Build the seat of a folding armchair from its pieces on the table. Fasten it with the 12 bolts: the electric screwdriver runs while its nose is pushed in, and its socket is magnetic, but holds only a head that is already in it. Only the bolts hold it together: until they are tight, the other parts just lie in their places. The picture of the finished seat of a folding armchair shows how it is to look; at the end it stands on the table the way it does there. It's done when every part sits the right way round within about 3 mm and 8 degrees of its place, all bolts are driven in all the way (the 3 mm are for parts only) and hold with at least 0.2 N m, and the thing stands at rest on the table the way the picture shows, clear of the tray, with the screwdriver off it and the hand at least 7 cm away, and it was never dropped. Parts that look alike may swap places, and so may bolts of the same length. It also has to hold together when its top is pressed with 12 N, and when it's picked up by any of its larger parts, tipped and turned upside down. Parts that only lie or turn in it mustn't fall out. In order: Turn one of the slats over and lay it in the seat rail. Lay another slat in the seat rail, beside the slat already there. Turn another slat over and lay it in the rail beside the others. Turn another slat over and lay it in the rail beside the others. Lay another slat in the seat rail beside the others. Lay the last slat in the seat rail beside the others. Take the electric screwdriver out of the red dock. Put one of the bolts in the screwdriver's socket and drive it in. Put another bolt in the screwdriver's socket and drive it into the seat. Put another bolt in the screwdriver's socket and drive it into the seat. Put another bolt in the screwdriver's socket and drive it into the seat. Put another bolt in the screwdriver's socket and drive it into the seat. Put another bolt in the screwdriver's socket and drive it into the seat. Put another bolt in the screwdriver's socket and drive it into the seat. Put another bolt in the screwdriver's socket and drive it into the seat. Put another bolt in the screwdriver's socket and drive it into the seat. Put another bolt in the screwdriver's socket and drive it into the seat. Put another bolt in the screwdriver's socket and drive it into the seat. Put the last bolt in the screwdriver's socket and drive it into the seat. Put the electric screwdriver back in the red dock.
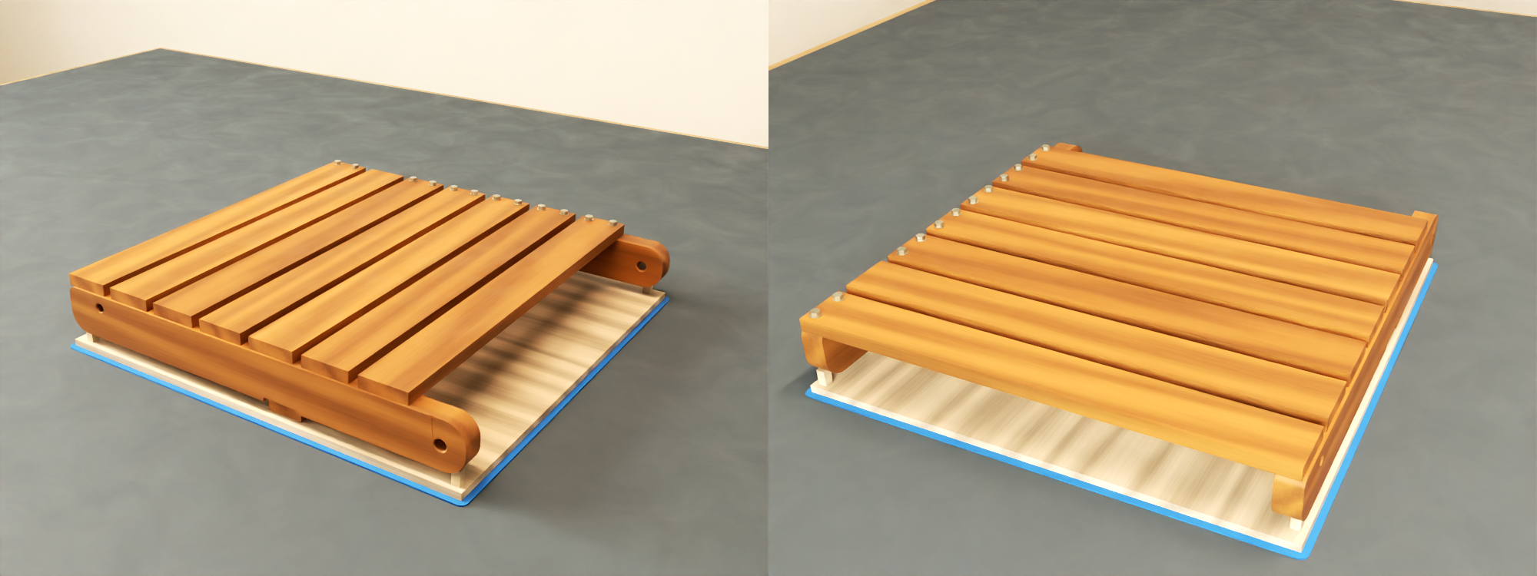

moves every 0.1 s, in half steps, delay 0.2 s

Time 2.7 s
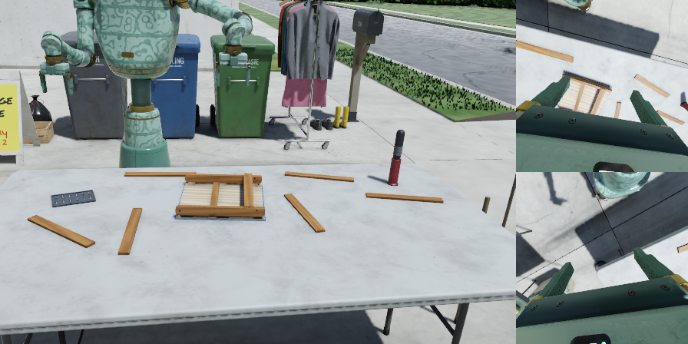C522 R286617756501600501599499486110e297588824 L479595726501600500599499514110e486538797

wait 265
L499500496499500498500
L497502489495502497500
L495504480491502494500e497502495
L494506474488502491500
L492506465484504490500e494502490
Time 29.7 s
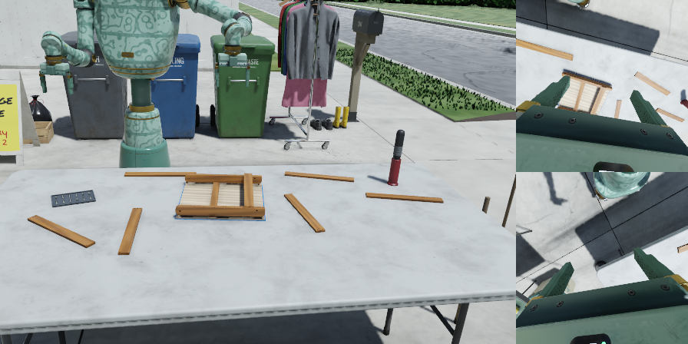C522 R286617756501600501599499486110e297588823 L478595724503600497599498514110e486538797

L488506458481506487500
L483500446477508484500e493504486
L476498438473512483500e492502484
L470492429467516483500e492504484
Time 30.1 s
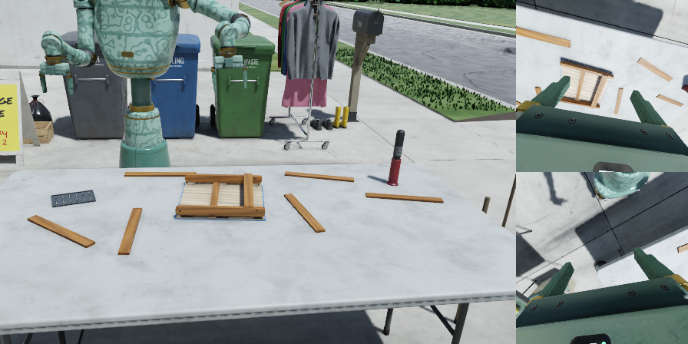C522 R286617756501600500599499486110e298588823 L477596717510599487599491512110e484539795

L462484422461520482500e490504483
L449474417457526481500e486504480
L433462413455532481500e485502478
L415454411451538482500e484502473
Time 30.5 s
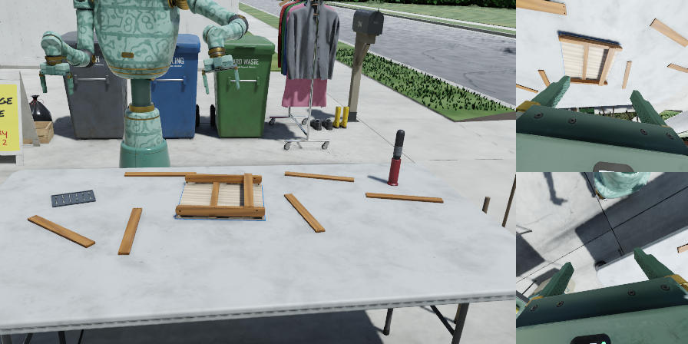C522 R286617756501600501599499486110e297589823 L469595699521589459598478502110e482541791

L402448416450544479500e484500473
L395442426451552475500e485496476
L390434435450558471500e487492478
L391416442446564470500e491486479
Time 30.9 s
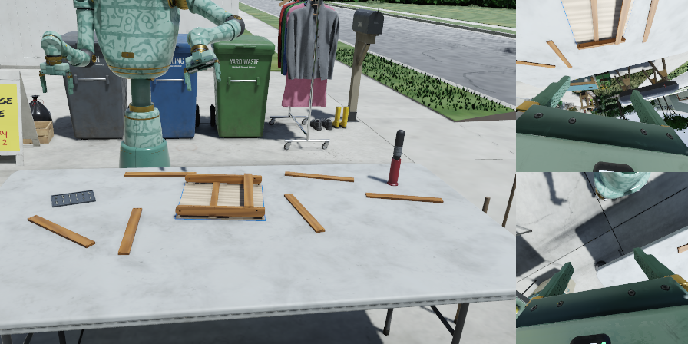C522 R286617756501600501599499486110e297588823 L454587683517569430592464487110e478541785

L385398450442570467500e495478478
L378394469443576463500e497474479
L369404496447580458500e497472481
L370426523452582453500
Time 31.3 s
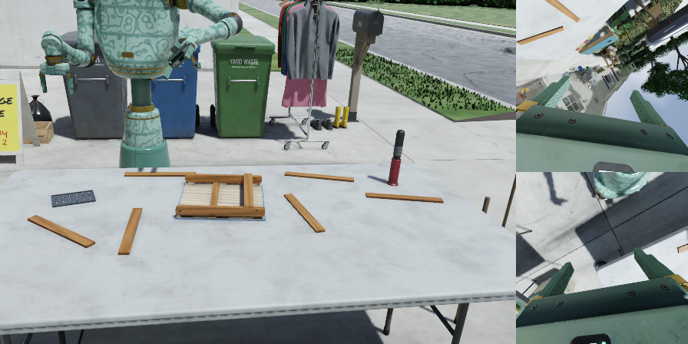C522 R286617756501600501599499486110e297588823 L427567668485531406565431467110e476538779

L379454546457582448500
L391482563463582443500
L413510577468578440500e498466485
L438536583475576436500
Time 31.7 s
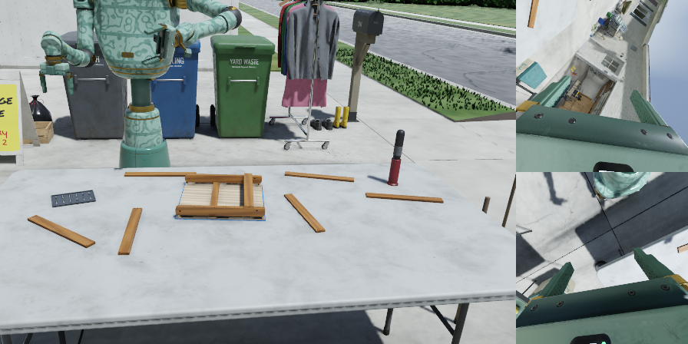C522 R286617756501600501599499486110e297588823 L403554672444515418520407469110e475531775

L469560583482572432500e497470489
L501568579486566431500
L530574571492558432500e498470493
Re502498500 L552570563499552432500
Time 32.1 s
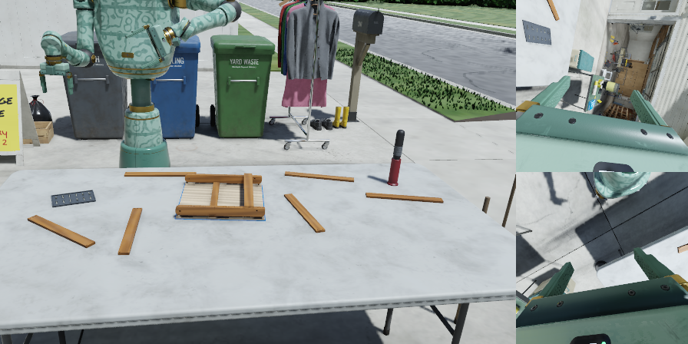C522 R286617756501600501599499486110e297588823 L389560689419536454462408494110e474524772

L569562552502546433500
L582548541503538437500e497472495
Re500500500 L589532531504530441500
L593522525506524444500
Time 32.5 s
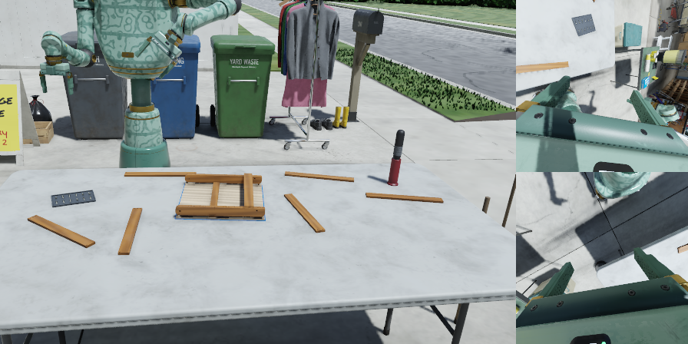C522 R286617756501600501599499487110e297588824 L401576703438577484422441522110e474517771

L592512519507518448500
L585502513507512454500e499478498
L576498511508508461500
L568494509507506465500
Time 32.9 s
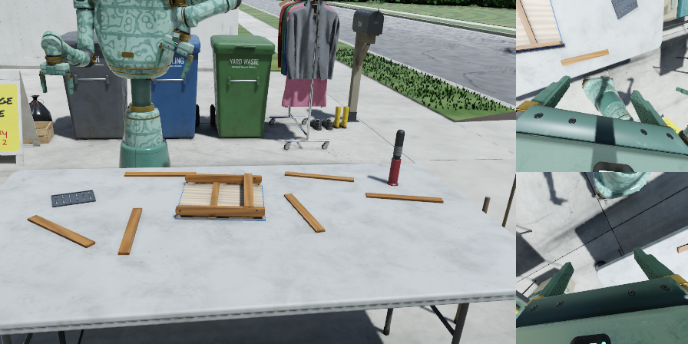C522 R286617756501600501599499487110e297588823 L418580708466594494411470533110e474511771

L556490506503504470500
L542490506503502478500
L530492505504500484500e500498500
L518494502502500490500
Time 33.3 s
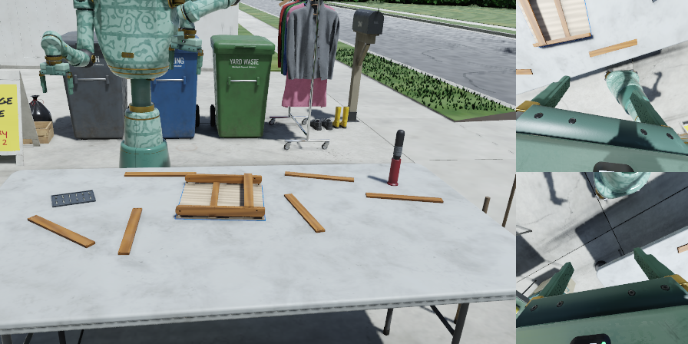C522 R286617756501600501599499486110e296589823 L434579710493600500407494537110e474507771

L510498502
hold
hold
hold
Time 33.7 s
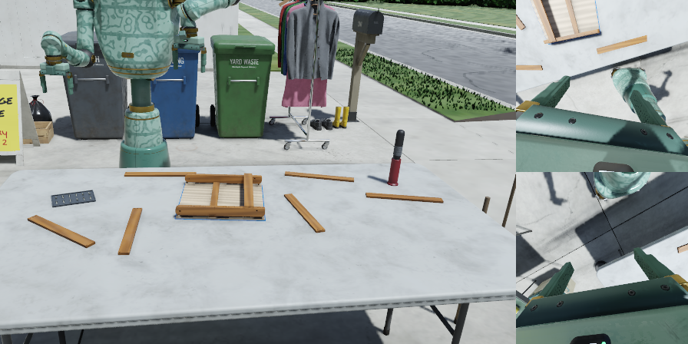C522 R286617756501600501599499486110e296589823 L437578710499600501407499537110e474507771

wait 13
R498498501500500502500
R488498499500496506500
R474496498500490515500e497496497
R458492494500484525500
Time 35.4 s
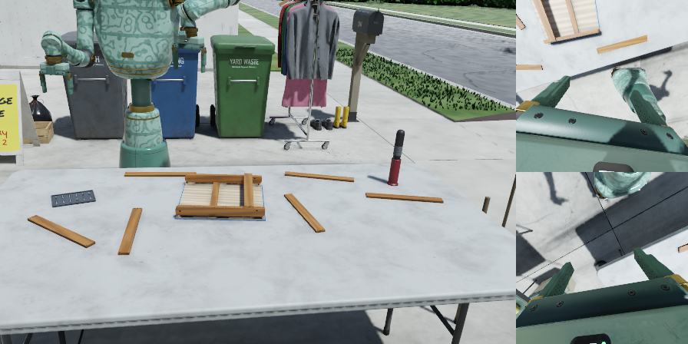C522 R286617756500600500599500487110e296589824 L437578710499600501407499537110e474507771

R445486490500480533500
R429478486501474544500
R414466481505468555500e475496494
R405450476509462564500
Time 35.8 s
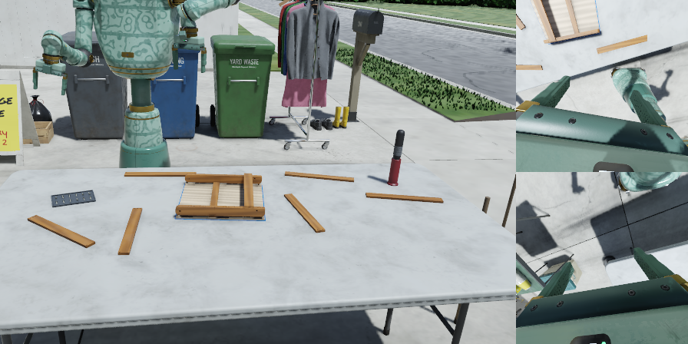C522 R277615755483599500599517498110e294588823 L437578710499600501407499537110e474507771

R400428471513458573500e467494492
R399404466516456582500
R407380460523456590500e459492492
R423352454530456602500
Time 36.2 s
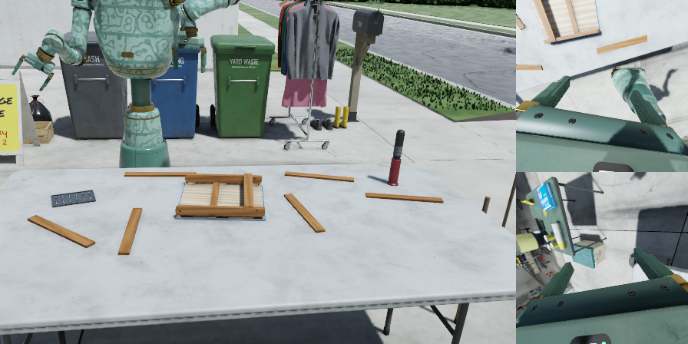C522 R257604749441580494577558525110e287587821 L437578710499600501407499537110e474507771

R449328450536458612500
R486314447542464620500e444480492
R530310448548472630500
R577316449549482640500
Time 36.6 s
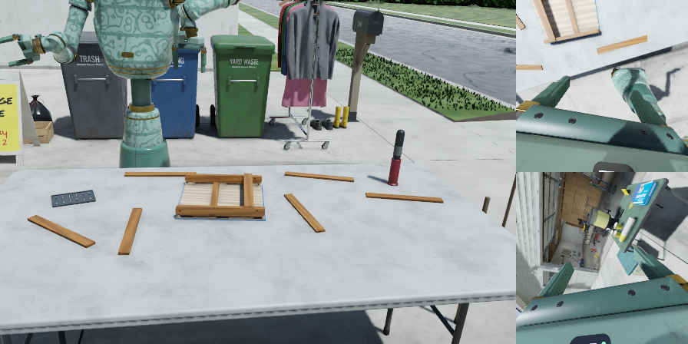C522 R241569738404513477496580560110e276584819 L437578710499600501407499537110e474507771

R624338451549490650500
R667380459547502656500
R699434470541514667500
R717498480530524679500
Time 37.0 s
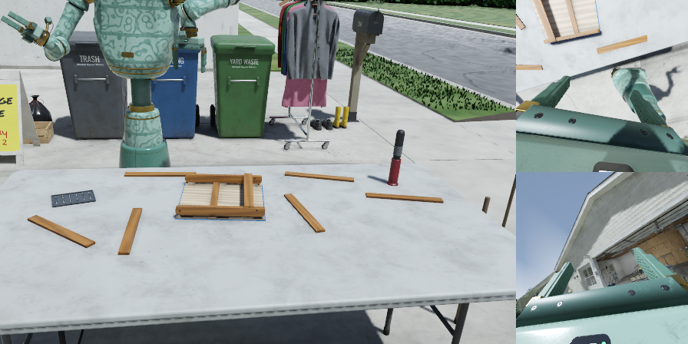C522 R261532727439434456436509576110e264578817 L437578710499600501407499537110e474507771

R716568494513532689500
R679618508491534683500
R623630518467530663500e441440487
R573606520448516633500
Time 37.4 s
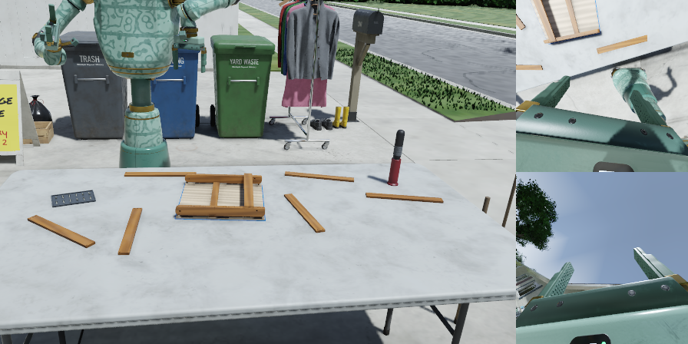C522 R305536724535424445498441581110e251570817 L437578710499600501407499537110e474507771

R542568521439502602500
R532536522434488580500e483456463
R525518523438476565500
R517514523442470558500e495460455
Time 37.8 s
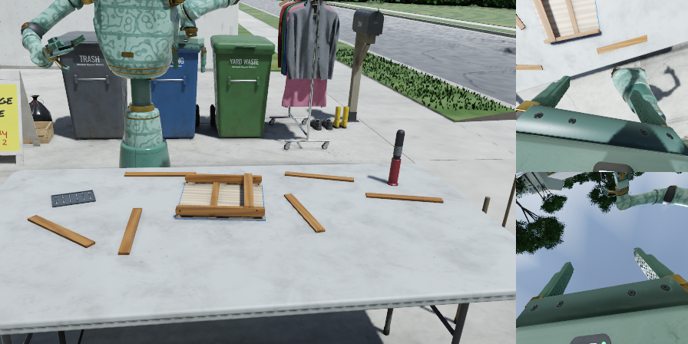C522 R320554728580458458542491590110e242559813 L437578710499600501407499537110e474506771

R509516523447466555500
R499524520453464554500e501460457
R488534516459464558500
R476542513462466561500e501452461
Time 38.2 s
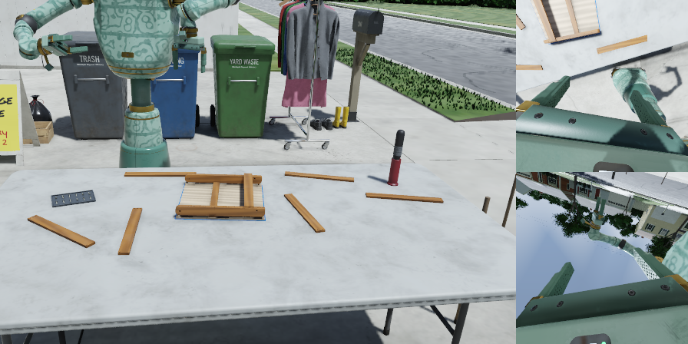C522 R324559734599491493510550586110e240550803 L437578710499600501407499537110e474507771

R465544510463466565500
R453546505465466565500e498446468
R441546504463466567500
R430544501461466566500
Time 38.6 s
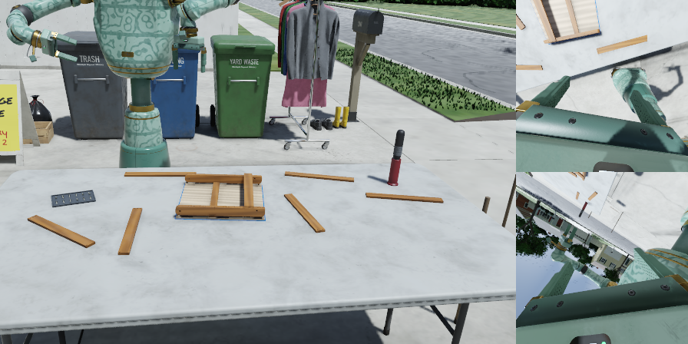C522 R318568736592538514463567565110e240540796 L437578710499600501407499537110e474506771

R419534500463464567500
R413526501466464564500e490434491
R414518499467464556500
R416510498473466551500e491446502
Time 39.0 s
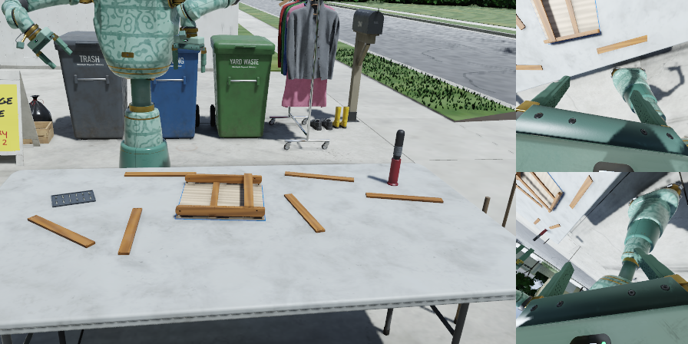C522 R302578736558580516420552531110e239528792 L437578710499600501407499537110e474507771

R420504497478470546500
R429498495482474539500
R437494497485478533500e495462505
R447490497488482530500 Le502504500
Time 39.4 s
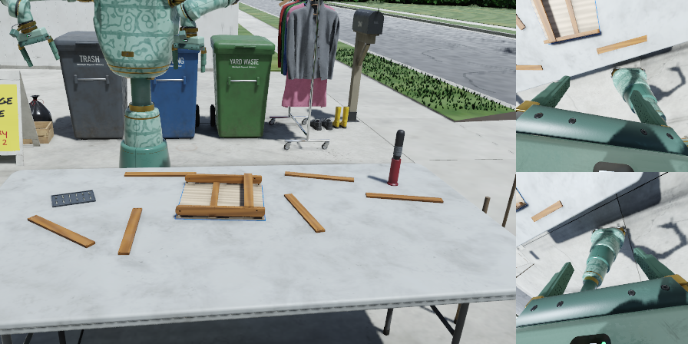C522 R284580735523597508403523502110e236516792 L437578710499600501407499537110e474506771

R457492498490486522500
R468494498494488517500
R478494499497492512500
R490496500499496506500
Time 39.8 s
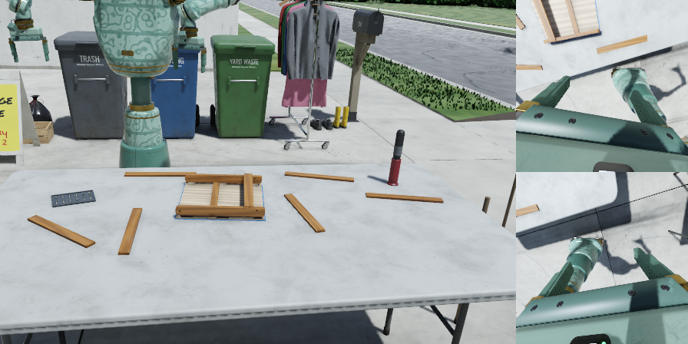C522 R274579734505600501401505489110e235510794 L437578710499600501407499537110e474507771

hold
hold
hold
hold
hold
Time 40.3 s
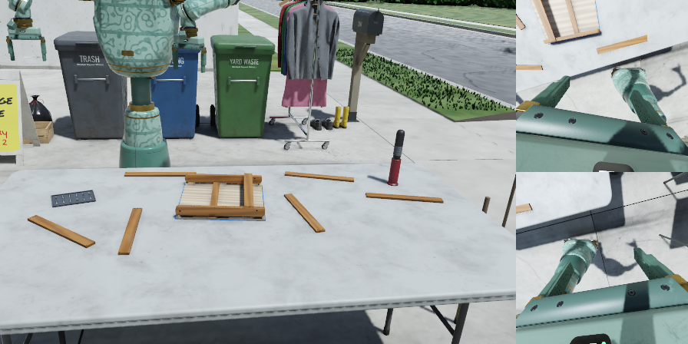C522 R271578734499600499401499485110e235509794 L437578710499600501407499537110e474507771

R500500502 L500500500
R500506502 L500504500
R500512502e500516500 L500512502e502518500
R500520500e498528500 L500520502e504532501
R500528500e498536500 L500528500e502538500
R500534500e498540500 L500534500e502542500
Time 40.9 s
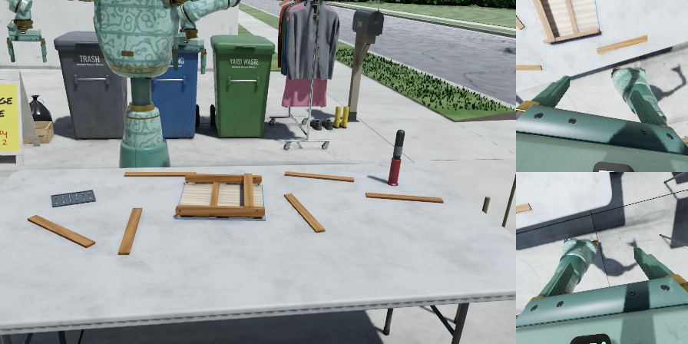C522 R271580734500600500401499485110e235510794 L437580710499600501407499537110e474508771

R500540500e498546500 L500540500e502548500
R500550502e498554500 L500548500e502556499
R500554502e496560499 L500556502e502562499
R500560502e497566497 L500560502e504566499
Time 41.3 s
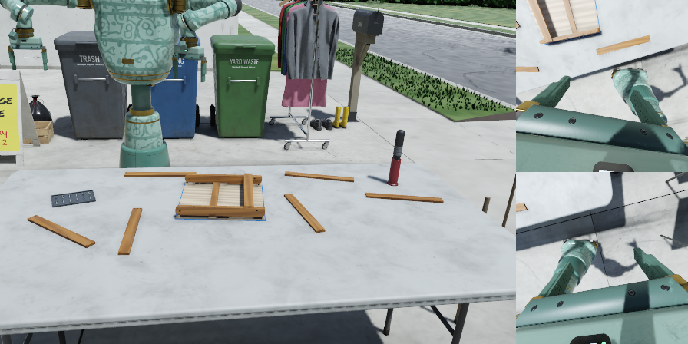C522 R271589734499600499401499485110e234519794 L437589710499600501407499537110e475518771

R500564500e495570497 L500564500e504570499
R500570500e495574495 L500570500e505576497
R502572500e493578494 L502572500e507580496
R500574500e489580493 L502574500e509582496
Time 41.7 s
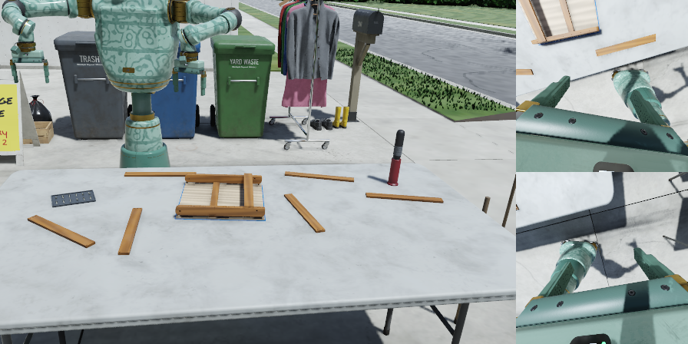C522 R271603734499600500401499485110e234533794 L437603710499600501407499537110e475532771

R500576502e486582490 L500576500e512584493
R500576502e482584489 L500576502e515584491
R500576500500500500500e479584486 L500574502e517584488
R500574500e475584483 L500574500e520584484
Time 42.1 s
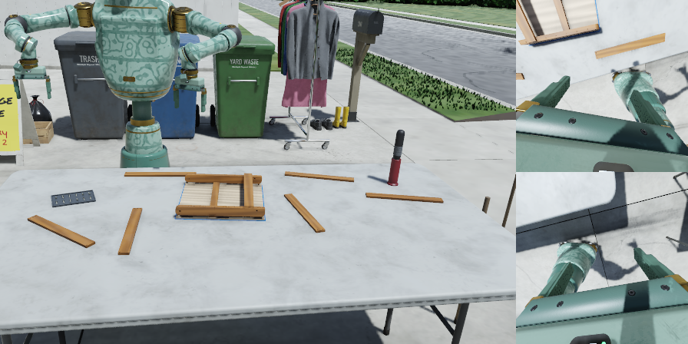C522 R271617734499600500401499485110e234551794 L437617710499600501407499537110e475550771

R502570500e470584480 L500572500e525584484
R501568502e464582479 L500570502e530582481
R500564500e461580476 L500564502e533578477
R500560500e457578473 L500558500e535576476
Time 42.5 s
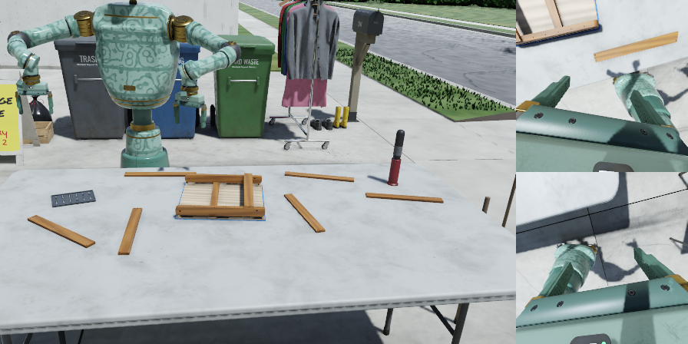C522 R271636734500600500401500485110e234568794 L437636710499600501407499537110e475567771

R500554500e453574472 L500554500e538574472
R500548502e450568471 L500548500e542568471
R500542502e450564469 L500542502e542562471
R500532502e450558469 L500532500e542554471
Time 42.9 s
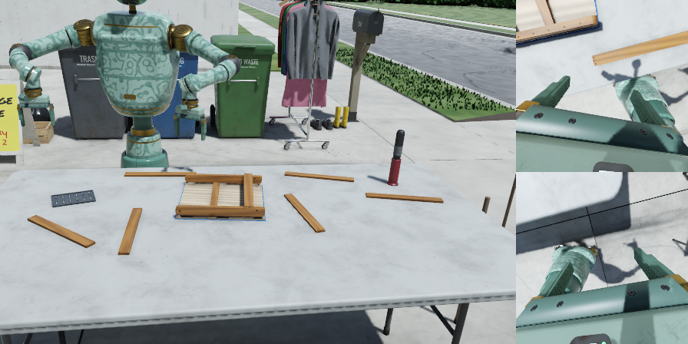C522 R271647734500600500401499485110e234582794 L437647710499600501407499537110e475581771

R500526502e450550469 L500526500e542548471
R500518500e452540469 L500518502e540540473
R500510500e457530473 L500510502e537530476
Re461520476 Le532518479
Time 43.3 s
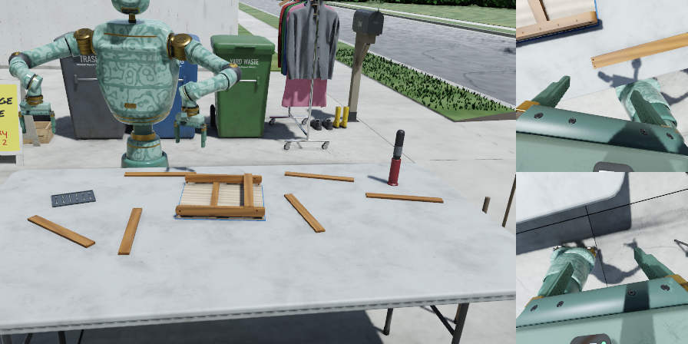C522 R271655734499600500401499486110e232591793 L437656710499600501407499537110e476591771

Re468512480 Le527510482
Re473508483 Le522506485
R500498502e481506487 Le517504488
R501498502500500500500e486502490
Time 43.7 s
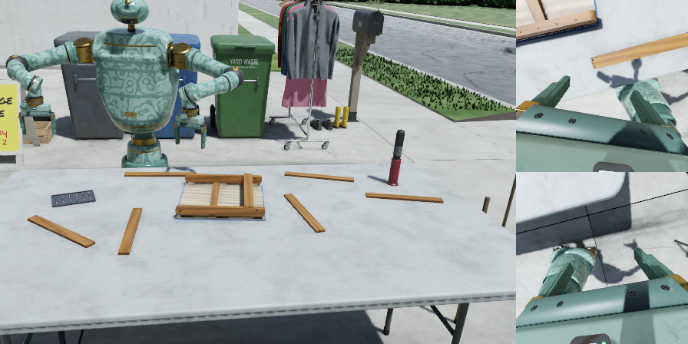C522 R271656734499600500401499486110e229594792 L437656710499600501407499537110e479594769

Le507502496
R500500500
hold
hold
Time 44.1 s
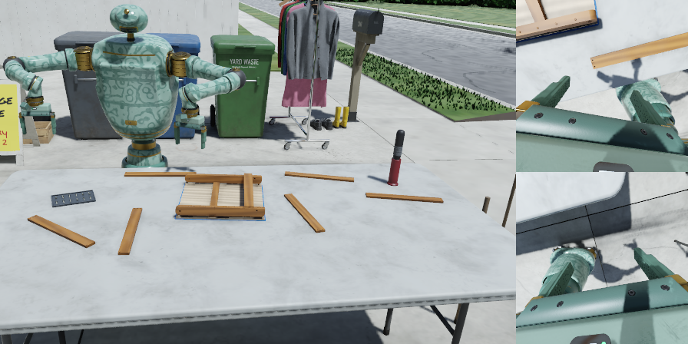C522 R271656734499600499401499485110e226596790 L437656710499600501407499537110e481595768

hold
hold
hold
hold
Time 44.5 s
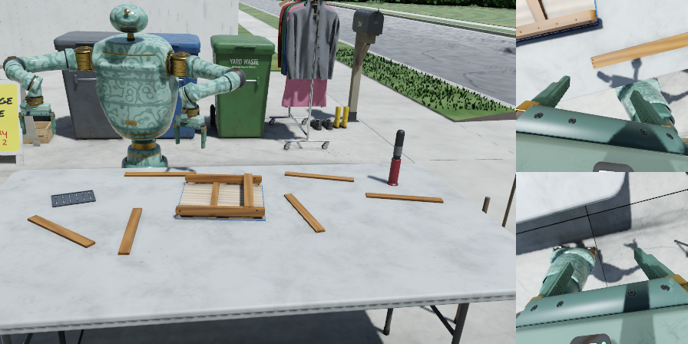C522 R271656734499600499401499485110e226596790 L437656710499600501407499537110e481595768

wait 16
R494500500
R480504499
R460508496500498500497
R438512491500494500500
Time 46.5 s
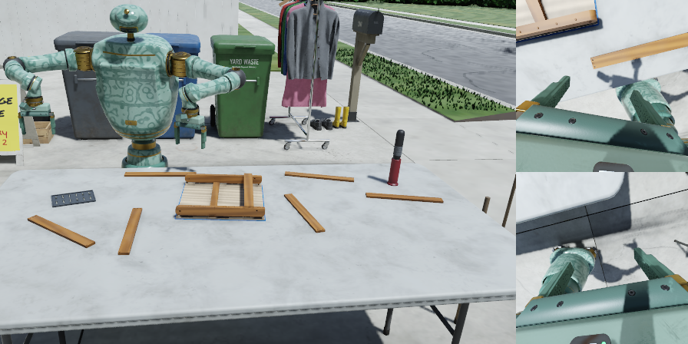C522 R270656734499600499401499485110e226596790 L437656710499600501407499537110e481595768

R423512487500490500484
R411510486500488500500
R406508487498486501483
R403506490498484501500
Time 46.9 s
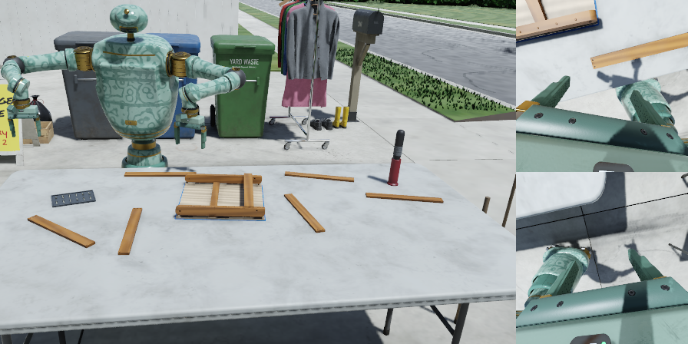C522 R255659731500600500402500480091e224595794 L437656710499600501407499537110e481595768

R402508490500484502482
R400510489500484500500
R403514486498484500500
R405520484498484501500
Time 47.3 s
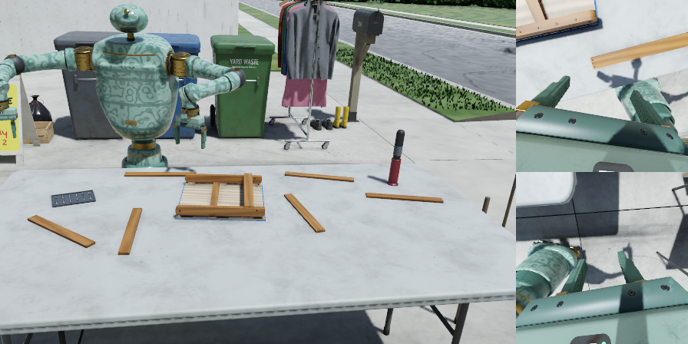C522 R234661729500600500405500469056e222595798 L437656710499600501407499537110e481595768

R419530488500486502500
R442542494500490502500
R464544495500492502500
R484536498
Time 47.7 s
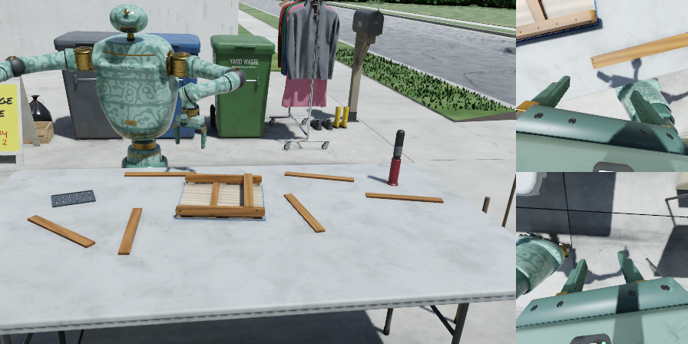C522 R215667726500600499409500458056e224596796 L437656710499600501407499537110e481595768

R496530499
R500524500
R500514500
hold
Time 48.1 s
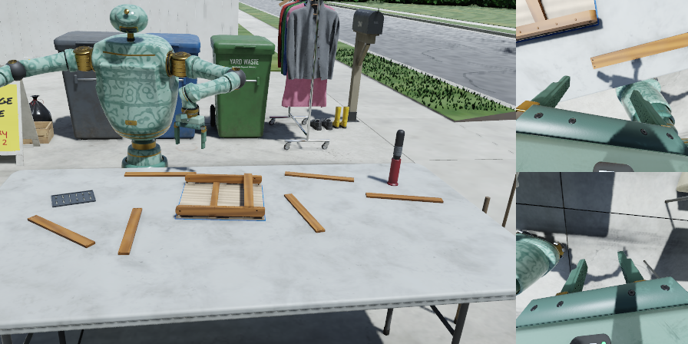C522 R211674725500600499410499456056e225600793 L437656710499600501407499537110e481595768

hold
R502500500
hold
hold
R500498502
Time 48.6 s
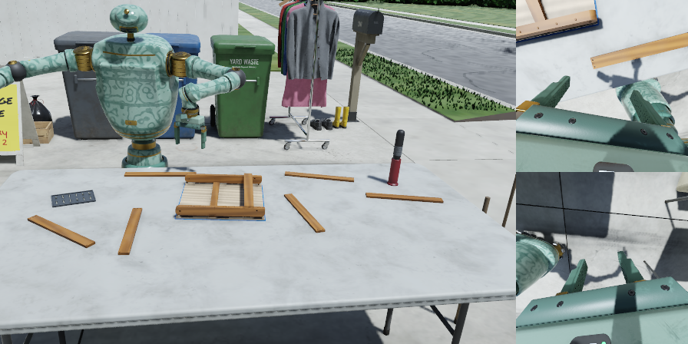C522 R211676725500600499410499456056e226601793 L437656710499600501407499537110e481595768

B502501501
B504502503
B505502505
B507503506
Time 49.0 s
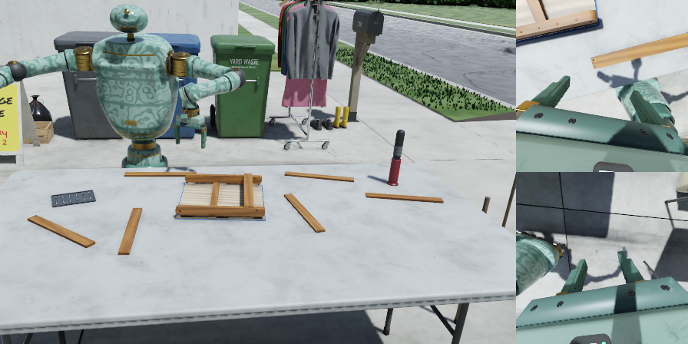C522 R211676725500600499410499456056e226601792 L437656710499600501407499537110e481595767

B509504507
B510504509
L502500500 B512505511
B514506512
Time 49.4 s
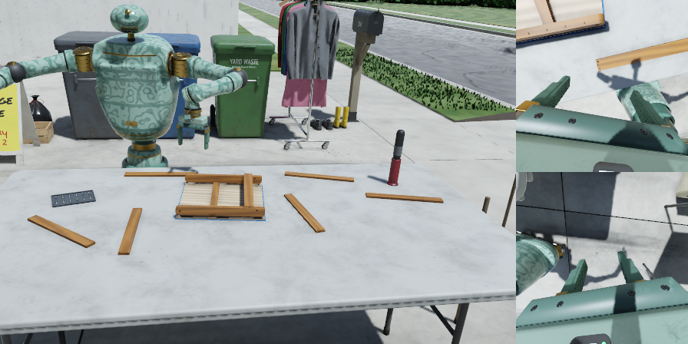C522 R214676719500600499411499454056e228601787 L441656708499600501406499535110e483595766

B515506513
B516507514
B518508516
B520508517
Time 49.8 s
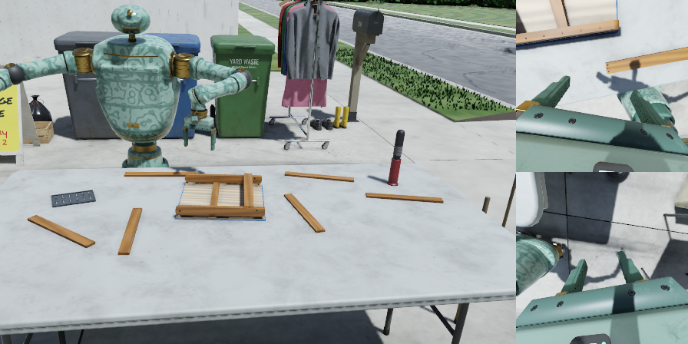C522 R221676706500600499413499451056e231601776 L448656705499600501405499531110e488595765

B521509518
B522510519
B523510520
B523510520
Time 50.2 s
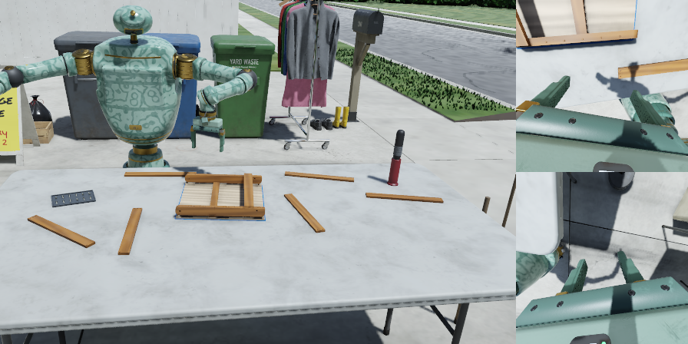C522 R231676690500600499416499446056e237601761 L458656700499600501403499526110e494595763

R500500500 B524511521
B525511522
B526511523
B527512523
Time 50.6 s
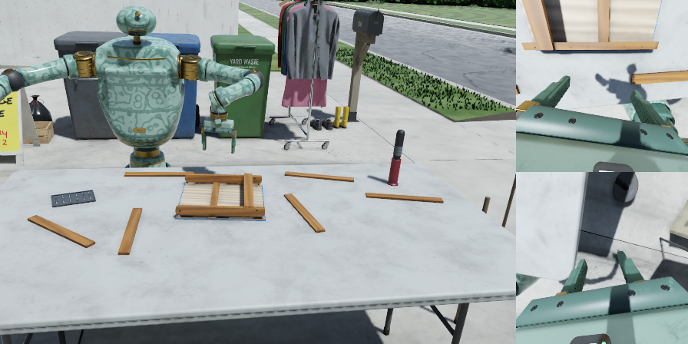C522 R244676671500600499419499441056e245601743 L469656696499600501402499520110e501595761

B527512523
B527512524
B527512524
B527512523
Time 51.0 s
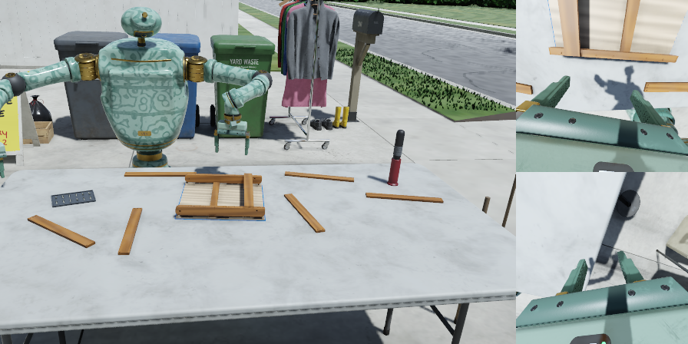C522 R260676651500600499424499435056e256601723 L483656692499600501401499513110e510595759

B527512523
B527512524
B526511523
B526511523
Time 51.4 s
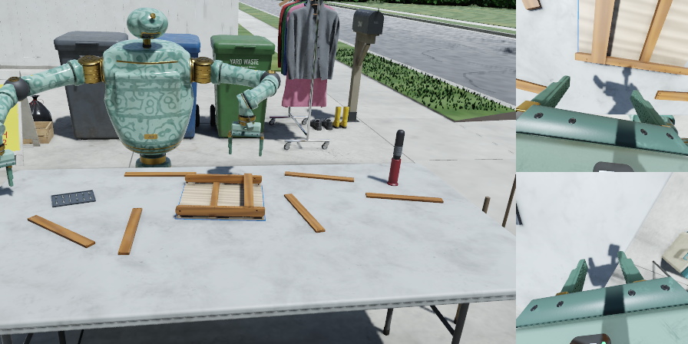C522 R276676635500600499428499431056e269601703 L495656689499600501400499507110e519595758

B526511522
B525511521
B524511521
B523510520
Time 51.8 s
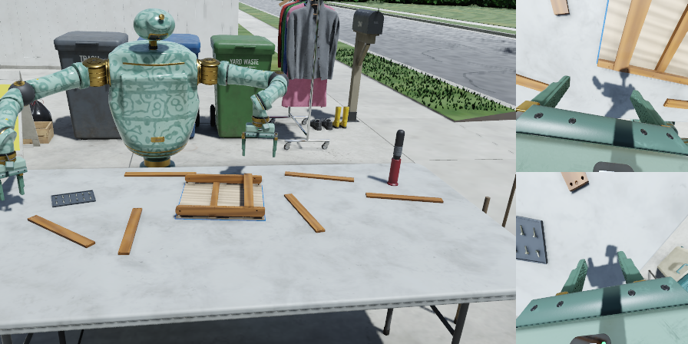C522 R293676617500600499433499426056e282601685 L509656687499600501400499500110e528595757

B522510519
B521509519
B520508518
B519508516
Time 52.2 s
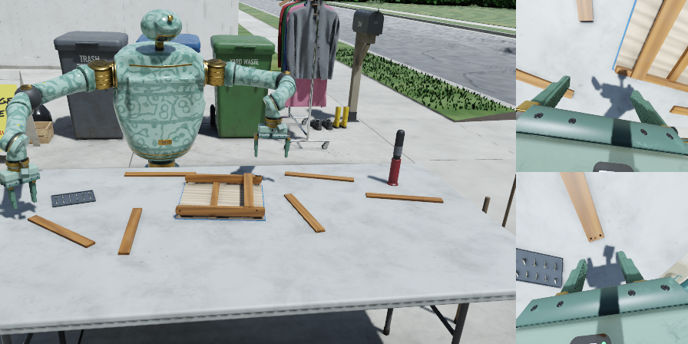C522 R311676603500600499438499422056e295601670 L521656686499600501400499494110e536595757

B517508515
B516507514
B515506512
B513505511
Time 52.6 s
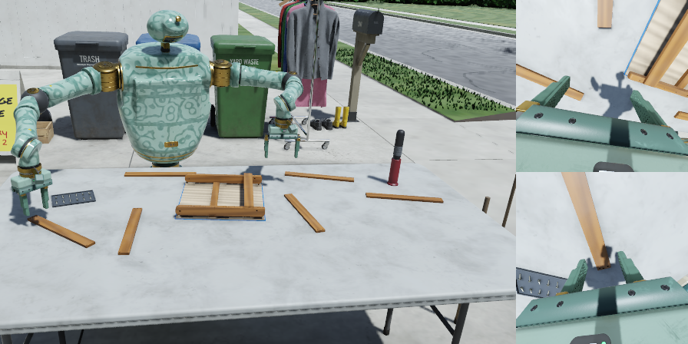C522 R327676591500600499442499418056e306601659 L532656686499600501401499488110e542595758

B511505510
B509504508
B508503506
B506503505
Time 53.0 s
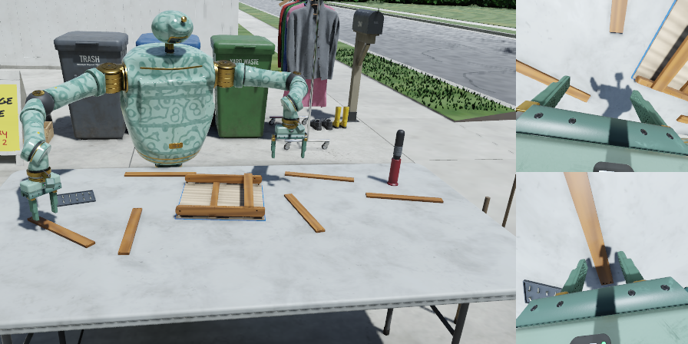C522 R336676585500600499445499417056e314601651 L539656686499600501401499485110e547595758

B504502504
hold
hold
hold
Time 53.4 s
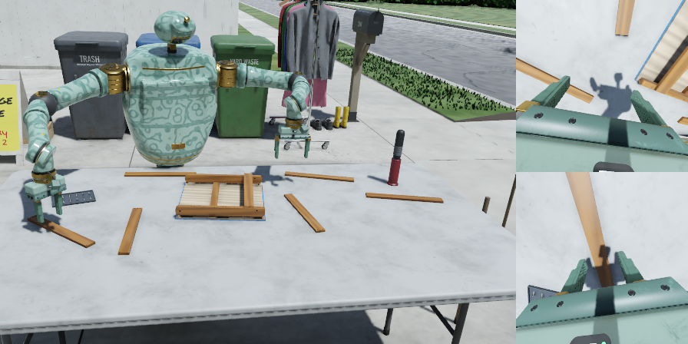C522 R341676582500600499446499416056e318601647 L542656686498600501401499483110e549595758

hold
hold
hold
hold
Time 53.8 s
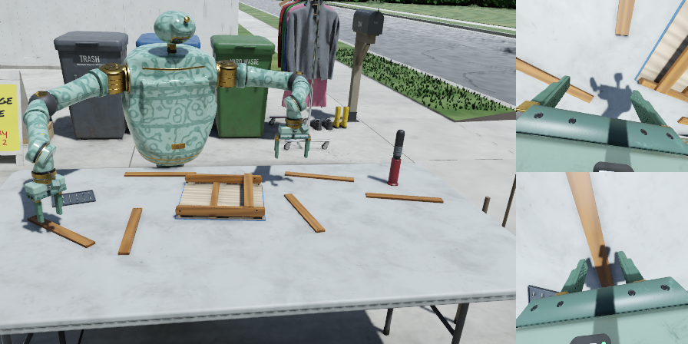C522 R341676582500600499446499416056e318601647 L542656686499600501401499483110e549595758

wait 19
R500500502
R499510504
R498524508500500500490
R498534510
R498536510500502500490
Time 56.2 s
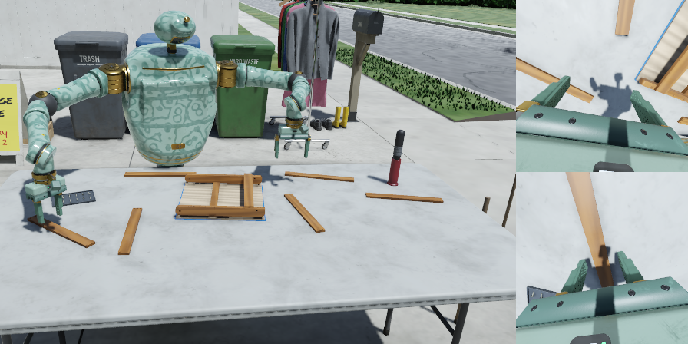C522 R340677582500600499446499416056e318601647 L542656686499600501401499483110e549595758

R500528508
R500520506500500500500
R500512502
R498510500
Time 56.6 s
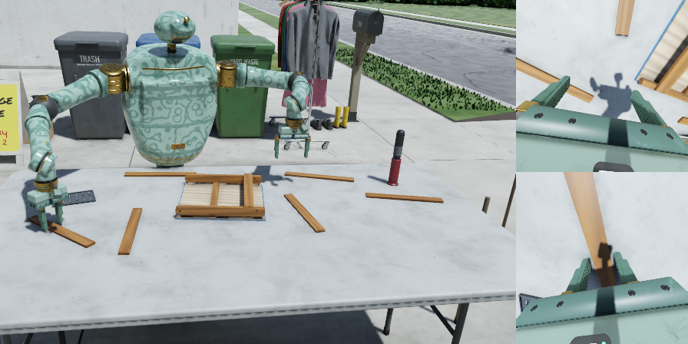C522 R340685584500600499445499416044e318605648 L542656686499600501401499483110e549595758

hold
hold
R500498502500500500460
R500498502500500500460
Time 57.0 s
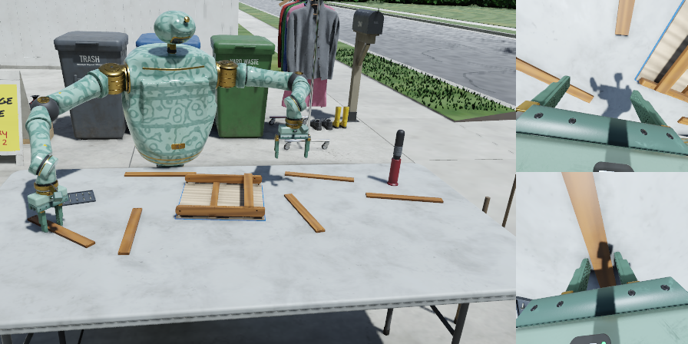C522 R340687584500600499446499416044e319606648 L542656686499600501401499483110e549595758

R500498500500500500460
R500498500500500500490
R500496500500500500490
R500484502500500500490
R499468504
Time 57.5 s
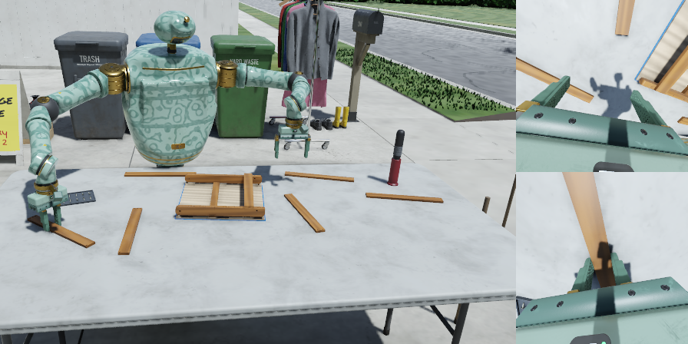C522 R340686584500600499446499416032e319606648 L542656686499600501401499483110e549595758

R499452504
R500444502
R500452500
R500468500
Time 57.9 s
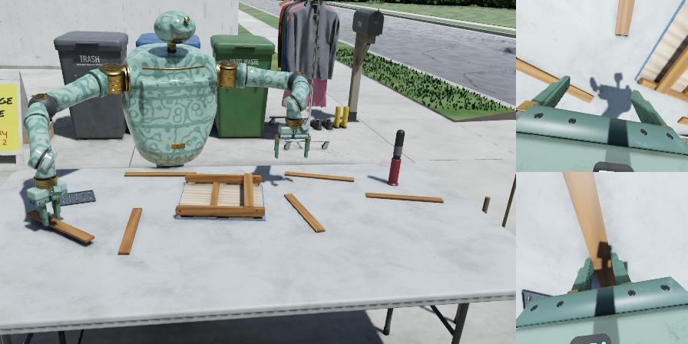C522 R340680585500600499446499416032e316603648 L541656686499600501401499483110e549595758

R500482500
hold
hold
hold
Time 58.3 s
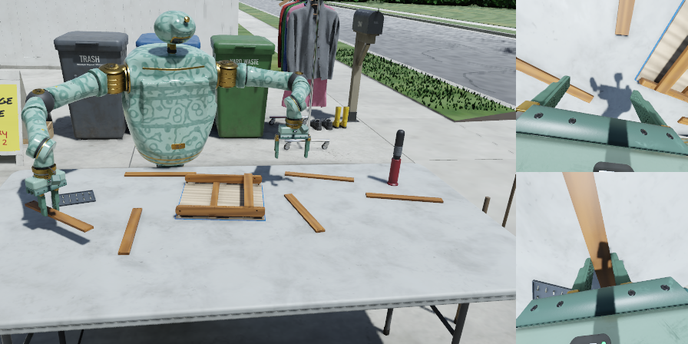C522 R340673584500600499446499416032e315599649 L542656686499600501401499483110e549595758

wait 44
R503498503 L498498500
R513494507 L489496495
R525486515500502498500 L476492488500502502500
R542470523500514492500 L458488479500506510500
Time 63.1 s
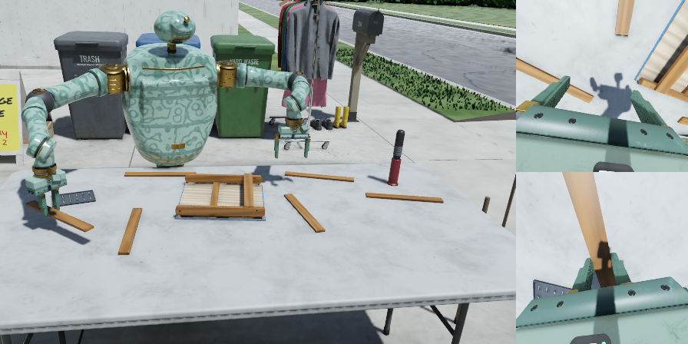C522 R341673585500600499445499416032e315599649 L541656686499600501401499483110e549595758

R556452531502528484500 L442484469500510518488
R565434535505540479500 L430480458500516527500
R571424536509550473500 L420474447497522536477
R570420534512556468500 L414472448496524542500
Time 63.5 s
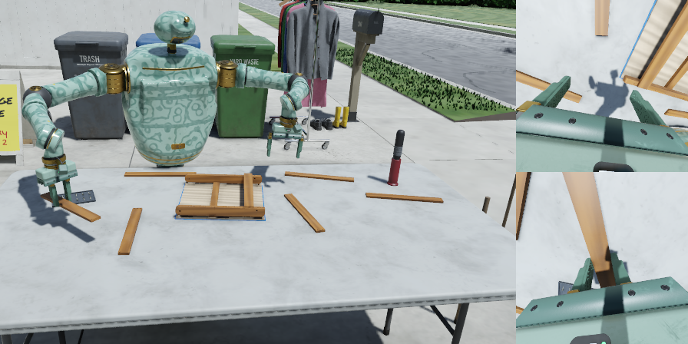C522 R351665590508600499434505425032e312597651 L531653680489599501401489489098e549595753

R566420531515560467500 L411468451493526546486
R563420530521562466500 L411464451490526547500
R562420532525560465500 L411464451487526550486
R560422532530558464500 L408466448483524551500
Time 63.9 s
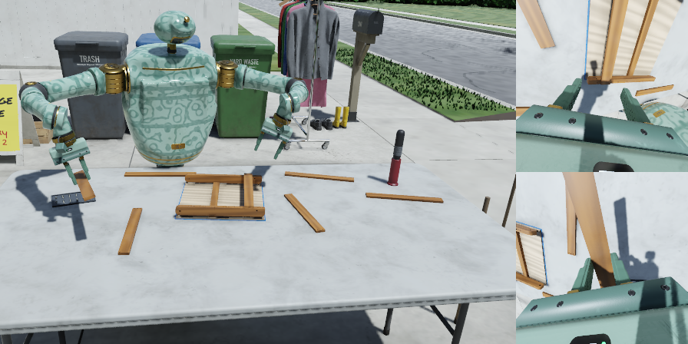C522 R366648597530596500412527461032e307595654 L512647669459591502409459508071e546598741

R556426531532558465500 L408466448481522551500
R557432529536556464500 L408468448479522550500
R559434527540552465500 L407472450479518550500
R559440529544550466500 L410478457480514547500
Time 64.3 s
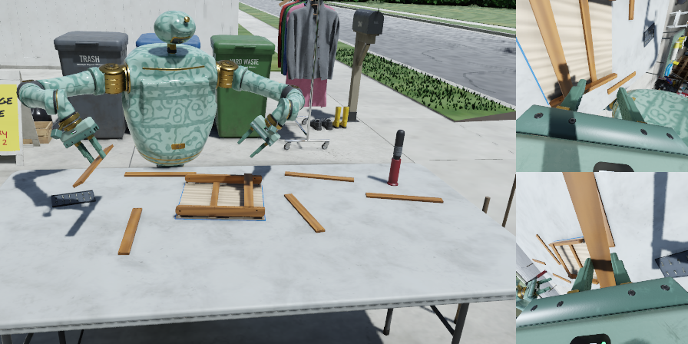C522 R379631604553585501416553510032e304593658 L492640657428570503434431530057e541604729

R556444531546548466500 L414486466480512540503
R558450533550544465500 L423496479484508531500
R560460532552540466500 L437504488488504522495
R563472530554538466500e495502505 L454508495
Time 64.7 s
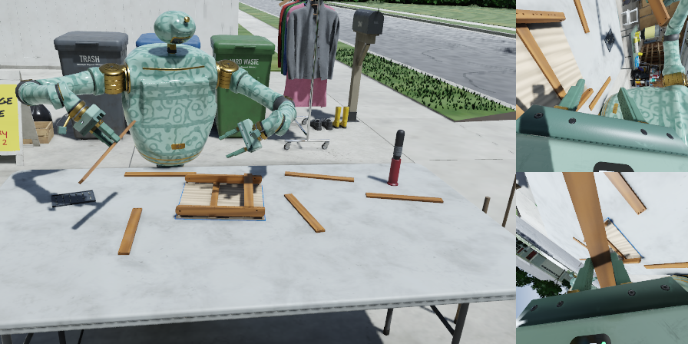C522 R391619610573568503442559556032e302594660 L473636648410544504463420547060e533613719

R563478530556536465500 L467510500497500503500
R563486530558532465500 L477508502
R563498530560526466500 L483506502
R561510530562522466500 L491504502
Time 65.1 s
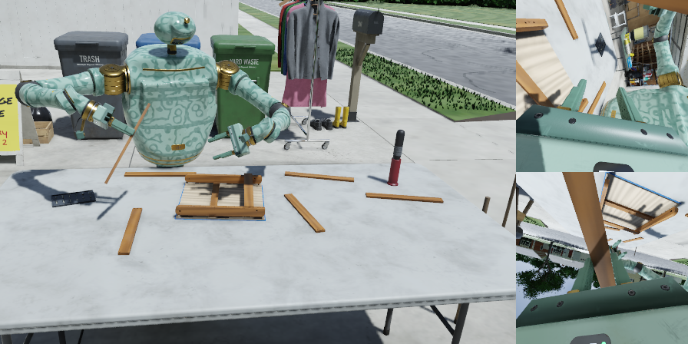C522 R403613616587549504472543586032e301595661 L464637647407538504469419551056e529620717

R559518529564520467500
R560526532566516467500
R558534531566510467500
R558544531566506467500
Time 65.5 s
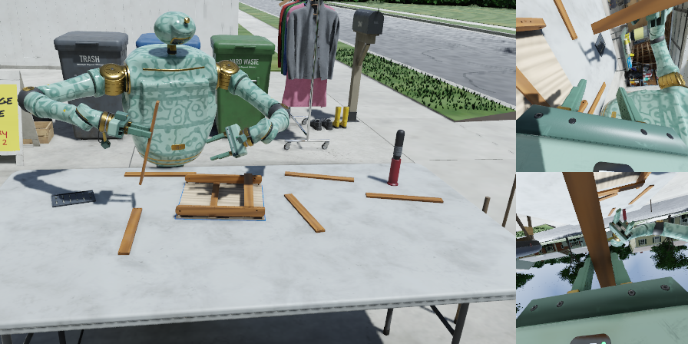C522 R416615622597524506494502600032e303600660 L462638647407537504470419551056e528621717

R560550532566504467500
R564554534566498467500
R564556539565494469500
R566554539559492471500e573606531
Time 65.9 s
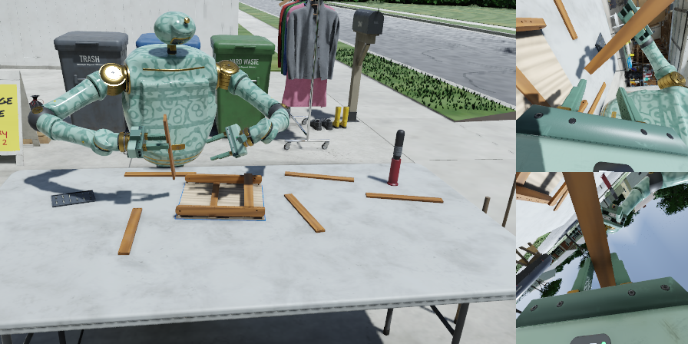C522 R431626629600493506492449586032e310617658 L462638647407537504469419551056e529621717

R566548539552490474500
R561530536538490481500
R554516530526492488500
R542506523514496493500
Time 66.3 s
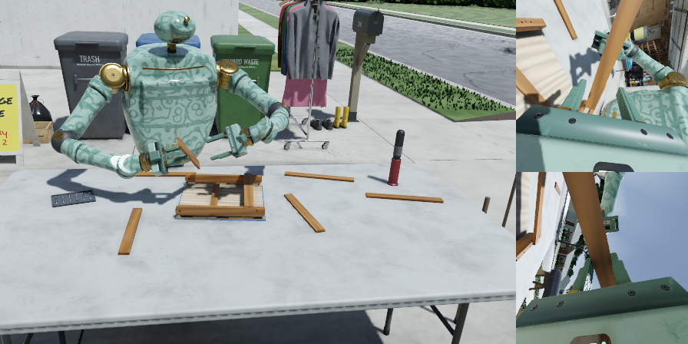C522 R445637637595470505473422557032e325640664 L462638647407537504469419551056e528620717

R527500517
R512498509
R503498503
hold
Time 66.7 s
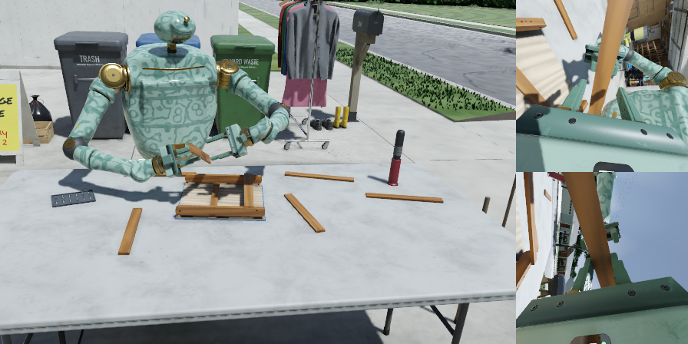C522 R453638642594465505468419549032e335647666 L462638647407537504469419551056e528620717

hold
hold
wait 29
L496500501500498502503
L487504503501496504500
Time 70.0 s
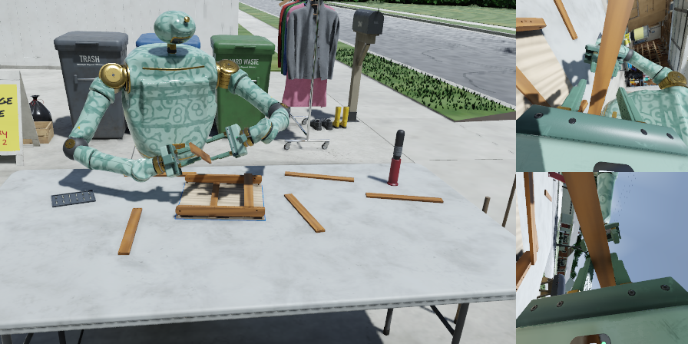C522 R453638642594466505468419549032e335647665 L462638647407537504469419551056e528620717

L480508505500494506488
L476510504498490508500
L479510503499492506500
L481508501499496504500
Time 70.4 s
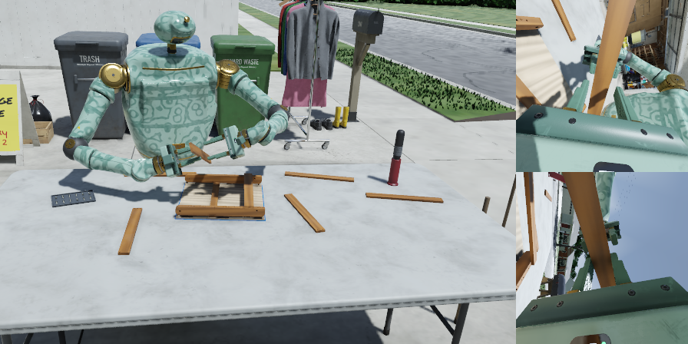C522 R453638642594466505468419549032e335647665 L459640647406534500471418550047e528623718

L484504500500498502500
L488502499
L492502500500500500503
hold
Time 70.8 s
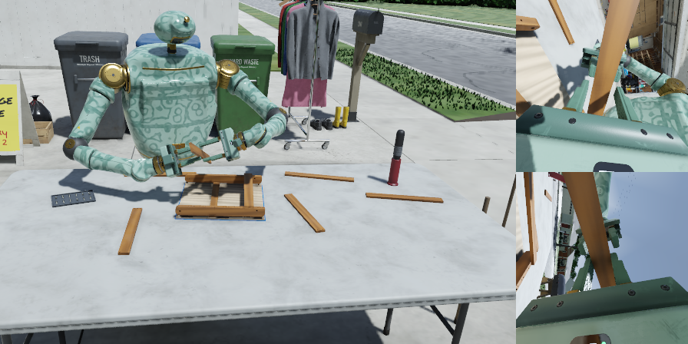C522 R453638642594466505468419549032e335647665 L455641647405532497471418549047e527626720

L500500502500500500494
L500498502500500500460
L500498502500500500460
L500498500500500500490
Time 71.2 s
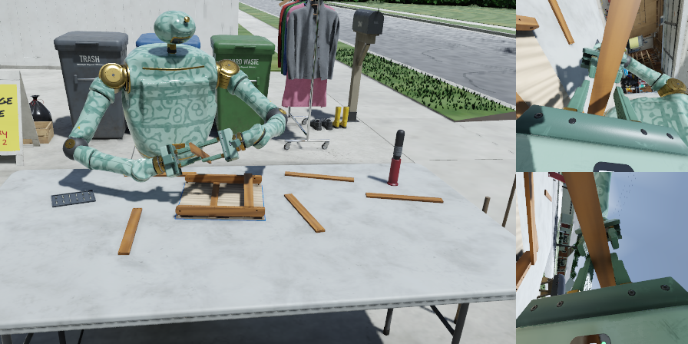C522 R453638642594466505468419549032e335647665 L454642647405532497471418549033e526627720

L500498500500500500490
L500498500500500500490
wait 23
R500500502500500500514
hold
hold
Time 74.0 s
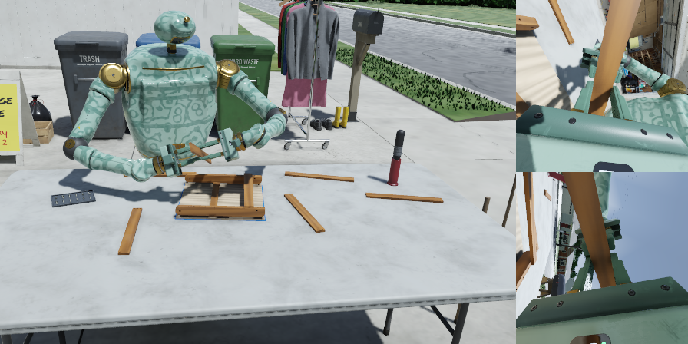C522 R453638642594465504468419549032e335647666 L454642647405532497471418549032e526626719

R492500500 L506498501
R479504501 L516494504
R463510501 L534494502504498493500
R451514500500500500510 L556498500509496482500
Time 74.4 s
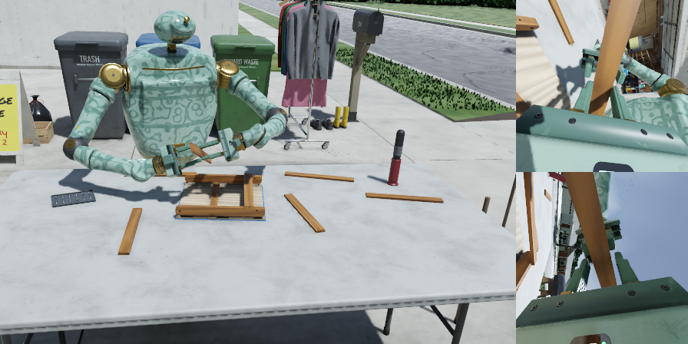C522 R453638642594465504468419549046e334647666 L455641647405532497471418549032e527626720

R438520499 L575506498515494467500
R429522497 L589518498520490453500
R431522497 L596530495524486444500
R440520499 L597536493524482438500
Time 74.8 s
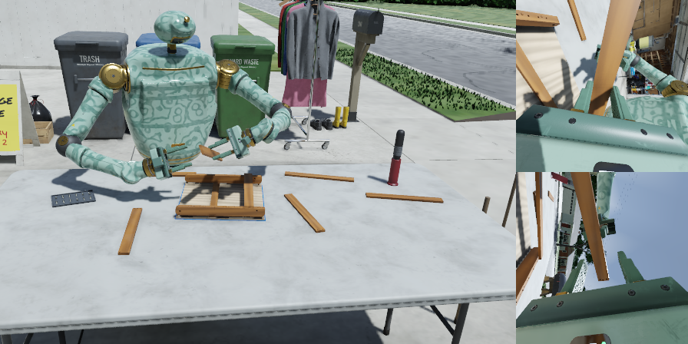C522 R442642641594466504468419549056e326644668 L466642647410544497459420543032e531619721

R457516499 L597544493522478435500
R471510499 L592548494520476437500
R484506500 L590554494516476438500
L582560494513476441500
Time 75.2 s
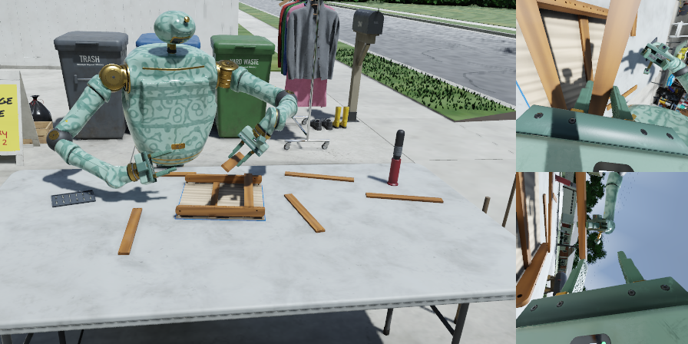C522 R429646641594466504468419549056e317641672 L487649646438578498423440522032e535606719

L565558496508480451500
L546554499505484462500
L527544500504490476500
L510534500
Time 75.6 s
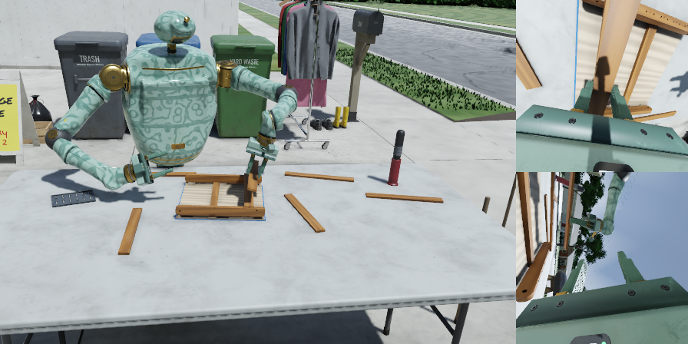C522 R427647641594466504468419549056e316640672 L505662645475597499403475502032e535601716

L502524500
L500520502
L500512502
hold
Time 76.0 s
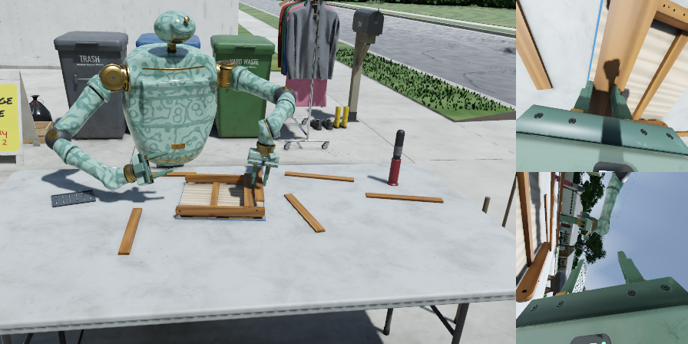C522 R427647641594466504468419549056e316640672 L509670645485599500401485497032e533603715

hold
hold
hold
hold
hold
hold
L500500500
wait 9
L502500500
L502502499
L503502497500500502500
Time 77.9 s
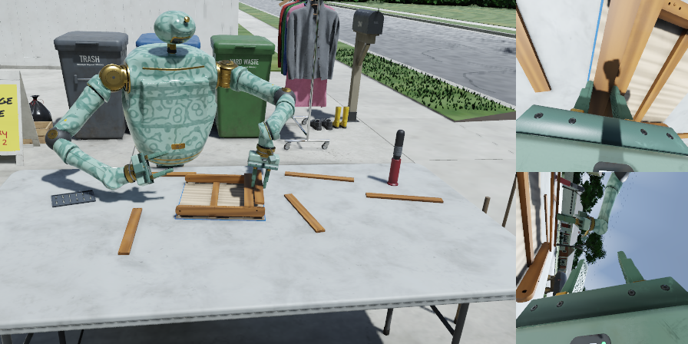C522 R427647641594466504468419549056e316640672 L509672645485599500401485497032e533604715

L503500497
L502500499
L500500498
hold
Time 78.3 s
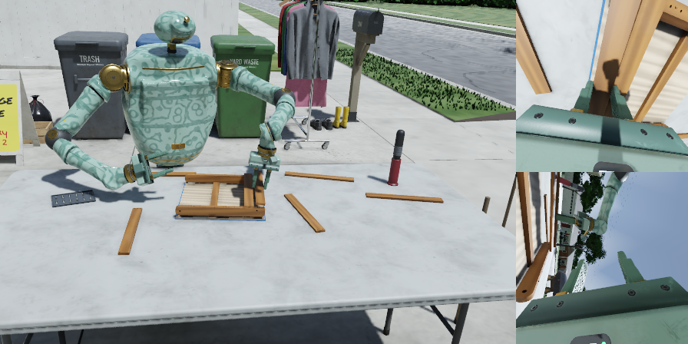C522 R427647641594466504468419549056e316640672 L509672644485599500401485497032e533604715

hold
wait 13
L500500502
L500504500
L500508500
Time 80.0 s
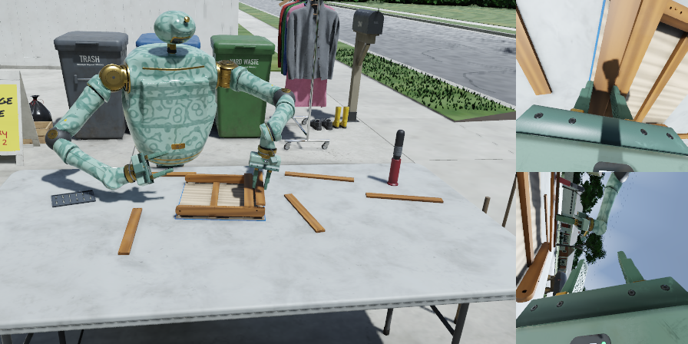C522 R427647641594466504468419549056e316640672 L510672644485599500401485497032e532605714

L500508500
L500506500
L500504500
L500504502502502500500
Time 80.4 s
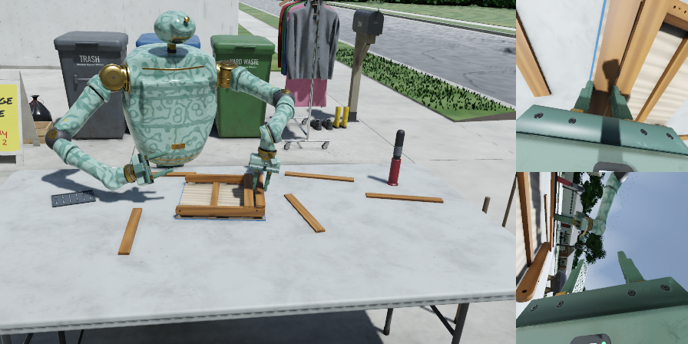C522 R427647641594466504468419549056e316640672 L510674644485599500401485497032e532605714

hold
L500502502502500500500
hold
hold
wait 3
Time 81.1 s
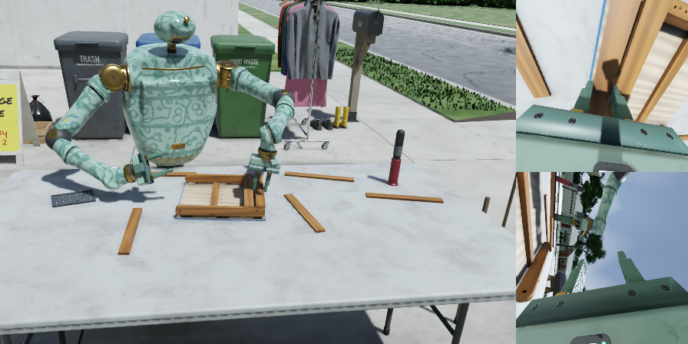C522 R427647641594466504468419549056e316640672 L510674644484599500401484497032e532606714

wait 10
L500500500504502499500
hold
L500500500502500500500
hold
hold
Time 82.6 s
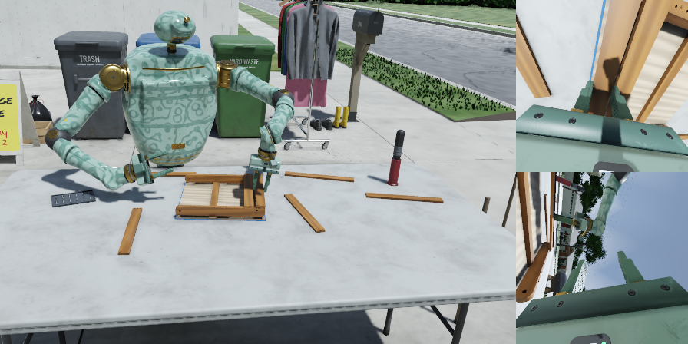C522 R427647641594466504468419549056e316640672 L510674644485599501401485498032e531605713

hold
hold
hold
hold
hold
hold
hold
hold
hold
hold
hold
hold
hold
hold
hold
L500500502
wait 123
L498500500
L499500498
hold
hold
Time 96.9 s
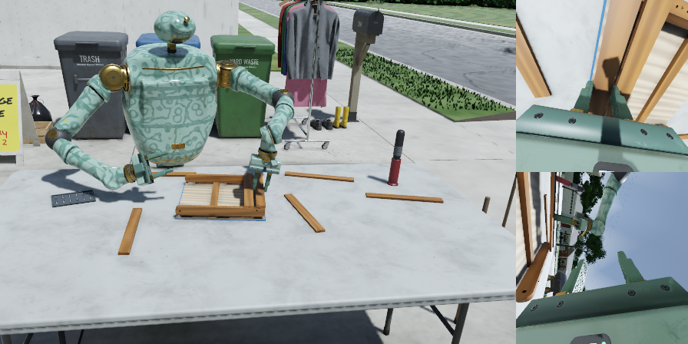C522 R427647641594466504468419549056e316640672 L510674644484599502401484497032e531605713

hold
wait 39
L500500500500500500514
L500500500500500500509
hold
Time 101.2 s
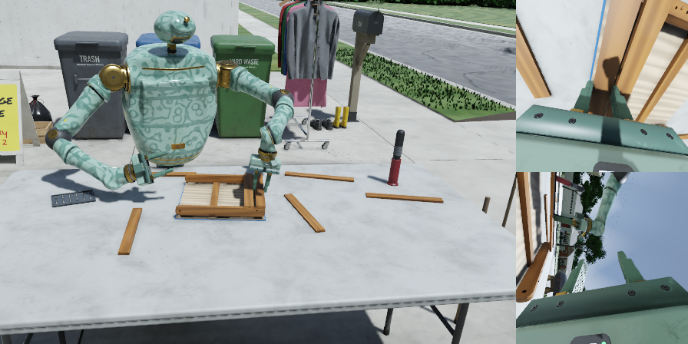C522 R427647641594466504468419549056e316640672 L510674643484599502401484498032e531605713

hold
L500494500
L500482500
L503466503
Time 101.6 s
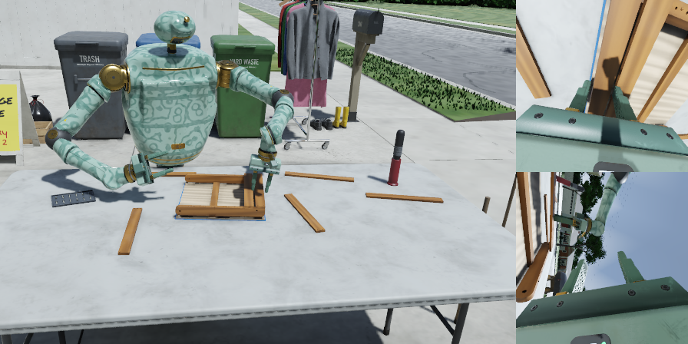C522 R427647641594466504468419549056e316640672 L510674643484599502401484498041e531605713

L510452509500496500500
L524442520500488498505
L541446543503478497500
L555454559505468497500
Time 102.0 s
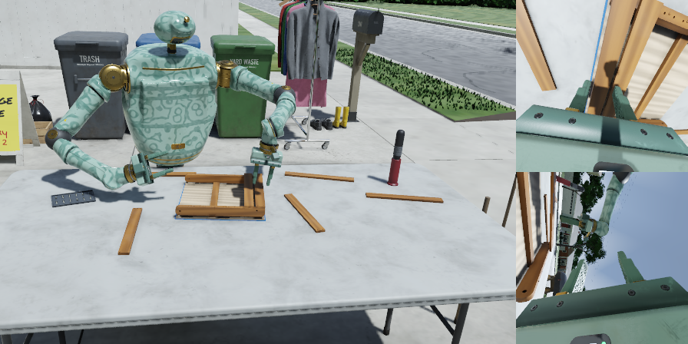C522 R427647641594466504468419549056e316640672 L511666644484599501401485495041e533602714

L564464567505462497500
L567476570505460495504
L568484573505458495500
L568490575505456495500
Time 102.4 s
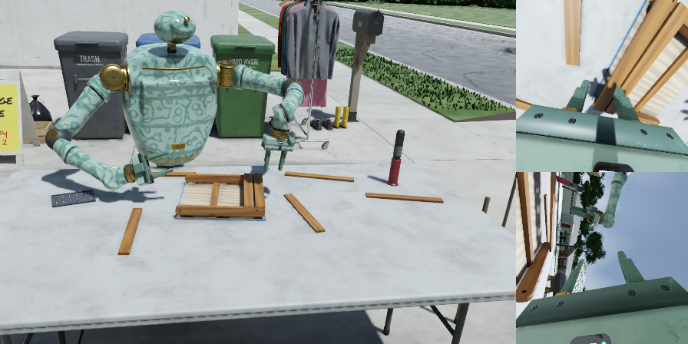C522 R427647641594466504468419549056e316640672 L524657657487599500405488471050e541596726

L572494576505454495500
L572498576505454495505
L572502576505454495500
L570506575503456495500
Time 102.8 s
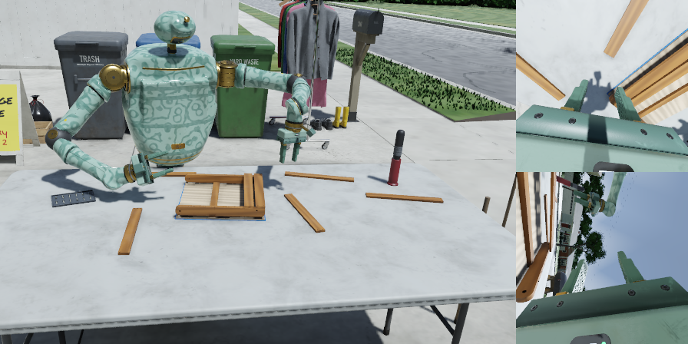C522 R427647641594466504468419549056e316640672 L539655674491600500420493440055e547594744

L570512575503456495500
L568514573503456497500
L569518571501456496500
L569526569501460494504
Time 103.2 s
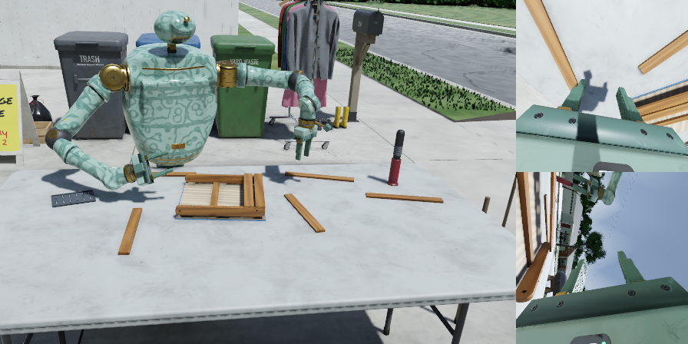C522 R427647641594466504468419549056e316640672 L553657688494600500441496419055e549594760

L567534568501462494500
L561540561501466496497
L548546545500472498500
L533546531500480498500
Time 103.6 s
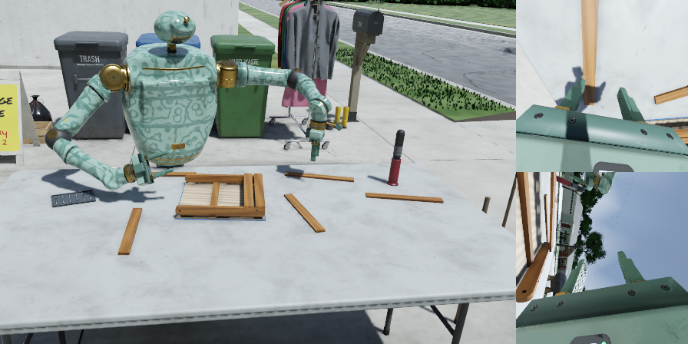C522 R427647641594466504468419549056e316640672 L568663704497600499469498405059e548594772

L517538515
L505530505500498498500
L500524502
L498516500
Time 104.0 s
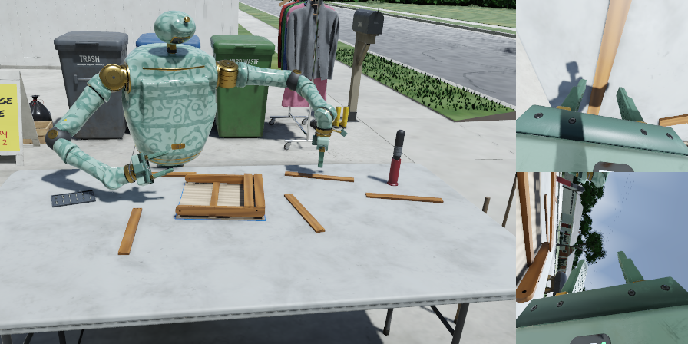C522 R427647641594466504468419549056e316640672 L576673711499600499484499401056e548595774

hold
L500502502
hold
hold
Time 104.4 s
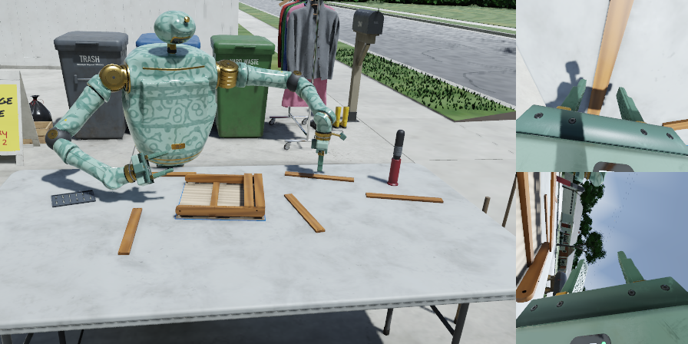C522 R427647641594466504468419549056e316640672 L575676711499600499484499401056e548596773

L500498500
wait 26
L500500500500500500503
L498510500
L498522500500500500487
L500532502
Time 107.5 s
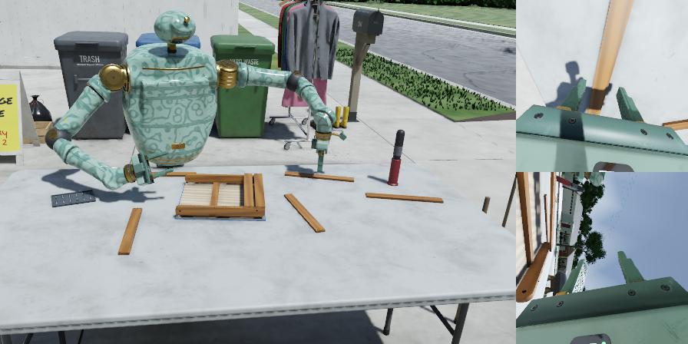C522 R427647641594466504468419549056e316640672 L575676711499600499484499401056e548596773

L500534502498500500497
L498528501
L498518500
L500512500
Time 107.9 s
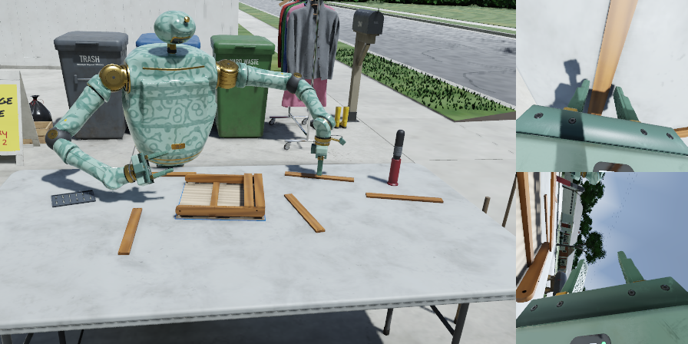C522 R428647641594466504468419549056e316640672 L575683711499600499484499401044e548599771

L502508500
L500504500
hold
hold
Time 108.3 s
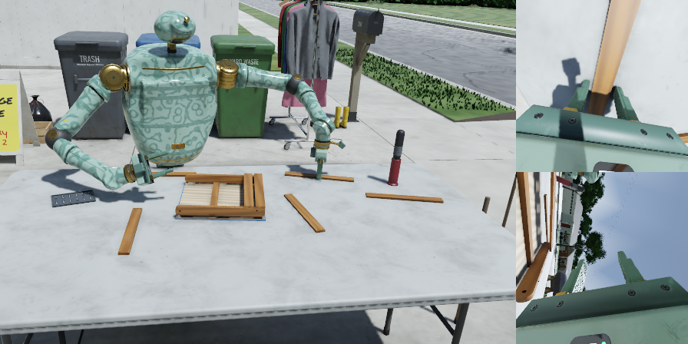C522 R427647641594466504468419549056e316640672 L575686711499600499484499401044e548600770

L500500502500500500460
L500500502500500500460
L500500502500500500467
L500500500
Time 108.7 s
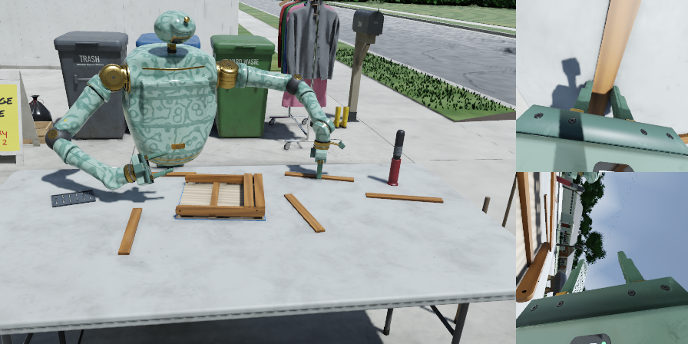C522 R427647641594466504468419549056e316640672 L575686711499600499484499401033e548600770

L500496500
L500484500
L500468500
L500452500
L498444500
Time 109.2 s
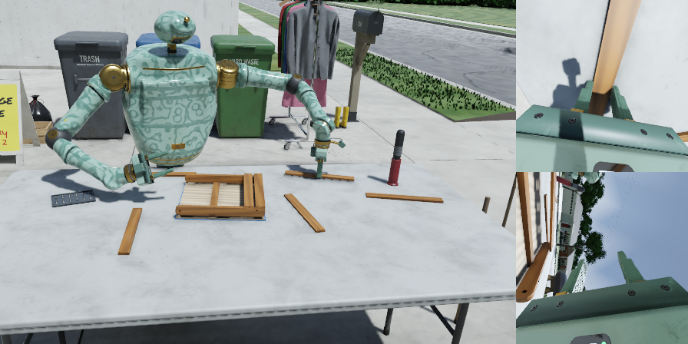C522 R428647641594466504468419549056e316640672 L575685711499600499484499401032e548599771

L498452500
L500466500
L500482500
L500494500
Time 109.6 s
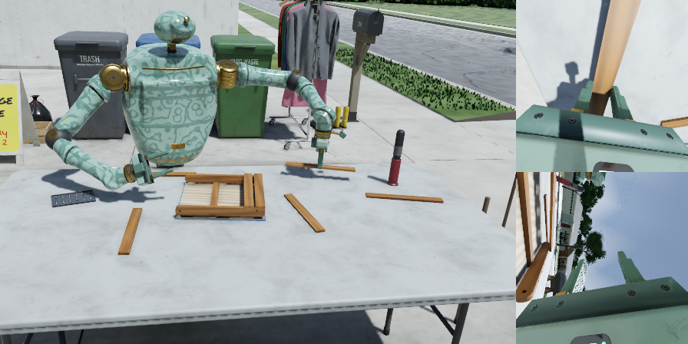C522 R427647641594466504468419549056e316640672 L575674711499600499484498401032e548596774

hold
hold
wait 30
R496502493496500501500 L493498496
R492508482492502506500 L480498489
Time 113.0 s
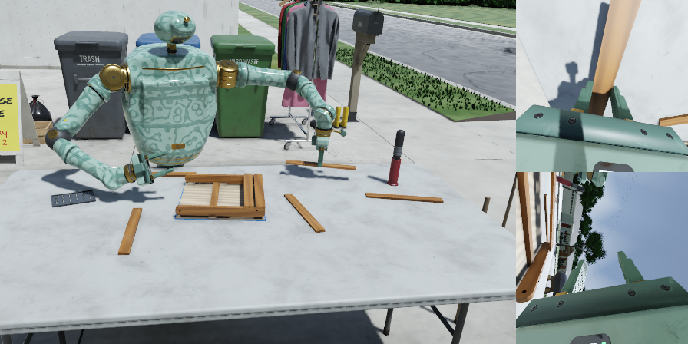C522 R427647641594466504468419549056e316640672 L575672711499600499484499401032e548596774

R491512471480506514500 L461494476500506498500
R489516462465508524500 L443488463500514498500
R485518459452510533500 L430486450500522498500e505498472
R484516459445508538500 L424486442500528498500
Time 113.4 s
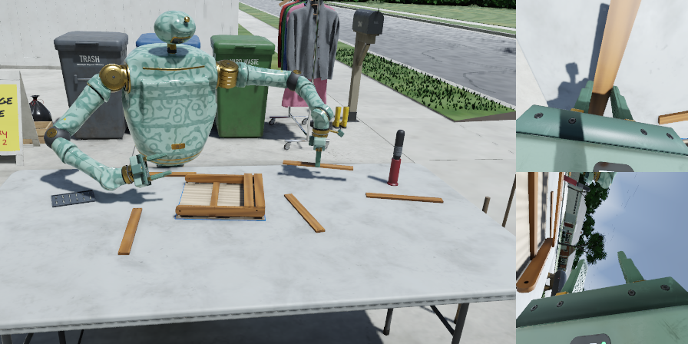C522 R426648637596471505473421556056e316639670 L571672708500600499483499402032e548596774

R484516459441504539500 L419484438500532498500
R484516459438500540500 L416484440500534498500
R484516465440494541500 L418482440501538496500
R486514466440490543500 L419480438503540497500
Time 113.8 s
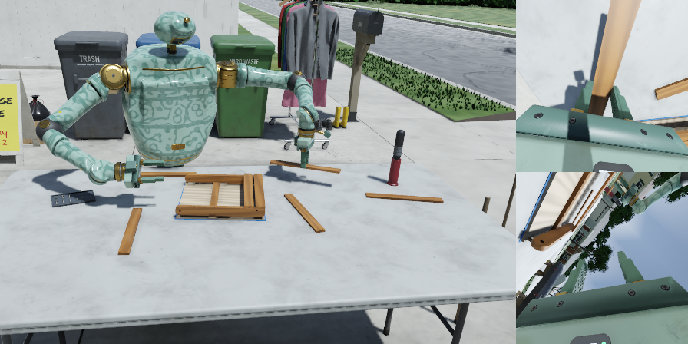C522 R423652628600499506495446584056e312629664 L554669696501600499463500407032e549596766

R484514467442486541500 L419480438503542497500
R482514467442482541500 L419478438500544498500
R481514468444476542500 L416478440501544496500
R482514467446472542500 L414480439503544497500
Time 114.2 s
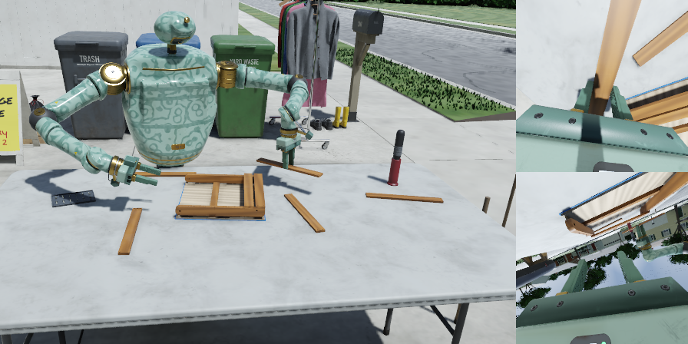C522 R420655621595532505498488599056e311617657 L537665682504600500437503422032e548597751

R482514467451468541500 L415482437503544497500
R481514468452464542500 L417484438503544497500
R479514470454460542500 L419486438503542497500
R479512470456456543500 L419492438505542497500
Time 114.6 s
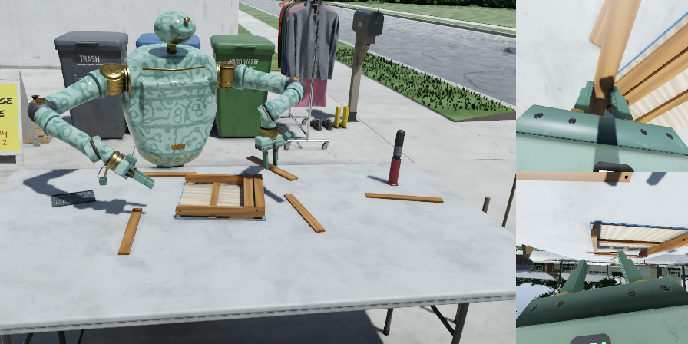C522 R417659613580560504476525594056e315608651 L518661668507600500415506448032e544596733

R481512468461454542500 L418498440503542497500
R479514468465452543500 L421508443503538497500
R479514470471448542500 L436522453503532497500
R479514470475446543500 L451538465500524498500
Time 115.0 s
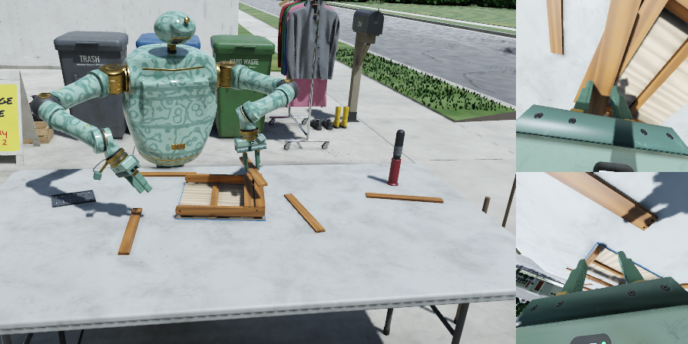C522 R412662607556583502438540568056e322601644 L500659654510599501403510478032e534595714

R481518470479444542500 L472542479500516500500
R481520470483442543500 L490536491
R482522473488448540500 L500528498
R484524480492454533500 L501522502
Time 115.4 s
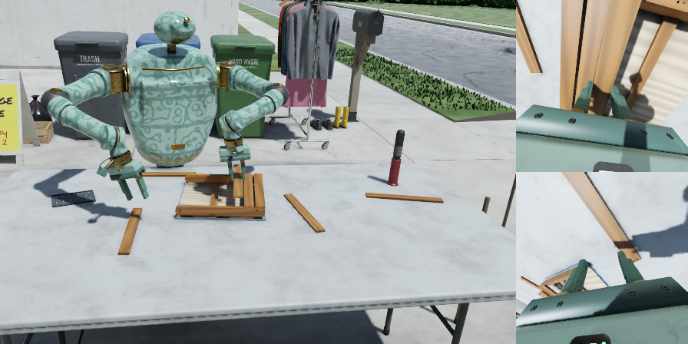C522 R408665600530595501410528534056e334596638 L490665646512599501401512496032e524598703

R488528489496466524500 L501512502
R493530496499480514500 L500506502
R498528500500492506500
R501524502
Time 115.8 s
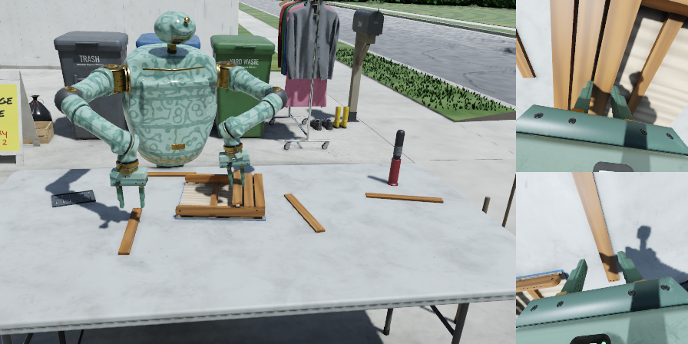C522 R404671595502600499400502495056e346593635 L489671646512599501401512498032e523601703

R501514502
R500504502
hold
hold
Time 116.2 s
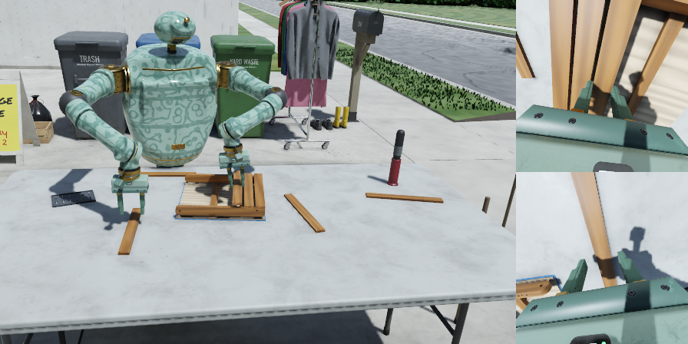C522 R403676594499600500400499491056e349596634 L489672646512599501401512497032e523601703

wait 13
L500502502
L499506504
L499508504
L499508504
L500508502
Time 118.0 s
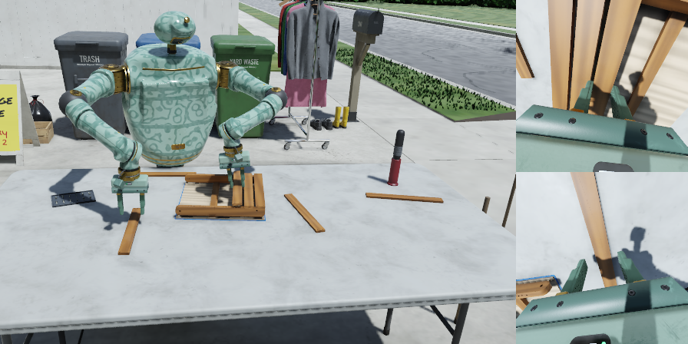C522 R403676594499600499400499491056e349596634 L489673646512599501401512497032e523602703

hold
L501502502
hold
hold
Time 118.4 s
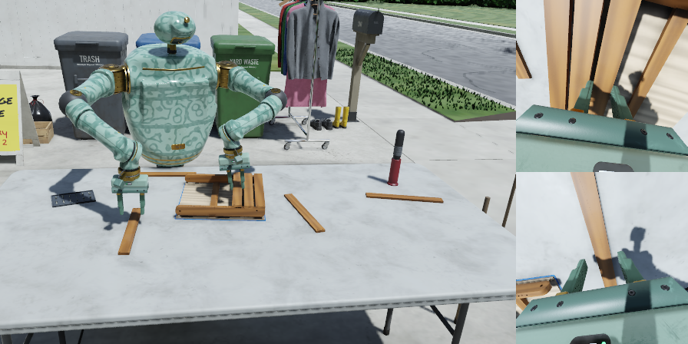C522 R403676594499600499400499491056e349596634 L489674646512599501401512497032e523603703

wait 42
L500502502500500498514
L500502502500500498509
R500500500500500500503
R500508500 L500490502
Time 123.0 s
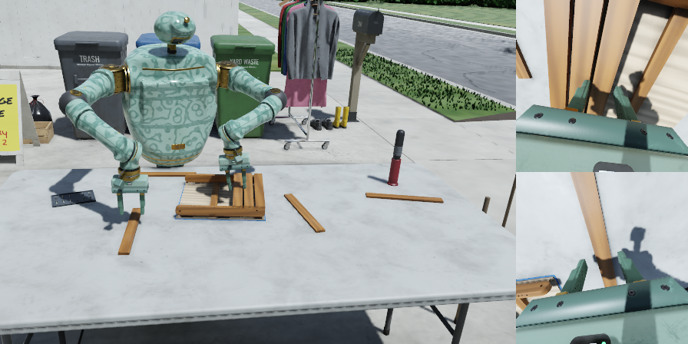C522 R403676594499600499400499491056e349596634 L489674646512599501401512497045e523603703

R500518502500500500487 L500476502
R500528502 L501462504500500502500
R500536500 L503454511499500504500
R500530500 L512448534500500506500
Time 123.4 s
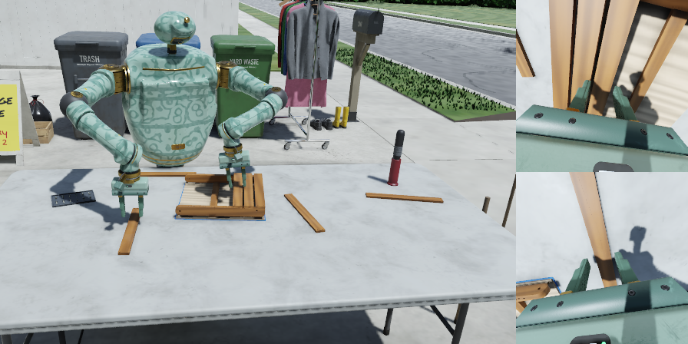C522 R403678594499600500400499491046e350597635 L489672646513599501401513497041e523601703

R500520502 L520446561500500510500
R500512502 L524452576499500512500
R501510502498500500460 L526460579501500513500
R500506500498500500460 L522468567501500511500
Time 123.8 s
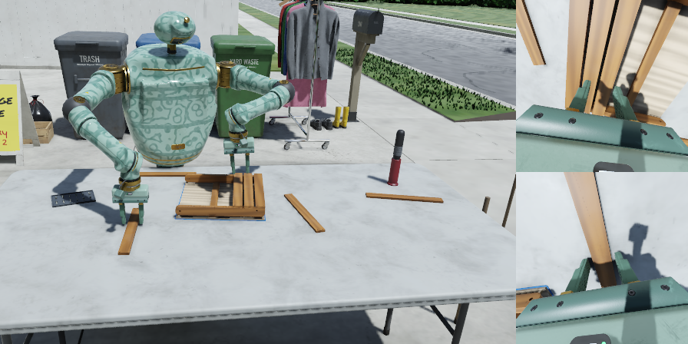C522 R403685594499600500400499491046e351601635 L493660656507600500400507497041e531595710

R500502500500500500460 L519474556502500507500
R500500500500500500490 L515480541501500504500
R500500502500500500490 L509486529
R500490502500500500490 L504492516
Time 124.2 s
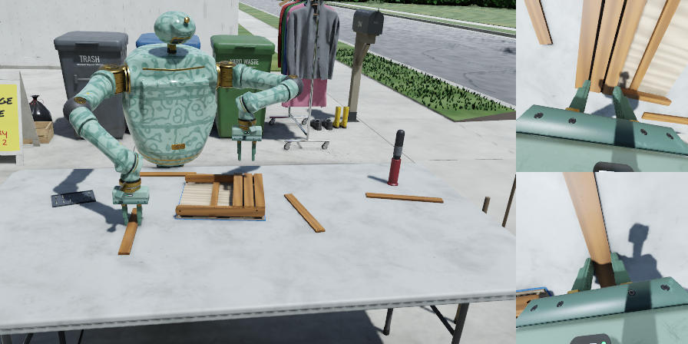C522 R403686594499600499400499491032e352602635 L497653669500600500400500498041e541593725

R498474501 L500496506502500500500
R498456501
R498442501
R500446500
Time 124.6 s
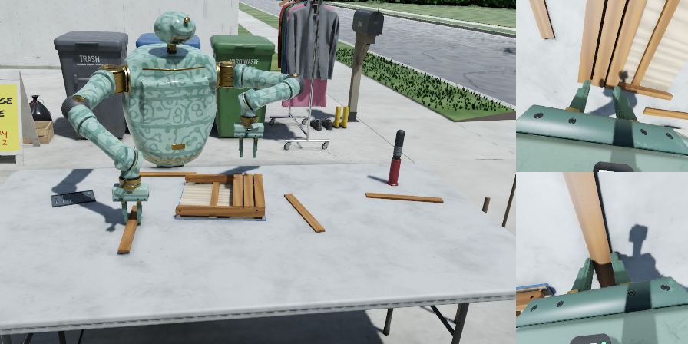C522 R403683594499600499400499491032e351600635 L498652672499600500400499498041e543592729

R500462500
R500480500
hold
hold
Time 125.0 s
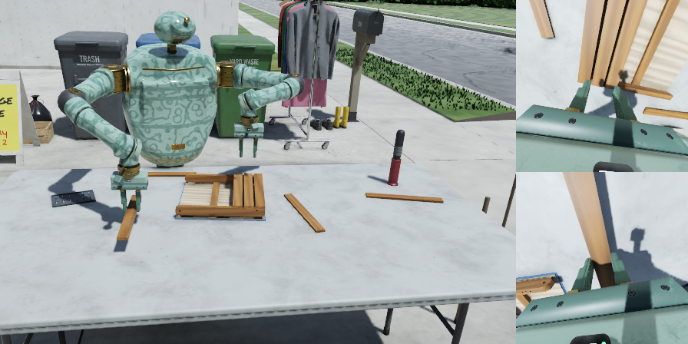C522 R403673594499600499400499491032e348595635 L498652672499600501400499498041e543592729

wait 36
R501494502 L496498499
R506486510500504498500 L487496495500500502500
R512474517504510493500 L472492487496500507504
R517458521509524482500 L452488476492502516500
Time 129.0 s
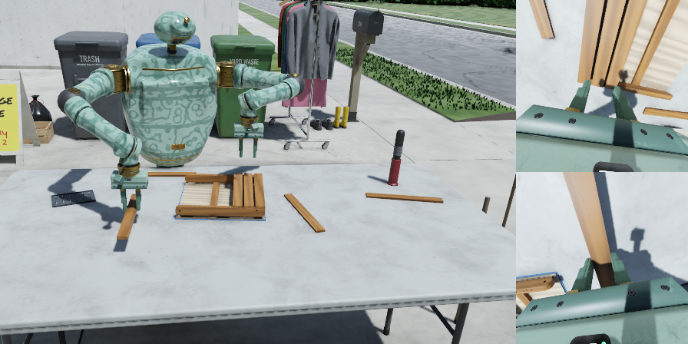C522 R403672595499600499400499491032e348594634 L498652672499600501400499498041e543592728

R522446526517536473500e463488509 L434482467487504528500
R524440527525544467500 L418474457482506541500
R524438527530548464500 L409468450477506552507
R522440526533550465500 L407464450473506559500
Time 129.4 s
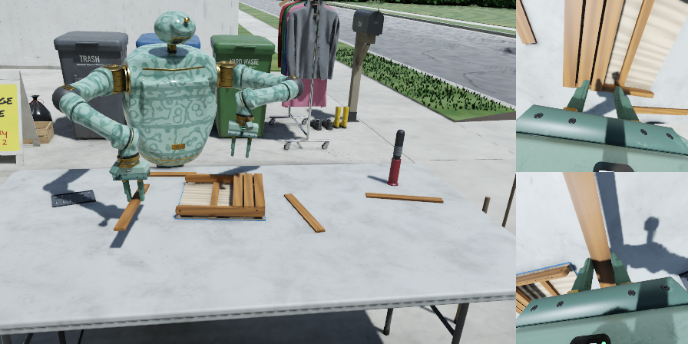C522 R407666598509600503400509505032e343592636 L490650668490599497400490499045e541594725

R521440524537548466500 L409462450468506560504
R521440524541546467500 L409464450468506562500
R519442521545544470500 L411466453468506560500
R519448521549542471500 L412472455469504556500
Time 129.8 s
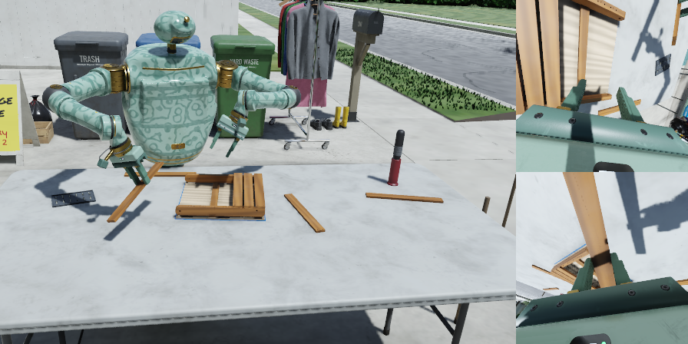C522 R412651604541590519417528548032e333593638 L468642656449583479414450510056e539606725

R519450521552538472500 L416478458471502550500
R519452521554534472500 L428488466478500540500
R520454519556532475500 L445498474485500527500
R521458524560528476500 L459506482490500514500
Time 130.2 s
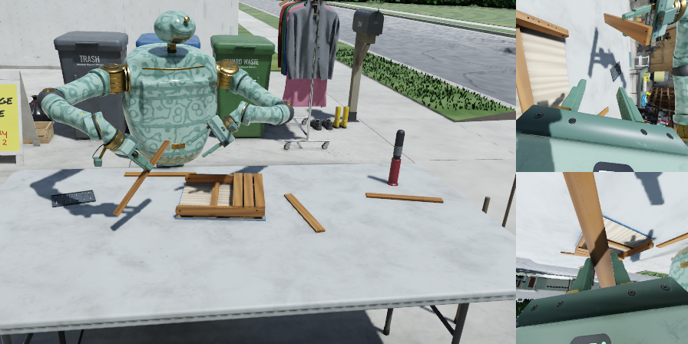C522 R416640608563572529440522577032e327597641 L451637647422554468438426525056e532622724

R518466525559524478500 L472508489
R520474528561520478500 L481508493
R521482530565516477500 L484506496
R521492530565512479500 L492504498
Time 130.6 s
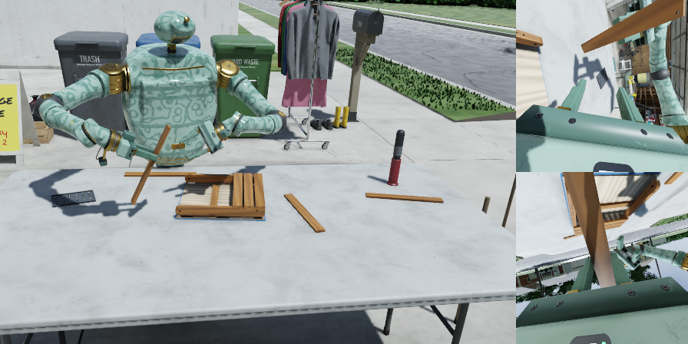C522 R421631612581544538461493592032e324603644 L440637641414537464451419533056e525630721

R520504528565506479500
R520514528565502479500
R520522526565498479500e525552508
R520528528563496481500
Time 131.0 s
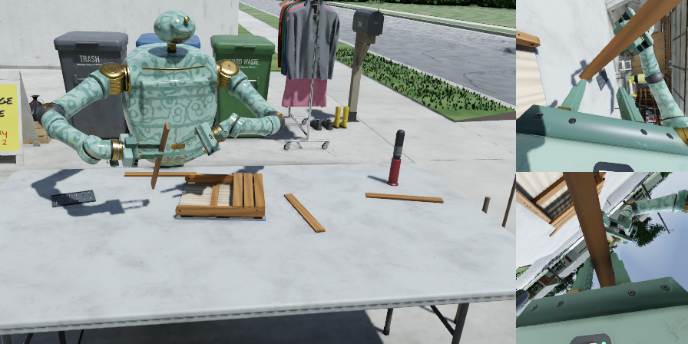C522 R425628618590507542467450580032e324612646 L438638640415537464451419533056e524630720

R520528528556492481500
R518522527545490484500
R516516525536492488500
R515506522520496493500
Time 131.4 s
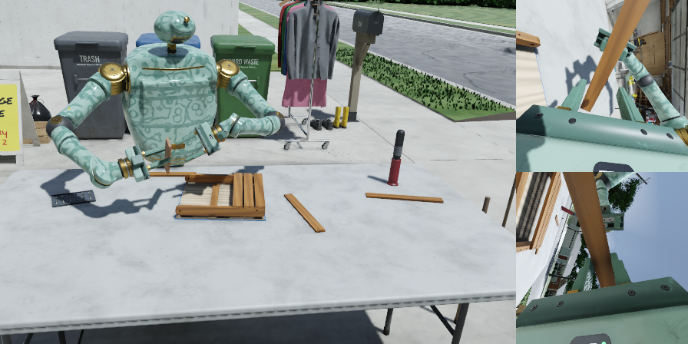C522 R429634623589478541457426552032e331624648 L438638640415537464451419533056e524630720

R512498519509498496500
R505496512
hold
hold
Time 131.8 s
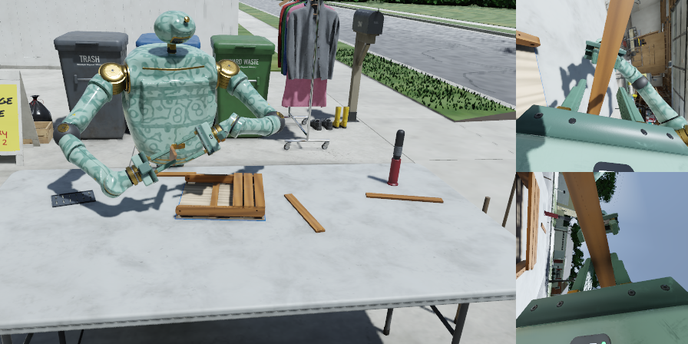C522 R433636628584461538449420532032e334629650 L438638640415537464451419533056e524630720

hold
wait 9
L498498501500500500494
L491502496
L482506489500500500494
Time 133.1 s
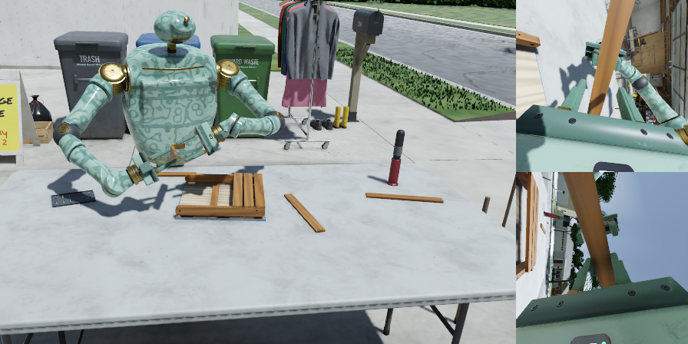C522 R433636629584461538449420532032e334629650 L438638640415537464451419533056e524630720

L476508488
L478508490
L483508494
L488506497
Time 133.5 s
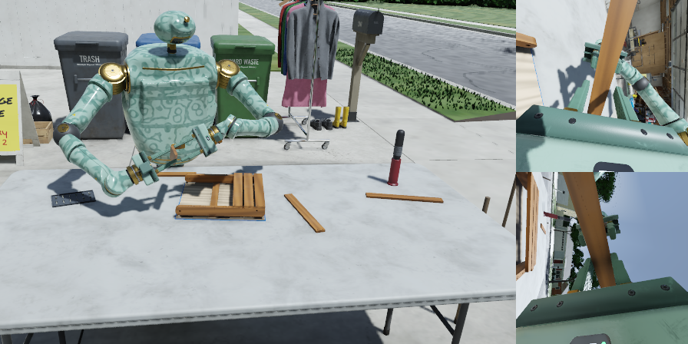C522 R433636629584461538449420532032e334629650 L435640638414537464451419533044e521631718

hold
L498500501
L500500500500500500460
L500500500500500500460
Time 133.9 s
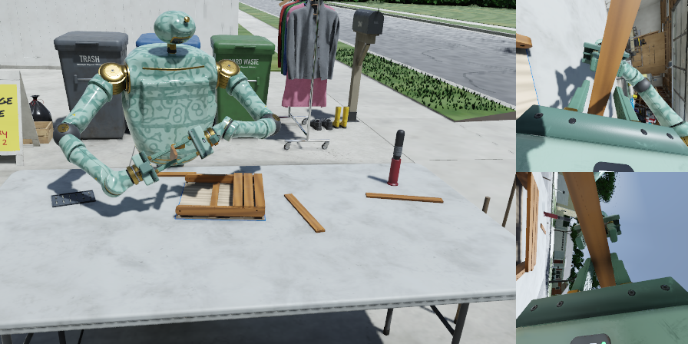C522 R433636629584461538449420532032e334629650 L432641637414537464451419533044e520632716

L500500500500500500490
L500500502500500500490
L500500502500498500490
hold
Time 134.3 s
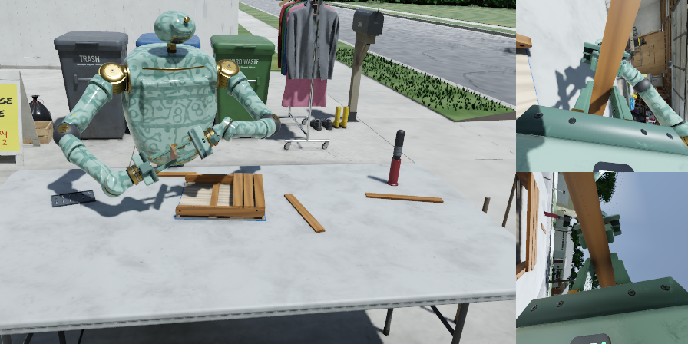C522 R433636629584462538449420532032e334629650 L432641637414537464451419533032e519632716

hold
L500500500500500500500
hold
hold
hold
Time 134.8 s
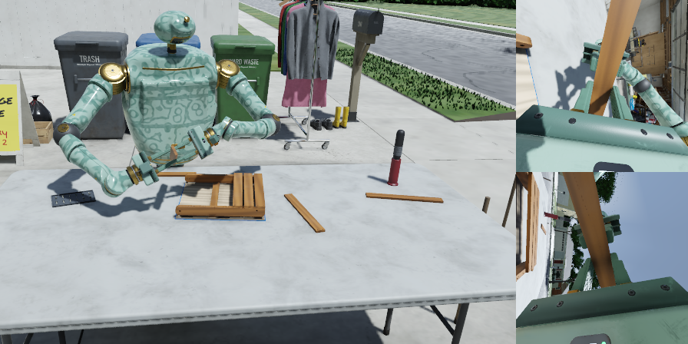C522 R433636629584462538449420532032e334629650 L432641637414537464451419533032e519632716

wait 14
R500498500500500500514
hold
hold
hold
R498500501 L501496502
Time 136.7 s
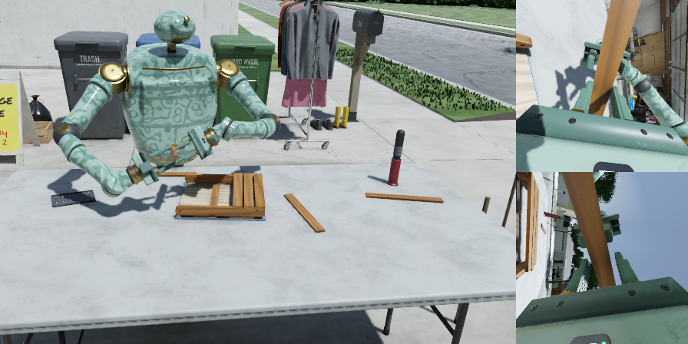C522 R433636629584462538449420532046e334629650 L432641637415537464451419533032e519632716

R488504497 L511492505
R475510492500500500504 L524490510501500496500
R463516484 L542496515508500484500
R450522479500500500506 L562506516516498469500
R440526475 L576520517522496454500
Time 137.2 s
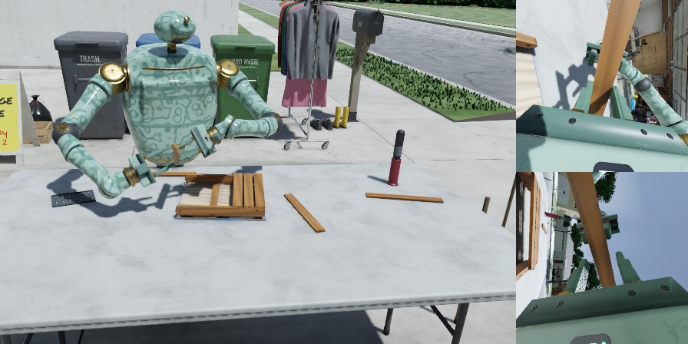C522 R430637628584462538449420532050e333629650 L434640638415538463450420532032e521631717

R436528476 L584532517527494443500
R441526479 L585540513530494437500
R453520482 L582542510531492435500
R467514485 L578544511531492435500
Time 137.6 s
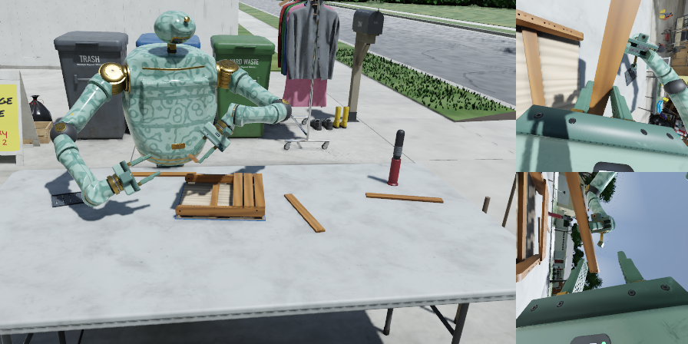C522 R418643622584462538449420532056e331629651 L450644642433567469426435519032e530616716

R478508490 L575546513529492435500
L572550510529492435500
R498500500 L564554508525492440500
L550552506518492451500
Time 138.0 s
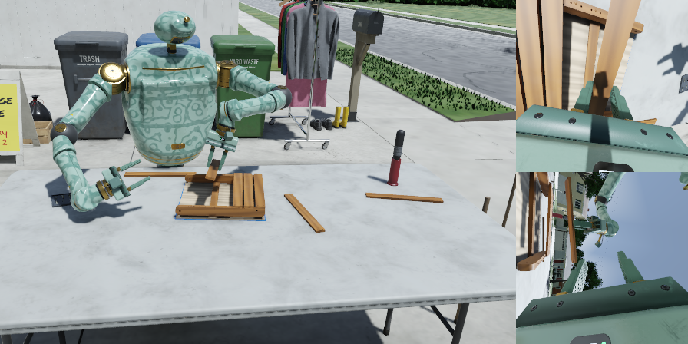C522 R410647619584462538449420532056e331630652 L469656644479597487402479503032e528601708

L536546505513494464500
L520536503507498479500
L508528502
R500498502 L502522500
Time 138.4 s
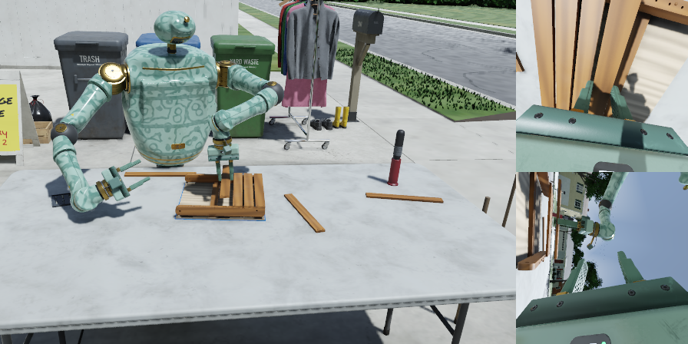C522 R410647619584462538449420532056e331630652 L479667645511599501401511497032e519595699

L500518502
L500510502
hold
hold
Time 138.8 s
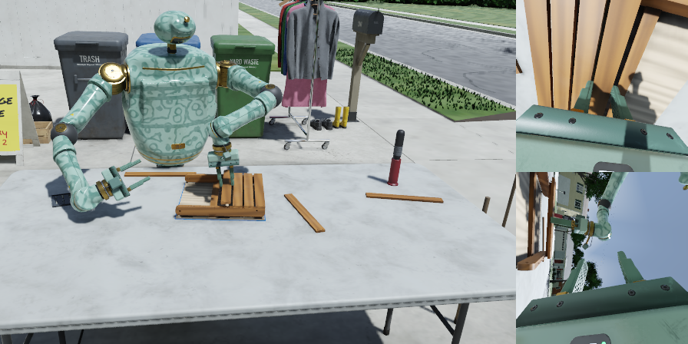C522 R410647619584462538449420532056e331630652 L479671646512599501401512497032e518598698

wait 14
L500504500
L500508500
L500510502
L500508502
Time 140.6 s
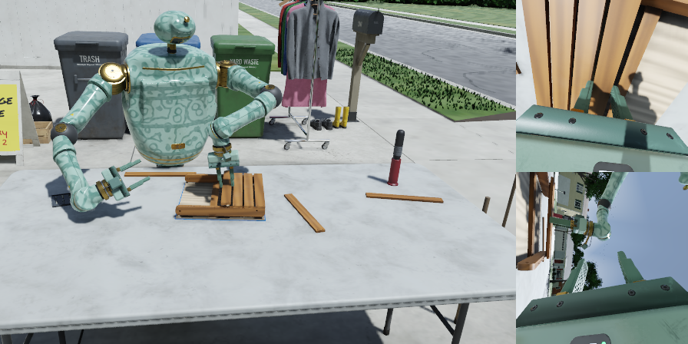C522 R410647619584462538449420532056e331630652 L479672645512599501401512497032e518598698

L500506502
hold
hold
hold
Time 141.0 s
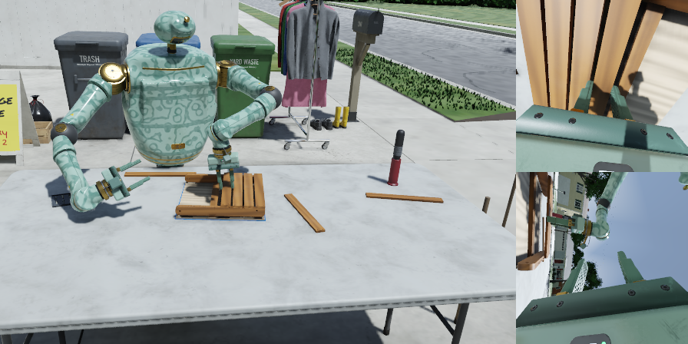C522 R410647619584462538449420532056e331630652 L479674646512599501401512497032e518599698

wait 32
L500500500500500500515
L500500500500500500509
hold
hold
R499502504498500501500 L500494502
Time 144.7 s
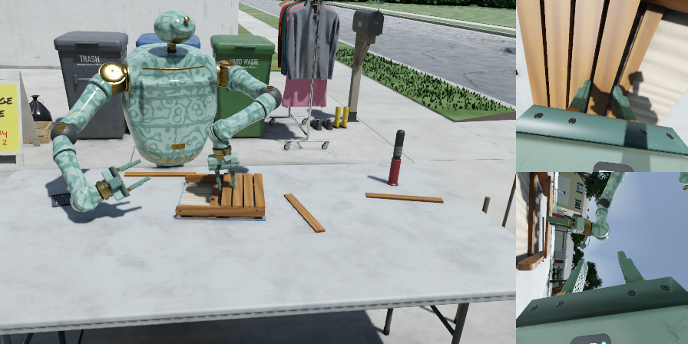C522 R410647619584462538449420532056e331630652 L479674646512599501401512497041e518600698

R500508510491502504500 L500484502
R502514517481504510500 L500474502500500502500
R502518525468506519500 L498466501499500506500
R503524530454506528500 L496464501500500508500
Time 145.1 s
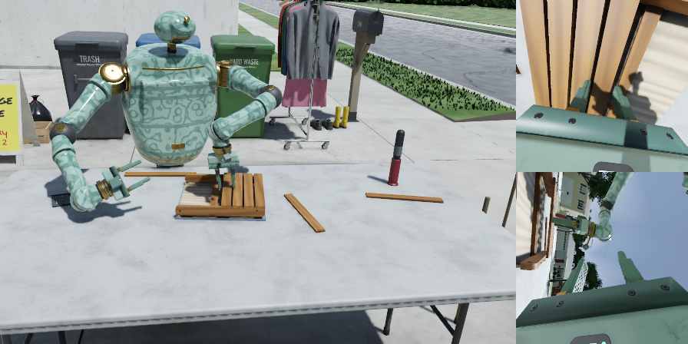C522 R410648620585465539451421536056e330629652 L479672646512599501401512497041e518599698

R500526531443506531500 L496468499501500513500
R499526531436502533500 L496474499500500515500
R499524531435496537500 L498478501501500513500
R498524526435492537500 L498484501500500508500
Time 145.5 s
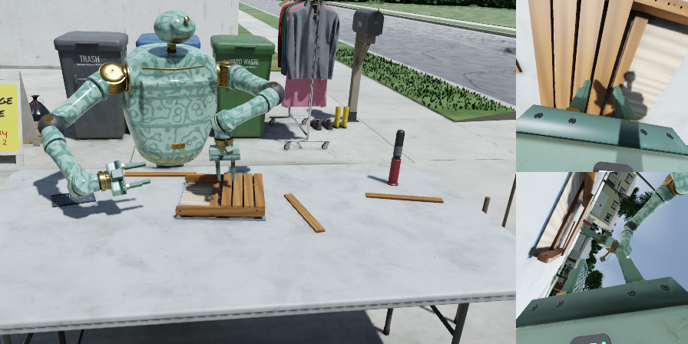C522 R411652625591493542466429562056e320623654 L479666645506600500400506497041e520596700

R496524524435488537500 L500490502
R492524523439482538500
R492522523441478539500
R493520521443474539500 L500500500
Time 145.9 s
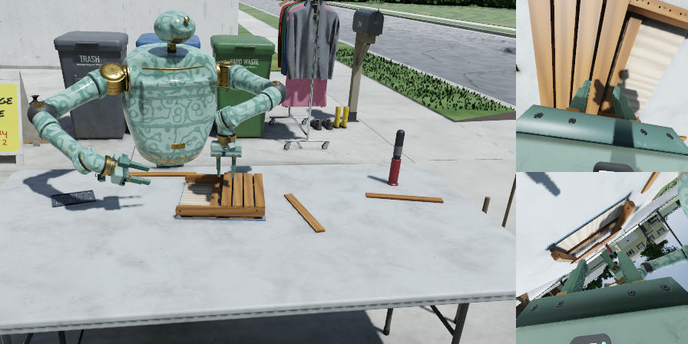C522 R410658632584537539477459588056e312612655 L478662645499600500400499497041e522595702

R491520518447470540500
R489520518451466541500
R488522516452462544500
R488522516455460547500e549472461
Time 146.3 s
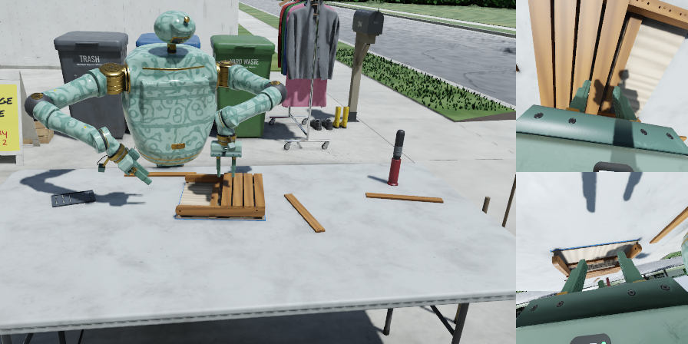C522 R409663637558577527464495593056e312604652 L478662645499600500400499497041e522595702

R487522517461460548500
R488522516466460547500
R489522512473464541500
R492520508481472534500
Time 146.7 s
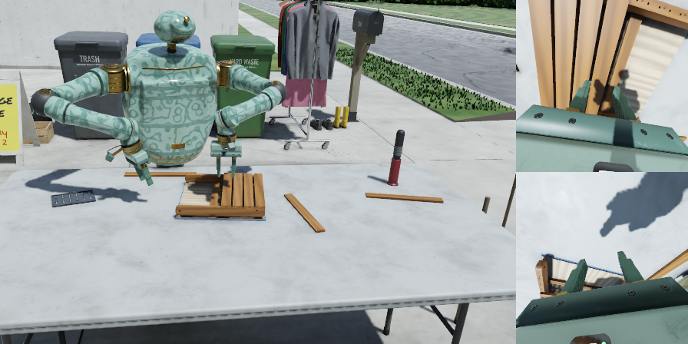C522 R407668640527595513441506580056e321598645 L478662645499600500400499497041e522595702

R494522507490482524500
R497522503495490513500
R497520503
R500516502
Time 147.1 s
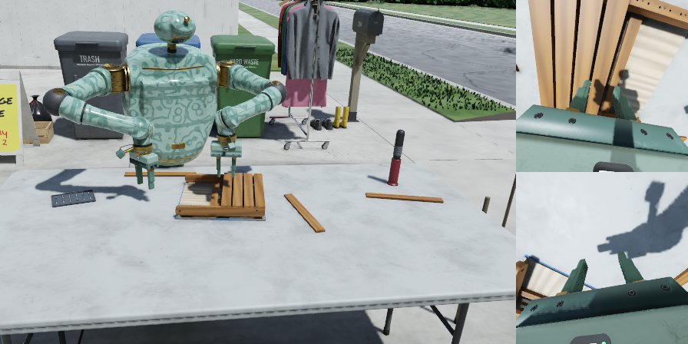C522 R405673642500600500424500564056e334596638 L478662645499600500400499497041e522595701

R500508502
R500502502
hold
hold
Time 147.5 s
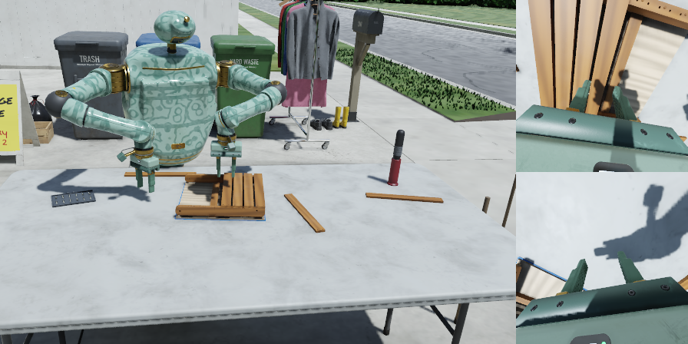C522 R405676643499600500423499564056e336597638 L478662645499600500400499497041e522595702

hold
B500501499
B499505493
B496511482
B494518471
B493525461
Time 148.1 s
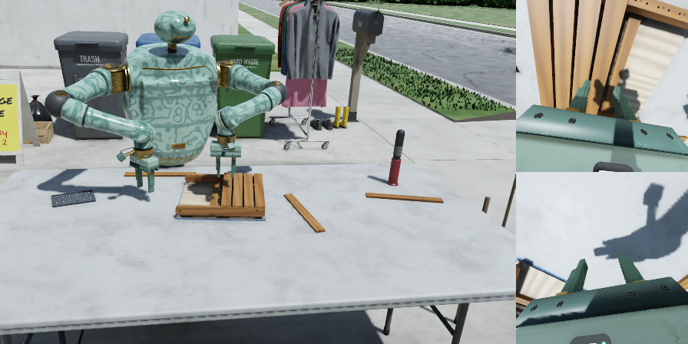C522 R404676643499600500424499565056e336597639 L478662645499600501400499499041e523595701

B492532451
B491538442
B489542434
B488546429
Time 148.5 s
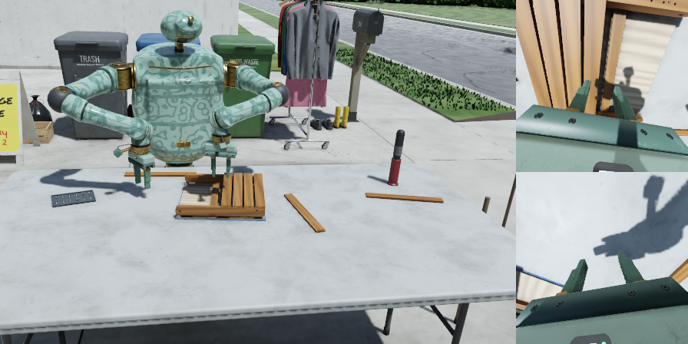C522 R400676651499600500431499573056e331597655 L474662645499600501400499510041e524595695

B488549426
B488550423
B488551422
B489550424
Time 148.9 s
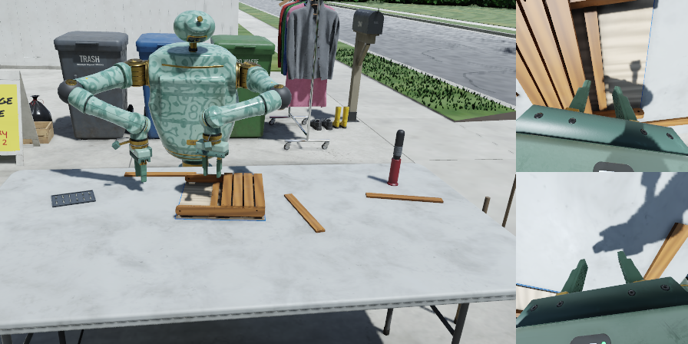C522 R395676667499600500448499586056e329597685 L466662645500600501405499530041e526595683

B489548426
L500500500 B489545430
B489541436
B491536444
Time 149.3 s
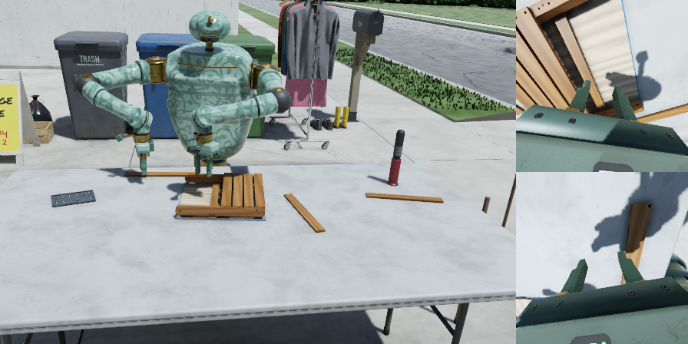C522 R394676686499600500472499596056e333597717 L456662647500600501416499554041e524595670

B492530454
B493524463
B495517473
B497510484
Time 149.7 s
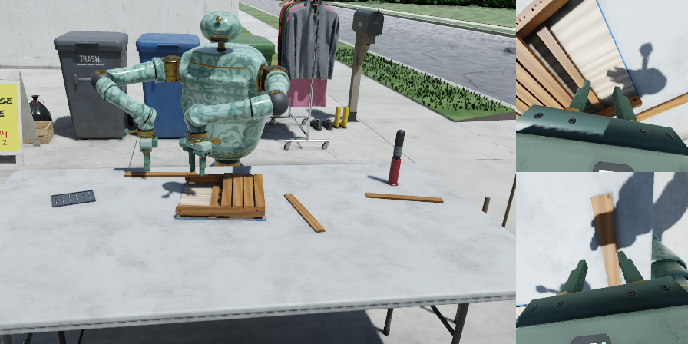C522 R395676698499600501488499599056e341597741 L451662650500600501426499567041e521595661

hold
hold
hold
hold
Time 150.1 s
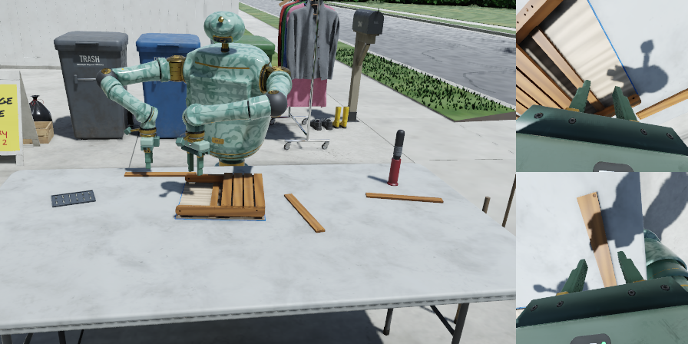C522 R396676701499600501492499600056e344597748 L449662651500600501428499570041e520595658

hold
hold
hold
hold
hold
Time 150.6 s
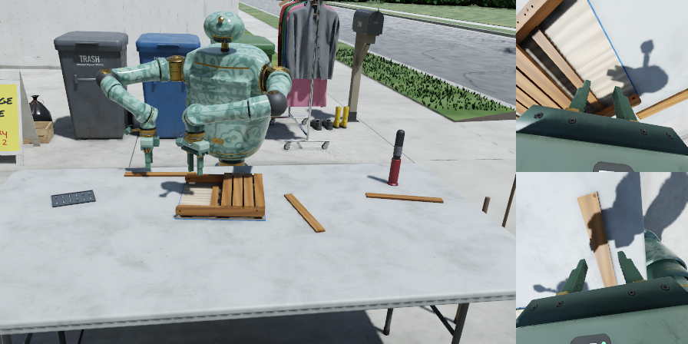C522 R396676701499600501492499600056e344597747 L449662651500600501428499570041e520595658

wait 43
R502504500
R504514501
R506524500500500500491
R508530500
R508530502500498500497
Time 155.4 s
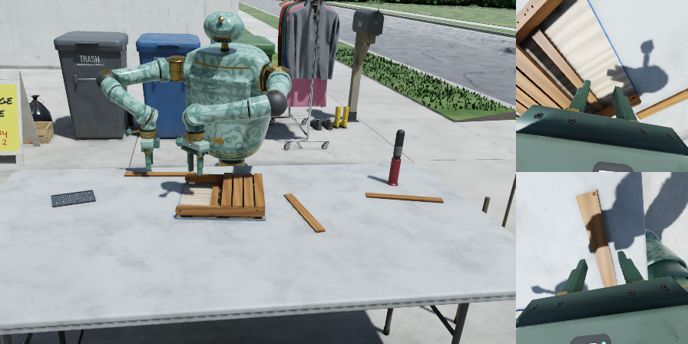C522 R396678701499600501492499600056e345598747 L449662651500600501428499570041e520595658

R504524501
R501518502
R500512502
R500508500
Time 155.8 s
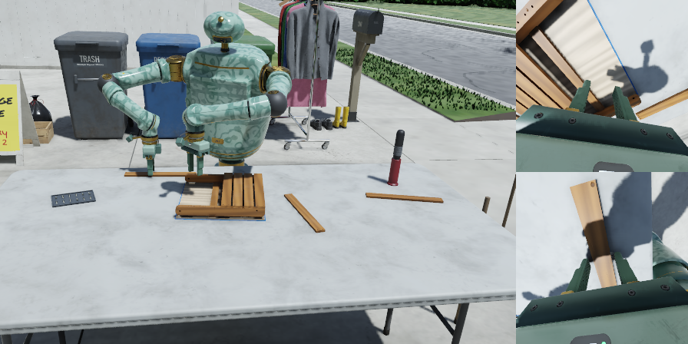C522 R397685701499600501491499600044e346602746 L449662651500600501428499570041e520595658

hold
hold
R500498500500500500460
R500498500500500500460
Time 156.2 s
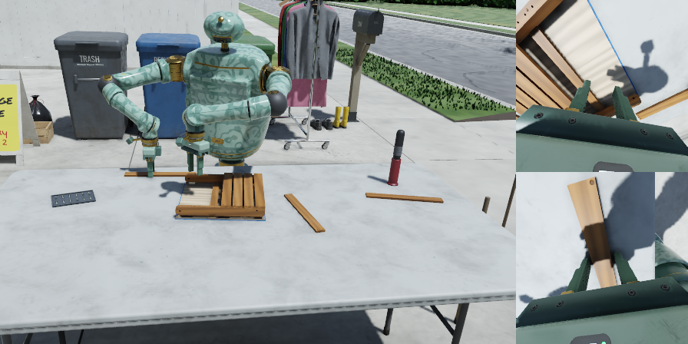C522 R397686701499600501491499600044e346604745 L449662651500600501428499570041e520595658

R500500500500500500461
hold
R501498502
R501486502
R500470500
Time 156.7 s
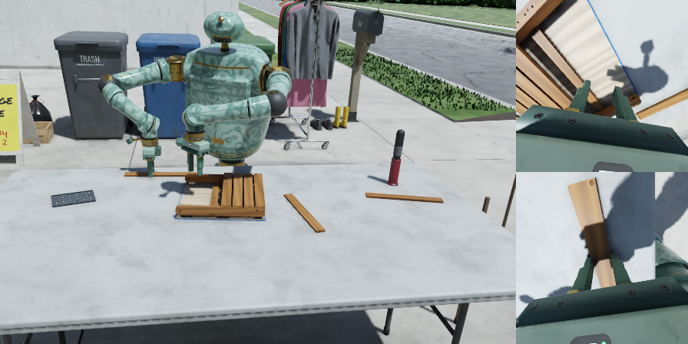C522 R397686701499600501491499600032e346603745 L449662651500600501428499570041e520595658

R500454500
R500442500
R502450500
R502466500
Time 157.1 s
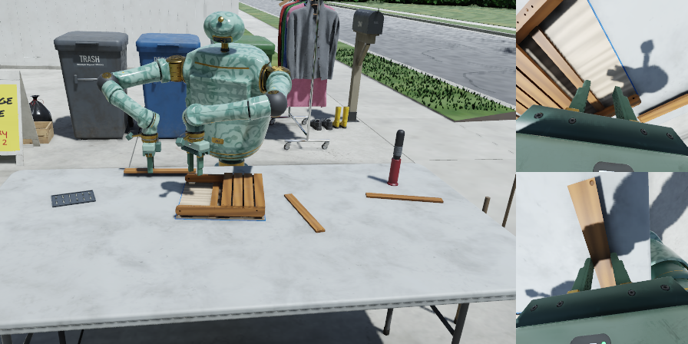C522 R397680701499600501491499600032e345600746 L449662651500600501428499570041e520595658

R502482500
hold
hold
R500498500
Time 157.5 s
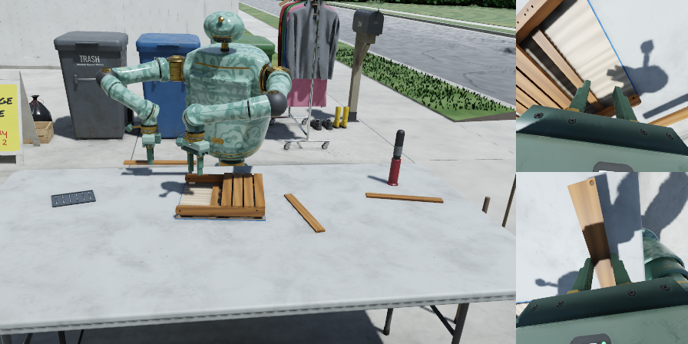C522 R397673701499600501491499600032e344596747 L449662651500600501428499570041e520595658

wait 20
R502498500
R509492498499504496500 L500490506502498507500
R518484492496510491500 L501480513507496514504
R528476488494520482500 L500472518512490526500
R533468485491532469500e489508528 L494464523519486540507
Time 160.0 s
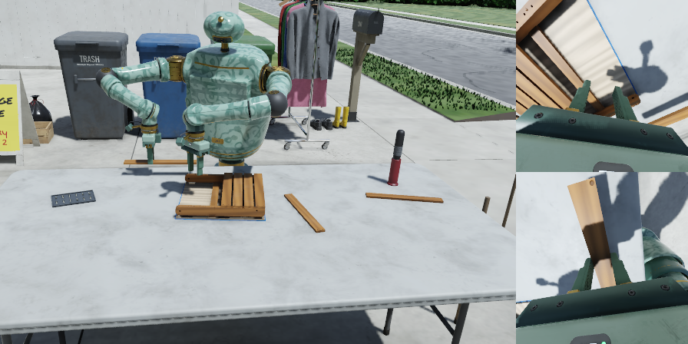C522 R398672701500600501492499600032e344596747 L449661651498600502428497569041e521595658

R535462484492542459500 L494458525525482549500
R535456482493546453500 L493456527532480555504
R533458482496548450500 L494454525535482558500
R532460481499548446500 L492452523537482559500
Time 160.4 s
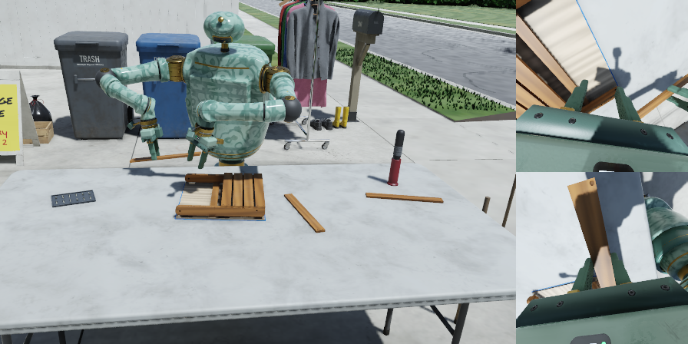C522 R405665698520598493515504599032e342598752 L448654656470595513426469560050e536601659

R531462483504544443500 L492452523540484555500
R531462485508542442500 L492454523540486553500
R531462485511538441500 L491460520534488546500
R531464485515536440500 L487468517528492538505
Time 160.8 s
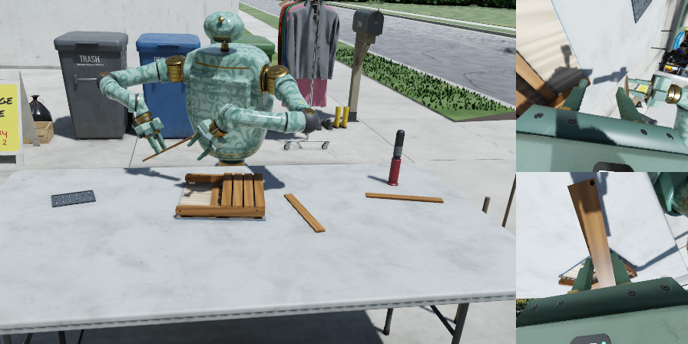C522 R411656693552583480548491587032e340604763 L447644661433568528442427536054e552614667

R529466484517532438500 L484482516520496526500
R527468482520530437500 L480496514513498516500
R527472482522526437500 L481504512506500508497
R529476484524520436500 L485506509
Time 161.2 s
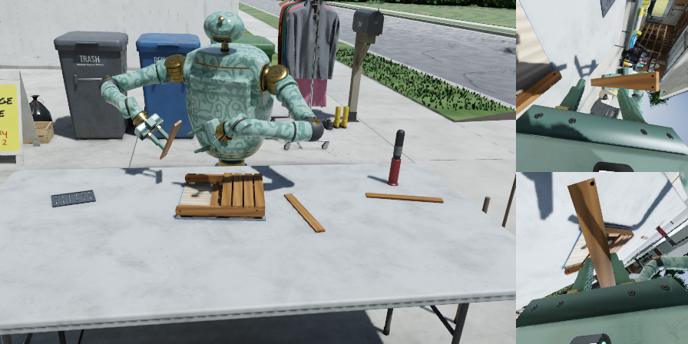C522 R418649690577557471558457569032e340611769 L444638665415541535463409516059e557623673

R531480485526516436500 L491504504
R531484483526512436500
R531488483527508435500
R531492483527502435500
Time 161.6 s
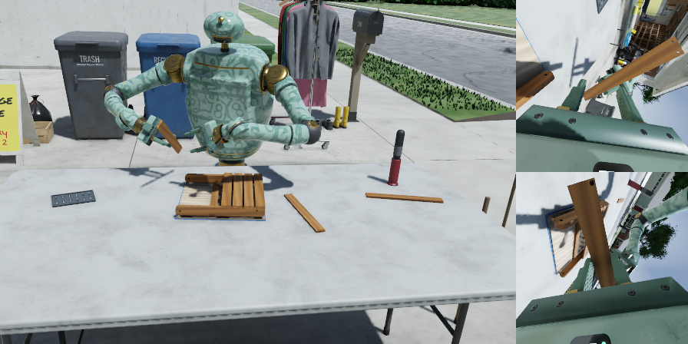C522 R423643686591524465539422549032e344622771 L441639666414537536466407513056e555626673

R531496483526498436500
R531498483525494440500
R529498484521492450500
R526496486518492459500
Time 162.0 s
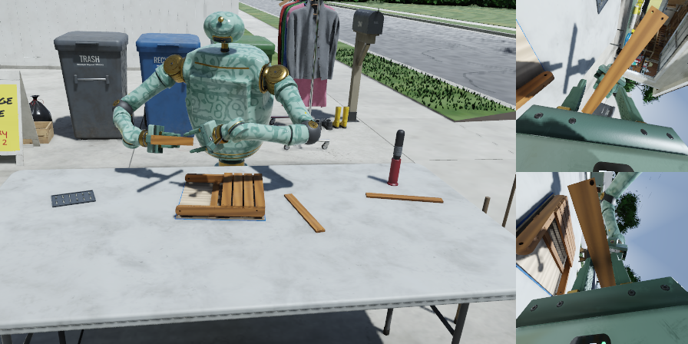C522 R430642682592486464497404529032e354638769 L441639666414537536466407513056e555626673

R521494489511494474500
R519494490505498487500
R512496495
R504498499
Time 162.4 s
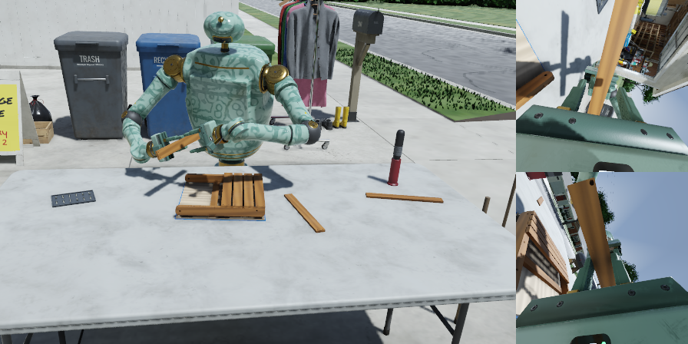C522 R435642679586463466466407515032e364647765 L441639666414537536466407513056e555626673

hold
hold
hold
hold
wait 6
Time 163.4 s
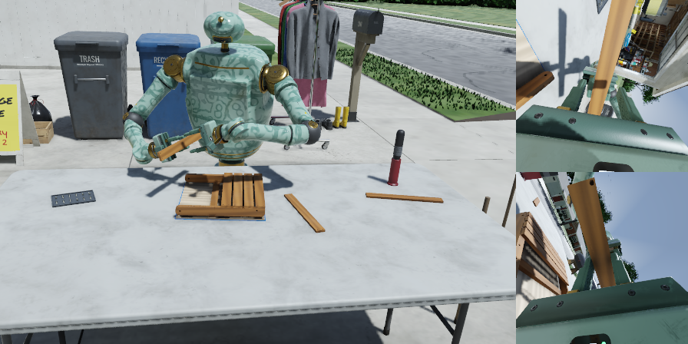C522 R437641678586462466464408514032e365647764 L441639666414537536466407513056e555626673

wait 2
L497500503500500500495
L485504509
L474508512500500500493
L474510512
L479508511
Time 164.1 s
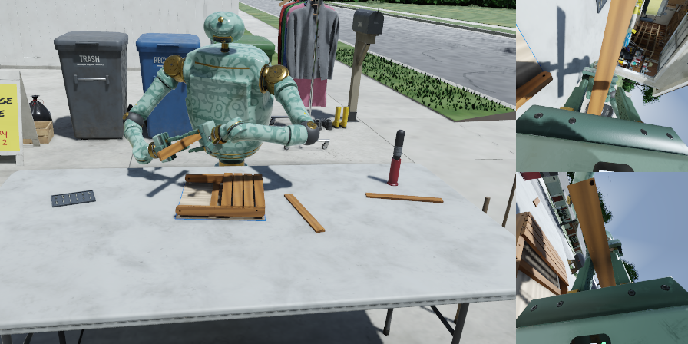C522 R437641678586462466465408514032e365647764 L438640667414537536466407513044e554626673

L484506508
L488504505
L495502503
hold
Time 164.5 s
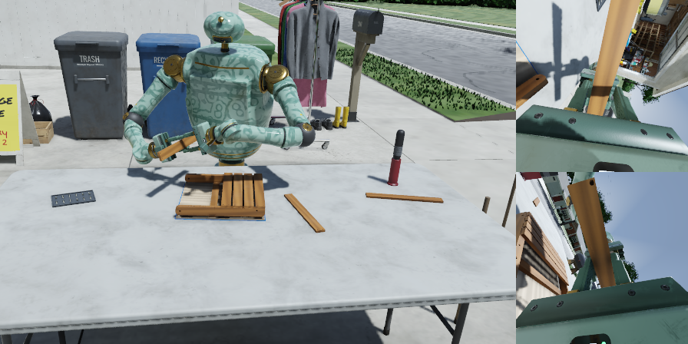C522 R437641678586462466464408514032e365647764 L434641669414537536466407513044e550628673

hold
L501498502500500502460
L500498502500500502460
L500498502500500500490
L500498500500500500490
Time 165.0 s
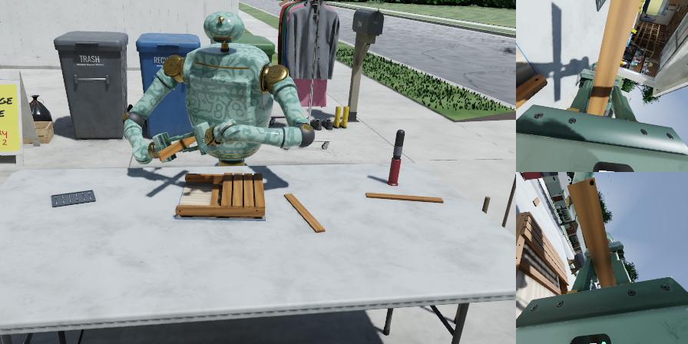C522 R437641678586462466465408514032e365647764 L434642669414536536466407513032e549628673

L500500500500500500490
hold
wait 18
R500498500500498500515
R500498500500498500514
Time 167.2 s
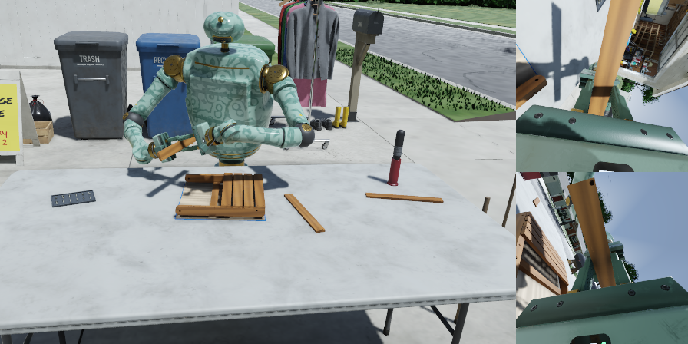C522 R437641678586462465465408514032e365647764 L434642669414536536466407513032e549628673

L501498502
hold
hold
R493504504 L507496498
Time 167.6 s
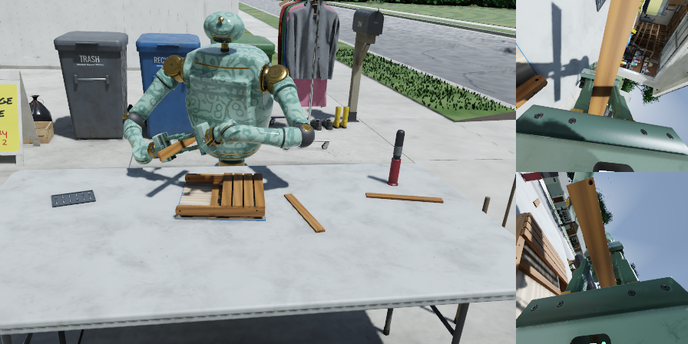C522 R437641678586462466464408514046e365647764 L434642669414536536466407513032e549628673

R481510510 L518492492
R469508515 L533496484499498487500
R463502517500502500504 L548504475498498468500
R456484520 L555516468496496451500
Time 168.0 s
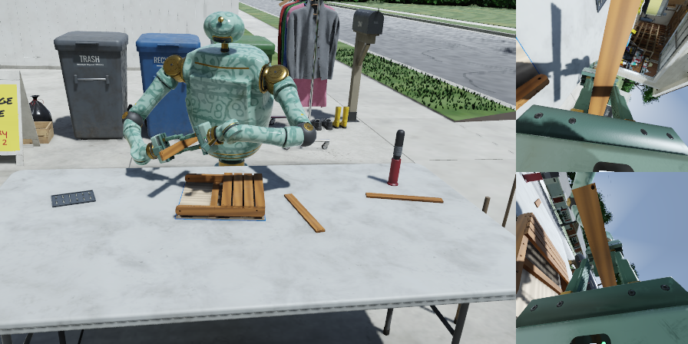C522 R434643679586462466464408514046e364647765 L436641668414537536465407513032e551628673

R447462522498500500505 L560528466493492438500
R440460524 L559538461490490432500
R435476527 L558542459489486429500
R433504529 L556544458487484429500
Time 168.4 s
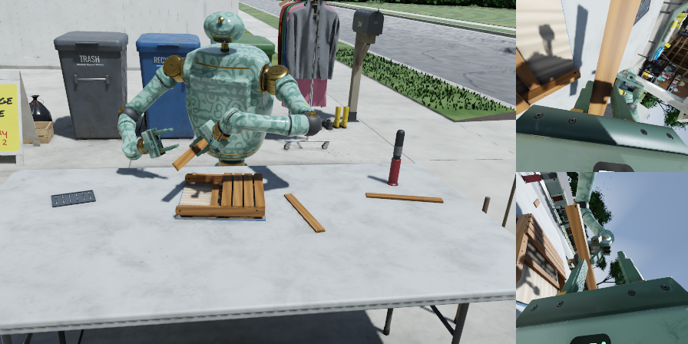C522 R423638683586462466465408515055e358643770 L449645661433568530433427514032e554615668

R433534529 L556544458485484428500
R442548525 L553546460482482432500
R451546521 L549548463479482435500
R465534518 L541548469479484443500
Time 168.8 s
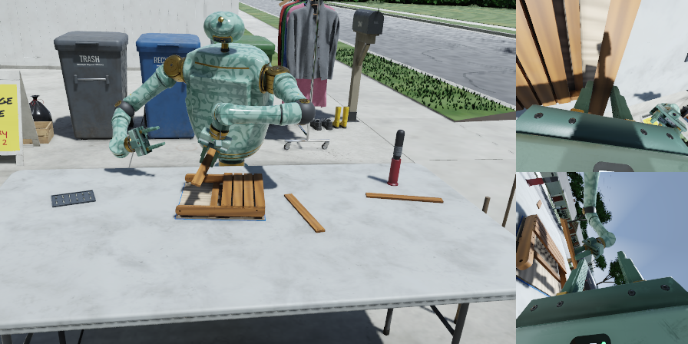C522 R409641689586462466465408515055e353638777 L461655652474595517404472509032e546603662

R474520514 L531546477481486452500
R485508509 L520540484485492467500
R495502505 L508532492
L502526499
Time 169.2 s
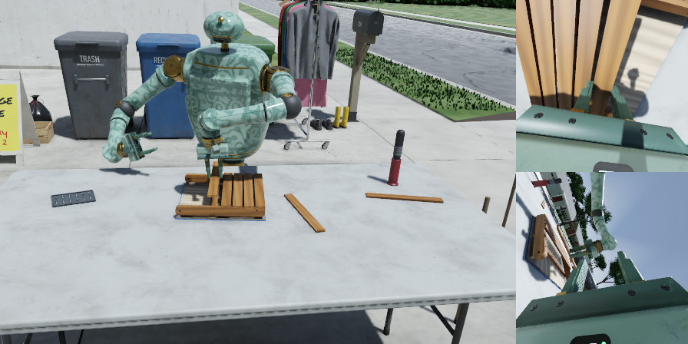C522 R401647693586461466464408515055e353638778 L469665646511599503401511498032e533597659

L501522502500500500500
L500512502
hold
L500500500
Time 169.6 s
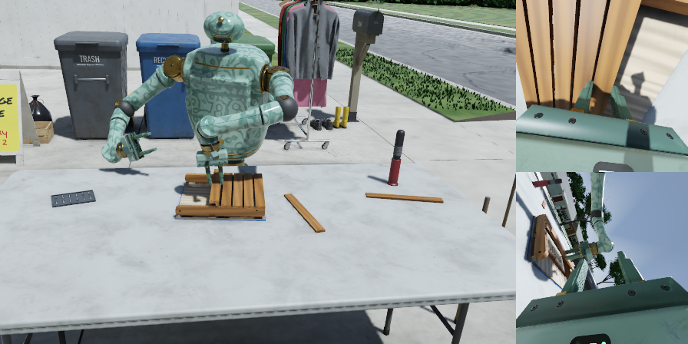C522 R401647693586461466464408515055e353637778 L470671646514599501401514498032e530599659

hold
R500500500
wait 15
L500502502
L501508502
L501510502
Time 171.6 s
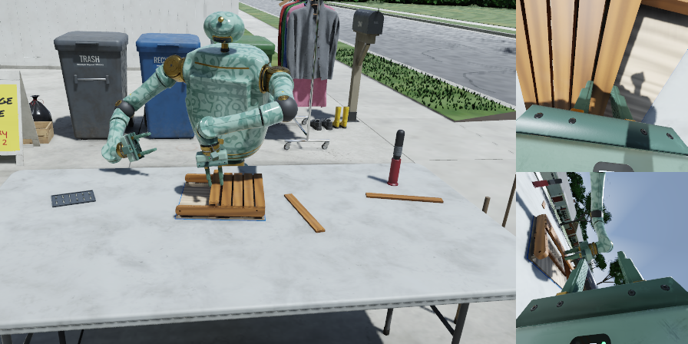C522 R401647693586461466464408515055e353637778 L469671645514599501401514498032e530599659

L500510502
L500508500498500500500
L500504500
hold
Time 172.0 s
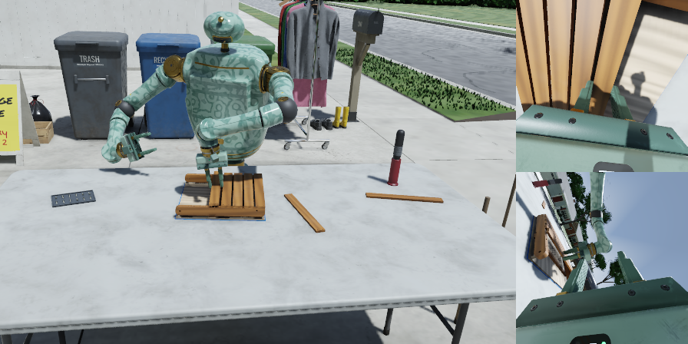C522 R401647693586461466464408515055e353637778 L469673646514599501401514498032e529601659

hold
hold
hold
L501500502
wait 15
L500502502
hold
hold
hold
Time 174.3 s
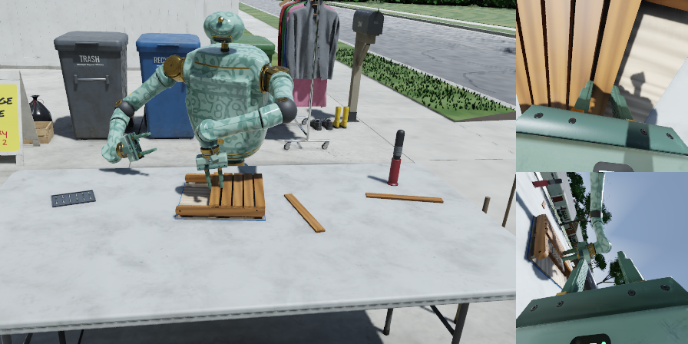C522 R401647693586461466464408515055e353637778 L469674646514599501401514498032e529601659

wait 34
L501502502500500500514
L501502502500500500509
hold
hold
L500498500
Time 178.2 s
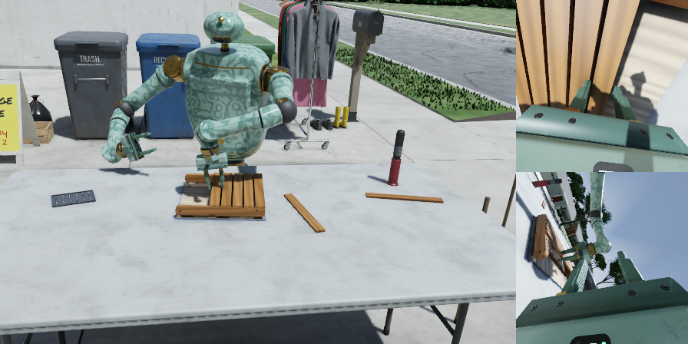C522 R401647693586461466464408515055e353637778 L469674646514599501401514498041e529601659

L500488500
L500474500
L509456498500498500500
L518442494500498500503
L540440487500496502500
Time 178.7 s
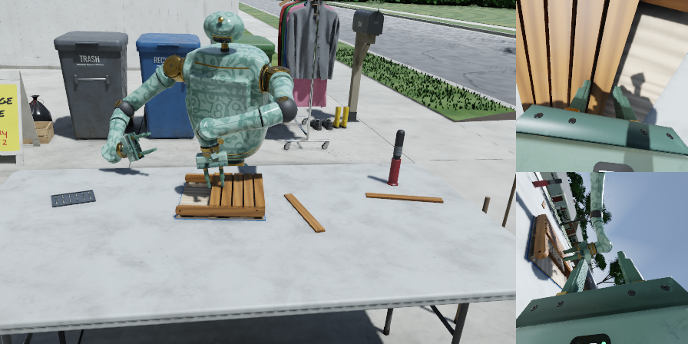C522 R401647693586461466464408515055e353637778 L469672646514599500401514498041e530600659

L568446484499494504504
L588458479499492504500
R502498500 L598470477499490504503
L600482478501490504500
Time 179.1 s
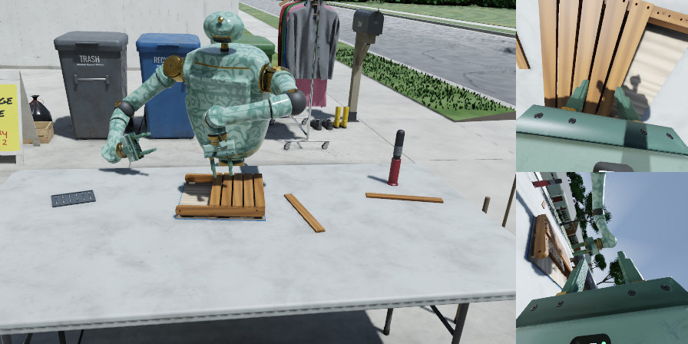C522 R401647693586461466464408515055e353637778 L478660643512599500401512494048e540592659

L598490477501490504503
L600496478499488504500
L602500478499488504500
L602508478499490504500
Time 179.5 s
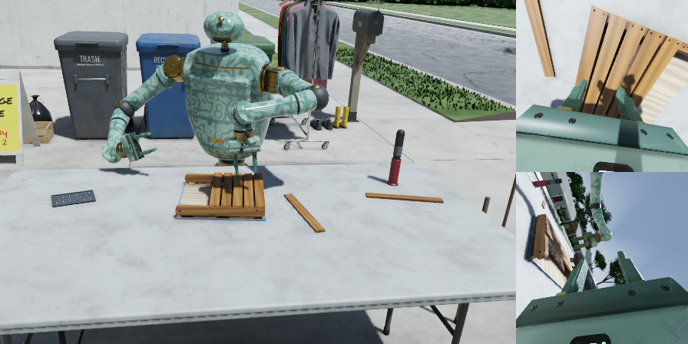C522 R401647693586461466464408515055e353637778 L500655638508600501401508487054e560590666

L600514478499490506500
L598518479499488506500
L597522477499488504505
L591528475499490504500
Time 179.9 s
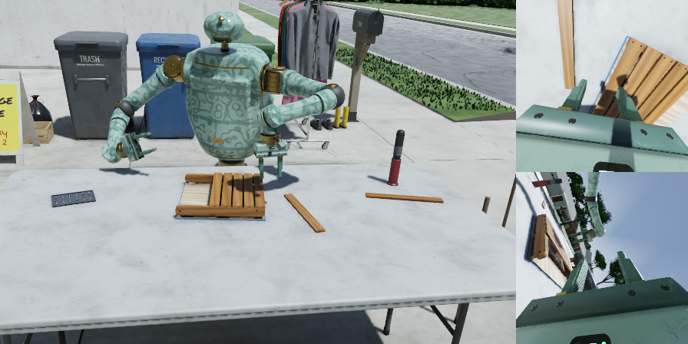C522 R401647693586461466464408515055e353637778 L522657633504600500402504479054e576591676

L588538479501492504500
L573546481499494504497
L553550486500494502500
L531546491
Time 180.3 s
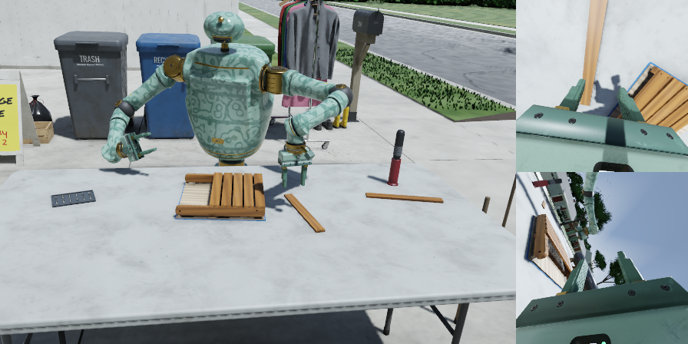C522 R401647693586461466464408515055e353637778 L542663628500600501404500471059e584592684

L515538498
L504528501
L500520500
L498512500
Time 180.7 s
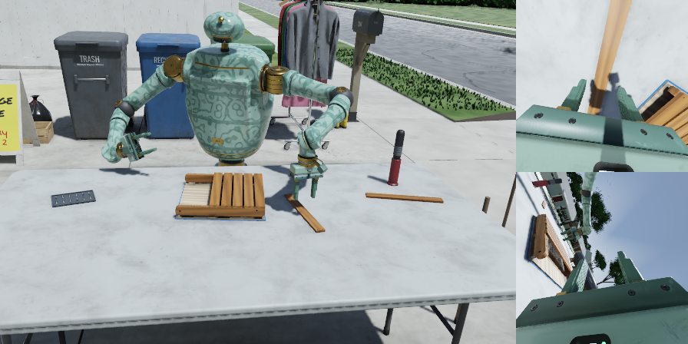C522 R401647693586461466464408515055e353637778 L550673626499600501405499469056e585595685

hold
hold
hold
hold
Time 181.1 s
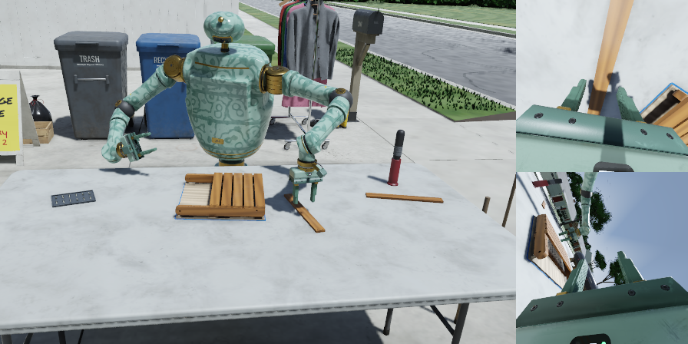C522 R401647693586461466464408515055e353637778 L550677626499600501405500469056e584596684

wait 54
L500504502500500500503
L500512502e497496497
L502522500500500500488
L502532499
L502534500500500500487
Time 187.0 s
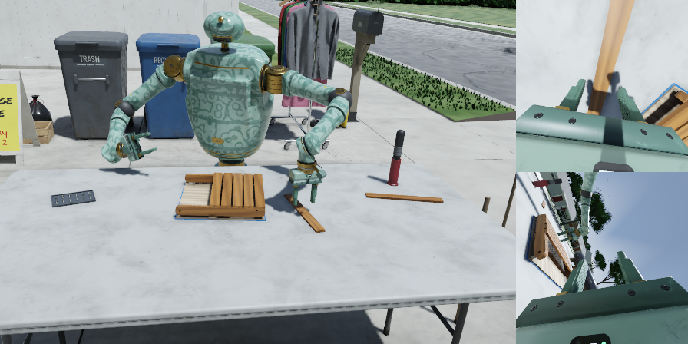C522 R401647693586461466464408515055e353637778 L550678626499600501405500469059e584596684

L500524502
L500514502
L500512502
L500508500
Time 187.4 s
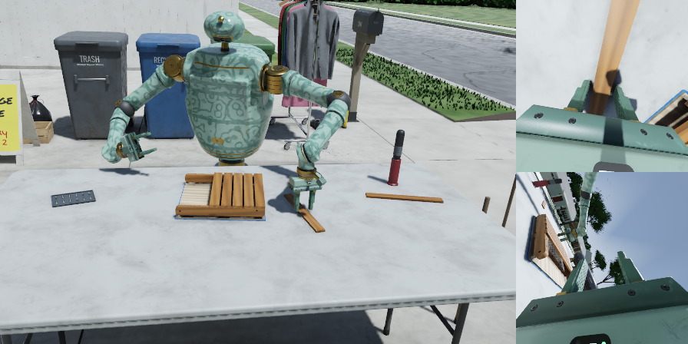C522 R401647693586461466464408515055e353637778 L550685626499600501405500469044e582598682

L500504500
hold
hold
L500498502498500500460
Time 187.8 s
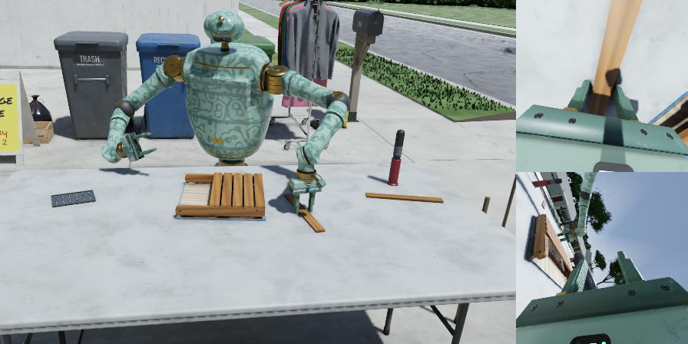C522 R401647693586461466464408515055e353637778 L550686626499600501405500469044e582599682

L500498500498500500460
L500498500500500500460
hold
hold
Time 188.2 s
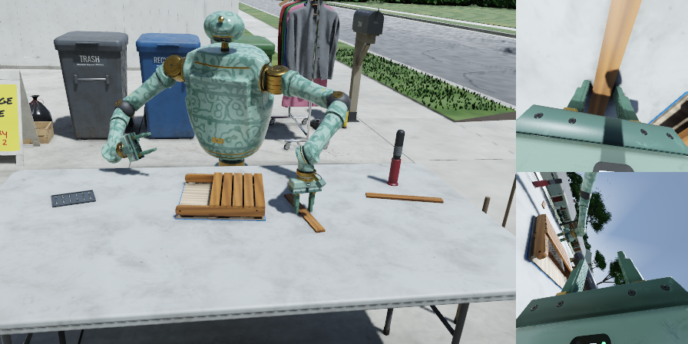C522 R401647693586461466464408515055e353637778 L550686626500600500405500469044e582598682

L500500500500500502460
L502500500500500502490
L501500502500500500490
L500494502500500498490
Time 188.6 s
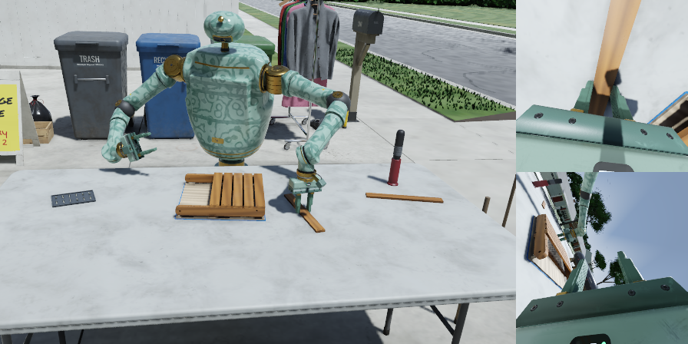C522 R401647693586461466464408515055e353637778 L550686626499600500405499469032e582598682

L500480500
L500462498
L502444500
L503442503
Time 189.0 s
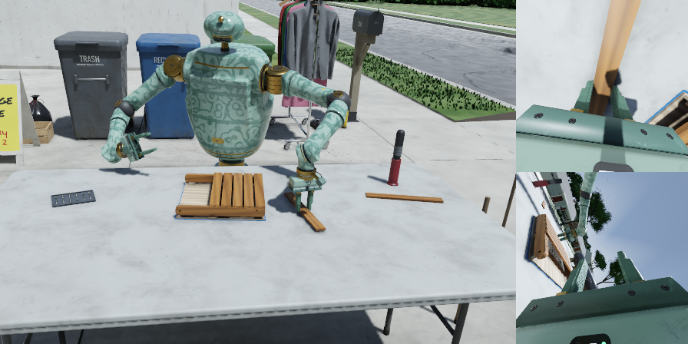C522 R401647693586461466464408515055e353637778 L550685626500600500405500469032e582598683

L501456502
L500474502
L498488500
hold
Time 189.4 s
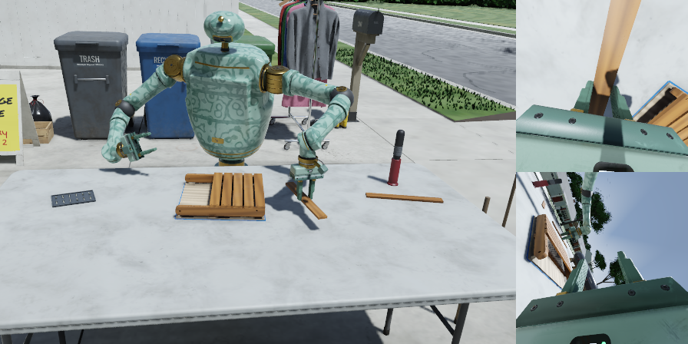C522 R401647693586461466464408515055e353637778 L550674626499600500405499469032e585594685

hold
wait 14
L491498502
L478496505
L459490508
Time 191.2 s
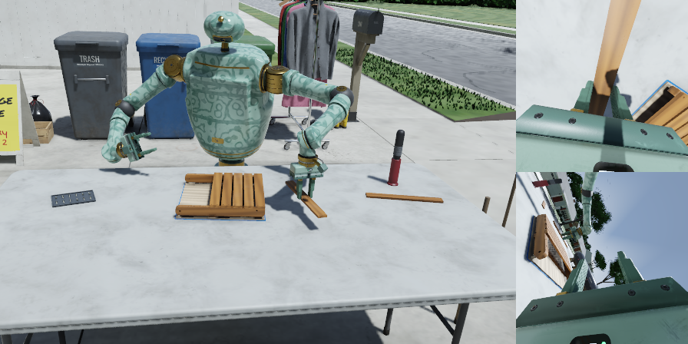C522 R401647693586461466464408515055e353637778 L550672626499600500405500469032e585594685

L441482512500502500500
L426472516500504498500
L416462516500506498500
L411456517500508498500e465484467
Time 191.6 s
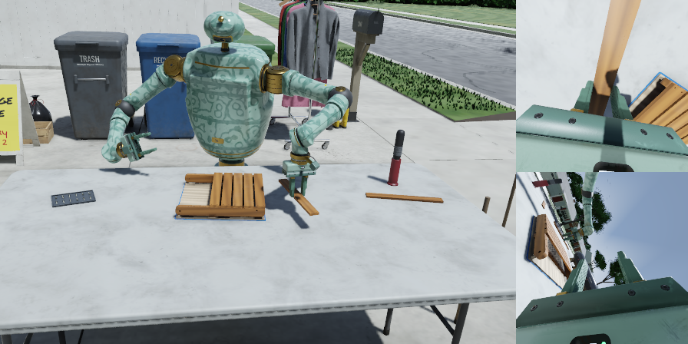C522 R401647693586461466464408515055e353637778 L542670628500600500405500469032e583594683

L413456519501508496500
L415456520501508496500
L412458521501508496500
L412462521501508496500
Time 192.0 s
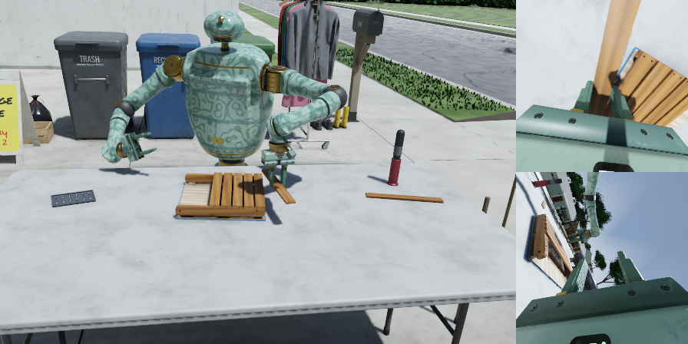C522 R401647693586461466464408515055e353637778 L523662631502600500403502475032e576591676

L410466523501510496500
L407470524501510496500
L408474522501510496500
L408482522501510496500
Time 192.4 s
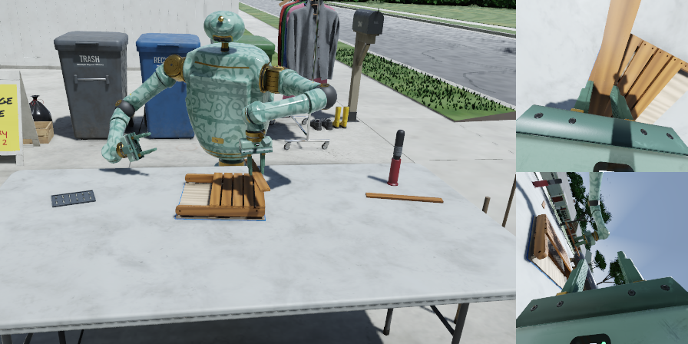C522 R401647693586461466464408515055e353637778 L504653636506600500402506481032e564589668

L403490523501510496500
L404506521501510496500
L406522520501510496500
L417540518501508496500
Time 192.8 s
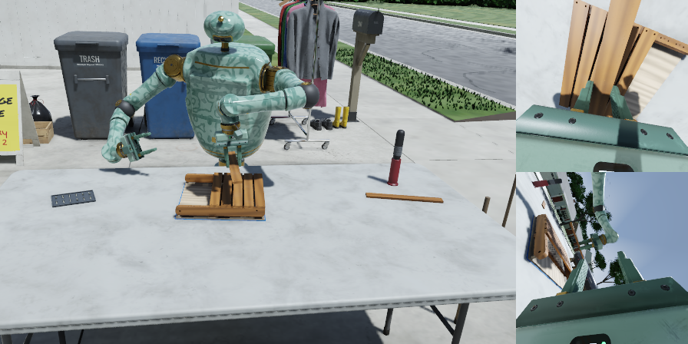C522 R401647693586461466464408515055e353637778 L483650641509600501401509488032e546587661

L430556517500508498500
L450560512500506500500
L469558509500504500500
L483550502
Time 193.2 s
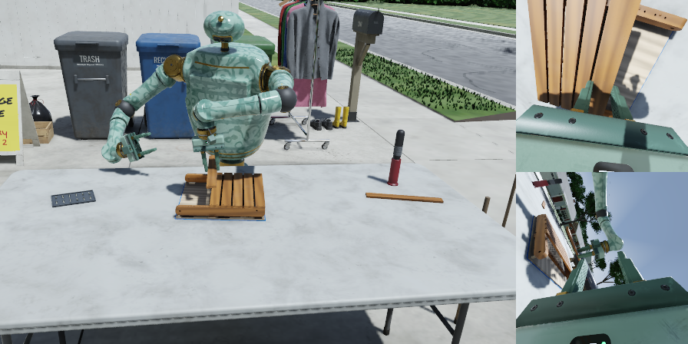C522 R401647693586461466464408515055e353637778 L464658645513599501401513495032e526592658

L494536499
L500524500
L502520500
L502514500
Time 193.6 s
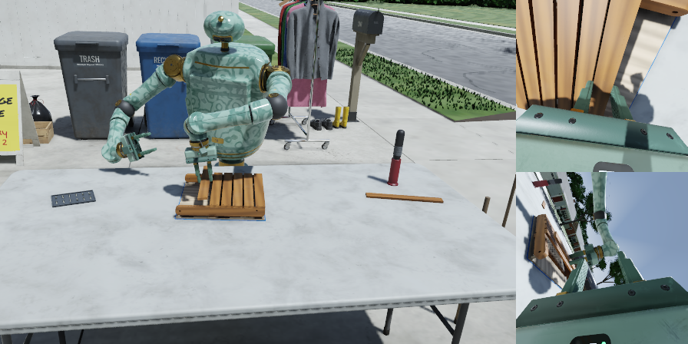C522 R401647693586461466464408515055e353637778 L459668645513599501401513497032e520598659

hold
hold
hold
L500498500
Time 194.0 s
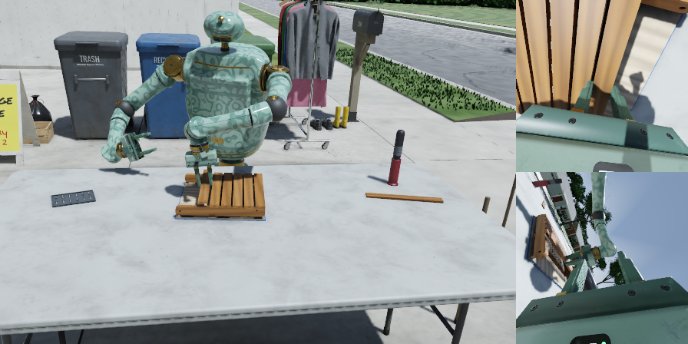C522 R401647693586461466464408515055e353637778 L459672645513599501401513497032e520600659

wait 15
L500504500499502498500
L500508500
L501508502
L501508502
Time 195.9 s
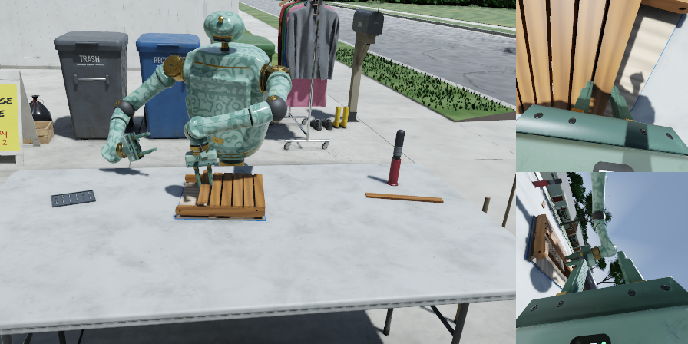C522 R401647693586461466464408515055e353637778 L459672645513599501401513497032e520600659

L500506502
L498504501
hold
hold
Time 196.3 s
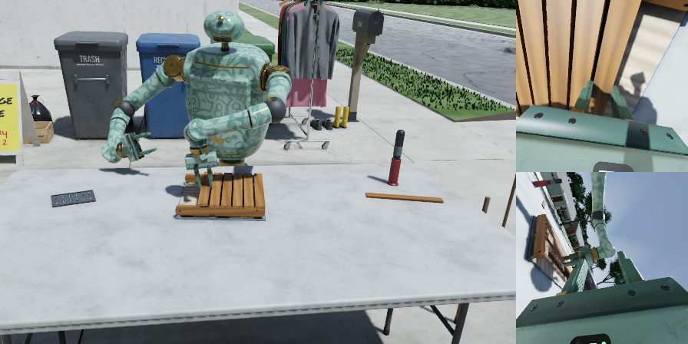C522 R401647693586461466464408515055e353637778 L460674645514599501401514498032e519601659

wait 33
L502502500500500500514
L502502500500500500509
hold
L500498500
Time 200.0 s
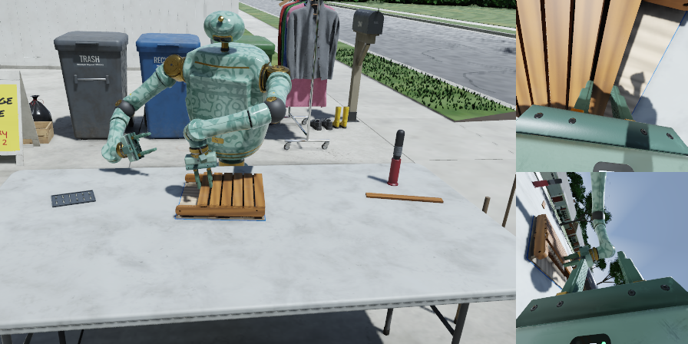C522 R401647693586461466464408515055e353637778 L459674645514599501401514498041e519601659

R498498501 L500496500
R487490503501500502500 L500486500
R474480504503500505500 L502472500
R457470508505500512500 L511460499500498500500
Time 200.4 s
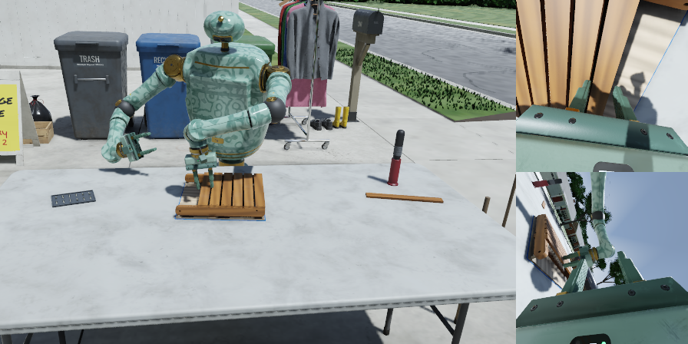C522 R400647693586462466464408515055e353637778 L459674645514599501401514498041e519601659

R441460512508500518500 L525454498500496500500
R435456515510500527500 L550452496500492500500
R433456514513498532500 L577456497498486501503
R435460511514498534500 L594466495498482501500
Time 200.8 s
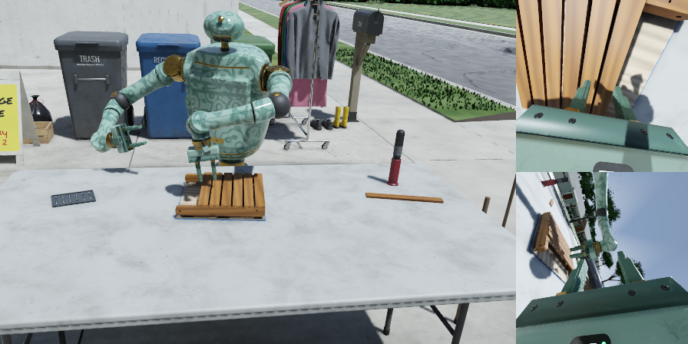C522 R391641694589470464472404511055e347629782 L462666645514599501401514496041e523597659

R440464510514500534500 L598476494500482502500
R442464510514500534500 L598482494500480502500
R442464510514500534500 L598484494498480501504
R438462509514500534500 L600486494498478501500
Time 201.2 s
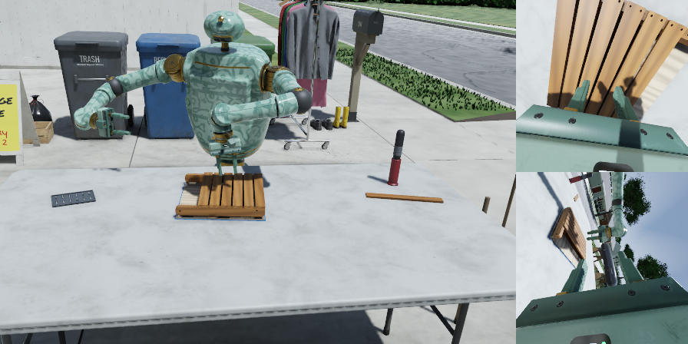C522 R377633697593497463498400501055e340614786 L480659644512599500402512484044e542592660

R435460511514500534500 L603488493498478501500
R433458514515500533500 L601492492498478501500
R430456515513500532500 L600496494498478501503
R435460513510500525500 L600498494500478502500
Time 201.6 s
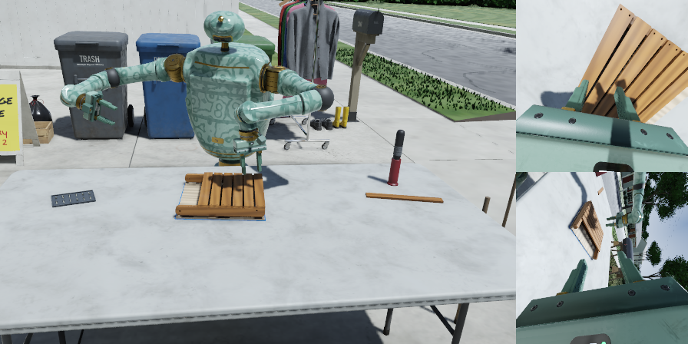C522 R361623699589529465527404489055e337603788 L505656642510600500406509467048e563590667

R444464511506500518500 L602498495500476502500
R461474507504498509500 L600500494498476501500
R476482504 L600500494498476501503
R489490501 L602500495498476501500
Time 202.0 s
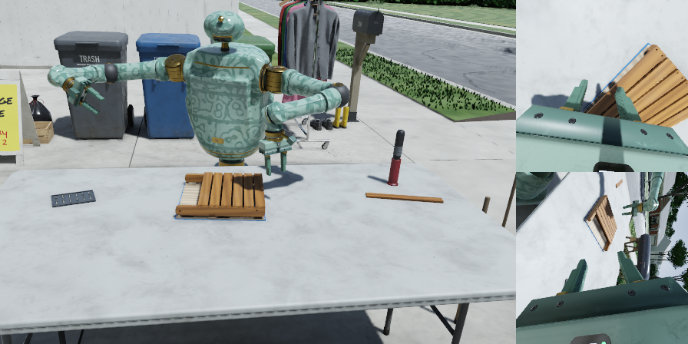C522 R349616702583545466541411483055e336598785 L524655641508600500412507453051e580590679

L600502494498478501500
R502500500500500502500 L603504493500478502500
L603504493499476504500
L602504495497476503500
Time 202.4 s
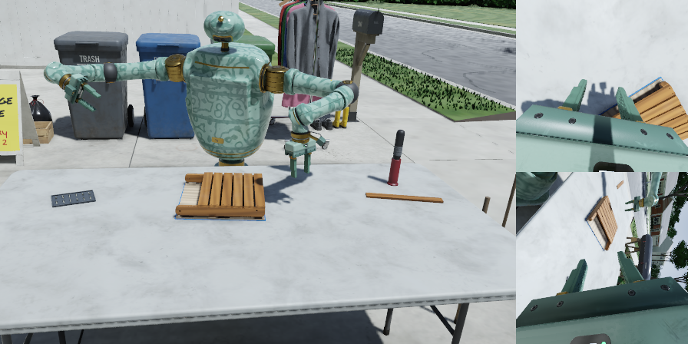C522 R345613702582546467543411482055e336597783 L546656640506600500422504438054e591590693

L602504497498478501505
L600506494500478502500
L599510492500478502497e510506525
L599514492500478502500
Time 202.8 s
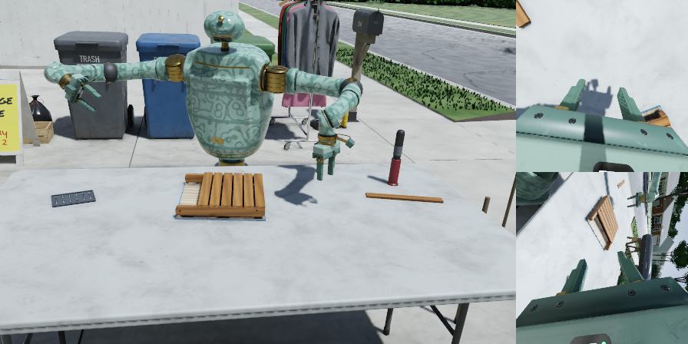C522 R345613702582547467543412482055e336597783 L572657639503600500435501424059e597589703

L601516490498478501500
L601518492498480501500
L597522493500482502500
L594526495500482500500
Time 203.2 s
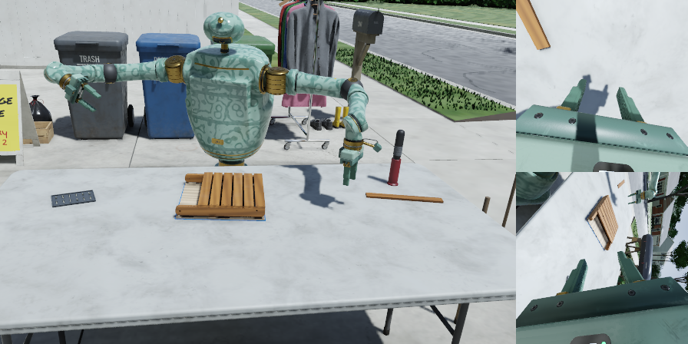C522 R345613702582547467543412482055e336598783 L594660637500600499449500414056e599590707

L588530495500484500500
L575534498498486500500
L556538498498488500500
L533536498
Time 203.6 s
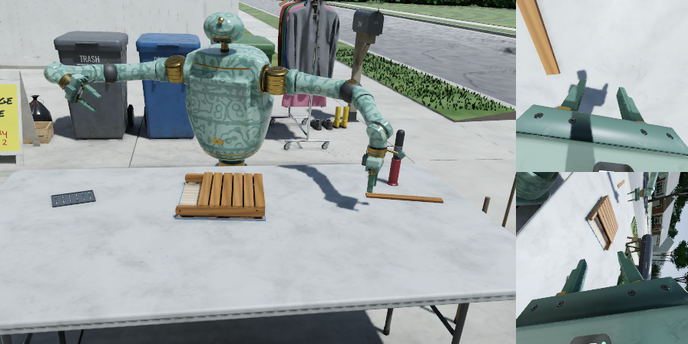C522 R345613702582547467543412482055e336598783 L612665636499600500460499409056e597591704

L515532500
L504526501e491500485
L500520502
L500510500
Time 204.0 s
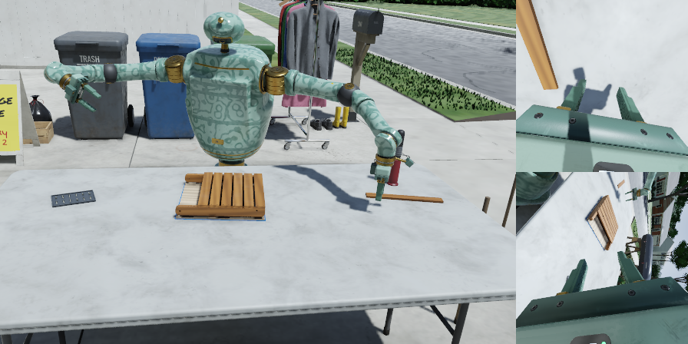C522 R345613702582547467543412482055e336598783 L620674636499600499465499407056e595593699

L500504500
hold
hold
hold
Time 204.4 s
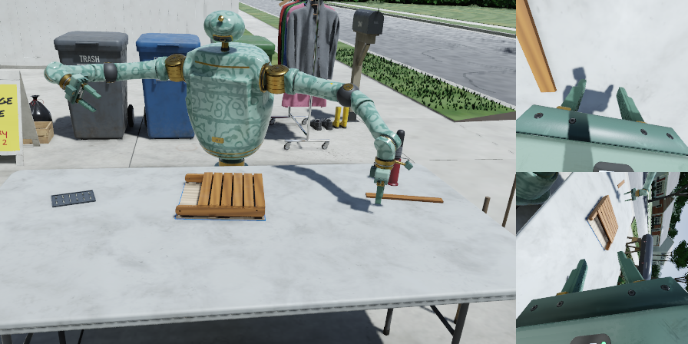C522 R345613702582547467543412482055e336597783 L620676636499600499464499407056e594593697

B500500501
B504499509
B510497524
B515495539
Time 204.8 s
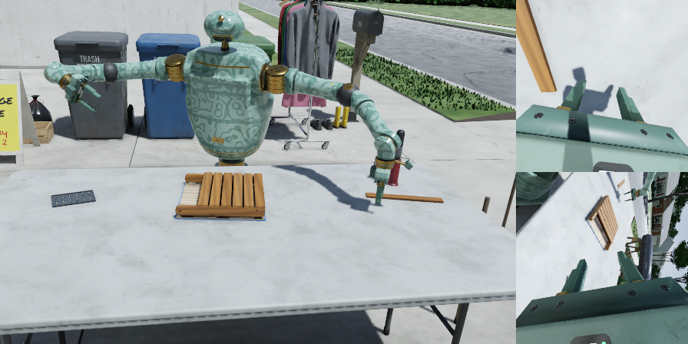C522 R346613702582547468543412482055e336597783 L620676636499600499465499406056e594593698

B520493549
B523493556
B523493557
B520493550
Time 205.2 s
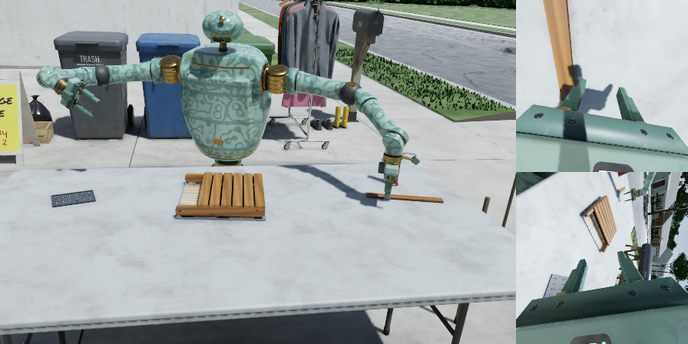C522 R351613679586547478545412488055e332597763 L632676649499600499477499403056e598593705

B515495539
B510497524
hold
hold
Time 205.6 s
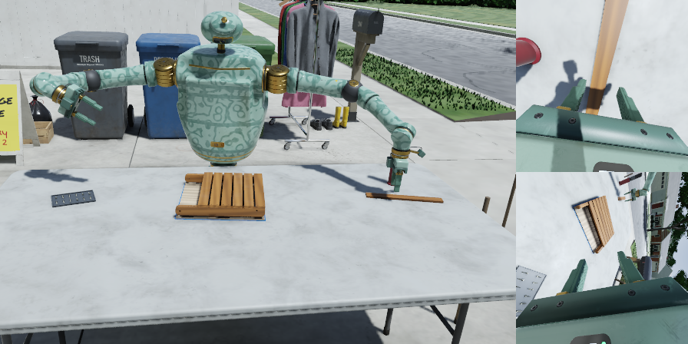C522 R361613656588547490547412494055e331597734 L643676665500600499490499400056e602593717

hold
hold
hold
hold
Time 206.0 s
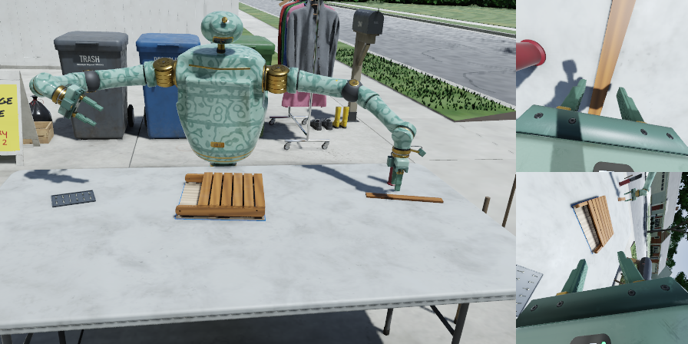C522 R362613655588547491547412494055e331597731 L644676666500600499491499400056e602593718

hold
hold
hold
hold
hold
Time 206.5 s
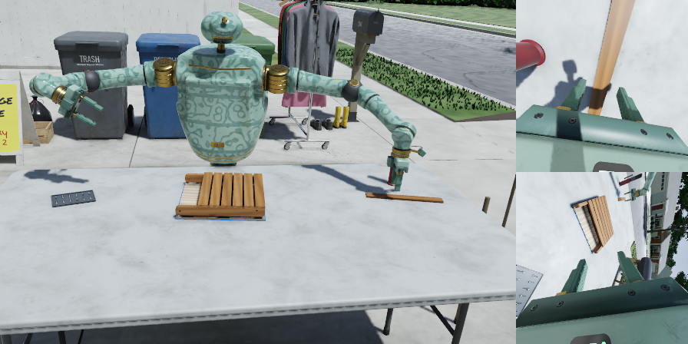C522 R361613655588547491547412494055e331597731 L644676666500600499491499400056e602593718

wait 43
L500502500500500500503
L500512500
L500524500500500500490
L500532500
L500534498500500500493
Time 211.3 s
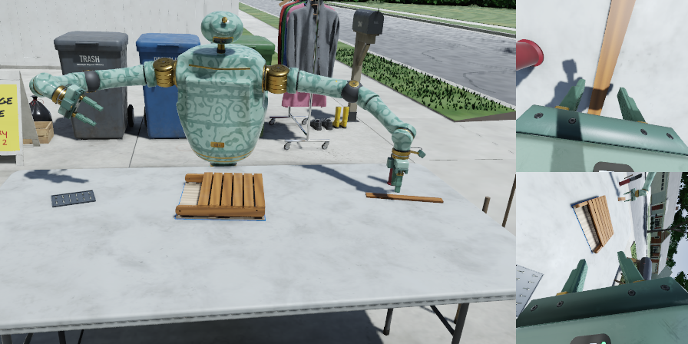C522 R361613655588547491547412494055e331597731 L644678666500600499491499400059e602594717

L500528500
L500518500
L501512502
L500508500
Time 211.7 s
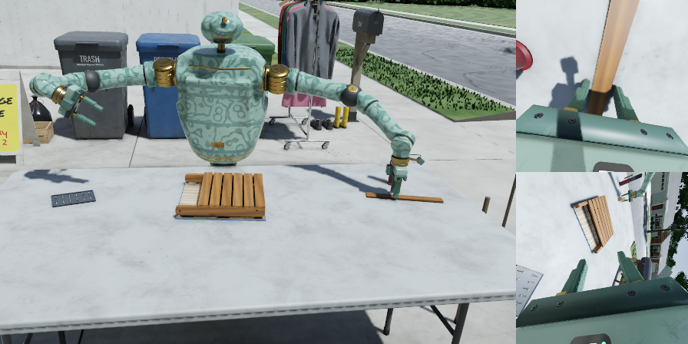C522 R361613655588547491547412494055e331597731 L644685665499600499491499400044e600597713

L500504500
hold
hold
L500500500500500500460
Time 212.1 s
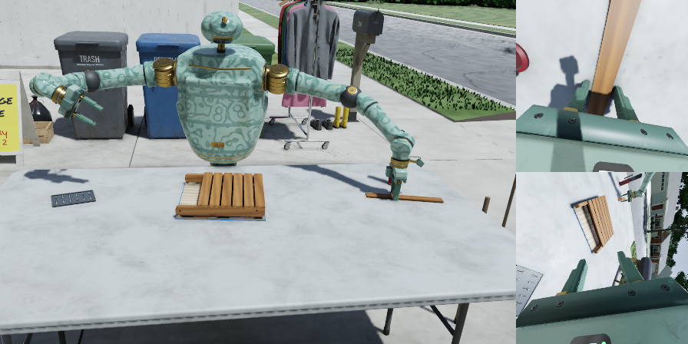C522 R361613655588547491547412494055e331597731 L644686665500600499491499400044e600598712

L500500500500500500460
L500500502500500500490
L500500502500500500490
L500496502500500500490
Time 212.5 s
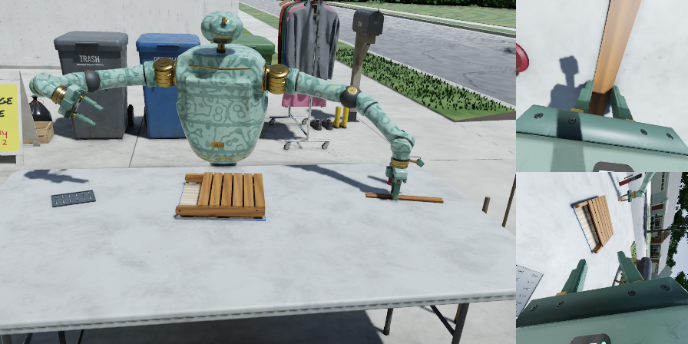C522 R361613655588547491547412494055e331597731 L644686665500600499491499400032e600598712

L500482500
L500464500
L500450502
L500446502
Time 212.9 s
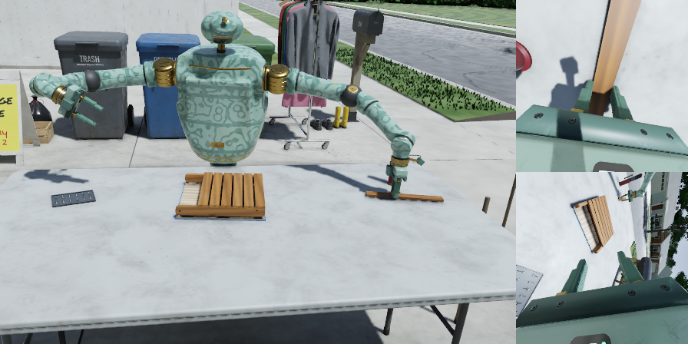C522 R362613655588547491547412494055e331597731 L644684665500600499491499400032e600597713

L498456500
L500470500
L500486498
L500496500
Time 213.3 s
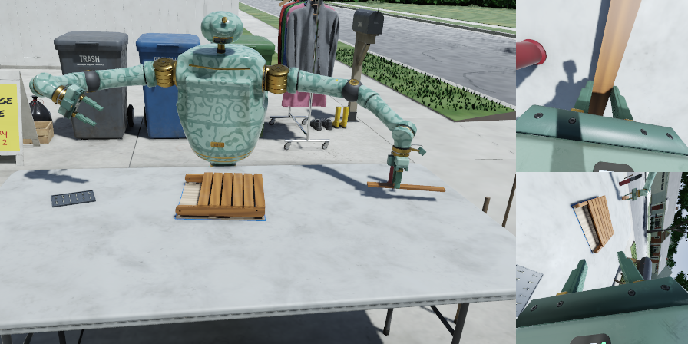C522 R361613656588547491547412494055e331597731 L644674665500600499491499400032e602593718

hold
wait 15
L498498500
L486498499
L471496499
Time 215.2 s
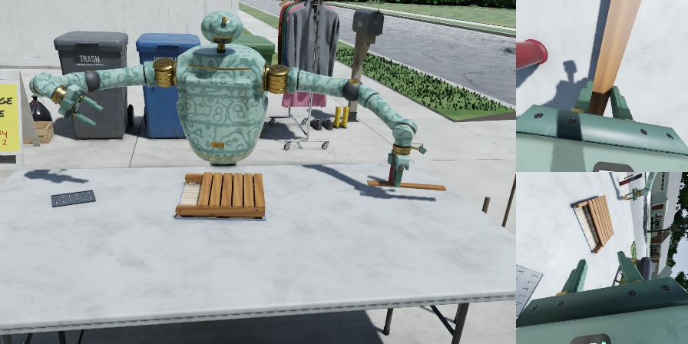C522 R361613655588547491547412494055e331597731 L644673665499600499491499400032e602592719

L451496500500504500500
L430496501500506500500
L412496497500510500500
L401494494500514500500
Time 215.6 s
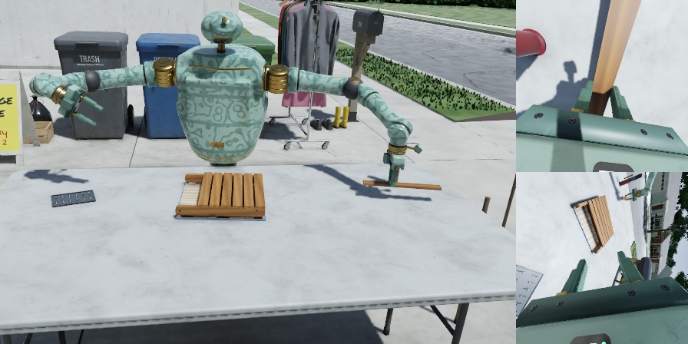C522 R362613655588547491547412494055e331597731 L639673665500600499491499400032e603591723

L397492493500516500500
L400492496500516500500
L400490496502518500500
L402490496502520499500
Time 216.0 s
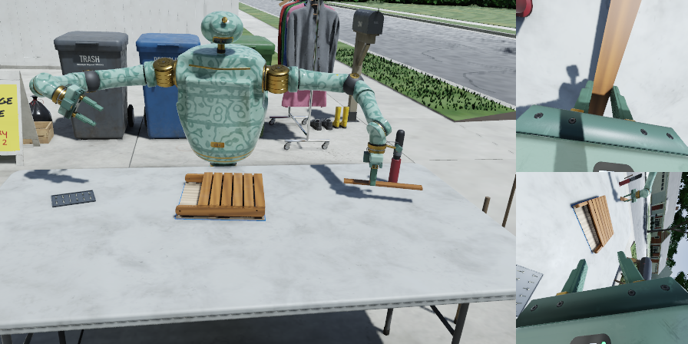C522 R361613655588547491547412494055e331597731 L620672664501600499482499402032e604589729

L400490496500520498500
L396490497500520498500
L396488495502522499500
L399488493502524499500
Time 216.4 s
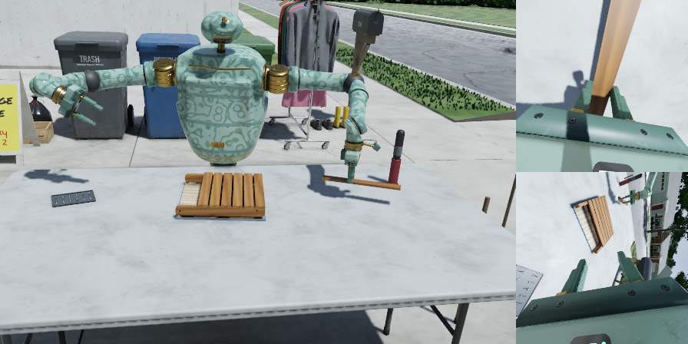C522 R361613655588547491547412494055e331597731 L595669662503600499467500406032e604588729

L399488493500524500500
L398486495500524500500
L400488498502524499500e484510442
L400490498502524499500
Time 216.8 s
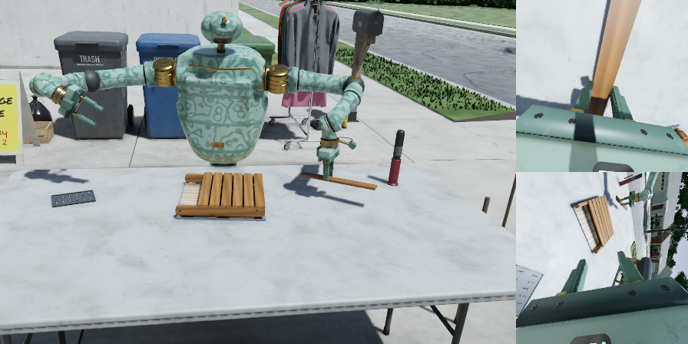C522 R361613655588547491547412494055e331597731 L573667661504600499451501413032e603590721

L400490496502524499500
L400492496502526499500e466512421
L400488496500526498500
L399486499501526496500
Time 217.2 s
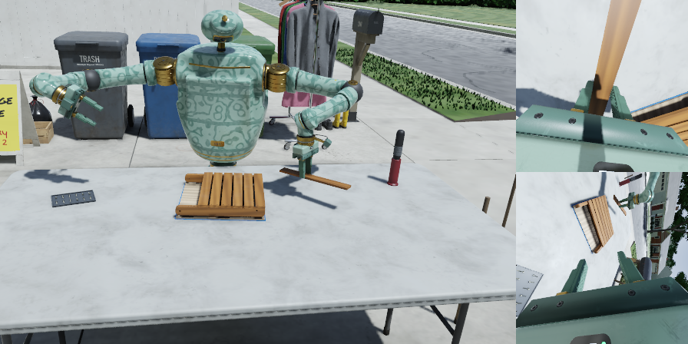C522 R361613656588547491547412494055e331596732 L551665660505600500436503423032e598594708

L399488501503526497500
L399488499502526499500
L396488497502524499500
L394488494502524499500e414498423
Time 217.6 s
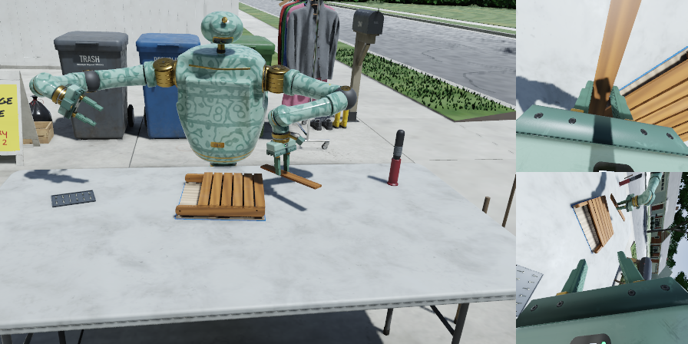C522 R361613656588547491547412494055e331597731 L529662659508600500422506438032e588595689

L397490493502526499500
L401492494502526499500
L403492494502524499500
L401494494502524499500
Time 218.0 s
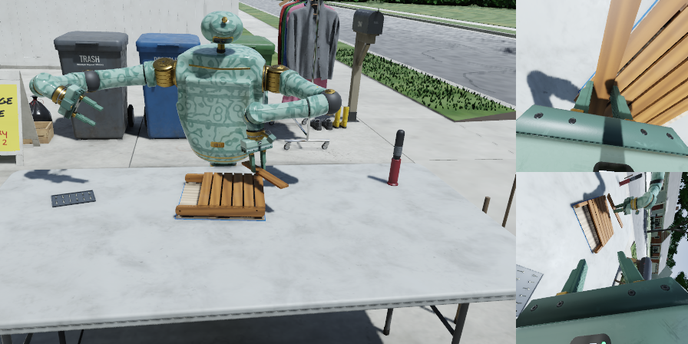C522 R361613655588547491547412494055e331596731 L506660658510599500412509454032e569595672

L401494494502524500500
L399494493502524500500
L399496493502522499500
L397502493502522499500
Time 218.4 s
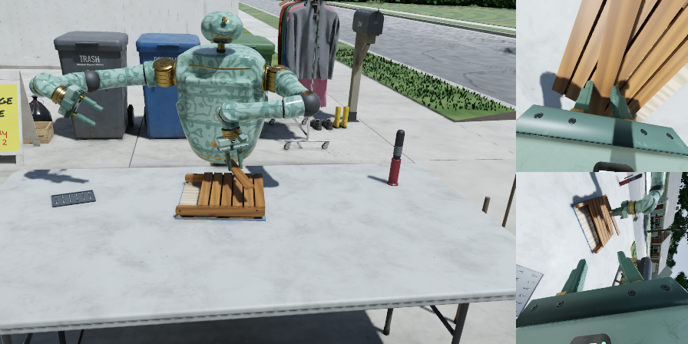C522 R361613655588547491547412494055e331596731 L487659656512599501406512469032e548595662

L400510496502520500500
L407518499502520500500
L425528502500516500500
L446534501500512500500
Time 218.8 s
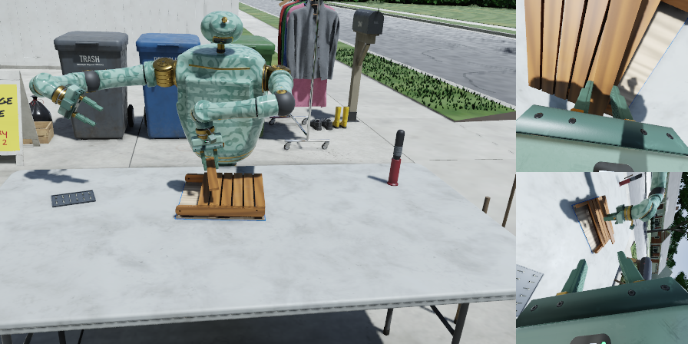C522 R361613655588547491547412494055e331596731 L462659654514599502402514488032e524595659

L471534499
L492532500
L502526500
L502520500
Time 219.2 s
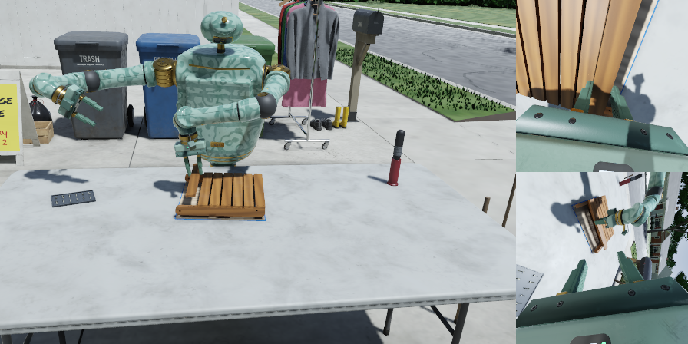C522 R361613655588547491547412494055e331596731 L449666655515599501401515497032e511598661

L500512500
hold
L502500500
hold
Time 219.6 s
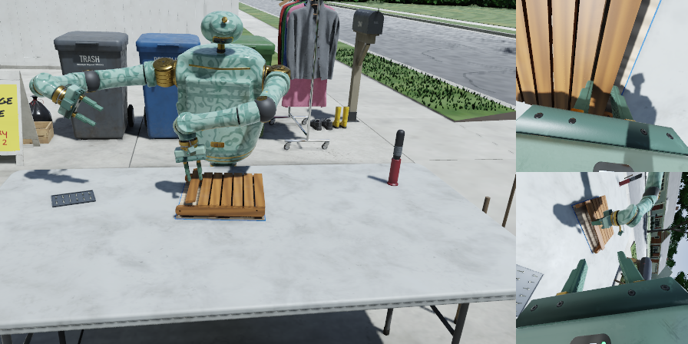C522 R361613655588547491547412494055e331596731 L449671655514599501401514497032e510601662

hold
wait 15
L502504500
L504512501
L503514503
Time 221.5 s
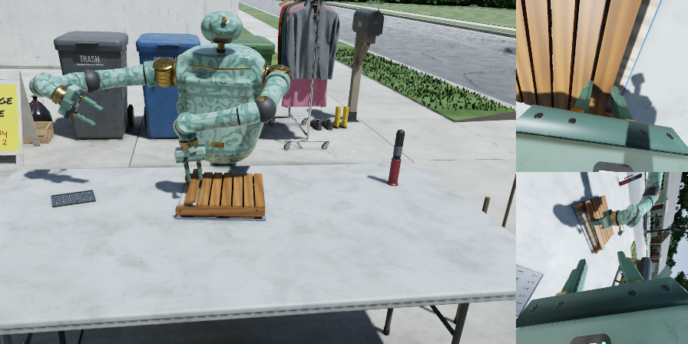C522 R361613655588547491547412494055e331596731 L449671655514599501401514497032e511602662

L501510502
L500506500
L500504500
L500502500
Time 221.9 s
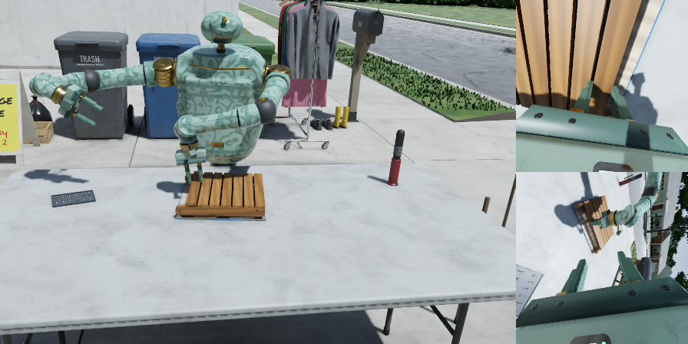C522 R361613655588547491547412494055e331596731 L449673655514599501401514497032e511603662

hold
hold
hold
hold
hold
hold
hold
L502502500500502500500
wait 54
L500502500500500500514
L500502500500500500509
hold
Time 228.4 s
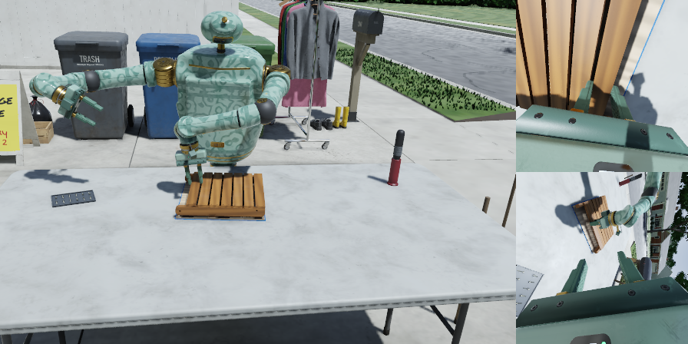C522 R361613656588547491547412494055e331596731 L449674655514599501401514497032e511603662

hold
L501498502
L501490502
L500476502
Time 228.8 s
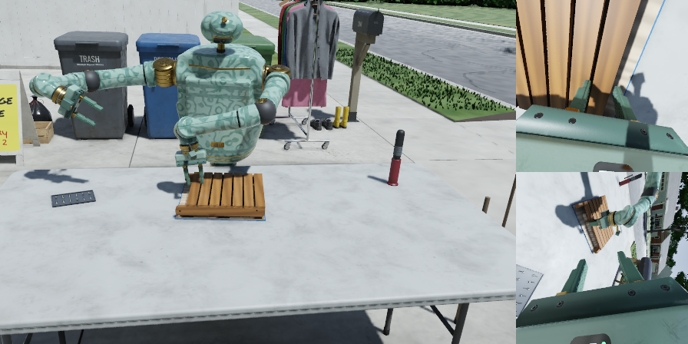C522 R361613655588547491547412494055e331596731 L449674654514599501401514497041e511604662

L506462501
L516450500
L534440496
L555436493500498502504
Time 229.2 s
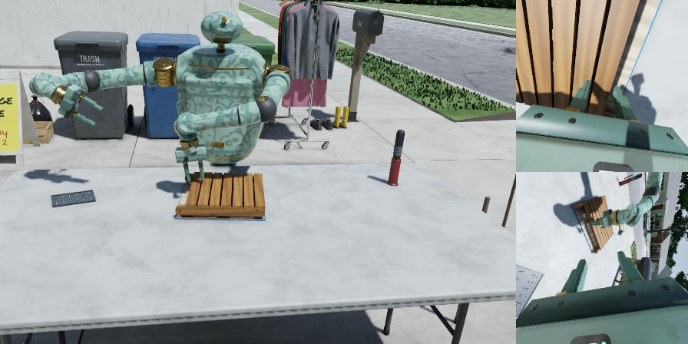C522 R361613655588547491547412494055e331596731 L450670655514599500401514497041e512601661

L571438489500496502500
L578442485500496502505
L581446483501496502500
L584448486
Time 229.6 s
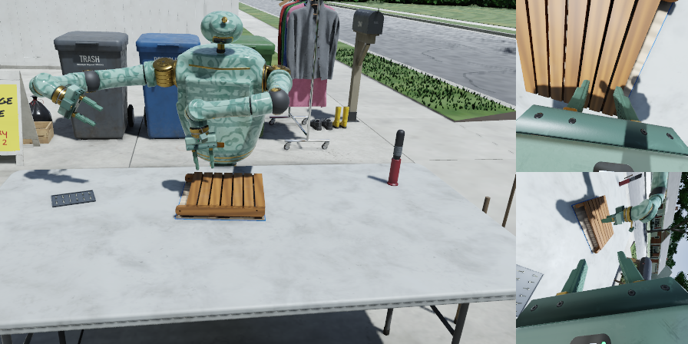C522 R361613655588547491546412494055e331596731 L458658654513599500401513496045e524592659

L590450485500496500500
L593454484500496502505
L593458484501496502500
L590462485501496502500
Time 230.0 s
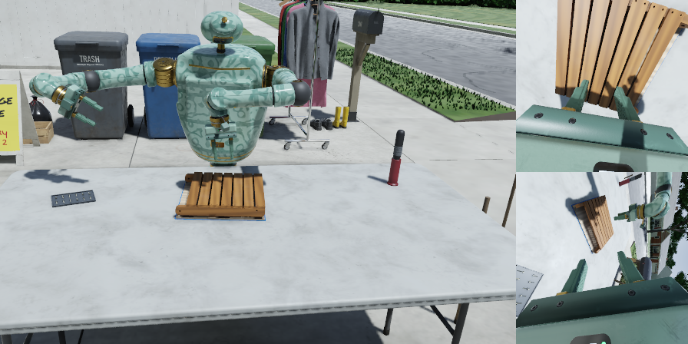C522 R361613655588547491546412494055e331596731 L479645650511599500401511493048e543584661

L590464485500496502500
L595462483500494502504
L595460483
L595460485500496502500
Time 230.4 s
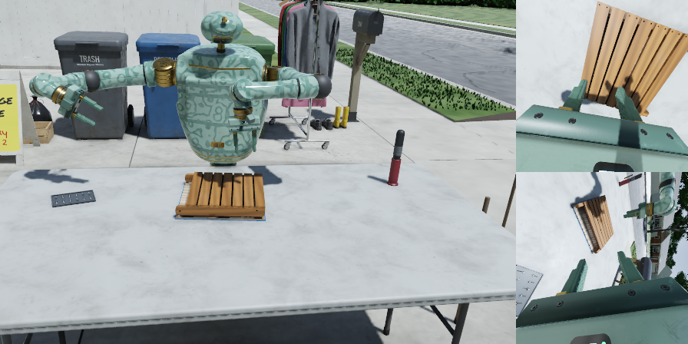C522 R361613655588547491546412494055e331596731 L496638647508600500401508491053e562579668

L595462485500496502500
L595462485500496502505
L593464484501494502500
L593468484501494502500
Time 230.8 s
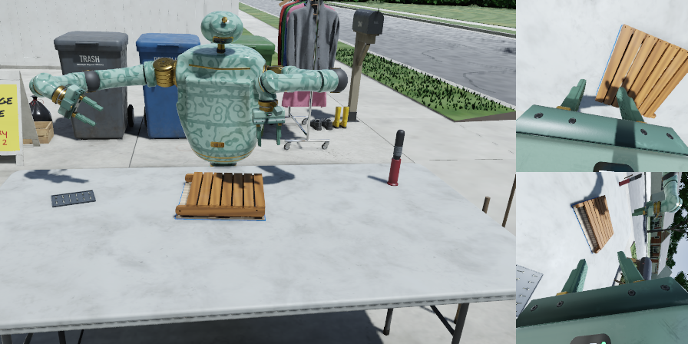C522 R361613655588547491546412494055e331596731 L519628643506600500401506487057e578575680

L593472484500496502500
L593474484500496502500
L593474484500496500500
L595474483500496500500
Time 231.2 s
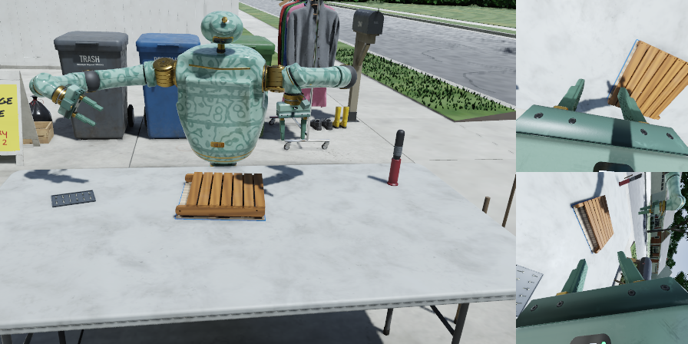C522 R361613655588547491546412494055e331596731 L539621639503600500401503483062e588574691

L599476482500496502500
L601478484500496502500
L599482484500496500500
L597488483500496500500
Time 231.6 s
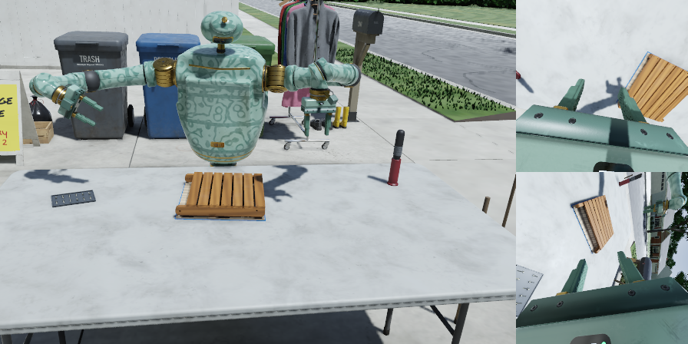C522 R361613655588547491546412494055e331596731 L560616636501600500402501481062e593574698

L591498484500496500500
L578508485500496500500
L557518487
L533528492
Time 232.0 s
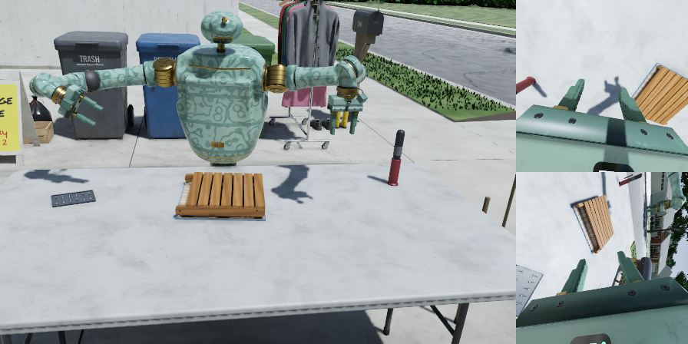C522 R361613655588547491547412494055e331596731 L581613632499600500402499478062e595575702

L514528495
L504520499
L500512500
hold
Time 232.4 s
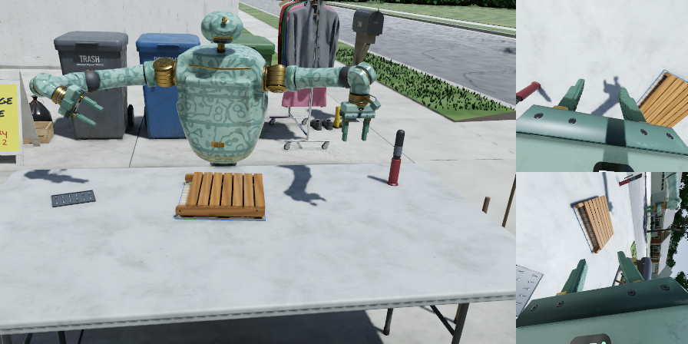C522 R361613655588547491547412494055e331596731 L589619630499600500403499477062e595576702

hold
hold
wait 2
B498502502
B493507507
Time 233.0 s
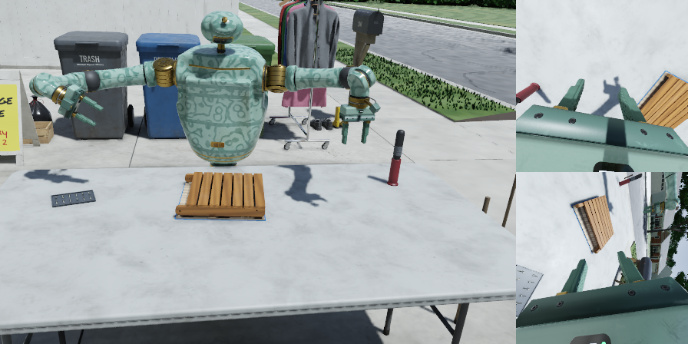C522 R361613655588547491547412494055e331596731 L589620630499600500403499477062e595577702

B486513514
B479519521
B473525528
B468529532
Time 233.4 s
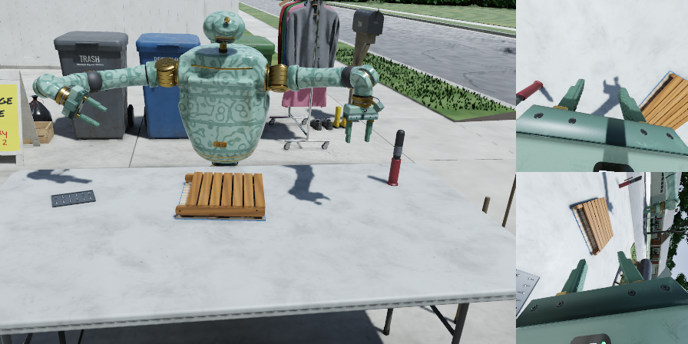C522 R367614656588547493546412495055e335596731 L595620635500600500403500475062e600577707

B464532535
B463533536
B464532535
B467530533
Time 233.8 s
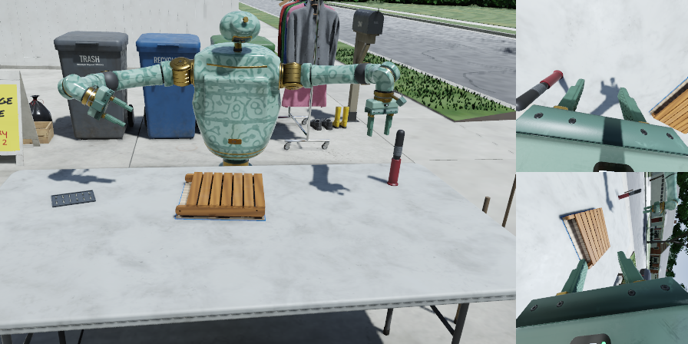C522 R388613658588547500547412499055e352596731 L617620656499600500406499467062e618577732

B471527529
B477521523
B483515517
L496498499500500500500 B491509510
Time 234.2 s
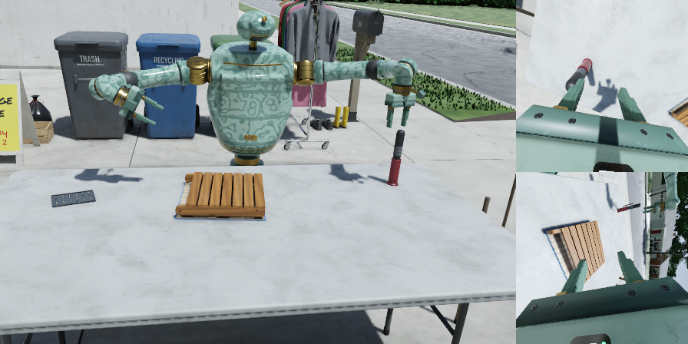C522 R417613665588547510547412504055e370596733 L645620689499600500410499457062e635577760

hold
hold
hold
hold
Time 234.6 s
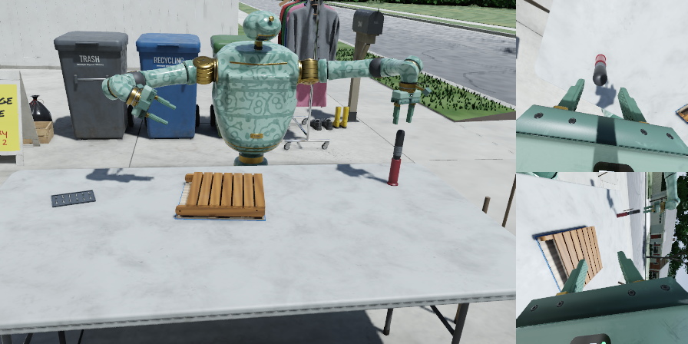C522 R425613668587547513547412506055e376596734 L652620699499600499411499454062e640577770

hold
hold
hold
hold
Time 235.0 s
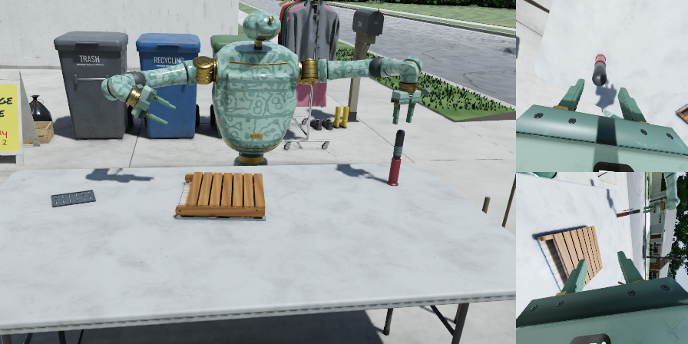C522 R425613668587547513547412506055e376596734 L652620699499600500411499454062e640577770

hold
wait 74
L500500502
L503510503
L507522506500500500486
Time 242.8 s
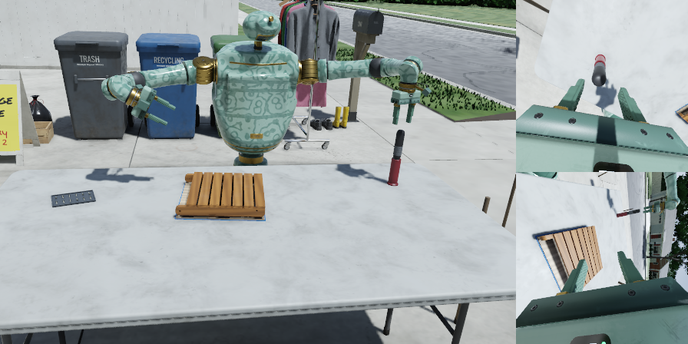C522 R425613667587547513547412506055e376596734 L652620699499600500411499454062e640577770

L507536506
L505546505
L501552502
L500554502
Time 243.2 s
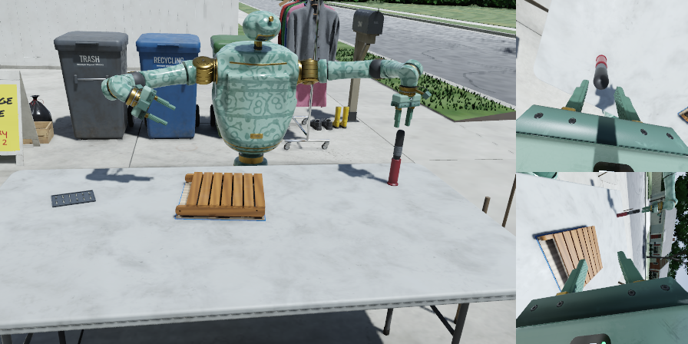C522 R425613667587547513547412506055e376596734 L653625700499600500411499454048e640579771

L500554502
L502550500
L500538500
L500524500
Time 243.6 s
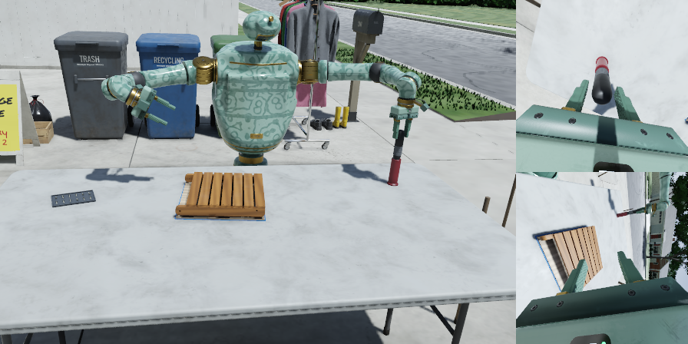C522 R425613667587547513547412506055e376596734 L653637700499600500411499454048e641583772

L500512500
hold
hold
L500498502500500500460
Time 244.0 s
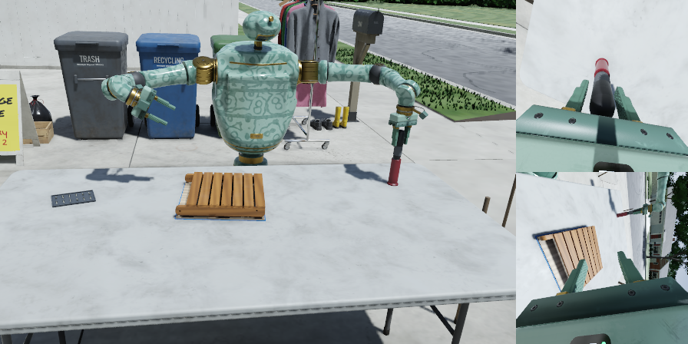C522 R425613667587547513547412506055e376596734 L653643700499600500411499454048e641584772

L500498502500500500460
L500498500500500500464
hold
hold
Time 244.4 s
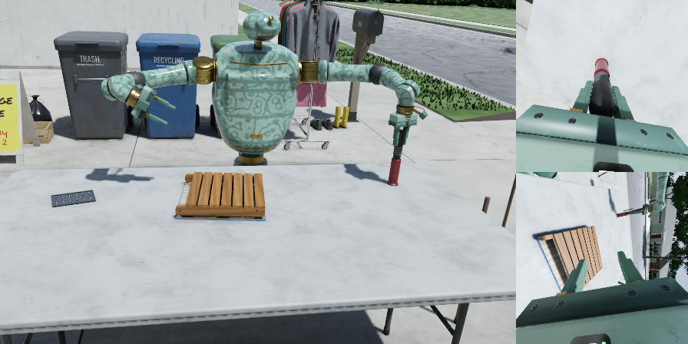C522 R425613667587547513547412506055e376596734 L653643700499600500411499454034e641585772

hold
L500496500
L501486502
L501472502
L500456502
L498440501
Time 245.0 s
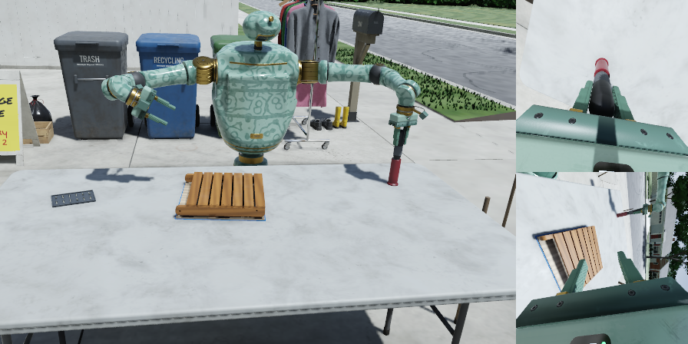C522 R425613667587547513547412506055e376596734 L653643700499600500411499454034e641584772

L498432501
L498430500
L498430500
L498432501
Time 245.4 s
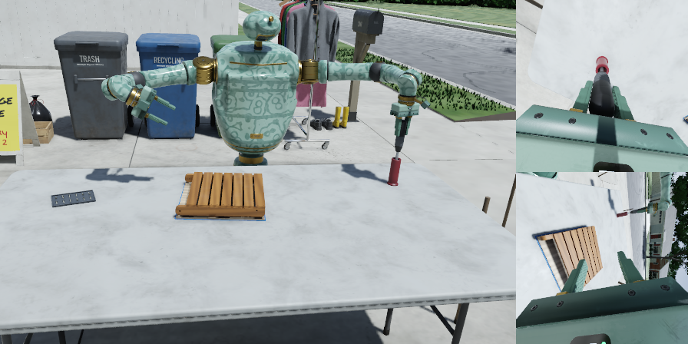C522 R425613667587547513547412506055e376596734 L653633700499600500411499454034e641581772

L500438502
L500446502
L500460502
L500472500
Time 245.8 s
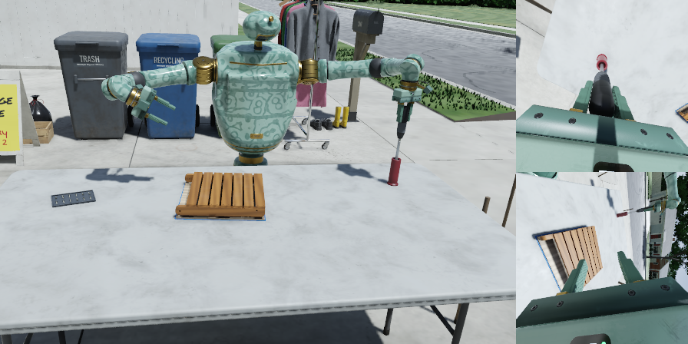C522 R425613667587547513547412506055e376596734 L653617700499600500411499454034e640577770

L498484500
hold
hold
hold
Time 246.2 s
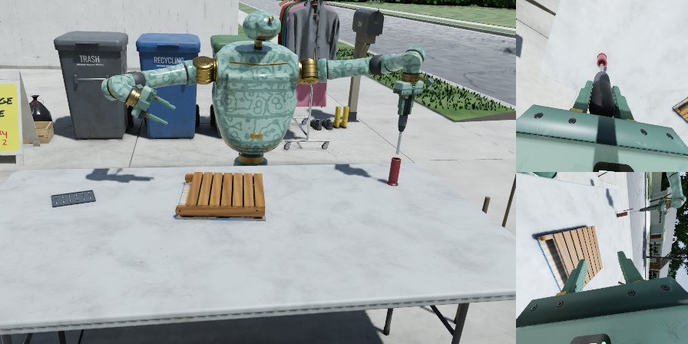C522 R425613667587547513547412506055e376596734 L653611700499600500411499454034e639574769

hold
hold
hold
hold
hold
L500496502
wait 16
R498506500
R497518497498500501500
R494538492494498509503
R488558483489494518500
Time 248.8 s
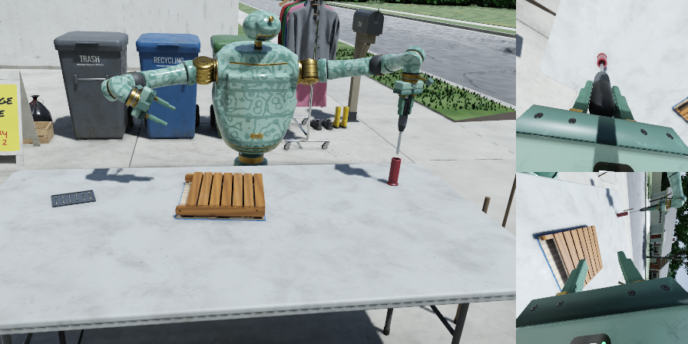C522 R424614667587547512547412506055e376597734 L653611700499600500411499454034e639574769

R484576475481488528480
R479590468474484539500
R474598463471480548471
R471598458470474554500
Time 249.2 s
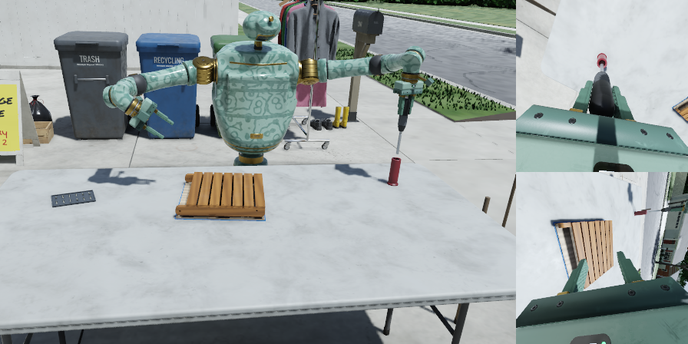C522 R422626664580559512557419516053e378598731 L653611700499600500411499454034e639574769

R470598455471470557490
R469598457473468559500
R470596462477468558500
R469594466482468555500
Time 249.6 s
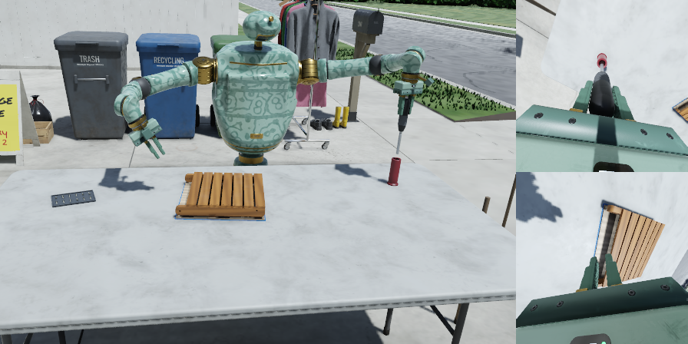C522 R416650653545589508577456547014e384600723 L653611700499600500411499454034e639574769

R474586471486474546500
R481574479489480536500
R489558487494486525500
R497544495497492512500
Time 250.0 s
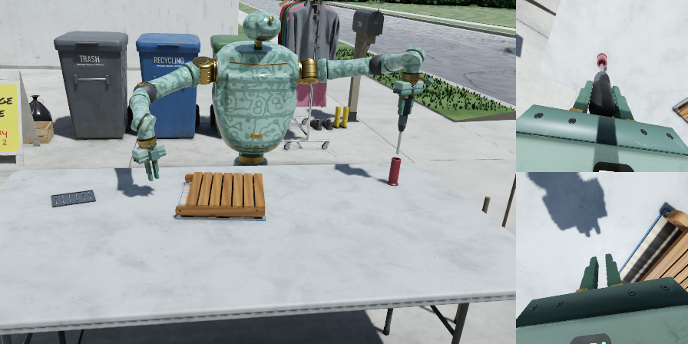C522 R411670646509600503574491567014e390604717 L653611700499600500411499454034e639574769

R500532500499498504500
R498522501
R500514502
hold
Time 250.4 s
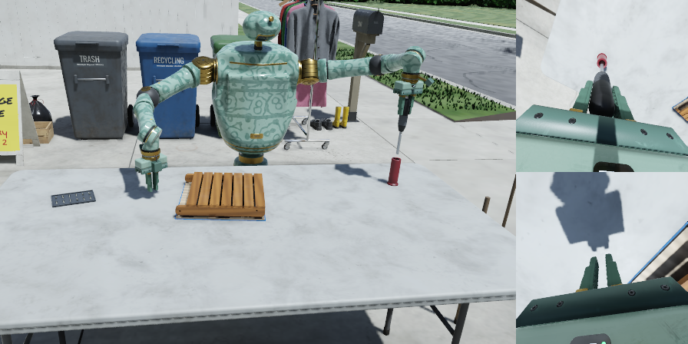C522 R410679645500600502571499571014e394608715 L653611700499600500411499454034e639574769

hold
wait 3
B501499499
B503496497
B506491494
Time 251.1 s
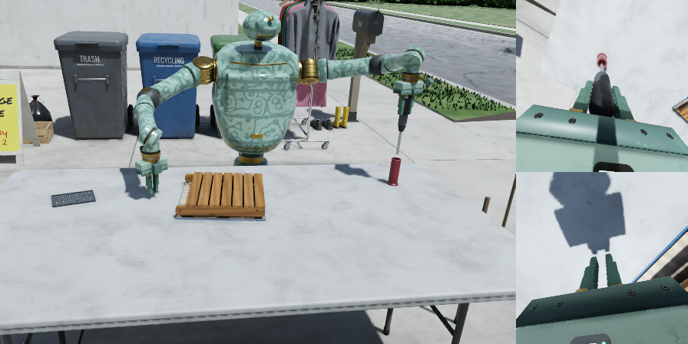C522 R410681645500600501571499571014e394609715 L653611700499600500411499454034e639574769

B510487490
B514483486
B516479484
B518476482
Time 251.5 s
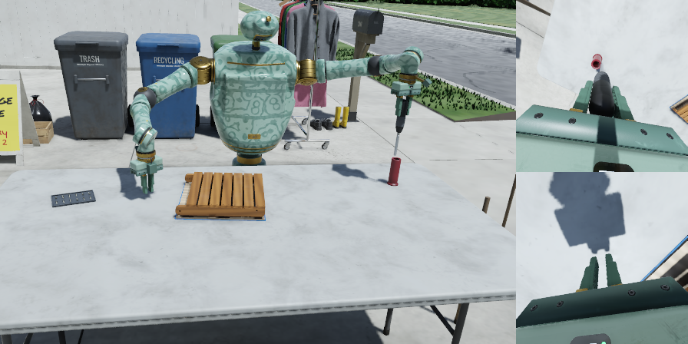C522 R404680644500600501572499569014e390609714 L648611694499600500411499455034e635574764

B520473479
B522470477
B524469476
B524468476
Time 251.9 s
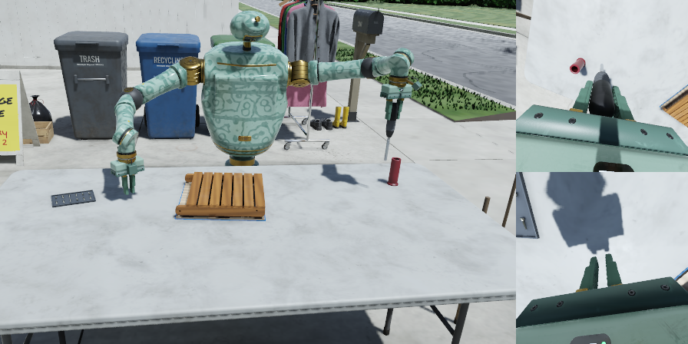C522 R386680641500600501576499565014e376609711 L633611677499600500408499460034e624574747

B524468476
B524469476
B522470477
B520472479
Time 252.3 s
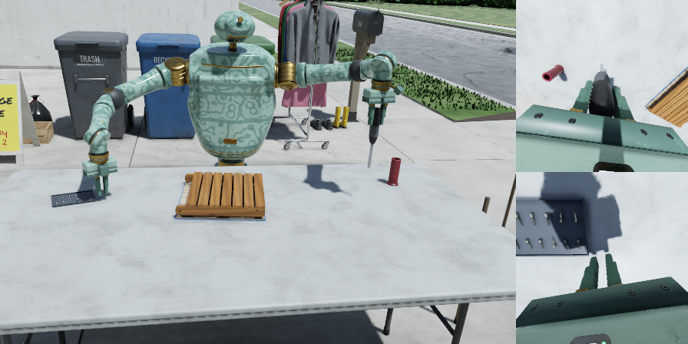C522 R362680637501600501580499559014e357609708 L611611656499600500406499467034e607574726

B519475481
B517478484
B514482487
B511486489
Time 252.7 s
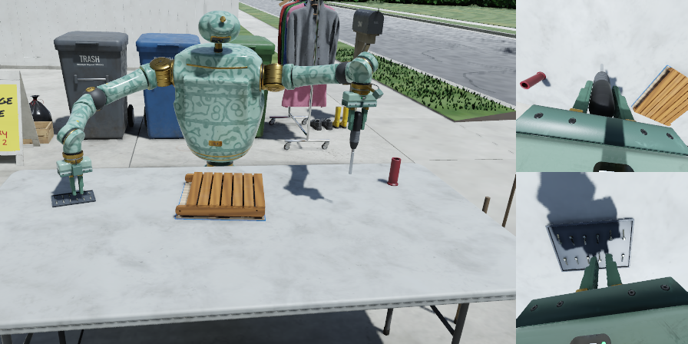C522 R341681636501600501584499554014e340609707 L590611639499600500404499473034e591574709

B507491492
B504495496
hold
hold
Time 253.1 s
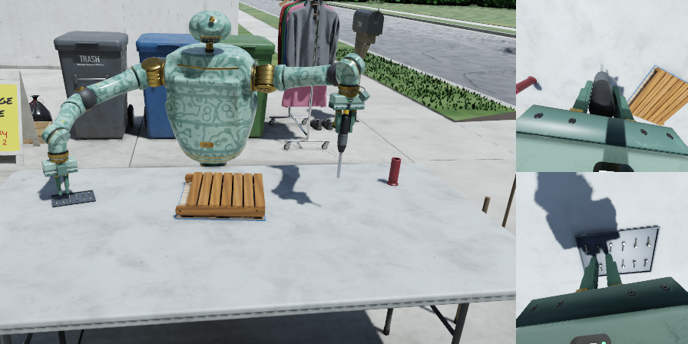C522 R330681636501600501586498551014e332609707 L579611630499600500403499477034e582574700

hold
hold
hold
hold
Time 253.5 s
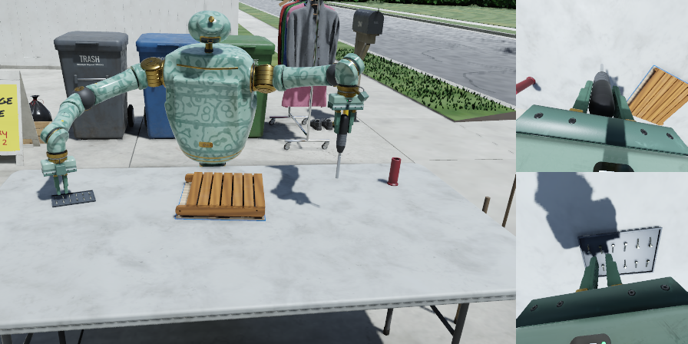C522 R329680636501600501586499551014e331609707 L578611629499600500403499477034e582574700

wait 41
R500500502500500500496
R499506506500504500500 L489496503
R496514509500510500500 L472494505
R496516507 L451494508500502500500
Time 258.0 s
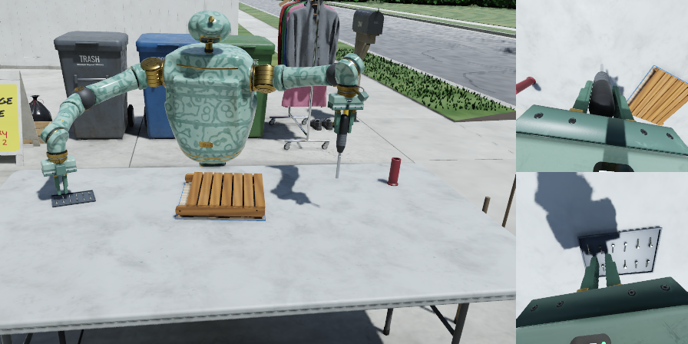C522 R329681636501600501586499551010e331609707 L578611629499600500403499477034e582574700

R497516503 L431496514500504500500
R500512502 L416496516500506500500
R500508502 L405492517500506502500
R498504500 L398490520501508502500
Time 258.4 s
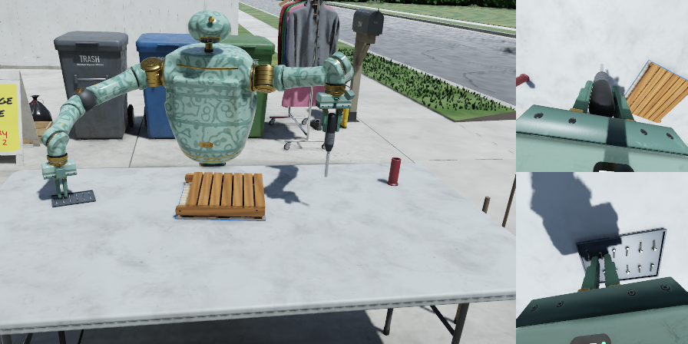C522 R329684637501600501588499547010e331611708 L568611631499600500402499478034e582575700

R498504500 L398488520502508500500
L398488520500510500500
R501502502 L396488521500510502500
R501502502 L396488519501510502500
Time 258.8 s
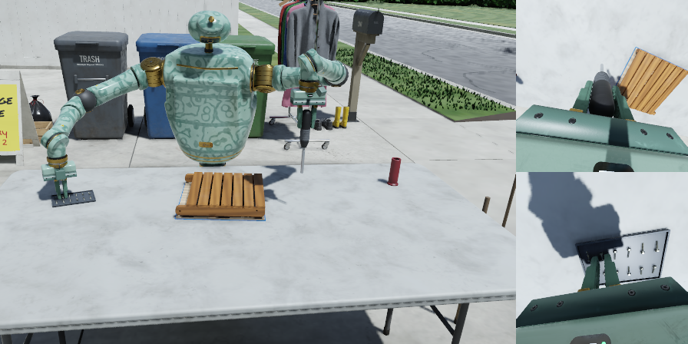C522 R328686637501600501588499547010e332611707 L544609635500600500401500484034e580574696

R500502502 L397486517502512500500
R500502500 L397488517500512500500
R500502502 L397490517500512500500
L398490520500512502500
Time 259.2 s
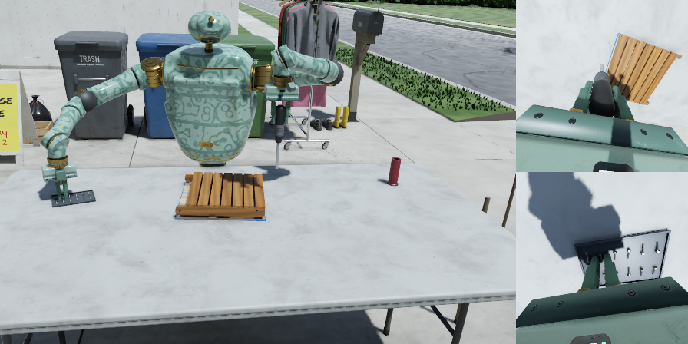C522 R329686637501600501588499547010e332612707 L522607639499600501400499493034e573571688

R500502502500502500500 L396490521500512502500
L398488522500512500500
R500502502500500500500 L400488522500514500500
L398490522501514502500
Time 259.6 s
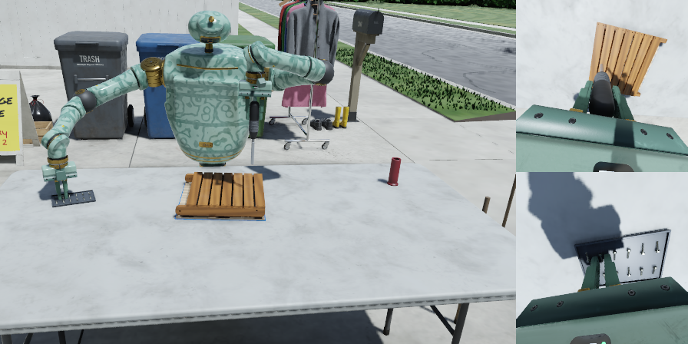C522 R329686637501600501588499547010e332612708 L502606642499600500400499500034e562569677

L398490520501512502500
L397490517500512500500
L395490515500512500500
L395490517500514502500
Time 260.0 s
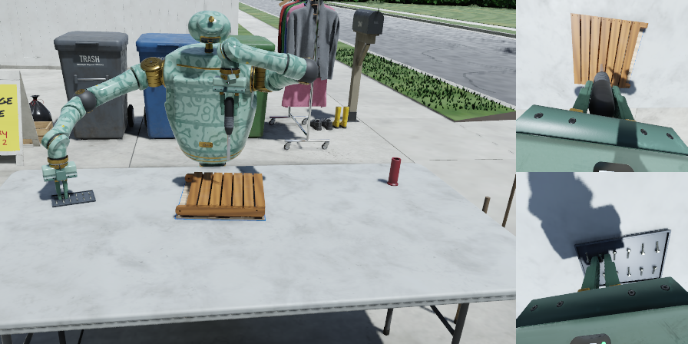C522 R329686637501600501588499547010e332612708 L478604647499600501401499511034e547567668

L396490521500514502500
L396492519500512502500
L395494517500512502500
L394500519500512500500
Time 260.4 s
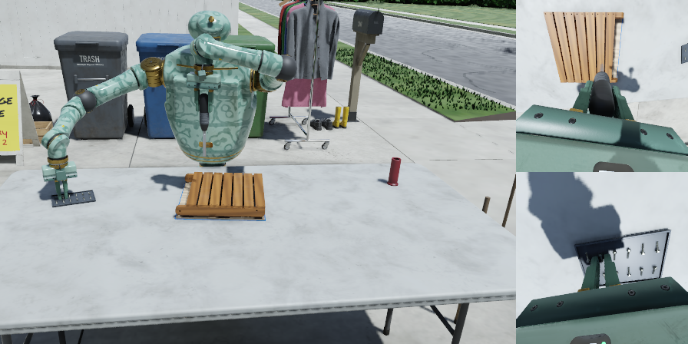C522 R329686637501600501588499547010e332612708 L455602651499600501402499521034e527564662

L398506520500510500500
L402514519498510501500
L412520515498510501500
L432528510500508502500
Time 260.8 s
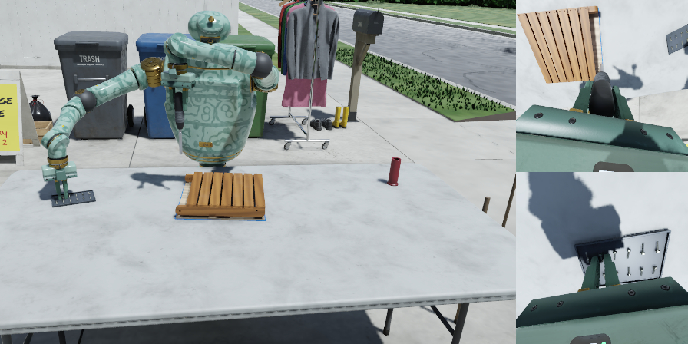C522 R329686637501600501588499547010e332612708 L433603654500600502404499529034e505562662

L455534505
L479532503
L494524500
L500514500500502500500
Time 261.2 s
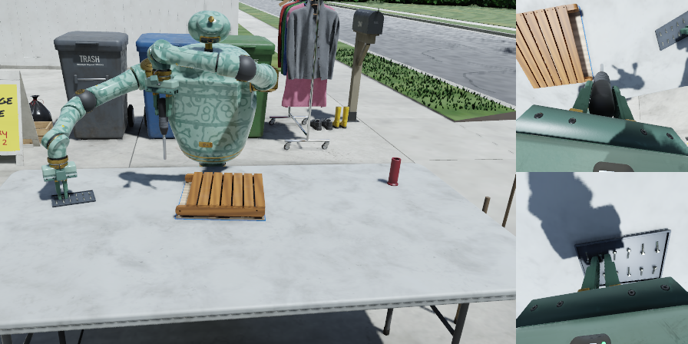C522 R329686637501600501588499547010e332612708 L420610656499600501406499533034e491566664

hold
hold
hold
hold
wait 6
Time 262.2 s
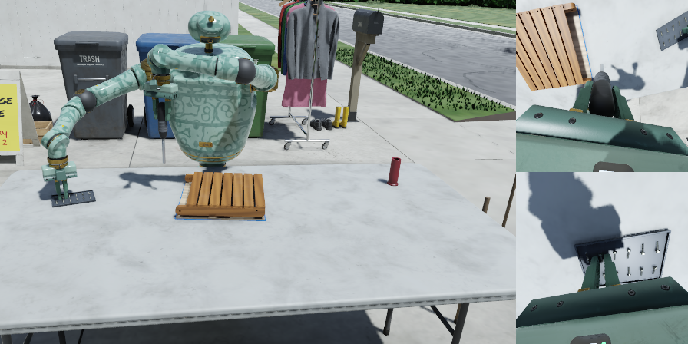C522 R329686637501600501588499547010e332612708 L419613656499600501406499534034e491568664

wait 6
R500502502500500500490
hold
hold
hold
hold
hold
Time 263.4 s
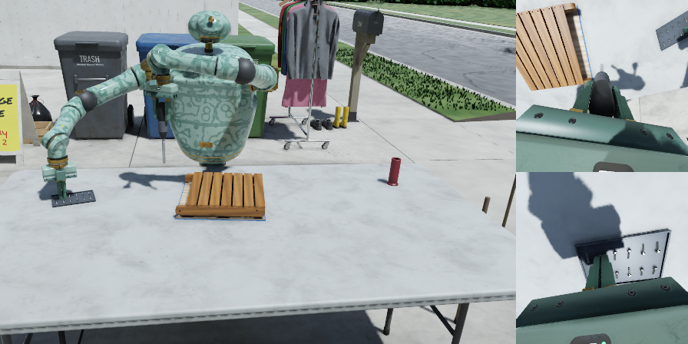C522 R328686637501600501588499547002e332612708 L419613656499600501406499534034e491568664

R500500500
R500494502
R500486502
R500476502
R502470500
R502472500
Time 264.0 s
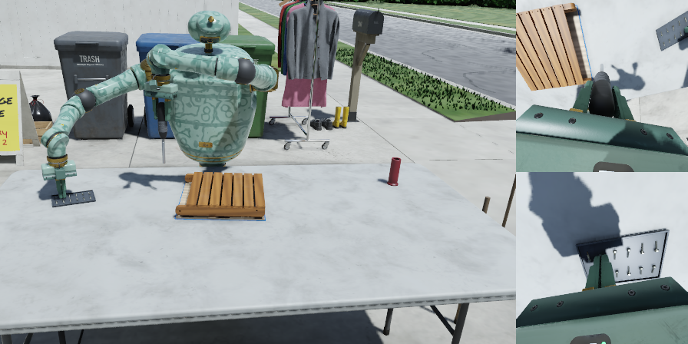C522 R328685637501600501588499547002e331611708 L419613656499600501406499534034e491568664

R502474500
R502472500
R506466501500494498500
R514462503502476492500
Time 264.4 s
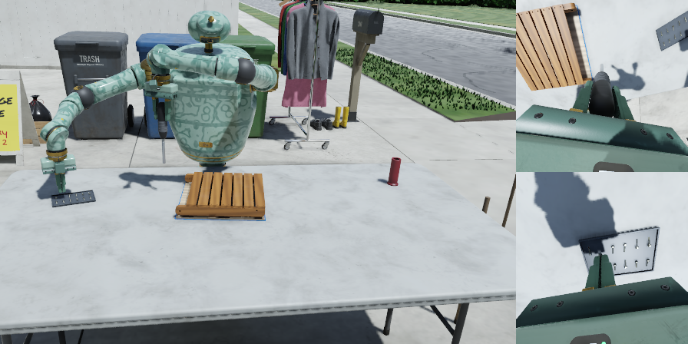C522 R329679637501600501588499547002e330608709 L419613656499600501406499534034e491568664

R523464506501458486500
R532468506500444482500
R539474508499436479500
R546478507496434476500
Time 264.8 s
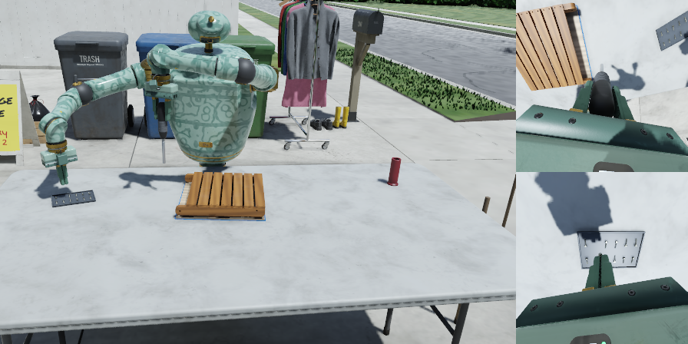C522 R332672638506600502579494561002e329605709 L419613656499600501406499534034e491568664

R548484508494434476500
R547486510490432475500
R547488510488434474500
R545492509486436474500
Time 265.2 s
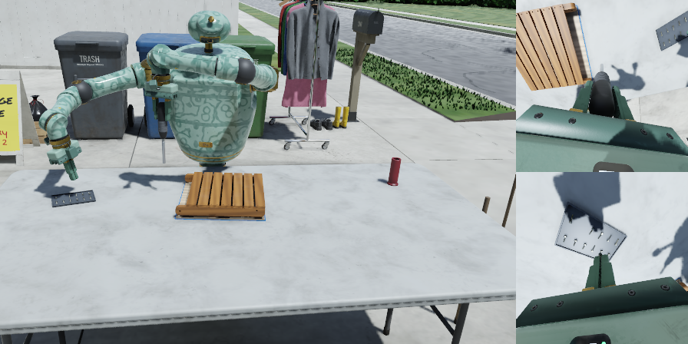C522 R341667639521598506539486591002e328603709 L419613656499600501406499534034e491568664

R545494509482436473500
R545494511478436472500
R545496511476438471500
R545498511474440471500
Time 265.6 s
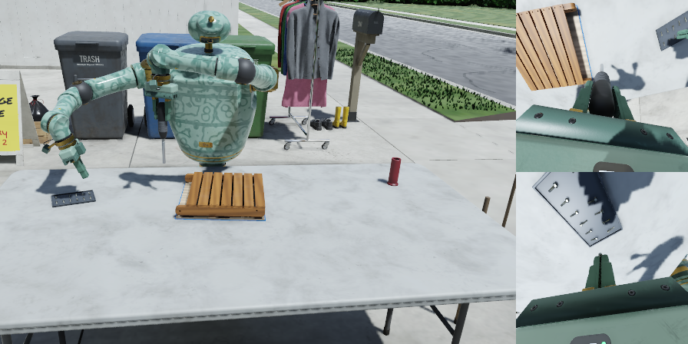C522 R352665642538592510482497598002e329604709 L419613656499600501406499534034e491568664

R545496509472440470500
R543496509470442472500
R541496508468444471500
R542496506465446468500
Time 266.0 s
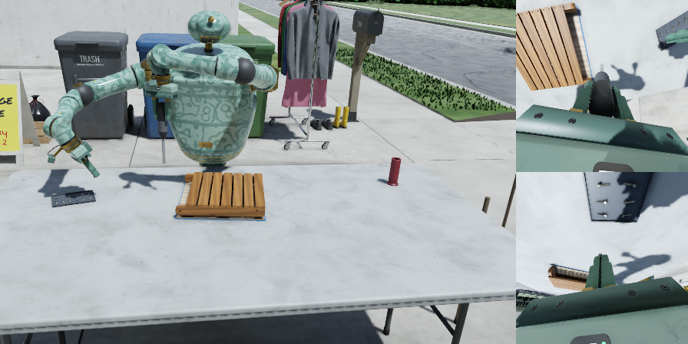C522 R362664644552585513442523578002e329606709 L419613656499600501406499534034e491568664

R542498506463448468500
R541498508460450469500
R543498509458452469500
R545498509457452467500
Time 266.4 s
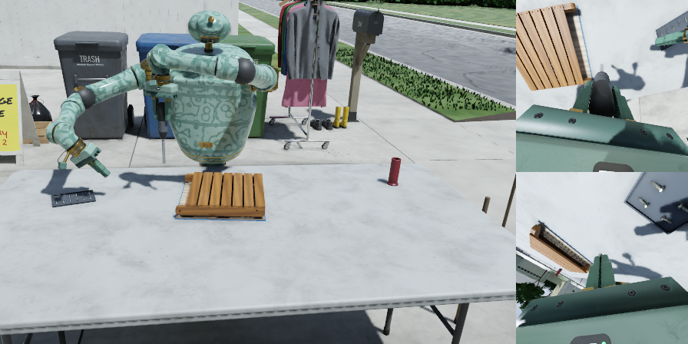C522 R369664646563576515427552545002e331609708 L419613656499600501406499534034e491568664

R543498509455454466500
R543498509452456467500
R543498509451460467500
R545496509449462465500
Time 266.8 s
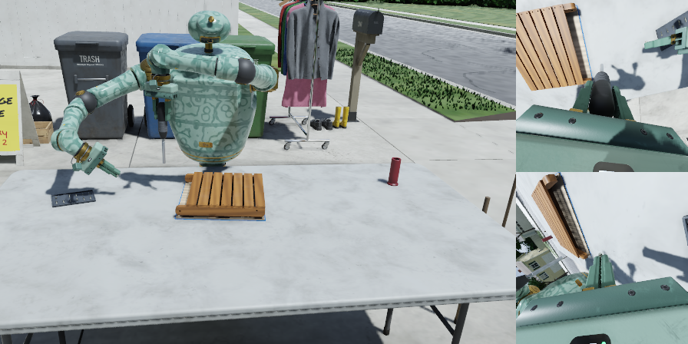C522 R379664648576563518438578493002e332613708 L419613656499600501406499534034e491568664

R545496509449464465500
R547498510447466466500
R547498510447470466500
R545496509445472464500
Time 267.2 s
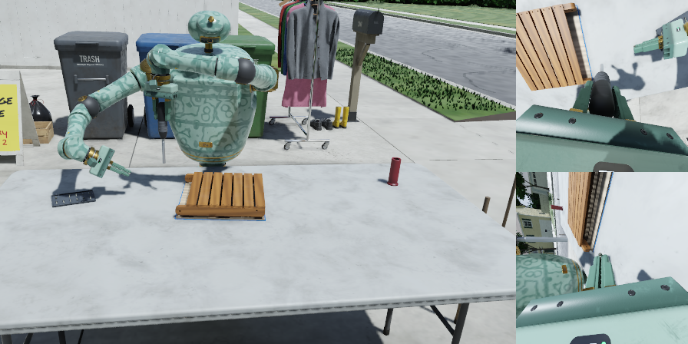C522 R389664650585548519468579447002e335618708 L419613656499600501406499534034e491568664

R548498508443474463500
R551498509443478465500
R555496510443480465500
R557494510443482465500
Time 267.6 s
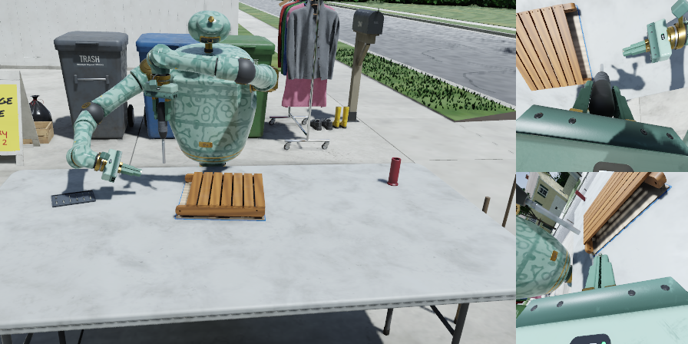C522 R399664651592532521500553415002e339624707 L419613656499600501406499534034e491568664

R553494509448486468500
R549496508455492472500
R544494507468494480500
R535496507484498490500
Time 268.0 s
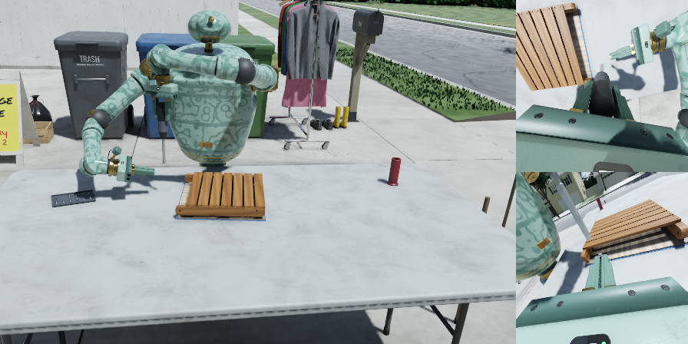C522 R411664653596518522520513403002e344631708 L419613656499600501406499534034e491568664

R525496506495500497500
hold
hold
R500500502
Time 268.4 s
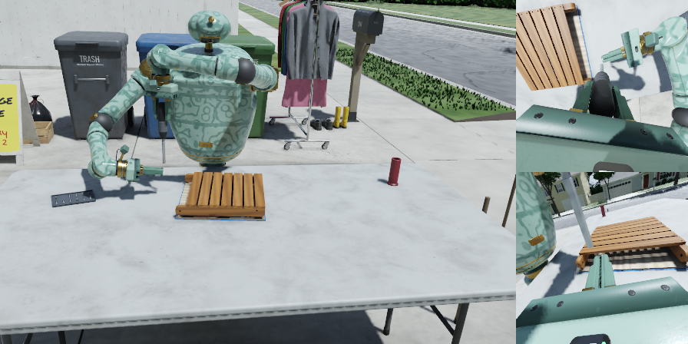C522 R418663654597513522522500402002e346635708 L419613656499600501406499534034e491568664

hold
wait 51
R503496505
R505492512
R506490518
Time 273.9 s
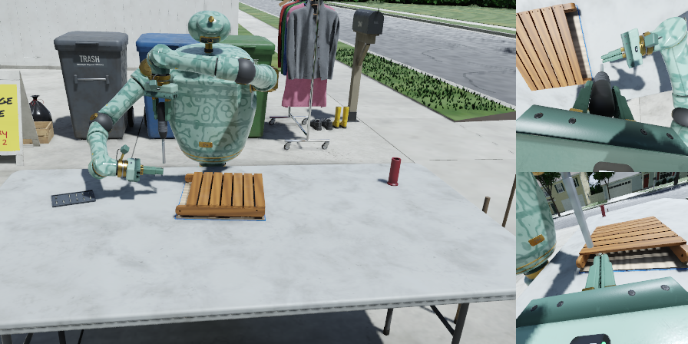C522 R418663654597513522522500402002e346635708 L419613656499600501406499534034e491568664

R504490517
R501490511
R501492504
R501494502
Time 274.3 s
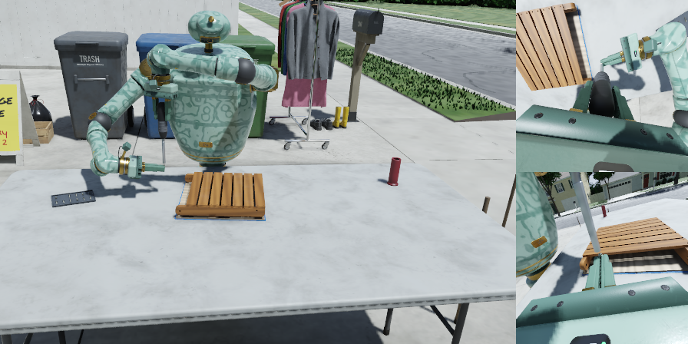C522 R419661657597513522522500402002e344635711 L419613656499600501406499534034e491568664

R502494500
R501494502
R501496504
R499496504 L500498502500508500500
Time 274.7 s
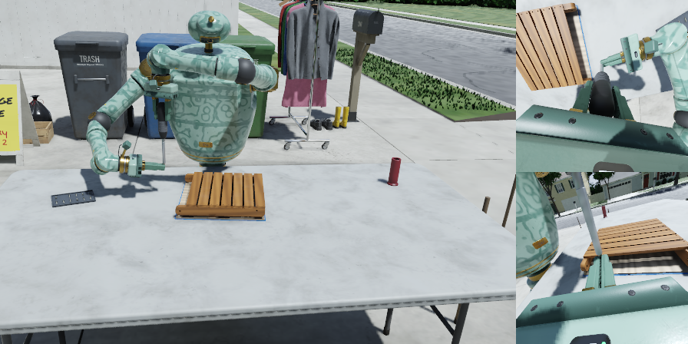C522 R419660657597513522522500402002e344635711 L419613656499600501406499534034e491568664

R498498501 L500498502500522500500
R499498498 L502498500498530500500
R499498496 L502500500498534500500
R501498496 L502498500500534500500
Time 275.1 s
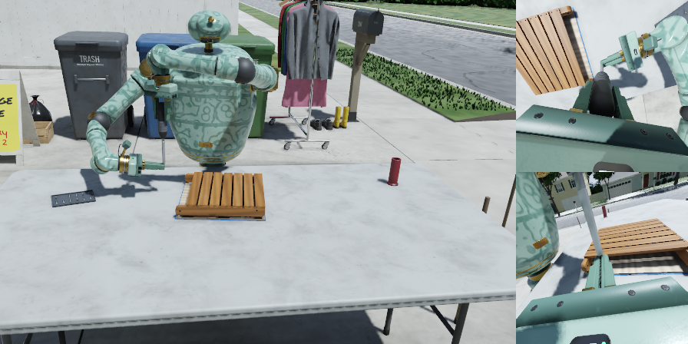C522 R419660657597513522522500402002e343635712 L419613656499600501410499544034e490568664

R504498499 L502498500500534498500
R506498501 L501500502500534498500
R505498503 L500500502500534500500
R503496505 L500498502500534500500
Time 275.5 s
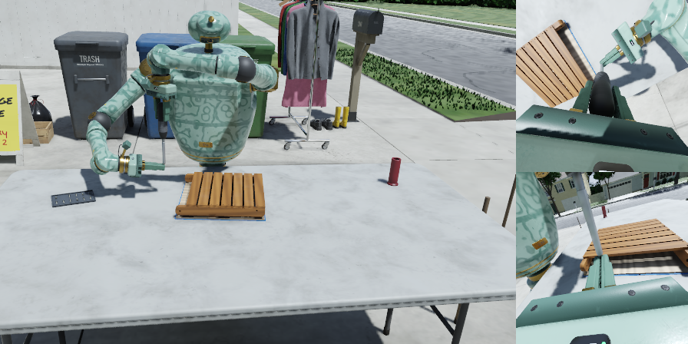C522 R419660657597513522522500402002e344635711 L419613656500600501425499566034e491567664

R499496504 L500498502500534502500
R495498503 L500498500500534502500
R496498499 L500498500500534502500
R497500497 L500500500498532500500
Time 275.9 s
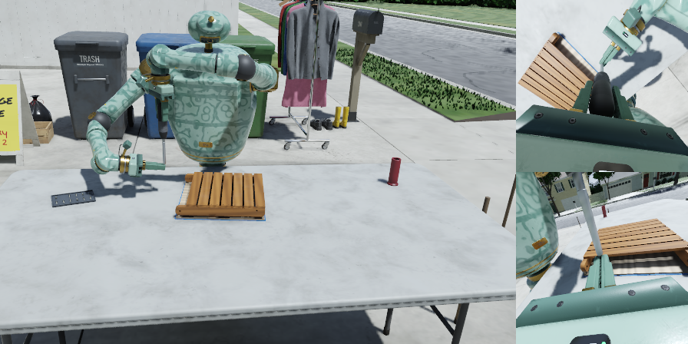C522 R419660657597513522522500402002e344635711 L419613656500600501444499583034e491565665

R501498496 L500500500498534500500
R502498499 L502498500500534498500
R504498499 L502496500500534498500e498502500
R504498501e500500500 L501498502500534500500
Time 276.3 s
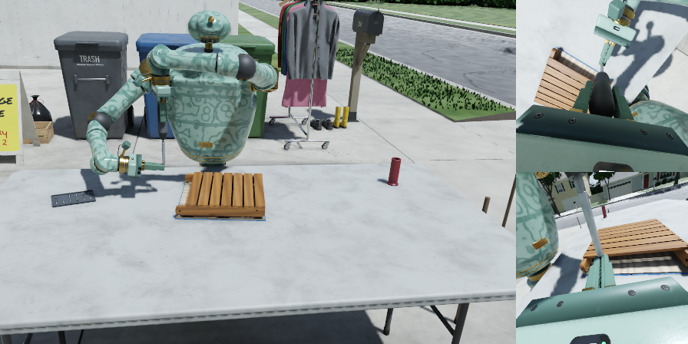C522 R419660656597513522522501402002e344635711 L419614655500600501467499595034e491565665

R500498502 L500496502500534500500
L499494504500522500500
L501500504500498500500
R500498500 L500498498500488500500
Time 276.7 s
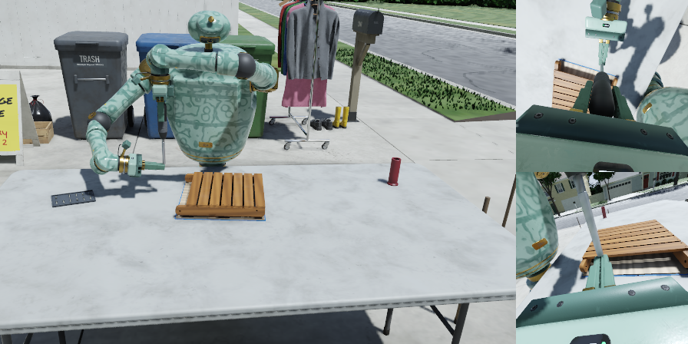C522 R419660656597513522522500402001e344634711 L419613656501600501492499600034e491564665

hold
hold
hold
hold
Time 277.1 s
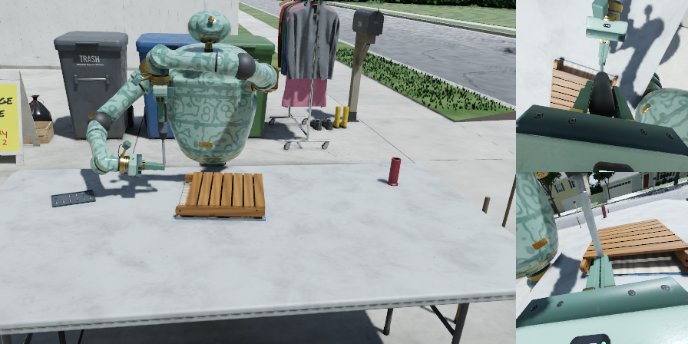C522 R419660656597513522522500402001e344635711 L419614655501600501487499599034e490564665

hold
hold
hold
hold
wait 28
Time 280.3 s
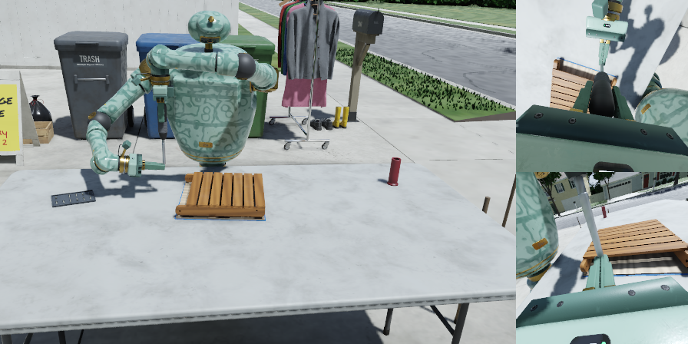C522 R419660657597513522522500402001e344635711 L419614655501600501487499599034e490564665

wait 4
R500500502500500500514
R500500502500500500508
hold
hold
R500498500
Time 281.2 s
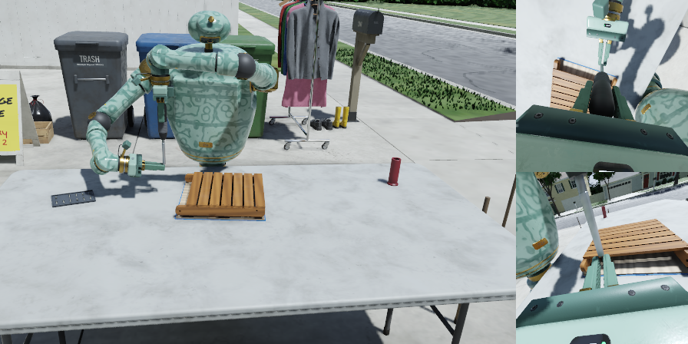C522 R419660657597513522522501402007e344635711 L419614655501600501487499599034e491564665

R488496497
R472494495500500502500 L501494502
R452496492506502510500 L502482500
R436498490513504522506 L507470498
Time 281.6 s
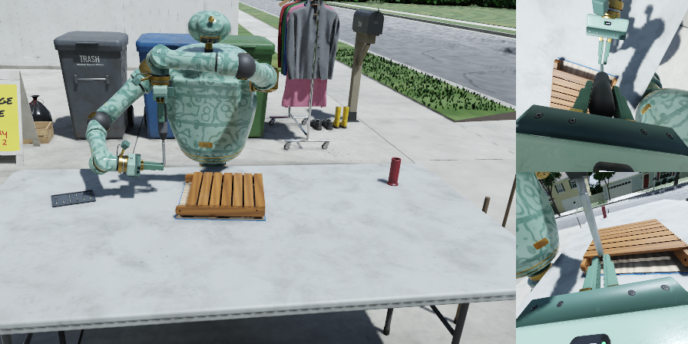C522 R418660656597513522522501402007e344634711 L419614655501600501487499599034e490564665

R418498490521508538500 L525458490
R405502491530512555497 L546452481
R407506493532518562500 L569458470
R411508494532524562500 L583468463
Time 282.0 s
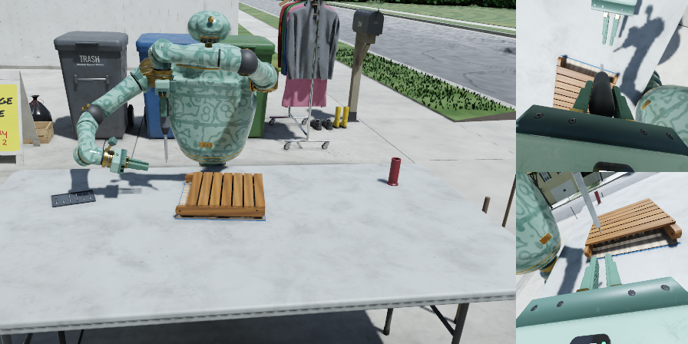C522 R401659654593531520515517403013e338627711 L422607654501600501488499599034e493561666

R415510493530528561500 L593478457e583496490
R415512493526532562503e476452506 L596486456
R417514496522534561500 L596492456e581500500
R414518497520538559500 L594498453
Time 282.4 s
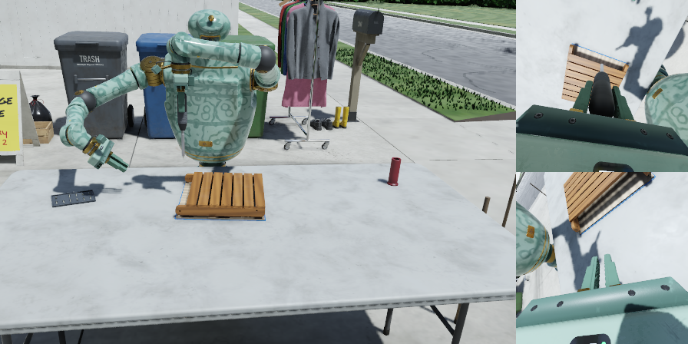C522 R384661652577562516488538408010e330614713 L438601646500600501487499599034e508557664

R411512494515542557500 L594496455
R410518498510544558500 L595504458500500500500
R410524496506546557500 L593506457
R413532495501548554500 L592510455
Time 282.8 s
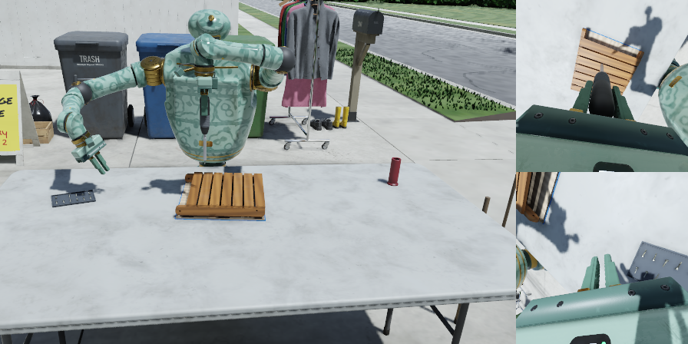C522 R363664651542591508441534427014e326606715 L461601635500600501487499599034e525557665

R427540496497542547500 L589514456
R445544497495532536500 L591516459
R469544499496520524500 L593520459
R488536499499508512500 L591524457
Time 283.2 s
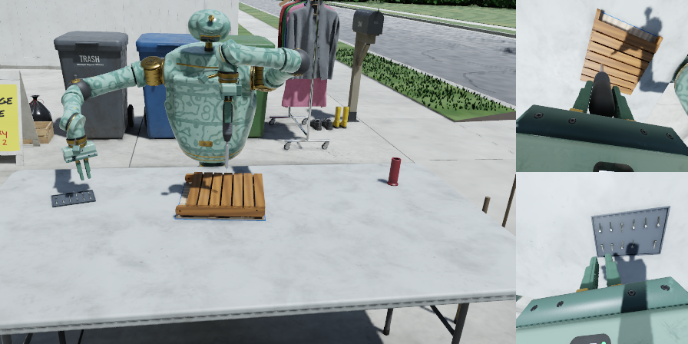C522 R347671650510599501414510449013e324604718 L479604627500600501488499599034e539559667

R498528500 L589530458
R500522502500500500500 L586534460
R500512502 L574540467
L558544473
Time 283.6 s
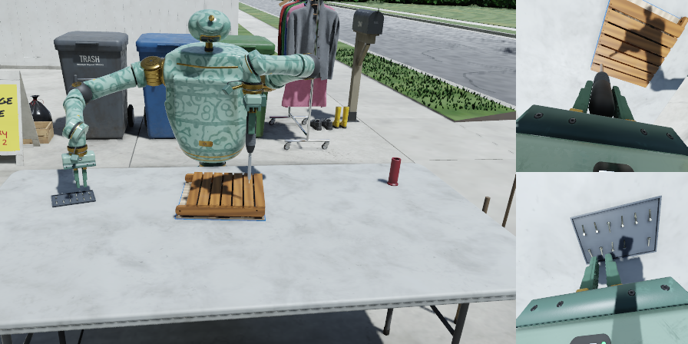C522 R343679650499600500410499457013e325606717 L501611616500600501488499599034e549563670

L537542484
L518538492
L507528498
L502520500500500502500
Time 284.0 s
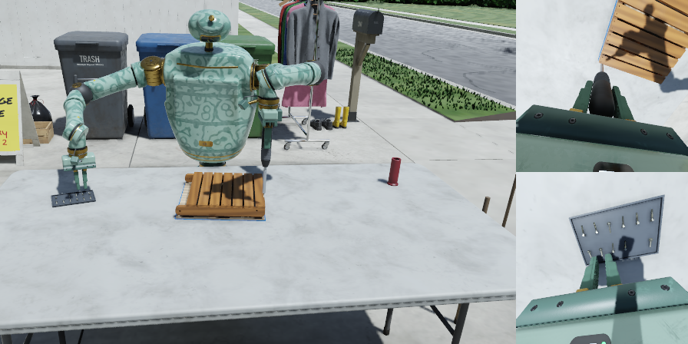C522 R343680650499600500410499457013e326607717 L512620611500600501487499599034e553568671

L500508502
hold
hold
hold
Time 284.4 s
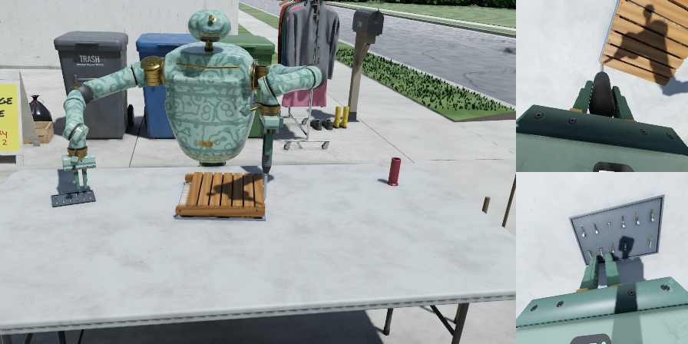C522 R343680650499600500410499457013e326607717 L513625611499600501487499599034e554571671

hold
hold
hold
hold
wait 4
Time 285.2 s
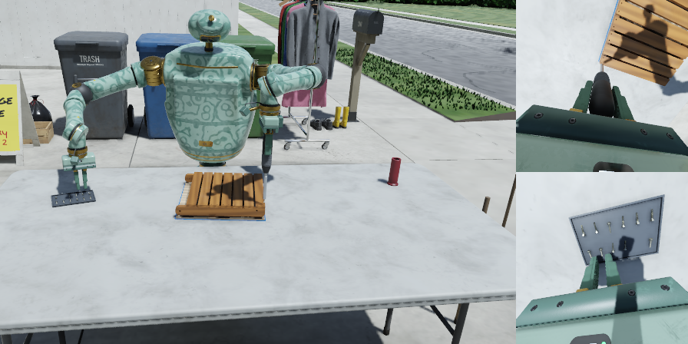C522 R342680650499600500410499457013e326607717 L513625611499600501488499599034e554571671

hold
hold
hold
hold
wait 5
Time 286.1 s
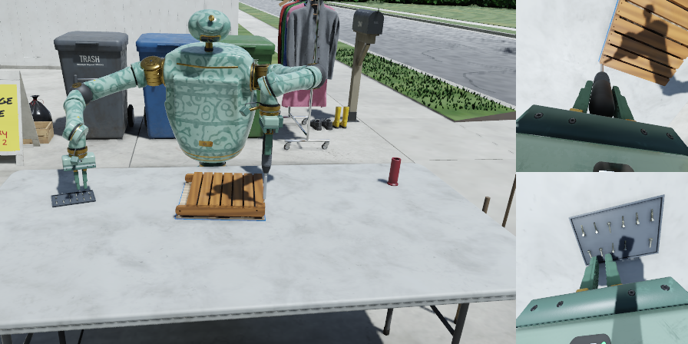C522 R342680650499600500410499457013e326607717 L513625611499600501488499599034e554571671

hold
hold
hold
hold
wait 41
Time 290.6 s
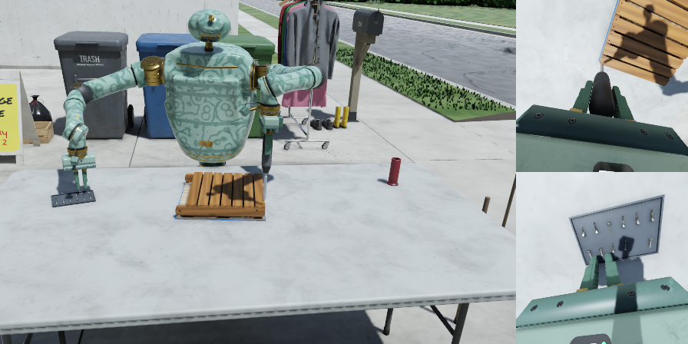C522 R342680650499600500410499457013e326607717 L513625611499600501488499599034e554571671

hold
hold
hold
hold
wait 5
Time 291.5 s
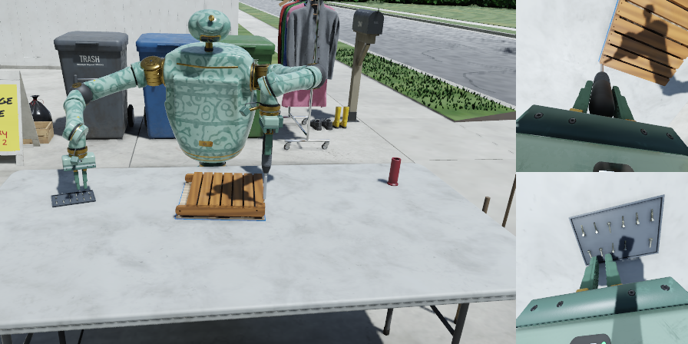C522 R342680650499600500410499457013e326607717 L513625611499600501488499599034e554571671

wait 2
R500498502500500500496
R500504502500504500500 L498500501
R498512501500512500500 L496506501
R498518501500510500500 L496508499
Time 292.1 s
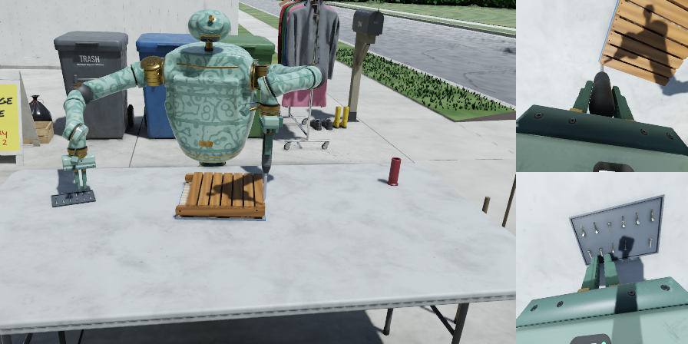C522 R342680650499600500410499457009e326607717 L513625611499600501488499599034e554571671

R500518502 L500506500
R502514500 L501504502
R502510500 L501502502
R500506500 L500502502
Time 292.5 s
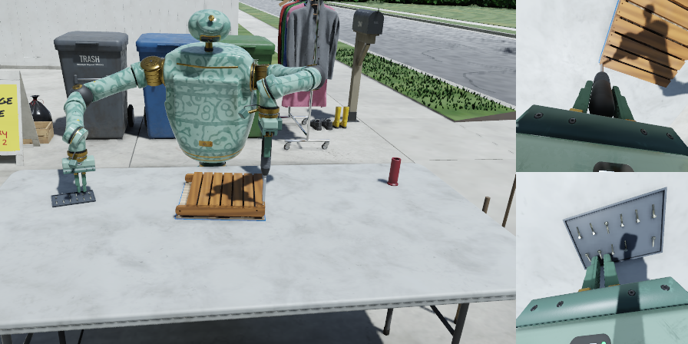C522 R342684650500600500407500462009e326609717 L512627610499600501488499599034e554572671

R500504502 L500504502
R500504502 L500502502
L500502502
R500502500 L500500500
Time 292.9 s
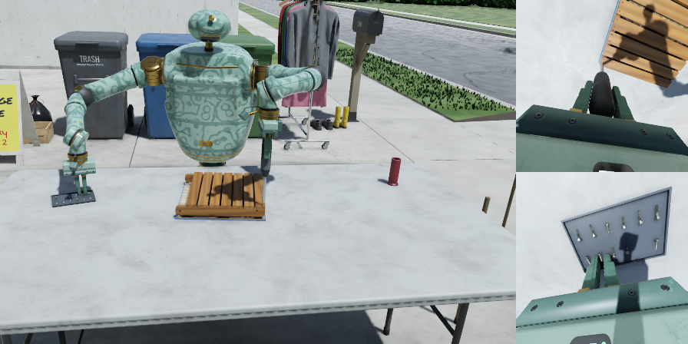C522 R342686650499600500407499462009e327610716 L512628610499600501488499599034e554573671

R500502500500502500491 L500498498
L500498500
L498498501
L497496503
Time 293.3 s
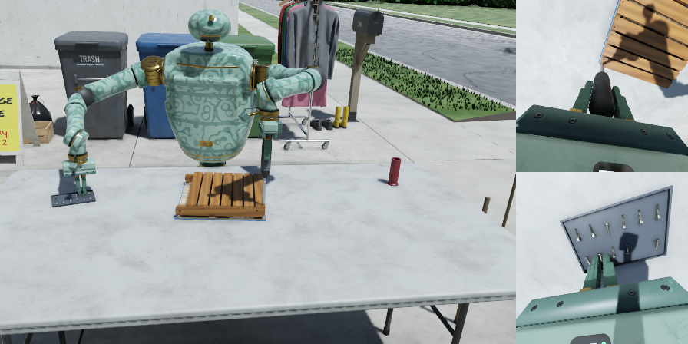C522 R342686650499600500407499463002e327610716 L512629610499600501487499599034e554573670

L499496506
R500498500 L503496505
R502492500 L506496501
R502482500
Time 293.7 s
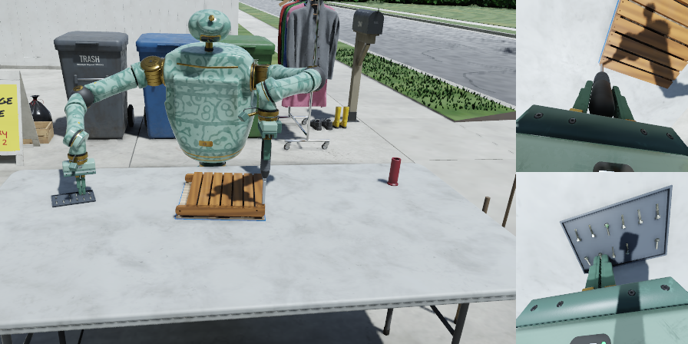C522 R342686650499600500407499463002e327610716 L512629611500600500488500599034e554574671

R500472500 L502496499
R500470502 L500496498
R500472502 L498498501
R502482500 L498498501499500498500
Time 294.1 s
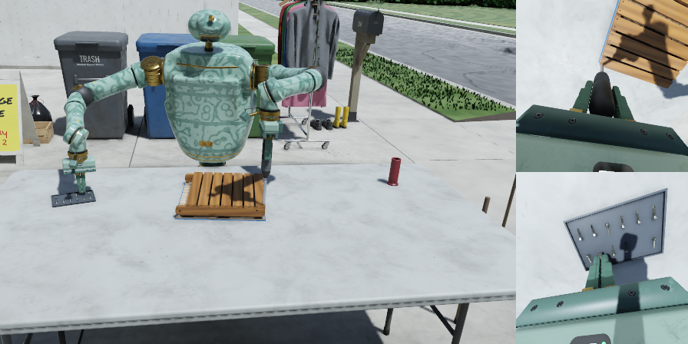C522 R342683649499600500407499463002e326609716 L513629610499600501487499599034e555574671

R502492500 L500496502
hold
R500498502
hold
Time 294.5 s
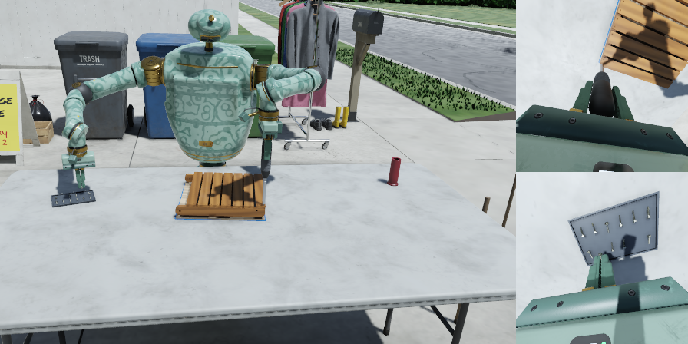C522 R343679649499600500407499463002e326607717 L512629610500600501487499599034e554574671

hold
hold
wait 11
R510496500499498498500 L500498502
R526494502499496496500 L500500502
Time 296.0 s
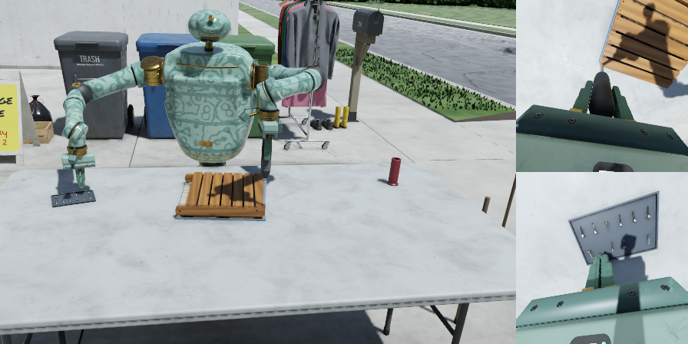C522 R343679649499600500407499463002e326607717 L512629610500600501487499599034e554573671

R550492504501484486500 L500504502
R575488506505472472500 L501506502
R589488508504462460500 L502510500
R593488509502454451500 L500512500
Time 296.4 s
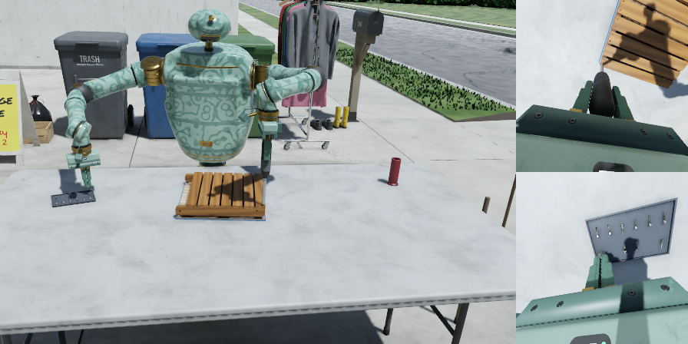C522 R350678650507600501411507455002e326607716 L512630610500600500487500599034e554574670

R589486508497452446500
R583482506491452444500
R577480505487456443500 L504506501
R575482504484458442500
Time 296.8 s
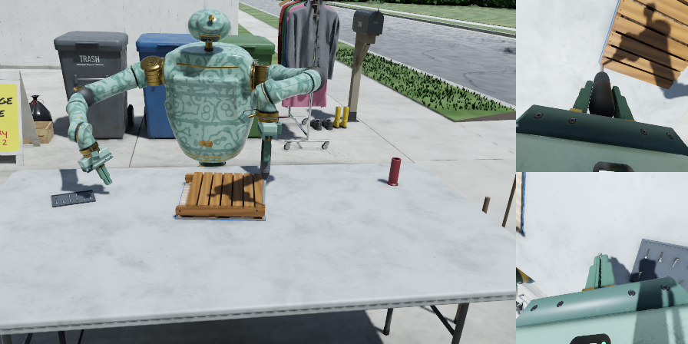C522 R370675652541591509439534429002e328610714 L512630610500600501487499599034e554574670

R573482504480462441500 L501508502
R575480504476464440500
R577478505472468439500
R579476505469472441500 L502508500
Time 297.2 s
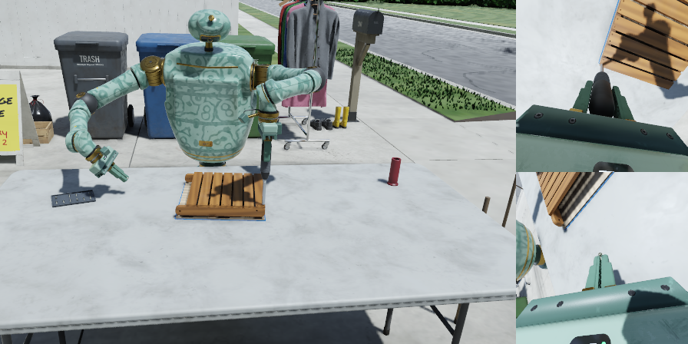C522 R384672652568571515476542413002e332616712 L512631610500600500487500599034e554574671

R581476506468478440500
R585474507467482442500
R579476505471488451500
R569482503477492461500 L502508500
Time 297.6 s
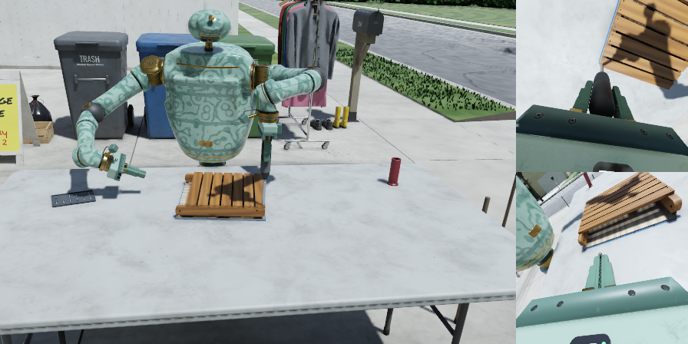C522 R403667654592534520514519403002e338625710 L512631611500600500487500599034e554574671

R551488502485496476500
R536492503495498488500 L500508500
R520496501
L502508500
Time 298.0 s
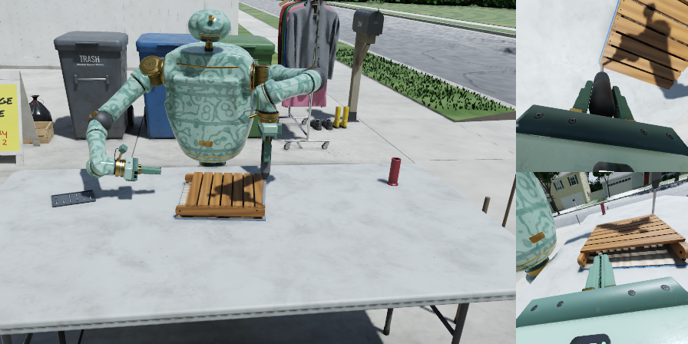C522 R417663654597514522522500402002e346633708 L512631610500600501487499599034e554574671

L502508500
hold
L502508500
hold
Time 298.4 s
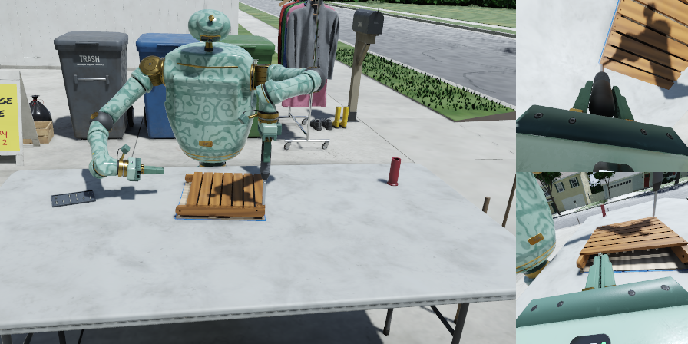C522 R419663654597513522522500403002e347634708 L512631610500600501487499599034e554575670

hold
hold
L501508502
hold
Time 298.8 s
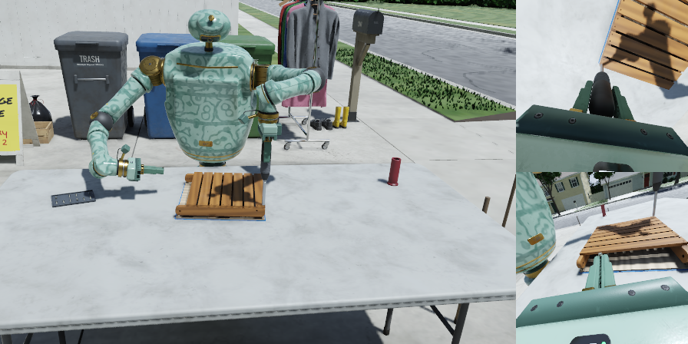C522 R418663654597513522522500403002e347634708 L512631610500600501487499599034e554575670

L502508500
hold
hold
L502510500
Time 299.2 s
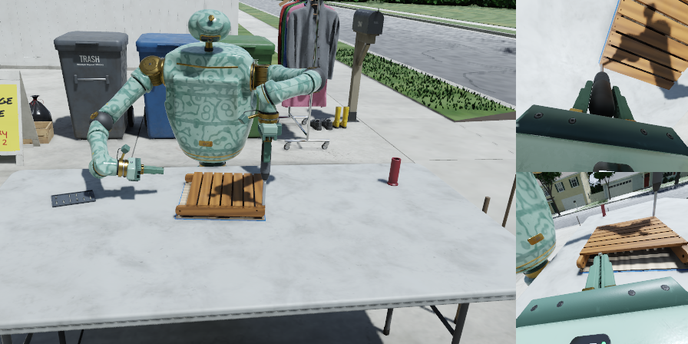C522 R418663654597513522522500403002e347634708 L512631610500600500487500599034e555575671

hold
hold
hold
hold
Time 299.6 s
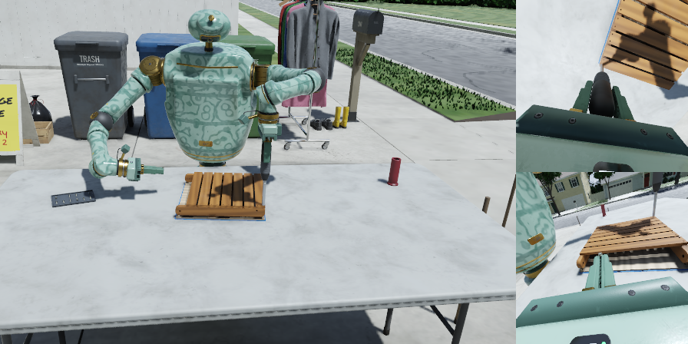C522 R418663654597513522522500403002e347634708 L512632610500600500487500599034e554575670

hold
hold
L502510500
hold
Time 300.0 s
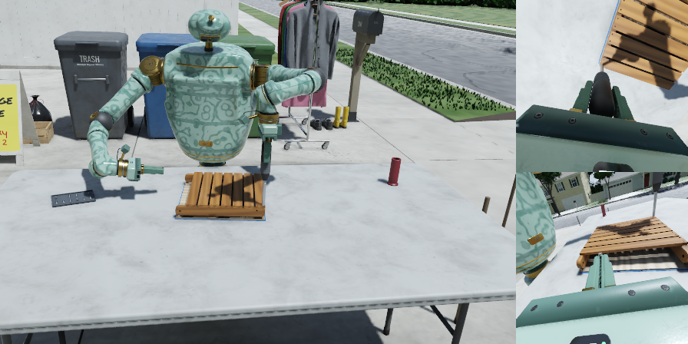C522 R418663654597513522522500403002e347634708 L512632610500600500487499599034e554575670

hold
hold
hold
hold
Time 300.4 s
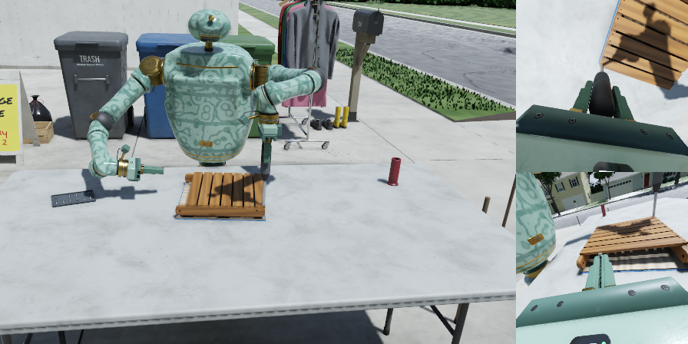C522 R418663654597513522522500403002e347634708 L512632610500600500487499599034e554575670

hold
hold
L502510500
hold
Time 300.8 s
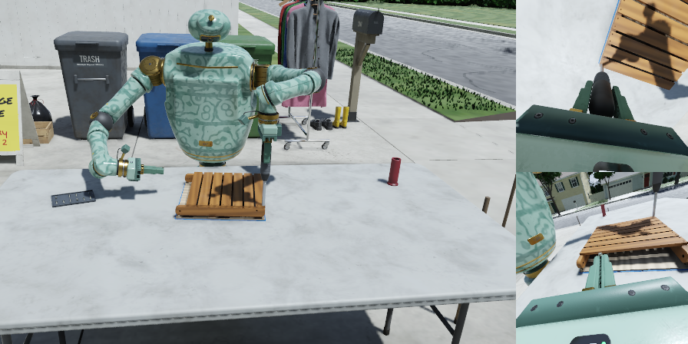C522 R418663654597513522522500403002e347634708 L512632610500600501487499599034e554575670

hold
hold
hold
hold
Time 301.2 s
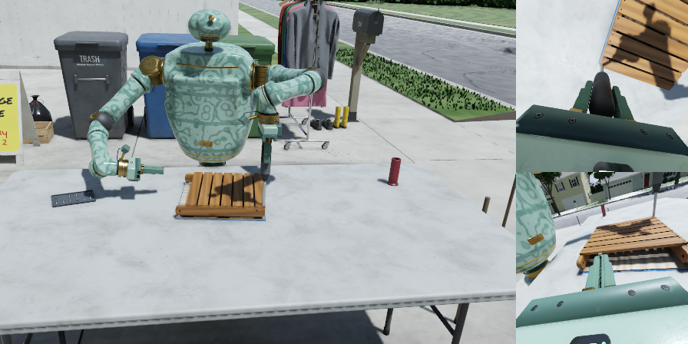C522 R418663654597513522522500403002e347634708 L512632610499600501486499599034e554575670

hold
hold
hold
hold
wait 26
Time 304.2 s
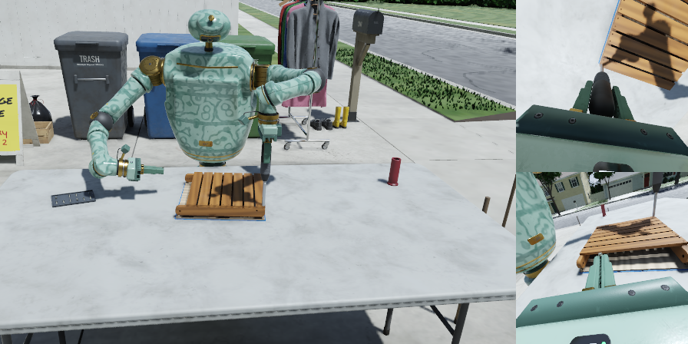C522 R418663654597513522522500403002e347634708 L512632610500600500487499599034e554575670

hold
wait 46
L501506502
L500500502
L500494500
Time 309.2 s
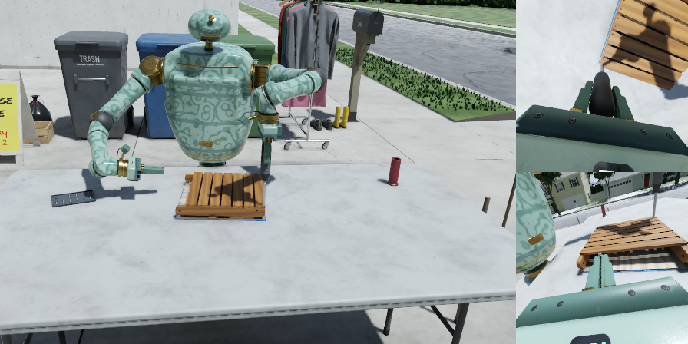C522 R418663654597513522522500403002e347634708 L512632610500600500487499599034e554575670

L500488498
L502480500
L501466502
L492452508498498500500
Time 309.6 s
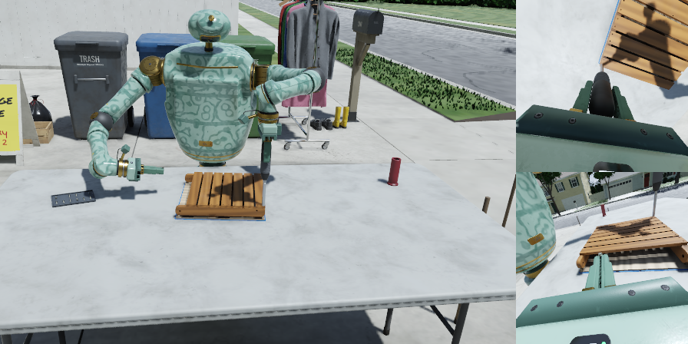C522 R418663654597513522522501403002e347634708 L512631610500600501487499599034e554574670

L477440511
L456436520500496500500
L435438531500492500500
L422446540500492500500
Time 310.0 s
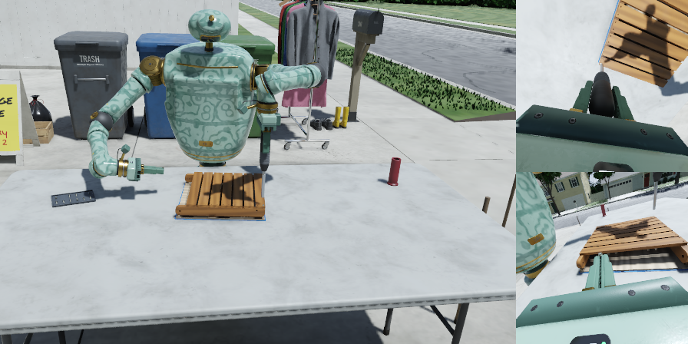C522 R419663654597513522522500403002e347634708 L510622611500600500487500599034e553570671

L419456544500490500500
L417464543500490500500
L411470544502490500500
L406472545500490500500
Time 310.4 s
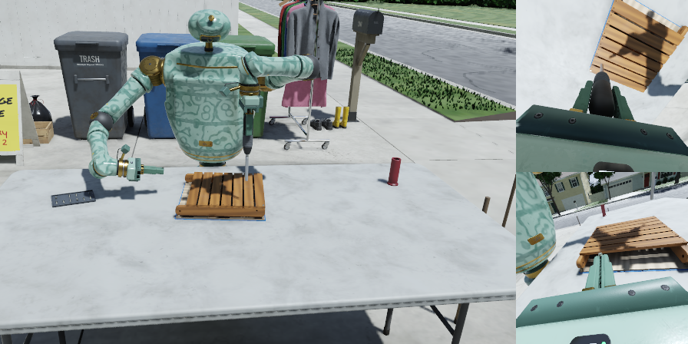C522 R418663654597513522522500403002e347634708 L496611618500600500481500598034e547563669

L408474547500490500500
L408476545500488500500
L407480543500488500500
L409486543500490500500
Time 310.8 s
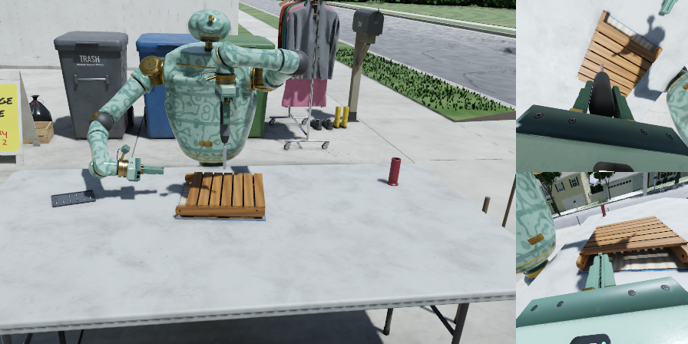C522 R418663654597513522522500403002e347634708 L474605628501600500472500596034e536559666

L408492545500490502500
L410496546500488502500
L410498547500488500500
L410500547500490500500
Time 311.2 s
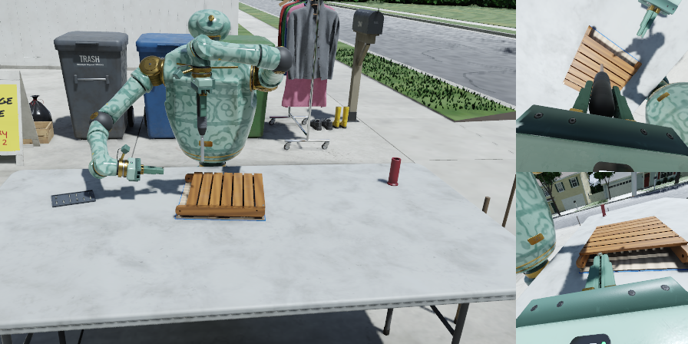C522 R418663654597513522522500403002e347634708 L454602638501600500464500593034e521557664

L410504546500492500500
L415514545500492502500
L422524540500492502500e431526503
L441532531500494500500
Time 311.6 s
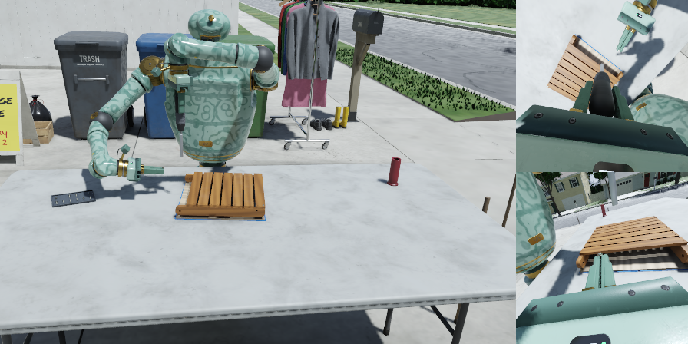C522 R418663654597513522522500403002e347634708 L436602646501600501458500591034e504557664

L463538517500496500500
L482536508
L495526503
L500514502
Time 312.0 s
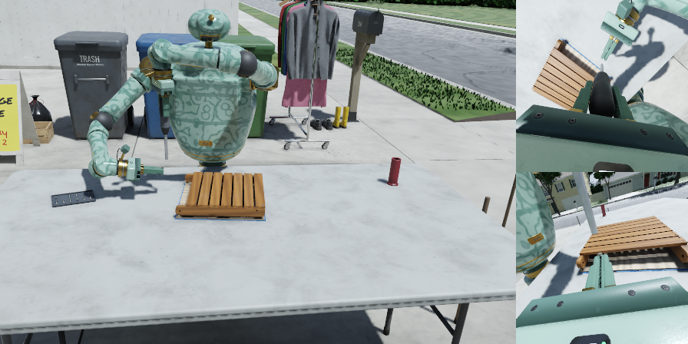C522 R418663654597513522522500403002e347633708 L420610654501600501452500588034e492563665

hold
hold
L502496500
hold
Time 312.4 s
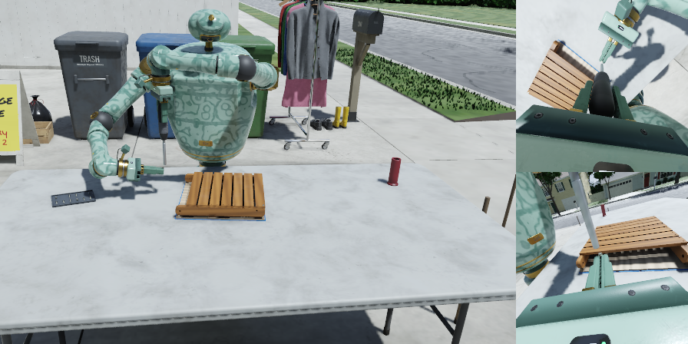C522 R418663654597513522522500403002e347633708 L420614654500600501452499588034e491566664

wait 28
L500496502500502502500
R507494504 L500498500500522500500
R513490507 L502498500500546500500
R509490506 L500496502500552500500
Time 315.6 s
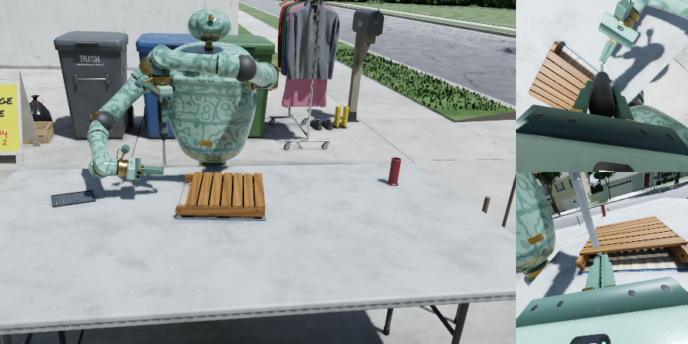C522 R418663654597513522522500403002e347633708 L420614654500600501453499588034e491566664

R501490502 L500496502500548500500
R500492502 L500496502500534500500
R500494502 L500496500500522500500
L502498500500518500500
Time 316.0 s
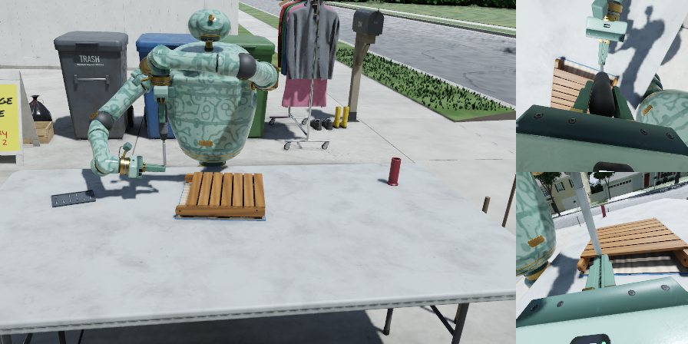C522 R420661655597513522522500403002e346633709 L419614654501600501490499599034e491564665

R501498502 L501498502500520500500
R500498502 L501496502500522500500
R496498501 L500496500500520500500
R497498497 L500496500500504500500
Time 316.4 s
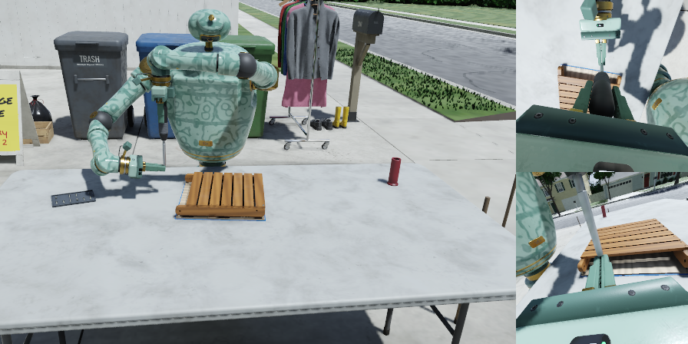C522 R420660655597513522522500403002e346633709 L419614654500600501503499600034e491564665

R501498496 L502496500500484498500
L501496502500472498500
R502498499 L501498504500468498500
R503498503 L501498504500468500500
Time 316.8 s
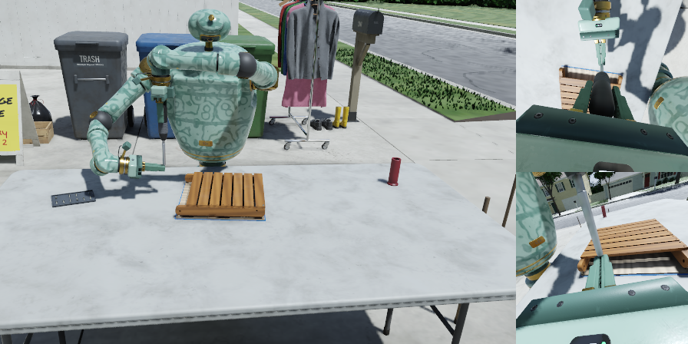C522 R420660654597513522523501403002e346633708 L419614654500600501503499600034e491563665

R503498505 L501498502502470500500
R501498504 L500498502502488500500
R500498502 L500498502500510500500
R498498501 L500496502500524500500
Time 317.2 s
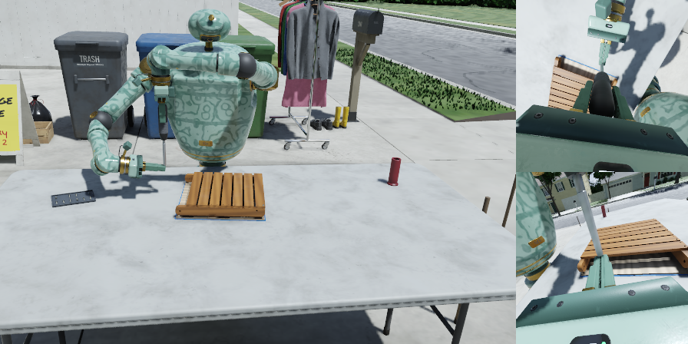C522 R420660655597513522522500403001e346633709 L419614654501600501482499598034e491564665

L502496500500530500500
R500498500 L502496500500520500500
hold
hold
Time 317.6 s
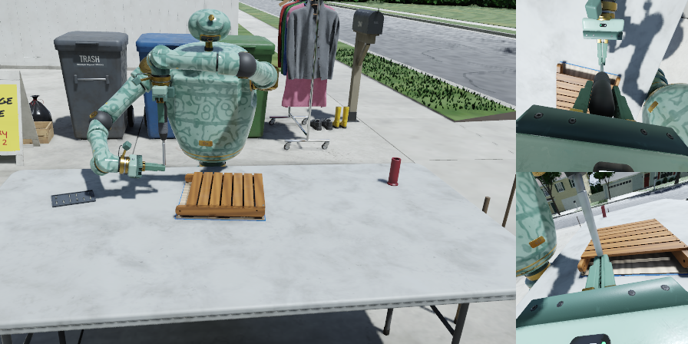C522 R420660655597513522522500403001e346633709 L419614654500600501496499600034e491563665

hold
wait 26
R500500502500500500514
R500500502500500500507
hold
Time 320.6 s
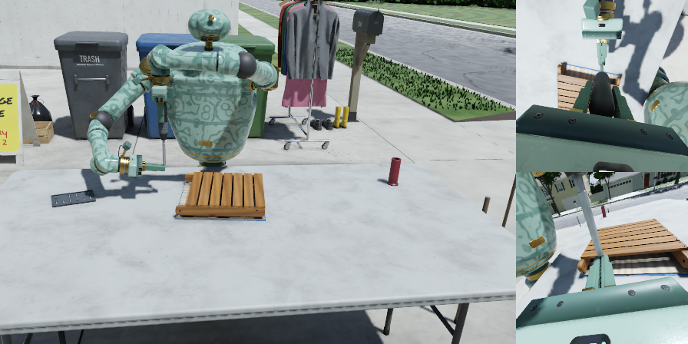C522 R420660655597513522522500403002e346633709 L419614654500600501499499600034e491563665

L500498502500502500500
R496498499
R482496498
R465496493503500505500 L502490500
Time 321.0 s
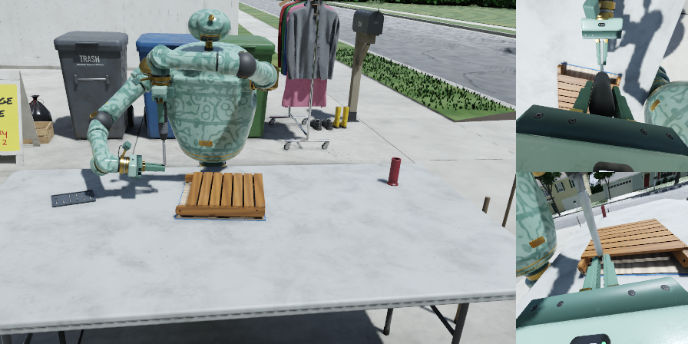C522 R420660655597513522522501403007e346633709 L419614654501600501500499600034e491563665

R446496486507502514500 L502478500
R428496482514506526506 L511466497
R412500482524510543500 L527454490
R405504482529514557497 L547452479e542480496
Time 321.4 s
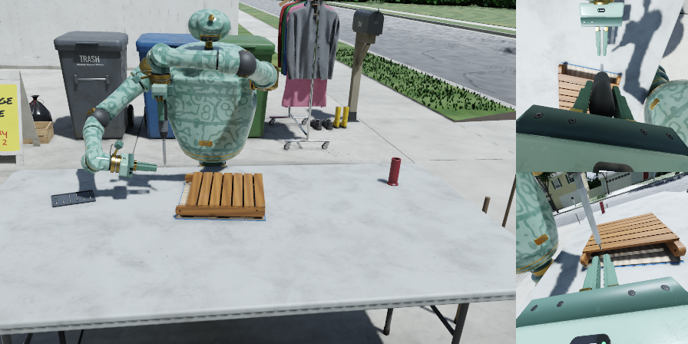C522 R412660653596517522522504402007e344630708 L419612654501600501500499600034e491562665

R406506481530518561500e466442498 L568460466
R408508479530524561500 L582472459e572486493
R408512479528530563500 L588484454
R410506480523534564503 L590484454
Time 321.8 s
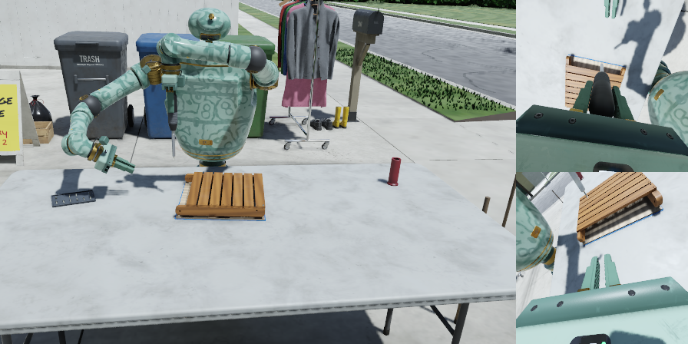C522 R389661648583553518501532405011e336617708 L431603648500600501500499600034e500558665

R413512484520536561500 L593490459
R414512483516538560500 L591494459
R409516477512542559500 L591500457
R409520477508546558500 L591504457
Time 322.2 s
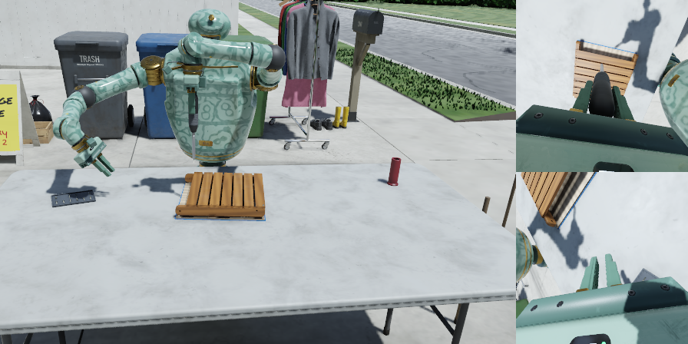C522 R372662644560579513465540415014e331608708 L448601639500600501500499600034e516556664

R410526482502546556500 L591506457
R415536485499542551500 L591510457
R431546489497536545500 L587516456
R450550494496528532500 L587522456
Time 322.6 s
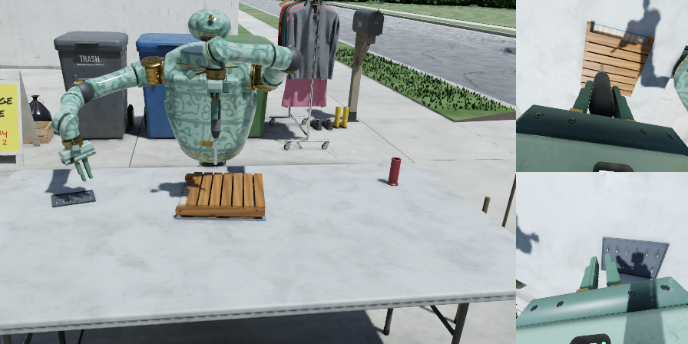C522 R352667640524597504425521437014e330603707 L469602629500600501500499600034e531557666

R476544496496516517500 L589522458
R494534499 L586526460
R502524500 L583534463
R500516500 L576542468
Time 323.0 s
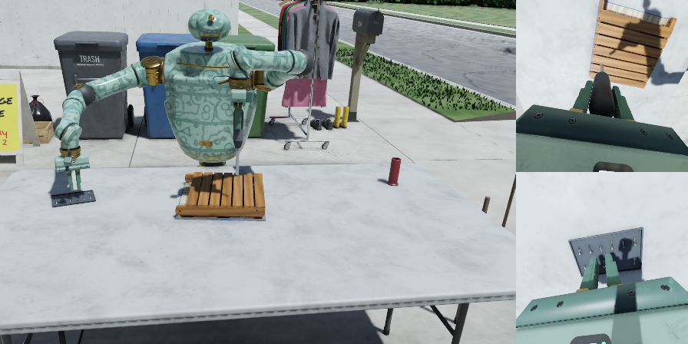C522 R341677638500600499411500454014e331606707 L490608619500600501500499600034e542560668

L561546472
R500502502 L542544480
L524540487
L512532495
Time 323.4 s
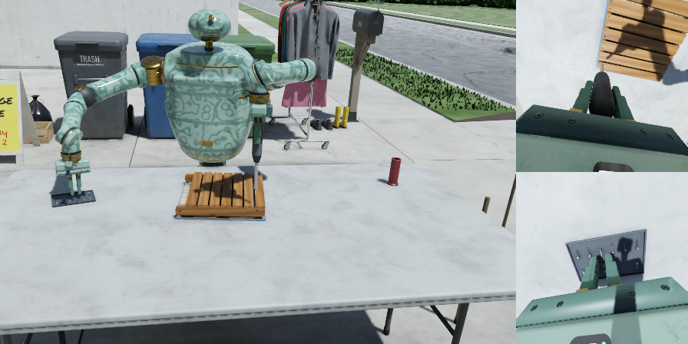C522 R341680637500600499411499454014e332607706 L504616612500600501500499600034e549565670

L504522501
L501512502500500502500
hold
hold
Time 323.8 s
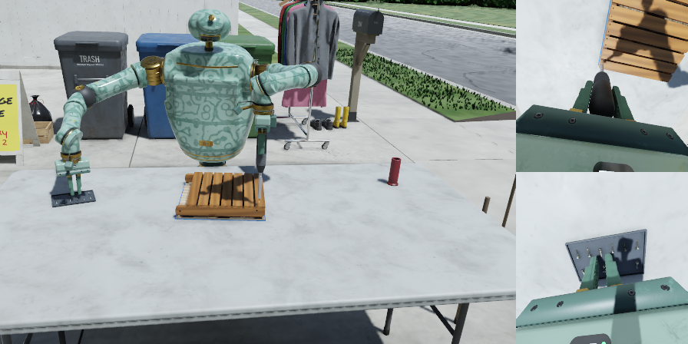C522 R341681638500600499411499454014e332608706 L508625610501600501500499600034e551570669

hold
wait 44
R501500502500502500496 L500498502
R501506502500510500500 L497502503
R502514500500516502500 L495506503
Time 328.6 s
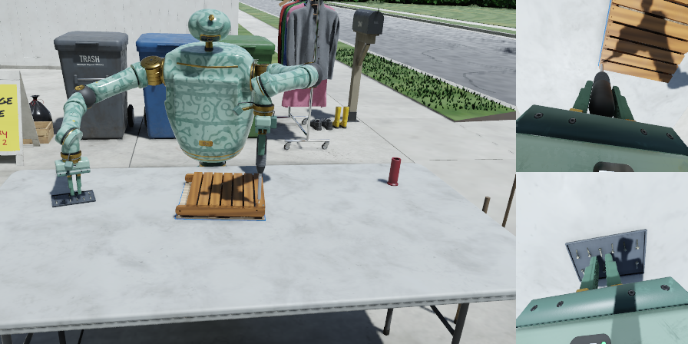C522 R341681638500600499411499454014e332608706 L508625610500600501500499600034e551570670

R500518500 L496508501
R500516500500504500500 L498506500
R500512502 L500502502
R501508502 L500500502
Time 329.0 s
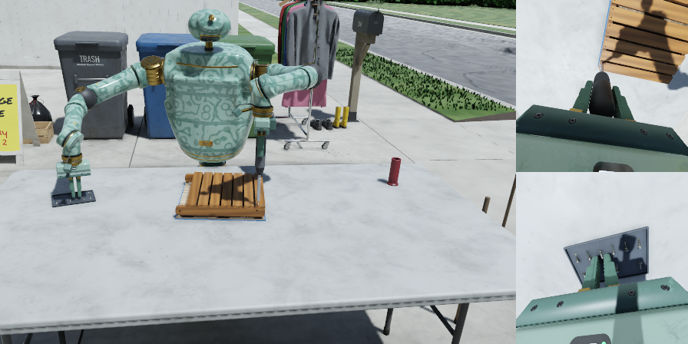C522 R341683638499600499408499461009e333609706 L507627610500600501500499600034e551571669

R501504502 L500502502
R500502500 L500504502
R500502500 L500502502
R500502500 L500500502
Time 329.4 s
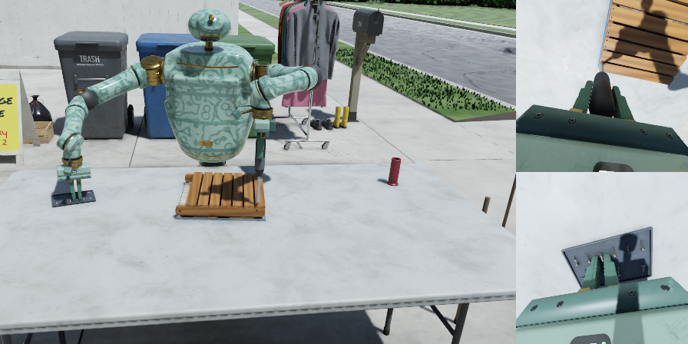C522 R342686638499600500408499462009e334610706 L507628610500600501500499600034e551572669

L500498500
R500500502500500500491
L498496500
L498496501
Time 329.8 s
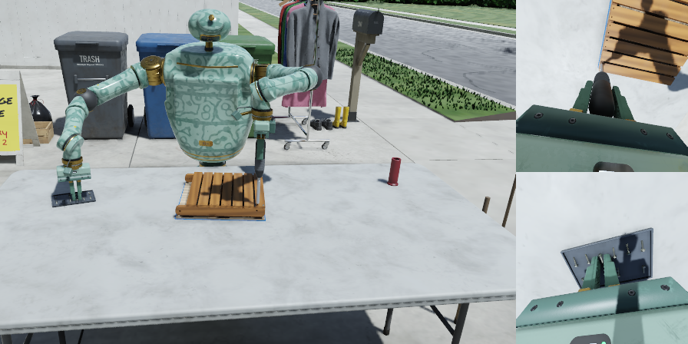C522 R342686637499600499408499462009e334610706 L507629610500600501500499600034e551572669

L499496504
L500496506
R500494500 L503496505
R500488500 L503498503
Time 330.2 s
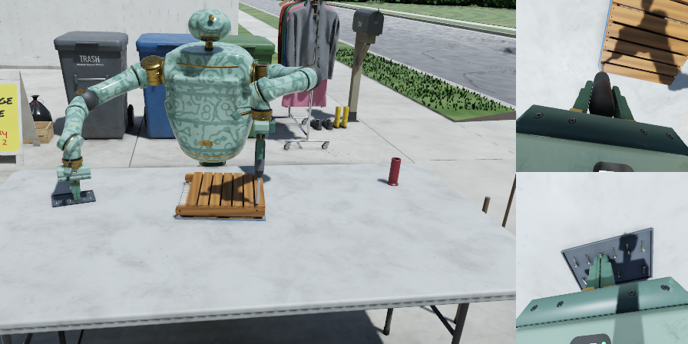C522 R342686638499600499408499462000e334610706 L507629610500600501500499600034e551572669

R500478500 L502498499
R500470502
R500470502 L500496500
R500476500
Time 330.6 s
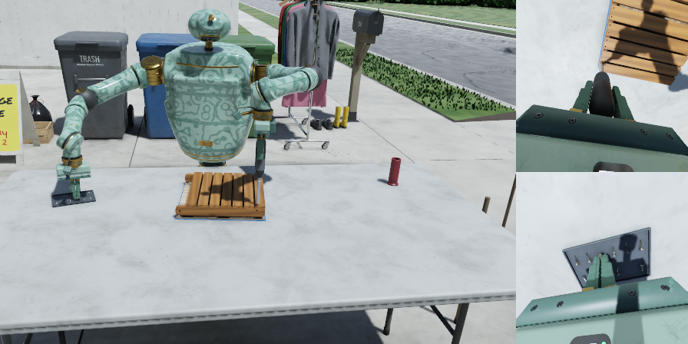C522 R342684637499600499408499462002e333609706 L507629610500600501500499600034e551572669

R500486500
hold
R500498502
L500496502
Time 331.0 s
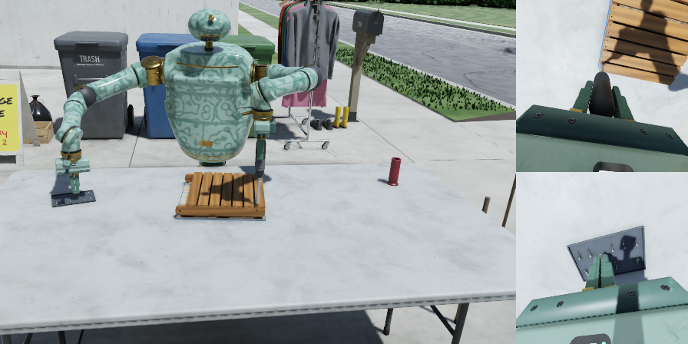C522 R342679637499600500408499462002e332607706 L507629610500600501500499600034e551572669

hold
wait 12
R513498505500498498500 L500498502
R531496510501494494500 L500502502
R554492514502484484500 L500504502
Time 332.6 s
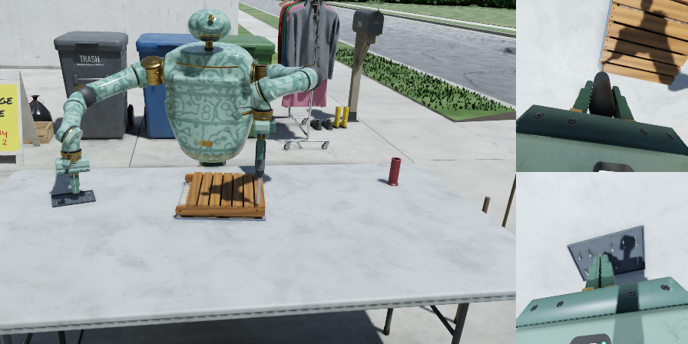C522 R341679637499600500408499462002e332607706 L507629610500600501500499600034e551572669

R576488519503472470500 L500506502
R587488522502460457500 L500508502
R591486523500454451500 L500510500
R592484521497452446500
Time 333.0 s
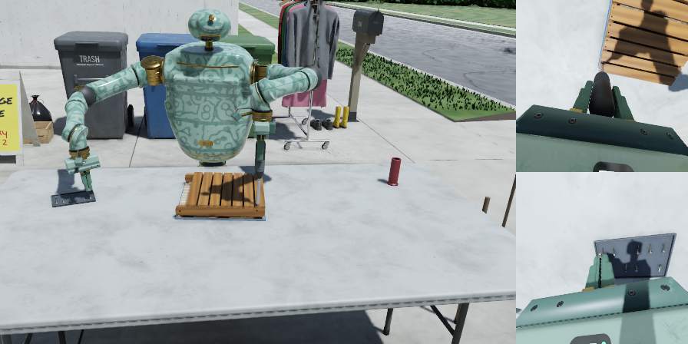C522 R355677641515599503416514447002e332607707 L507630610500600501500499600034e551573669

R588484520492452442500 L500508500500500500500
R584482519486454441500
R582480518482458440500
R580480518478460439500
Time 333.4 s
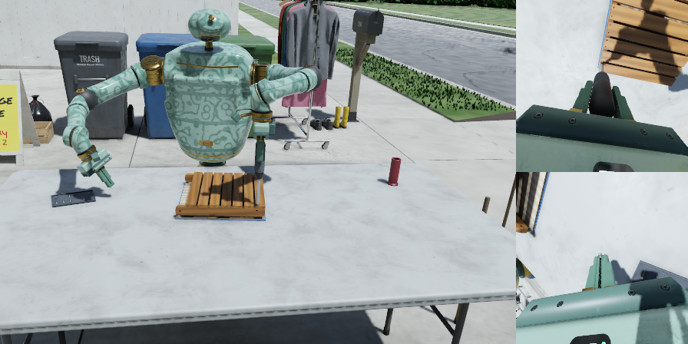C522 R373674645550586511451538422002e333611707 L507631610500600501500499600034e551573669

R576480517476464440500
R579476516474470440500
R579474516470474439500
R581476516468478440500
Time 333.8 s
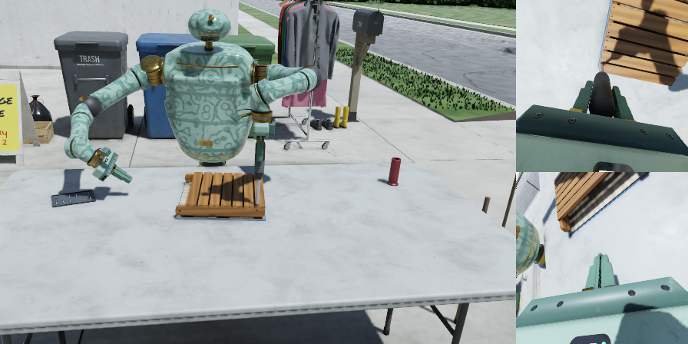C522 R390670649579559518494536407002e336618707 L507631610500600501500499600034e551573669

R584478519469482443500 L501508502
R578478517473488452500
R566480515480494464500
R549488512489498479500 L502506500
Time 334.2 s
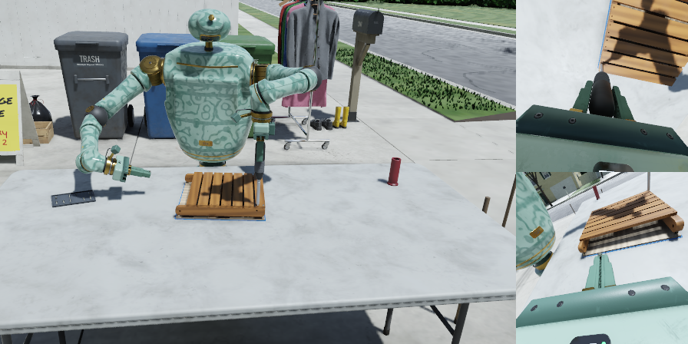C522 R408666653594525522520510403002e343628707 L507631610500600501500499600034e551573669

R533492508
R517496504499500498500
L501508502
hold
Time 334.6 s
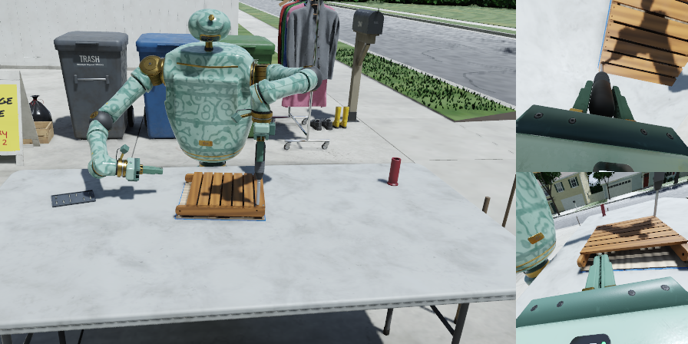C522 R418663655597513522522500402002e346633709 L507631610500600501500499600034e551573669

hold
hold
hold
hold
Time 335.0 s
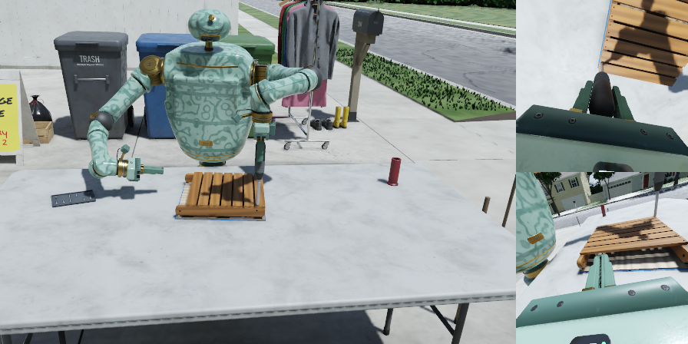C522 R418663655597513522522500402002e347633709 L507631610500600501500499600034e551573669

L502508500
hold
hold
hold
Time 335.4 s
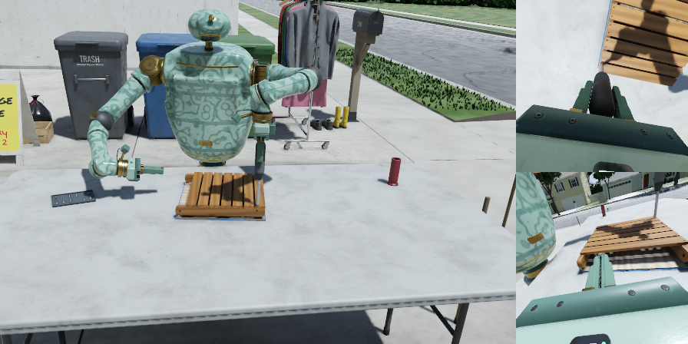C522 R418663655597513522522500402002e347633709 L507631610500600501500499600034e551573669

L502508500
hold
L501508502
L500508502
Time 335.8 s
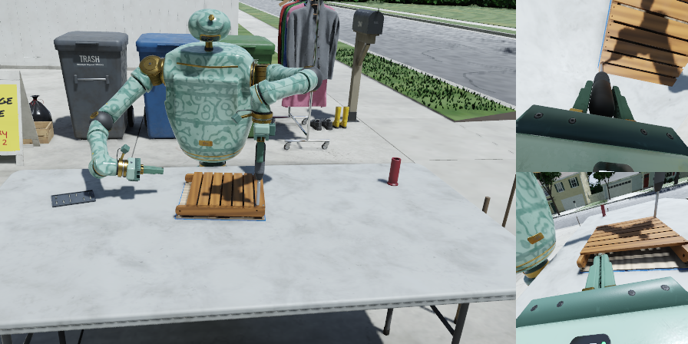C522 R418663655597513522522500402002e347633709 L507631610500600501500499600034e551574669

hold
hold
hold
hold
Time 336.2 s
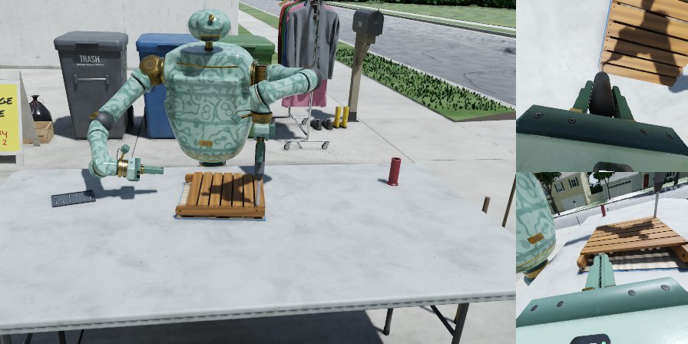C522 R418663655597513522522500402002e347633709 L507632610500600501500499600034e551574669

L502508500
hold
hold
L500508500
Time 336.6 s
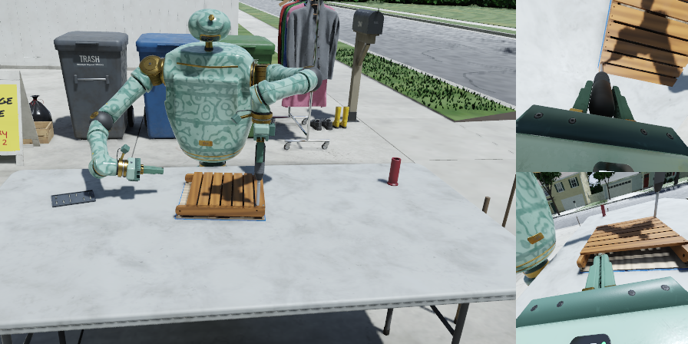C522 R418663655597513522522500402002e347633709 L507632610500600501500499600034e551574669

hold
hold
L502508500
hold
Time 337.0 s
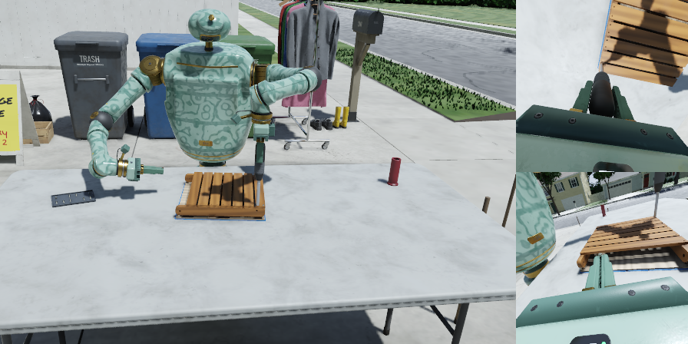C522 R418663655597513522522500402002e347633709 L507632610500600501500499600034e551574669

hold
hold
L500508502
hold
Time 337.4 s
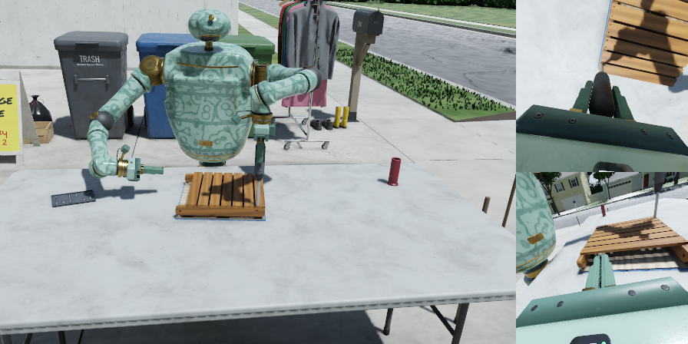C522 R418663655597513522522500402002e347633709 L507632610500600501500499600034e551574669

hold
hold
hold
hold
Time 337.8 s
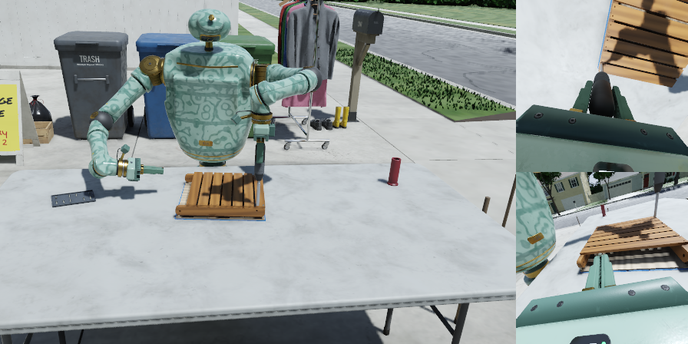C522 R418663655597513522522500402002e347633709 L507632610500600501499499600034e551574669

hold
hold
hold
hold
hold
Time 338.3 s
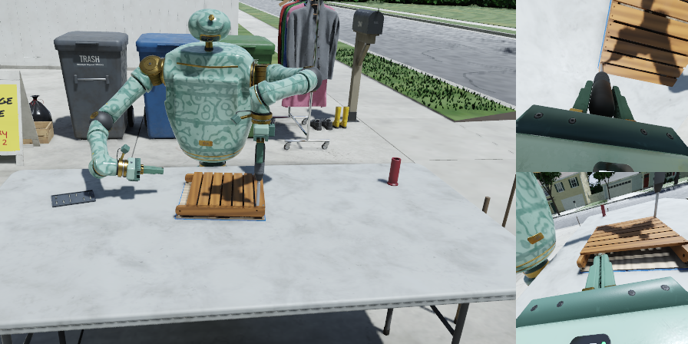C522 R418663655597513522522500402002e347633709 L507632610500600501500499600034e551574669

L501504502
L501500502
L501494502
L501486502
L500478502
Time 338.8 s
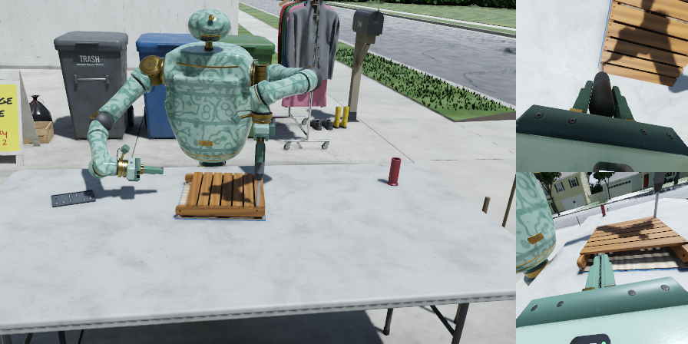C522 R418663655597513522522500402002e347633709 L507632610500600501500499600034e551574669

L500464502
L490452506500498500500
L479442511500496500500
L457438522500494500500
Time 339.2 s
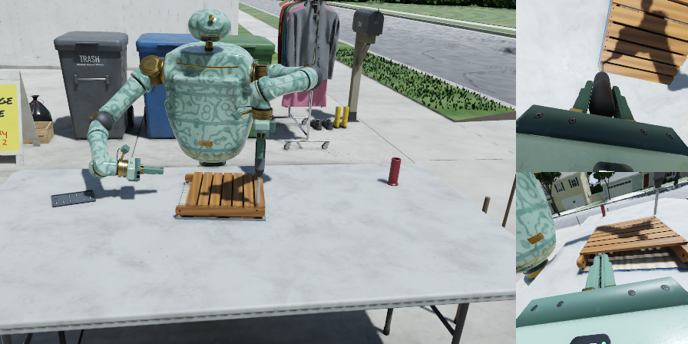C522 R418663655597513522522500402002e347633709 L507628610500600501500499600034e551571669

L438440532500490500500
L426448539500488500500
L421456542500488500500
L417464543500488500500
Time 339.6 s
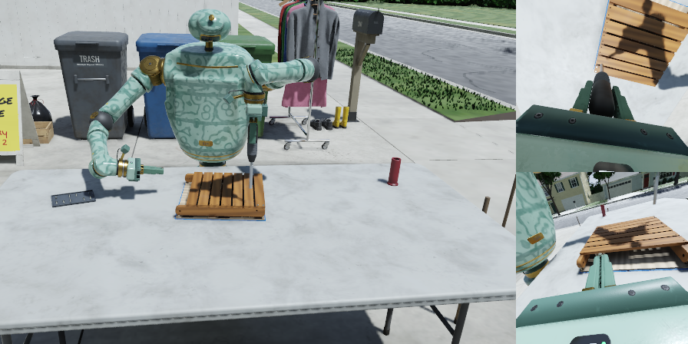C522 R418663655597513522522500402002e347633709 L498615615500600501495499600034e547565669

L413470544500486500500
L413474544500486500500e452494486
L415476545500486500500
L417480545500484500500
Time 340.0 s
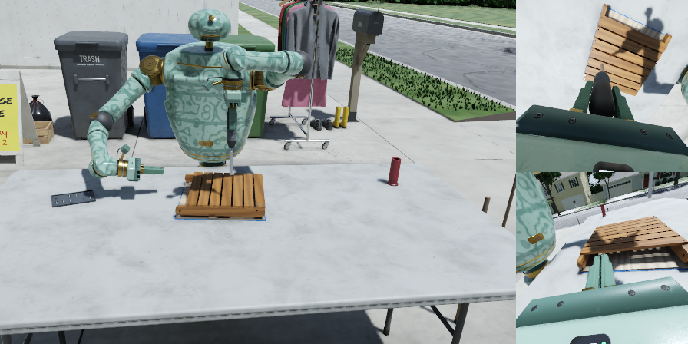C522 R418663655597513522522500402002e347633709 L480607624500600501484499599034e539560667

L414480547500484500500
L412484548500486500500
L410488547500486502500
L410492547500486502500
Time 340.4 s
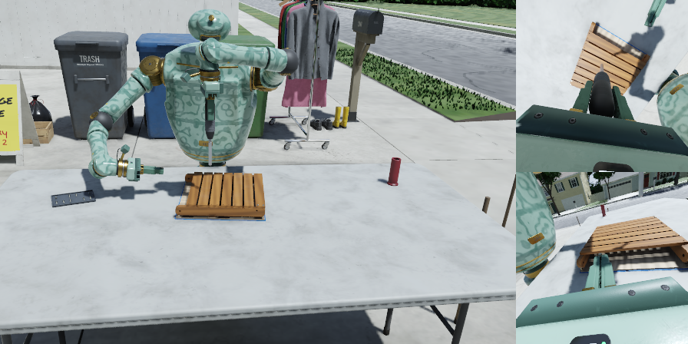C522 R418663655597513522522500402002e346634709 L464604632501600501474499597034e526558664

L412494546500486500500
L412498546500486500500
L412504546500486502500
L419516542500488502500
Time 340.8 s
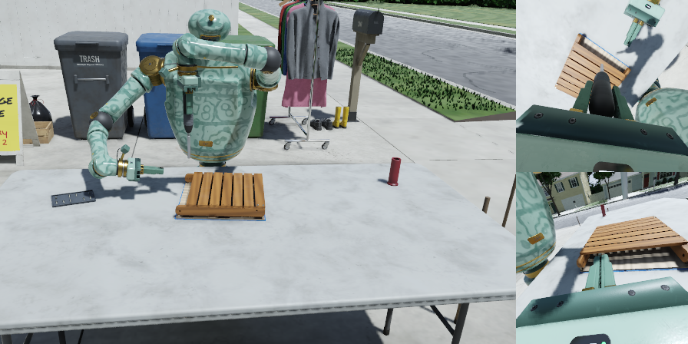C522 R418663655597513522522500402002e346634709 L444602642500600501464499593034e510557664

L429528536500490500500
L448536526500494500500
L469538517500496502500
L488532507
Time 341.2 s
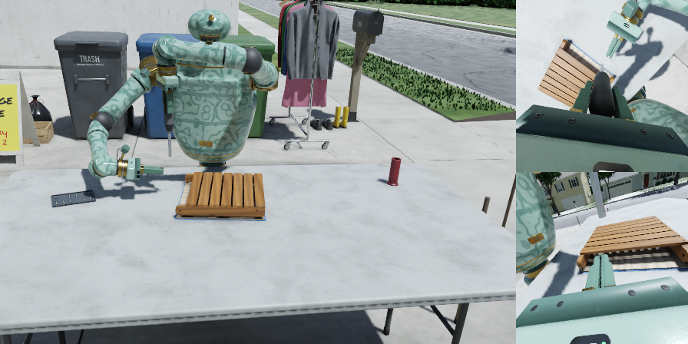C522 R418663655597513522522500402002e346634709 L424605652500600501454499589034e494560665

L498522501
L501512502
hold
hold
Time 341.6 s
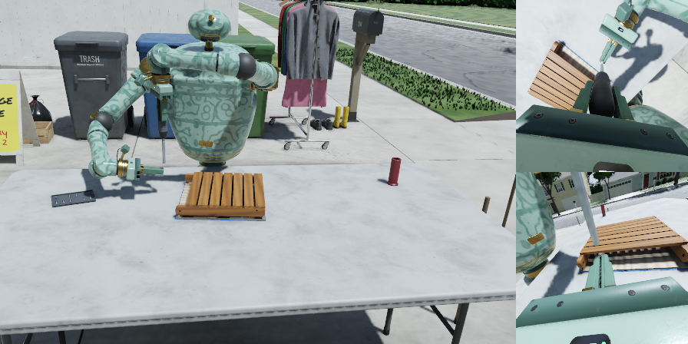C522 R418663655597513522522500402002e346634709 L419613654500600501452499588034e491564665

hold
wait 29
R502498500 L500496500500502500500
R508492502500500498500 L500498500500514500500
R513486505501500494500 L500498502500528500500
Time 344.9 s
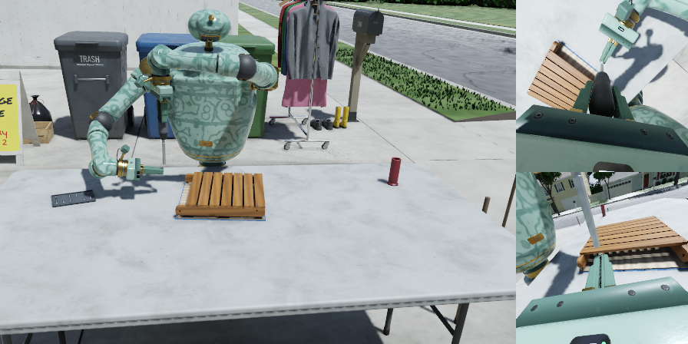C522 R418663655597513522522500402002e346634709 L419614654500600501452499588034e491565664

R511488505 L501496502500530500500
R506490501 L502496500498526500500
R502492500 L502498500498520500500
R500494502 L502498500500516500500
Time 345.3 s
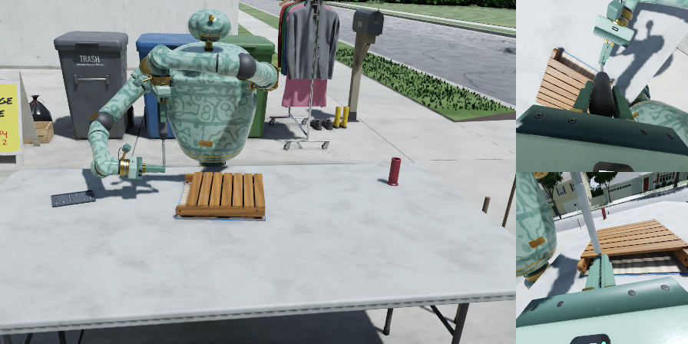C522 R420661655597511522522500402002e347634709 L419614654500600502467499594034e491564665

L501496502500518500500
R501496502 L500496502500522500500
R500498502 L500498502500522500500
R498498501 L500498500500520500500e500506498
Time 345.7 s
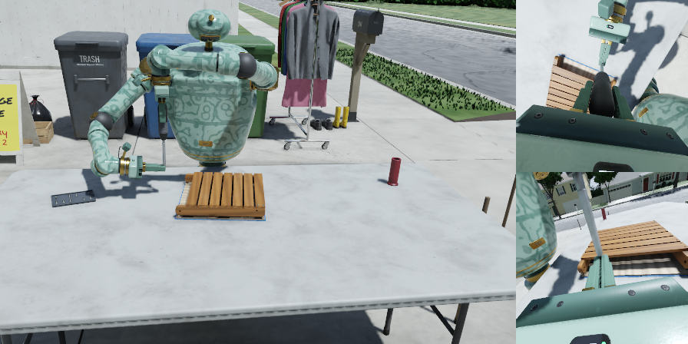C522 R420660655597511522522500402002e346634709 L419614654500600501481499598034e491564665

R498498500 L502498500500504500500
R499498496 L502498500500484500500
R503496497 L501496502500472500500
R506498501 L501498504500468498500
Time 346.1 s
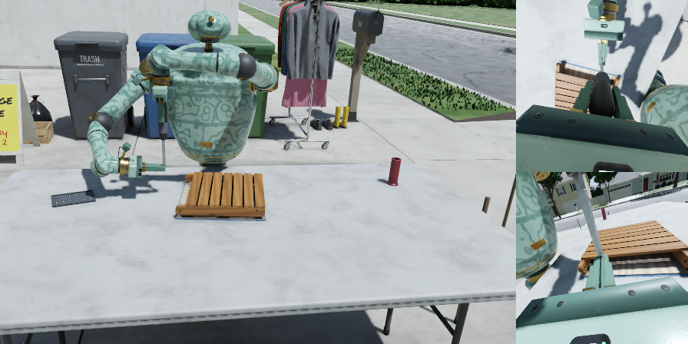C522 R420660655597511522522501402001e346635709 L419614654500600501494499600034e491564665

R505498503 L499498504502468499500
R503496505 L500498502502472500500
L500498502501488502500
R498496501 L500498502500510502500
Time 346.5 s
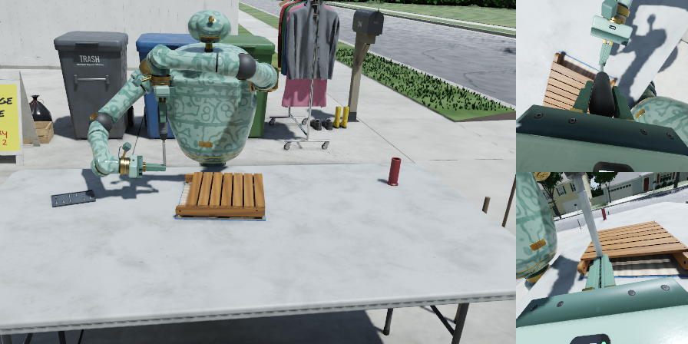C522 R420660655597511522522500402002e346635709 L419614654501600501471500596034e491564665

L500498502500524502500
L500498502500530500500
R502498500 L501498502500520500500
hold
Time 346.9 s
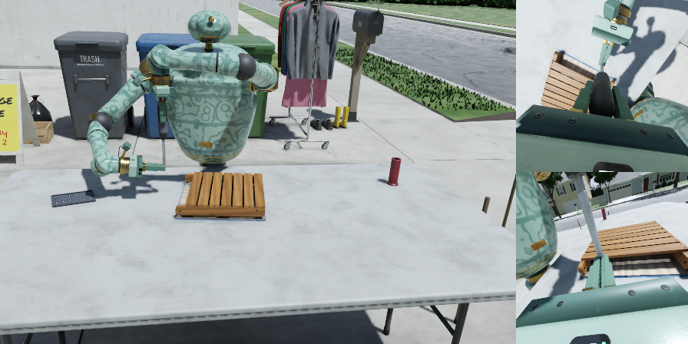C522 R420660655597511522522500402001e346635709 L419613654500600501473499596034e491564665

hold
hold
hold
hold
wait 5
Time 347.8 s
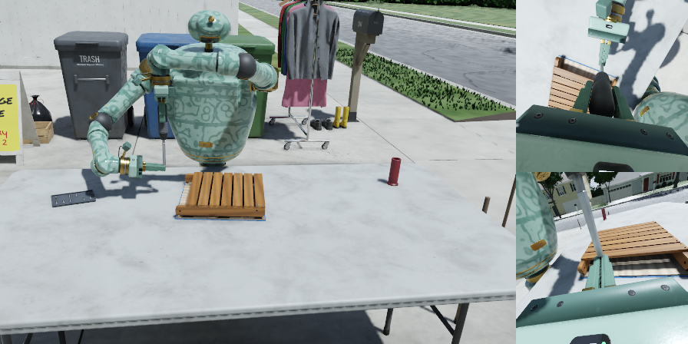C522 R420660655597511522522500402002e346635709 L419613654500600500482500598034e491564665

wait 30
R500498500500500500514
R500498500500500500507
hold
R501500502
R498500501
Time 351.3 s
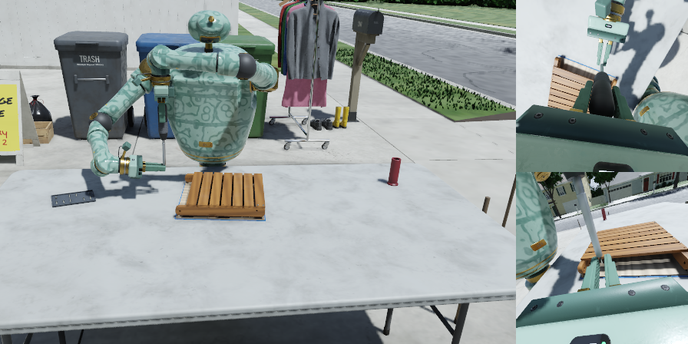C522 R420660655597511522522500402011e346635709 L419614654500600501482499598034e491564665

R486498499
R470498495504500501500 L500494500
R459496492515502508500 L502482500
R451496490527504517500 L507468498
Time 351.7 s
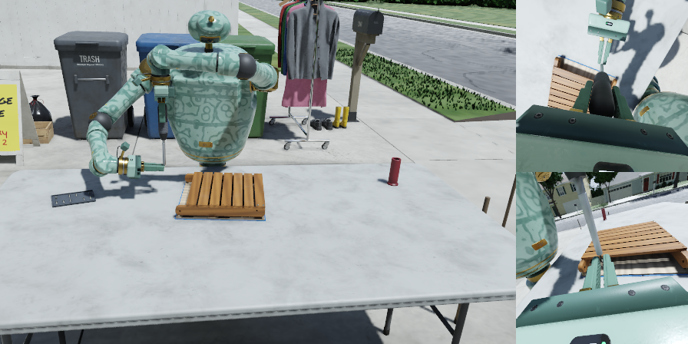C522 R418660654597510522522501402007e346634709 L419614654500600501482499598034e491564665

R445498488543508527500 L522454487
R444498486553512534500 L539450475
R448498487559516535500 L561458464
R450500487559518535506 L577470455
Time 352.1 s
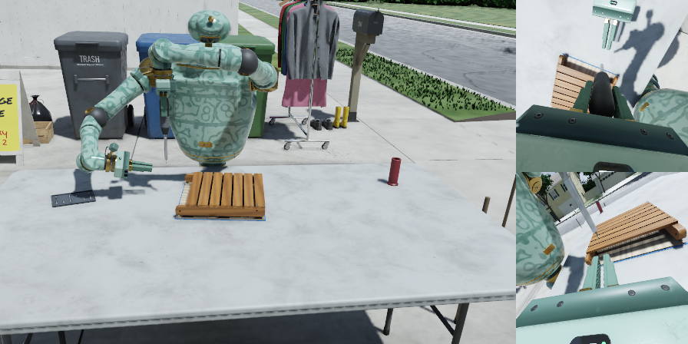C522 R408659652596518521517523404007e342629708 L421608653500600501482499598034e493560666

R452500486559520535500 L586480453
R454500486557524537497 L586490453
R456500487557526537500 L586496452
R458502487555528536500 L587500450
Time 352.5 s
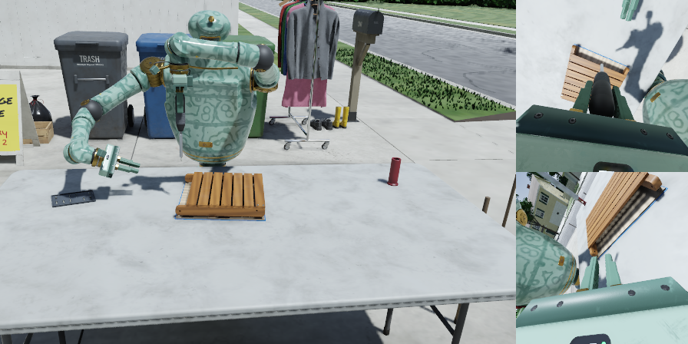C522 R395659649591536520489568427011e338622706 L439601642500600501482499598034e506556665

R462502488553532536500 L585504449
R462502488553534536500 L583508449
R462500488551536535500 L583510449
R460502488549540535504 L585514449
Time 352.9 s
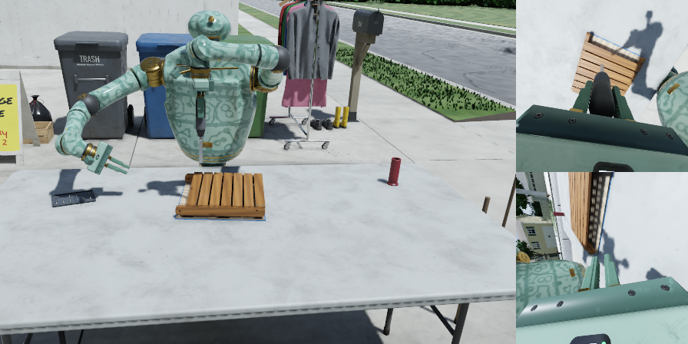C522 R387659646584550519459583461010e335615705 L456602632500600501482499598034e521557664

R460504488547542534500 L586522452
R461504490546544532500 L584530453
R461504490544546532500 L577536455
R459504490543548533500 L570542460
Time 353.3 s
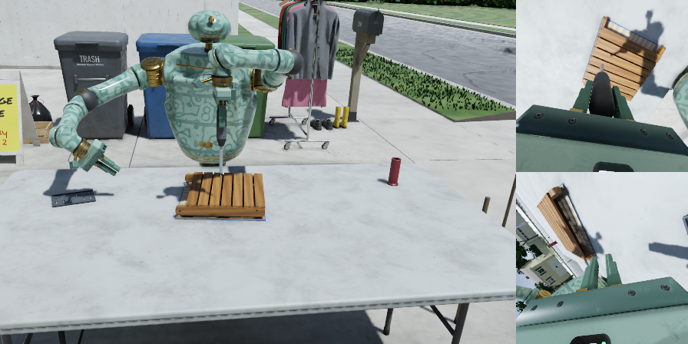C522 R379660643574565517434574508014e334610704 L474606621500600501482499598034e532559665

R460502488541550533500 L556544467
R460500488539552533503 L543546476
R460502488535554532500 L524540485
R459504490533556531496 L510532494
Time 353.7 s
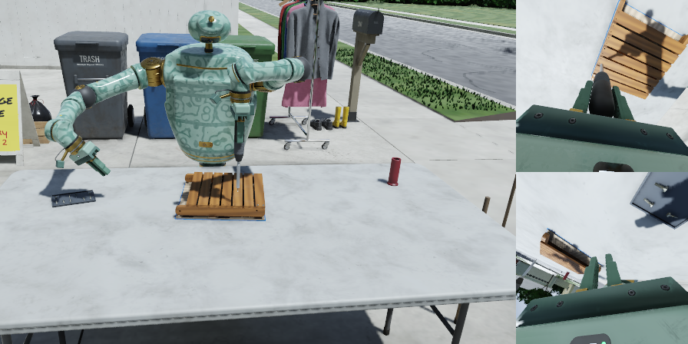C522 R371661640563576515430547554014e334607703 L489616612500600501482499598034e539565665

R459504490530558530500 L502522500
R459506490528558530500 L499516504
R460506488528560530500
R460506488524562529500
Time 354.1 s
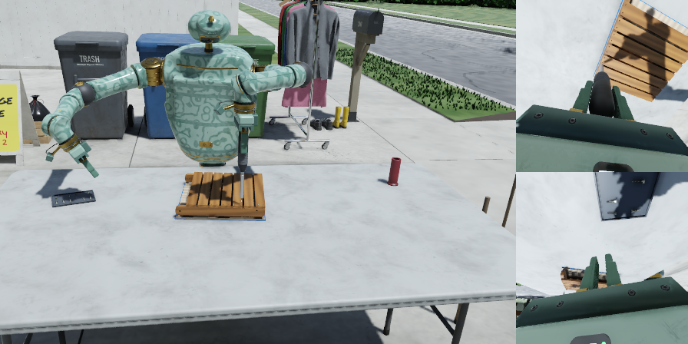C522 R361662637548587511458511590014e333604703 L493624610500600501482499598034e541569665

R458506487522564528500
R458506487518564527500
R458508487516564527500
R457512489514566526500
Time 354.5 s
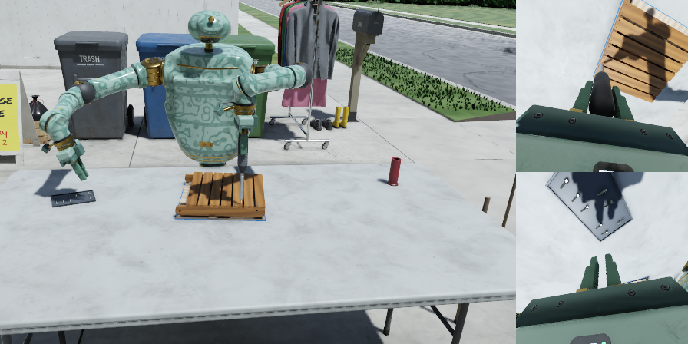C522 R353663634535593509498491600014e334602701 L493625610500600501482499598034e541570665

R458516487510568525500
R458518487506566524500
R458522487504566526500
R463526491502564523500
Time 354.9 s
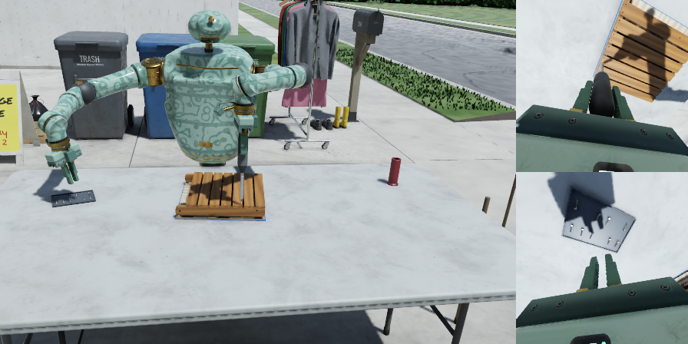C522 R342667630518598505554486583014e334602700 L493625610500600501482499598034e541570665

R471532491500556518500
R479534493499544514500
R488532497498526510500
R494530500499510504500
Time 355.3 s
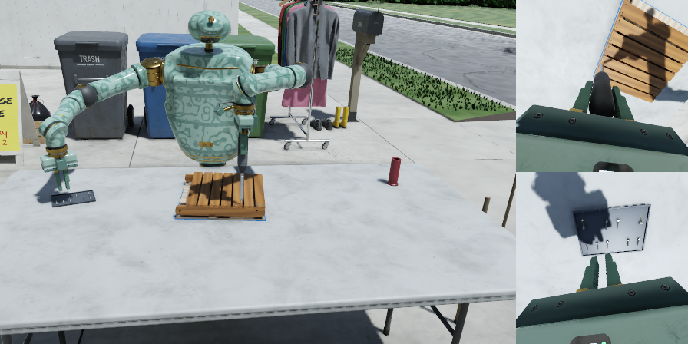C522 R335674627504600502586496550014e336604699 L493625610500600501482499598034e541570665

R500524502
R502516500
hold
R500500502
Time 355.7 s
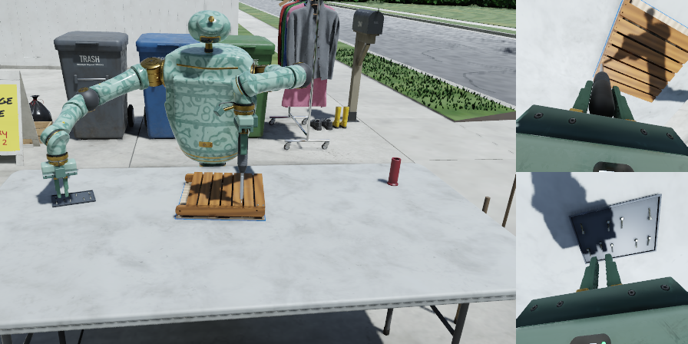C522 R333679627501600501590498543014e338608698 L493625610500600501482499598034e541570665

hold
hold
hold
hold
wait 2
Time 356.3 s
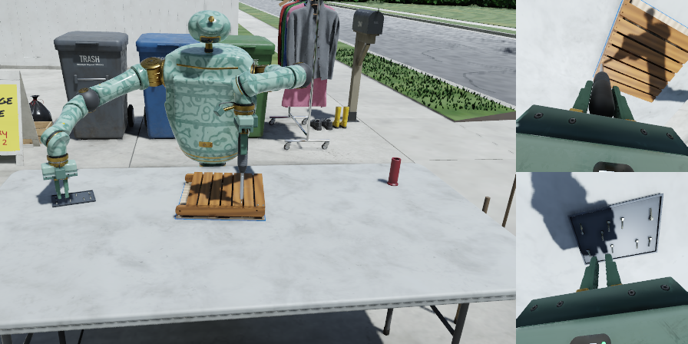C522 R333680627501600501590499544014e338608698 L493625610500600501482499598034e541570665

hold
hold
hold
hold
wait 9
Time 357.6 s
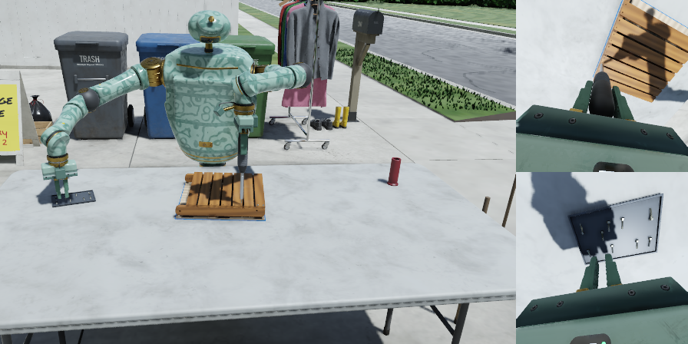C522 R333680627501600501590499544014e338608698 L493625610500600501482499598034e541570665

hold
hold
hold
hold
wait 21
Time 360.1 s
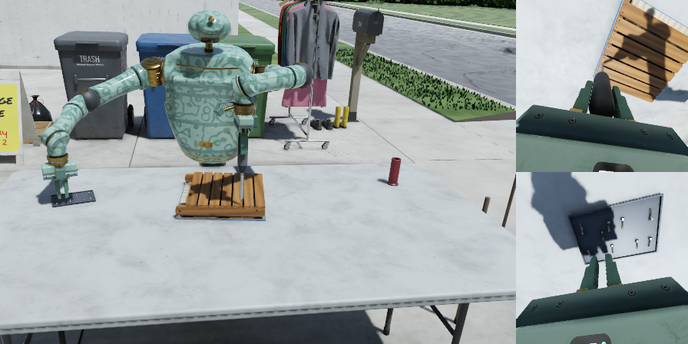C522 R333680627501600501590499544014e338608698 L493625610500600501482499598034e541570665

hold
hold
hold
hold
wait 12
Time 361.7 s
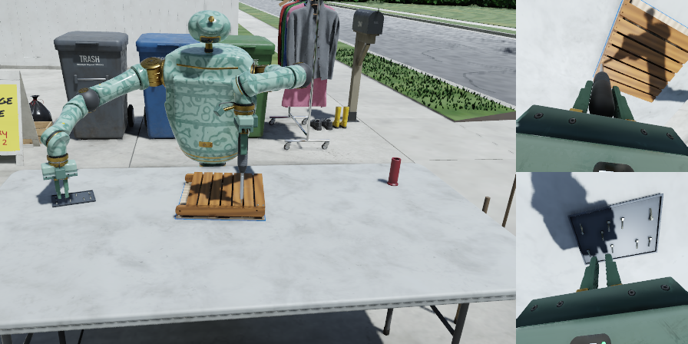C522 R333680627501600501590499544014e338608698 L493625610500600501482499598034e541570665

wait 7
R503496503500502502500 L500500502
R511492507500504502500 L498504501e499512498
R516486508500506500500 L495506503
R520482509500510500500 L497504503
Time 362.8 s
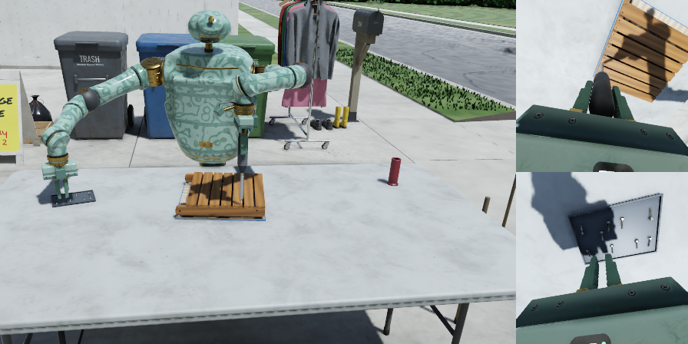C522 R334680627501600501590499543014e338608698 L492625610500600501482499598034e541570665

R518490511500510500500 L499506504
R511502507 L500504502
R505514503 L500502502
R504516501 L501502502
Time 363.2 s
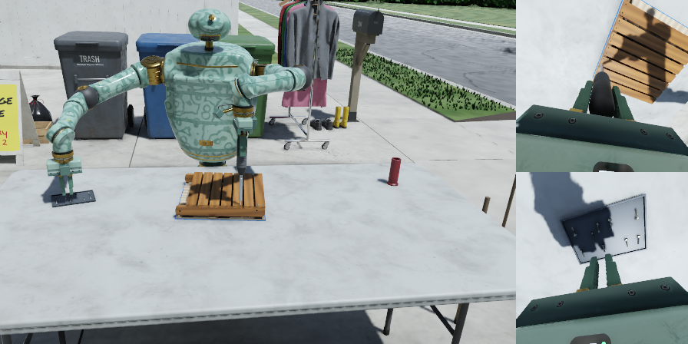C522 R337677629500600501593500537014e337606700 L492627610500600501482499598034e541572664

R501510502 L501504502
L500502500
L500500500
L500498498
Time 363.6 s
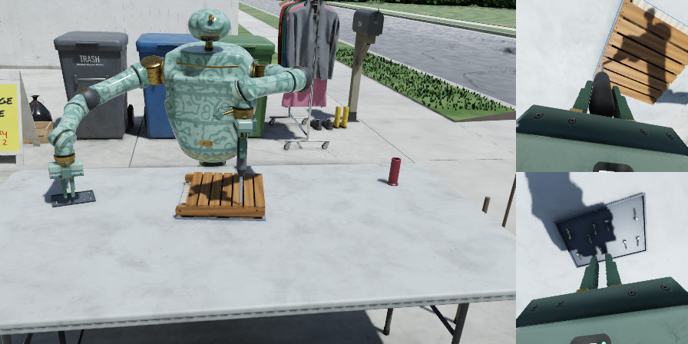C522 R338681629500600501593499537014e337608700 L492629610500600501482499598034e541573664

R500500500500502500500
L498496501
L497496503
L499496506
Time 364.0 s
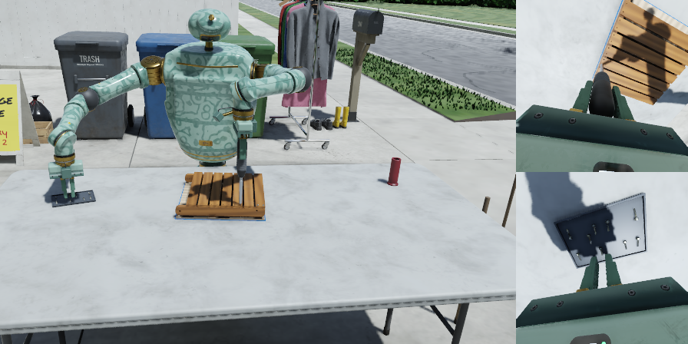C522 R338681629500600501593499536014e337608700 L492629610500600501482499598034e541574664

L503496505
L505496503
L504498501
L502498499
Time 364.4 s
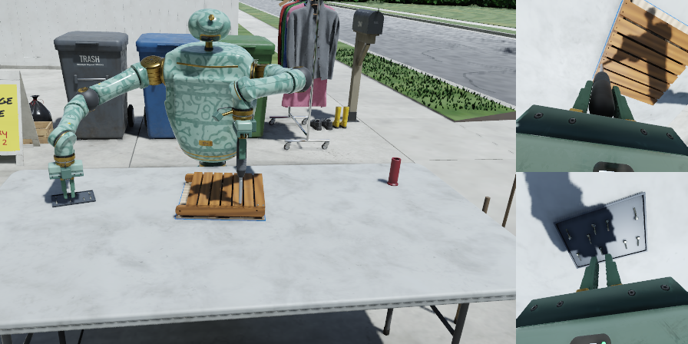C522 R338681629500600501593499536014e337608700 L492629610500600500482500598034e541573664

R500498502 L500496498
L498496501
L497496503
hold
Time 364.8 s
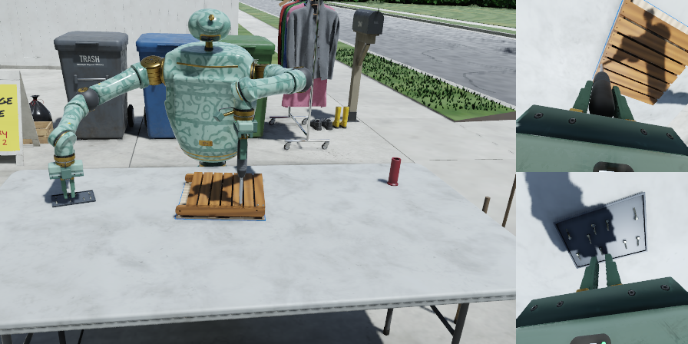C522 R338681629500600501593499536014e337608700 L492629610500600501482499598034e541574664

hold
hold
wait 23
R500500502500500500496
R501506504
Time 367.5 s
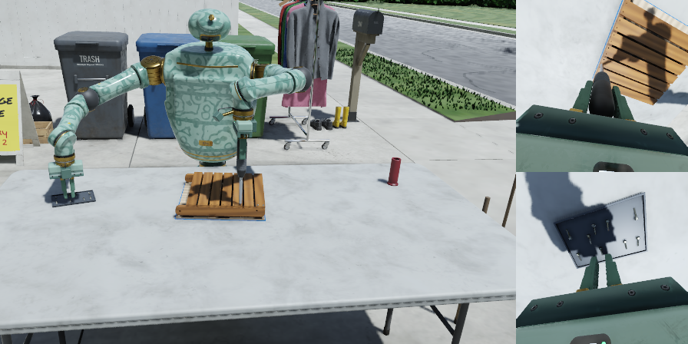C522 R338681629500600501593499536014e337608700 L492629610500600501482499598034e541574664

R502514507 L500500502
R501516504 L500504502
R500516502 L501506502
R500514500 L502508500
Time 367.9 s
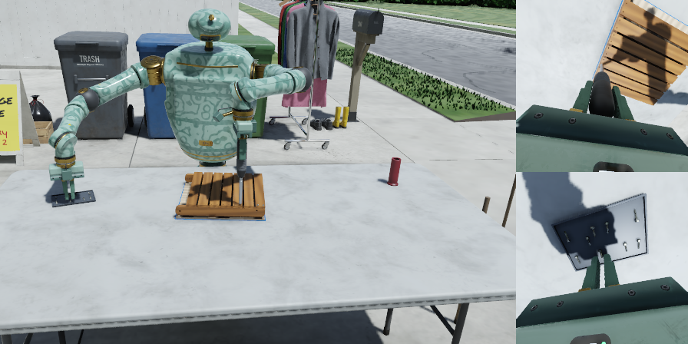C522 R338683630500600501593499536009e337609701 L492630610500600501482499598034e541574664

R500508500 L502510500
R500504500
R500504502
R500502500
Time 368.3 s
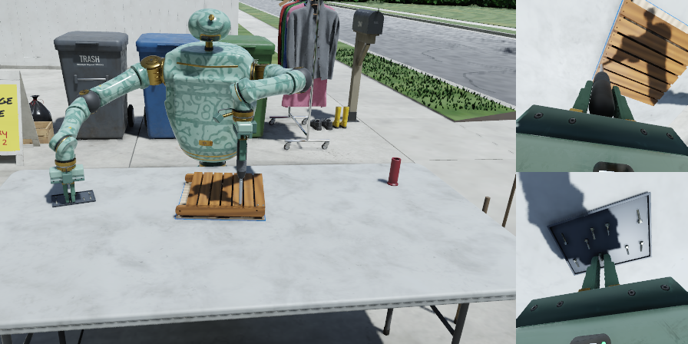C522 R338685630501600501593499536009e338610700 L492630610500600501482499598034e541574664

R500502500 L500508500
hold
R500500500500500500491
hold
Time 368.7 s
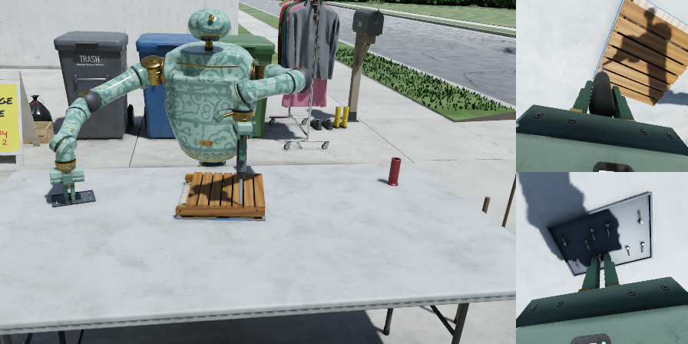C522 R338686630500600501593499536009e339611700 L492631610500600501482499598034e541574664

L502508500
hold
hold
hold
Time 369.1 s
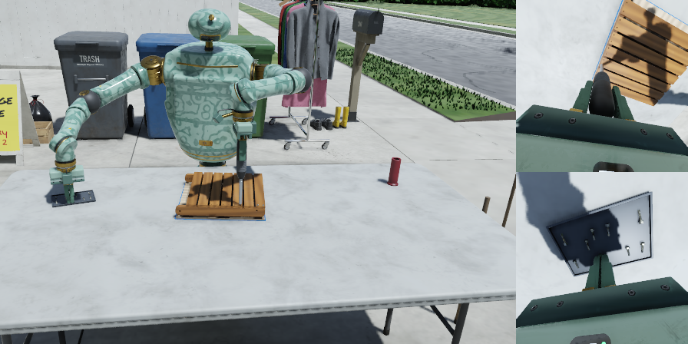C522 R338686630501600501593499536002e339611700 L492631610500600501482499598034e541574664

hold
R500494500 L501508502
R500488500
R500478500
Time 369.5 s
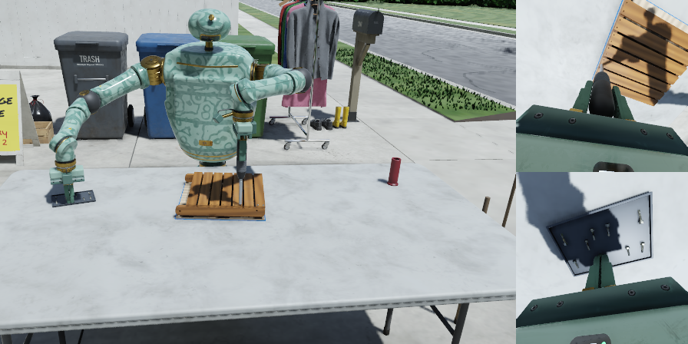C522 R338686630501600501593499536002e339611700 L492631610500600501482499598034e541574664

R500472500 L500508500
R500472500
R500474500
R500470500 L502508500
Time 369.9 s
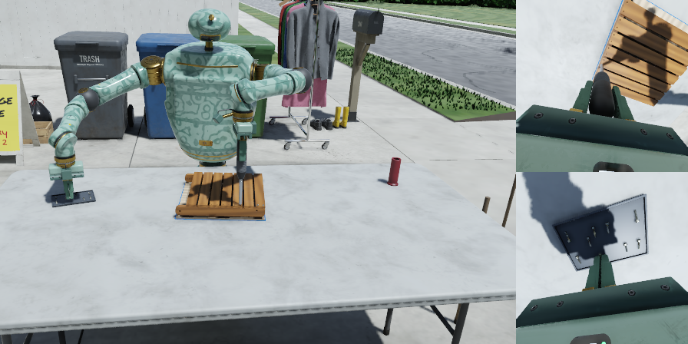C522 R338681630500600501593499536002e337609701 L492631610500600501482499598034e541574664

R502466499500496498500
R512466503502478492500
R521464505501458486500
R529468509500444482500 L502508500
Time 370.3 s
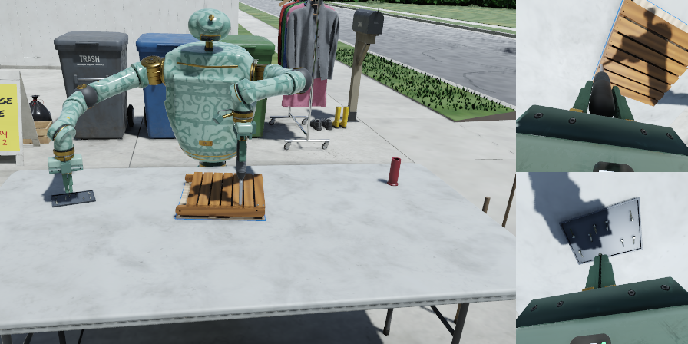C522 R338676630501600501593499537002e336606701 L492631610500600501482499598034e541575664

R536474511497436479500
R543480511496432476500
R543484511494432476500 L502510500
R540488512492432475500
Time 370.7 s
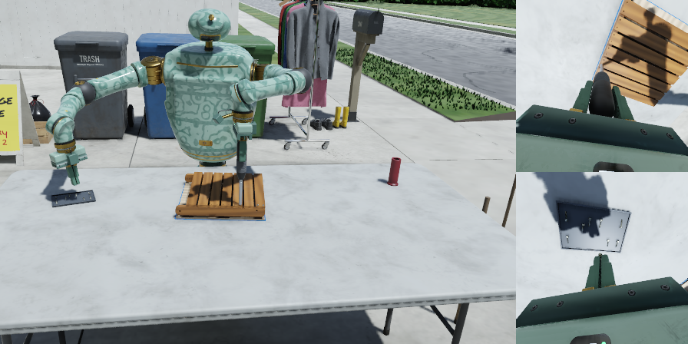C522 R346668632515599504565487575002e334603702 L492631610500600501482499598034e541575664

R540490512487434476500 L500508500
R540494512484434475500
R538496514482436473500
R538496512480436472500
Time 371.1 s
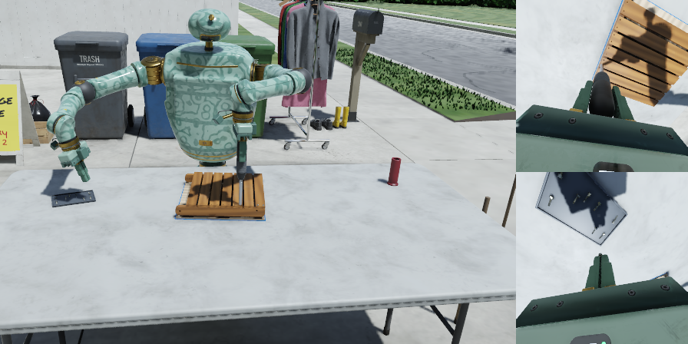C522 R355666635530595508517487598002e333602703 L492631610500600501482499598034e541575664

R539496510478436472500 L501508502
R539498510476438471500
R536498511472440472500 L500508500
R538498512468442471500 L500508500
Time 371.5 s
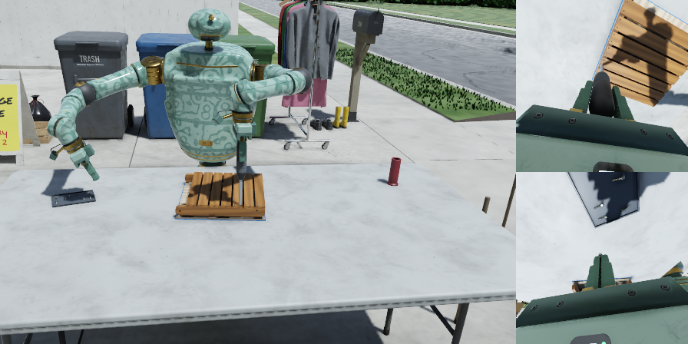C522 R363665638545589512468504595002e334604703 L492631610500600500482500598034e541575664

R539496510468444469500
R539496510467444469500
R538498512462446470500 L502510500
R538498512458448469500
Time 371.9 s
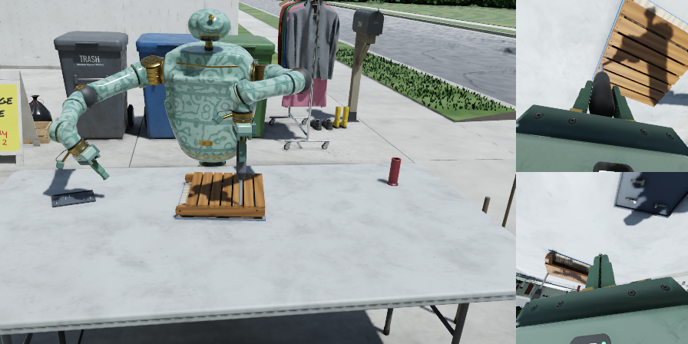C522 R371664641558580514435534568002e334606703 L492632610501600501482500598034e541575664

R536498511458450469500
R536498511459452467500
R538498512455454466500
R539496510452456467500
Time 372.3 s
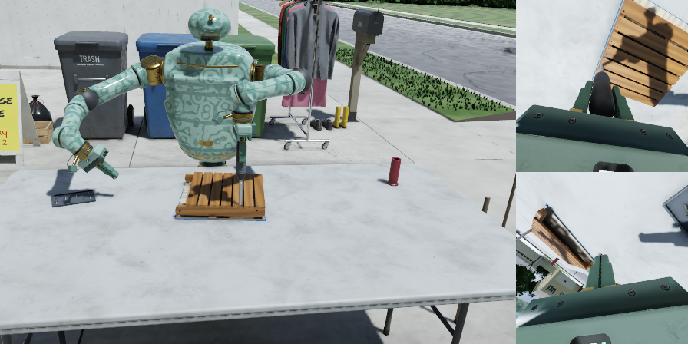C522 R379664643570570516429566524002e335610704 L492632610500600501482500598034e541575664

R540498512451458467500
R540498512449460467500 L501508502
R538498512447462464500
R539498510447466464500
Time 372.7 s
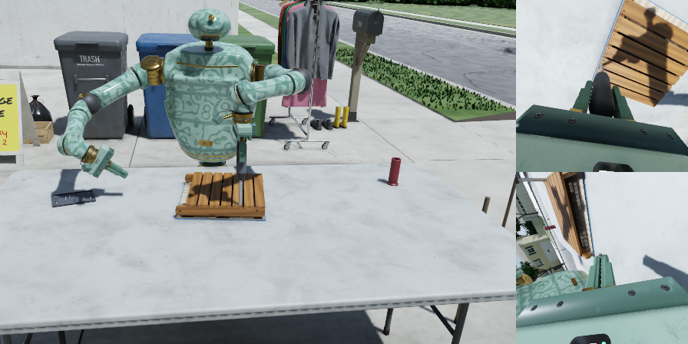C522 R387664646580557518448582476002e337614704 L492632610500600501482500598034e541575664

R540500512447468466500
R542498513445470466500 L500508502502502500500
R542498513443474465500
R545496511441476465500
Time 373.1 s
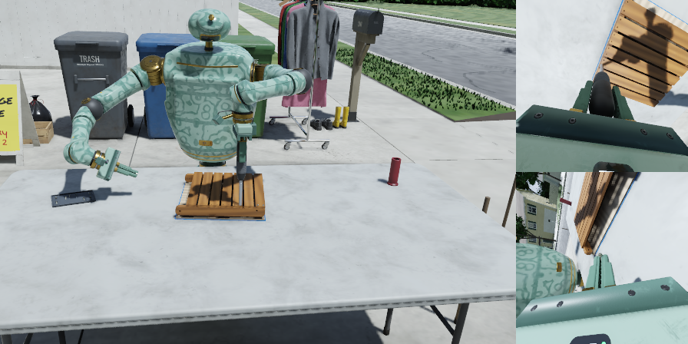C522 R396664648588542520481572434002e339620705 L492632610500600500482500598034e541575664

R547496512441478465500 L501508502
R548496514443482465500
R548496514447486466500
R546496516452488471500
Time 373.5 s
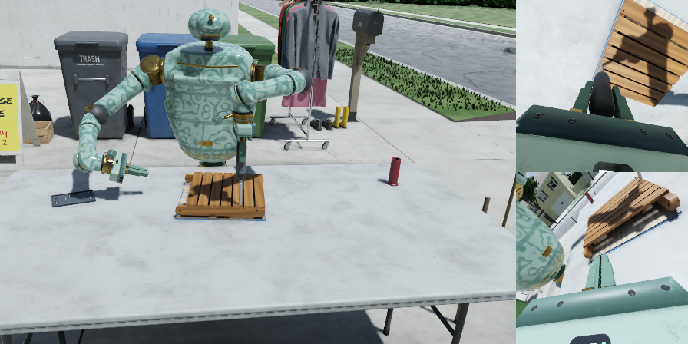C522 R406664651594526521511537408002e342626706 L492632610500600500482500598034e541575664

R544494515460492478500
R536494511477496486500
R527494509
R514496503
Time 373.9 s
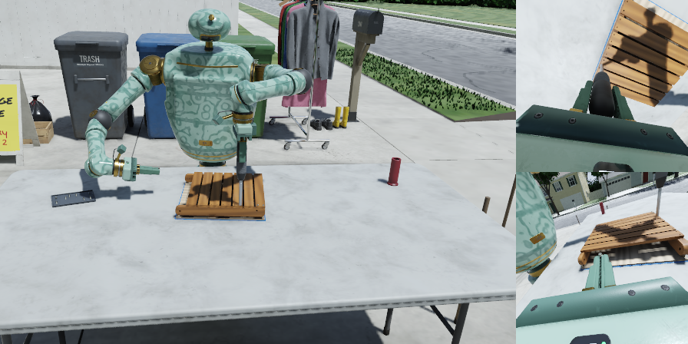C522 R416663654597514522522502402002e346632708 L492632610500600500482500598034e541575664

R504498501500500500500
R500500500
hold
hold
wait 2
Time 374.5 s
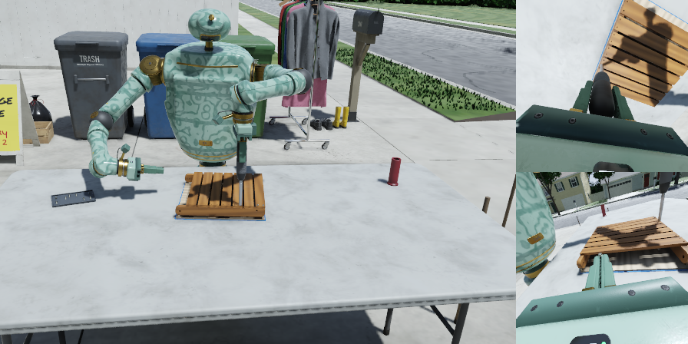C522 R418663655597513522522500402002e347633709 L492632610500600500482500598034e541575664

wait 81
L501502502
L502496500
L502490500
L501484502
L500472502
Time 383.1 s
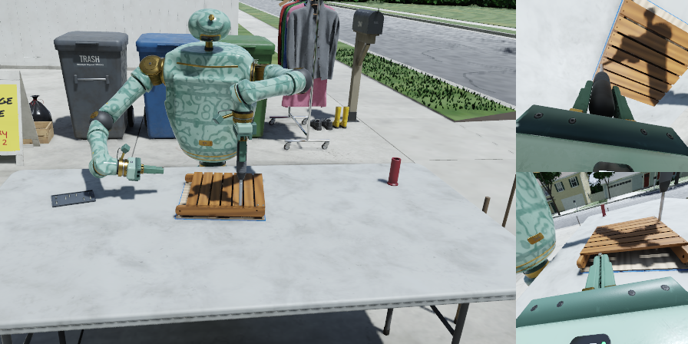C522 R418663655597513522522500402002e347633709 L492631610500600501482499598034e541575664

L497462503
L490450508
L480440514500496500500
L459436525500494500500
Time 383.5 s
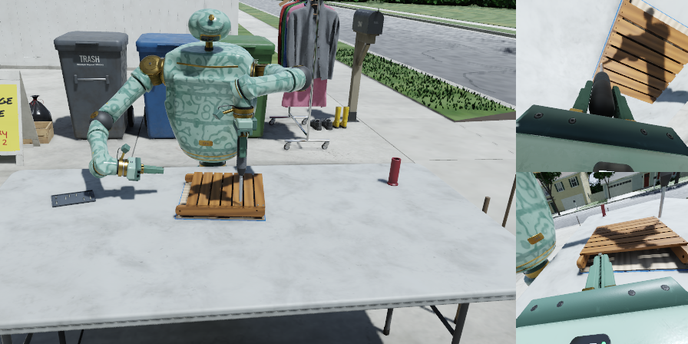C522 R418663654597513522522500402002e347633709 L492626610500600501482499598034e541572664

L441438539500492500500
L431446547498492500500
L426454549500492500500
L421462550500490500500
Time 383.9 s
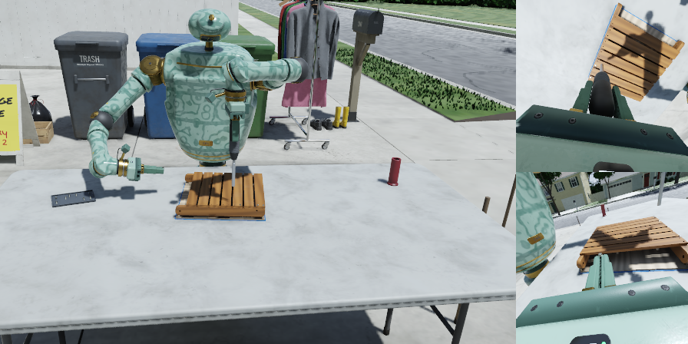C522 R418663654597513522522500402002e347633708 L483614615500600501478499598034e537565665

L418466549500488500500
L419472550500488500500
L419478552500490500500
L417484551500490500500
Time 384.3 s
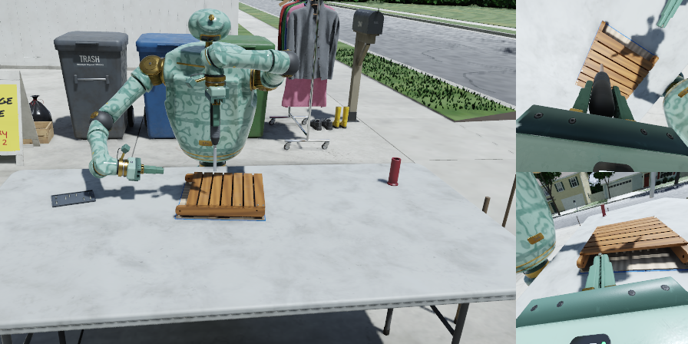C522 R418663654597513522522500403002e347633708 L466605625500600501471499596034e527560664

L415486551500490502500
L414492555500490502500
L416498555500490500500
L417504553502490500500
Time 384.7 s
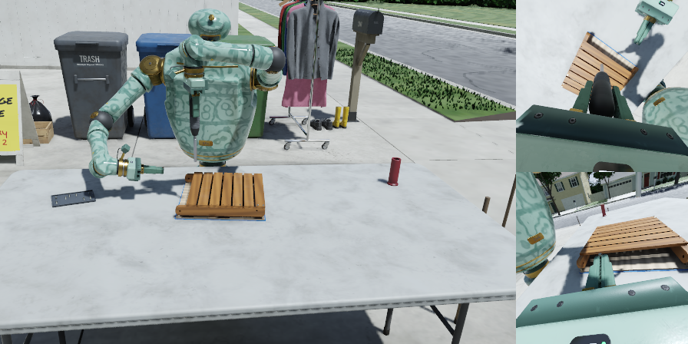C522 R418663654597513522522500403002e347633708 L448602636500600501463499593034e515557664

L417508551500490500500
L427518546500492500500
L441530539500494502500
L460536527500496502500e468534496
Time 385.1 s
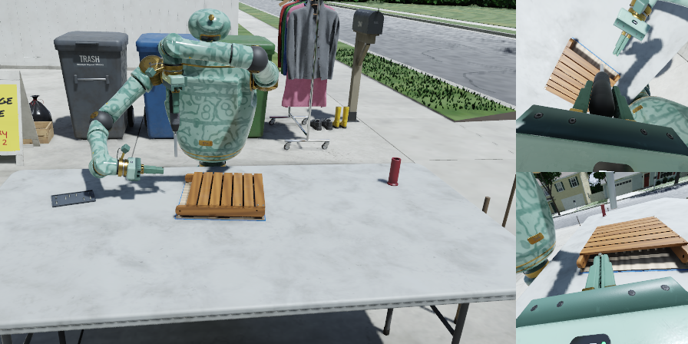C522 R418663654597513522522500402002e347633708 L431603647500600502457499590034e499558665

L478536515500496500500
L490530506500498500500
L497520503
hold
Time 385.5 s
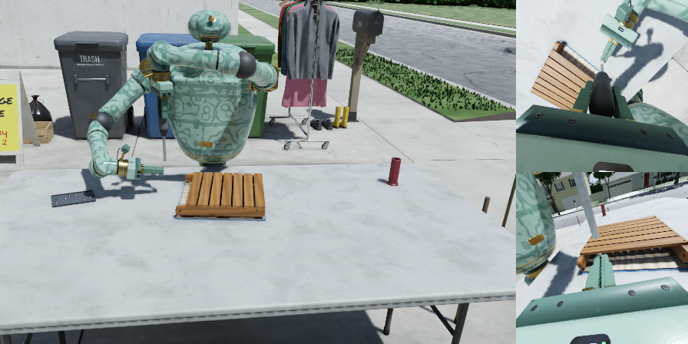C522 R418663655597514522522500402002e346634709 L420610654500600501453499588034e491564665

L502500500
hold
hold
hold
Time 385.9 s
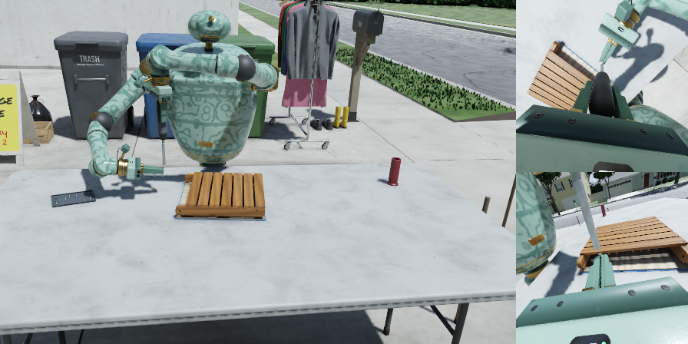C522 R418663654597513522522500402002e346634709 L419614654500600501452499588034e491566664

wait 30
R505496503 L502496500500508500500
R509492506 L502496500500514500500
R507488506 L500496502500510500500
R503490503 L500496502500506500500
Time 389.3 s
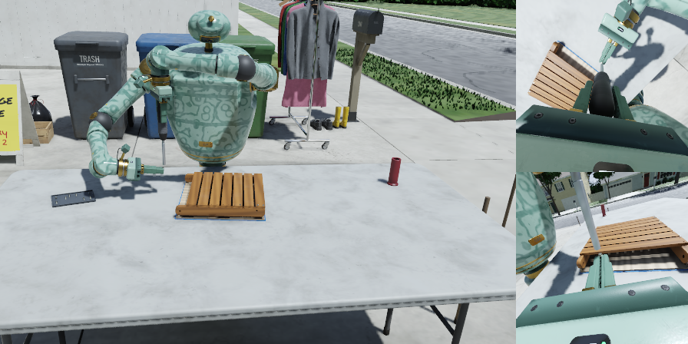C522 R419663655597513522522500402002e346634709 L419614654500600501455499589034e491566664

R501492502 L501496502500508500500
R500494502 L501498502500512502500
R501496502 L501498502500518502500
R501496504 L500496502500522500500
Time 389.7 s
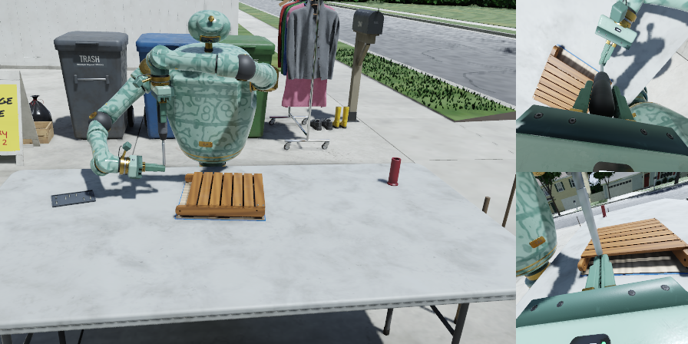C522 R420661655597513522522500402002e345634709 L419614654500600501461499592034e491565665

L500496502500522500500
R498498501 L500498500498518500500
R499498498 L500498500498502501500
R499498496 L502498500498482500500
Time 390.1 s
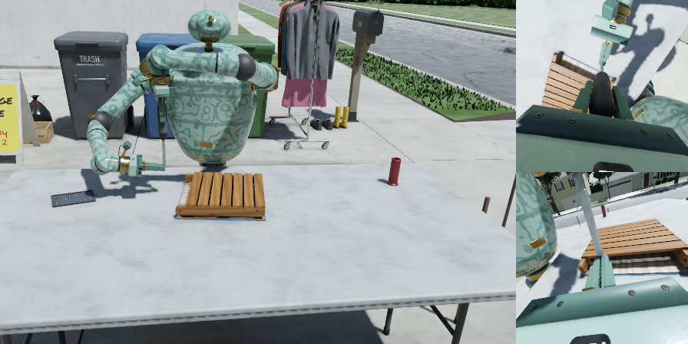C522 R420660656597514522522500402002e345634710 L419614654500600502473498596034e491565665

R502498499 L501498502500472500500
R506496501 L501500502500468500500
R505496503 L500498502500468500500
R503496505 L498498501502472500500
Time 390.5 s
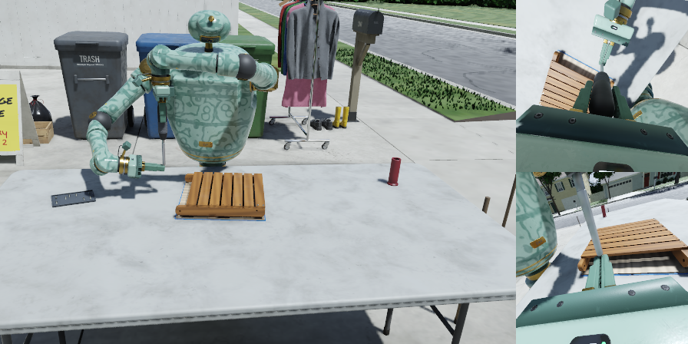C522 R419660655597514522522500403002e345634709 L419614654500600501467499594034e491565665

R499498504 L500498502501492502500
L500498502500514502500
R500498500 L502498500500526502500
L500498500500528502500
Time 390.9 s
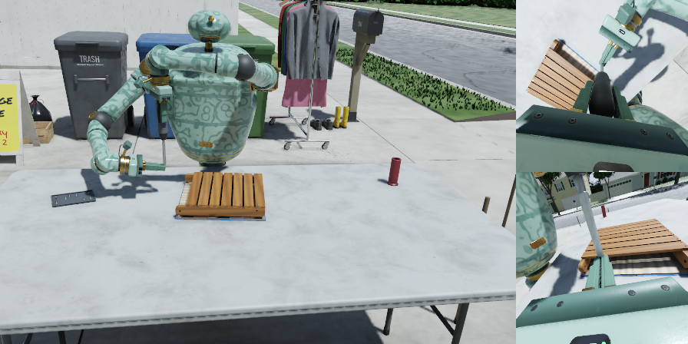C522 R420660655597514522522500402002e345634709 L419614654501600502452499587034e490565665

L500498500500518500500
hold
hold
hold
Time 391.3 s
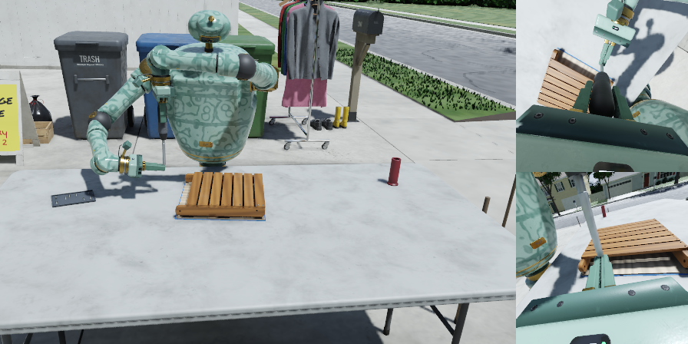C522 R420660655597513522522500402001e345634709 L419614654500600502467499594034e491565665

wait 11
L501496502
hold
hold
hold
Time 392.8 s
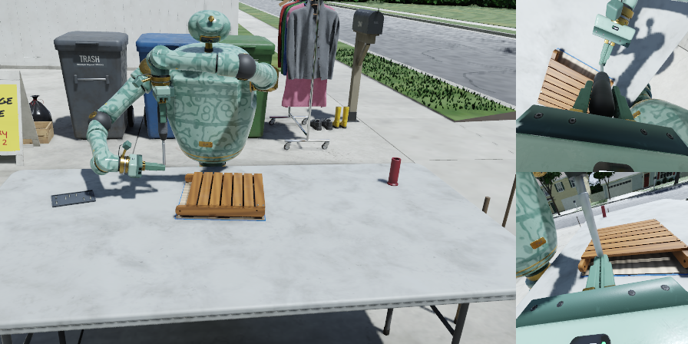C522 R420660655597513522522500402001e345634709 L419614654500600501467499595034e491565665

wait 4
R500500502500500500514
R500500502500500500508
hold
hold
R498498500
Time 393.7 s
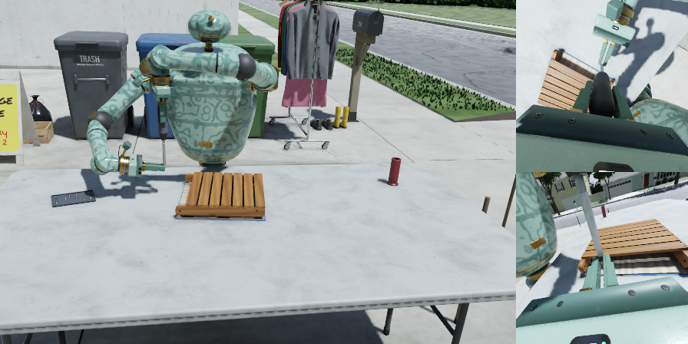C522 R420660655597513522522500402007e345634709 L419614654500600501467499595034e491565665

R486496499
R474496496501500502500 L500492502
R467496492513502507500 L502480500
R461496490525506515500 L509466496
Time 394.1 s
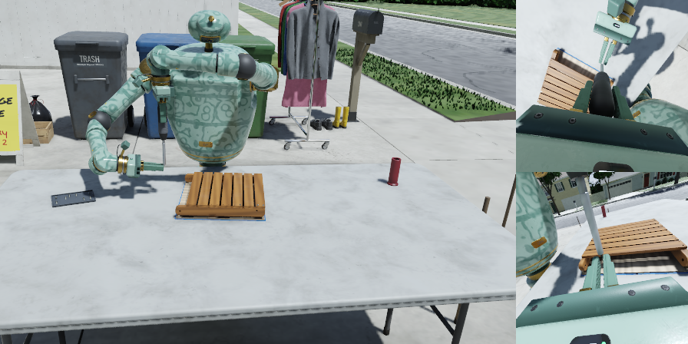C522 R417660655597513522522501402007e345633709 L419614654500600501467499595034e491564665

R459496490539508524500 L525452484
R458498487552512532500 L544448472
R459502490557516535500 L566456459
R461502490557520537503 L580470452
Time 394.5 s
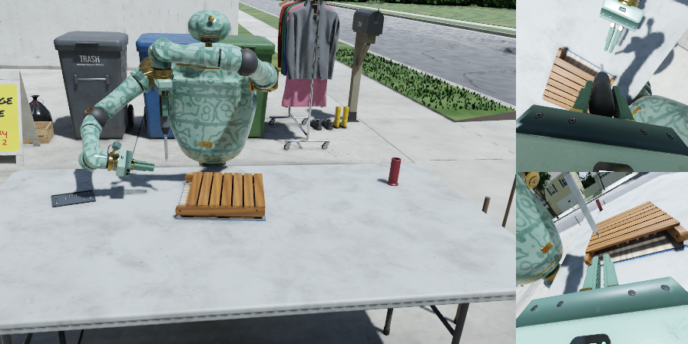C522 R410659653596520521517520404007e341629709 L421607652501600502467499595034e493560666

R461502490559522537500 L587482448
R461502490557526535500 L590494446
R465502491555528534500 L590502446
R465502491555530536500 L590506446e569514495
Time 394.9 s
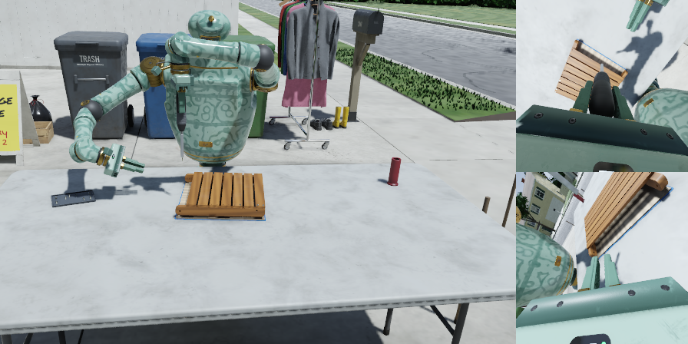C522 R401660651591537521493562422010e338622707 L438601642500600501467499595034e506556665

R467502494553532536500 L588512446
R467504494551536533500 L588518446
R467506494549538533500 L588522446500500500500
R467504492549540535505 L584524443
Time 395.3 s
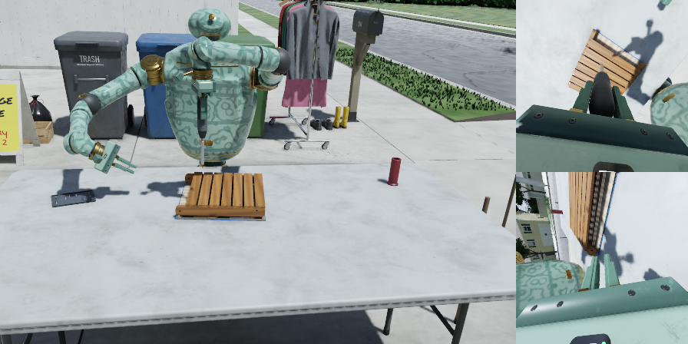C522 R393660649583552519459581458010e336615707 L457603630500600501467499595034e521558664

R467502492547542534500 L583534447
R467502492546544532497 L578542453
R467504494544546532500 L566548461
R467504494541548533500 L549550469
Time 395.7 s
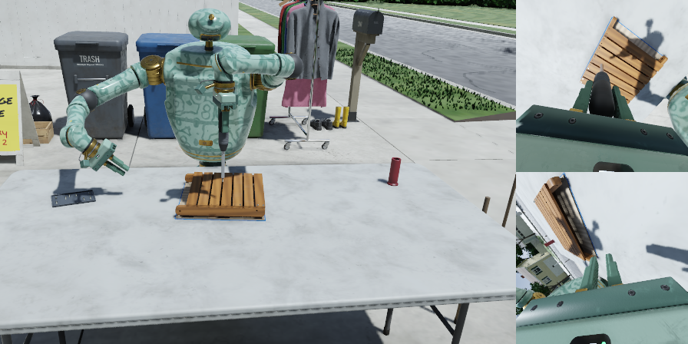C522 R385661646572567517431572510013e334611706 L478611616500600502467498595034e532562664

R467504492539550533500 L529544483
R469502492537552532500 L514536493
R469504492533554531500 L504524499
R467506492532556531505 L501516502
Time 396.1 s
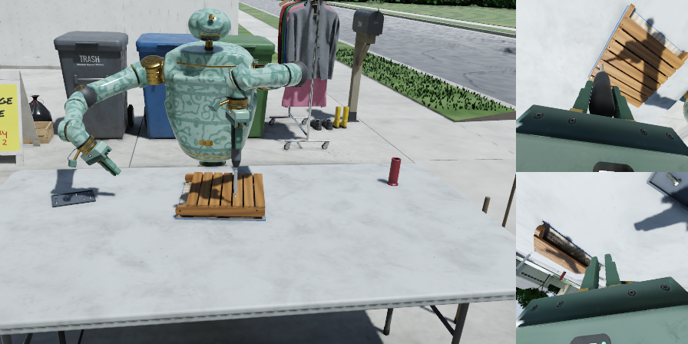C522 R378662644560579515429544556012e332607706 L488622610500600501467499595034e537569664

R467506492530558528500 L500504502
R468506490528560528497
R468508490526560529500 L500496502
R467508492524562529500
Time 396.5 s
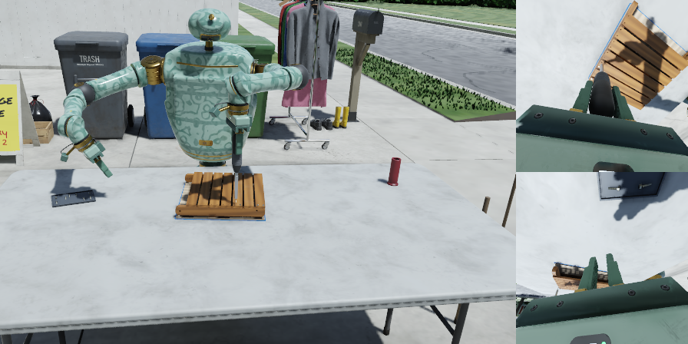C522 R372663642549587512450516585017e332605706 L488625610500600501467499595034e538571664

R467506494522564528500
R467508494518564527500
R467510492516564527500
R467512492512566526500
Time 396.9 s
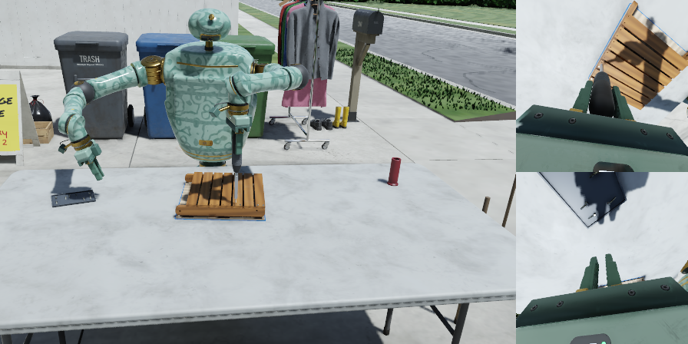C522 R364665639532594509500491600014e332603706 L488625610500600501467499595034e538571663

R467514492510568525500
R465516491506566524500
R467518492505566522500
R471522493503564521500
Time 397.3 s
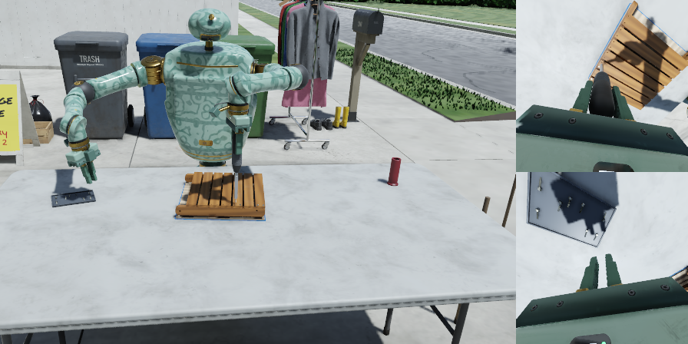C522 R357669637517598505551487585014e332603705 L488625610500600501467499595034e538571663

R475524494500554518500
R481526495499542514500
R488528497498526508500
R496528499499512504500
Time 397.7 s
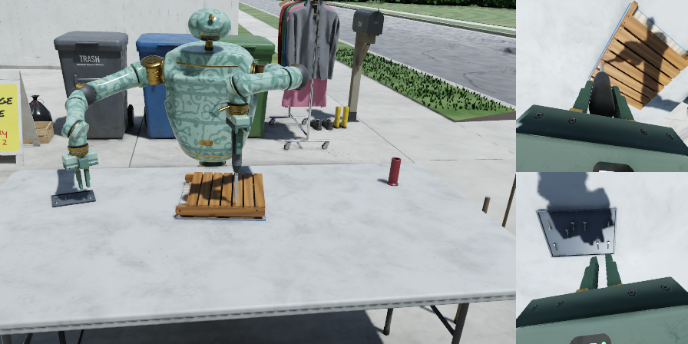C522 R350674635504600502583496555014e333605705 L488625610500600501467499595034e538571663

R500522502
R501516502
R501506502
hold
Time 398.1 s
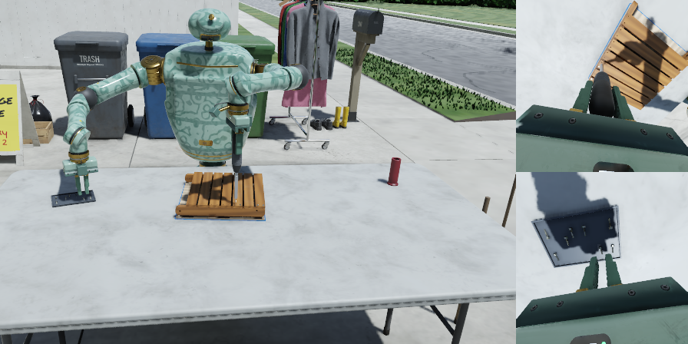C522 R349679634501600501588499547014e334608704 L488625610500600501467499595034e538571663

R500498502
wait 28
R500504502500500500496 L498500500
R499512504 L497504497
R499518504 L495506497
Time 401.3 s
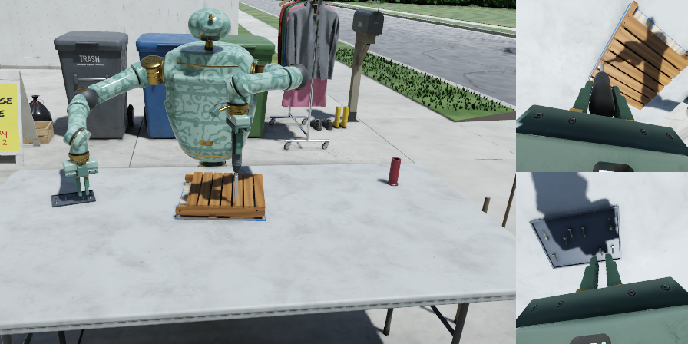C522 R349680634501600501588499548014e334609704 L488625610500600501467499595034e538571663

R500518502 L496504499
R498514501 L500502500
R498510501 L501502502
R500506502 L501502502
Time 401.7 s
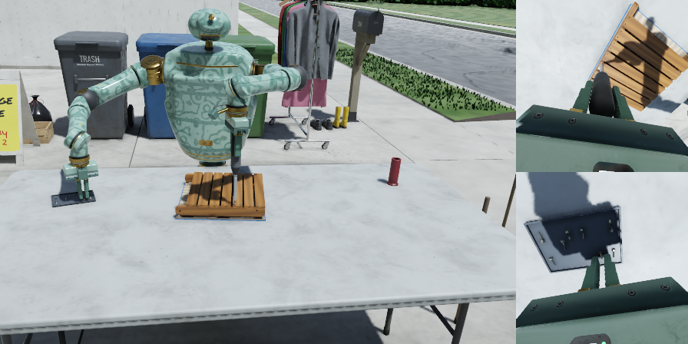C522 R349683635501600501588499548010e335610704 L487627609500600501467499595034e537572663

R502504500 L500504502
L500506502
R500502500 L500508500
R500502500 L500508500
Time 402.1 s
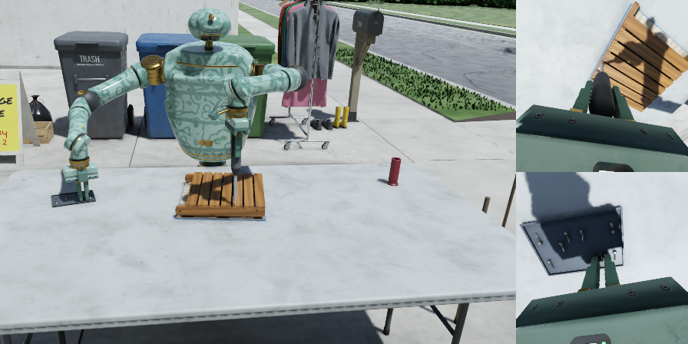C522 R349686635501600501588499548010e336611704 L487627609500600501467499595034e537573663

R500502500 L500506498
R501500502500502502490 L500498498
L498494501498500500500
R500502502500500500500 L497496503
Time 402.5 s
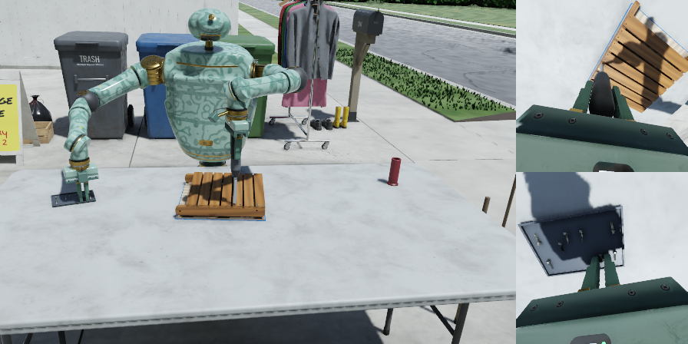C522 R349686635501600501588499548010e336612704 L487629609500600502467498595034e537574663

L499496506
R500498500 L501496504
R500492500 L503498503
R500482500 L504498501
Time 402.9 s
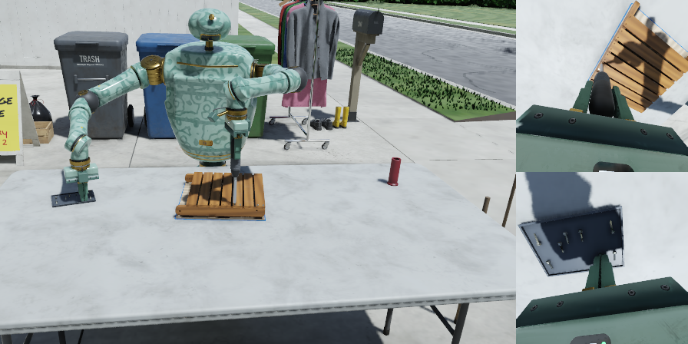C522 R349686635500600501588499547002e336612704 L487629609500600501467499595034e537573663

R500472502 L502496499
R501470502
R500472502
R502478500 L500498502
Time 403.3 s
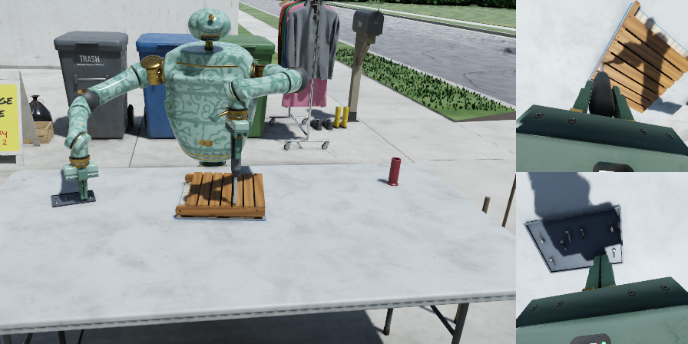C522 R349683635500600501588499547002e335610704 L487629609499600501467499595034e537574663

hold
L500496502
L500496502
R500498502
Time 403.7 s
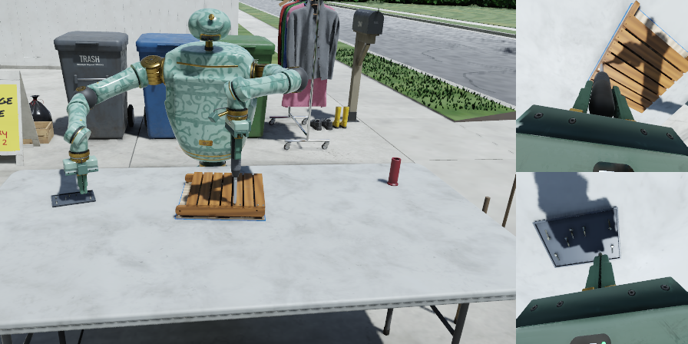C522 R349679635500600501588499547002e334608705 L487629609500600501467499595034e537574663

hold
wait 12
R506498501500498498500
R517498504500494498500 L500500500
R529496507500480494500 L500504500
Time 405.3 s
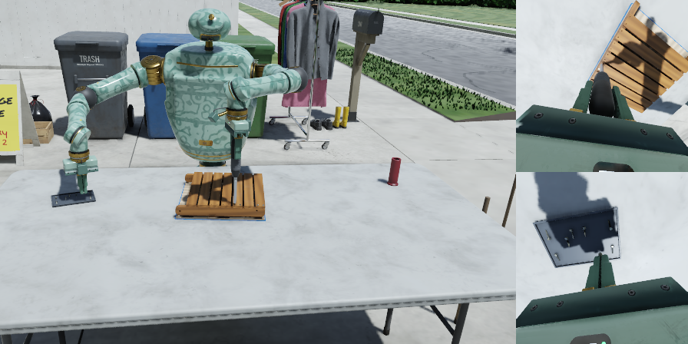C522 R349679635500600501588499547002e334608705 L487629609500600501467499595034e537573663

R537494509501464488500 L500506502
R539492510500450484500 L500506502
R543492511499440479500 L502510500
R540492512498436477500
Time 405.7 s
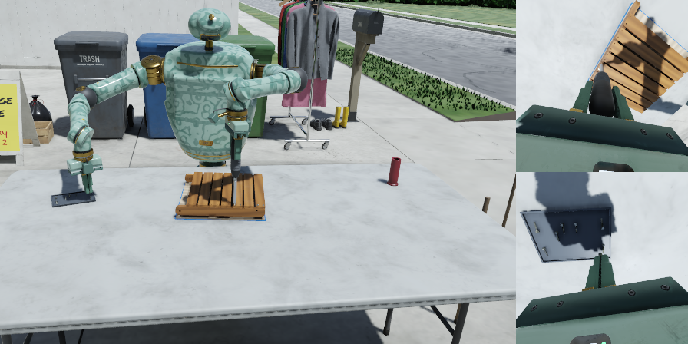C522 R355678636505600502580495560002e334608705 L487630609500600501467499595034e537574663

R538492512494434476500
R536494511492434475500 L500506500
R534494511489436477500
R534494511485436476500
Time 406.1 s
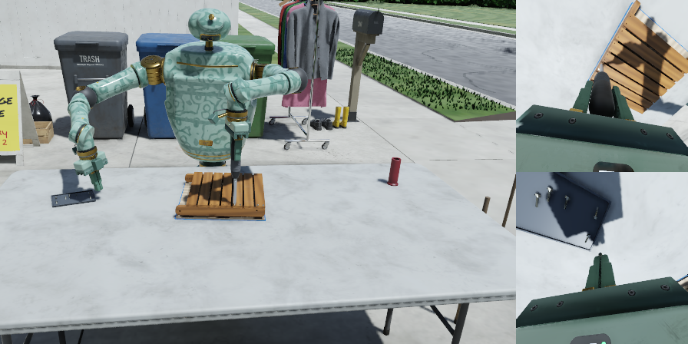C522 R363677638518598505547487587002e334608705 L487630609500600501467499595034e537574663

R532492510484436473500 L502506500
R531492510482438473500
R531492508478440472500 L502508500
R533492506476440471500
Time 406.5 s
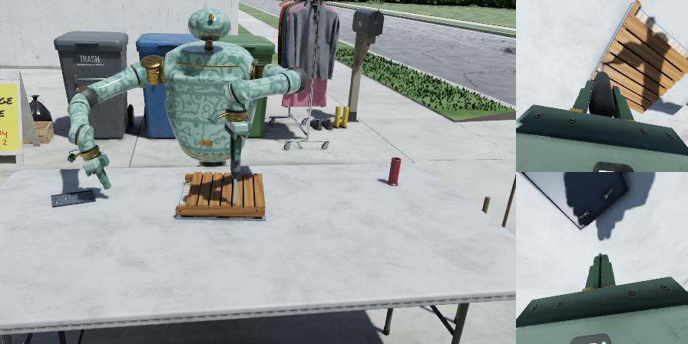C522 R371675641534593509492493599002e334609705 L487630609500600501467499595034e537574663

R532492506474442473500
R529490507470444472500
R531490508468444471500
R529492507468446471500
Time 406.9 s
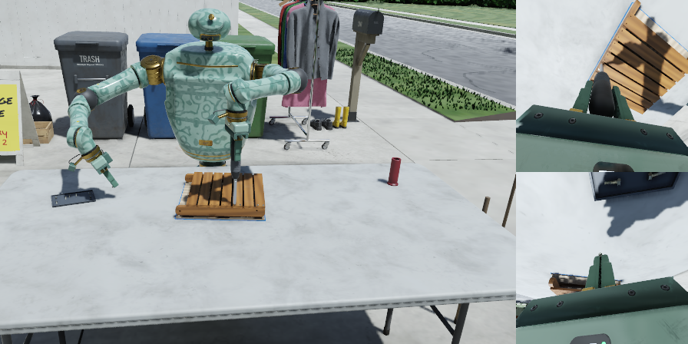C522 R378673643549587512450516585002e334610705 L487631609500600501467499595034e537574663

R529492507465446468500 L500508500
R529492507463448468500
R529492509460452469500
R529492509458454469500
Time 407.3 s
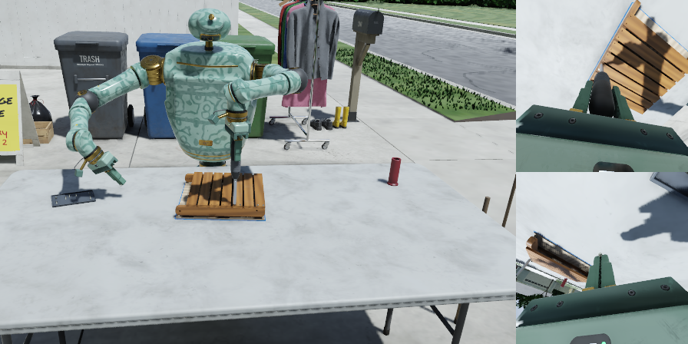C522 R383672645560579515429543556002e335612705 L487631609500600501467499595034e537575663

R527492509458454469500 L502508500
R529492507456456468500
R531492508452460467500
R529490507451462467500
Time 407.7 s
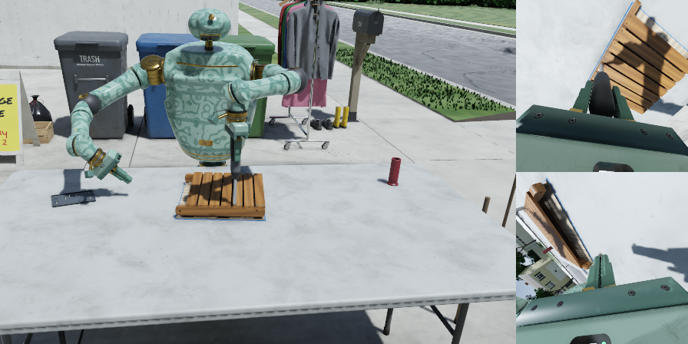C522 R390670647573566517432573506002e337616706 L487631610500600501467499595034e537575663

R529490507451462467500
R529492507451464467500 L502508500
R529490507449468467500
R531488508447470464500 L500508500
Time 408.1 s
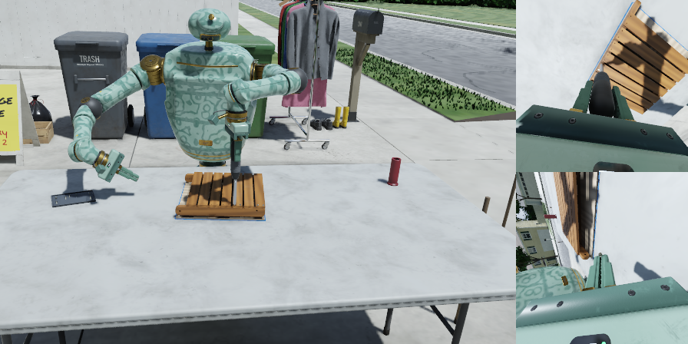C522 R396668649583553519458581459002e338619706 L487631610500600501467499595034e537575663

R533488508445474464500
R533490508445476466500
R534490511445478466500
R536488511445480466500
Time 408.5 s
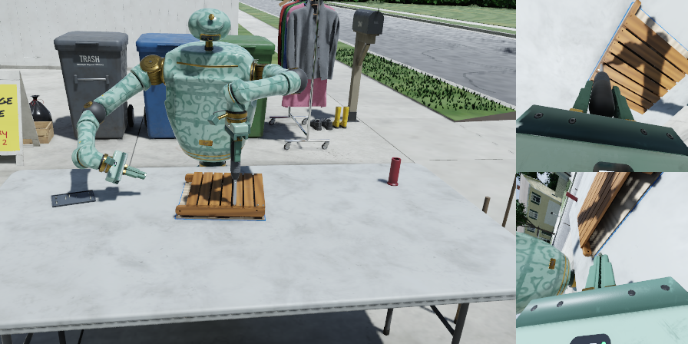C522 R402667650590540520487567427002e341624706 L487631609500600501467499595034e537575663

R536488511444484467500
R537490509450488469500
R533492508459490473500 L502508500
R529492507471494483500
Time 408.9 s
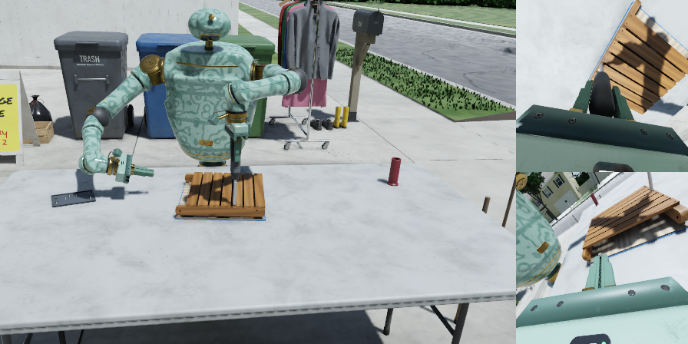C522 R409665652595524521513531406002e344629707 L487631609500600501467499595034e537575663

R525494508484498492500
R517496504
hold
hold
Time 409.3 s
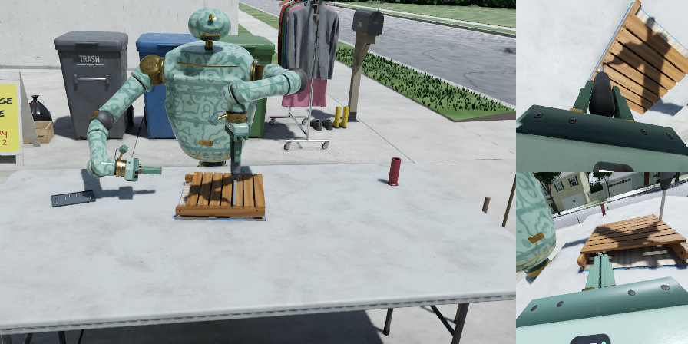C522 R417663654597514522522501402002e347633708 L487632609500600501467499595034e537575663

L500508500
hold
L502508500
hold
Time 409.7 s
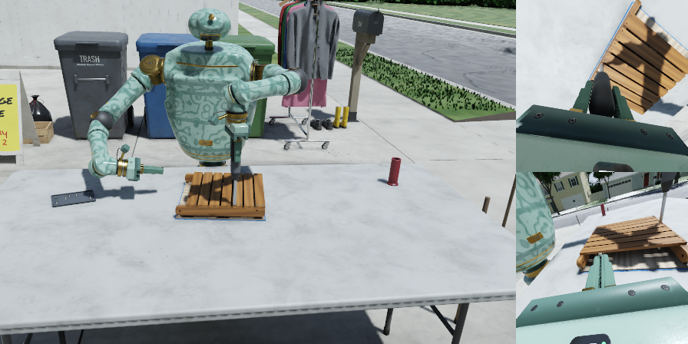C522 R418663654597514522522500402002e347633709 L487632609500600501467499594034e537575663

hold
hold
L500508500
hold
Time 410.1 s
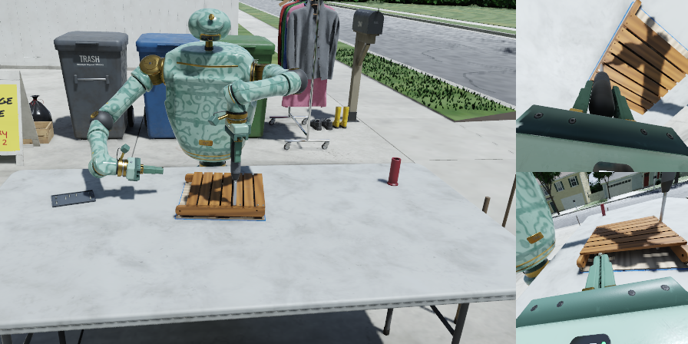C522 R418663654597514522522500402002e347633709 L487632609500600501467499595034e537575663

hold
hold
hold
hold
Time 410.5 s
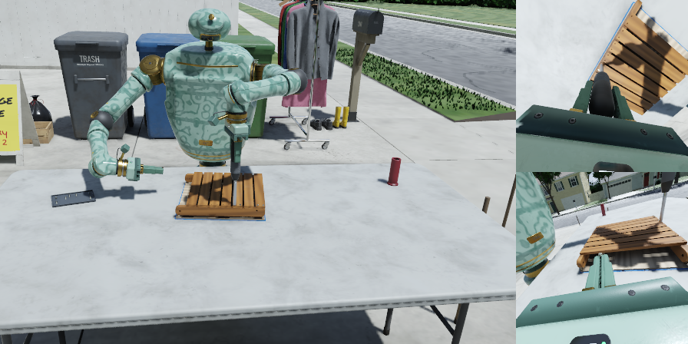C522 R418663654597514522522500402002e347633709 L487632609500600501466499594034e537575663

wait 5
L502504500
L500500500
L500494500
L502488500
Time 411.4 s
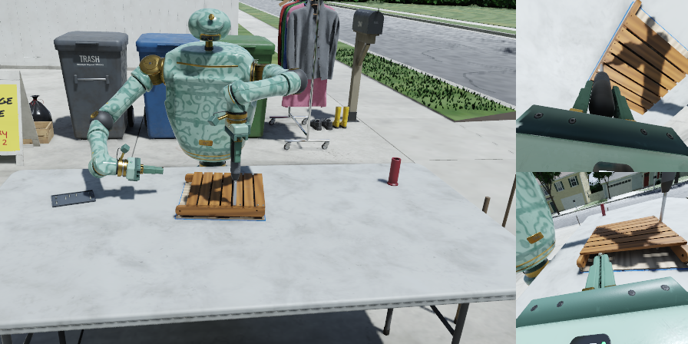C522 R418663654597514522522500402002e347633709 L487632609500600501467499594034e537575663

L501478502
L500464502
L492452506
L483440512
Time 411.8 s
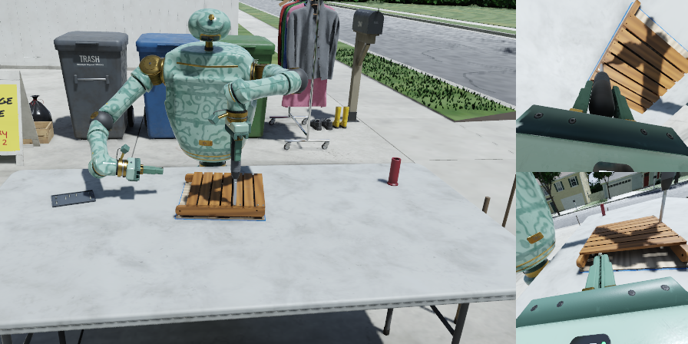C522 R418663654597514522522500402002e347633709 L487630609500600501467499595034e537574663

L465434524500498500500
L445434538500496500500
L430440548500494500500
L423450553500494500500
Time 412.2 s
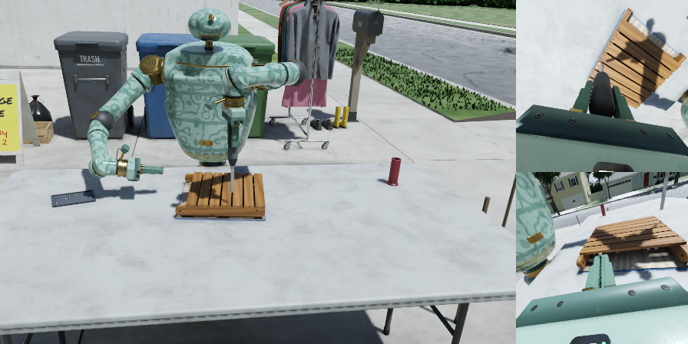C522 R418663654597514522522500402002e347633709 L484620611500600501467499594034e535567664

L420460554500494500500
L418466554500494500500
L416472555500494500500
L414474557500494500500
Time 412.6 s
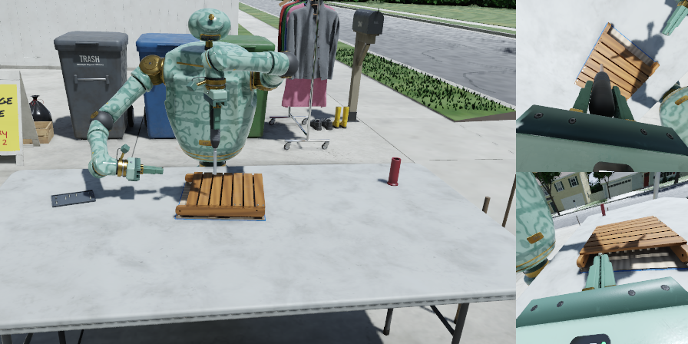C522 R418663654597514522522500402002e347633708 L467607623500600501463499593034e527561664

L413480559500494500500
L415484561500494502500
L417492562500494502500e437506503
Re496504499 L413502561500494500500
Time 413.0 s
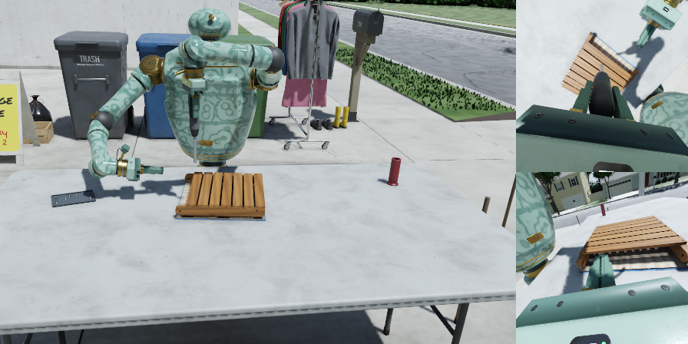C522 R418663654597514522522500402002e347633708 L448602635501600501458500591034e514557664

L416514555
L425518553500496502500
L443532546
L461540525500498500500
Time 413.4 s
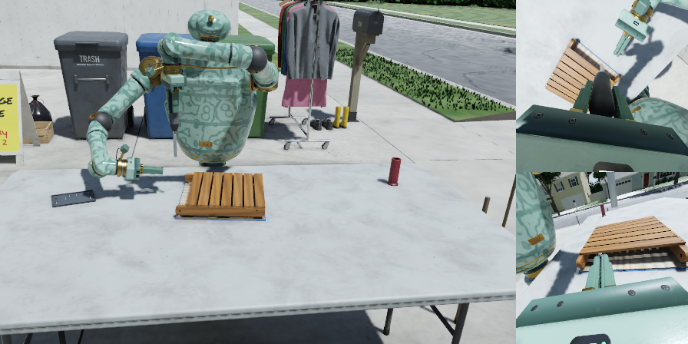C522 R418663654597514522522500402002e346633708 L429603647501600501455500589034e499558665

L478538513500498500500
L492528506
L499516504
hold
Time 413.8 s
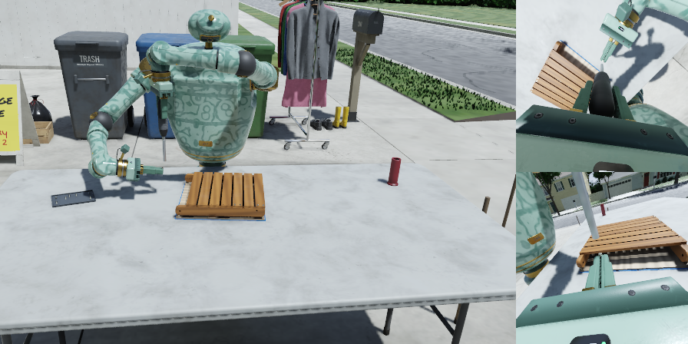C522 R418663654597514522522500402002e347634708 L419611654500600501452499588034e491563665

L502498500
hold
hold
hold
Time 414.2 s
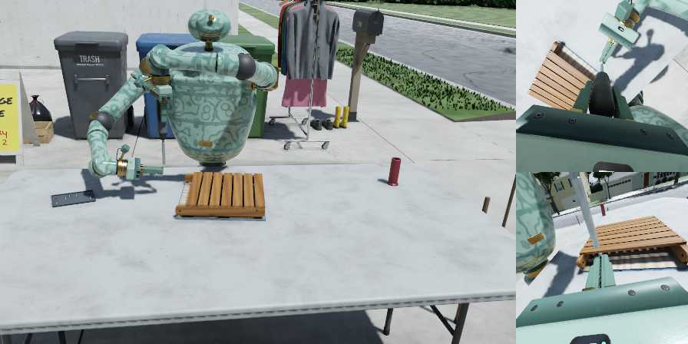C522 R418663654597514522522500402002e346634709 L419613654500600501452499588034e491564665

hold
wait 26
R503496503499500498500
R509492506499500496500
R512488509501500496500
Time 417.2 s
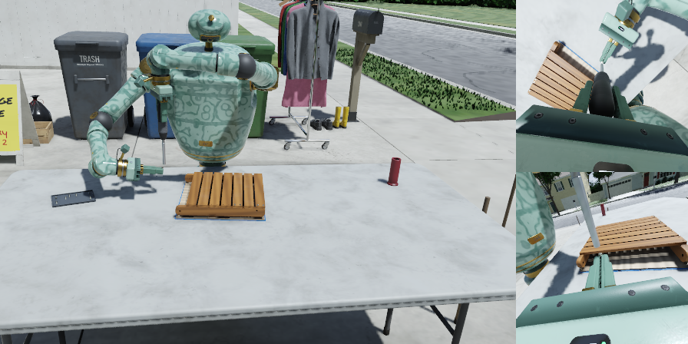C522 R418663654597514522522500402002e346634709 L419613654500600501452499588034e491564665

R507490506
R501492502
R500492502
R501494502
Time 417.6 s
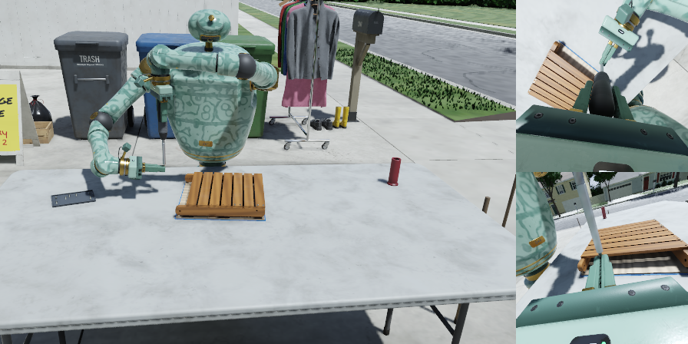C522 R420661655597511522522500402002e346634709 L419613654500600501452499588034e491564665

hold
R503498503 L500498502500494500500
R500498502 L500498500500482500500e499512498
R498498500e500500498 L500498500500470500500
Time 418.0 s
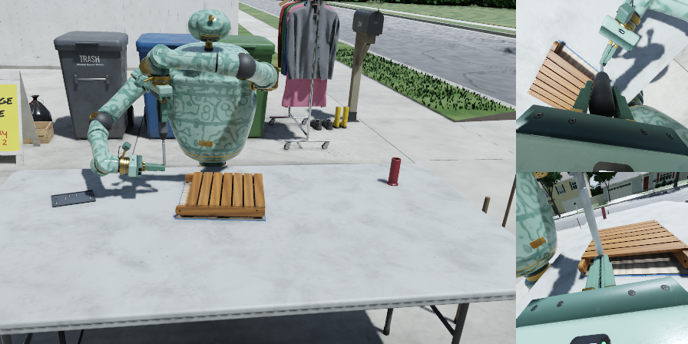C522 R420660655597512522522500402002e346634710 L419613654500600501452499588034e491564665

R499498498 L502498500500466500500
R501500496 L502500500500466500500
R502496499 L500496502500466500500
L501498504500466500500
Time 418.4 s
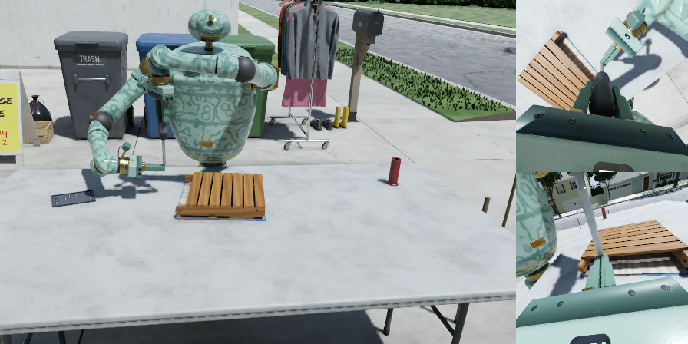C522 R419660655597512522522500402002e346634709 L419613654500600501434499575034e490567664

R503498505 L501498502500466502500
R500498506 L502500500500466500500
R499498506 L500500500500466500500
R495496505 L500498502500466500500
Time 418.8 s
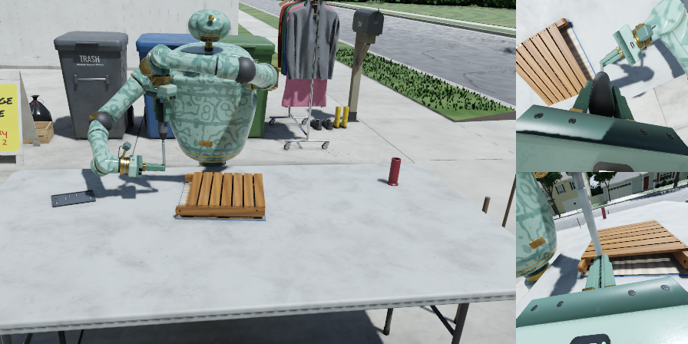C522 R420660655597512522522500402002e346634709 L420613654499600501417499555034e491567664

R494496500 L501498502500466500500
R497496497 L501500502500466500500
R501496496 L500500502500466500500
R503496497500500498500 L500500502500466500500
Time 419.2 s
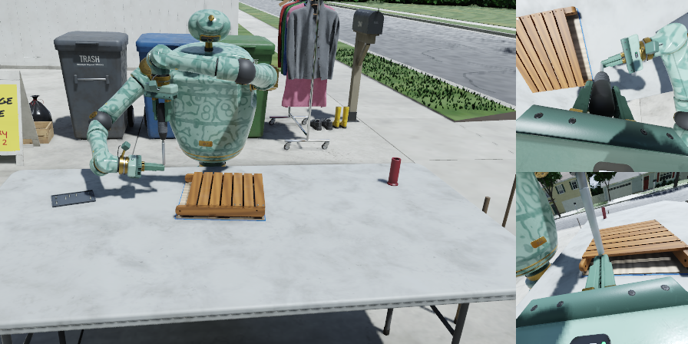C522 R419660656597512522522500402002e345634710 L420613654499600501405499531034e491568664

R504496499 L500500502500466500500
R505496503 L501500502500468500500
R501498504 L501500502502468500500
L500500502501474502500
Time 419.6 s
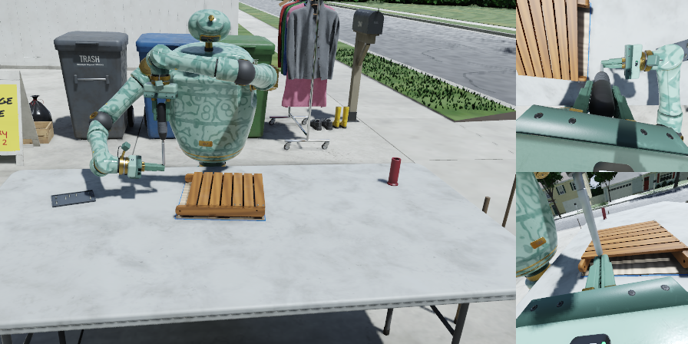C522 R419660655597511522522500402002e346634709 L420613654499600500400499509034e490569664

R500496502 L500500502500496502500
L501498502500510500500
L501498502500508500500
L500500500
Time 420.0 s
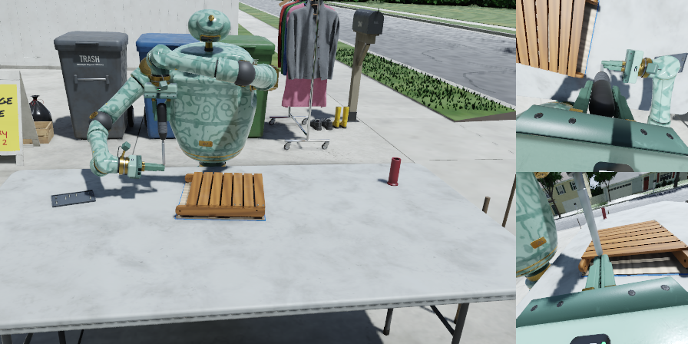C522 R419660655597511522522500402002e346634710 L420613654499600501400499495034e490570663

L500500500500502500500
hold
hold
hold
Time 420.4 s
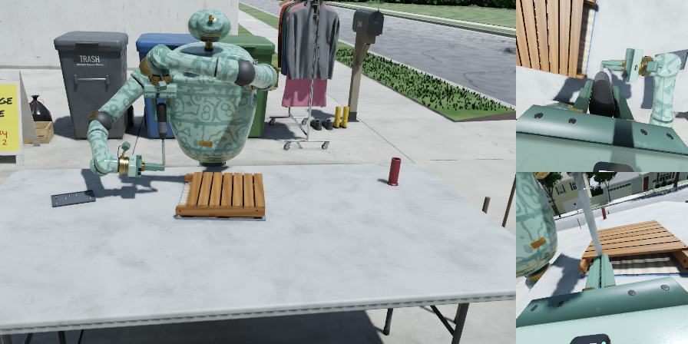C522 R419660655597511522522500402002e346634710 L420613654499600501400499498034e490570664

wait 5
R500498502
L501500502500502500500
R502500500 L501500502500512500500
R504500499 L501500502500522500500
R504498501 L501498502500528500500
R501498504 L500498502500528500500
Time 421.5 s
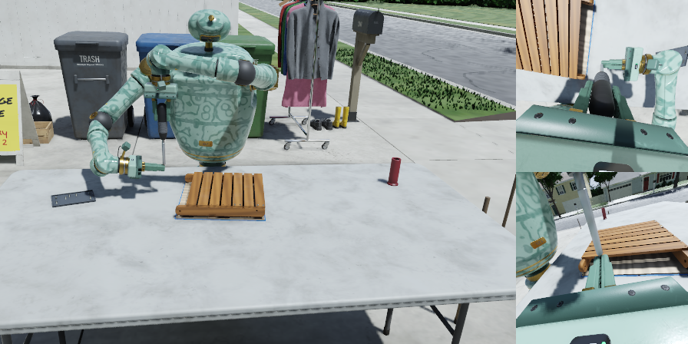C522 R419660655597511522522500402002e346634710 L420613654499600501400499504034e491570663

R497498505 L500498502500508502500
R495498505 L500498500500486502500
R496498501 L500498500500472500500
L500498500498466500500
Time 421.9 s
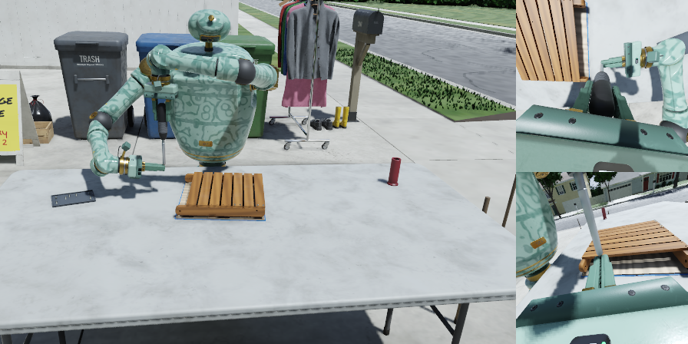C522 R419660656597511522522500402002e346634710 L420613655499600501401499515034e491569664

R499496498 L500498500499466498500
R501496496 L502498500499468498500
R503496497 L501498502498468500500
R504498499 L501498502500472500500
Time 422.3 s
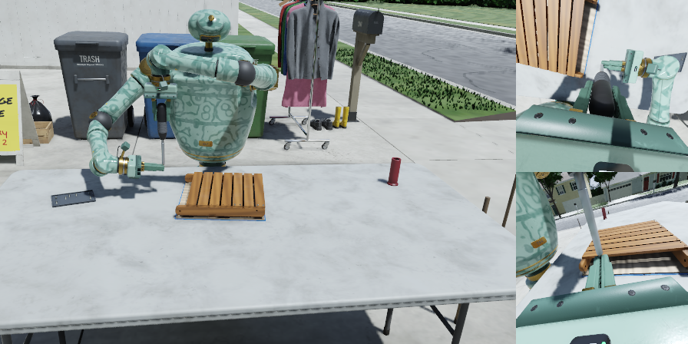C522 R419660655597511522522500402002e346634710 L420613654498600501400499490034e491570663

R506496501 L501498502500496500500
R505496503 L500500502502520500500
R501496504 L500500502502530500500
L498500501500530502500
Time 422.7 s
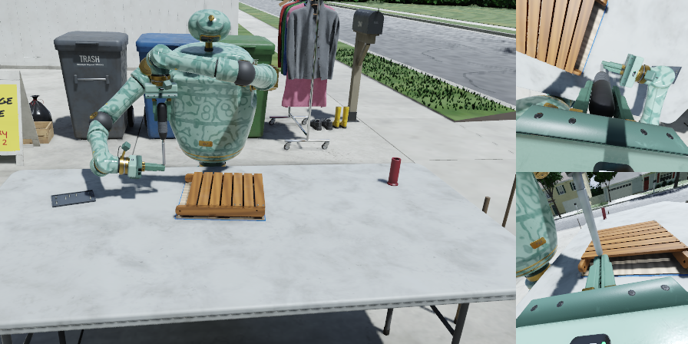C522 R420660655597511522522500402002e346634709 L420613654499600500402499480034e490570663

R500496502 L500500502500520502500
hold
hold
hold
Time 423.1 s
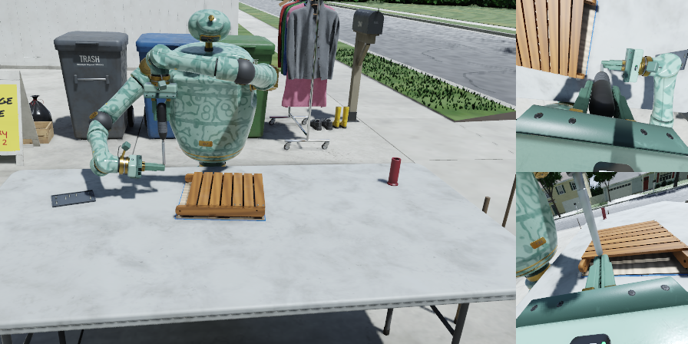C522 R419660655597511522522500402002e346634710 L420613654500600501400500497034e490569664

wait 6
R500500502
R500506500
R500512498
R499514496
R499510496
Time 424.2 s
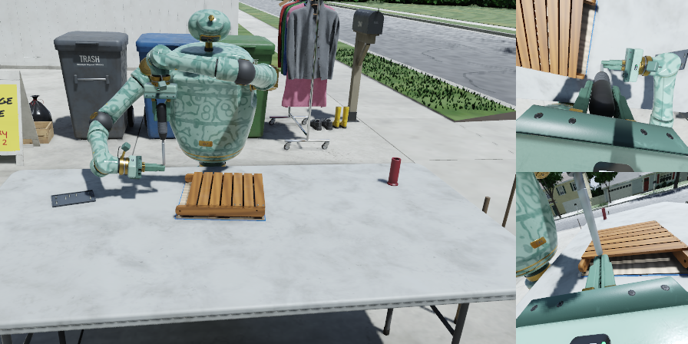C522 R419661655597511522522500402002e346634709 L420614654499600501400499498034e490569664

R501506494
R501504496
hold
hold
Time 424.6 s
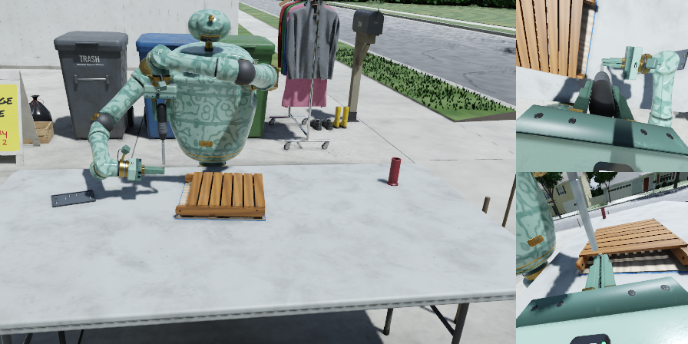C522 R419663654597511522522500402002e348635708 L420614654499600501400499498034e490569664

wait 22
R500496506
R499490512
R499488512
R499488506
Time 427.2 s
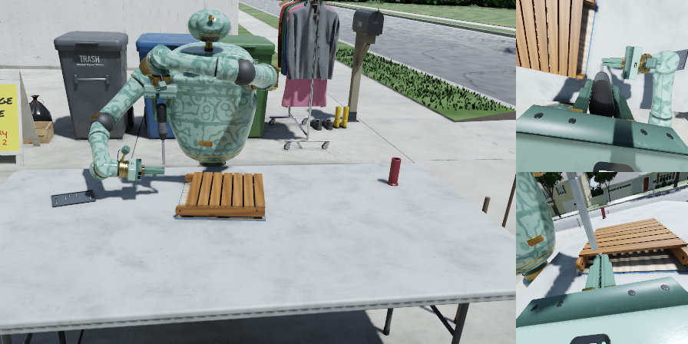C522 R419663654597511522522500402002e348635708 L420614654499600501400499498034e490569664

R500490500
R500492500
hold
R501496504
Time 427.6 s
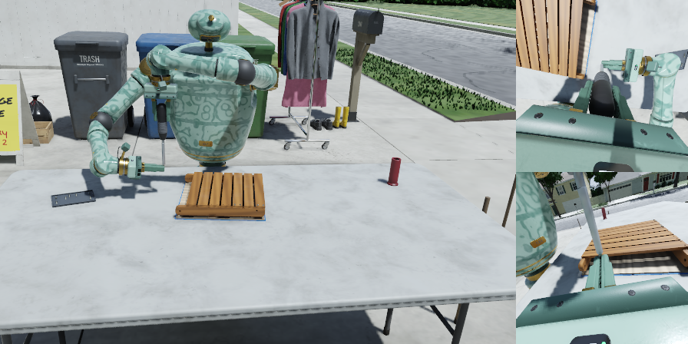C522 R419661655597511522522500402002e346634710 L420614654499600501400499498034e490569664

L500498500500508500500
R500496502 L500498500500522500500
R499496498 L502498500498532500500
R501496496 L501498502498536500500
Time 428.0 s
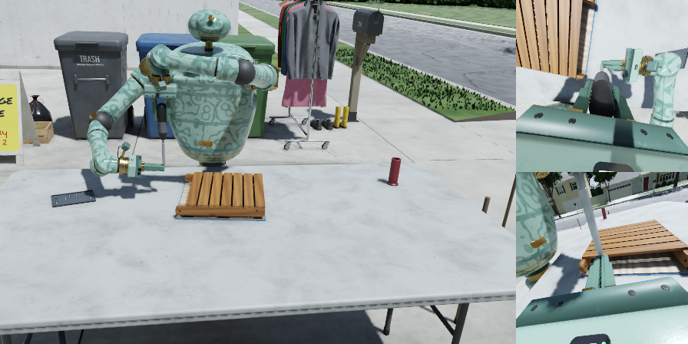C522 R419660656597511522522500402002e346634710 L420613654499600501400499498034e490569664

R503498497 L501498502498534500500
R504498499 L501500502500534498500
R504498501 L501500502502534499500
R503496503 L501498504502534500500
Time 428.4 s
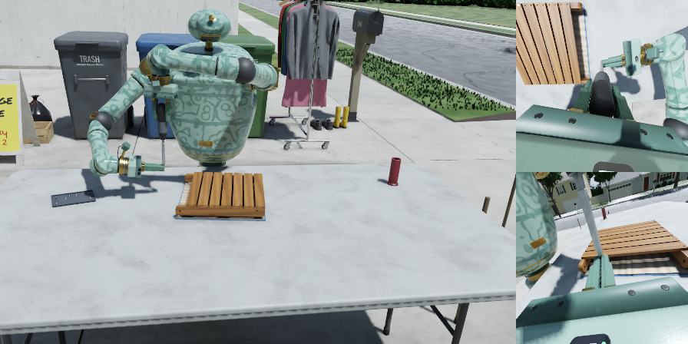C522 R419660655597511522522500402002e346634709 L420613654499600500403499525034e491568664

R501496504 L501498502502534500500
R499500506 L500496502502534500500
R497500503 L500496502500534500500e500504498
R496498499e499498498 L501496502500534500500
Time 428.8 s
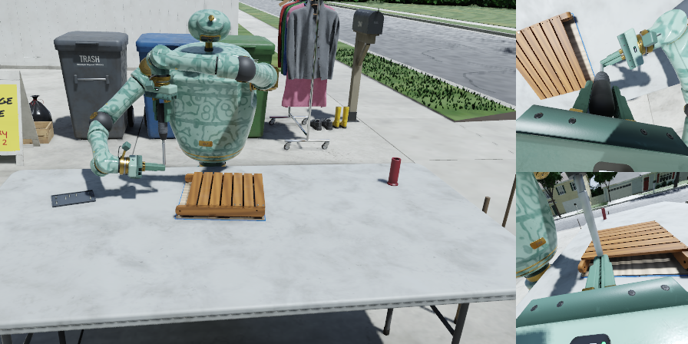C522 R420660655597511522522500402002e346634710 L420614654500600501412499547034e491566664

R497498495 L500496498500534500500
R501494496 L501492502498534500500
R506504501 L502502507500532498500
R504500499 L500498502500534498500
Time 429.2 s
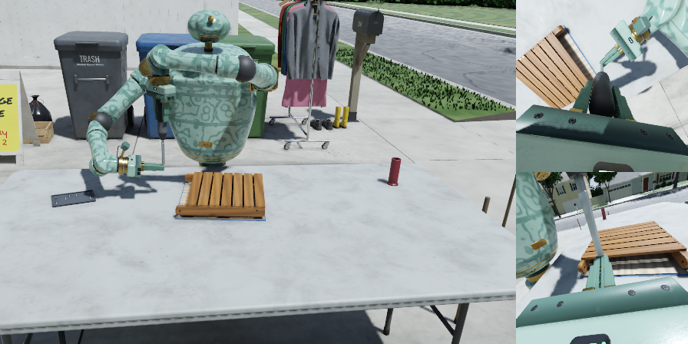C522 R419659654597511522522500402001e346633709 L419613653499600501429499570034e491565664

L500498502502534499500
R499496504 L501496502502534500500
L501496502
R500498502 L502498500502496500500
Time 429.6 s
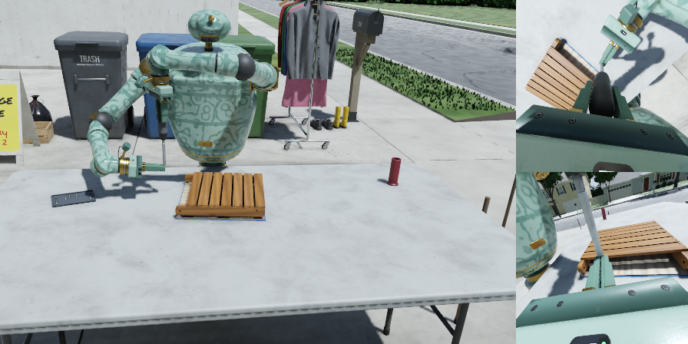C522 R420660655597511522522500402001e346634709 L419614654501600500449500586034e490564665

L500498502502488500500
hold
L501498502500498500500
L501498502
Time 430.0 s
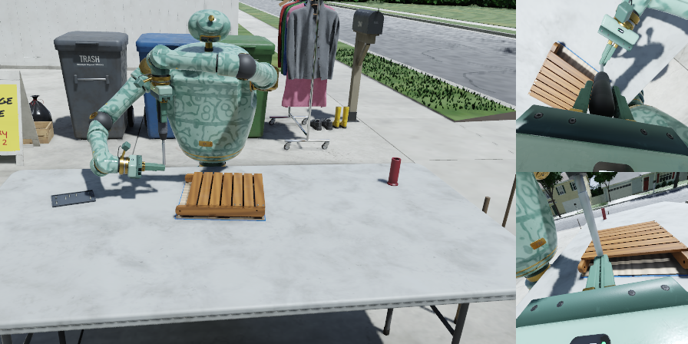C522 R420660655597511522522500402001e346634709 L419614654500600501453499588034e491564665

hold
hold
hold
hold
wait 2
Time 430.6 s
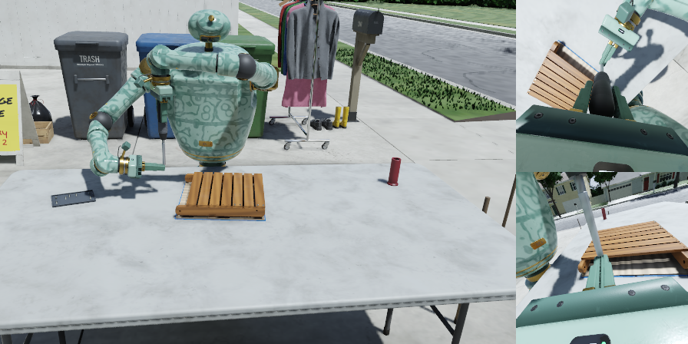C522 R420660655597511522522500402001e346634709 L419614654500600501452499588034e491564665

hold
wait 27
R500500502500500500514
R500500502500500500508
hold
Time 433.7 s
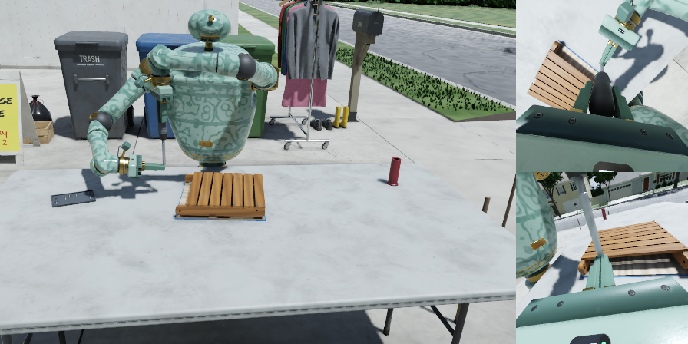C522 R420660655597511522522500402001e346634709 L419614654500600501452499588034e491564665

hold
R496498499
R484496496
R471496493505500503500 L500490500
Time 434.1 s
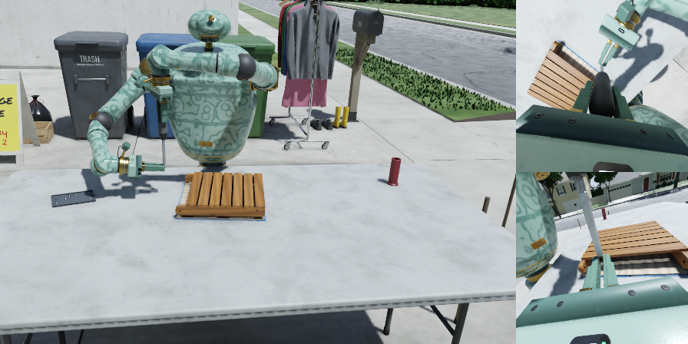C522 R419660655597511522522500402007e346634709 L419614654500600501452499588034e491565665

R459496492514502510500 L502478500
R453496490529506517500 L510464494
R449498489545508526500 L525454484
R449498489554512532500 L545454470e536480497
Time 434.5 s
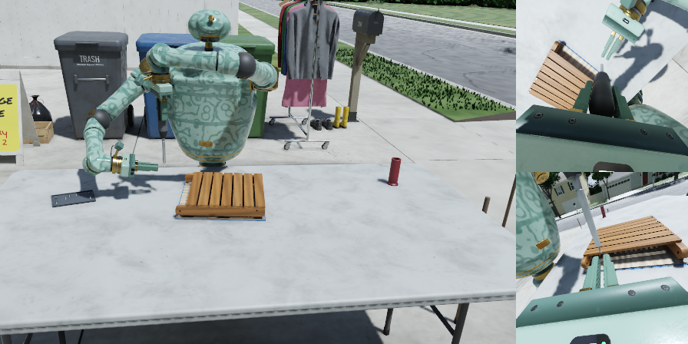C522 R414659653597513522521506402007e344631709 L419612654500600501452499588034e491563665

R451500492557516535500e478466499 L565466454
R452500492557518535506 L579478448
R453502490557520535500 L584490443
R455496489555522534496 L583494440
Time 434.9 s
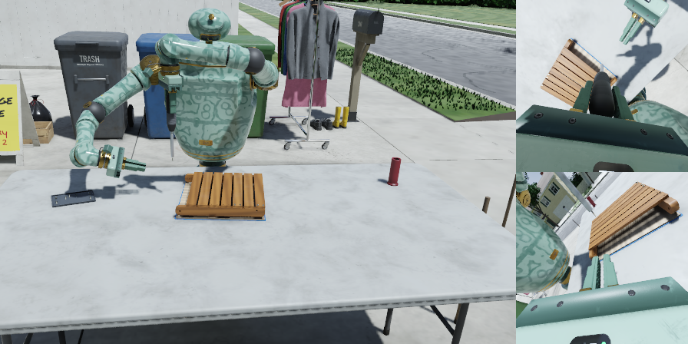C522 R401659651594528521504551414008e340624708 L431603646500600501452499588034e498559665

R458498494555526534500 L583500447
R458500494555528534500 L583504449
R459502492553530534500 L583510447
R461502490551534533500 L584518445
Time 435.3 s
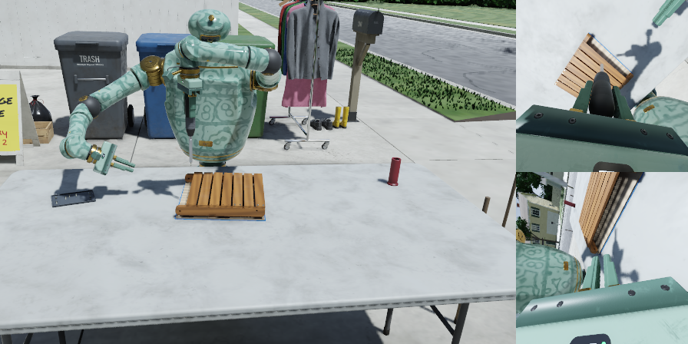C522 R391659649588544519473579444008e336618707 L449603633500600501452499588034e513559663

R463502493551536533500 L582526446
R463502493549538533500 L579530448
R462504495548540533506 L577534449498500500500
R460502494546542532504 L569538453
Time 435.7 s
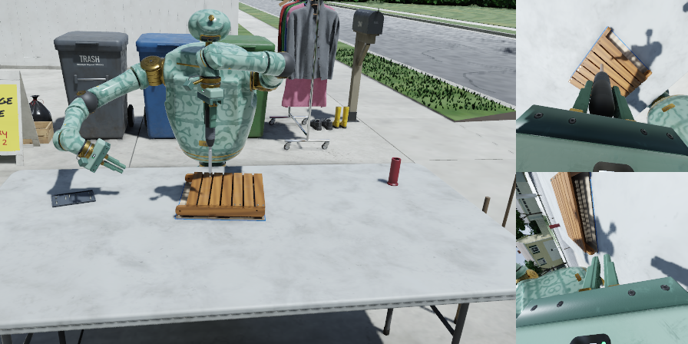C522 R383659647580558518443582488008e334613707 L467608621500600501452499588034e525562663

R461502492546544532500 L559544463
R461502492544546532500 L541544475
R463502493542548531500 L522540485
R463502493538548530500 L508530494
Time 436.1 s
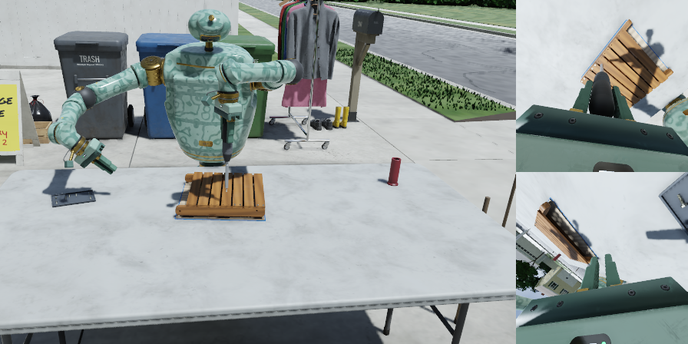C522 R375660645571569516430565529012e332609707 L480616612500600501452499588034e533567663

R462504495535550532500 L502522500
R462504495533554531504 L500512502
R463502493532556529500 L500502502
R463502493530556528500
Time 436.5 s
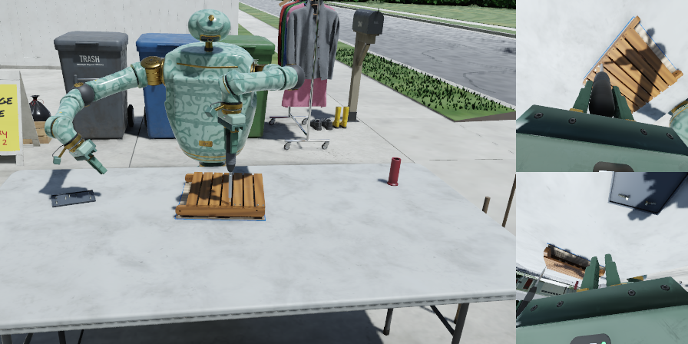C522 R366661643557581514440530574012e331605707 L483625610500600501452499588034e534571662

R462506495530558528497
R462508495526560527500
R461506492524560527500
R461506492522560526500
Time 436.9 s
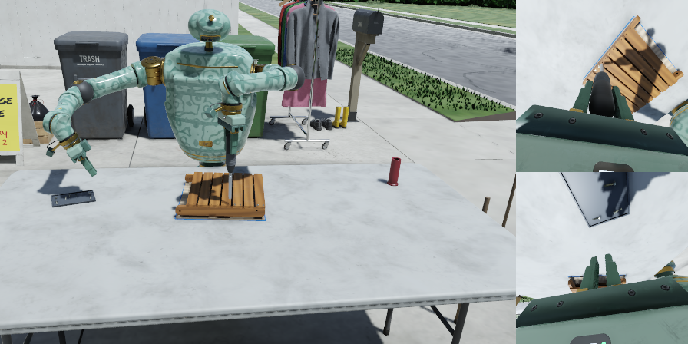C522 R359662641546588511470503595013e330603707 L483625610500600501452499588034e534572662

R461508492518562527500
R459510492516564527500
R459510492515564524500
R459512492511564523500
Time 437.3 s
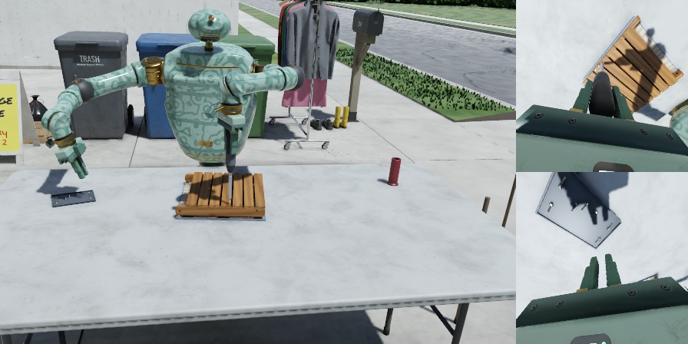C522 R349664638530595508524485596013e330602707 L483625610500600501452499588034e534572662

R459516492508566525500
R460520494506566524500
R462524495503566521500
R466526496501560521500
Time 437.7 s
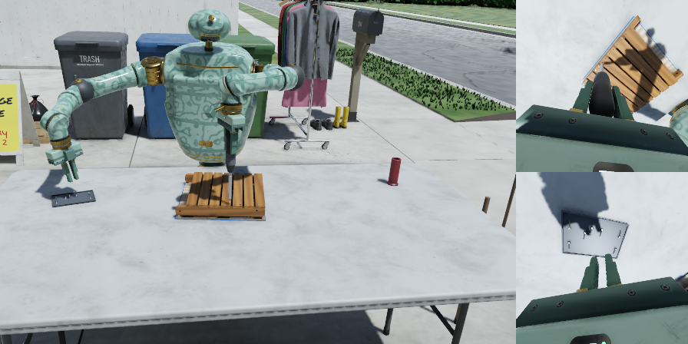C522 R340668636515599505569486571013e330602707 L483625610500600501452499588034e534572662

R474530498500552518500
R482532500497538512500
R490530500499520506500
R498528501500506502500
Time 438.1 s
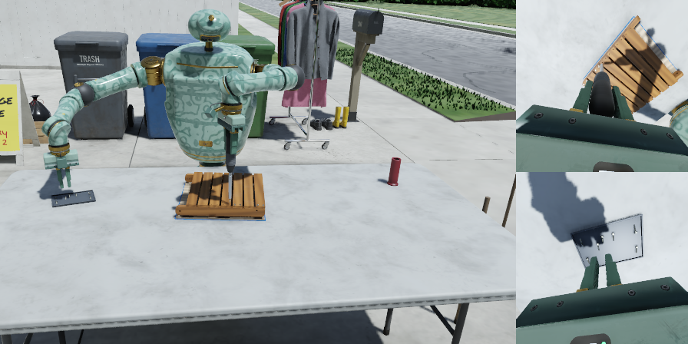C522 R333674635502600502593497536013e331605706 L483625610500600501452499588034e534572662

R500522500
R502514500
R502504500
hold
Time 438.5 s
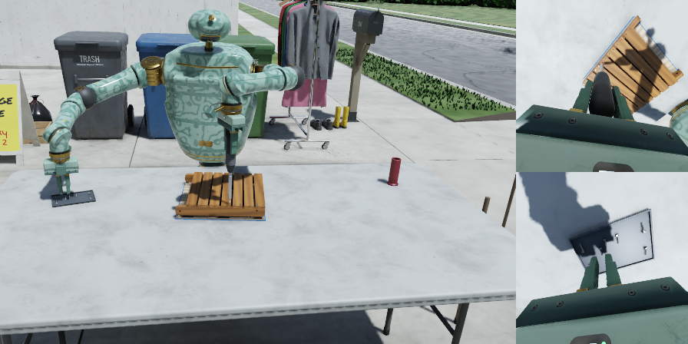C522 R332680635501600501595499531013e332608706 L483625610500600501452499588034e534572662

R500498502
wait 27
R500502502500506500497 L500498502
R498508501500518500507 L496504499
R498514500500522502500 L494506499
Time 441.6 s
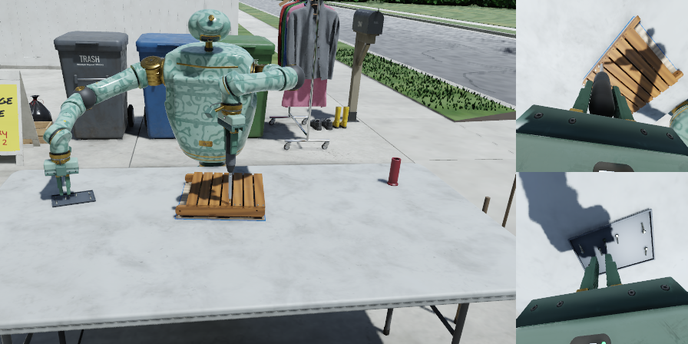C522 R332680635501600501595499531013e333608706 L483625610500600501452499588034e534572662

R498518500 L498504500
R500516502500504500500 L500502502
R501510502 L501502502
R500506502 L501502502
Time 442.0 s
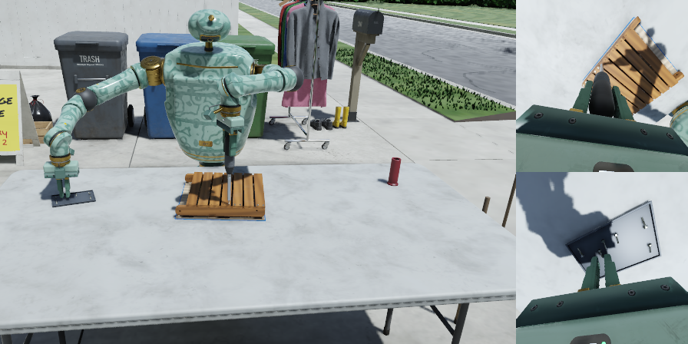C522 R332684634500600501598499520010e334610705 L482627609500600501452499588034e533573662

R500504502 L500504502
R501504502 L500506502
hold
R502502500 L500506500
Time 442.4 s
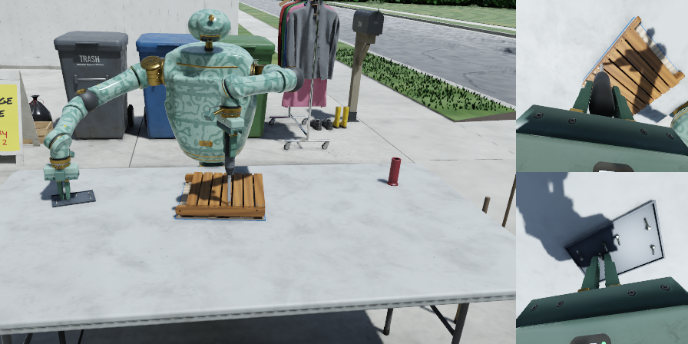C522 R332685635501600501598499519010e334611705 L482628610500600500452500588034e534573662

R502502500 L500506498
R500500500500500500490
L498494501
R500502502 L497496503
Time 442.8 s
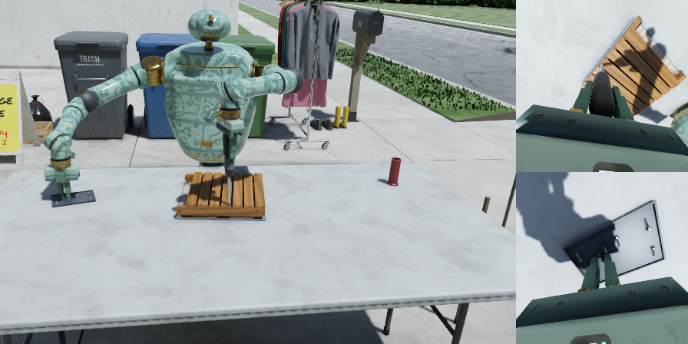C522 R332686635501600501598499519010e334611705 L482629609500600501452499588034e533574662

L499496506
R500498502 L501496504
R500494502 L503496503
R500486500 L504498501
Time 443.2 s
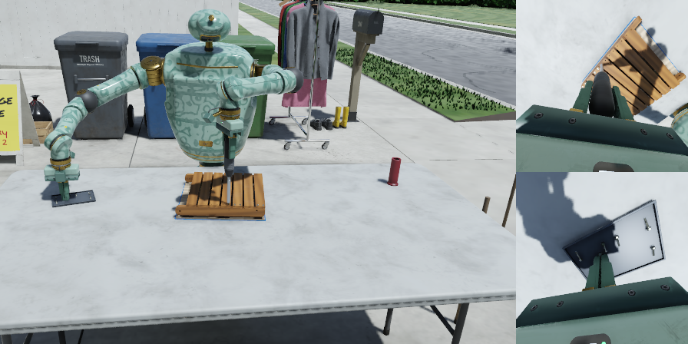C522 R332686635501600501598499519002e334611705 L482629610500600501452500588034e533574662

R500474500 L504496499
R500470502 L502496499
R500470502 L500496502
R500478500 L497498503
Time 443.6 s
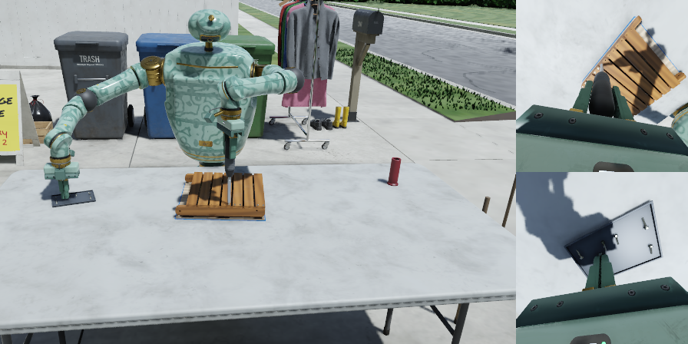C522 R332683635501600501598499519002e334610706 L482629609500600501452499588034e534574662

R500488500
hold
hold
hold
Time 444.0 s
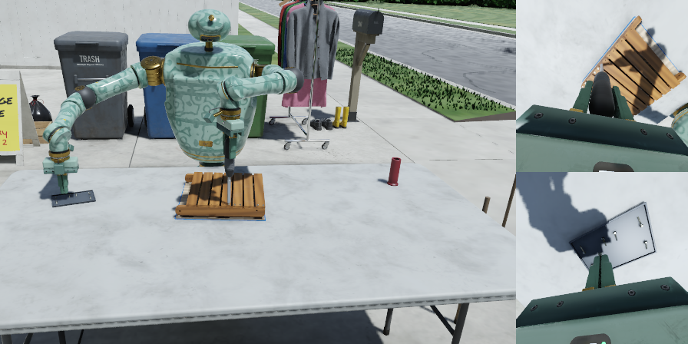C522 R332679635501600501598499519002e332608706 L482629610500600501452499588034e534574662

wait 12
R501498502
R512496503500496500500
R525496506500492498500 L500500500
R537494509500476492500 L502504500
R544492513501458486500 L501506502
R550490515500444482500 L500508502
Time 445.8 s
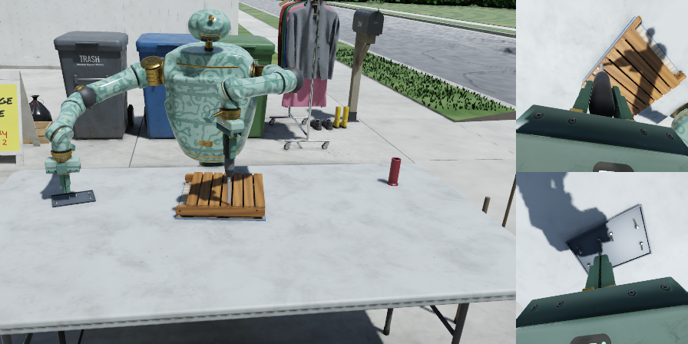C522 R333679635501600501598499521002e332608706 L482629610500600501452499588034e534574662

R552492513499436479500 L500510502
R551492511495434478500
R549492510493434478500
R543492511491434477500
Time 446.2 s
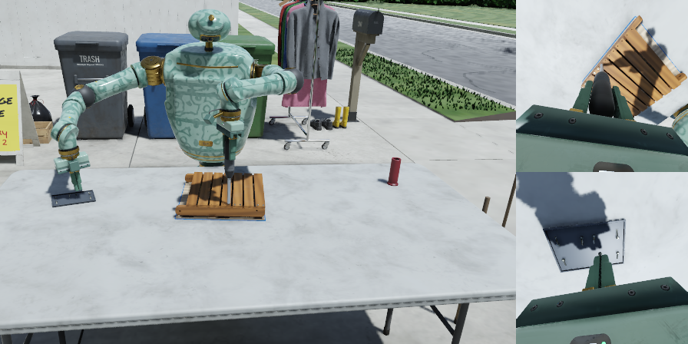C522 R344677638511599503584489553002e331607708 L482630610500600500452500588034e534575662

R541492508487434476500
R539494508485436476500
R539494508484436475500 L502506500
R537494507482436475500
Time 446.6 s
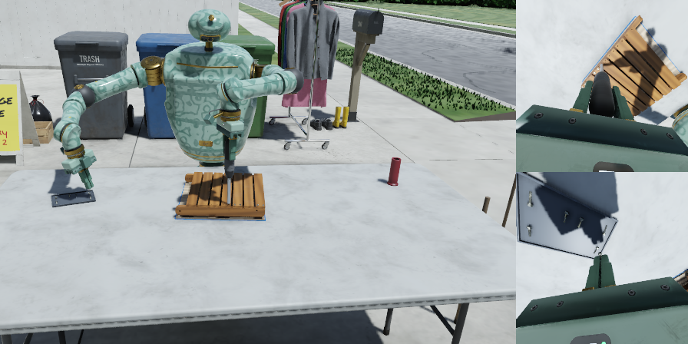C522 R355675640527596507540482590002e331607708 L482630610500600500452500588034e534575662

R537494507480438474500 L500506500
R537492507476440473500
R535492507474440473500 L500506500
R533494506472442472500
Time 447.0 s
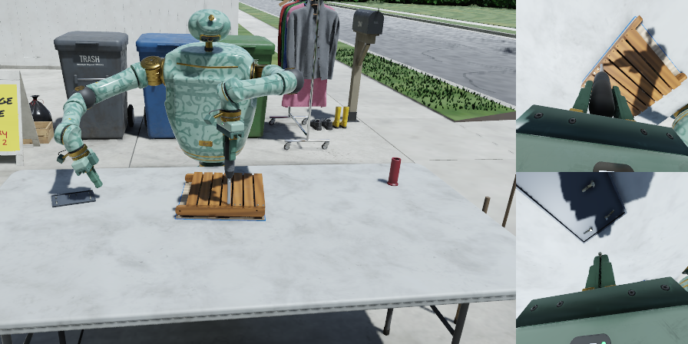C522 R364674642541591511490493599002e332609707 L482630610500600501452499588034e534575661

R535494507470442472500 L500508500
R535494509468444471500
R535494509466446471500
R533492506462448470500
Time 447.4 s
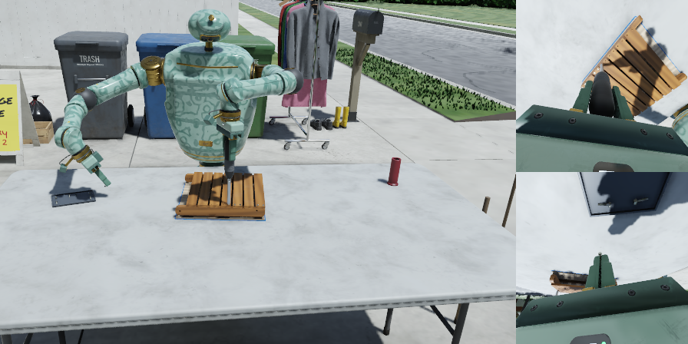C522 R370673644552584513454515587002e333610707 L482631610500600501452499588034e533575661

R533492506460450469500
R533492508460450469500
R533490506458452469500 L500508500
R535490507454454468500 L502508500
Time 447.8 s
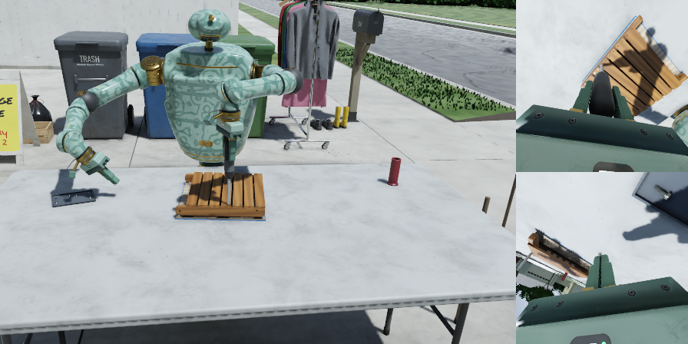C522 R378671646566574516430552549002e334613707 L482631609500600501452499588034e533575661

R535492507454458468500
R535492507452460469500
R535492509450460469500 L502508500
R535490509449462467500
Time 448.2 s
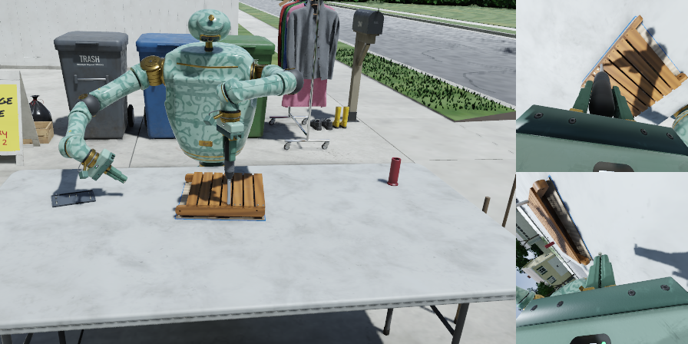C522 R385670648576562518437577503002e336616706 L482631610500600501452499588034e534575661

R533490508449466467500
R533490508447468466500 L500508500
R537490509447470466500
R539490510445472466500
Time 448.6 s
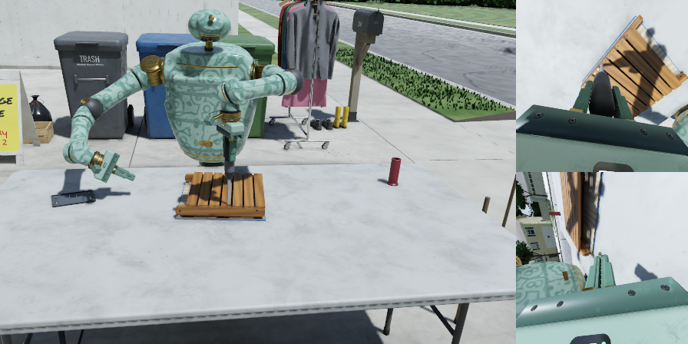C522 R393668650585549519462582456002e338620707 L482631610500600501452499588034e534575661

R537490509442474467500
R539490508442478467500
R544490507443480465500
R545490509445482466500
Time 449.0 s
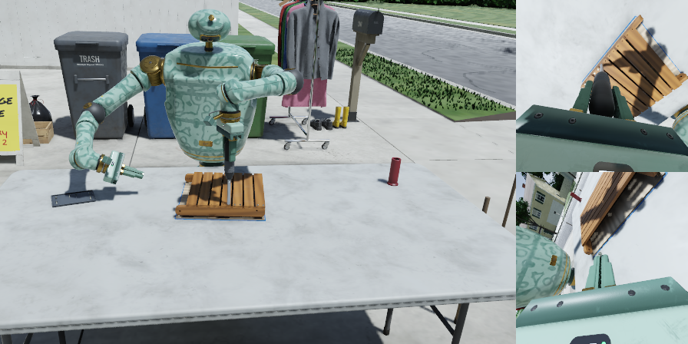C522 R400667651591536520491565425002e340625707 L482631609500600501452499588034e533575661

R545488509444484467500
R543490509451488473500
R539492508462494478500 L500508500
R533492506479496486500
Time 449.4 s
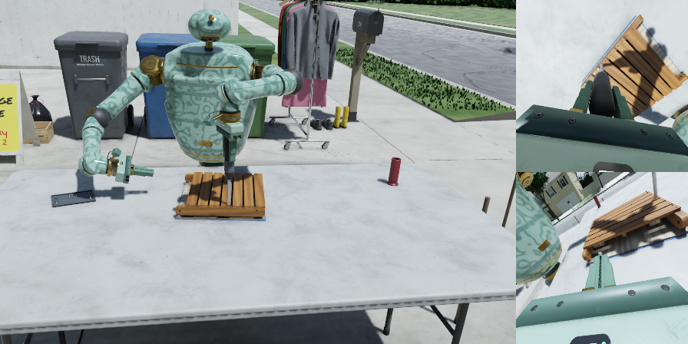C522 R410664653596520522518521404002e344631708 L482631609500600501452499588034e533575661

R526494504491498494500
R514496501
L502508500
hold
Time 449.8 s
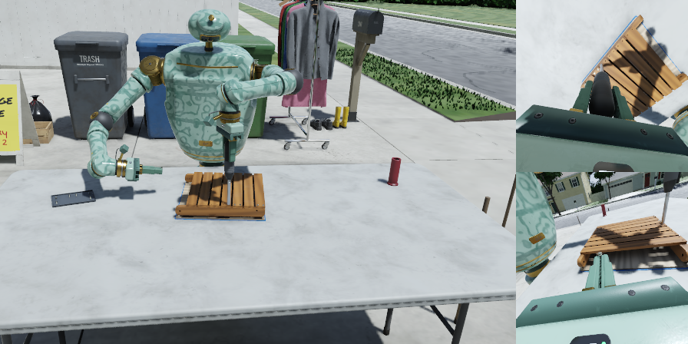C522 R417663654597513523523500403002e347634708 L482632609500600501452499588034e533575661

hold
hold
hold
hold
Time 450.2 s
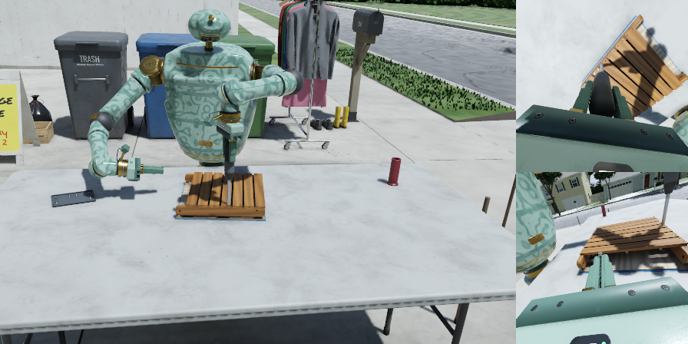C522 R418663654597513522523500403002e347634708 L482632610500600501452499588034e534576661

L500508502
hold
hold
hold
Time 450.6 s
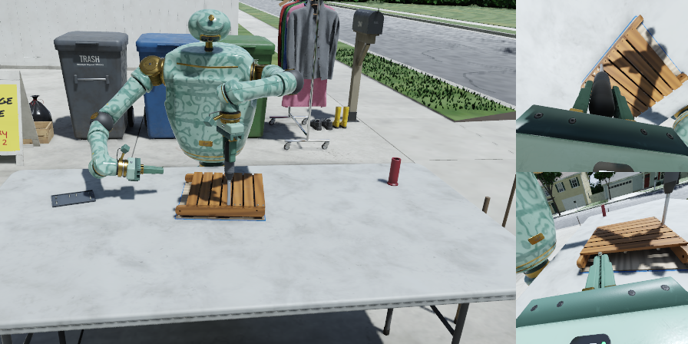C522 R418663654597513522523500403002e347634708 L482632610500600501452499588034e534576661

hold
hold
hold
hold
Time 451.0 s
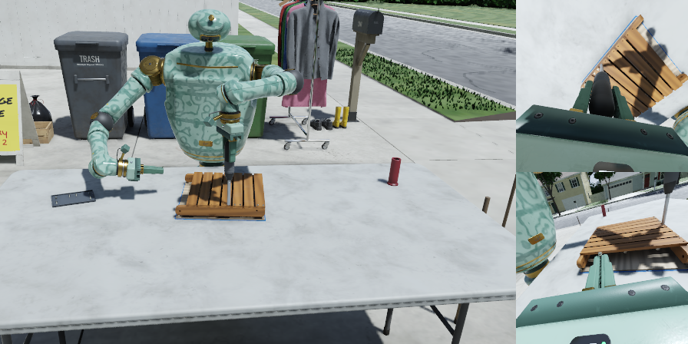C522 R418663654597513522523500403002e347634708 L482632610500600500452500588034e534576661

hold
hold
hold
hold
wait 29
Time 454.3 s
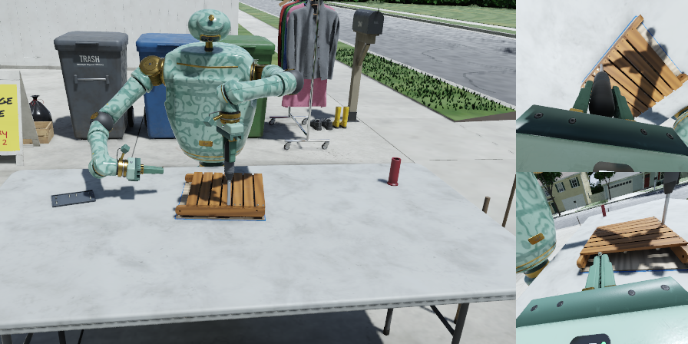C522 R418663654597513522523500403002e347634708 L482632610500600500452500588034e534576661

hold
hold
hold
hold
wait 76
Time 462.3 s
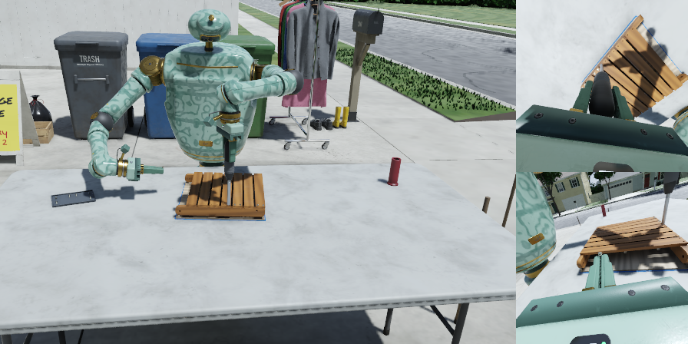C522 R418663654597513522523500403002e347634708 L482632610500600500452500588034e534576661

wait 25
L500504500
L500500500
L502494500
L501488502
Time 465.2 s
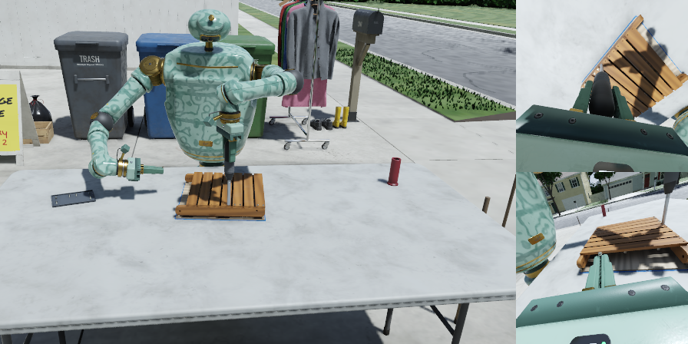C522 R418663654597513522523500403002e347634708 L482632610500600501452500588034e533575661

L501482502
R501498502 L500470502
L495458505
L487446509
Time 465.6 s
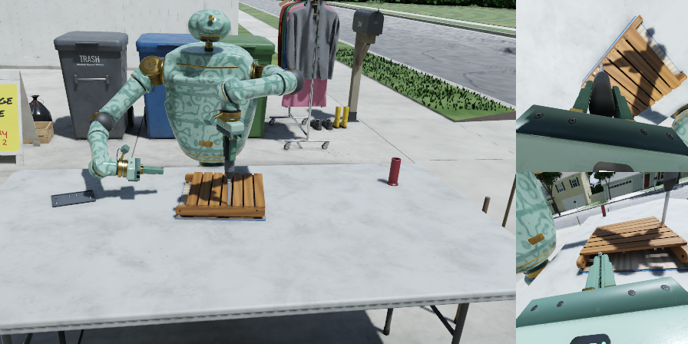C522 R418663654597513522523500403002e347634708 L482630609500600501452499588034e534574662

L472438520
L454434536
L438440548
L429450554
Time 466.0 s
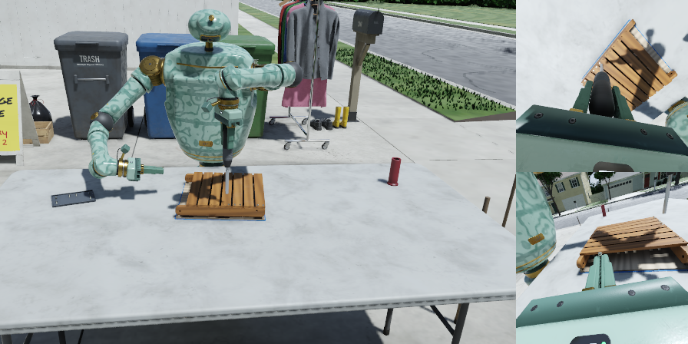C522 R418663654597513522523500403002e347634708 L479619611500600501452499588034e532568662

L424460555
L422466557
L421474559
L421476561
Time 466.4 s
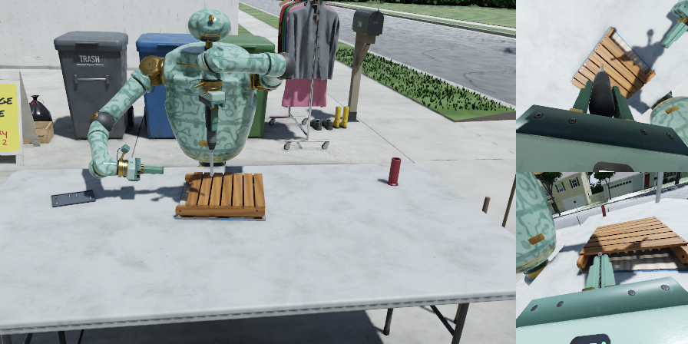C522 R418663654597513522523500403002e347634708 L464609622500600501452500588034e524562663

L421480559
L421484561
L421490561e439504503
Re496498499 L419498558
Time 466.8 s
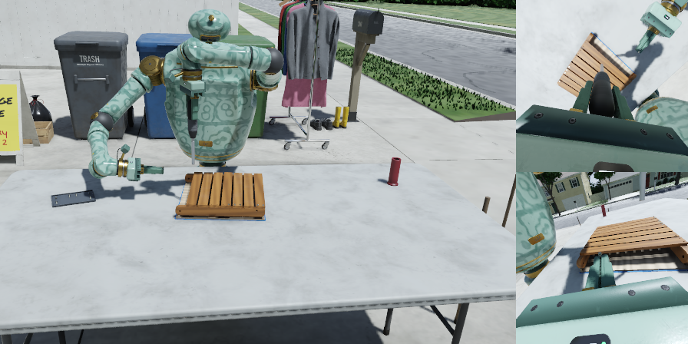C522 R418663654597513522523500403002e347634708 L447604635500600501452500588034e513558663

L422508555502500500500
L427516554
L443530546
L464534528
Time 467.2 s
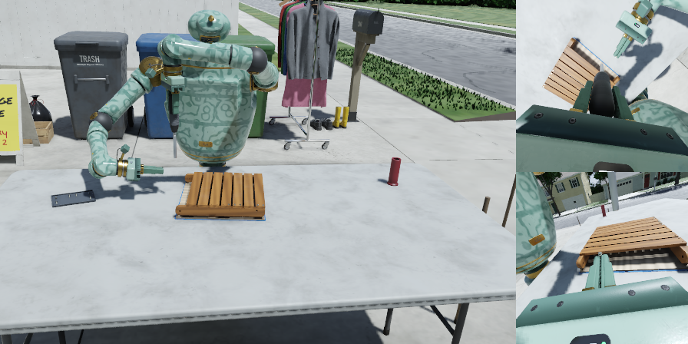C522 R418663654597513522522500403002e347634708 L431603646500600501452499588034e499559665

L482534514
L494526507
L499516504
hold
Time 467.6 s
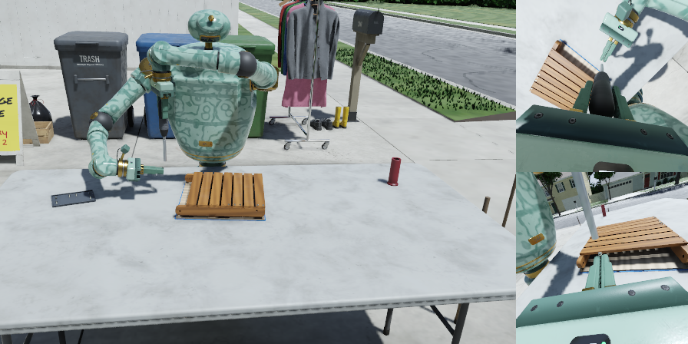C522 R418663654597513522523500403002e347634708 L420611654500600501452499588034e491563665

hold
hold
hold
hold
hold
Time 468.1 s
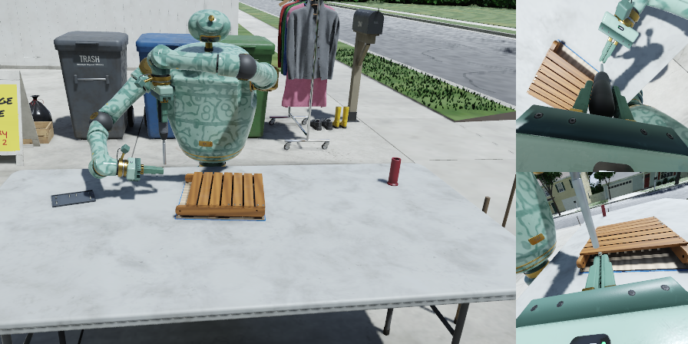C522 R418663654597513522523500403002e347634708 L420613654500600501452499588034e491565665

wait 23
R501498502
R509494506 L502498500500496500500
R510490509
R507490506 L500496502500502500500
R503492503 L500496502
R501494502 L500496502500496500500
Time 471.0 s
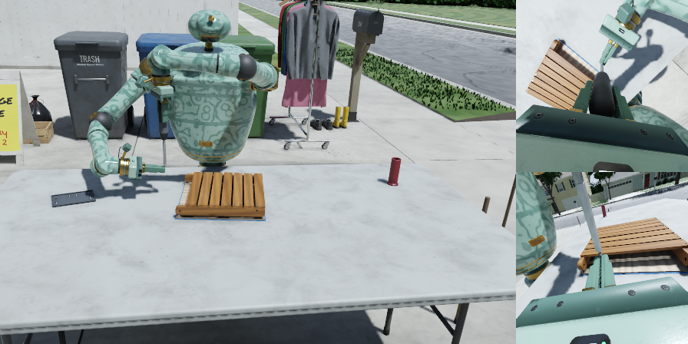C522 R420662655597513522522500403002e346634709 L420614654500600502451499587034e491565664

R501494502 L500498500500486500500
R501496504 L500498502500482500500
L500498502500478500500
R498498501 L501498502498476501500
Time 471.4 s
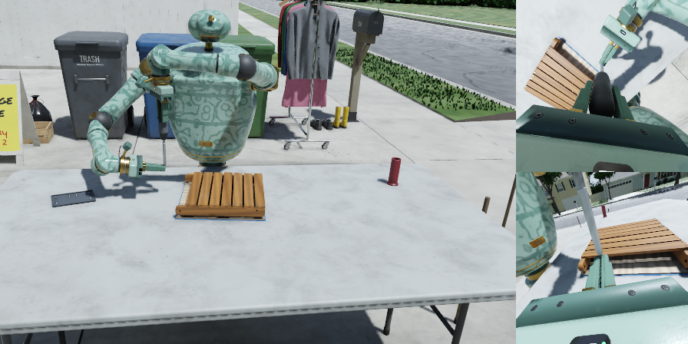C522 R420661655597513522523500403002e346634709 L420614654500600502446499584034e491565665

R496498499 L502498500498486501500
R499498498 L502498500500506500500
R501498496 L502498500500522498500
R505498497 L501498502500530498500
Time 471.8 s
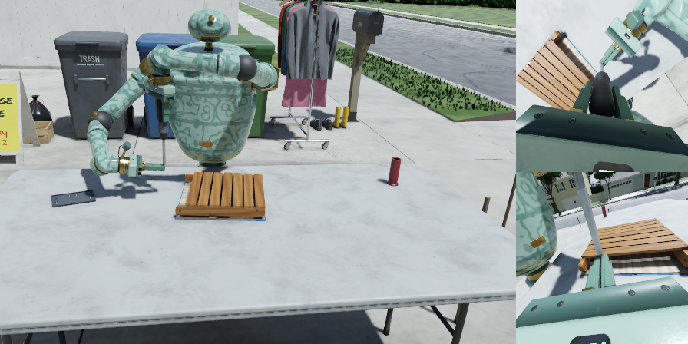C522 R419661655597513522522500403002e345634709 L420613654499600501437498577034e492565664

L501498504500532498500
R503496503 L501498504500532500500
R503496505 L499498504502524500500
R500496502 L500498502502502500500e500510498
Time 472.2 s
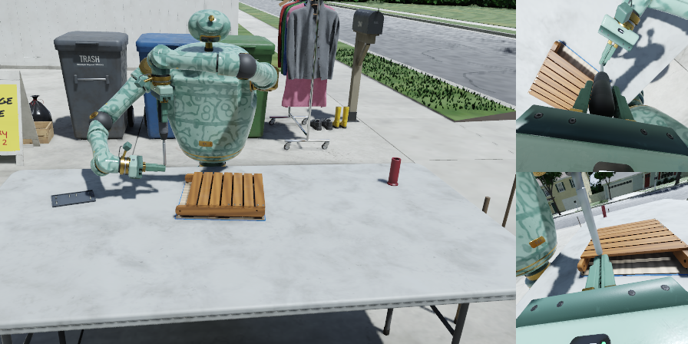C522 R420661655597513522523500403002e346634709 L420614654500600500455500589034e491564665

L500498502500482502500
L502498500501472502500
L502500500502474500500
L500498502500484500500
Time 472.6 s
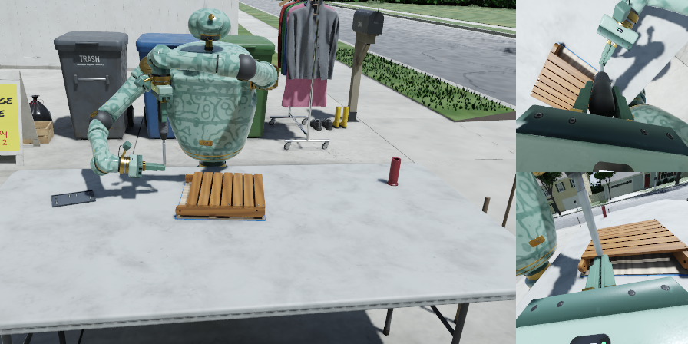C522 R420660655597513522523500403002e346633709 L420613654500600501456500590034e491565664

hold
hold
hold
R500498502
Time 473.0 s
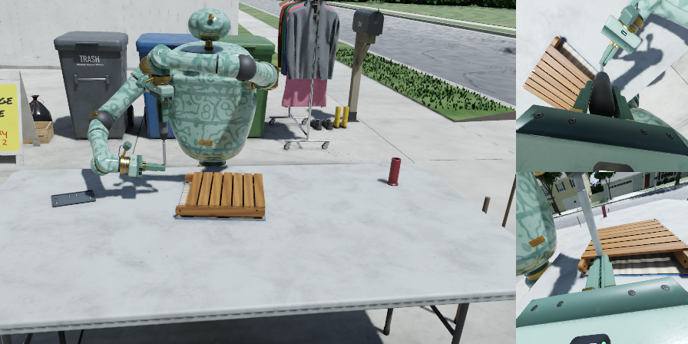C522 R420660655597513523523500403002e346633709 L420614654500600501445500583034e491565664

hold
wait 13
R500498500500500500514
R502498500500500500507
hold
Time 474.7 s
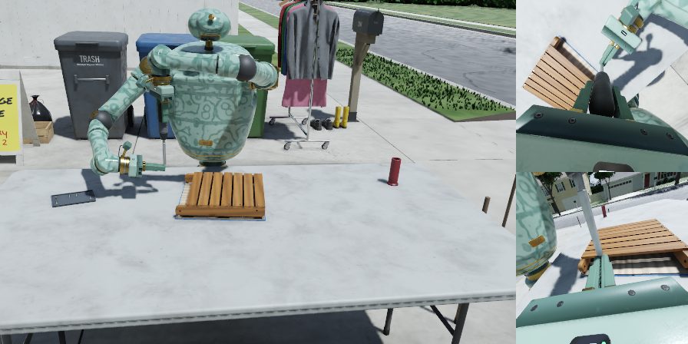C522 R420660655597513522523500403004e346633709 L420614654500600501445499584034e491566664

R500500502
hold
R492498500
R480498497
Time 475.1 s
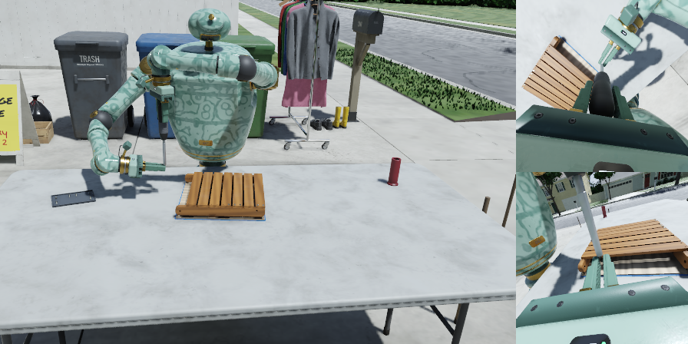C522 R420660655597513522523500403007e346633709 L420614654500600501445499584034e491566664

R466496496507502504500 L500488500
R456494495518504511500 L502476499
R449496491534506521500 L512464493
R447496491548510529500 L527456482
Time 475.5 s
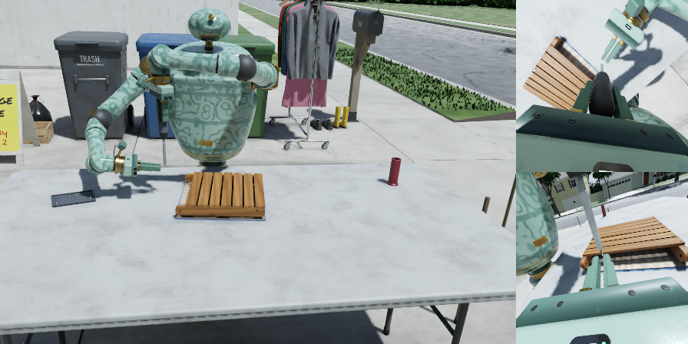C522 R414660654597514522521505402007e345631709 L420612654500600501445499584034e491565664

R447498489555514534500 L546458466
R451500490559518537506 L561466453
R453500490559522537500 L573478446
R454500493557524535497 L575490447
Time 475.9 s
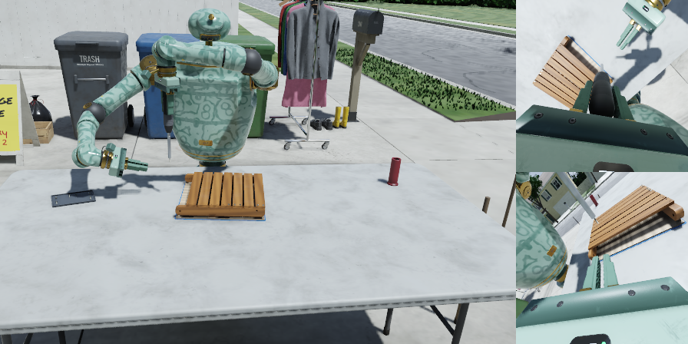C522 R402659652594528521508543410007e340625708 L427604648500600501445499584034e496560665

R456502493557526535500 L576496445
R458502496555528536500 L578500443
R458500496553530536500 L578506443
R460502494551534535500 L576514445
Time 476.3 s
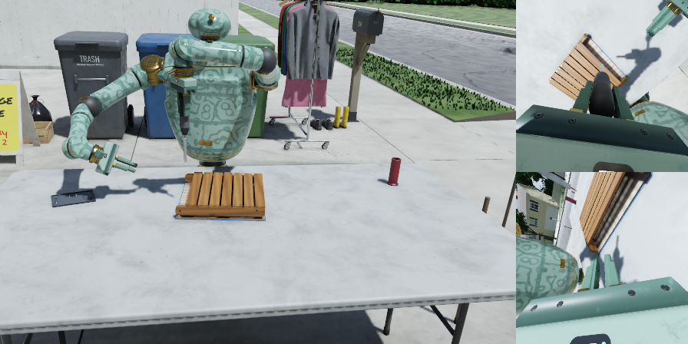C522 R392659650588544520476575439011e336618708 L444603636500600501445499584034e509558663

R461502492551538533500 L574520444
R460502494549538533500 L571522446
R458502494549540535504 L571528446
R460502494547544534500 L569536447
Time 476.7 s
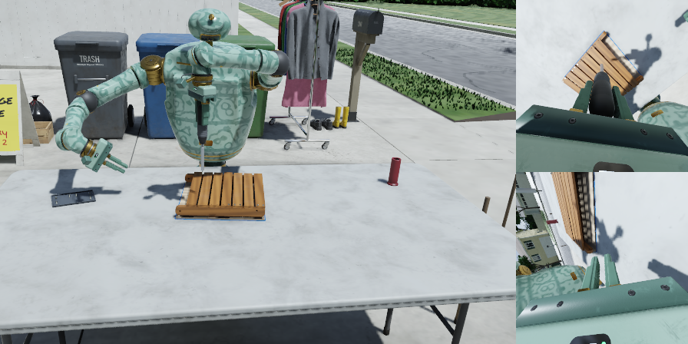C522 R384660649579558518444581481011e333613708 L460607623500600501445499584034e520560663

R460502494545546534500 L561542455
R462502495541548533500 L548542467
R462504497540550531500 L533538477e518532494
R460504496540552531500e491490504 L517536488
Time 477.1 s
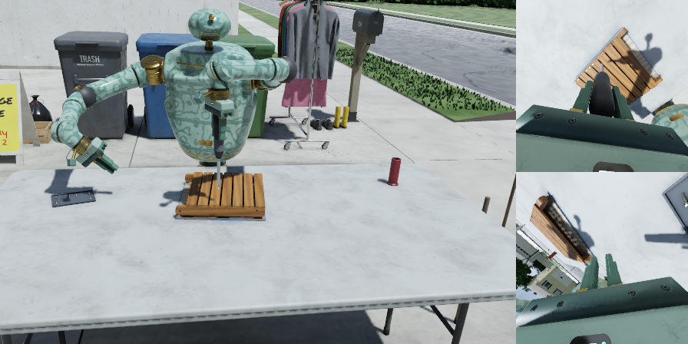C522 R375660647568572516427562529015e331608708 L474616613500600501445499584034e527565662

R460504494537552532503 L508528494
R462500495533554531500 L502514499
R463508499532558531500 L501514504
R460506494530558530496
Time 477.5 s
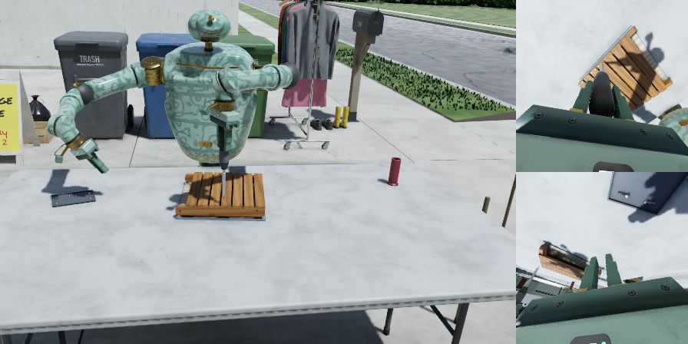C522 R367661645555582514437531571018e329605709 L478623610500600501445499584034e530570661

R459504492528560530500
R458504494524562529500
R458506494522562528500
R458508494520564526500
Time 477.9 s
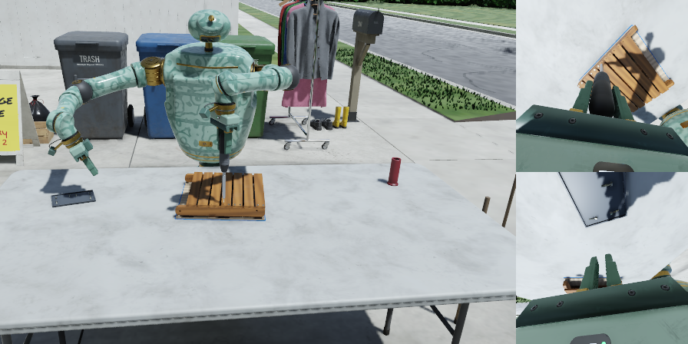C522 R359662644543589511466505594014e328603709 L478625610500600501445499584034e530572661

R461510492516564527500
R458512494514566526500
R458514494512566526500
R456516495508566525500
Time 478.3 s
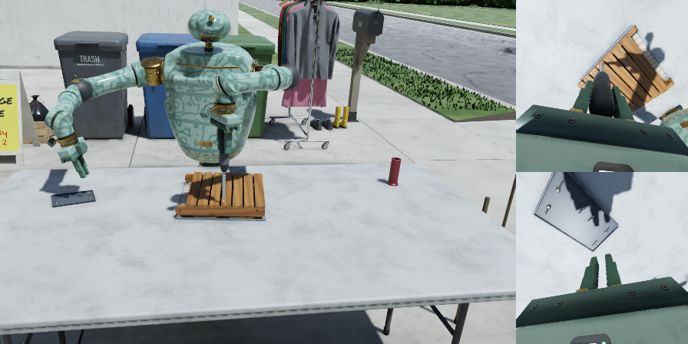C522 R349665641527596507521487597014e328602710 L478625610500600501445499584034e530571661

R458520496506568524500
R460526496502566523500
R468530496501560521500
R476530496500552516500
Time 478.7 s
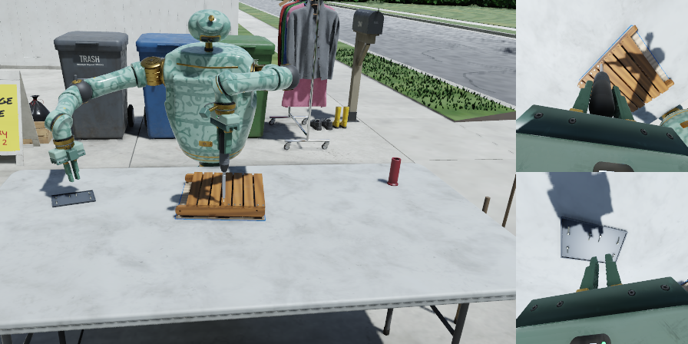C522 R341669640513599504563488577014e328603710 L478625610500600501445499584034e530571661

R484530498499538512500
R492528500499518506500
R498526501500506502500
R500522502
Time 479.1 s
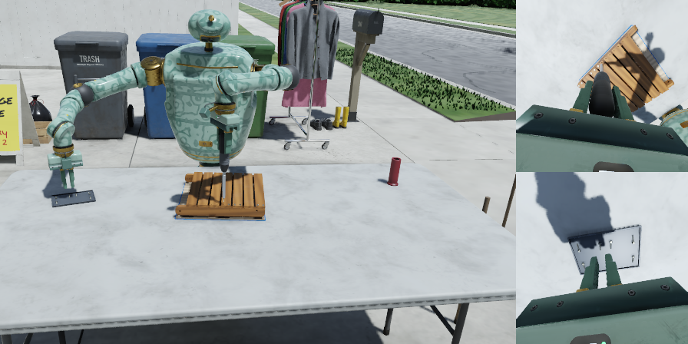C522 R335676639501600501589498546014e329606710 L478625610500600501445499584034e530571661

R500514502
hold
hold
hold
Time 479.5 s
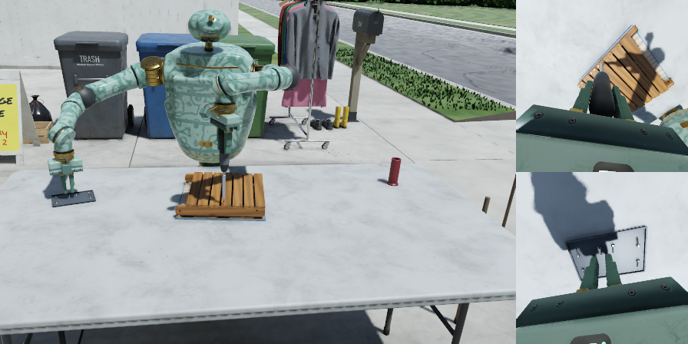C522 R334681639501600502589499545014e330609710 L478625610500600501445499584034e530571661

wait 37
R501498502498500501496
R500502502498506501500 L500502500
R497506503500512500500 L499508498
R497508503500516500500 L499508498
R499508504500518500500 L498506500
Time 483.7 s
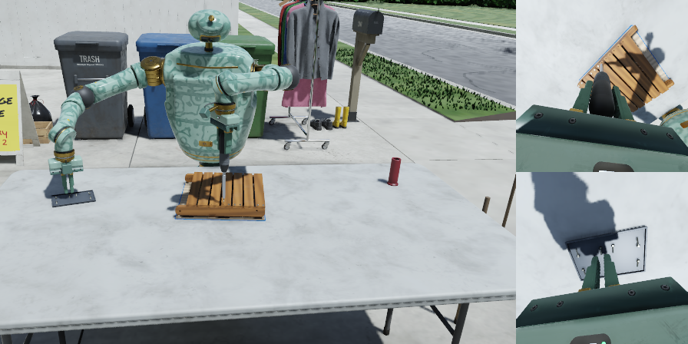C522 R334681639500600500590500543009e330609710 L478625610500600501445499584034e530572661

R501510504500514500500 L500504502
R501514504 L500502502
R500514502 L501502502
R500510502 L500502502
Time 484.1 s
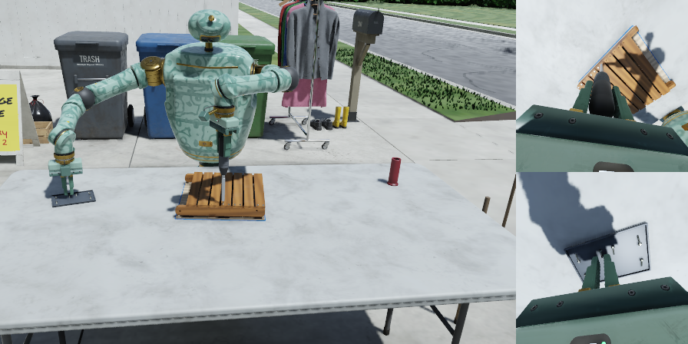C522 R334683639500600501595499532009e330610710 L477627609500600501445499584034e529573661

R500506502 L500502502
L501500502
R500502500 L502500500
L502498499
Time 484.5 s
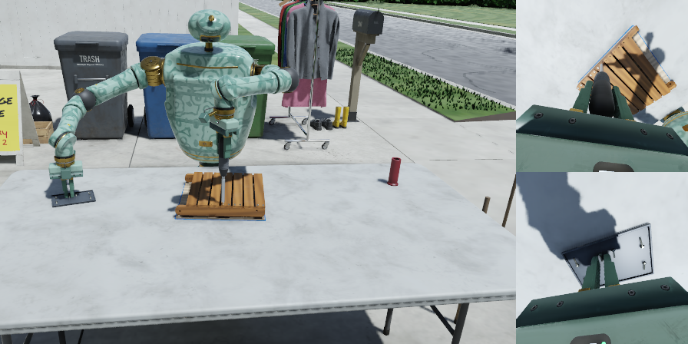C522 R334686640500600501595499532009e331611710 L477629609500600501445499584034e529574661

L500498500
R500500502500500500491 L497496503
hold
L500496506
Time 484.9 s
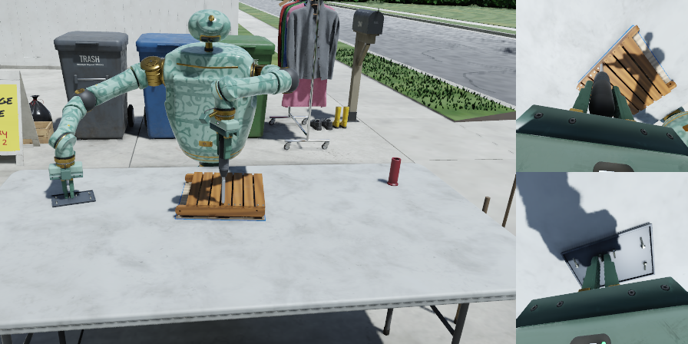C522 R334686639500600501595499532009e331612710 L477629609500600501445499584034e529574661

L503496505
hold
R500496502 L502496500
R500490502 L502496499
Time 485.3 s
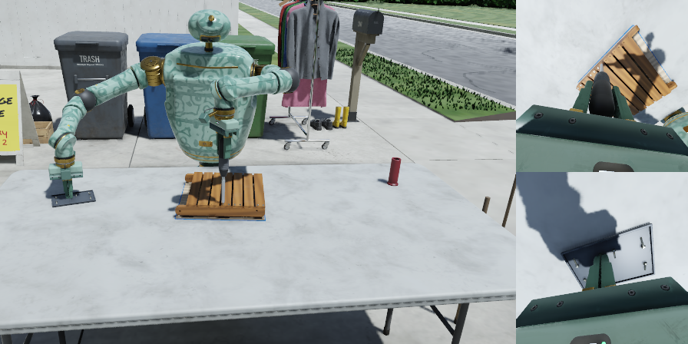C522 R334686639500600501595499532002e331612710 L477629610500600500445500584034e530574661

R500480500 L500496498
R502472500 L500498502
R502472500
R501474502
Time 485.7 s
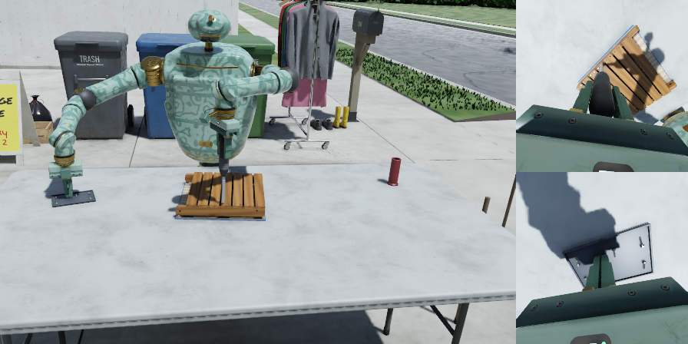C522 R333684639500600501595499532002e330611710 L477629609499600501445499584034e529574661

R501482502
R500492502
hold
hold
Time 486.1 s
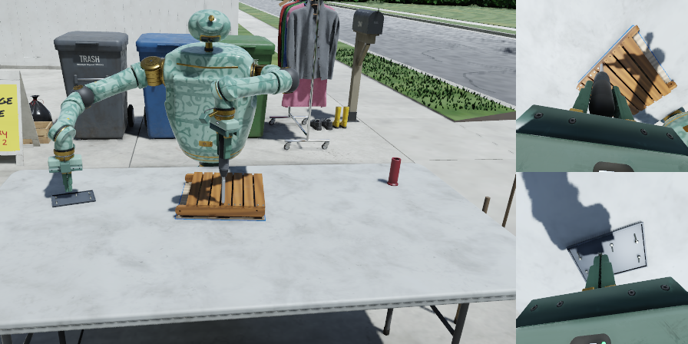C522 R334679640500600501595499532002e329608711 L477629609500600501445499584034e530574661

hold
L500496502
hold
hold
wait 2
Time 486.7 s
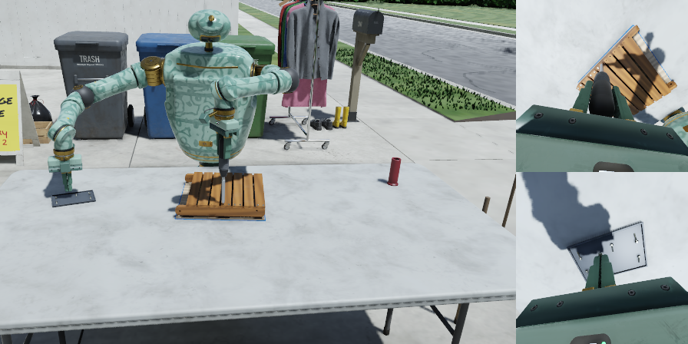C522 R334679639500600501595499532002e329608711 L477629609500600501445499584034e529574661

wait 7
R506498501500498500500
R519496505500494498500 L500500500
R533494506500484494500 L500502500
R543494509501466488500 L500506502
R549492510502448484500 L500506502
R553492509499438479500 L501508502
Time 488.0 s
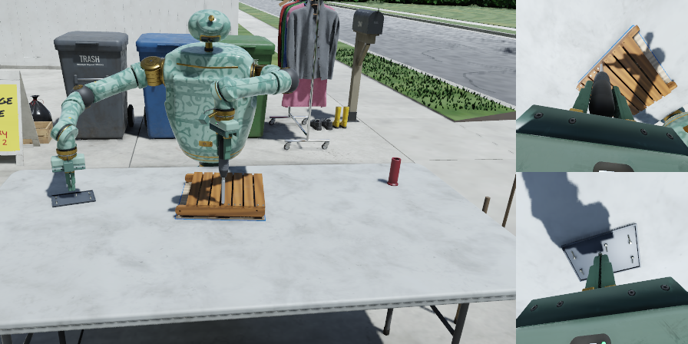C522 R337679640501600501593498535002e329608711 L477630609500600501445499584034e529574660

R552492507496434476500 L502508500
R548492508494432476500
R546492507491432477500 L500506502
R544492507487432476500
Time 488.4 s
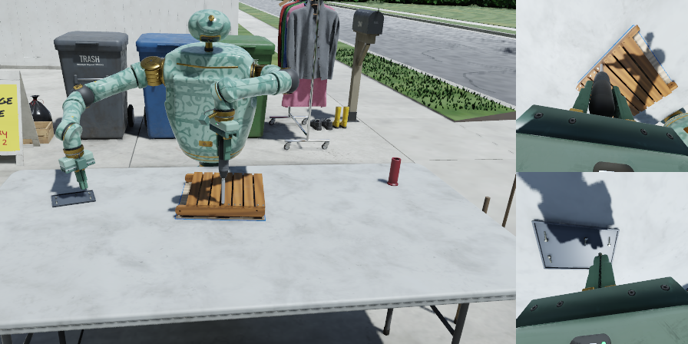C522 R349677642516599504566486574002e329608711 L477630609500600501445499583034e529575660

R542492506486434474500 L502506500
R540492506484436473500 L502508500
R538492505480436474500
R538492505478436474500
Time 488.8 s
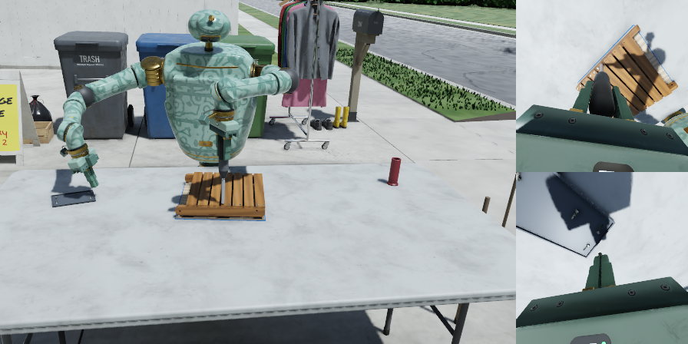C522 R359675644531595508518486597002e329608710 L477630609500600501445499583034e529575660

R538494505476438473500
R537494507472438470500
R535492507470440470500
R534492504468442471500
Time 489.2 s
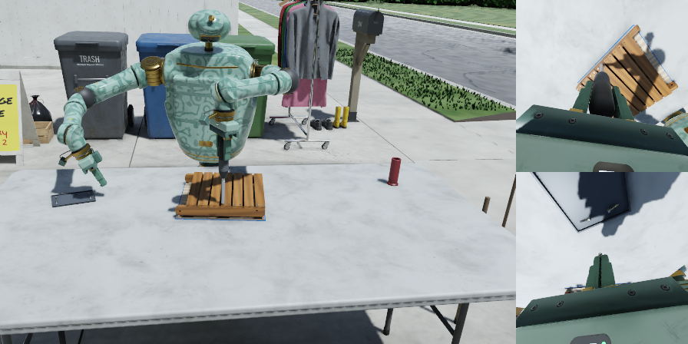C522 R367674646544589511469503595002e330610710 L477631609500600501445499583034e529575660

R536492505466444471500 L502508500
R536492505464446470500
R536490505462446470500
R533490506458448469500
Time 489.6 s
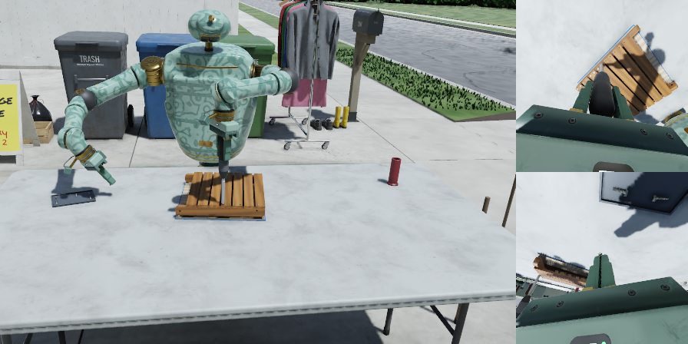C522 R375672647558580514436534569002e332612709 L477631609500600501445499583034e529575660

R535492507457450467500 L500508500
R535492507457452467500
R535490507454456468500
R535490507451458467500
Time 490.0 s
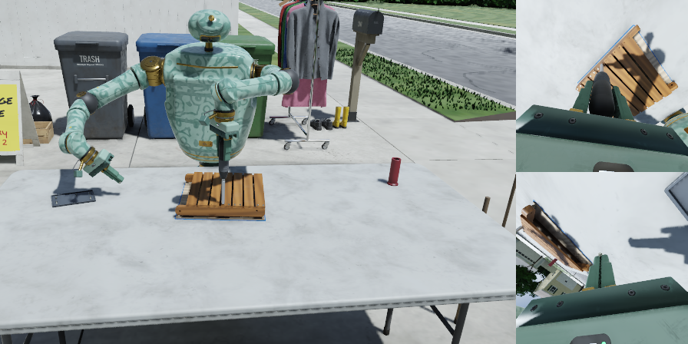C522 R381671649568571516428562531002e333615708 L477631609500600501445499583034e529575660

R536488505449460467500
R536490505449462467500 L502508500
R535490507449464467500
R535490507447466466500
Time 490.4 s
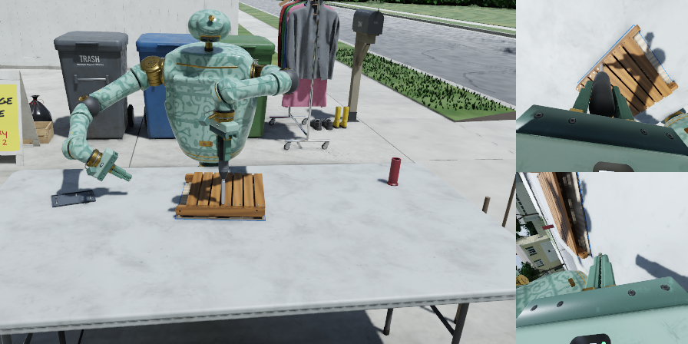C522 R388669650579558518444581483002e335619708 L477631609500600501445499583034e529575660

R538488505445468464500
R538490505443472465500
R542488506441474465500
R543488509441476465500 L500508502
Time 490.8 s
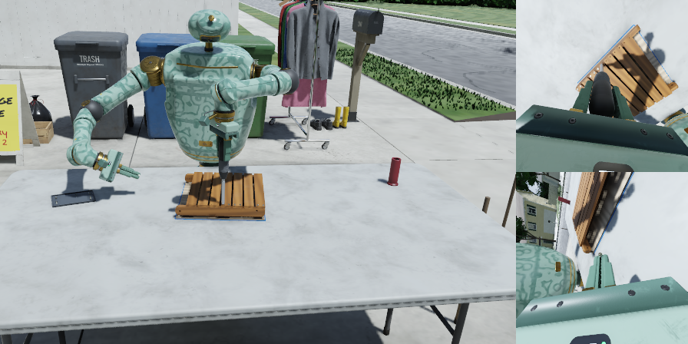C522 R396667651587544520476576439002e338623708 L477631609500600501445499583034e529575660

R543490509443480465500
R546488507443484465500
R546488507446486468500
R542490506455490474500 L502506500
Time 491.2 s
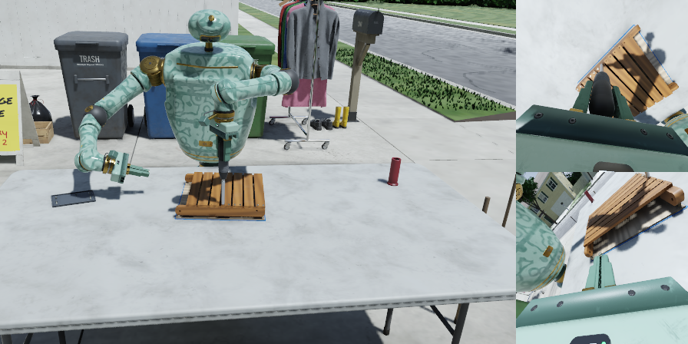C522 R406665653594527521510539408002e342628708 L477631609500600501445499583034e529575660

R538492505468494480500
R532494504484496490500
R522496503495498497500
L502508500
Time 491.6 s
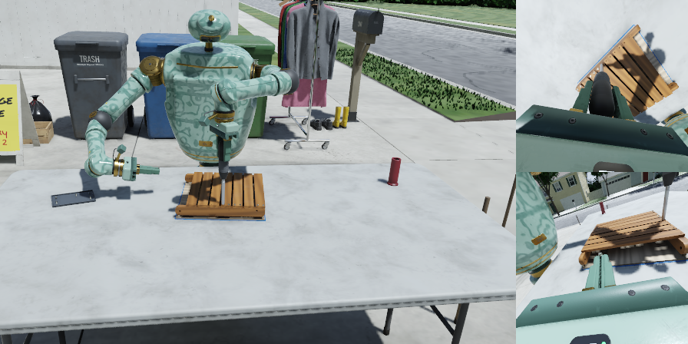C522 R415663654597514522522503402002e346633709 L477631609500600501445499583034e529575660

R502500500
hold
hold
hold
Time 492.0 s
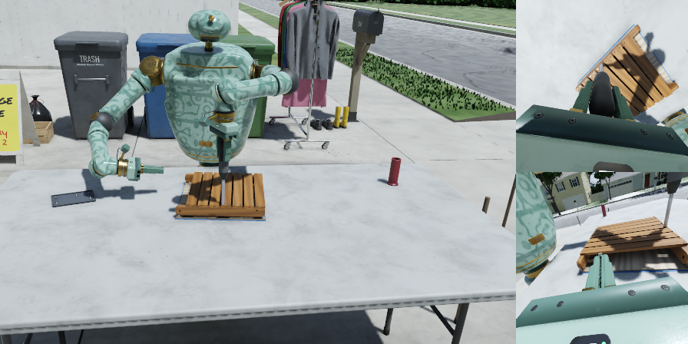C522 R418663654597513522523500403002e347634708 L477632609500600501445499583034e530575660

L502508500
hold
L502508500
hold
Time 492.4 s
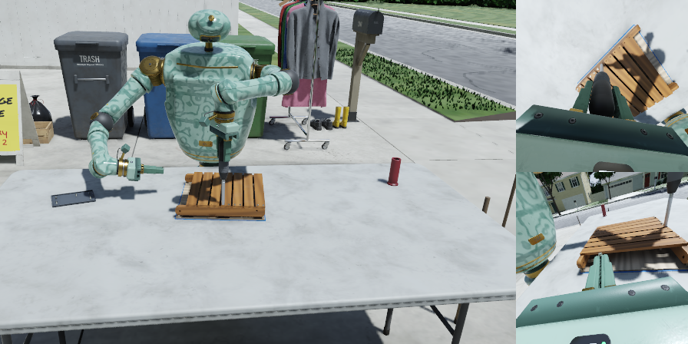C522 R418663654597513522523500403002e347634708 L477632609500600501445499583034e530575660

L502508500
hold
hold
hold
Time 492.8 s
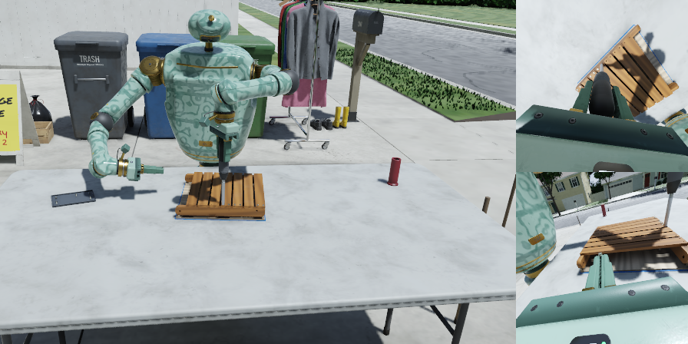C522 R418663654597513522523500403002e347634708 L477632609500600501445499583034e530576660

hold
hold
hold
hold
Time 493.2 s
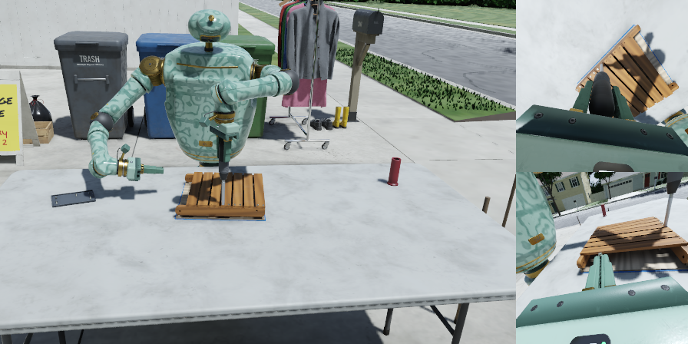C522 R418663654597513522523500403002e347634708 L477632609499600501445499583034e530576660

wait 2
L502504500
L502500500
L502494500
L500486500
L500478500
L500466500
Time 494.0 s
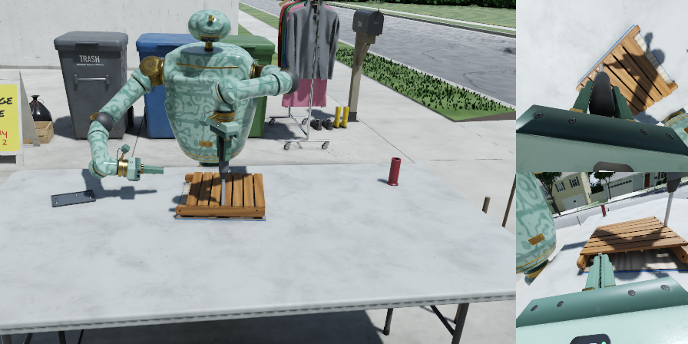C522 R418663654597513522523500403002e347634708 L477631609499600501445499583034e530575660

L494456507
L487446511
L472440522
L454438536
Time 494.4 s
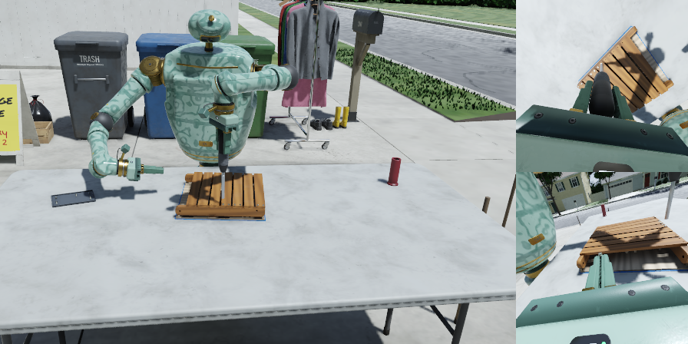C522 R418663654597513522523500403002e347634708 L477624610500600501445499584034e529572661

L438444548
L431452555
L428460558
L426466558e461490500
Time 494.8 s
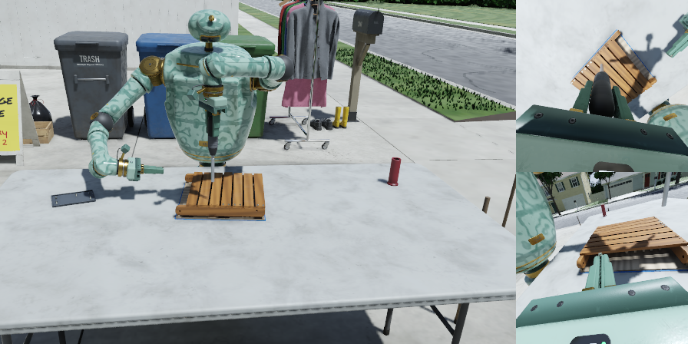C522 R418663654597513522523500403002e347634708 L468613616500600501445499584034e524564662

L425474560
L425480562
L425482562
L425486562
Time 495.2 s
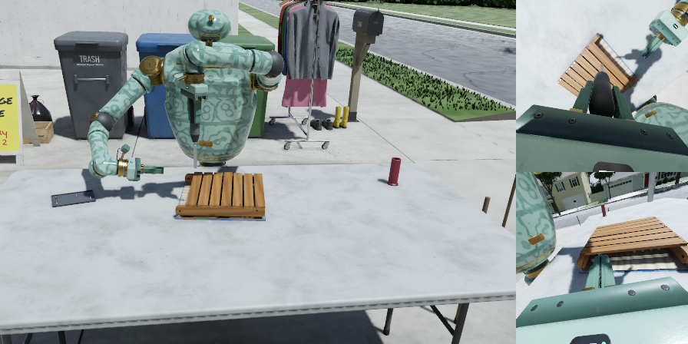C522 R418663654597513522523500403002e347634708 L449605630500600501445499583034e515561662

L425492562
L424496564
L429508561
L437520552
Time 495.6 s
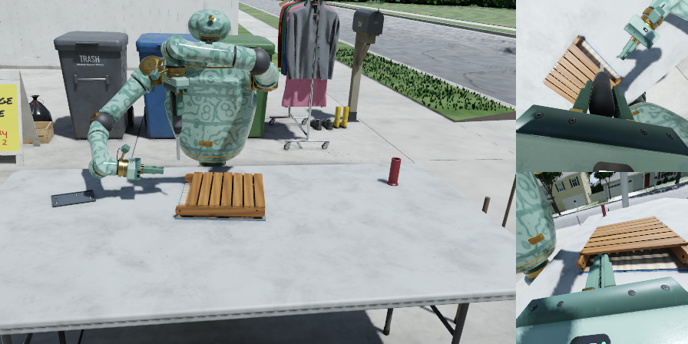C522 R418663654597513522523500403002e347634708 L435603642500600501445499583034e503559664

L455530538
L473534524
L489530512
L497522505
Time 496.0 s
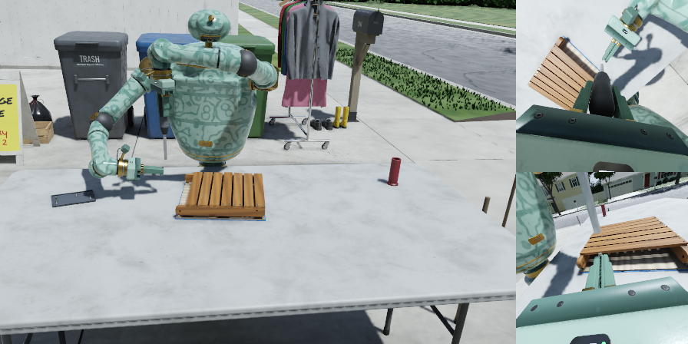C522 R418663654597513522523500403002e347634708 L421608653500600501445499584034e492562665

L501512502
hold
hold
hold
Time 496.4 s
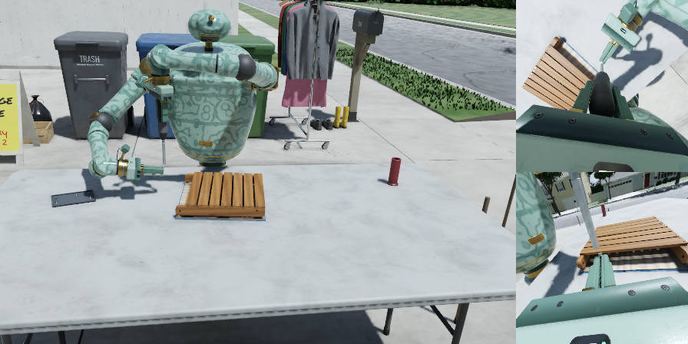C522 R418663654597513522523500403002e347634708 L419614654500600501445499583034e491565665

L500498502
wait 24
R501498502
R506494508
R508492510 L502498500
R504490507 L502498500500494500500
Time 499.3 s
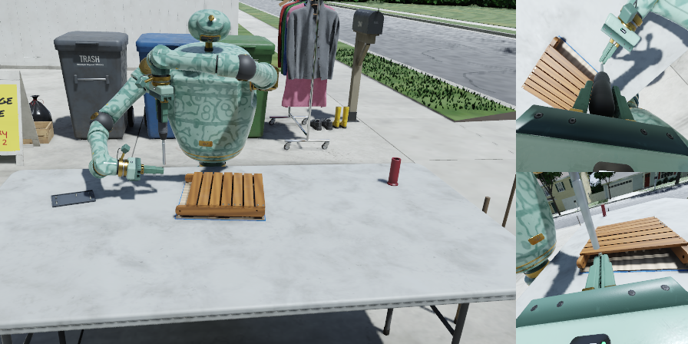C522 R418663654597513522523500403002e347634708 L419614654500600501445499584034e491565664

R501492502
R502494500 L501496502500502500500
R502494500 L501496502500512500500
R501496502 L501496502500518500500
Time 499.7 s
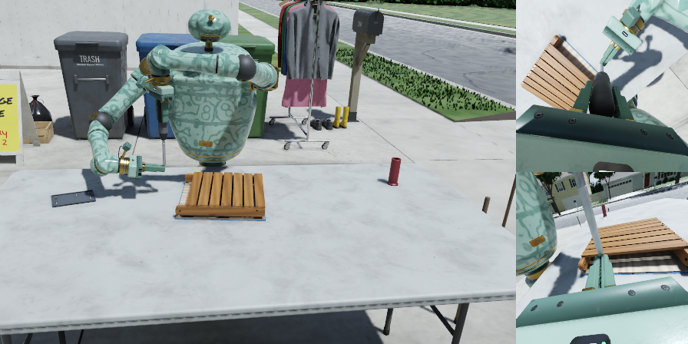C522 R419661656597513522523500403002e346634710 L419614654500600501443499582034e491565664

R501498504 L500496502500522500500
R500498502 L500498502500522500500
R498496500 L500496502500514500500
R499496498 L501496502500496500500
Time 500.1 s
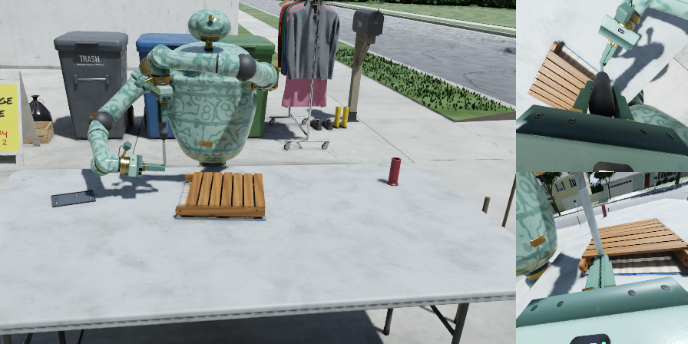C522 R420661656597513522523500403002e346634710 L419614654500600501455499589034e491565665

R501496496 L501498502500478500500
R505496497 L501500502500470500500
L501500502500468500500
R503496503 L500500502500468500500
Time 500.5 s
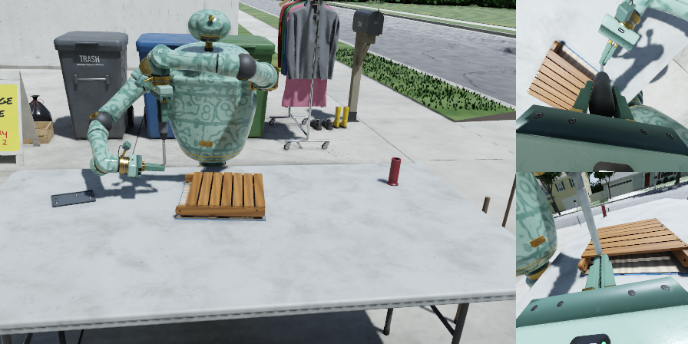C522 R419660655596514523523500403002e346634709 L420613654500600501449499586034e491565665

R503496505 L500500502500478500500
R499496504 L500500500500498500500
L500500500500518502500
L502500500500528502500
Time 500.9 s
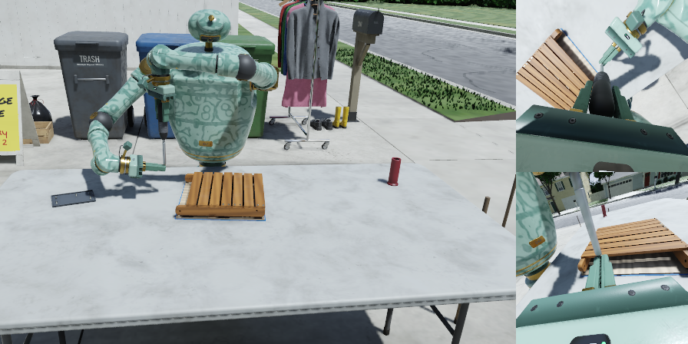C522 R420660655596514522523500403002e346634709 L420613655500600501434499575034e491565665

L502500500498526500500
L500500502498514500500
L500500502
hold
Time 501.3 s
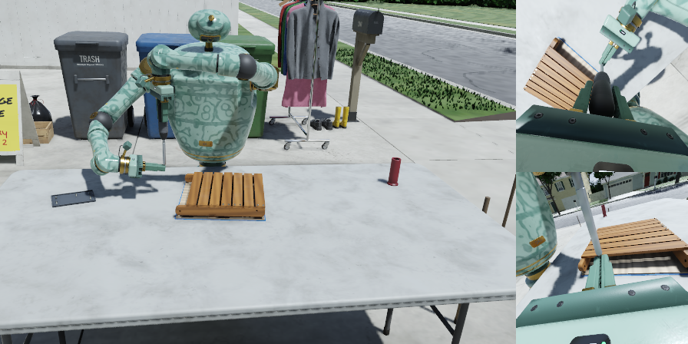C522 R420660655596514522523500403002e346634709 L420613654500600501448499586034e491565665

hold
R500498502
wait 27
R502500500500500500515
R502500500500500500507
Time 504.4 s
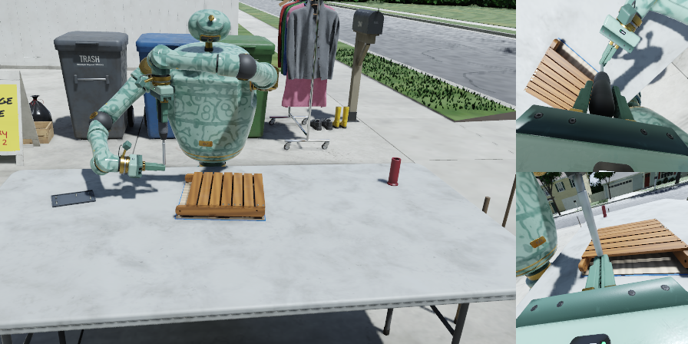C522 R420660655597513522523500403002e346634710 L419614654500600501449499586034e491565665

hold
R500498502
R494498500
R482498498
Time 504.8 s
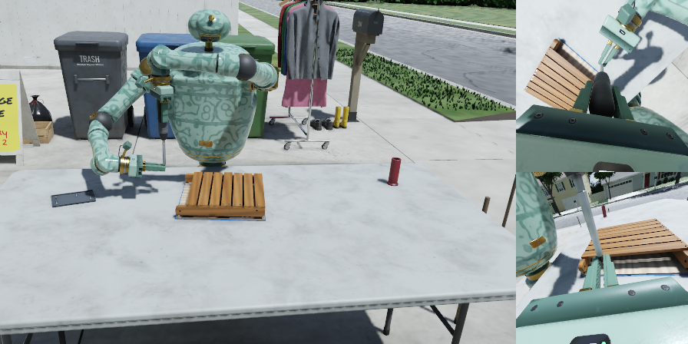C522 R420660655597513522523500403007e346634709 L419614654500600501449499586034e491565665

R470496495503500503500 L502490500
R461494492514502510500 L502476499
R453496490529506517500 L510464492
R449498491543510527500 L530456481
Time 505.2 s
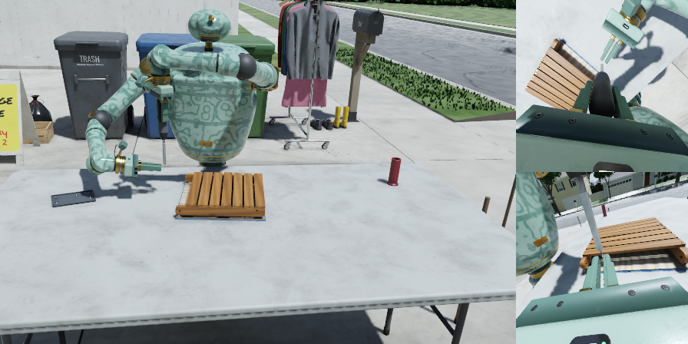C522 R415660654596514523522503403007e345633709 L420613654500600501449499586034e491564665

R451498492553514534500 L550458463e540482496
R454498493557516535500 L565468446
R456500493557520535506 L573482438
R456500493557524537500 L578494435
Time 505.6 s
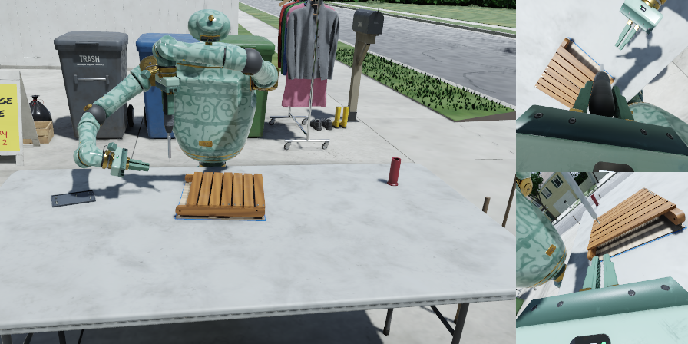C522 R404659652594527521509539409007e340626709 L427605648500600501449499586034e496560665

R458500496555526536500 L581500434
R458502496553528536497 L581504432
R460502496553530534500 L579508433
R462502495551532533500 L576518435
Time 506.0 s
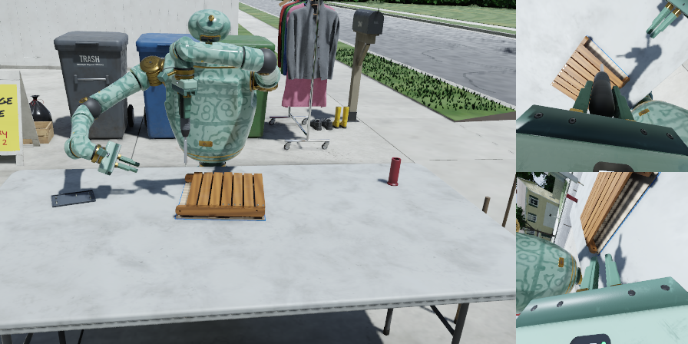C522 R394659651588543520479572434012e336620709 L444604633500600501449499586034e509559663

R464504495551534535500 L574526436
R464504495549538535500 L573534440
R464502495545540534500 L565540448
R464504497545542534504 L556546458
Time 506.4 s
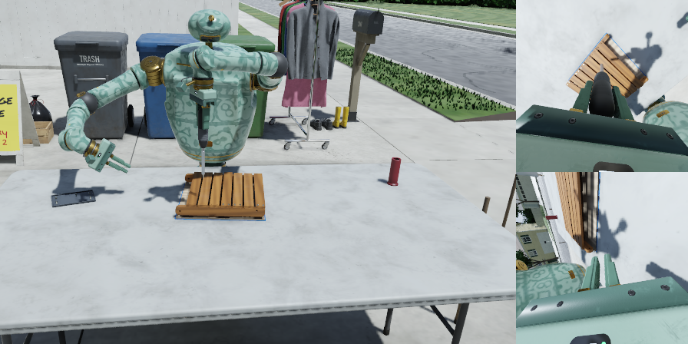C522 R387660650580556519450581469010e333615709 L459608621500600501449499586034e519562662

R464504497544544532500 L543546469
R464502495542546531500 L525542484
R462502495541548533500 L510534492
R462502497539550533500 L502524499
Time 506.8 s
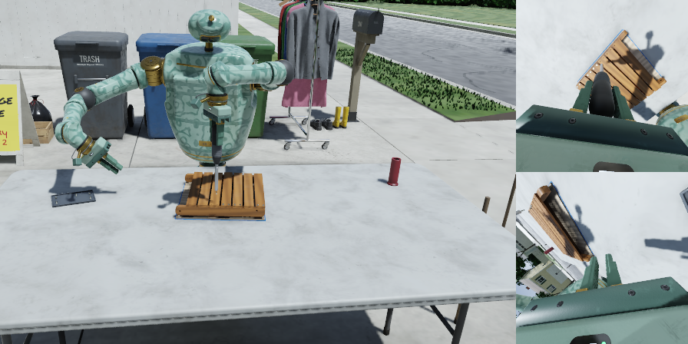C522 R379661648569571516428566521014e331610710 L472620610500600501449499586034e524568661

R462504497535552532500 L500514502
R464504495532552531503
R464504497530554530500
R462506497530558530497
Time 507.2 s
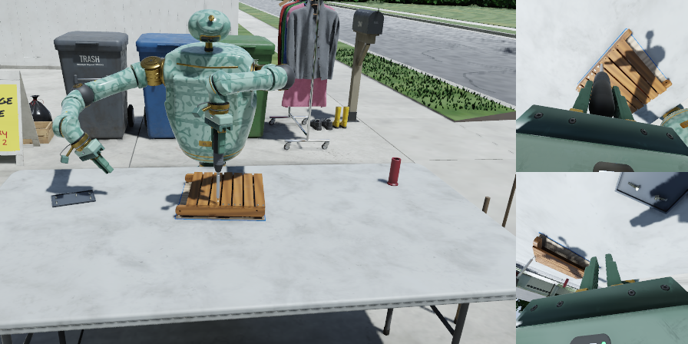C522 R370661647556582514432536564014e329607710 L473625610500600501449499586034e525571660

R462508497528558528500
R462508497524560527500
R462506497522560528500
R462506497520562528500
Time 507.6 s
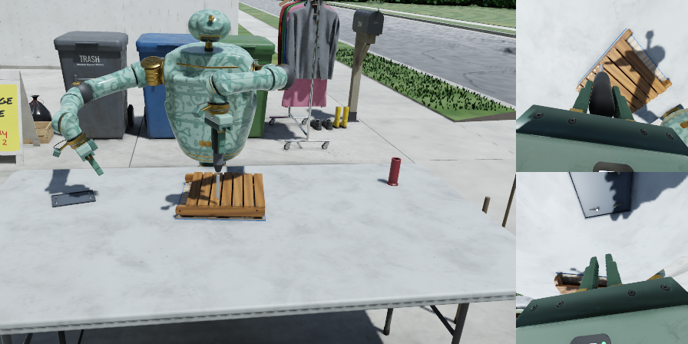C522 R362663645542590511462506592014e328605711 L473625610500600501449499586034e525571660

R462508495516562527500
R462510495514564526500
R460512494512564526500
R460516496508564525500
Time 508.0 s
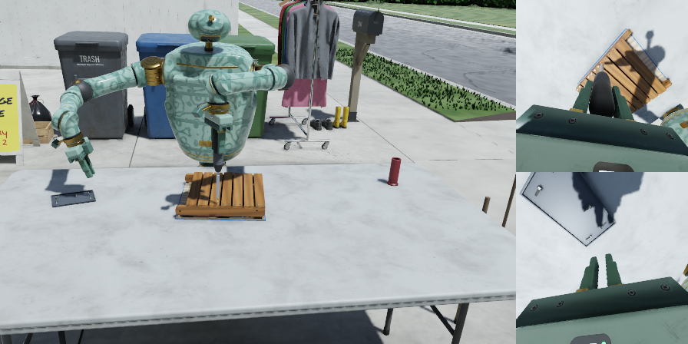C522 R355665644529595508503491600014e327604712 L473625610500600501449499586034e525571660

R460520496506566524500
R462522497502564523500
R468524498501558521500
R473526500500552518500
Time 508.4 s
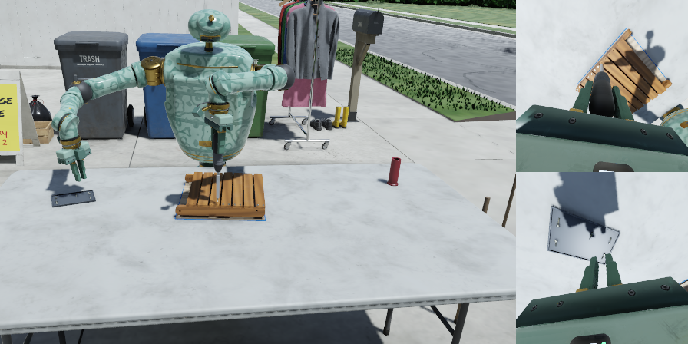C522 R345670642512599504557490581014e327604712 L473625610500600501449499586034e525571660

R482528498499538514500
R492530500499520506500
R497528503500508502500
R500522502
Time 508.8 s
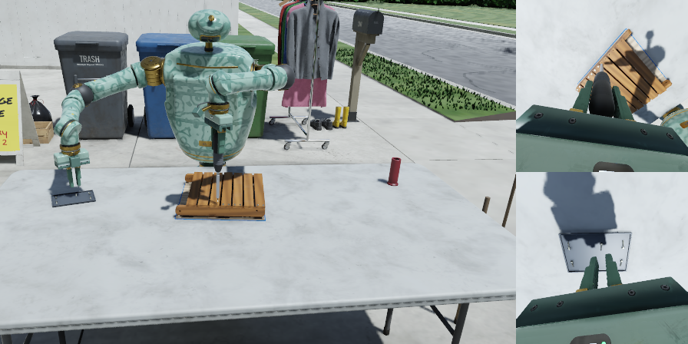C522 R340675641501600501580498559014e328607712 L473625610500600501449499586034e525571660

R500514500
hold
R500500502
hold
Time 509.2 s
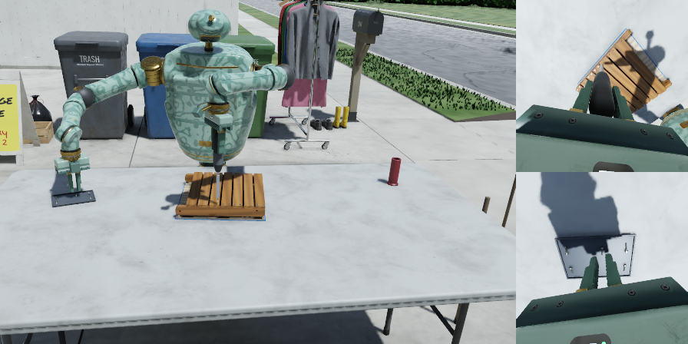C522 R339680641501600501583499556014e329609712 L473625610500600501449499586034e525571660

hold
hold
hold
hold
hold
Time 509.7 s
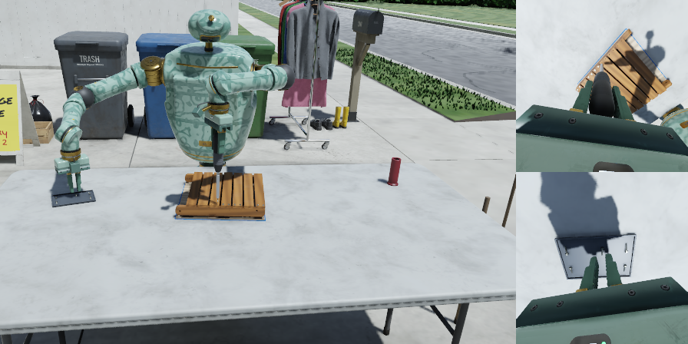C522 R339680641500600501583499557014e329609712 L473625610500600501449499586034e525571660

hold
hold
hold
hold
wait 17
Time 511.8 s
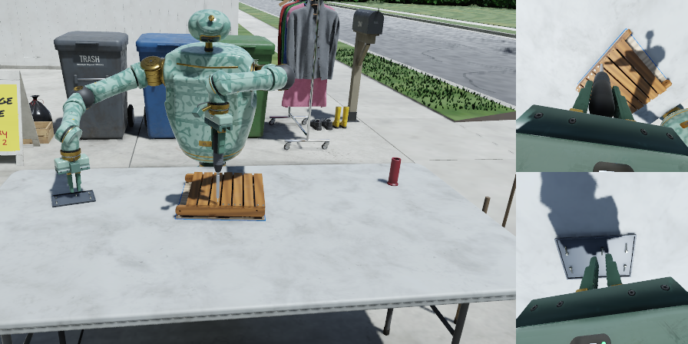C522 R339680641500600501582499557014e329609712 L473625610500600501449499586034e525571660

hold
R501500502500506500496 L500500502
R501504502500522500500 L498504500
R501508502500532500500 L499506498
R498508501498536500500 L498504500
R498510501498530500500 L500504502
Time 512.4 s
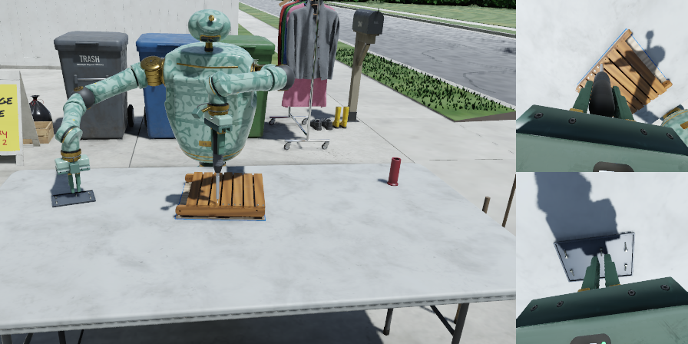C522 R339681642501600501588499547010e329610712 L472626609500600501449499586034e525572660

R499514504500516500500 L500502502
R501514502 L500502502
R500510500 L500504502
R500508500 L501506502
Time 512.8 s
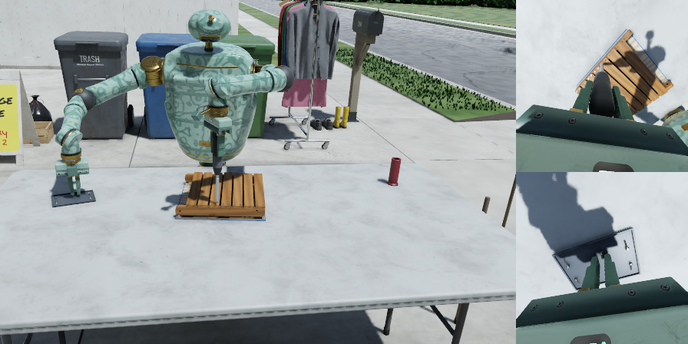C522 R339684642501600501595499531010e329612713 L472627609500600501449499586034e525573660

L502506500
R502504500 L500506498
L500506498
R500502502
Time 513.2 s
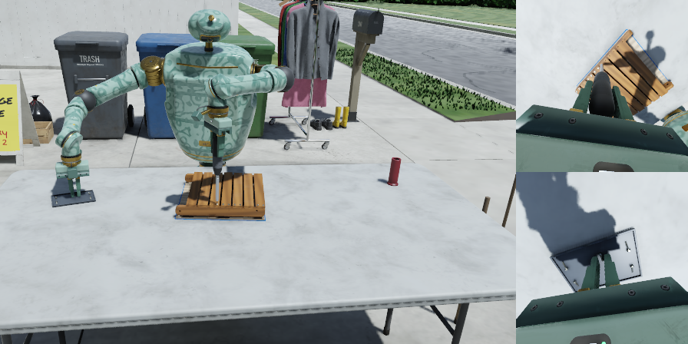C522 R339686642501600501595499531010e330613712 L472628609500600501449499586034e525573660

L500494502
R500500502500500500490 L499494504
L499496506
hold
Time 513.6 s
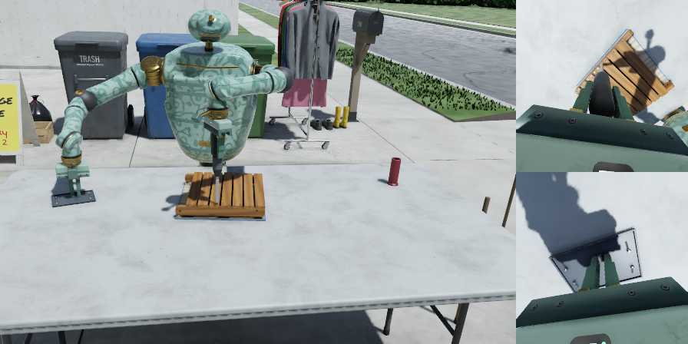C522 R339686642501600501595499531010e330613712 L472629609500600501449499586034e525574660

L503496503
R501498502 L504496501
R501492502 L502496499
R500484502 L500498498
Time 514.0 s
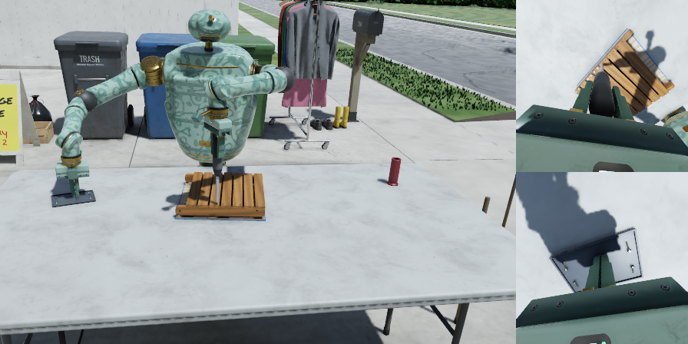C522 R339686642501600501595499531002e330613712 L472629609500600501449499586034e525574660

R500476500
R500472500 L500496502
R500470500 L500496502
R500476500
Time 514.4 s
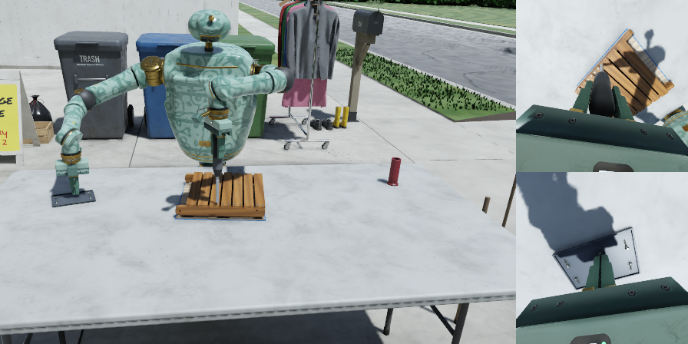C522 R339683642501600501595499531002e329612713 L472629609500600501449499586034e525574660

R500488502
hold
L500496502
hold
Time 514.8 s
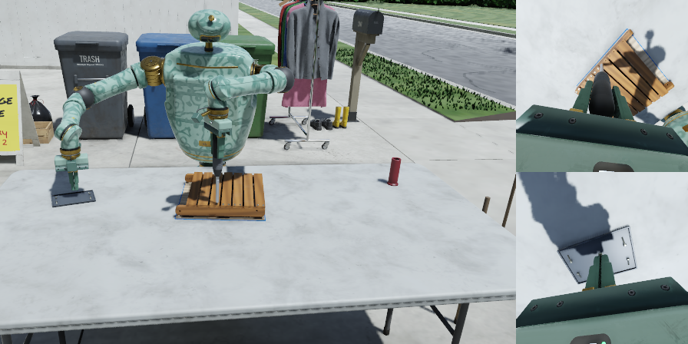C522 R339679642501600501595499531002e329610713 L472629609500600501449499586034e525574660

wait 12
R504498501500498500500
R516496504500494500500 L500500502
R530494505501488496500 L500502502
R538492505500470490500 L500504500
R546492507500452484500 L500504500
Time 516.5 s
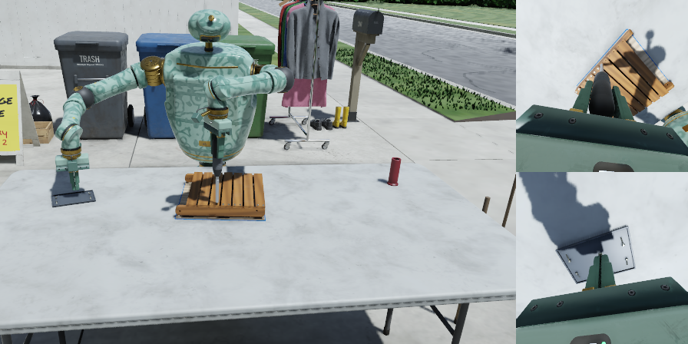C522 R340679642501600501594499533002e329610713 L472629609500600501449499586034e525574660

R548494508499440481500 L500506502
R548494508497434479500 L501508502
R548492508496432476500 L502508500
R544492507494434476500
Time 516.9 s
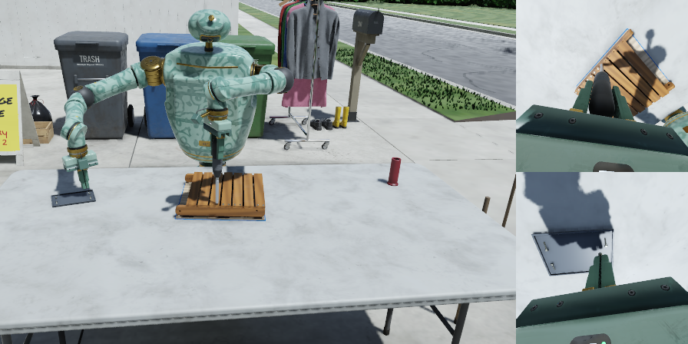C522 R350677643511599503578490562002e329610713 L472630609500600501449499586034e525574660

R540494506489434477500
R538494505485434476500 L502506500
R537494507484434473500 L502506500
R537492507482436473500
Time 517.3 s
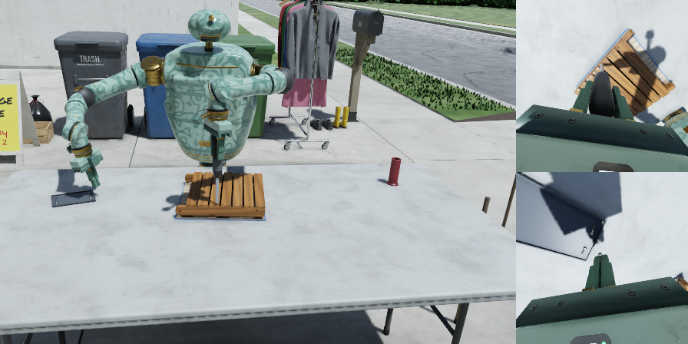C522 R359676645524597507541484590002e329610712 L472630609500600501449499586034e525574660

R536492505478436474500 L500506500
R536492505476438473500 L500508500
R536492505474438471500
R533492506472440470500
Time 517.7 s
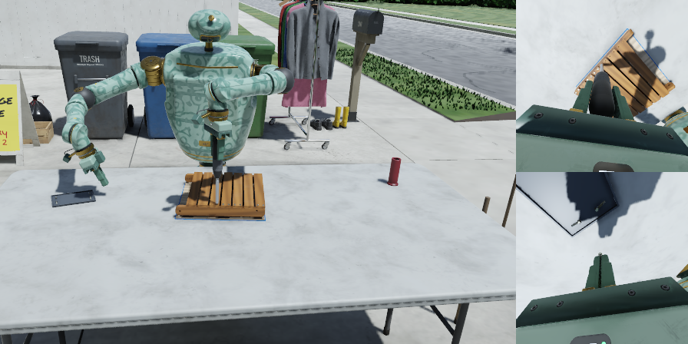C522 R368674647540591510484496599002e330611711 L472630609500600501449499586034e525575660

R533492506468442471500
R533492506466444471500
R534490504464444470500
R534490504463446468500
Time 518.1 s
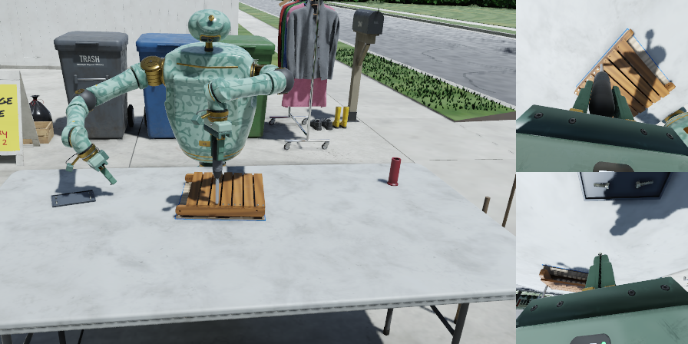C522 R374673648552584513448519583002e331612710 L472631609500600501449499586034e525575660

R534492504461448467500
R532492504456450468500
R532492504454452468500 L502506500
R532492506454454468500
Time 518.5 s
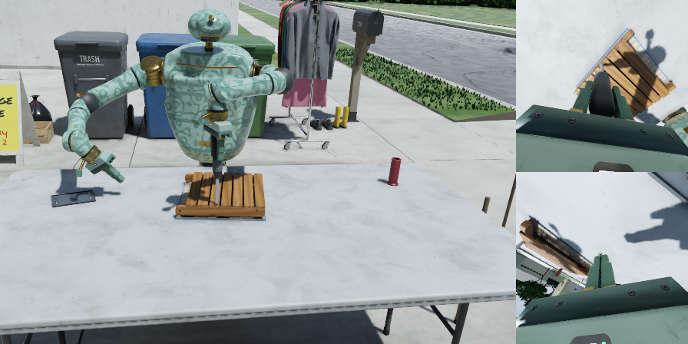C522 R382671650567573516428556541002e333615710 L472631609500600501449499586034e525575660

R532492506452458467500 L502508500
R532492504451460467500
R535492507449460467500
R535490507449462467500
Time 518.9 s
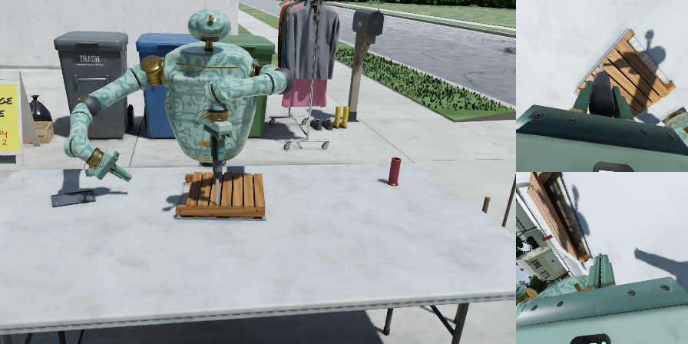C522 R389669651577561518439579493002e335618709 L472631609500600501449499586034e525575660

R536490505447466466500
R536490505445468464500
R533490506445472466500 L502508500
R536488505443474465500
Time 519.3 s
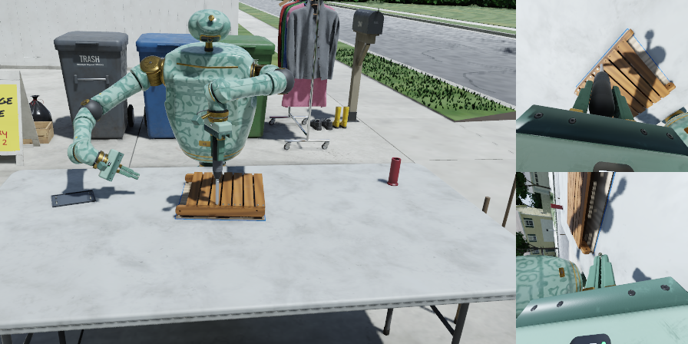C522 R396668652586547520469579447002e337623709 L472631609500600501449499586034e525575660

R538488505441476465500 L500506500
R540486504441478465500
R542488504443482465500
R542490504447486466500
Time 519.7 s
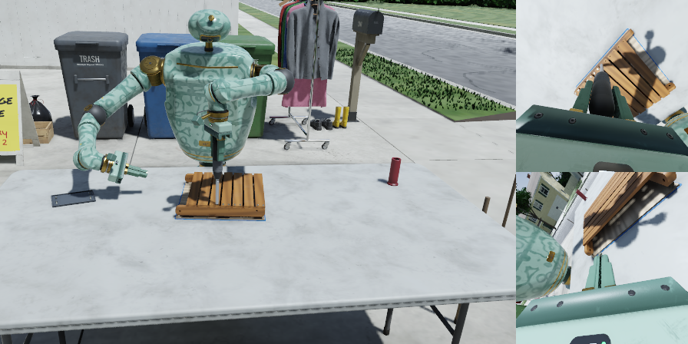C522 R404666653593532521502552414002e341628709 L472631609500600501449499586034e525575660

R540492506453490472500 L502508500
R535492507462492478500
R530492505476496488500
R524494502491498496500 L500506502
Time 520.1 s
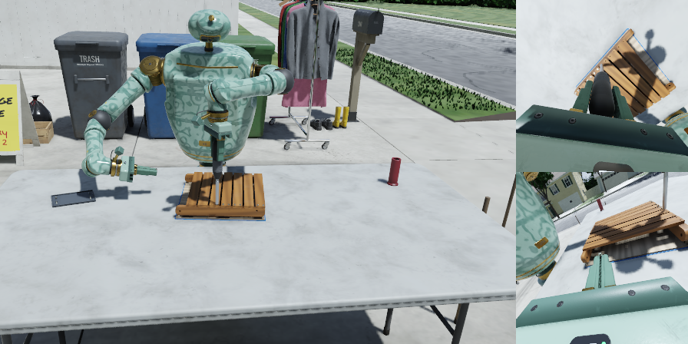C522 R413664654596517522520512403002e345633709 L472631609500600501449499586034e525575660

R514498501
R504500501500500500500
L502508500
hold
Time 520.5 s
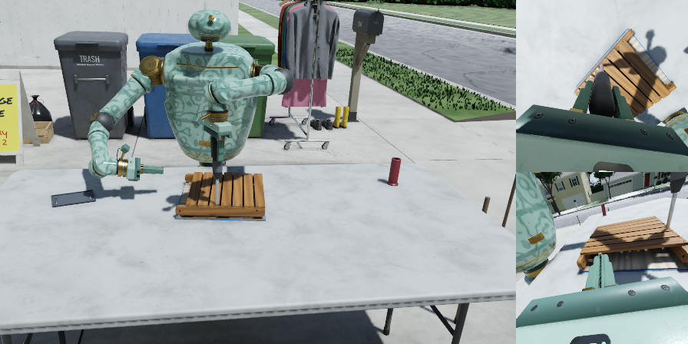C522 R418663655596514522523500403002e347635709 L472631609500600501449499586034e525575660

L500508500
hold
hold
hold
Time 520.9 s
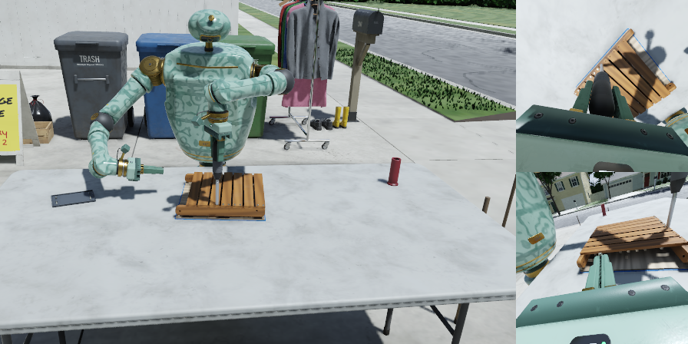C522 R418663655597514522522500403002e347635709 L472632609500600501449499586034e525575660

L502508500
hold
hold
hold
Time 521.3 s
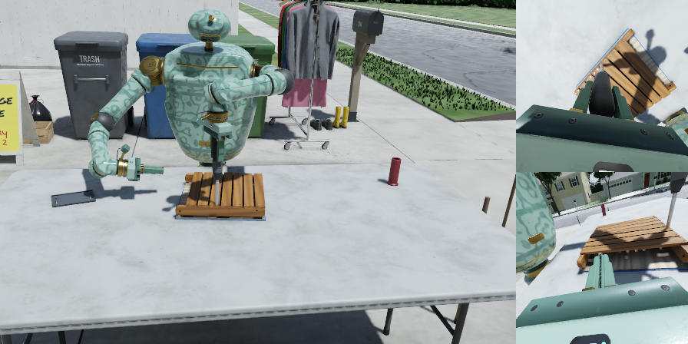C522 R418663655597514522522500403002e347635709 L472632609500600501449499586034e525575660

hold
L500506500500502500500
hold
hold
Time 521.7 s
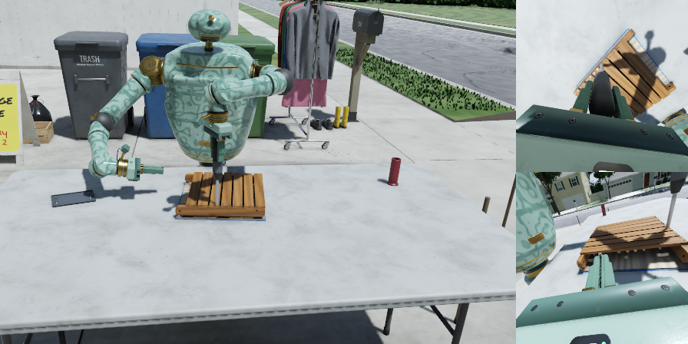C522 R418663655597514522522500403002e347635709 L472632609500600501448499585034e525575660

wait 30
L502502500
L500498500
L500492500
L500486500
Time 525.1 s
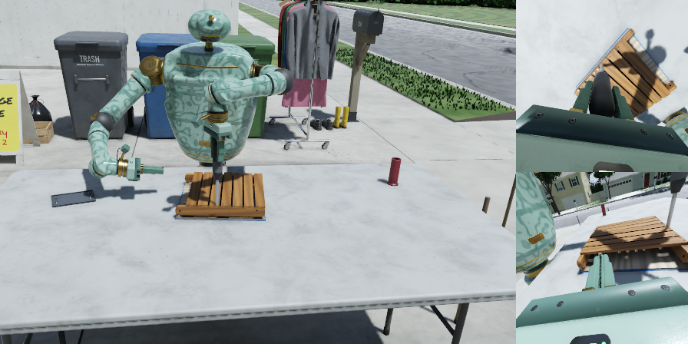C522 R418663655597514522522500403002e347635709 L472632609500600501449499586034e525575660

L500474500
L499462504
L491454512
L481444520
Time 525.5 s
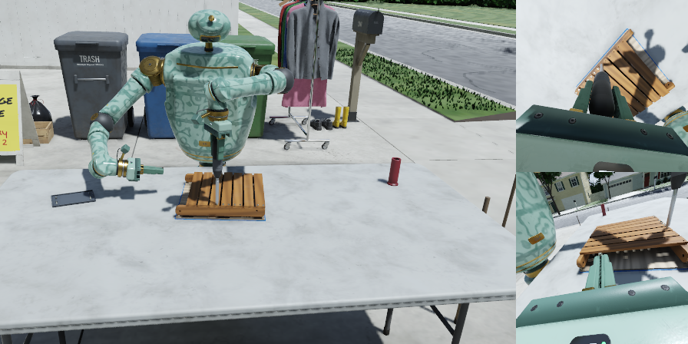C522 R418663654597514522522500403002e347635709 L472629609500600501449499586034e525574660

L463438534
L447438548
L436444558e472476503
Re499498498 L431452561
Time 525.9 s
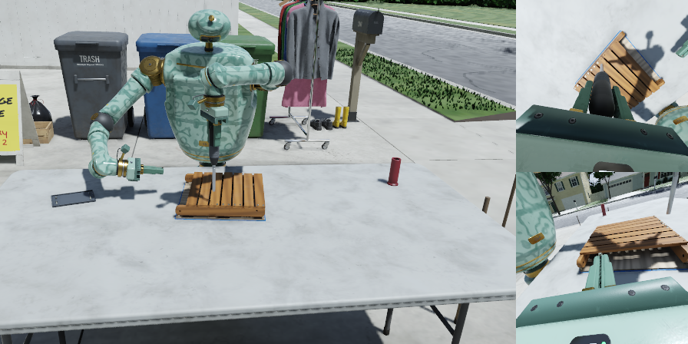C522 R418663654597514522522500403002e347635709 L468618613500600501449499586034e523567661

L429464563
L425466568
L425478570
L421480567
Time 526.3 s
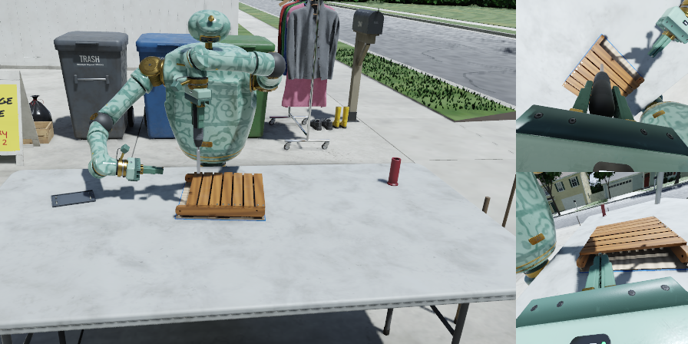C522 R418663654597513522523500403002e347634709 L453607626500600501449499586034e515561662

L419488568
L421494569e438506507
Re500500500 L426504566
L434514558
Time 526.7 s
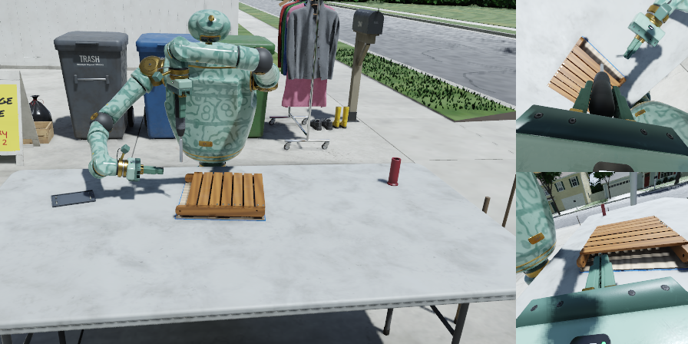C522 R418663654597514522522500403002e347635709 L435604640500600501449499586034e504559664

L452524544
L470534528
L486532513
L497524505
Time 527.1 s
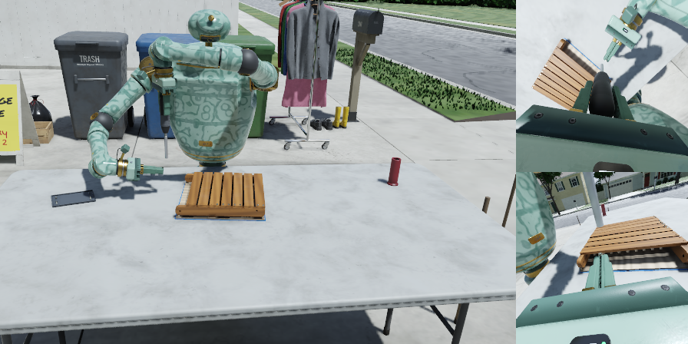C522 R418663655597514522522500403002e347634709 L421607653500600501449499586034e492561665

L503512503
hold
hold
hold
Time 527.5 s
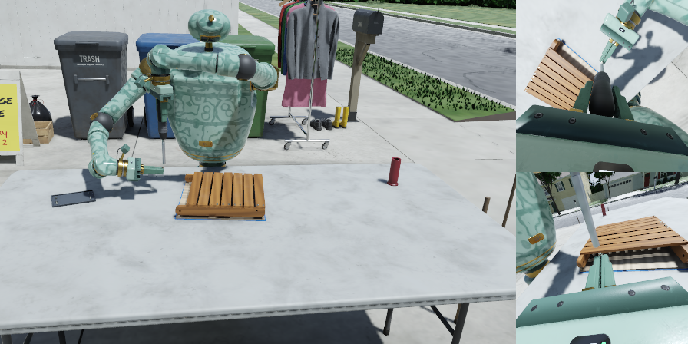C522 R418663654597514522522500403002e347635709 L419613654500600501449499586034e491565665

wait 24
R503496503 L500496502500492500500
R509492506 L500496500500468500500
R510488509 L502498500500448500500
R507486506 L501498502500446500500
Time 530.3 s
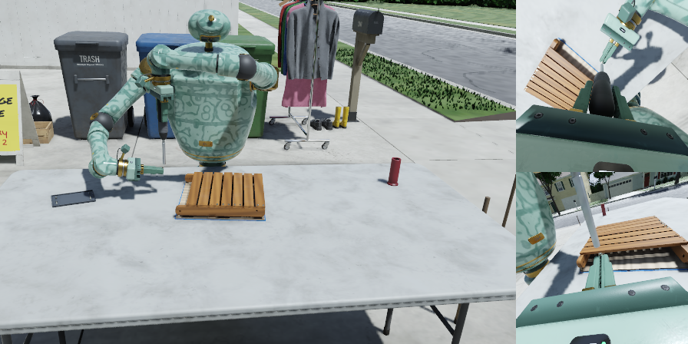C522 R418663655597514522522500403002e347635709 L419613654500600501447499585034e491565664

R501490502 L501498502500454500500
R500494500 L501498502500470500500
R500496502 L502498500500480500500
R501496504 L502496500500482500500
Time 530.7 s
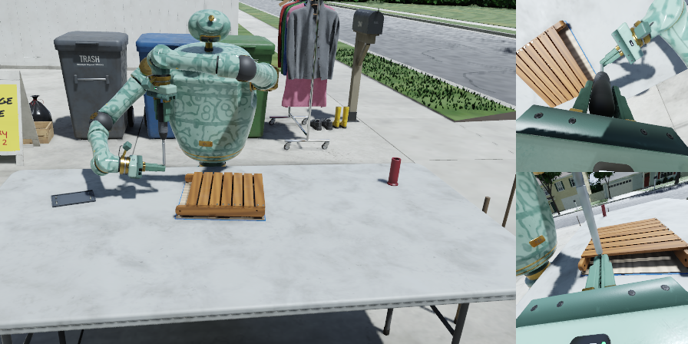C522 R420661656597514522522500403002e346634710 L420613654499600501422499562034e491566664

R500496506 L500496502500478500500
R499498504 L500498502498478500500
R496498501 L500498500498484500500
R499498498 L502498499498502500500e500508498
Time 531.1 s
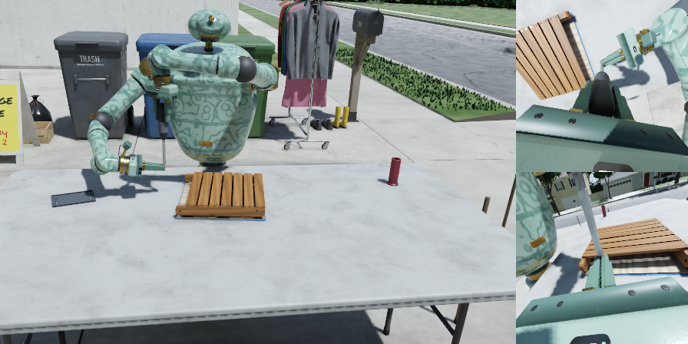C522 R420660656597514522522500403001e345634710 L420613654499600502411498546034e491567664

R501498496 L502498499498520500500
R504498499 L502498500498530500500
R506496501 L501496502499532498500
R505496503 L500496502498532500500
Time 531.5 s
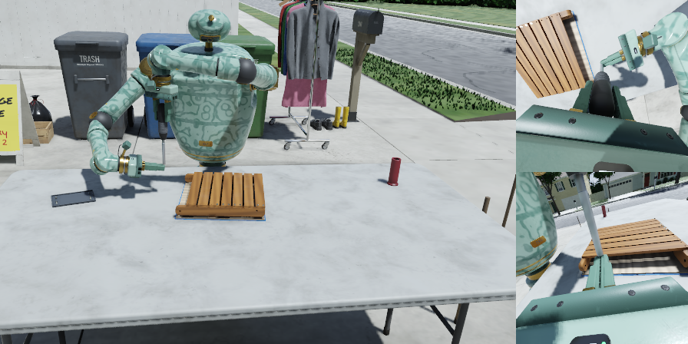C522 R419660655597514522522500403001e346634710 L420614654498600501410498543034e491568664

R501498504 L500498502500526500500
L500498500500504502500
R498498501 L500498500498484501500
L500498500498474500500
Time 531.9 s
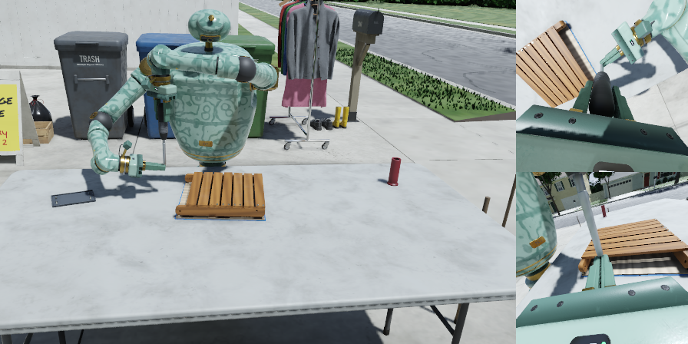C522 R420660656597514522522500402002e346634710 L420613654500600502424499565034e491567664

L502498500498474500500
L502498500498484500500
hold
hold
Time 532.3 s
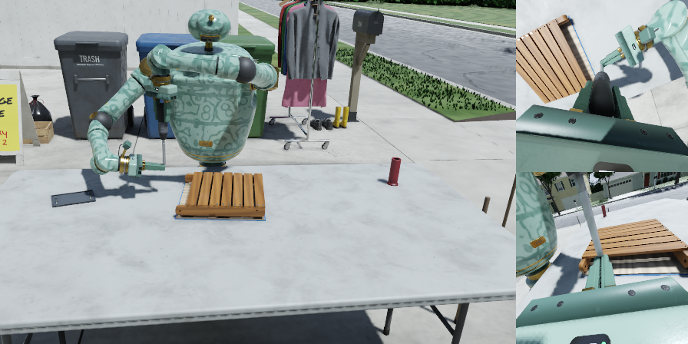C522 R420660656597514522522500403002e346634710 L420613654499600502416498554034e491567664

hold
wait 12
R500498502500500500514
R500498502500500500507
hold
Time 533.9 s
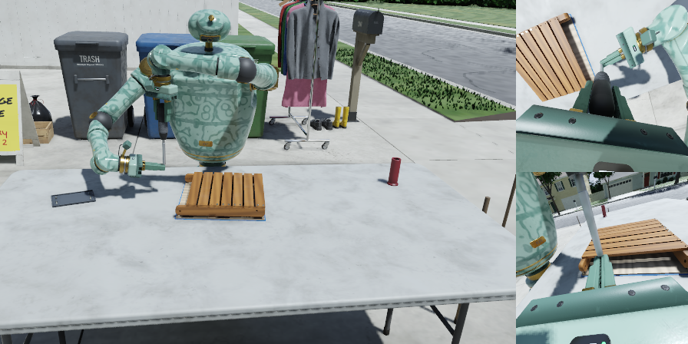C522 R420660656597514522522500403002e346634710 L420613654499600501413498550034e491567664

R490498498
R477496494
R456496493504500509500 L501486502
R440496493511502521500 L502472499
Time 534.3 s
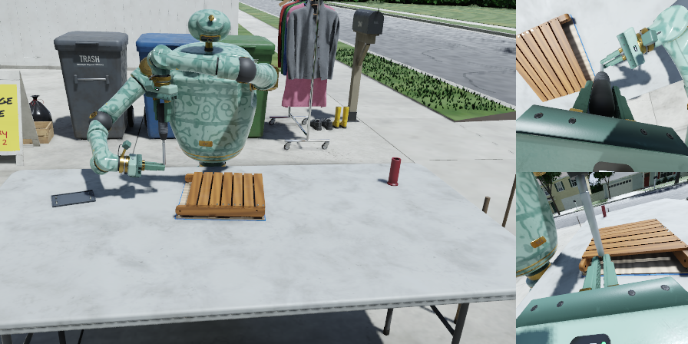C522 R419660655597514522522500403007e345634710 L420614654499600501413499550034e491567664

R422498491519508538506 L516460487
R410504490526512552504 L532456471
R407506491531518559500 L551462453
R412506497530522561500 L562474441
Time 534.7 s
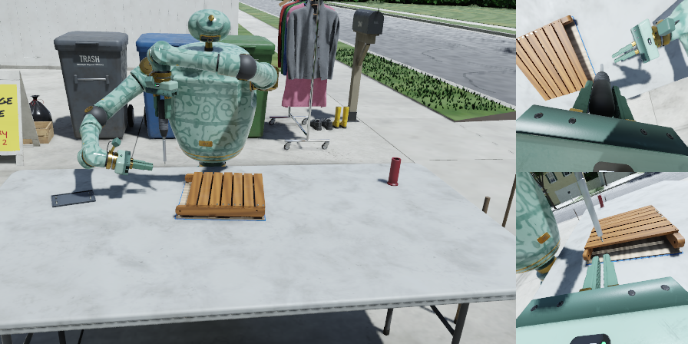C522 R408659654595523522520508402007e340627710 L420610653499600501414499550034e492564664

R416510498528526563500 L570486435
R420512497524530562500 L574496434
R420514499520534559500 L574506434
R419516500518538558503 L574512434
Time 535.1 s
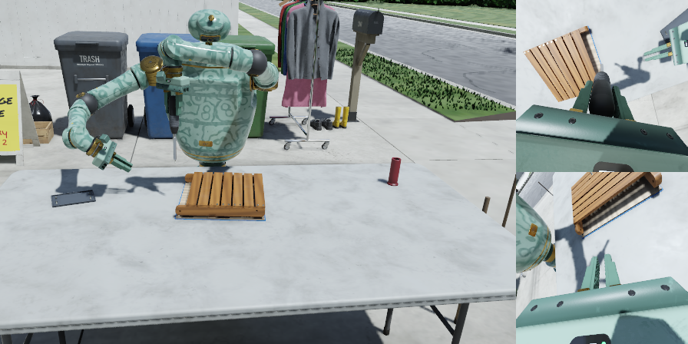C522 R386661652576562517491536407011e331615712 L434604640499600501414499550034e502560663

R420516499514540559500 L572516436
R420516497508542558500 L569522437
R418522498505544555500 L567530436
R419530500501544552500 L565538440
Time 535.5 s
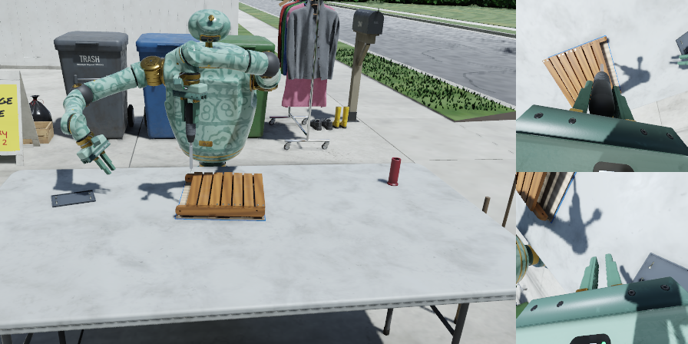C522 R370664652550586511455537419014e326607715 L448606628499600501413499550034e512562662

R432538501499540547500 L554544450
R446546501497532538500 L543544461
R467544502496520524500 L527540476
R485538502497510512500 L513534489
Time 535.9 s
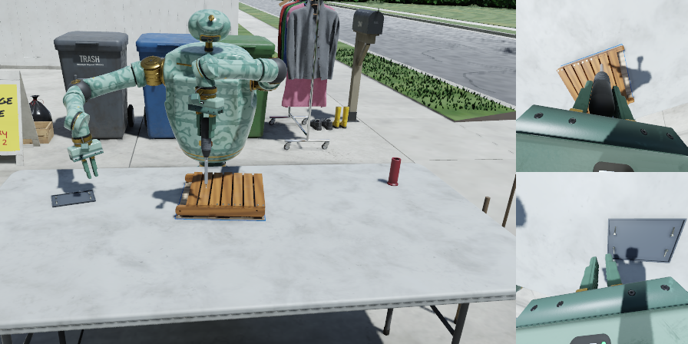C522 R353669651515599503421513440014e325604717 L463614614499600501413499550034e518567661

R497530503 L504526499
R501520504 L501518504
R501510504
L499498504
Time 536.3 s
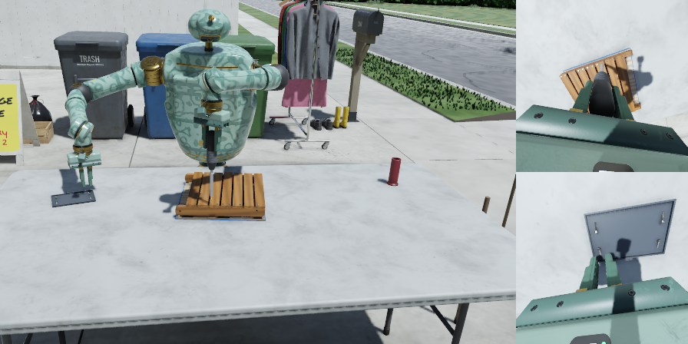C522 R347679651499600499413499452014e325607717 L468624609499600501413499550034e520572660

hold
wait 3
R500500500
hold
hold
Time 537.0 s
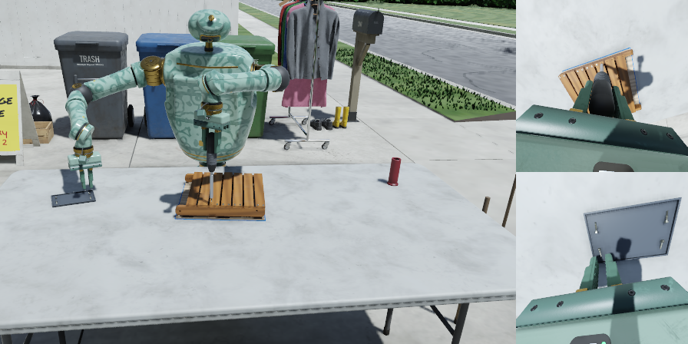C522 R347681652499600499413499451014e326608718 L468625609499600501413499550034e521573660

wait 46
R501502502500502500494 L502500500
R503508503500506500500 L502506499
R501514502500506500500 L500508498
R500518502500504500500 L500504500
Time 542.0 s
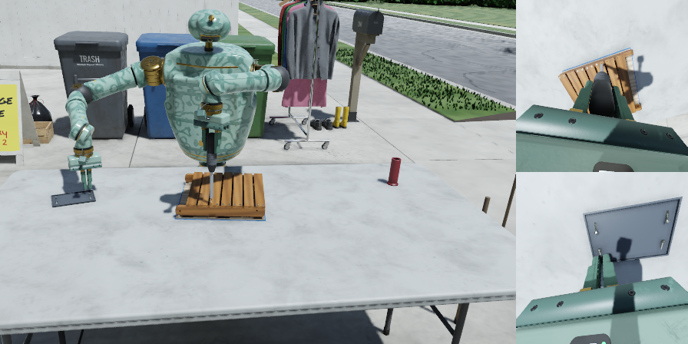C522 R347681652499600499412499452006e326608718 L468625609499600501413499550034e521573659

R500516502 L500502502
R500508500 L501502504
R502506500 L501502504
R502504500 L500502502
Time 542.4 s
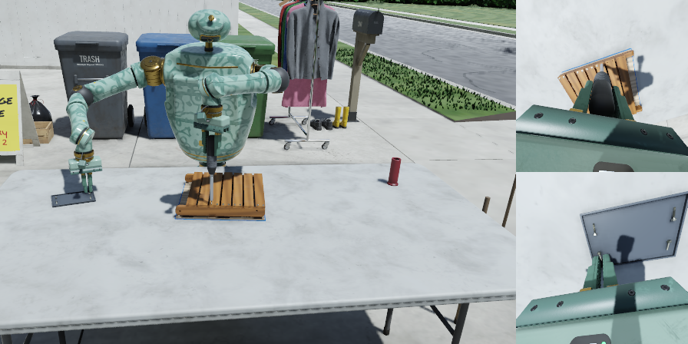C522 R347685652499600500411499455006e326610717 L468627609499600501413499550034e521574659

R500504500 L500506502
hold
R500502502 L502506500
hold
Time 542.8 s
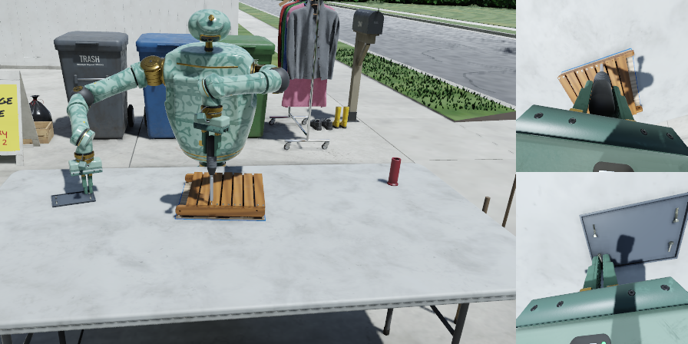C522 R347686651499600499411499455006e327611717 L468628609500600500413500550034e521574659

R500500502 L500500500
L498496501
L497496503
L499496506
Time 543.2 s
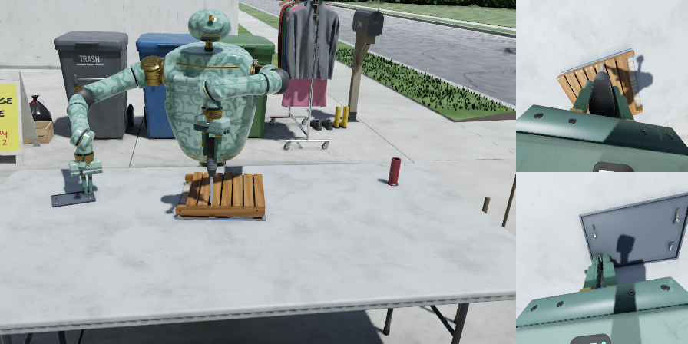C522 R347686652499600499411499455006e327611717 L468629609499600501413499550034e521575659

L501496504
L503496503
L504496501
L502496499502498500500
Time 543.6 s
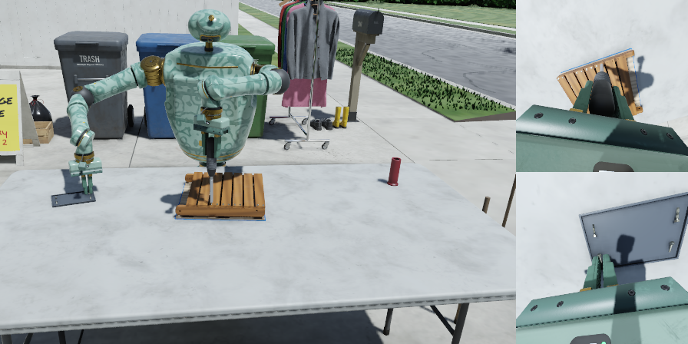C522 R347686652499600499411499455006e327611717 L468629609499600500414499550034e521575659

hold
L500496502
L499496504
hold
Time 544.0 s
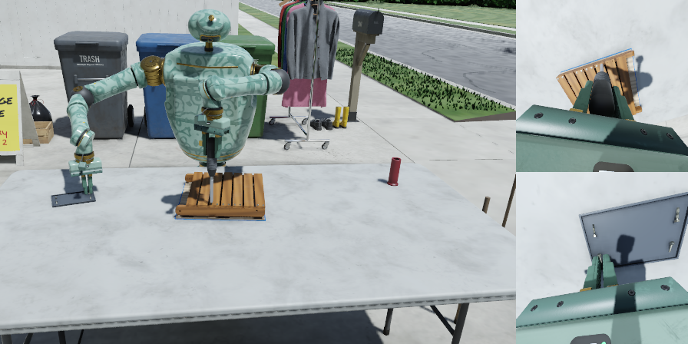C522 R347686652499600499411499455006e327611717 L468629609499600501413498549034e521575659

hold
hold
hold
hold
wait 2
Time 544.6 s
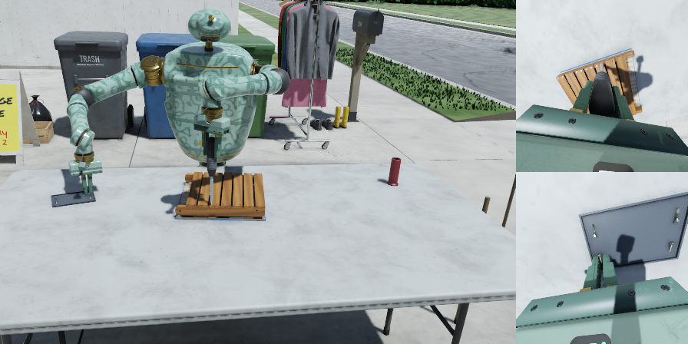C522 R347686652499600499411499455006e327611717 L468629609499600501413499549034e521575659

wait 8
R500500502500500500494
hold
hold
hold
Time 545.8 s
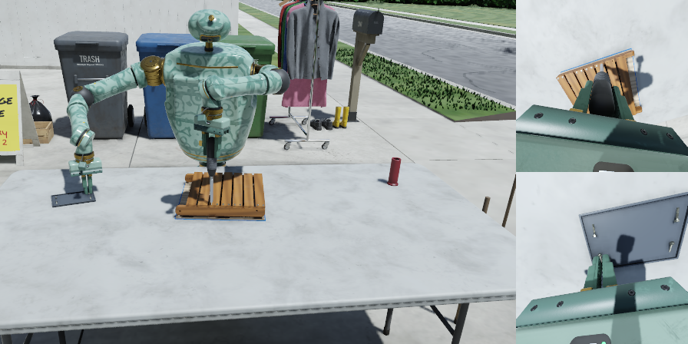C522 R347686652499600499411499455001e327611717 L468629609499600501413499549034e521575659

hold
L500500502
R502498500 L500502502
R502494500 L501504502
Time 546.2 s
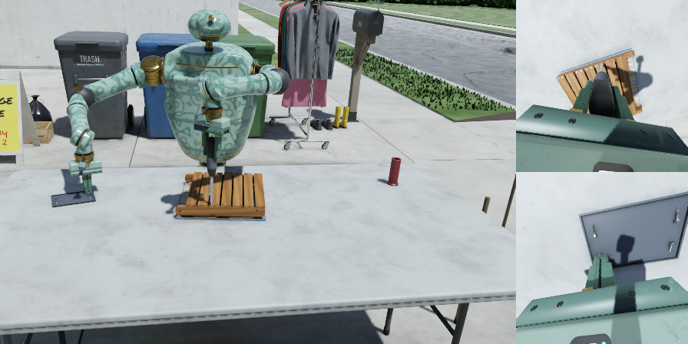C522 R347686652499600499411499455002e327611717 L468629609499600501413499549034e521575659

R502488500 L501506502
R500478502 L501506502
R500472500 L500508502
R500472498
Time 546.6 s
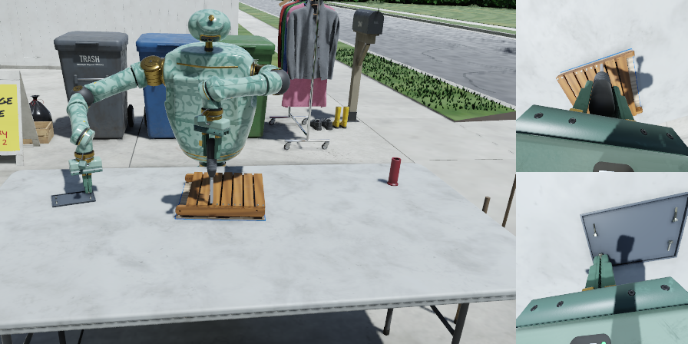C522 R347685652499600500411499455002e327610717 L468630609499600500413499549034e521576659

R502472500
R502470500
R504466501500498498500 L500506502
R520460501501486486500
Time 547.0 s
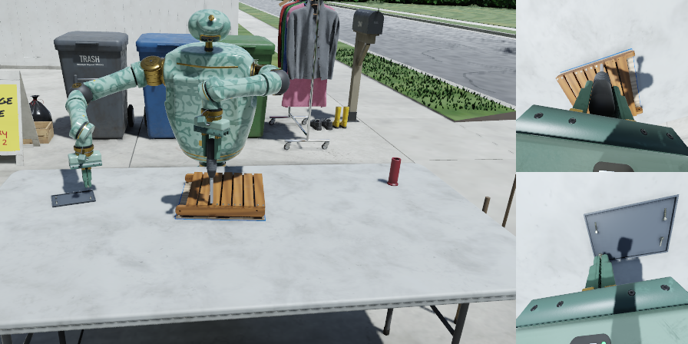C522 R348678652499600499411499455002e325608718 L468630609499600501413499549034e521576659

R543454502505472470500 L502508500
R565462504504462458500 L502506500
R580474503502456449500
R584484502497454446500 L500506502
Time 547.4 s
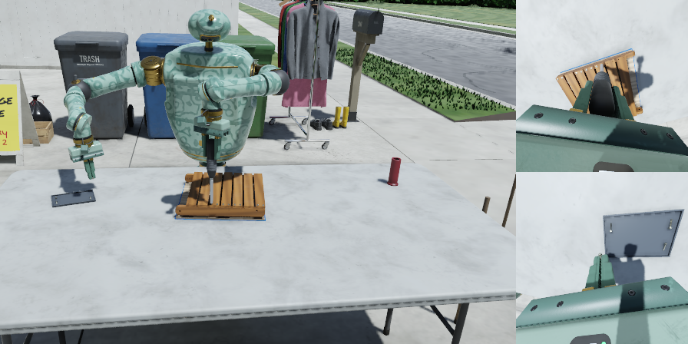C522 R354670652514599502419513443002e324605718 L468630609499600501413499549034e521576659

R584488502493456445500
R583492504488458441500
R581492506484460440500 L501506502e504514499
R583492504480462439500 L501508502
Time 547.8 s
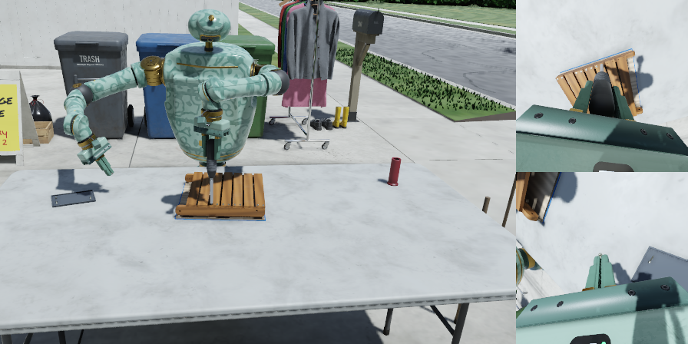C522 R369667653545589510448535422002e327608715 L468630609499600501413499549034e521576659

R583494504478466439500
R582494502476472440500
R584492502472476439500
R586492503469480441500
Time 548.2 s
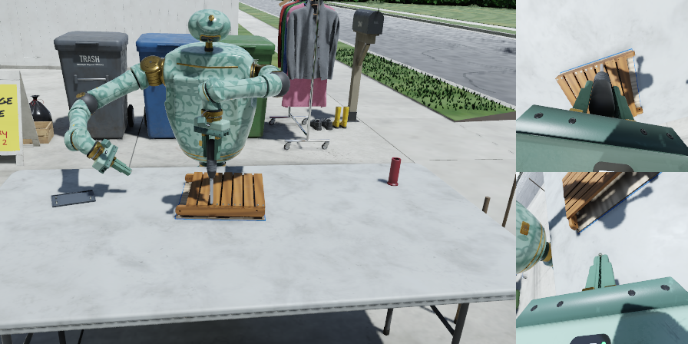C522 R389665654579558518495535407002e331616712 L468631609499600500413499549034e521577659

R587492505469484443500 L500508502
R579494505474488454500
R567496502480494466500
R549496502489498479500
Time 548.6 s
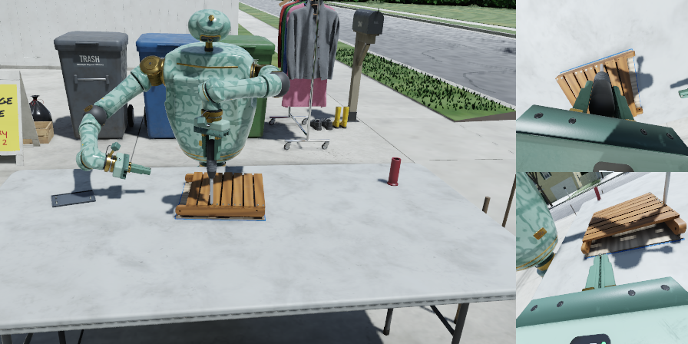C522 R408664654594524522520510402002e340628710 L468631609499600500413499549034e521577659

R532496502496500491500
R516496500
L500508500
hold
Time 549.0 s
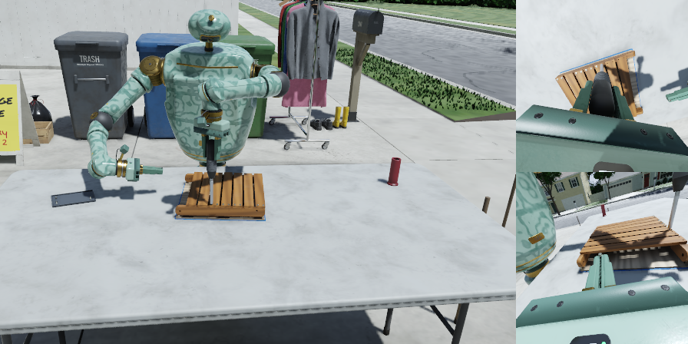C522 R418663654597513522522500402002e347634709 L468631609499600500413499549034e521577659

hold
L501508502
hold
hold
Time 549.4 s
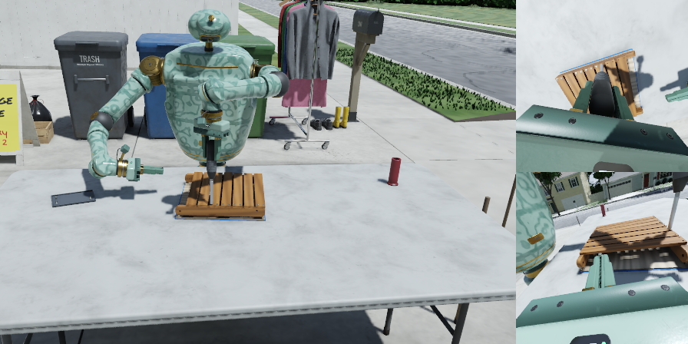C522 R418663654597513522522500402002e347634709 L468631609499600501413499549034e521578659

hold
hold
L502508500
hold
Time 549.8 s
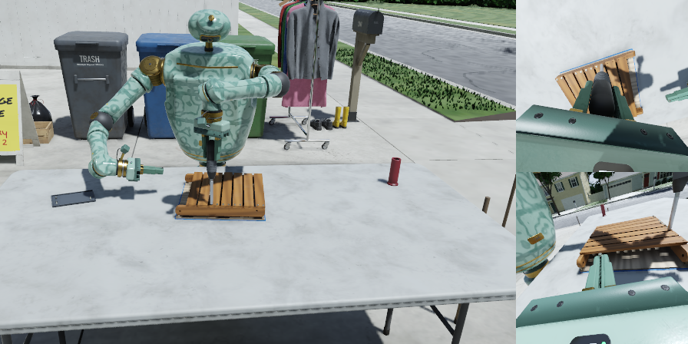C522 R418663654597513522522500402002e347634709 L468631609499600501413499549034e521578659

hold
hold
hold
L500508502
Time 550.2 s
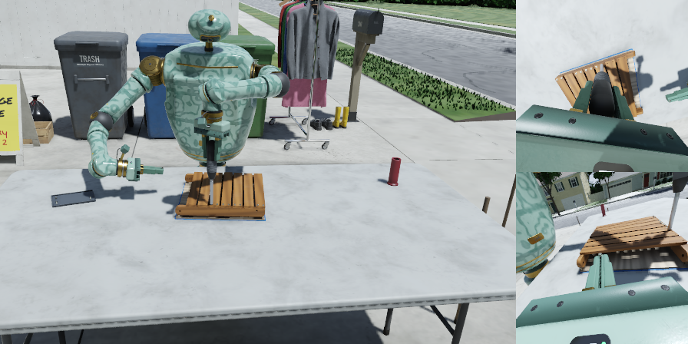C522 R418663654597513522522500402002e347634709 L468631609499600501413499549034e521578659

hold
hold
hold
L502508500
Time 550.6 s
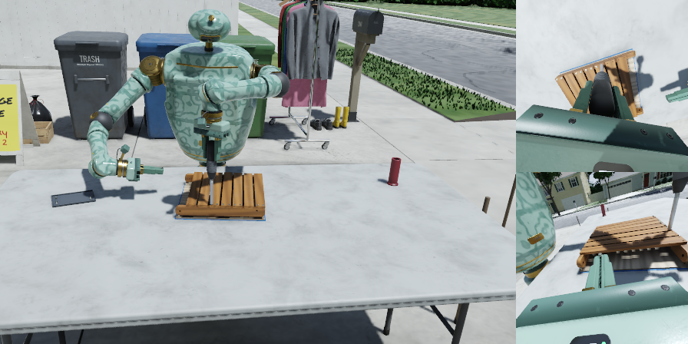C522 R418663654597513522522500402002e347634709 L468632609499600501413499549034e521578659

hold
hold
L500508502
hold
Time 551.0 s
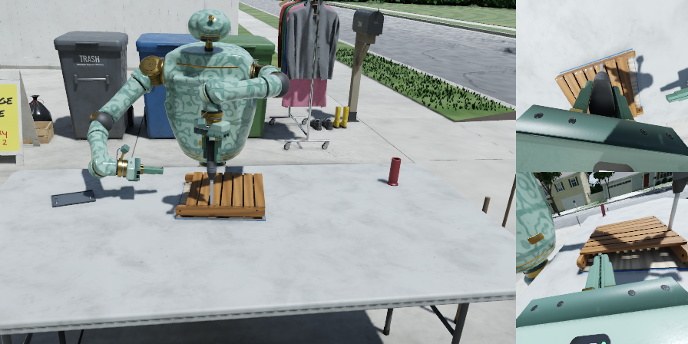C522 R418663654597513522522500402002e347634709 L468632609499600501413499549034e521578659

hold
hold
hold
hold
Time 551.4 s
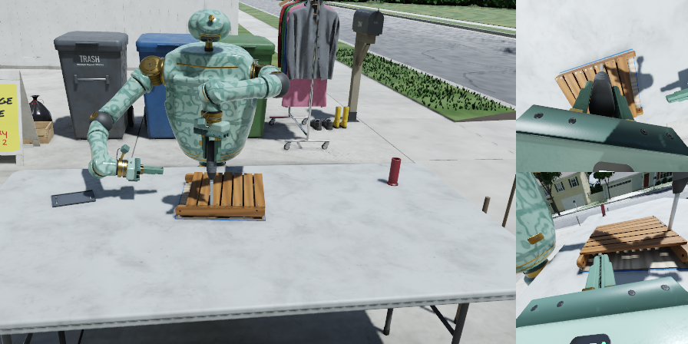C522 R418663654597513522522500402002e347634709 L468632609499600501413499549034e521578659

hold
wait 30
L500500502
L500494502
L501488502
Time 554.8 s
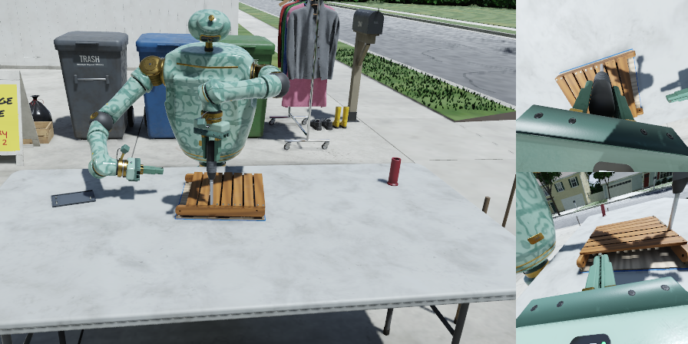C522 R418663654597513522522500402002e347634709 L468632609499600501413499549034e521578659

L501480502
R501498502 L501466502
L496456507500502500500
L488448514
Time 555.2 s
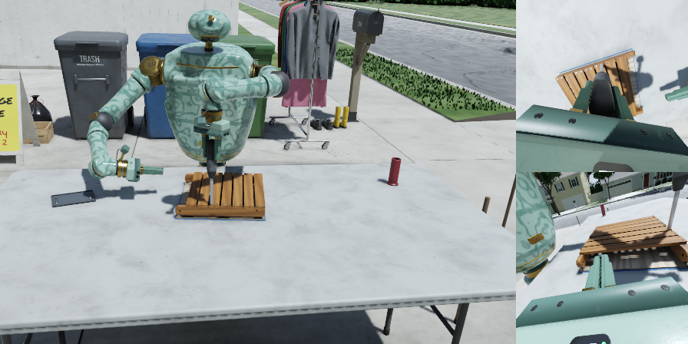C522 R418663654597513522522500402002e347634709 L468630609499600501413499549034e521577659

L475440525500504500500
L459438541500506500500
L443442554498506500500
L433450562500508500500
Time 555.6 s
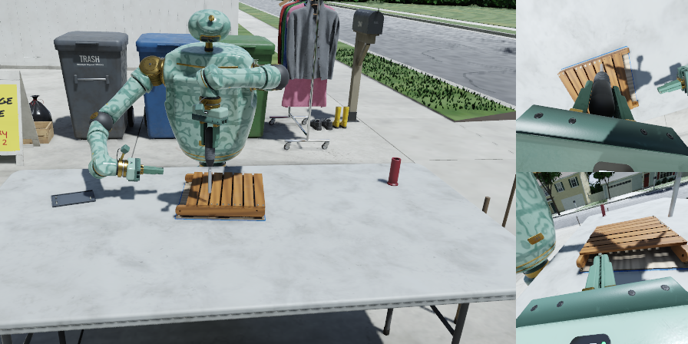C522 R418663654597513522522500402002e347634709 L465619612499600501414498551034e520570660

L430460565500510500500
L433472564500508500500
L432478565500508500500
L429480569502510500500
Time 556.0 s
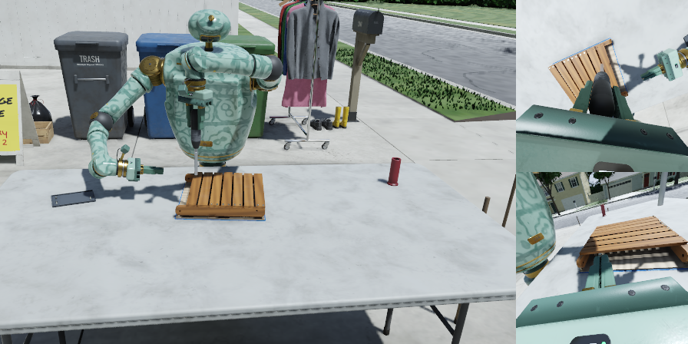C522 R418663654597513522522500402002e347634709 L453610623499600501417499555034e513564661

L429484571500508500500
L428490573500508500500
L431500571500508500500
L439510563500508500500
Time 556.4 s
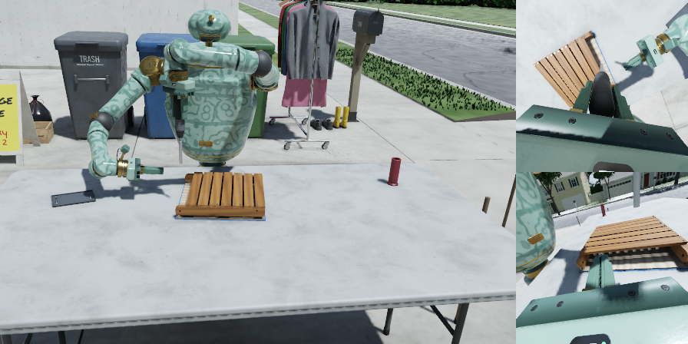C522 R418663654597513522522500402002e347634709 L436605639500600501421499561034e503561663

L452520550500506502500
L469530533501504502500
L483532518
L494526507
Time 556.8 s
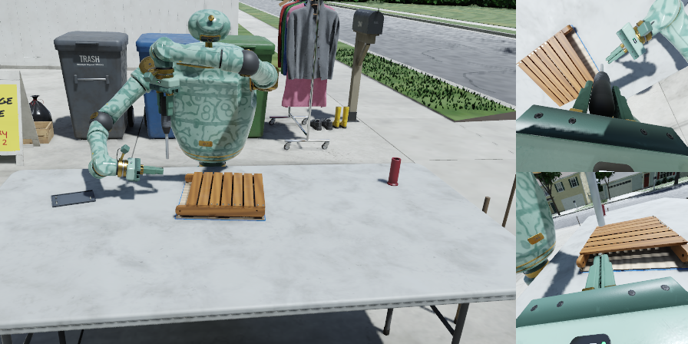C522 R418663654597513522522500402002e347634709 L422607652500600501424499565034e493562665

L500514502
hold
hold
hold
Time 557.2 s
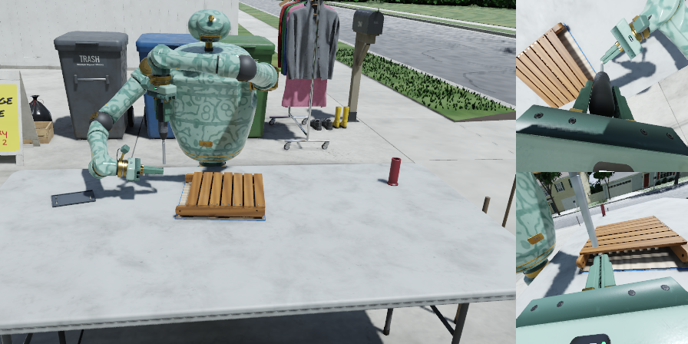C522 R418663654597513522522500402002e347634709 L420614654499600501425498566034e491566664

hold
L500498502498500500500
hold
hold
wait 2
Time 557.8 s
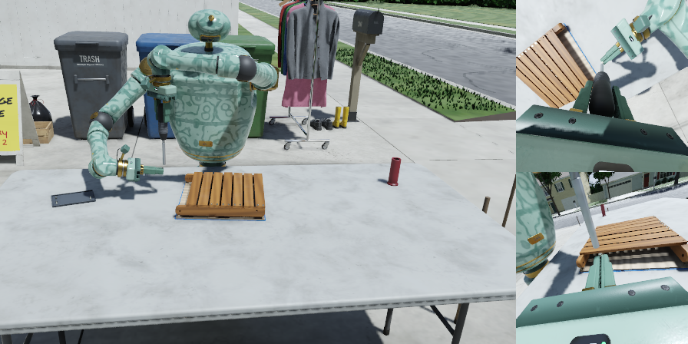C522 R418663654597513522522500402002e347634709 L420614654499600501425499566034e491566664

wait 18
R505494503500500498500 L502496500500514500500
R510488509503500495500 L500496500500538500500
R510488509503500495500 L500496502500548500500
R503488505 L500496502500546500500e500502500
R500490502 L501496502500534500500
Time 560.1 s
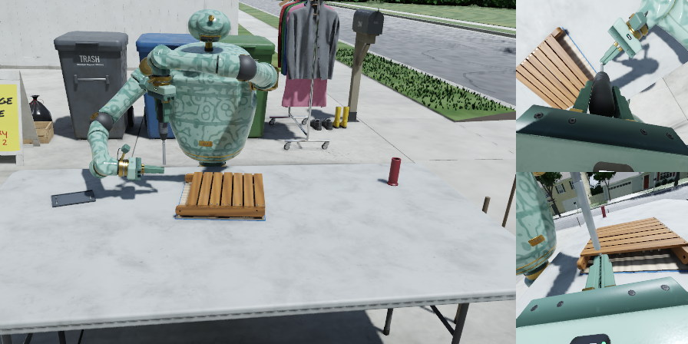C522 R419662655597511522522501402002e347634709 L420614654499600501435499576034e491565664

R500492500 L501498502500522500500
R502494500 L501496502500518500500
R503494503 L500496502500520500500
R501496504 L500498500500522500500
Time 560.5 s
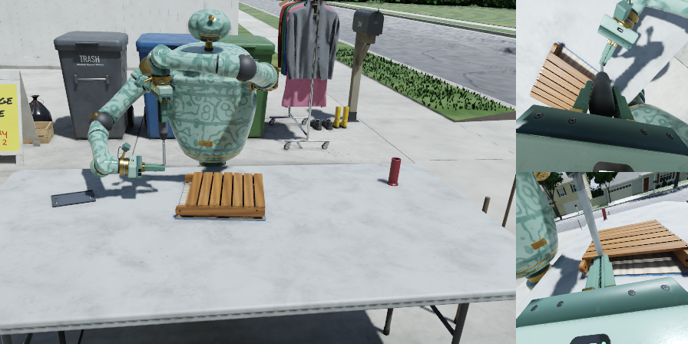C522 R420660655597510522522502402002e346634710 L419614654500600501457499590034e491565664

R498498501 L500500500500522500500
R496496499 L502498500498508500500
R499496496 L502498500498488500500
R501496496 L502500500499476498500
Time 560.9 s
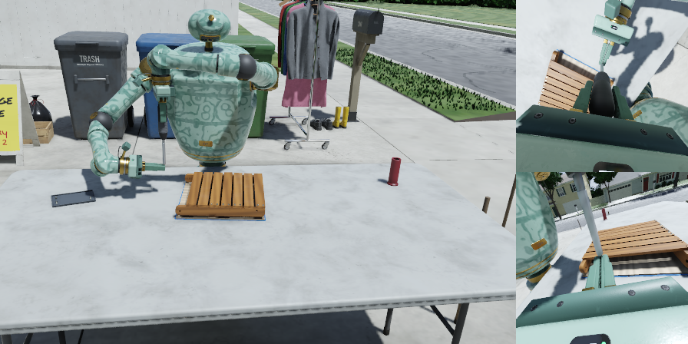C522 R419660656597510522522501402002e346634710 L419613654499600502472498596034e491565664

R504496499 L501500502500470498500
R503496503 L501500504500468498500
R502498507 L501498504500468500500
R499498506
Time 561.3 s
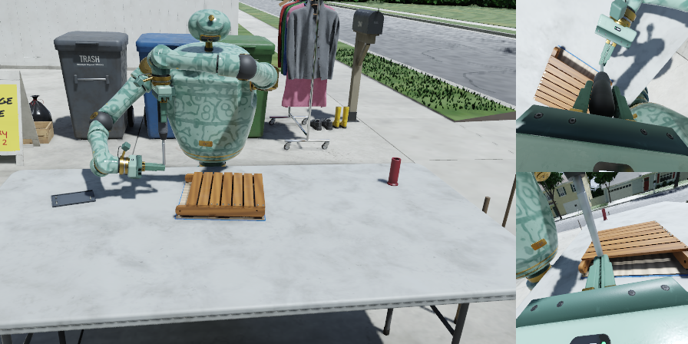C522 R420660655597510522522501403002e346634709 L419613654500600500458499591034e491565664

R498498501 L500498500500504500500
R498496500 L500498500500522500500
R500496498 L500498500500530500500
L501498502500524500500
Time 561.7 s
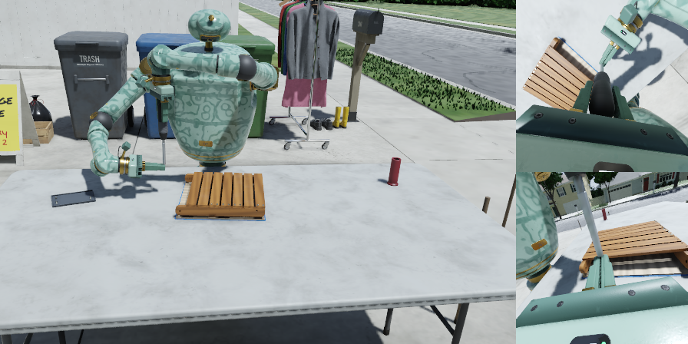C522 R420660656597510522522501402002e346634710 L419613654499600501448499585034e491565664

hold
hold
hold
hold
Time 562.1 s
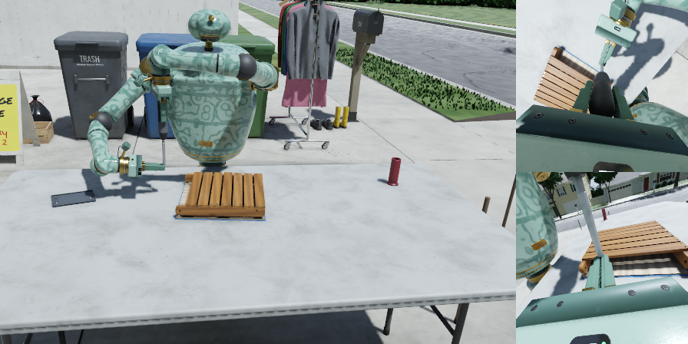C522 R420660655597510522522501402002e346634709 L419613654499600501461499592034e491565665

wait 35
R500498502500500500514
R500498502500500500507
hold
hold
hold
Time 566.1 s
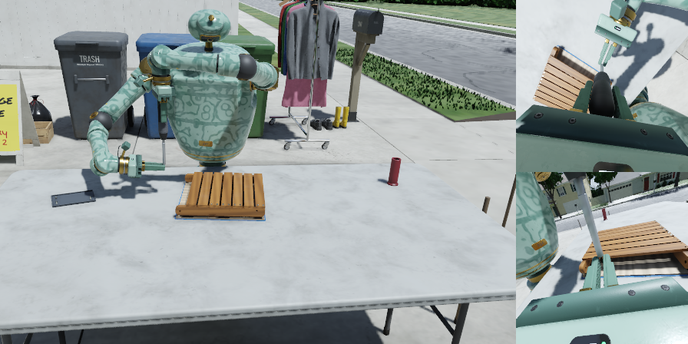C522 R419659655597511522522501403007e346634709 L419614654500600501461499592034e491565664

R492498500
R480496497
R465496493507502504500 L502488500
R451494488520504511500 L504476499500500498500
R444496486536506521500 L511464490
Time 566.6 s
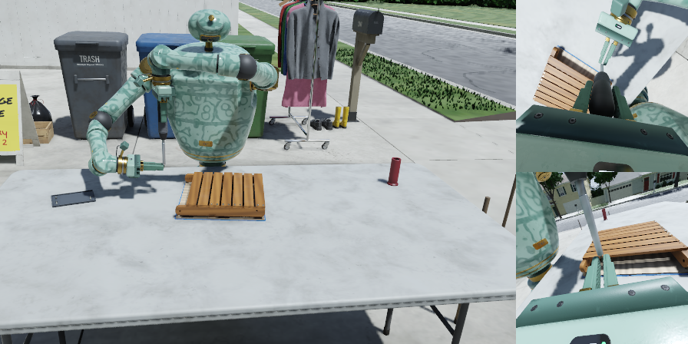C522 R417659655597510522522501403007e345633709 L419614654499600501461499592034e492565664

R442498485550508531500 L523458475
R444498484557512535500 L542464457
R446500484561516538503 L556474442
R448502485559520537500 L564486434
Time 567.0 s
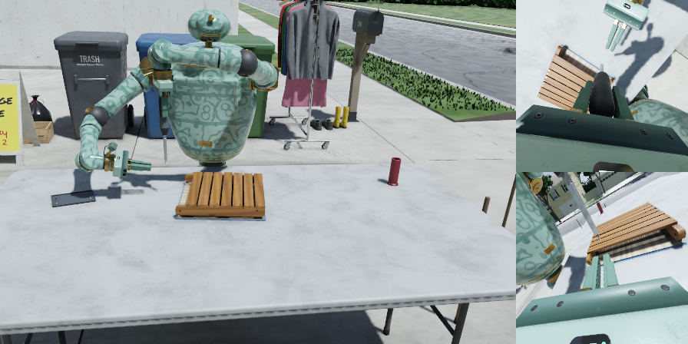C522 R406658652596519522515529405007e341627708 L422607652500600501462499592034e493561665

R452500486557524537500 L566496432
R455502489557526537500 L566506434
R455502489555528534500 L566512434
R456500485555530534500 L566516434
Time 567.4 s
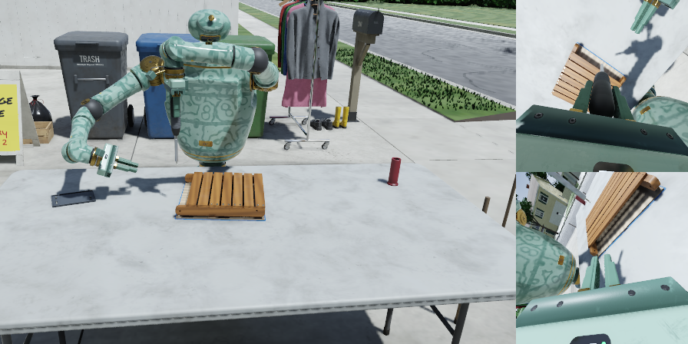C522 R395659649592534521493564424010e338620706 L433604640500600501462499592034e503559664

R456500485553532536500 L564520436
R458502485551534535500 L563526437
R456504487551538535505 L560532441
R456504487549542535500 L554538450
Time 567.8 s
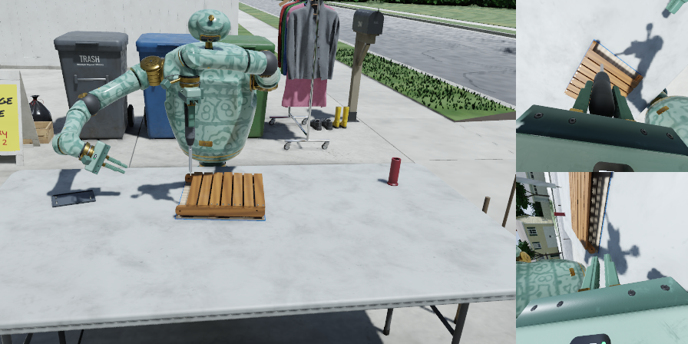C522 R384659645583552519456583467010e336614705 L449609623500600501462499592034e511561662

R458502487547542534496 L543544459
R460500488545544534500 L527542474
R460502488543548533500 L516536487
R457502489539550533500 L507524498
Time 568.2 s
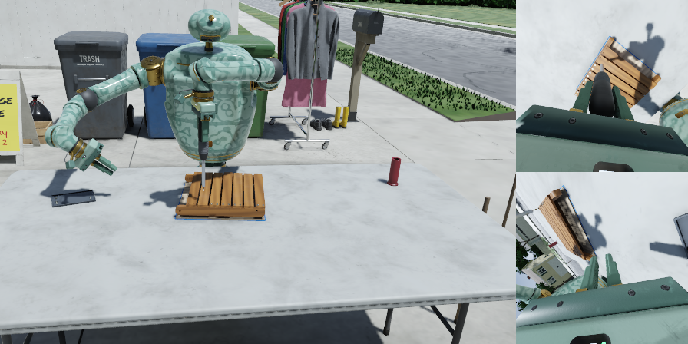C522 R375659642573566517432572514011e335609703 L461618611500600501462499592034e515567661

R457502489539552533500 L501516502
R460506488537554532500 L500508502
R462508486533554531505
R460506488532556531500
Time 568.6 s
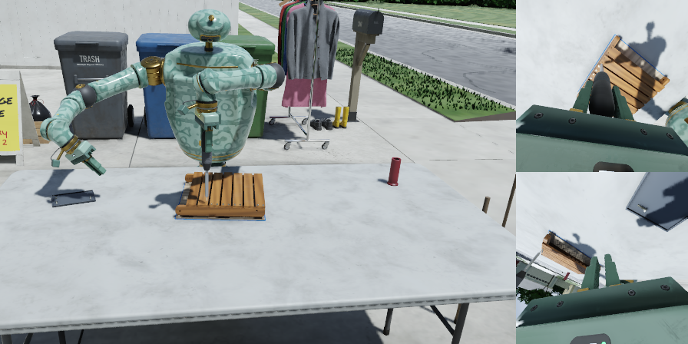C522 R367660639563576515430547554011e334605702 L463624609500600501461499592034e516571660

R457504489530558530497
R456506487528560530500
R457506483526562529500
R458508485522562528500
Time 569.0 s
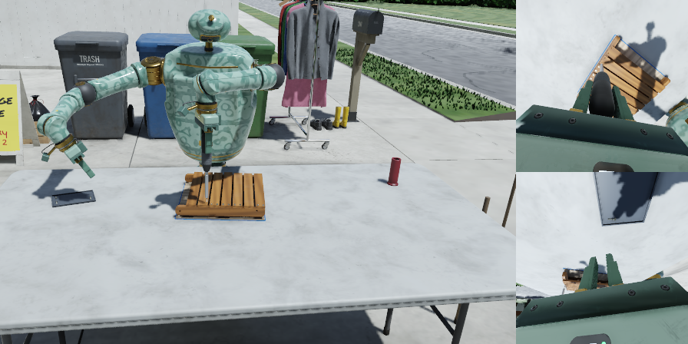C522 R357662636547587512459510590013e335603701 L463625609500600501461499592034e516571660

R458508487520562528500
R456508487518566527500
R458510485514566526500
R456512485510566525500
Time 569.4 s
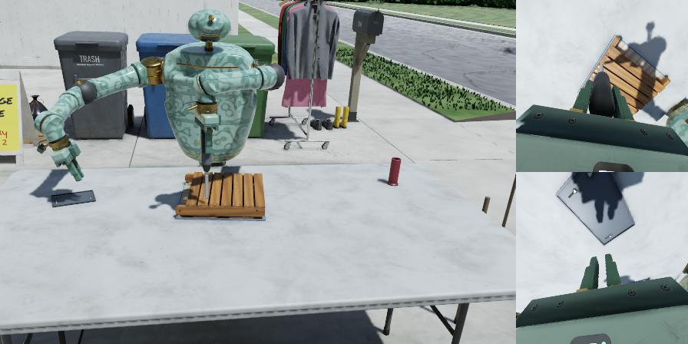C522 R348664632533594509505489599013e336601699 L463625609500600501461499592034e516571660

R454514484508566525500
R454520486506568524500
R458526487504566524500
R463528491501560521500
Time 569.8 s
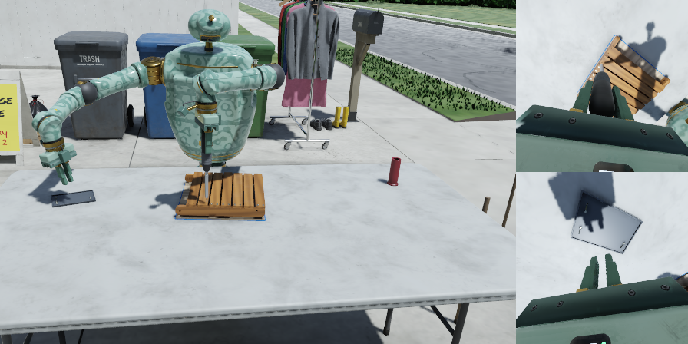C522 R338667628518598505554486583013e337601697 L463625609500600501461499592034e516571660

R471530493498552518500
R482532498497534514500
R490534500499516506500
R496528499500506502500
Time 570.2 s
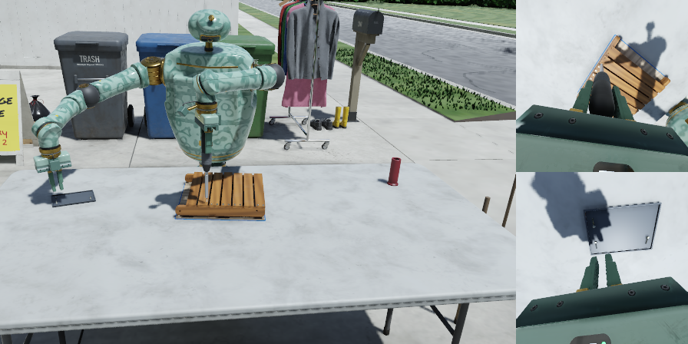C522 R330672625505600502584495554013e340604696 L463625609500600501461499592034e516571660

R500522500
R500512502
hold
R501500502
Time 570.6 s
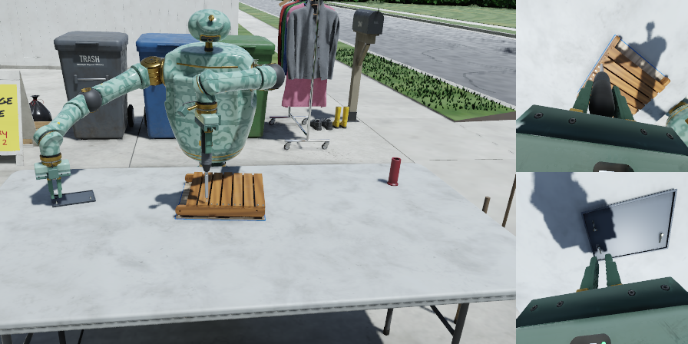C522 R328679625501600501590499543013e342607695 L463625609500600501461499592034e516571660

hold
hold
hold
hold
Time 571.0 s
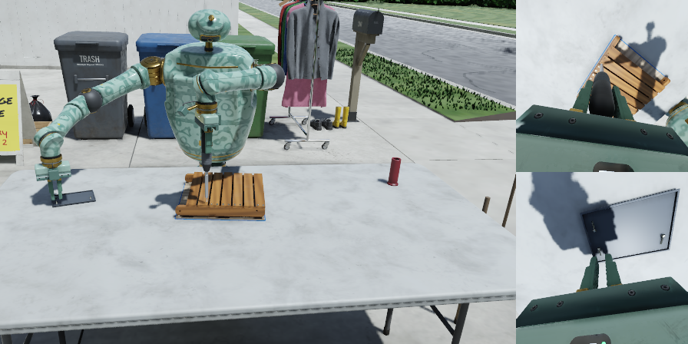C522 R328681625501600501590499543013e342608695 L463625609500600501461499592034e516571660

hold
hold
hold
hold
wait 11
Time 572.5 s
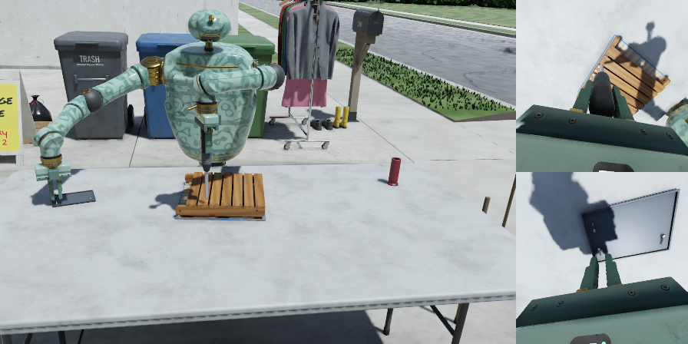C522 R328681625501600501590499543013e342608695 L463625609500600501461499592034e516571660

hold
hold
hold
hold
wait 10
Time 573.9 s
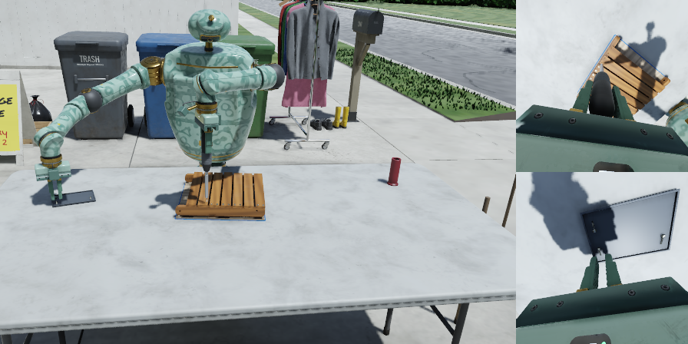C522 R328681625501600501590499543013e342608695 L463625609500600501461499592034e516571660

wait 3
R498502501500500500495 L500498502
R495508503 L496504499
R495514503 L494508499
R498516501 L496506499
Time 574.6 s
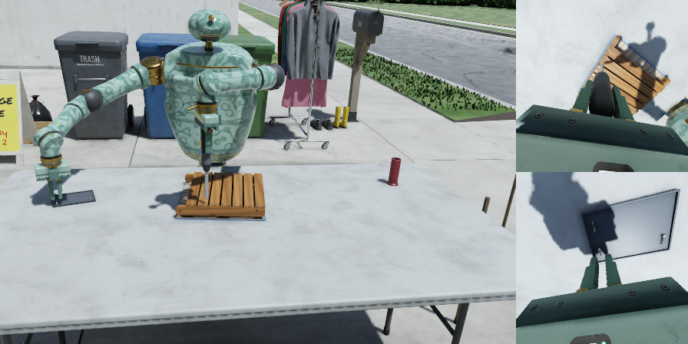C522 R328681625501600501590499543008e343608695 L463625609500600501461499592034e516571660

R500514500 L500502502
R501510502 L501502502
R501508502 L500502502
R502504500 L500502502
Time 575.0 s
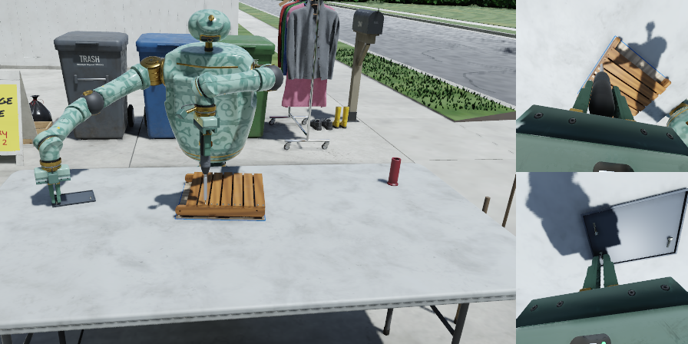C522 R327684625501600501590499543007e344610694 L462627609500600501461499592034e515572659

R502504500 L500504502
R502506500 L502504500
hold
hold
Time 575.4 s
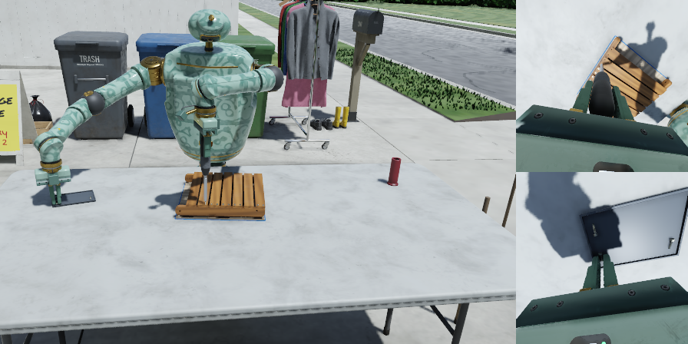C522 R328685625500600501590499543007e345610693 L462628609500600501461499592034e515573659

R502506500 L498498500
hold
L498498501
L497496503
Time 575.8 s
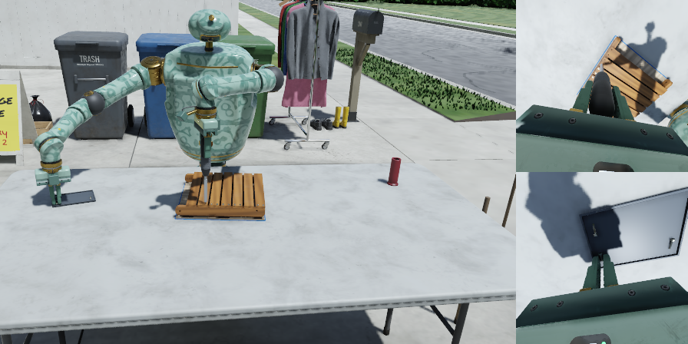C522 R328685625500600501590499543007e345610693 L462629609499600501462499592034e515573659

L499496504
L501496502
L504498499
L503498497
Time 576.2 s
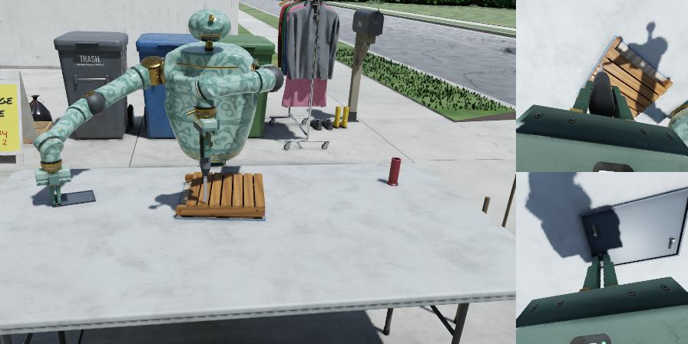C522 R328685625500600501590499543007e345610693 L462629609500600500461500592034e516573659

hold
L498496500
hold
hold
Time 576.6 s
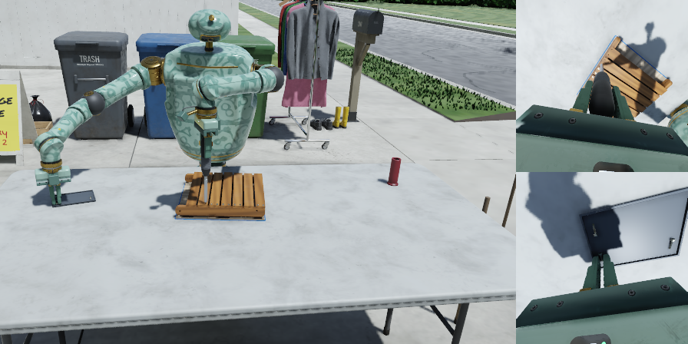C522 R328685625500600501591499543007e345610693 L462629609499600501462499592034e516573659

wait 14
R502504500
R502500500 L498500500
R502496500 L500504502
R502490499 L500506502e505514497
R502488500 L501506502
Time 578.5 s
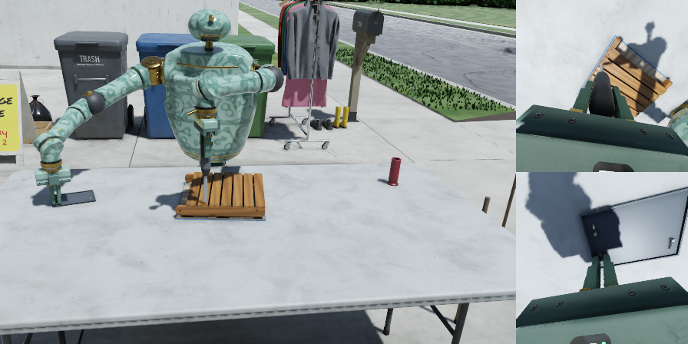C522 R328685625500600501591499542007e345610694 L462629609500600501461499592034e515573659

L502508500
hold
L502508500
hold
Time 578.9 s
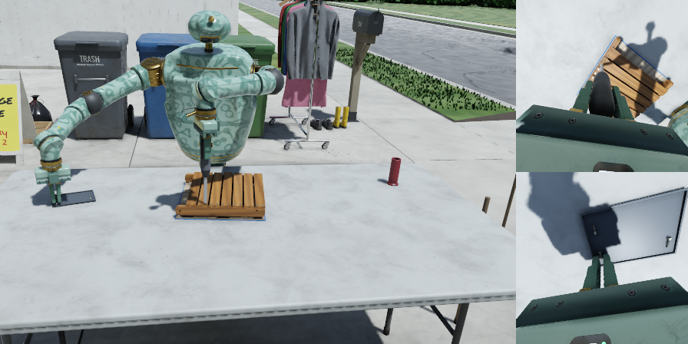C522 R328684625500600501590499543007e343610694 L462630609500600501462499592034e516575659

hold
hold
L500506500
hold
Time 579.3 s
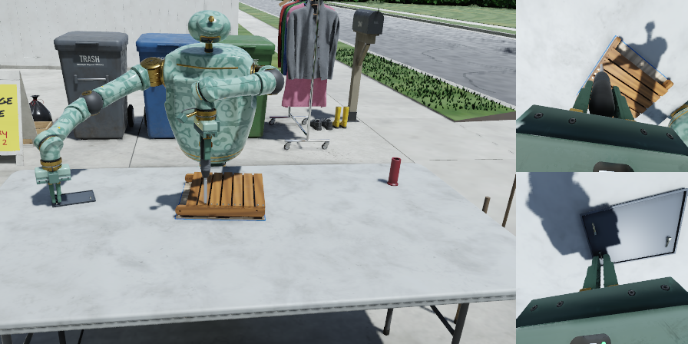C522 R328684625501600501590499543007e343610694 L462630609500600501462499592034e516576659

hold
L502508500
hold
hold
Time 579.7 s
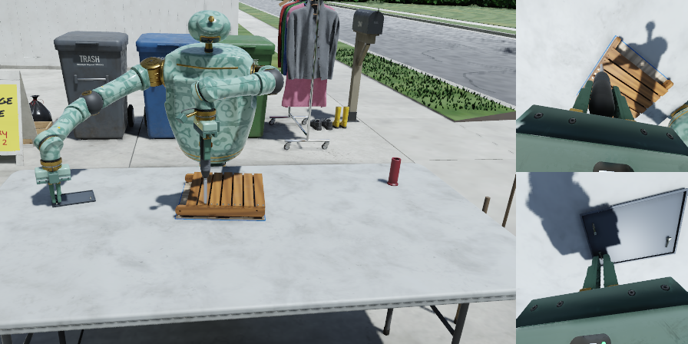C522 R328684625501600501590499543007e343610694 L462630609500600501462499592034e516576659

hold
hold
hold
L500508500
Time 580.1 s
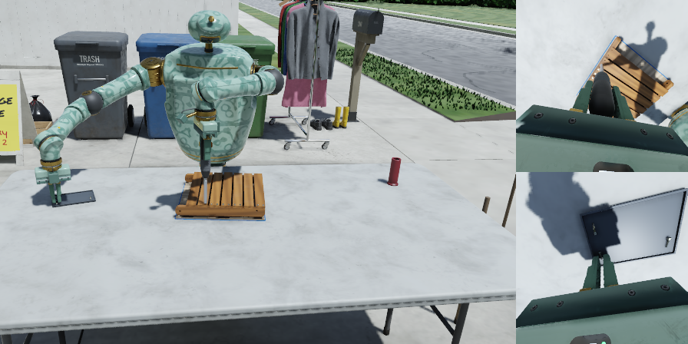C522 R328684625501600501590499543007e343610694 L462631609500600501461499592034e516576659

hold
hold
hold
hold
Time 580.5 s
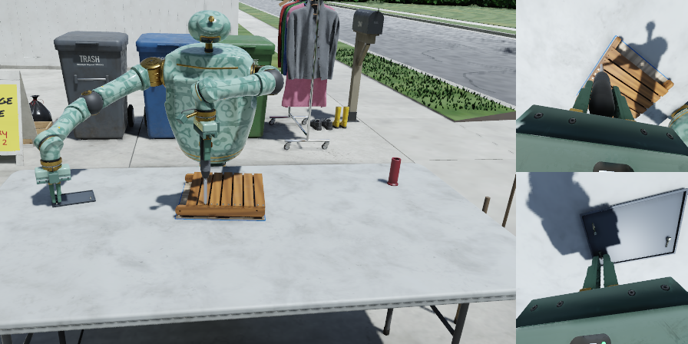C522 R328684625501600501590499543007e343610694 L462631609500600501461499592034e516576659

hold
hold
L500506502
hold
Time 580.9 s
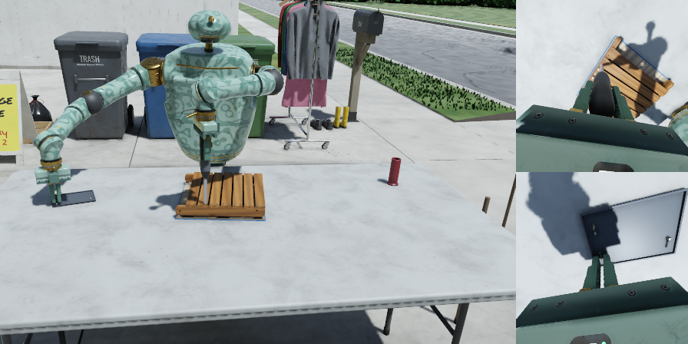C522 R328684625501600501590499543007e343610694 L462631609500600501461499592034e516576659

hold
L502508500
hold
hold
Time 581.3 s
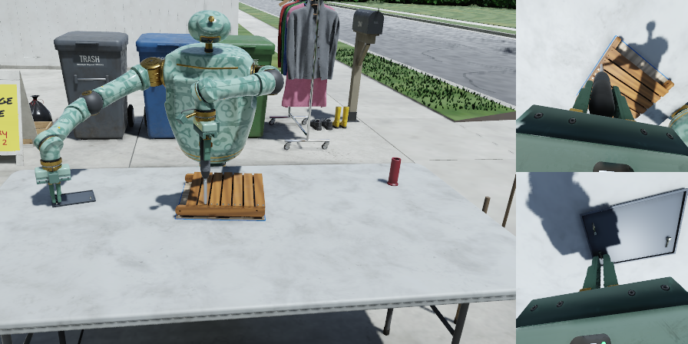C522 R328684625501600501590499543007e343610694 L462631609500600501461499592034e516576659

hold
hold
hold
L500508500
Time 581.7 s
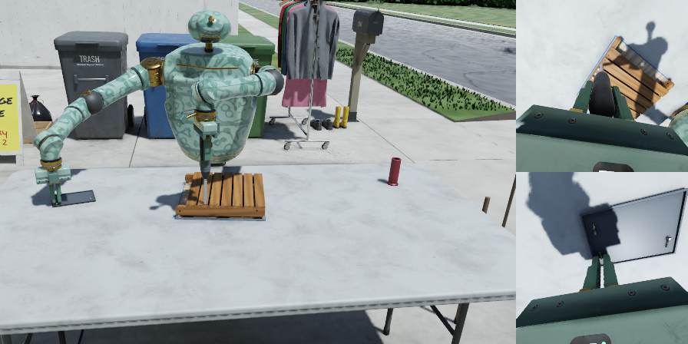C522 R328684625501600501590499543007e343610694 L462631609500600501461499592034e516576659

hold
hold
hold
L502508500
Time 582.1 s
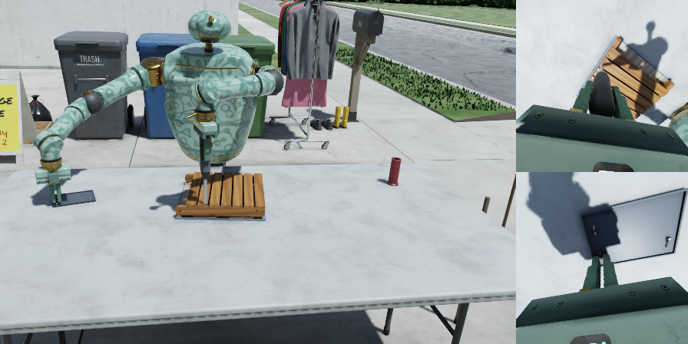C522 R328684625501600501590499543007e343610694 L462631609500600501461499592034e516576659

hold
hold
hold
hold
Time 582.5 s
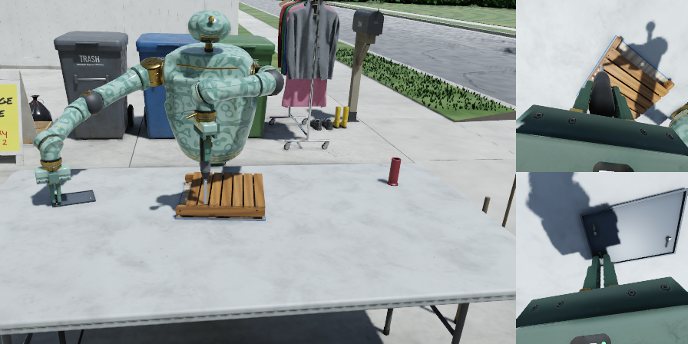C522 R328684625501600501590499543007e343610694 L462632609500600501461499592034e516576659

hold
L500508500
hold
hold
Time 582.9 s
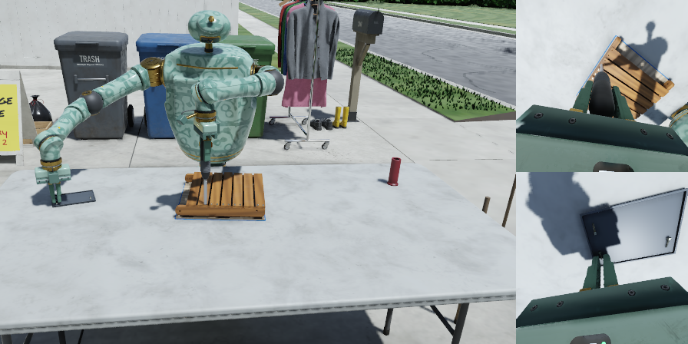C522 R328684625501600501590499543007e343610694 L462632609500600501461499592034e516576659

hold
hold
hold
hold
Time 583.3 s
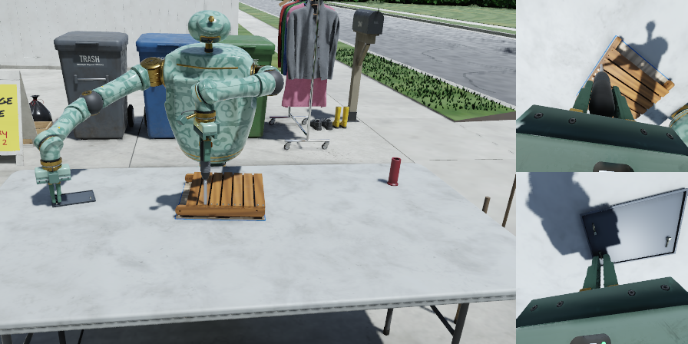C522 R328684625501600501590499543007e343610694 L462632609500600501461499592034e516576658

hold
hold
hold
hold
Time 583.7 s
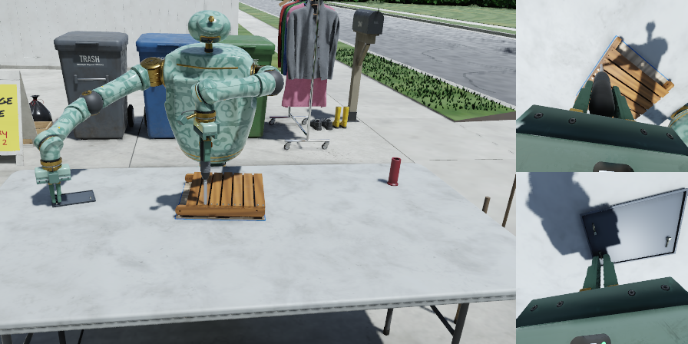C522 R328684625501600501590499543007e343610694 L462632609500600501461499592034e516576658

hold
hold
hold
hold
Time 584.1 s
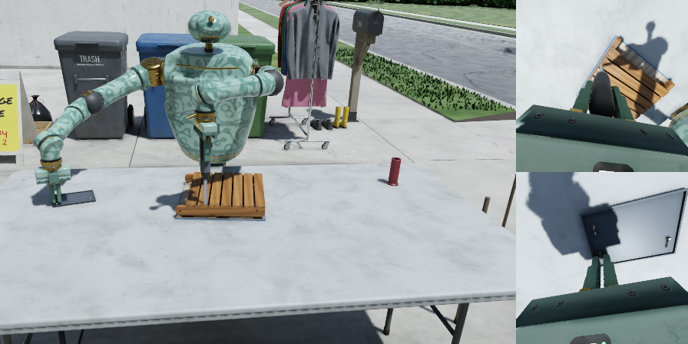C522 R328684625501600501590499543007e343610694 L462632609500600501461499592034e516576658

hold
hold
hold
hold
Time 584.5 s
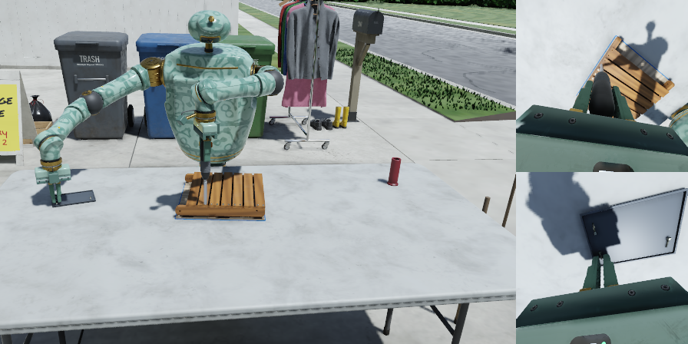C522 R328684625501600501590499543007e343610694 L462632609500600501461499592034e516576658

hold
hold
hold
hold
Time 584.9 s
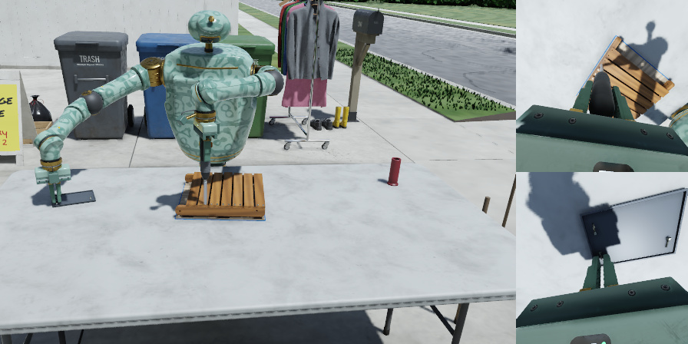C522 R328684625501600501590499543007e343610694 L462632609500600501461499592034e516576658

hold
hold
hold
hold
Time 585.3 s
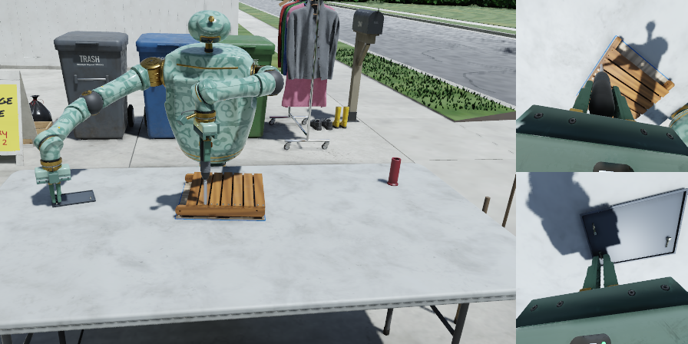C522 R328684625501600501590499543007e343610694 L462632609500600501461499592034e516576658

hold
hold
hold
hold
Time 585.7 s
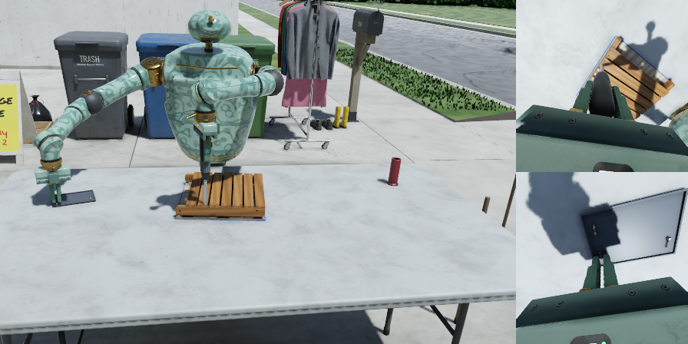C522 R328684625501600501590499543007e343610694 L462632609500600501461499592034e516576658

hold
hold
hold
hold
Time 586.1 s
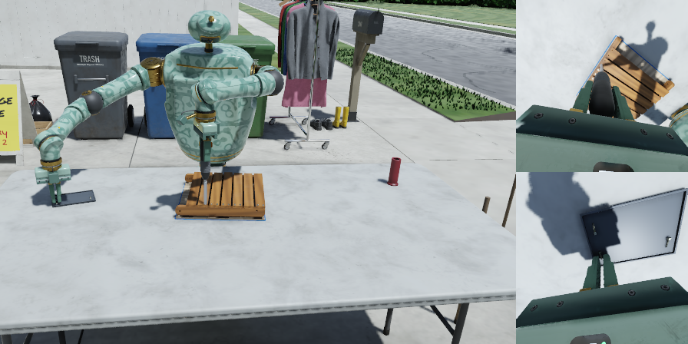C522 R328684625501600501590499543007e343610694 L462632609500600501461499592034e516576658

hold
hold
hold
hold
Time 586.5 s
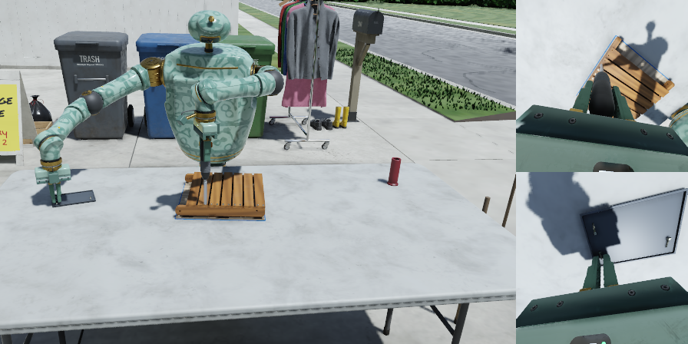C522 R328684625501600501590499543007e343610694 L462632609500600501461499592034e516576658

hold
hold
hold
hold
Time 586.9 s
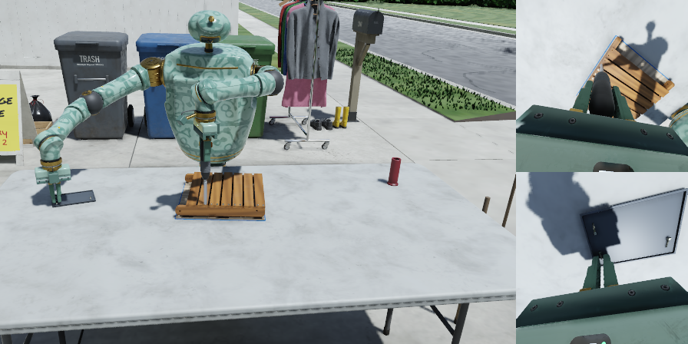C522 R328684625501600501590499543007e343610694 L462632609500600501461499592034e516576658

hold
hold
hold
hold
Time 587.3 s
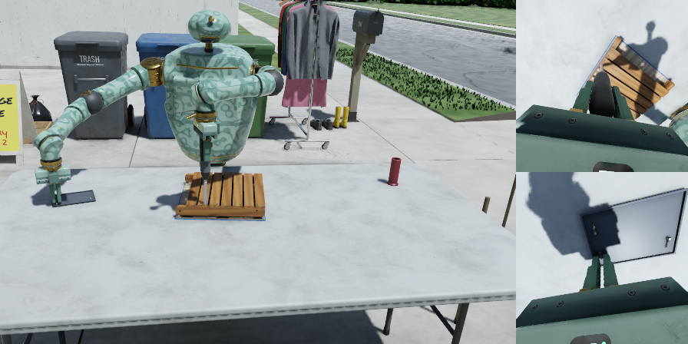C522 R328684625501600501590499543007e343610694 L462632609500600501461499592034e516576658

hold
hold
hold
hold
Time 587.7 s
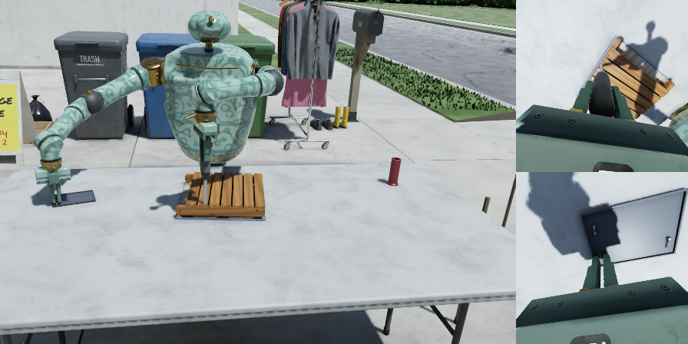C522 R328684625501600501590499543007e343610694 L462632609500600501461499592034e516576658

hold
hold
hold
hold
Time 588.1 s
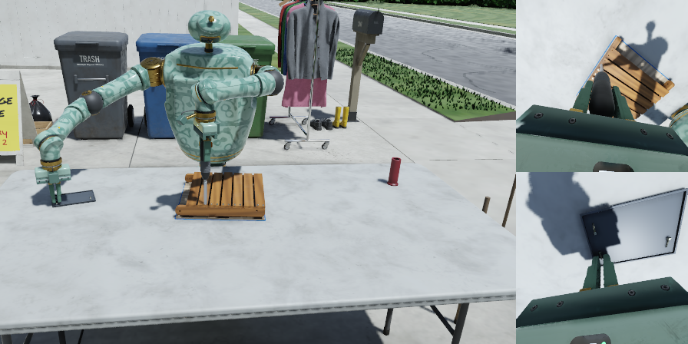C522 R328684625501600501590499543007e343610694 L462632609500600501461499592034e516576658

hold
hold
hold
hold
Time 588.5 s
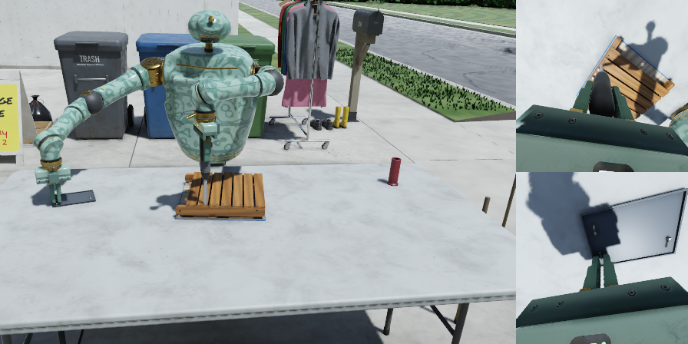C522 R328684625501600501590499543007e343610694 L462632609500600501461499592034e516576658

hold
hold
hold
hold
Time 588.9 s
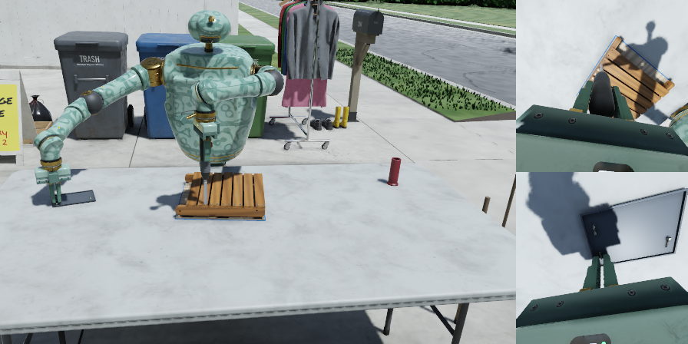C522 R328684625501600501590499543007e343610694 L462632609500600501461499592034e516576658

hold
hold
hold
hold
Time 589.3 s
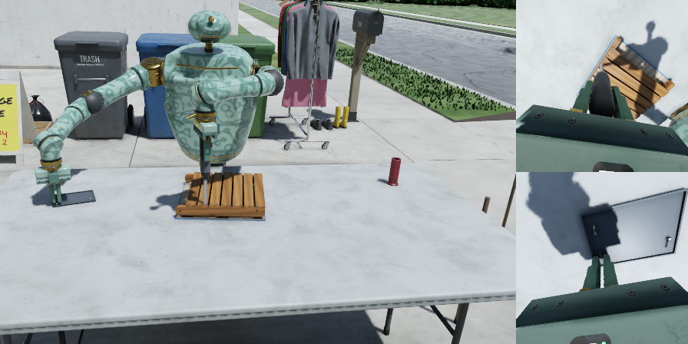C522 R328684625501600501590499543007e343610694 L462632609500600501461499592034e516576658

hold
hold
hold
hold
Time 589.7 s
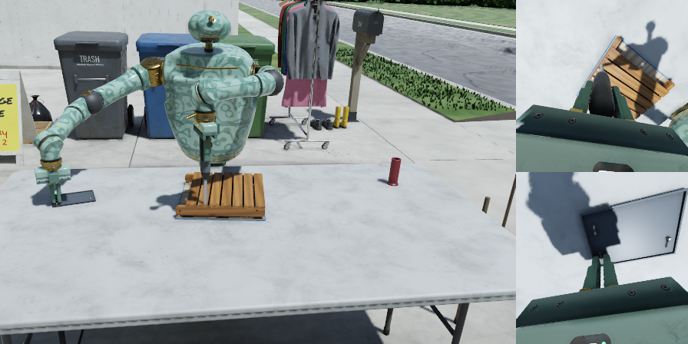C522 R328684625501600501590499543007e343610694 L462632609500600501461499592034e516576658

hold
hold
hold
hold
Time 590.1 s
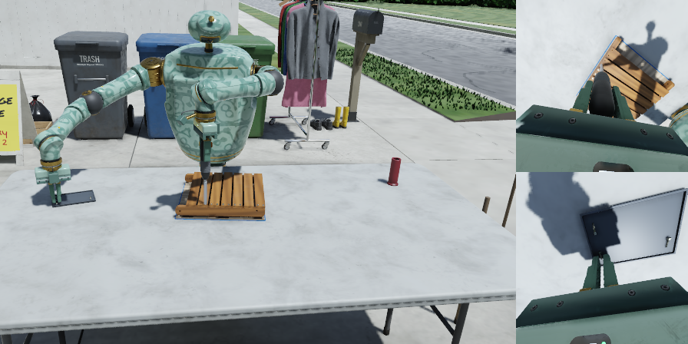C522 R328684625501600501590499543007e343610694 L462632609500600501461499592034e516576658

hold
hold
hold
hold
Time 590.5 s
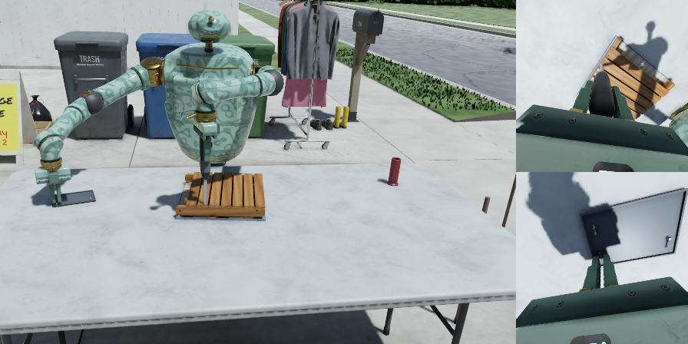C522 R328684625501600501590499543007e343610694 L462632609500600501461499592034e516576658

hold
hold
hold
hold
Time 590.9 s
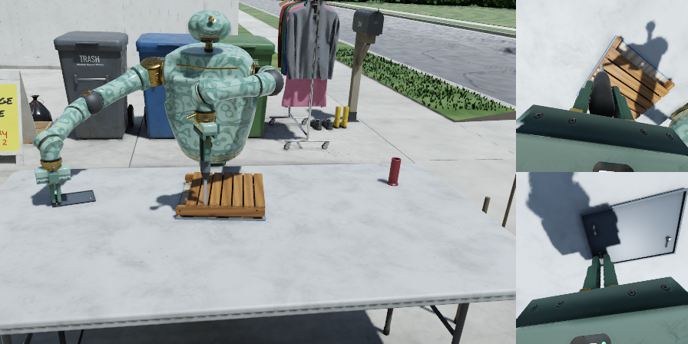C522 R328684625501600501590499543007e343610694 L462632609500600501461499592034e516576658

hold
hold
hold
hold
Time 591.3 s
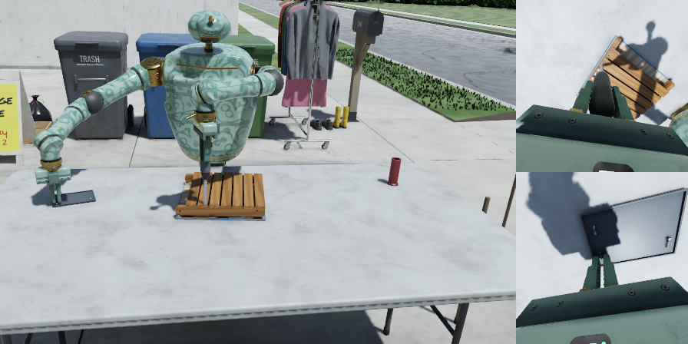C522 R328684625501600501590499543007e343610694 L462632609500600501461499592034e516576658

hold
hold
hold
hold
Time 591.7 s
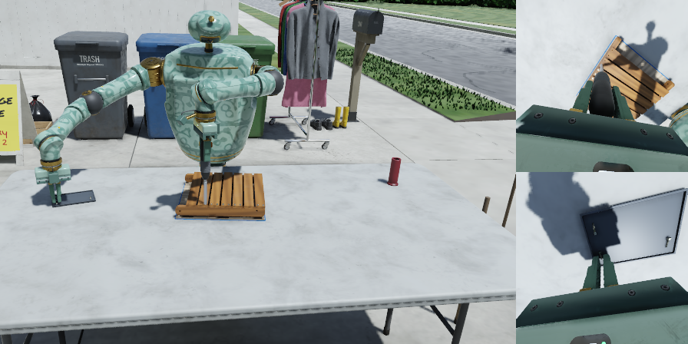C522 R328684625501600501590499543007e343610694 L462632609500600501461499592034e516576658

hold
hold
hold
hold
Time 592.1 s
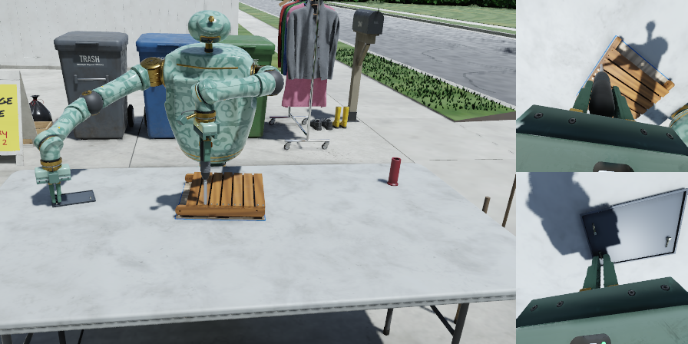C522 R328684625501600501590499543007e343610694 L462632609500600501461499592034e516576658

hold
hold
hold
hold
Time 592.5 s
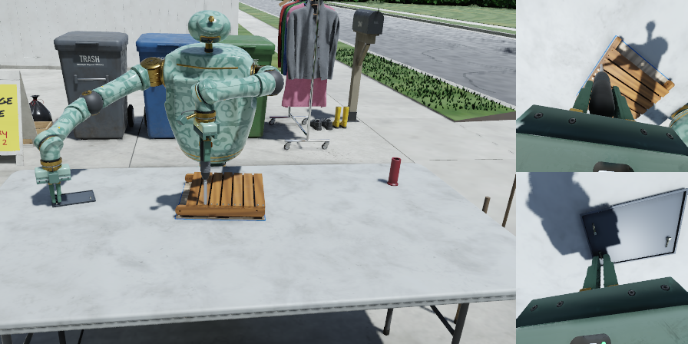C522 R328684625501600501590499543007e343610694 L462632609500600501461499592034e516576658

hold
hold
hold
hold
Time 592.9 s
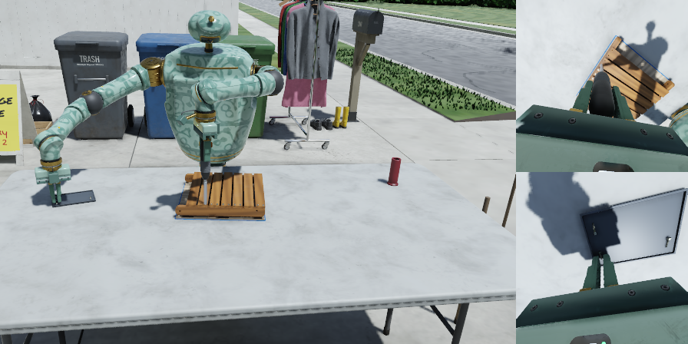C522 R328684625501600501590499543007e343610694 L462632609500600501461499592034e516576658

hold
hold
hold
hold
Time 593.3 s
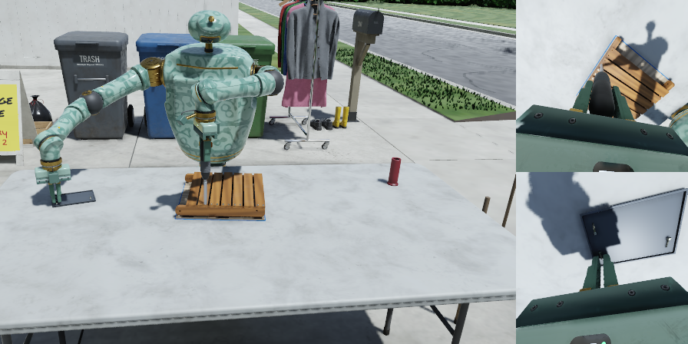C522 R328684625501600501590499543007e343610694 L462632609500600501461499592034e516576658

hold
hold
hold
hold
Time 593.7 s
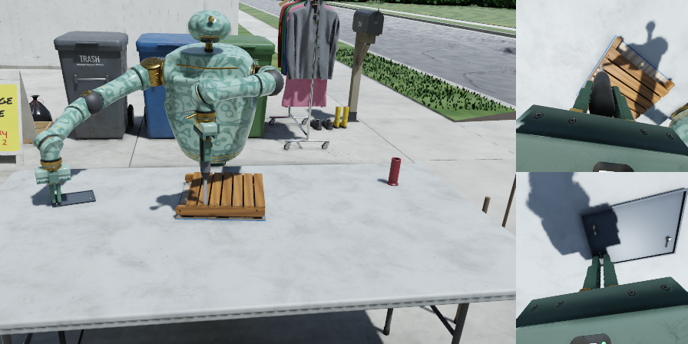C522 R328684625501600501590499543007e343610694 L462632609500600501461499592034e516576658

hold
hold
hold
hold
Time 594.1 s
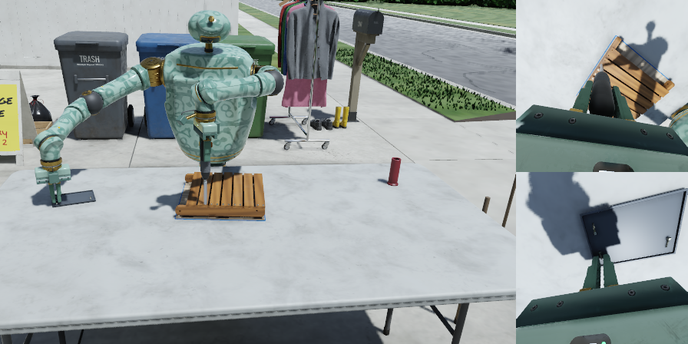C522 R328684625501600501590499543007e343610694 L462632609500600501461499592034e516576658

hold
hold
hold
hold
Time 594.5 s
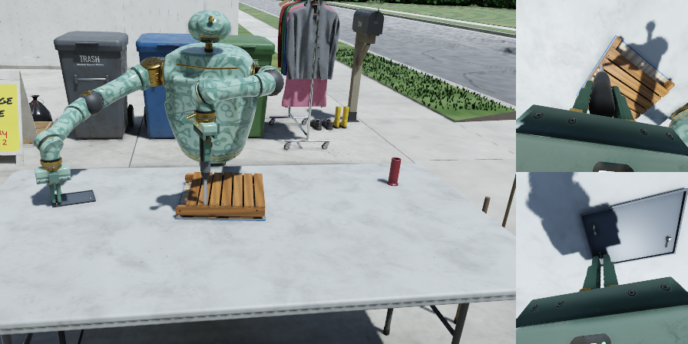C522 R328684625501600501590499543007e343610694 L462632609500600501461499592034e516576658

hold
hold
hold
hold
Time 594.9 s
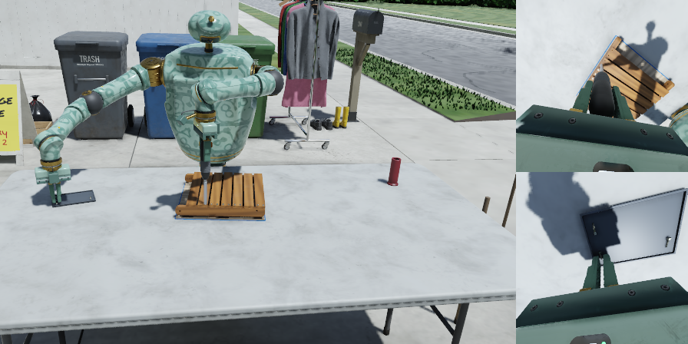C522 R328684625501600501590499543007e343610694 L462632609500600501461499592034e516576658

hold
hold
hold
hold
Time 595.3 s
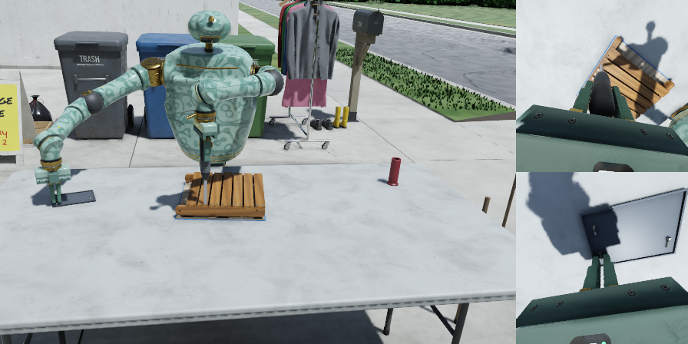C522 R328684625501600501590499543007e343610694 L462632609500600501461499592034e516576658

hold
R500500500500500500505
R497500505 L500502500
R496500509 L500498500
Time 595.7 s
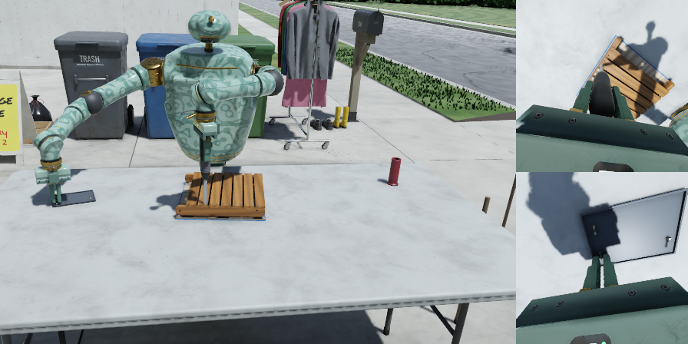C522 R328684625501600501590499543007e343610694 L462632609500600501461499592034e516576658

R493500513 L500492500
R493500513 L500484500
R496504509 L500474500
R499504506 L499462504
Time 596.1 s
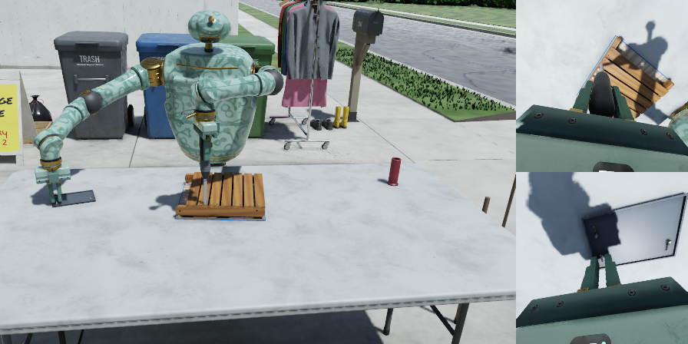C522 R327684627501600501590499543012e341610696 L462631609500600501461499592034e516576659

R500504502 L493454511
L485444517
R500502502 L469442533500498500500
R501500504 L454442552
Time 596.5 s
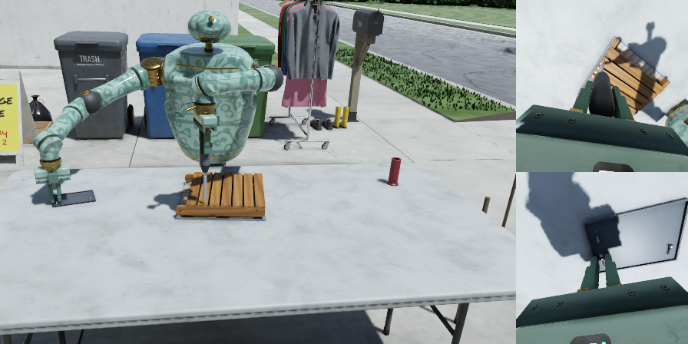C522 R326685628501600501590499543012e340610697 L461624609500600501461499592034e515572659

R503500505 L447450563500496500500
R505500503 L442458566500496500500
R507502504 L440464565500496500500
R507504504500500500495 L438470565500494500500
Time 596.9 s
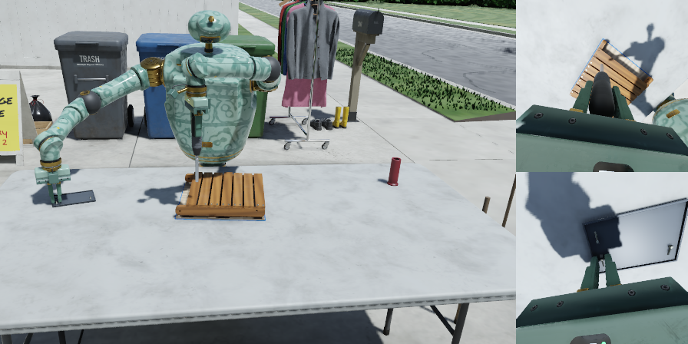C522 R326685628501600501590499543012e340611697 L452613619500600501460499592034e512565661

L438478567502494500500
L437482571502496500500
L435488568500496500500
L435494568500496500500
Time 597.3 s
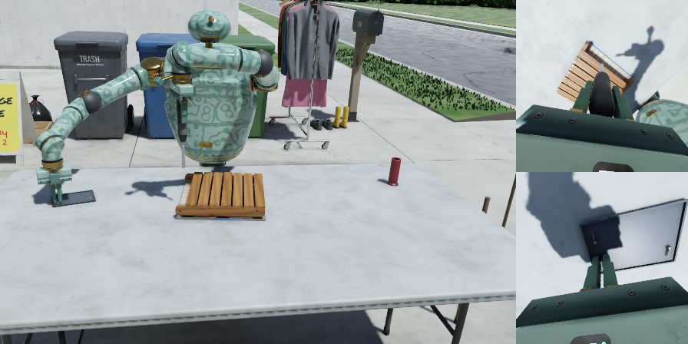C522 R327685628500600501590499543006e339611698 L440607632500600501457499590034e505561663

R503500503 L441504564500496500500
R507500506 L449514557
L465524541500498502500
R501500502500500500505 L481530526
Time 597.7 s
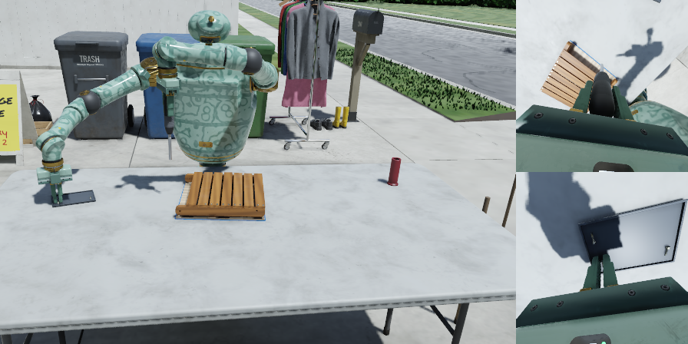C522 R328685629501600501590499543006e339611698 L425606648500600501453499588034e495560665

L493526511
R500498500 L499518504
R502486499
R504474493 L501500502
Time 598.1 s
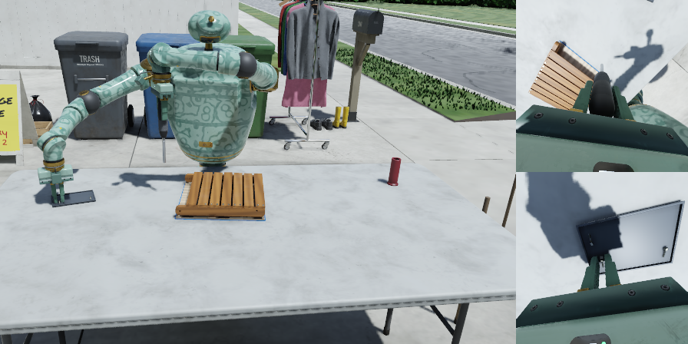C522 R328686629501600501590499543011e339611699 L420612654499600501452499588034e491564665

R507472489
R510478486500500500505
R506488491
R503496497500500500497
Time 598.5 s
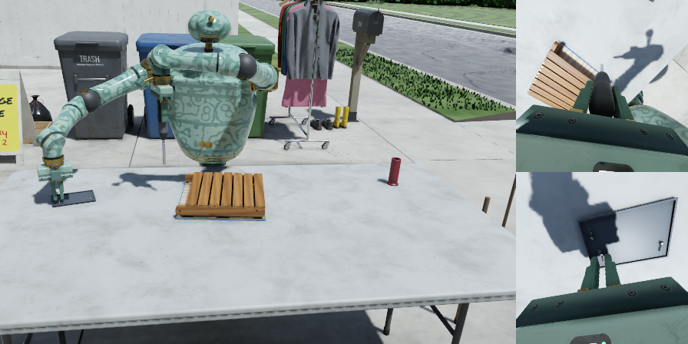C522 R329682628501600501590499543011e339609698 L420613654499600501452499588034e492564665

hold
R501498502
R501498502
hold
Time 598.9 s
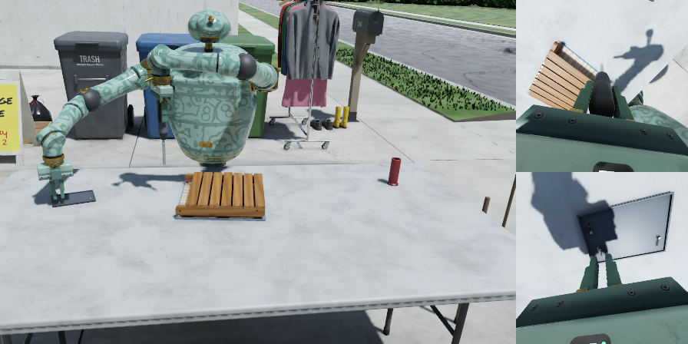C522 R330680626500600501590499543014e340608697 L419613654499600501453499588034e492564665

hold
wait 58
R500500502500502500496
R498508500500510500500
R498516500500514500500
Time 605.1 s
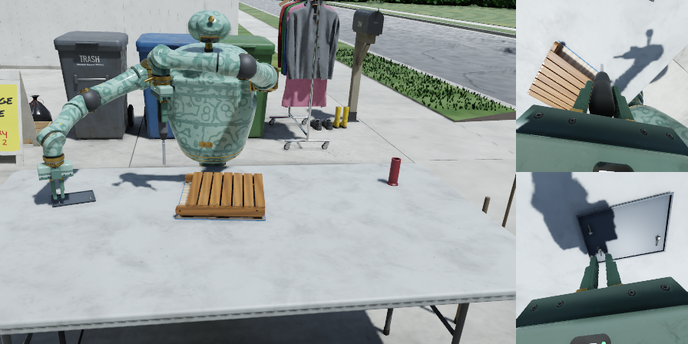C522 R330680626501600501590499543014e339608697 L420613654499600501453499588034e492564665

R500520500500510500500
R500516502
R500512502
R500506502
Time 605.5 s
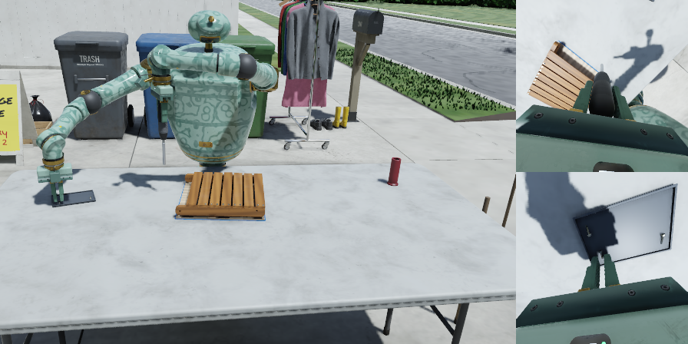C522 R329684626501600501593499536010e341610696 L420614654499600501453499588034e492564665

R502502500
R500502500
hold
R500500502
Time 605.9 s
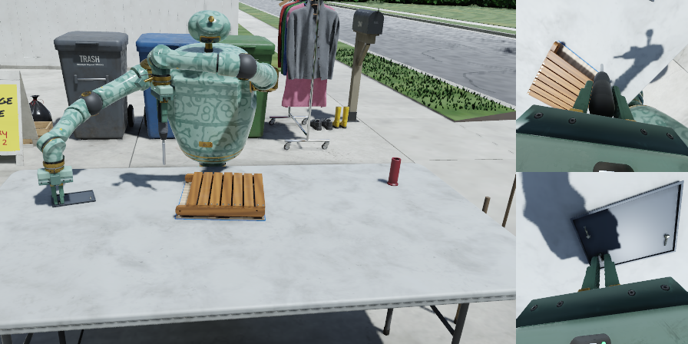C522 R329686626501600501593499536010e342611696 L420613654499600501453499588034e492564665

R500500500
R500500500500500500490
hold
R502500500
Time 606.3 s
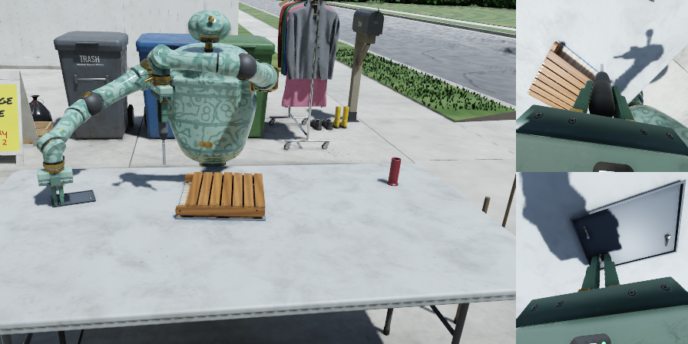C522 R329686626501600501593499536010e342611695 L420613654499600501453499588034e492564665

hold
hold
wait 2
R501494502
R501488502
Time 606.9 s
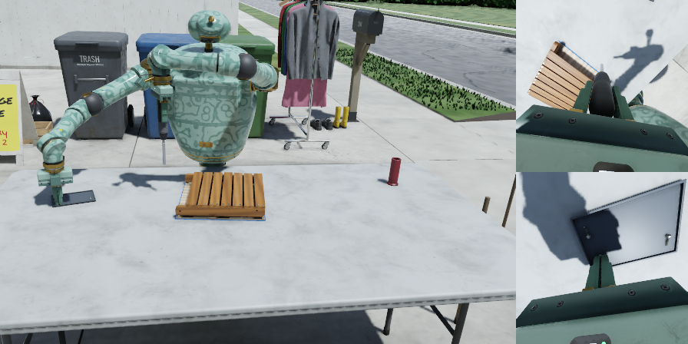C522 R329686626501600501593499536002e343611695 L420613654499600501453499588034e492564665

R500478500
R500472500
R500470502
R500470502
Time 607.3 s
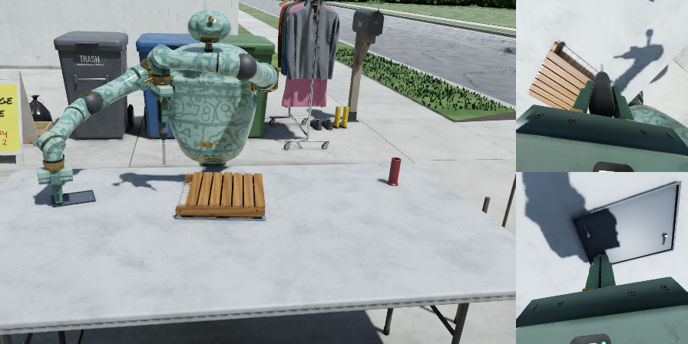C522 R329684626501600501593499536002e341610696 L420614654499600501452499588034e492564664

R501468502
R504466501500496498500
R512462503501478494500
R518462509501460488500
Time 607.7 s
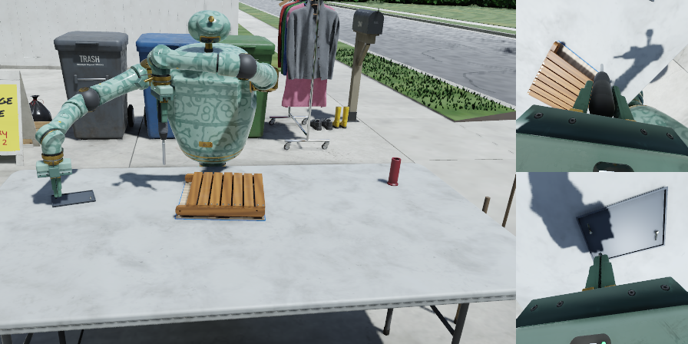C522 R329678626501600501593499536002e339607697 L419613654499600501452499588034e492564664

R530464514500446482500
R540472514499436479500
R544478513496432476500
R546482514494432476500
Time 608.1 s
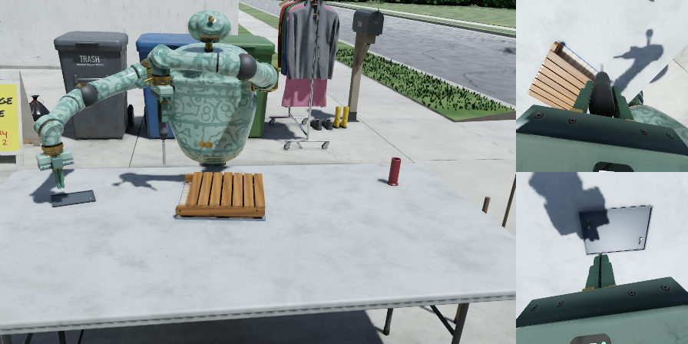C522 R334670628509600503580492560002e336603699 L419613654499600501453499588034e492564664

R548488516492432475500
R546492516488432474500
R546494514484434473500
R546494514482434473500
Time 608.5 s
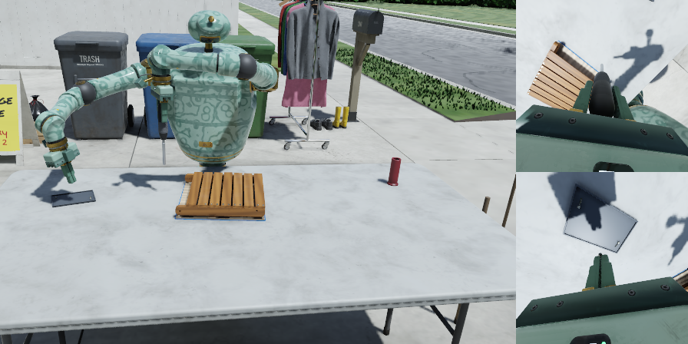C522 R343666630522597506543485589002e335602700 L420614654499600501453499588034e492564665

R544494513480436474500
R544494513476436473500
R544494515474438471500
R544494515472440470500
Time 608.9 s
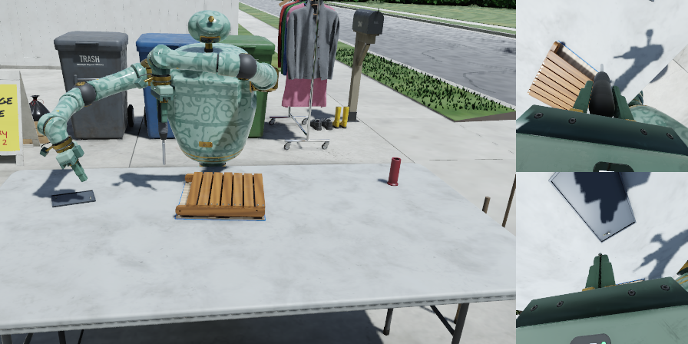C522 R354665634539592510486495599002e335603700 L419613654499600501453499588034e492564665

R544496513470440470500
R542498513467442469500
R542498513464444470500
R542496515462446470500
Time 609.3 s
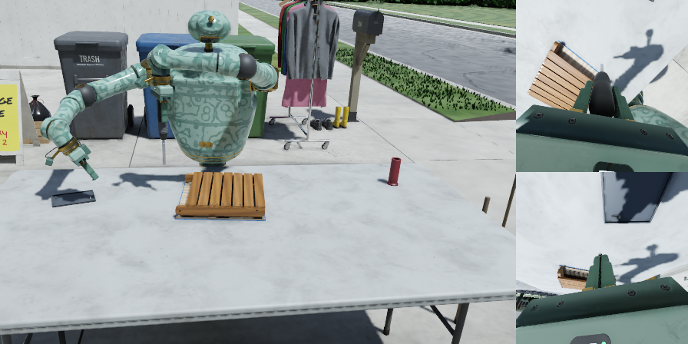C522 R362664637551585512449518584002e335605701 L419613654499600501453499588034e492564665

R542498515460448469500
R542498515459450467500
R542500515457452467500
R542500515454454468500
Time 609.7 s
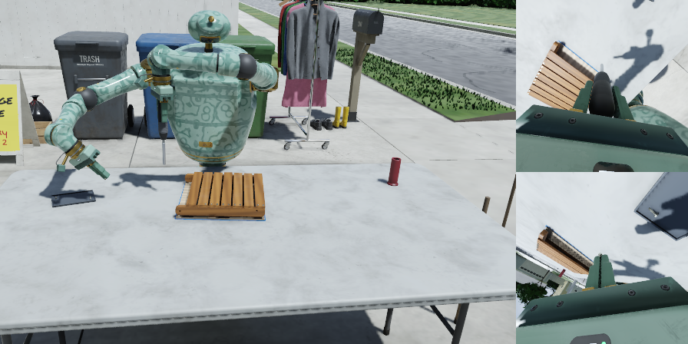C522 R372664640565574515428555542002e335609702 L420613654499600501453499588034e492564665

R542498515451456467500
R542498513451458467500
R544498513449460465500
R544496515447462464500
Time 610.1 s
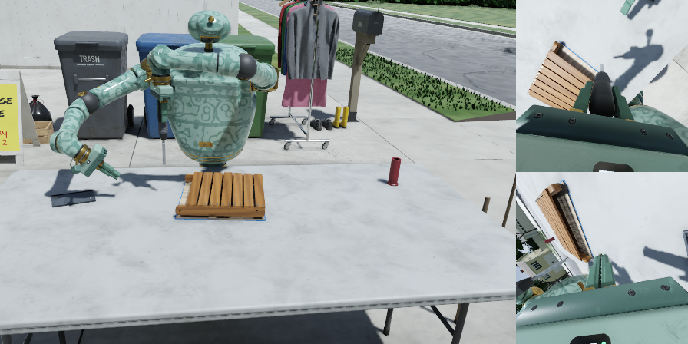C522 R381664643577562517438579493002e336613703 L420613654499600501453499588034e492564665

R544496515445464466500
R544498515445468466500
R548498516445470464500
R549498517443474463500
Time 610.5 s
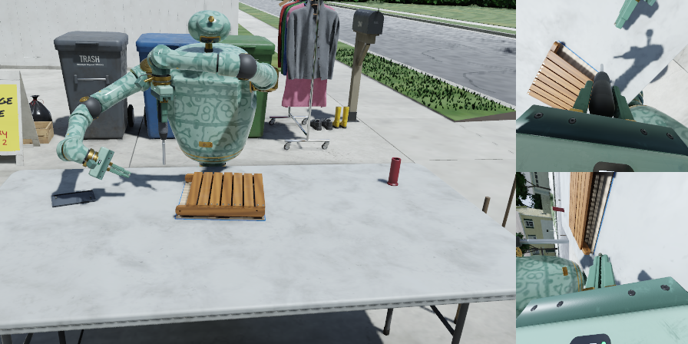C522 R389664646585549519464580452002e338618704 L420613654499600501453499588034e492564664

R552496515441476465500
R553496517439478464500
R553496517441482465500
R555494518445486466500
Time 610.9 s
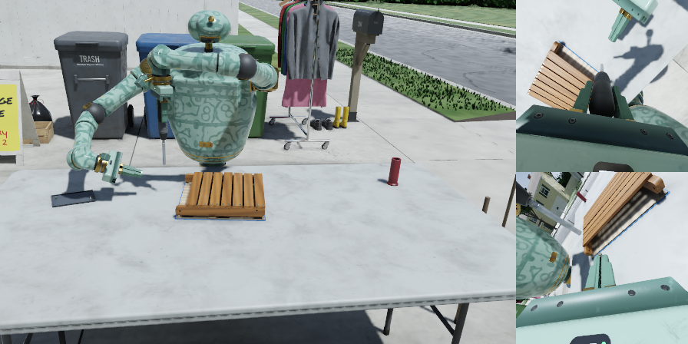C522 R399664649592533521498557418002e341625705 L420613654499600501453499588034e492564664

R553494517453490472500
R548494516464492479500
R536494513478496488500
R527494509
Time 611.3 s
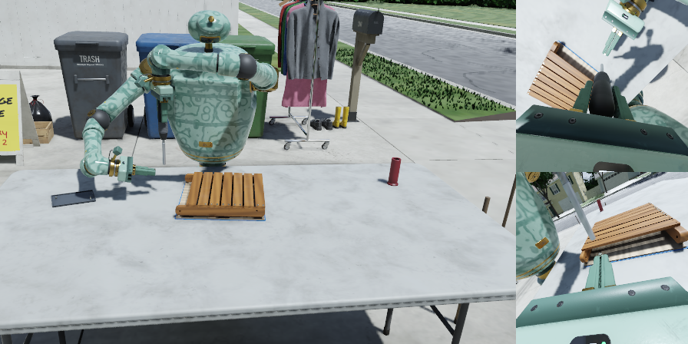C522 R412664652596516522520511403002e345632707 L420613654499600501453499588034e492564665

R515496506
hold
hold
hold
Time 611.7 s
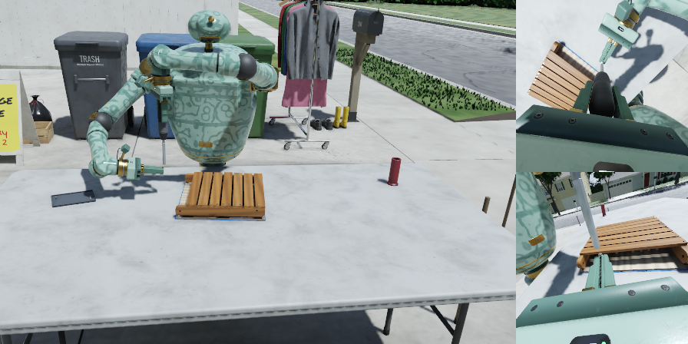C522 R418663654597513522522500403002e346634708 L420613654499600501453499588034e492564665

hold
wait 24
R501498502499500498500 L501496502500494500500
R505494505499500496500 L501496502500474500500
R509492506500500494500 L502498500502456500500
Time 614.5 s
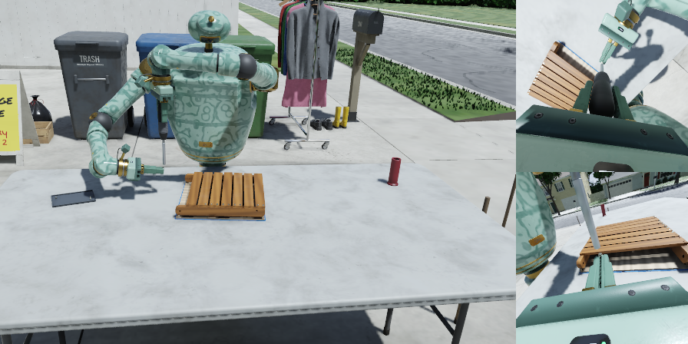C522 R418663654597513522522500403002e346634708 L420613654499600501452499588034e492564665

R507492506 L502498500502454500500e499514498
R503490505e503498503 L500496502500460500500
R501492504 L501496504498472500500
R501498502 L502500500500482498500
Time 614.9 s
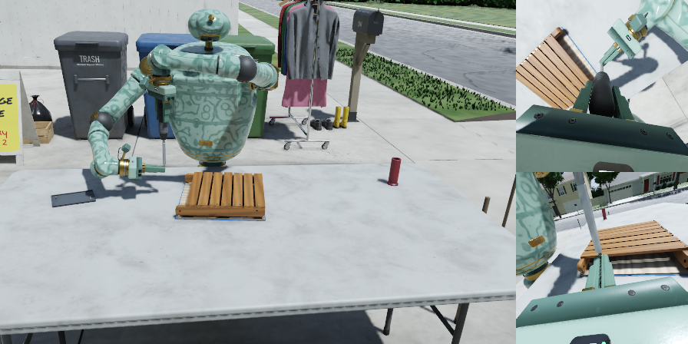C522 R420661655597510522522499403002e347634709 L420613654499600502428498570034e492566664

R500494500 L500494498500482500500
R501496504 L501498504500478500500
R497496503 L501496504500478500500
R496496501 L500496502500482500500
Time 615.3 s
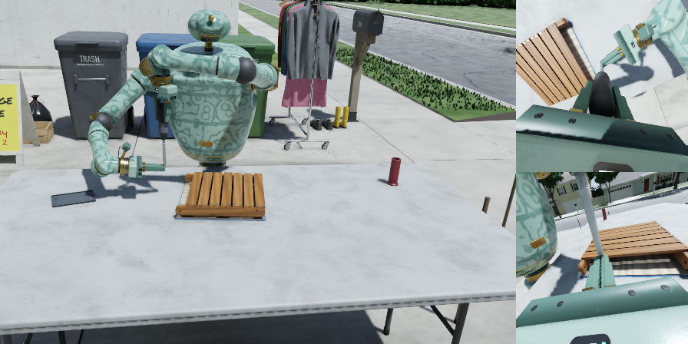C522 R420660655597510522522499403002e346635710 L420613654499600501419499558034e491567664

R497498497 L500498500500500500500
R501498496 L502498500500520500500
R505496497 L501498502500530500500
R506496500 L501498502500532500500
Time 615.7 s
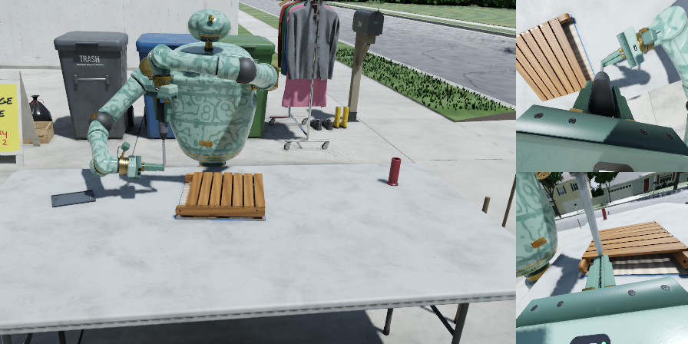C522 R419660655597510522522499402002e346634710 L420613654499600501413499550034e491568664

R505496503 L500498502500532500500
R503496505 L500500502500526500500
L500500502500506500500
R498496501 L501498502500486500500
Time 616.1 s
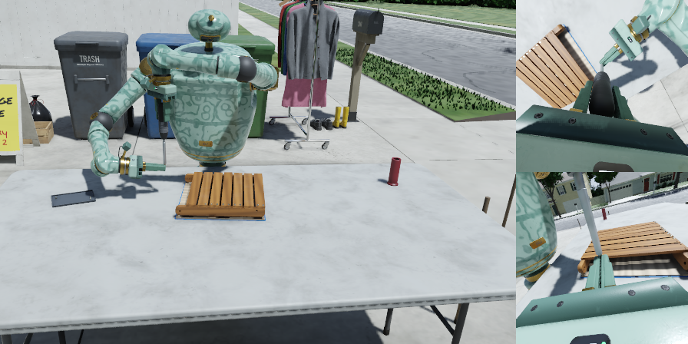C522 R420660655597511522522499402002e346634709 L420613654500600501429499571034e491566664

L501498502500474500500
L501500502500472500500
L501500502500482500500
hold
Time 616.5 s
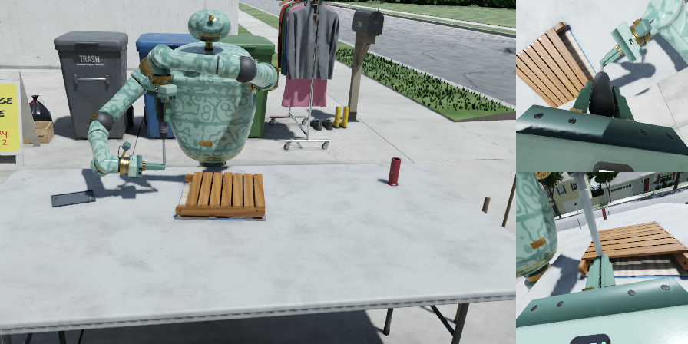C522 R420660655597511522522499403002e346634710 L420613654499600501424499565034e492567664

hold
L500498500
hold
hold
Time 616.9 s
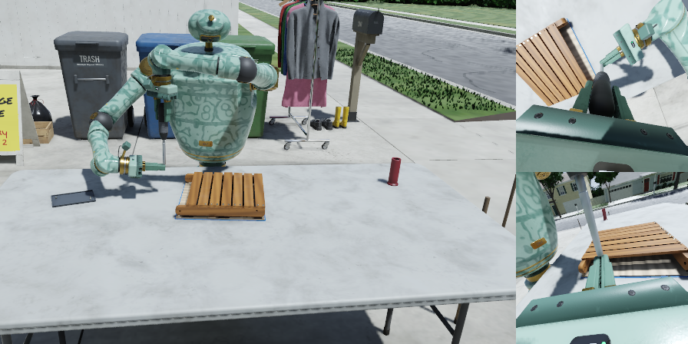C522 R420660655597510522522499403002e346634710 L420613654499600501419499558034e492567664

hold
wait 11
R502498500500500500514
R502498500500500500507
hold
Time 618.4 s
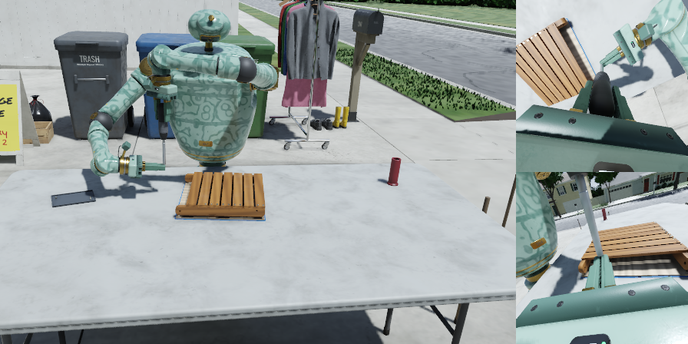C522 R420660655597510522522499403002e346634710 L420613654499600501419499558034e491567664

R500500502
R492498500
R481496495
R465496491501500502500 L502488500
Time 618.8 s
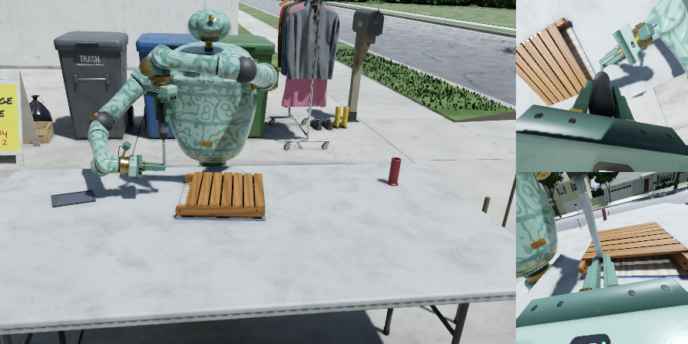C522 R420660655597510522522499403007e346634710 L420614654499600501419499558034e492567664

R449496489506500510500 L502476499
R431496487511502521500 L511466490
R414498483518506533500 L525462473
R402502480524510543503 L545466453
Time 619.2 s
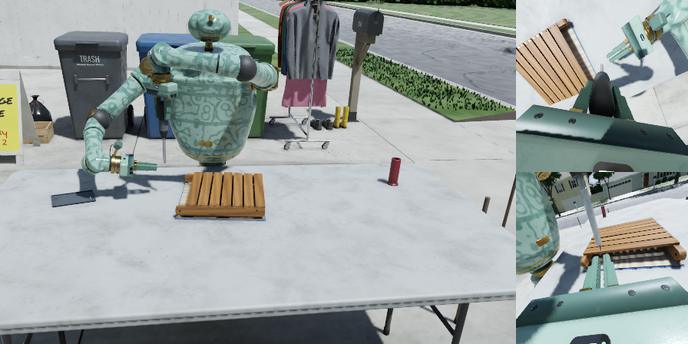C522 R410659653596515522522504402007e344631709 L420611654499600501419499558034e492566664

R396504480526514552500 L560478435
R396504480527518556500 L566492426
R397504482529522559500 L566502424
R395506482526526560500 L565512421
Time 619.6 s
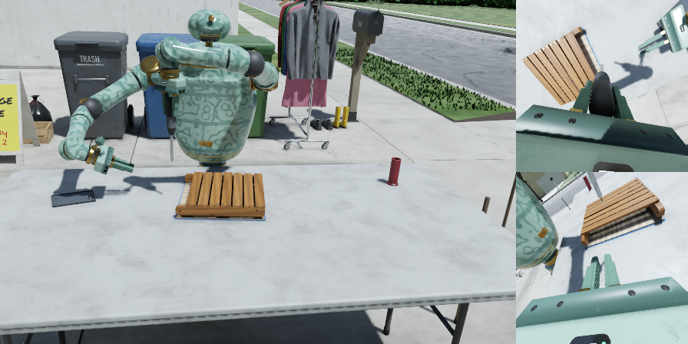C522 R388659649588543519508527404010e337620708 L431605642499600501419498558034e498562664

R391506481524530560500 L565518423
R394506480520534559504 L564524427
R396510480516538560500 L561530429
R395514482512540559500 L555536436
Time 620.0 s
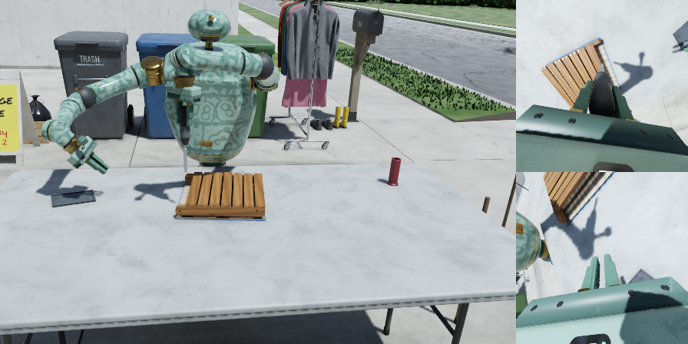C522 R365661644565575514472541413010e332609707 L445609625499600501419498558034e507563662

R393516483508542558500 L544540447
R391522483505544555500 L533542461
R394530480499542551500 L518536478
R407540483497536545500 L508530492
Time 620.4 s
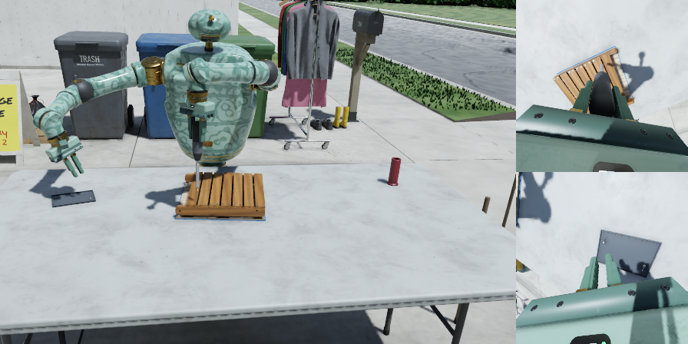C522 R344663641536593507436530429014e330602707 L456617612499600501419498558034e510568660

R433546487495530536500 L502522500
R458546494496520524500 L500512502
R480542499497508512500
R496534501
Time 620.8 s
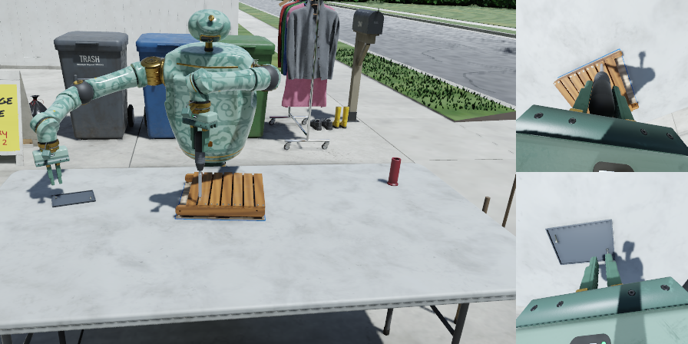C522 R324672637503600500412503453014e331603706 L458625609499600501419499558034e511573659

R502524500
R502514500500500502500
L501496502
hold
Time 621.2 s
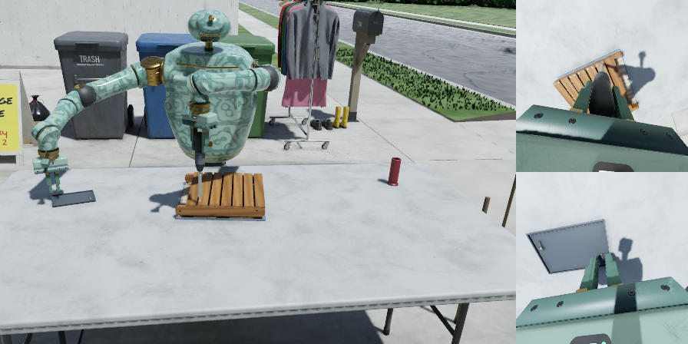C522 R322679637500600500411500454014e332606705 L458625609499600501419499558034e511573659

R501500502
hold
hold
hold
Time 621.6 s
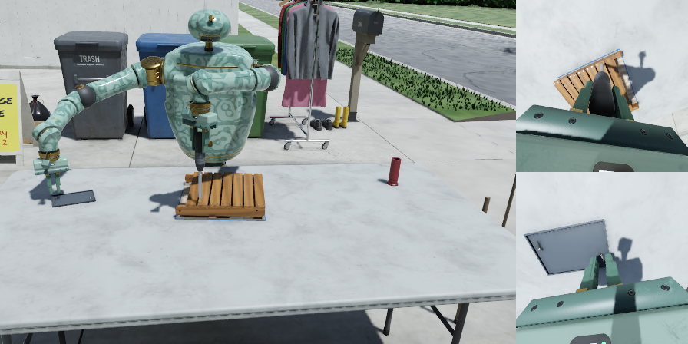C522 R322679637500600500411499454014e332607705 L458625609499600501419499558034e511573659

hold
hold
hold
hold
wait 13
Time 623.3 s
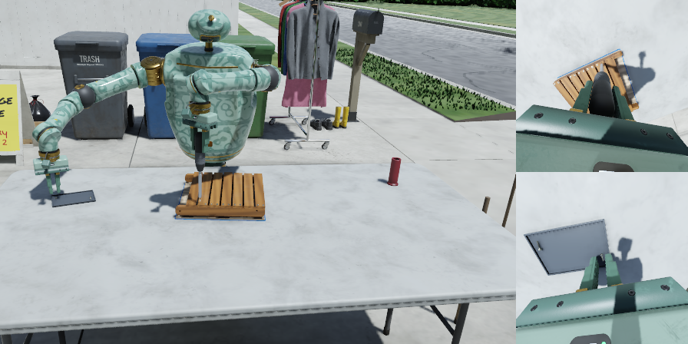C522 R322680637500600500411499454014e332607705 L458625609499600501419499558034e511573659

hold
hold
hold
hold
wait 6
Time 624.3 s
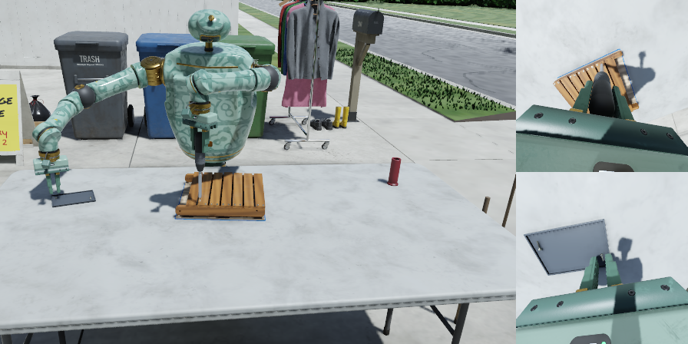C522 R322680637500600500411499454014e332607705 L458625609499600501419499558034e511573659

hold
hold
hold
hold
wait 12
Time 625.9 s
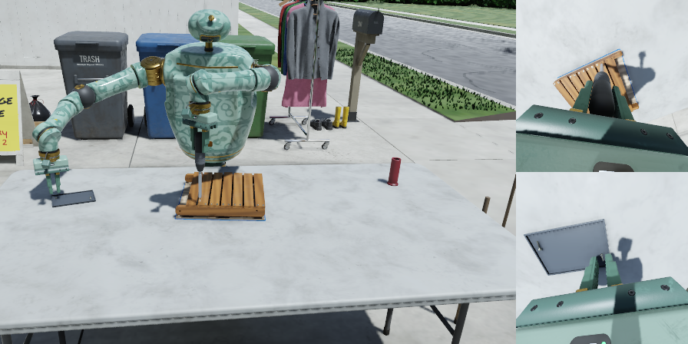C522 R322680637500600500411499454014e332607705 L458625609499600501419499558034e511573659

hold
hold
hold
hold
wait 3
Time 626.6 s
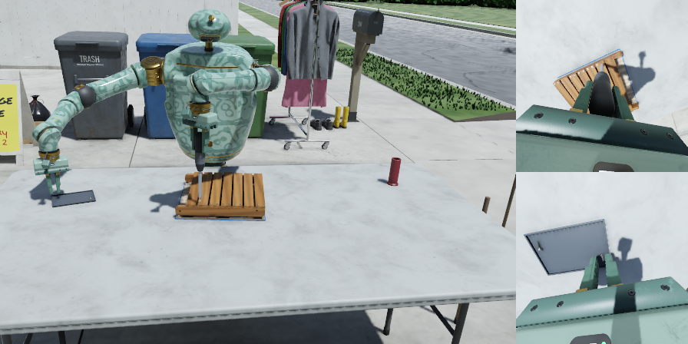C522 R322680637500600500411499454014e332607705 L458625609499600501419499558034e511573659

hold
hold
hold
hold
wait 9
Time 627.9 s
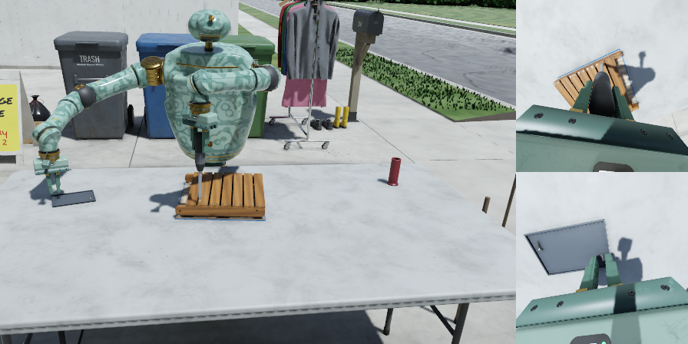C522 R322680637500600500411499454014e332607705 L458625609499600501419499558034e511573659

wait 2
R500498500500500500503
R500508502500502500500 L500502502
R499520504498504500495 L498508500
R501522504 L498508500
R501516504 L500504500
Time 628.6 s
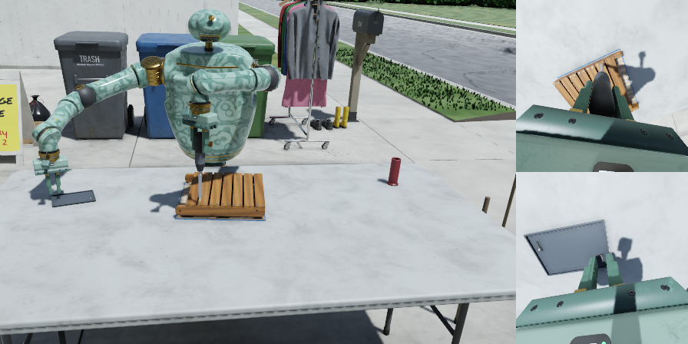C522 R322680637500600500411500455017e333607705 L458625609499600501419499558034e511573659

R501510502500500500500 L502502500
R501508502 L502502500
L502502500
R500502502 L501502502
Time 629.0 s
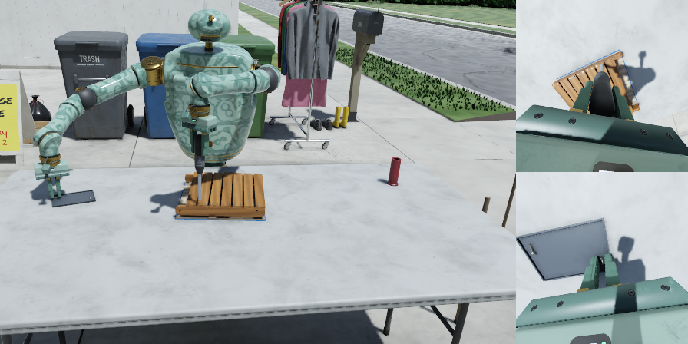C522 R322684637500600499410499456012e333609705 L458627609499600501419499558034e511574659

L501502502
R500500502
R503500503 L500500500
R505500503 L500498498
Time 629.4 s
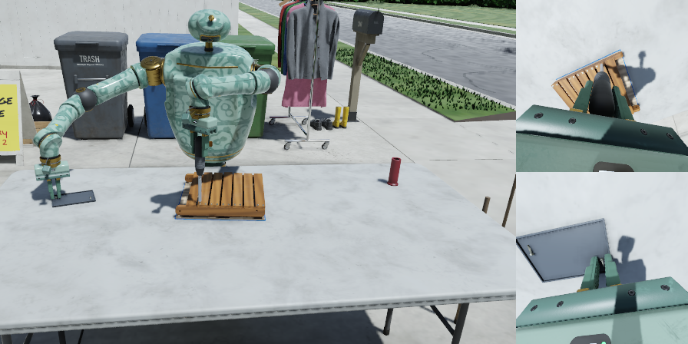C522 R322685637500600499410499456012e333609705 L458629609499600501419498558034e511575659

R507502504 L500498500499500498500
R509504506500500500495 L498496501
R509504506 L497496503
L500496506
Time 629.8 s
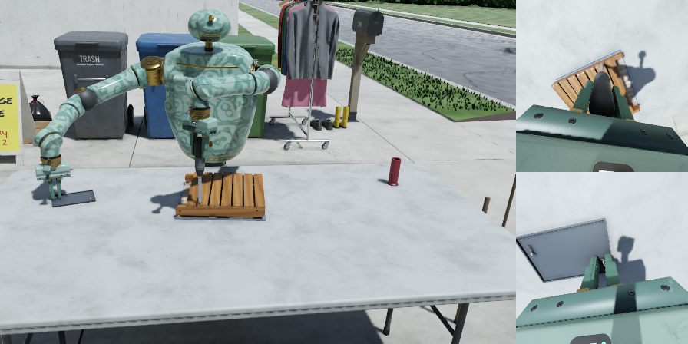C522 R323685638499600499410499456012e333609706 L458629608499600501419499558034e511575659

L503496505
L504496501
R504500499 L504496499
R507500498 L502498499
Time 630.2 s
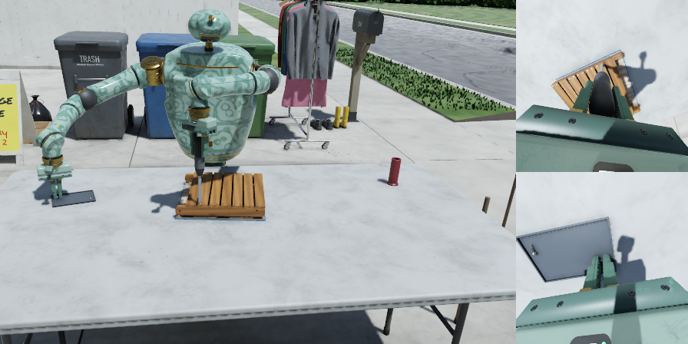C522 R324686638499600499410499456006e333610707 L458629609499600500419499558034e511575659

R506500500 L500496498
R504500501500500500505 L498496501
hold
R500496500
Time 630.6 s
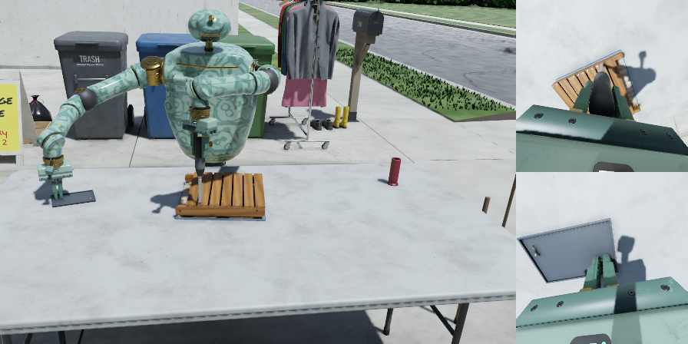C522 R325686638500600499410499456006e333610706 L458629609499600501419499558034e511575659

R500486502
R499476506
R497474512
R494478515500500500506
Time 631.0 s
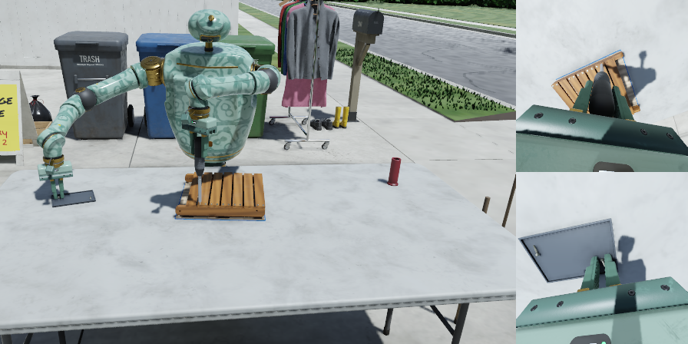C522 R325685638500600499410499456011e332609706 L458629609499600501419499558034e511575659

R495486511
hold
R502498500500500500497
R502498500
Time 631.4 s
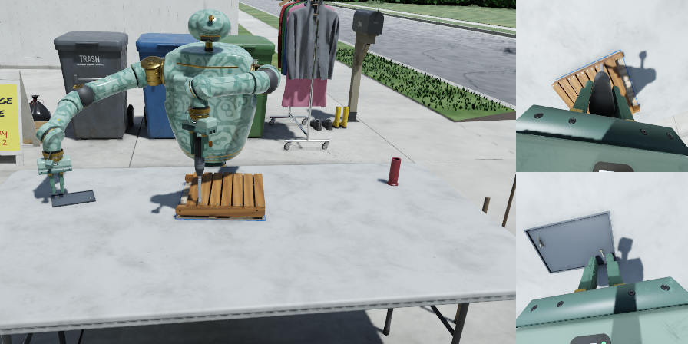C522 R324681640499600499410499456017e330607709 L458629609499600501419499558034e511575659

hold
hold
hold
hold
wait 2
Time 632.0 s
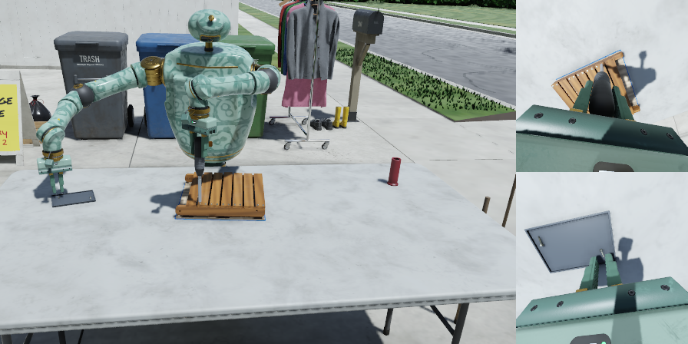C522 R324680640499600499410499456014e330607709 L458629609499600501419499558034e511575659

hold
hold
hold
hold
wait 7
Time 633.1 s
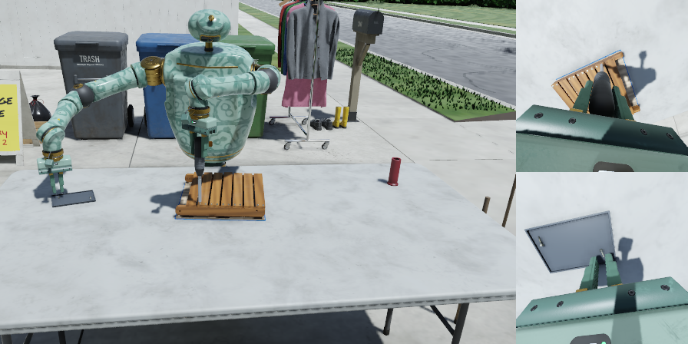C522 R324680640499600499410499456014e330607709 L458629609499600501419499558034e511575659

hold
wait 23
R500500502500498500496 L502498500
R495508503500492500500 L502500500
R493514502500488500500 L502502500
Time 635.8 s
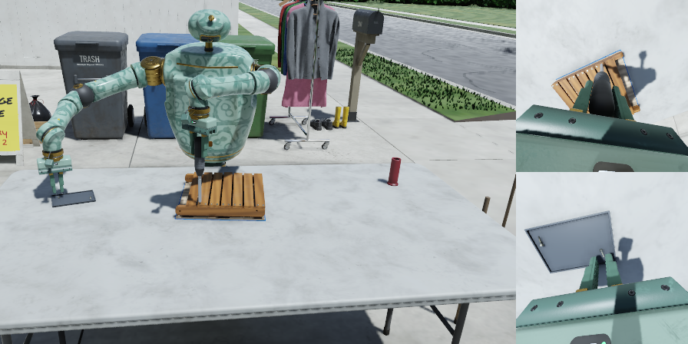C522 R324680640499600499410499456014e330607709 L458629609499600501419499558034e511575659

R498518501500492500500 L501504502
R502516500 L501506502
R502512500 L502506500
R500508500 L500508500
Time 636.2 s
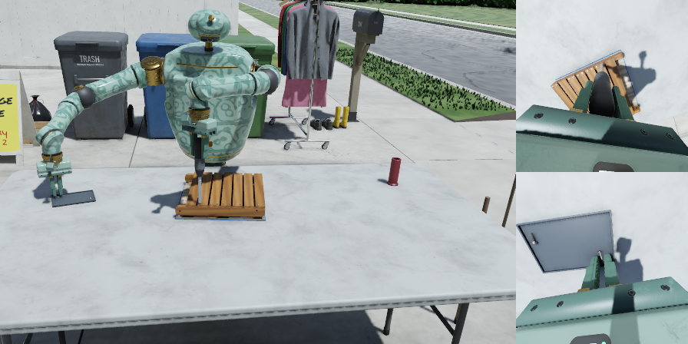C522 R323684641500600499413499450010e330608709 L458630609499600501419499558034e511576659

R500506500
hold
R500502500 L502506500
hold
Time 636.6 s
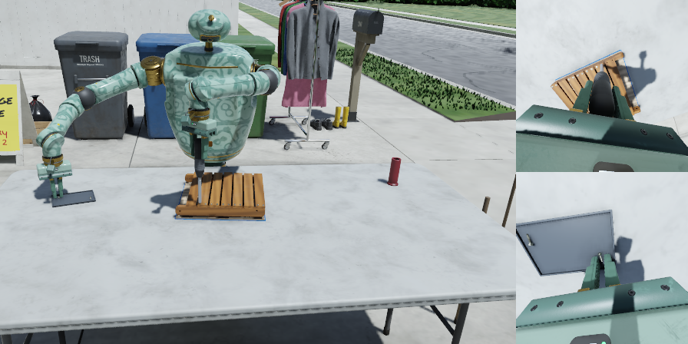C522 R323686641500600499413499450010e331609708 L458630609499600501419499558034e511576659

L500506500
R502500500500500500490 L500506500
hold
L502506500
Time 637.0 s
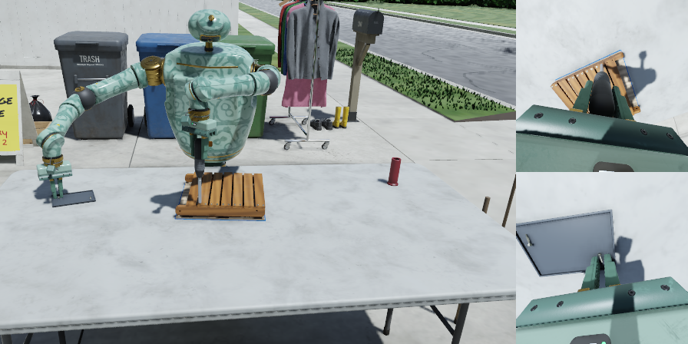C522 R323686641500600499413499451010e331609708 L458630609499600501419499558034e511576659

R500500500
hold
hold
hold
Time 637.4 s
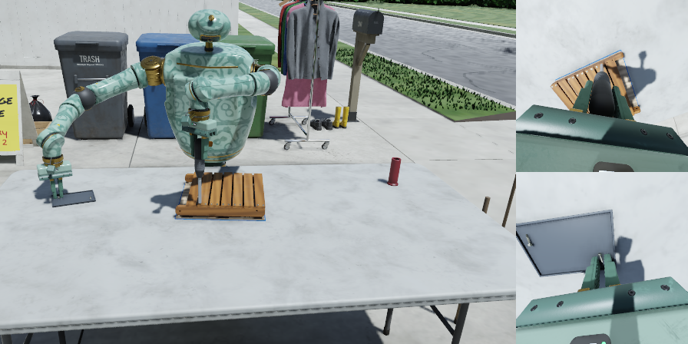C522 R323686641500600499413499451010e331609708 L458630609499600501419499558034e511576659

hold
hold
hold
R502498500
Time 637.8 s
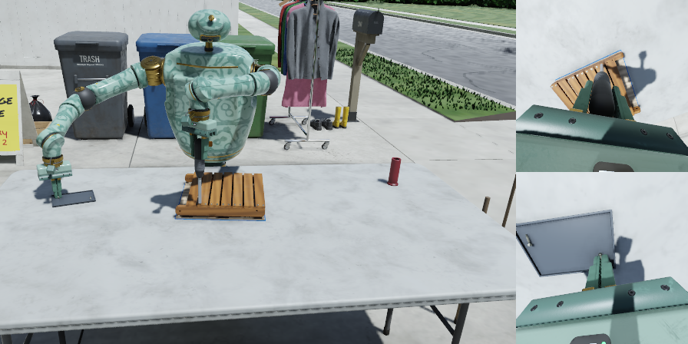C522 R323686641500600499413499451002e331609708 L458631609499600501419499558034e511576659

R502492500 L502506500
R500486500
R500478500
R500472500
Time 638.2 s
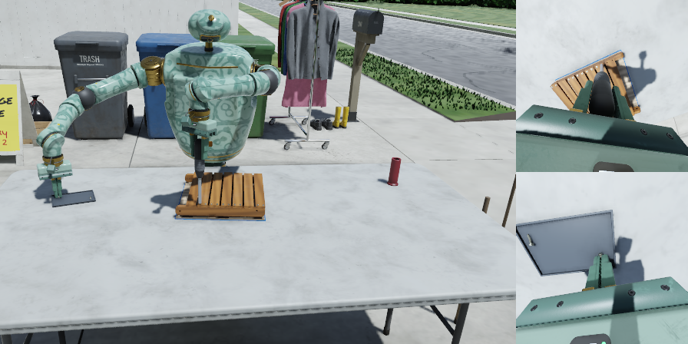C522 R323685641499600499413499450002e331609708 L458631609499600501419499558034e511576659

R500472502
R500472500
R502470500
R508464502501496496500 L502506500
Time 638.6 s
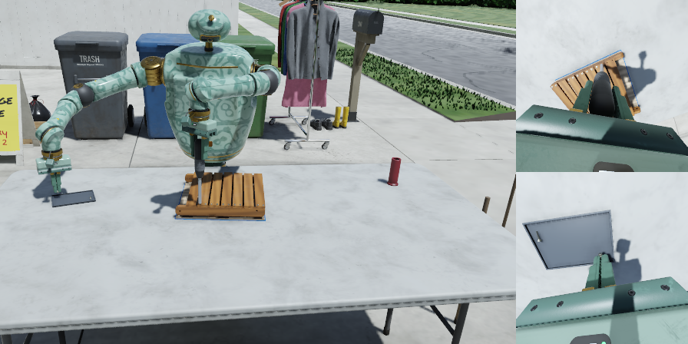C522 R323680641500600499413499451002e330607709 L458631609499600501419499558034e511576659

R526454504503488486500
R549450508504478474500 L502506500
R578456511503468464500
R599468515503460453500
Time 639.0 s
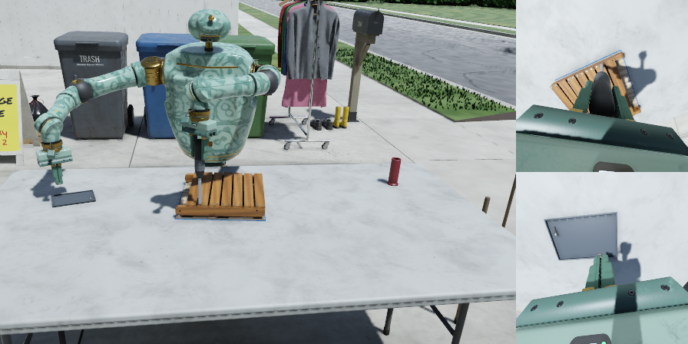C522 R326672641504600500415503447002e328603710 L458631609499600501419499558034e511576659

R609480517501456447500
R613488518496456443500
R611494518490458442500 L502506500
R612496516486460441500
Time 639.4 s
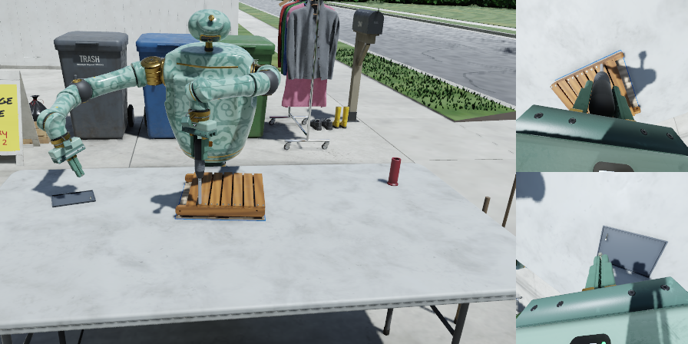C522 R345665644534594507439528426002e328602710 L458631609499600501419499558034e511577659

R611498518484464440500 L502506500
R611498518480468439500
R610496515476470438500 L502506500
R610496515476474440500
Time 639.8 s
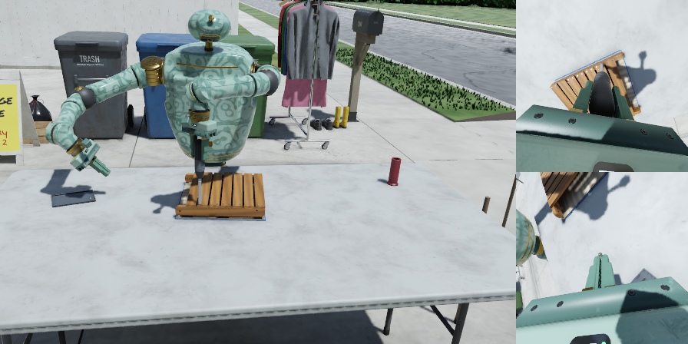C522 R372665648570569516483537409002e331609709 L458631609499600501419499558034e511577659

R607496517475480444500
R603496518476484449500 L502506500
R599496515477488453500 L502506500
R592496513479492460500
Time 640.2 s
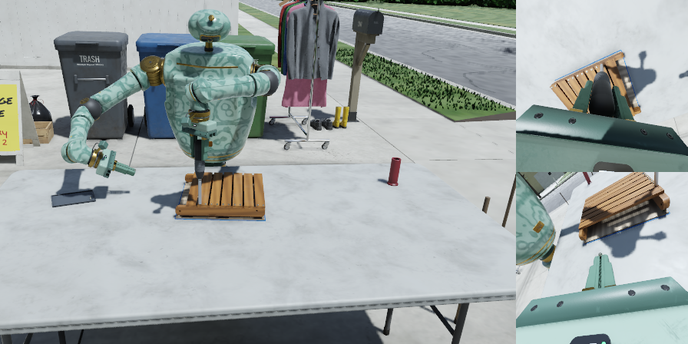C522 R395664651590538521514520403002e337620708 L458631609499600501419499558034e511577659

R578494509485496469500
R560494507490498481500 L502506500
R542496506496500491500
R526498504
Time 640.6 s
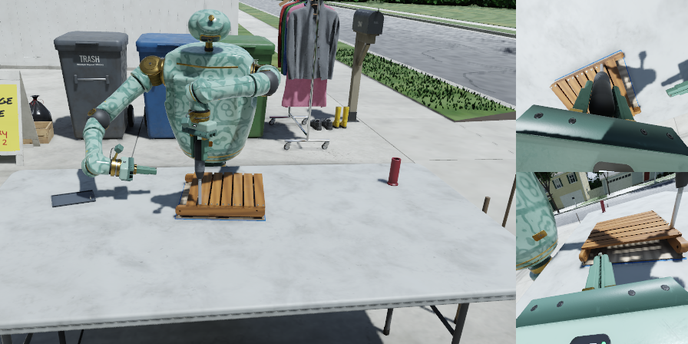C522 R412663653596517522522503403002e344631708 L458632609499600501419499558034e511577659

R512500503 L502508500
R504498501
hold
hold
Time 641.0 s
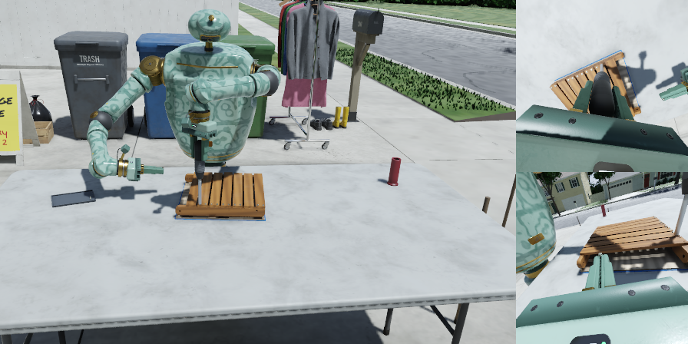C522 R418663655597513522522500403002e346633708 L458632609499600501419499558034e511577659

L502508500
hold
hold
hold
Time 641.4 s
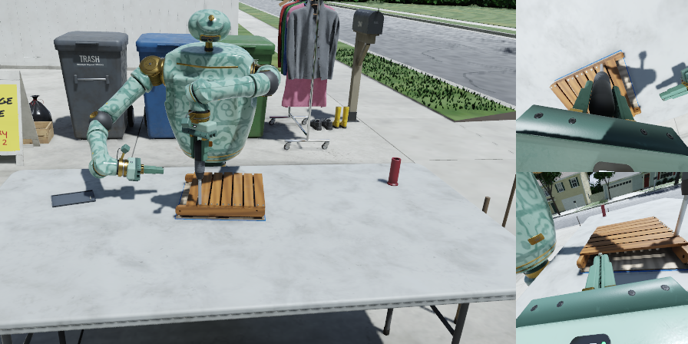C522 R418663654597513522522500403002e346633708 L458632609499600501419499558034e511577659

hold
hold
hold
hold
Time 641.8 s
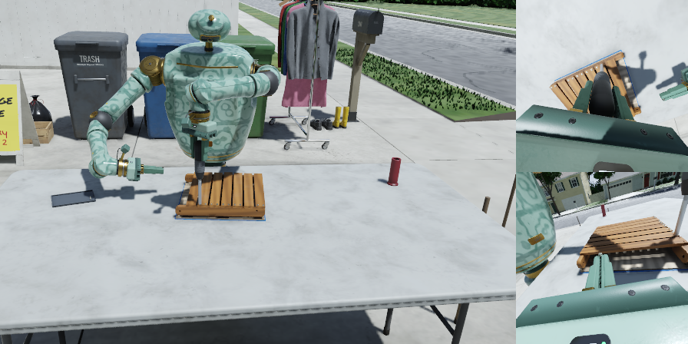C522 R418663654597513522522500403002e346633708 L458632609499600501419499558034e511577659

hold
hold
hold
hold
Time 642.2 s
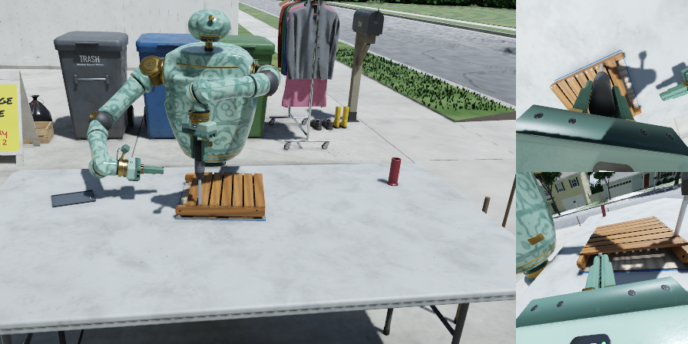C522 R418663654597513522522500403002e346633708 L458632609499600501419499558034e511577659

hold
hold
hold
hold
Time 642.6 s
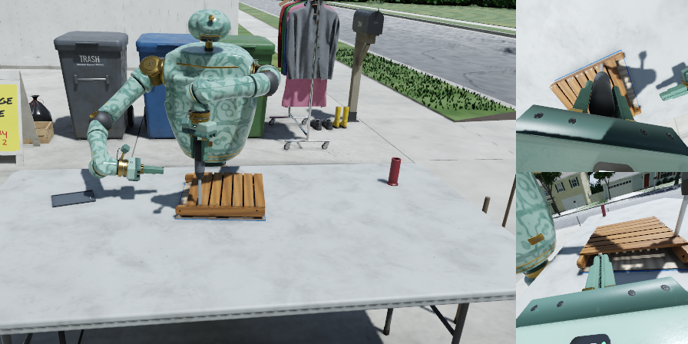C522 R418663654597513522522500403002e346633708 L458632609499600501419499558034e511577659

hold
hold
hold
hold
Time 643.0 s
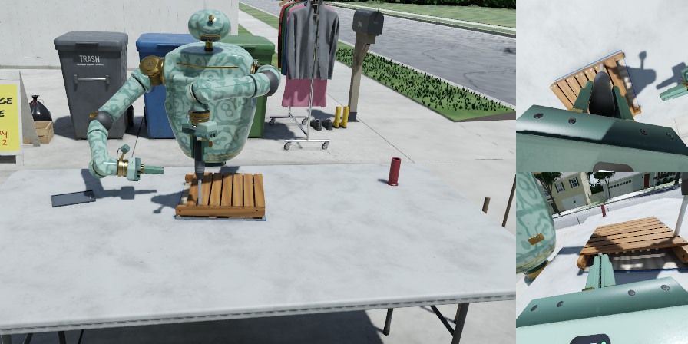C522 R418663654597513522522500403002e346633708 L458632609499600501419499558034e511577659

hold
hold
hold
hold
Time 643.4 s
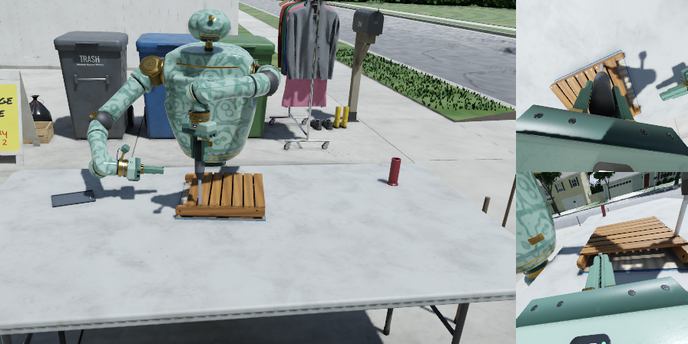C522 R418663654597513522522500403002e346633708 L458632609499600501419499558034e511577659

hold
hold
hold
hold
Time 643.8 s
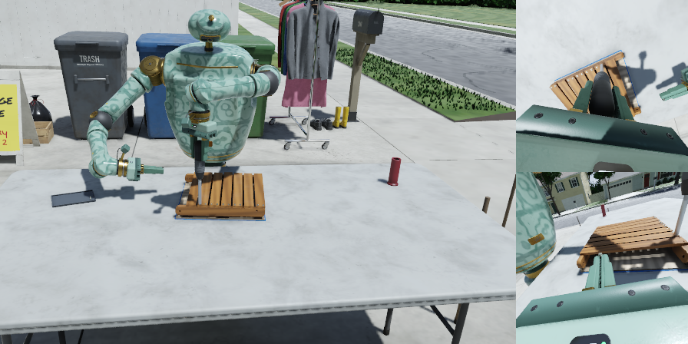C522 R418663654597513522522500403002e346633708 L458632609499600501419499558034e511577659

hold
hold
hold
hold
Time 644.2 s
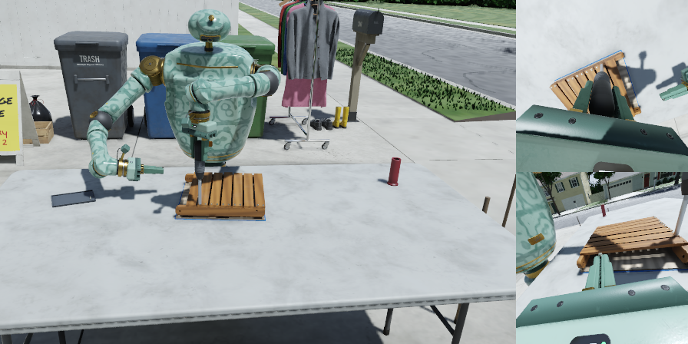C522 R418663654597513522522500403002e346633708 L458632609499600501419499558034e511577659

hold
hold
hold
hold
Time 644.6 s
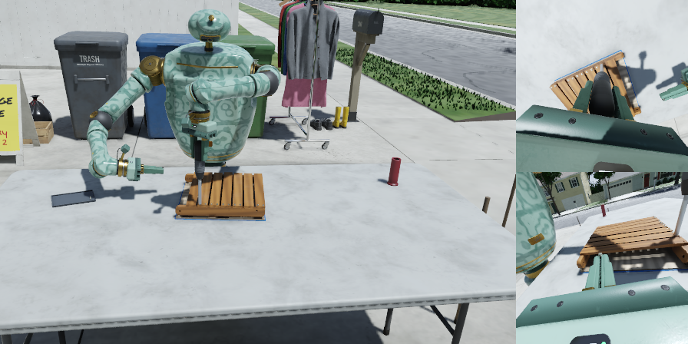C522 R418663654597513522522500403002e346633708 L458632609499600501419499558034e511577659

hold
L502506500
L502502500
L502496499
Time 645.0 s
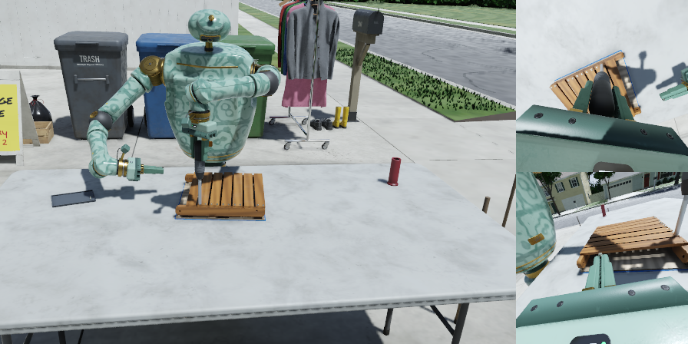C522 R418663654597513522522500403002e346633708 L458632609499600501419499558034e511577659

L502490499
L502482500
L502470500
L499458506
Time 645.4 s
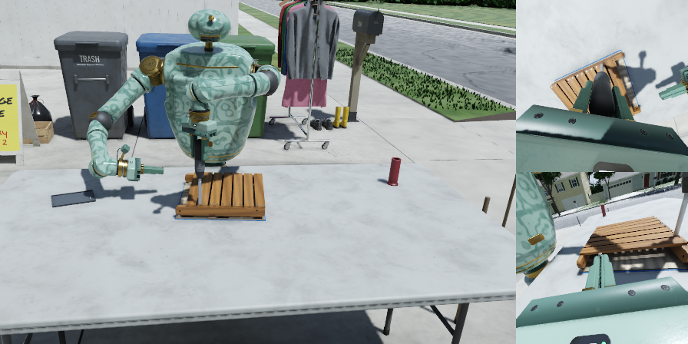C522 R418663654597513522522500403002e346633708 L458631609499600501419498558034e511577659

L488448516
L479438528500502500500
L464436545500504500500
L451440562500504500500
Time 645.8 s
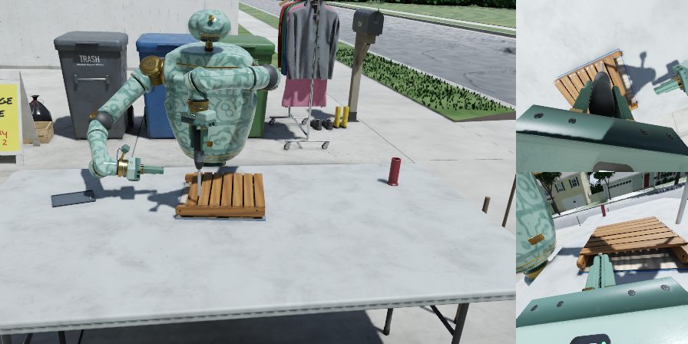C522 R418663654597513522522500403002e346633708 L456622610500600500419500558034e510572659

L443450572500504500500e484478506
Re501504502 L439458578500506500500
L434468580502506500500
L432468582500504502500
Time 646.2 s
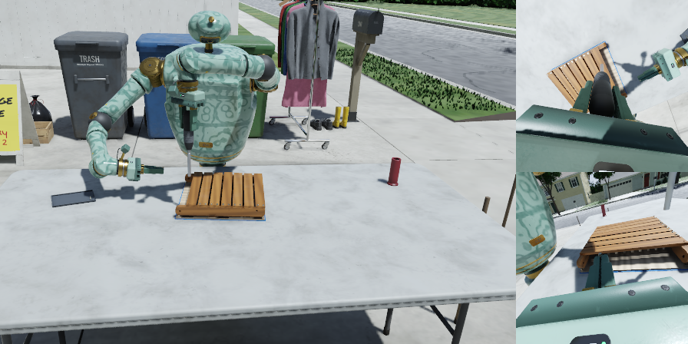C522 R418663654597513522522500403002e346634708 L447611622500600500420500561034e508565661

L436486583500504500500e462502505
L437492577502506500500
L441504570502506500500
L445512564500504500500
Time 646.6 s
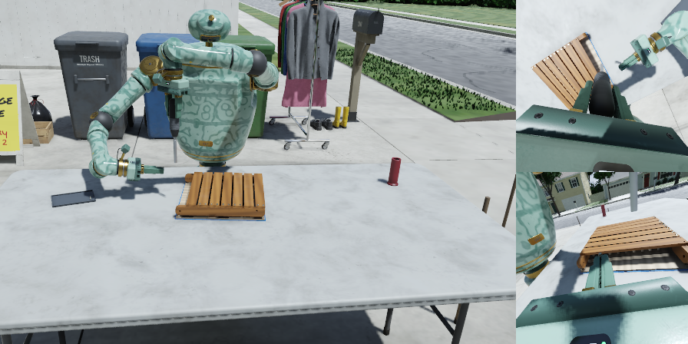C522 R418663654597513522522500403002e347634708 L431605641500600500423500564034e500561664

L459524549
L476530531500502500500
L490528514
L498520508
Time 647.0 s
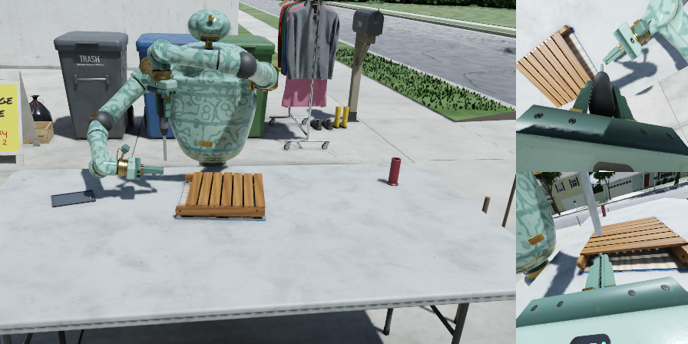C522 R418663654597513522522500403002e347634708 L420610653500600500425500566034e492563665

L501508504
hold
hold
hold
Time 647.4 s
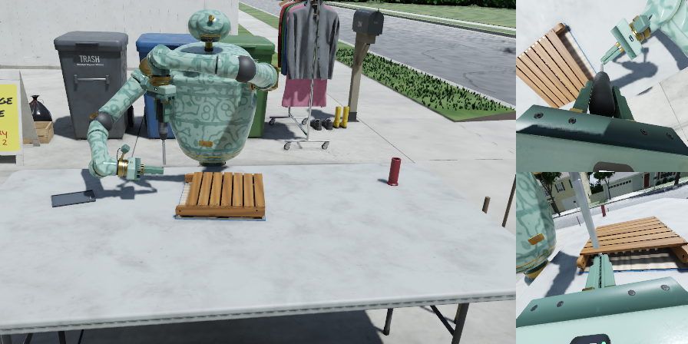C522 R418663654597513522522500403002e347634708 L420614654500600500425500566034e491566664

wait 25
L502498500502504500500
R505494505 L501498502502522500500
R508490508 L500496502500538500500
R506488508 L500496502498542501500
R503488505 L501496502500538500500
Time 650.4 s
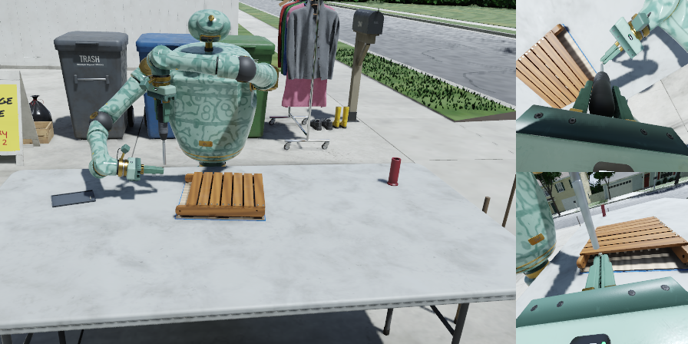C522 R418663654597513522522500403002e346634709 L420614654500600501428499569034e491566664

R501492502 L504496501500526500500
R502494500 L501496502500518500500
R501494502 L500498502500518500500
R501494504 L500498502500522500500
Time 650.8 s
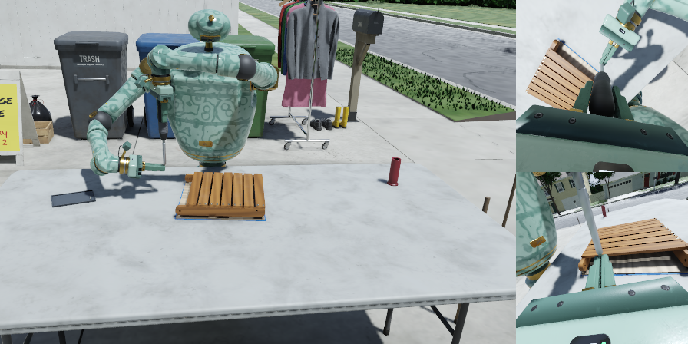C522 R419661656597513522522500403002e345633709 L420614654500600501452499588034e491565664

L500498502500522500500
R498496501 L501500502498518500500
R496496499 L501500502498502500500
R499496498 L502498500500482500500
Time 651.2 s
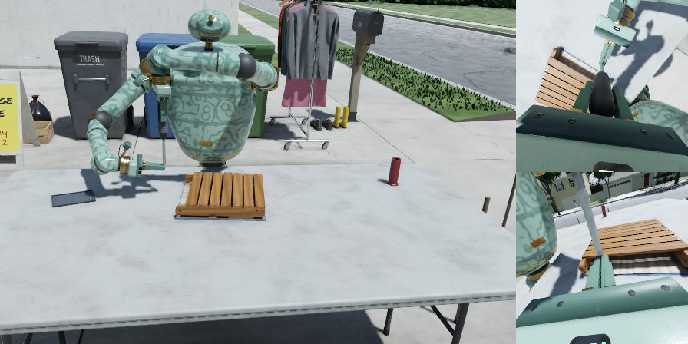C522 R420660656597514522522500402002e345633710 L419613655500600501464499593034e491564665

R503496497 L502500500500472498500
R504496499 L502500500500468498500
R503498503 L499498504500468500500
R502498507 L499498504500472500500
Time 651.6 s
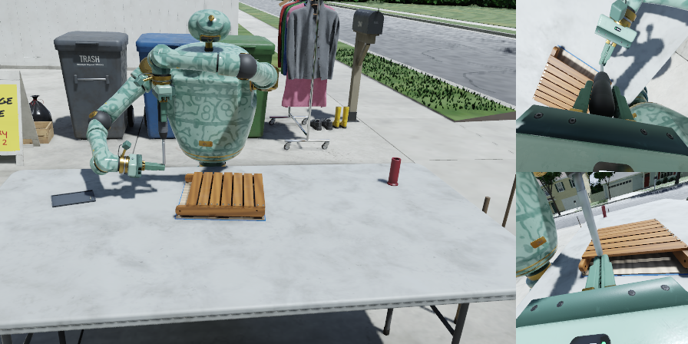C522 R419660655597513522522500403002e345633709 L419613654499600501461499592034e491564665

R501498504 L500498502500492500500
R498498500 L500498500500512502500
L502498500500524502500
L501498502500528500500
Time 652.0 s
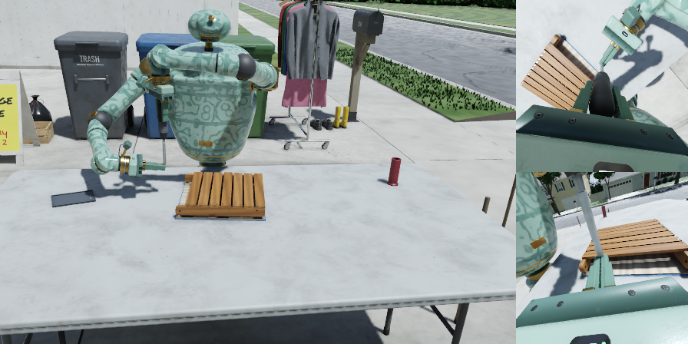C522 R420660656597513522522500403001e345633710 L419613655500600501443499582034e491565665

L501498502500520500500
hold
hold
hold
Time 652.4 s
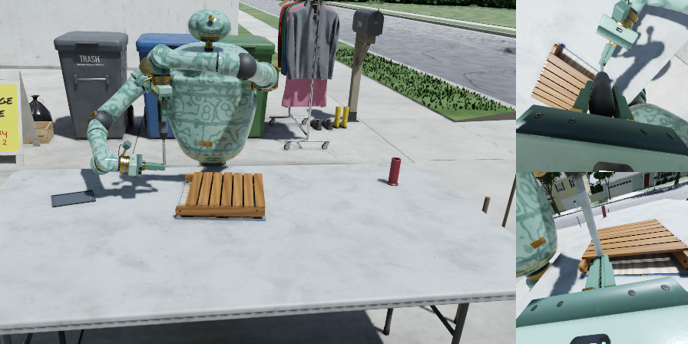C522 R420660655597513522522500403002e345633709 L419613655500600501457499590034e491564665

R500496502
hold
hold
hold
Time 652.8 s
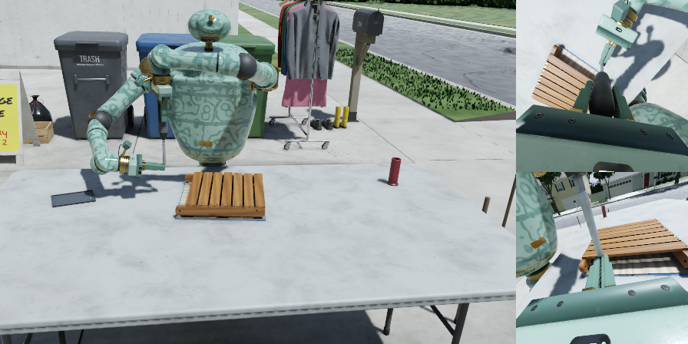C522 R420660656597513522522500403002e345633710 L419613655499600501459499591034e492564665

hold
hold
hold
hold
hold
hold
hold
R500498502500500498500
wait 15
R502498500500500500515
R502498500500500500507
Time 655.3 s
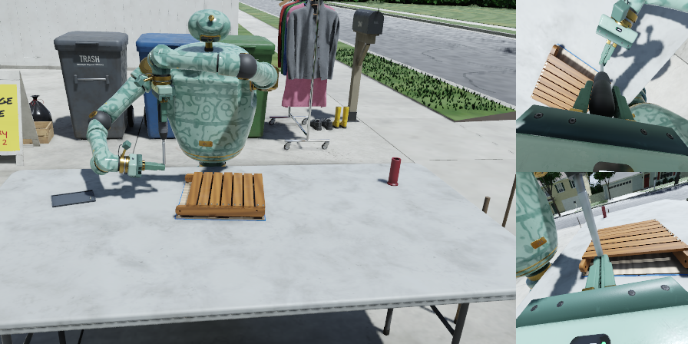C522 R419660656597513522522500403002e345633710 L419613655499600501459499591034e492564665

R498500501
R486498499
R474496496501500502500 L500492502
R467496494511502507500 L502482500
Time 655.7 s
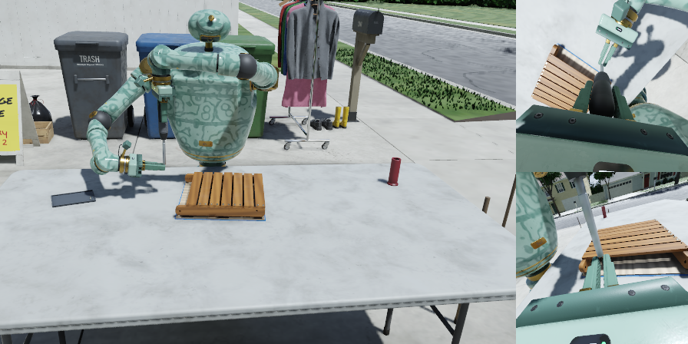C522 R419660656597513522522500403007e345633710 L420614655500600501459499591034e492564665

R465498493523504514500 L505472497
R463498493539508524500 L517464480
R461500492552512532500 L531464458
R463500491557516535500 L544474439
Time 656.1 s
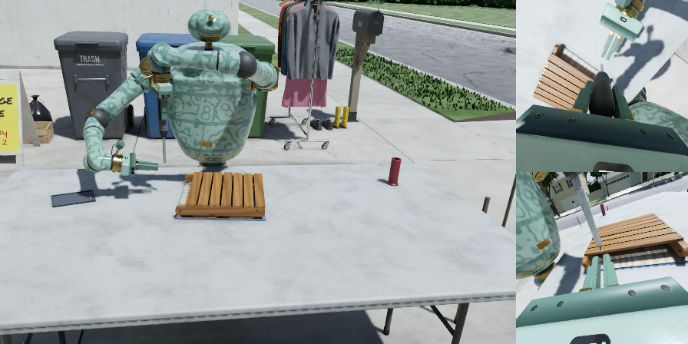C522 R414659654596515522521507402007e343630709 L420611654500600501459499591034e492562665

R463500491559520535506 L553486427
R465502493559522535500 L559496422
R465504493559524537497 L559504422
R467504494557528537500 L558512424
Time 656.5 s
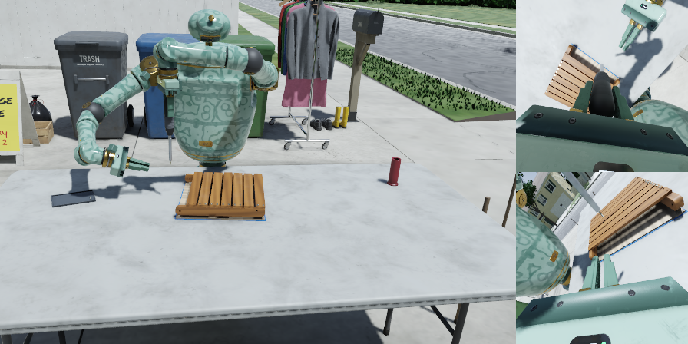C522 R404659652593531521501552415013e338624708 L429606642499600501459499591034e498559665

R467504494555532536500 L559520422
R467502494553534534500 L558528424
R467502494553536534500 L552534431
R468504494551538533500 L542538440
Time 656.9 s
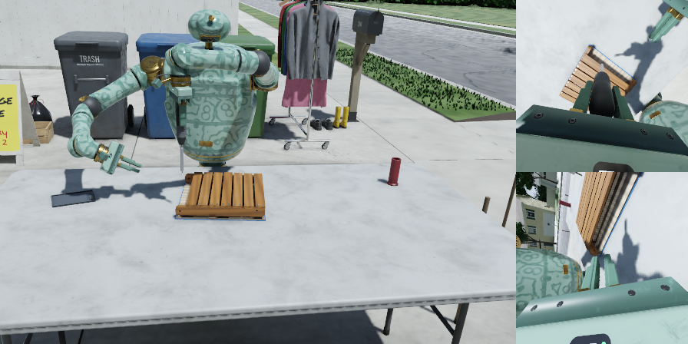C522 R397660651586548519468579447010e335618708 L442609624499600501459499591034e504561663

R468504494549540533500 L530540454
R470504495549542535500 L517538471
R472504495547544534505 L509536488
R470502495544546532500 L505528497
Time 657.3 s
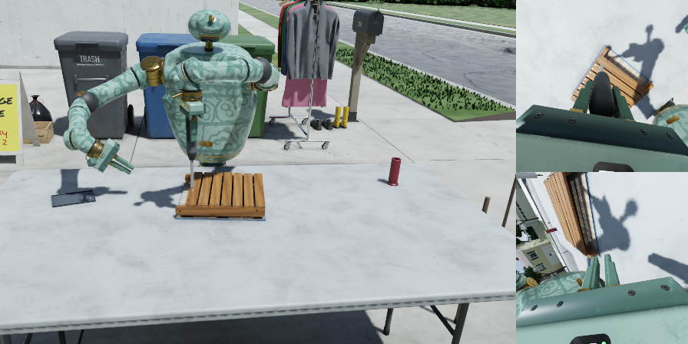C522 R390660649578560517442580487010e333613708 L451616612499600501459499591034e505567661

R470504497542548531500 L502518500
R470504495541552533500
R470504495539554533500
R468504494536556530500
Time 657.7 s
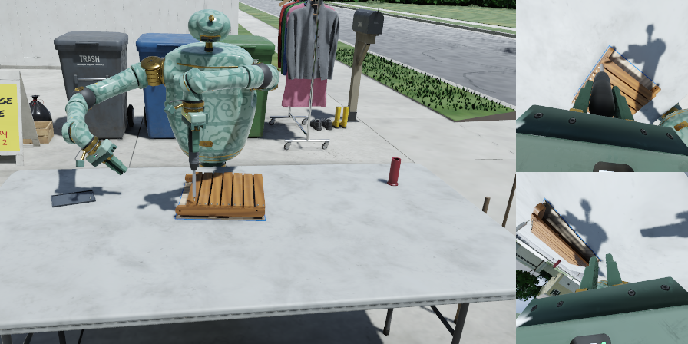C522 R383661647566574515428556541015e331609708 L453624609500600501459499591034e505571660

R468506496534556529500
R468506496532558531503
R470504495530560530500
R470504495528560530496
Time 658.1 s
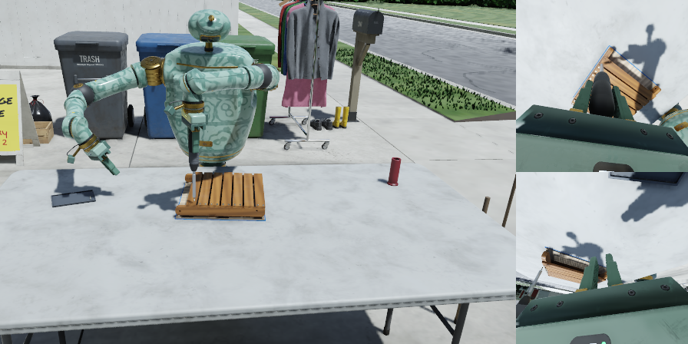C522 R377663646553584513444523580015e330606708 L453625609500600501459499591034e505572660

R468506494524562529500
R468508494520564526500
R468510494518564525500
R469510492518566527500
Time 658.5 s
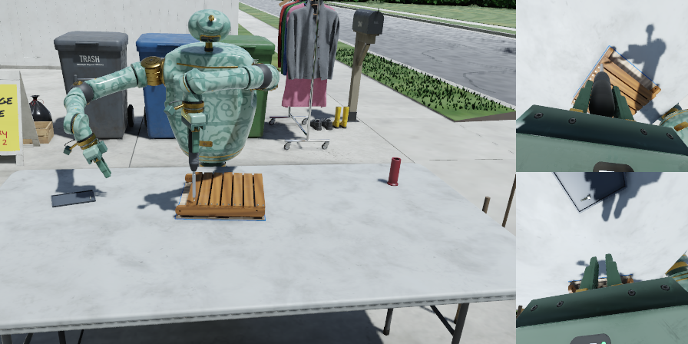C522 R371664644540591510479498598014e329604708 L452625609500600501459499591034e505571660

R469508492514568526500
R470510495510568525500
R470516497508566525500
R470520495506568524500
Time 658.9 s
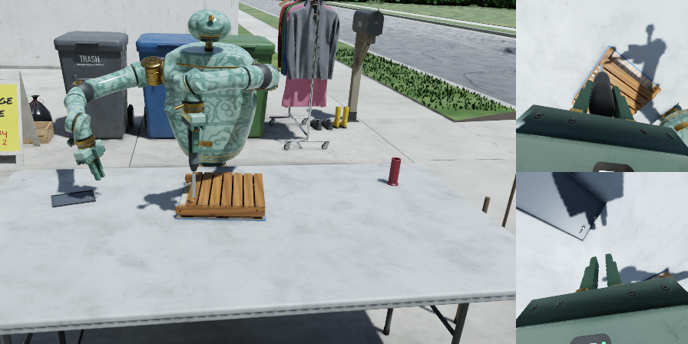C522 R364667642525597507530485594014e329604708 L452625609500600501459499591034e505571660

R470522495503566521500 L502498500
R476522496500558518500
R482524498498546516500
R488524499500530510500
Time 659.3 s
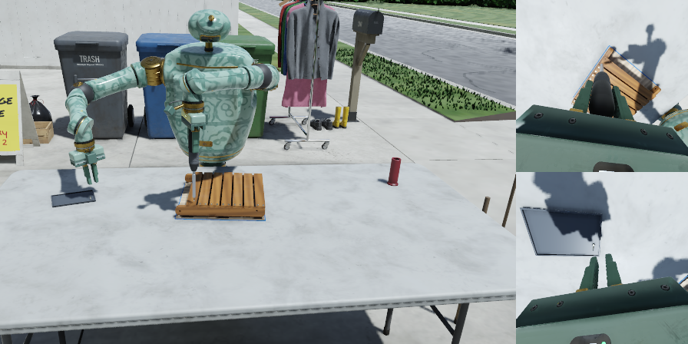C522 R357671640510599503575490566014e330605708 L452625609500600501459499591034e505572660

R494524499499514504500
R498522500
R500516500
R501508502
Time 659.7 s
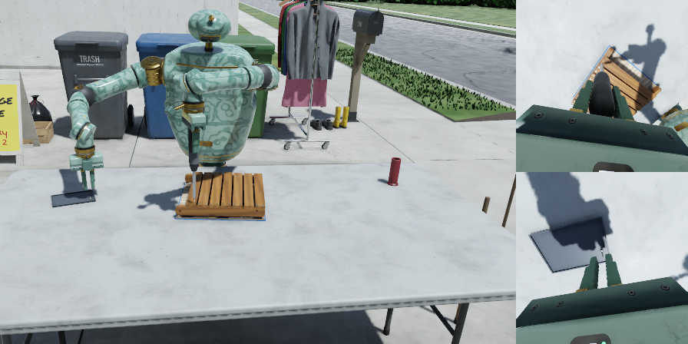C522 R353677639501600501591499540014e331608708 L453625609500600501459499591034e505572660

hold
hold
hold
hold
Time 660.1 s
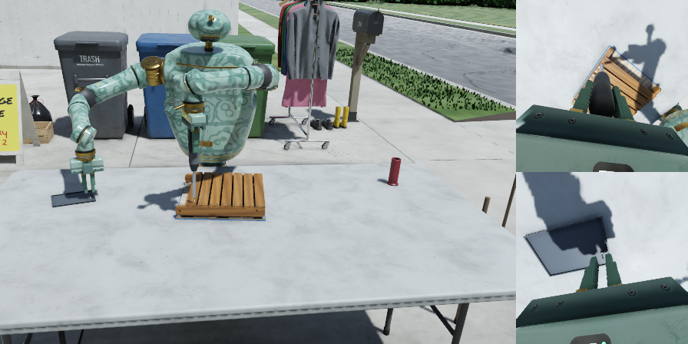C522 R353679639501600501591499540014e332609708 L453625609500600501459499591034e505572660

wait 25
R500498502500500500503
R499506504500504500500 L500500502
R500516506500510500495 L497506503
R501522504500508500500 L497508503
R500520502 L499504504
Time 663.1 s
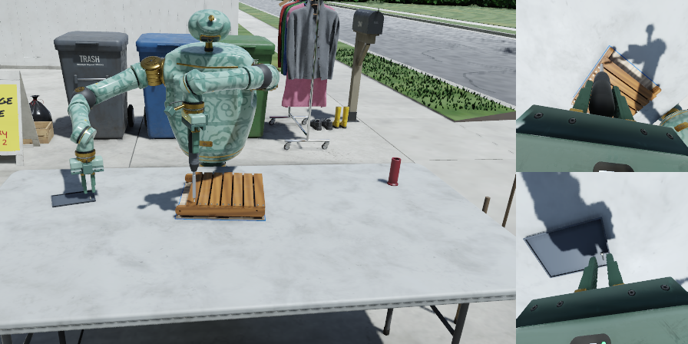C522 R353681640501600501592499538017e332609708 L453625609500600501458499591034e505572660

R500514502 L501502502
R501508502 L501502502
R501504502 L501504502
R500502502 L501504502
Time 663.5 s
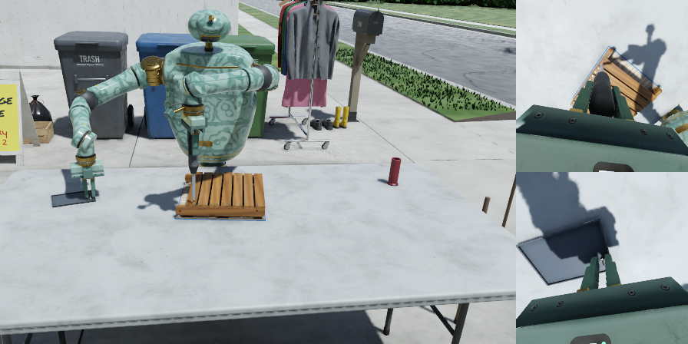C522 R353685640501600501593499536012e332612708 L452627609500600501459499591034e505573660

R498502501 L501502502
L500500502
R498500501 L500500502
R494500499 L500500500
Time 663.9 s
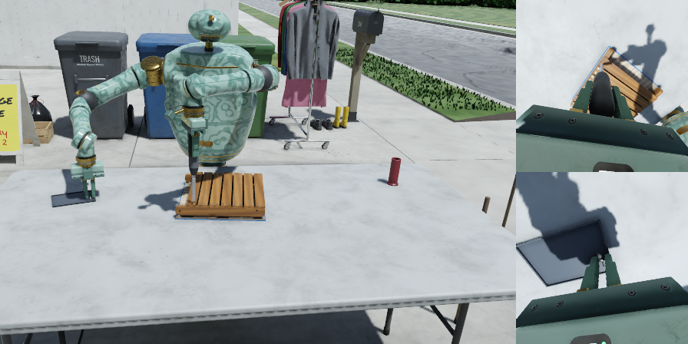C522 R353685640501600501593499536013e333612708 L452628609499600500459499591034e506574659

R492500498 L498498500
R492502498500500502494
R492502498 L497496503
L500496506e504506499
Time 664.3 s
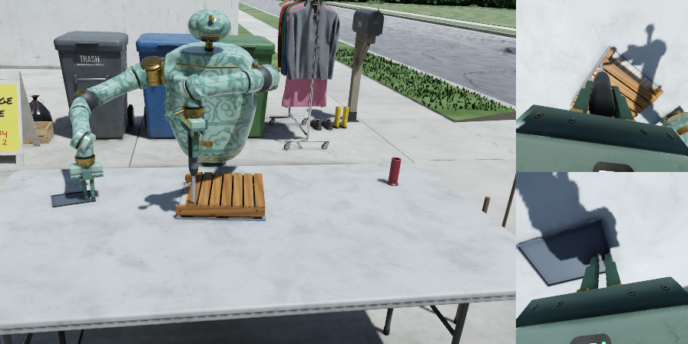C522 R352685640501600501593498536010e333612708 L452629609499600501459499591034e505574659

L503496505
L505496503502500500500
R500502502500500500496 L504498501
R496502501500500500497 L501498496
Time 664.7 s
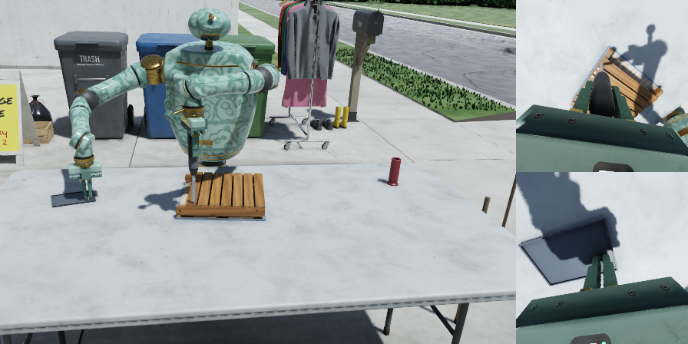C522 R351685639500600501593499536006e333611708 L452629609500600500459500591034e506575659

hold
R495500503500500500515 L498496501
R498500501500500500505 L499496504
hold
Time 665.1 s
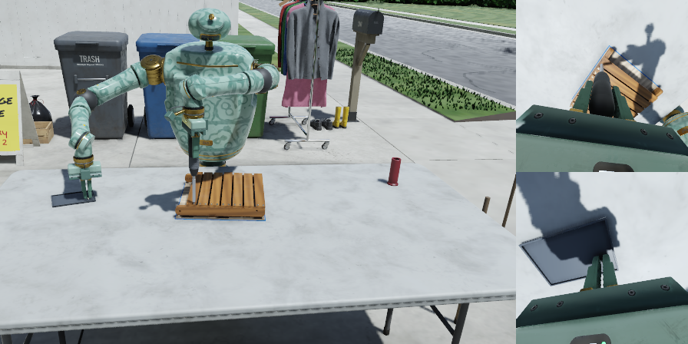C522 R351685639501600501593499536019e333611708 L452629609499600501459499591034e505575659

R502498500
hold
R500492500 L500496502
R501478494500500500503
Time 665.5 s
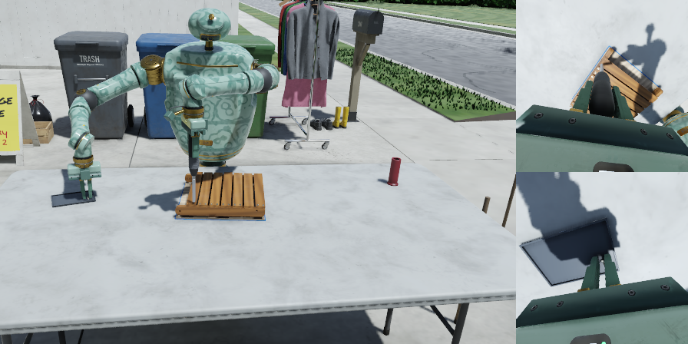C522 R350686639501600501593499536011e333611708 L452629609499600501459499591034e506575659

R505472489
R508476485
R505484487
hold
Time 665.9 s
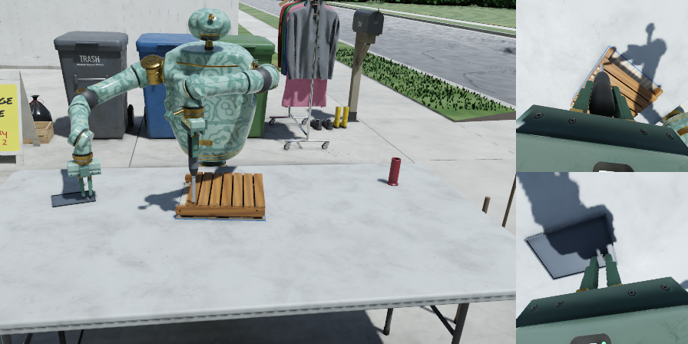C522 R351682638501600501593499536014e333610707 L452629609500600501459499591034e505575660

hold
hold
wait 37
R500500502500498500496
R501504502500492500500 L501498502
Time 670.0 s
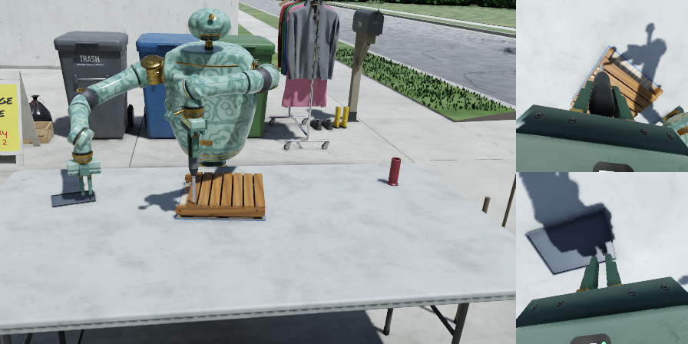C522 R351680636501600501593499536014e334609705 L452629609500600501459499591034e505575660

R503508503500484500500 L501502502
R503508503500482500500 L501506502
R503508503500482500500 L501506502
R502512500 L501506504
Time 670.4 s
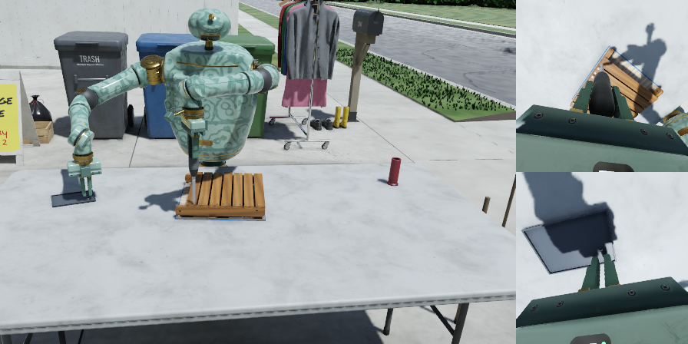C522 R352682636501600501590499543009e334610705 L452630609499600501459499591034e505575659

R502514500 L501508502
R500512500
R500508500 L501506502
R500506500
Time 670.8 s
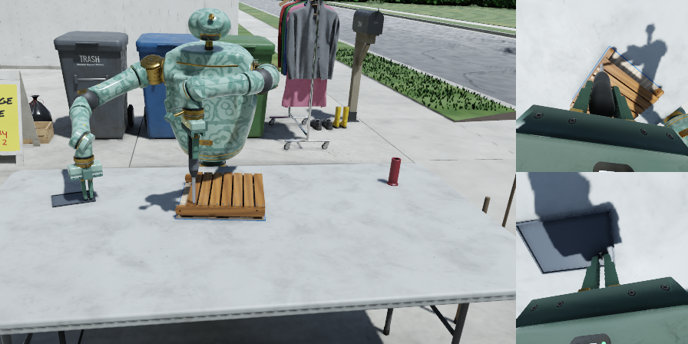C522 R352685636501600501587499549009e335611705 L452630609499600501459499591034e506576659

R500504500
R500502500 L500506502
hold
R500502502 L501506502
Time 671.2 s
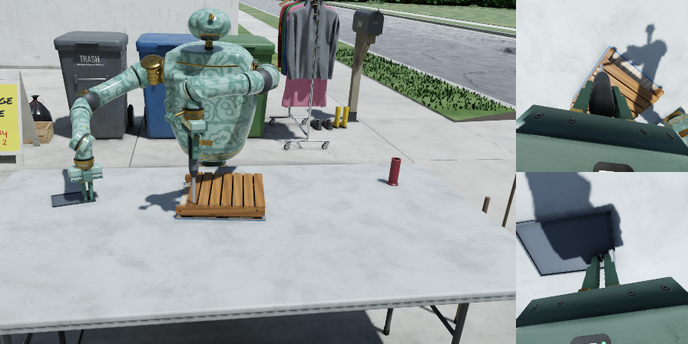C522 R352686636501600501587499549009e336612705 L452630609499600501459499591034e506576659

R500502502500500500490 L501506502
hold
R500500502500500500500
hold
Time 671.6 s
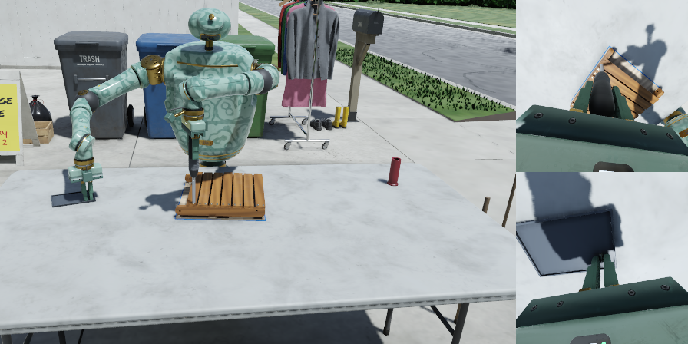C522 R352686636501600501587499549002e336612705 L452630609499600501459499591034e506576659

L501506502
hold
hold
R500494500
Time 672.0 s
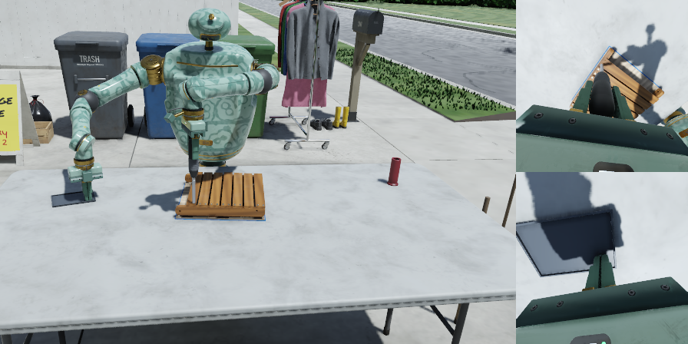C522 R352686637501600501587499549002e335612705 L452631609499600501459499591034e506576659

R500486500
R500478498 L501506502
R502472499
R502472500
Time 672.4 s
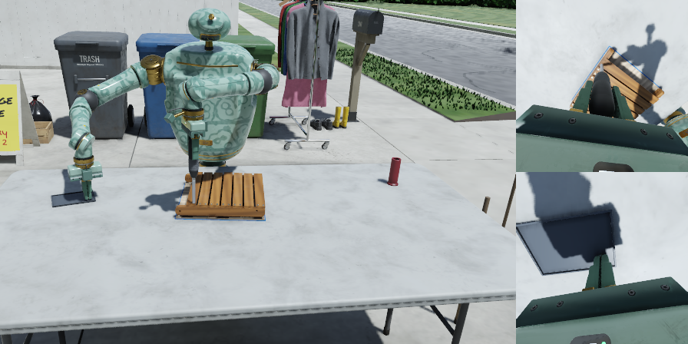C522 R352685637501600501587499549002e335611705 L452631609499600501459499591034e506576659

R500472500 L501506502
R502470500
R503470503500496498500 L501506502
R507470504501480494500
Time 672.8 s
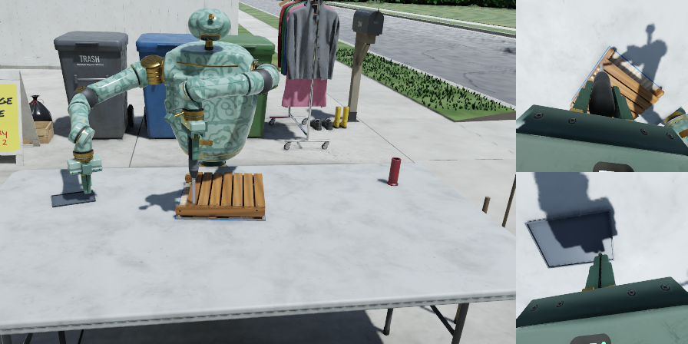C522 R352678636501600501587499549002e334608705 L452631609499600500459499591034e506576659

R516472504501462488500 L501508502
R523476506500446482500
R527478507499438479500
R533482508497434479500
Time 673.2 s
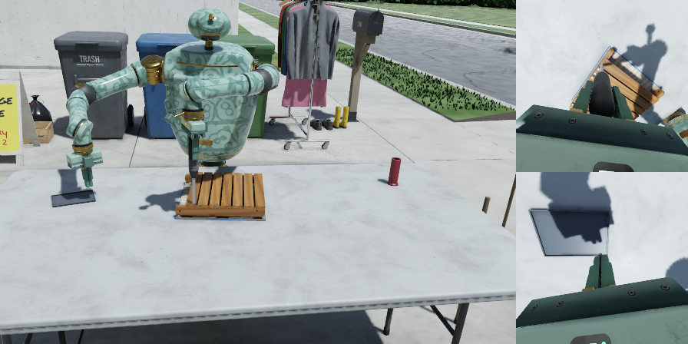C522 R355672637507600502575494565002e332605706 L452631609499600500459499591034e506576659

R537488509494434476500
R535490509492434475500
R532490510488436474500
R535492509486436474500 L501508502
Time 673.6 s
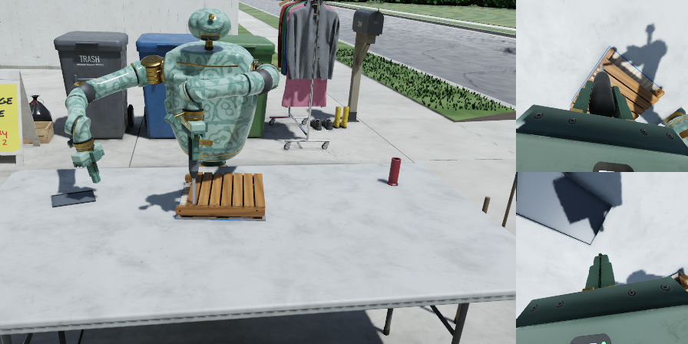C522 R362669639522597506533487594002e332604706 L452631609499600501459499591034e506576659

R533494508484436473500
R533496508480436472500
R533496508476438471500
R533496508474440473500
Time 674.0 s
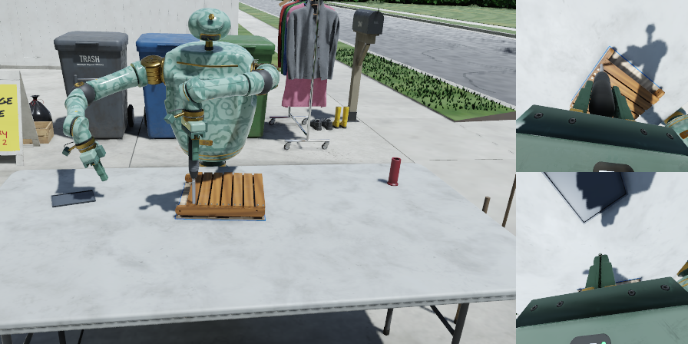C522 R369667641537592510483496598002e332605706 L452631609499600500459499591034e506576659

R533498508474442473500
R533498508472444472500
R533496508468444469500 L500508500
R533496508467446469500
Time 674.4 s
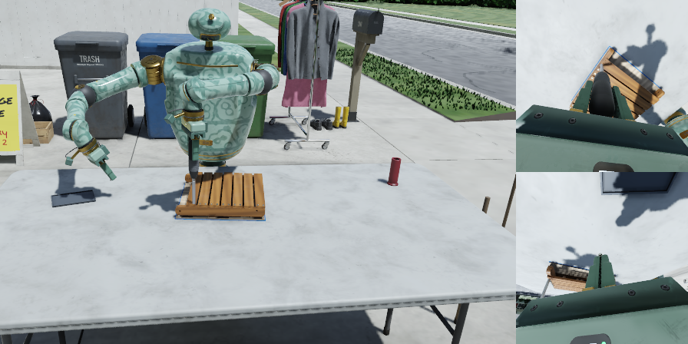C522 R377667644551585513443522579002e332607706 L452631609499600500459499591034e506576659

R533498508465448468500 L501508502
R533496508460448469500 L501508502
R531496508458450469500
R531496508459454467500
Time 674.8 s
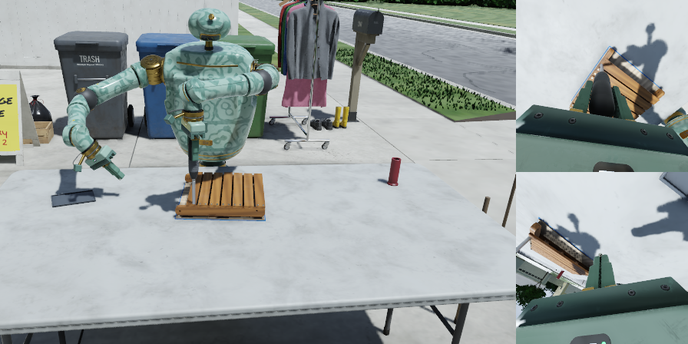C522 R383666645563576515428550547002e334610706 L452632609500600501459499591034e506577659

R531496510457456467500
R531496510452456467500
R532496510452460467500
R533496508451462467500
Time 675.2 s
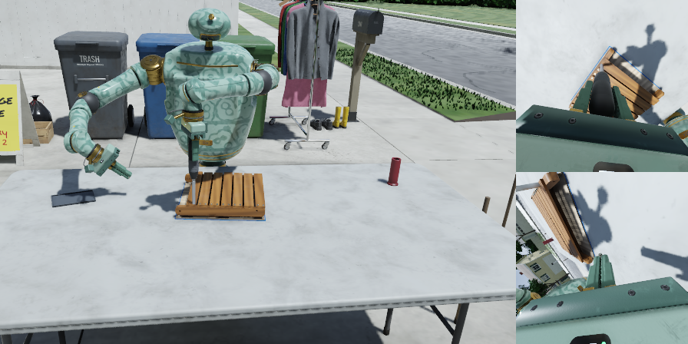C522 R390665648576563517437577495002e335614706 L452632609499600501457499591034e506577659

R531498508449464467500
R533496508449466465500
R535496509447468464500
R535498509445472466500
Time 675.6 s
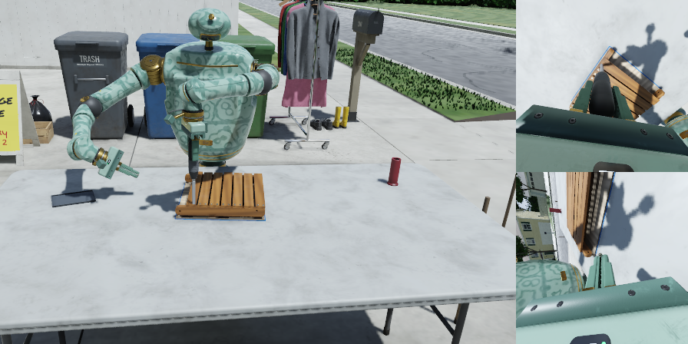C522 R396665649585549519465579450002e337618707 L452632609499600501459499591034e506577659

R535498509445474466500
R537496507443476465500
R539496510443478465500
R540494512443482465500
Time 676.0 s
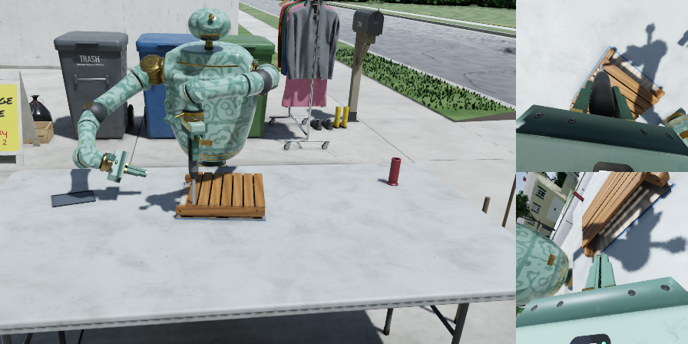C522 R404665651592534521498556417002e341624707 L452632609499600501459499591034e506577659

R540492512446486468500
R537494509455490472500
R533494508466492479500
R527494509479496486500
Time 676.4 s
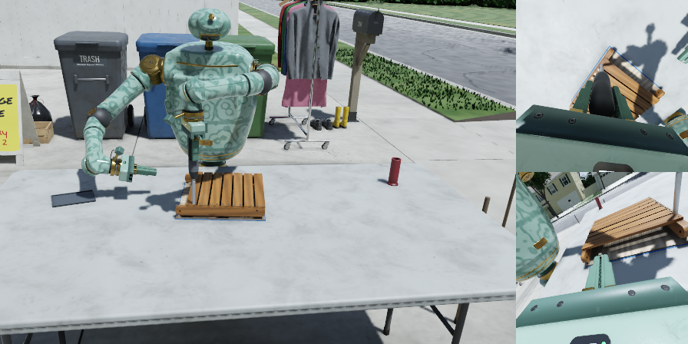C522 R413664653596519522519515403002e345630708 L452632609499600501459499591034e506577659

R521496507491498494500
hold
hold
R500500500
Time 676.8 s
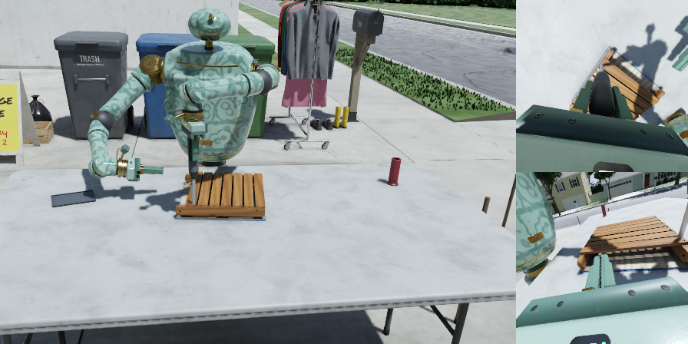C522 R418663655597513523523500403002e347633708 L452632609499600501459499591034e506577659

hold
hold
hold
hold
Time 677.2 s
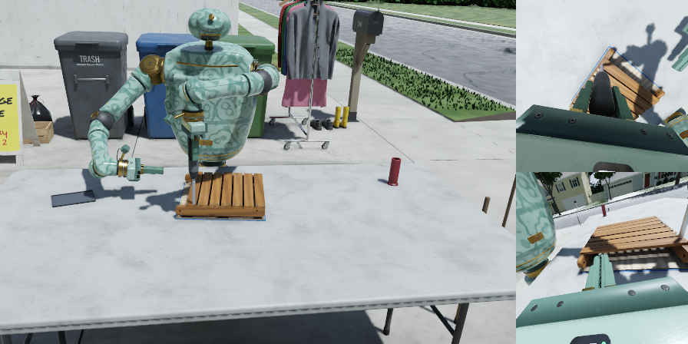C522 R418663655597513523523500403002e348633708 L452632609499600501459499591034e506577659

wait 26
L501504502
L501498502
L501490502
L501486504
L501474504
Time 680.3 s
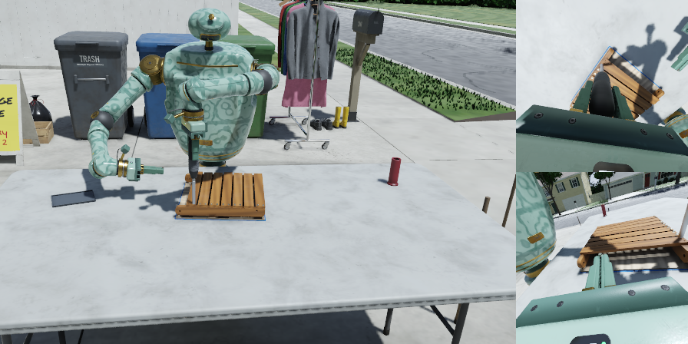C522 R418663655597513523523501403002e347633708 L452631609499600501459499591034e506576659

L501464504
L494454509
L487444519
L471438540500498500500
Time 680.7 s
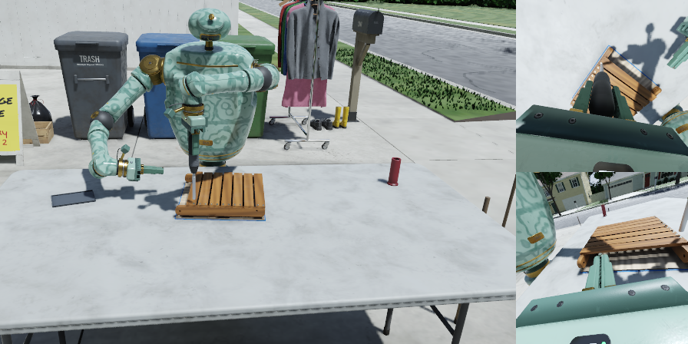C522 R418663655597513523523501403002e347633708 L452627609500600501459499591034e505574660

L458440562500496500500
L451448572
L449458574500496500500
L446468575
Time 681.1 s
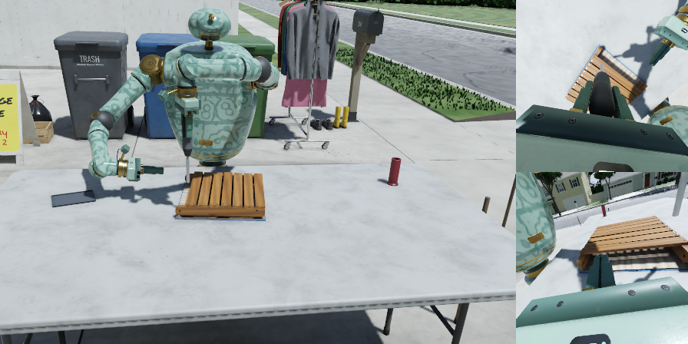C522 R418663654597513523523501403002e348633708 L445613619500600501457499590034e504566661

L443476579502496500500
L440480582
L440484582500498500500
L446496577500496500500
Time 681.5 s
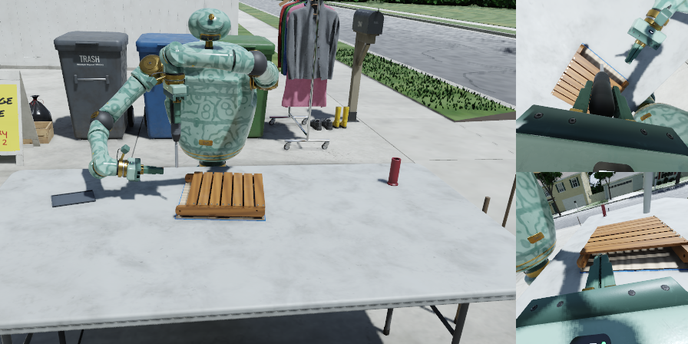C522 R418663654597513523523501403002e348633708 L433607636500600501454499589034e500561663

L454508569
L467520551e478522499
Re498500501 L480526532
L492526515
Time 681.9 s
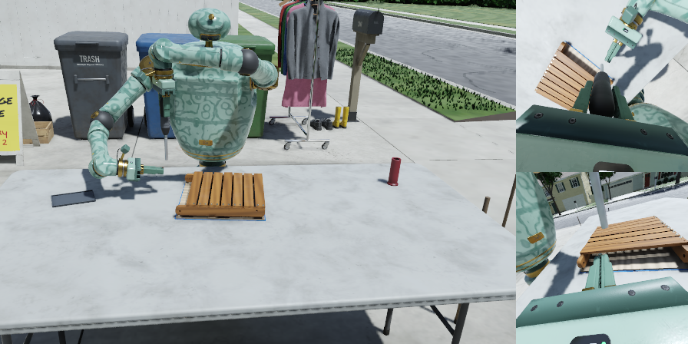C522 R418663655597513523523501403002e348633708 L422607650500600501453499588034e493561665

R501496502498500500500 L499518506
L501512502500498500500
hold
hold
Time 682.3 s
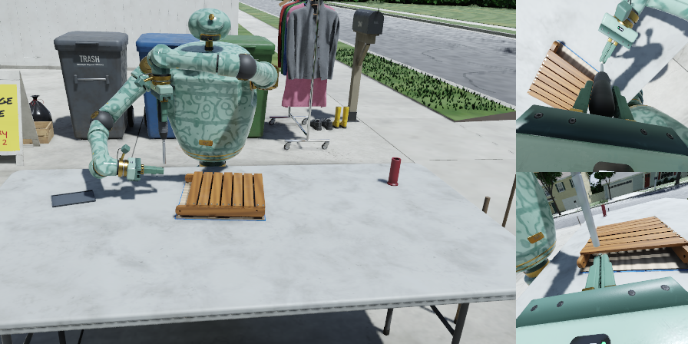C522 R418663655597513522523500403002e347633708 L420613654500600501453499588034e491565665

hold
L501496502
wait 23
R501498502 L501496502500498500500
R507492504 L501496502500490500500
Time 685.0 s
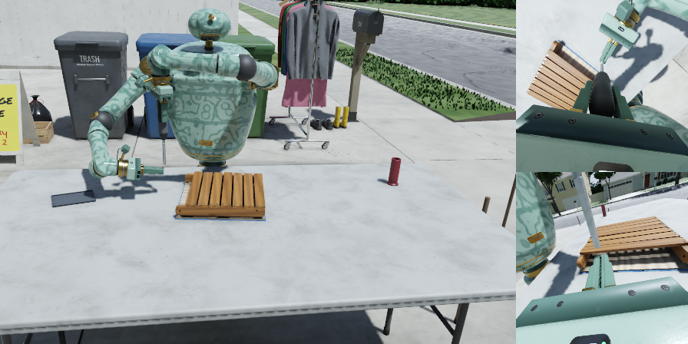C522 R418663655597513522523500403002e347633708 L420614654500600501452499588034e491565664

R511488505 L501496502500484500500
R507488504 L501496502500486500500
R501490502 L500498500500488500500
R500492502 L500498500500488500500
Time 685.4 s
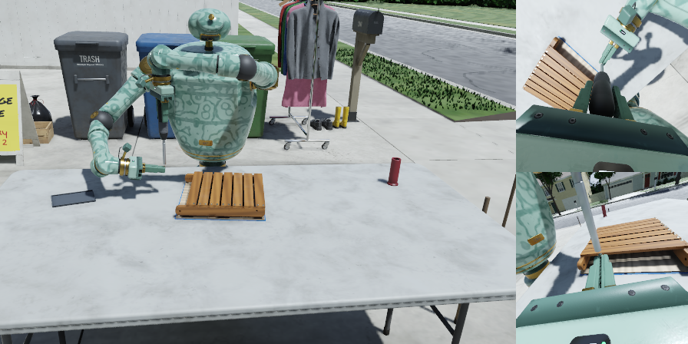C522 R420662655597513522523500403002e347633709 L420613654500600502445499584034e491565664

R500494502 L500496502500486500500
R501496504 L501496502500482500500
R502498507 L501496502500478500500
R499500504 L501496502500478500500
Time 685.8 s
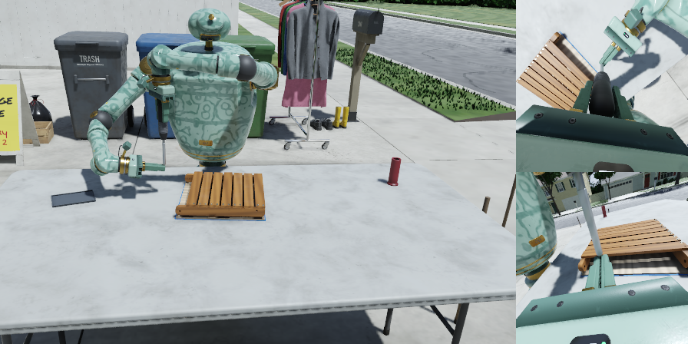C522 R420660655597513522523500403002e346633709 L420613654499600502437498578034e491566664

R496498499 L500496502498484500500
R499498498 L500498502498502500500
R503498497 L501498502500522500500
R505498497 L502496500500530500500
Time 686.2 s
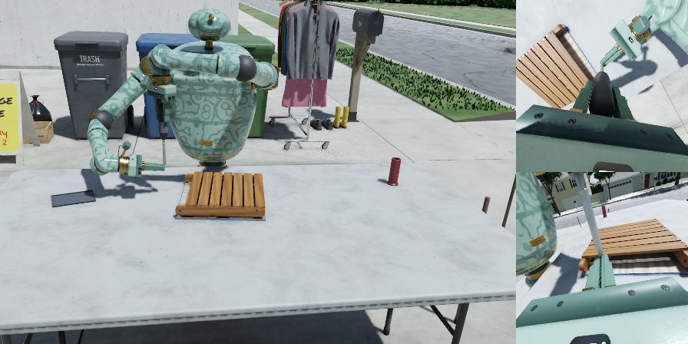C522 R419660656597513522522500403002e346633710 L420613654499600501427499569034e491566664

R506498500 L502496500500532500500
R505498503 L500498502500532500500
L500498502500524500500
R498496501 L500498502500504500500
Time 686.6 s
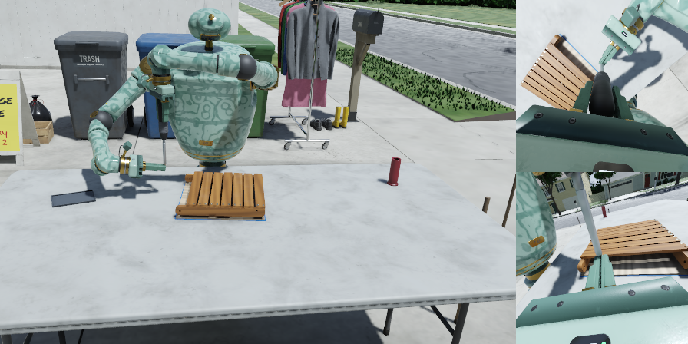C522 R420660655597513522523500403002e347633709 L420613654500600501445499583034e491565664

R496496501 L500498502500484500500
L501498502500472500500e501512496
Re500498500 L502498500500472500500
R500498502
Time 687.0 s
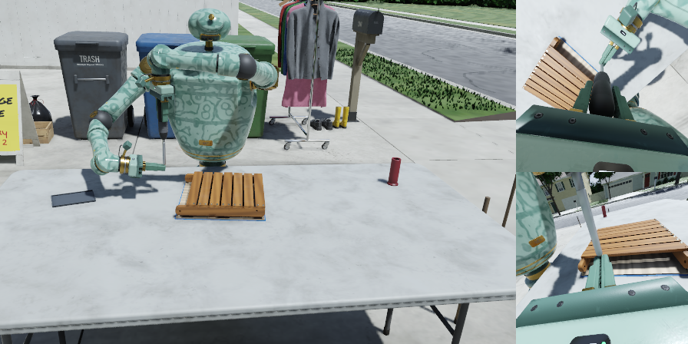C522 R420660655597513522523500403002e346633709 L420613654500600501443499582034e491564665

hold
hold
hold
hold
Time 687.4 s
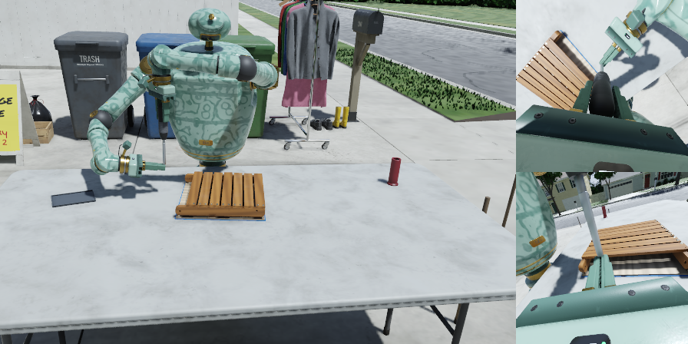C522 R420660655597513522523500403002e346632709 L420613654499600501436499577034e491566664

L501496502
hold
hold
hold
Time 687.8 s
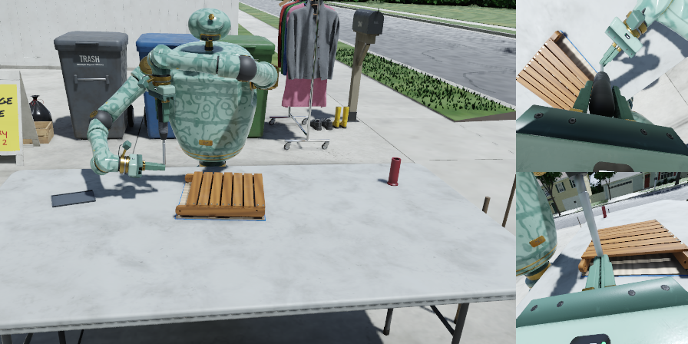C522 R420660655597513522523500403002e346632709 L420614654499600501436499577034e491566664

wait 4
R502500500500500500514
R502500500500500500507
hold
R500498502
R494498500
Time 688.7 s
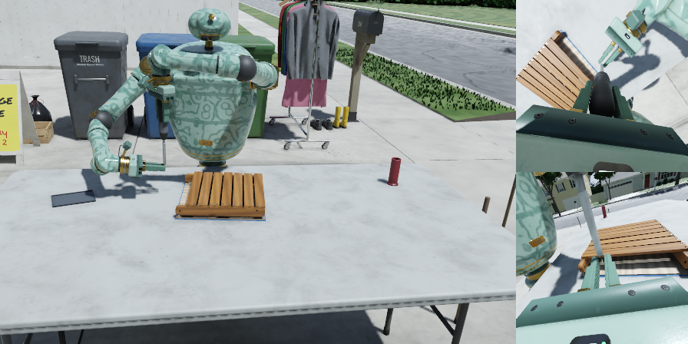C522 R420660655597513522523500403007e346633709 L420613654500600501436499577034e491566664

R482496498
R470490495499500504507 L500492502
R462480497498500508500 L500480500
R463462501496500516531 L506470491
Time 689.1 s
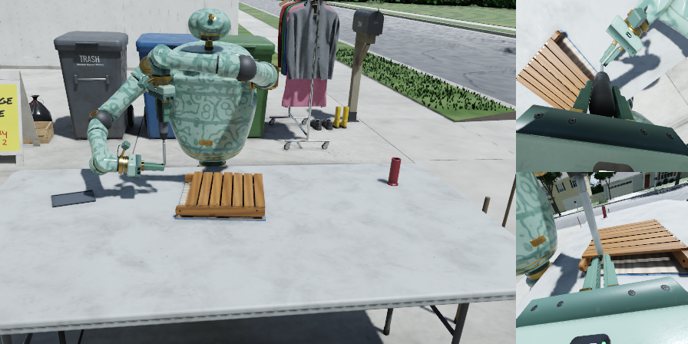C522 R419660655597513522523500403007e346632709 L420613654500600501436499577034e491566664

R472444505494500525500 L518464476
R484432508492500531526 L532468456
R495428511492500533500 L543478435
R501428511491500535510 L548492423
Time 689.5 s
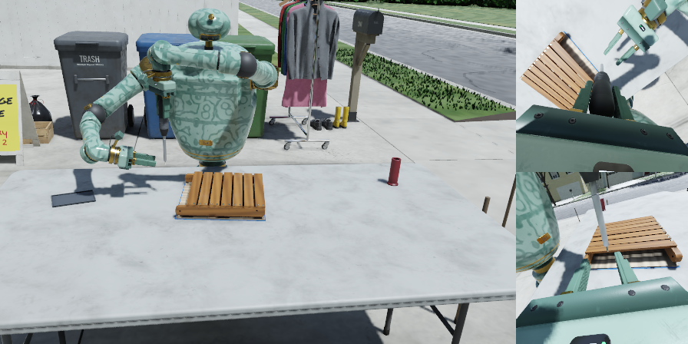C522 R410652655594525522522500403045e339625711 L421608652500600501436499577034e492562665

R505428514493500535500 L552502422
R506426516494498533500 L552510424
R506424518492498531500 L552514424
R504428517493500527500 L548522423
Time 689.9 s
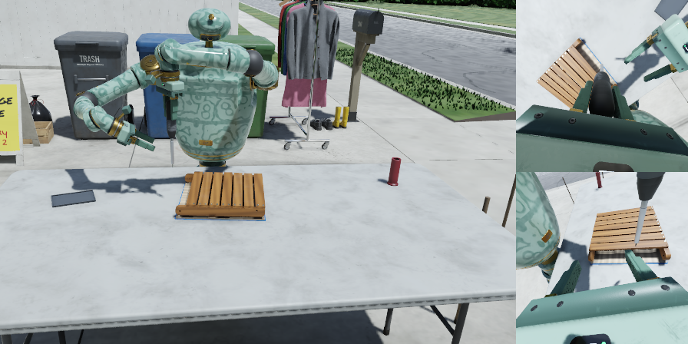C522 R410638656586547519522499402080e332613711 L430606638500600502436498577034e498561664

R502438515495500521500 L546530425
R501448513497500514500 L540534432
R500462510498498508500 L532540446
R498476508 L524540463
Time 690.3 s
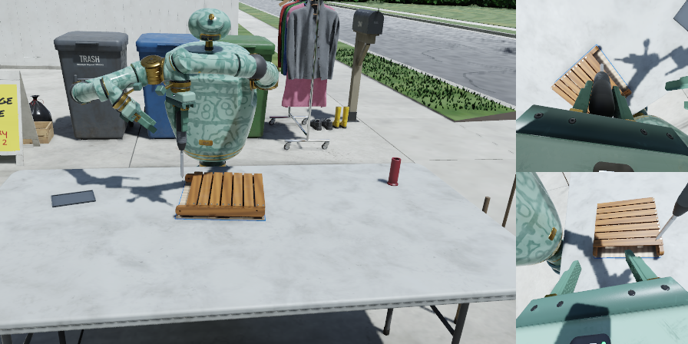C522 R411621660572568516522499402080e330602707 L442612619499600502436498577034e500565662

L514538479
R501496502 L506530491
L500520498
L500510502
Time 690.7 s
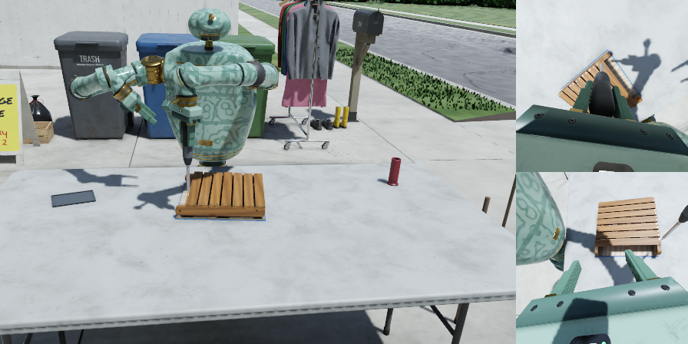C522 R410616662569570516523499403080e330599706 L448620610499600501436499577034e499571661

hold
L501498502
hold
hold
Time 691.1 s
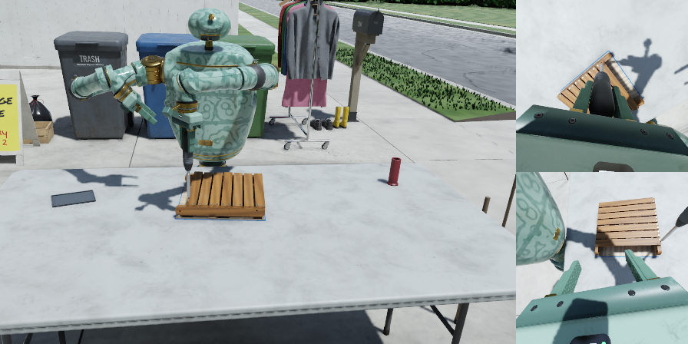C522 R410616662569570516523499403080e330599706 L448625609500600501436499577034e500573661

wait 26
L500500500
L499506498
L497508497
L499506498
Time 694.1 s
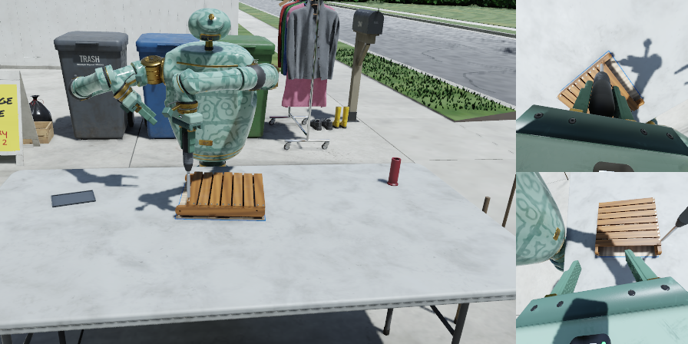C522 R411616662570570516523499403080e330599706 L448625609500600501436499577034e500573661

L500502500
L501502502
L501502502
L501502502
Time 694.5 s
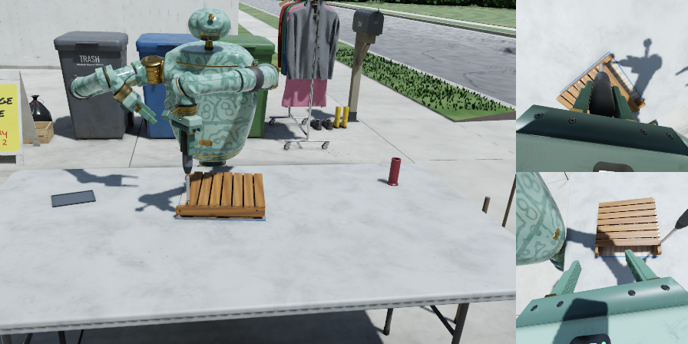C522 R410616662570570516523499403080e330599706 L448627608500600501436499577034e498574661

L500504502
L500506502
L500506500
L500506498
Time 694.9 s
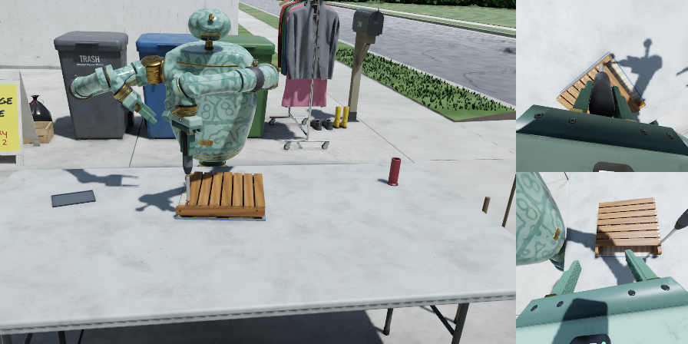C522 R411616662570570516523499403080e330599706 L448628608500600501436499577034e499574661

hold
L498504501
L497504503
L499500504
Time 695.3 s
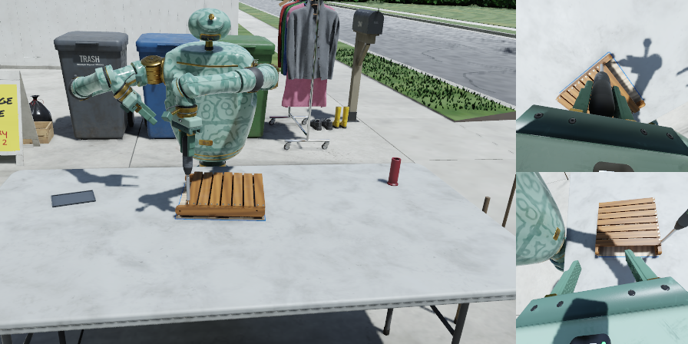C522 R411616662570570516523499403080e330599706 L448628608500600502436499577034e498575661

L503496505
L505496505
L506496501
L504496499
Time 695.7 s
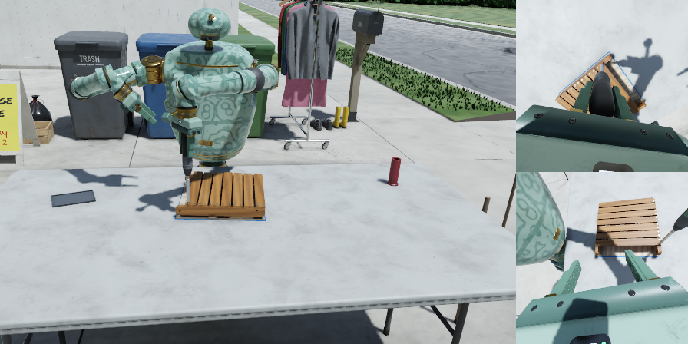C522 R410616662570570516523499403080e330599706 L447629609500600501436499577034e499575660

hold
L500496502
L498496501
hold
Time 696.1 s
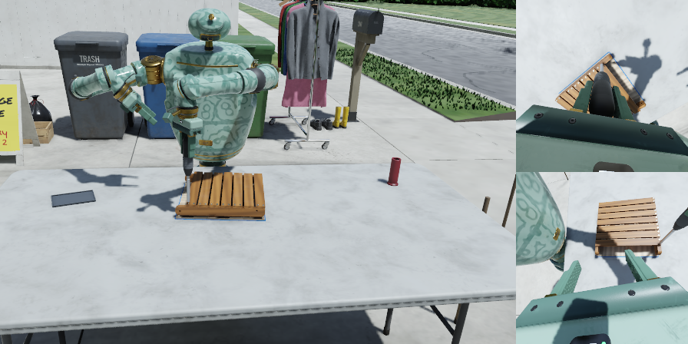C522 R410616662570570516523499403080e330599706 L448629608499600501436498577034e500575660

hold
hold
hold
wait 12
L501498502
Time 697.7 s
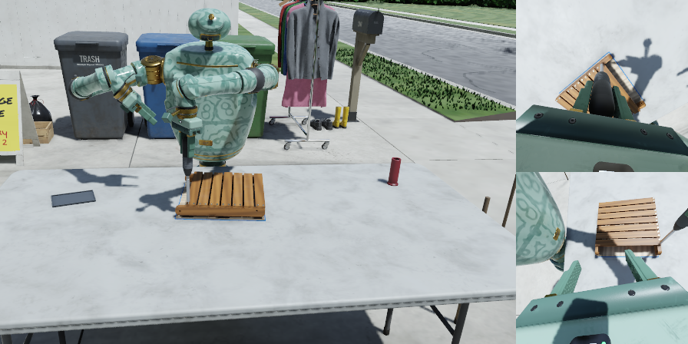C522 R410616662570570516523499403080e330599706 L448629608499600501436499577034e499575660

L500500502
L501502502
L501506502
L502506500
L500508500
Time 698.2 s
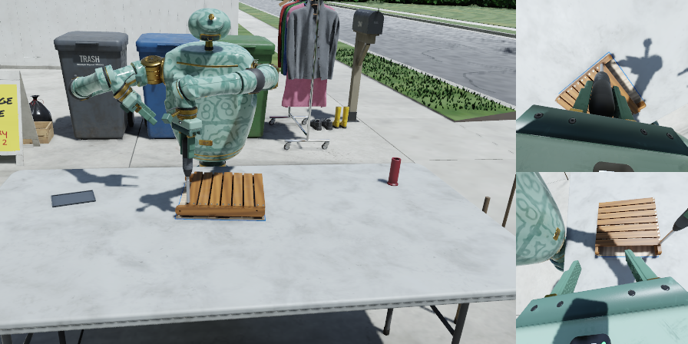C522 R410616662570570516523499403080e330599706 L448630609500600501436499577034e499575660

L500508502
hold
hold
hold
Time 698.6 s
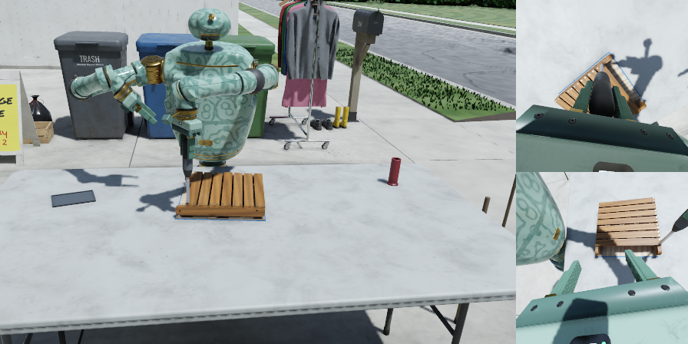C522 R410616662570570516523499403080e330599706 L447630609500600501436499577034e499576660

L502506500
hold
hold
hold
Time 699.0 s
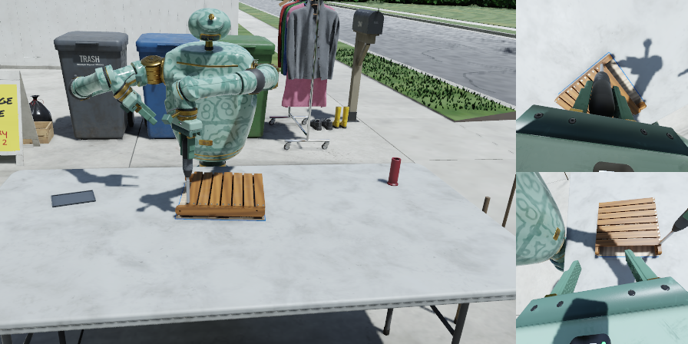C522 R410616662570570516523499403080e330599706 L448630609499600501436499577034e499576660

hold
L501506502
hold
L500506500
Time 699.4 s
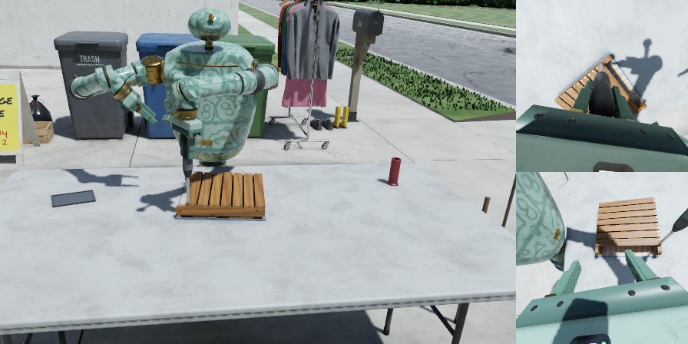C522 R410616662570570516523499403080e330599706 L448630609499600501436499577034e499576660

hold
hold
hold
L502506500
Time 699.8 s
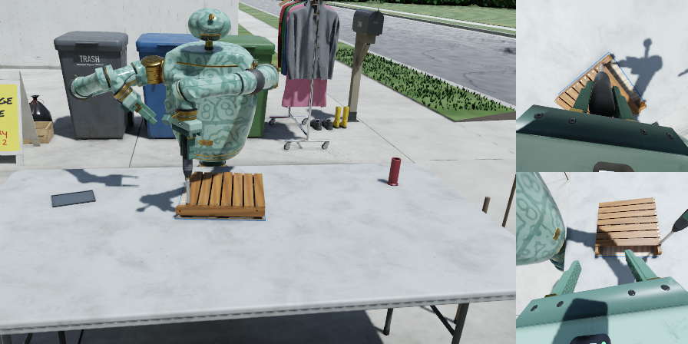C522 R410616662570570516523499403080e330599706 L447631609499600501436499577034e499576660

hold
hold
hold
hold
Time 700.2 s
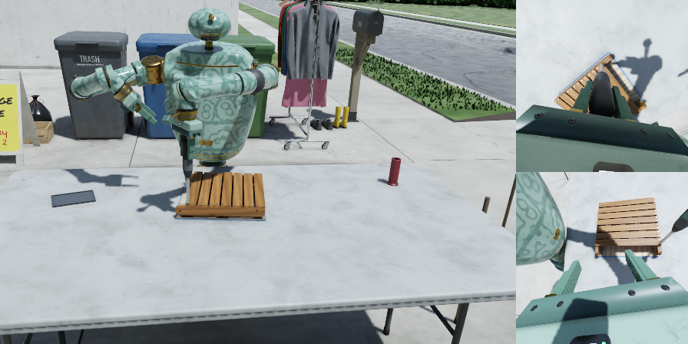C522 R411616662570570516523499403080e330599706 L448631609499600501436499577034e499576660

L500508500
hold
hold
L501506502
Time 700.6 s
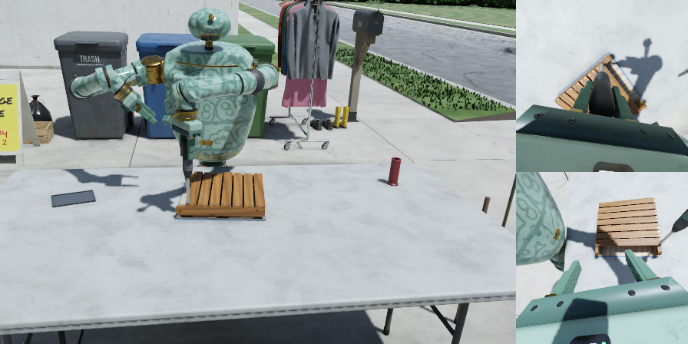C522 R411616662570570516523499403080e330599706 L448631608499600501436499577034e499576660

hold
hold
hold
hold
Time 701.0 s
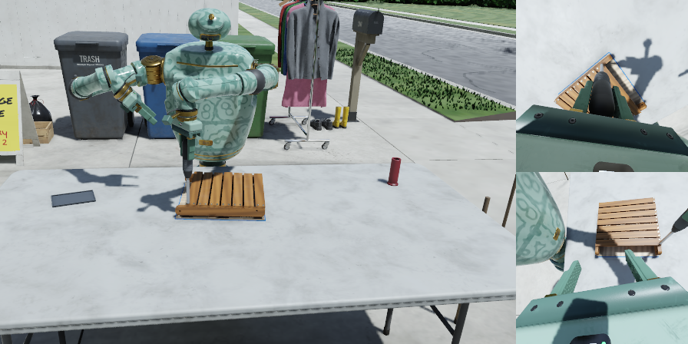C522 R411616662570570516523499403080e330599706 L448631609499600501436499577034e499576660

hold
hold
L500506500
L500508500
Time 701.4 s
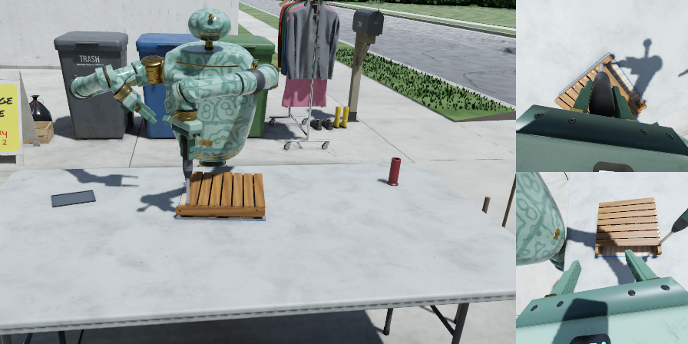C522 R410616662570570516523499403080e330599706 L448631609499600501436499577034e499576660

hold
hold
hold
L502508500
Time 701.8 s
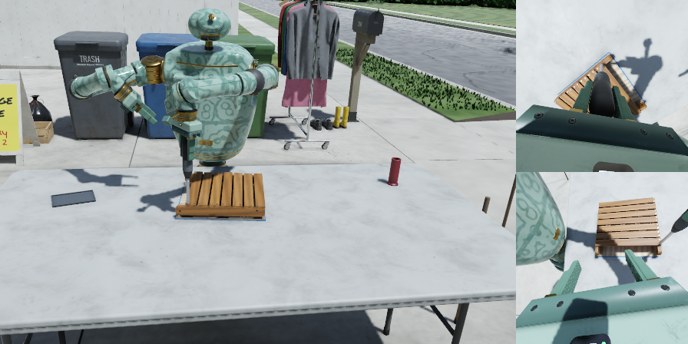C522 R410616662570570516523499403080e330599706 L447631609499600501436499577034e499577660

hold
hold
hold
hold
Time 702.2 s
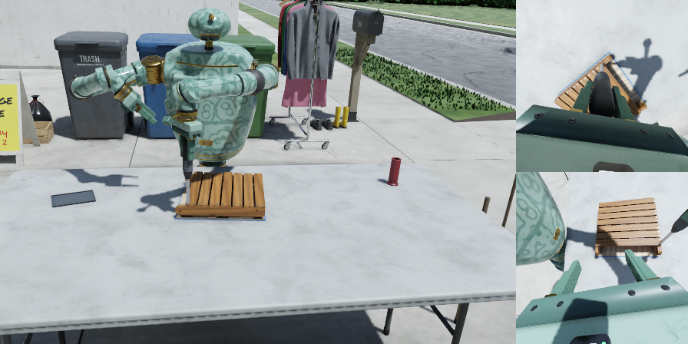C522 R410616662570570516523499403080e330599706 L448632609499600501436499577034e499577660

hold
L500508502
hold
L500506502
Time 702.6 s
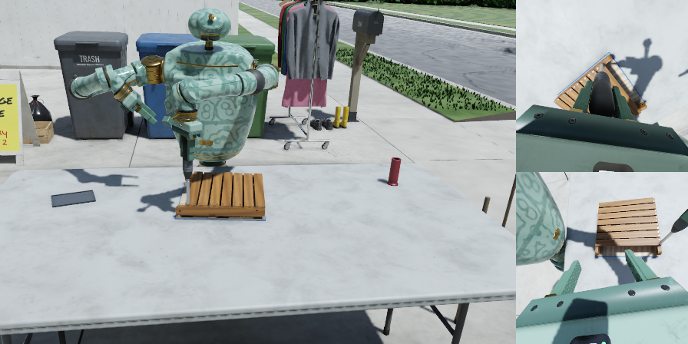C522 R411616662570570516523499403080e330599706 L448632609499600501436499577034e499577660

hold
hold
L502506500500500500500
hold
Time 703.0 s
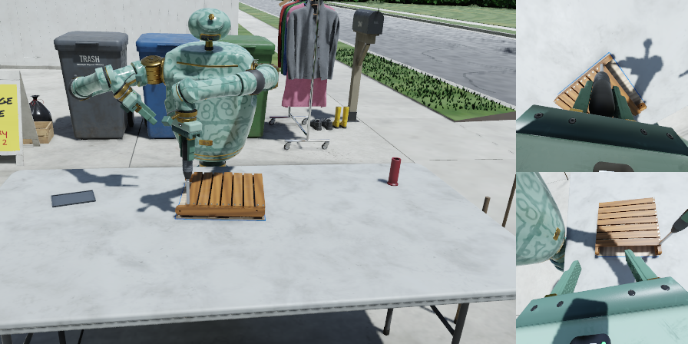C522 R410616662570570516523499403080e330599706 L447632609500600501435499576034e499577660

hold
hold
hold
hold
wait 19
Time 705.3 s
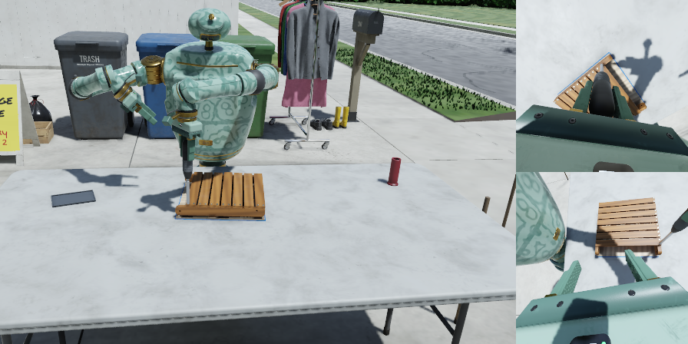C522 R410616662570570516523499403080e330599706 L448632609499600501436499576034e499577660

hold
hold
hold
hold
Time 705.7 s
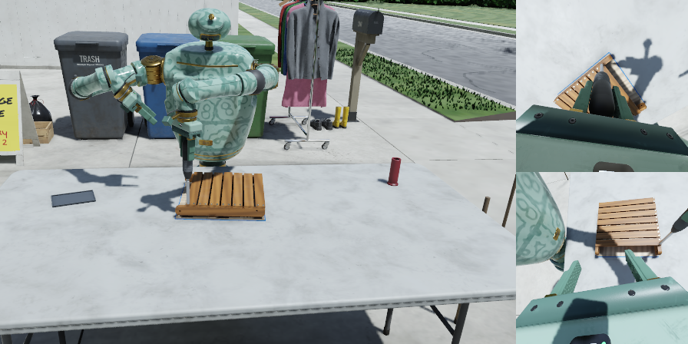C522 R410616662570570516523499403080e330599706 L448632609499600501436499576034e499577660

hold
hold
hold
hold
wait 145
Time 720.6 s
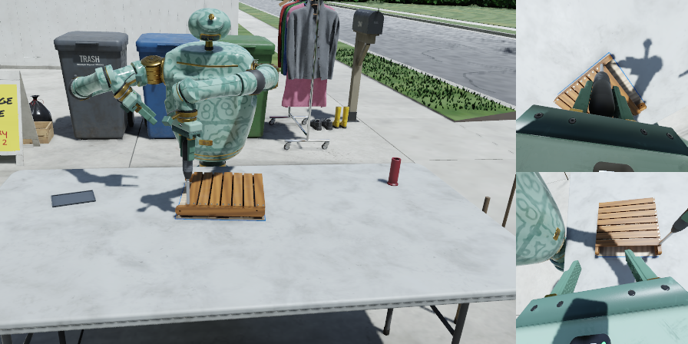C522 R410616662570570516523499403080e330599706 L448632609499600501436499576034e499577660

hold
L501502502
L500496502
L500490500
L500484500
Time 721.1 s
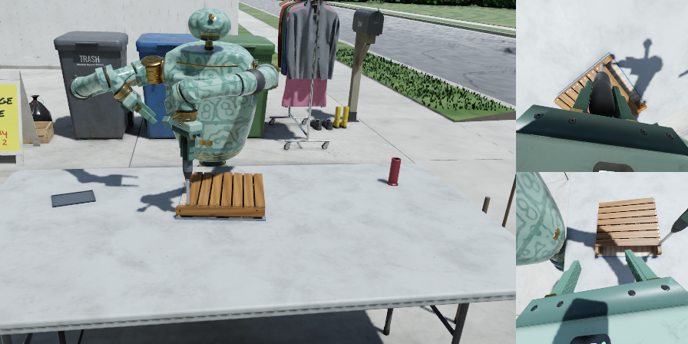C522 R410616662570570516523499403080e330599706 L448632609499600501436499576034e500577660

L502470500
L503462503
L515456506500498500500
L533450508500494500500
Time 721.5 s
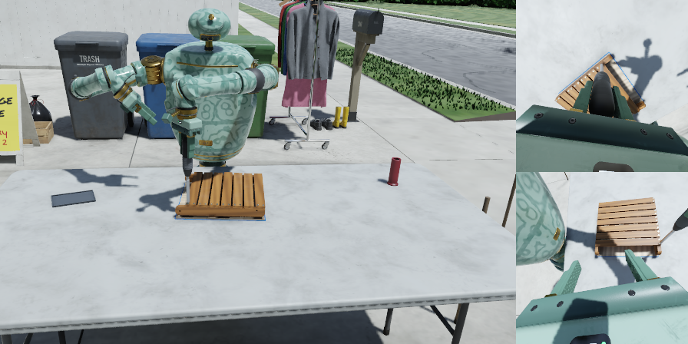C522 R410616662570570516523499403080e330599706 L448628608500600501436499576034e499575660

L557448510500488500500e567476496
Re500500500 L577450515500482500500
L588460518502480500500
L594466521502478500500
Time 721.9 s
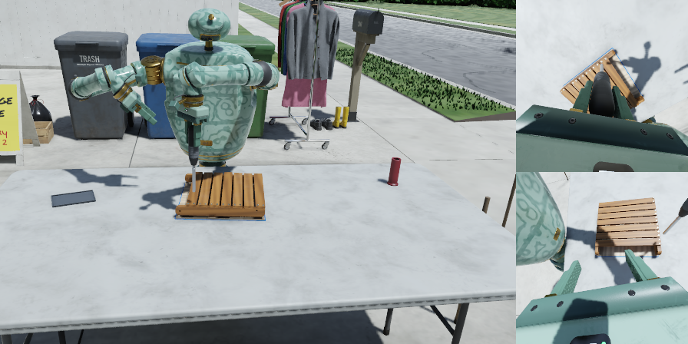C522 R410616662570570516523499403080e330599706 L453620609500600500433499574034e507569660

L597474524500476500500
L598474520500476500500
L600474519502476500500
L600476519502474499500
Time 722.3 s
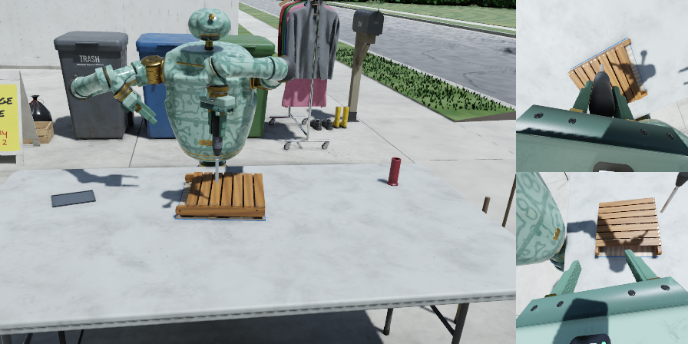C522 R410616662570570516523499403080e330599706 L474611614499600500421499561034e529565663

L600478521500474498500
L602480521500472500500
L599480523502472500500
L600480521502472500500
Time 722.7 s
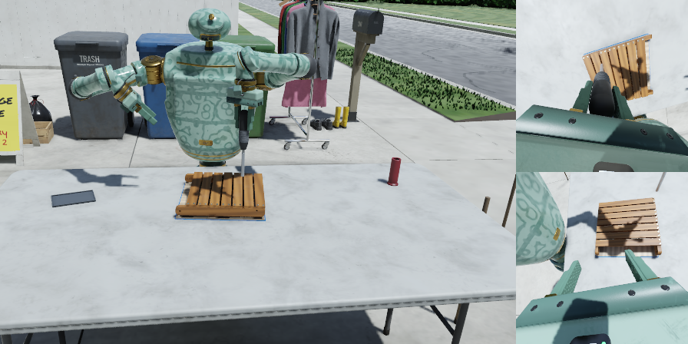C522 R410616662570570516523499403080e330599706 L496607618499600500411499545034e547563670

L600480519500472498500
L602484519500472498500
L604486520500470500500
L602488519500472500500
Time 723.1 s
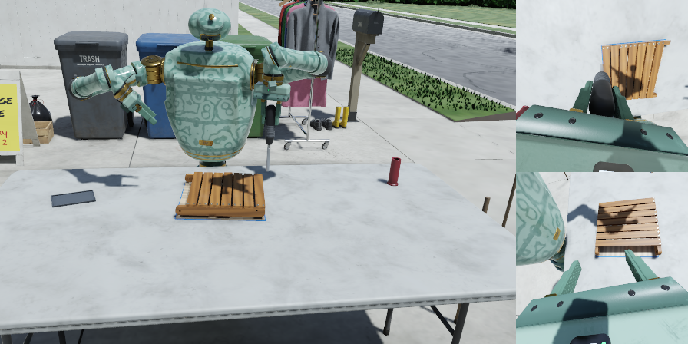C522 R411616662570570516523499403080e330599706 L516603622499600500404499528034e562562679

L602490519500472500500
L601492517500472498500
L600492519500472498500
L602490521500472500500
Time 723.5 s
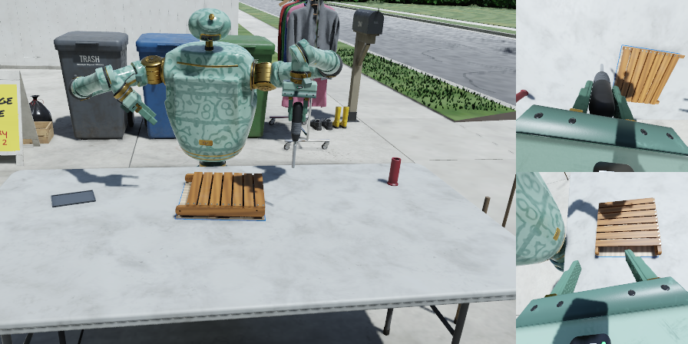C522 R411616662570570516523499403080e330599706 L538601626499600500400499507034e573564690

L602492521500472500500
L602494519500472500500
L600496519500472498500
L600498519500474498500
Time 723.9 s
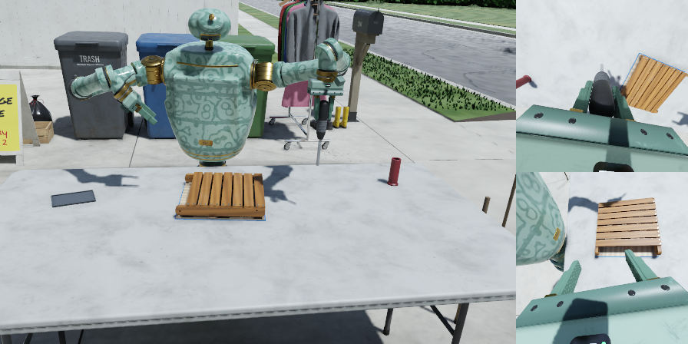C522 R411616662570570516523499403080e330599706 L563600631499600500401499483034e579566699

L602500519500474500500
L604504522500474500500
L602506521500476498500
L600508521500478498500
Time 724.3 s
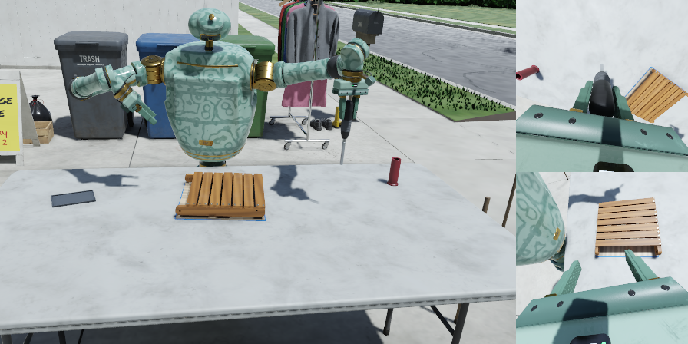C522 R411616662570570516523499403080e330599706 L582600634499600500406499466034e583568704

L594514519500480498500
L586520517499482498500
L566526515499486498500
L543530511500490498500
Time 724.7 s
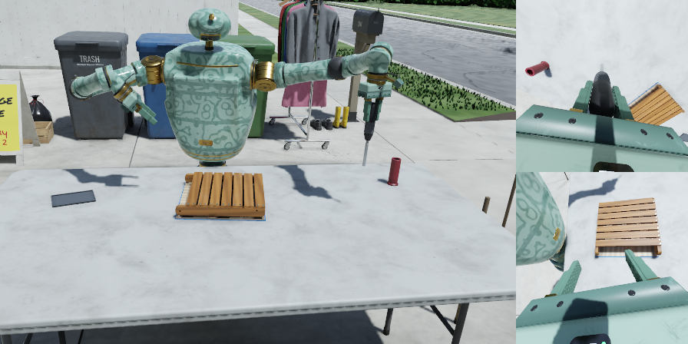C522 R411616662570570516523499403080e330599706 L606603639498600500414498449034e584569705

L521526505
L506520501
L500510500
hold
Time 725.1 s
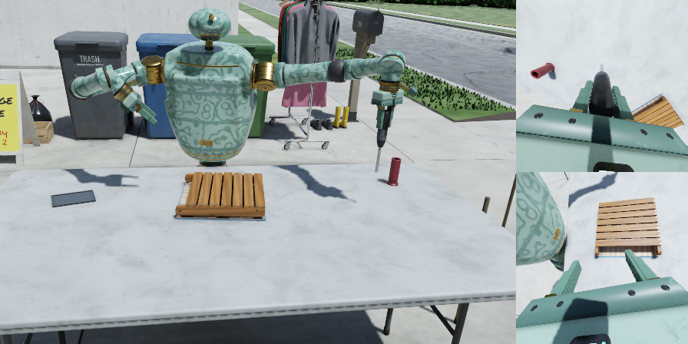C522 R411616662569570516523499403080e330599706 L617609642499600500418499442034e584572705

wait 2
L500496502
hold
B497502508
B491507524
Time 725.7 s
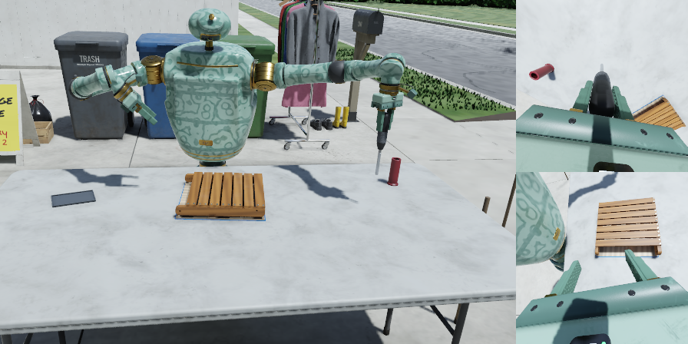C522 R411616662569570516523499403080e330599706 L617611642499600500418499442034e584572705

B485512541
B480515553
B478517559
B478517557
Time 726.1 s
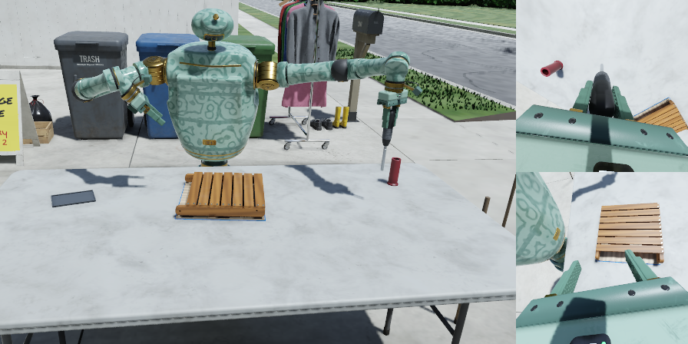C522 R417616661569570520528500404080e338599701 L624611651500600500421500438034e591572717

B482514547
B488509533
B494504516
hold
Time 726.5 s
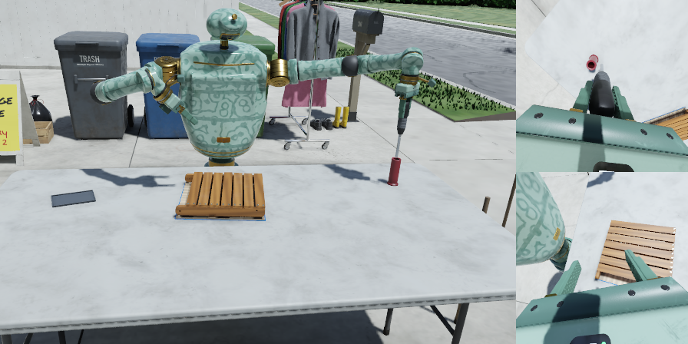C522 R444615666564570531544499410080e357599691 L649611691499600499433499426034e604572748

hold
hold
hold
hold
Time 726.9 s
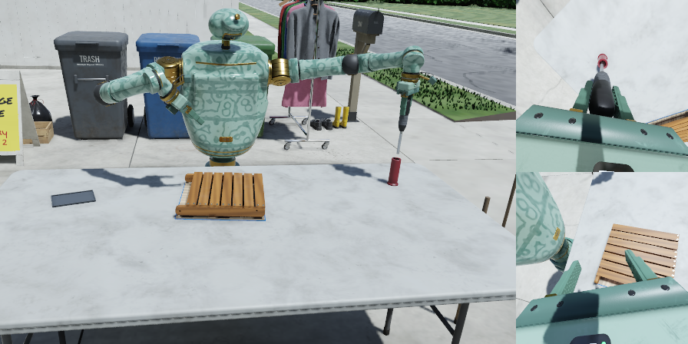C522 R449616667563570534547499412080e360599689 L653611701500600499436499423034e606572754

hold
hold
hold
hold
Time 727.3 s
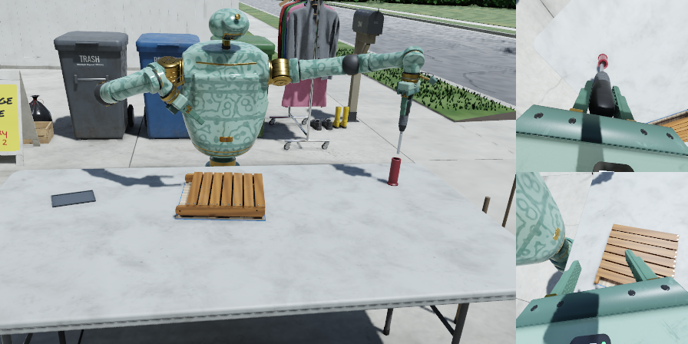C522 R449616667563570533547499412080e360599689 L654611701500600499436499423034e606572754

hold
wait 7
L498500501
L496514499
L496532499
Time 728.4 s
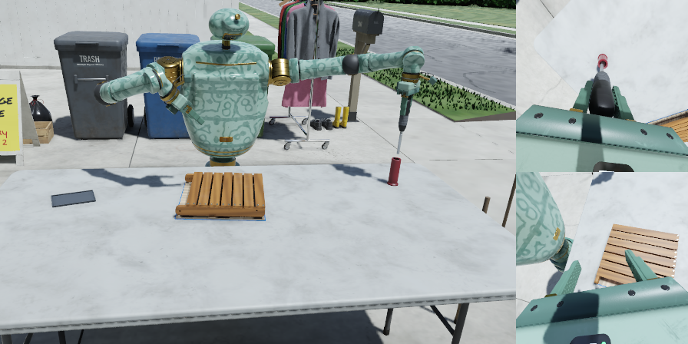C522 R449616667563570533547499412080e360599689 L654611701500600499436499423034e606572754

L498548500
L500558500
L498564500
L498564500
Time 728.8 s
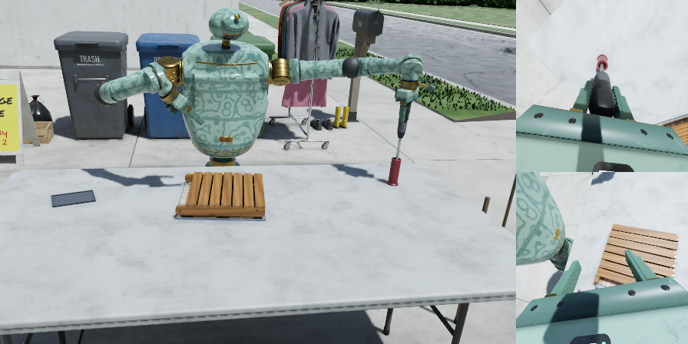C522 R449616667563570533547499412080e360599689 L653620700500600500436499423034e607576755

L500562502
L500556502
L500544502
L500530502
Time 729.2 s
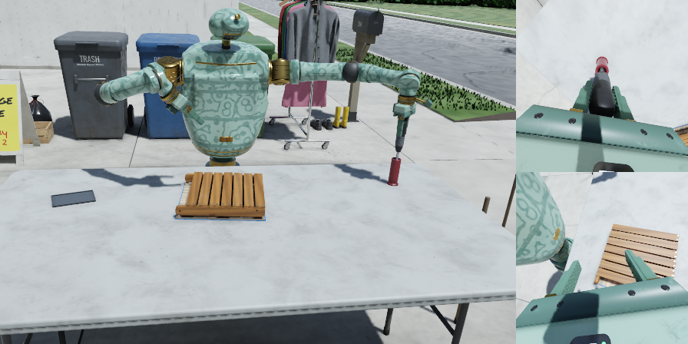C522 R449616667563570533547499412080e360599689 L653633700499600500436499423034e607581757

L500518502
L498510501
L500508502
L500504502
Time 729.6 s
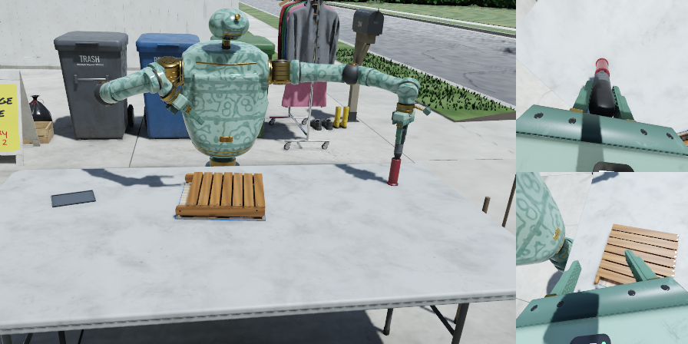C522 R449616667563570533547499412080e360599689 L653641700500600499436499423034e607583757

L500502502
hold
hold
hold
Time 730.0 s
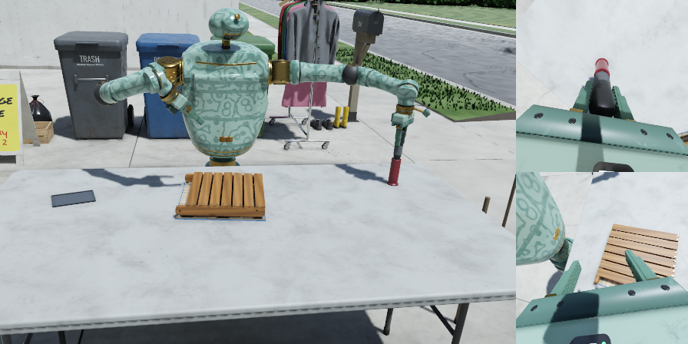C522 R449616667563570533547499412080e360599689 L653643700499600499436499423034e607583757

hold
hold
hold
L502500500500500500528
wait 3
L498492501
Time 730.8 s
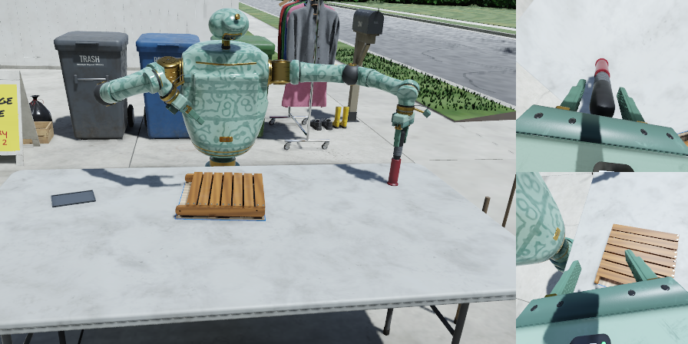C522 R449616667563570533547499412080e360599689 L653643700499600499436498423062e607583757

L498480501
L500464502
L500448500
L498436500500500500508
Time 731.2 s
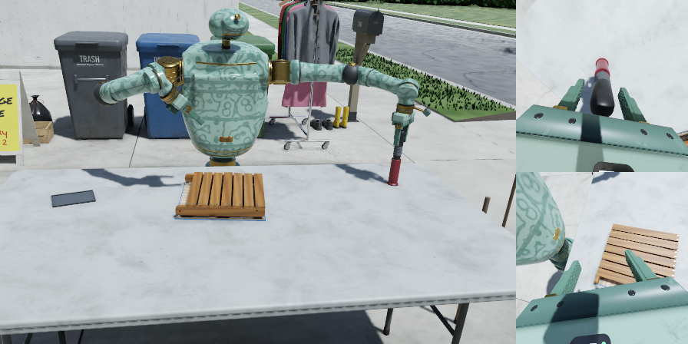C522 R449616667563570533547499412080e360599689 L653642700499600499436499423062e607583757

L498426501
L497428503502500500507
L498436501
L498450501502500500503
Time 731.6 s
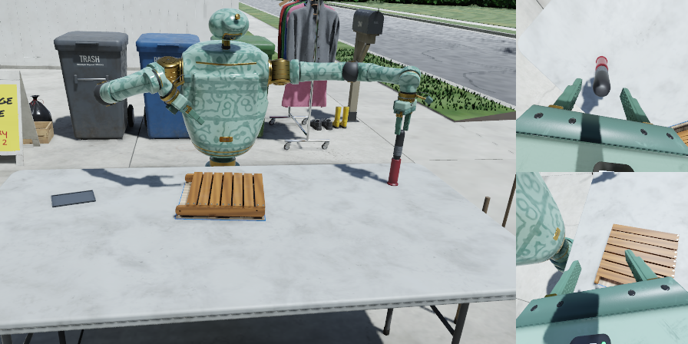C522 R449616667563570533547499412080e360599689 L653628700499600499436498423070e607580757

L500464500
L500476500
L500490500
hold
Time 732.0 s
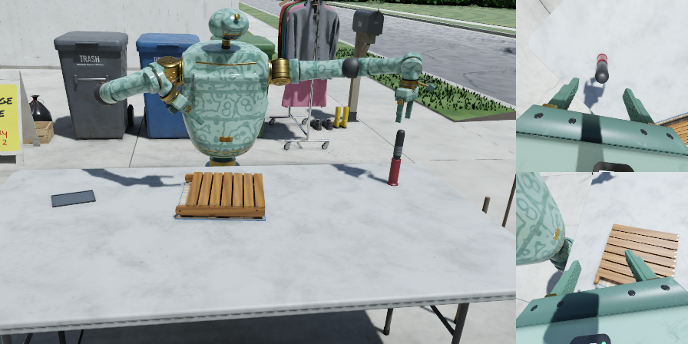C522 R449616667563570533547499412080e360599689 L653617701499600499436499423080e606576755

hold
hold
hold
hold
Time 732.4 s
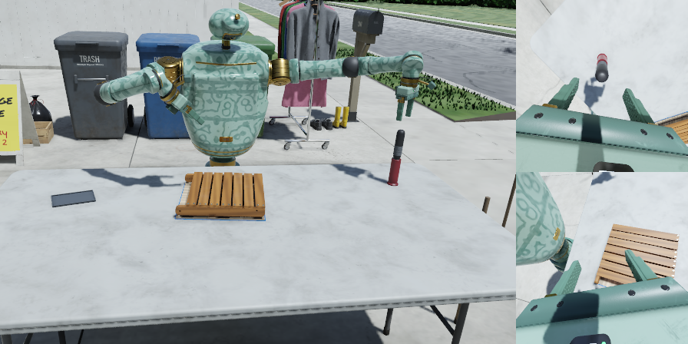C522 R449616667563570533547499412080e360599689 L653615701499600500436499423080e606575754

hold
hold
hold
hold
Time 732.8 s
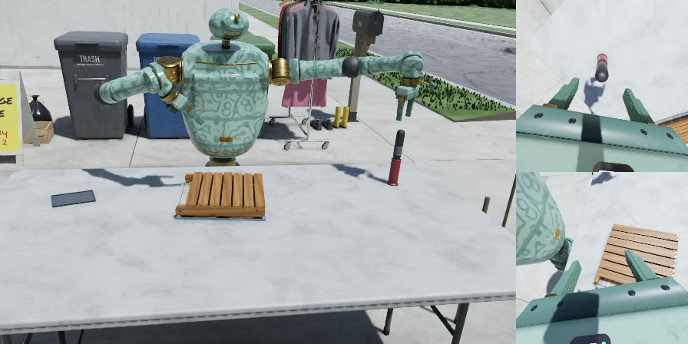C522 R449616667563570533547499412080e360599689 L653615701499600500436499423080e606575754

hold
hold
hold
hold
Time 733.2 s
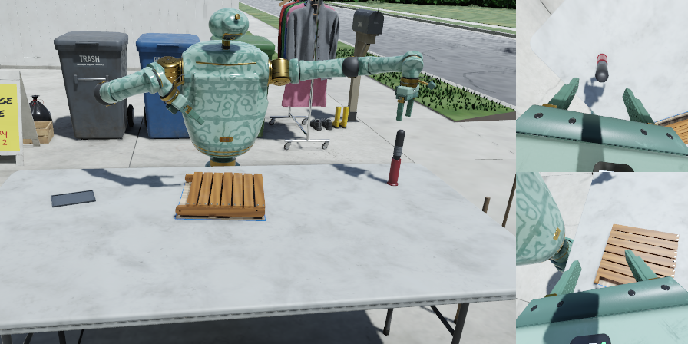C522 R449616667563570533547499412080e360599689 L653615701499600500436499423080e606575754

done
